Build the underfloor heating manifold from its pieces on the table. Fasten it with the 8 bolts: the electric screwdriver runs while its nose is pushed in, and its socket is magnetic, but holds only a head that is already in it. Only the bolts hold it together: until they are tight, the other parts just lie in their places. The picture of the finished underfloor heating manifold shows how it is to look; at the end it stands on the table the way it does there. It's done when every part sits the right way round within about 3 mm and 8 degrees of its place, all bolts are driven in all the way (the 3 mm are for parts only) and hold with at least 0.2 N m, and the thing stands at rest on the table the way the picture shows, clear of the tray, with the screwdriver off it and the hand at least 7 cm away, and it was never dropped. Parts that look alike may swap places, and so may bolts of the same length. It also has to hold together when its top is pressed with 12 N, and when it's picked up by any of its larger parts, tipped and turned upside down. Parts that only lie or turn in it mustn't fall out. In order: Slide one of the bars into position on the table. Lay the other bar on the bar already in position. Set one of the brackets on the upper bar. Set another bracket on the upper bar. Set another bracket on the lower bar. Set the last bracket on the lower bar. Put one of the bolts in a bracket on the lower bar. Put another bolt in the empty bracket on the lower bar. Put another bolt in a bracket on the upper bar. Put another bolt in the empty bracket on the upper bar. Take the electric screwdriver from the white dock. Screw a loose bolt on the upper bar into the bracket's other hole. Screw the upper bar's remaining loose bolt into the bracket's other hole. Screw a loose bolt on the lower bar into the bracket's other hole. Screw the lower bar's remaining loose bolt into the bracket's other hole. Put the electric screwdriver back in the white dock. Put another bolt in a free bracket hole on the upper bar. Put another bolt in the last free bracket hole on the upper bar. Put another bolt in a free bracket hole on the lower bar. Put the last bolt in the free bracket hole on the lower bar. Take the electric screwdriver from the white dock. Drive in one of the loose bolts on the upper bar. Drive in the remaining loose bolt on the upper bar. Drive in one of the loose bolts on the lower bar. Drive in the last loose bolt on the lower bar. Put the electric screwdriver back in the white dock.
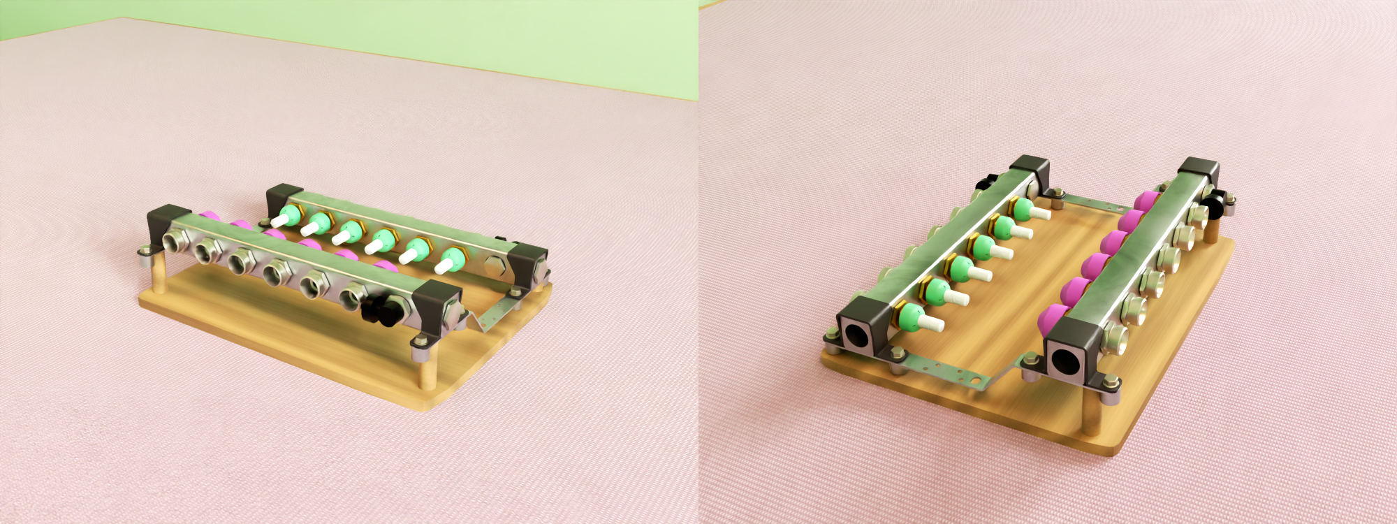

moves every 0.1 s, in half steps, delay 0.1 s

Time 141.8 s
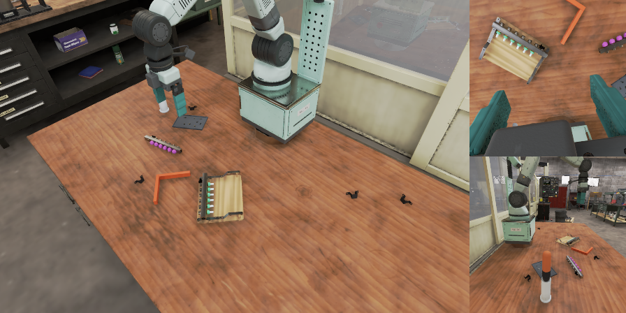C544 R447628440500600500429500571094e501542494

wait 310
R500500500500500500496
R501504499500498500500
R501512496500496500487
R504524493500492500500
R508534491500488500492
R513546487500484500500
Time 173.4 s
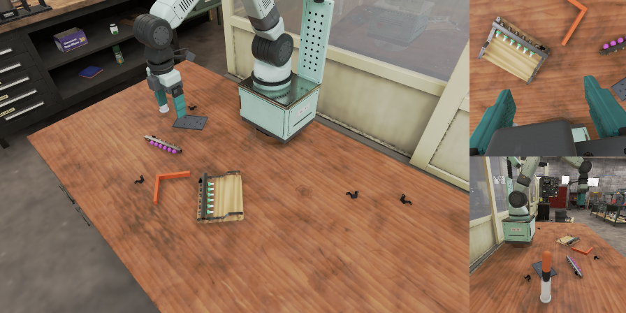C544 R448632439500600500426500567074e500542493

R515560482500480500493
R518574479500474500500
R521582479500470500500
R524588476500468500500
R527584473500470500500
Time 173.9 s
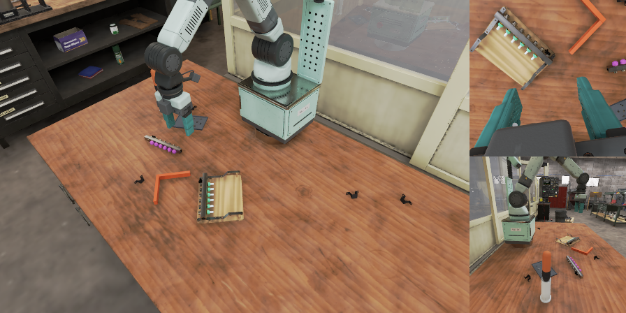C544 R452649434500600500414500551066e496546487

R525586472499468501500
R524584476499468501503
R524586476500470500500
R525590474500468500500
R522586474500470500495
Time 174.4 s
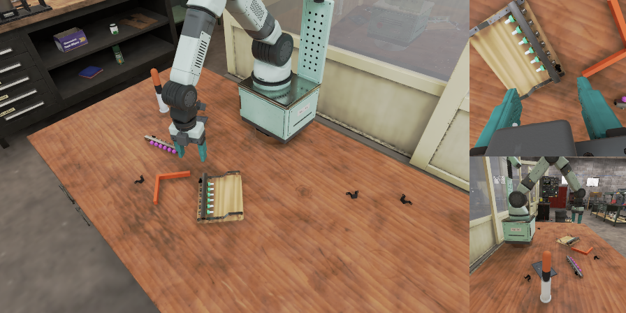C544 R458672427500600500403500524069e490555476

R521582479500474500500
R518576481499478499500
R514566483497480500500
R510552487499486501500
R508542491500490500500
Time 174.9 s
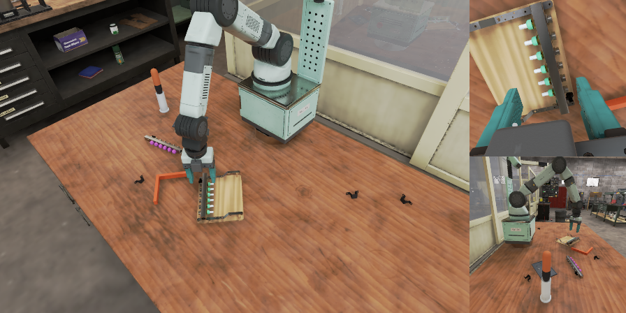C544 R464695421500600500400500499064e484570463

R504530496500494500500
R501518496
R500508497
hold
hold
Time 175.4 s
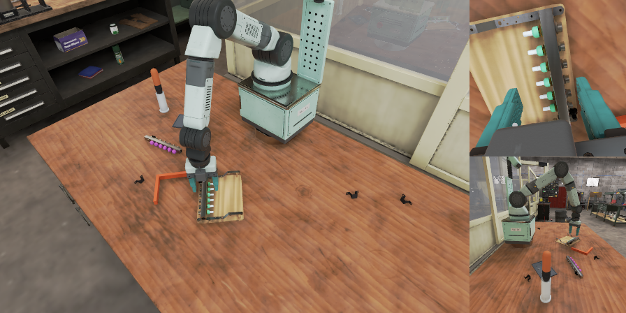C544 R465700420500600500400500496064e483573461

hold
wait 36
R497506500
R496512501
R496522501
R494532503
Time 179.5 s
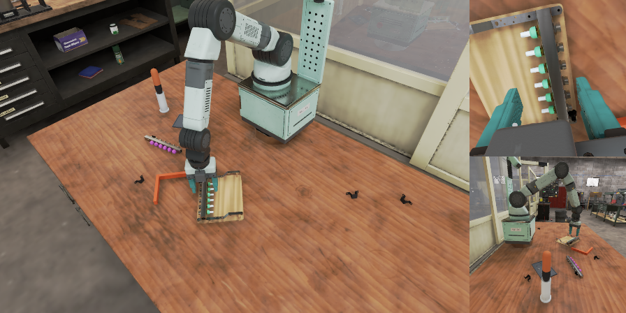C544 R464702420500600500400500496064e483574461

R494540503500498500500
R496544504
R497542503
R500536500
R501526499
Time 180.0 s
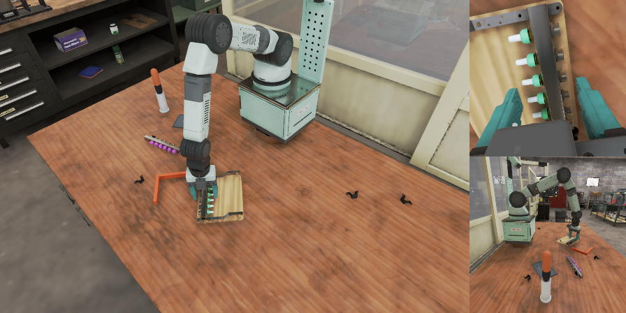C544 R463714421500600500400500495064e479583456

R501516499
R500506500
hold
hold
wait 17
R500500500501500501471
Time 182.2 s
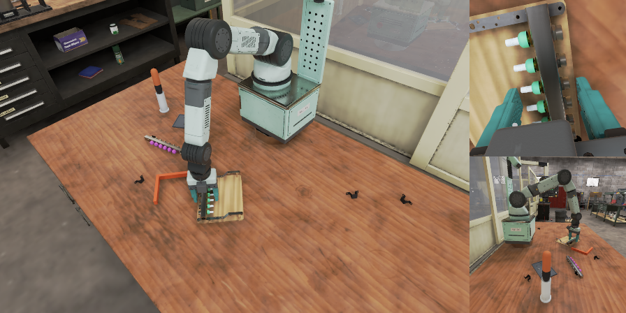C544 R463716421500600500400500495064e479585456

hold
hold
hold
hold
hold
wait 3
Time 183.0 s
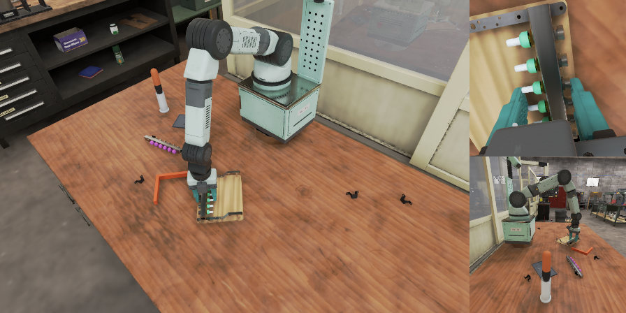C544 R463716421500600501400500495051e480585455

hold
hold
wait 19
R500498500500502500500
R500496500500506500500
R500494500500512500500
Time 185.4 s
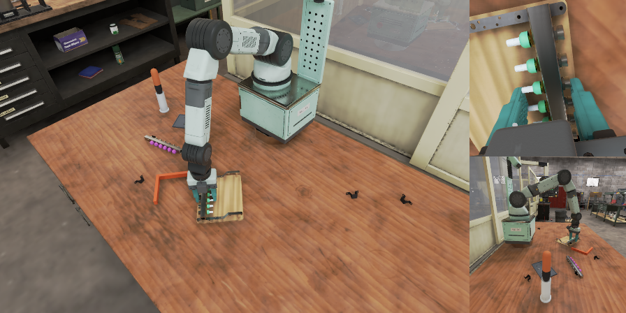C544 R463716421500600500400500495051e480585455

R499494501500518500500
R499494501500524497500
R497496500500528497500
R496494499501532499500
R496496499501532499500
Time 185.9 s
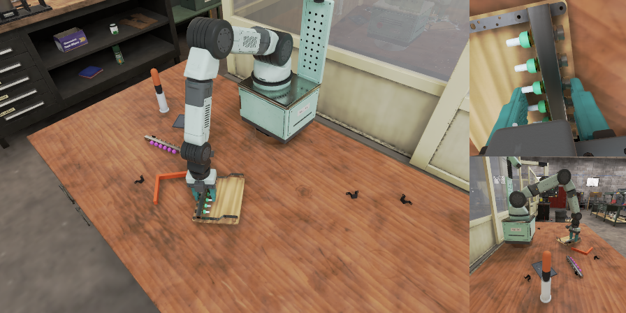C544 R463715421500600500401500514051e481584455

R494496500500532500500
R496498501500528500500
R499500501499524499500
R499502501500518497500
R499500501501512499500
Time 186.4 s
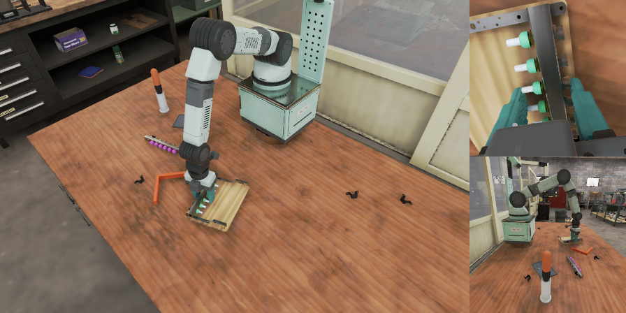C544 R462715421500600500409500541051e482584454

R499500499500506500500
R501502499499504499500
hold
hold
hold
hold
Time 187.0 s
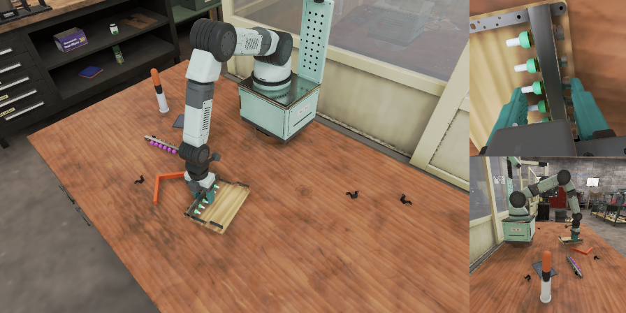C544 R461716421500600500412500547051e483585453

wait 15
R500502500500500500515
R500502500500500500513
hold
hold
hold
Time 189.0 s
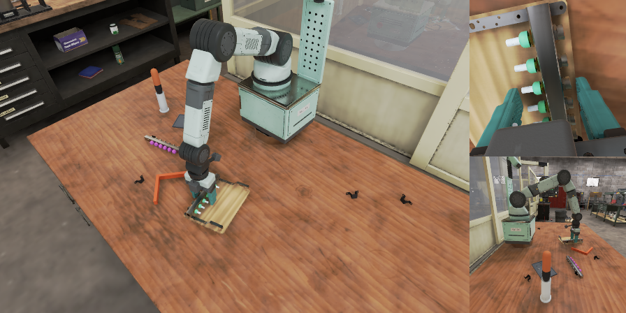C544 R462716421500600500412500547064e483585453

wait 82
R500498500
R501494501
R500488503
R499480501
R497472500
R499466501
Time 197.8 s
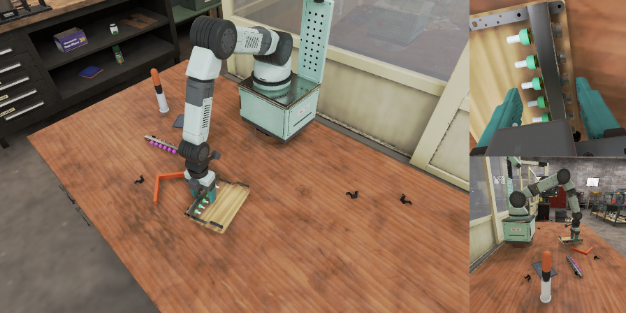C544 R462713422500600500412500547064e483583454

R497462509500496500503
R492462517500492500500
R483466526500486500497
R475474537501480499500
R465478547500474500495
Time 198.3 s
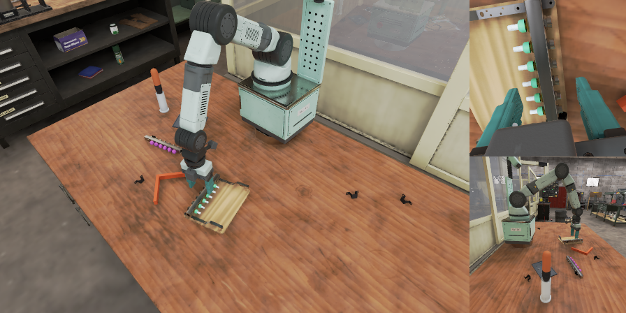C544 R460704425500600500409500541064e483575460

R457484558500468500505
R448486567500462500500
R445490572500458500500
R443494578500456500500
R441498580500456500500
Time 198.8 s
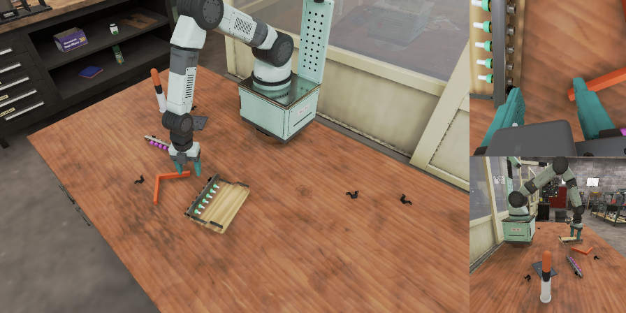C544 R447699441500600500401500511058e473570473

R441498580500456500503
R443496578500456500500
R443496578500456500500
R443494578500456500496
R444494580501456499500
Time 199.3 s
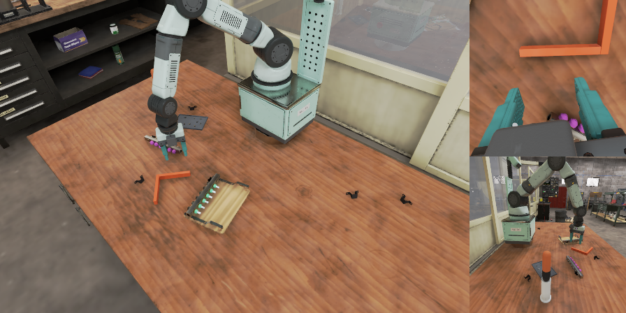C544 R430698464500600500406500466061e459570497

R445494581500456500500
R447494582500456500500
R447494582501456501500
R451498578501458501500
R457506570500462500500
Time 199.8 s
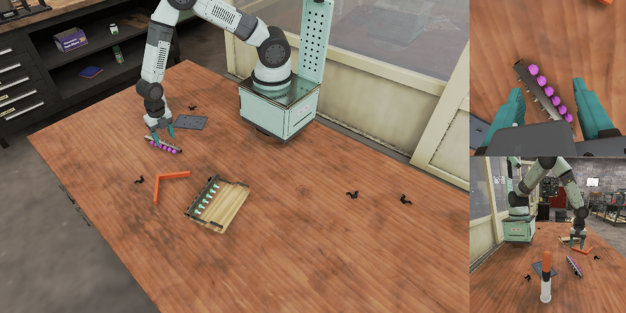C544 R417697484500600500425500434057e454571514

R462512558500468500500
R465516547500474500500
R473518533500480500500
R482516524500486500500
R490514516500492500500
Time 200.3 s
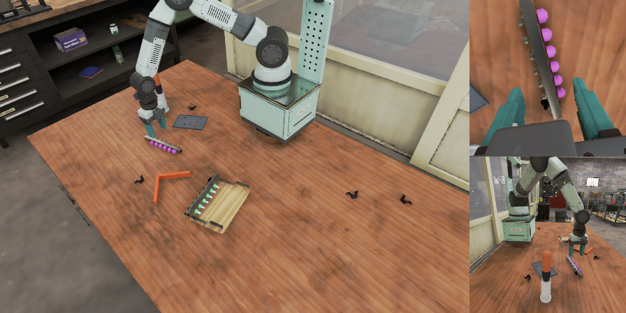C544 R408700498500600500446500416057e450578528

R496514504
R497510500
R499504499
hold
hold
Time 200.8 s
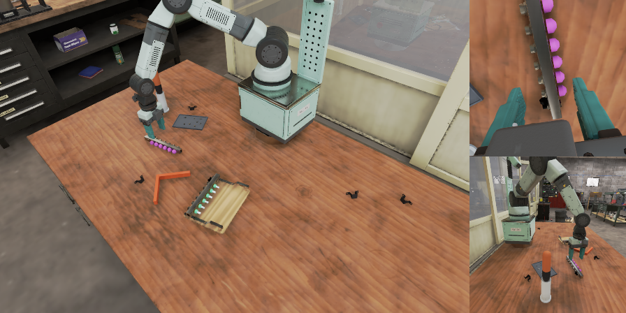C544 R406703500500600500449500414057e448580529

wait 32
R501506499
R500512497
R499518499
R497524497
R500532497
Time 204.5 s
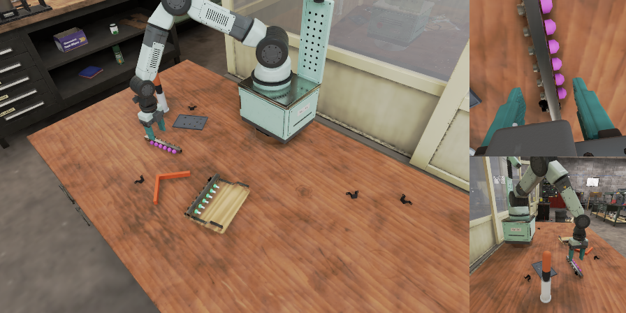C544 R406705500500600500449500414057e447582529

R501534499
R500538500
R499538501500498503500
R500534500
R501526499500500500500
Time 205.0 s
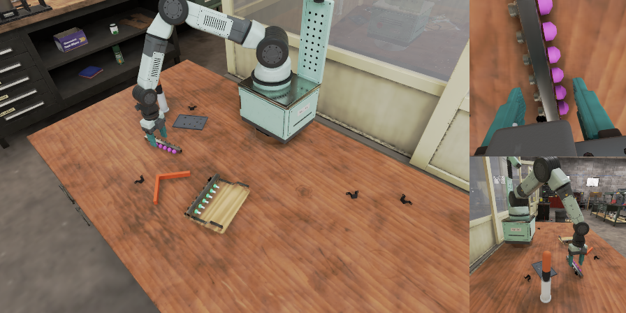C544 R406715500499600500450500413057e444590526

R500520500
R500512500
R500504500
R500502500
hold
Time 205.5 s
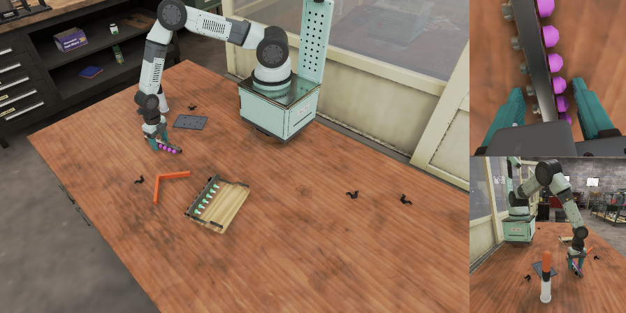C544 R406719500500600500450500413057e443592525

hold
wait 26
R500500500500500500469
hold
hold
hold
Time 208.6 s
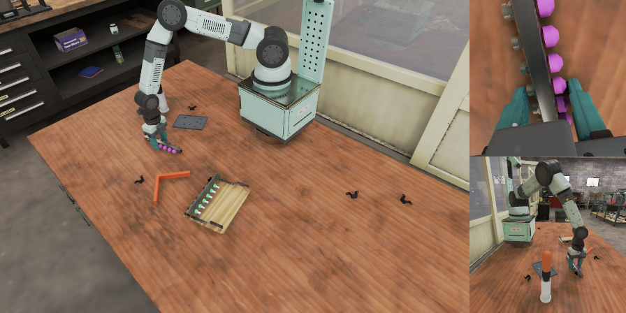C544 R406719500500600500450500413040e443592525

hold
hold
hold
hold
hold
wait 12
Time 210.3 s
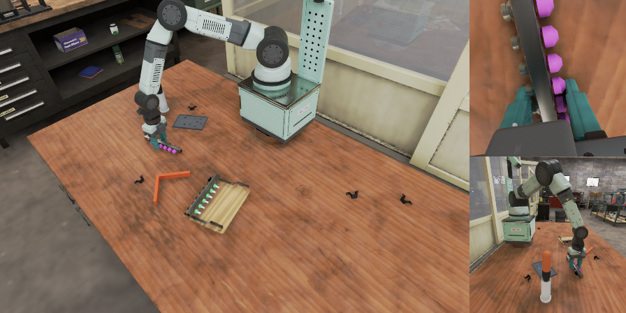C544 R406719500500600500450500413041e443592525

hold
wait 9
R500496500
R500490500
R501482496
R506474494500502500500
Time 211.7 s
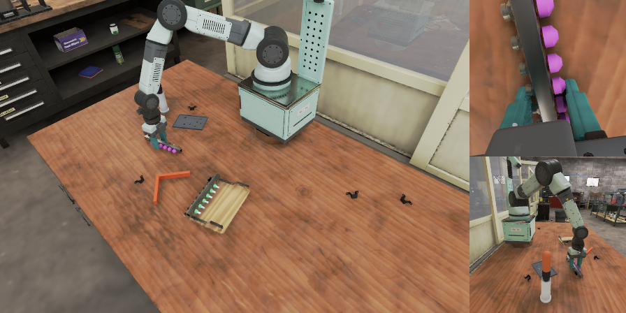C544 R406719500500600500450500414041e443591526

R513472487500508500500
R522474477500512500500
R532474464500518500500
R542474454500524500500
R552478445501528499500
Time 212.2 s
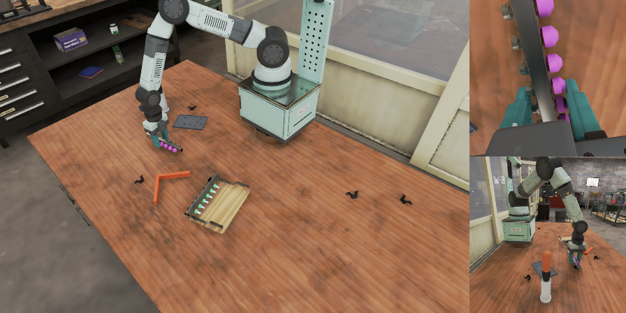C544 R411712495499600500442500418041e446584521

R562482435500534497500
R569486430499536499500
R569488430500536500500
R569488427500536500500
R569488425500538500500
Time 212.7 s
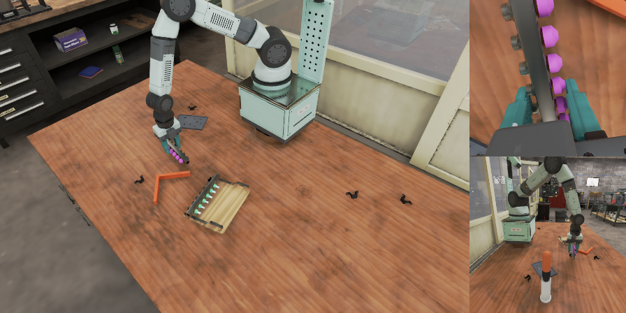C544 R427708478500600500420500440041e453576502

R569490427501538499500
R570490426501538499500
R569488427500538500500
R569486427500536500500
R570486426500536500500
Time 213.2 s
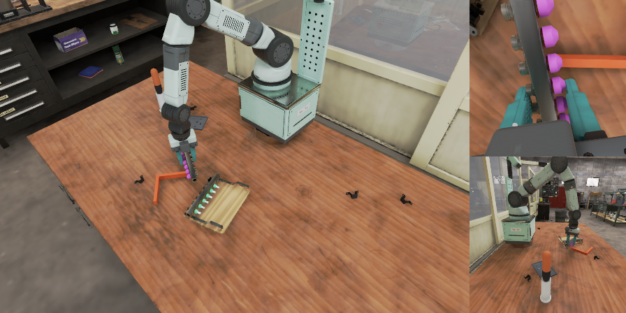C544 R445705458500600501404500472041e466571481

R573488426500538500500
R573488426499538499500
R573486423499538499500
R573486426500536500500
R572490430500536500500
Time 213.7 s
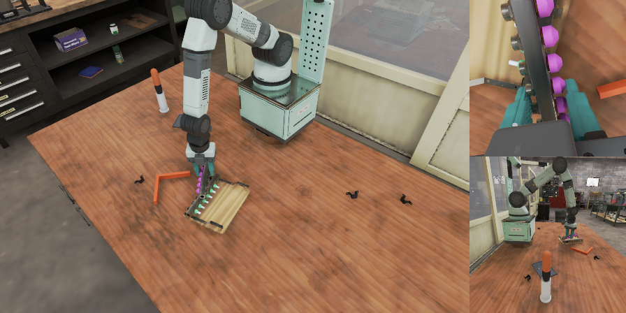C544 R465702438501600501400501507041e482569466

R565496437500536500500
R559502443500532500500
R551504449500526500500
R542506457500522500500
R528506466497516500500
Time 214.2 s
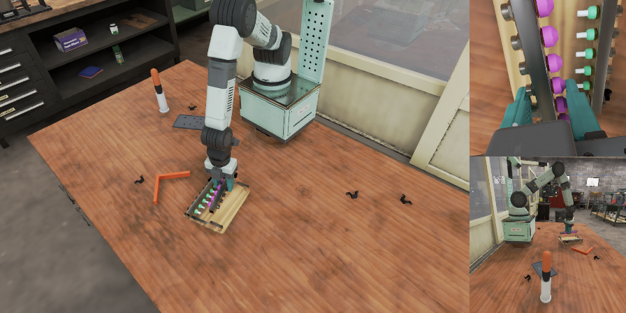C544 R482702421501600501407500538041e498571454

R520508474497512500500
R508508486500506500500
R504508496
R500504500500500500500
hold
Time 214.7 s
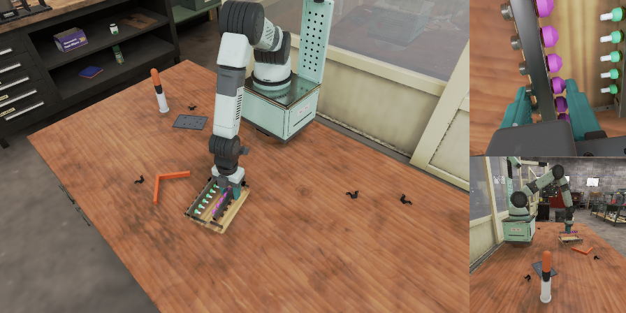C544 R486704415501600501411500546041e502574450

hold
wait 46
R501502499500502500500
R501506499
R500506497
R499506499
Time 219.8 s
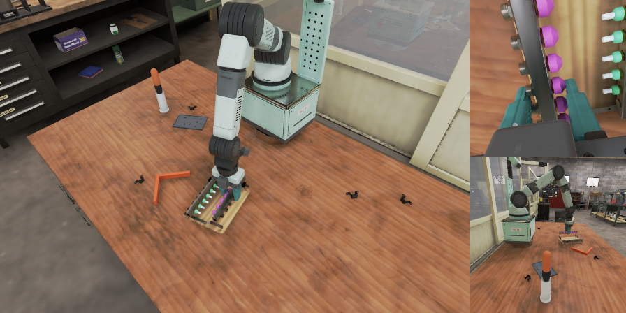C544 R487705415501600501412500547041e502575450

R500508500
R500508500
R500506500
R499506499
R499506499
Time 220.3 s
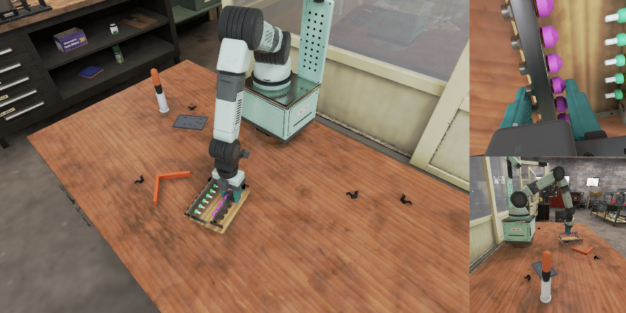C544 R486707415501600501412500547041e502576449

R500506500
R500506500
R500506500
R500506500
R501506499
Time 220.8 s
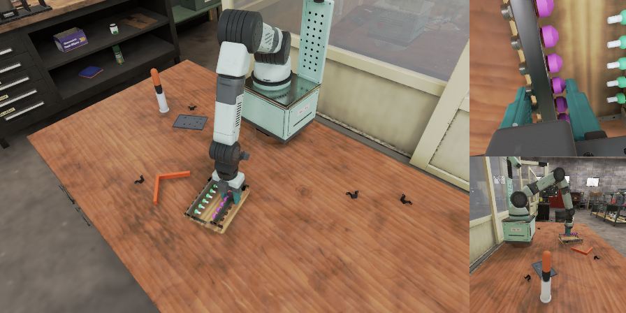C544 R486710415501600501412500547041e501578448

hold
hold
hold
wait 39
R500500500500500500514
R500500500500500500509
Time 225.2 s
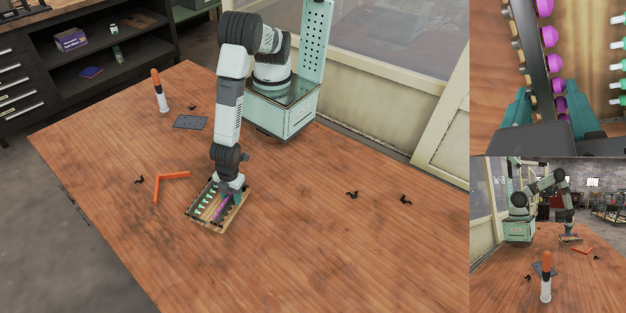C544 R486711415501600501412500547041e501579447

hold
hold
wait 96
R500498500
R500492500
R500486500
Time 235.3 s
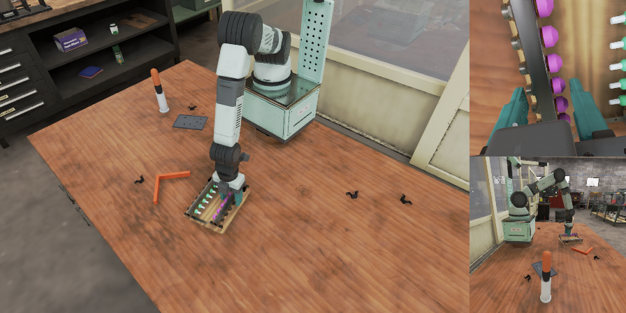C544 R486710415501600501412500547050e501579447

R500480500
R499474501500502500500
R493470504500504500496
R482468507500508500500
R470468513500514500491
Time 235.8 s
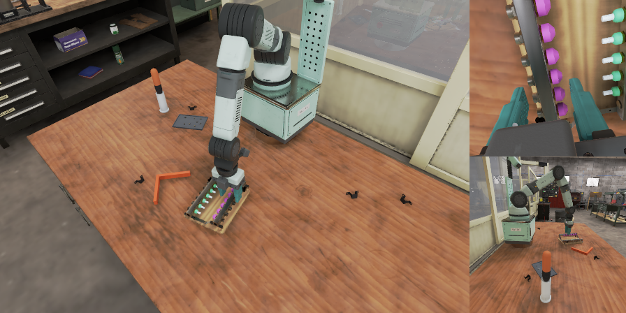C544 R485704415501600501413500549049e502573451

R456474516500520500500
R445482519500526500496
R432486523500532500500
R422492527500538500500e472502511
R413498532500542500500
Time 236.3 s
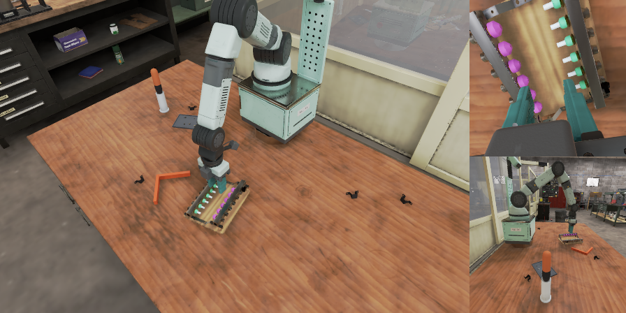C544 R471698421501600500427500568037e495570456

R407500537500544500500
R408498536501544501500
R410498532501544501503
R411498530499544501500
R410500535499544501500
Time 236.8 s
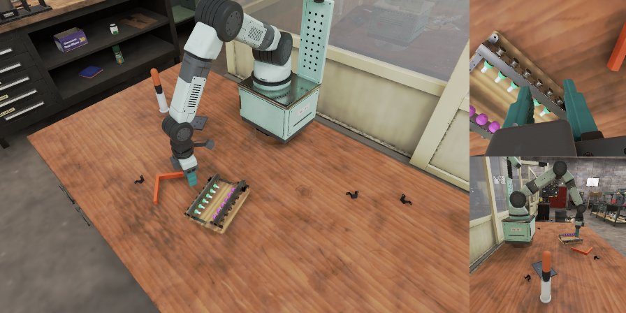C544 R449697429501600501456500590037e486573459

R407500537500544500495
R408500536500544500500
R408496533500544500500
R408494536501544501500
R410494535500542503500
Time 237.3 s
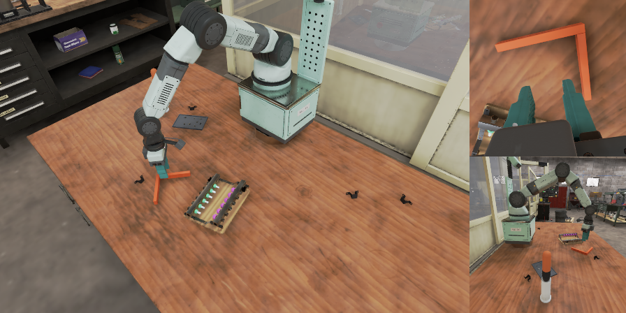C544 R424697438501600500497500600035e475579463

R411498533499542501500
R415502532500540500500
R424508529500538500500
R437512524499532501500
R451514522500526503500
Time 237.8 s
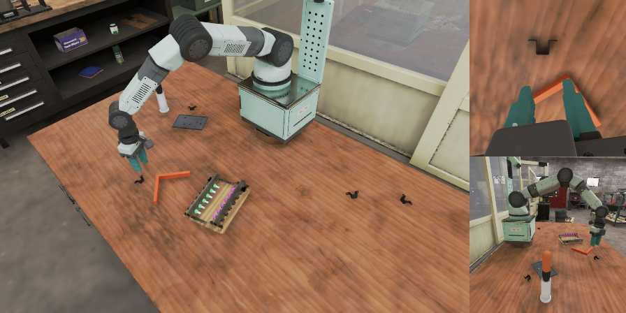C544 R402697447501600500534500594035e464590467

R466514514501518501500
R480514506500512500500
R489514503
R499510499
R504508499500502500500
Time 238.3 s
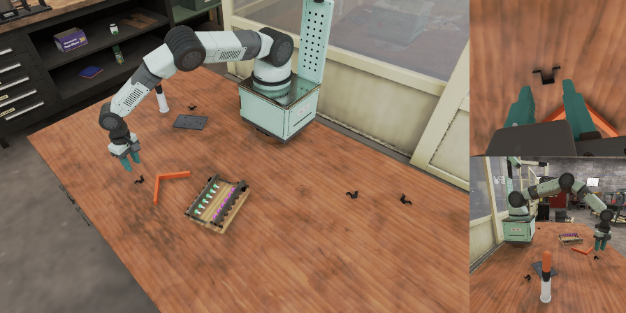C544 R393701451500600500549500587035e459598468

hold
hold
hold
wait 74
R501500499501500504500
R503500497506500508500
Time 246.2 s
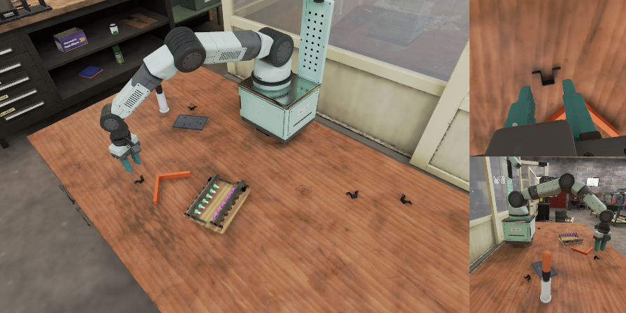C544 R394702450500600500550500587035e459598468

R507502496509500514500
R511504494511500520500
R514502491516498530500
R515500490520498537500
R517502489524500541500
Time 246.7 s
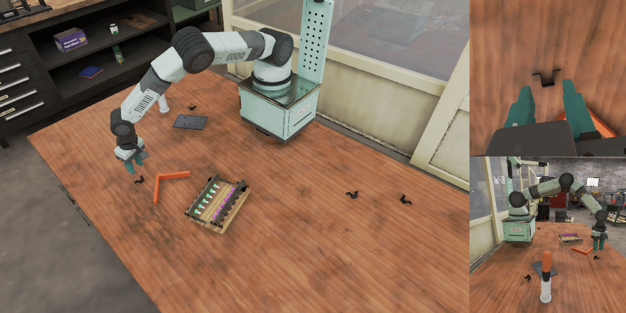C544 R396702449481598511549500587035e472595456

R521504487527500546500
R520510489526500548500
R517518489526500545500
R507526493523500539500
R500530497519500532500
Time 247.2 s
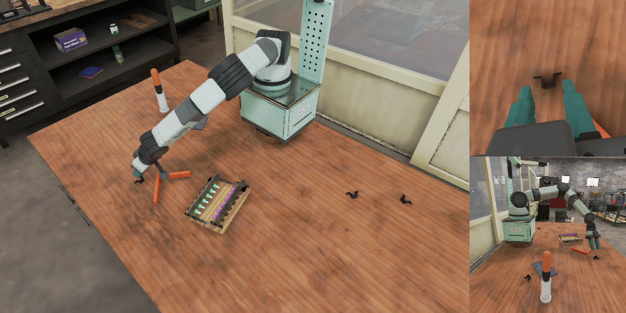C544 R401705446448580530549500587035e496609438

R493536504513500524500
R490542507510498518500
R485534510506500511500
R483526509
R484514507
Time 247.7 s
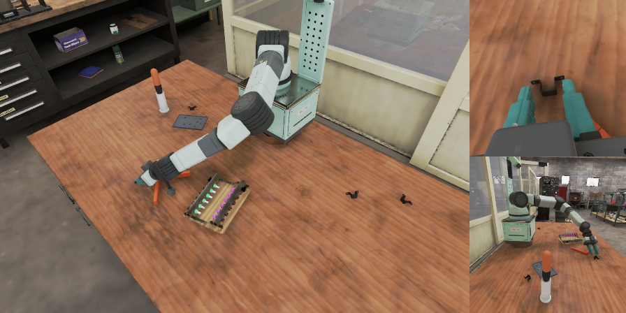C544 R399714447433563538549500587035e507634433

R489510506
R494506503
hold
hold
hold
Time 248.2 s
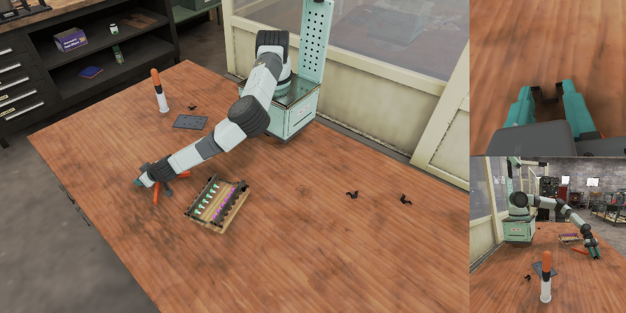C544 R396716448433563538549500587035e505636434

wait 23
R497500500
R496502501500498500500
hold
hold
hold
hold
hold
hold
hold
hold
hold
hold
hold
hold
hold
hold
hold
hold
hold
hold
hold
hold
hold
hold
R500500500501500501496
hold
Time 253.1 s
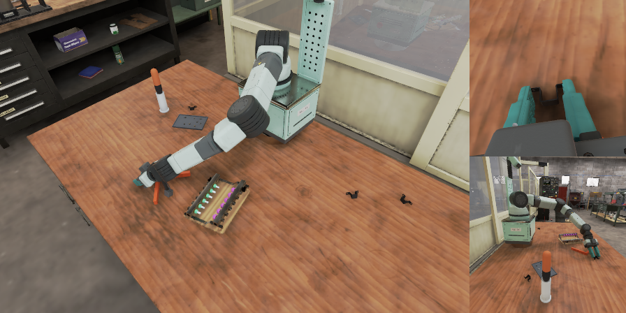C544 R396717449432563538548500587035e504636434

R500500500500500500500
R500500500500500500496
R500500500500500500496
R500500500500500500496
R500500500500500500496
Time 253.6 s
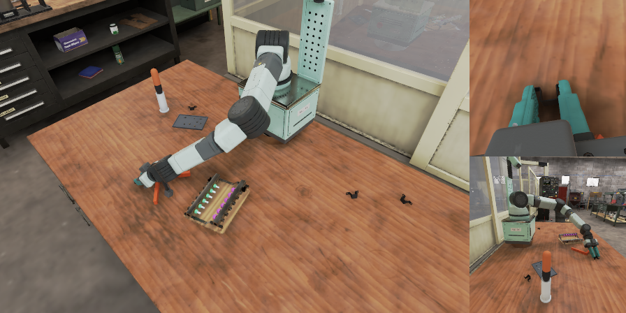C544 R396717448432563538548500587027e505637434

R500500500500500500496
R500500500500500500496
R500500500500500500496
hold
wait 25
R500494500
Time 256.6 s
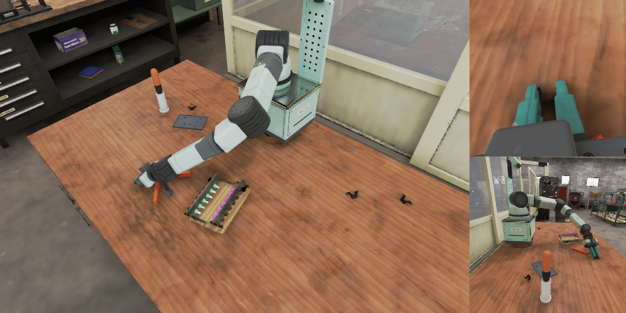C544 R396717448432563538548500587020e505637434

R500490500
R500484500499502499500
R500480500497502497500
R499478501494504492500
R500480503493506484500
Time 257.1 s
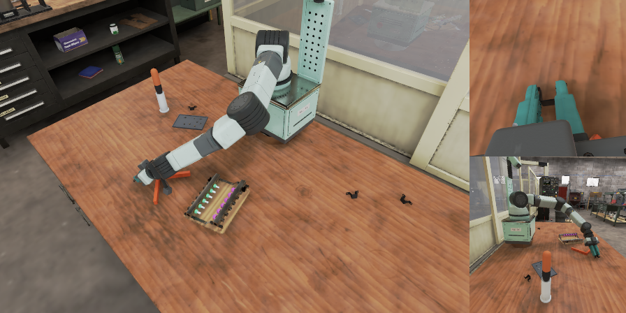C544 R396713449433565538549500587020e504633434

R501484504489508477500
R500488506483512472500
R500494506477514466500
R503500506473516462500
R503504506470518459500
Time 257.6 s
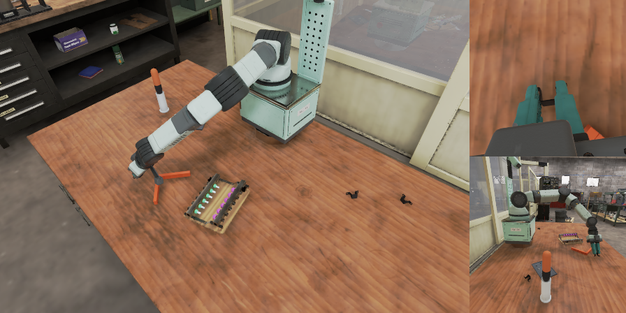C544 R396710450455584532558500581020e490615439

R501504504466520458500
R501502501464520459500
R501500501464518462500
R501500501462518462500
R501500499460518463500
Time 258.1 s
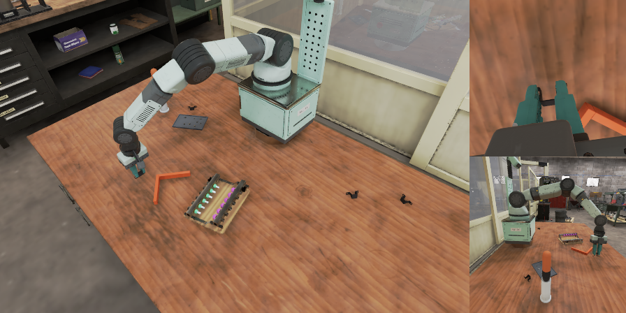C544 R397710451493600507571500570020e466603459

R499500499459520465500
R497500500459520465500
R497502500460518469500
R499506499463514475500
R499510499469512478500
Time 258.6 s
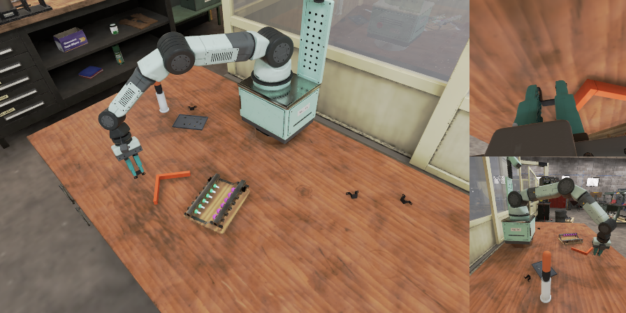C544 R396710450520593469582501557020e449606480

R499514499474512483500
R499516499482508487500
R497516500487504493500
R499516501493504496500
R500512503
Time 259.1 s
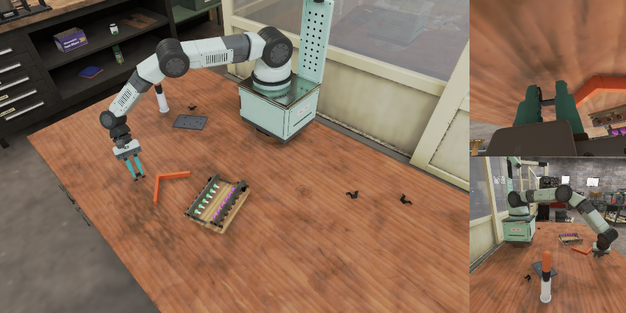C544 R395713450528583451586501550020e442615491

hold
R500502500
hold
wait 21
R501502499
R503506497500498500500
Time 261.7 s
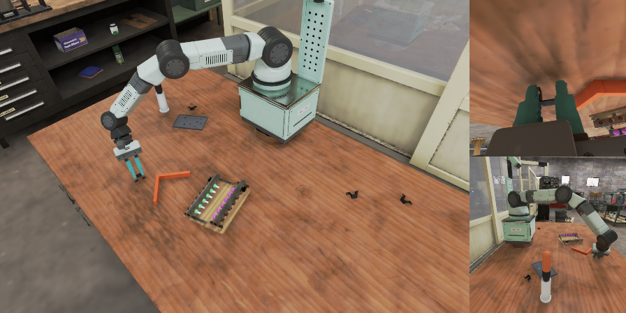C544 R395715450528582451587500550020e442616492

R503508497
R499508499
R499508499
R501510501
R501508501
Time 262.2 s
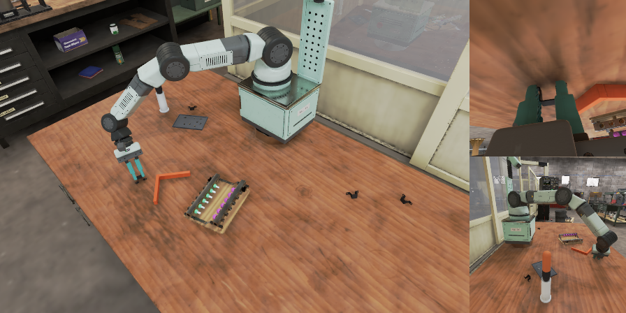C544 R396717449528582451586500551020e442618492

hold
R500500500
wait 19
R500500500500500500514
R500502500500500500507
hold
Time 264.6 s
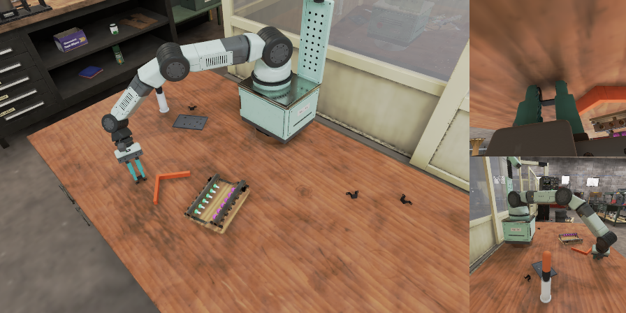C544 R396717450528582451586501550025e442619492

R500500500500500500496
hold
hold
hold
hold
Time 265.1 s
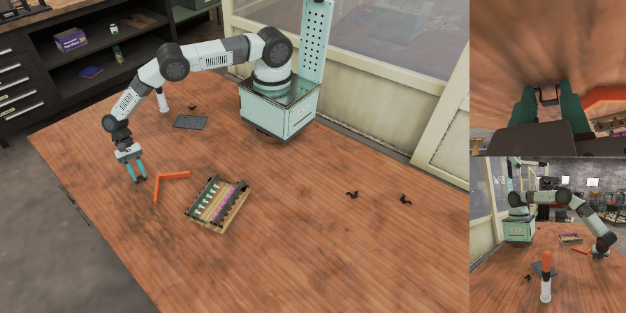C544 R396717450528582451586501550028e442619492

hold
hold
R500500500500500500503
hold
hold
R500500500500500500496
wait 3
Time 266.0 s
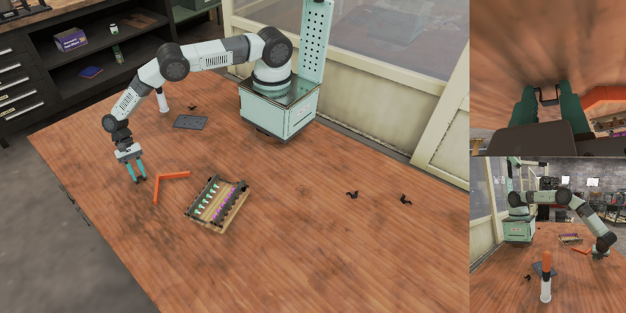C544 R396717450528582451586501550027e442619492

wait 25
R499496501
R497492503
R496486507
R494482509500498500504
R493476510501494501500
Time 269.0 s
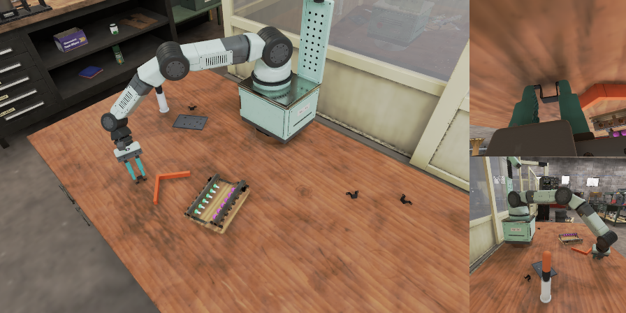C544 R395715451528582451586501550027e442617493

R494474511503488503500
R496476510503480503500
R497480509504472501500
R503484506506464503500
R504488501506456506500
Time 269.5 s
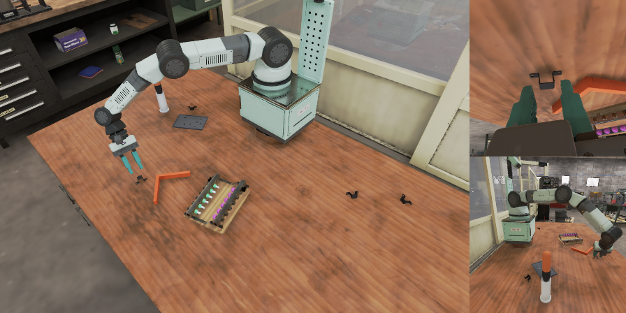C544 R394709453535584459576501565031e442618492

R504494501506452508505
R506498503506448508503
R507500499506446508500
R506500497504446510500
R504498499503446508500
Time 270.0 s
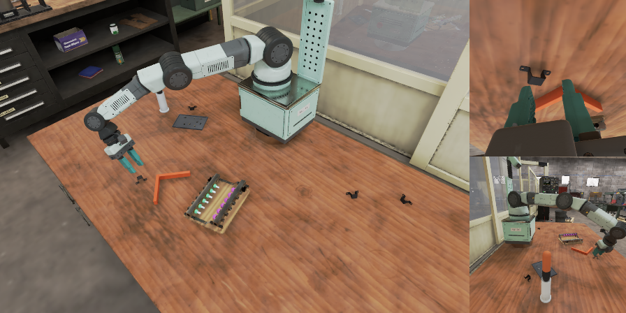C544 R395708454542589480543501591034e443626488

R504496501503446508500
R501498501501446510500
R501496499500444511500
R501500499500446511500
R500498497497446511500
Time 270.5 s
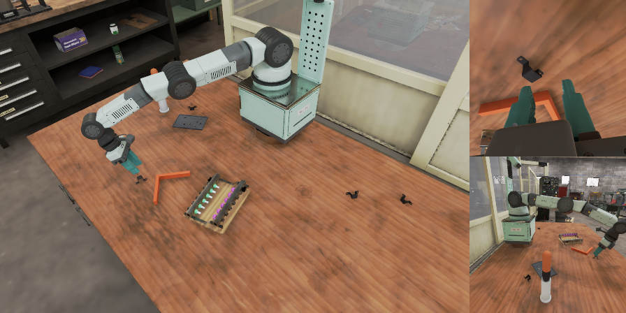C544 R396707454538593502493501600034e446630482

R500500500496446510500
R501498499496444510500
R501498496496446510500
R501496493494446509500
R501496493494446509500
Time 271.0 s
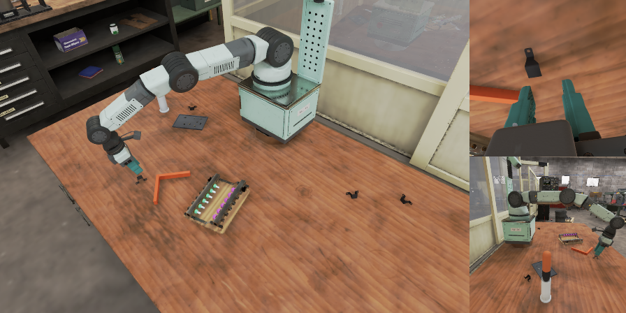C544 R396707453524596515445501583034e450618474

R500498494493446507500
R501498493492446506500
R501498493492446506500
R500496492492446506500e514464494
R501496490490446504500
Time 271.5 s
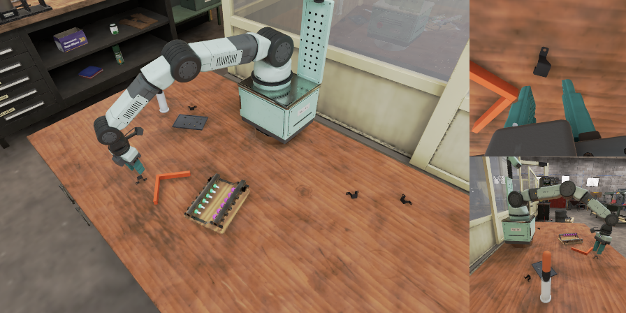C544 R396706451510598517411501546034e454607471

R501498490489446503500
R501498493490446501500
R503498491489446500500
R503498491490448499500
R501500493490450499500
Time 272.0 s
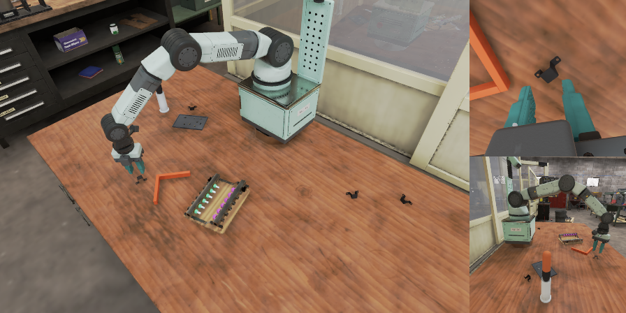C544 R396706449500600509400501496034e455599473

R503506491490452499500
R503514494491460497500
R503522494494468497500
R501528496496476499500
R501532499499484499500
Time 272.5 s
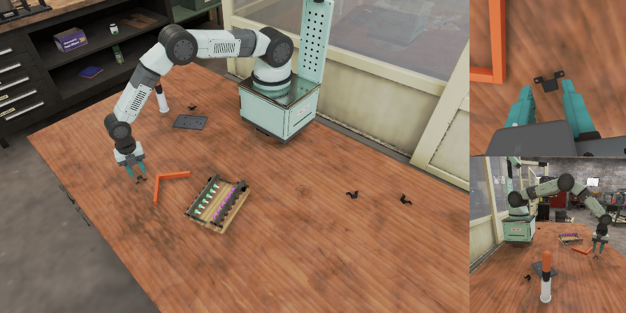C544 R397709446500600501411501455034e451600479

R501532499499492499500
R500530497
R499520499
R500514500500498500500
hold
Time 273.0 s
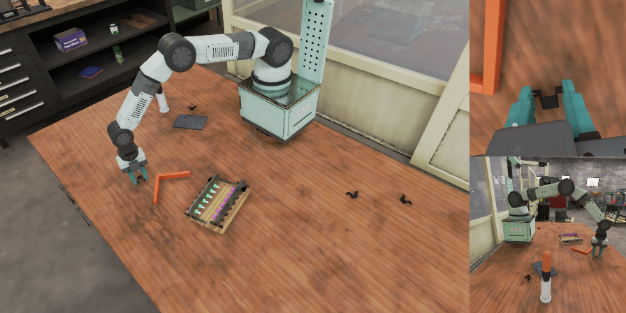C544 R397716446501600500414501450034e450604479

hold
R500500500
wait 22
R500500500500500500496
hold
hold
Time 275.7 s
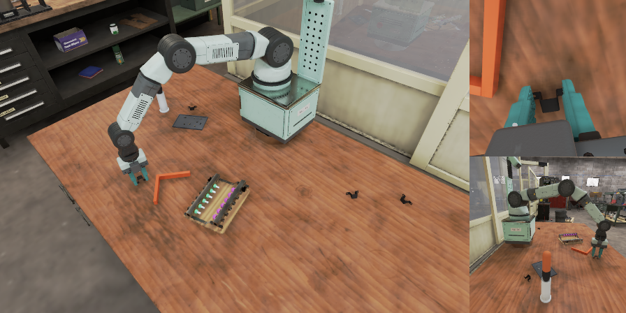C544 R397717446501600500414501449031e450605479

R500500500500500500496
hold
R500500500500500500496
hold
R500500500500500500496
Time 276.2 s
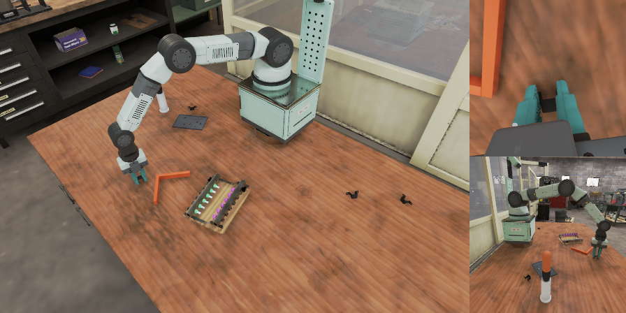C544 R397717446501600500414501449022e450605479

hold
hold
R500500500500500500496
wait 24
R500498500
R500494500
R501488499500502500500
R506482497
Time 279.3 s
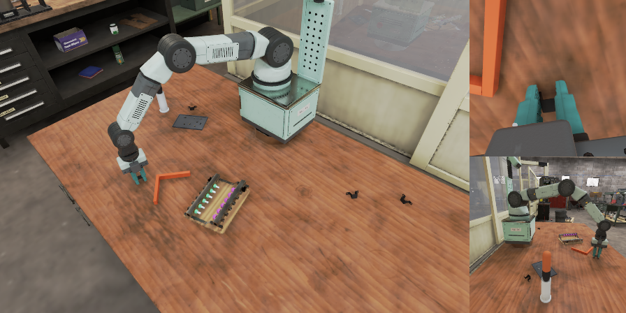C544 R397716446501600500414501449020e450605479

R511478491500504500500
R520474483500508500500
R531470474500512500500
R544472467500516500500
R556476460500520500500
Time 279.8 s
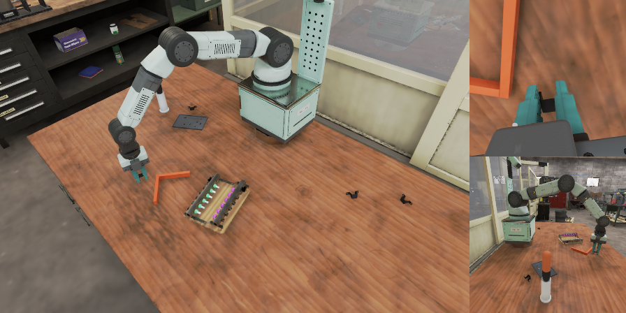C544 R401710443501600500411501454020e453598477

R568478451500524500500
R575482444500528500500e552468453
R577486439501530499500
R579488437501532499500
R580488439500532500500
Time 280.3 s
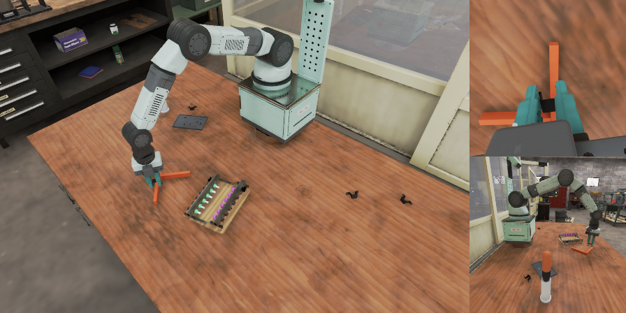C544 R420705429501600500403501476020e465589466

R580486442500530500500
R582486443500530500500
R576488446500530500500
R582490443500532500500
R582492443500532500500
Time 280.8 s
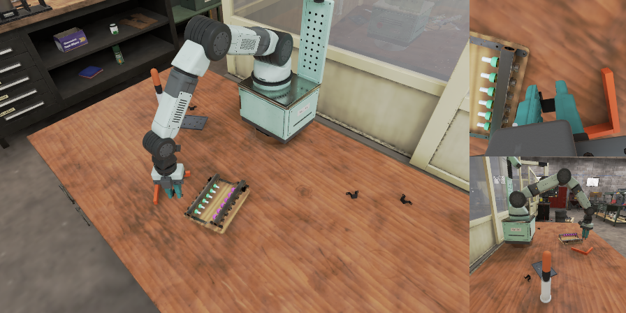C544 R441701413500600500400500505020e480584455

R577492444500530500500
R577492442500530500500
R573494443500528500500
R568498446500524500500e558512470
R556504457500520500500
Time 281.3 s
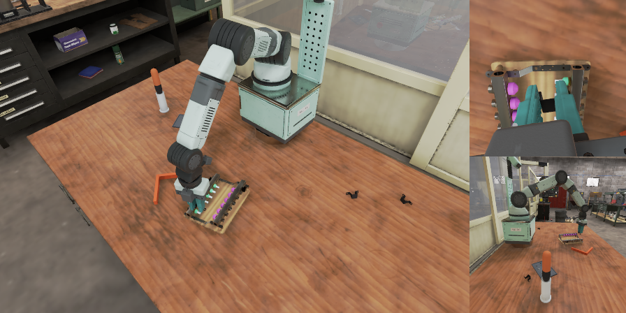C544 R462699398500600500406500534020e497584446

R544508470500516500500
R534510477500512500500
R521512484500508500500
R510512493
R503510497
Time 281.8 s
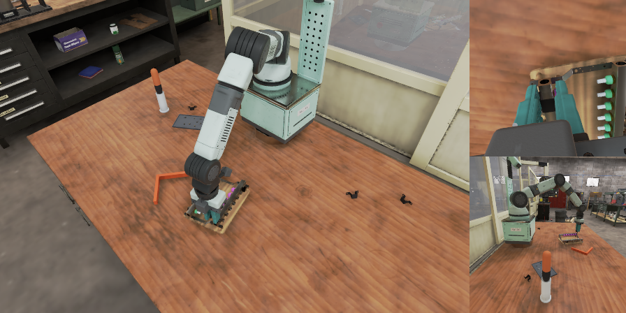C544 R473701390500600500411500546020e505588441

hold
hold
hold
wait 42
R501502499
R501504499499500499500
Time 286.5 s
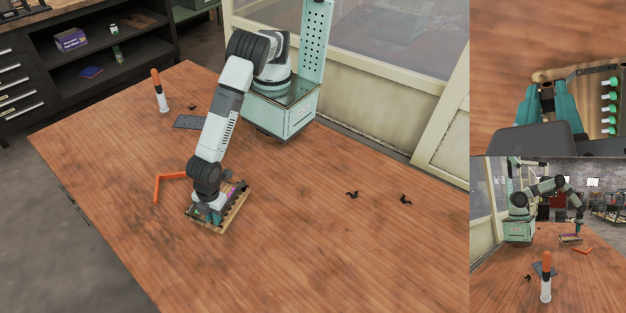C544 R473703389500600500411500547020e505589441

R501506499
R500506500
R500508500
R500508500
R501508499
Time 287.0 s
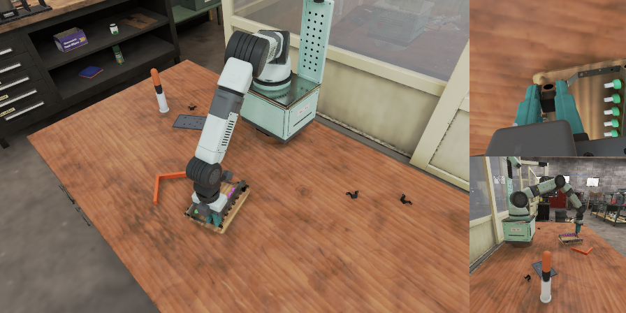C544 R474704389501600499411501547020e505590440

R500508497
R500508500
R500506500
R500506500
R500506500
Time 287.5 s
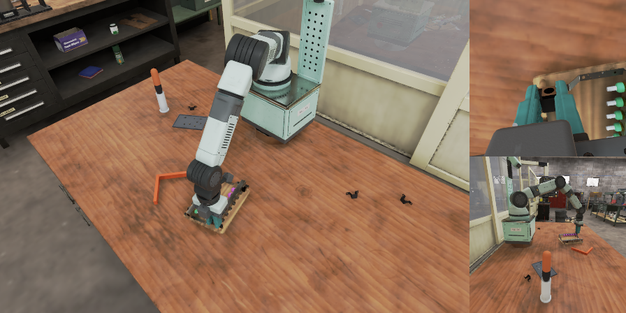C544 R474706389501600499411501547020e505592440

R500508500
R500508500
R500506500
hold
hold
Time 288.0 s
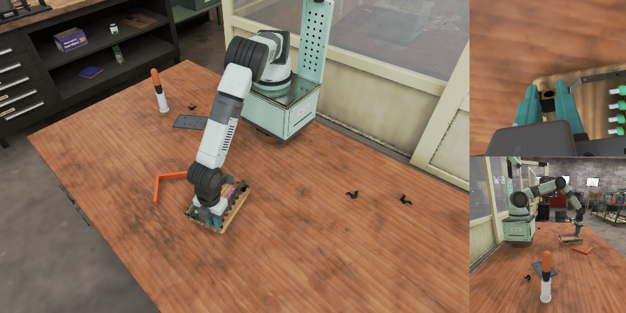C544 R474708389501600499411501547020e504593439

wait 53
R499496501
R499494501
R499494501
hold
hold
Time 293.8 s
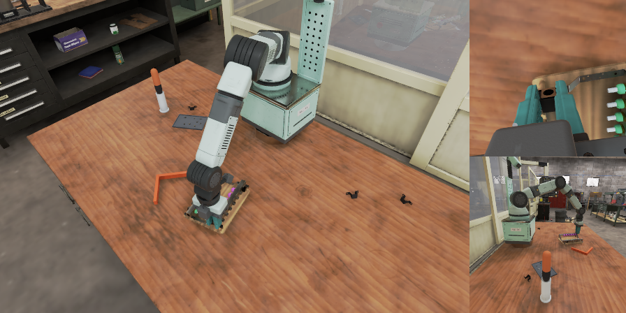C544 R473707389501600499412501547020e504592440

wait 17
R501502501
R503504500
R501506499
R500506500
R500504500
R500502500
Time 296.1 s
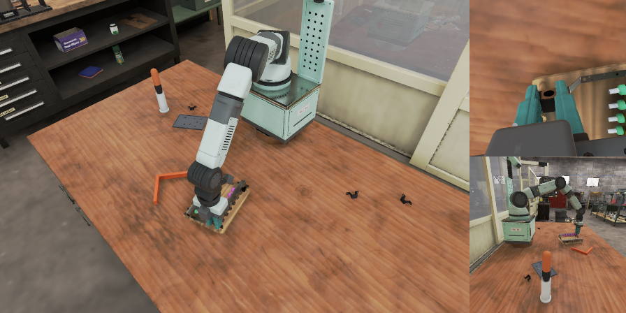C544 R474708389501600499411501547020e504593439

hold
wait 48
R500498500
R500496500
hold
hold
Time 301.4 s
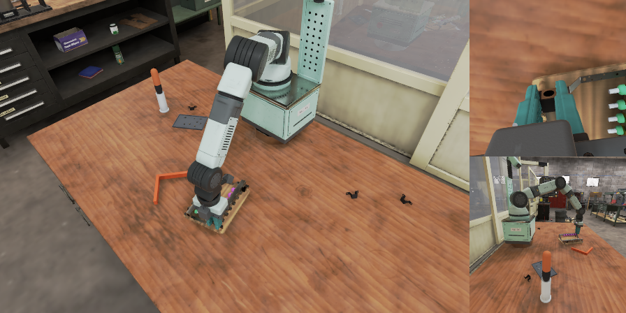C544 R474708389501600499411501547020e504593439

hold
hold
hold
hold
hold
hold
hold
hold
hold
hold
hold
hold
hold
hold
hold
hold
hold
hold
hold
hold
hold
hold
hold
hold
hold
hold
hold
hold
hold
hold
hold
hold
hold
hold
hold
hold
hold
hold
hold
hold
hold
hold
hold
hold
hold
hold
hold
hold
hold
R500500503
R500502503
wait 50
R500500500500500500514
R500500500500500500507
hold
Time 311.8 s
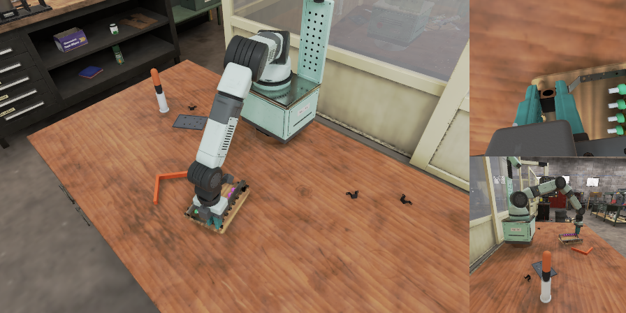C544 R474708389501600499411501547020e504593439

hold
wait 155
R500500500500500500496
hold
hold
R500500500500500500496
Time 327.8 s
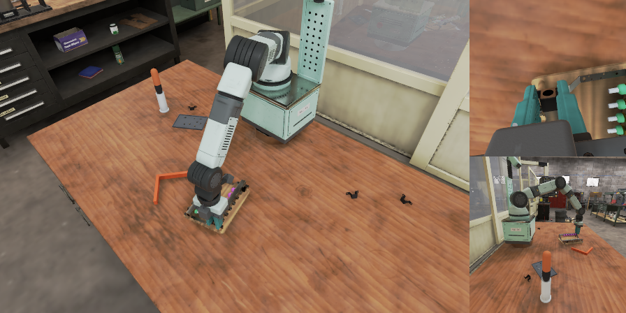C544 R474708389501600499411501547023e504593439

hold
R500500500500500500496
hold
hold
hold
hold
hold
hold
hold
hold
hold
hold
hold
hold
hold
hold
hold
hold
hold
hold
hold
hold
hold
hold
hold
hold
hold
hold
hold
hold
hold
hold
hold
hold
hold
hold
hold
hold
hold
hold
hold
hold
hold
hold
hold
hold
hold
hold
hold
hold
hold
hold
hold
hold
hold
hold
hold
hold
R500498497
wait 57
R499500501
hold
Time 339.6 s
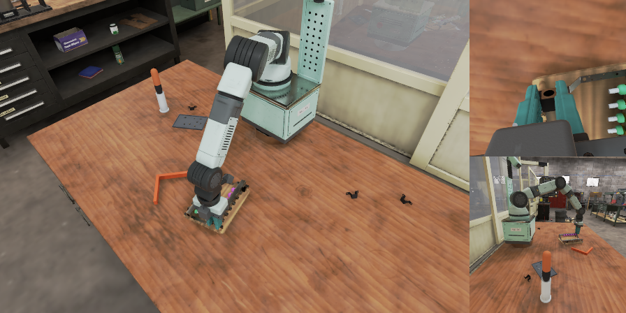C544 R474708389501600499411501547020e504593439

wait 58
R500500503
hold
hold
hold
hold
hold
hold
hold
hold
hold
hold
hold
hold
hold
hold
hold
hold
hold
hold
hold
hold
hold
hold
hold
hold
hold
hold
hold
hold
hold
hold
hold
hold
hold
hold
hold
hold
hold
hold
hold
hold
hold
hold
hold
hold
hold
hold
hold
hold
hold
hold
hold
hold
R501500499
hold
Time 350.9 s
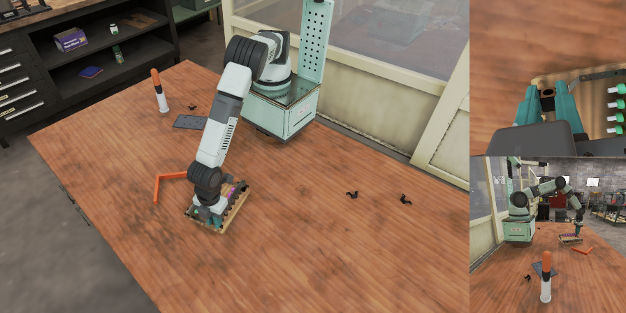C544 R474708389501600499412501547020e504592440

hold
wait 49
R500500500500500500514
R500500500500500500507
hold
R500500500500500500496
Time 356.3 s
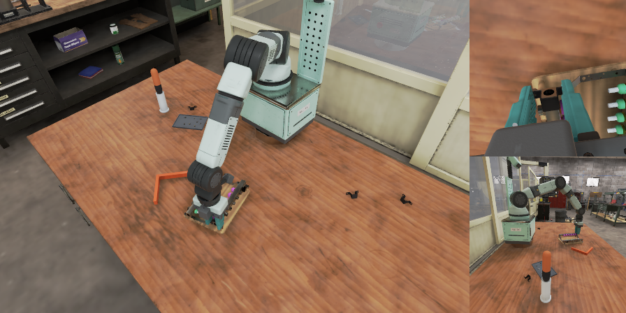C544 R474708389501600499411501547027e504592440

hold
hold
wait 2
R500500500500500500503
R500500500500500500503
R500500500500500500496
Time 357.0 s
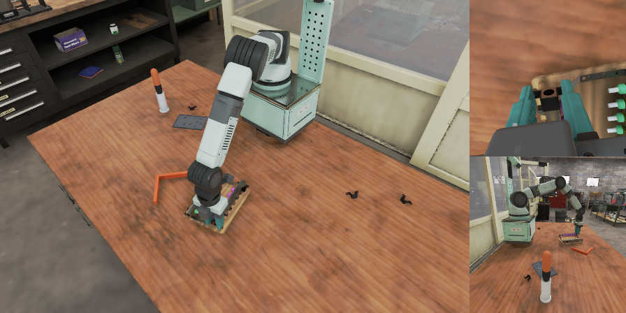C544 R474708389501600499411501547031e504592440

hold
hold
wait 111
R500500500500500500496
hold
hold
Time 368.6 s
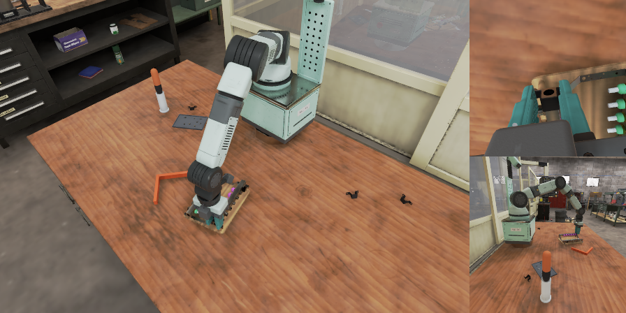C544 R474708389501600499411501547027e504592440

R500500500500500500496
hold
R500500500500500500496
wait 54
R499500499
hold
R499500499
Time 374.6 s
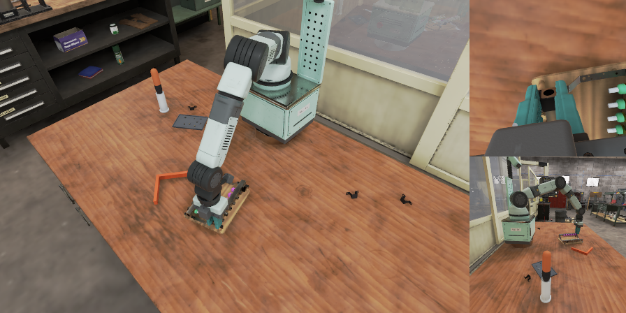C544 R474708389501600499411501547020e504593440

hold
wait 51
R501500501
hold
hold
hold
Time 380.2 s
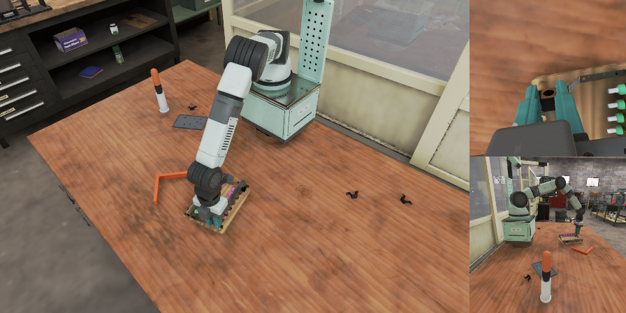C544 R474708389501600499411501547020e504593440

hold
hold
hold
hold
hold
hold
hold
hold
hold
hold
hold
hold
hold
hold
hold
hold
hold
hold
hold
hold
hold
hold
hold
hold
hold
hold
hold
hold
hold
hold
hold
hold
hold
hold
hold
hold
hold
hold
hold
hold
hold
hold
hold
hold
hold
hold
hold
hold
R501500499500500500515
R501500499500500500507
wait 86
R499496501
R499488501
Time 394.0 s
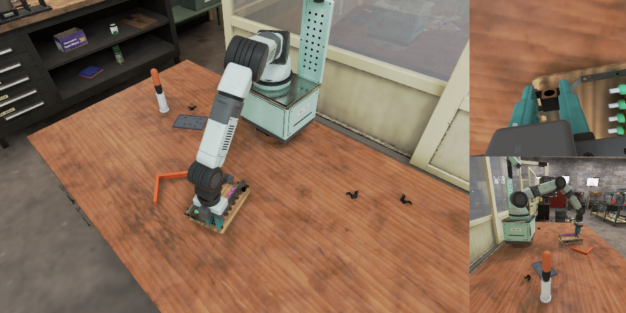C544 R474708389501600499411501547027e504593439

R499478501
R503472500
R508466500500502500500
R518466504500504500505
R531464505500504500500
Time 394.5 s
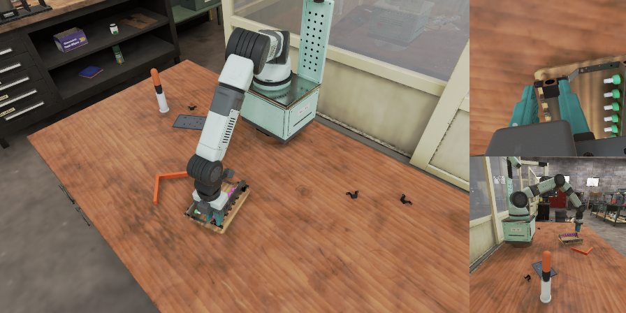C544 R475701389501600499412501547027e506588441

R544470507500506500503
R559476508500508500500
R574488511500510500500
R586494512500512500500
R596498514503514500504
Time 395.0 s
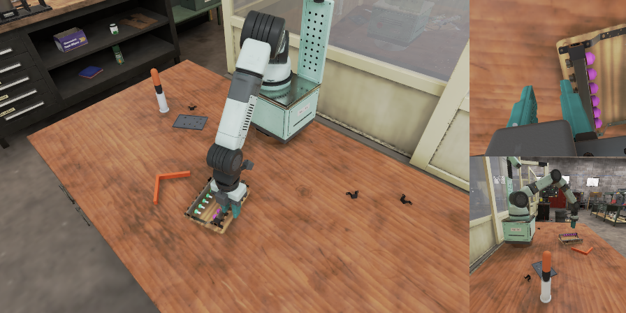C544 R490695391500600499416501554030e515579443

R599500514500514500500
R598500518500514500500e571484508
R602498522500514500500
R601498523500512500500
R601498521501514499500
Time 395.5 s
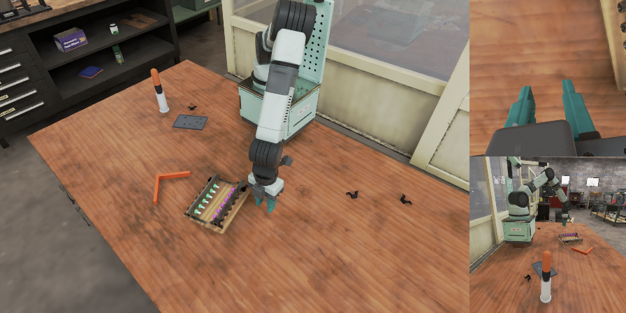C544 R517695396500600499423501564034e533574446

R601496518501514499500
R605498516500514500500
R602502519500514500500
R599502519500512500500
R601502521500512500500
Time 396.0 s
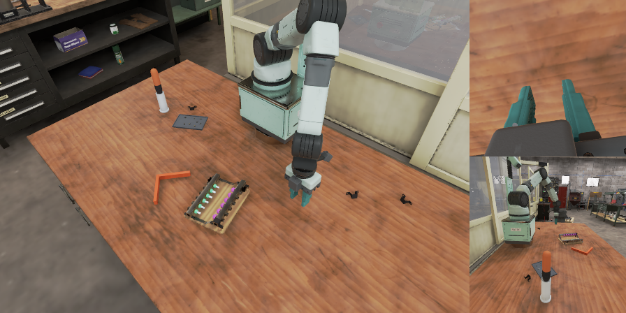C544 R545694401500600499432501574034e551572451

R599506519500514500500
R601508518501514499500
R596506514501514499500
R601502515500514500500
R601502518500514500500
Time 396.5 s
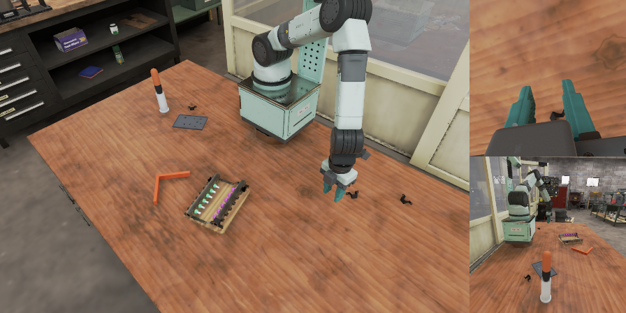C544 R574696406500600500444500583034e572575459

R599502516500514500500
R599502519500514500500e561522535
R598502521500512500500
R596500519500512500500
R596498516500514500500
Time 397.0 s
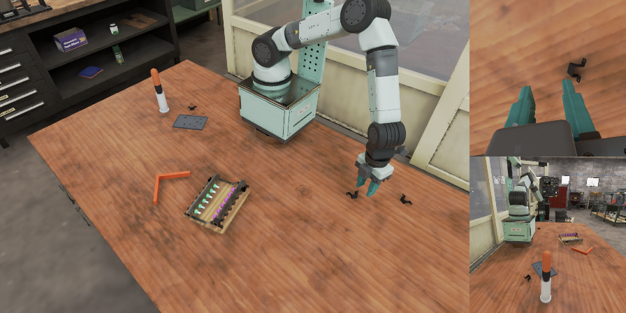C544 R599696410500600500453500588034e585579466

R596498514500514500500
R595502512500512500500
R591506514499512499500
R578512512499512499500
R564516512501508499500
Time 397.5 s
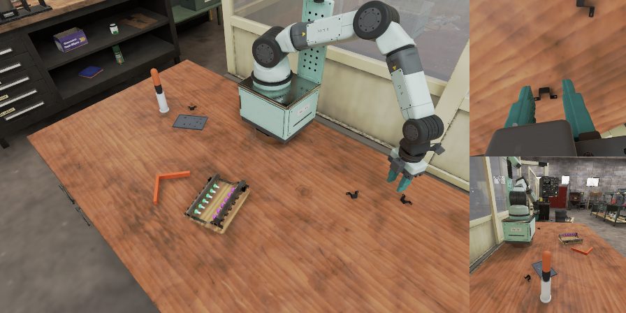C544 R625697414500600500466500594034e598589474

R548518508501506499500
R533518501500504500500
R520516500500504500500
R507514499
R504510499499500499500
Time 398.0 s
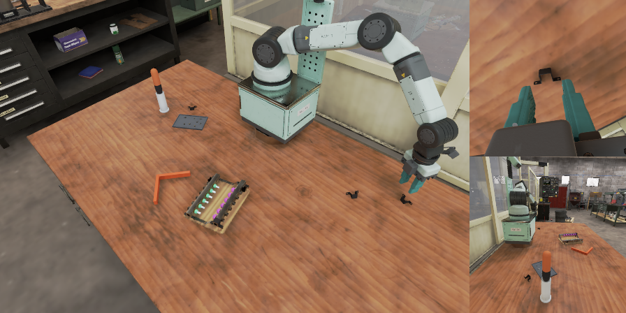C544 R633701415500600500470500595034e601597474

hold
hold
hold
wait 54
R497502500501500496500
R496504499504500490500
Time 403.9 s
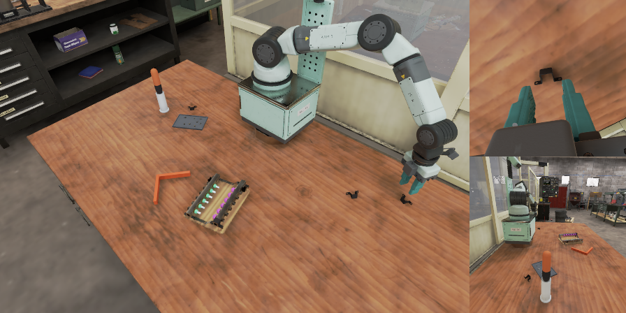C544 R634702415500600500469500595034e602597474

R494506497507500482500
R494508497508500474500
R493512496510500467500e452482449
R490514496514500460500
R489514494515500453500
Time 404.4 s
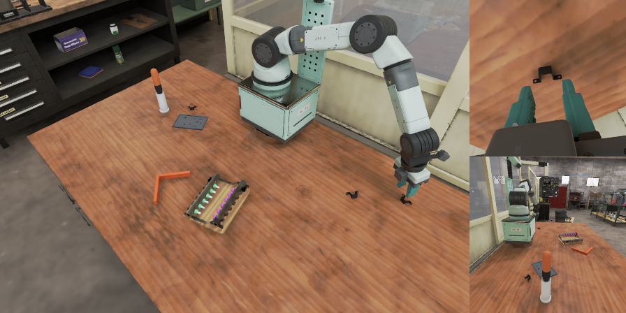C544 R632705414522597507469500595034e594593466

R490514493517500449500
R491514494517498449500
R491516497517498452500
R499518499514500457500e429554444
R506522500513500465500
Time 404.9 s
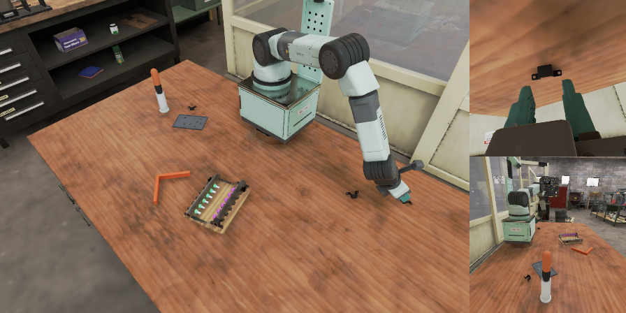C544 R630709413561577520468500595034e569597444

R514522503510500476500
R518522501506500483500
R521522507
R520520508501500496500
R517514506
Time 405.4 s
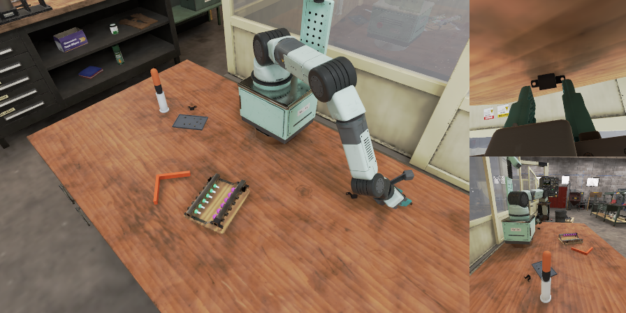C544 R634714414573564524468500595034e562610438

R511510503
hold
hold
R500500500
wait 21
R500500500500500500496
hold
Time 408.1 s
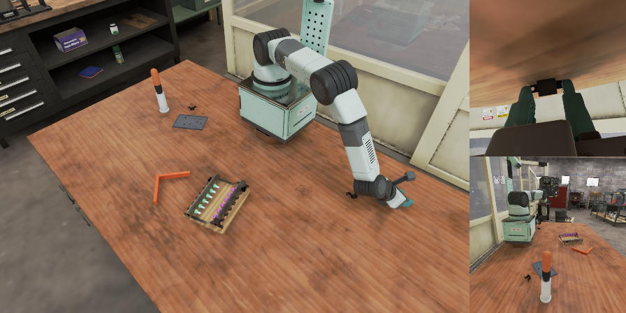C544 R636716415573563525468500595034e563613438

hold
R500500500500500500496
hold
R500500500500500500496
hold
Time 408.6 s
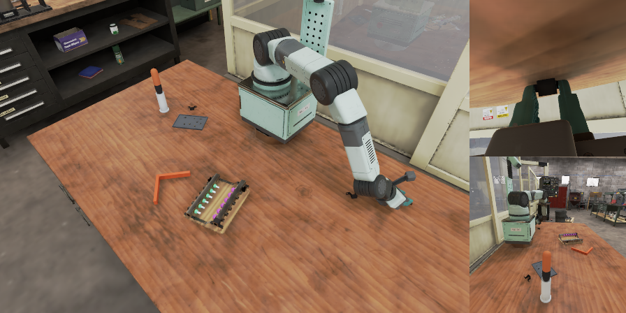C544 R636716415573563525468500595022e563613438

R500500500500500500496
hold
R500500500500500500496
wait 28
Re484502493
Re462508485
Re448516479
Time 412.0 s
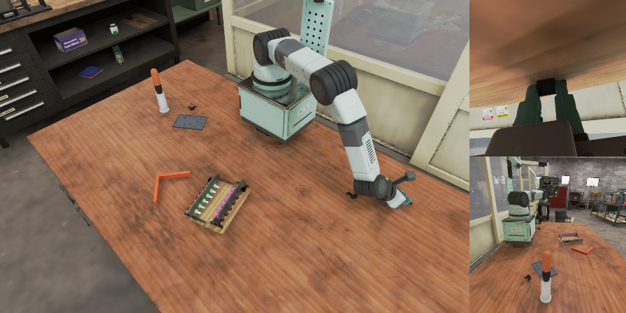C544 R636716415573563525468500595020e562613437

Re446520481
Re448524482
Re452524486
Re455526489
Re459528490
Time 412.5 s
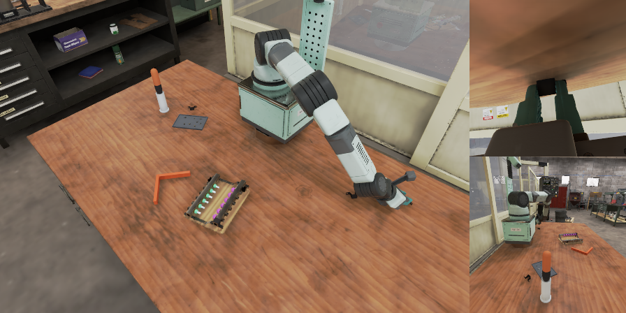C544 R636716415573563524468500595020e549618433

Re460530492
Re463530495
Re466530495
Re469530497
Re469532497
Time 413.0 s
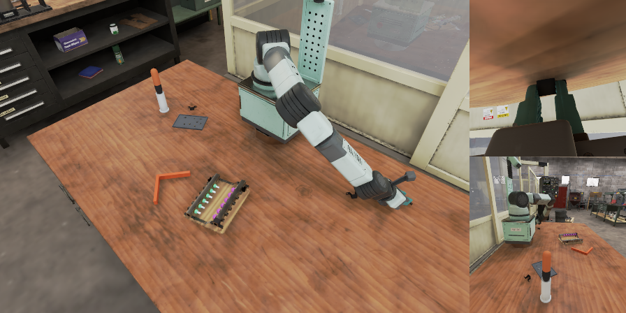C544 R636716415574563524468500595020e539626431

Re472534500
Re472536500
Re473536502
Re475538503
Re476540504
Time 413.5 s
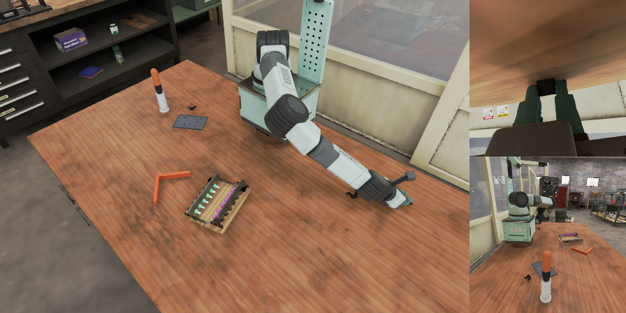C544 R636716415574563524468500595020e531635431

R500496500
R500492500e493504501
R500486500
R500482503500498503500
R497480503499494507500
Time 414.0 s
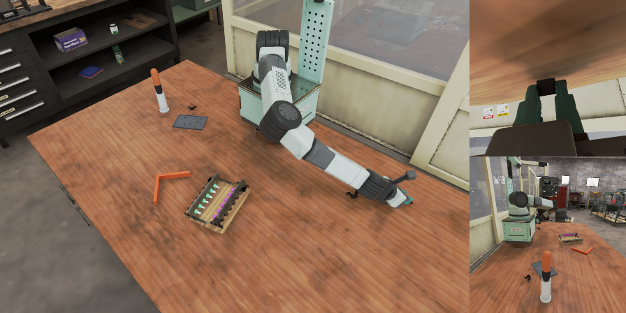C544 R636714415574563524468500595020e527640431

R497480506496488510500
R493482507493482516500
R489486506490478521500
R484492504486472526500
R483498506483468528500
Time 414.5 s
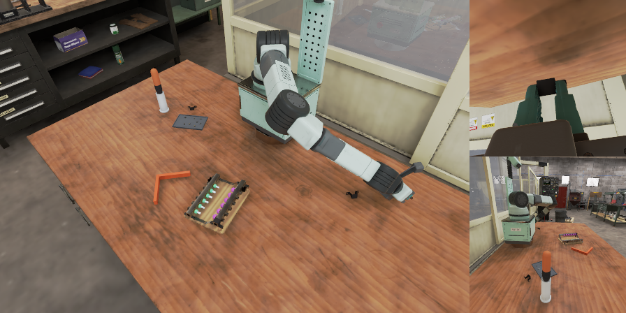C544 R635709416562573530457500590020e533629430

R482502507479464530500e555462507
R480502506478462531500
R480504503475462528500
R482502502473462527500
R480502503469462526500
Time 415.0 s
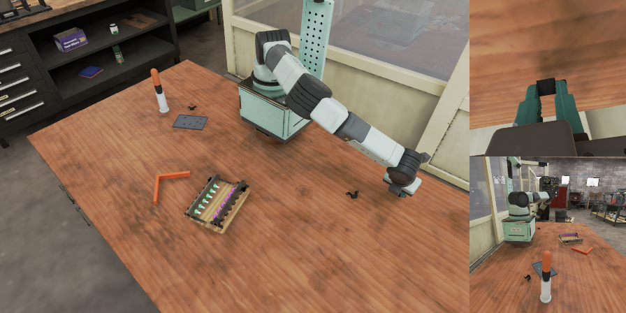C544 R630710418530591529430501571020e547618432

R482500502469462523500
R483500500469462520500
R484500499466462517500
R487500499463462514500e536454524
R489498500465462513500
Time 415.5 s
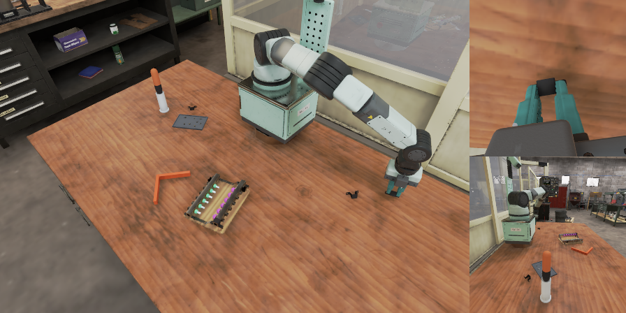C544 R625710418504600506409501541020e559606438

R489498500463462512500
R490498499462462507500
R491498497462464504500e536456535
R493498499462464502500
R494502497466466500500
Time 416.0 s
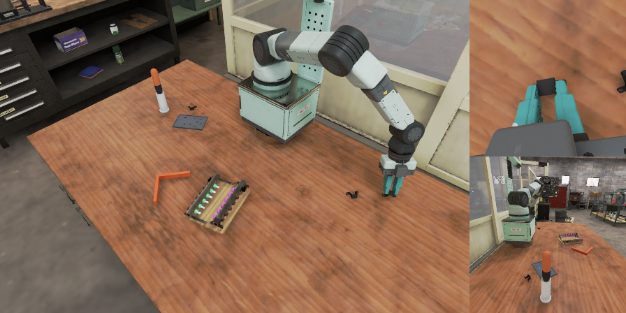C544 R622710417499596471400501506020e569593446

R496506499469468497500
R499510499475474497500
R499512499479478496500
R499514499484484496500
R499516499489488497500
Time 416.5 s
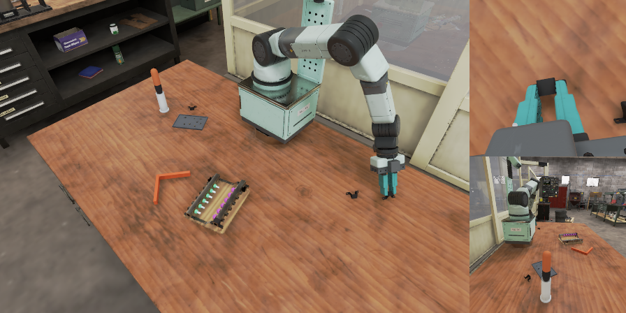C544 R620712417512584447403500478020e575591450

R500514500493494499500
R500512500
R501506499
hold
hold
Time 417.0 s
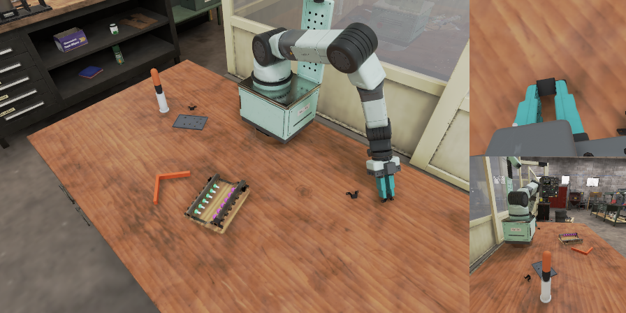C544 R620715417515581444403500474020e575594449

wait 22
R500502500
R500504500
R500506500
R500508500
R500508500
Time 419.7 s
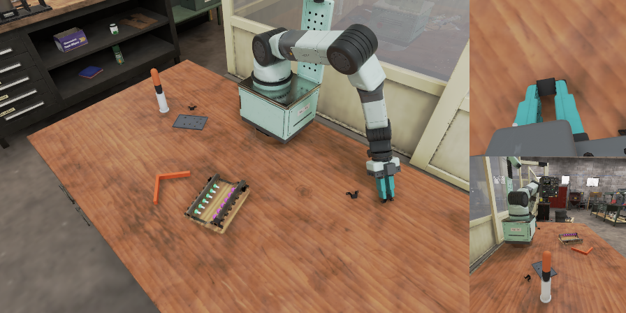C544 R620716417515581444403500474020e575595448

R500508500
R500506500
R500500500
hold
hold
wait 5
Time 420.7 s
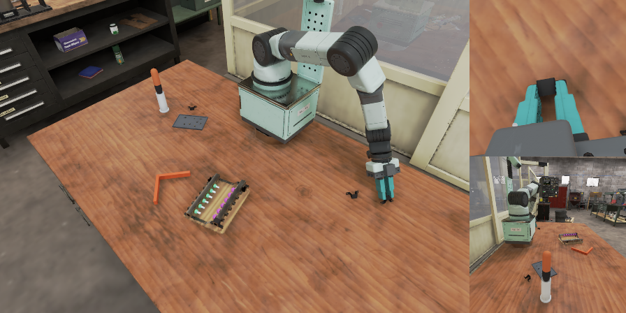C544 R620717417515581444403500474020e575596448

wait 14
R500500500500500500514
R500500500501500499507
hold
hold
hold
hold
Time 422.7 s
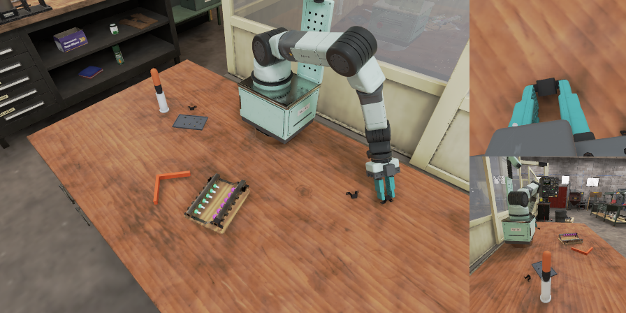C544 R620717417516582445403501474027e575596448

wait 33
R500500500501500501500
R501500499506500503500
R500498497510500504500
R499500496517500506500
R499500496524500507500
R501500493528500508500
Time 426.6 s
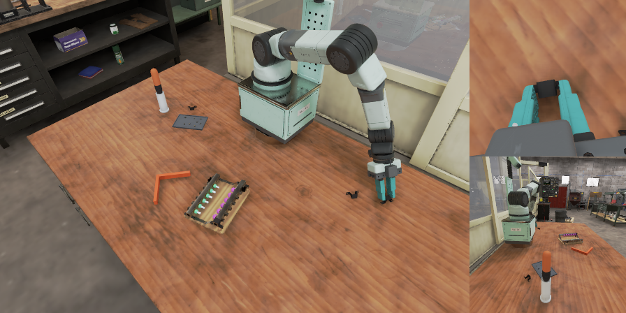C544 R620717416513586451403500474027e575594449

R504498493530500510500
R506500491531500508500
R503502494533500510500
R500500494533500510500
R501498496531500508500
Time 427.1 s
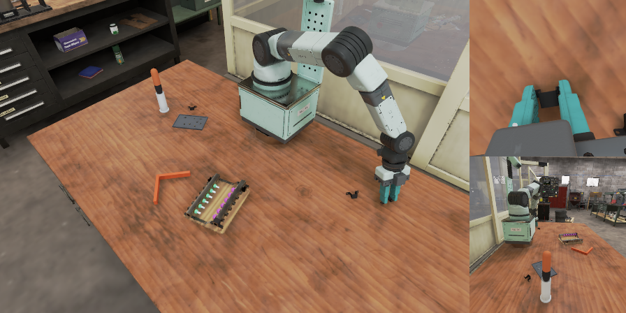C544 R621717414506597476403500474027e569596445

R500498494527500507500
R501500496520500506500
R501500496514500503500
R501500499509500503500
hold
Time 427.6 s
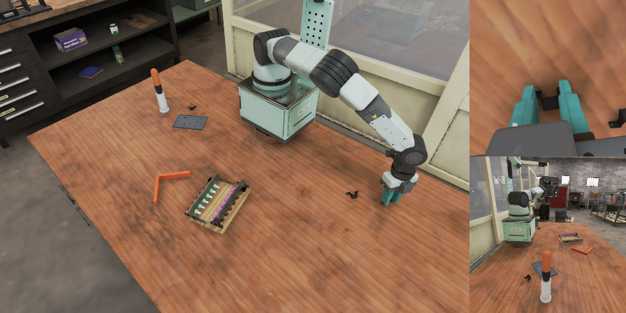C544 R622716413500600498403500475027e563607439

hold
hold
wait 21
R499502501
R497504500
R497504500
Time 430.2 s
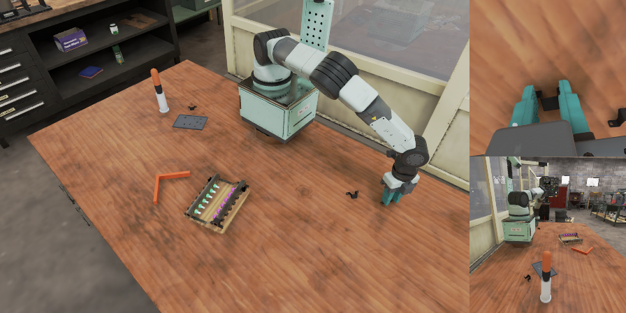C544 R622716413500600499403499475027e563608439

hold
hold
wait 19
R500500500500498500496
hold
R500500500500500500496
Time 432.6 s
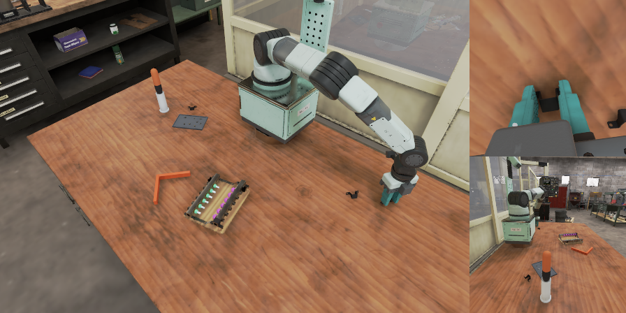C544 R621717413500600499404499474023e563608438

R500500500500500500496
R500500500500500500496
hold
R500500500500500500496
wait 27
R500496500
R500492500
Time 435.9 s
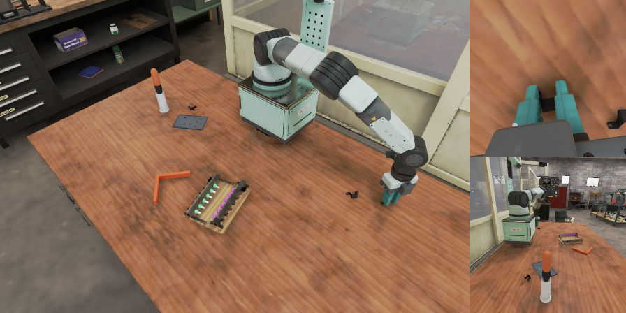C544 R621717413500600499404499474020e563608438

R499486501
R497480503500498500500
R486474503500492500500
R473472504500484500500
R455474506503476500500
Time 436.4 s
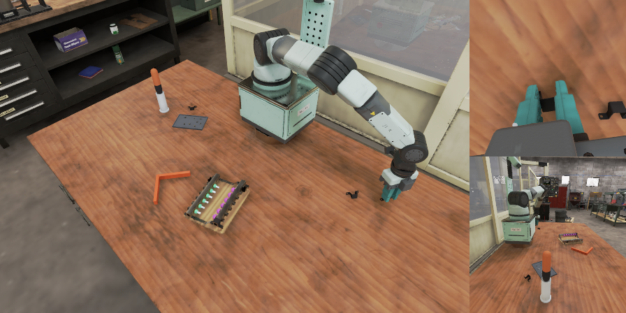C544 R619712414500600499405499470020e561604439

R441474509503468500500
R427478512500460500500
R417482513500452500500
R408486513501448501500e418470495
R405488516500446500500
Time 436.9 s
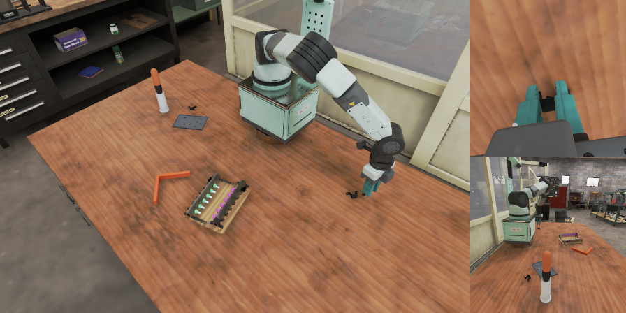C544 R601706416500600499421500438020e546594437

R403490516500446500500
R403490516501446501500
R400490513501446501500
R397492511500446500500
R398492512500446500500e410484518
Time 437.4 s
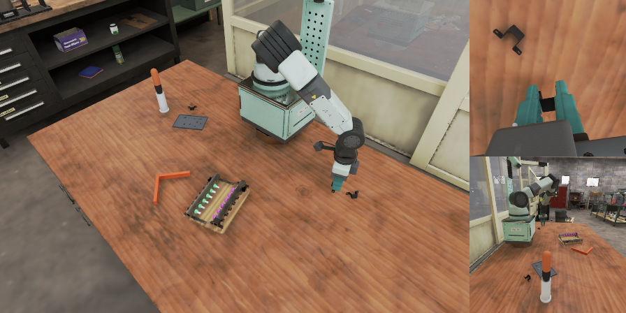C544 R574703420500600499462500408020e524586439

R398494518501446501500
R400492519501446501500
R397490519500446500500
R397490519500446500500
R400490519501446501500
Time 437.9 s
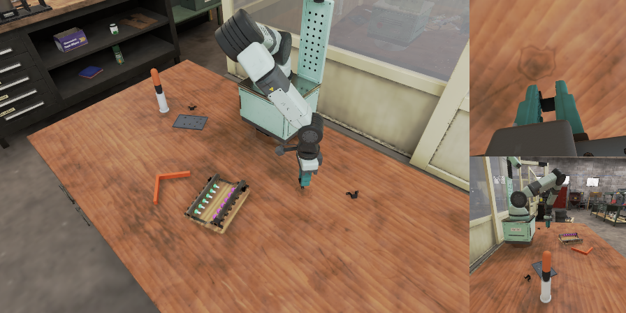C544 R547701425501600499511499401020e500581447

R400492519501444501500e418492549
R401492518500444500500
R403492516500446500500
R403492516501444501500
R408494516501446501500
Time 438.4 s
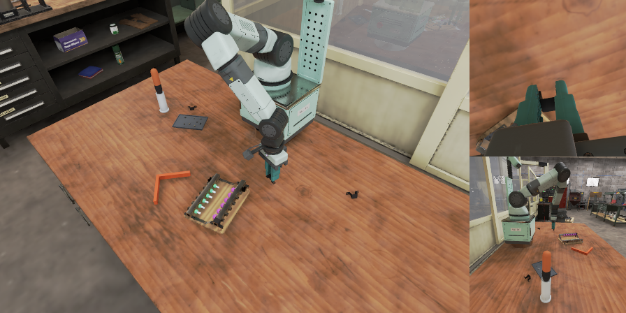C544 R520699430501600500559500419020e480577460

R418498515500452500500
R429502512500460500500
R442506507500466500500
R456510505500474500500
R469512503500482500500
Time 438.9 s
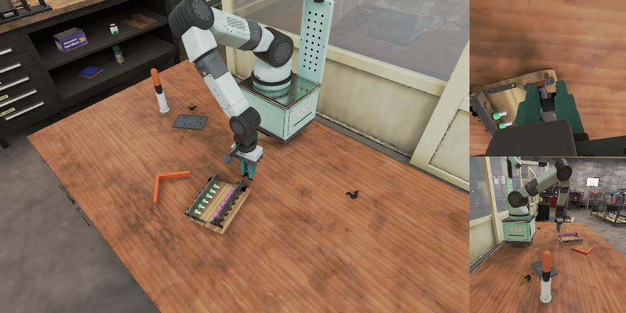C544 R500699433501600500586500449020e465578474

R483512503499490501500
R494510500e493512499
R500506500
hold
R500502500
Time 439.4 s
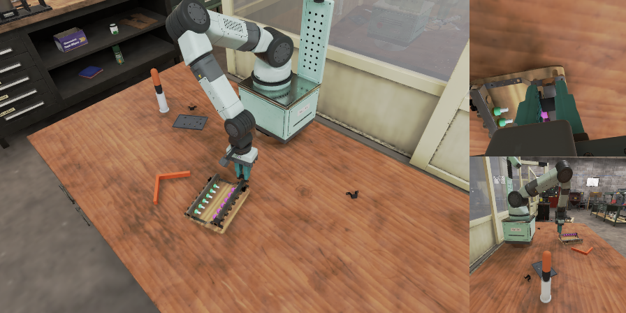C544 R498701434500600500588500453020e464580475

hold
hold
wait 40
R501502501501498499500
R501506501
R501508501501500501500
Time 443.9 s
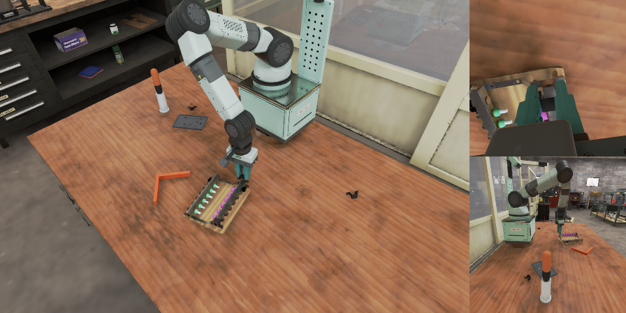C544 R498702434501600500589500454020e463581474

R500508500
R500508500500500500500
R500510503
R500510503
R500508500
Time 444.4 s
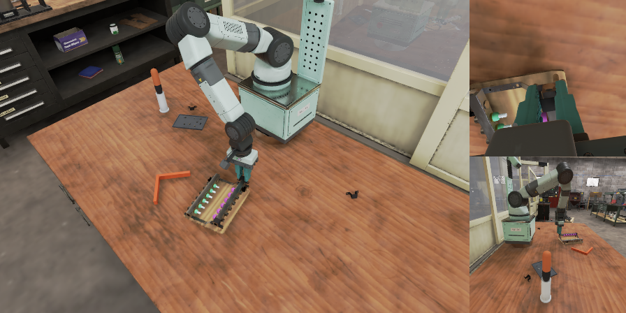C544 R498704434500600501589500454020e463582473

R501506499
R501506499
R501508499
R501508499
R500508500
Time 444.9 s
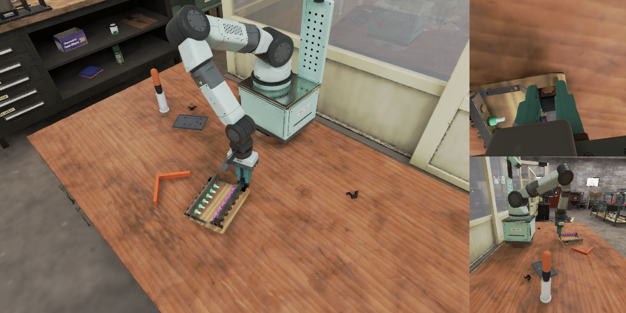C544 R498706434500600501589500453020e463584472

R500508500
R500508500
R500508500
hold
hold
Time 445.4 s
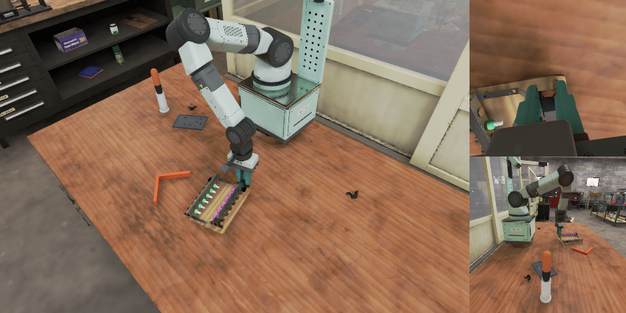C544 R498708434500600501589500453020e463586471

R500500500
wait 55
R499500501
R497500500
hold
hold
hold
hold
hold
hold
hold
hold
hold
hold
hold
hold
hold
hold
hold
hold
hold
hold
hold
hold
hold
hold
hold
hold
hold
hold
hold
hold
hold
hold
hold
hold
hold
hold
hold
hold
hold
hold
hold
hold
hold
hold
hold
hold
hold
hold
hold
hold
hold
hold
hold
R500500500500500500514
R500500500500500500507
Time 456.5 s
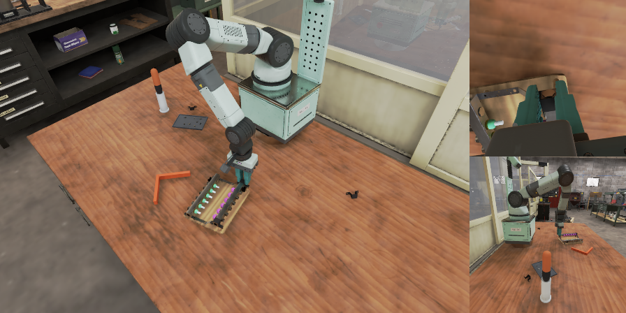C544 R498708434500600501589500454020e463586471

hold
hold
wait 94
R500498500
R500494500
R499490501
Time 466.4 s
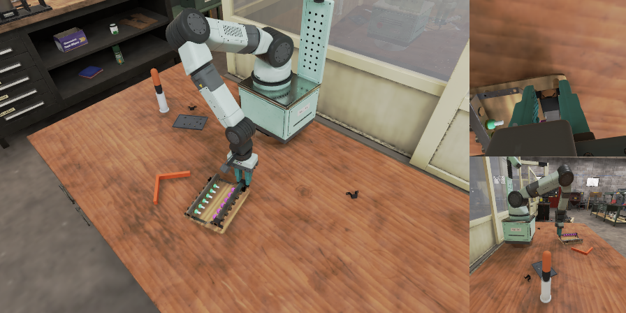C544 R498708434500600501589500454027e463585471

R499482501
R500474500500500500504
R506466497500498500500
R516464496500496500503
R528468491500494500500
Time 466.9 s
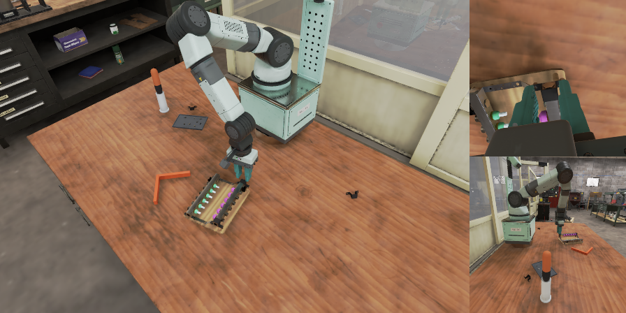C544 R498702434500600500589500454028e464581473

R542472488500492500500
R559478485500488500500
R572488484500486500504
R586496484500484500500
R596500482500482500500e545516443
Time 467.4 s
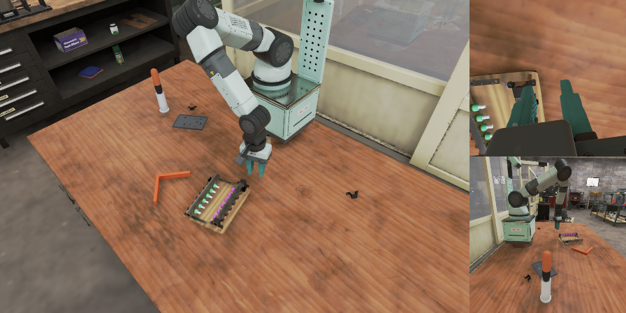C544 R511696431500600500592500462030e471577469

R602502482500480500500
R602502485500480500500
R600500489500482500500
R603500489500482500500
R599502491500482500500
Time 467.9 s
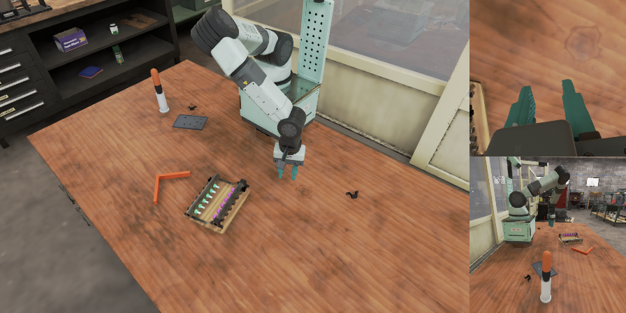C544 R541696426499600500598501480034e489581451

R603502492499480499500
R600502495499482499500e563526461
R602502499500482500500
R603502504500482500500
R602500508499482499500
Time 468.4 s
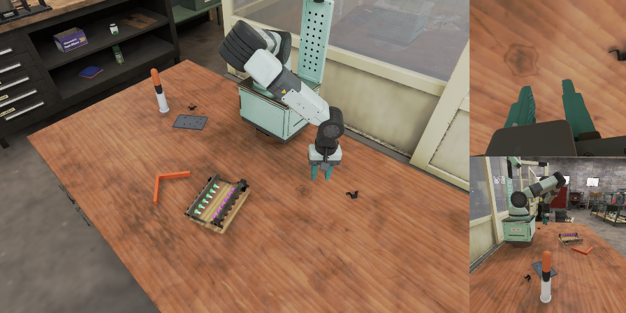C544 R565697425499600500600501496034e504587442

R591502505499484499500
R583506501500484500500
R566512498500488500500
R552516498500490500500
R537518500500492500500
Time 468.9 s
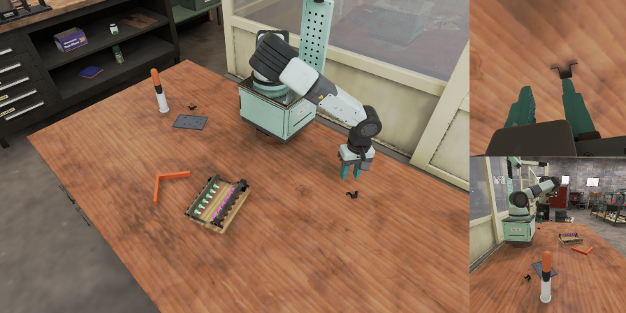C544 R589698425500600500599500511034e523592436

R525518500
R511516497
R506510497
R501506499
hold
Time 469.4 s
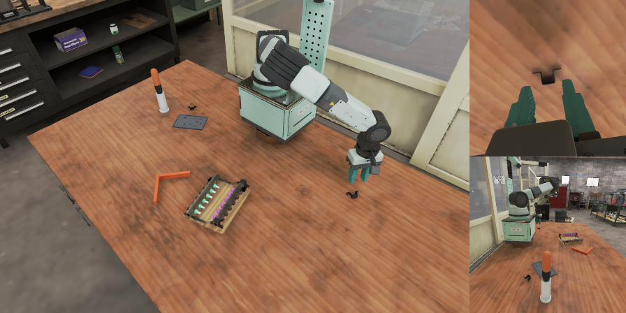C544 R595702425499600500599501514034e529596435

R499500499
hold
hold
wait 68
R501506496e494512497
R500512492
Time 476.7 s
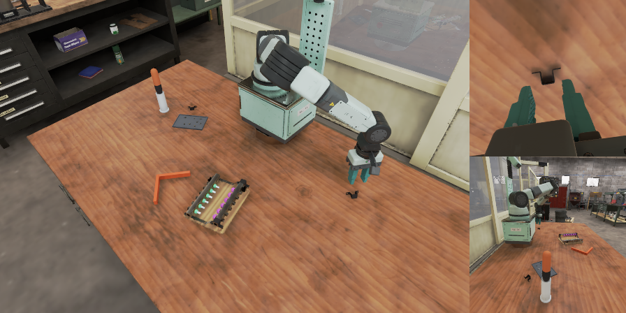C544 R595702425500600500599500514034e529597435

R500520489
R501526487499498499500
R500534489
R499540487
R501538490
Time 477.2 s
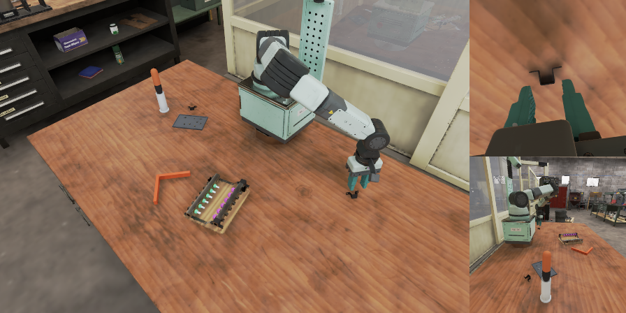C544 R595708422500600500599500515034e529602433

R501538490
R501534493
R500526497
R499518499
R500512500
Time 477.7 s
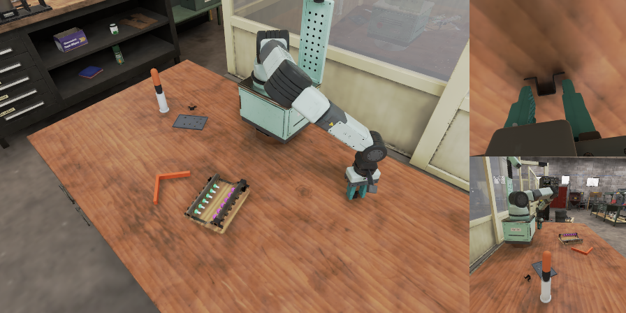C544 R595718420500600500599500515034e531609432

hold
hold
hold
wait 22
R500500500500500500496
hold
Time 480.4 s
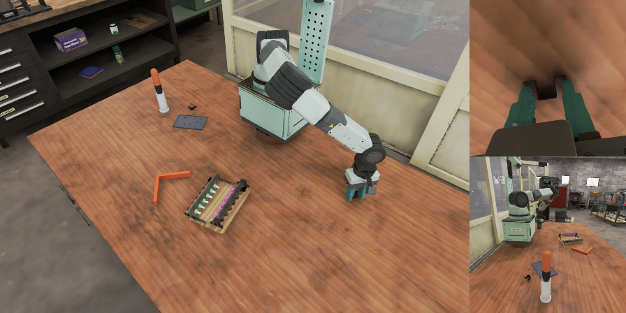C544 R595719420500600499599500515034e532610432

R500500500500500500496
R500500500500500500496
R500500500500500500496
R500500500500500500496
R500500500500500500496
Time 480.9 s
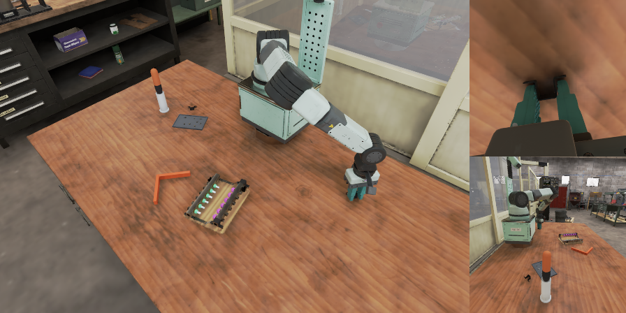C544 R595719420500600499599500515022e532610432

R500500500500500500496
hold
hold
R500500500500500500496
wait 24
R500498500
R500494500
R500488500500502500500
R500482500500504500500
R497478500500508500500
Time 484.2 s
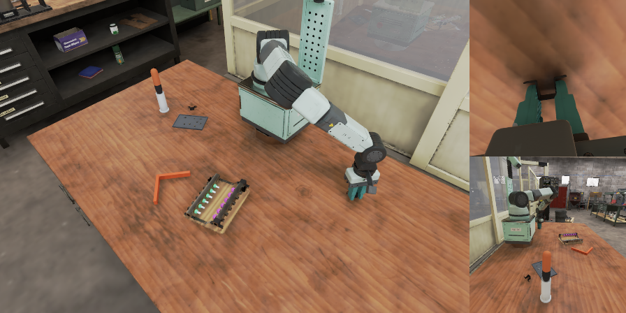C544 R595718420500600499599500514020e532609432

R494478500501514499500
R493478499501524499500e487488501
R492480500500532500500
R489484500500538500500
R486492500501546501500
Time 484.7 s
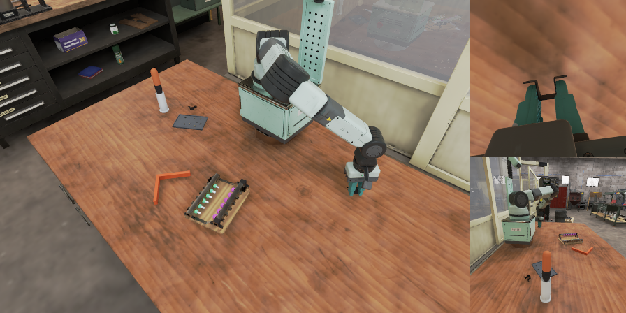C544 R594712420501600500600499497020e529604433

R484498502501552501500
R483498503500554500500e492488503
R482500504500554500500
R482500504500554500500
R483500503500554500500
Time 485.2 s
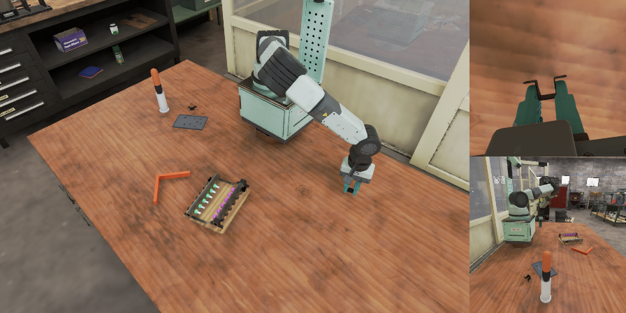C544 R589711420500600500587500451020e527600434

R482500502500554500500
R480500503500554500500e493488504
R482500502500554500500
R484500502500554500500
R483500503501556501500
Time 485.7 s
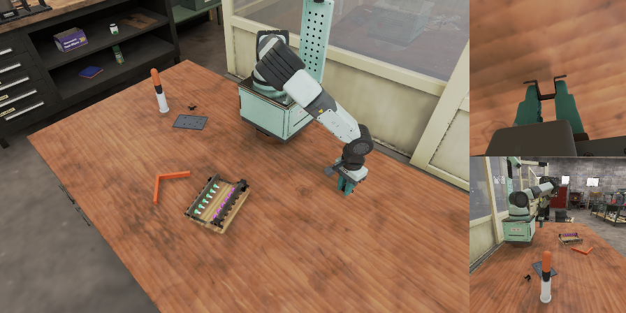C544 R584711421500600500548500412020e526595435

R483500503500554500500
R483498503500556500500e496488504
R486502503500552500500
R487510504500548500500
R489514503500540500500
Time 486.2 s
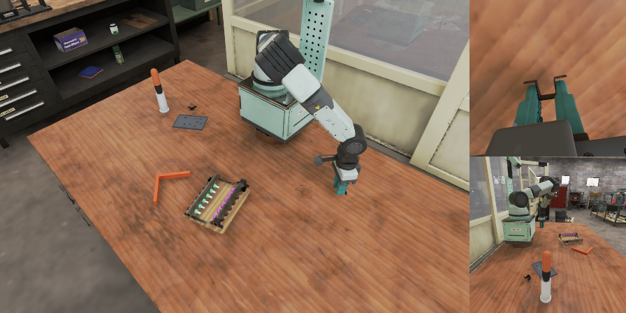C544 R580711422500600500504500400020e526593436

R490514501500532500500
R492516500500524500500
R494518500500518500500
R497516500500510500500
R499514499
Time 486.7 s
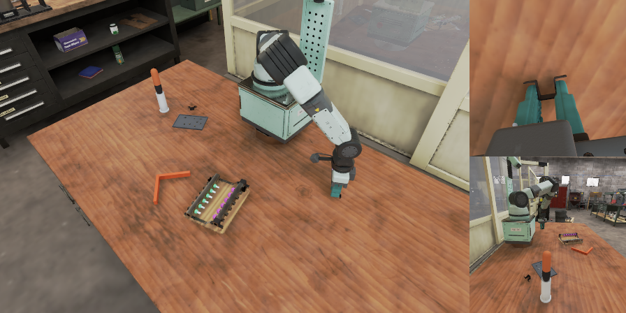C544 R577715422500600500476500403020e528593436

R500510497
hold
hold
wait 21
R500502500
R500504500
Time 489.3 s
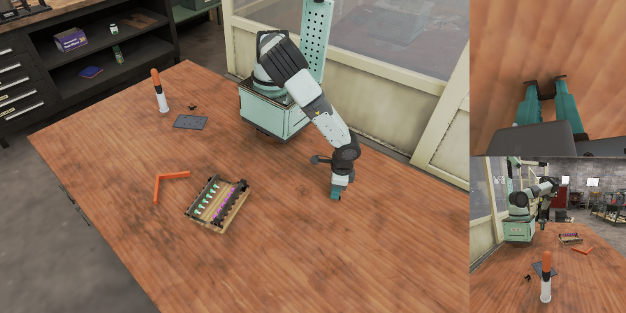C544 R577717422500600500475500403020e528595435

R501506501
R499506501
R499508501
R500508500
R501506499
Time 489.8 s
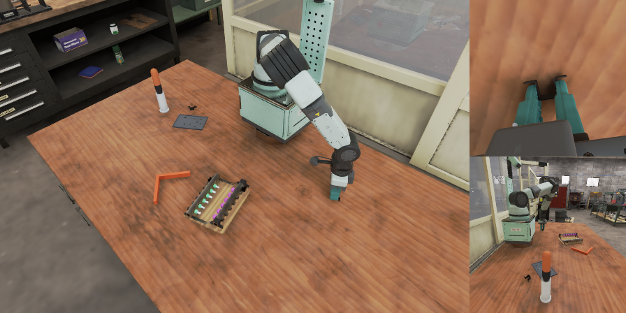C544 R577719422500600500475500403020e529596435

R500500500
hold
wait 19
R500500500500500500514
R500500500500500500507
hold
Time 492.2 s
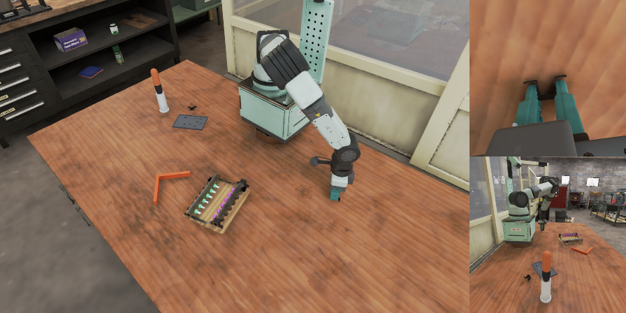C544 R577719422500600500475500403020e529596435

hold
hold
hold
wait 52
R500494500
R500488500
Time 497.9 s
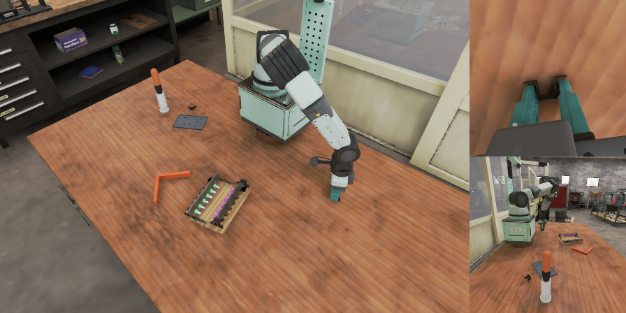C544 R577719422500600500475500403027e529595435

R500480500
R501472499
R501460499
R500450500500500497504
R500436500499500496500
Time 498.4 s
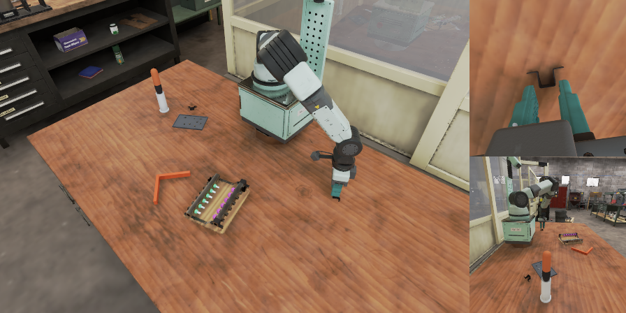C544 R577711422500600500475500403027e527591437

R500426500499500496503
R499416501500500494500
R496410501499500493500e455446534
R494404500497500492500
R496402499499500490500
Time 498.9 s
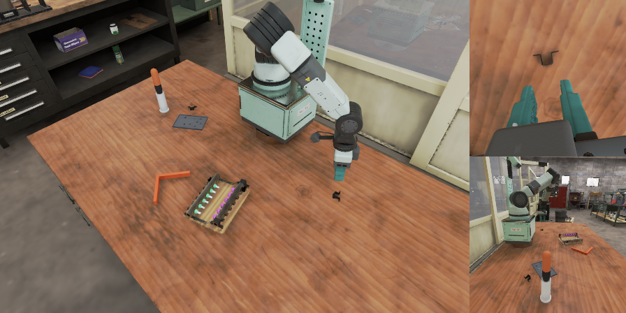C544 R576687422507600497475499403030e516573447

R496404499499500490500
R494408497499500487503
R497416500497500483500e445468544
R497428503496500479500
R496446504494500472500
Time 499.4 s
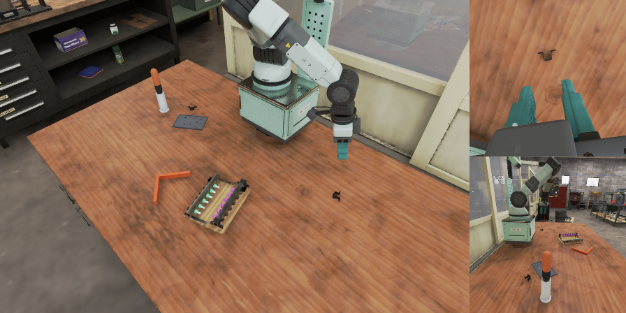C544 R576665422519598495475500403033e506564457

R494458503491500466500
R493478501491500460500
R493498501490500459504
R493518501490502462500
R494534503491500466500
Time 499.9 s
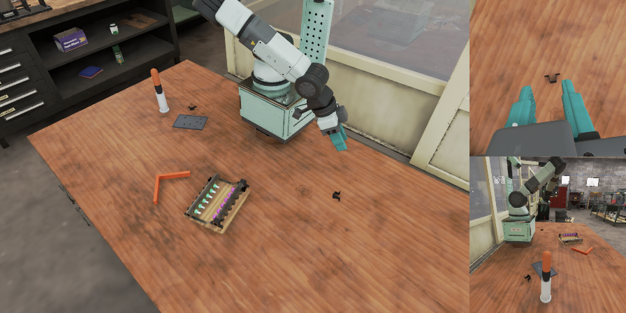C544 R574658423549586486474499403033e486565466

R493554501494500472500
R494568503494500477497
R494584503496500484500
R493592501497500489500
R496598499497500492500
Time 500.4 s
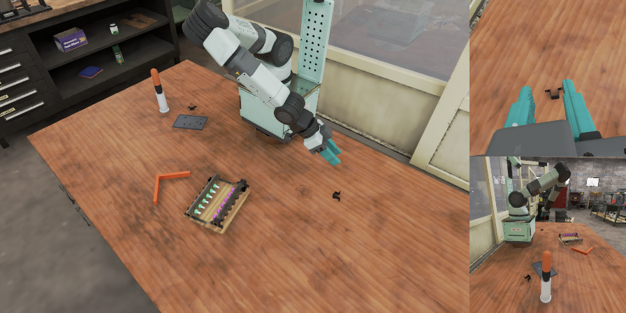C544 R572676423567572482474500403034e478578462

R497596497497502492500
R500594497499502493500
R501590496499500493500
R510584493497500494500
R516574493499500496500
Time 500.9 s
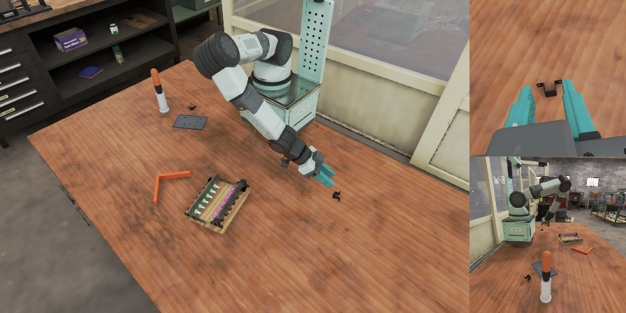C544 R573701422572566481474500403034e484594448

R520560494
R521548496
R523534494499502499500
R520524494
R516514496500500500500
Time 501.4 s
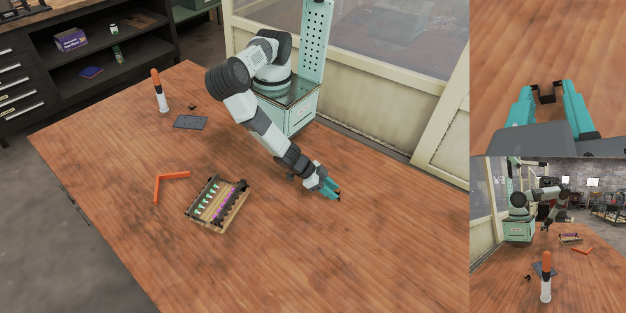C544 R578715421574565480474500404034e491608440

R511508500
hold
R500502500
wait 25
R501500501
hold
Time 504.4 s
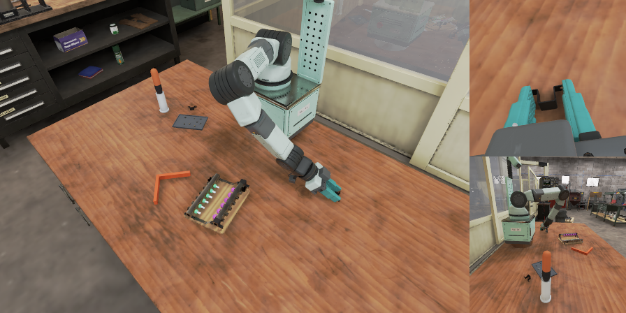C544 R580717421574565480474500403034e494610438

R501500501
hold
hold
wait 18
R500498500500498500496
hold
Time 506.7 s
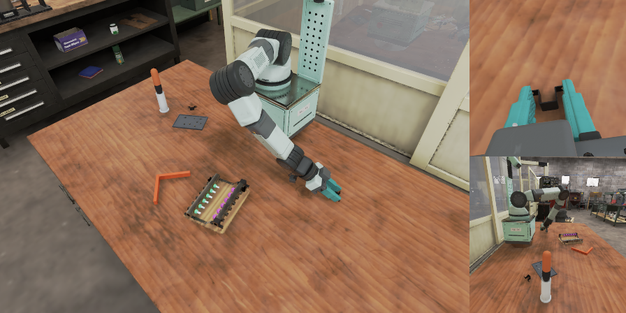C544 R581717421574565480474500403034e494609438

R500500500500500500496
R500502500500502500496
R500500500500500500496
R500500500500500500496
R500500500500500500496
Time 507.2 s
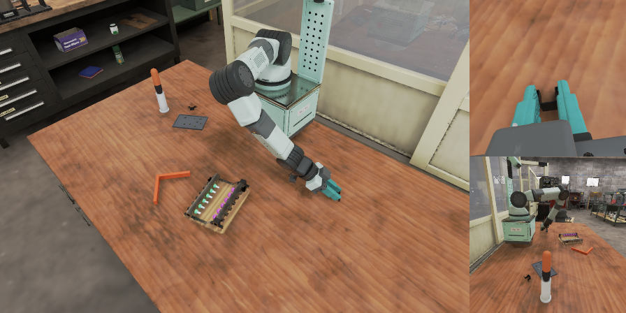C544 R581716421574565481474500403022e494610438

R500500500500500500496
hold
R500500500500500500496
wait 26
R499494501
R499488501
R497482500
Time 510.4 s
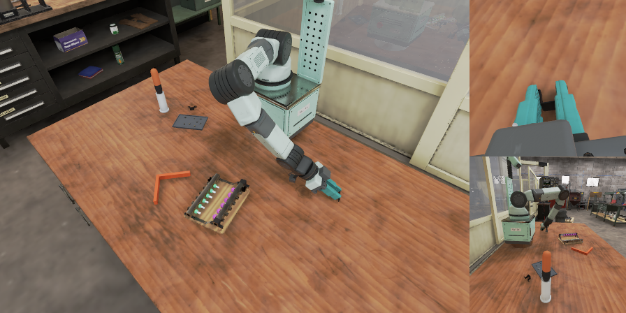C544 R580716421574565480474500403020e494609439

R494478500501502501500
R484470496501506504500
R472460492501512507500
R458452492504516510500
R448448490504520513500
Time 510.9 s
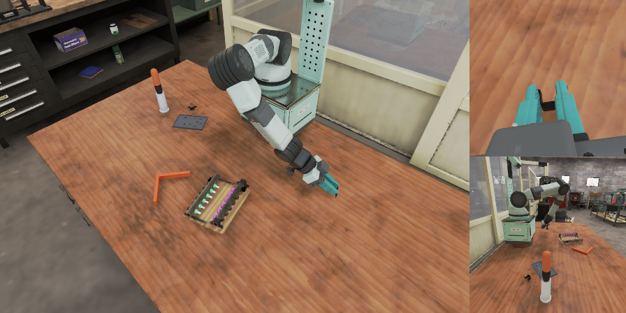C544 R576707420570568477468500405020e494599441

R436448488507524516500
R425448485507528518500
R415454484511532520500
R411460482513534521500
R402472479516536521500
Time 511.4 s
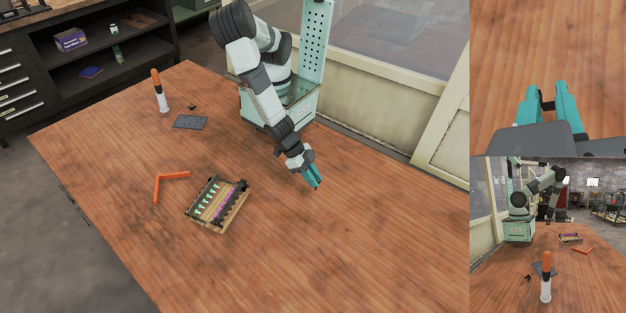C544 R556694417551580467445501416020e497575452

R398482478517538520500
R397494479519538518500
R392500481520540520500
R392502481521540518500
R398500481523540517500
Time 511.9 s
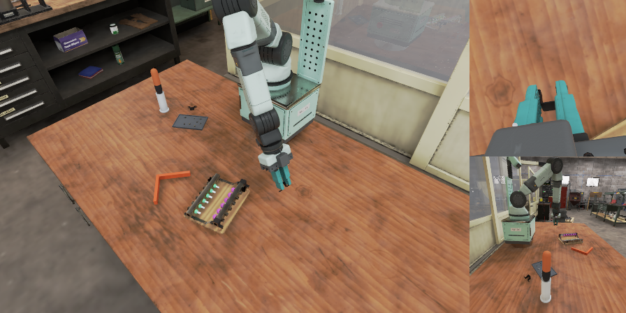C544 R528691412524592469419501441020e498563461

R401500484524540515500
R401498486524540513500
R400500488527540510500
R400502491528540508500
R401502492527540507500
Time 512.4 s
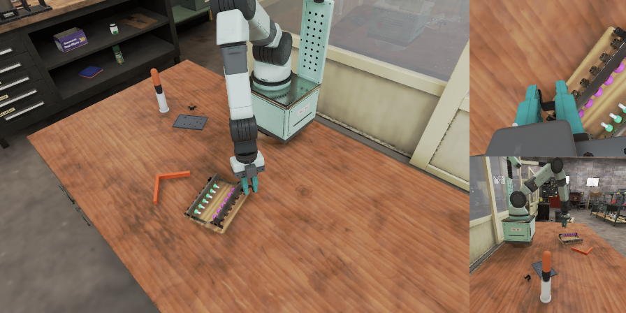C544 R498691408503599490402501479020e496565460

R398502492527540504500
R400508491527538501500
R404514489527538501500
R404520489527538498500
R409524489525538497500
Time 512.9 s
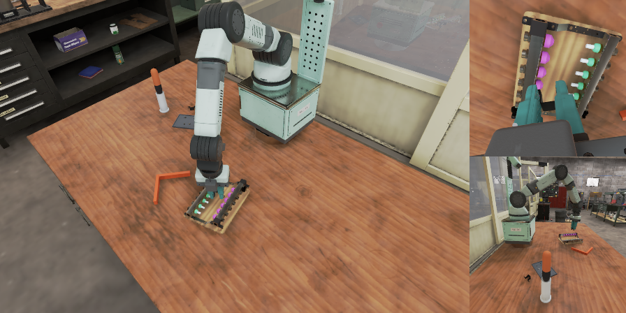C544 R471694406503599514401501516020e487579454

R416532491523534494500
R425538491520532494500
R441538492516526496500
R455536492513520496500
R466532492510516496500
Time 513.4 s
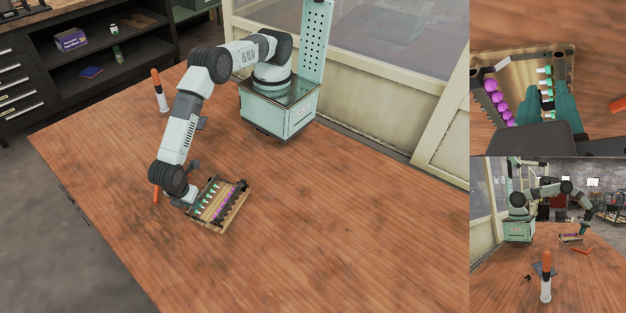C544 R454702404513595528409501541020e479600449

R476526493507510499500
R486518494503504500500
R494514497500502500500
hold
hold
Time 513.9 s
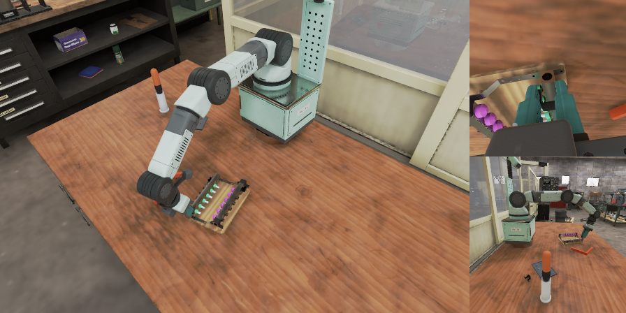C544 R450707403517593531412500547020e476616447

hold
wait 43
R500502500
R500508500
R500510500
R500510500
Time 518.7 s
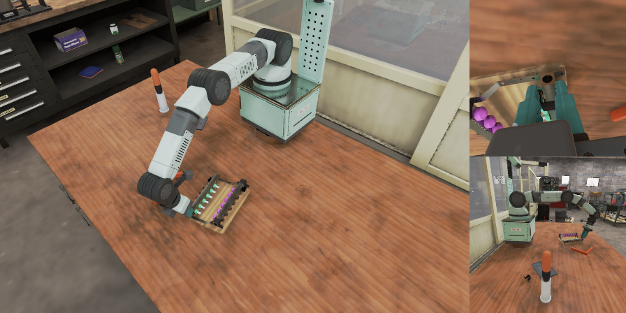C544 R450709402517593531412500547020e476617447

R500510500
R499510501
R499510501
R500508500
R500508500
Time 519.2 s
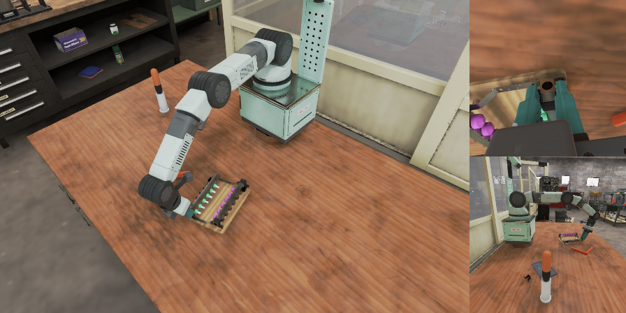C544 R449711403517593531412500547020e476619447

R499508499
R499510499
R500508500
R500510503
R499510501
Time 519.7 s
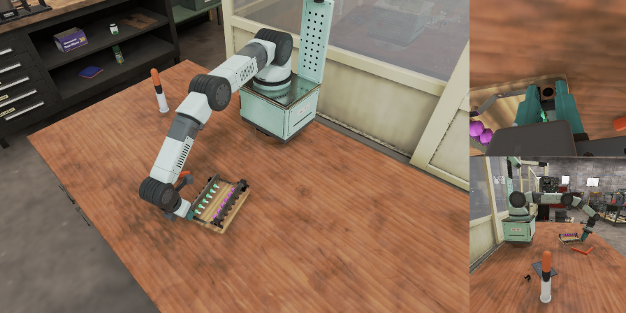C544 R449713402517594531412500547020e476621446

R499510501
R500500500
hold
hold
hold
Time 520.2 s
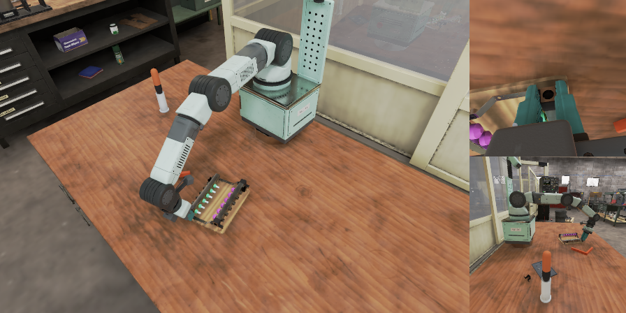C544 R449714403517593531412500547020e476622446

hold
hold
hold
hold
hold
hold
hold
hold
hold
hold
hold
hold
hold
hold
hold
hold
hold
hold
hold
hold
hold
hold
hold
hold
hold
hold
hold
hold
hold
hold
hold
hold
hold
hold
hold
hold
hold
hold
hold
hold
hold
hold
hold
hold
hold
hold
hold
hold
hold
hold
R500500500500500500514
R499500501499500499507
hold
hold
R501500499
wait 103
R500496500
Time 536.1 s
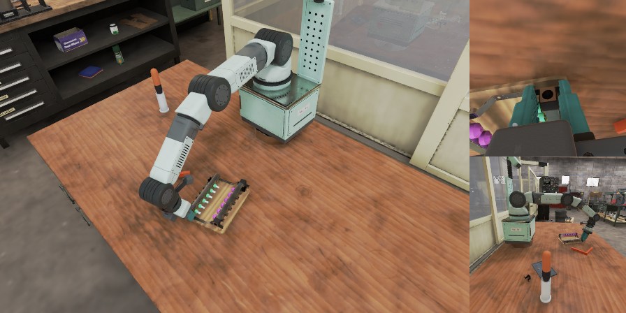C544 R449714403518594531412501547027e476622447

R500490500
R500482500
R499476501
R499468507
R499466516500498500505
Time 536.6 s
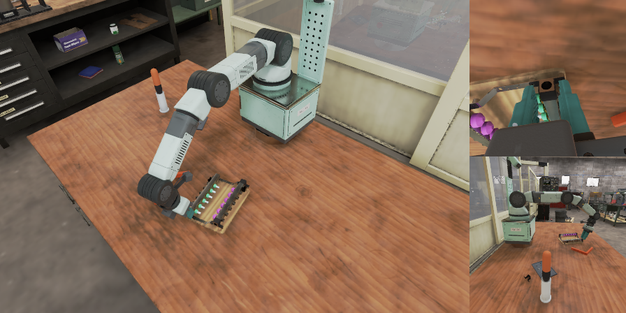C544 R449710403517594531412501547027e476618447

R497466528
R495468540499496501503
R492474557497494503500
R491482572496494501500
R489488585496492501500
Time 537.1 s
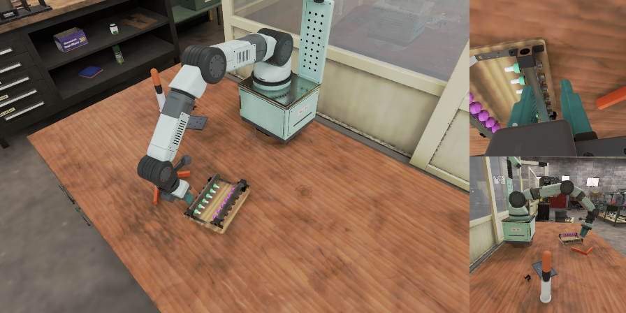C544 R448702416515594529410501543030e473597454

R485492592494492503504
R485496598494490503500
R486498599494490503500
R491498595496490501500
R491498598496490501500
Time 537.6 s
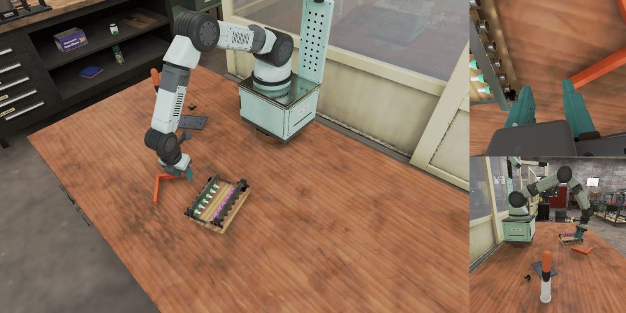C544 R444701442510596525406501535034e470580467

R492498599494492503500
R491498603494492503500
R489494602494490500500
R488492598494490500500
R488492600494490503500
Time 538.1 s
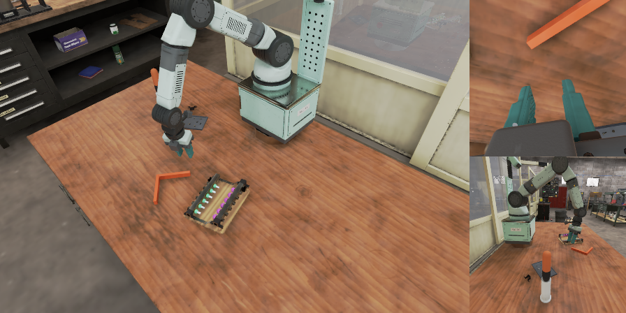C544 R442700466507598521404501527034e467572479

R488492600494490503500
R489492599494492500500
R489494605494492500500
R489496602493490501500
R488496603494490503500
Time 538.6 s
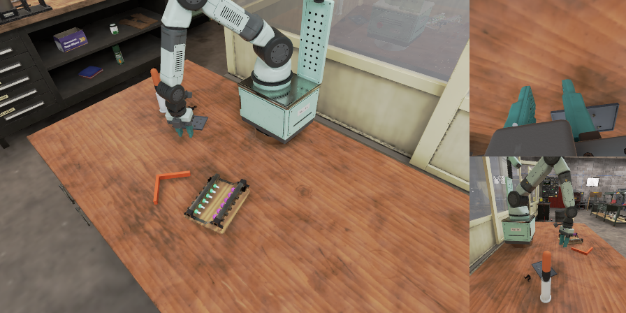C544 R439698493504599515402501519034e464564496

R489496602496490501500
R494496600494490500500
R494496600494492500500
R491496598494492500500
R492498599494490500500
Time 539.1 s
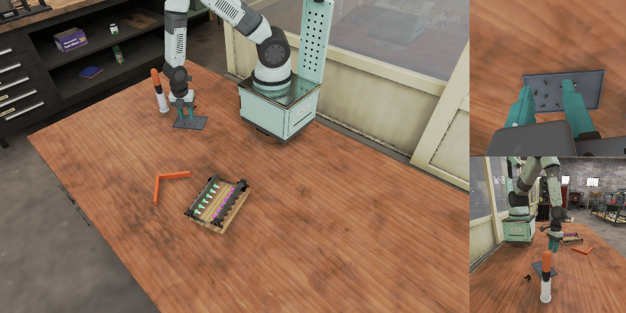C544 R437697521502599510400501510034e462561518

R494498603493490501500
R495498605493490501500
R492498602494490500500
R491500589494492500500
R491502584494494500500
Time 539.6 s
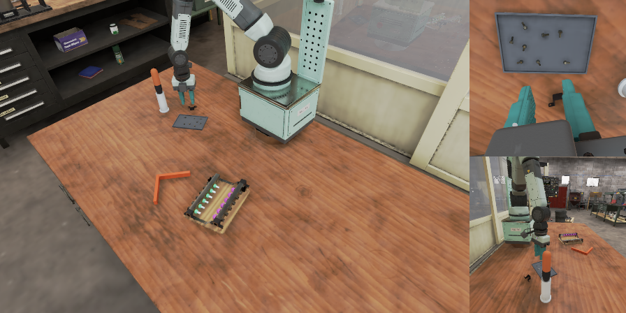C544 R435696548501600504400501500034e466562545

R492508568496494501500
R495514554497494500500
R496516538497496500500
R496518524
R496516510500498500500
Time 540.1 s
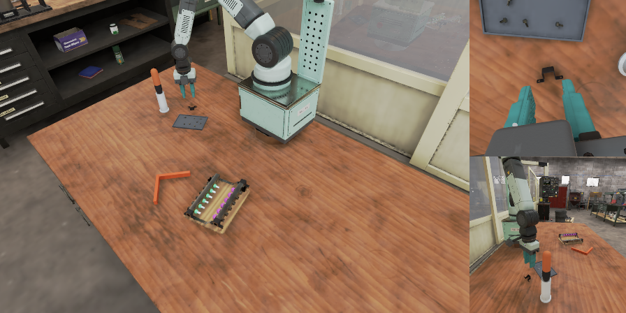C544 R434699563500600500400500496034e470567563

R499512501
R500506497
hold
hold
hold
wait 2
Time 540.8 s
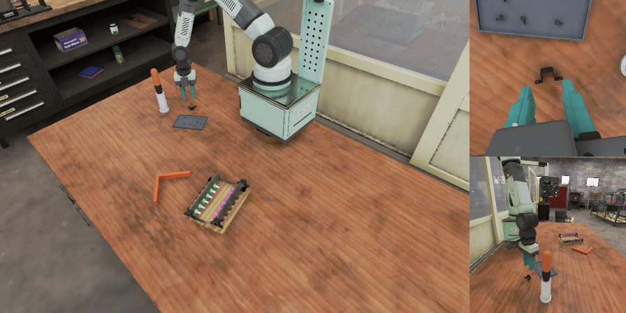C544 R433702563500600500400500495034e468569564

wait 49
R499502499504500501500
R499504496510500501500
R500508494520500500500
R501512496527500501500
R501512493531500503500e447508363
R501512493535500501500
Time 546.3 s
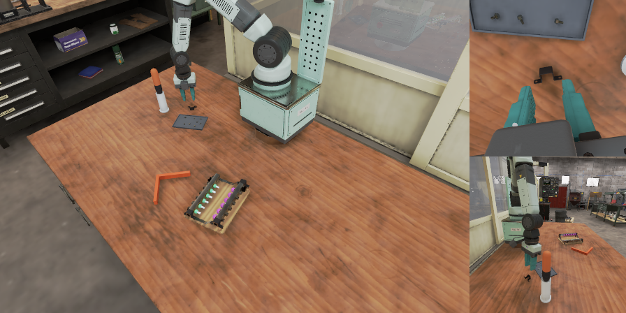C544 R433703562500599513400500495034e461568549

R501512493538500501500e455538321
R501512490540500503500e468556311
R501510487542500503500e482572316
R501512490545500503500
R501514496548500503500
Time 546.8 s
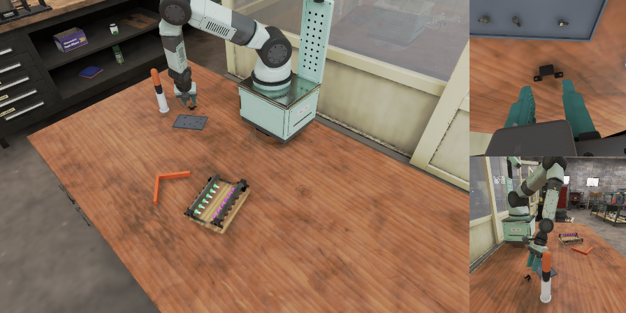C544 R434707560498589545400501495034e451580504

R501518501545500503500
R500520506538500504500
R499522513528500503500
R500524517520500500500
R500524520511500500500
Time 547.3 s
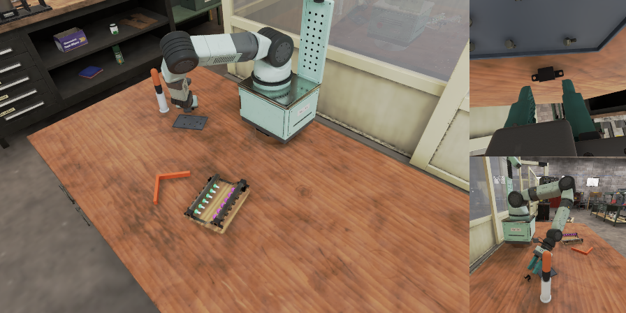C544 R434711561496567574400500495034e453605474

R499522521
R499516518501500501500
R500510514
R500506506
hold
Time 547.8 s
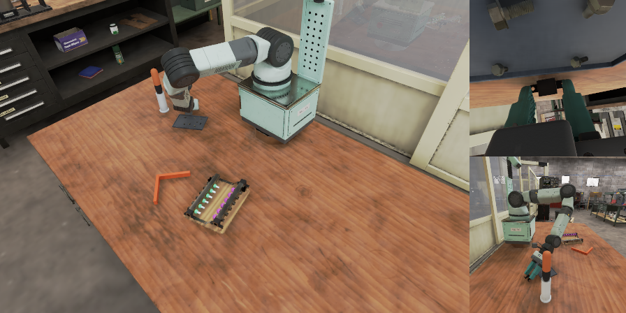C544 R434716566496563578400500496034e452615472

hold
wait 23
R500500500500500500496
hold
hold
R501500501500500500496
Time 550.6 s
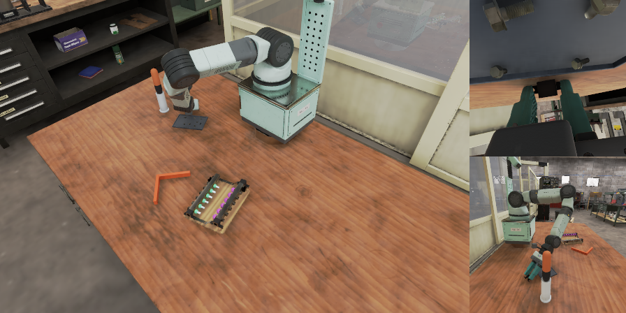C544 R434716566496563578400500496030e452615472

hold
R500500500500500500496
hold
R500500500500500500496
hold
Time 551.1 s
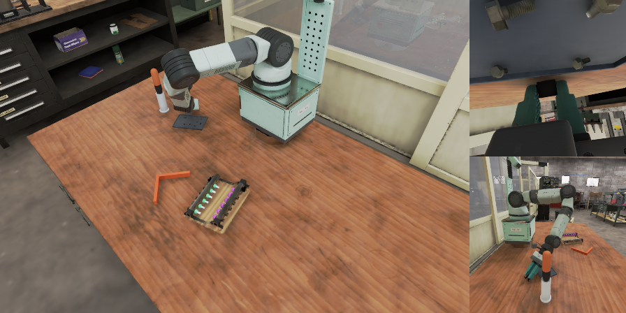C544 R434716566496563578400500496020e452615472

R500500500500500500496
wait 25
R500496500
R500492500
R500488500
R499484501499502499500
R500482503494504500500
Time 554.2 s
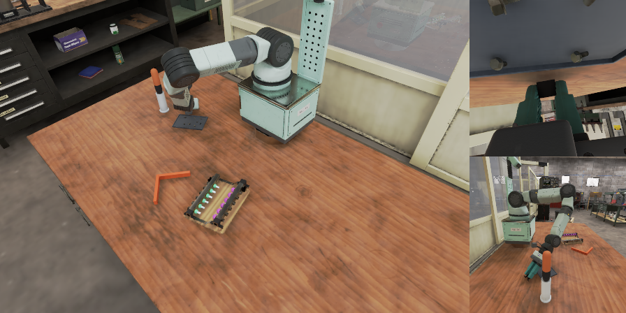C544 R434715566496563578400500495020e452614472

R500480503489508500500
R499482504484512499500
R496484504477516500500
R496490504470520502500
R496496504466524503500
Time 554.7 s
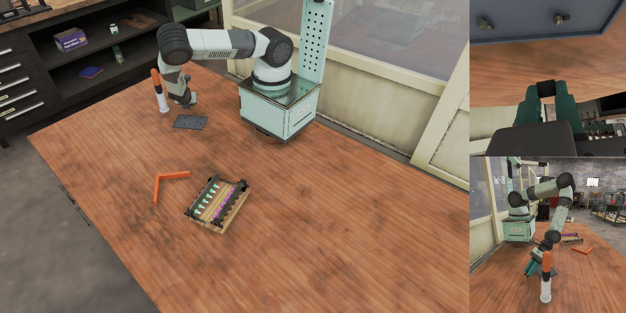C544 R433710567503572570400500504020e448598487

R496498507462528504500
R494502506459530507500
R492504503456532510500
R489504503456532513500
R487502504458532517500
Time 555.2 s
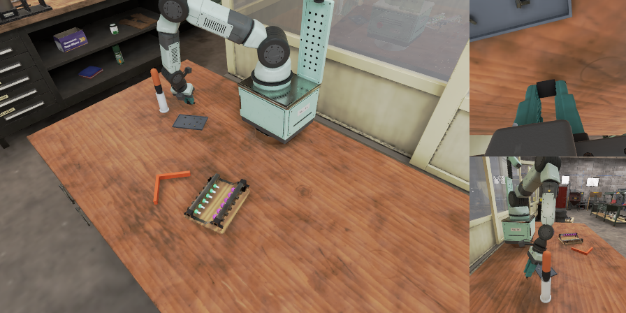C544 R432710568512591539404500530020e448580528

R487502504459532519500
R487502504461530520500
R486502506462530521500
R486502506463532526500
R486500506465532527500
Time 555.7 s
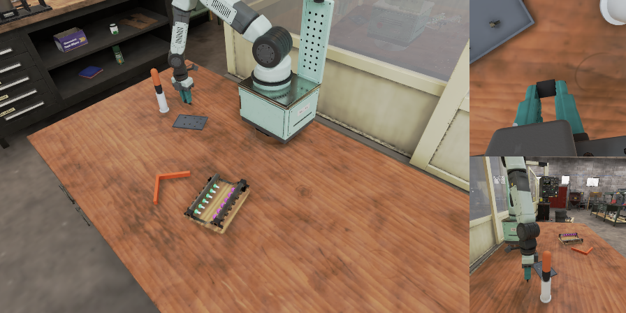C544 R428710569501600502417500556020e462577564

R484500504466530529500
R483500506468530530500
R483502506470530530500
R486506506475526528500
R487510504480522526500
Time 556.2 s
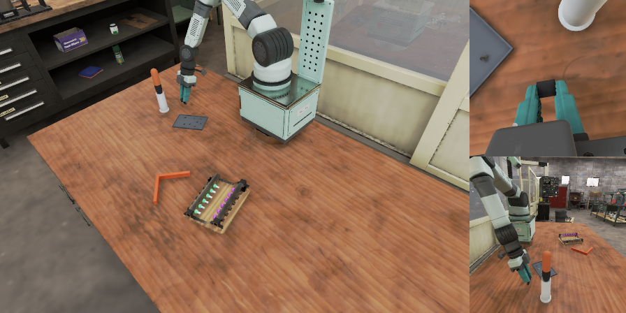C544 R424710572469592475438500579020e487588595

R487514504485518521500
R492516503489514517500
R494516503493510513500
R496514501496506507500
R499514501
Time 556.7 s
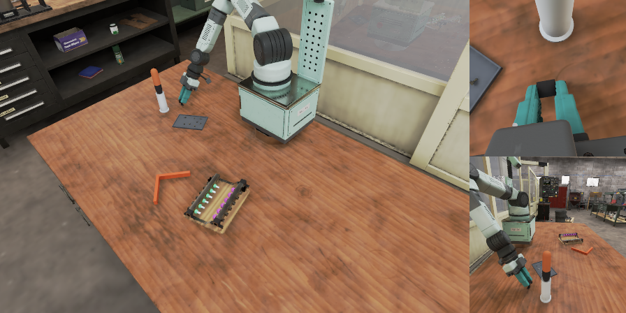C544 R421713573451582471449500586020e496598604

R500510500
R500504500
hold
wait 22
R500502500
R500506500500500503500
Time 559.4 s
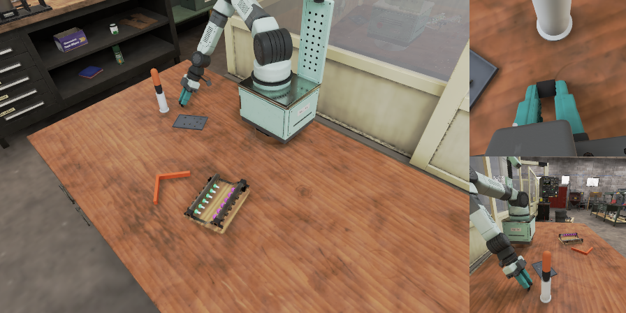C544 R421715573450582471450500586020e496601605

R500508500
R500508500501502501500
R500508500
R500508500
R501506501
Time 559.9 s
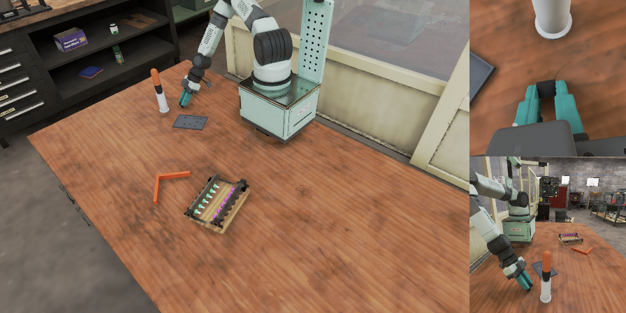C544 R421717573449581472450499587020e496602605

R500500500
hold
hold
hold
hold
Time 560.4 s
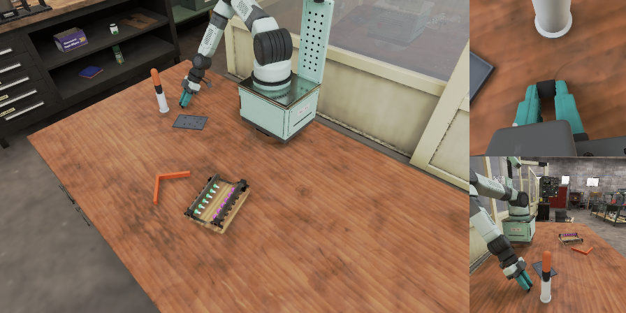C544 R421717573449581472450499587020e495603605

hold
hold
hold
hold
hold
hold
hold
hold
hold
hold
hold
hold
hold
hold
hold
hold
hold
R500500500500500500515
R500500500500498500507
hold
R500500500500500500500
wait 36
R500502500501500499500
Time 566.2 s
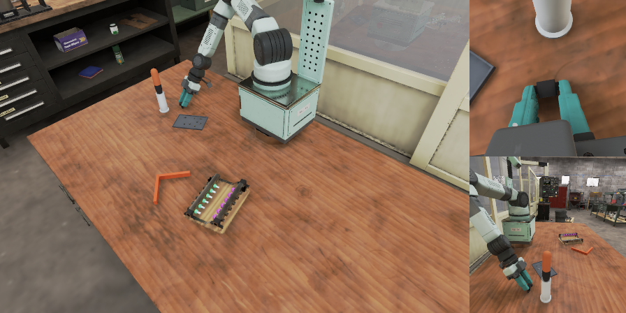C544 R421717573449581472450499587027e496603605

R499502499503500494500
R494500497506500489500
R494498497508500483500
R493498496511500480500
R494498494514500474500
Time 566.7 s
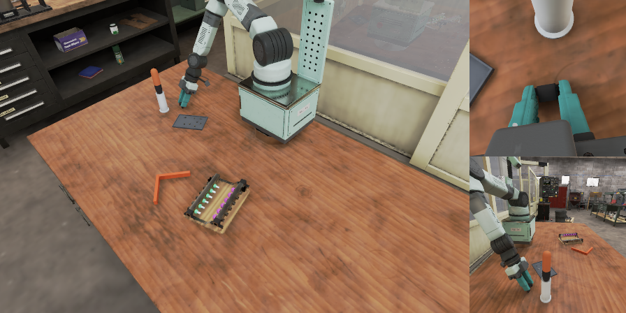C544 R420717572459588477450499586027e484595596

R493496496514500472500
R491494494514500472500
R494496497514500474500
R493496499513498479500
R496498499508498486500
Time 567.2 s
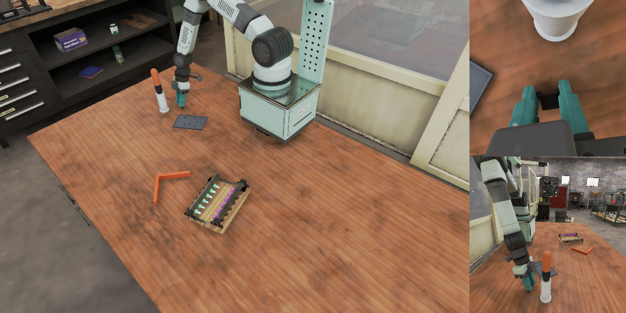C544 R418716571481597488449501586027e465586577

R499498499506500491500
R499498501503500494500
hold
R500500500
hold
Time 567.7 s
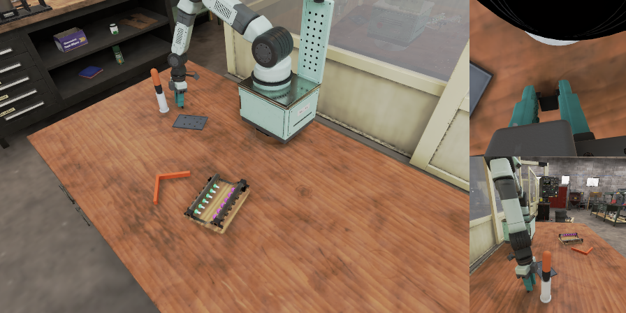C544 R418716571486598490449501586027e463585573

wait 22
R500500500500500500496
hold
hold
R500500500500500500496
hold
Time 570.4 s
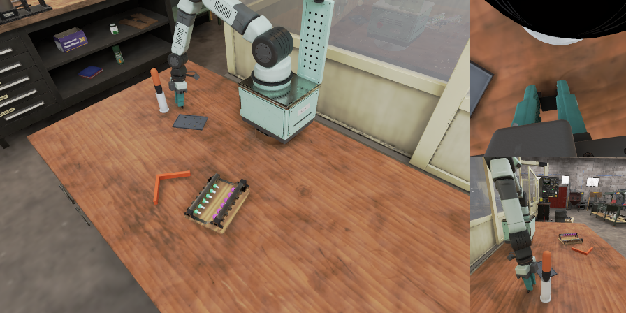C544 R418716571486598490449501586020e463585573

R500500500500500500496
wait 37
R501498499
R501494499
R503486497500502500500
R503480494500504500500
R501472484500510500500
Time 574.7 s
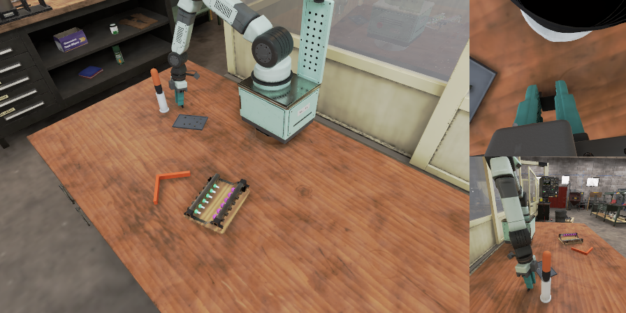C544 R418714570486598490450501587020e463584572

R503468472500516500500
R505464458500524500500
R508462446500530500500
R511464429501538499500
R516470415501544499500
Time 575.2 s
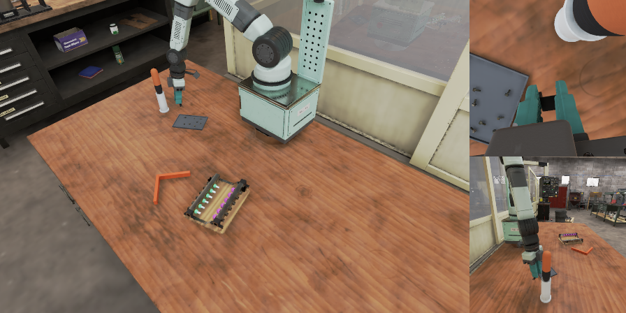C544 R420705560484598494469501595020e463574562

R521476405500550500500
R522482401500552500500
R522486398500552500500
R525490398500552500500
R526496402500552500500
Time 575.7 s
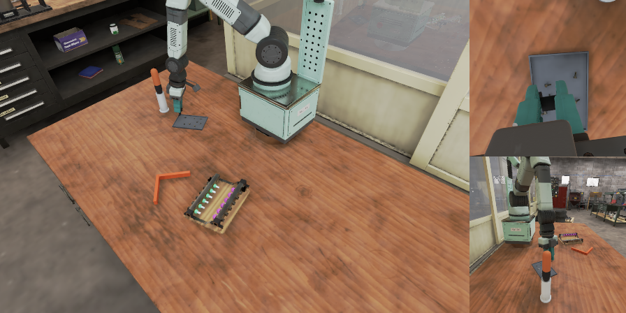C544 R425699534482598502516501599020e460564532

R529500405500552500500
R533502404500552500500
R535502405500552500500
R538500411501552499500
R545498412501554499500
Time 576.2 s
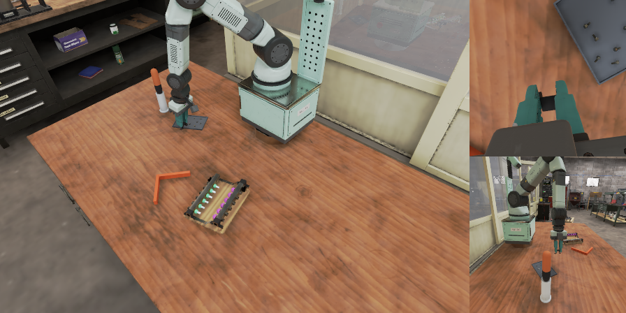C544 R434699508486598510561501579020e464563498

R548500412500554500500
R549504411500554500500
R550504412500554500500
R552502411500556500500
R555502413500556500500
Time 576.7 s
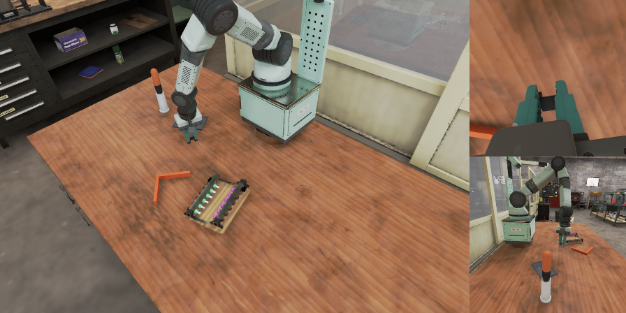C544 R448699482494598517594500534020e490571459

R556504415500556500500
R556504418500556500500
R556502420500554500500
R557504425500552500500
R556506432500550500500
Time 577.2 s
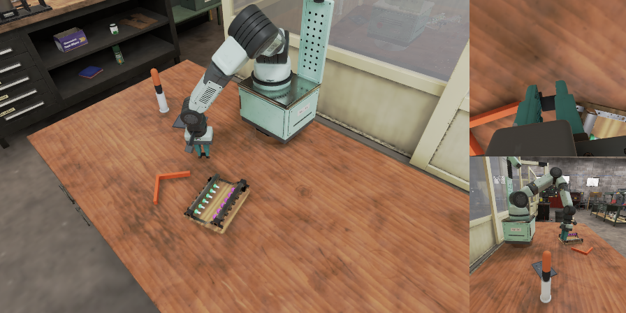C544 R461700462501598518599501489020e509578445

R551512440500544500500
R539518454500534500500
R529518464499526499500
R521516473499520499500
R511512483e511516491
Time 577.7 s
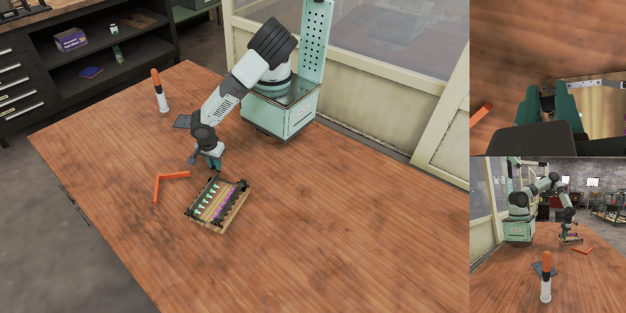C544 R472704449508598516590500456020e521584440

R507512493500504500500
hold
hold
R499500501
hold
hold
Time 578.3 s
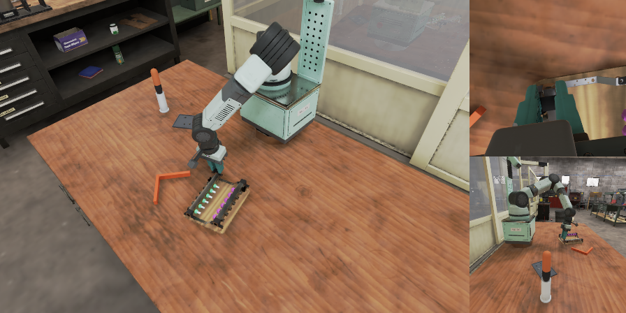C544 R473706447508598516589500453020e523587439

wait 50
R501502499
R501508499
R500510497
R500510497
R500508500499500501500
R500508500
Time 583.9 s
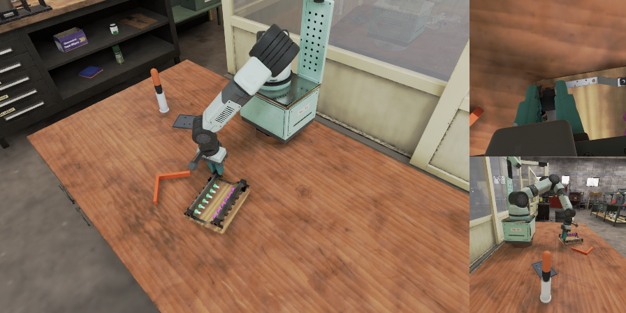C544 R474708447508598516589500453020e522588438

R500498500
R501496499501500499500
hold
hold
hold
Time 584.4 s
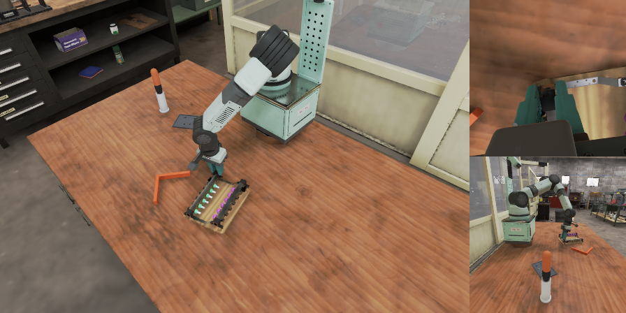C544 R474708447508598516588501453020e522588438

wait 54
R499498501
hold
R499498501497500500500
hold
R500500503500500500500
hold
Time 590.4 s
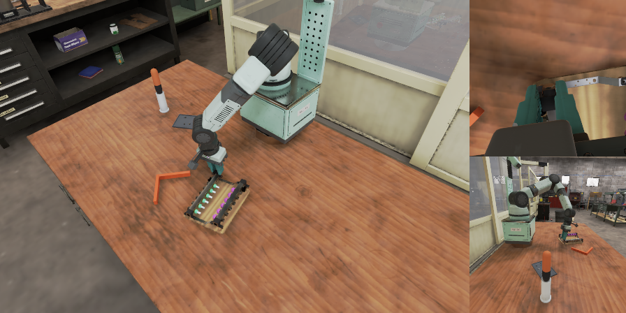C544 R473707447508599515589500453020e521587438

R500500500
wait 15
R500502500
R500506500
R500508500
R501508501
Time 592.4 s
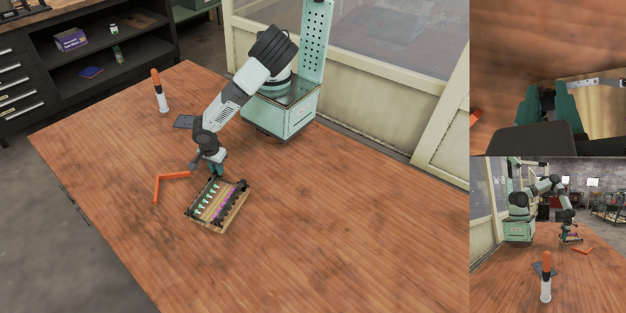C544 R473708447508598515589500453020e521588438

R501508501
R499508501
R499508501
R500510500
R500510500
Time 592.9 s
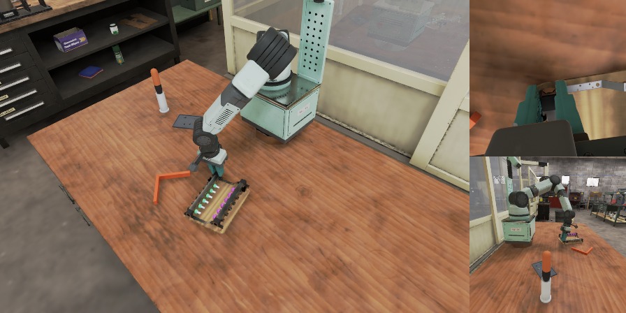C544 R473711447508598515588500453020e521589438

R500508500
R500508500
R500508500
R500506500
R500500500
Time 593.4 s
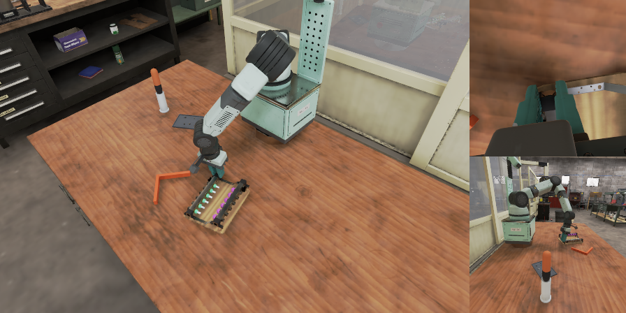C544 R474712447508599515588500453020e520591437

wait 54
R499500499
R500500497
hold
hold
hold
hold
hold
hold
hold
hold
hold
hold
hold
hold
hold
hold
hold
hold
hold
hold
hold
hold
hold
hold
hold
hold
hold
hold
hold
hold
hold
hold
hold
hold
hold
hold
hold
hold
hold
hold
hold
hold
hold
hold
hold
hold
hold
hold
hold
hold
hold
hold
hold
hold
R500500500500500500515
R500500500500500500507
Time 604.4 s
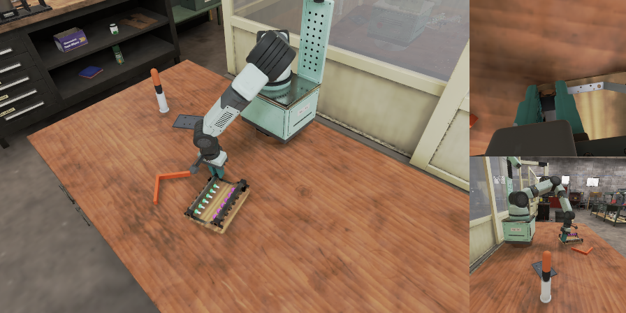C544 R474712447508599515588500453020e520591437

hold
hold
hold
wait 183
R500496500
R500492503
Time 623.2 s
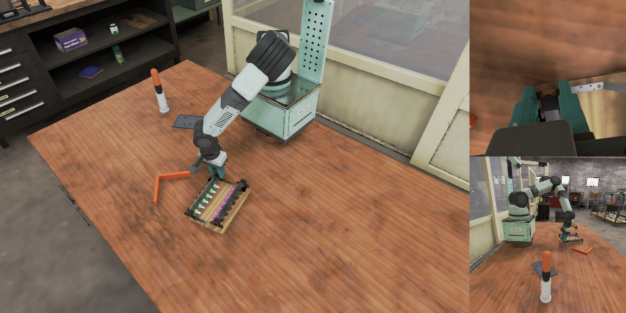C544 R474712447508599515588500453027e520591437

R501484501
R500478500500500500503
R499472501
R494468509501498499496
R485468518506496497496
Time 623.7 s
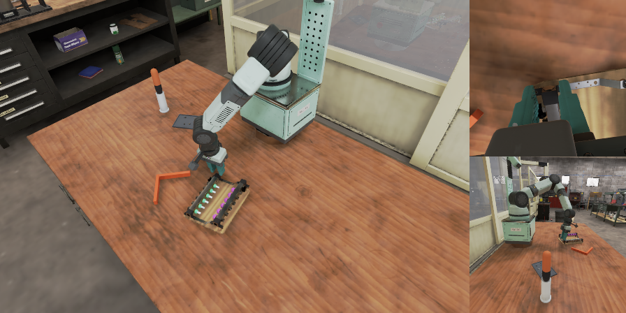C544 R473707447508599515589500453030e521586439

R472470528507494496500
R462476541510490496496
R455482554513486496496
R448492567516484496500
R444498577518482493496
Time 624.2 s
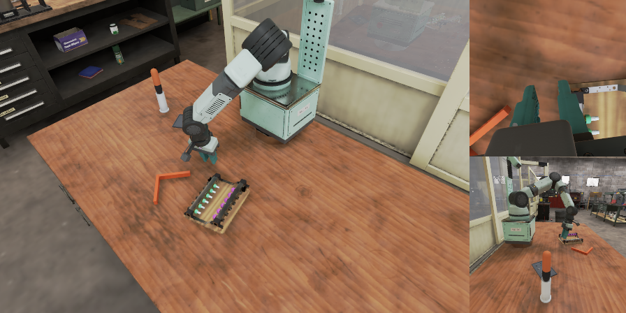C544 R466701456509597523592500461021e517585440

R443500587520480491500
R447500588520480494496e459534496
R454500592521480496500
R458500594521480496497
R460498598520480497500
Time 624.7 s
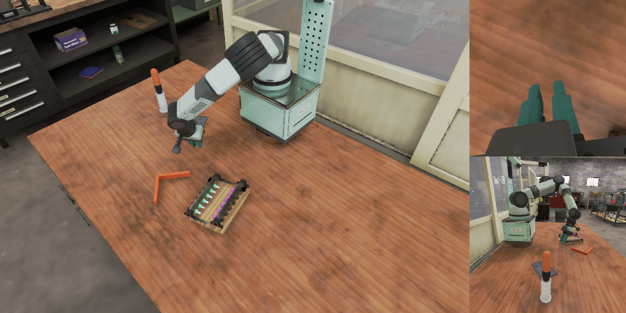C544 R452700479510590542597500477015e505592439

R461496596521480498500
R467496596523480500500
R471496603523478500500
R477502601520480500500
R481508599521480501500
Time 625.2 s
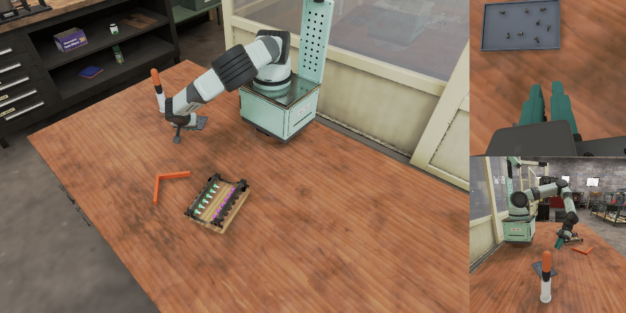C544 R442700506502580560600500496012e495600440

R488516592521480501500
R494522592521480501500
R499528581517484503500
R503532565514486503500
R505530549511488503500
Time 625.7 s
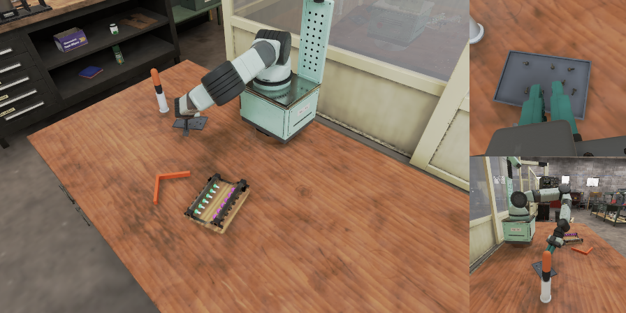C544 R439704531490568572599500514012e487612441

R503526540509492503500
R502520524504496501500
R501516513501498501500
R501510504
hold
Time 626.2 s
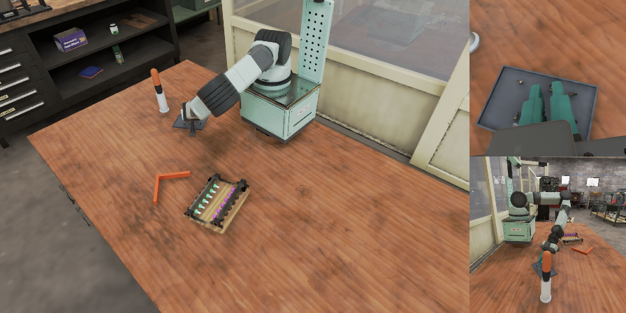C544 R440711541484563576598500520012e483622442

hold
hold
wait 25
R499502501
R499506504
R499510510
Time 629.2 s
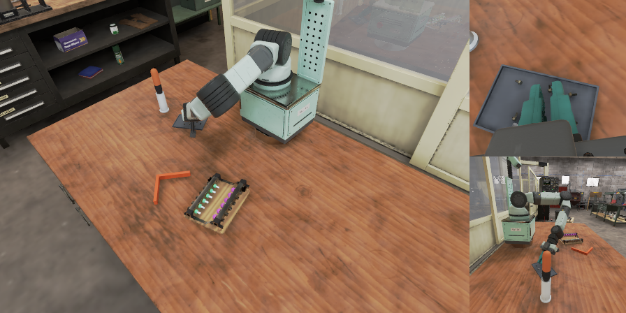C544 R440711541484563576598501520012e483622443

R499514516500498500500
R496516518
R496518518
R497516514
R497510509
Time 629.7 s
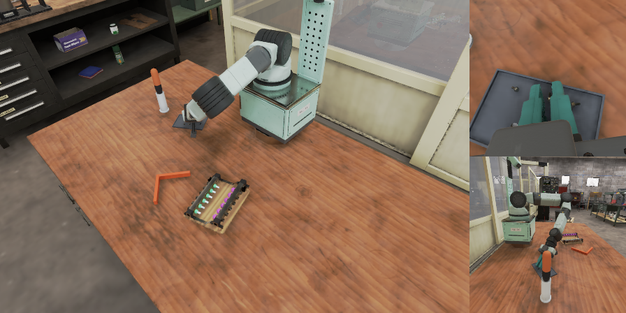C544 R439716545483563576598500521012e478625445

R497504503
R499502501
hold
hold
hold
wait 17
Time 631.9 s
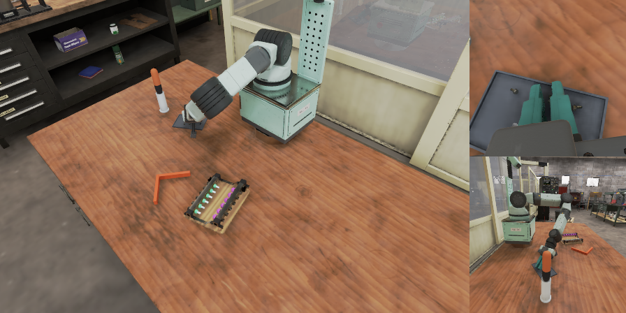C544 R439716546483563576598500521012e477626446

hold
hold
hold
hold
hold
R501500501
R503498500
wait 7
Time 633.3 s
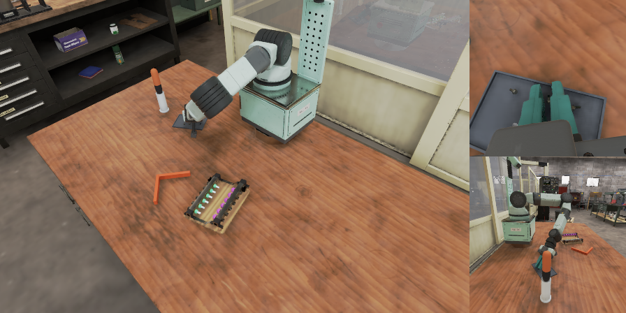C544 R439716546483563576598500521012e477626446

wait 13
R500500500500500500497
hold
hold
hold
R500500500500500500497
hold
hold
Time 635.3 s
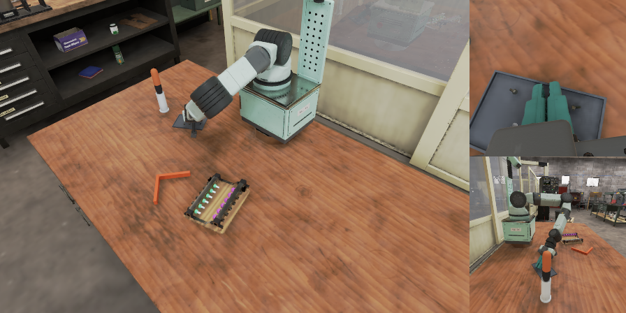C544 R439716546483563576598500521006e477626446

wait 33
R500498500
R500492500
R501486496
R503480491499498499500
R506480483493498499500
R507480470489496497500
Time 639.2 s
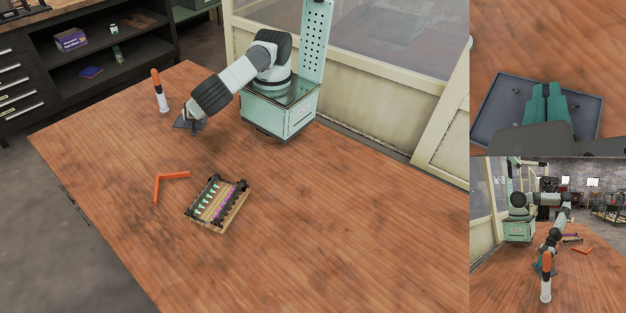C544 R440713545483564575598500522006e478623446

R512482453483494494500
R518484439476492493500
R524488422472490492500
R523492408466488489500
R526496397463486486500
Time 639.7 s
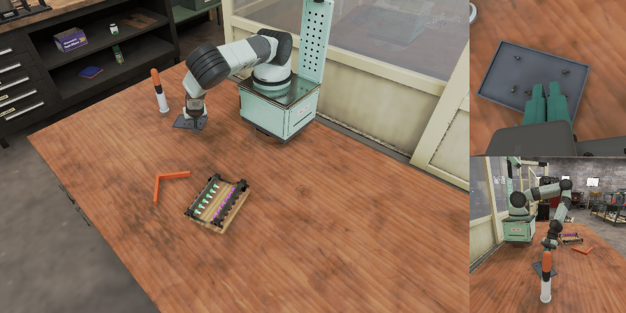C544 R443709530482577561596500528006e478599450

R529496391460486486500
R532500394462488485500
R532500397463488483500
R532498394462486482500
R529496394460486480500
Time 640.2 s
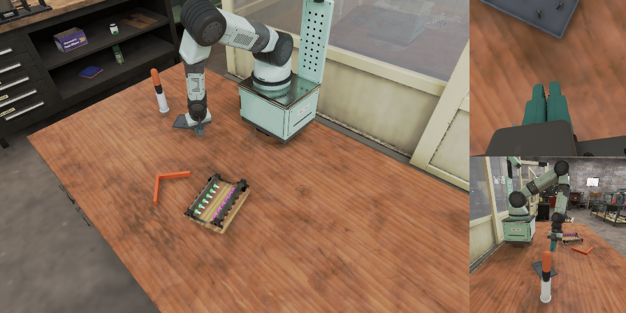C544 R451708502487595529592500540006e476575466

R529492394462486479500
R532490397463486480500
R533492392463486478500
R532496394466486478500
R528504404469488480500
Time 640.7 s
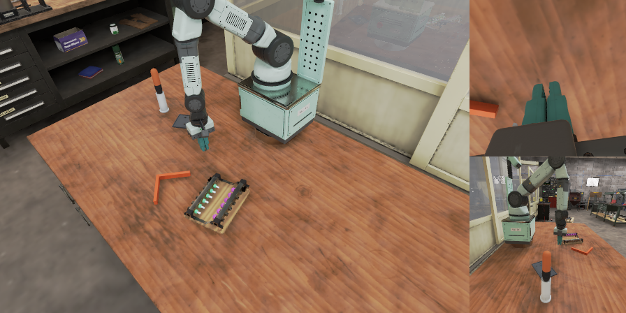C544 R460706471505600492585500553006e465567488

R526510416473490482500
R522516432477492483500
R515522448483496486500
R511524466489498492500
R507524482494498494500
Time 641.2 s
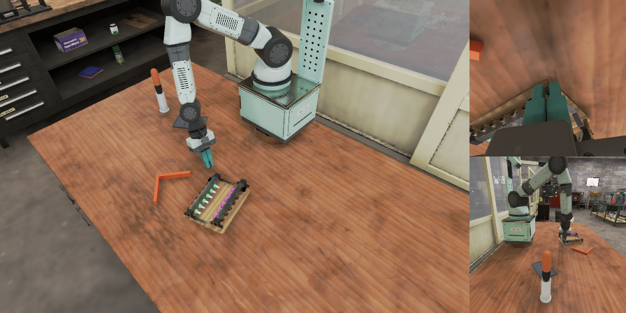C544 R466709452520594474580500560006e455577495

R504520493497498497500
R501514499
R500508500
hold
hold
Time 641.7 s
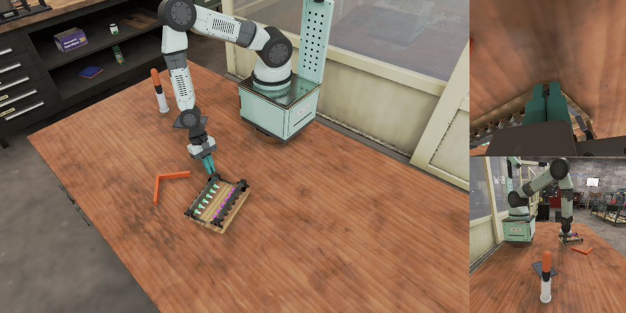C544 R466713451522594472580499560006e452581495

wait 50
R501502499
R501504496
R501506496
R503506497499500501500
R503506497
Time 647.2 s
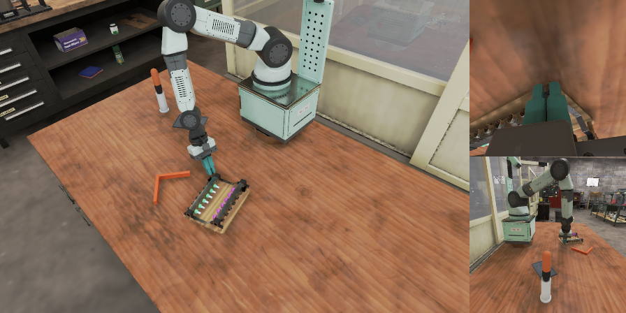C544 R467714450522594472580500560006e452582494

R501504496
hold
hold
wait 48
R500502500
hold
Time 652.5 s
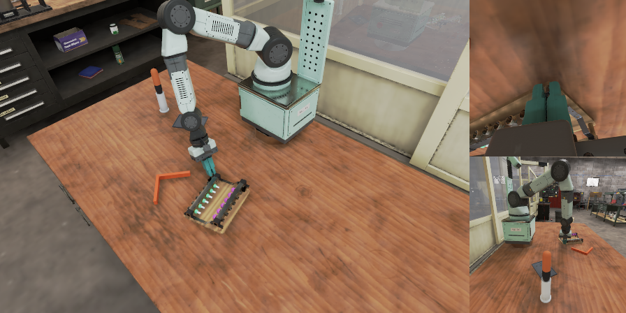C544 R467715450521594472580500560006e451583494

R500502500
R500502500
R500504500
hold
R500502500
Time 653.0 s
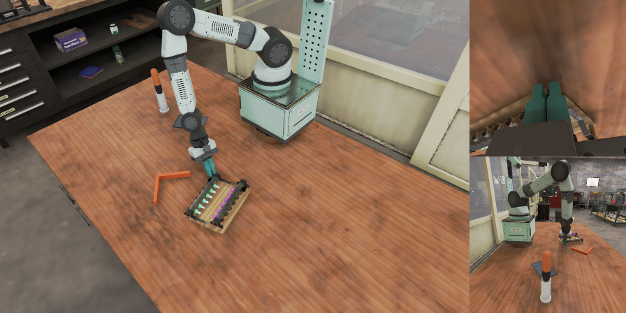C544 R467715450521594472580500560006e451584494

R500502500
R500504500
hold
R500502500
R500502500
R500504500
R500500500
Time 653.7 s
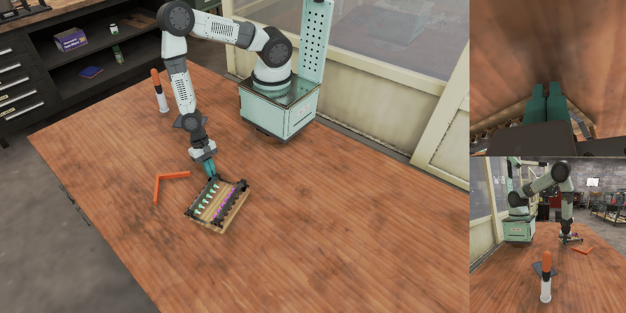C544 R467716450521594472580500560006e451585494

hold
hold
hold
hold
hold
hold
hold
hold
hold
hold
hold
hold
hold
hold
hold
hold
hold
hold
hold
hold
hold
hold
hold
hold
hold
hold
hold
hold
hold
hold
hold
hold
hold
hold
hold
hold
hold
hold
hold
hold
hold
hold
hold
hold
hold
hold
hold
R500500500500500500504
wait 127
R500498500
R500496500
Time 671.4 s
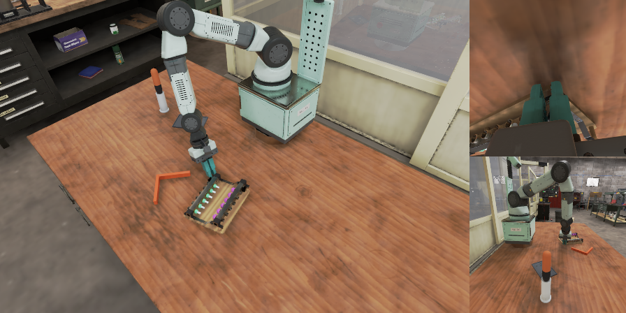C544 R467716450521594472580500560010e451584494

R500492500
R500486500
R500476500
R497468500
R494462506503504503500
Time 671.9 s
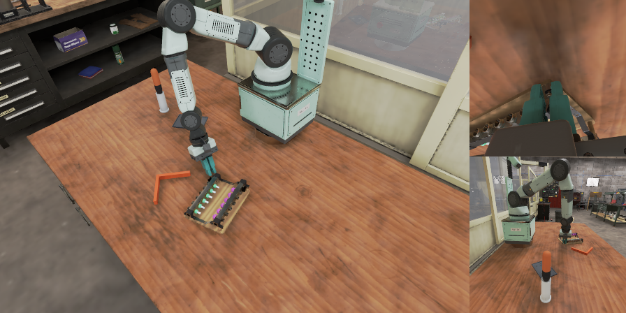C544 R467713450521594472580500560010e452581494

R489456511506506503504
R483450520509510506500
R475446531513516510500
R468450544520520511500
R458454557524526513500
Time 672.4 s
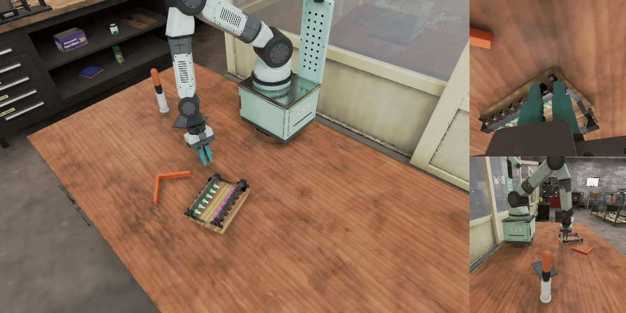C544 R462699455513597478585501552014e467563491

R452462568528530514500
R451468575533534513500
R451476584535536513500
R452484588538536512503
R460490592541538510500
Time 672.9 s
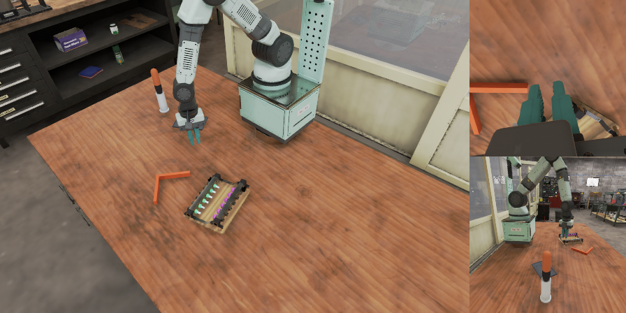C544 R450690475499600504597500524014e485558477

R465492592542538505500
R468496595542538503500
R471500598542538500497e490564442
R479506598541536498500
R488514595538536496500
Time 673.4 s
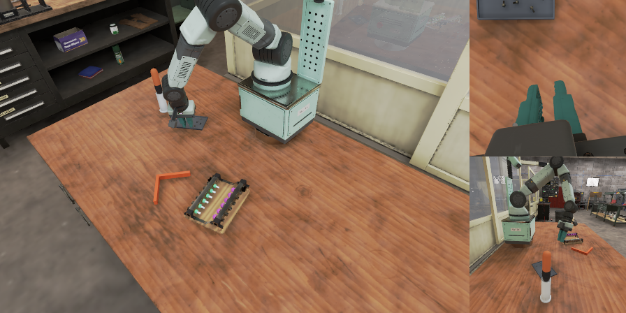C544 R442689497503593536600500493017e486568463

R494524589535534493500
R495534585534532491500
R498544576531528488500
R502550569527526490500
R505554558523524491503
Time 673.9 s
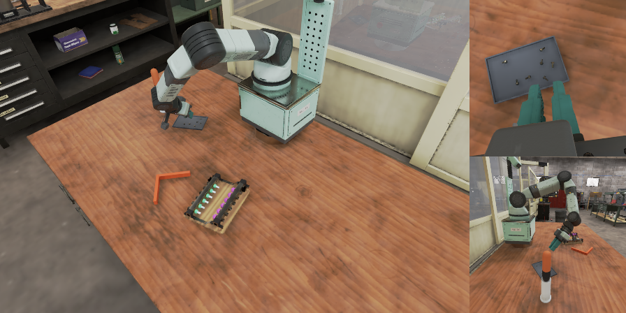C544 R440696521525576560593500462014e474593456

R503552542517518491500
R503548531513512493500
R503538523508510494497
R502528516
R501518507501502499500
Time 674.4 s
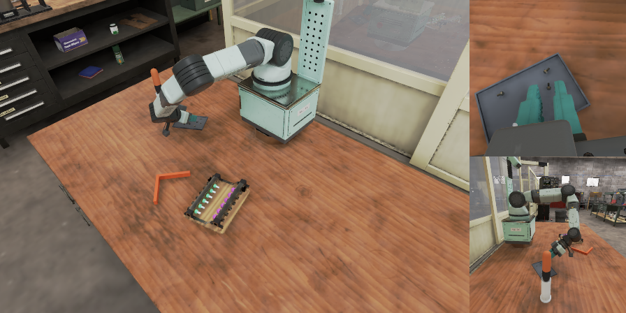C544 R441710533541563565585500447017e462616459

R501508501
hold
R500500500
hold
R500500500500500500503
hold
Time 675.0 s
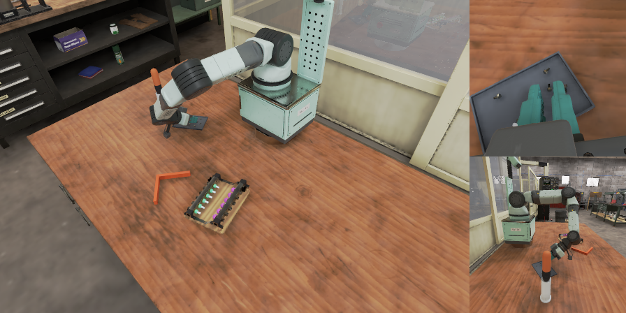C544 R441712533541563566585500447015e462617459

R500500500500500500497
hold
hold
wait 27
R501504501
R504508507
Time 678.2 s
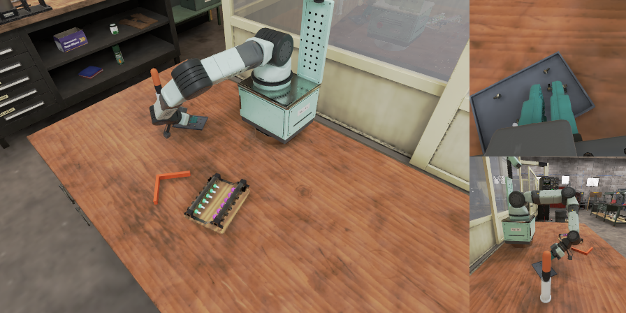C544 R441712533541563566585500447012e462617459

R507512513501500501500
R509514514
R510514515
R510514515
R506510511
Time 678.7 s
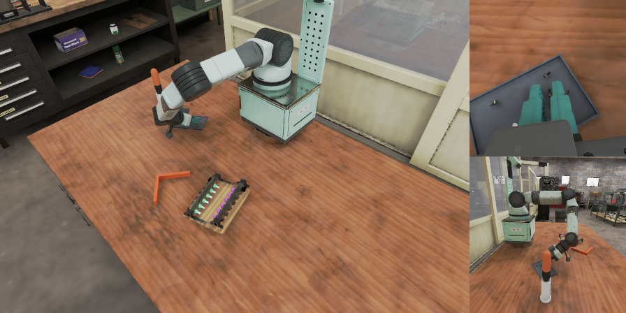C544 R443715536541563566585501447012e461619459

R503506506
hold
hold
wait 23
R500500500500500500497
hold
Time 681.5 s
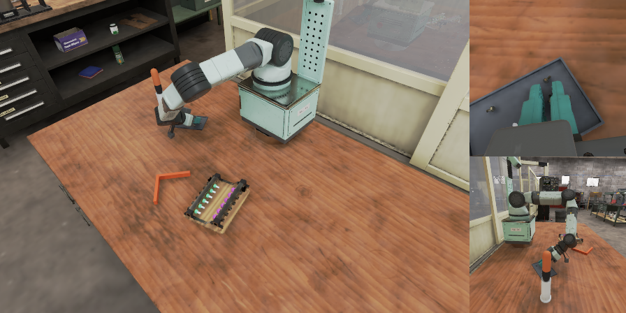C544 R444716538541563566585501447012e461620460

R500500500500500500507
R500500500500500500497
hold
hold
hold
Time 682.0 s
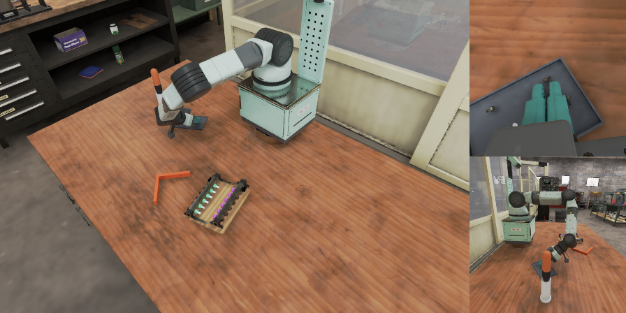C544 R444716538541563566585501447006e461620460

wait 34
R500498500
R500494500
R500488497
R501484493499498501500
R500482486496494501500
R498480476494488503500
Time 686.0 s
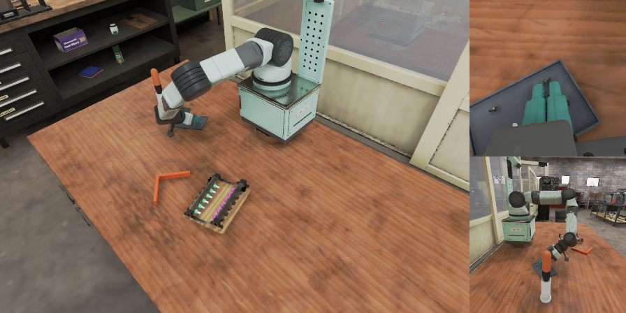C544 R444714537540563566585501447006e462618459

R494480460489482506500
R494484446486478506500
R494486432482472507500
R494490421477466509500
R491494412475462509500
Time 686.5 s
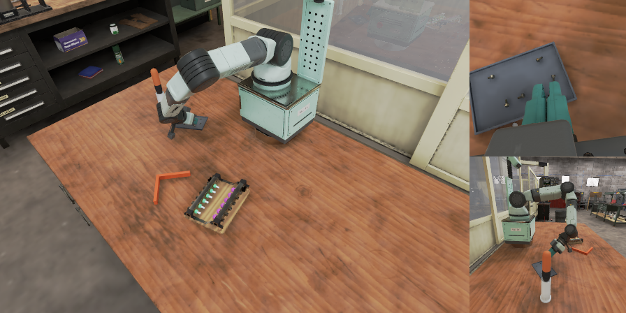C544 R443709525525572564593500464006e470606453

R489498402472458506500
R489498400472458503500
R491498401470460502500
R494498395470458499500
R495496397472458497500
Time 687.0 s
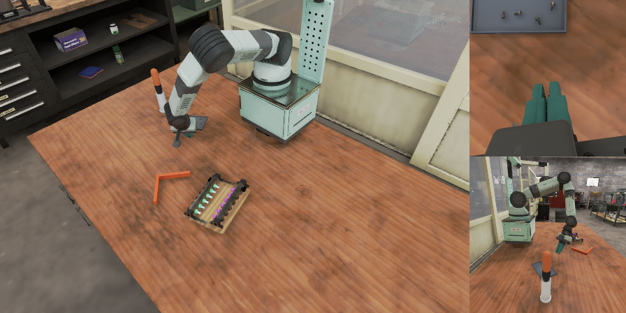C544 R440708499499588548600500501006e481588452

R498496394472458495500
R498494391470458493500
R499492390470458490500
R502488395473458487500
R502490401474458486500
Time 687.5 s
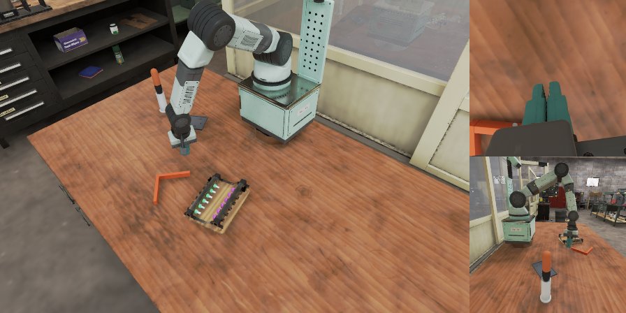C544 R440707470491597520592501540006e481576460

R504494397474458483500e455490548
R505498395476458482500
R506498397477458480500
R509496400479458476500
R508494401480458475500
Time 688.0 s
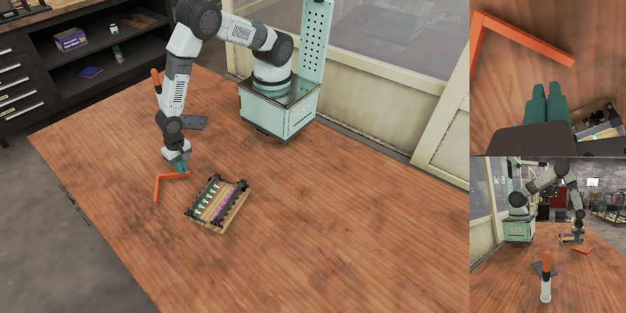C544 R441705443502600497570501572006e471576469

R506496405484460476500
R505502409486462477500
R505510418489466477500
R504516431490470479500
R502520446493476484500
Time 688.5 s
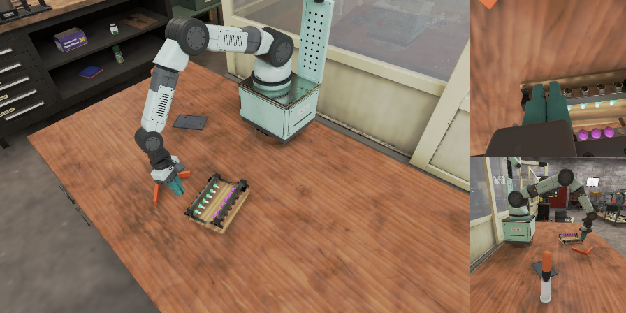C544 R442705418527596488539500592006e461590470

R501524459494482489500
R503524472497488492500
R501524484499494496500
R501522493
R501518496
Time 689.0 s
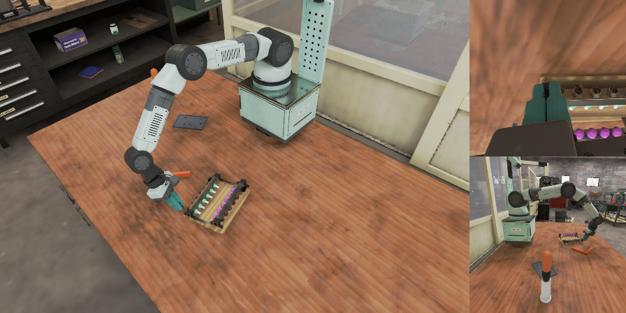C544 R443711408538592490525501597006e459606465

R501510499
R500504500
hold
hold
hold
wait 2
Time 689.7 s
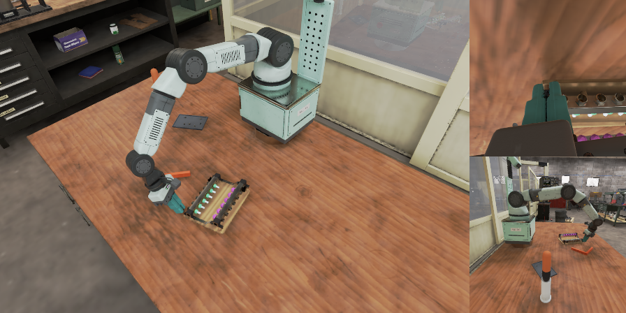C544 R443713407538592489525501597006e459609465

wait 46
R503504497
R506510494500498500500
R507510496
hold
R500500500
hold
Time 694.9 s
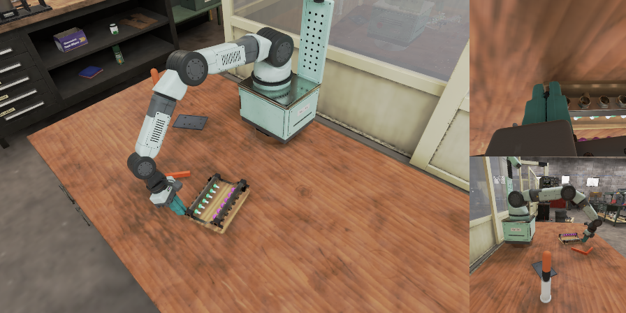C544 R444715407538592490524501597006e459610464

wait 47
R500502500
R500504500
R500506500
R500504500
R500504500
R500504500
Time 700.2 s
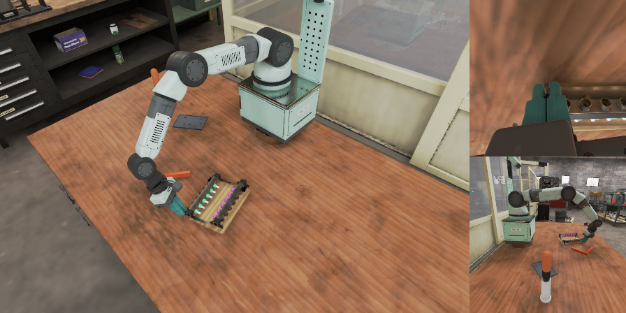C544 R444716407538592490524501597006e459611464

R500504500
R500504500
R500504500
R500500500
hold
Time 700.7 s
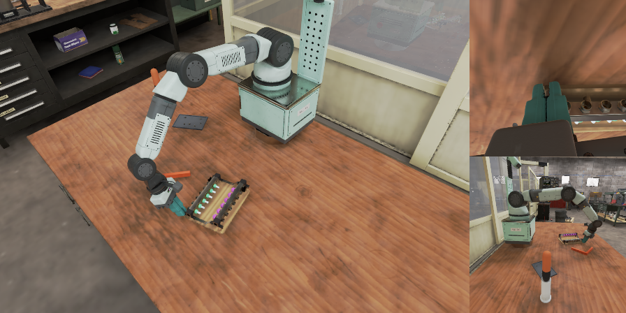C544 R444716407538592490524501597006e459611464

hold
hold
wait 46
R500500500500500500504
hold
hold
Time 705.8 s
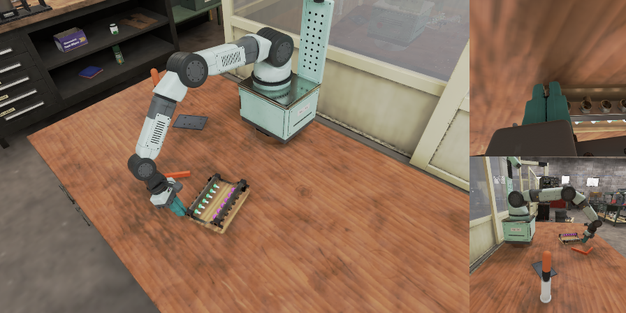C544 R444716407538592490524501597007e459611464

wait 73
R500498500
R500492500
R500486500
R499482501
R499474501
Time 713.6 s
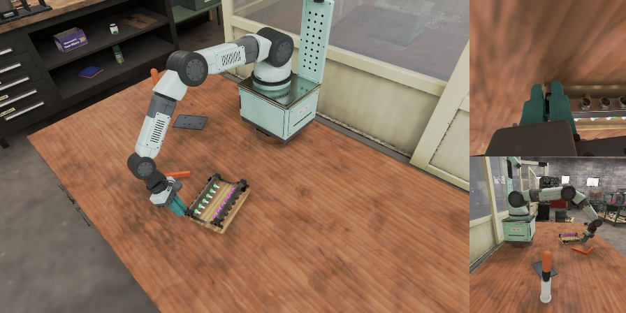C544 R444715407538592490524501597010e459610464

R500470506501498501500
R502466516501496504500
R503470531501492507500
R500474545503488511500
R498482559502484516500
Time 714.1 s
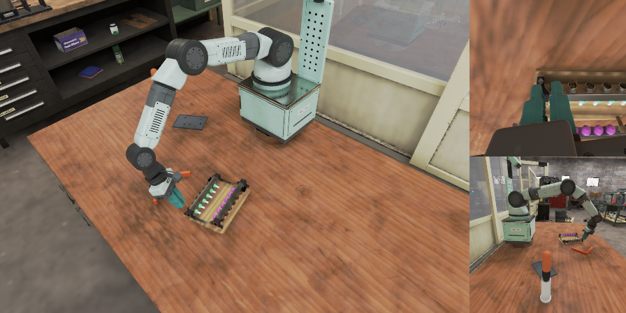C544 R444707410535593491521501598010e460600466

R499488575503478520500
R499494586503476523500
R499500592503474525500
R499504592500472525500
R501506593499470527500
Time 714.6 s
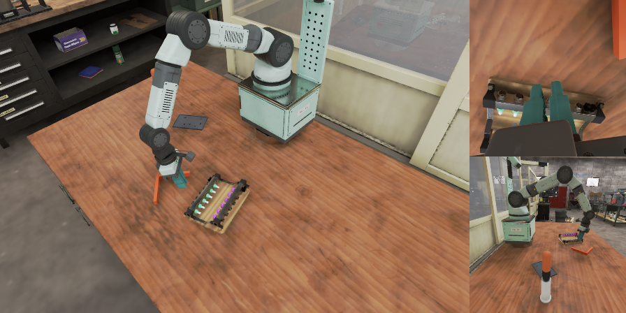C544 R444704431518598499501501600010e464583472

R502506595497472528500
R503504596497472528500
R502502595496472527500
R501502593493470527500
R501502593492470526500
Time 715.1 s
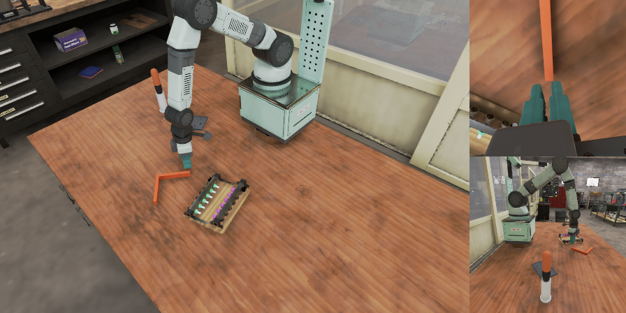C544 R444706456493600497474501597010e470571476

R499502595489472526500
R501502596489472526500
R502502598487472524500
R503504593486472523500e453536522
R506504596485470524500
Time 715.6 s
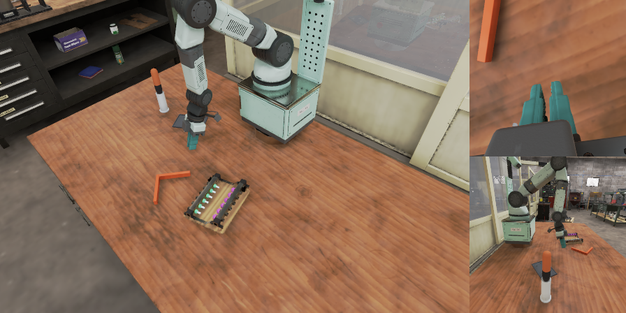C544 R445706485471594480446501584010e465573481

R505502592483472523500
R505502595482472521500
R505500592480472520500
R505500592478472520500
R506502588479472519500
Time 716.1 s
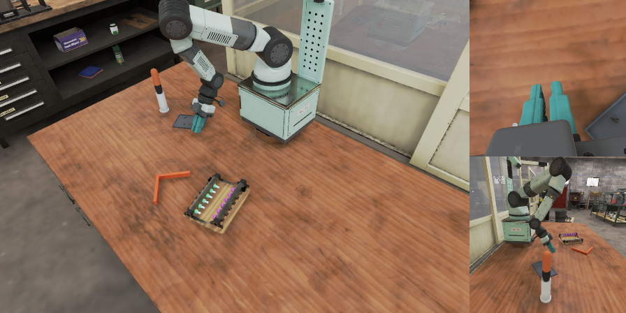C544 R446707508462583460427500569010e449586499

R508504583479472516500e464564619
R508506581479476513500
R508510569482480510500
R505512552486484509500
R502514541492488506500
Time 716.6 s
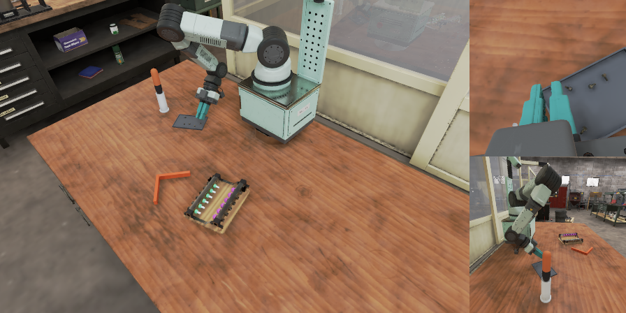C544 R448708530463568436413500550010e440602530

R502514530494492503500
R503512514496496501500
R501510504
R500506500
hold
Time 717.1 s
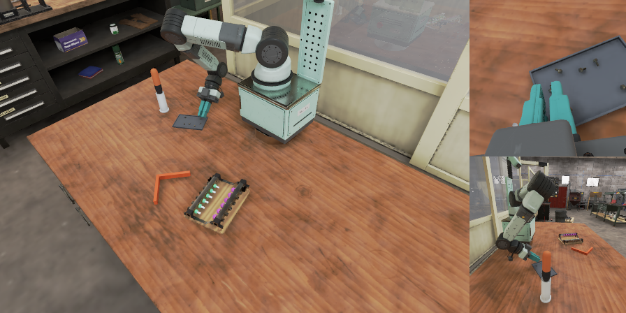C544 R449711536466563430410500544010e440608539

hold
hold
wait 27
R499504499
R496506496500502500500
R493510493500504500500
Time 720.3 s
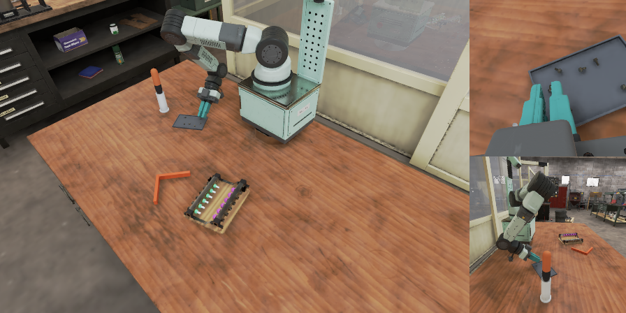C544 R449712536465563430410500545010e440609539

R491512489500504500500
R491514486500504500500
R493514487500504500500
R494510492
R496506496
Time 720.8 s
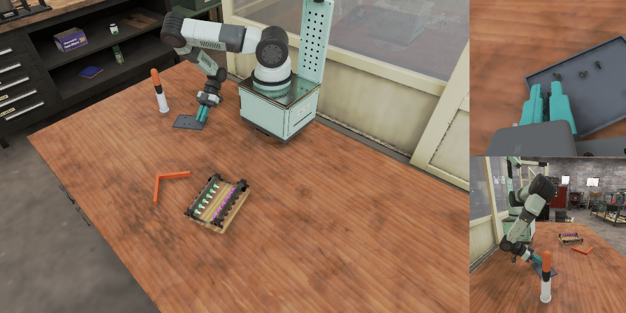C544 R447715533463563432412500547010e439610538

R497504497
hold
hold
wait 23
R500502497
R501502496e501494510
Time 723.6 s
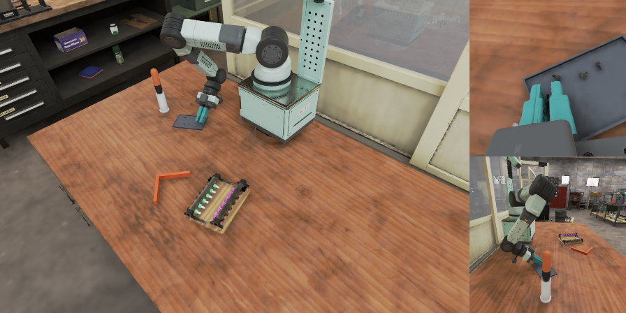C544 R446716532463563432412500548010e439611538

hold
hold
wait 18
R500500500500500500497
hold
hold
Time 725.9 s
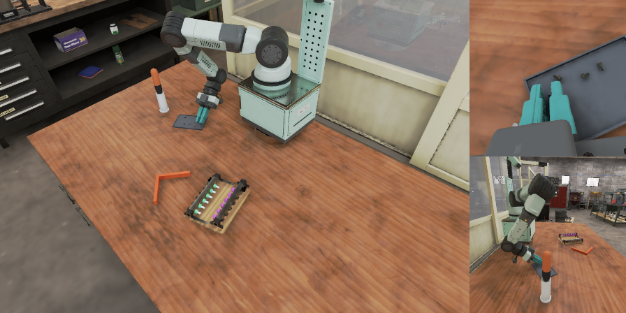C544 R446716532463563432412500548008e439610539

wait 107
R500498500
R500494500
R501488499
R501484496503498500500
R500480489504494501500
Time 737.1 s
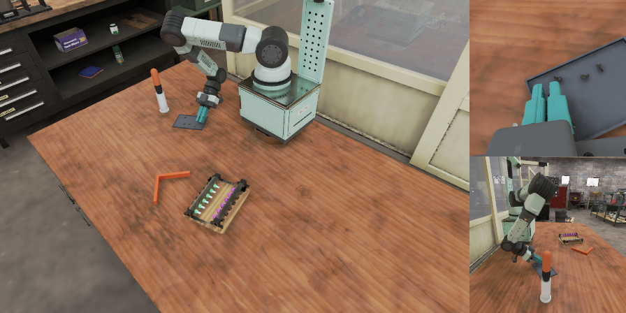C544 R447715532463563432412500548007e439609539

R501478479507488501500
R504478470513484501500
R503482460520478503500
R501484450524472504500
R500488443527468507500
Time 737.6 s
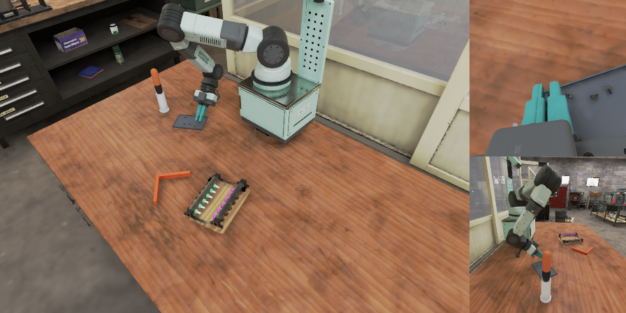C544 R447709524472571435406493533007e441597522

R497490435530464510500
R494490432531462511500
R494492429531460511500e547456378
R494496432528462511500
R495496428530464513500
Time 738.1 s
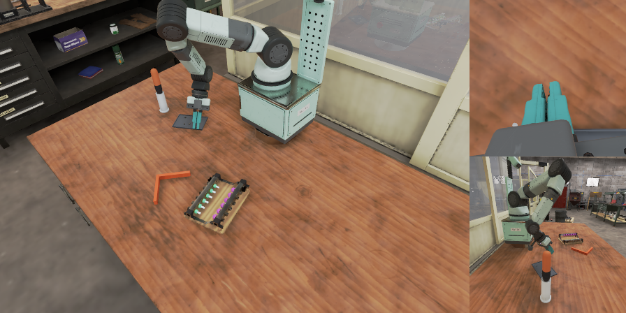C544 R446707508484584448402481500007e448587498

R498496425528464514500
R504496419528462514500
R509496416526464514500e587476406
R518494416526464514500
R526494416524464515500
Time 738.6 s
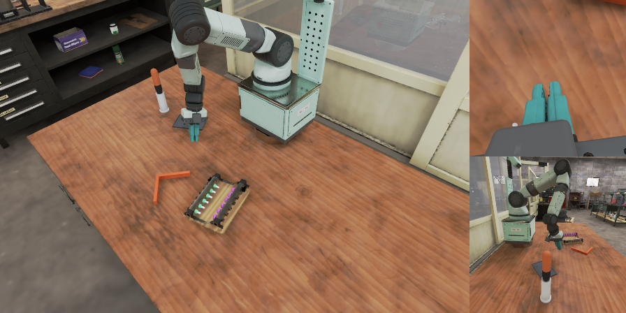C544 R446706487488593467411474461007e468579471

R533494418524466515500
R543492419523466514500
R552492425521466515500e616488446
R559492429521468515500
R566492427520468514500
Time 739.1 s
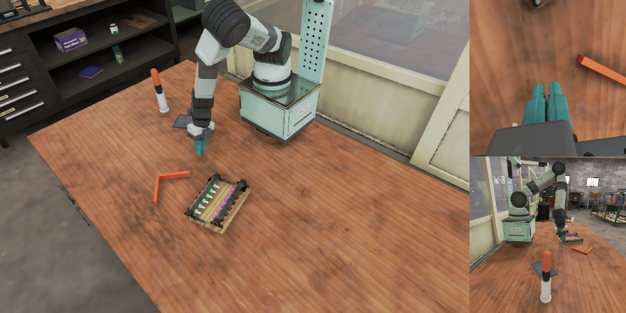C544 R456704465483597483433476430007e495574453

R567490432520468514500
R570490437518468513500
R573490440520468511500
R572492444520470511500
R575494447517472511500
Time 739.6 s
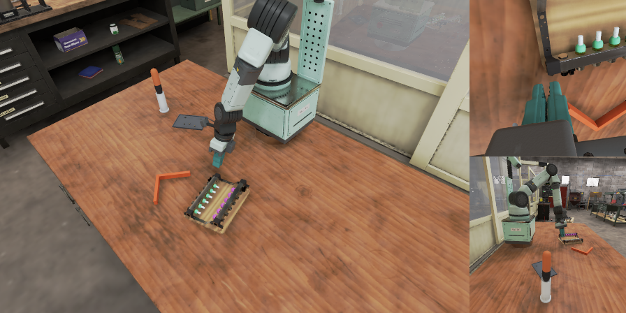C544 R477701446473596496463486408007e526569449

R576496451516474510500
R579496454516474510500
R576498457514476508500
R562506466513482507500
R552516473509484506500
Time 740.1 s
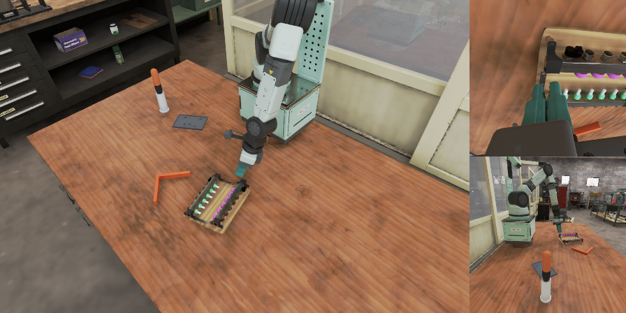C544 R495700434465594502485497401007e535567451

R541524481507488504500
R528526489506492503500
R514526494
R504522499500498500500
R503516500
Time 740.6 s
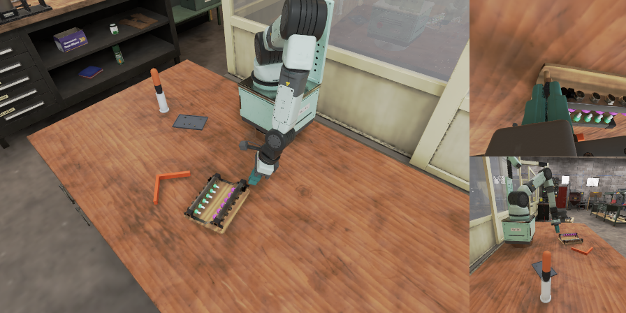C544 R505706430461592505494503400007e540573447

R501510501
R500506500
hold
hold
hold
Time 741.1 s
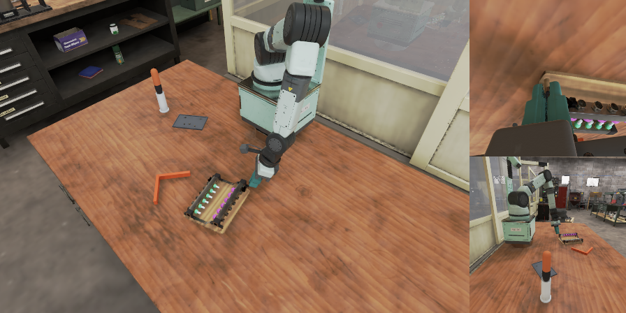C544 R505708430461592504495502400007e542576445

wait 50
R497502500
R493506501
R489508500
R492506500
hold
hold
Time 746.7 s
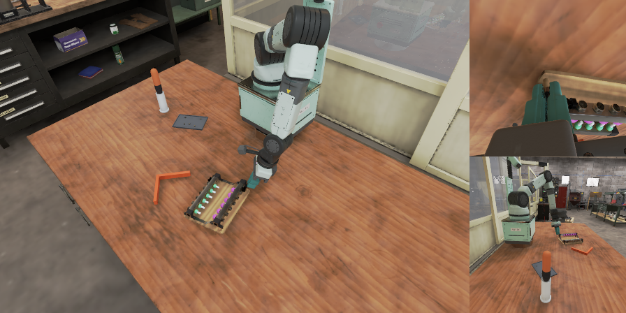C544 R503710430461592504495502400007e542577445

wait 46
R500500500499500501500
R500500500499500504500
R501500501500502508500
hold
hold
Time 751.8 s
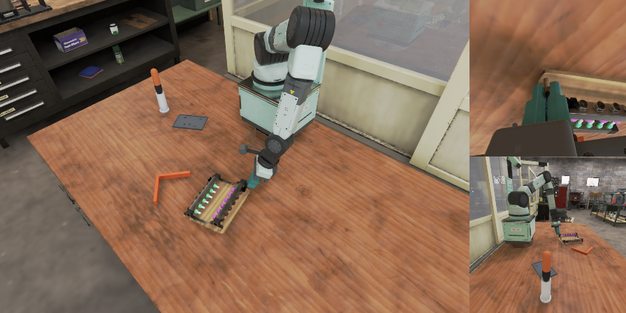C544 R503710430459591504494502400007e545578445

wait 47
R500502500
R500504500
R500506500
R500506500
R500506500
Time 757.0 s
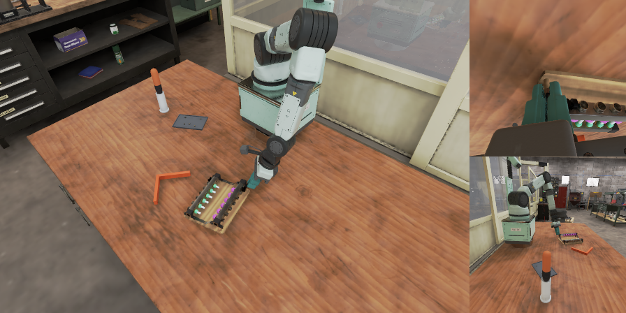C544 R504711430458591504494502400007e547580444

R500508500
R500508500
R500500500
hold
R500498500
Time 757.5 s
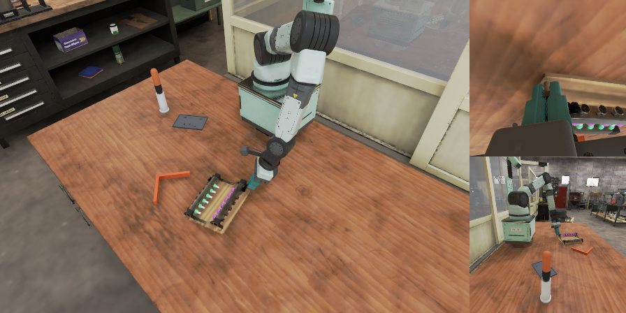C544 R503711430457590504494502400007e547580444

hold
hold
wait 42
R500500500500502497500
R500502500501506493500
R499500499501506493500
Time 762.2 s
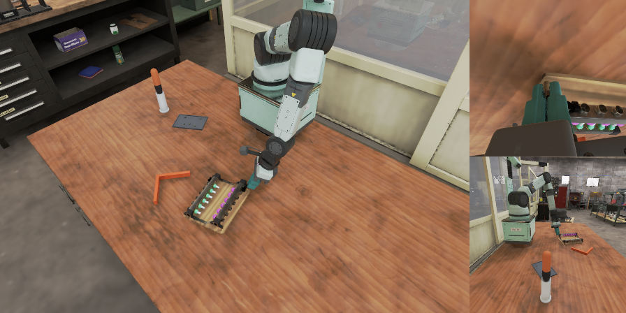C544 R504711430459591505493502400007e546580444

R497500500501504496500
hold
R499502499
R499504499
R499504499
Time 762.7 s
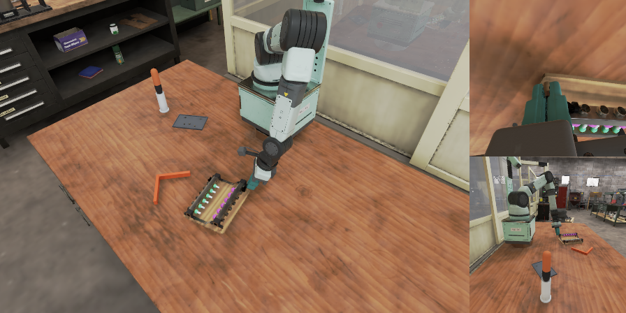C544 R503711430462592507490503401007e540579443

R500500500
hold
hold
hold
hold
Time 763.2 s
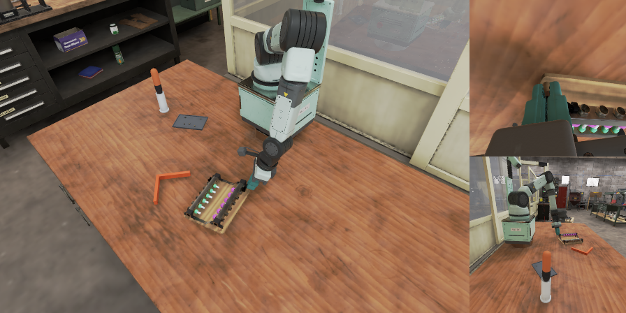C544 R503711430462592507490503401007e540579443

hold
hold
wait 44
R500500500499498499500
R499500499494494500500
R500500500492490500500
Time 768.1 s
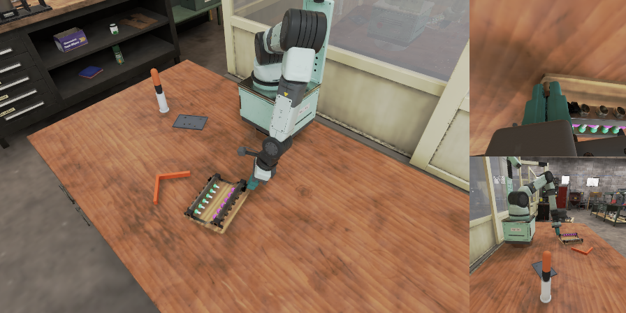C544 R503711430462592505491502400007e540579443

R503498500494492500500
hold
R500502500
hold
R501504501
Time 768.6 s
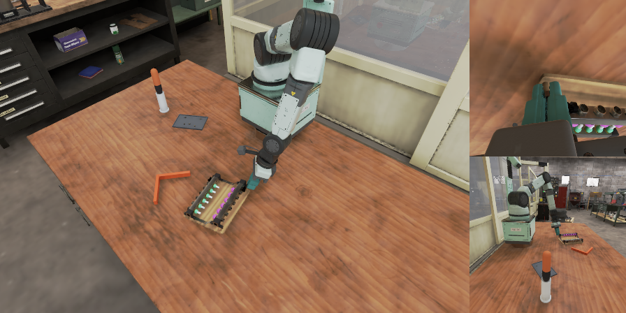C544 R503711430462592501496499400007e547580444

R500504500
R500500500
hold
hold
hold
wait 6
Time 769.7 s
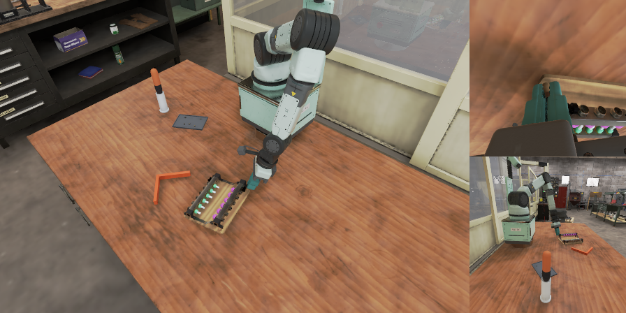C544 R503712430462592501496499400007e547580444

hold
hold
hold
hold
hold
hold
hold
hold
hold
hold
hold
hold
hold
hold
hold
hold
hold
hold
hold
hold
hold
hold
hold
hold
hold
hold
hold
hold
hold
hold
hold
hold
hold
hold
hold
hold
hold
hold
hold
hold
R500500500500500500504
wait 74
R500498500
R499496501
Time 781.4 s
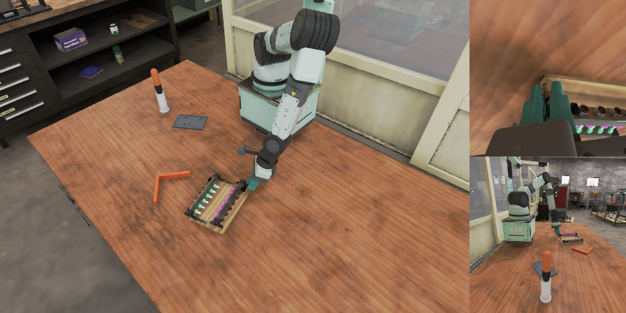C544 R503712430462592501496499400011e547580444

R499490501
R497482500
R499476499
R500470500500502500500
R497468506500506497500
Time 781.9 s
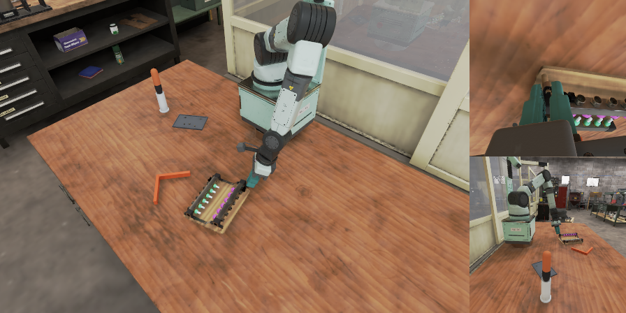C544 R503707430462592501495499400011e545576446

R492468511499510496500
R485472516499516490500
R479478521499524487500
R470486530497532483500
R463494537496540482500
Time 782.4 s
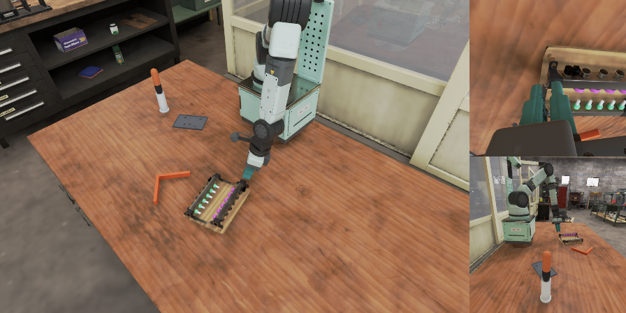C544 R499700434470595504480498402011e532566451

R458502540493546479500
R458506540491546477504
R455508543489548480500
R455508546489552483500
R454508547490554487497
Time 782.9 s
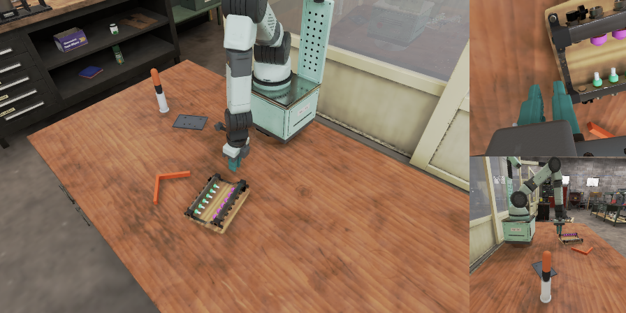C544 R488701445490599505440498420015e505563458

R454506547491554489500
R456506550491552492500
R454506555491554494500
R452506560494554497500
R451502558494554497500
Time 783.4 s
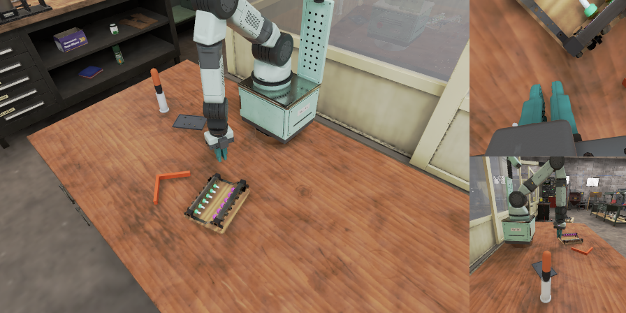C544 R475702459499600499409499459012e485563470

R452502557494554497500
R452502557494556500500
R455504557494554500500
R455504560494554500500
R458504562494556500500
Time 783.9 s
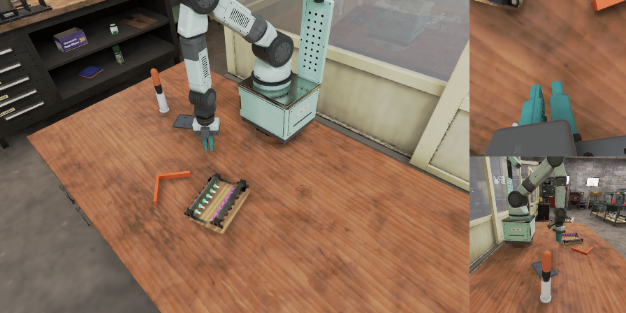C544 R463703475499600494400499510012e472563484

R461506565496556501500
R464508568494554503500
R464512568494554503500
R465510567494554503500
R462506567496556504500
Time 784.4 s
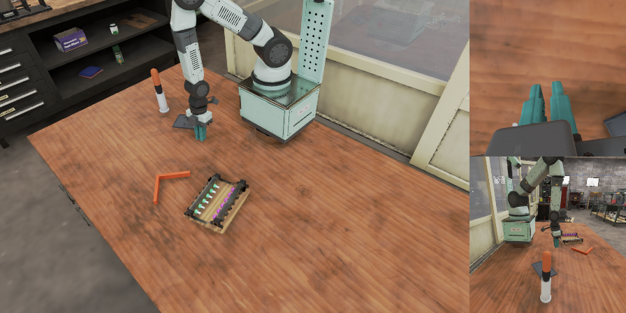C544 R453706493493599490419500558012e462565500

R465504567496554504500
R467504571494554506500
R468504570494554509500
R469504562494552514500
R471506555493548518500
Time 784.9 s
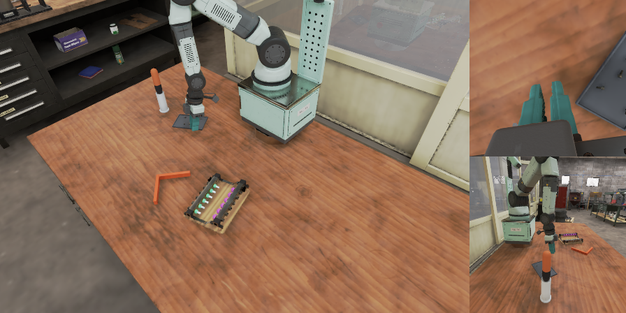C544 R444707511482598492457500591012e457567516

R471506558494546523500
R472504557495544528500
R476502552495542534500
R479502555497540537500
R479500555502538538500
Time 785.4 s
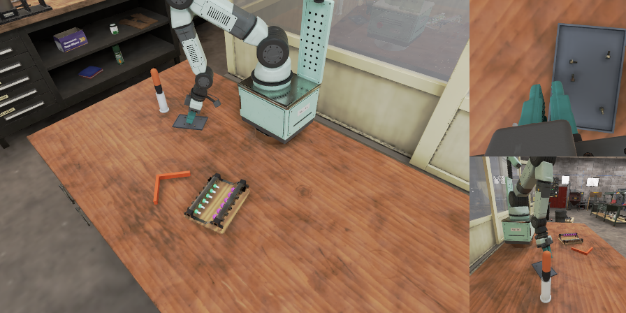C544 R437708526456590499498500600012e453573526

R481500557504538538500
R483502554506536537500
R485506547507532532500
R488508538507526527500e473564507
R492510528507520521500
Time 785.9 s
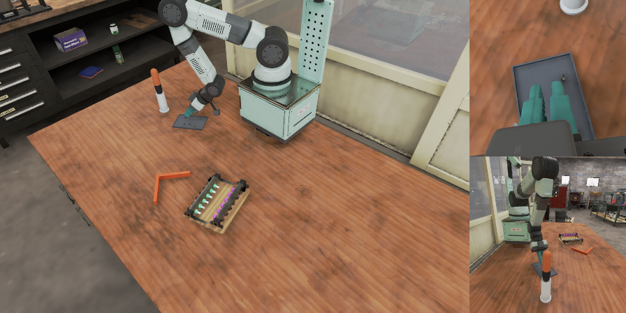C544 R432709542432569523532500595012e443592531

R493510521506514514500
R496510513504508510500
R499512507503504506500
hold
R500504500500502500500
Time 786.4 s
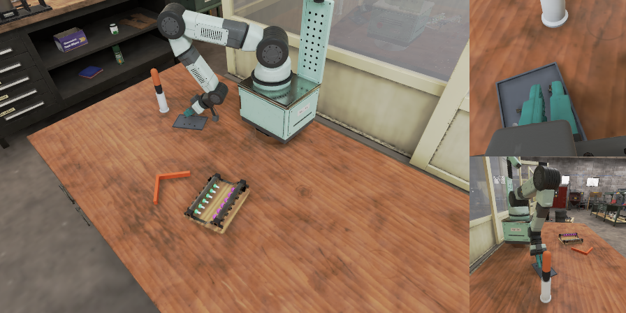C544 R431711545428563531539500592012e441599531

hold
R500500500
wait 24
R499502501
R496504501
R492508503
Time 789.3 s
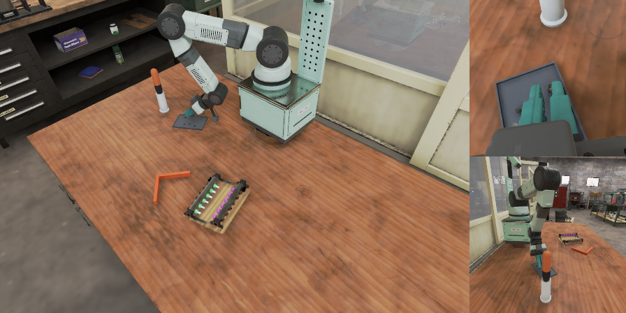C544 R431712545429563531540500592012e440600531

R489512506
R487516507
R484516507
R487512507
R492508506
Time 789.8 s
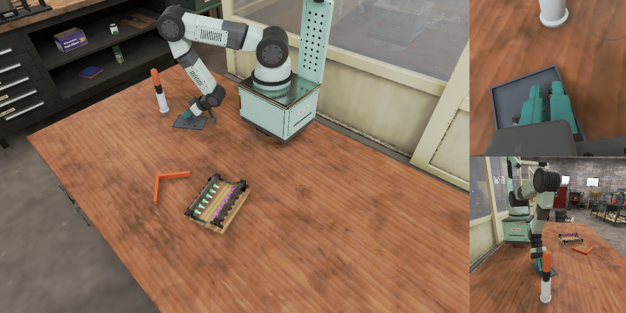C544 R428715546429563531540500592012e440602531

hold
hold
R500500500
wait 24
R499500501e499500490
hold
hold
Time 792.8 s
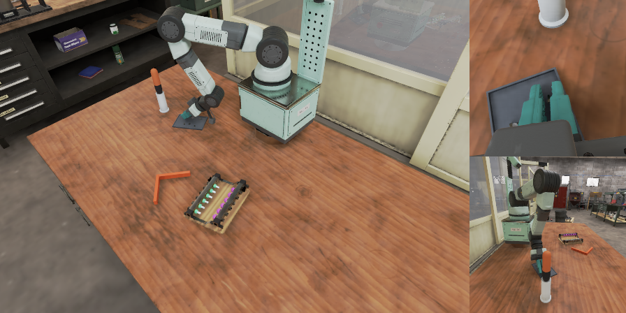C544 R426716547429563531540500592012e440603530

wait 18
R500500500500500500497
hold
hold
R500500500500500500497
hold
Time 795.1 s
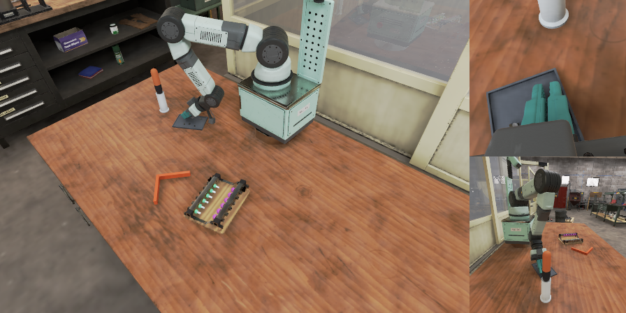C544 R426716547429563531540500592007e440603530

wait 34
R500498500
R500494500
R500488497
R500482494499498499500
R500478483499492496500
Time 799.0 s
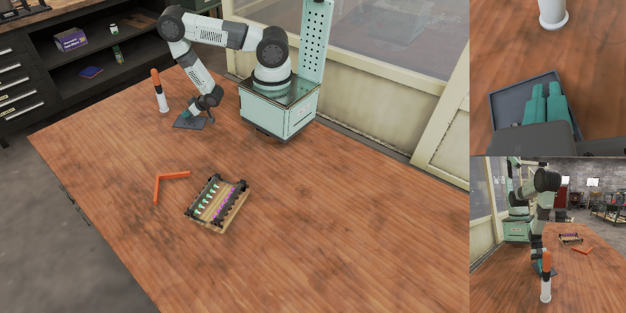C544 R426715547429563531540500592006e440601530

R500478472499486493500
R500478455497478492500
R498480442497472489500
R501484425496464484500
R502490412497458480500
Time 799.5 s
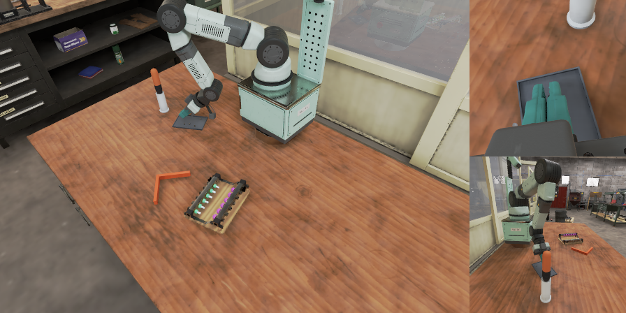C544 R426709538429568519525500597006e443591526

R505496401497452477500
R506500397500450477500
R511500395503450477500
R516496398504452476500
R522494398506452477500
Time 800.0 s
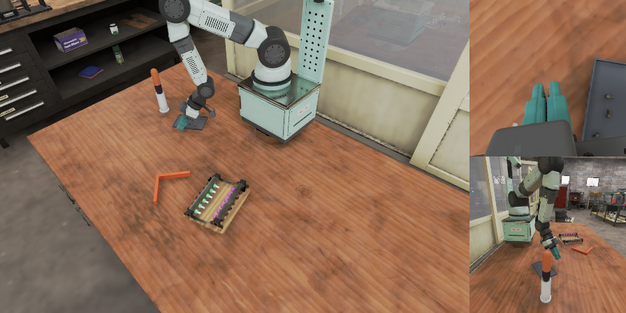C544 R428708509445582488478499598006e450577514

R525496395507452479500
R526496394508452480500
R523494397511452480500
R523494397514452483500
R525496404515452484500
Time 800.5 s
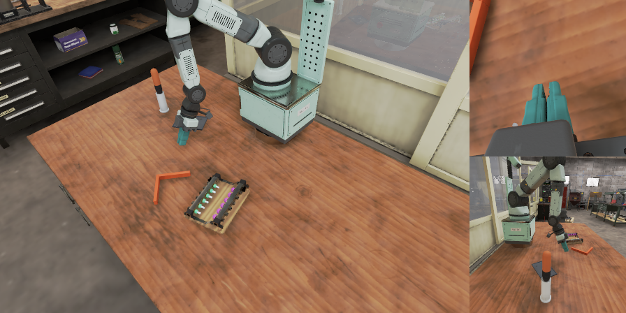C544 R434707483468592476441500581006e456571503

R532496405515452484500
R536494406517454486500
R538490408517456489500
R540488408518454490500
R542490412520454491500
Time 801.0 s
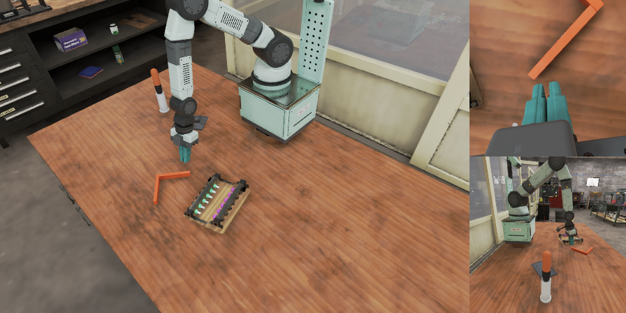C544 R442705457490598482412500548006e464569487

R545492409518454493500
R543494413520456494500
R543496416520456497500
R545496415520454500500
R543496416521456501500
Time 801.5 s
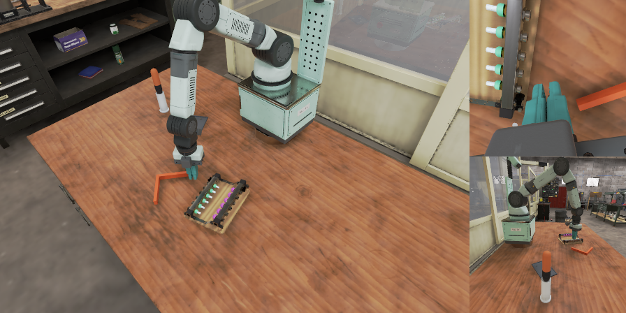C544 R455703432500600500400500503006e474575468

R543494416520456503500
R540492419520456506500
R542492418520454506500
R546494419518456507500
R549496422517458508500
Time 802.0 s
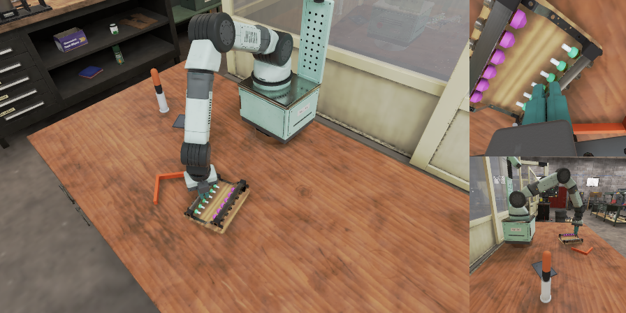C544 R465701411494598517406500465006e483583454

R550496426517458511500
R548500435514462511500
R543508442510466510500
R532516453509474508500
R524520464507480507500
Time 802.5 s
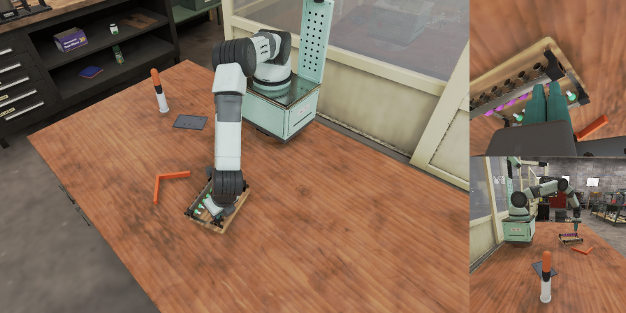C544 R477701392478594526425500434006e498595441

R515524476504486504500
R508524486
R504522493501498501500
R501516496499498501500
R501512499
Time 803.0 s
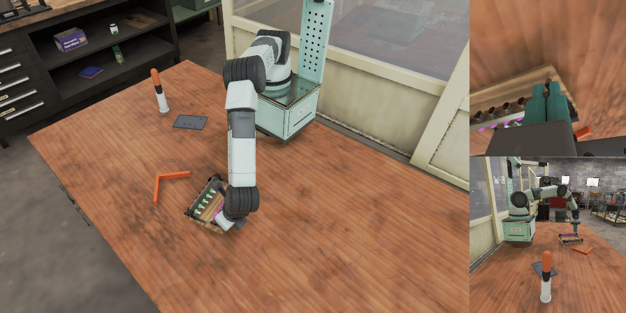C544 R481706386471592527433501426006e503604436

hold
hold
hold
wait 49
R499504501
R497510503
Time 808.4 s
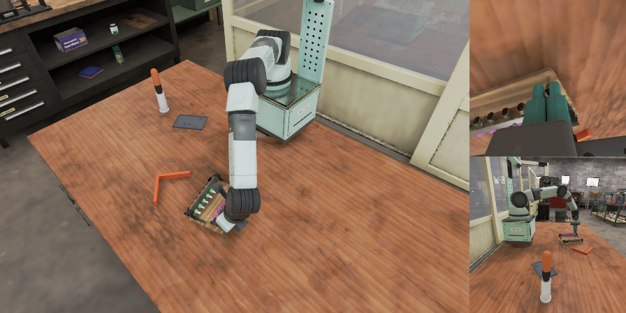C544 R481708386471592526433500426006e503605436

R496512504
R497508503
hold
hold
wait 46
R500500500500496503500
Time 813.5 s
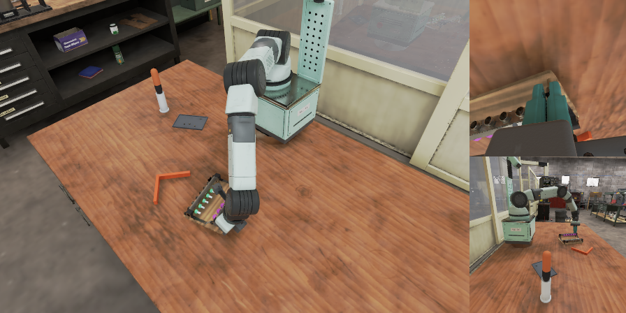C544 R481710387471592526433500426006e503606436

R500500500501492504500
hold
hold
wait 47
R500502500
hold
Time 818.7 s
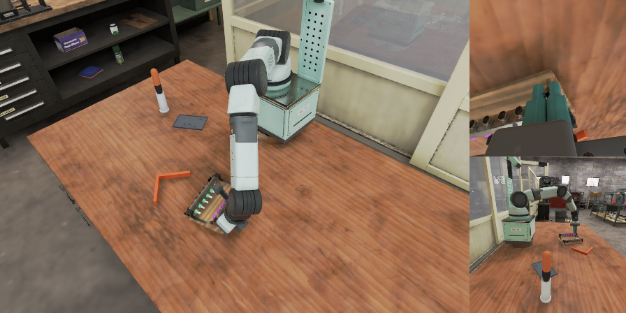C544 R481710387468591526436499423006e504606436

R500502500
R500502500
hold
R500502500
hold
R500502500
R500502500
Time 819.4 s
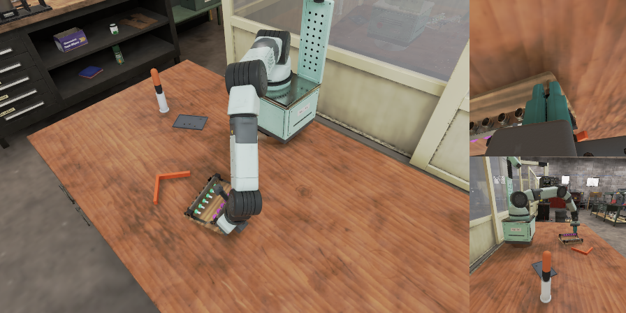C544 R481711387468591526436499423006e504606435

R500502500
R500502500
R500502500
R500502500
R500502500
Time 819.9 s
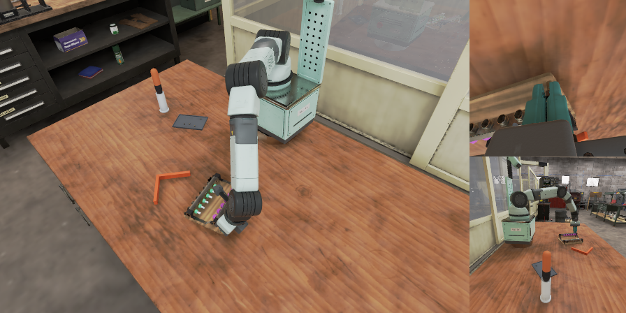C544 R481711387468591526436499423006e504607435

R500502500
R500502500
R500500500
hold
hold
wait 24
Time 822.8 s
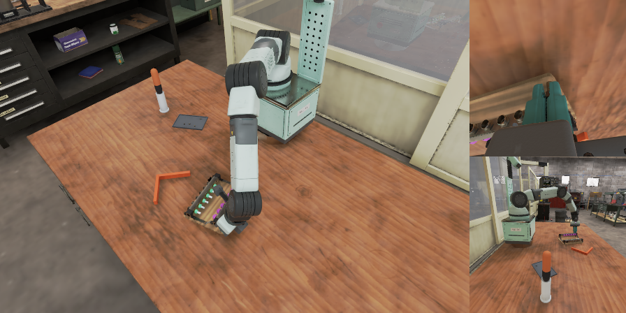C544 R481711387468591526436499423006e504607435

hold
hold
hold
hold
hold
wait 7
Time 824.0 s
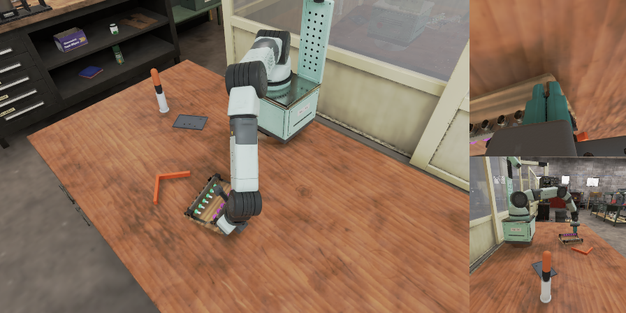C544 R481711387468591526436499423006e504607435

hold
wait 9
R500500500500502503500
R500498500501504504500
hold
R500500500
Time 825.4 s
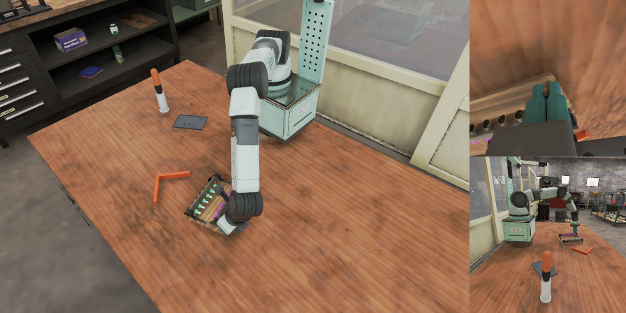C544 R481711387467591527434499425006e505607435

R500502500
R500504500
R500504500
R500500500
hold
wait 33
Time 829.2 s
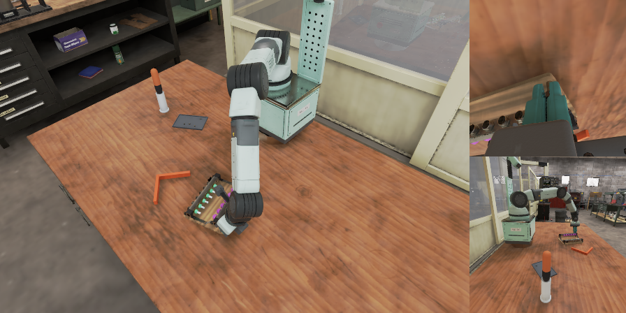C544 R481711387467591527434499424006e505608435

hold
hold
hold
hold
hold
hold
hold
hold
hold
hold
hold
hold
hold
hold
hold
hold
hold
R500500500500500500504
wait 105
R500498500
R500496500
R500488500
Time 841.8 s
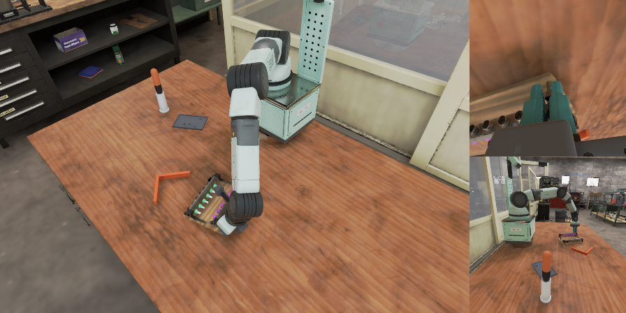C544 R481711387467591527434498424010e505607435

R500480500
R501474501
R500468503500502500504
R494462511500506500500
R490460524499510499509
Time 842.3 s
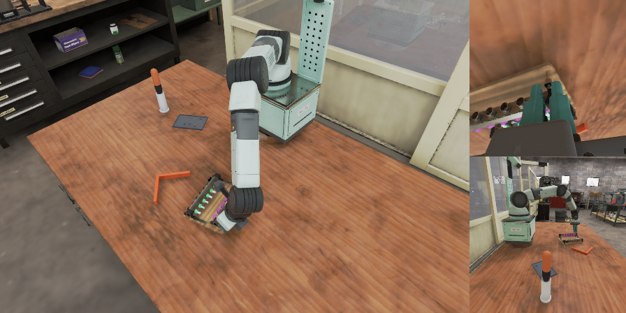C544 R481705387467591527434498425011e505603436

R483460537499518499500
R479462547497524497508
R475468562497530497500
R471472575497536497510
R465474584496542496500
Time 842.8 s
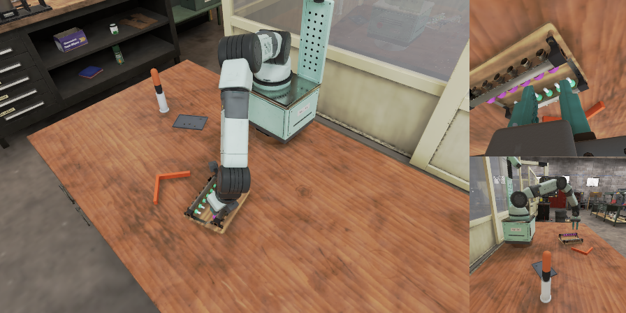C544 R476695400475592531420498441035e498586444

R460474589496544496506
R458474591496544496500
R460474592494546497503
R462480589494544497500
R462482589496544499500
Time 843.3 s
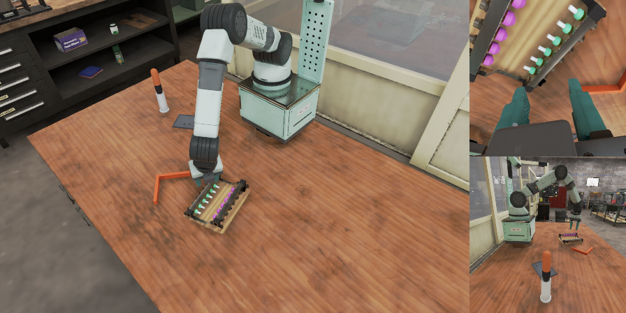C544 R466688422490594533403498474047e490574456

R460482592496546499500
R460480592494546500500
R458478588494544500500
R457476587494544500504
R457476587494544500500
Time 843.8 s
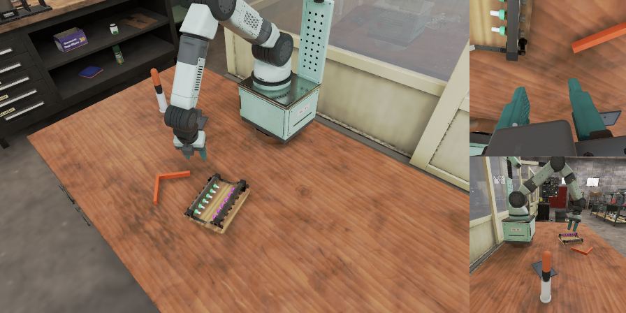C544 R456683446503596529401499515047e483563471

R461478585493544501500
R464478582494544503497
R461478582496544501500
R460476584496544501500
R458474585496544504500
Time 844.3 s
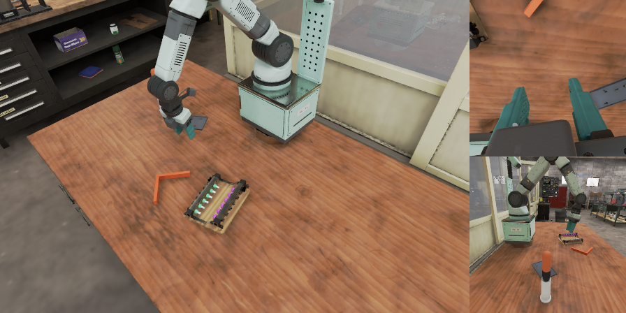C544 R444677471513597519418500558048e478555491

R458476588496544504500
R460480589496544504500
R460480587496544504500
R457476589497546506500
R457476587497544506500
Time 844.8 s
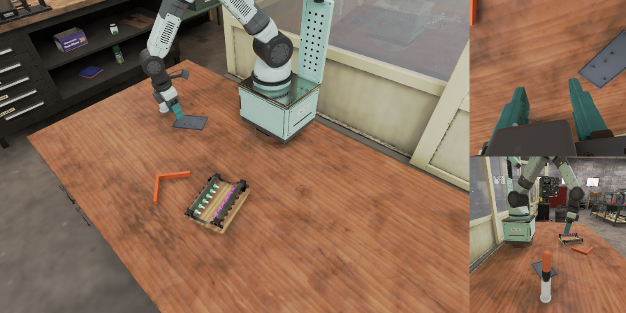C544 R433670495515599509449500586048e477551505

R454476589497544506500
R457476589500544506500
R457476589500544506500
R455476588499544507500
R451476589499546507500
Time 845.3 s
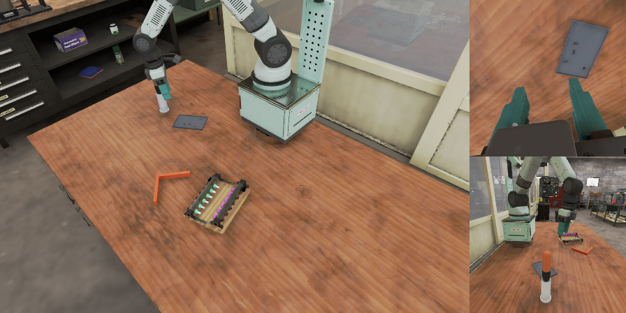C544 R423664517512599502484500599048e475550513

R452476588500544506500
R454478589501544507500
R457480592501544507500
R458478591501544507500
R460480589503542506500
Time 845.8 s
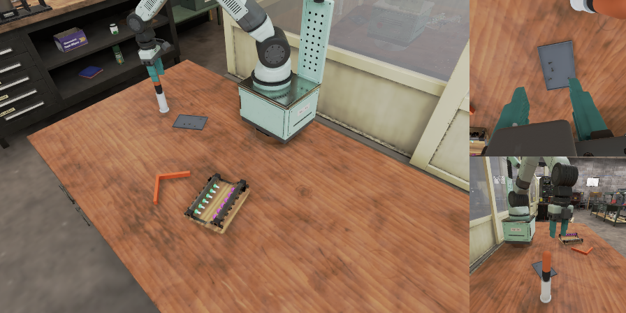C544 R410658541506600498526500597048e471553522

R462484584503540506500
R467492571501534504500
R472498560503530503500
R478502543503522503500
R483504528503514503500
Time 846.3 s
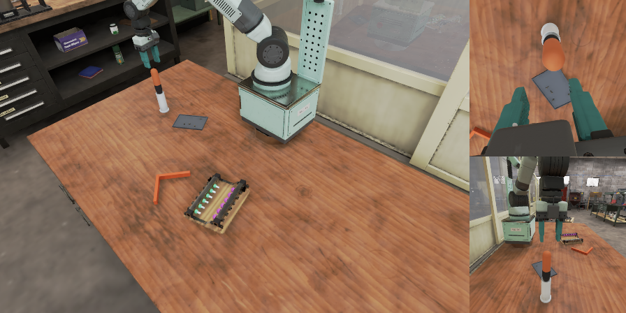C544 R401655562501600499558500582048e465559529

R492506517501508501500
R497508509
R500506503500502500500
hold
hold
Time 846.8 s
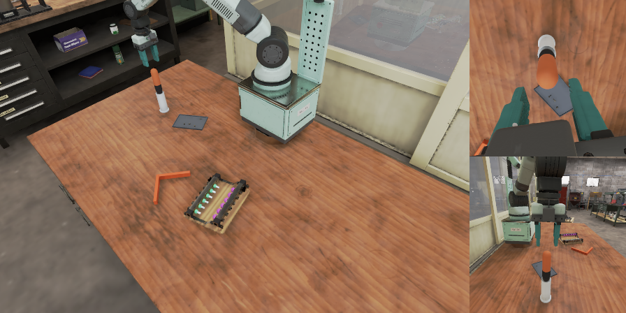C544 R399656566500600500564500577048e463561531

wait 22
R500502500
R500508500
R501516499
R503528497
R501538496500500503500
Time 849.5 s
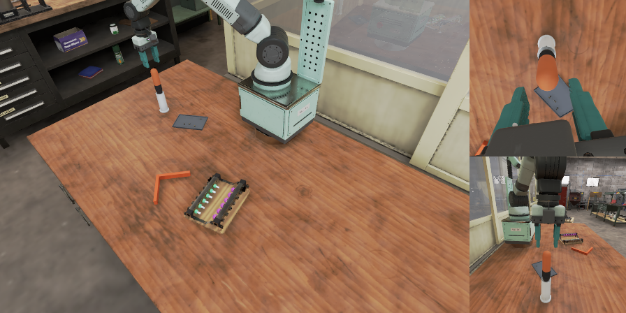C544 R399659566500600500564500577048e462562531

R500546497
R499552499
R499556499
R501560499
R503556500
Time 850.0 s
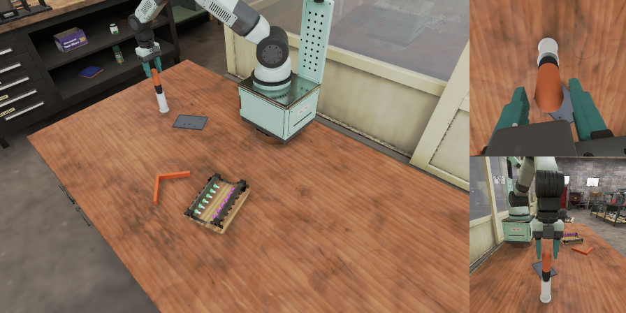C544 R399671565499600500564501577048e458566532

R500546503
R499530501
R500518500
hold
hold
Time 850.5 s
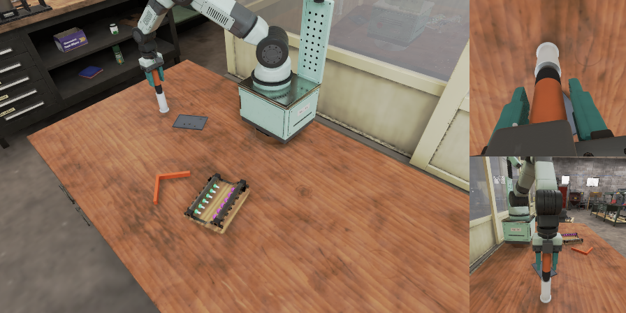C544 R399681566499600500564501577048e454571533

hold
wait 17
R500502500500500500467
hold
R500500500
hold
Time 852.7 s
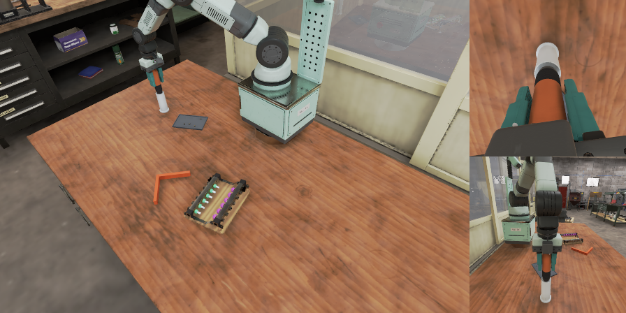C544 R399682566499600500564501577032e454572533

hold
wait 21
R500492500
R500480500
R499464501
R497448500
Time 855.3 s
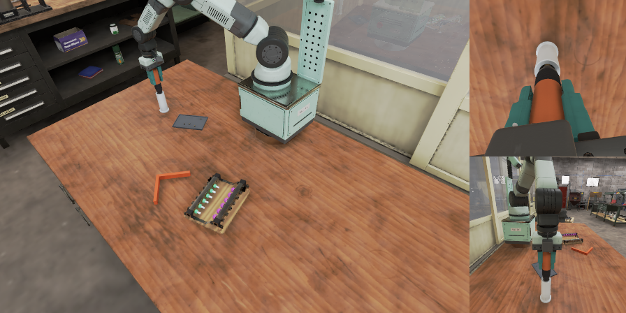C544 R399679566499600500564501577032e455571533

R500434500
R503426500
R504424499
R504424499
R501430501
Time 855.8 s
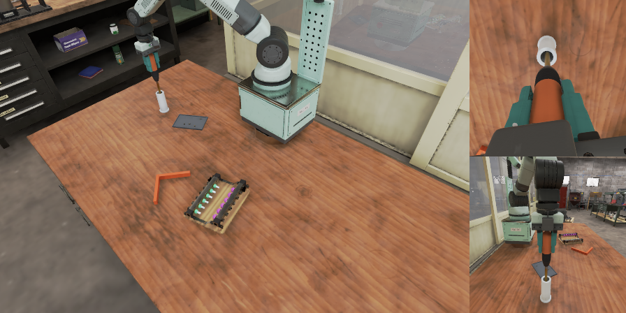C544 R400661566499600500564501577032e461563531

R500442503
R500460500
R499474499
R499486499
R500494500
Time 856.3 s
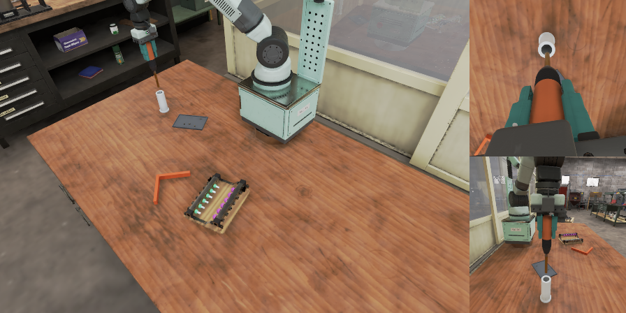C544 R400649566499600500564501577032e466558530

hold
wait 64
R500498497
R503500489
R508500477
R514498466
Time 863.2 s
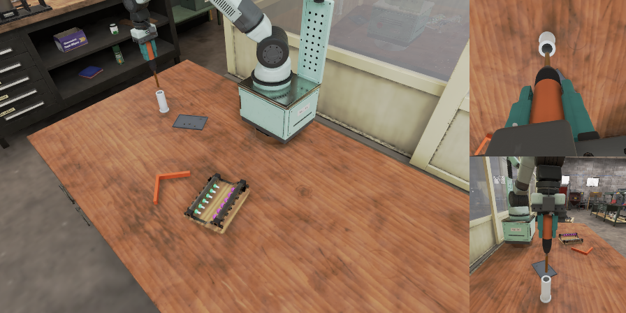C544 R400650565499600500564501577032e466557530

R522498455
R528502440
R532504425
R536502412499498499500
R539502404
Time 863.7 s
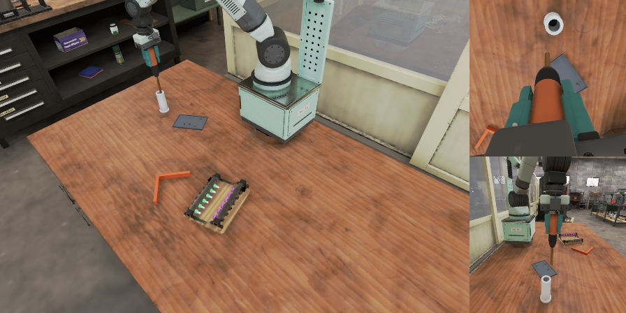C544 R407651548499600500564501577032e474551521

R542504404
R543506408
R545504409500498500500
R543502408
R542500406
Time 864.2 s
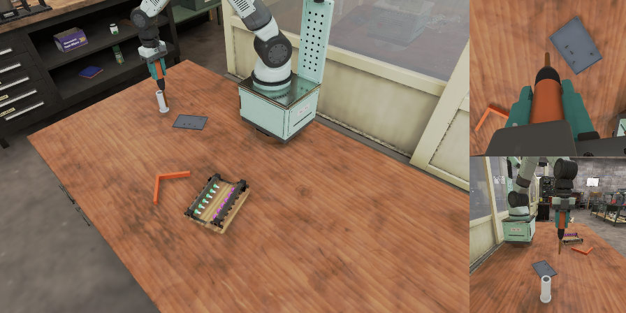C544 R417652525499600500563501578032e483546513

R542500409
R545502409499498499500
R546506408
R543508408
R540508405500498500500
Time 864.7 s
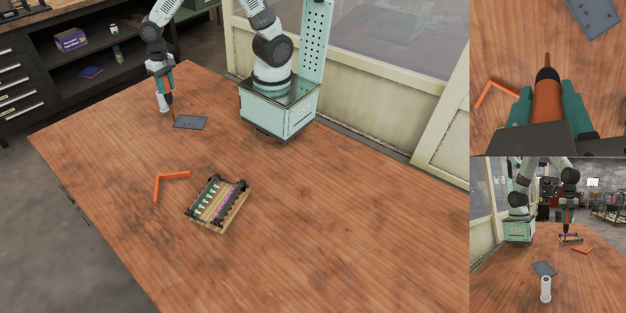C544 R429653500500600499562501578032e492542505

R538506408
R539504406
R539504406
R540506405
R540506405500498500500
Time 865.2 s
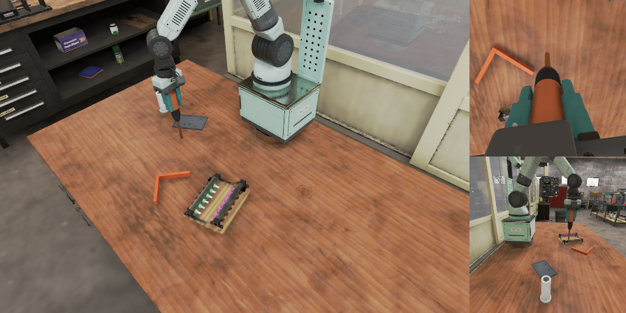C544 R439655475500600500562500579032e497542496

R540504408
R546504402
R547506406
R549508408499498499500
R546508408
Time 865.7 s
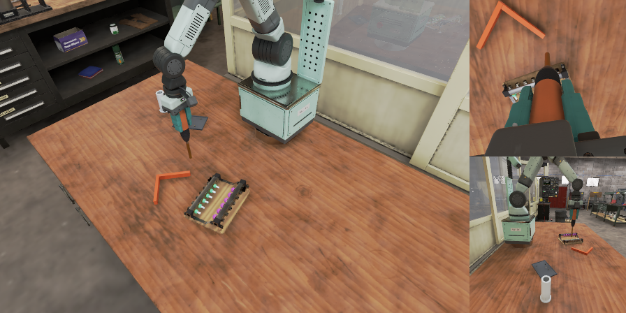C544 R451657449500600500561500579032e501545485

R545506406
R542506409
R543506408500498500500
R543504408
R540504408
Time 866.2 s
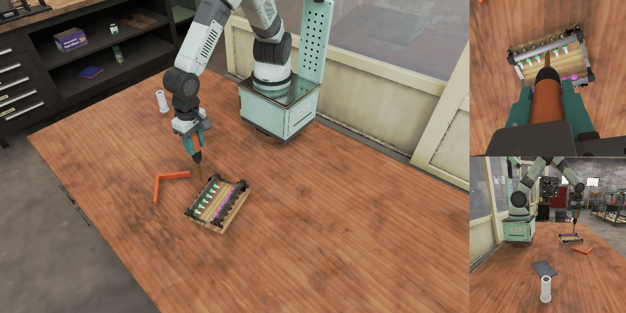C544 R463660424500600500560500580032e505551473

R540504408
R540504416499498501500
R539506421
R531510429
R525510438
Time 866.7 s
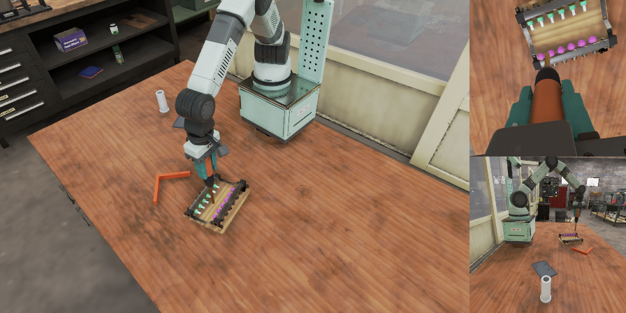C544 R474661401500600500559501581032e509559460

R520508455
R514508469
R507508482
R504506490
R501500496
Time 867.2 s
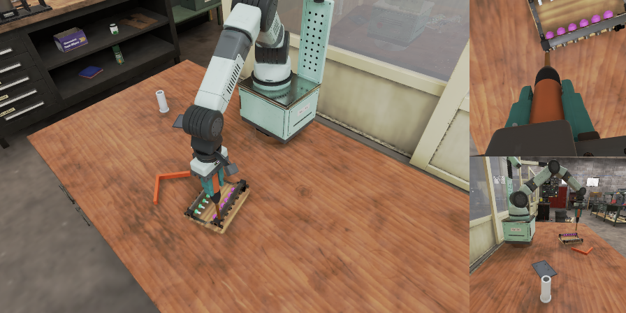C544 R479664389500600499559501581032e511566453

hold
hold
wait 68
R501504499
R503512500
R503520500
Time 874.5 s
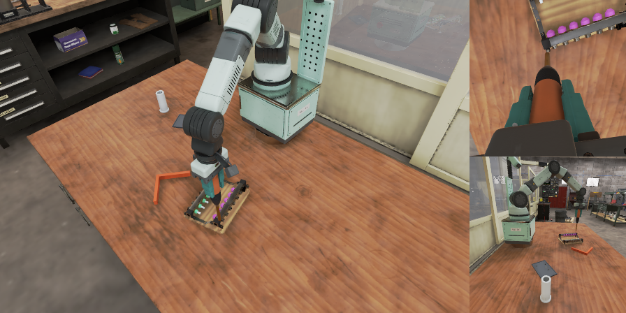C544 R479665389500600499559501581032e511567453

R503526500
R503526500
R501520499
R501510499
hold
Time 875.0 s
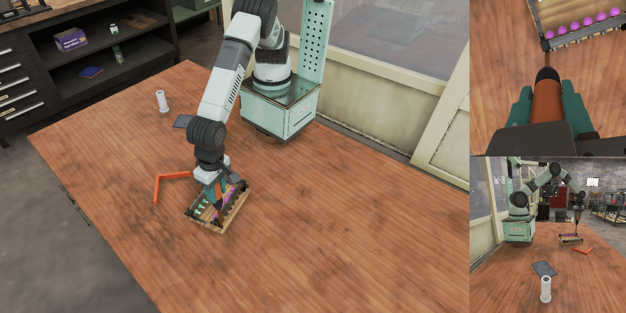C544 R479671388500600499559501581032e510570451

hold
R500498500500498500500
hold
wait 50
R500500500
R497502500501500499500
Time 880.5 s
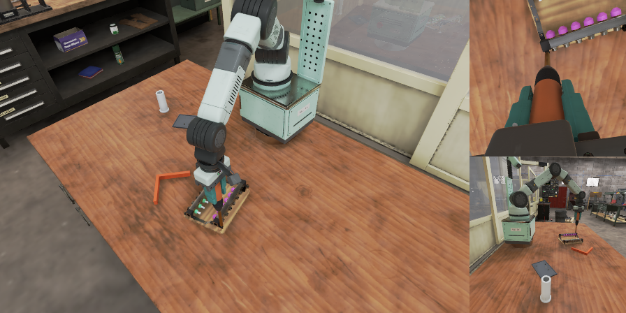C544 R479672388500600499558501581032e510570451

hold
hold
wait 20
R500496500
R500494500
hold
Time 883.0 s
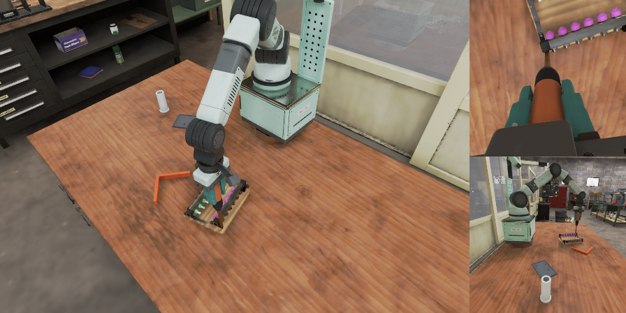C544 R479672388501600500558500581032e510570450

hold
R500496500
hold
R500496500
R500496500
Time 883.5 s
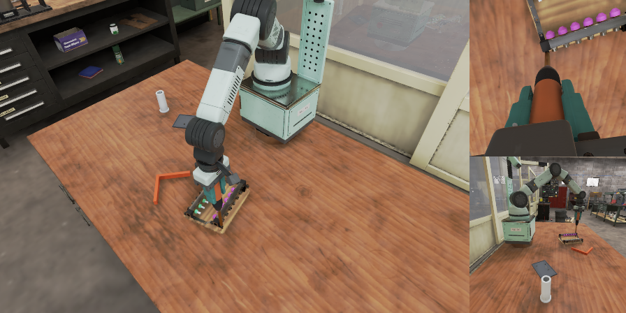C544 R479671388500600500558500581032e510570451

hold
R500496500
hold
R500496500
R500496500
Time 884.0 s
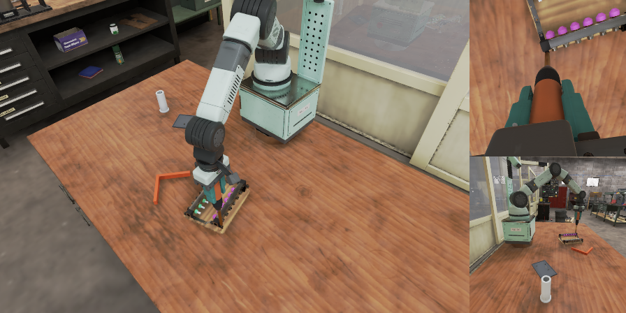C544 R479671388500600500558500581032e510570451

hold
R500496500
hold
R500496500
hold
hold
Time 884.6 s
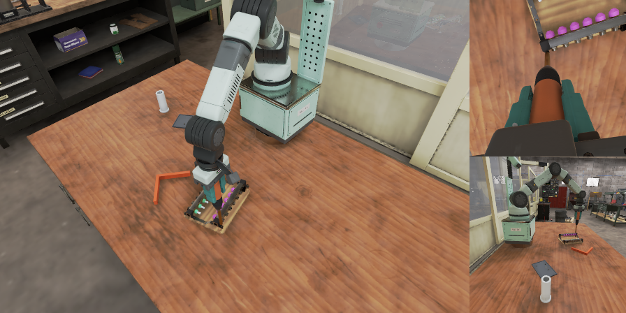C544 R479670389500600500558500581032e510569451

hold
hold
Re510502496
hold
hold
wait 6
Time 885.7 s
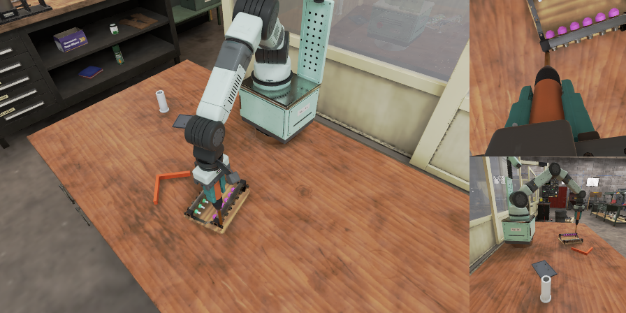C544 R479670388500600500558500581032e511570451

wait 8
R500496500
hold
R500496500
R500496500
hold
R500496500
R500496500
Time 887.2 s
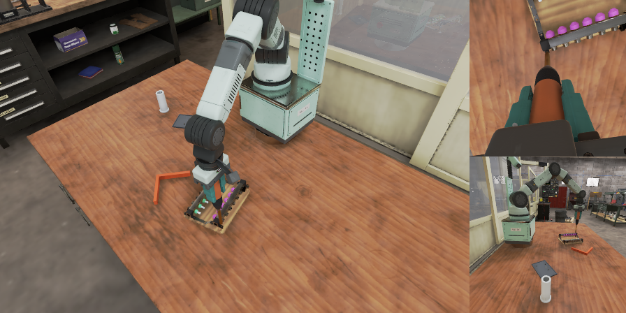C544 R479670388500600500558500581032e511569451

R500496500
R500496500
R500496500
R500496500
R500496500
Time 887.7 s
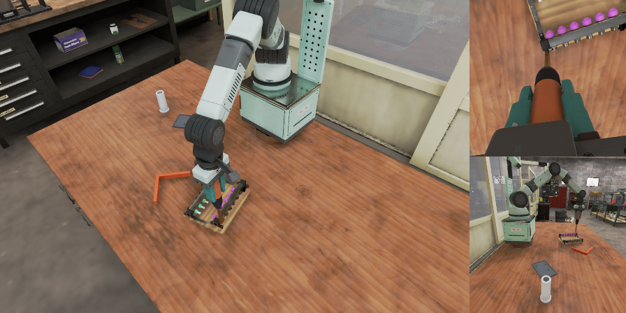C544 R479669388500600500558500581032e511569451

R500496500
R500496500
R500496500
R500496500
R500496500
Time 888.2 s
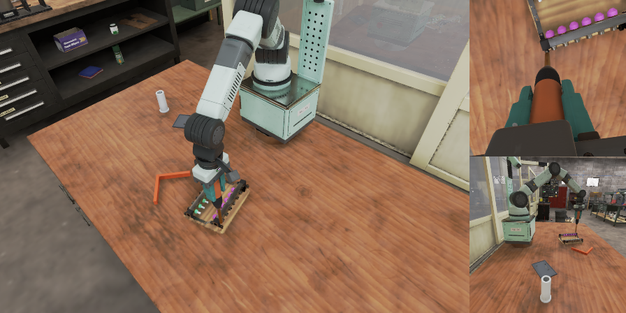C544 R479669389500600500558500581032e511569451

R500496500
R500496500
R500496500
R500496500
R500496500
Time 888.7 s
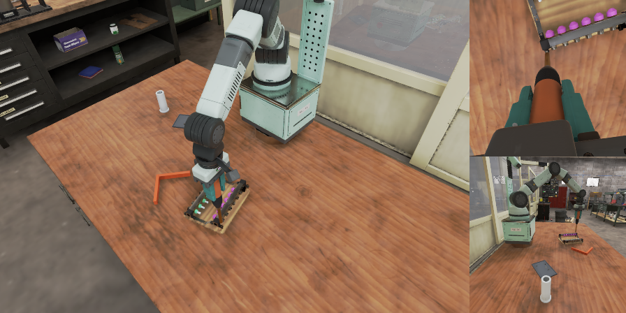C544 R479668389500600500558500581032e511569451

R500496500
R500496500
hold
R499496499
hold
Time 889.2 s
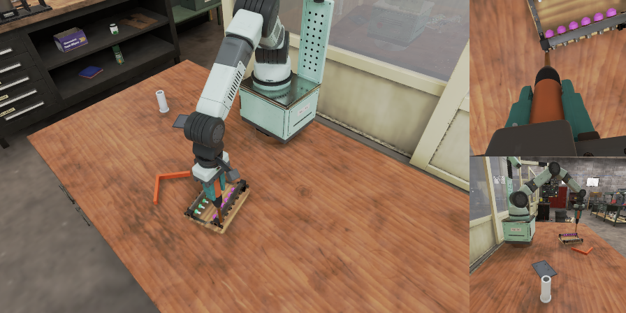C544 R479668389500600500558500581032e511569451

R500496500
hold
R500496500
R500496500
hold
R500496500
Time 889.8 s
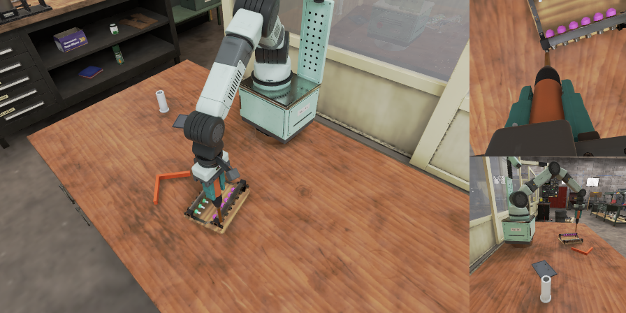C544 R479667388500600500558500581032e511568452

R500496500
R500496500
R500496500
R500496500
R500496500
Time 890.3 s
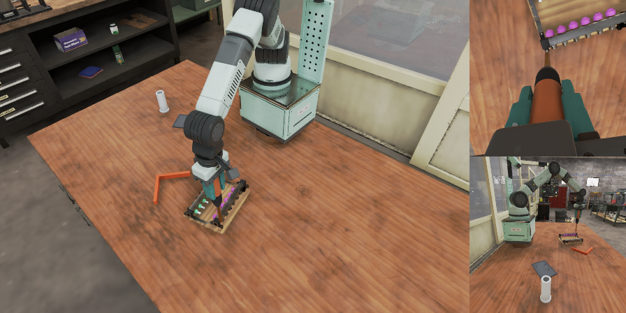C544 R479667388500600500558500581032e512568452

hold
hold
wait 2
Re507502496
hold
hold
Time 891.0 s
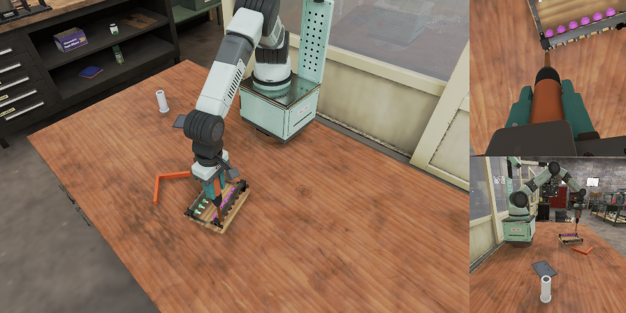C544 R479666388501600500558500581032e512568452

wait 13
R500496500
hold
R500496500
R500496500
hold
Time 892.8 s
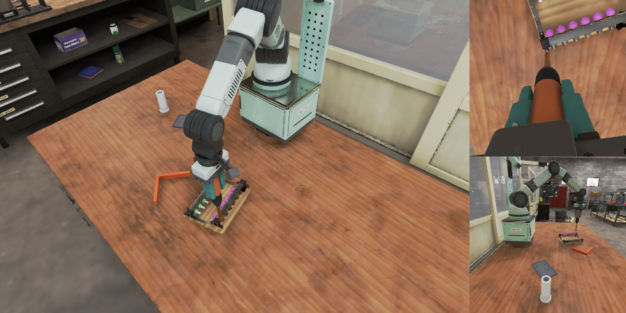C544 R479666388500600500558500581032e513568451

R500496500
R500496500
R500496500
R500496500
R500496500
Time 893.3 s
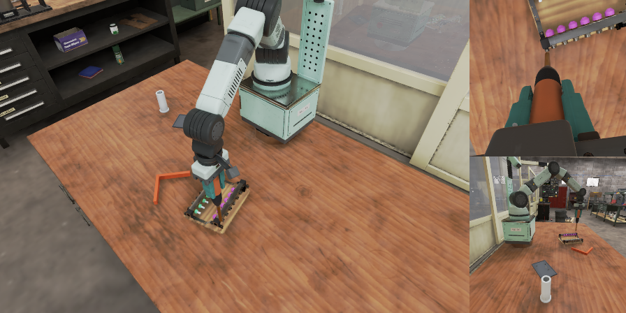C544 R479665388500600500558500581032e513568452

R500496500
hold
R500496500
R500496500
R500496500
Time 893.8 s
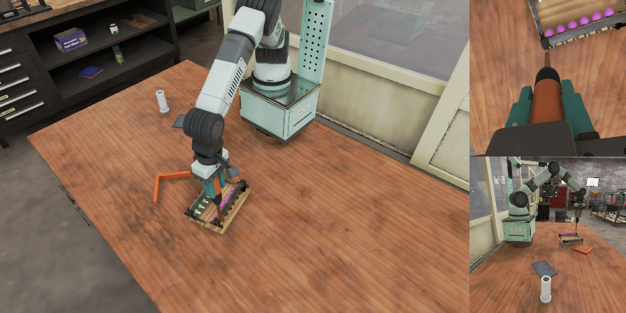C544 R479665388500600500558500581032e513568452

R500496500
hold
R500496500
hold
R500496500
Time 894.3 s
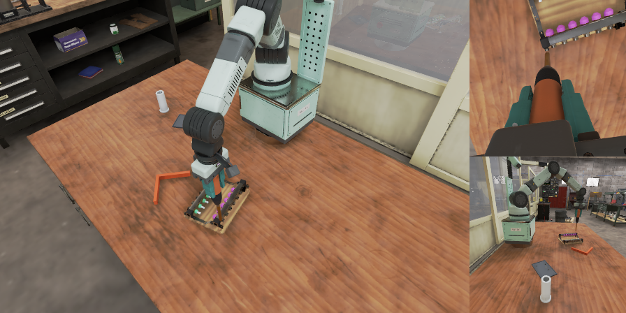C544 R479664389500600500558500581032e513567452

R500496500
hold
R500496500
hold
R499496499
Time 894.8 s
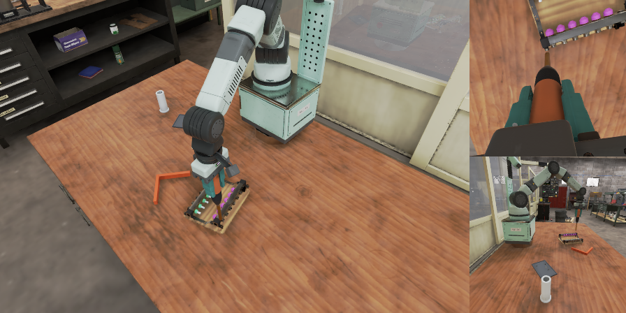C544 R479664389500600500558500581032e513567452

R499496499
R500496500
hold
R500496500
R500496500
R500496500
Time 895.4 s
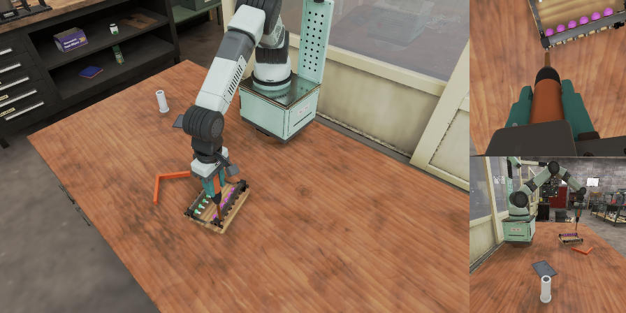C544 R479663388500600500558500581032e513567452

R500496500
R500496500
R500496500
hold
R500496500
hold
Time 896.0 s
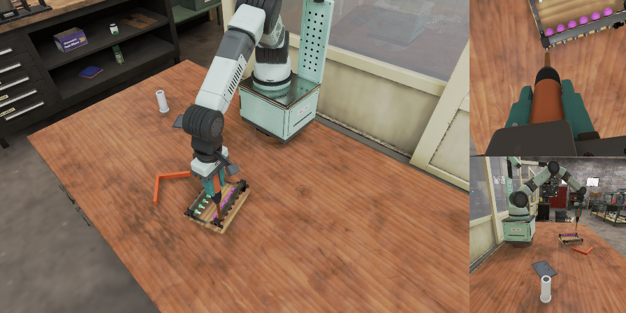C544 R479663388500600500558500581032e513567452

R500494500
hold
hold
hold
R500496500
hold
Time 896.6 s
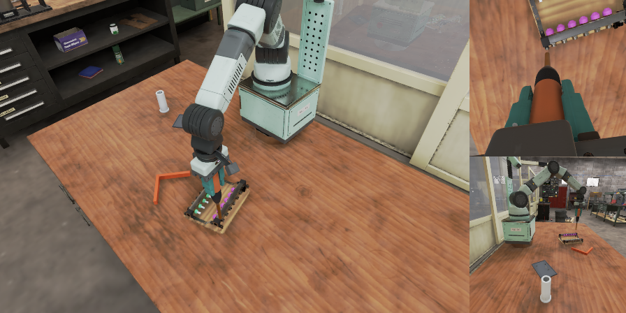C544 R479662388500600500558500581032e513567453

R500496500
R500496500
hold
R500496500
R500496500
R500496500
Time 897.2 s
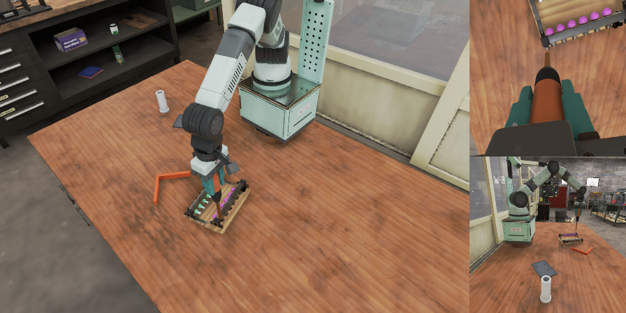C544 R479661388500600500558500581032e513566453

R500496500
R500496500
R500496500
R500496500
hold
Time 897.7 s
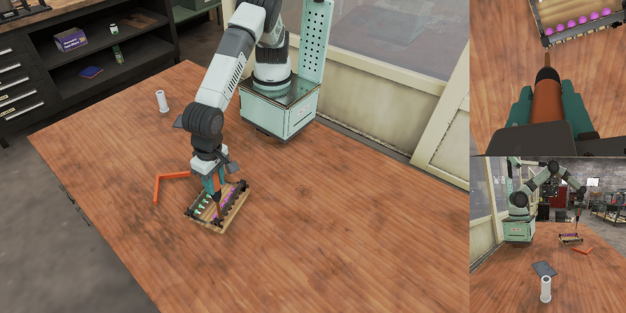C544 R479661388500600500558500581032e513566453

R500496500
hold
R500496500
R500496500
hold
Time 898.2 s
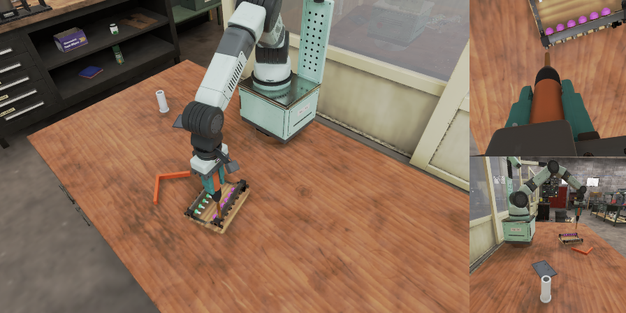C544 R479660388500600500558500581032e513566453

R500496500
hold
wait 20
R500496500
hold
R500494500
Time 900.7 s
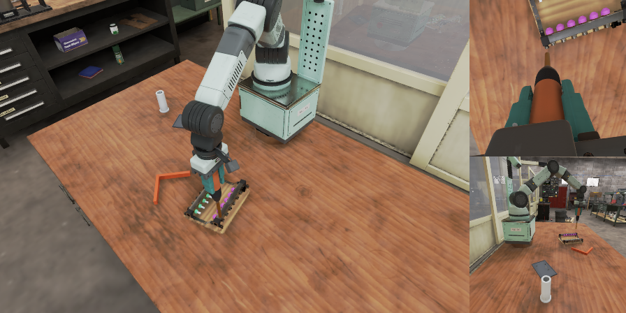C544 R479660388500600500558500581032e513566453

hold
hold
hold
R499496501
hold
R500496500
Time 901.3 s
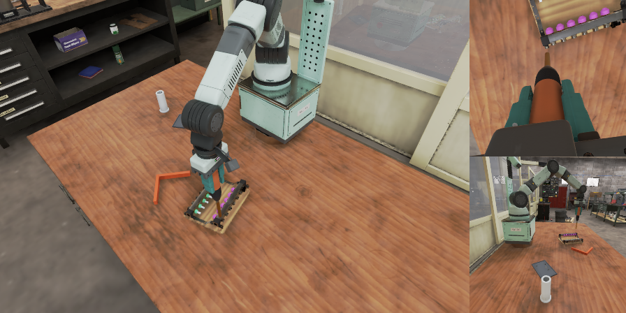C544 R479659389500600500558500581032e513565454

R500496500
hold
R500496500
R500496500
hold
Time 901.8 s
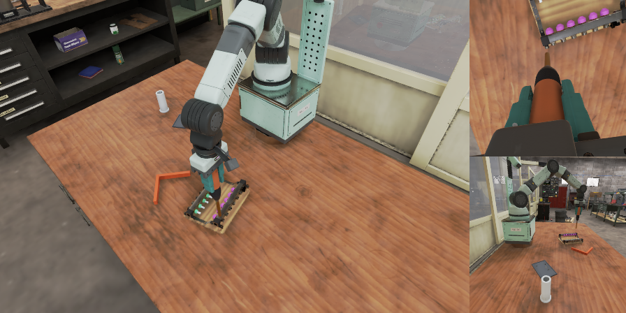C544 R479659389500600500558500581032e513565454

R500496500
hold
R500496500
R500496500
hold
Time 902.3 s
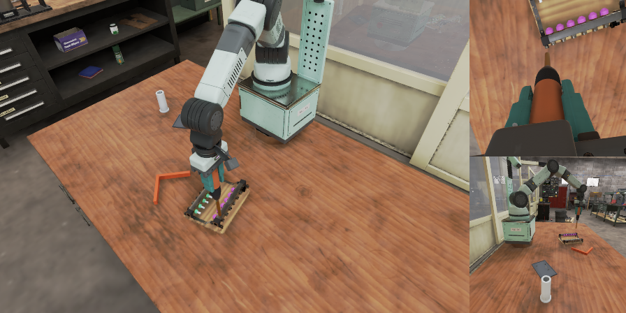C544 R479658389500600500558500581032e513565454

R500496500
hold
R500496500
R500496500
hold
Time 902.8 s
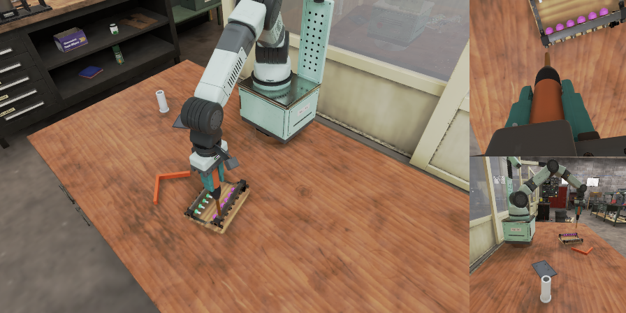C544 R479658389500600500558500581032e513565454

R500496500
R500496500
R500496500
R500496500
hold
R500496500
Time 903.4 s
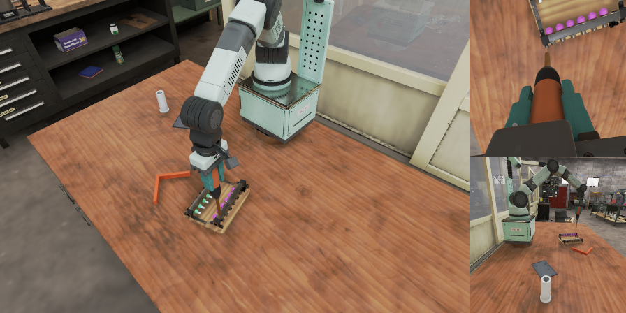C544 R479657389500600500558500581032e513565454

R500496500
R499496499
R499496499
R500496500
hold
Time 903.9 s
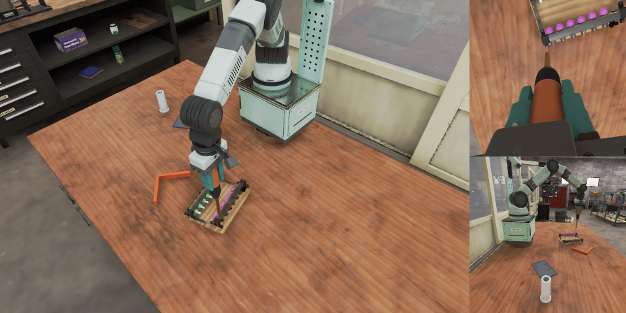C544 R479657388500600500558500581032e513565454

R500496500
R500496500
R500496500
R500496500
R500496500
R500494500
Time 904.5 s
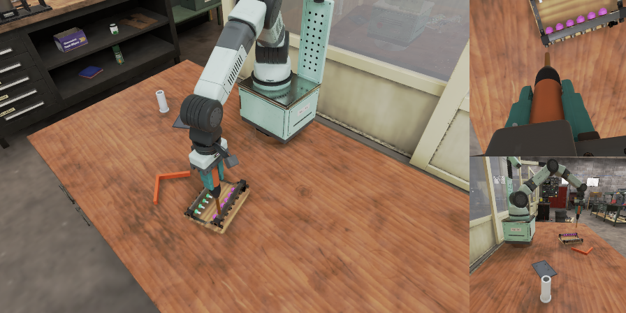C544 R479656388500600500558500581032e513564454

hold
hold
hold
R500496500
hold
R500494500
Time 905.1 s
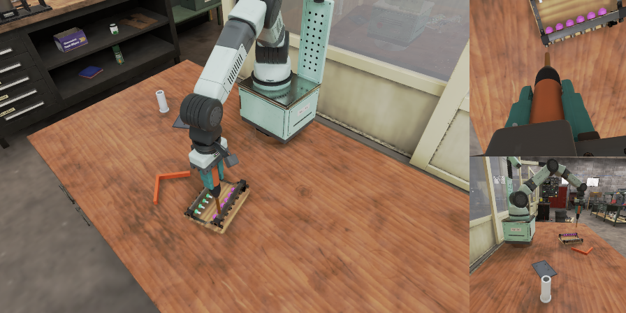C544 R479655388500600500558500581032e514564455

hold
hold
hold
R500496500
hold
R500496500
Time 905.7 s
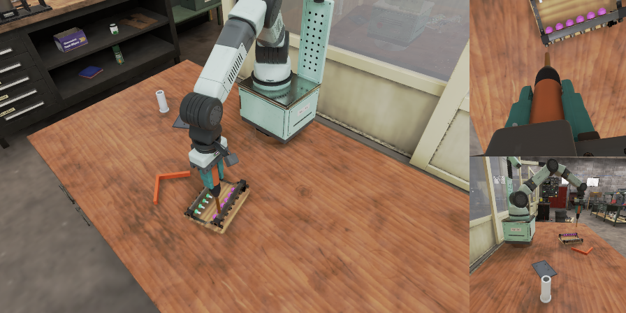C544 R479655388500600500558500581032e514564455

R500496500
hold
R500496500
R500496500
R500496500
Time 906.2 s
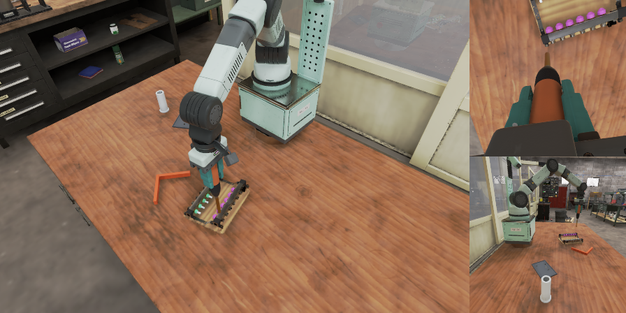C544 R479654388500600500558500581032e514564455

R500496500
hold
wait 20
R500496500
R500494500
hold
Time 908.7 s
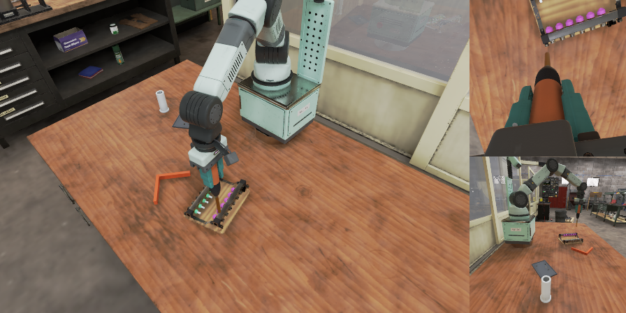C544 R479654388500600500558500581032e514563455

hold
R500496500
hold
hold
R500496500
hold
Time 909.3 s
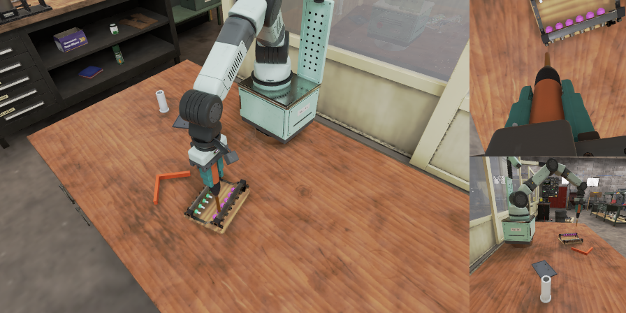C544 R479653388500600500558500581032e514563455

R500496500
R500496500
hold
R500496500
R500496500
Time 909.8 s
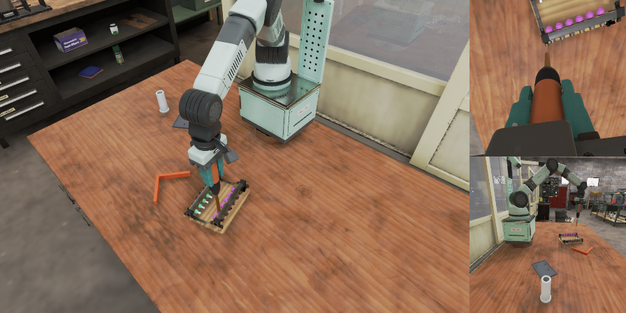C544 R479652388500600500558500581032e514563455

R500496500
R500496500
R500496500
R500496500
R500496500
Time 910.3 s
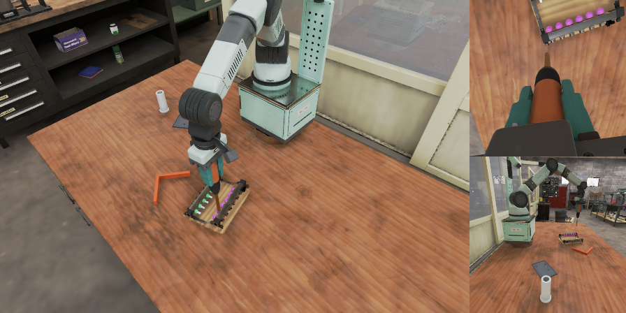C544 R479652388500600500558500581032e514563456

R500496500
R500496500
hold
R500496500
R500496500
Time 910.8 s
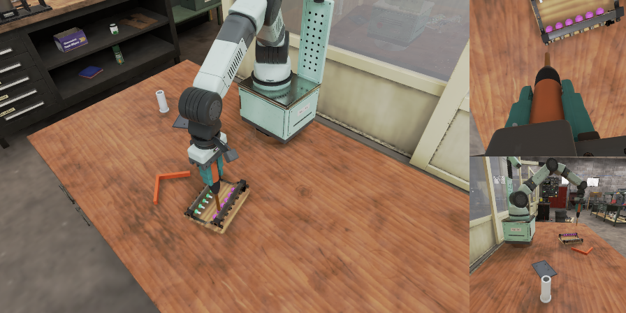C544 R479651388500600500558500581032e514563456

R500496500
R500496500
R500496500
R500496500
R500496500
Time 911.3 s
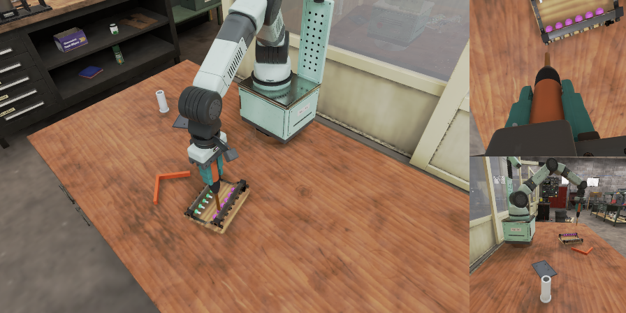C544 R479651388500600500558500581032e514563456

R500496500
R500496500
R500496500
R500496500
R500496500
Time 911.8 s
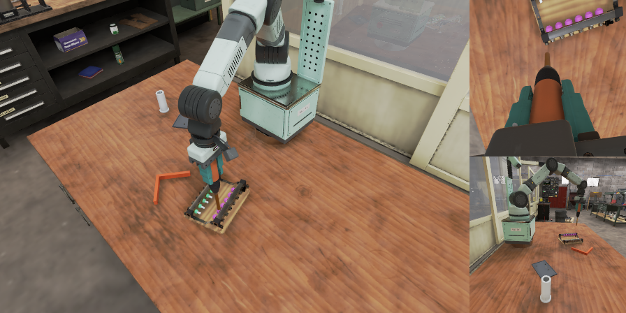C544 R479650388500600500558500581032e514563456

R500496500
R500496500
R500496500
R500496500
R500496500
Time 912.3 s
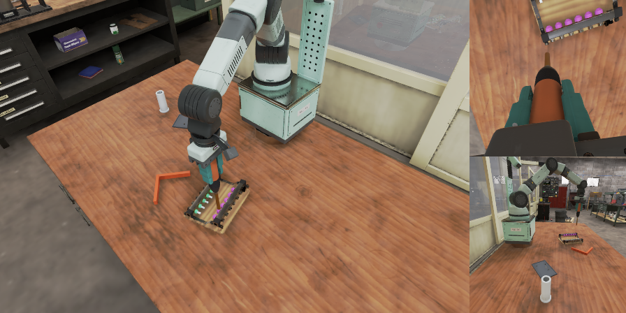C544 R479650388500600500558500581032e514562456

R500496500
R500496500
R500496500
R499496499
R499496499
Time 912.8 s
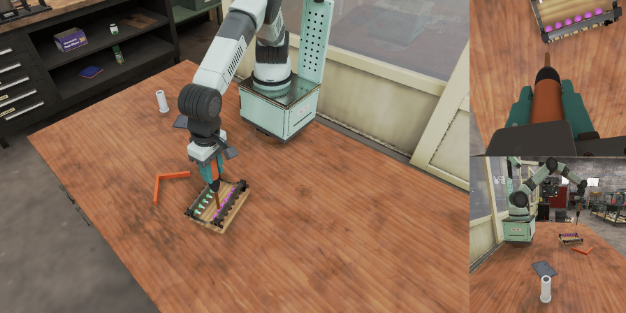C544 R479649389500600500558500581032e514562456

R500496500
hold
R500496500
R500496500
R500496500
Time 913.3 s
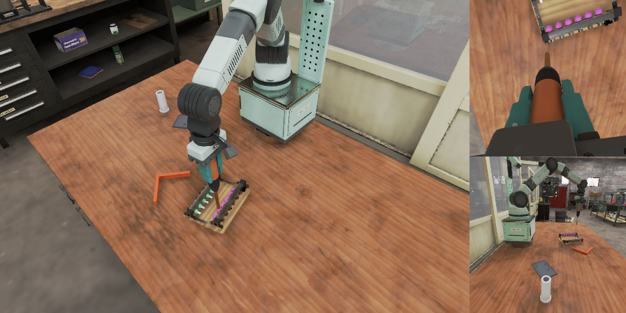C544 R479649388500600500558500581032e514562456

R500496500
R500496500
R500496500
R500496500
R500496500
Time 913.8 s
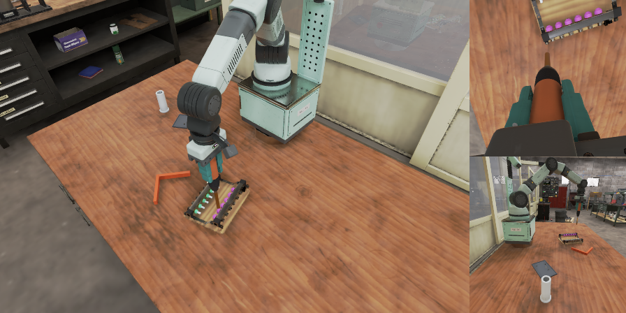C544 R479648388500600500558500581032e514562457

R500496500
R500496500
R500496500
R500496500
R500496500
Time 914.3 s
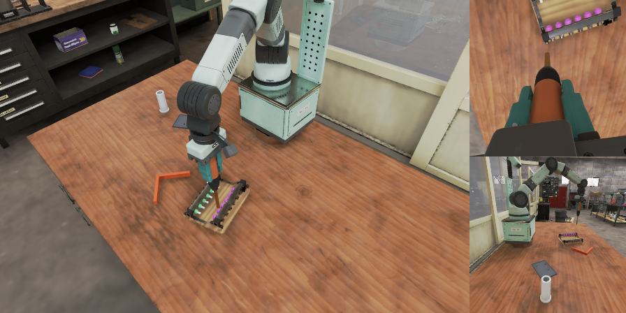C544 R479648388500600500558500581032e514562457

hold
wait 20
R500496500
hold
R500496500
R500496500
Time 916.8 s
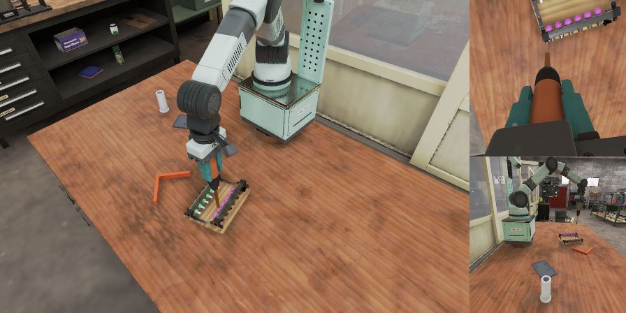C544 R479647388500600500558500581032e514562457

hold
R500496500
hold
R500496500
R500496500
R500496500
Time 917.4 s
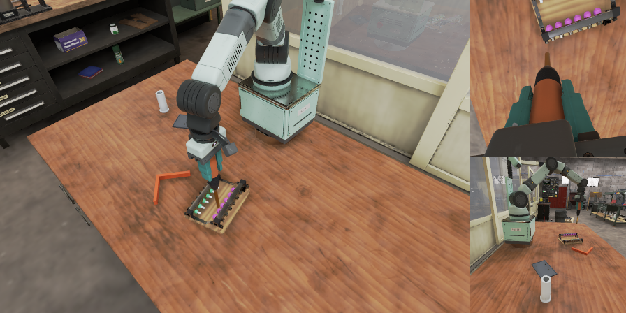C544 R479646388500600500558500581032e514562457

R500496500
R500496500
R500496500
R500496500
R500496500
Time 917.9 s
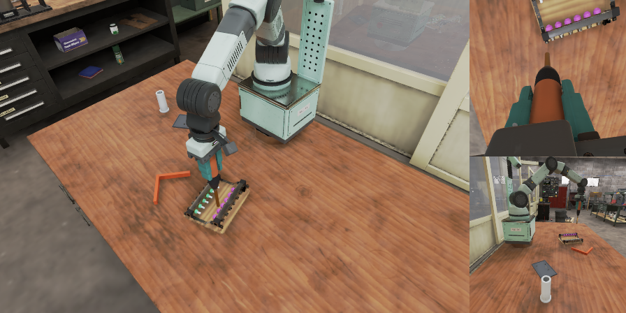C544 R479646388500600500558500581032e514561457

R500496500
hold
R500496500
hold
R500496500
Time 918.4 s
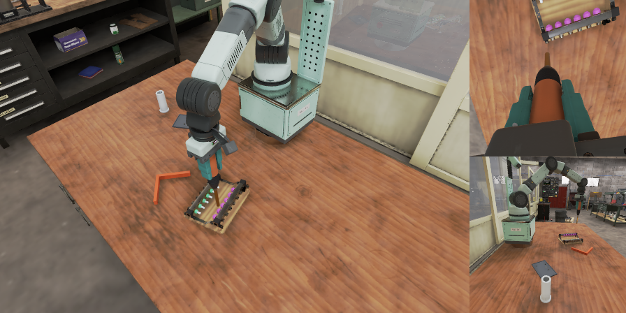C544 R479645388500600500558500581032e514561457

R500496500
R500496500
R500496500
R500496500
R500496500
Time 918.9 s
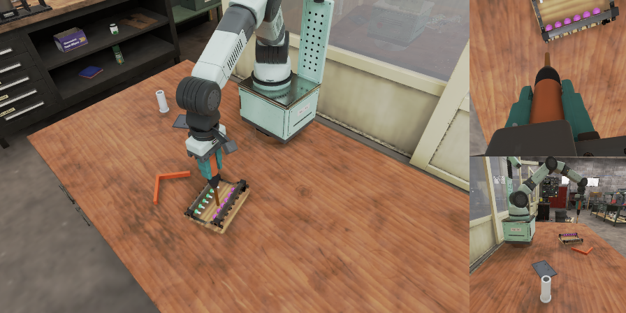C544 R479645388500600500558500581032e514561457

R500496500
R500496500
R500496500
R500496500
R500496500
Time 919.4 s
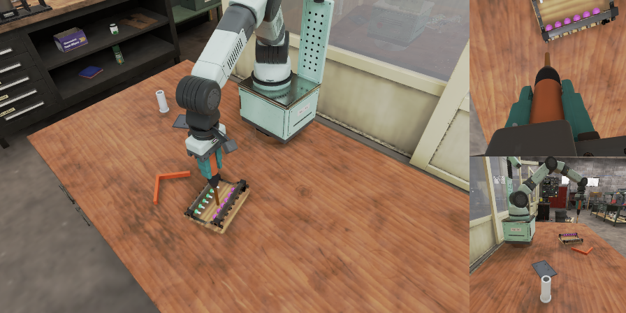C544 R479644388500600500558500581032e514561458

R500496500
hold
R500496500
hold
R500496500
R500496500
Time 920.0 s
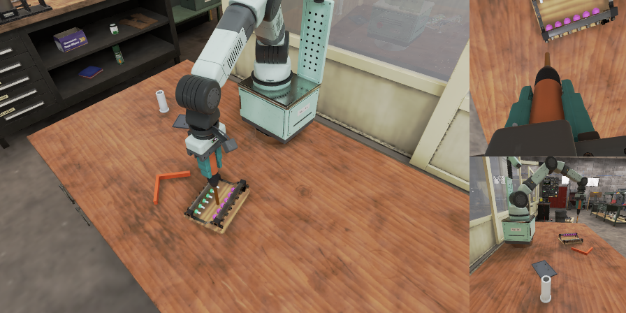C544 R479644388500600500558500581032e514561458

R500496500
R500496500
R500496500
R500496500
R500496500
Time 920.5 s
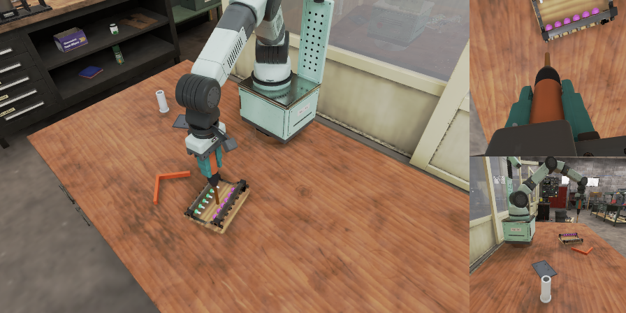C544 R479643388500600500558500581032e514561458

R500496500
R500496500
R500496500
R500496500
R500496500
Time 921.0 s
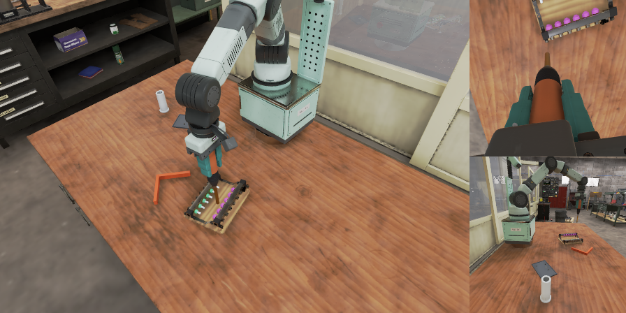C544 R479643388500600500558500581032e514560458

R500496500
R500496500
R500496500
R500496500
R500496500
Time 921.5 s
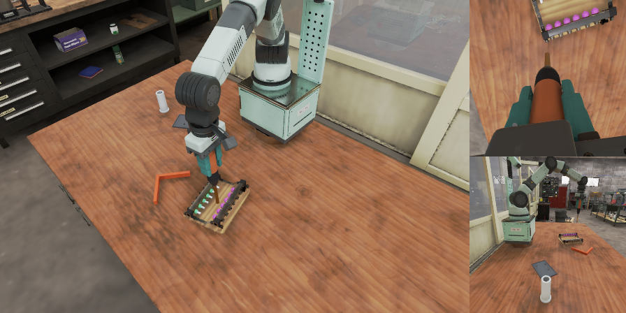C544 R479642388500600500558500581032e514560458

R500496500
R500496500
R500496500
R500496500
R500496500
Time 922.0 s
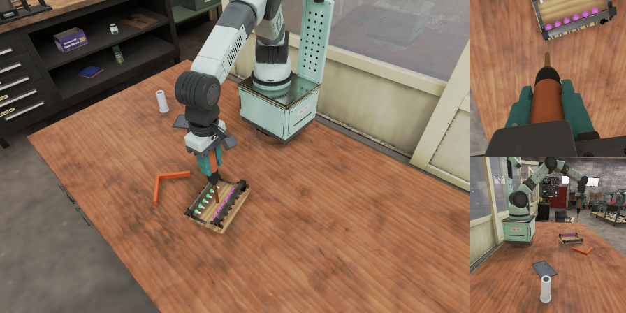C544 R479642388500600500558500581032e514560458

R500496500
R499496501
R499496501
R500496500
hold
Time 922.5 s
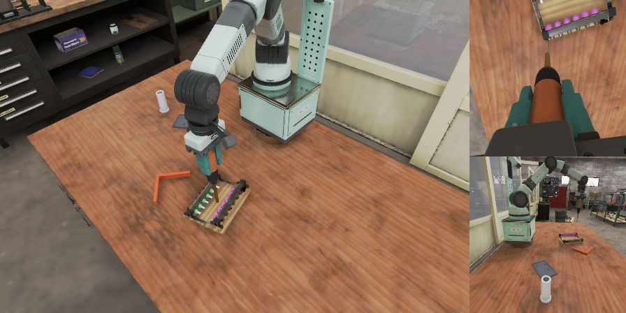C544 R479641388500600500558500581032e514560458

hold
hold
hold
Re493498504
hold
hold
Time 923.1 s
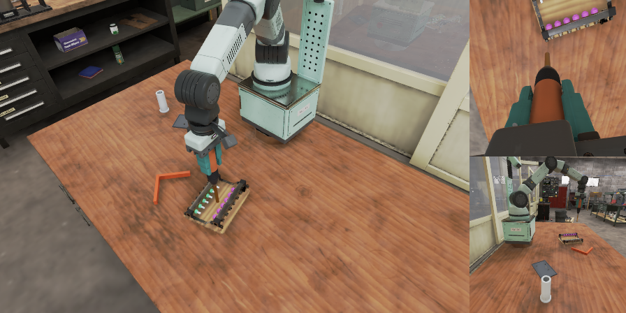C544 R479641388500600500558500581032e514560459

hold
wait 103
R500502500
R499510501
R499520501
R499532501
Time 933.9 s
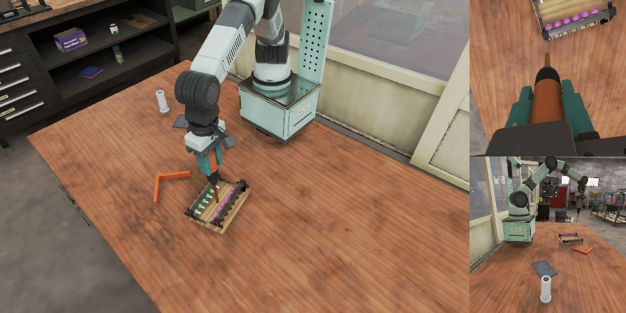C544 R479643389500600500558500581032e513560458

R499540501
R500548503
R501552501500502500500
R501552501
R501550501
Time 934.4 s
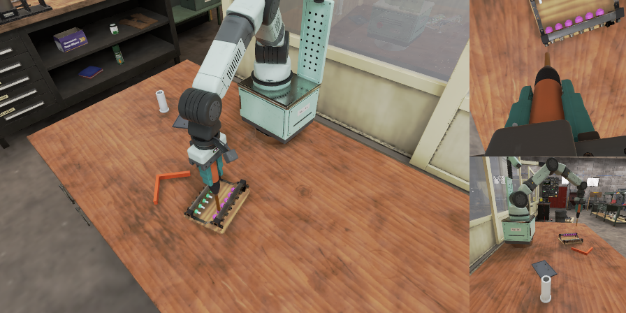C544 R479655389501600500559500581032e512564455

R500542500499500501500
R500532500
R501520499
R501508499
hold
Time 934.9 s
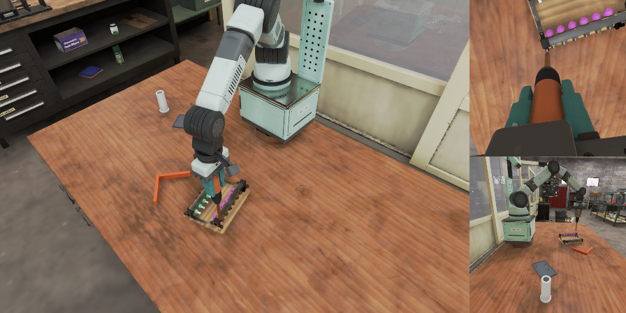C544 R479664389500600499559501581032e512567453

hold
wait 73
R500502500
R500508500
R500516500500502500500
R500522500500504500500
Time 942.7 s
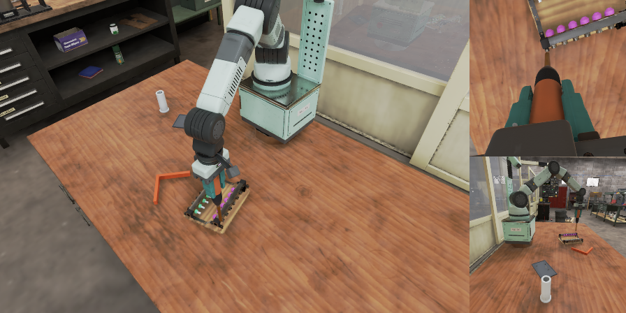C544 R479666389500600499559501581032e512567452

R500524500
R500520500500502500500
R500514497
hold
hold
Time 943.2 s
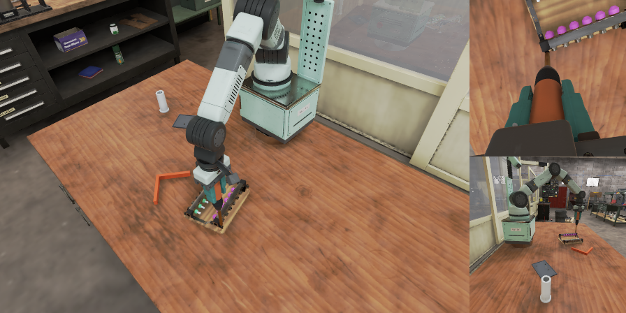C544 R479671389500600499561501579032e512570450

hold
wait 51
R499502501
R496504501500500497500
R497504500
hold
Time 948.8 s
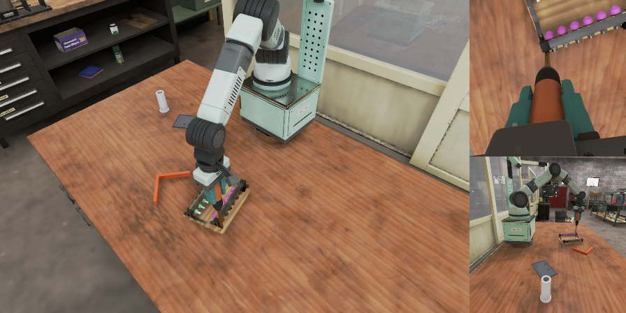C544 R479672389501600499561500579032e510571450

hold
hold
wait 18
R500500500
hold
R500500500
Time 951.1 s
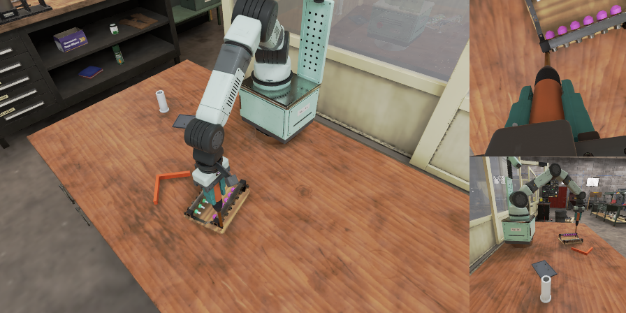C544 R479673388501600499561500579032e511571450

R500500500
hold
R500500500
hold
R500500500
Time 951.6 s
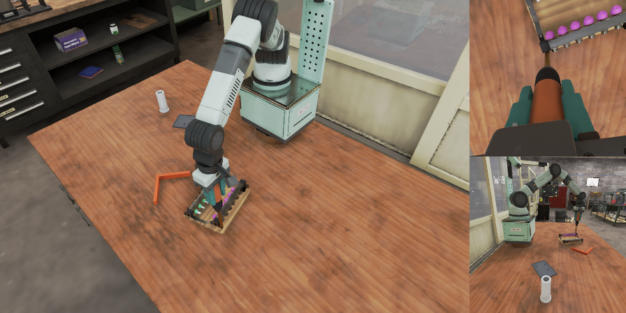C544 R479673388501600499561500579032e510571450

R500498500
hold
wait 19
R501498496501500501500
R501498496503500503500
hold
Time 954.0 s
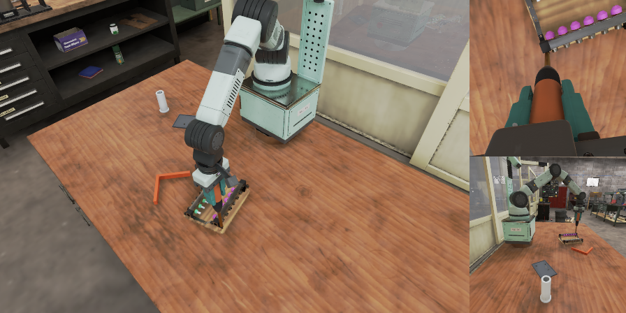C544 R479673388501600500561500579032e511571449

R500500500
hold
hold
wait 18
R499494501
R499490501
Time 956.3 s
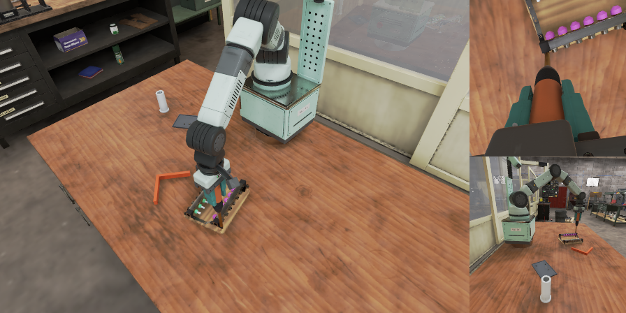C544 R479673388500600501561499579032e511572449

R500488500
R500486500
R499480499
R499472501
R501470504497500500500
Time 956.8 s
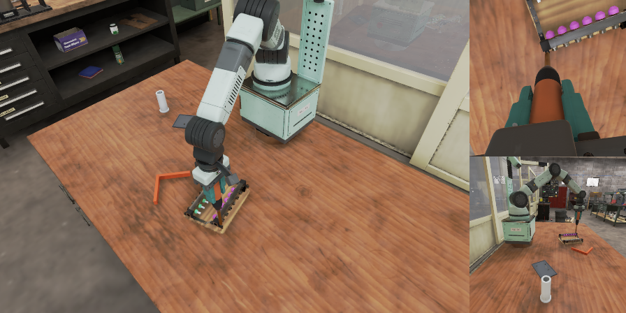C544 R479669388500600500561500579032e512570451

R503474503
R501480501
R500488500
hold
hold
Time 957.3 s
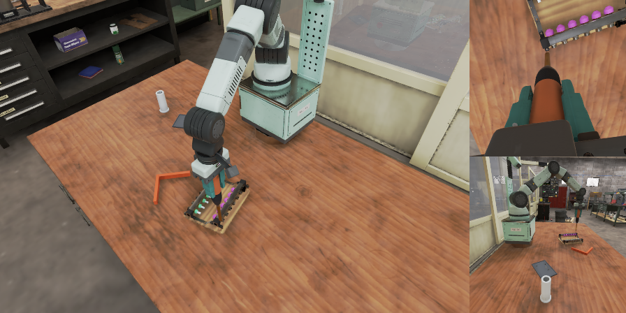C544 R479665389500600499561501579032e512567452

hold
hold
hold
hold
hold
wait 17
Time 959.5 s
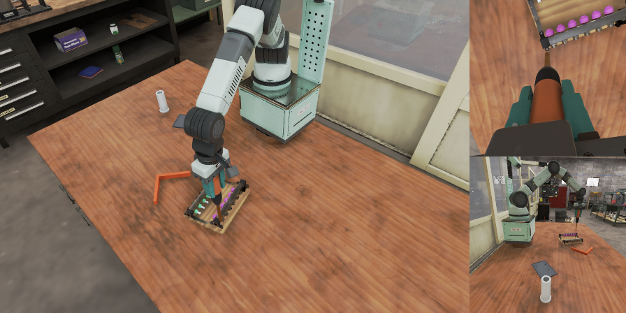C544 R479665389500600499561501579032e512567452

hold
hold
hold
hold
hold
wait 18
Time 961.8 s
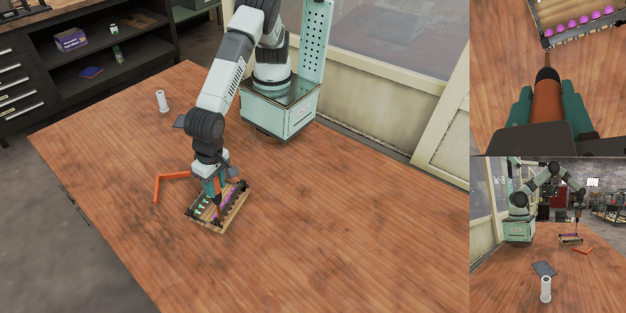C544 R479665389500600499561501579032e512567452

hold
hold
hold
hold
hold
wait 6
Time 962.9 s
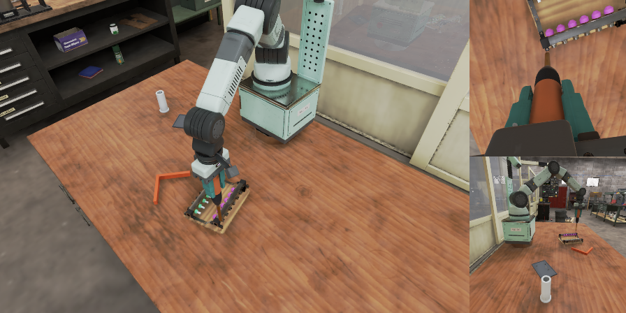C544 R479665389500600499561501579032e512567452

hold
hold
hold
hold
hold
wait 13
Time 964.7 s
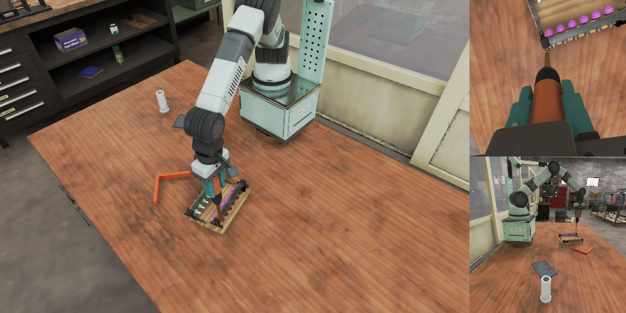C544 R479665389500600499561501579032e512567452

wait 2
R499498501
R494498503
R487500507
R480502511
R475504514
R472510514
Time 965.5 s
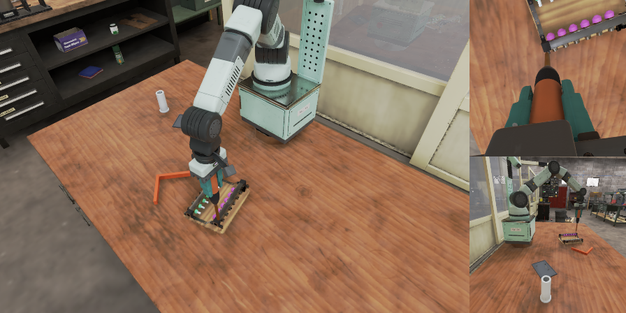C544 R477665390500600499561501579032e511567453

R473516513
R479520510
R489518506
R496514501
R499510501
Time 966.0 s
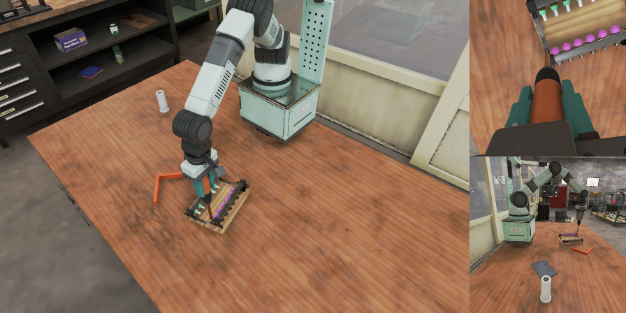C544 R471670393500600499561501579032e507568453

R500504500
hold
hold
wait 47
R501502499
R501502499501500501500
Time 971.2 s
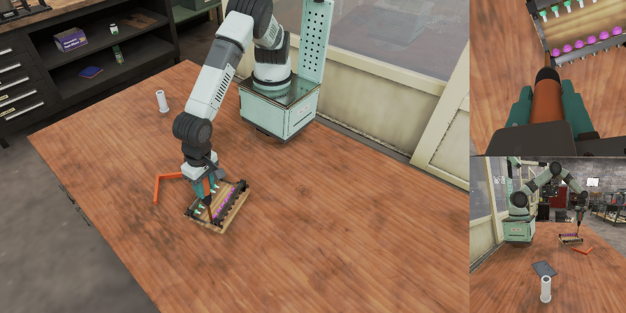C544 R471671393500600499561501579032e507569452

hold
hold
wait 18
R500500500
hold
R500502500
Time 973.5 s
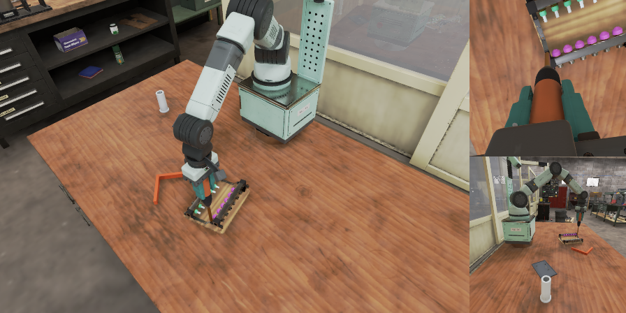C544 R471672393499600500561500579032e507570452

hold
R500500500
R500500500
R500502500
hold
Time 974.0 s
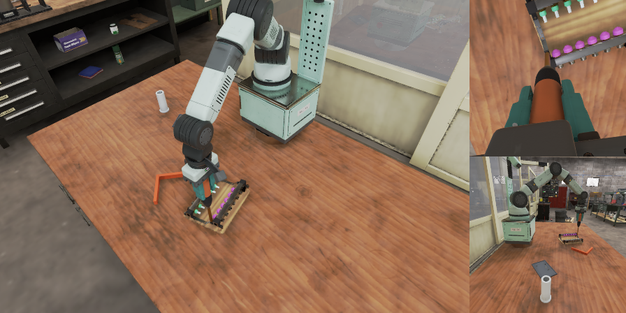C544 R471673393499600500561500579032e507570451

R500500500
R500500500
R500502500
hold
R500500500
R500502500
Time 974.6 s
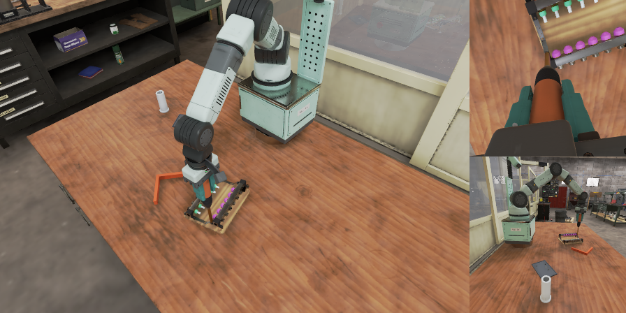C544 R471673393499600500561500579032e507570451

hold
R500498500
hold
hold
hold
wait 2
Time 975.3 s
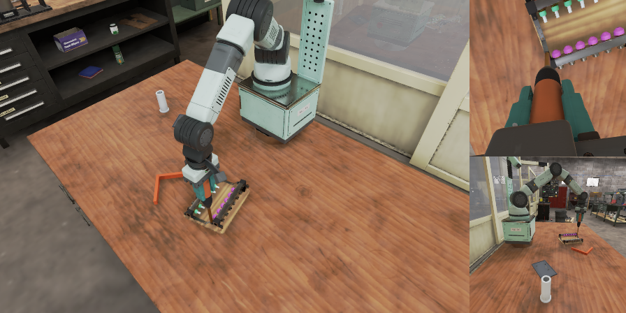C544 R471673393499600500561500579032e507570451

hold
hold
hold
hold
hold
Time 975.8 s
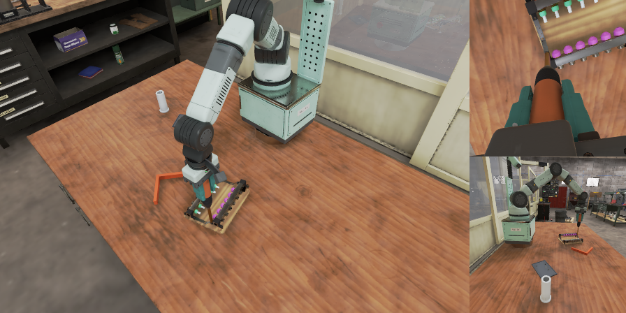C544 R471673393499600500561500579032e507570451

hold
hold
hold
hold
hold
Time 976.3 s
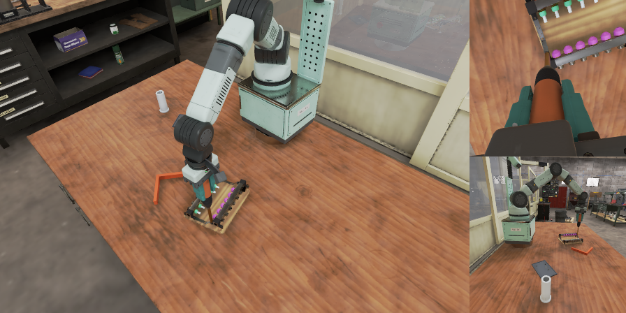C544 R471673393499600500561500579032e507570451

hold
hold
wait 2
R500500500
R500504500
R500508500
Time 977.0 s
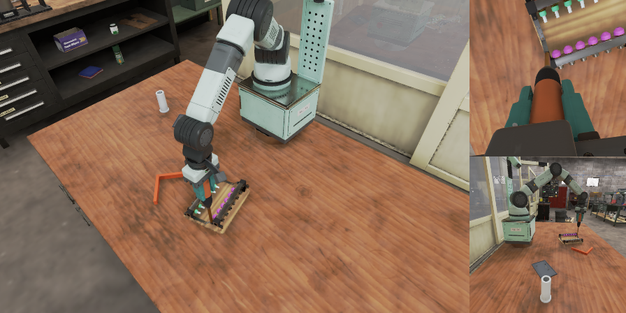C544 R471673393499600500561500579032e507571451

R499512501
R499512501
hold
hold
hold
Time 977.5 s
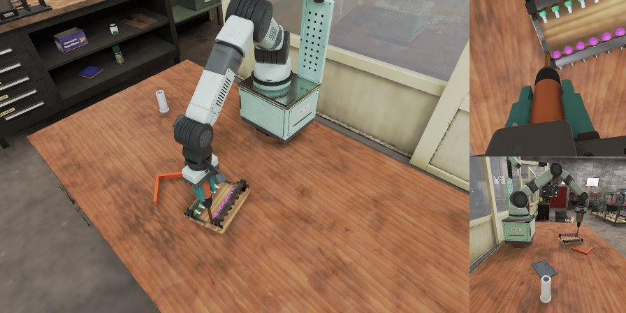C544 R471674393500600500561500579032e507571451

R500508500
hold
hold
R500510500
hold
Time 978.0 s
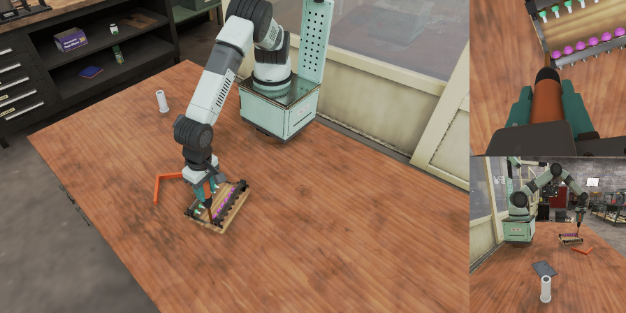C544 R471674393500600500561500579032e507571451

hold
hold
hold
hold
hold
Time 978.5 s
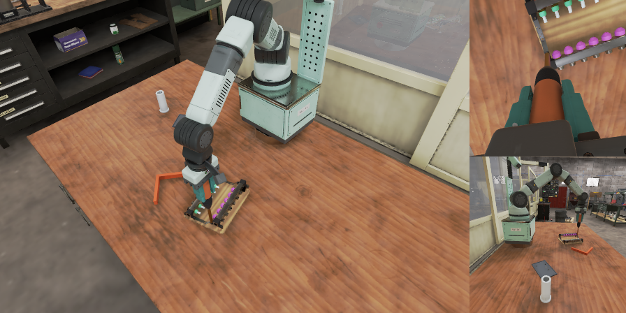C544 R471675393500600500561500579032e507571451

R500510500
R500512500
hold
hold
hold
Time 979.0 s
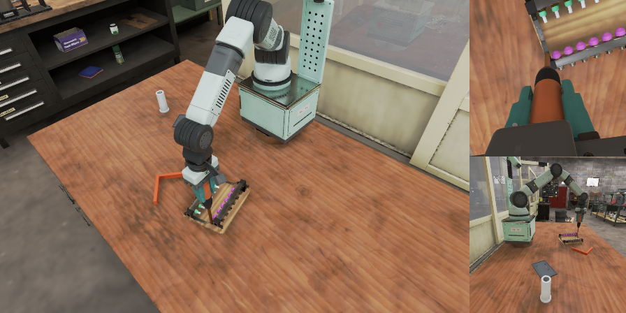C544 R471675393500600500561500579032e507572450

hold
hold
hold
hold
hold
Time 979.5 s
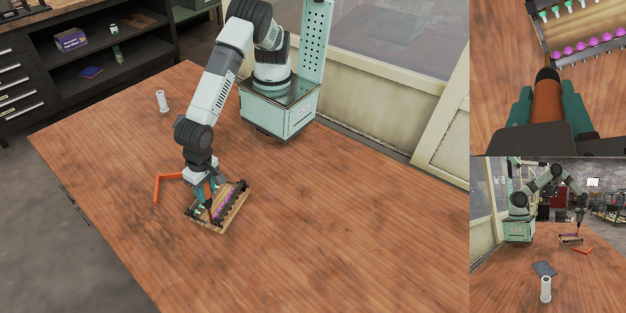C544 R471675393500600500561500579032e507572450

hold
hold
hold
hold
hold
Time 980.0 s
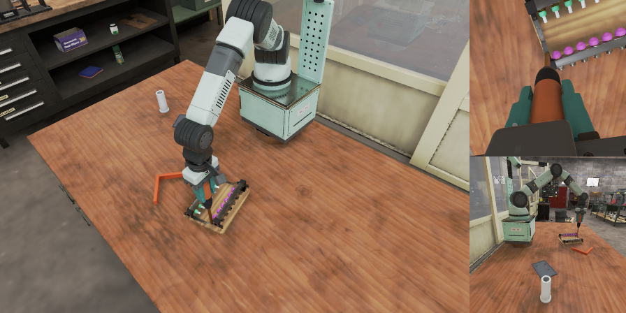C544 R471675393500600500561500579032e507572450

hold
hold
hold
hold
hold
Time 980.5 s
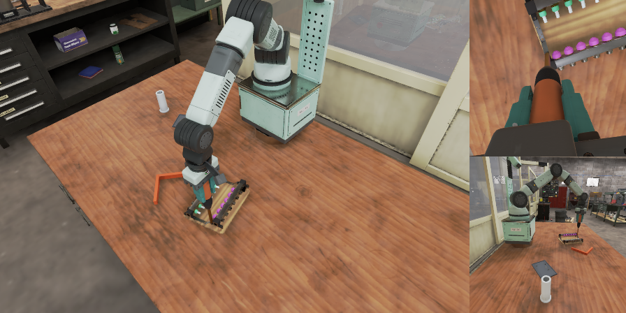C544 R471675393500600500561500579032e507572450

hold
hold
hold
hold
R500504500499498501500
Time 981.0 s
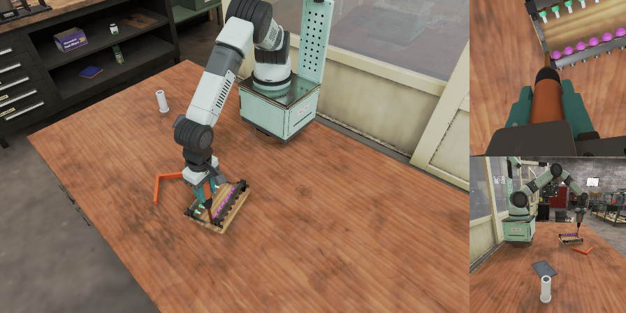C544 R471675393500600500561500579032e507572450

R500498500499492501500
R500494500500490500500
R500496500500492500500
R500496500
R499494499500504500500
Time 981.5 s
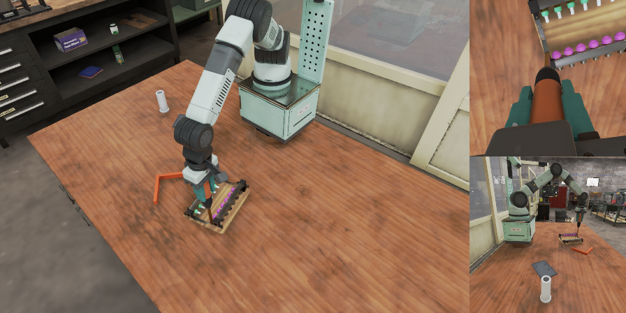C544 R471674393499600500556500583032e507571451

R499494499500506500500
hold
hold
hold
hold
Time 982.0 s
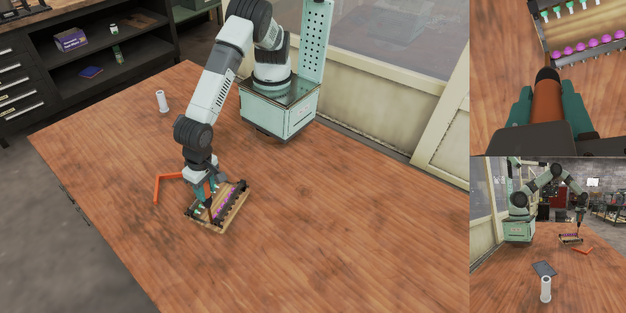C544 R471674393500600500558500582032e507571451

hold
hold
hold
hold
hold
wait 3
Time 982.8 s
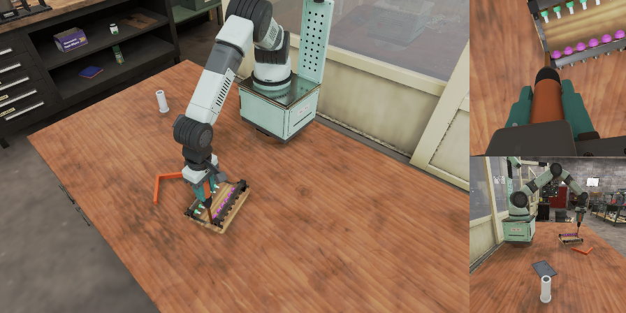C544 R471674393500600500558500582032e507571451

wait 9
R500490500
R500478500
R501464501497502500500
R501456504499506499500
R500462503499506499500
R500476500500504500500
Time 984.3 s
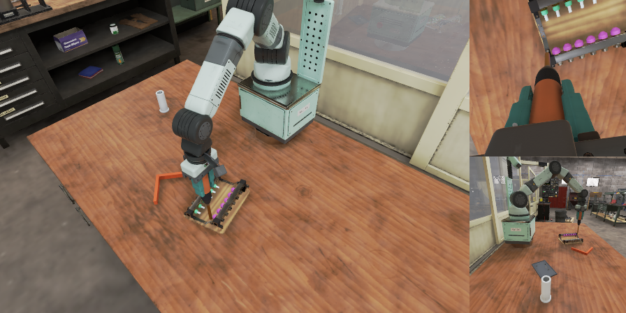C544 R471667393500600499559501580032e508567453

R500488500
R500494500
hold
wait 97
R501498501
R504498507
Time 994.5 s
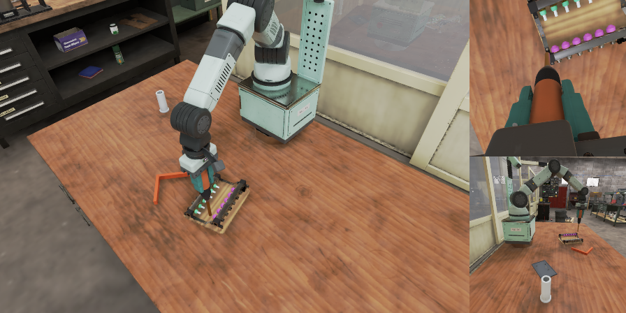C544 R471664393500600499561501579032e508566454

R511498514
R520496525500498500500
R529494534
R537494542500498500500
R546496553
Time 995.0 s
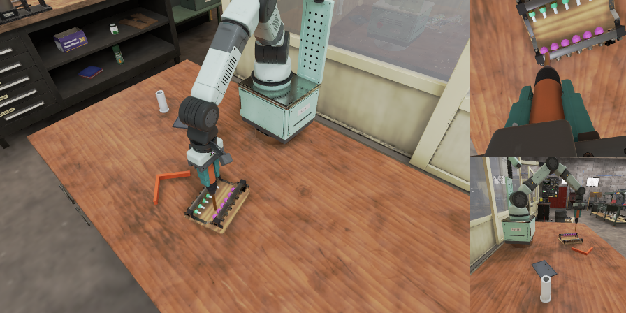C544 R476664399500600499560501580032e511562458

R554494565501498499500
R560490573501496499500
R561490575500496500500
R557494570500496500500
R551498565
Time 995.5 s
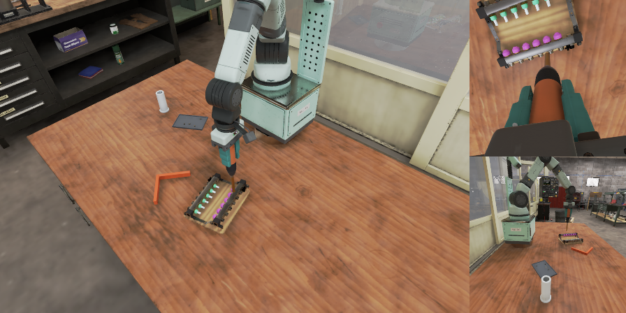C544 R491662417500600499558501582032e519550470

R541502552
R531506542501498499500
R524506535
R517506523
R510506513
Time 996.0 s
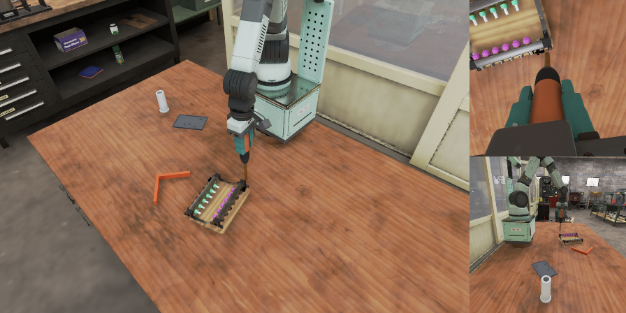C544 R501664430500600499556501583032e523544479

hold
R501500501
hold
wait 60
R500502500500498500500
R499510499500496500500
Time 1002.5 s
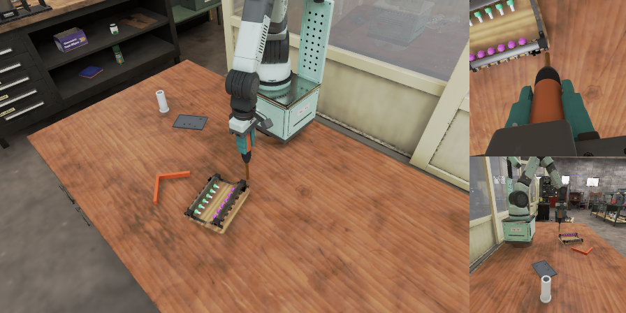C544 R502665430500600499556500583032e523544479

R497520500500492500500
R496524499499490501500
R496524499499490501500
R499520499500492500500
R500512500
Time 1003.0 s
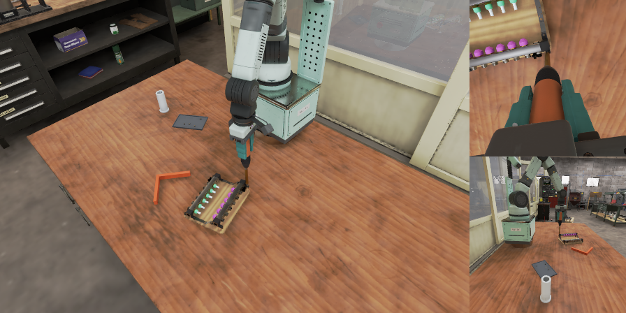C544 R501671430500600499550501587032e522546475

R500504500500498500500
R500500500
hold
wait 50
R503500500501500501500
R503502500
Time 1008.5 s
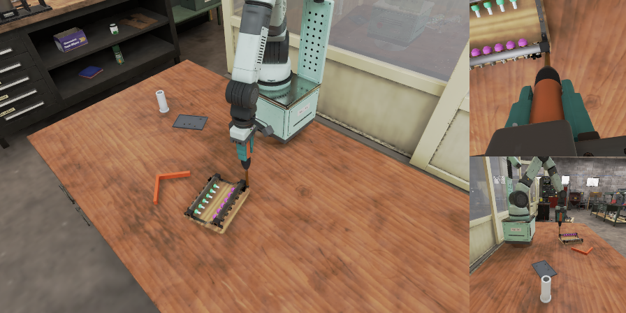C544 R501672430500600499548501587032e521547474

R503502500501500501500
R503500500501500501500
hold
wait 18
R499498499
R497498497501500499500
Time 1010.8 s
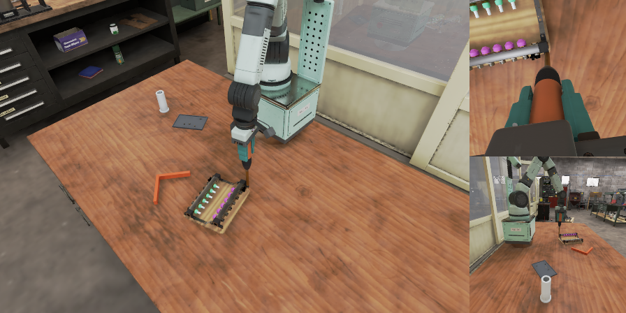C544 R502673430499600500548500588032e522547473

hold
hold
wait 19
R500500500
hold
R500500500
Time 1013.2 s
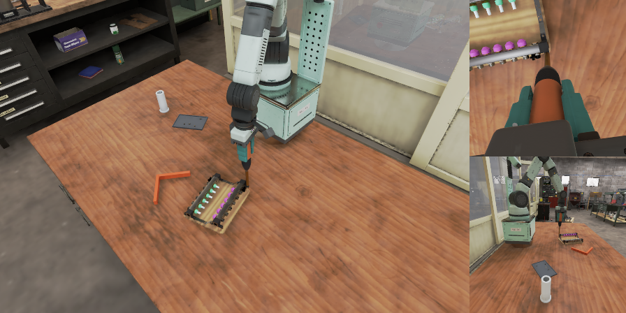C544 R501673430500600501548499587032e522548472

R500500500
hold
R500500500
hold
R500500500
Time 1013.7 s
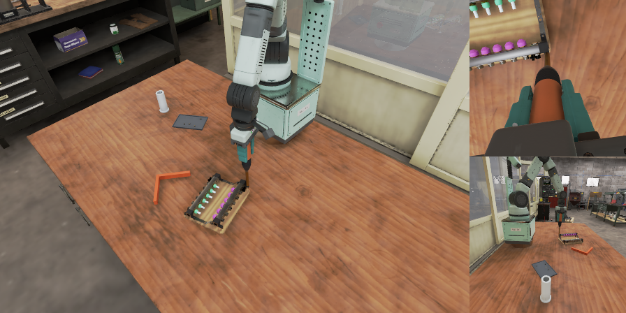C544 R501673430500600501548499587032e522548472

R500500500
R500496500
hold
hold
hold
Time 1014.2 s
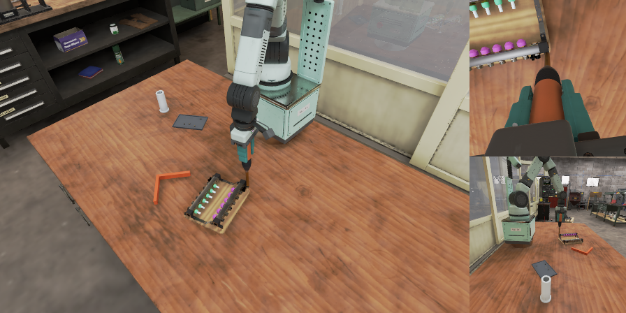C544 R501673430500600501548500587032e522548472

hold
hold
hold
hold
hold
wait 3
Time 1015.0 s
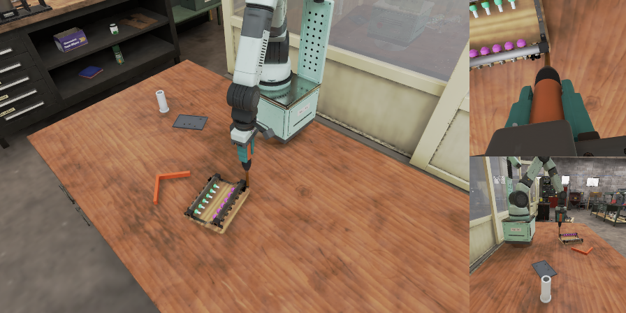C544 R501673430500600501548499587032e522548472

hold
hold
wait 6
R500496500500498500500
R500498500500484500500
R499498501500470500500
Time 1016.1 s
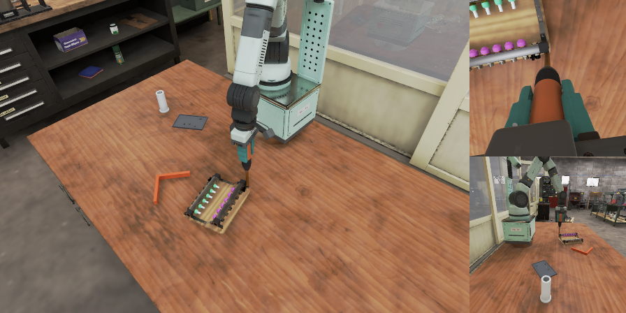C544 R501673430500600501548499588032e522548472

R500496500500464500500
R500498500500462500500
R500498500500464500500
R500498500500464500500
R501498499501464501500
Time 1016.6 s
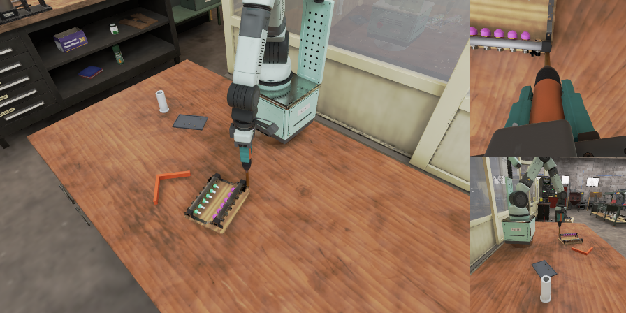C544 R501673430500600500515500599032e518548473

R501498499501462501500
R500498500500462500500
R499498501499466501500
R499498501499480501500
hold
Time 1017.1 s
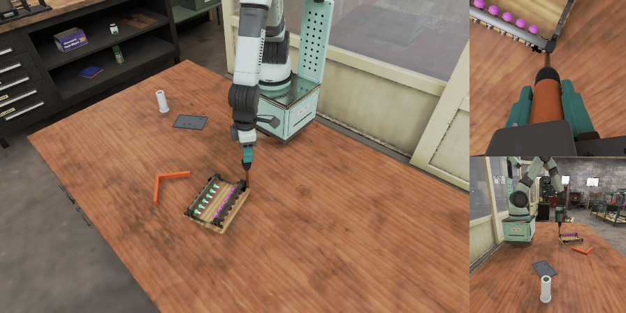C544 R502673430499600501484499599032e517548474

hold
hold
hold
hold
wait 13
R500498500500498500500
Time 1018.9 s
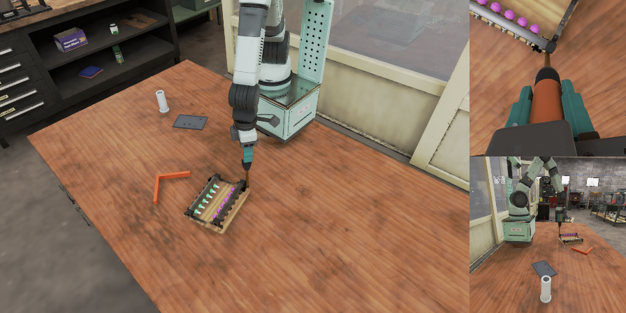C544 R501673430499600500481499598032e517547474

R500498500500488500500
R500498500500474500500
R500498500499466501500
R500498500499462501500
R500498500500462500500
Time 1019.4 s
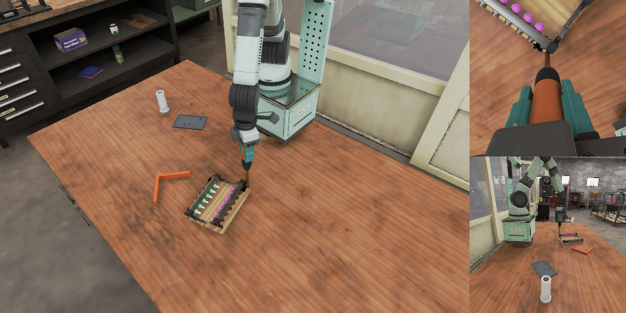C544 R502673430499600500459500591032e515547474

R499496499500464500500
R500496500499464501500
R500498500500464500500
R501498501500462500500
R500498500500464500500
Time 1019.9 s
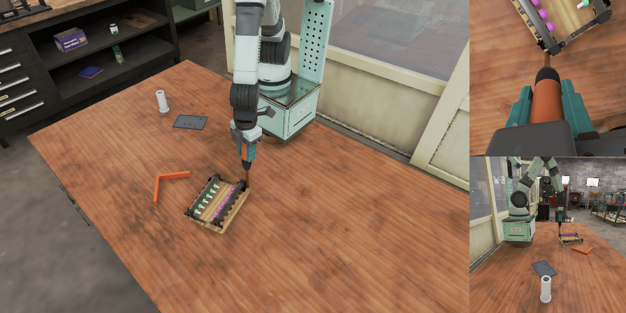C544 R501673430499600500430500572032e512547476

R500498500500474500500
R500498500
hold
R500498500500500500500
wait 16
R500498500500498500500
R500498500500488500500
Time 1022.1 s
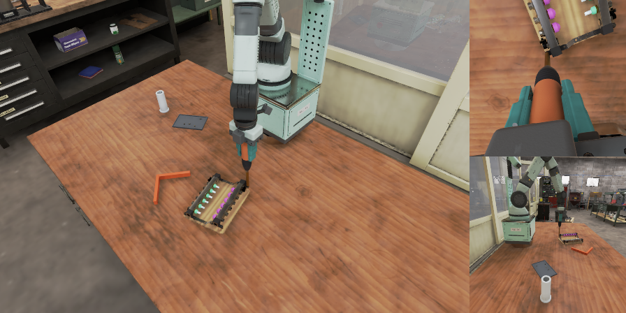C544 R501673430499600499422500563032e511547476

R501500501500474500500
R501500501500464500500
R499500501500462500500
R499500501500464500500
R499500501500464500500
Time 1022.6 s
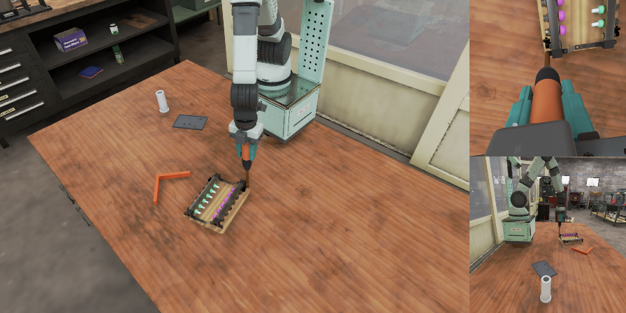C544 R501673431499600499408500540032e509547477

R499500501500462500500
R499500501500464500500
R500500500500464500500
R500500500500464500500
R500500500500474500500
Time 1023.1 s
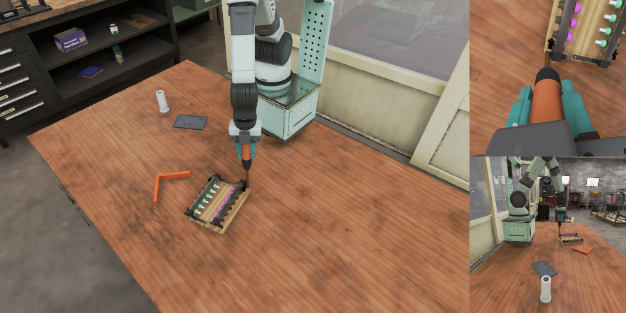C544 R501673431499600499400499506032e506547478

hold
hold
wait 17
R500498500
R500496500
R500492500
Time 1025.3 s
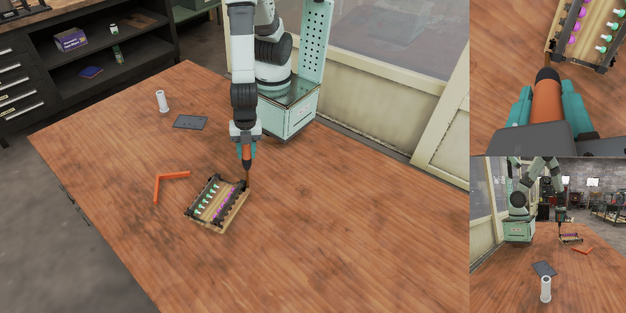C544 R501673431499600499400499498032e505548478

R501490499
R501488499
R499482499
R499476499
R499472499501500499500
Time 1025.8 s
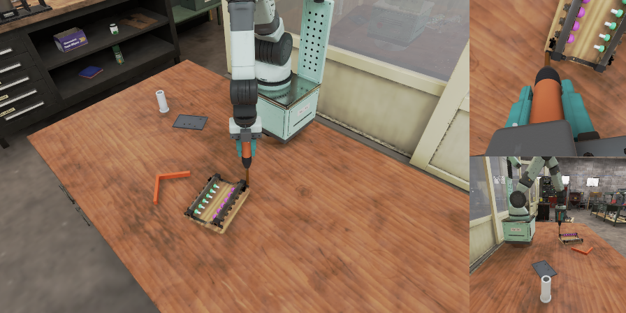C544 R501670431499600499400499498032e506546480

R500470497503500497500
R497478497
R497486500
hold
hold
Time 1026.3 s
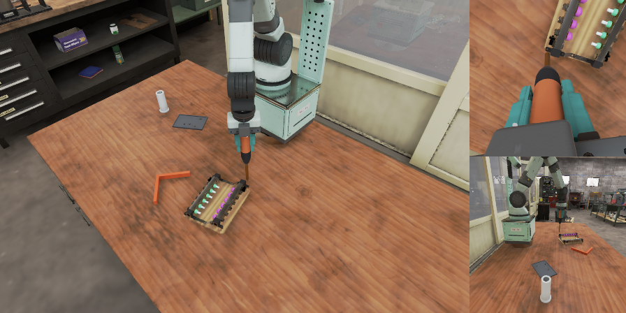C544 R501665430501600500400501498032e506544483

hold
hold
hold
hold
hold
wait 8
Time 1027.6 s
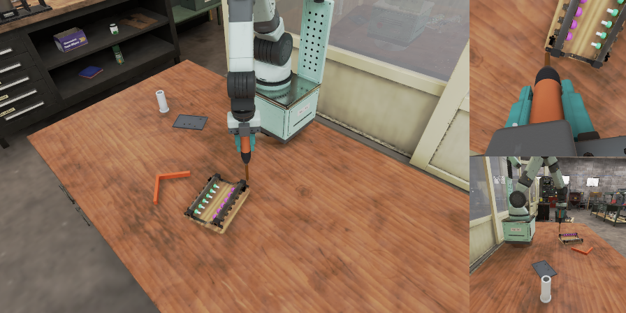C544 R501665430501600500400501498032e506544483

hold
hold
hold
hold
hold
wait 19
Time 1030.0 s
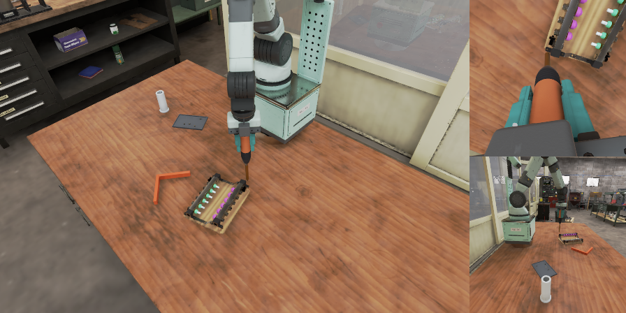C544 R501665430501600500400501498032e506544483

hold
hold
hold
hold
hold
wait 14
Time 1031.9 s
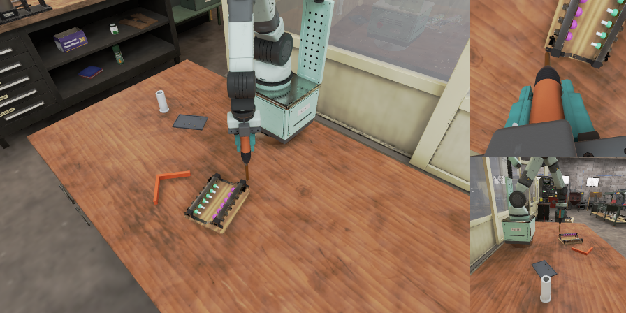C544 R501665430501600500400501498032e506544483

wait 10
R500500500
R500504500
R501510499
R501516499
R503520500
R501520501
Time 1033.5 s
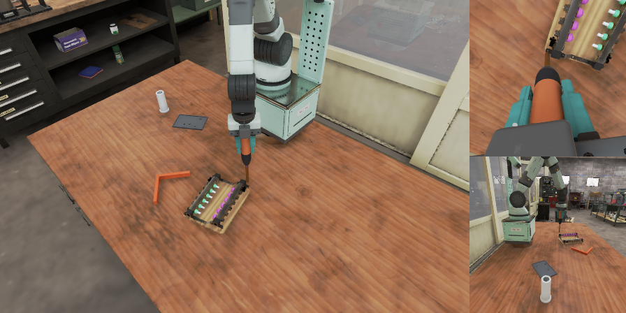C544 R501668430501600500400501498032e505546481

R499516501
R499514501501500501500
R500508500
hold
hold
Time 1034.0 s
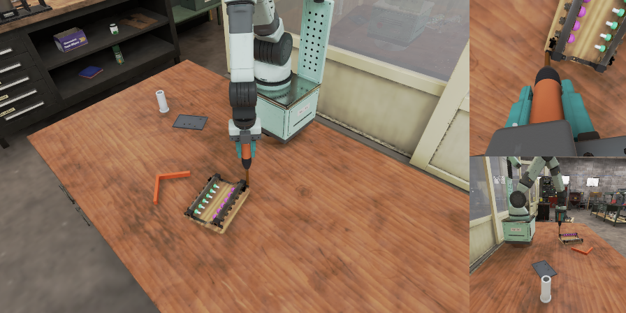C544 R501672430500600501400500498032e505547478

hold
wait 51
R497500500500500497500
R496500499
hold
hold
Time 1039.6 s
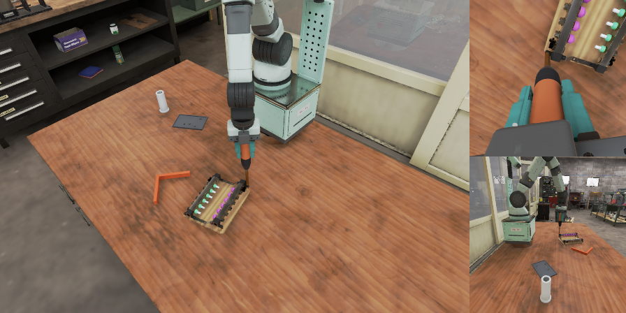C544 R500672430501600501400501498032e504548478

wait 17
R500500500
R500502500
R501502499
hold
hold
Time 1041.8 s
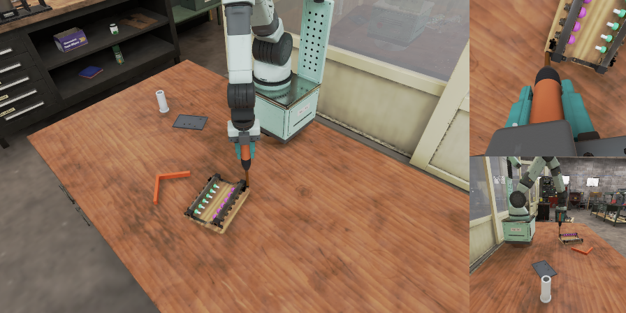C544 R500672430501600501400501498032e504548478

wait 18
R501500501
R503500503500500503500
R503498503
R501498501
hold
hold
hold
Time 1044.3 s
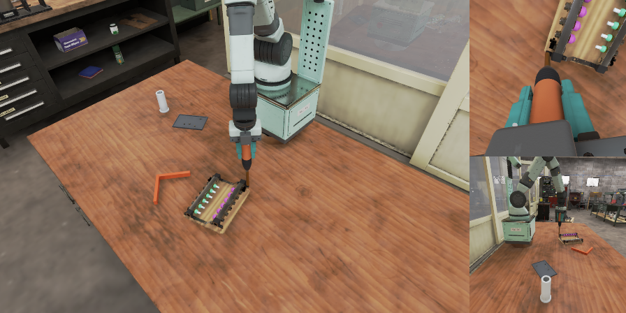C544 R501673430500600501400500498032e505548478

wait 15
R500496500
R500494500
R500490500
R500486500
R499482501
R499476501
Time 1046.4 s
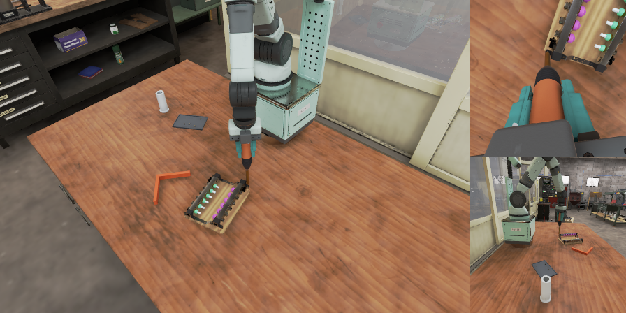C544 R501671430500600501400500498032e505547479

R499474501
R500476500
R499482499
R500486500
hold
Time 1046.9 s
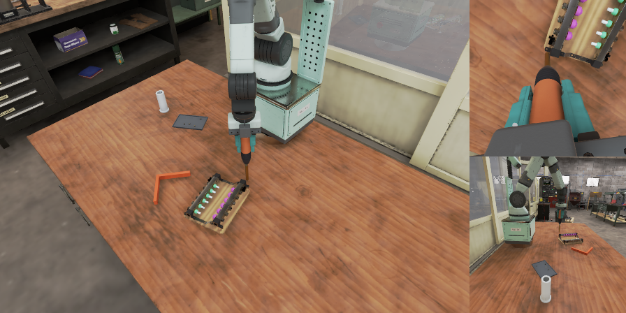C544 R501665431500600501400500498032e506545483

hold
R499498499
hold
R500498500
hold
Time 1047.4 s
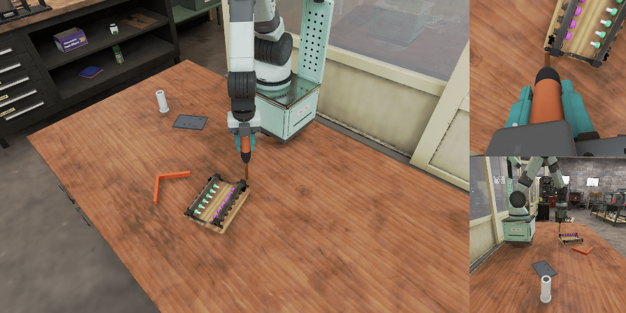C544 R501665431500600501400500498032e507544483

hold
hold
hold
hold
hold
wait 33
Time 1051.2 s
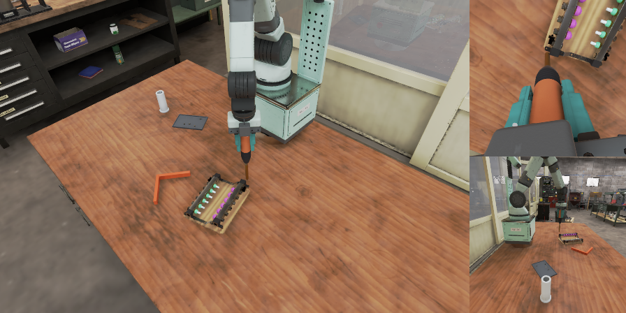C544 R501665431500600501400500498032e507544483

hold
hold
hold
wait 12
R499498501
R492500506
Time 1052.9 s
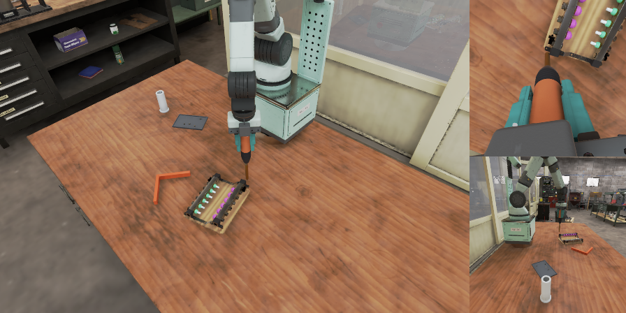C544 R501665431500600501400500498032e507544483

R483500509
R477502511
R476506513
R473514516
R476518513
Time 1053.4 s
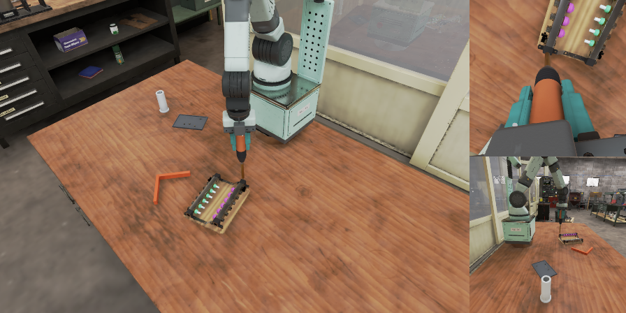C544 R496666433500600500400500498032e505544484

R483518509499500499500
R490518504
R496514501
R499508501
R500502500
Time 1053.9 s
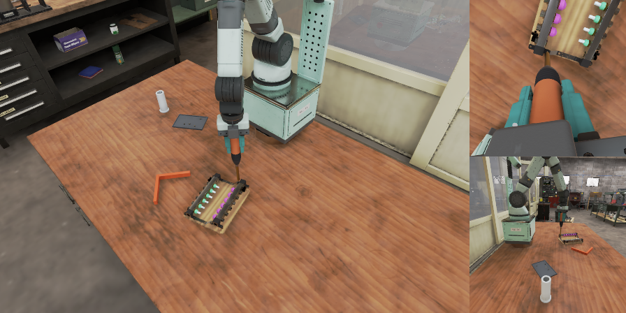C544 R492671435501600500400501498032e501546483

hold
hold
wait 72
R501500501
R501502501499500501500
hold
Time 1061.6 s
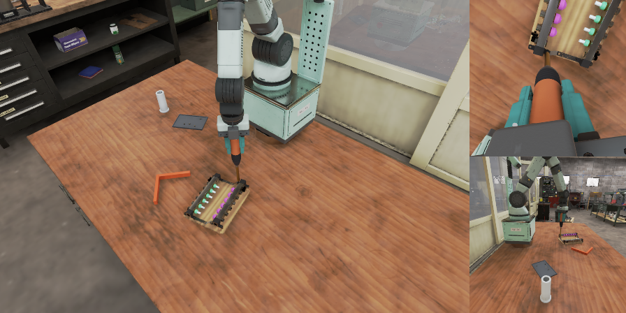C544 R492671435501600500400501498032e501547482

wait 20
R500500500
hold
R500500500
R500500500
R500500500
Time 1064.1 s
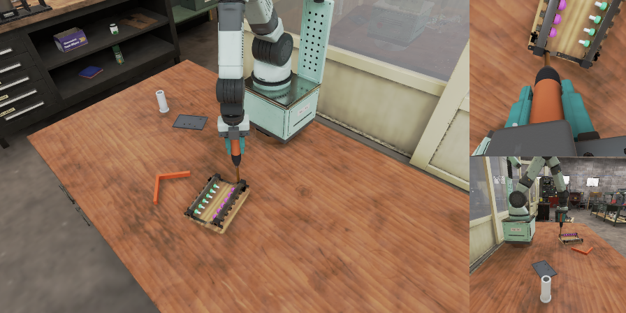C544 R492672435500600499400500498032e501547482

R500500500
R500500500
R500500500
R500500500
R500500500
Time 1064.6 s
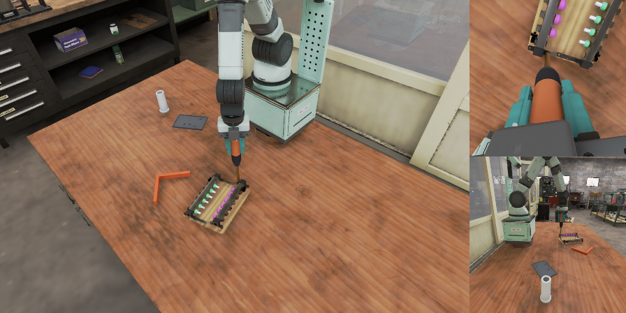C544 R492672435500600499400500498032e501547482

R500500500
R500500500
R500500500
R500500500
R500500500
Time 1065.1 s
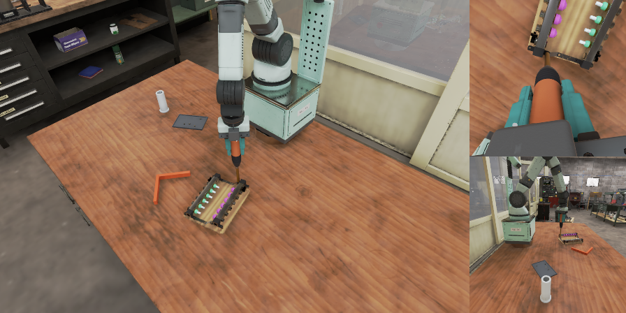C544 R492673435500600499400500498032e501547481

R500500500
R500500500
R500500500
R500500500
R500498500
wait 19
R500500500
R500504500
R500508500
R500512500
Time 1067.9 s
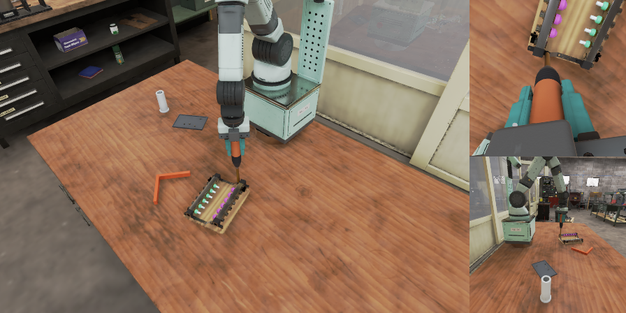C544 R492674435500600499400500498032e501547481

hold
hold
hold
hold
hold
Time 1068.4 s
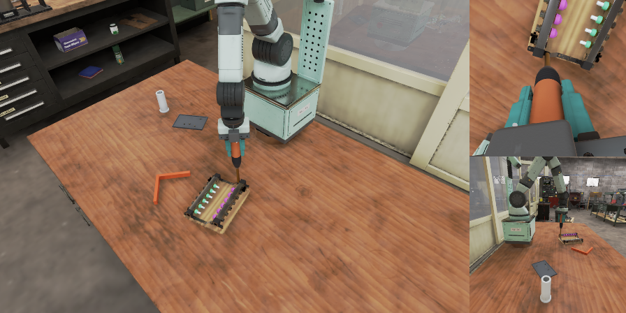C544 R492674435500600500400500498032e501548480

hold
R500508500
hold
R499508501
hold
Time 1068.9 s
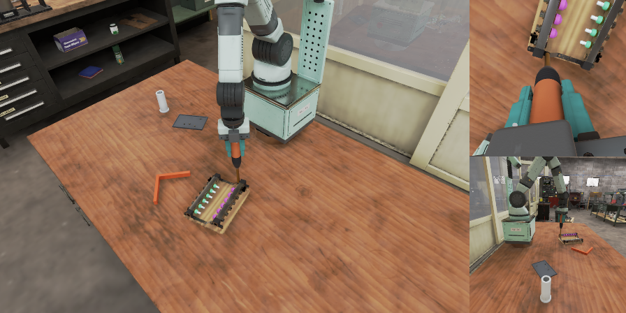C544 R492674435500600500400500498032e500548480

hold
hold
hold
hold
R500508500
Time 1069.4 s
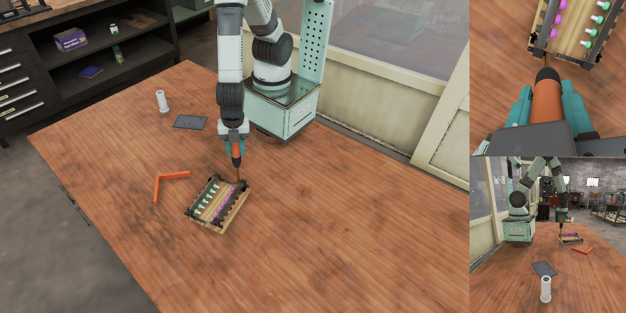C544 R492675435501600499400500498032e500548480

hold
R500508500
hold
hold
hold
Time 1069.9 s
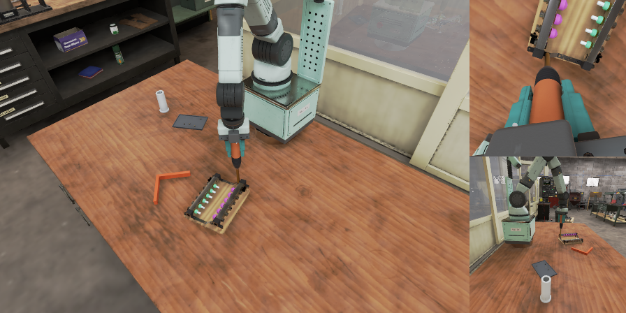C544 R492675435500600500400500498032e500548480

hold
hold
hold
hold
hold
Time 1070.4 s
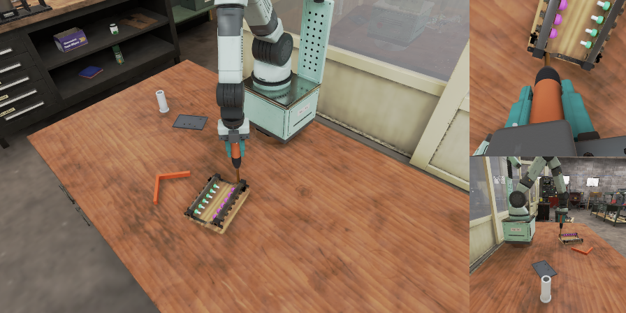C544 R492675435500600500400500498032e500548480

hold
hold
hold
hold
hold
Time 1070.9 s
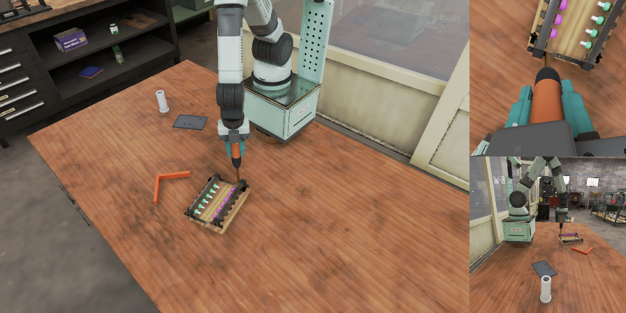C544 R492675435500600500400500497032e500548480

hold
hold
hold
hold
hold
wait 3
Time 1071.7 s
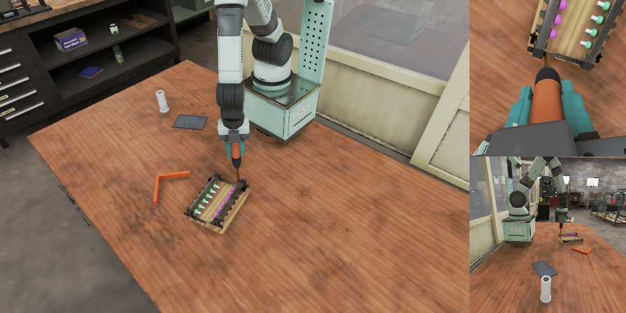C544 R492675435500600500400500498032e500548480

R500502500500498500500
R500496500500492500500
R500492503499490501500
R500494503499492501500
R500492500
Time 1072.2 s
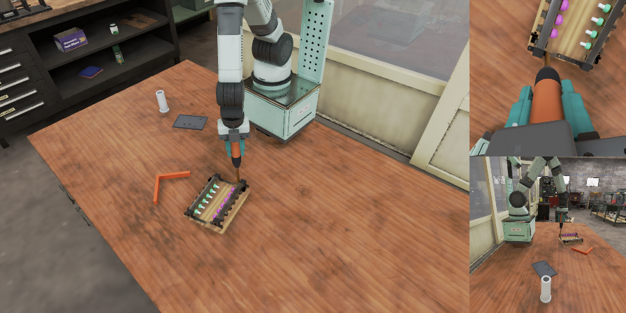C544 R492674435500600499400500494032e500548481

R499492499500502500500
R500494500500504500500
R500498500500504500500
hold
R500498500
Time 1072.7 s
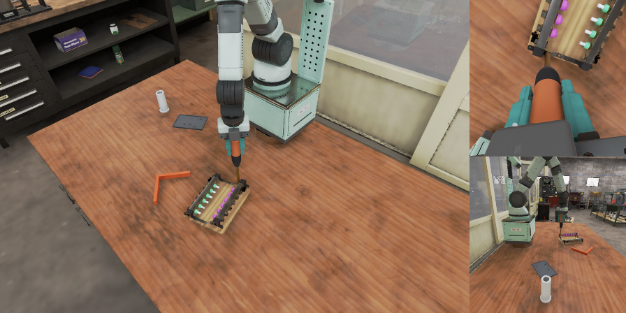C544 R492673435500600499400500495032e501547481

hold
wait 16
R500494500
R501482499
R501470499500502500500
R501460499503504500500
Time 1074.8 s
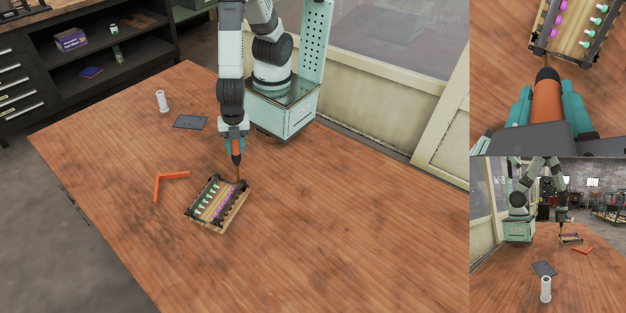C544 R492670435500600499400500496032e502546483

R501462499503506500500
R500474500
R497488500
hold
R500498500
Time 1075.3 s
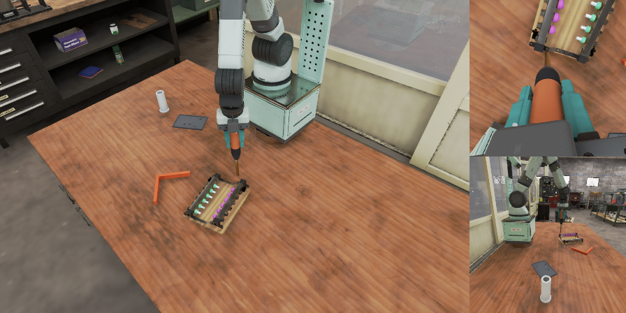C544 R492664435500600500400500498032e504544487

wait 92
R496498501
R490500504500496500500
R479500510500490500500
R468502516500484500500
R455504523500480500500
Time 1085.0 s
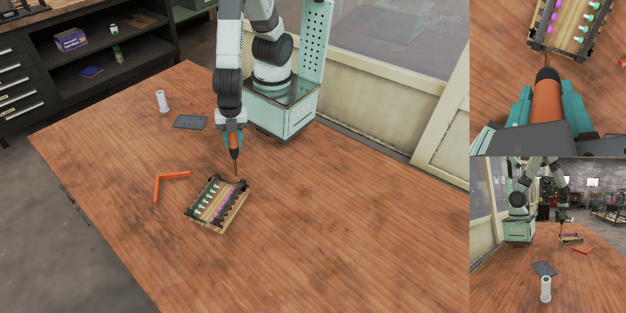C544 R490665436500600500400500495032e503544487

R445504530500476500500
R439506533500474500500
R435510532500472500500
R441512526500474500500
R456510521500480500500
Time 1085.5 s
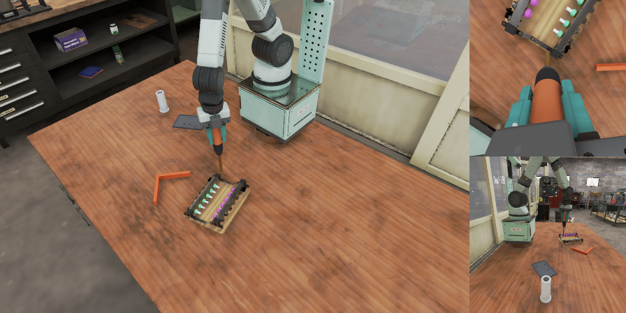C544 R475667444500600500404500472032e494545492

R469508517500486500500
R483508511500492500500
R492508506500496500500
hold
hold
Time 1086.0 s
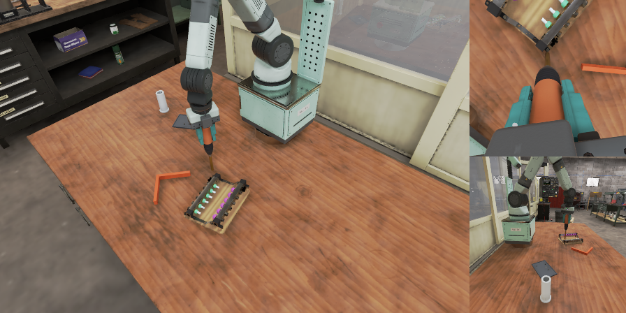C544 R468670448500600500408500461032e489547493

hold
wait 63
R500502500
R500508500500496500500
R501514499500494500500
R503520497500492500500
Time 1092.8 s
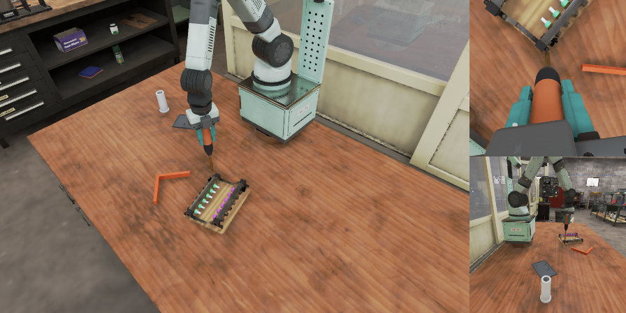C544 R468671448500600500408501460032e488547493

R503522497500492500500
R501520499500492500500
R500514500500494500500
R500506500
hold
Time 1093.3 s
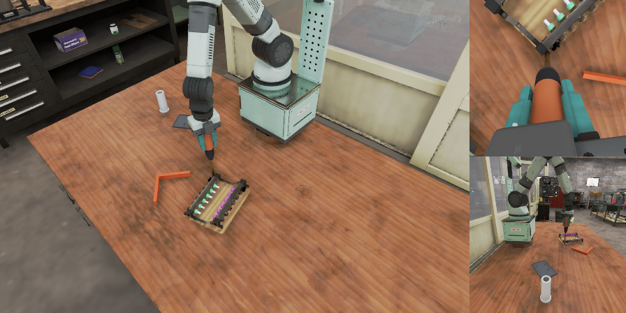C544 R468676447501600500411501454032e486550490

hold
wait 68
R497500500
R494504500501500499500
hold
R500502500
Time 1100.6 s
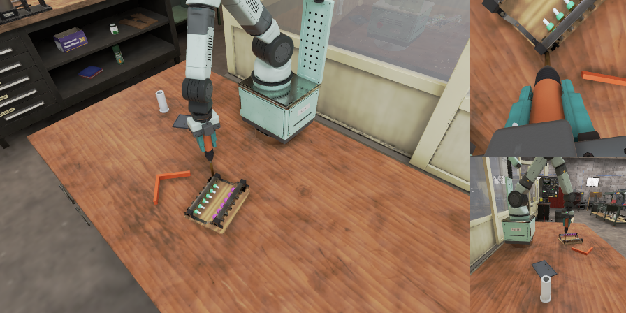C544 R467677447501600501411501454032e485551489

R500500500
hold
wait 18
R500496500
hold
hold
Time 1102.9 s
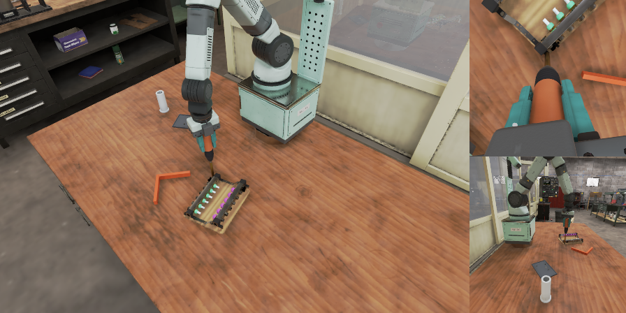C544 R467677447501600501411501454032e484551489

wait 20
R500500500
hold
hold
R500500500
hold
hold
hold
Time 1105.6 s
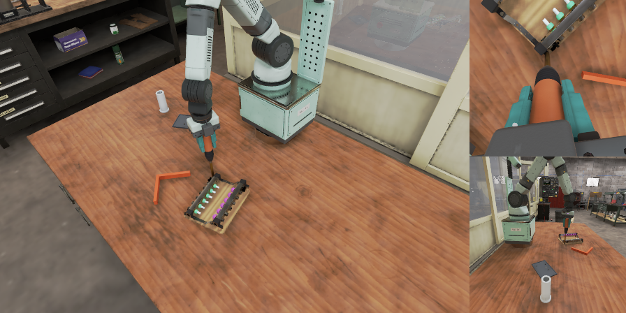C544 R467678447501600501411501454032e484551489

R500500500
hold
R500500500
hold
R500500500
hold
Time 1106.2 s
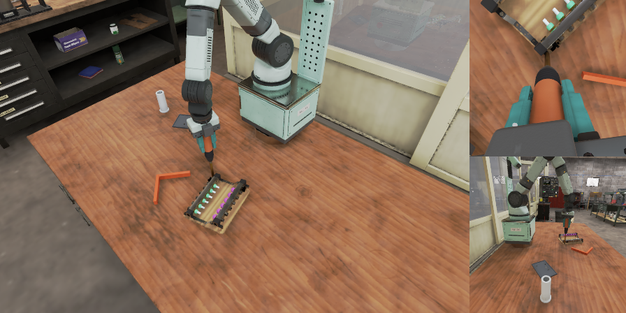C544 R467678447501600501411501454032e484551489

R500498500
hold
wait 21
R503498500500500503500
R504498501
R503500503
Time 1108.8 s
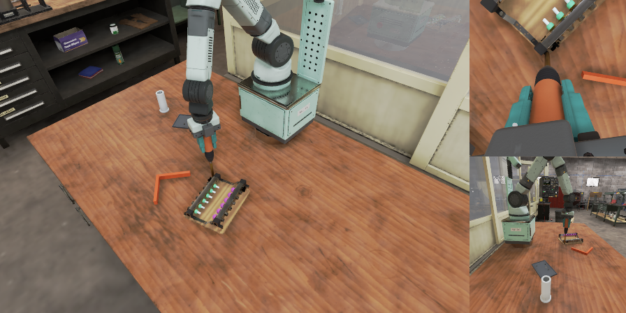C544 R468678447500600501411500454032e485551488

hold
hold
hold
hold
hold
hold
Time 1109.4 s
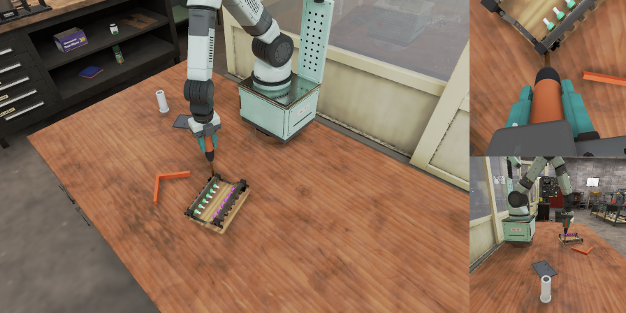C544 R468678448500600501411500454032e485551488

hold
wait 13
R500498500
R499496499
R499492499
R500488500
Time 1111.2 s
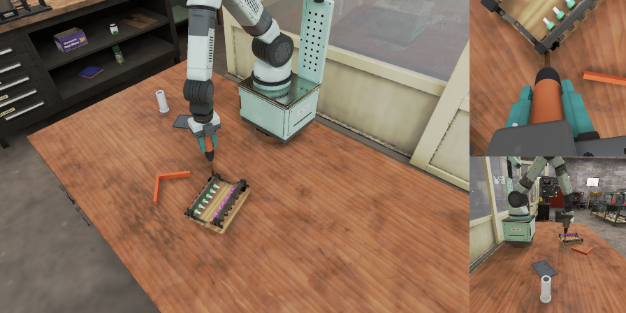C544 R468678447500600501411500454032e485551488

R501484501
R501478501
R500474500
R500472500
R500474500499500499500
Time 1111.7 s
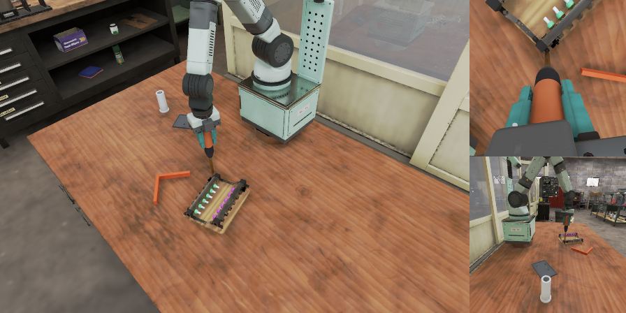C544 R468673448500600501411500454032e487549491

R500482500
R499490501
hold
hold
hold
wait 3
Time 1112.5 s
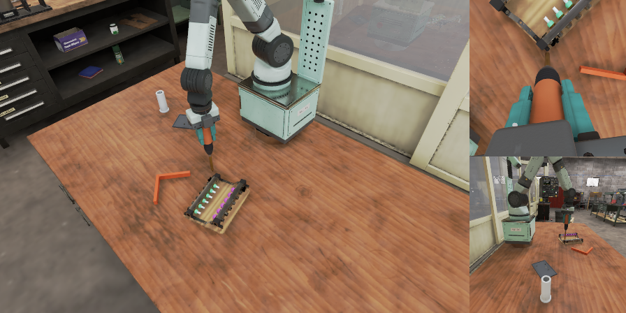C544 R468670448500600500411501454032e489547494

hold
hold
hold
hold
hold
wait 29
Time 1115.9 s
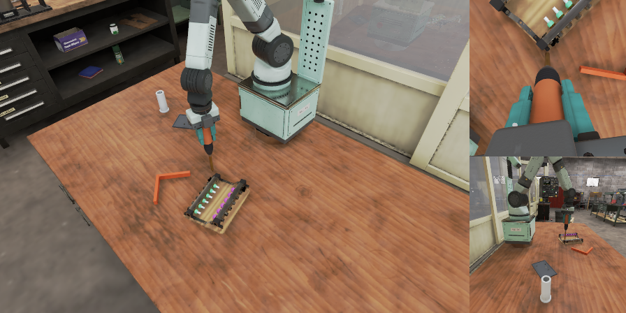C544 R468670448500600500411501454032e489547494

hold
hold
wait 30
R501498499
R506498497
R511498494
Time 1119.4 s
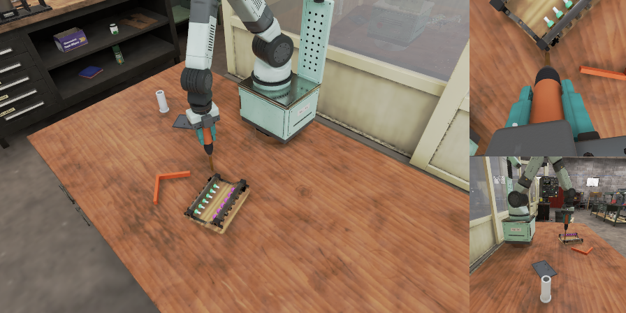C544 R468670448500600500411501454032e489547494

R518500490
R527502487
R530506484
R528512483
R521518487
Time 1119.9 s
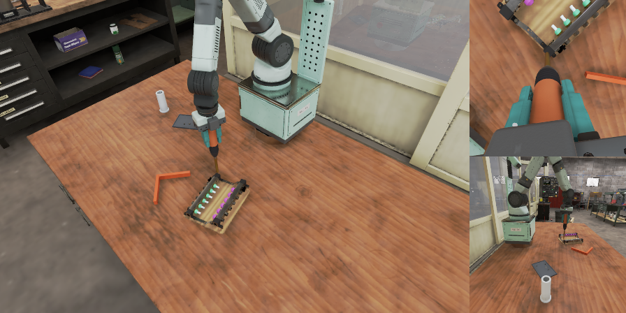C544 R474671444500600501411501454032e491547490

R513520493
R506516497
R501512499
R499506499
hold
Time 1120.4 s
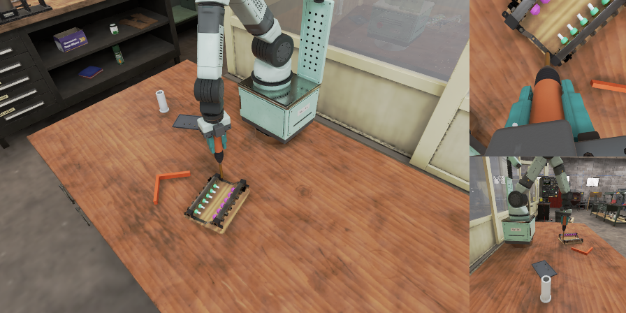C544 R477676443500600500411501454032e490549487

R500498500
hold
hold
hold
hold
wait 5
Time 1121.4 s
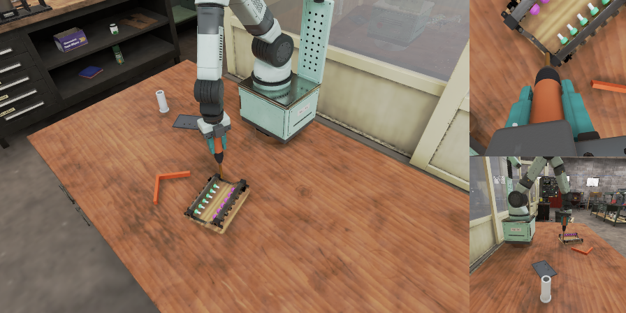C544 R476676443500600500411501454032e490549486

hold
hold
hold
hold
hold
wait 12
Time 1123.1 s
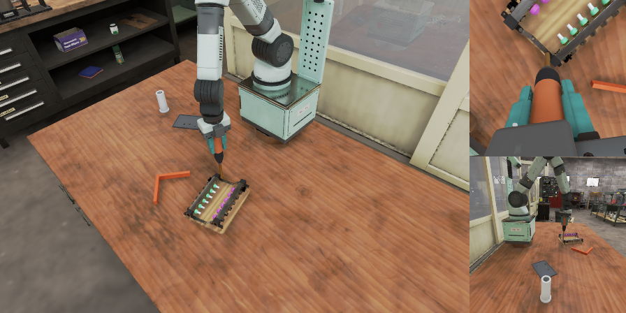C544 R476676443500600500411501454032e490549486

hold
hold
hold
hold
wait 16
R499502501
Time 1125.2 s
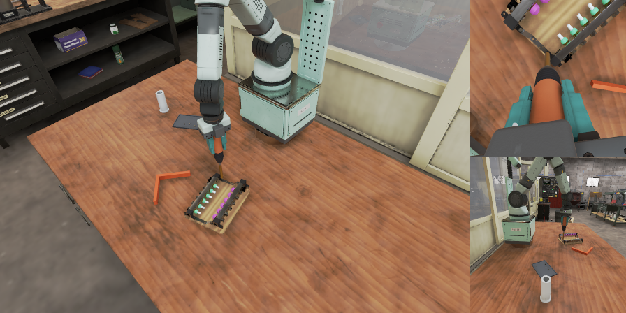C544 R476676443500600500411501454032e490549486

R497504503
hold
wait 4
R500500500
hold
hold
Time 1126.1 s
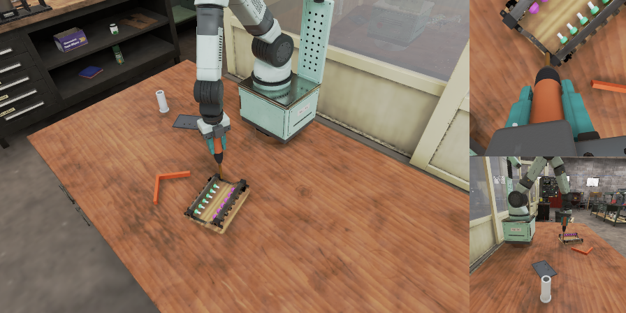C544 R476677443500600500411501454032e489550486

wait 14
R500500500
hold
R500500500
R500500500
hold
R500500500
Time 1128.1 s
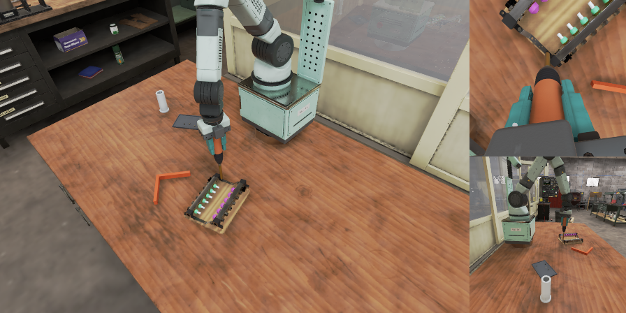C544 R476677443500600500411501454032e489550486

R500500500
R500500500
R500500500
R500502500
hold
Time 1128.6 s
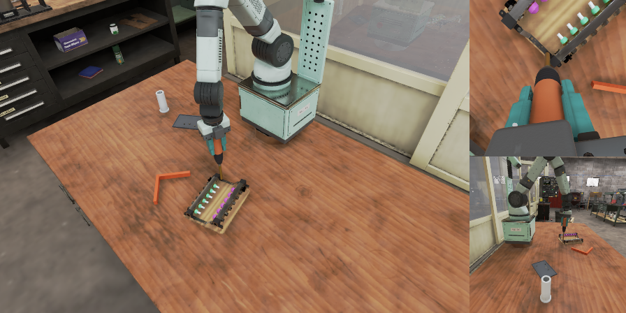C544 R476678443500600500411501454032e489550485

hold
R500500500
hold
R500500500
R500498500
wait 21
R500500500
R500502500
R500506500
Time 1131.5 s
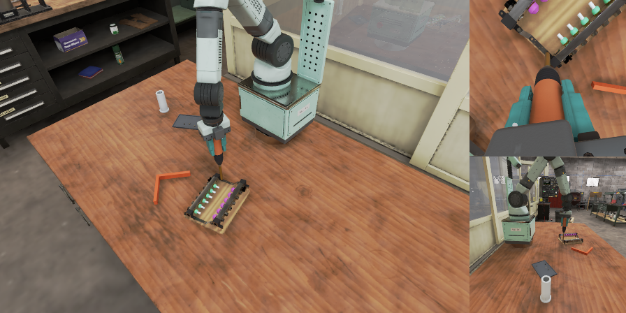C544 R476678443501600500411501454032e488551485

R500510500
R500512500
hold
hold
hold
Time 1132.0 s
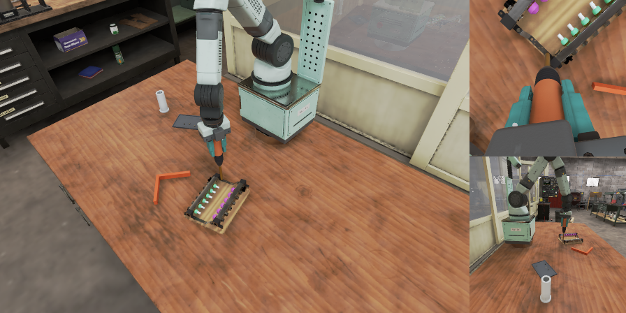C544 R476679443501600501411501454032e488551484

hold
hold
R500508500
hold
R500508500
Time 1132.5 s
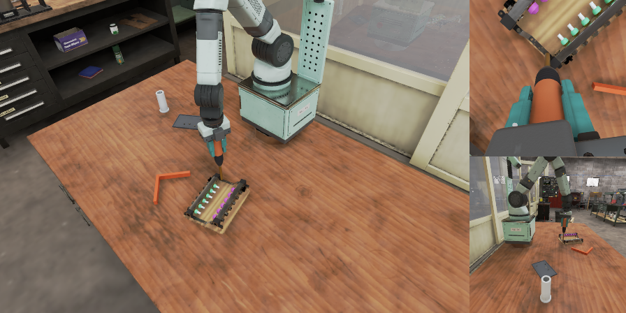C544 R476680443501600501411501453032e488551484

hold
hold
hold
hold
hold
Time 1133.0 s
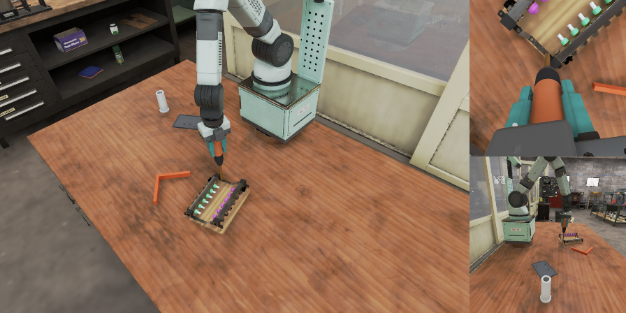C544 R476680443500600501411501453032e488552484

hold
R500508500
R500510500
hold
hold
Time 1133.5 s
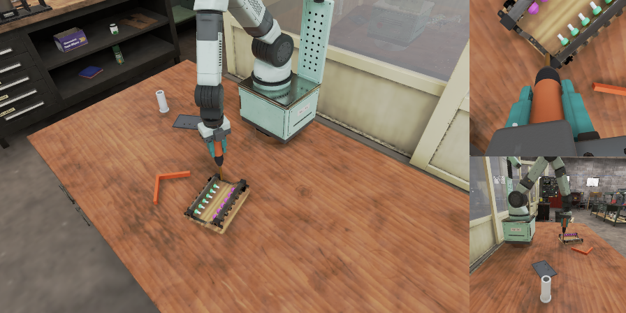C544 R476680443500600501411501453032e488552484

hold
hold
hold
hold
hold
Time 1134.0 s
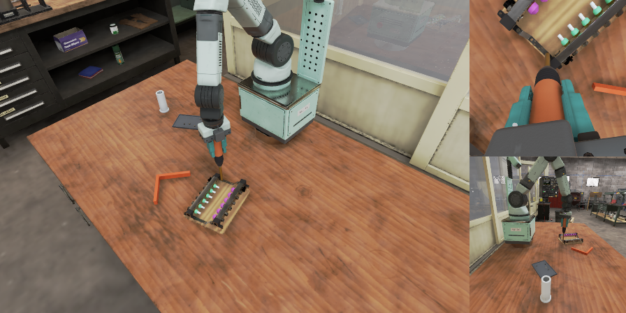C544 R476680443500600501411501453032e488552483

hold
hold
hold
hold
hold
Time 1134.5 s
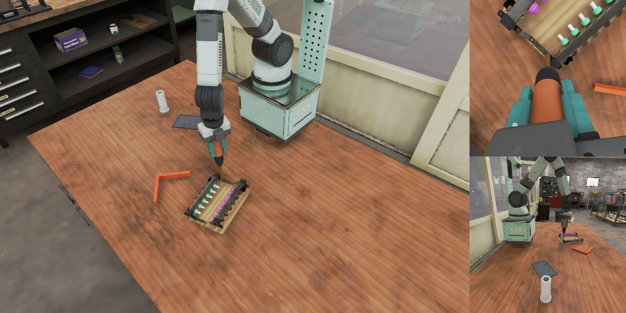C544 R476680443500600501412501452032e488552483

hold
hold
hold
hold
hold
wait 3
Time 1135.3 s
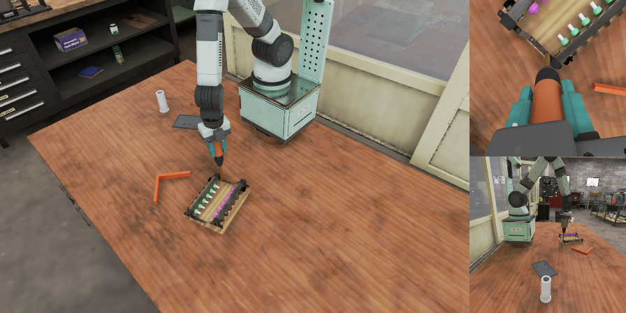C544 R476680443500600501412501453032e488552483

hold
R500500500499496499500
R501494501499492499500
R501494501500490500500
R501496501500492500500
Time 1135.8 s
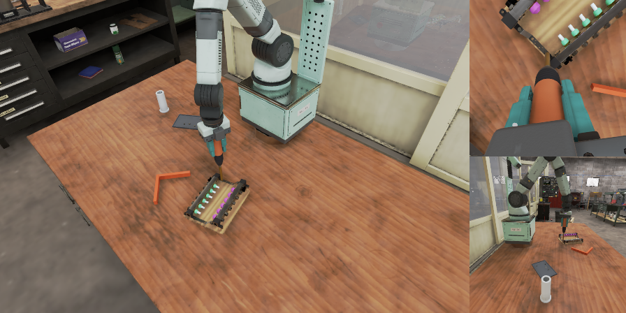C544 R476679443501600500413501450032e488551484

R500494503500498500500
R500492503500504500500
R499494501501506499500
hold
R500498500
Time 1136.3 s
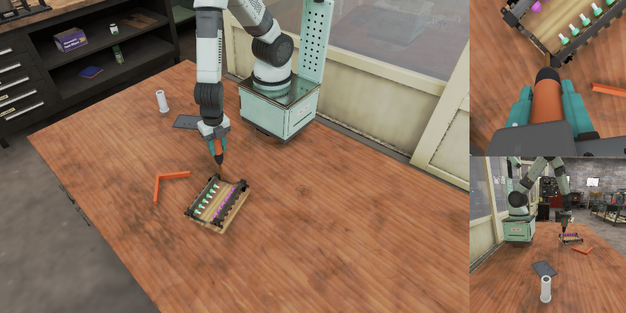C544 R476679443501600501413501451032e488551485

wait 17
R500496500
R500486500
R500474500
R499464499499504501500
R500460497499506501500
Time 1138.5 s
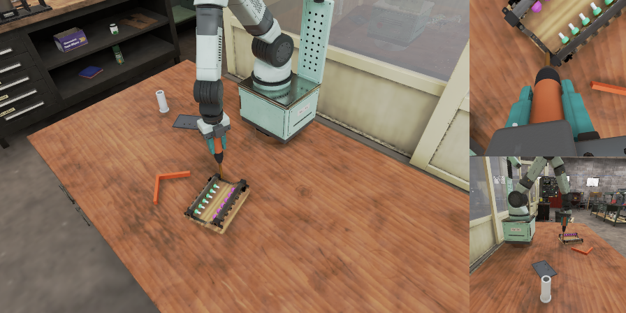C544 R476676443501600501413501451032e489550487

R501468499
R500482500500502500500
hold
hold
R501498499
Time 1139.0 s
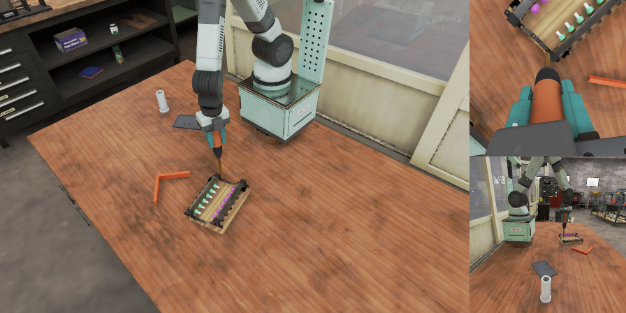C544 R476670443500600500411500453032e492546491

hold
hold
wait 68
R496498496500498500500
R490498487500496500500
R481498476500492500500
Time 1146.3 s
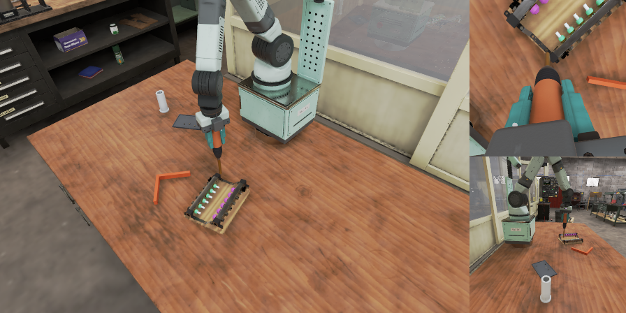C544 R476670442500600500412500453032e492546491

R474498466500486500500
R463494455499480501500
R452492447499478501500
R443490435500474500500
R442492428500470500500
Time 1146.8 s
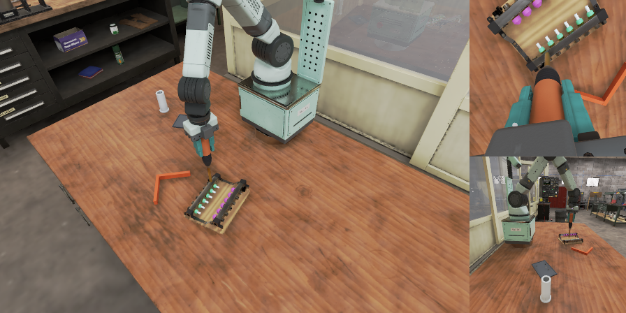C544 R466669431500600500421500439032e486551487

R443494430499468501500
R443498430499468501500
R450500437499472501500
R456502445500476500500
R464504456500482500500
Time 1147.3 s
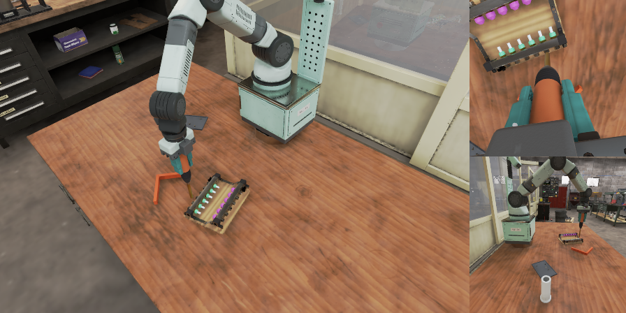C544 R451668413500600500441500419032e475564479

R474506466499486501500
R484504476499492501500
R491504486500496500500
hold
R499500499
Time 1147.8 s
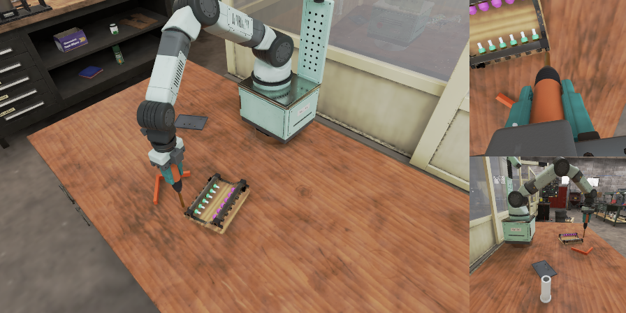C544 R446670406500600500449500414032e471572473

hold
hold
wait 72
R500500500500498500500
R500504500500494500500
R500510500500490500500
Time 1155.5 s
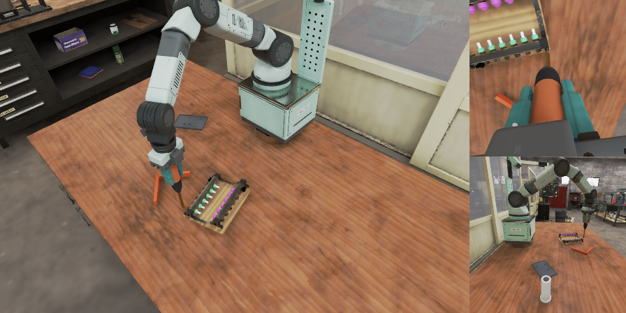C544 R446670406500600500450500413032e471572473

R500516500500484500500
R500520500500480500500
R500522500500478500500
R501518499500480500500
R501512499500486500500
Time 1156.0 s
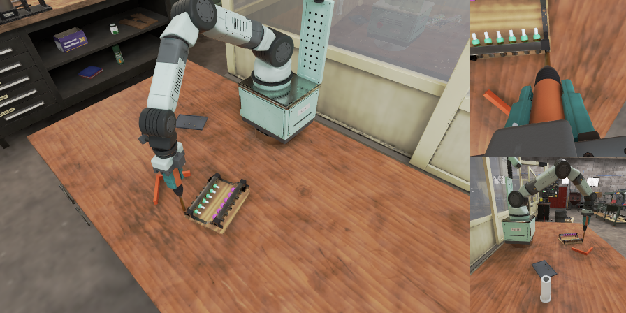C544 R446675406500600500465500406032e469575473

R501506499500492500500
hold
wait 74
R499500499
R497502497501500499500
hold
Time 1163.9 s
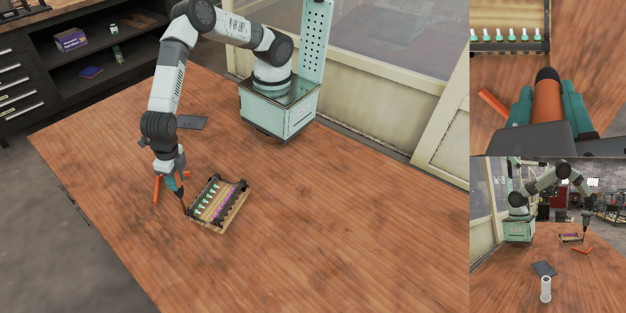C544 R446677405500600500469500405032e468577472

hold
hold
R500498500
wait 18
R500500500
hold
R500500500
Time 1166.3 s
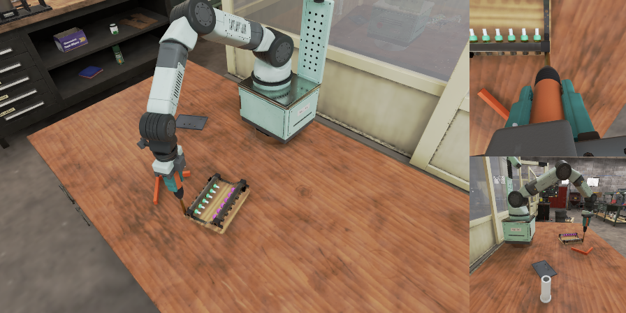C544 R446677405500600501469501405032e468577472

R500500500
hold
R500500500
R500500500
R500500500
R500500500
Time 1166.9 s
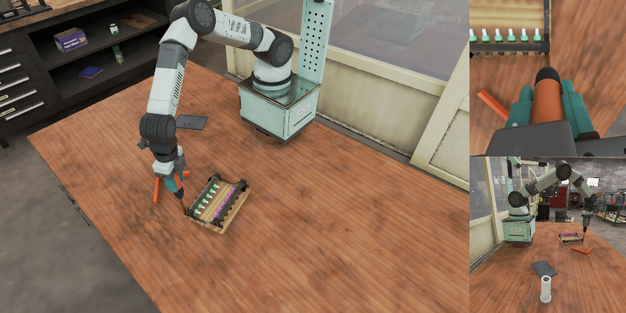C544 R446678405500600501469501405032e468578472

R500500500
R500500500
R500498500
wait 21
R500496500
R500492500
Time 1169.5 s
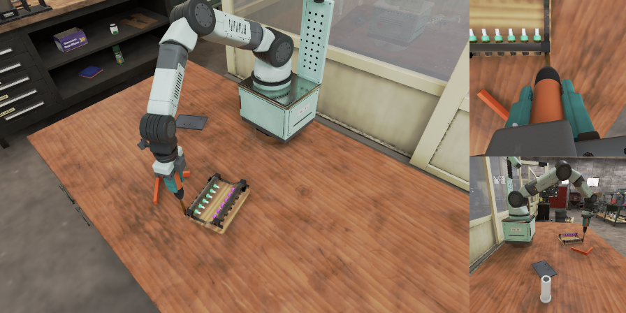C544 R446678405500600501469501405032e468578472

R500490500
R499488499
R500482500
R500474500
R500472503
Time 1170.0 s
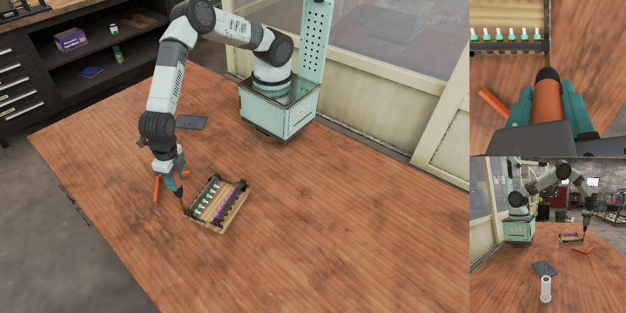C544 R446676405500600501469501405032e468576472

R501472504499500501500
R500478503
R500484500
hold
hold
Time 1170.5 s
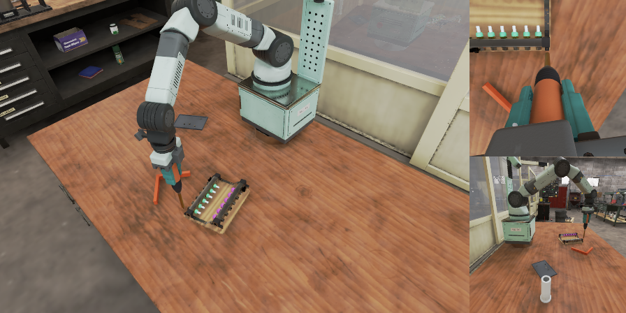C544 R446670406500600500469500405032e470573474

hold
hold
hold
hold
hold
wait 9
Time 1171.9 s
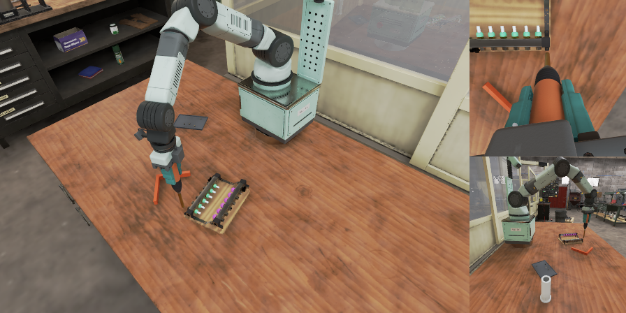C544 R446670406500600500469500405032e470573474

hold
hold
hold
hold
hold
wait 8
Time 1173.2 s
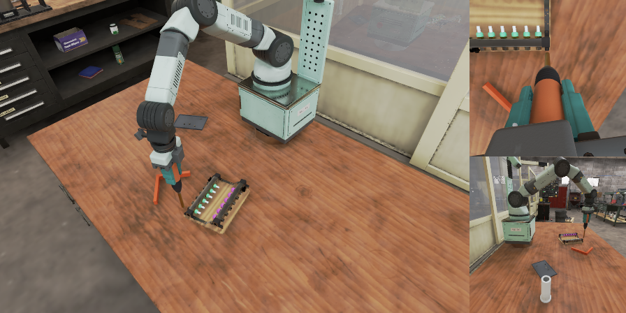C544 R446670406500600500469500405032e470573474

hold
hold
hold
hold
hold
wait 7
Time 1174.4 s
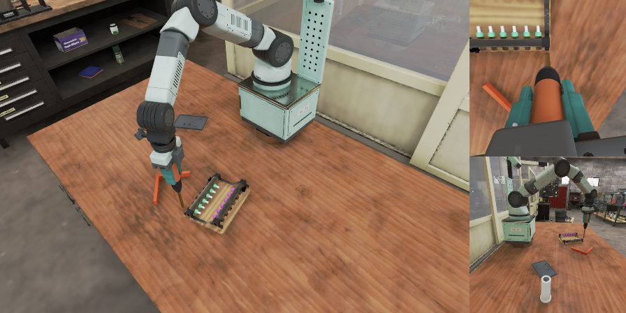C544 R446670406500600500469500405032e470573474

hold
hold
hold
hold
hold
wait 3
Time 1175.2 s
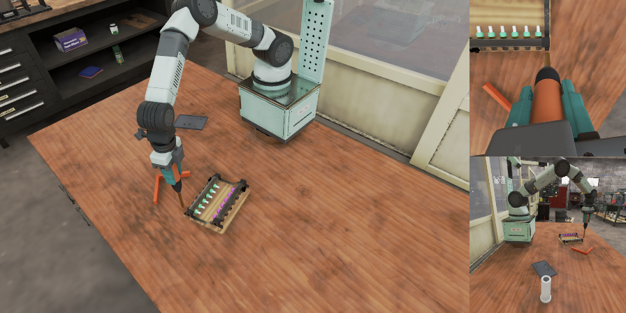C544 R446670406500600500469500405032e470573474

hold
hold
hold
hold
hold
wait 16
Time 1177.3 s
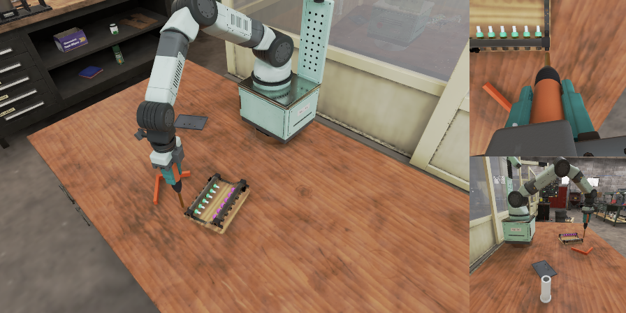C544 R446670406500600500469500405032e470573474

hold
hold
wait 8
R506498497
R514498491
R523500489
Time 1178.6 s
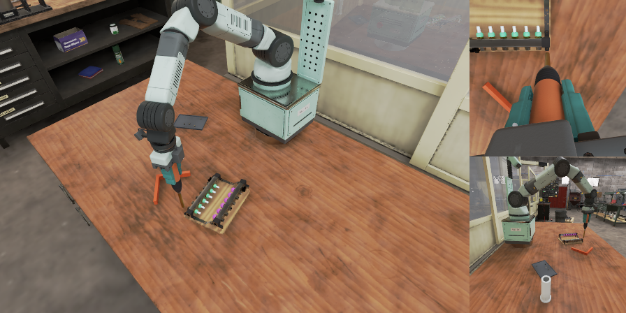C544 R446670406500600500469500405032e470573474

R527502487
R530510487
R528516486
R523520489
R513520493
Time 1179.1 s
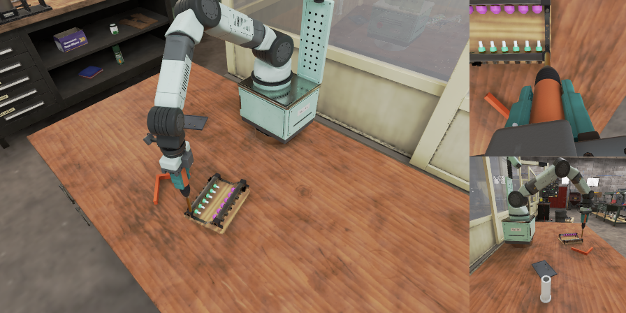C544 R453672402500600500469500405032e472573471

R506518497
R501512499
hold
hold
hold
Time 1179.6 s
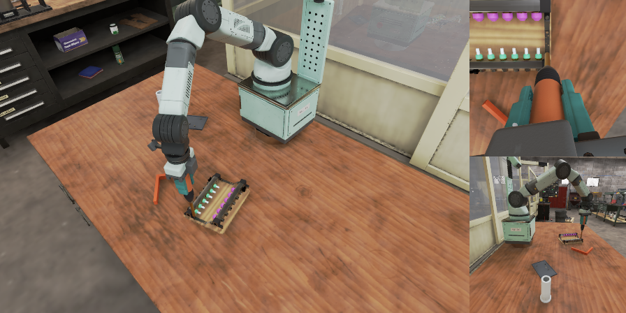C544 R455676401500600500469500405032e472575469

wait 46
R500500500
R501502501
R501504501500500503500
hold
hold
hold
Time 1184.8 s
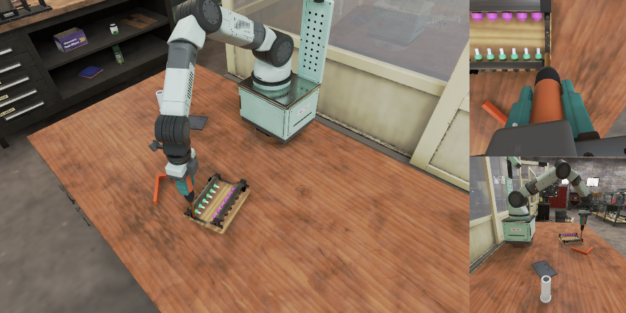C544 R455677401498600500470500405032e473575469

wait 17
R500500500
hold
R500502500
hold
R500500500
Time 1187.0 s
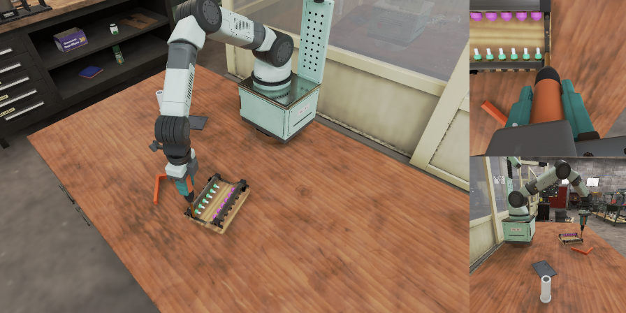C544 R455677401498600500469500405032e473575468

R500500500
R500502500
hold
R500500500
R500500500
R500502500
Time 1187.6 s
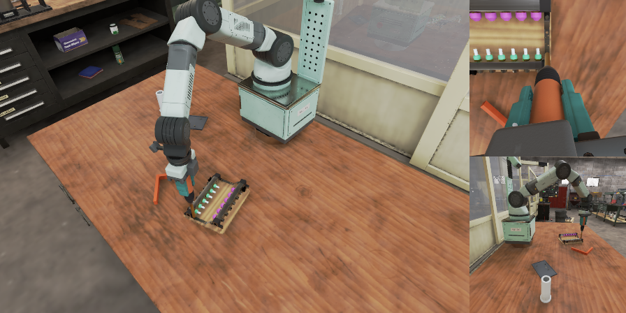C544 R455678401498600500469500405032e473576468

hold
R500500500
R500498500
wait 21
R500502500
R503506500
R501508499
R501512499
hold
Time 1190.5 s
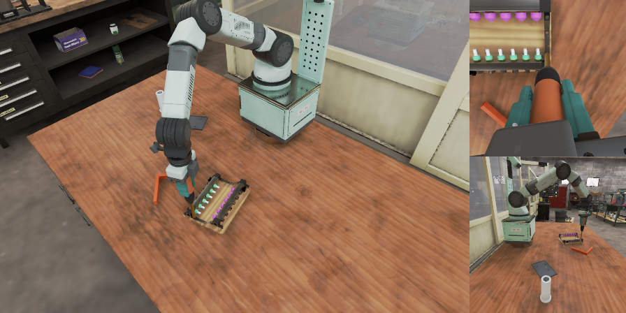C544 R455679401498600501469500405032e473576468

hold
hold
R500508500
hold
hold
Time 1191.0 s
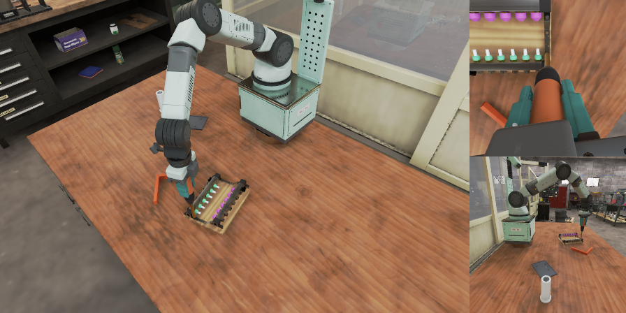C544 R455679401498600501469500405032e472577467

hold
R501510501
hold
hold
hold
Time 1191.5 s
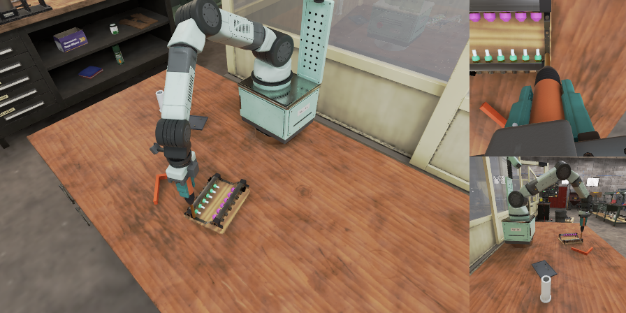C544 R455680401498600501469500405032e472577468

hold
hold
hold
hold
R500510500
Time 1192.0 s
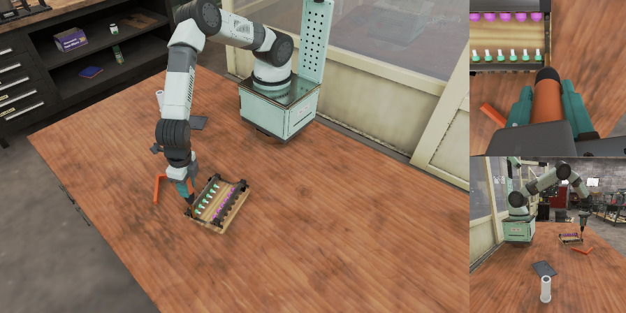C544 R455680401498600501469500405032e472577468

hold
hold
hold
hold
hold
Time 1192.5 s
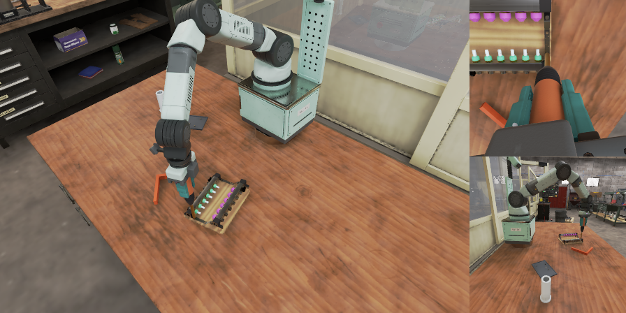C544 R455680401499600501469500405032e472577467

hold
hold
hold
hold
hold
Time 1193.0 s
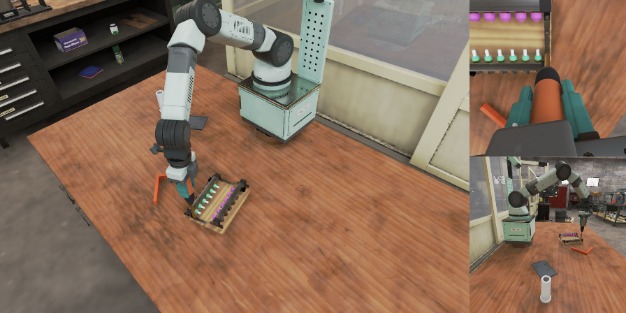C544 R455680401499600501469500405032e472577467

hold
hold
hold
hold
hold
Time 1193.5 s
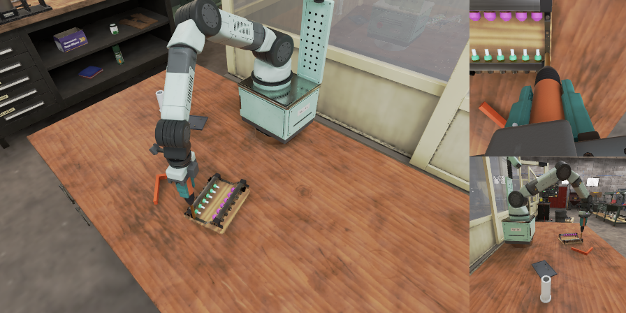C544 R455680401499600501470500405032e472577467

hold
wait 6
R501504501500498500500
R501498501500494500500
R501494501500490500500
R501496501500490500500
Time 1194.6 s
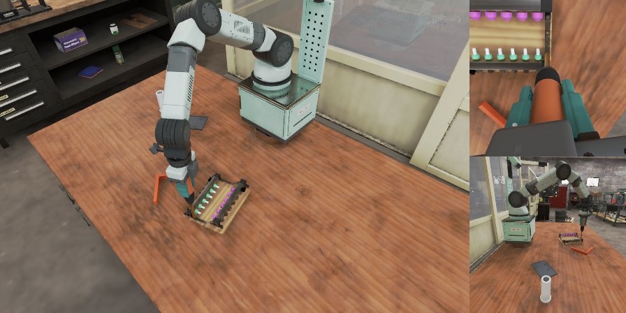C544 R455679401498600500473500404032e472576468

R500494500
R500492500500502500500
R500492500500506500500
hold
hold
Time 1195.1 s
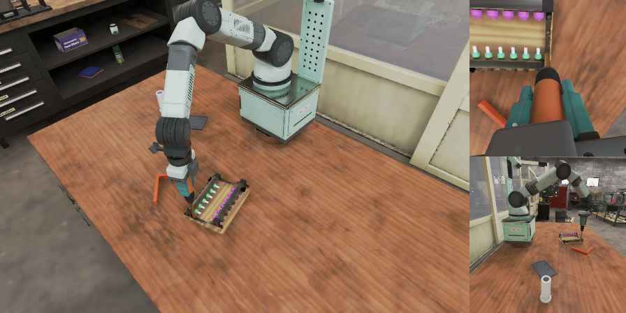C544 R455678401498600500473500404032e472576468

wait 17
R500494500
R500484500
R499472499499502499500
R497462497500506497500
R496460499500506497500
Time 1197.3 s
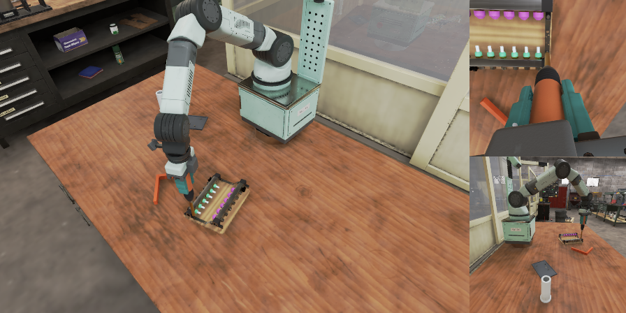C544 R455674401499600500471500404032e473574470

R499470499500504497500
R499484501
hold
R500496500
hold
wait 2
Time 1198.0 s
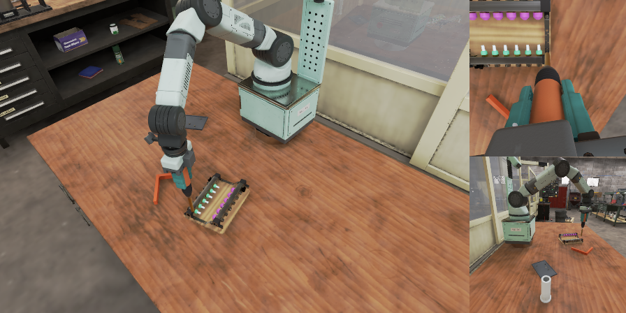C544 R454669401500600500469500405032e473572471

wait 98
R497498506
R496496513
R492496526
R489494540
R483492554
R478490562
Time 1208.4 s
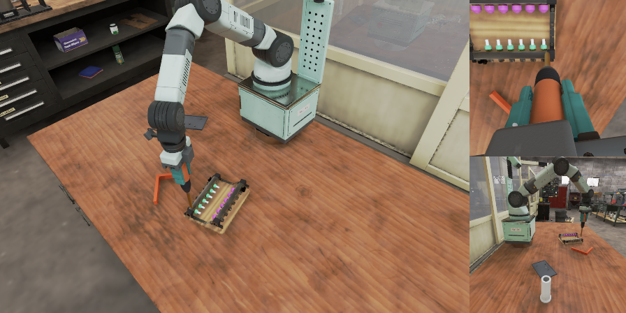C544 R453669406500600500469500405032e472570475

R471488572
R471484578
R469482588
R467484596
R464486596
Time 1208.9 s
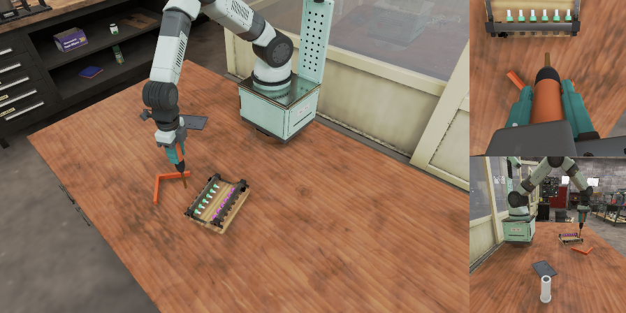C544 R446666426500600500469500405032e471561489

R462486592
R462486595
R468484595
R472482594
R470484596
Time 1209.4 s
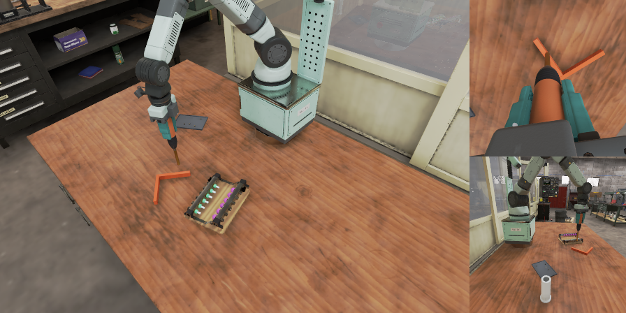C544 R436662452500600500469500405032e472554506

R471484595
R471484598
R470484596
R468486595
R471488592
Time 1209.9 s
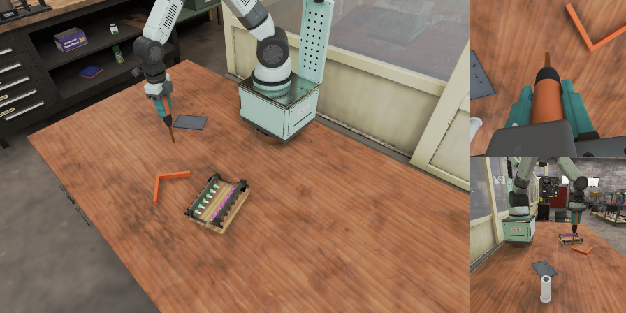C544 R428658478500600500469500405032e476549521

R474488595
R471488592
R465486592501500501500
R464484594
R465482592
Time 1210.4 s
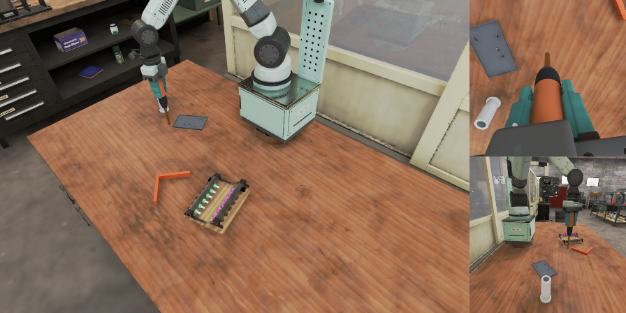C544 R420655504500600500469500405032e479548533

R467482594
R465482595
R468484589
R468488586
R469488585
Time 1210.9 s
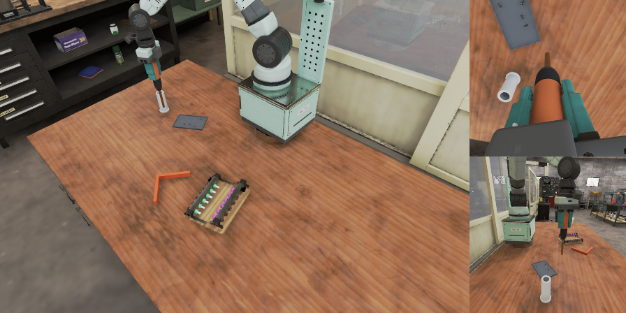C544 R411651529500600500469500405032e480550544

R471486584
R471486586e493522544
R469492588
R472498577
R475502565
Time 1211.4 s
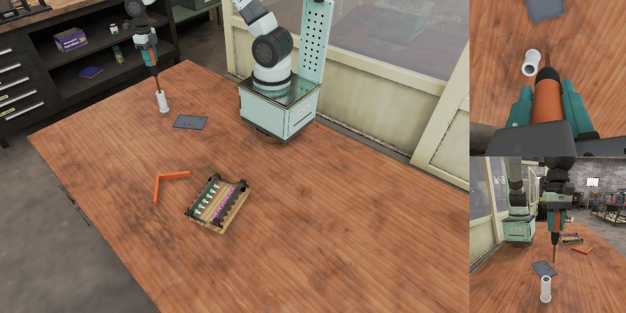C544 R403648552500600500470500405032e478555555

R481504548
R487506535
R492506523
R496506513
R499506504
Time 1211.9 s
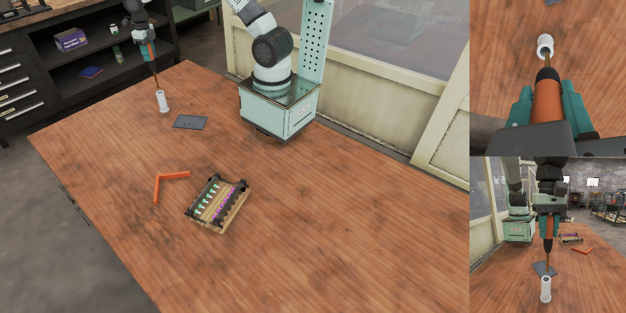C544 R399650564500600500469500405032e475560560

hold
hold
R500498500
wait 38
R500502500
R500508503
R500520503
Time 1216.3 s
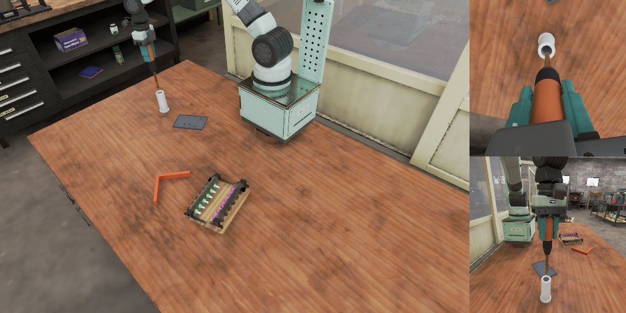C544 R398651565499600501469500405032e474561561

R500532503
R499546501
R499558499
R500568497
R501570499
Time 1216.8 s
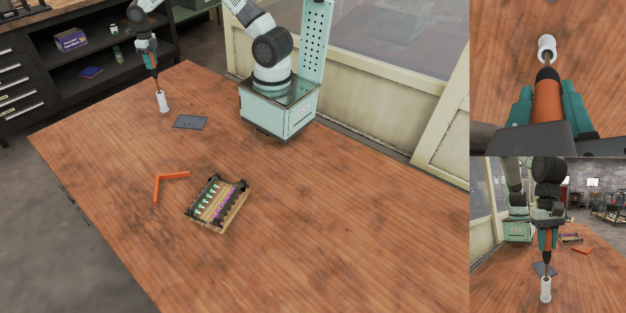C544 R398662566500600501469500405032e471565562

R501564501
R503554500
R504542499
R500526500
R499514501
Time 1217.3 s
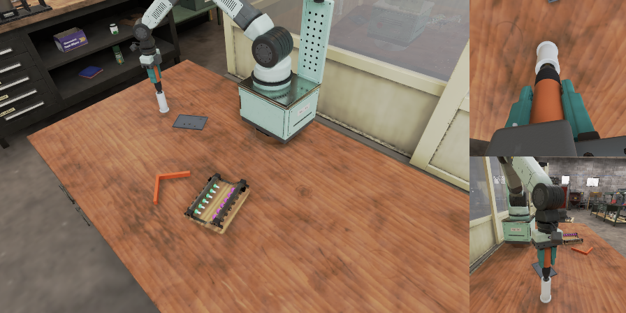C544 R399678565500600501469500405032e466572564

hold
hold
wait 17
R500500500
R499502501
R499504501
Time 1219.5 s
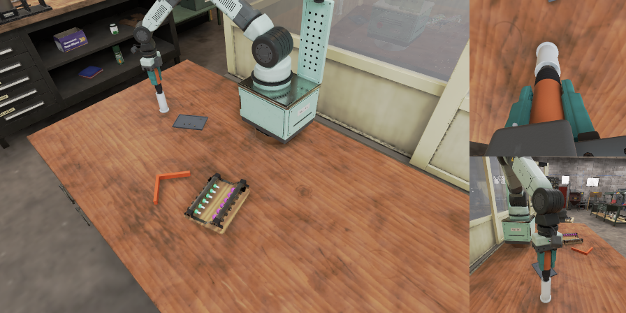C544 R399680565500600501469500405032e465573564

R499504501
R500504503
R501504501
R501506501
R500496500500500500500
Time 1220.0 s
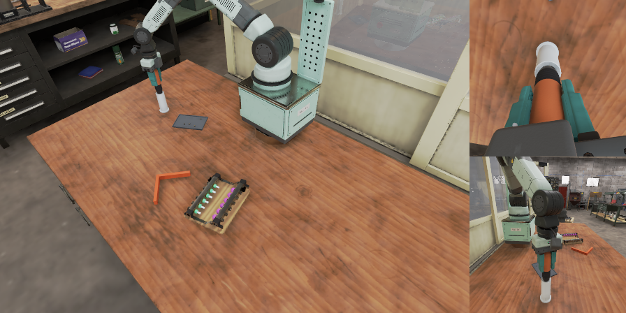C544 R398681566499600500469500405032e465574565

hold
hold
R500500500
hold
hold
hold
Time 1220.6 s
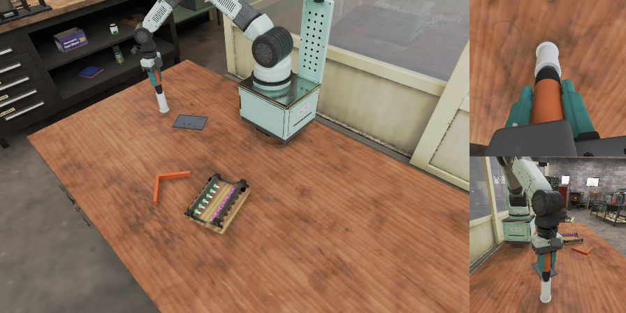C544 R398681566499600500469500405032e465574565

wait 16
R500500500500500500516
hold
R501498501
hold
hold
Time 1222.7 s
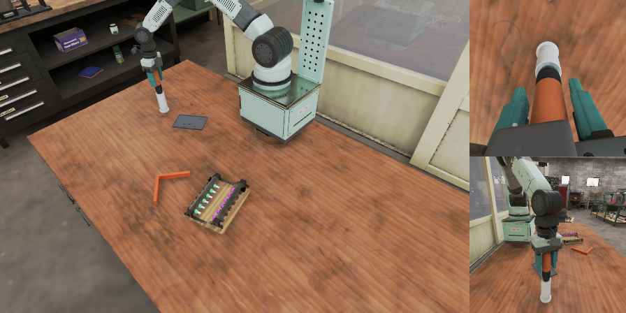C544 R399681566499600500469500405048e465574565

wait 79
R500494500
R500486503
R500474503
R501460501
R500442500
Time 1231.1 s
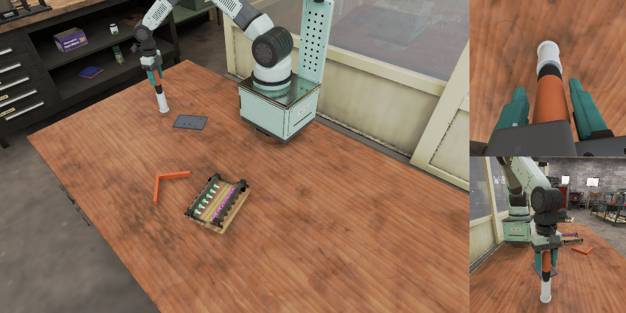C544 R399678566499600500469500405048e466572565

R501428499500500500503
R503420497499502499500
R506418497500502497488
R511432491499506493500
R518454487496512487475
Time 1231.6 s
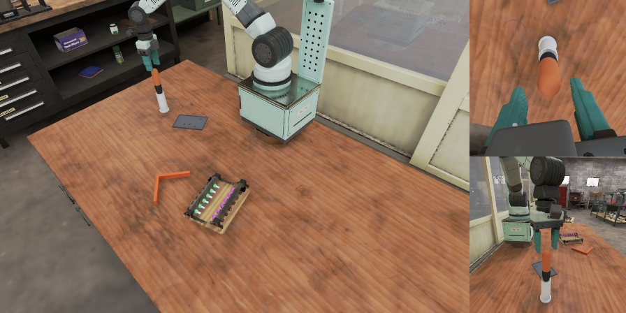C544 R400657566500600500468500405043e473562561

R530474479491518483500
R539486471490524479490
R552502461487528473500
R561512453483534469497
R563514450479538468500
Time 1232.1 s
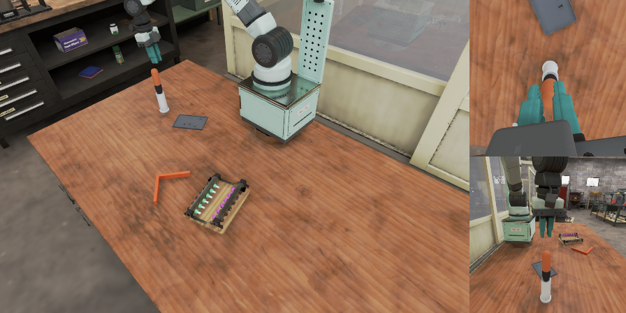C544 R409652559516598491452499412015e474561560

R566510450476538468500
R565508451474538469500
R558510453473536473500
R549520459474532478500
R541530464476528482500
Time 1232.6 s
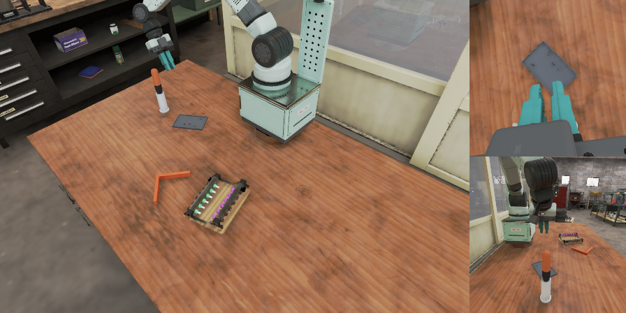C544 R425655546534586461424500435012e475562564

R537548471480524486500
R530562479483520489500
R523576483486516492500
R517588483489512494500
R514598483491510494500
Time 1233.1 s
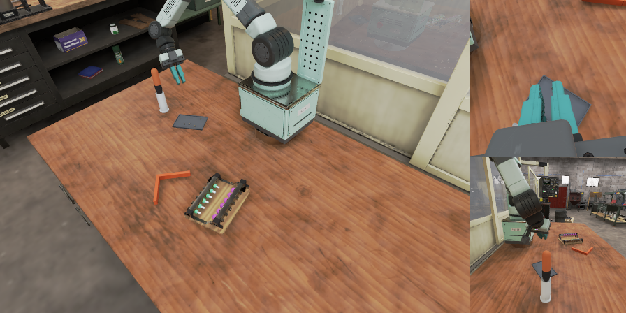C544 R434670538533572439412500452012e474571573

R514604486493510496500
R513602490493508499500
R511596491493508499500
R508584491494508497500
R507572493494506497500
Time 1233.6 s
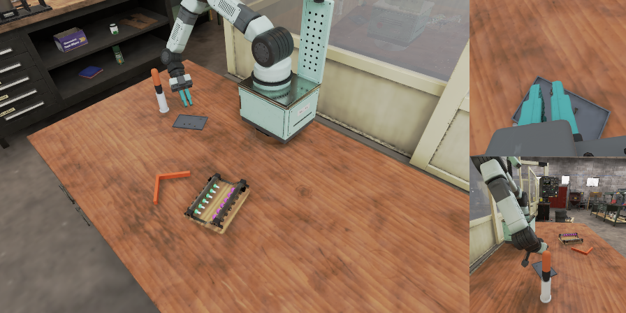C544 R438696535530566431409500459012e467591582

R506558494496504499500
R506544494499504499500
R503530497
R501518499500502500500
R500508500
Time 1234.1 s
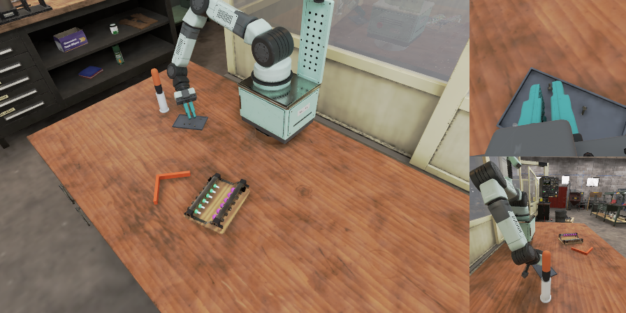C544 R439711533529563428407500463012e465605585

hold
hold
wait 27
R501502496500502500500
R503506491500504500500
R506510486500504500500
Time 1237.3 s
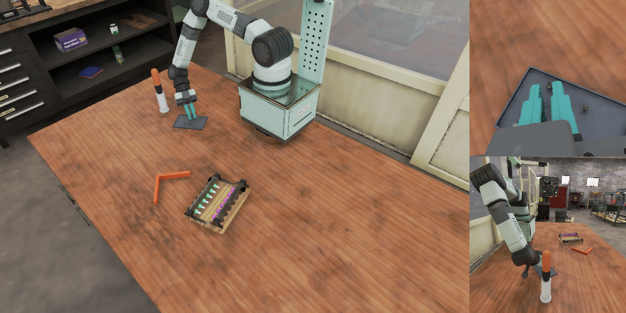C544 R439712533528563428407500464012e465605585

R510512482500506500500
R508514480
R506512483500504500500
R503510489
R501506493
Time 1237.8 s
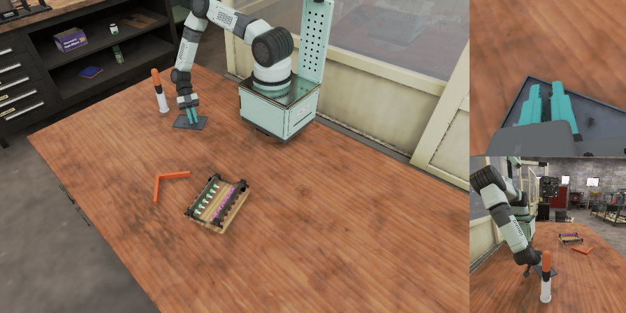C544 R441715528525563427405500468012e465607586

R500502497
hold
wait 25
R500502500
hold
hold
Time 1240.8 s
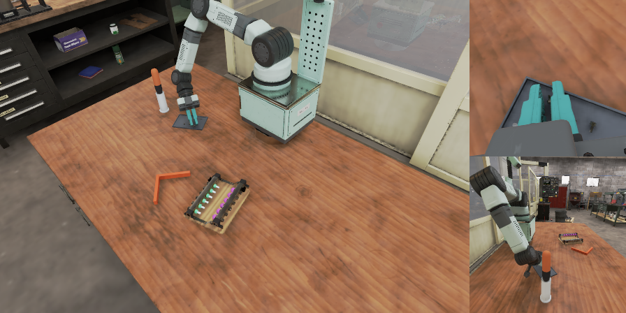C544 R441716527524563426405500469012e464608586

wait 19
R500500500500500500497
hold
hold
R500500500500500500497
hold
hold
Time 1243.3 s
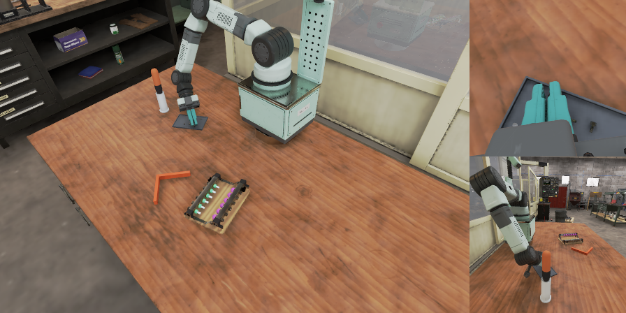C544 R441716527524563426405500469006e464608586

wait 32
R500496500
R500492500
R503486497
R506482494501498501500
R510480487506494503500
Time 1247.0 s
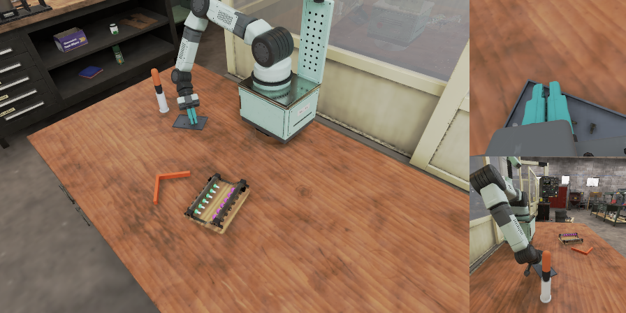C544 R442713527525564427405500468006e465605585

R517480477509492503500
R525480466513488504500
R534482457517484506500
R541484447520480508500
R548484437523476511500
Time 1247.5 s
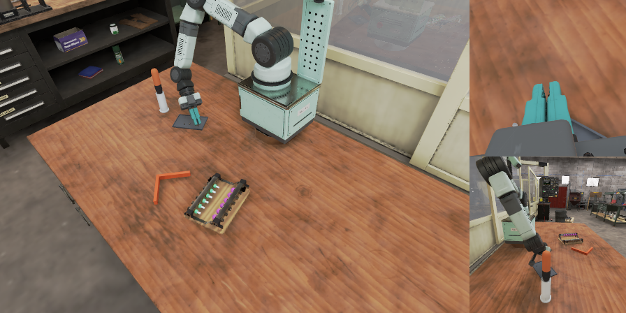C544 R448709519529572437409500458006e462595579

R553488432524474513500
R553492432524474515500
R555492428524472515500
R553492429523472517500
R552494428523472520500
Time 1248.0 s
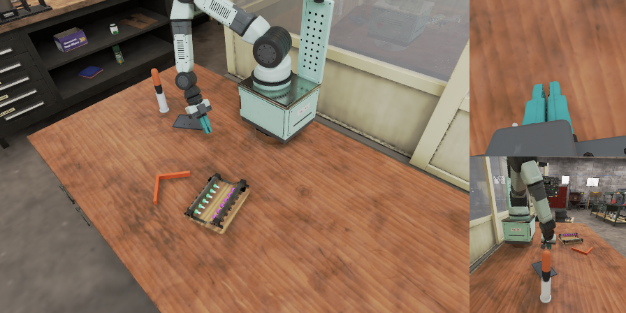C544 R464706498530589465424501435006e453577546

R548496426523472520500
R545496426520474520500
R543496428519474521500
R543496430517474520500
R546496433516476521500
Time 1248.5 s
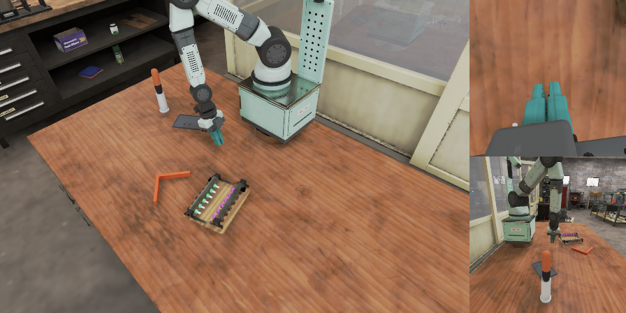C544 R475705480519597487440501420006e457569508

R548496435514476523500
R543494439513476521500
R541494439511476520500
R541494436510476521500
R541494436510478521500
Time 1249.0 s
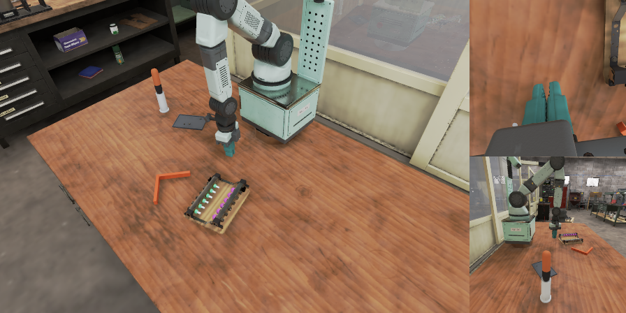C544 R486704463501600501458502409006e484564470

R541494433510478524500
R539492432509476523500
R541490430507476524500
R541492430506476525500
R539496432506476525500
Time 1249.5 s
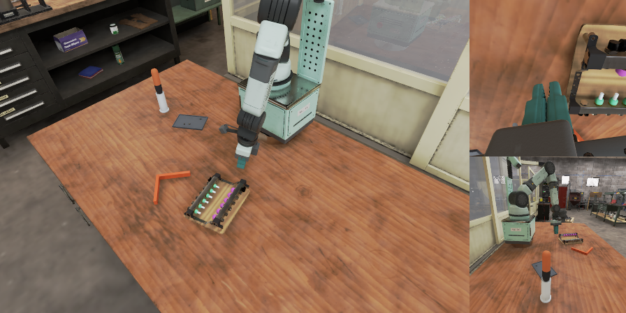C544 R497701443476597508479503402006e535567451

R536502438504478521500
R532510445502482518500
R522518460500486514500
R515522473501490510500
R507524484
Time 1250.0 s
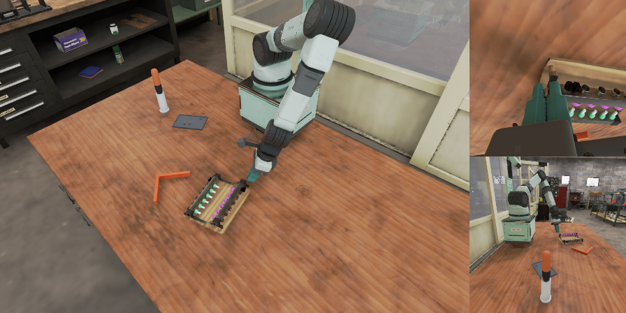C544 R504704430461592505494503400006e559578449

R503522494499498501500
R501516499
R501510501
hold
hold
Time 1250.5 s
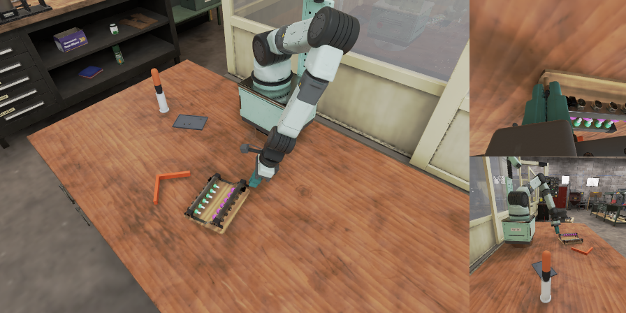C544 R505708430460592505495503400006e560582447

hold
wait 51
R497502500
R494502500499500501500
R494504500
R494504500497500500500
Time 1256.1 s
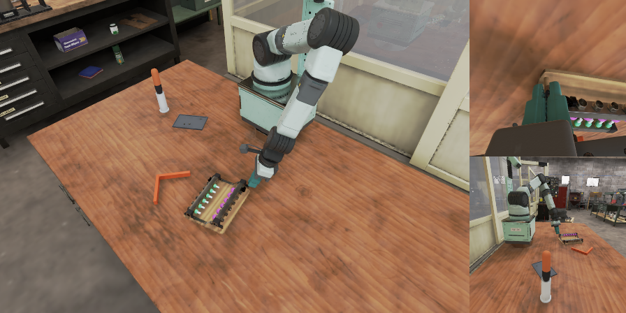C544 R504709430460591504495502400006e560582447

R494504500
hold
R500502500
hold
hold
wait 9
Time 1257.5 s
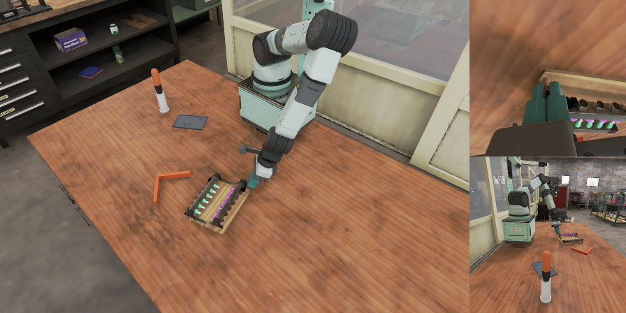C544 R503709430460592503495501400006e559582446

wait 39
R500500500499498501500
R500498500496496504500
R500498500496496504500
R500500500499498501500
hold
hold
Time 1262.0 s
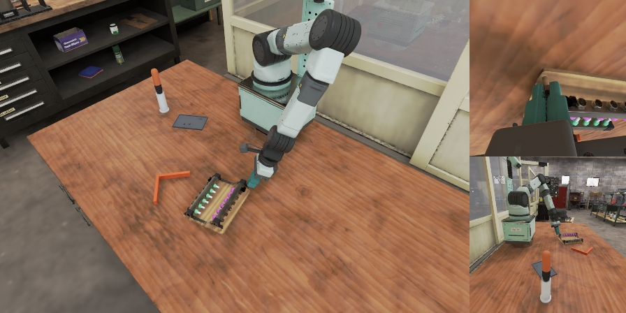C544 R503709430458591500497499400006e561583447

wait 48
R500502500
hold
hold
R500502500
hold
R500502500
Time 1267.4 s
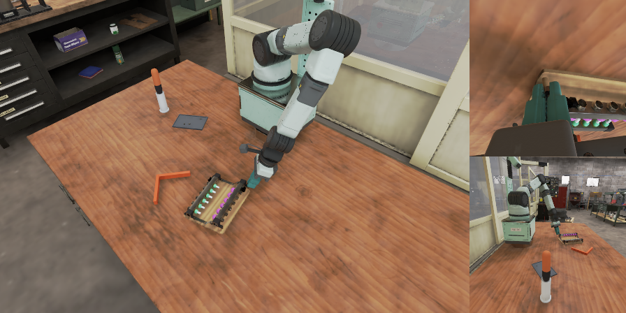C544 R503710430458591500497499400006e561583447

hold
R500502500
hold
R500502500
hold
R500502500
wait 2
R500502500
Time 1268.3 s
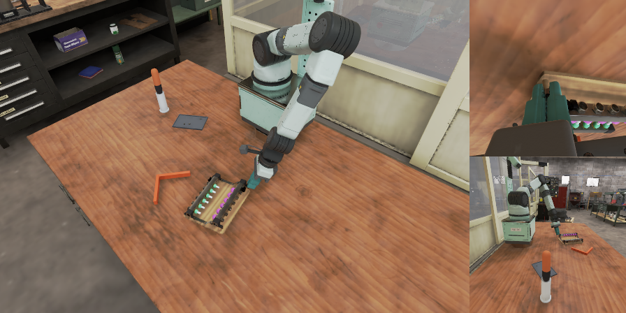C544 R503710430458591500497499400006e561584446

hold
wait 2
R500502500
hold
R500502500
hold
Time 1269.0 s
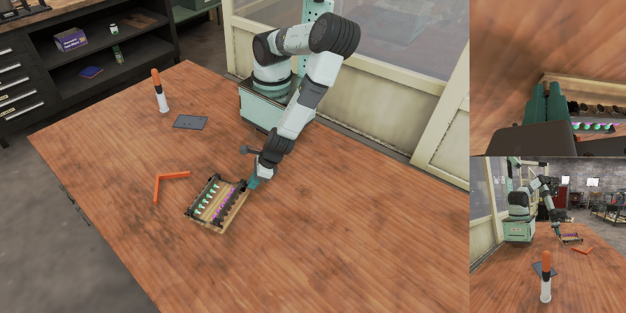C544 R503711430458591500497499400006e561585446

hold
hold
hold
Re486492497
hold
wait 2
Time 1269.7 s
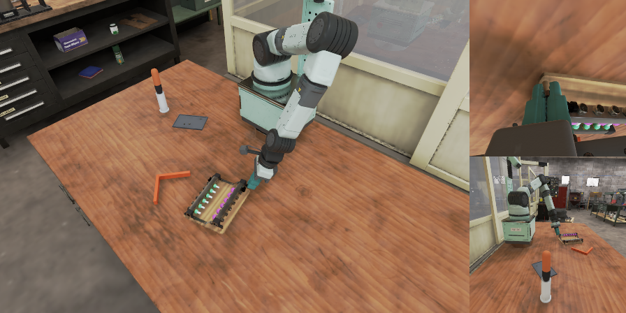C544 R503711430458591500497499400006e559584446

hold
hold
hold
hold
hold
hold
hold
hold
hold
hold
hold
hold
hold
hold
R500502500
hold
R500500500
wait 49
R500500500500500500505
hold
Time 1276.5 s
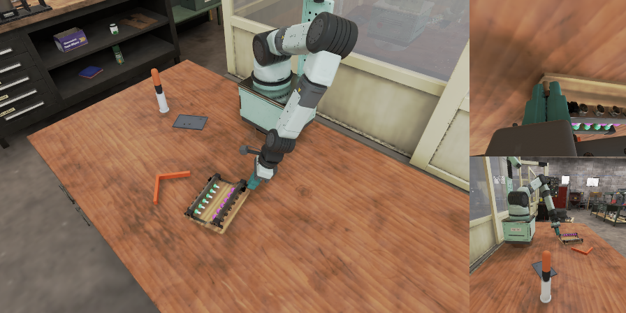C544 R503711430458591500497499400010e559584446

hold
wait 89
R500498500
R501494501
R501488501
R500484503
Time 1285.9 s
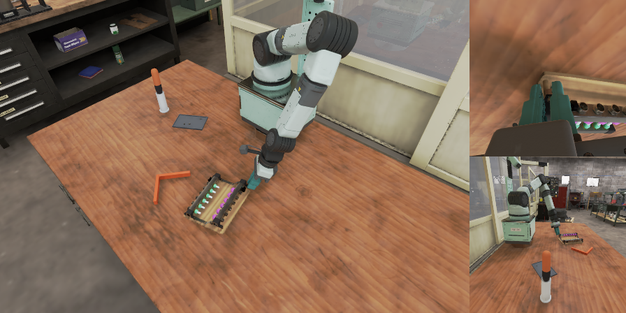C544 R504710430458591500497499400011e559583446

R499476501
R497470503
R494468509500500497500
R490468518501498493500
R483476528500498489500
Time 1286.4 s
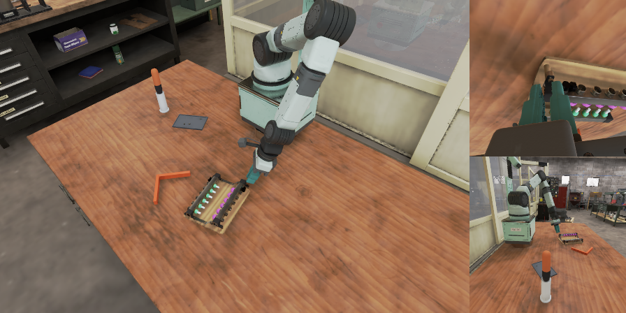C544 R503703432460591500498499400011e557577449

R476482538500498486500
R469490554500498480500
R464494565500498477500
R457500572500496475500
R451504581501496473500
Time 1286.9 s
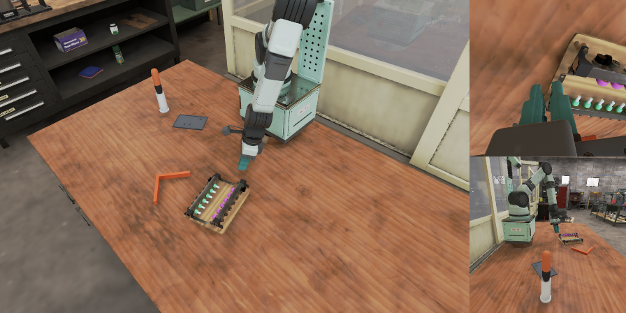C544 R495700445475597499500499400011e535565452

R454508584501496470500
R460510584501496470500
R464508577500498475500
R468506567500498477500
R468506561501498479500
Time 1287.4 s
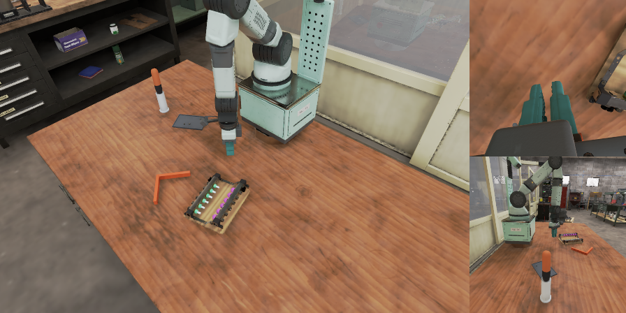C544 R484702466500600499503499400011e493561466

R468506555503498480500
R468506555501498482500e389520629
R466506557501498482500
R465506561503498480500
R469506565501498479500
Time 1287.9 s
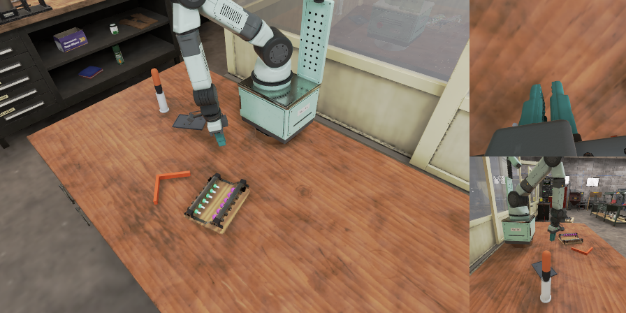C544 R476703482518598501506500400011e463565498

R465508572501498476500
R459508575501498473500
R452508580503496472500
R450508580503496472500
R450506582503496472500
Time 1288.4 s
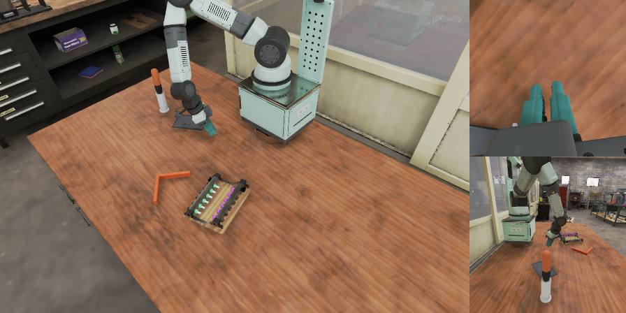C544 R465705501540592503509499400011e450579537

R451504587504496470500
R455502582505496472500
R457504584505496472500
R460506581505496475500
R461510579505496475500
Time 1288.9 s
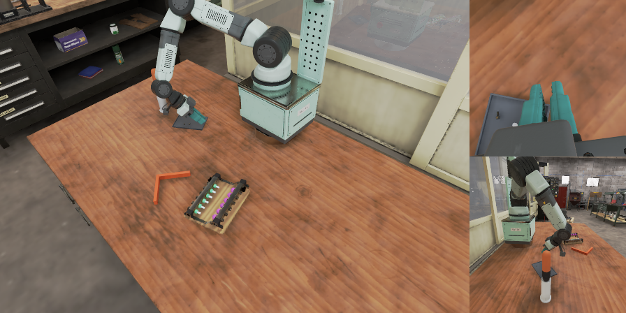C544 R451706526565576508513500401011e448596556

R466512565504496479500
R472514554504496482500
R478516540503496486500
R482516530503498489500
R487512521
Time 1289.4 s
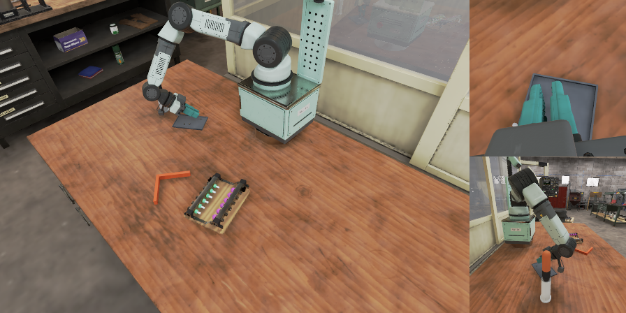C544 R445710539575565511515499401011e446607558

R493510510
R497508503
hold
R500502500
hold
hold
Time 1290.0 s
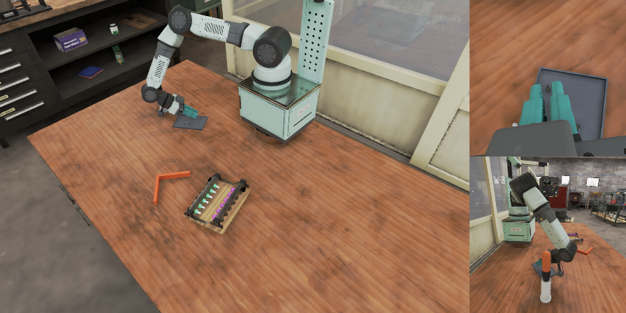C544 R443712541576564512515500401011e445611557

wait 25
R501504501501498499500
R506508503501494499500
R513512504499494499500
R518514504499494499500
R518514504500494500500
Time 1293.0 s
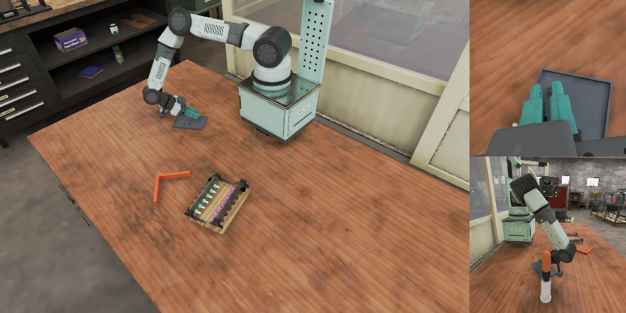C544 R445714542576563514518500402011e444612557

R516512504
R510508504500498500500
R507506501
hold
hold
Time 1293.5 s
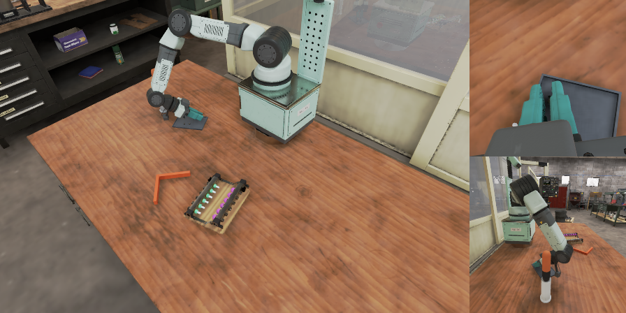C544 R449716543576563516521500402011e444613557

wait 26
R500498500
hold
hold
hold
hold
hold
hold
hold
hold
hold
hold
hold
hold
hold
hold
hold
hold
hold
hold
hold
hold
hold
R499500499
hold
hold
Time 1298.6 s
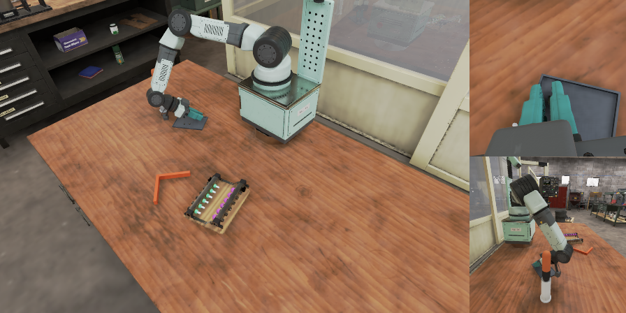C544 R448716542576563516521500402011e444613557

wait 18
R500500500500500500497
hold
hold
R500500500500500500497
hold
hold
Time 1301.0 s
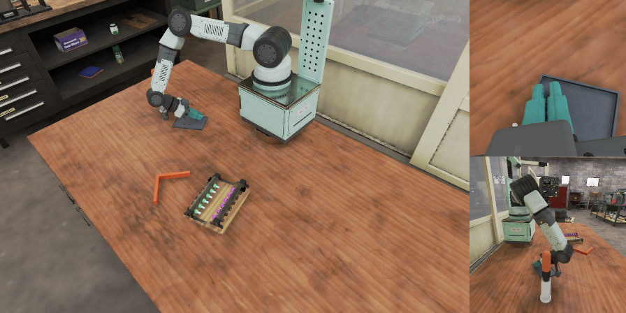C544 R448716542576563516521500402006e444613557

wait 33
R500496500
R501492499
R500488497
R499482493499502501500
R498478484499504504500
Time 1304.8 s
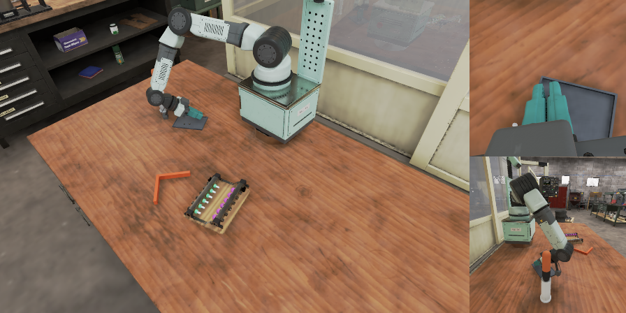C544 R448714542576563516521500402006e445611557

R498478473499506507500
R497480458499508510500
R494480443497510514500
R492486425497512520500
R492490408499516521500
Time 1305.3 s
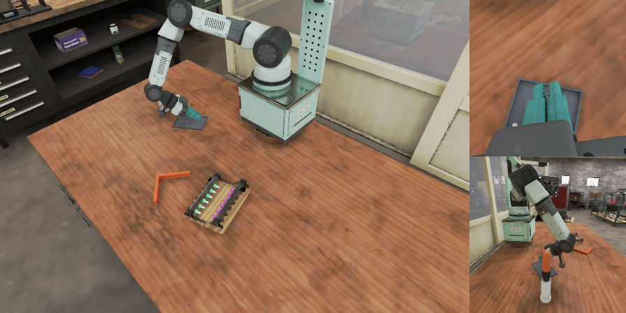C544 R447708529569572509513500401006e446601555

R495494400499518521500
R497496401497518523500
R497496401499516524500
R497496404499516524500
R499498401500518523500
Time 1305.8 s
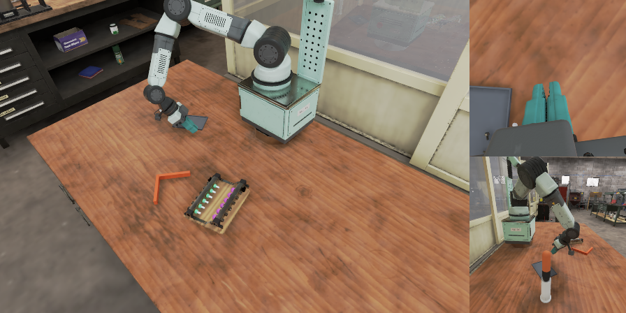C544 R446707505555584500499501400006e445595547

R504500402502518524500
R502498401503516523500
R501494397503516523500
R505492401503516523500
R511492407503516523500
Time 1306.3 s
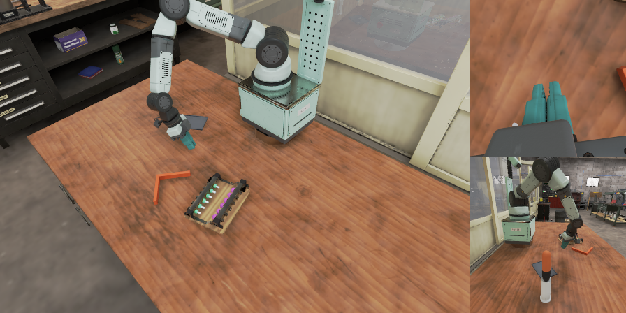C544 R446706475533594495482501402006e446585523

R515492408504516521500
R518492405504516521500
R521494408506514520500
R523494408506514520500
R525494407507514521500
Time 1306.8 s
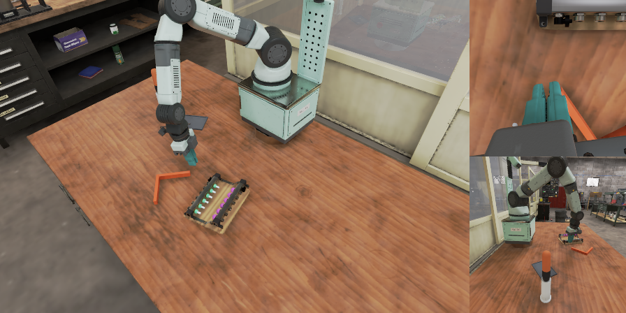C544 R451704450514599496468501405006e455577495

R526494405507516521500
R529494408509516520500
R533492412509514520500
R536490412509514520500
R535492414510514518500
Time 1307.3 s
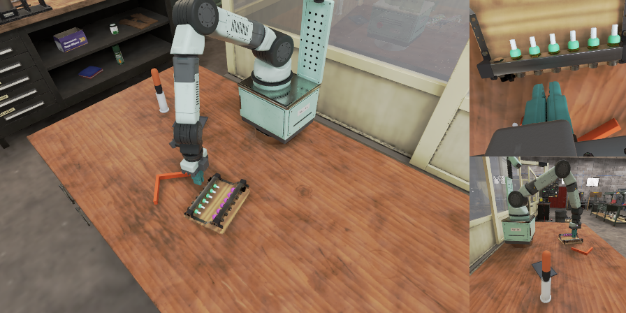C544 R458702427497600503456501410006e470575471

R538492416510514518500
R539490418510514518500
R542490418511514517500
R545492418511514517500
R546496428511514517500
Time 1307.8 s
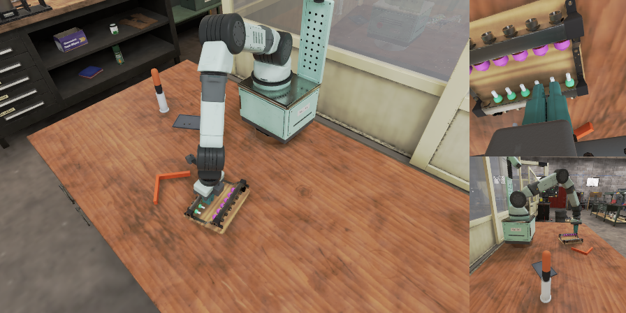C544 R469700405483597514444502417006e489581451

R548500435510512515500
R542506443510512513500
R535514450509510511500
R527520462506508508500
R521522470506504506500
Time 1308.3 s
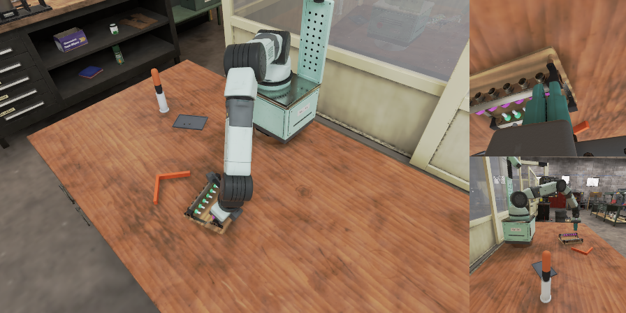C544 R480701389473593526435502424006e504595439

R513524482503502503500
R506526491
R500520497
R500516500
R499508499
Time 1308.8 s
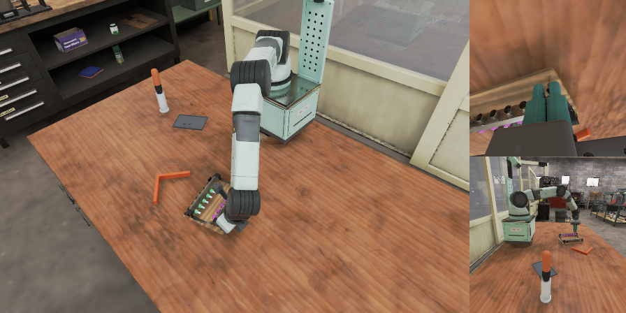C544 R482708386472592528434502425006e507606435

hold
hold
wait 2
R500500500501500501500
hold
hold
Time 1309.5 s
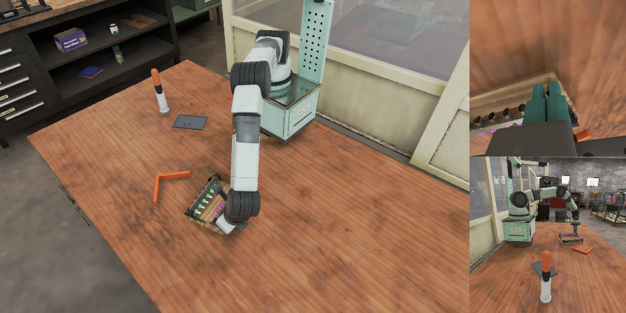C544 R482708385472592528434502425006e507606435

hold
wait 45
R497504503499502501500
R493508507
R492508506499500501500
R494504503497500500500
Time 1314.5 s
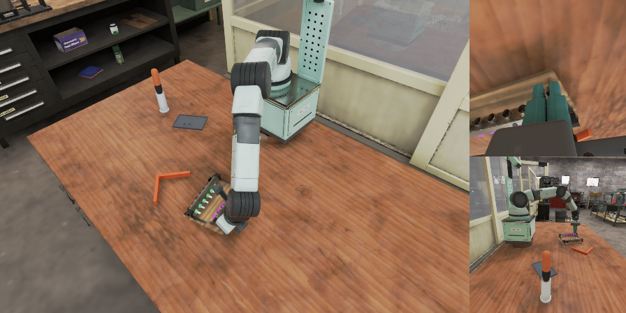C544 R481709386471592528433502426006e507606435

hold
hold
hold
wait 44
R500500500499498499500
R500500500496498496500
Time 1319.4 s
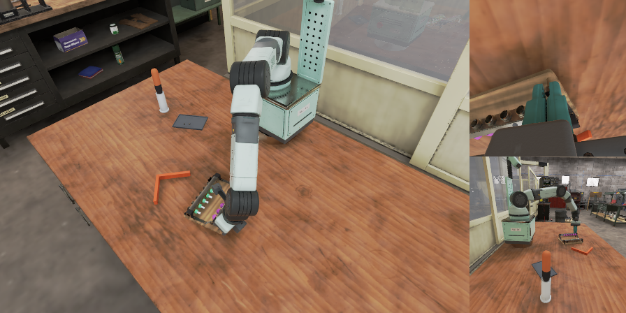C544 R481709387471592527433501426006e507606435

R500500500496498496500
R500500500497498497500
hold
hold
hold
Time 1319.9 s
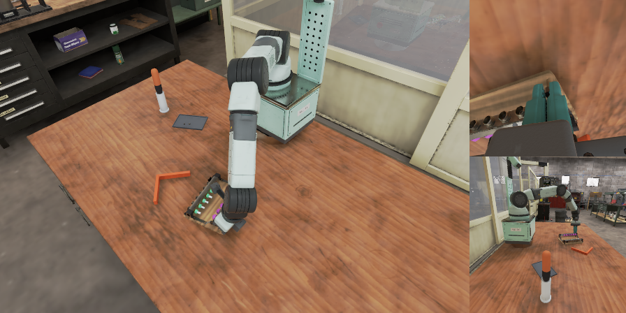C544 R481710387473593524434500425006e505604436

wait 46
R500502500
hold
hold
R500502500
hold
hold
hold
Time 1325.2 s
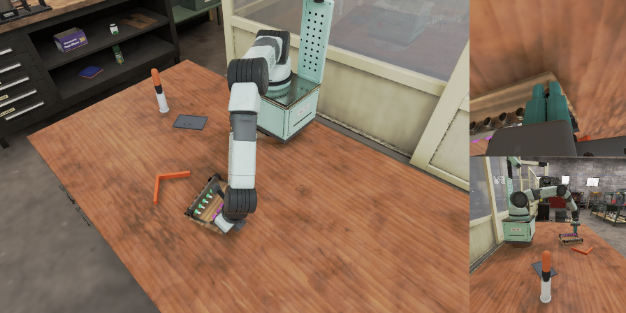C544 R481710387473593524434500425006e505604436

hold
R500502500
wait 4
R500502500
hold
R500502500
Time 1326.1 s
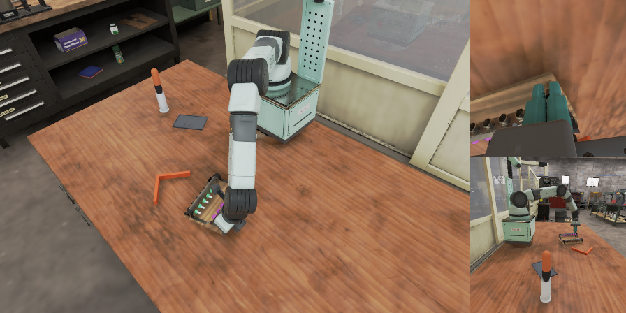C544 R481711387473593524434500425006e505604436

hold
hold
hold
hold
hold
hold
hold
hold
hold
hold
hold
hold
hold
hold
hold
hold
hold
hold
hold
hold
hold
R500502500
hold
hold
hold
hold
hold
R500502500
hold
hold
R500500500
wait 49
R500500500500500500504
hold
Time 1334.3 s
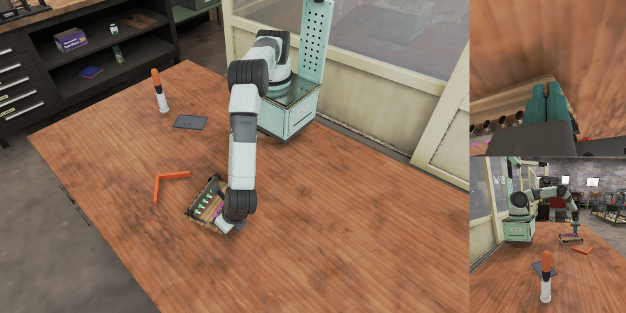C544 R481711387473593524434500425006e505605435

hold
hold
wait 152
R500498500
R500496500
R500492500
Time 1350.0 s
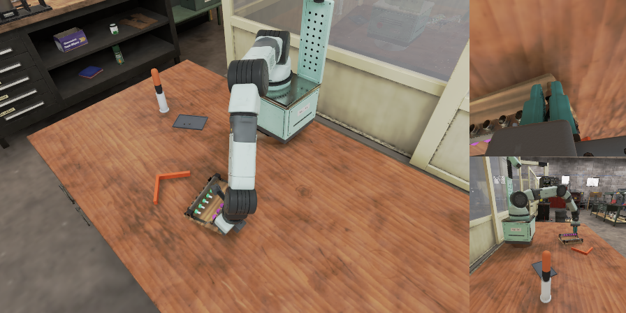C544 R481711387473593524434500425010e505605435

R500486500
R500478500
R500470503
R499458507499504499500
R497448511499510499500
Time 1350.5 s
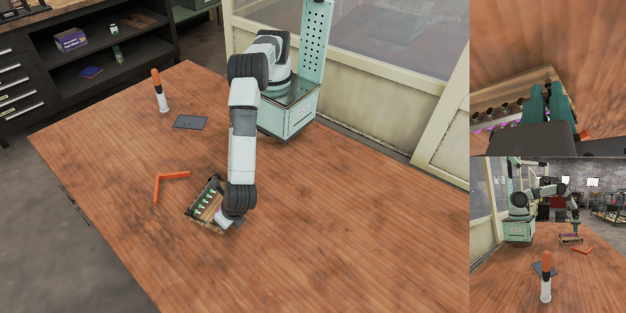C544 R481704387473593524434500425010e505599437

R493442518497516497500
R492436526496522496504
R489428534494528494500
R489424540493534493500
R486418545490540493497
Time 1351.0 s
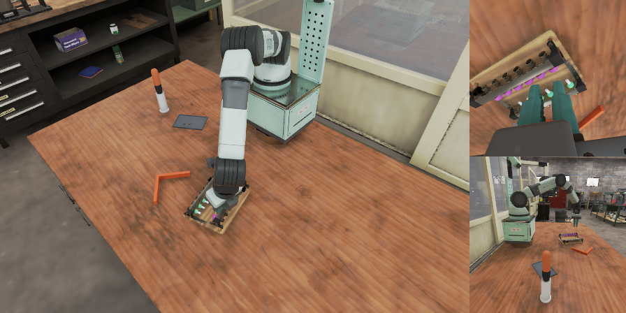C544 R479688394481595524421500439014e502586443

R485418547489544492500
R482418550487546493500
R479420552489546494500
R479428552489546494500
R479436552487548496500
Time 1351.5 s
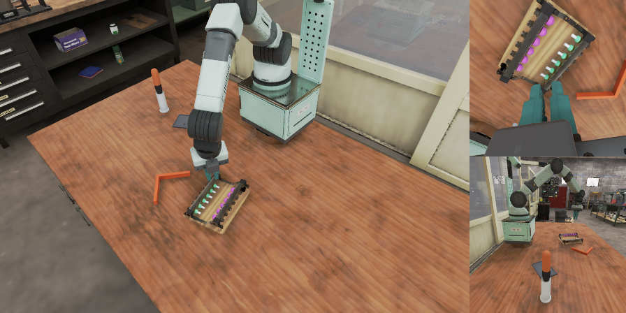C544 R473664409497599516402500481011e498561463

R483452551487546499500
R481460554486548500504
R478474554486548500500
R471486558486552503500
R474494558484552504497
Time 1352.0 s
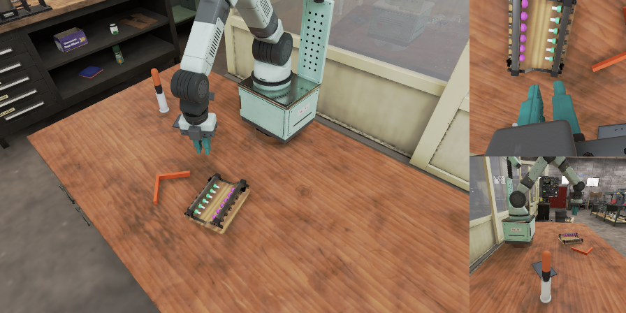C544 R469655422501600504402500521015e499550476

R475496557486552506500
R472498557487552507500
R471498555486552509500
R472496557487552510500
R474496561489552511500
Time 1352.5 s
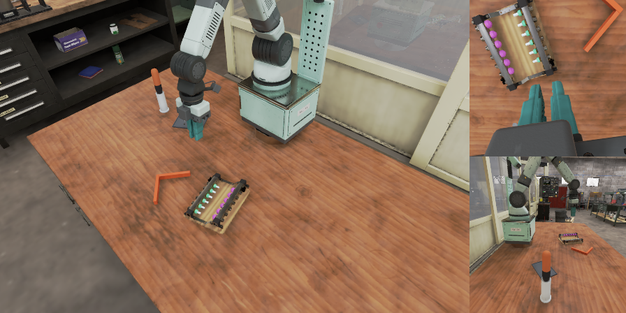C544 R461655437493599492424500565012e503543488

R475500560492552511500
R471500558490552513500
R469500560492552514500
R469498562494552514500
R471498564497552514500
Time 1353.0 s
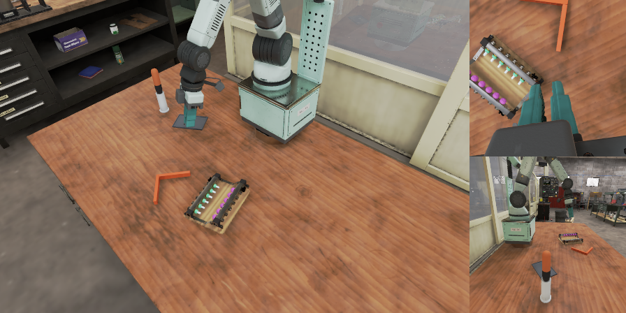C544 R453654455476597491468501595012e511538496

R469500565497552517500
R471500564500552517500
R471498564502552516500
R472500562502552516500
R472504565503554517500
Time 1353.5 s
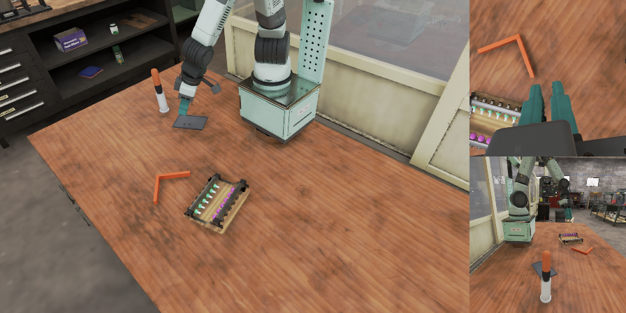C544 R446654471462592504511500599012e515538494

R474502564506554517500
R474498564507554516500
R474500564509552514500
R474504569509552514500
R476512569510550513500
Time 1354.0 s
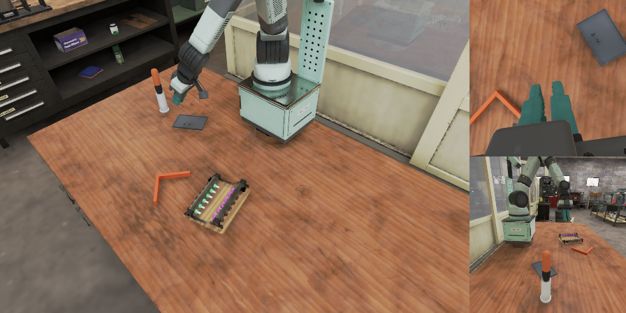C544 R439655488457586529557500582012e519543481

R479526567511548511500
R482540561511546508500
R483548554511542508500
R485562552510542507500
R486574551510540507500
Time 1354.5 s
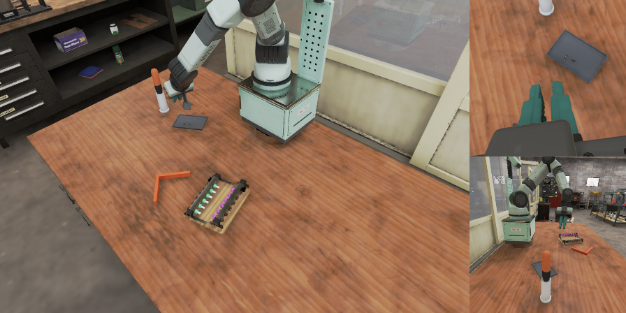C544 R434664505468578554586500551012e510558462

R486578551511538506500
R486580551511538503500
R488584552511538503500
R490582550511536503500
R490582547510536501500
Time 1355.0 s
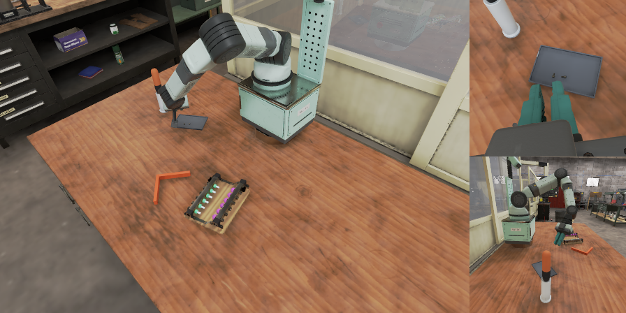C544 R431686519488570570599500517012e489583450

R489580540510536501500
R492572534508530500500
R495568531507524499500
R496556524506518500500
R497544517503514500500
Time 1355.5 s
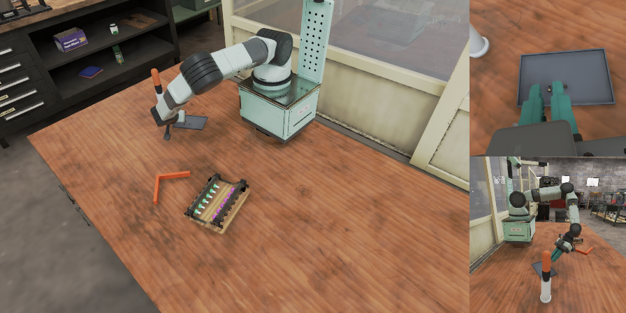C544 R428706529510564576599500488012e471608452

R499530510500508500500
R497518503
R499508499500500500500
hold
hold
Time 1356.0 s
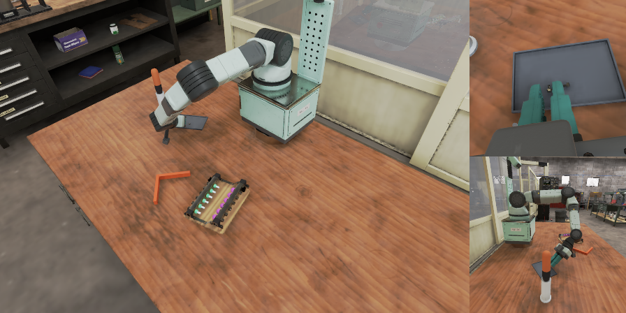C544 R428712531514563576598500483012e467616454

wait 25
R499502501
R500504503
R501506507
R503510511
R504514513501500501500
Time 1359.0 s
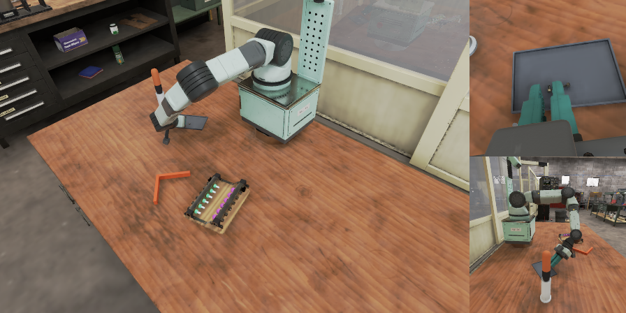C544 R428713532513563576599500483012e467617455

R503512514
R502510516
R501508513
R500506508
hold
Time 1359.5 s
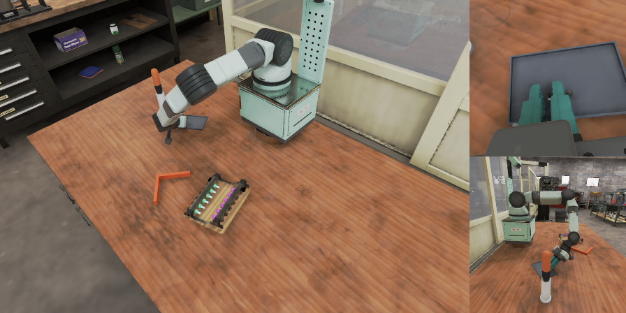C544 R429716535513563577599500483012e466619455

hold
R500500500
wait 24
R500502500
hold
hold
hold
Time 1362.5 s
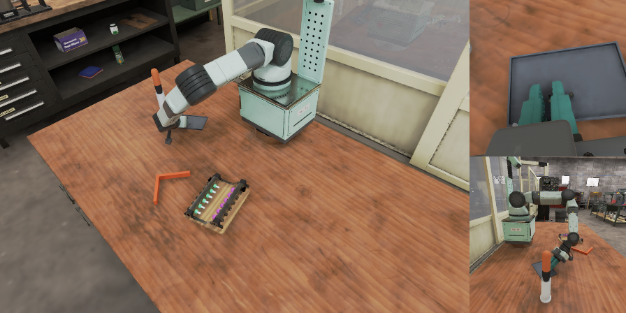C544 R429716535513563577599500483012e465620456

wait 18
R500500500500500500497
R500500500500500500507
hold
R500500500500500500497
hold
hold
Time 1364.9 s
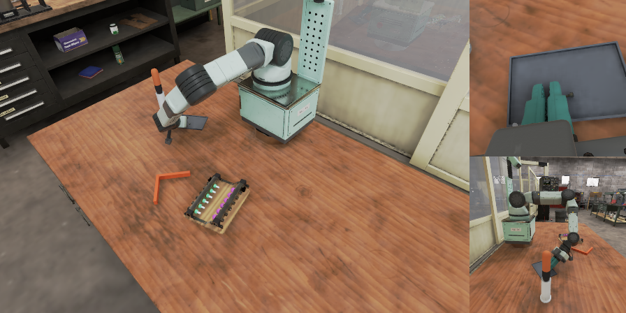C544 R429716535513563577599500483006e465620456

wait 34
R500496500
R501492499
R501486496
R503482491497498500500
R508480480490494501500
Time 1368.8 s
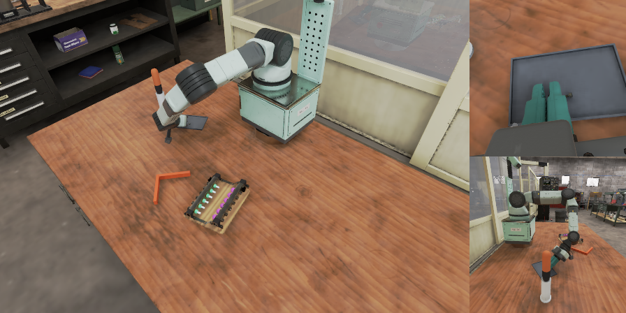C544 R429714535513563577599500483006e466619455

R513480467484490502500
R518482453479486502500
R521484439473484502500
R526488425467480502500
R532494414462476502500
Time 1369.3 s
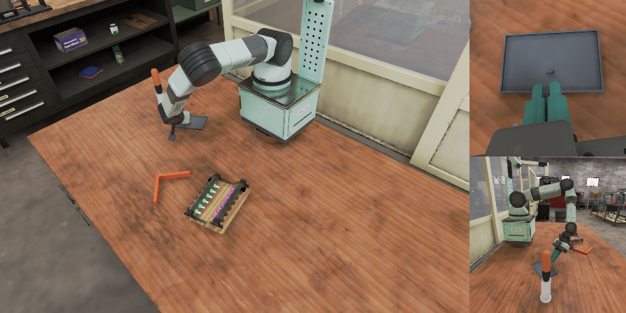C544 R433709523503577564600500495006e471602454

R536496406458474497500
R539496404458474495500
R542496398456474493500
R542496398455474492500
R542492401455474489500
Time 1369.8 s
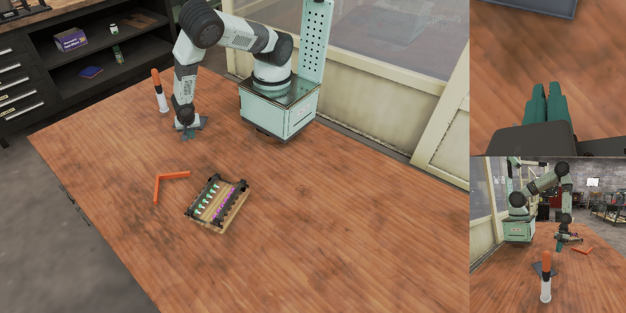C544 R443708497494595530598500519006e474578464

R545488404457472486500
R545490406459472485500
R549490405459474482500
R545494406460476480500
R542498409462476479500
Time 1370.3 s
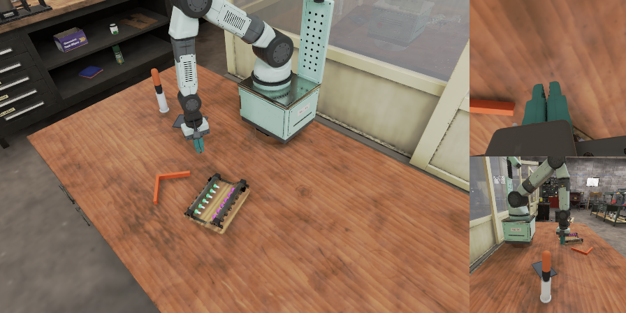C544 R457705468506599488589500545006e463567492

R536506423467478482500
R532512436472482483500
R527518450480488486500
R520520463486490489500
R513522479490494493500
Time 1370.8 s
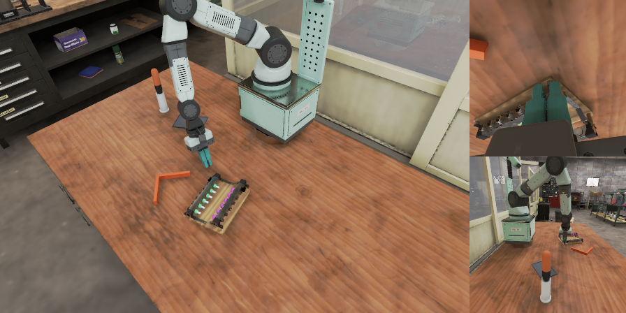C544 R464707453520593470582501558006e453576502

R507524490496498496500
R504520496
R501514499499500499500
R500508500
hold
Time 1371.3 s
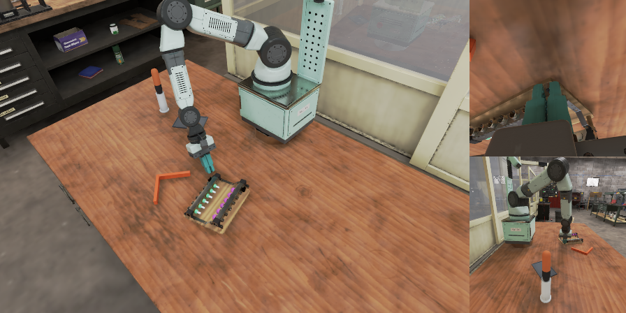C544 R466712451524592467580500559006e449584503

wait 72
R500502500
R501504499
R504506499501498501500
R504508496
R504508496
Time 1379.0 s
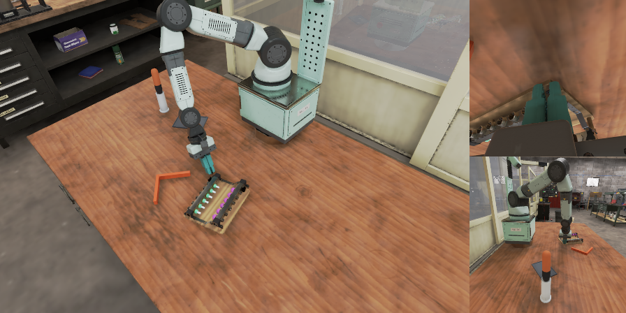C544 R466713451524592468580500560006e448585502

R504506496
R503504497
hold
hold
hold
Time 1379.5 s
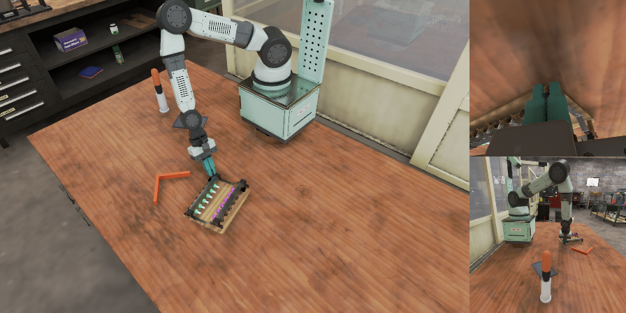C544 R467715450523592468580500560006e448586500

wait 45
R500500500496502499500
hold
R500500500
hold
R500500500499500499500
hold
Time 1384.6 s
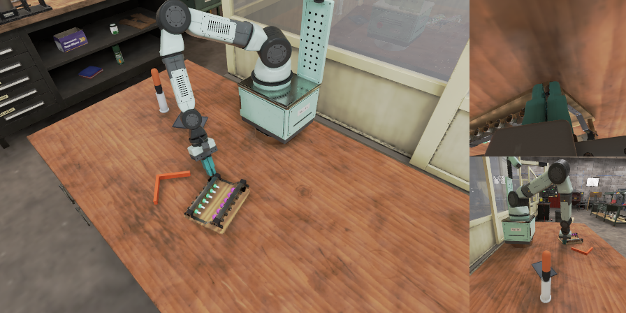C544 R467715450524591466580501559006e447587503

hold
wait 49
R500502500
hold
R500502500
hold
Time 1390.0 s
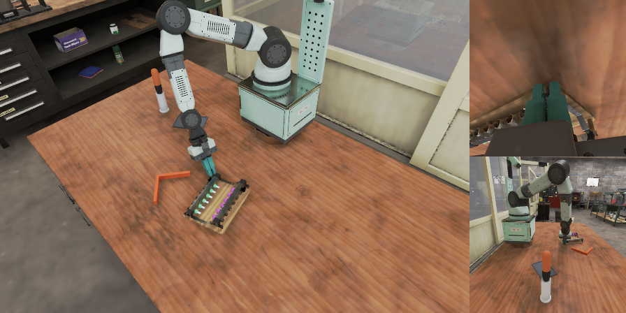C544 R467715450524591466580501559006e447588503

R500502500
hold
R500502500
hold
R500502500
hold
R500502500
hold
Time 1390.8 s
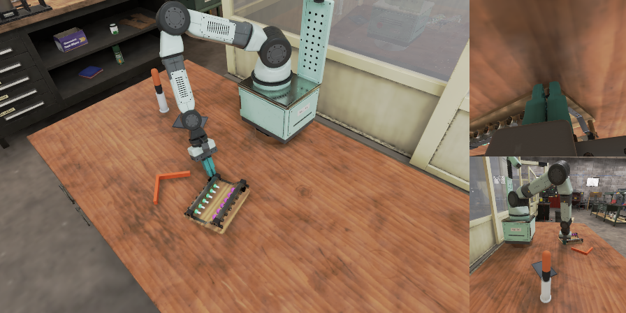C544 R467716450524591466580501559006e446588503

R500502500
hold
R500502500
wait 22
R500502500
hold
R500500500
hold
hold
hold
hold
hold
hold
hold
hold
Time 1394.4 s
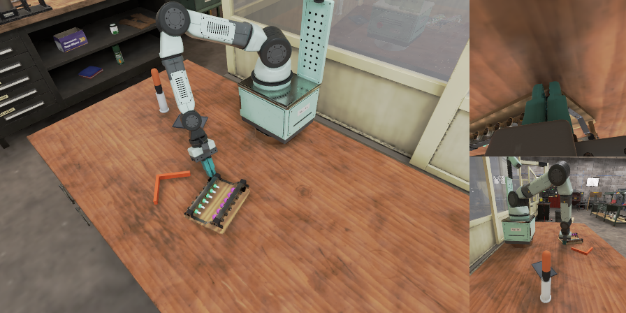C544 R467716450524591466580501559006e446589503

hold
hold
hold
hold
hold
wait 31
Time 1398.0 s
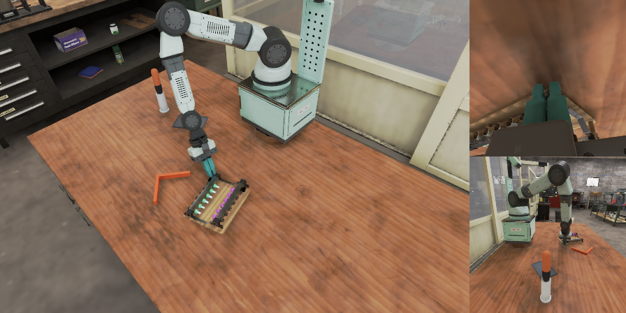C544 R467716450524591466580501559006e446589503

hold
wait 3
R500500500500500500504
hold
hold
hold
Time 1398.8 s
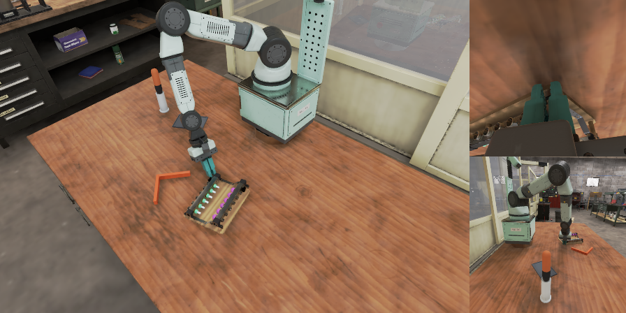C544 R467716450524591466580501559010e446589503

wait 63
R500498500
R501494499
R501486499
R500478500
R499472501
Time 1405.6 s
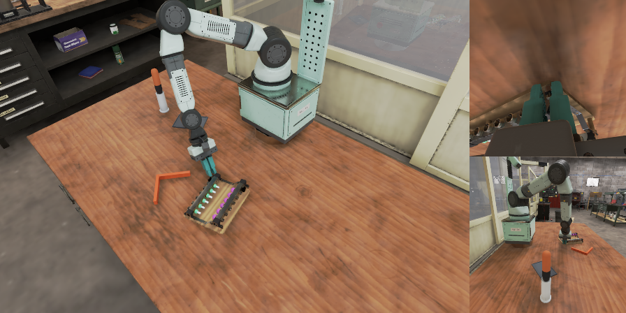C544 R467714449524591466580501559010e447587503

R497468506501498501500
R493468518504494504500
R489472534510492507504
R485478550513488510500
R478484565517482514500
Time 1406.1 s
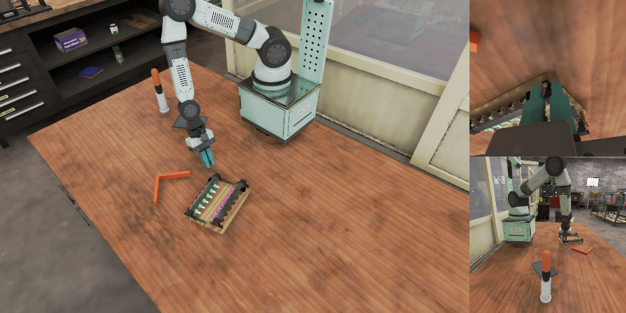C544 R465706456521594473577501564014e454575503

R472492579520478517497
R467496591521476521500
R467500599523474525500
R465502603523472528500
R464504602521472530500
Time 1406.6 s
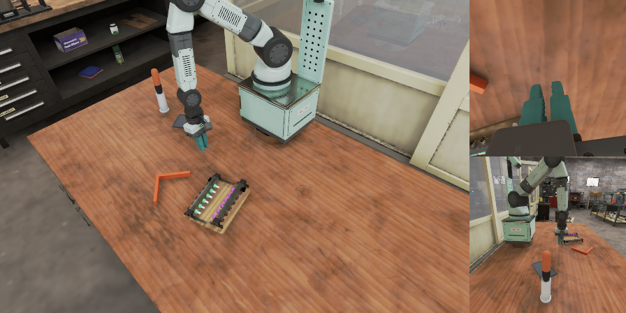C544 R457705478507599492562501579011e461567498

R462504601521474530500
R462502603520474531500
R461502605519472532500
R460504603517472534500e494542449
R460506601514472534500
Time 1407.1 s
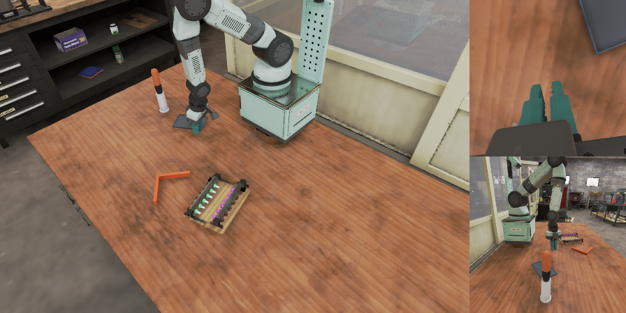C544 R447705506479598508540501592011e466567487

R460508598512474534500
R464510588509476531500e450576493
R471512572507480527500
R478514557506484523500
R480514543504488516500
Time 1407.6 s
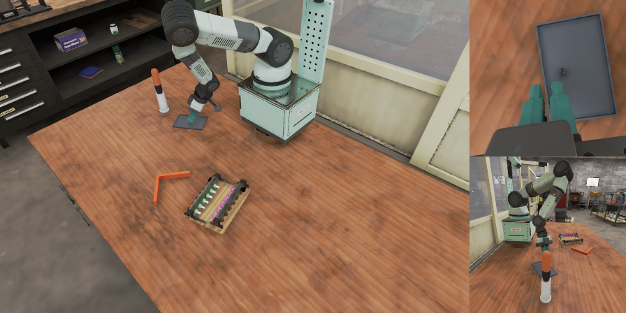C544 R438708530451587508518501598011e454588484

R486512528503492511500
R492512514
R497510506500498503500
hold
hold
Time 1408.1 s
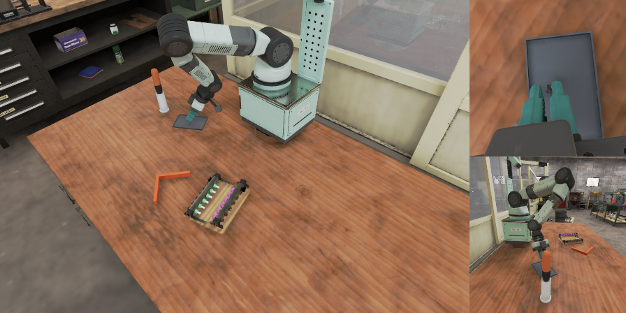C544 R436711534446584507514501599011e450594486

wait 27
R500502500
R497506497
R493510499
R489516500
R486520500
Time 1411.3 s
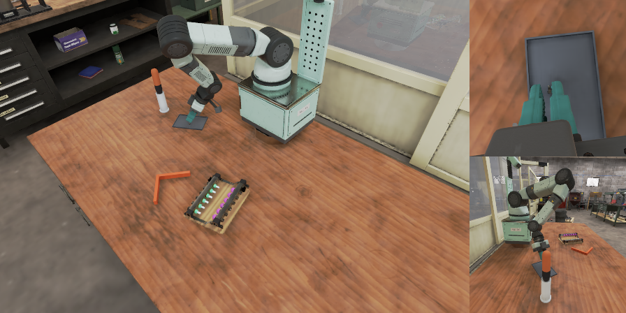C544 R435712534446584507514501599011e449596486

R487522499
R490518499
R494512500
R497508500
hold
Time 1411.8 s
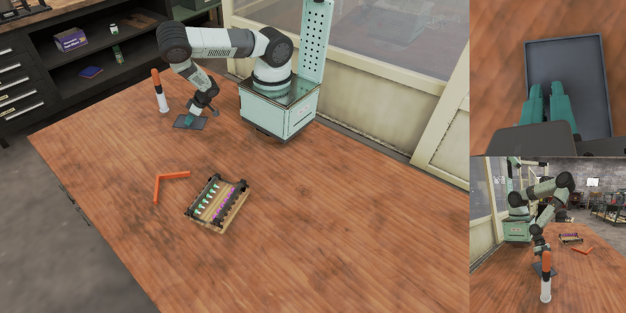C544 R432717534446584507514501599011e448600486

hold
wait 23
R499500501
Re497494511
R500498503
hold
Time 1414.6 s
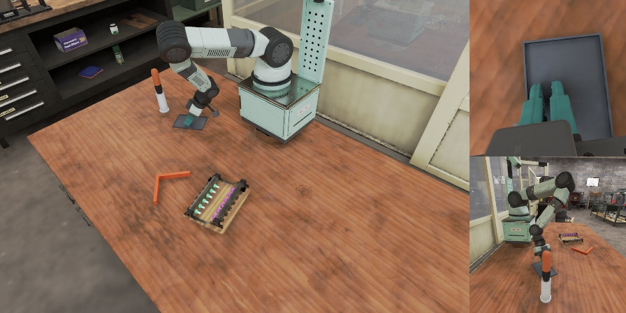C544 R432717534446584507514501599011e447600487

hold
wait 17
R500500500500500500497
R500500500500500500507
hold
R500500500500500500497
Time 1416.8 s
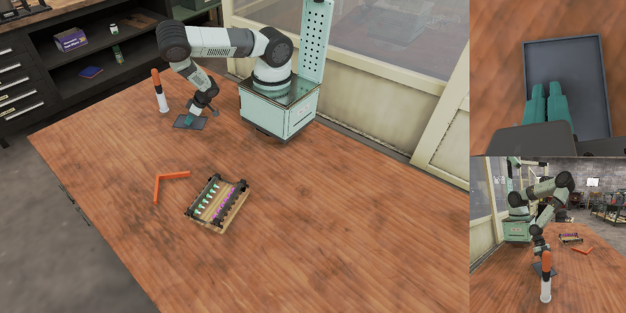C544 R432717534446584507514501599008e447599488

hold
R500500500500500500497
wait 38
R500498500
R500496500
R500494500
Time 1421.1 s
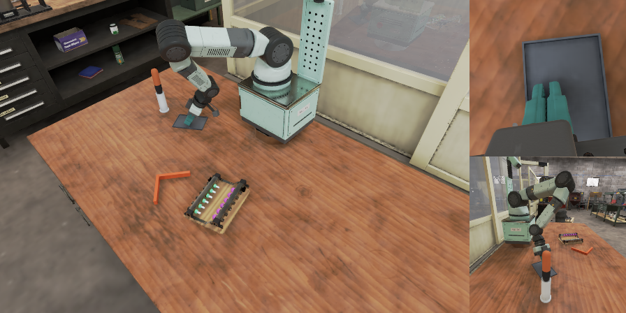C544 R432717534446584507514501599006e447599488

R500490500500502500500
R500488500500508500500
R500488500500514500500
R501488501501522499500
R500486503500530497500
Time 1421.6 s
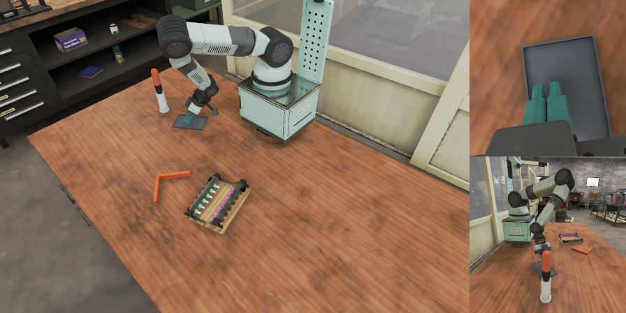C544 R432714534447584511521500598006e449596487

R501492504499536499500
R501498504499540499500
R503504503500536497500
R501506501500534500500
R501508501500526500500
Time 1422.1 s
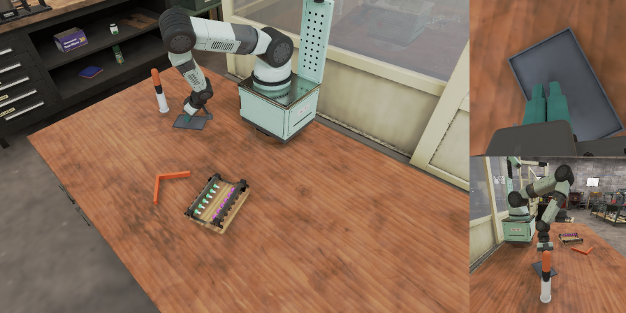C544 R433713535455585527552500585006e453590484

R500512500499520499500
R500512500500512497500
R500510500
R500506500
hold
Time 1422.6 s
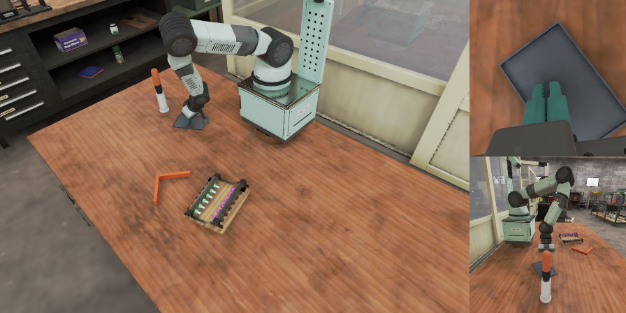C544 R433716535459585533563500578006e453591481

hold
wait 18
R500502500
R500504500
R499504501500502503500
R499506501
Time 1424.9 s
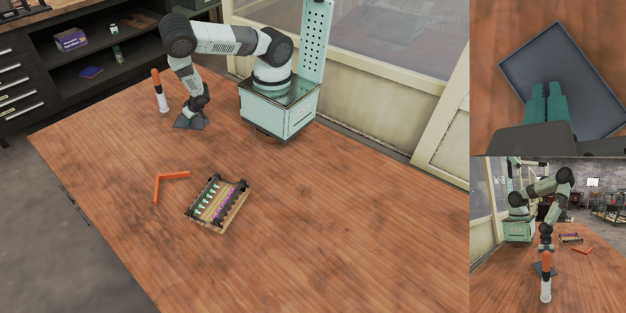C544 R433716535459585533563500578006e453592481

R500506500500500500500
hold
R500500500
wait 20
R500500500500500500505
hold
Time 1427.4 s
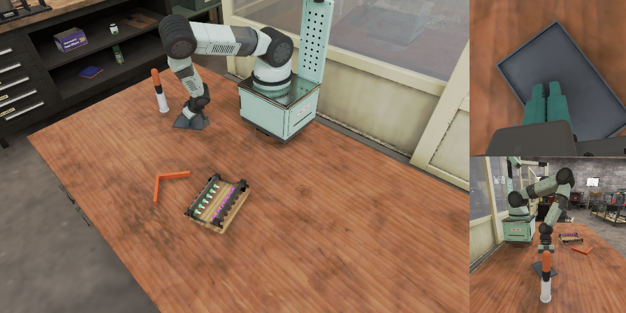C544 R433717535459585533563500578006e453593481

hold
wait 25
R503498500
R504496499
R504490496
R506486494501500501500
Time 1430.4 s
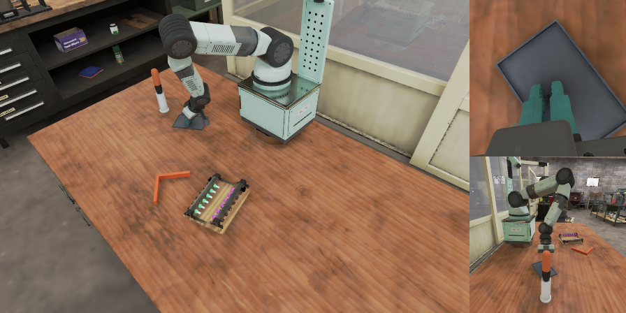C544 R433717535459585533563500578011e453593481

R510482493504500507500
R510480490510498513500
R511480491513498515500
R511484491516500518500
R508490491517500520500
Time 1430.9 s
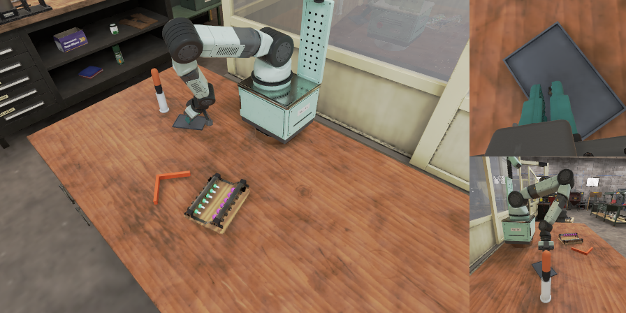C544 R435712533452579537562501578011e458594472

R507496493517498520500
R507500496513498518500
R507504496510500515500
R504506499507500510500
R500508500504500504500
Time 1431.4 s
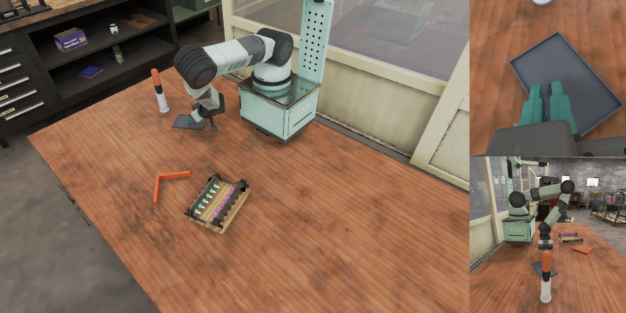C544 R438711531439564547562501579011e469608454

hold
R500502500
hold
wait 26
R497502503
R496504504
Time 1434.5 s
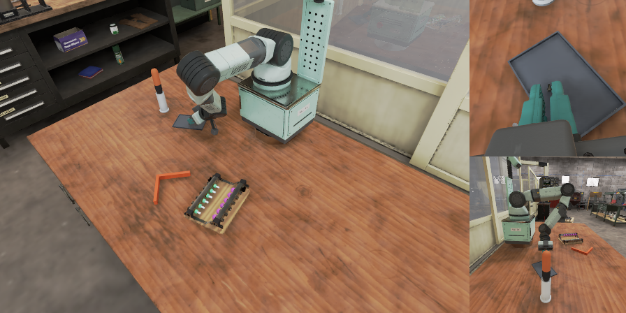C544 R437712531439563548562500579011e469610454

R492508509
R489512511
R487516513500502500500
R489516511
R489512509
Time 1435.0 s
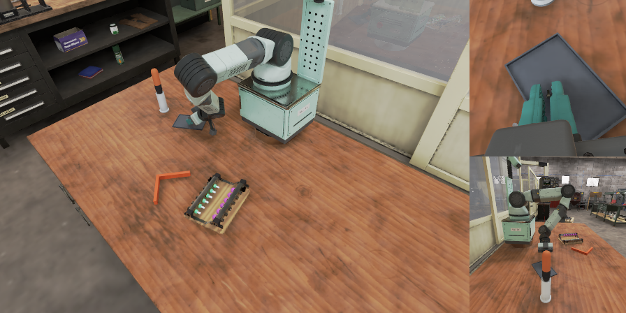C544 R435714534439563548562500578011e466612456

R493506504
R497504500
hold
R500500500
hold
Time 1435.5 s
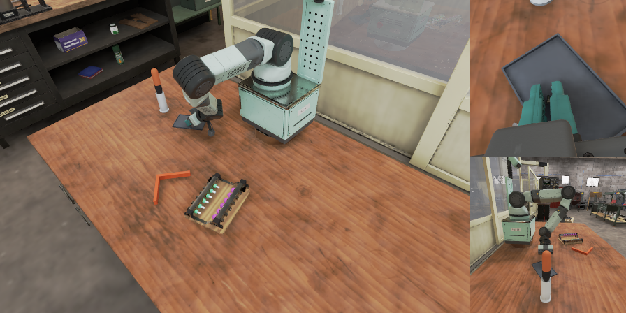C544 R434716535439563548562500578011e464614457

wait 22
R499500499
hold
hold
hold
hold
hold
hold
hold
hold
hold
hold
hold
hold
hold
hold
hold
hold
hold
hold
hold
hold
R500500500500500500497
hold
hold
R500500500500500500497
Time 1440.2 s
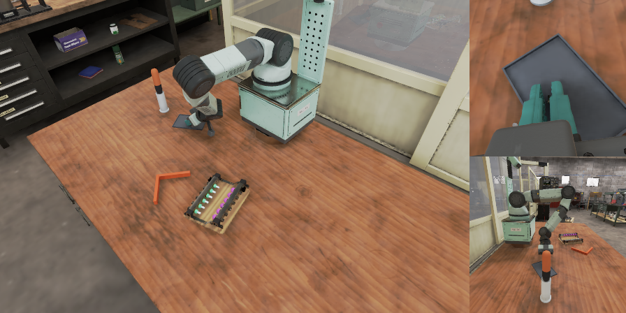C544 R433716535439563548562500578007e465614457

hold
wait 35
R500498500
R501494499
R500488497
R500484494499500499500
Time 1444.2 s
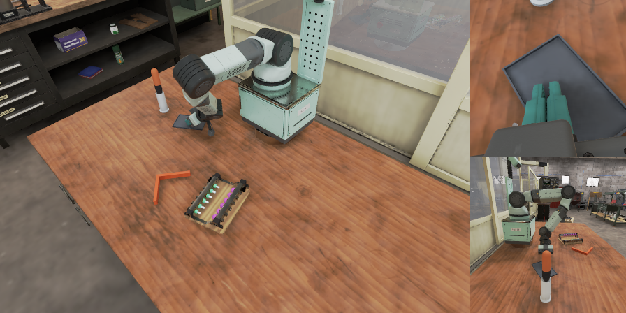C544 R434715535439563548562500578006e465613457

R503480486497498497500
R503480472496496493500
R501480456493496490500
R501482442489496486500
R504486425487494482500
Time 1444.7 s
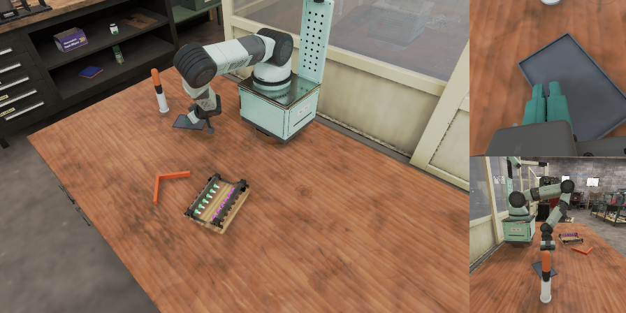C544 R434710527442568544560500580006e469599457

R505492407486490477500
R505498395484490476500
R506498394483490475500
R508498392481490473500
R505498392484490473500
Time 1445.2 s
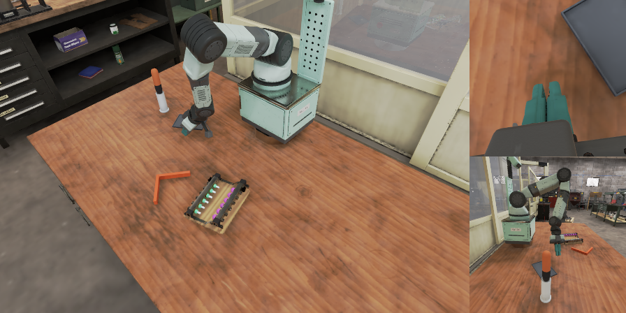C544 R435709504453583530554500584006e476584458

R505498395484490473500
R506496394484490473500
R508496392484490473500
R511498390486490472500
R512496391486490472500
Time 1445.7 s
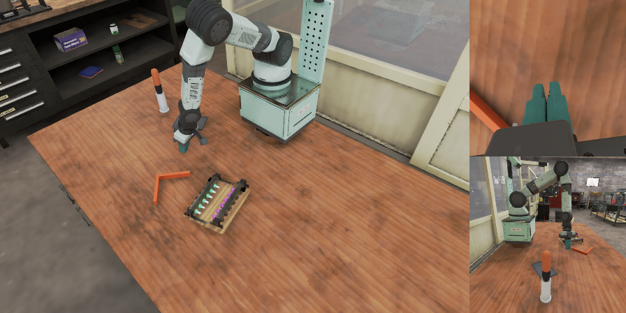C544 R437708472476596512545500589006e480575462

R511494395486488472500
R509492397487488470500
R508494398487490470500
R508494395487492470500
R512492394490490470500
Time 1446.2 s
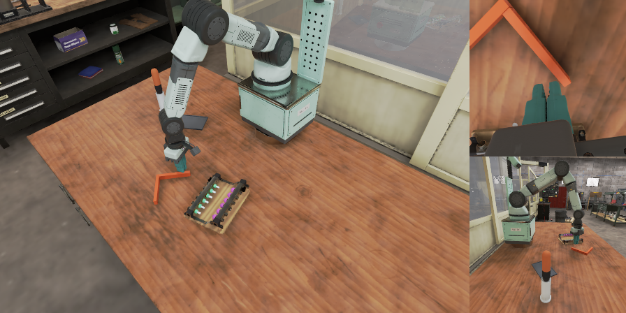C544 R440706446499600500537500593006e477577463

R513494398490490470500
R512498402489490472500
R509504411491492475500
R509510422493492476500
R508516435494494480500
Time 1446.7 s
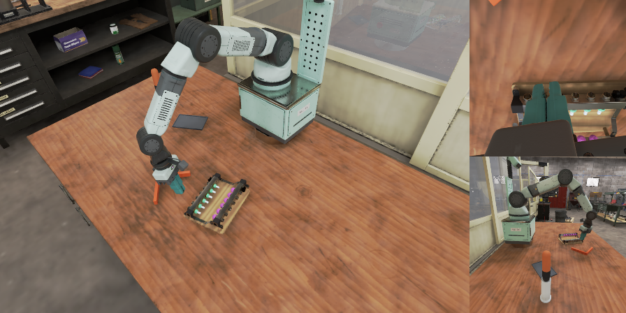C544 R442705419525596493528500596006e471590460

R505520452494496486500
R504524465496498490500
R500528480
R499526490499498499500
R497518497
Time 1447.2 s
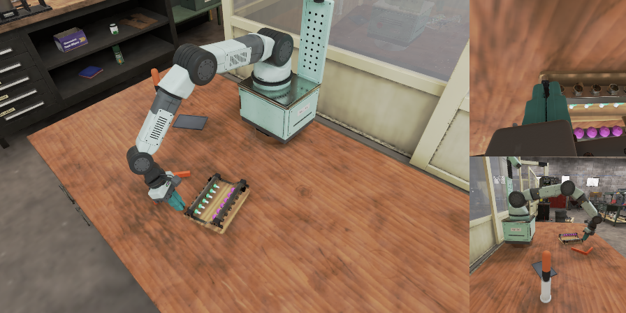C544 R444710407537592490525500597006e467605457

R497510500
R499506501
hold
hold
hold
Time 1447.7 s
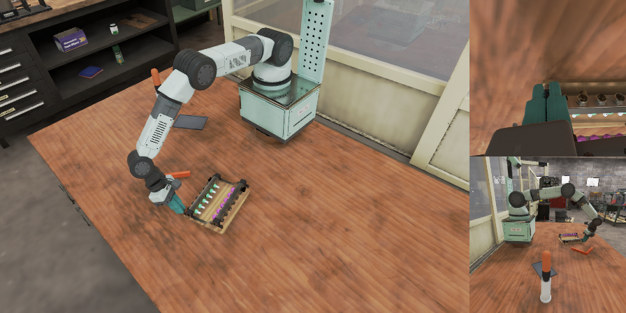C544 R443713407538592490524500597006e466608457

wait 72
R501502499
R503506497501500499500
R503510497
R501508499
hold
hold
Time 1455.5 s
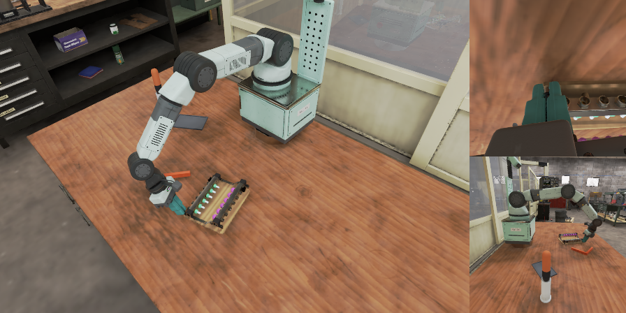C544 R444715407538592491524500597006e466609456

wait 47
R500500500499504499500
R501500501497508500500
R501500501497508503500
R500500500499506501500
hold
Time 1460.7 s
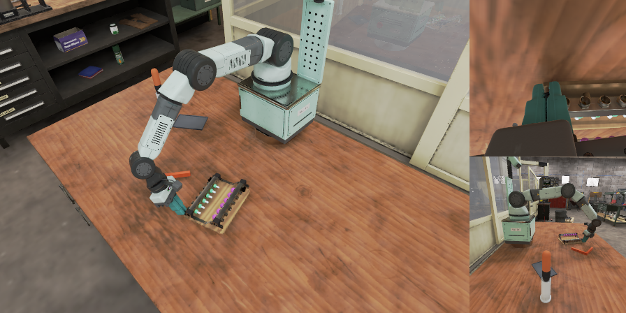C544 R444715407537592488528501596006e466608457

R500500500500500500500
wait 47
R500502500
hold
R500502500
R500502500
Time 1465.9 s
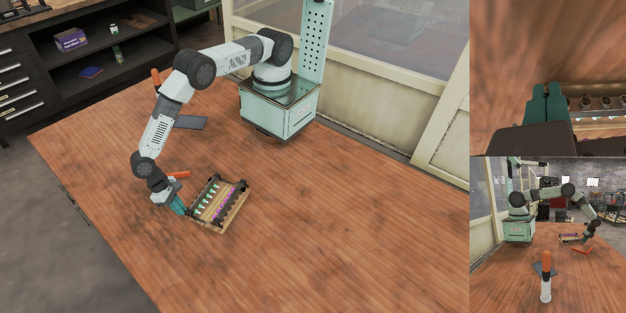C544 R444715407537592487529501596006e466608457

R500502500
R500502500
R500502500
R500502500
R499502499
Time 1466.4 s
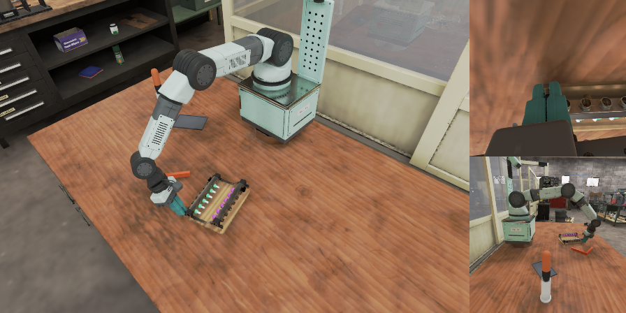C544 R444716407537592487529501596006e466608457

R500502500
R500504500
hold
R500502500
R500500500
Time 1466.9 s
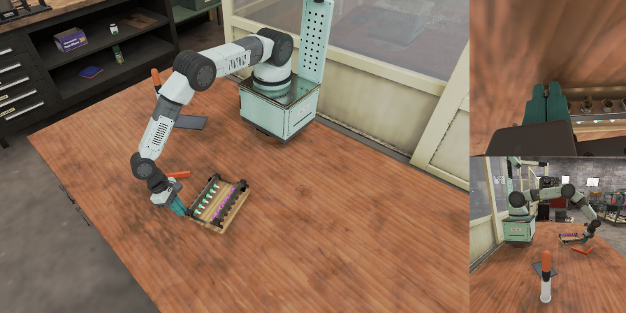C544 R444716407537592487529501596006e466609457

hold
hold
hold
hold
hold
hold
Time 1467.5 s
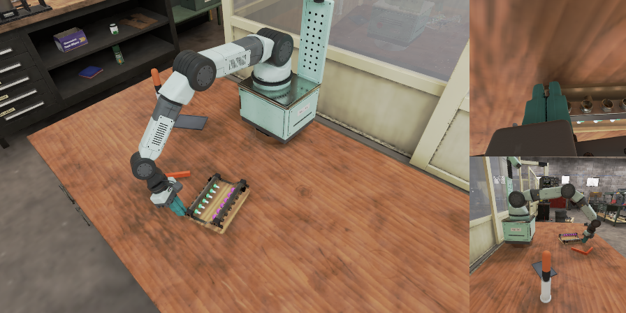C544 R444716407537592487529501596006e466609457

hold
hold
hold
hold
hold
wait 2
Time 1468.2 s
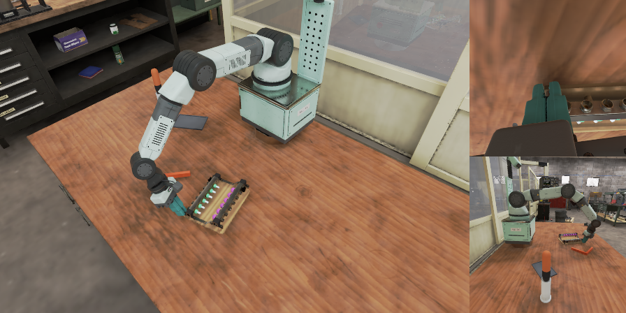C544 R444716407537592487529501596006e466609457

hold
hold
hold
hold
hold
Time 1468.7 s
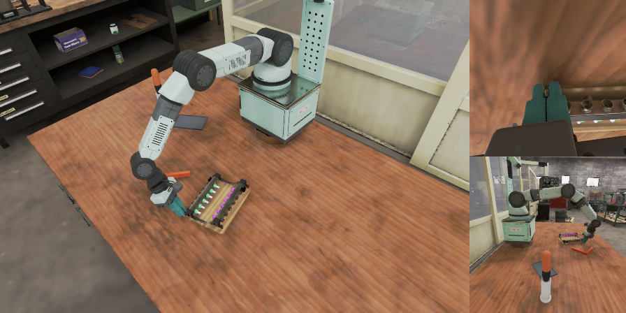C544 R444716407537592487529501596006e466609457

hold
hold
hold
hold
hold
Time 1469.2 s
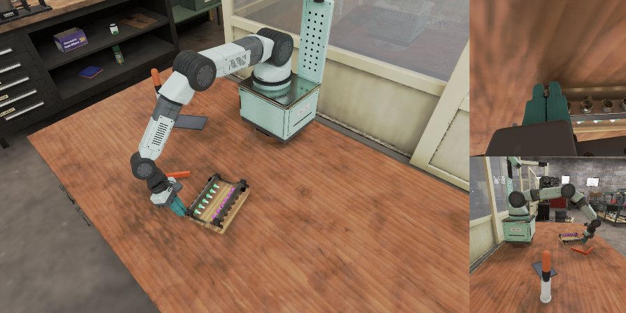C544 R444716407537592487529501596006e466609457

hold
hold
hold
hold
hold
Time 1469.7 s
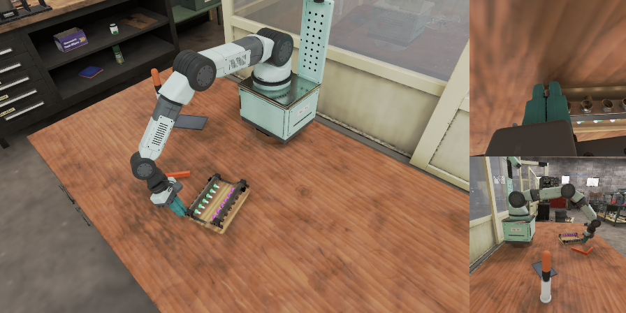C544 R444716407537592487529501596006e466609457

hold
hold
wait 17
R500500500500500500504
hold
hold
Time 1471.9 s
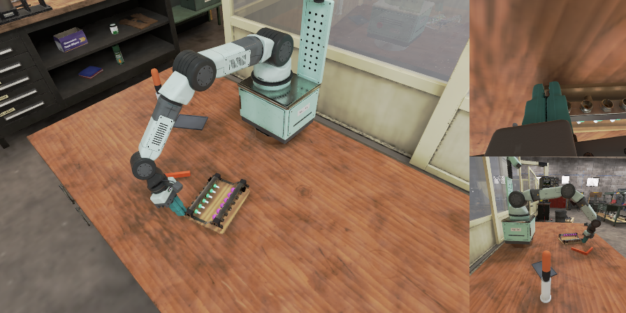C544 R444716407537592487529501596006e466609457

hold
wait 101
R500498500
R499496501
R499492501
R499486501
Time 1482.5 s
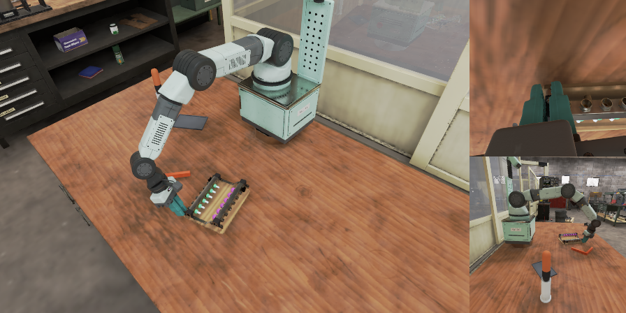C544 R444716407537592487529501596010e466608457

R500476500
R499468501500500500504
R497464509
R494458520501502501508
R490456533
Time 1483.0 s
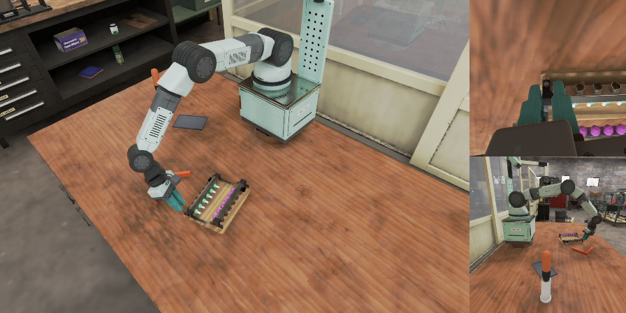C544 R443707409536592487529501596022e467600459

R486458545500504503510
R483460560501504504500
R481460574503504506509
R478468582503506506500
R475472591503506506505
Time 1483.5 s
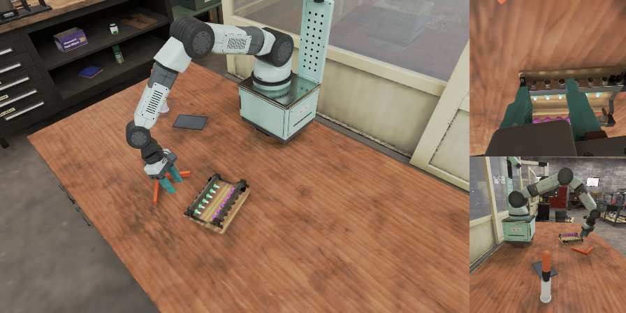C544 R439697423532594487533502595041e466587466

R474474595503506506500
R472474596503508506500
R474470592503508506500
R474466589504506507500
R474464592506506506500
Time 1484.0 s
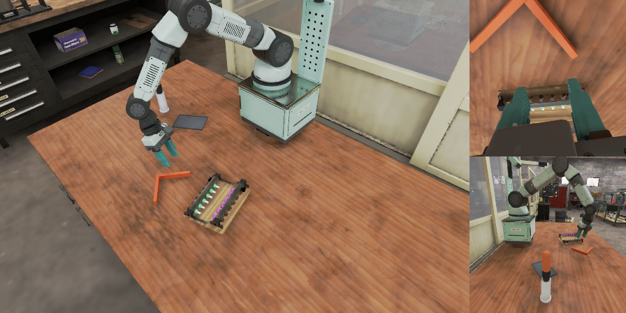C544 R431688451525596487539502592046e466571481

R472468591504508504505
R471470592503508506500
R474470592503506506500
R474470592504506507497
R474472589504506507500
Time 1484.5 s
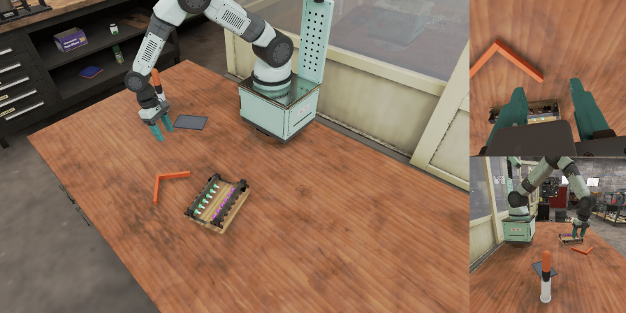C544 R425681474520597489545501589051e467564491

R474472589504506504500
R471470598504508504500
R471472592503508506500
R471472592504506507500
R471472592506506506500
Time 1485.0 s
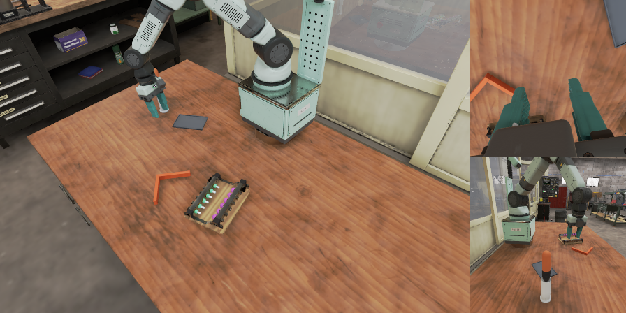C544 R418673498514599490551501586048e468559502

R471470598506508506500
R471470598503506506500
R471470598503506506500
R472468596506508506500
R478468591506508506500
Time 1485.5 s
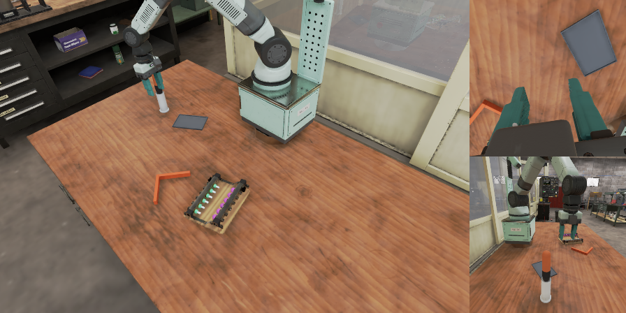C544 R409664527508600494557500582048e468556515

R477470595506506506500
R475472596504506504500
R474476595504506504500
R474480592503506506500
R476486578503506506500
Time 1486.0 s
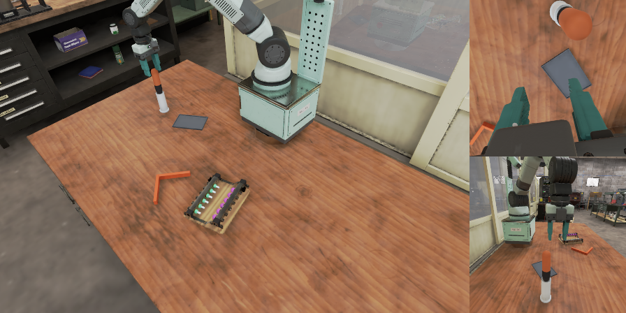C544 R403657550503600497561500579048e466557522

R479490567504506504500
R483496551
R489502540503502503500
R493504524
R496506513
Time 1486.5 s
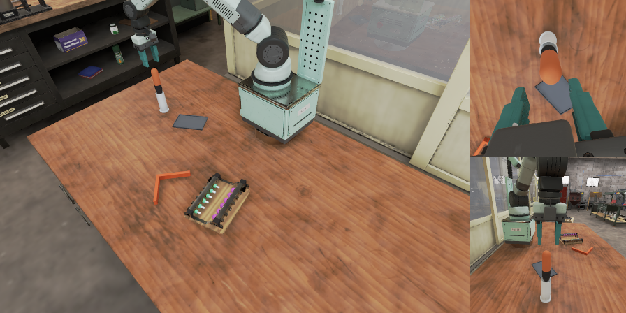C544 R399656565500600500564500577048e463560530

R497506503
hold
hold
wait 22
R501502499
R503508497500502500500
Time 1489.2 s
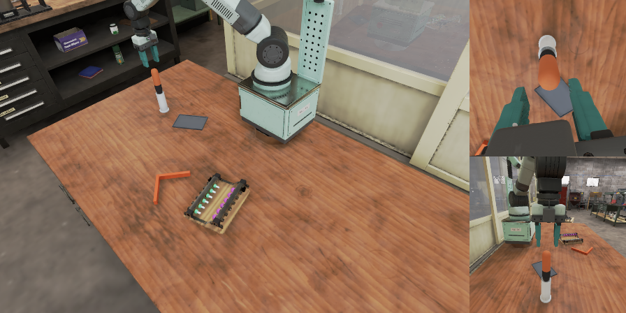C544 R399657566500600500564500577048e462561530

R503516497
R503528500
R503540500
R501552499
R499558499
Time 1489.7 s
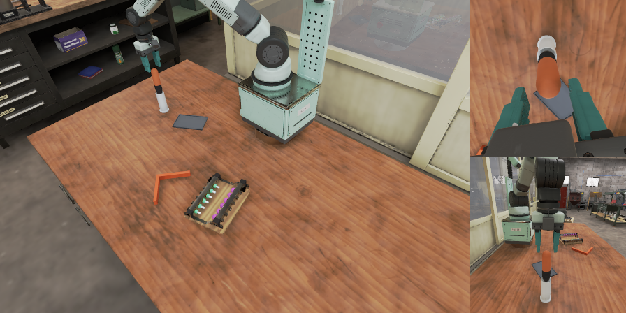C544 R399666565500600500564500577048e460564531

R497560500
R500556500
R501548499
R501536499
R500526500
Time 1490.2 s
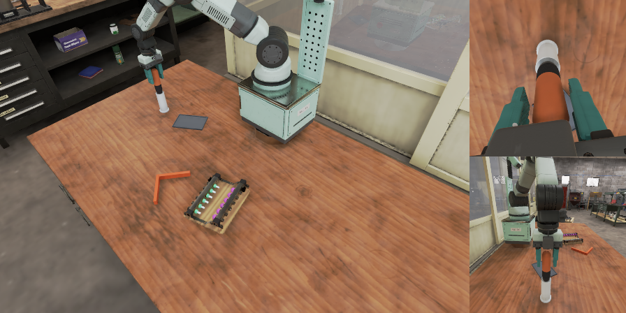C544 R399679565500600500564500577048e455570532

R500516500
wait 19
R500500500500500500467
hold
hold
hold
hold
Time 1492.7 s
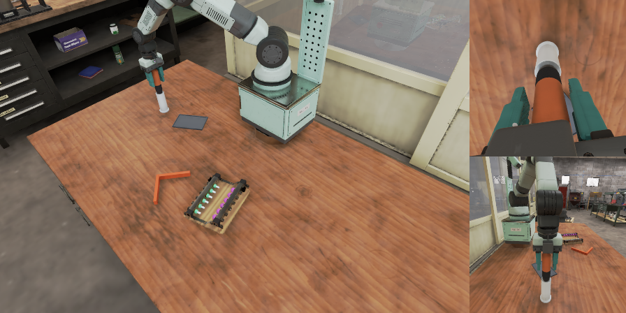C544 R399681565500600500564500577048e454572533

hold
hold
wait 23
R499498499
R499490499
R500476500
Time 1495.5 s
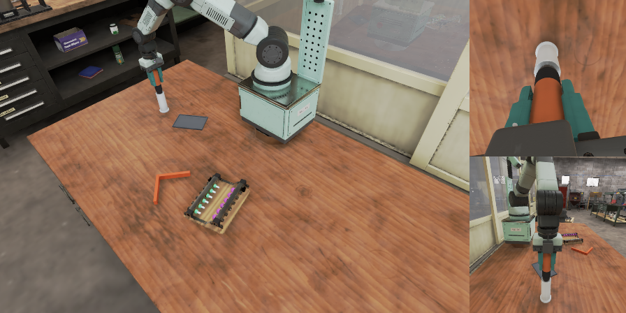C544 R399681565500600500564500577032e454571532

R500460500
R501444501
R503430503
R503422506
R501418504
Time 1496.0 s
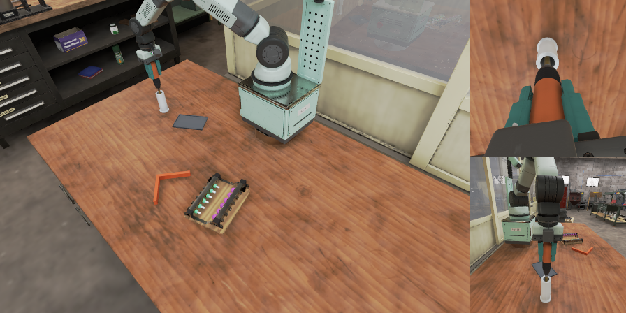C544 R400670565500600500564500577032e458566531

R499424501
R499436501
R499450501
R499464499
R499478499
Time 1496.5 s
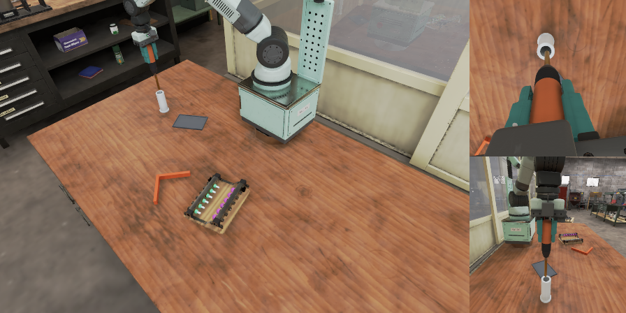C544 R400652566500600500564500577032e465559530

hold
hold
hold
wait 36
R503498491
R507498482
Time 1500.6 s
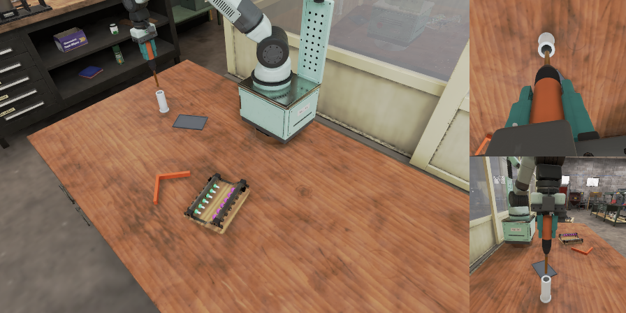C544 R400649566500600500564500577032e465558530

R513500470
R517500460
R524500445
R528500438
R533502426499498499500
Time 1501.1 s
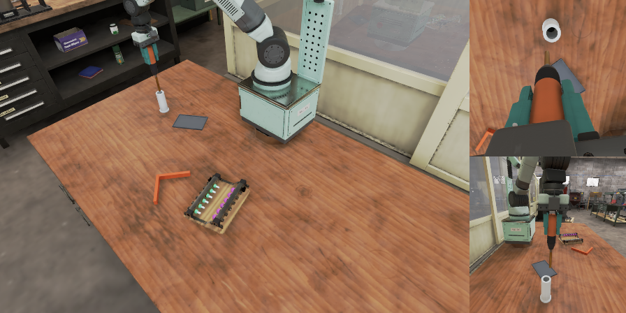C544 R405650553500600500564500577032e471553523

R539502421
R543504413
R545504415500498500500
R542504412
R539502409
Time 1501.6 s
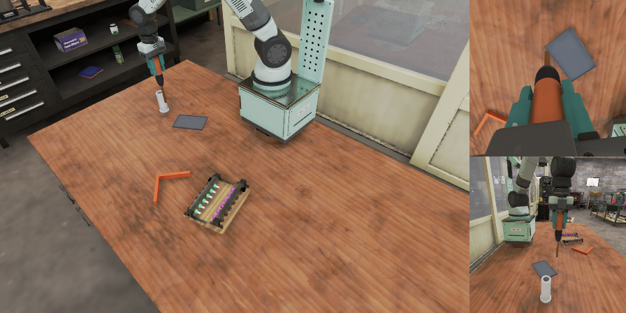C544 R415651533500600500563500578032e479548516

R538502408
R539506409
R539508409499498499500
R542506412
R542506409
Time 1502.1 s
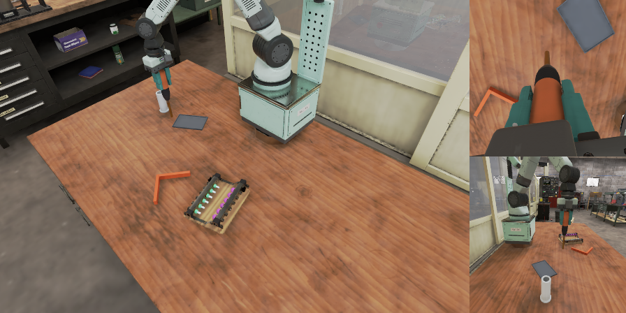C544 R425653508500600499562500578032e488544507

R542506409
R542504412500498500500
R543504413
R542502412
R542502409
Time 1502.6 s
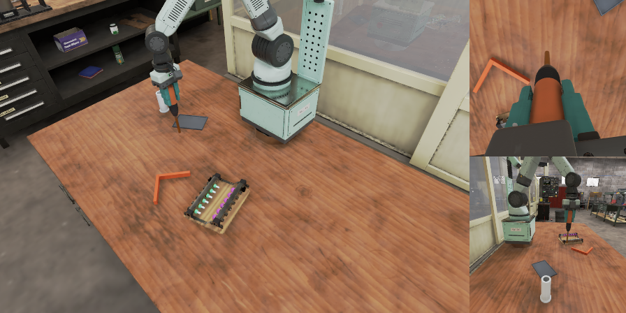C544 R436655484500600500562500579032e495542500

R542502409499498499500
R543502411
R540502413
R538502416
R538502413500498500500
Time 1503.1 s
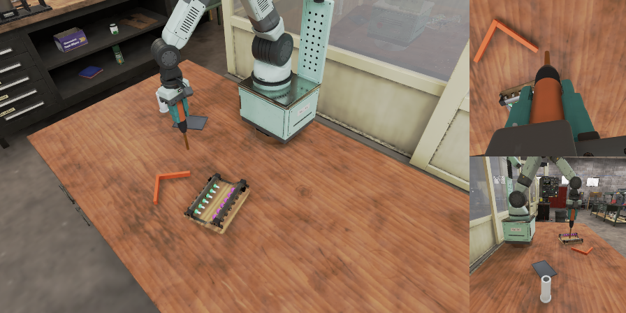C544 R447656460501600499561500579032e500543492

R536502412
R538504411
R539506406
R542506406497498500500
R540506411
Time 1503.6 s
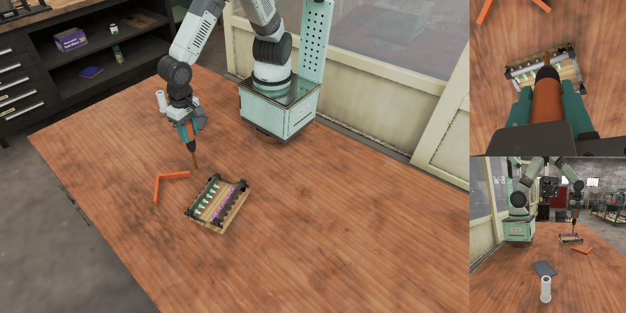C544 R458657435501600499560500580032e503547481

R539506412
R542508409500498500500
R545510409
R542510415
R539508418
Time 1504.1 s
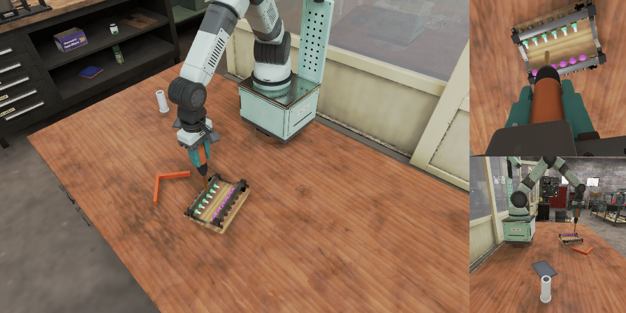C544 R469660411501600499559500581032e507554468

R538506422
R535506430499498499500
R534508438
R522510455
R518510465
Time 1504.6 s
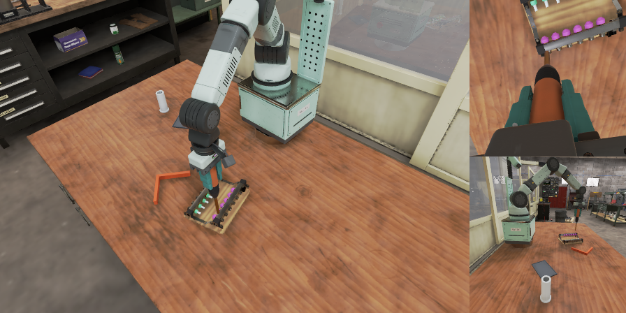C544 R478662392502600499558500581032e510563457

R507508479
R501506487
R500502494
hold
hold
R500498500
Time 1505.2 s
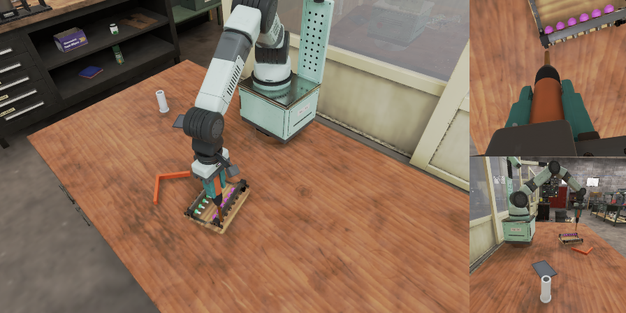C544 R480665388502600498558500581032e510567453

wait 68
R500500500
R499506501500502500500
R499514504500504500500
R497522506501506501500
R499524504501506501500
R499522501
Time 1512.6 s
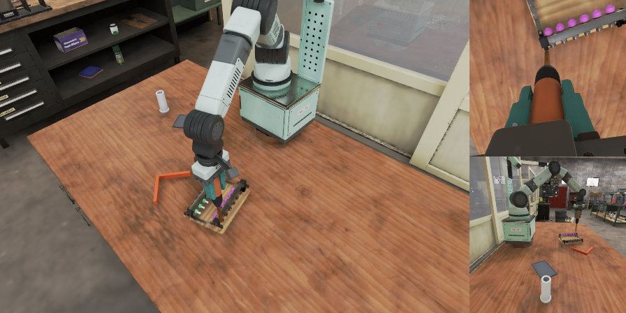C544 R479668389501600499561500580032e510568452

R497512500499502501500
R499506501
hold
R500498500
hold
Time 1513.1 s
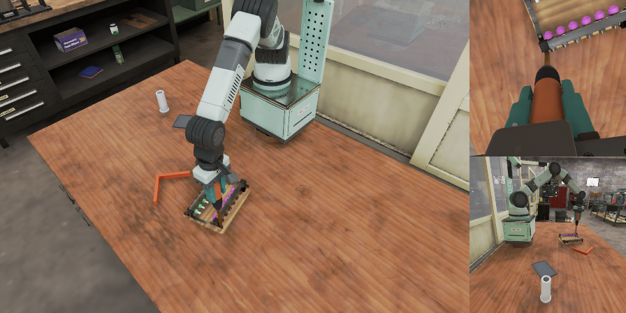C544 R479671389500600498562501578032e510569451

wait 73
R499500499501500499500
R499502496
R500502497
hold
hold
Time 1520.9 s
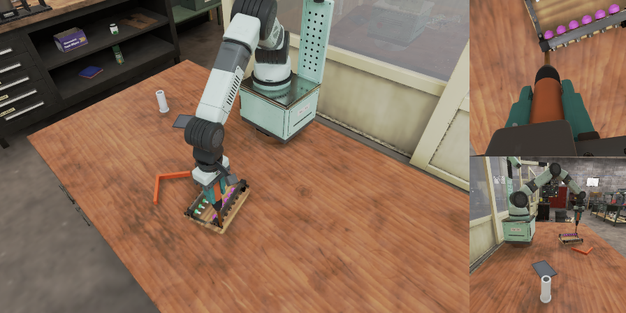C544 R479672389501600499562500578032e510570451

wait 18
R500500500
hold
R500500500
R500500500
hold
R500500500
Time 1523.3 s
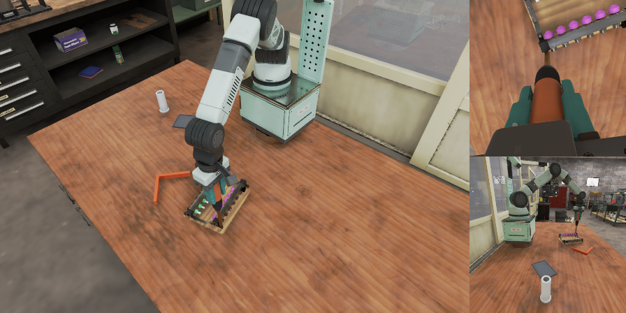C544 R479672389501600499562500578032e510570451

R500500500
R500500500
R500500500
R500500500
R500500500
R500498500
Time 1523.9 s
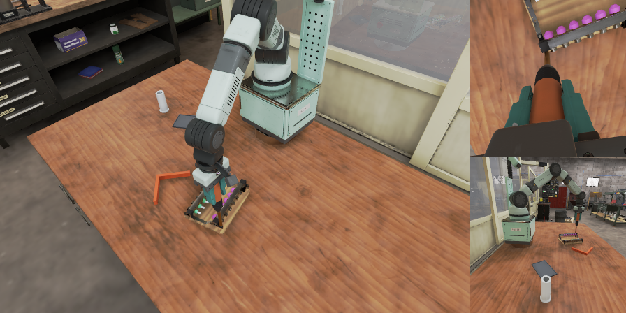C544 R479673389501600499562500578032e510570450

hold
hold
hold
hold
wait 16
R503498500497500500500
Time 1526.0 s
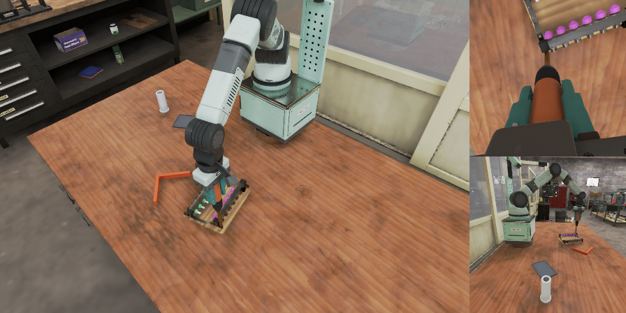C544 R479673389501600499562500578032e510570450

R504500499
hold
hold
hold
hold
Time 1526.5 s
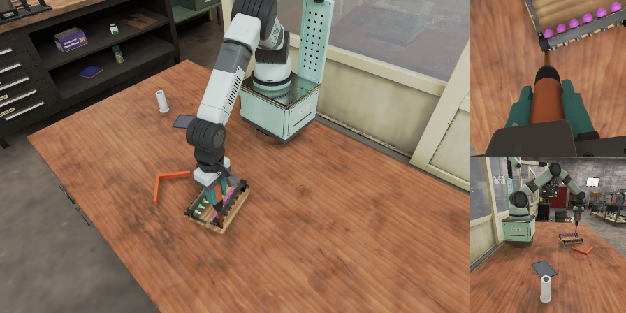C544 R480673389501600498562501578032e510570451

R500500500
hold
hold
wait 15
R501498501
hold
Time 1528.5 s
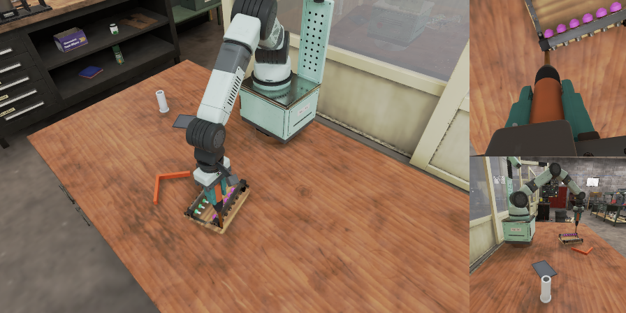C544 R480673389501600498562501578032e510570451

hold
R499498501
R499500501
hold
R500502500
R500498500
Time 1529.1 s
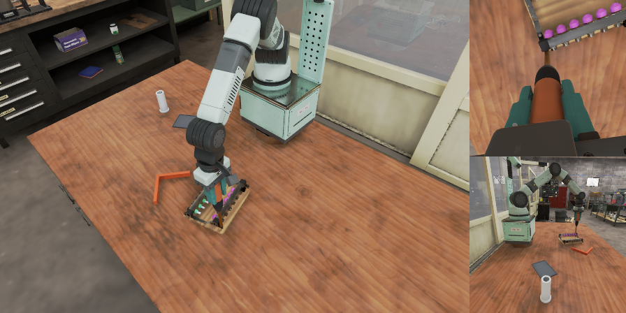C544 R479673389501600498562501578032e510570451

hold
hold
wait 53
R500502500
R500506500
R500510500
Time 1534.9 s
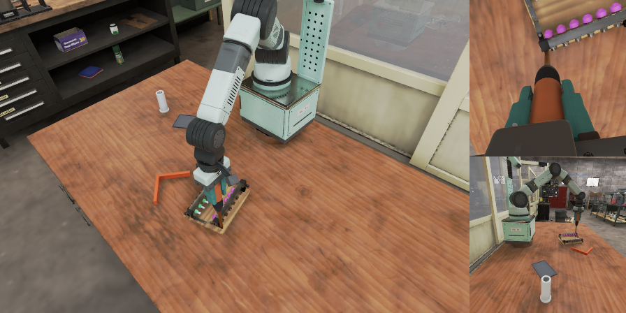C544 R479673389501600498562501578032e510570451

R500512500
hold
hold
hold
hold
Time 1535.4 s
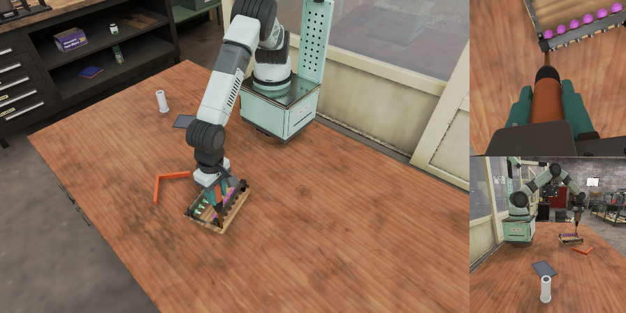C544 R479674389501600498562501578032e510570450

hold
R500508500
R500510500
R500512500
hold
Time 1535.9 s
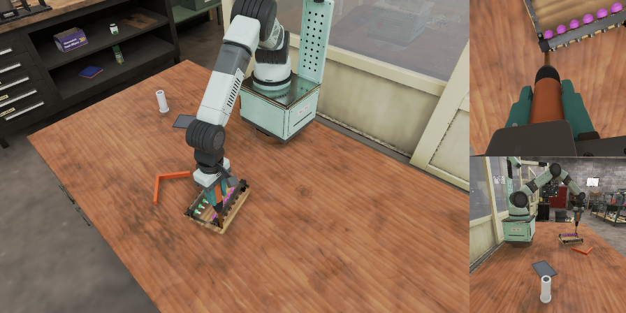C544 R479674389501600498562501578032e510571450

hold
hold
hold
hold
hold
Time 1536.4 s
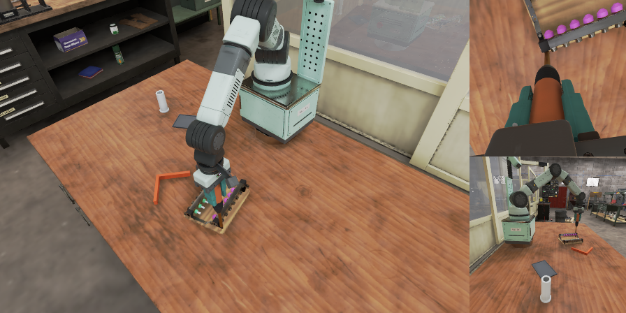C544 R479674389501600498562501578032e510571450

hold
hold
R500510500
hold
hold
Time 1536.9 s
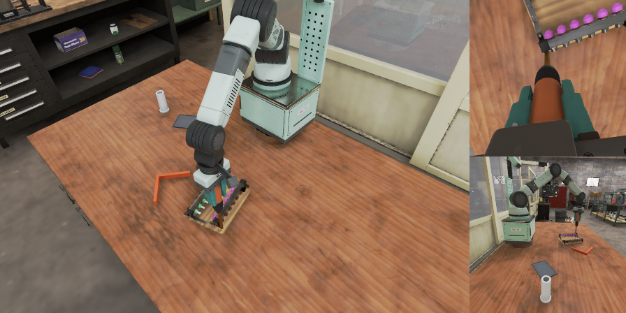C544 R479675389501600498562501578032e510571450

hold
hold
hold
hold
hold
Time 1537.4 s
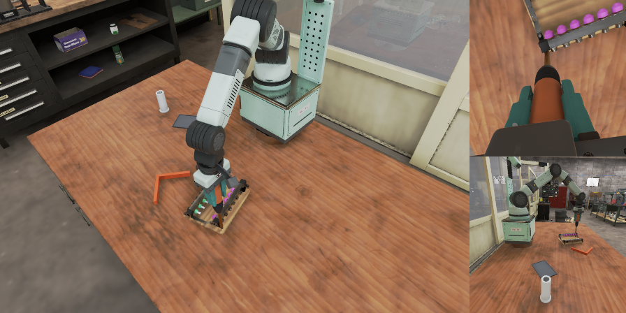C544 R479675389501600498562501578032e510571450

hold
hold
hold
hold
hold
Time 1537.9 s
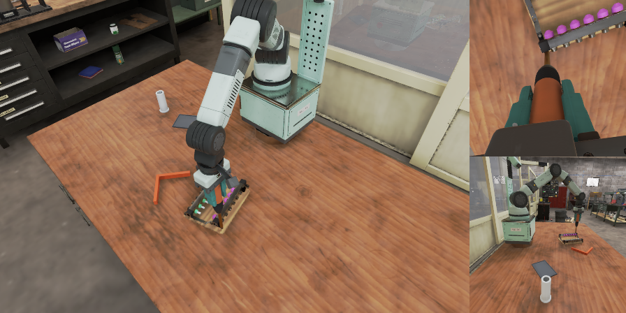C544 R479675388501600498561501579032e510571450

hold
hold
hold
hold
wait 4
R501506501
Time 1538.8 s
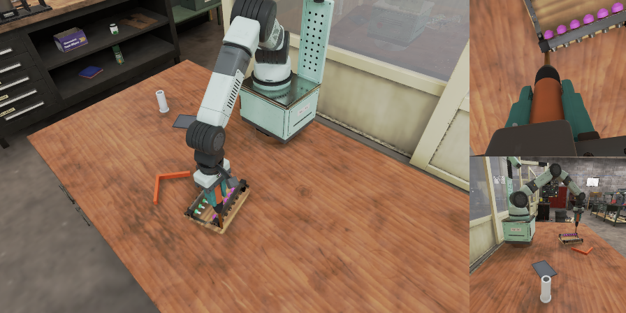C544 R479675389501600498562501578032e510571450

R501500501500496500500
R501494501500492500500
R501496501500490500500
R500496500500492500500
R500496500500498500500
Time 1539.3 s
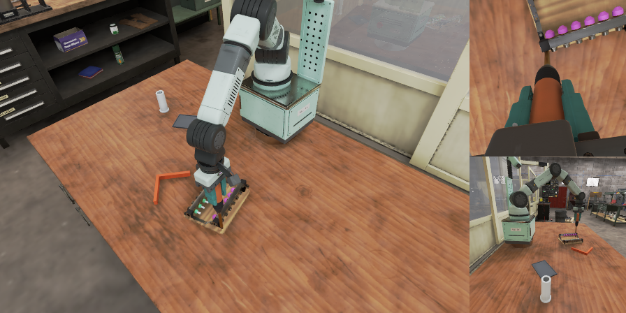C544 R480674389501600498557501582032e510570451

R500494500501504499500
R500494500501506499500
hold
hold
R500498500500500500500
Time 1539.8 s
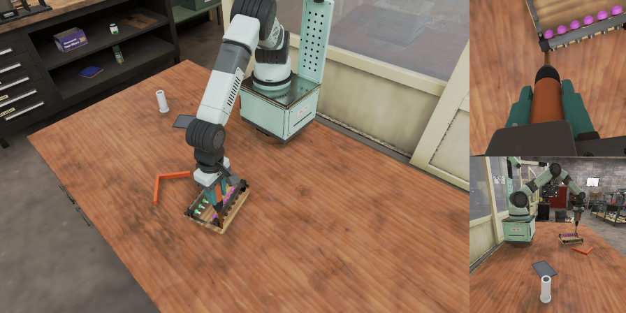C544 R479673389501600498559501580032e510570451

hold
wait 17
R500492500
R500480500
R500468500500502500500
R500460497500506500500
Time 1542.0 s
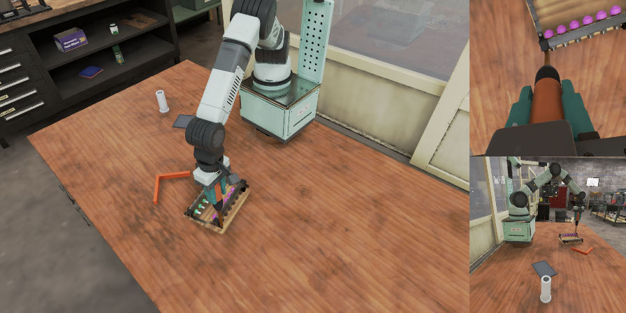C544 R479672389501600498559501580032e510569451

R500462497500506500500
R501476499
R500490500
hold
hold
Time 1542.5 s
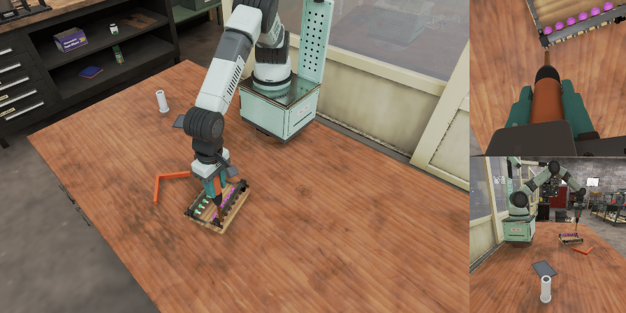C544 R480665388501600498562501579032e511567453

hold
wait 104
R501496504
R504496513500502500500
R510494521500504500500
R519494532500506500500
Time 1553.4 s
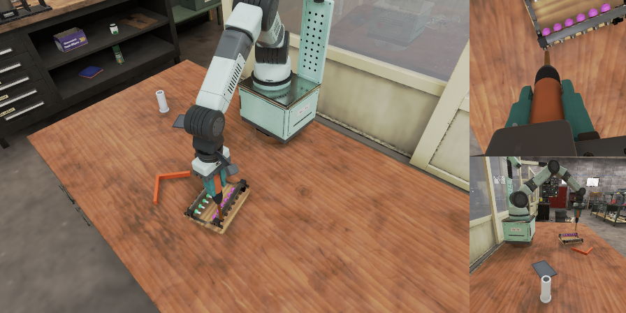C544 R480664390501600498563501578032e511566454

R527494544500508500500
R533492555500510500500
R539490569501512501500
R540490585503514500500
R542492592501516499500
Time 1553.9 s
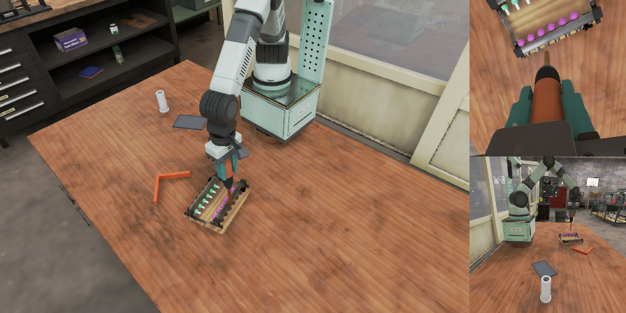C544 R490663408501600498571501571032e519553465

R542494583500516500500
R540496573500514500500
R534500565501510499500
R529502556501508499500
R521502541501508501500
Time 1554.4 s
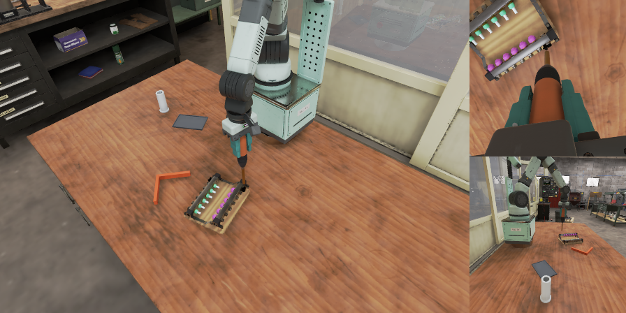C544 R499662425501600498578501563032e523545476

R513502527501506501500
R507504516
R503504506
hold
hold
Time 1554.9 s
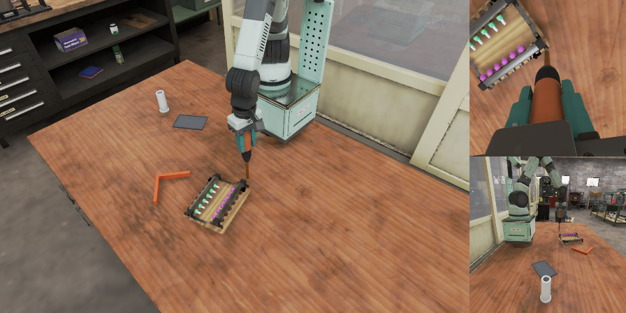C544 R502664431500600498580501560032e525543480

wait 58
R500500500
R499504499
R499510499499502499500
R499514499
R497518500500504500500
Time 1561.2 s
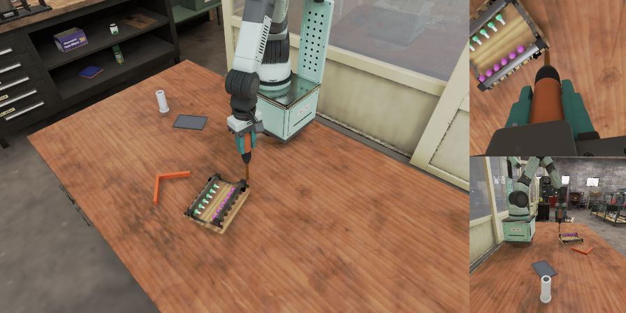C544 R502666430501600498581501559032e524544478

R499520499
R500520500500502500500
R500516500
R499510501500502500500
hold
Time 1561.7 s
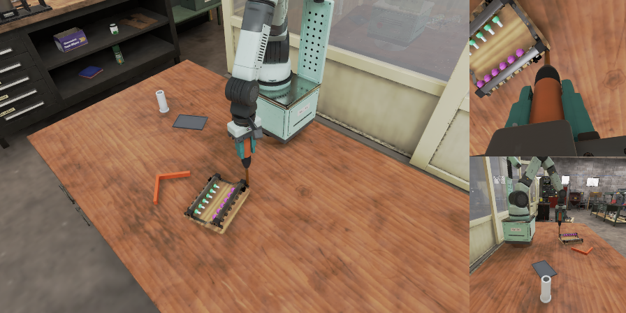C544 R501671430501600498582501558032e524546475

hold
R499498499
hold
hold
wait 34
R501502501
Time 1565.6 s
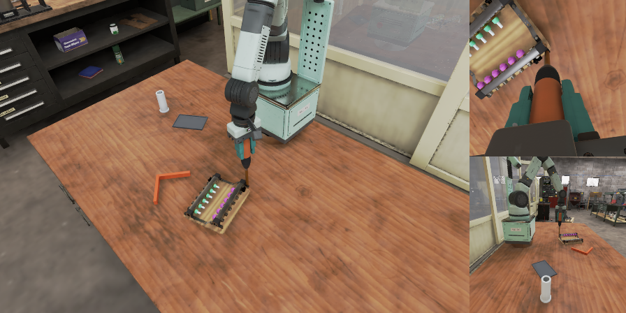C544 R501671430501600498582501557032e523547474

R503504503497500500500
R503502503
hold
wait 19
R499498499
R497498497501500499500
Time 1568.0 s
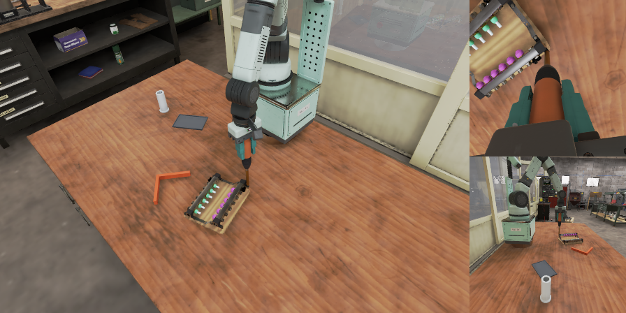C544 R502672431501600497582501557032e523546474

R497498497503500497500
hold
hold
hold
hold
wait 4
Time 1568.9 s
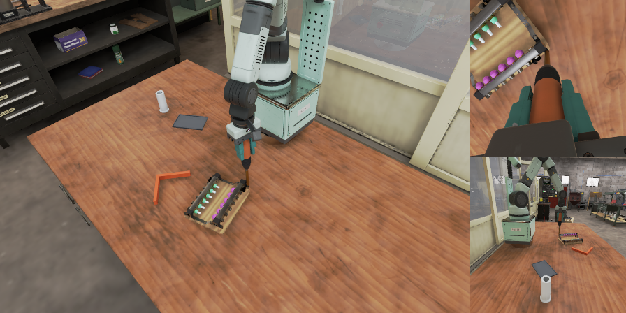C544 R501672430502600498582500557032e522547474

hold
hold
hold
hold
hold
hold
hold
hold
hold
hold
hold
hold
R500498497501500501500
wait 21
R500500500
hold
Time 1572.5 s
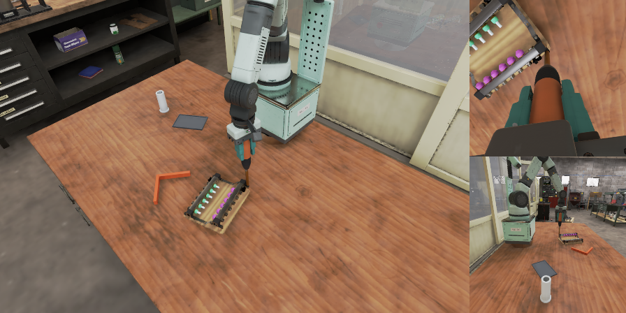C544 R501672430501600499582500557032e523547473

R500500500
hold
R500500500
hold
R500500500
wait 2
R500500500
hold
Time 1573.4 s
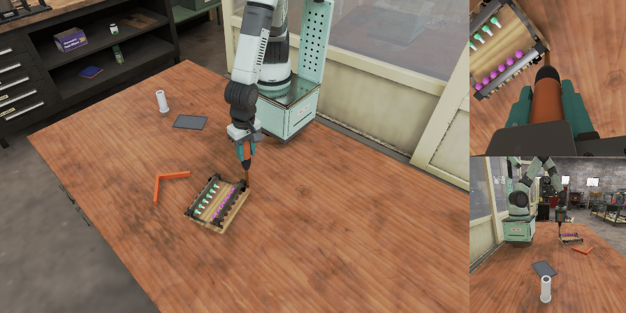C544 R501672430501600499582500557032e523548473

hold
R500500500
hold
R500498500
hold
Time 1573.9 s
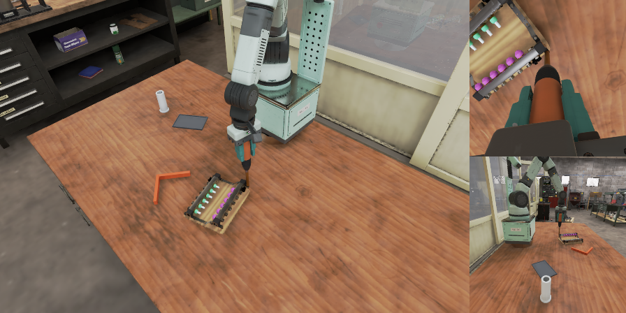C544 R501673430501600499582500557032e523548472

hold
hold
hold
hold
hold
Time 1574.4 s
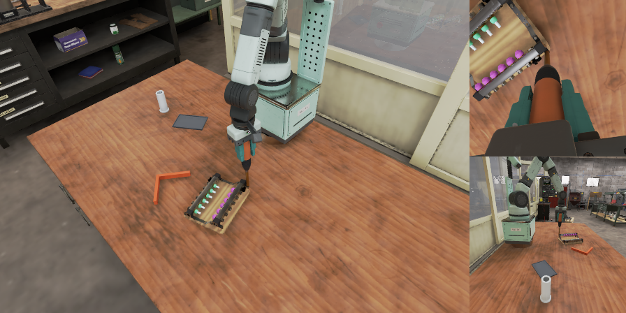C544 R501673430501600499582500557032e523548472

hold
hold
hold
hold
hold
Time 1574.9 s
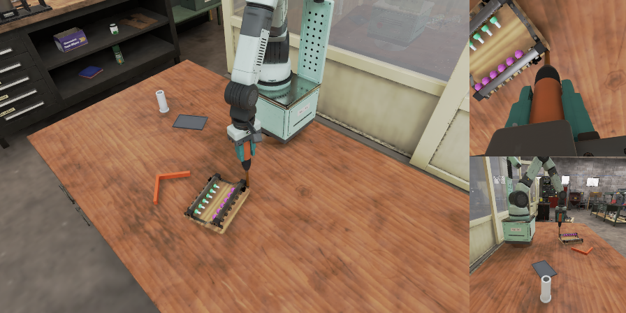C544 R501673430501600499582500557032e523548472

hold
hold
hold
hold
hold
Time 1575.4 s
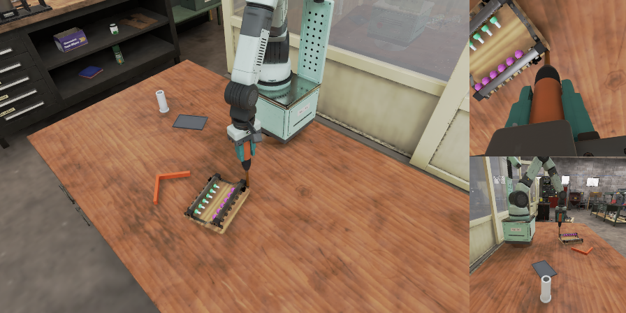C544 R501673430501600499582500557032e523548472

hold
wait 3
R500498500
R500502500
R499504501
R499508501
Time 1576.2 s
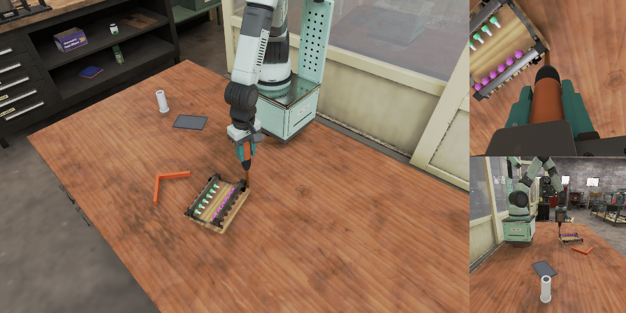C544 R501673430501600499582500557032e523548472

R500510500
R500508500
hold
hold
hold
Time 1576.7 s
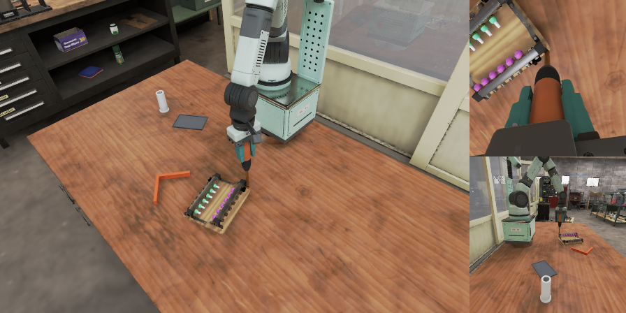C544 R501674430502600499582499557032e522548472

hold
hold
R499508501
R499510501
hold
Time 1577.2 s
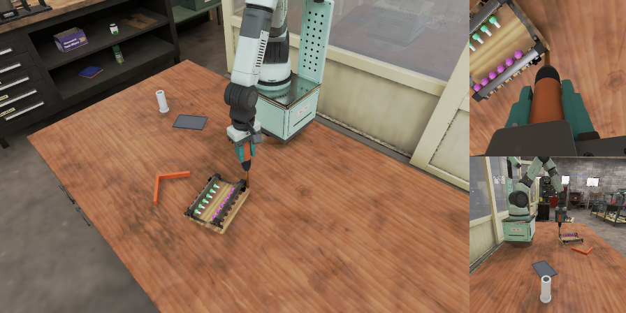C544 R501674430502600499582499557032e522548472

hold
hold
hold
hold
hold
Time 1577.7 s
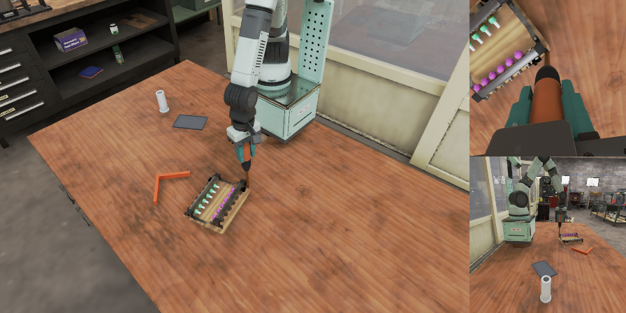C544 R501674430502600499582499557032e522548471

R499508501
hold
hold
hold
hold
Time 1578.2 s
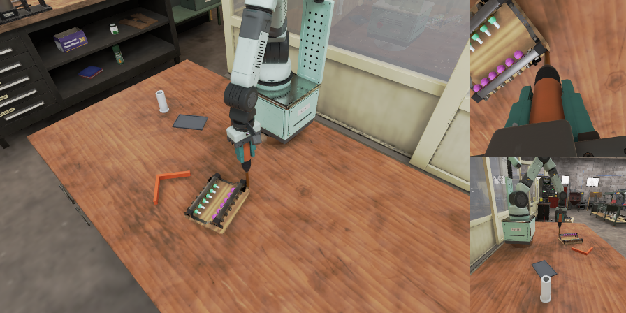C544 R501674430502600499582499557032e522548471

hold
hold
hold
hold
hold
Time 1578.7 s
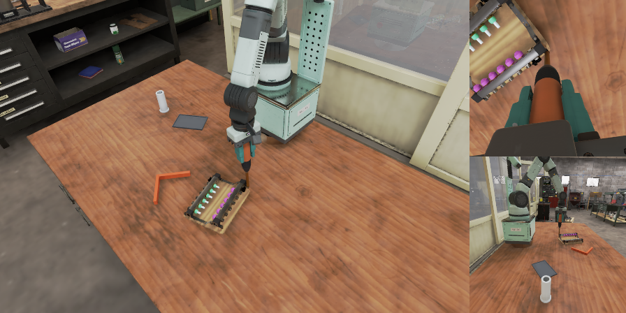C544 R501674430502600499582499557032e522549471

hold
hold
hold
hold
hold
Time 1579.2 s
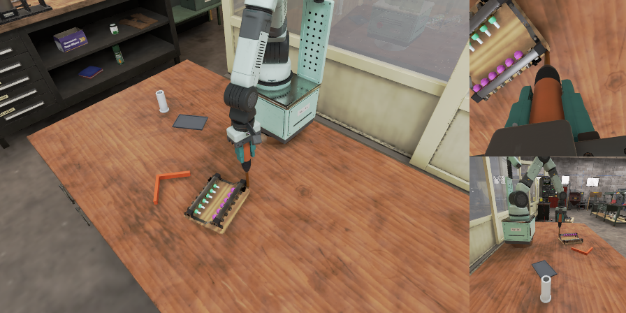C544 R501674430502600499582499557032e522549471

hold
hold
hold
hold
hold
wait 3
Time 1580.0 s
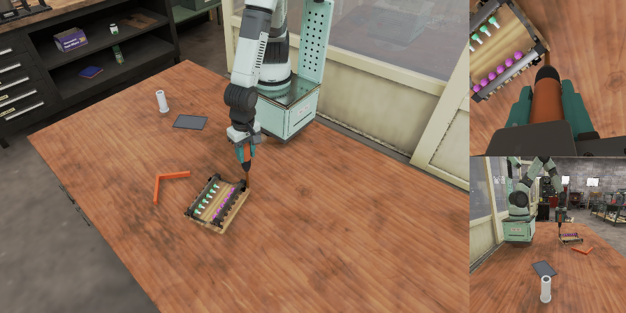C544 R501674430502600499582499557032e522549471

hold
R499498501499494501500
R499492501499490501500
R500494500501492501500
R500494500501496501500
R500492500500500500500
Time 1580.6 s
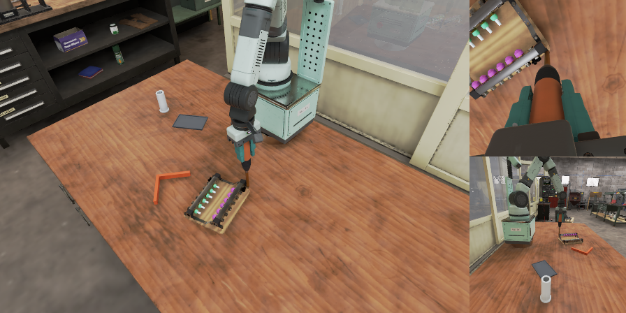C544 R501674430502600499579499562032e522548472

R500494500500504500500
R499496499
R500498500500502500500
hold
hold
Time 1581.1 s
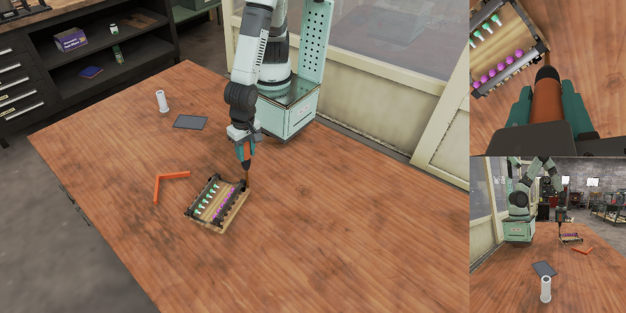C544 R501673430502600499580499560032e522548472

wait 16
R500494500
R500484500
R500472500
R500462500499504501500
R501462501499508501500
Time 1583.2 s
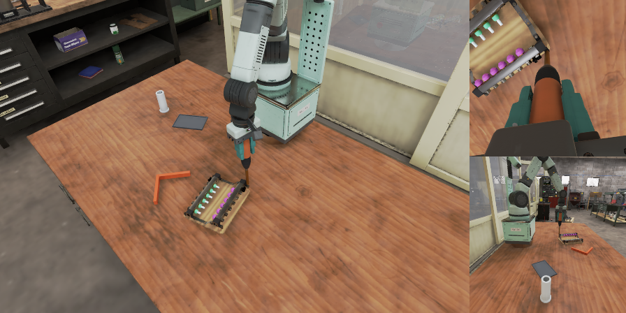C544 R501670430502600499580499560032e523546474

R501472501
R500484500
hold
hold
hold
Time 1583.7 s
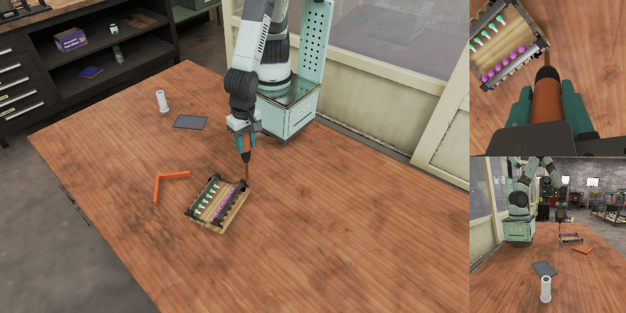C544 R501664430501600498582500557032e525544479

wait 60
R499498501
R497494503500494500500
R493490504500488500500
R487486507500480500500
R482482510499472501500
R476480513499466501500
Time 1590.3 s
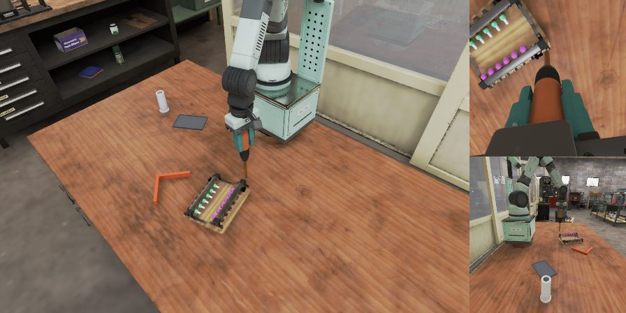C544 R500662431501600498577500564032e523543481

R473482516501458501500
R469484517501452501500
R466486517500448500500
R465490519500446500500
R465494519500446500500
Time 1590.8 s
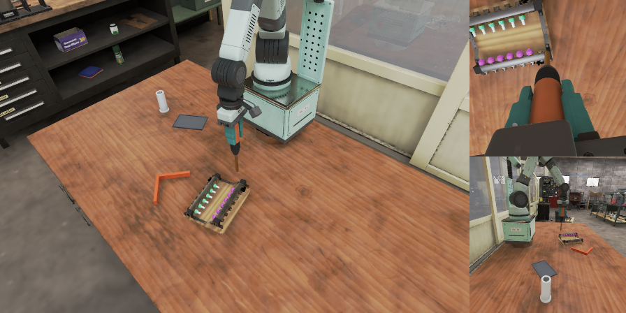C544 R491658436501600498541501591032e518541486

R463496520500446500500
R463498517500446500500
R463498517500444500500
R465500519500446500500
R465506519500448500500
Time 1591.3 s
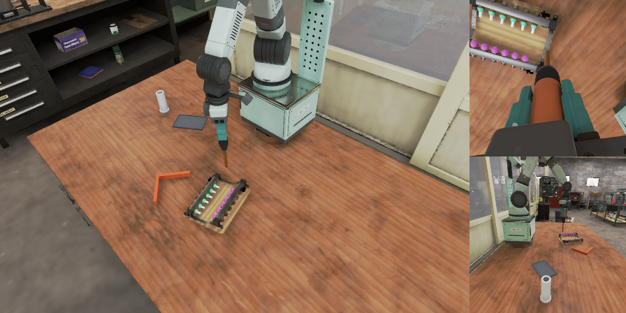C544 R482658441502600499495501600032e513541488

R465512519501446501500
R465520519501448501500
R466526520500452500500
R473526516500460500500
R477526514500464500500
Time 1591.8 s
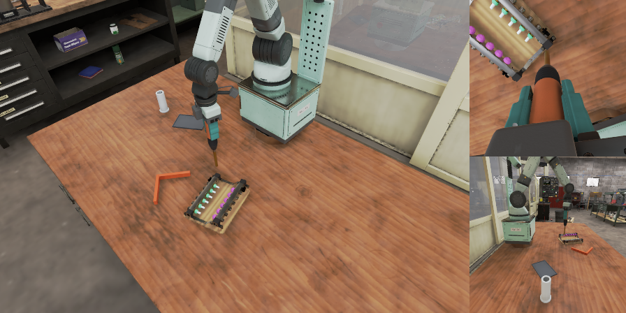C544 R473662446502600500450501586032e506542488

R485524510500474500500
R487522507500482500500
R493516504500490500500
R497510500500494500500
hold
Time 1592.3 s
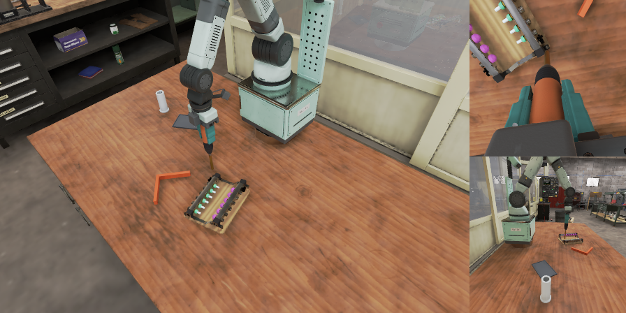C544 R468669448501600500432501573032e500545486

hold
hold
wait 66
R500502500
R499510501500502500500
R500518500
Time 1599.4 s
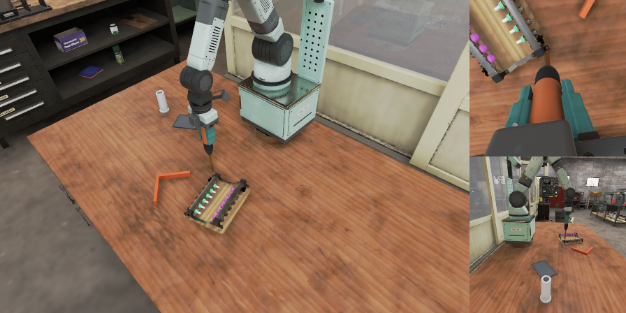C544 R468670448501600501431501572032e499546485

R500522497500504500500
R500524497500504500500
R499520499
R500512500500502500500
R500504500
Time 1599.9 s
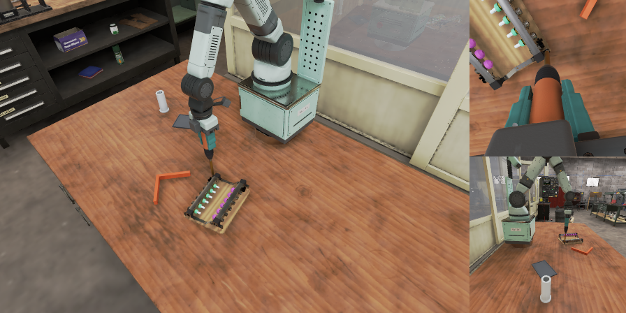C544 R468676448501600501433501574032e496549482

hold
hold
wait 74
R497502500501500499500
hold
hold
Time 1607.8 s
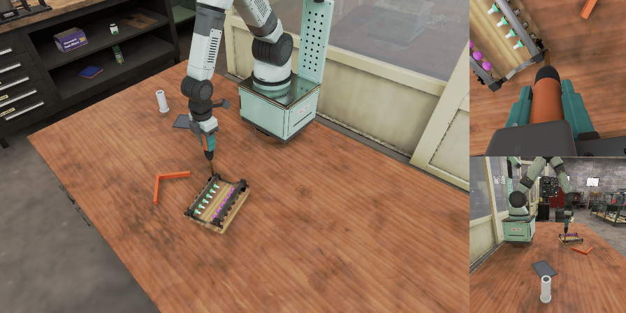C544 R468677448502600501434501575032e496549481

R500500500
hold
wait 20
R500500500
hold
R500500500
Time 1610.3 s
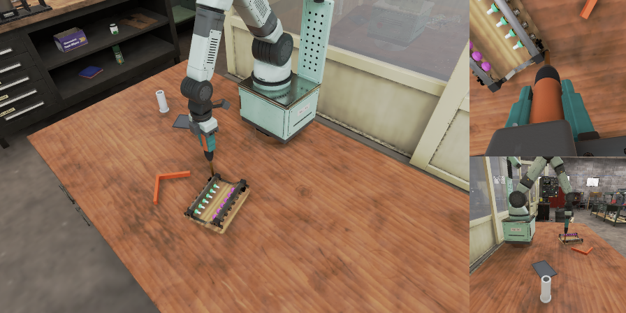C544 R468677448502600501434501575032e495550481

R500500500
hold
R500500500
hold
hold
R500500500
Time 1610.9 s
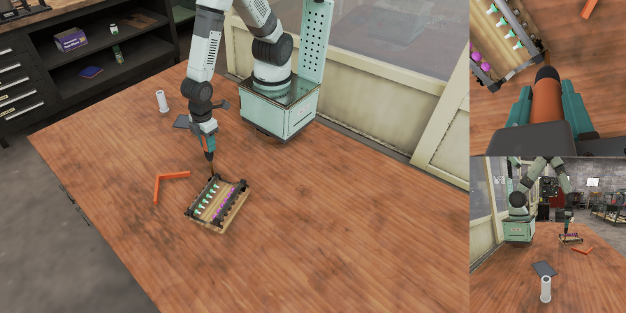C544 R468678448502600501434501575032e495550480

hold
hold
hold
hold
hold
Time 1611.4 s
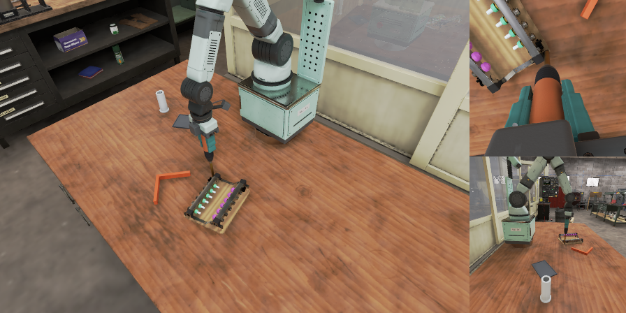C544 R468678448502600501434501575032e495550480

hold
hold
hold
hold
hold
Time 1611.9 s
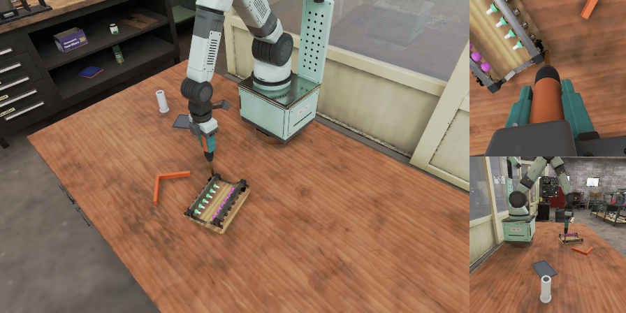C544 R468678448502600501434501575032e495550480

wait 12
R500500500
R497504500
R497508500
R499510501
hold
hold
R500506500
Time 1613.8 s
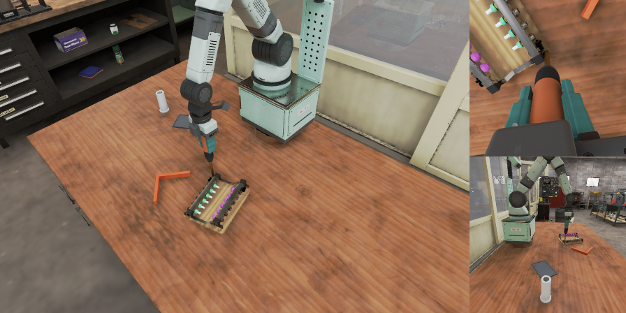C544 R468679448503600501433501575032e494551480

hold
hold
hold
R499506501
R499508501
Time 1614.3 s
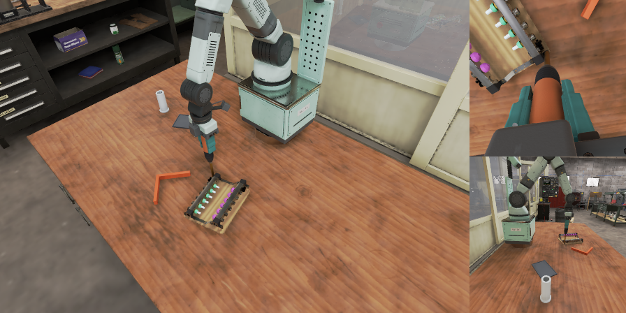C544 R468679448503600501433501575032e494551480

R500508500
R500508500
hold
hold
hold
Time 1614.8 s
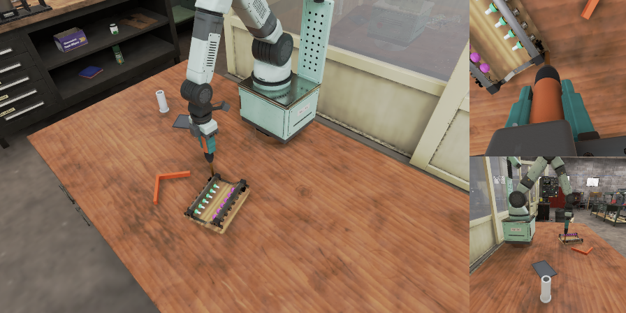C544 R468679448503600501433501575032e494551479

hold
hold
R501508501
hold
hold
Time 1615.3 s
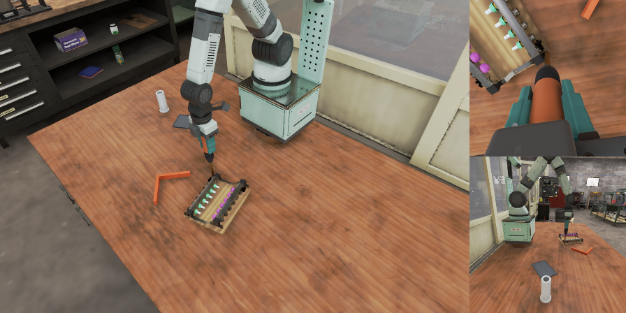C544 R468679448502600501434501575032e494551479

hold
hold
hold
hold
hold
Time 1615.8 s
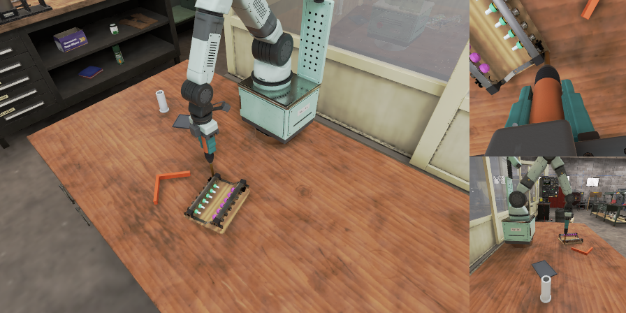C544 R468680448502600501434501575032e494551479

hold
hold
hold
hold
hold
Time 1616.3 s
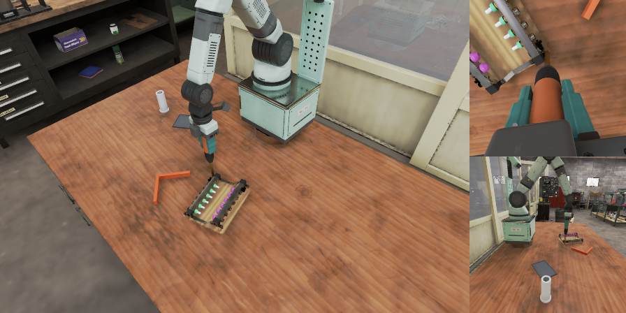C544 R468680448502600501433501574032e494551479

hold
hold
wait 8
R500504500500498500500
R500496500500494500500
R501494501500490500500
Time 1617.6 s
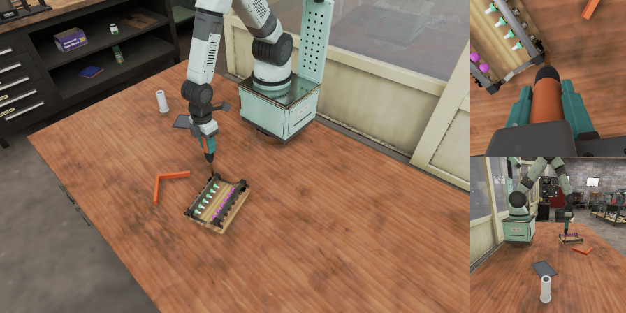C544 R468679448502600501433501574032e494551479

R501496501500490500500
R500494500500496500500
R500492500500504500500
R500492500500506500500
hold
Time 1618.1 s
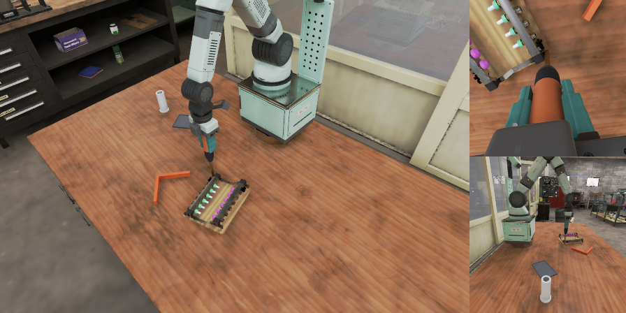C544 R468678448502600501430501572032e495550480

hold
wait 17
R500488500
R500474500
R500464500500504500500
R501460499500508500500
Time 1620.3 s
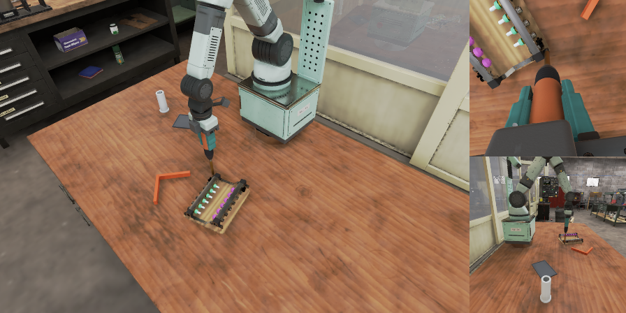C544 R468673448502600501432501573032e497548483

R501470499
R500482500499502501500
R500492500
hold
hold
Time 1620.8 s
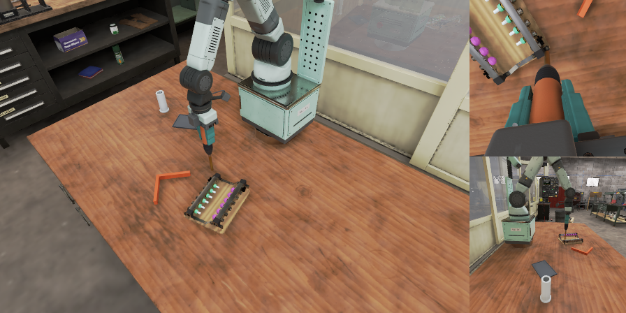C544 R468669448501600500434501575032e499546485

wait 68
R499498499
R499496496500496500500
R496496493500490500500
R493496487500482500500
R490496482500474500500
R487496476500466500500
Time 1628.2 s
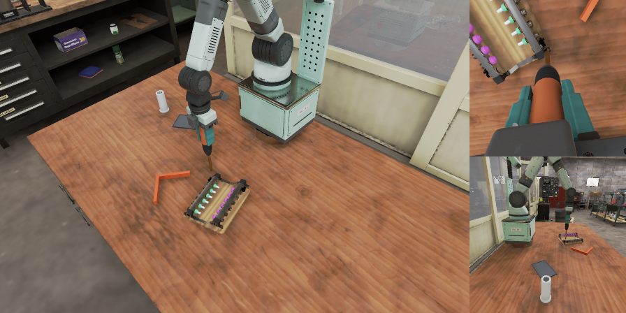C544 R467669446501600501428501570032e499546485

R483498469500460500500
R481496465500454500500
R479494459500448500500
R479494459500446500500
R479492459499446501500
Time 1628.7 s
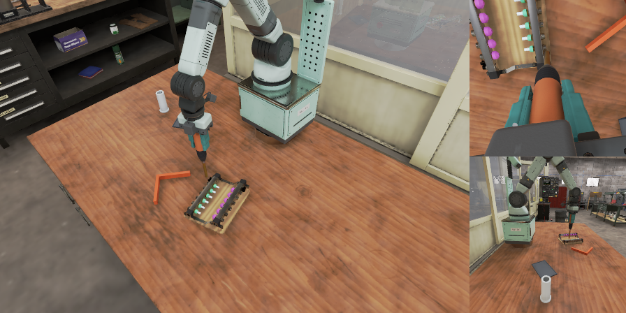C544 R462668436501600502405501531032e492551482

R480494461499446501500
R481496459500446500500
R479498459500446500500
R477496458500446500500
R479496456500446500500
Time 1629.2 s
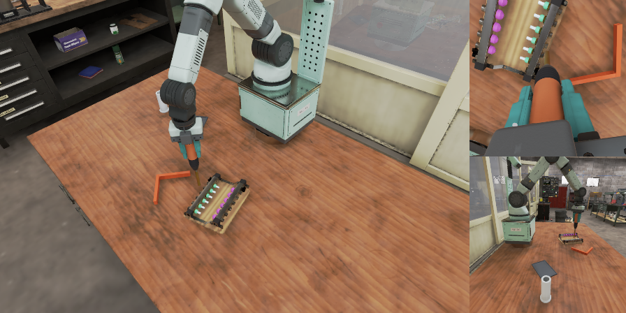C544 R456667426500600502402500481032e486556478

R480496458499446501500
R479494459499446501500
R477494461500446500500
R477496461500448500500
R479500462500450500500
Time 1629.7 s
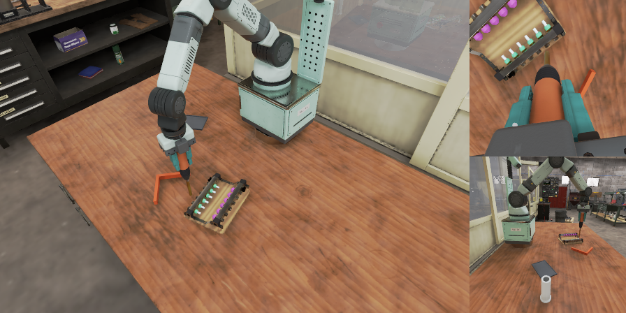C544 R451666415499600502421500439032e480562476

R483504466500456500500
R486506472499462501500
R490506479497472500500
R490508485499478499500
R494508492500488500500
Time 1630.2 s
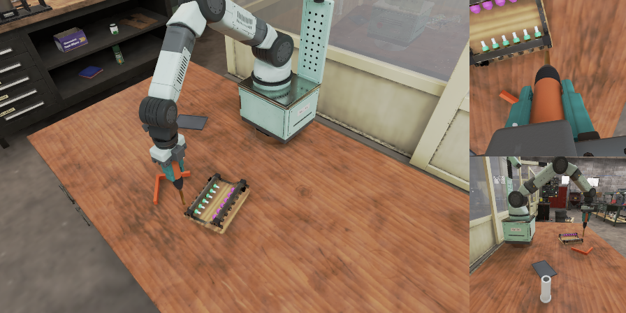C544 R446668407498600501449500414032e475569472

R496506496500494500500
R499502499
hold
hold
hold
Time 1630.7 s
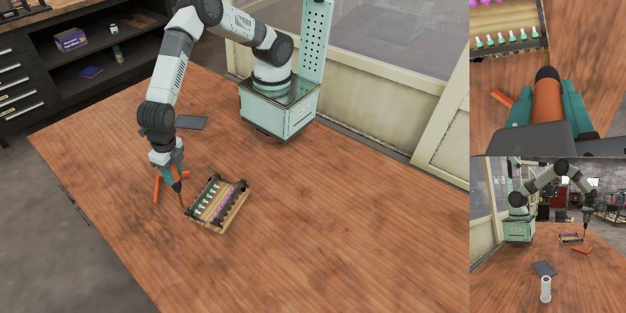C544 R445669406499600501455500411032e474571472

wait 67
R500500500
R501508499500502500500
R501516499501504501500
R501522501501506501500
R501526501500506500500
R501522501500506500500
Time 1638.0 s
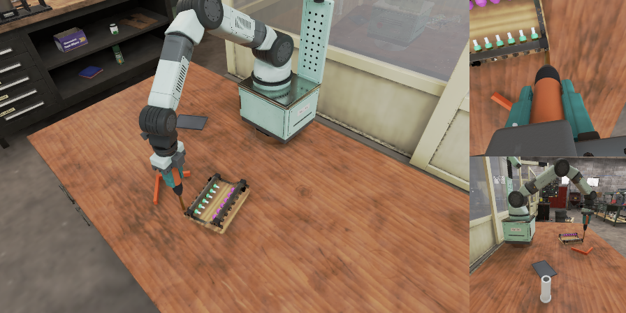C544 R446674406498600501451500413032e473573470

R501514499500504500500
hold
R500500500
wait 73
R500500500
R497502500499500499500
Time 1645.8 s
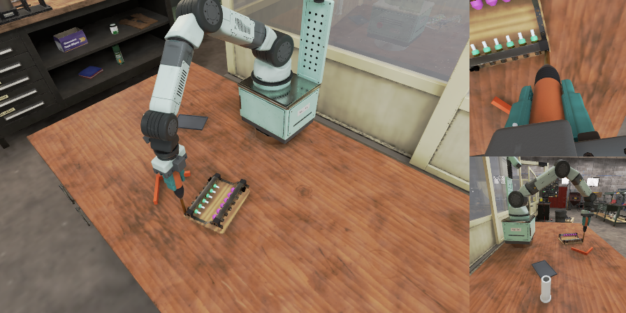C544 R446676406498600501450500414032e473574469

hold
R499500499
hold
hold
hold
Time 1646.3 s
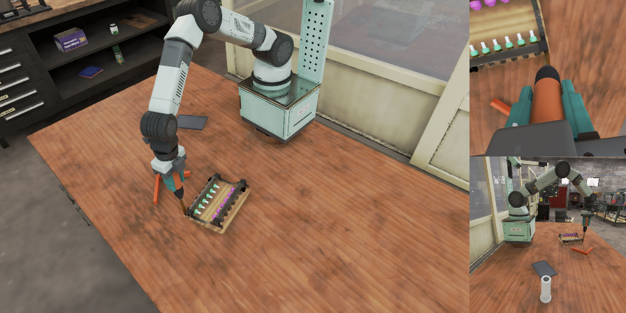C544 R446677406499600501450500414032e473574469

hold
hold
hold
hold
hold
hold
hold
hold
hold
hold
hold
hold
hold
hold
hold
hold
R497498500
R496498501500500497500
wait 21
R500500500
hold
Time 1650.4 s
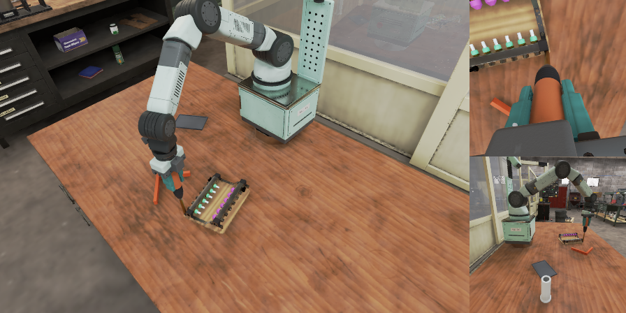C544 R445677406500600501450501414032e472575469

R500500500
R500500500
hold
R500500500
R500500500
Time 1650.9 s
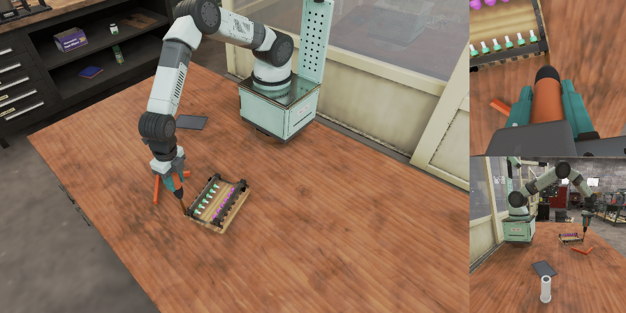C544 R445678406500600501450501414032e472575469

R500500500
R500498500
hold
hold
hold
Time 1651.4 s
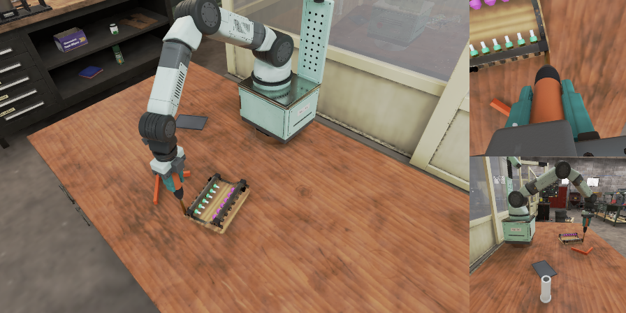C544 R445678406500600501450501414032e472575469

hold
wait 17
R501498501
R503498503497500503500
hold
R500500503
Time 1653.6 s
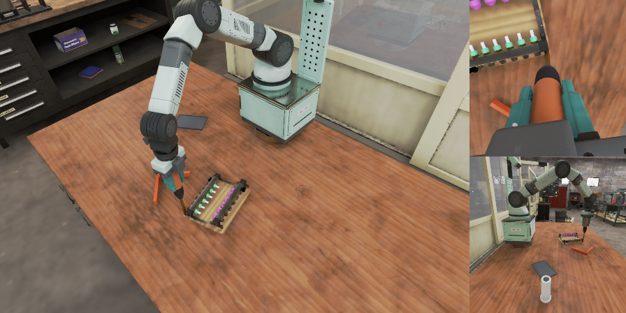C544 R446678406499600499450499414032e472574470

hold
hold
R500500500
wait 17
R500500500
R499504499
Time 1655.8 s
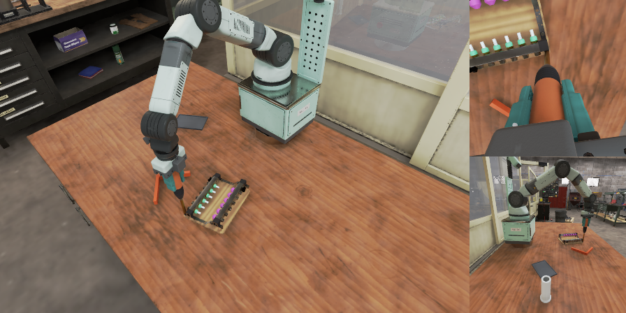C544 R445678406499600500450499414032e472574470

R500508500
R500510500
R500510500
hold
hold
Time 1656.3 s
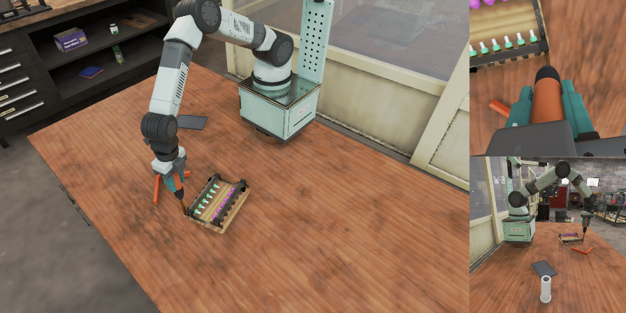C544 R445679406499600500450499414032e472575469

hold
hold
hold
hold
R500508500
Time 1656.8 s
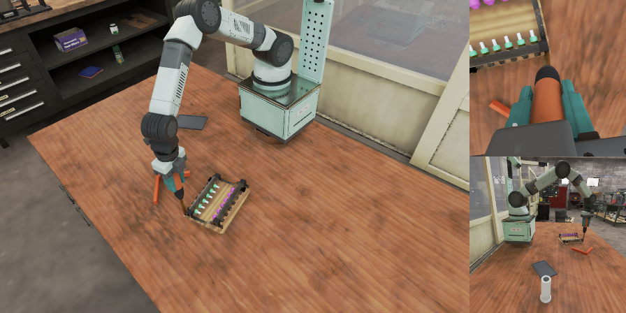C544 R445679406499600500450499414032e472575469

R500510500
hold
hold
hold
hold
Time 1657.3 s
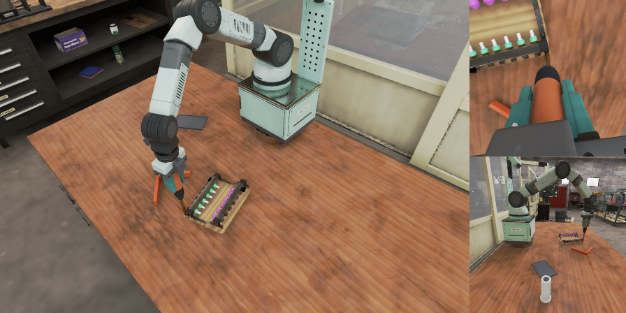C544 R445679406499600500450499414032e472575469

hold
hold
R500508500
hold
R500508500
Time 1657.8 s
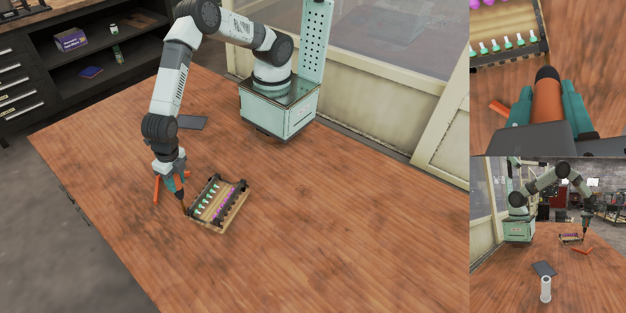C544 R445679406499600500450499414032e472575469

hold
hold
hold
hold
hold
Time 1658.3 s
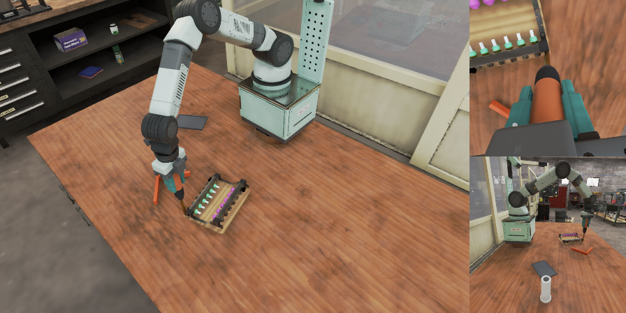C544 R445679406499600500450499414032e472575469

hold
hold
hold
hold
hold
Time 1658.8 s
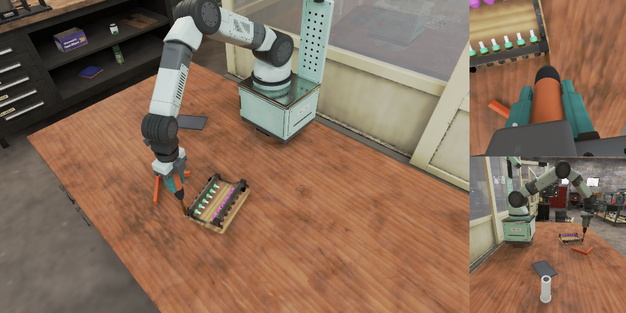C544 R445680406499600500450499413032e472575469

hold
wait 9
R500502500499498501500
R499496501499492501500
R499494501500490500500
R499494501500492500500
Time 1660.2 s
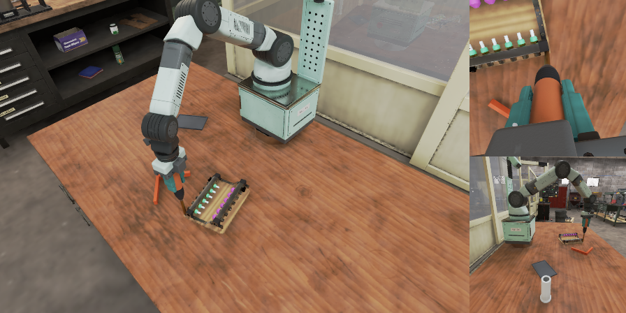C544 R446679406499600500452499412032e472575470

hold
R500492500500504500500
R501494499500506500500
hold
hold
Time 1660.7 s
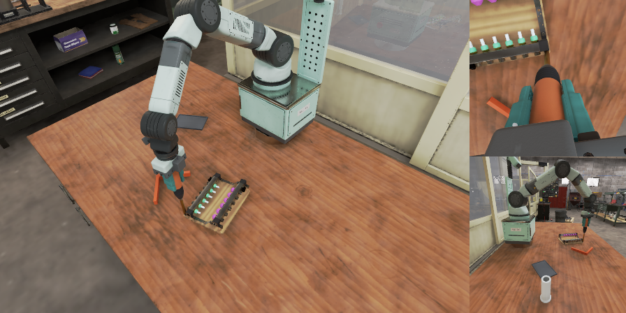C544 R445678406499600499453499412032e472574470

hold
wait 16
R499490501
R499480501
R500468500500502500500
R501460496501506501500
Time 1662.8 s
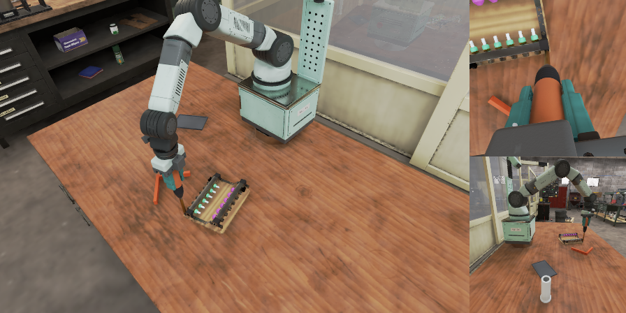C544 R445676407499600500453499412032e472573471

R501462496501508501500
R501476499
R501488501
R500494500
hold
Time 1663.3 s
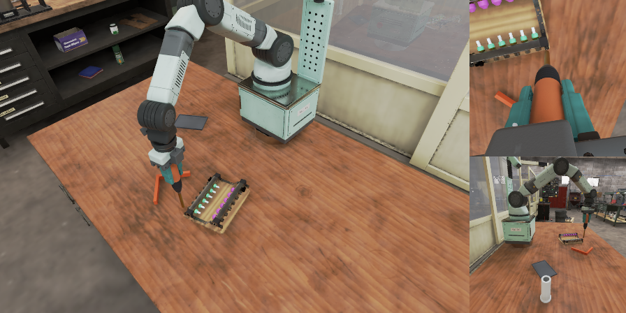C544 R446669406499600500449500414032e475570472

hold
hold
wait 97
R499498504
R499498513
R494496523
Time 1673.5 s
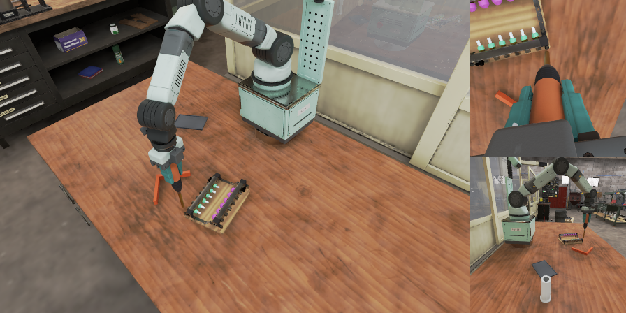C544 R445669407499600500449499414032e474570472

R489492534
R483488548
R479486564
R474484578
R468484586
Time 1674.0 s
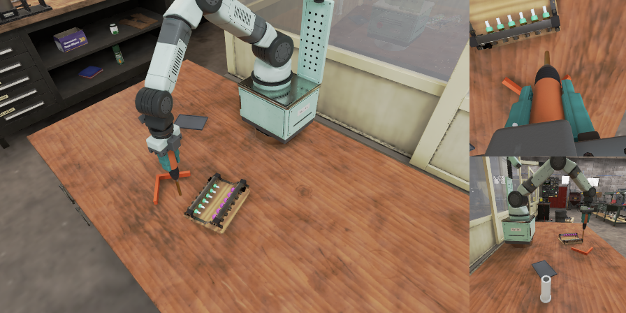C544 R441667422498600500449499414032e473563482

R465484595503500500500
R468486595
R470486596
R472486596
R475486593
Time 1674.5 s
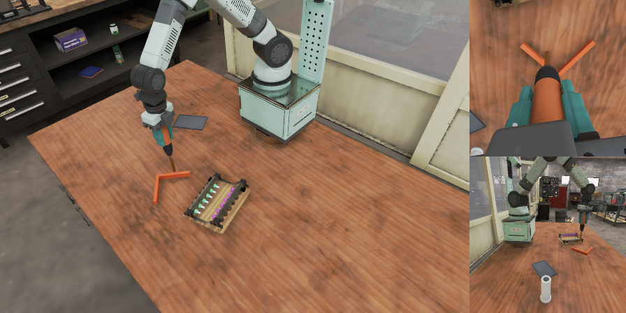C544 R433663445498600501450500414032e473556495

R475484593
R472484596
R471484595
R470482596
R471480601
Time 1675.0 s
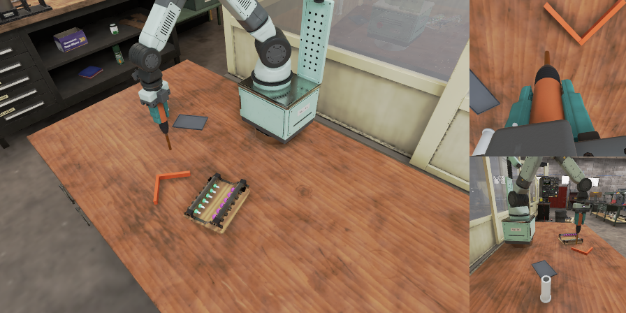C544 R426660471498600501450500414032e476550510

R472482596
R470484596
R468484595
R469486594
R471484595
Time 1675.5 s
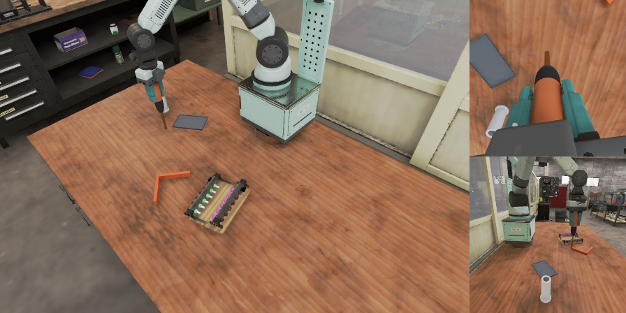C544 R418655497498600501450500414032e478548523

R472482596
R472482596
R474486598
R474486595
R472486591
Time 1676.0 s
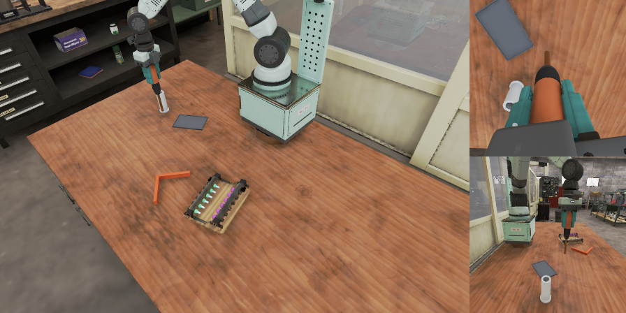C544 R410651526498600501450500414032e479549537

R472484588
R471486592
R469488594
R471490592
R474494581
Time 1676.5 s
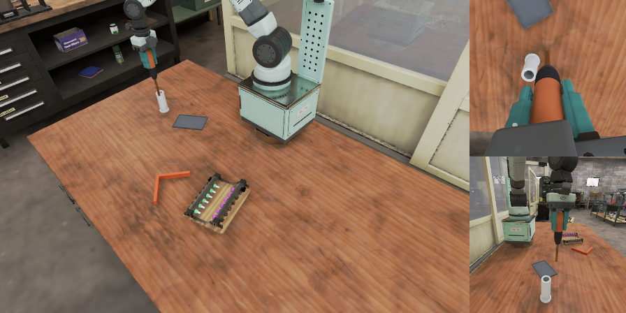C544 R403648548499600501450500414032e477552545

R476496567
R482500555
R488506544
R495508528
R497508514
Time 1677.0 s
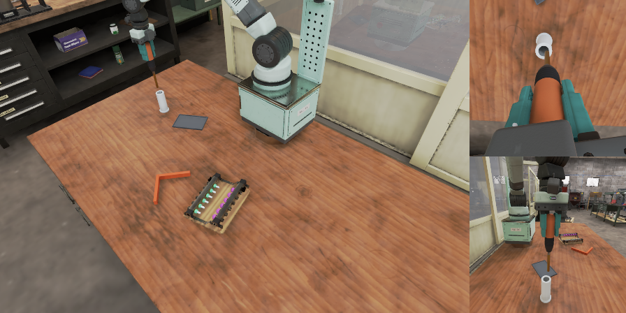C544 R398649564498600501449500414032e474557553

R500506506
hold
hold
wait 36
R500500500
R501506501
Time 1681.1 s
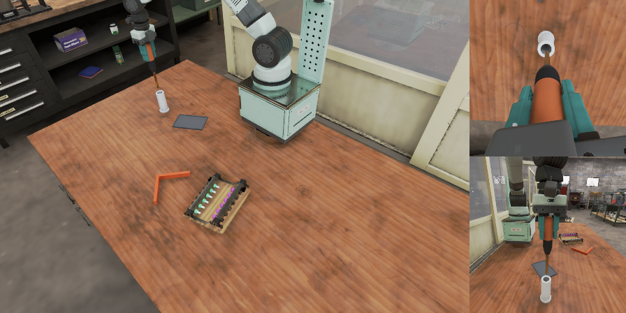C544 R398650565498600501449500414032e473558554

R501516501
R500528503
R500542503
R501556504
R503566503
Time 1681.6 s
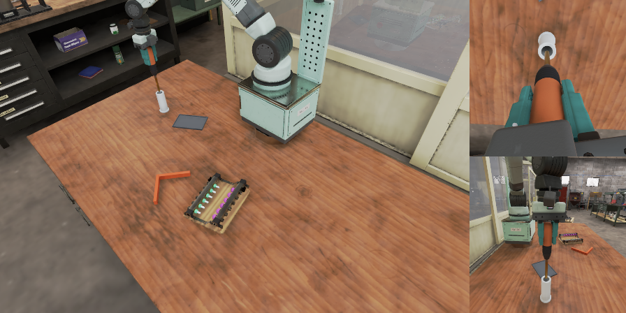C544 R398657566498600501449500414032e472560555

R500568500
R500568500
R500562500
R500550500
R499534499
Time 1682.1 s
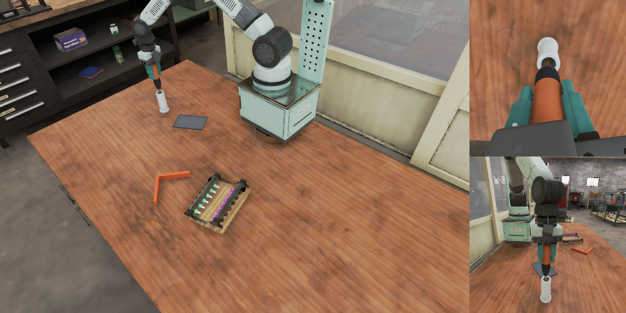C544 R399675566498600501450500414032e465568557

R500516500
R500506500
hold
hold
hold
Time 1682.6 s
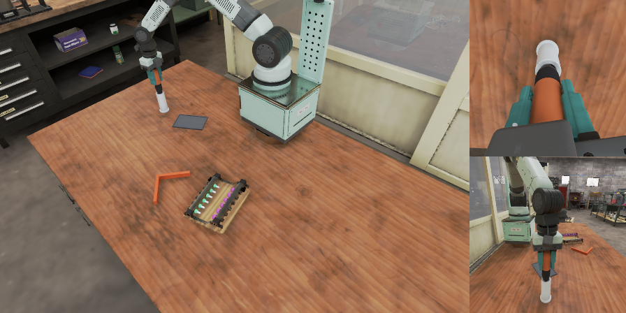C544 R398680566498600501449500414032e463571558

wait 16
R500500500
R499502499
R499506499
R500506500
R500504500
R500498500
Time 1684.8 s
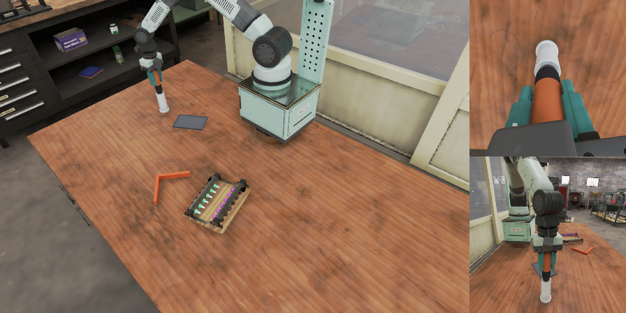C544 R398681566498600501449500414032e463571558

hold
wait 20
R500500500499500499516
hold
hold
hold
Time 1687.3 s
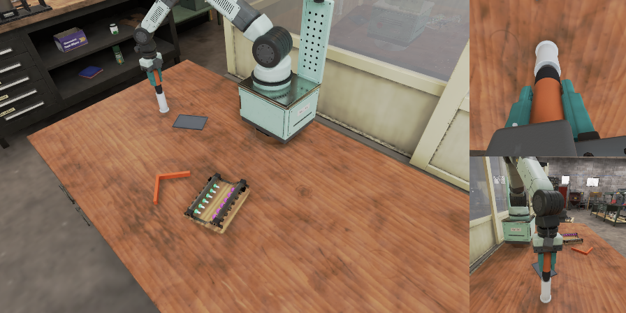C544 R398681566499600501449500414038e463572558

hold
hold
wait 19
R500496500
R500486503
R500470503
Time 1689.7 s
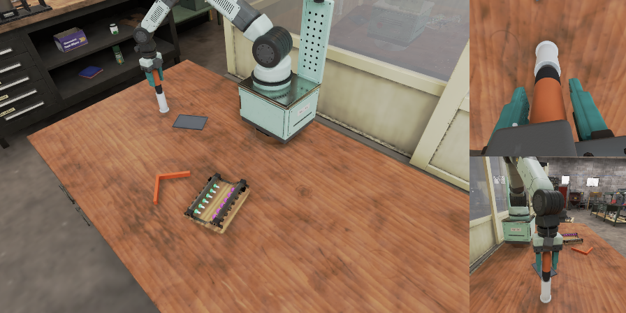C544 R398680566499600501449500414048e463571558

R500454503
R500438500
R501426499
R500416497
R499412499
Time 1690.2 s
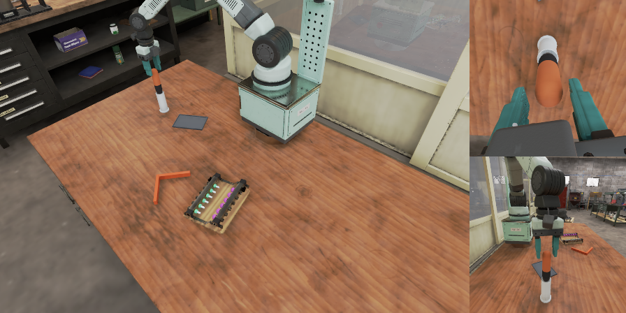C544 R398665566499600501449500414048e468565557

R499416499
R499428499
R499440501
R500458503
R501474501
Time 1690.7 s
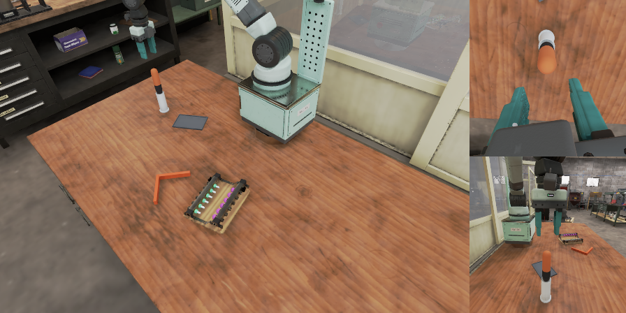C544 R398645566499600501449500414048e475557554

hold
hold
hold
hold
hold
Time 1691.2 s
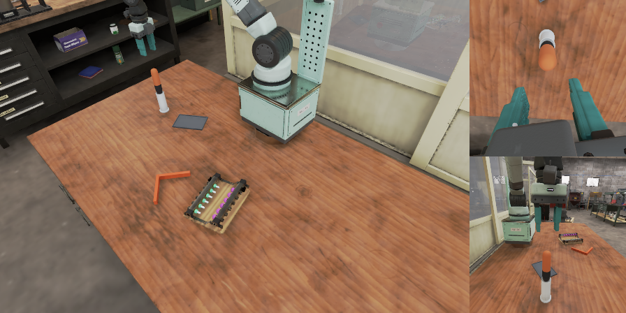C544 R398644566499600501449500414048e475557553

hold
hold
hold
hold
hold
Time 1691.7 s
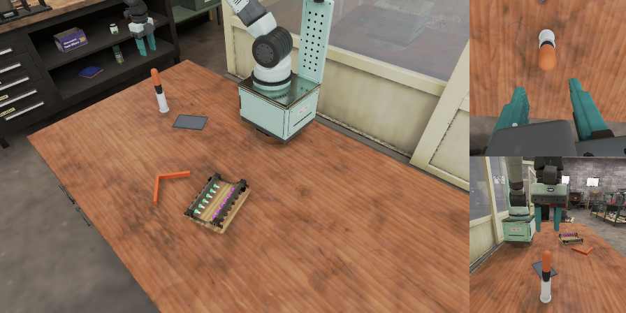C544 R398644566499600501449500414048e475557553

done
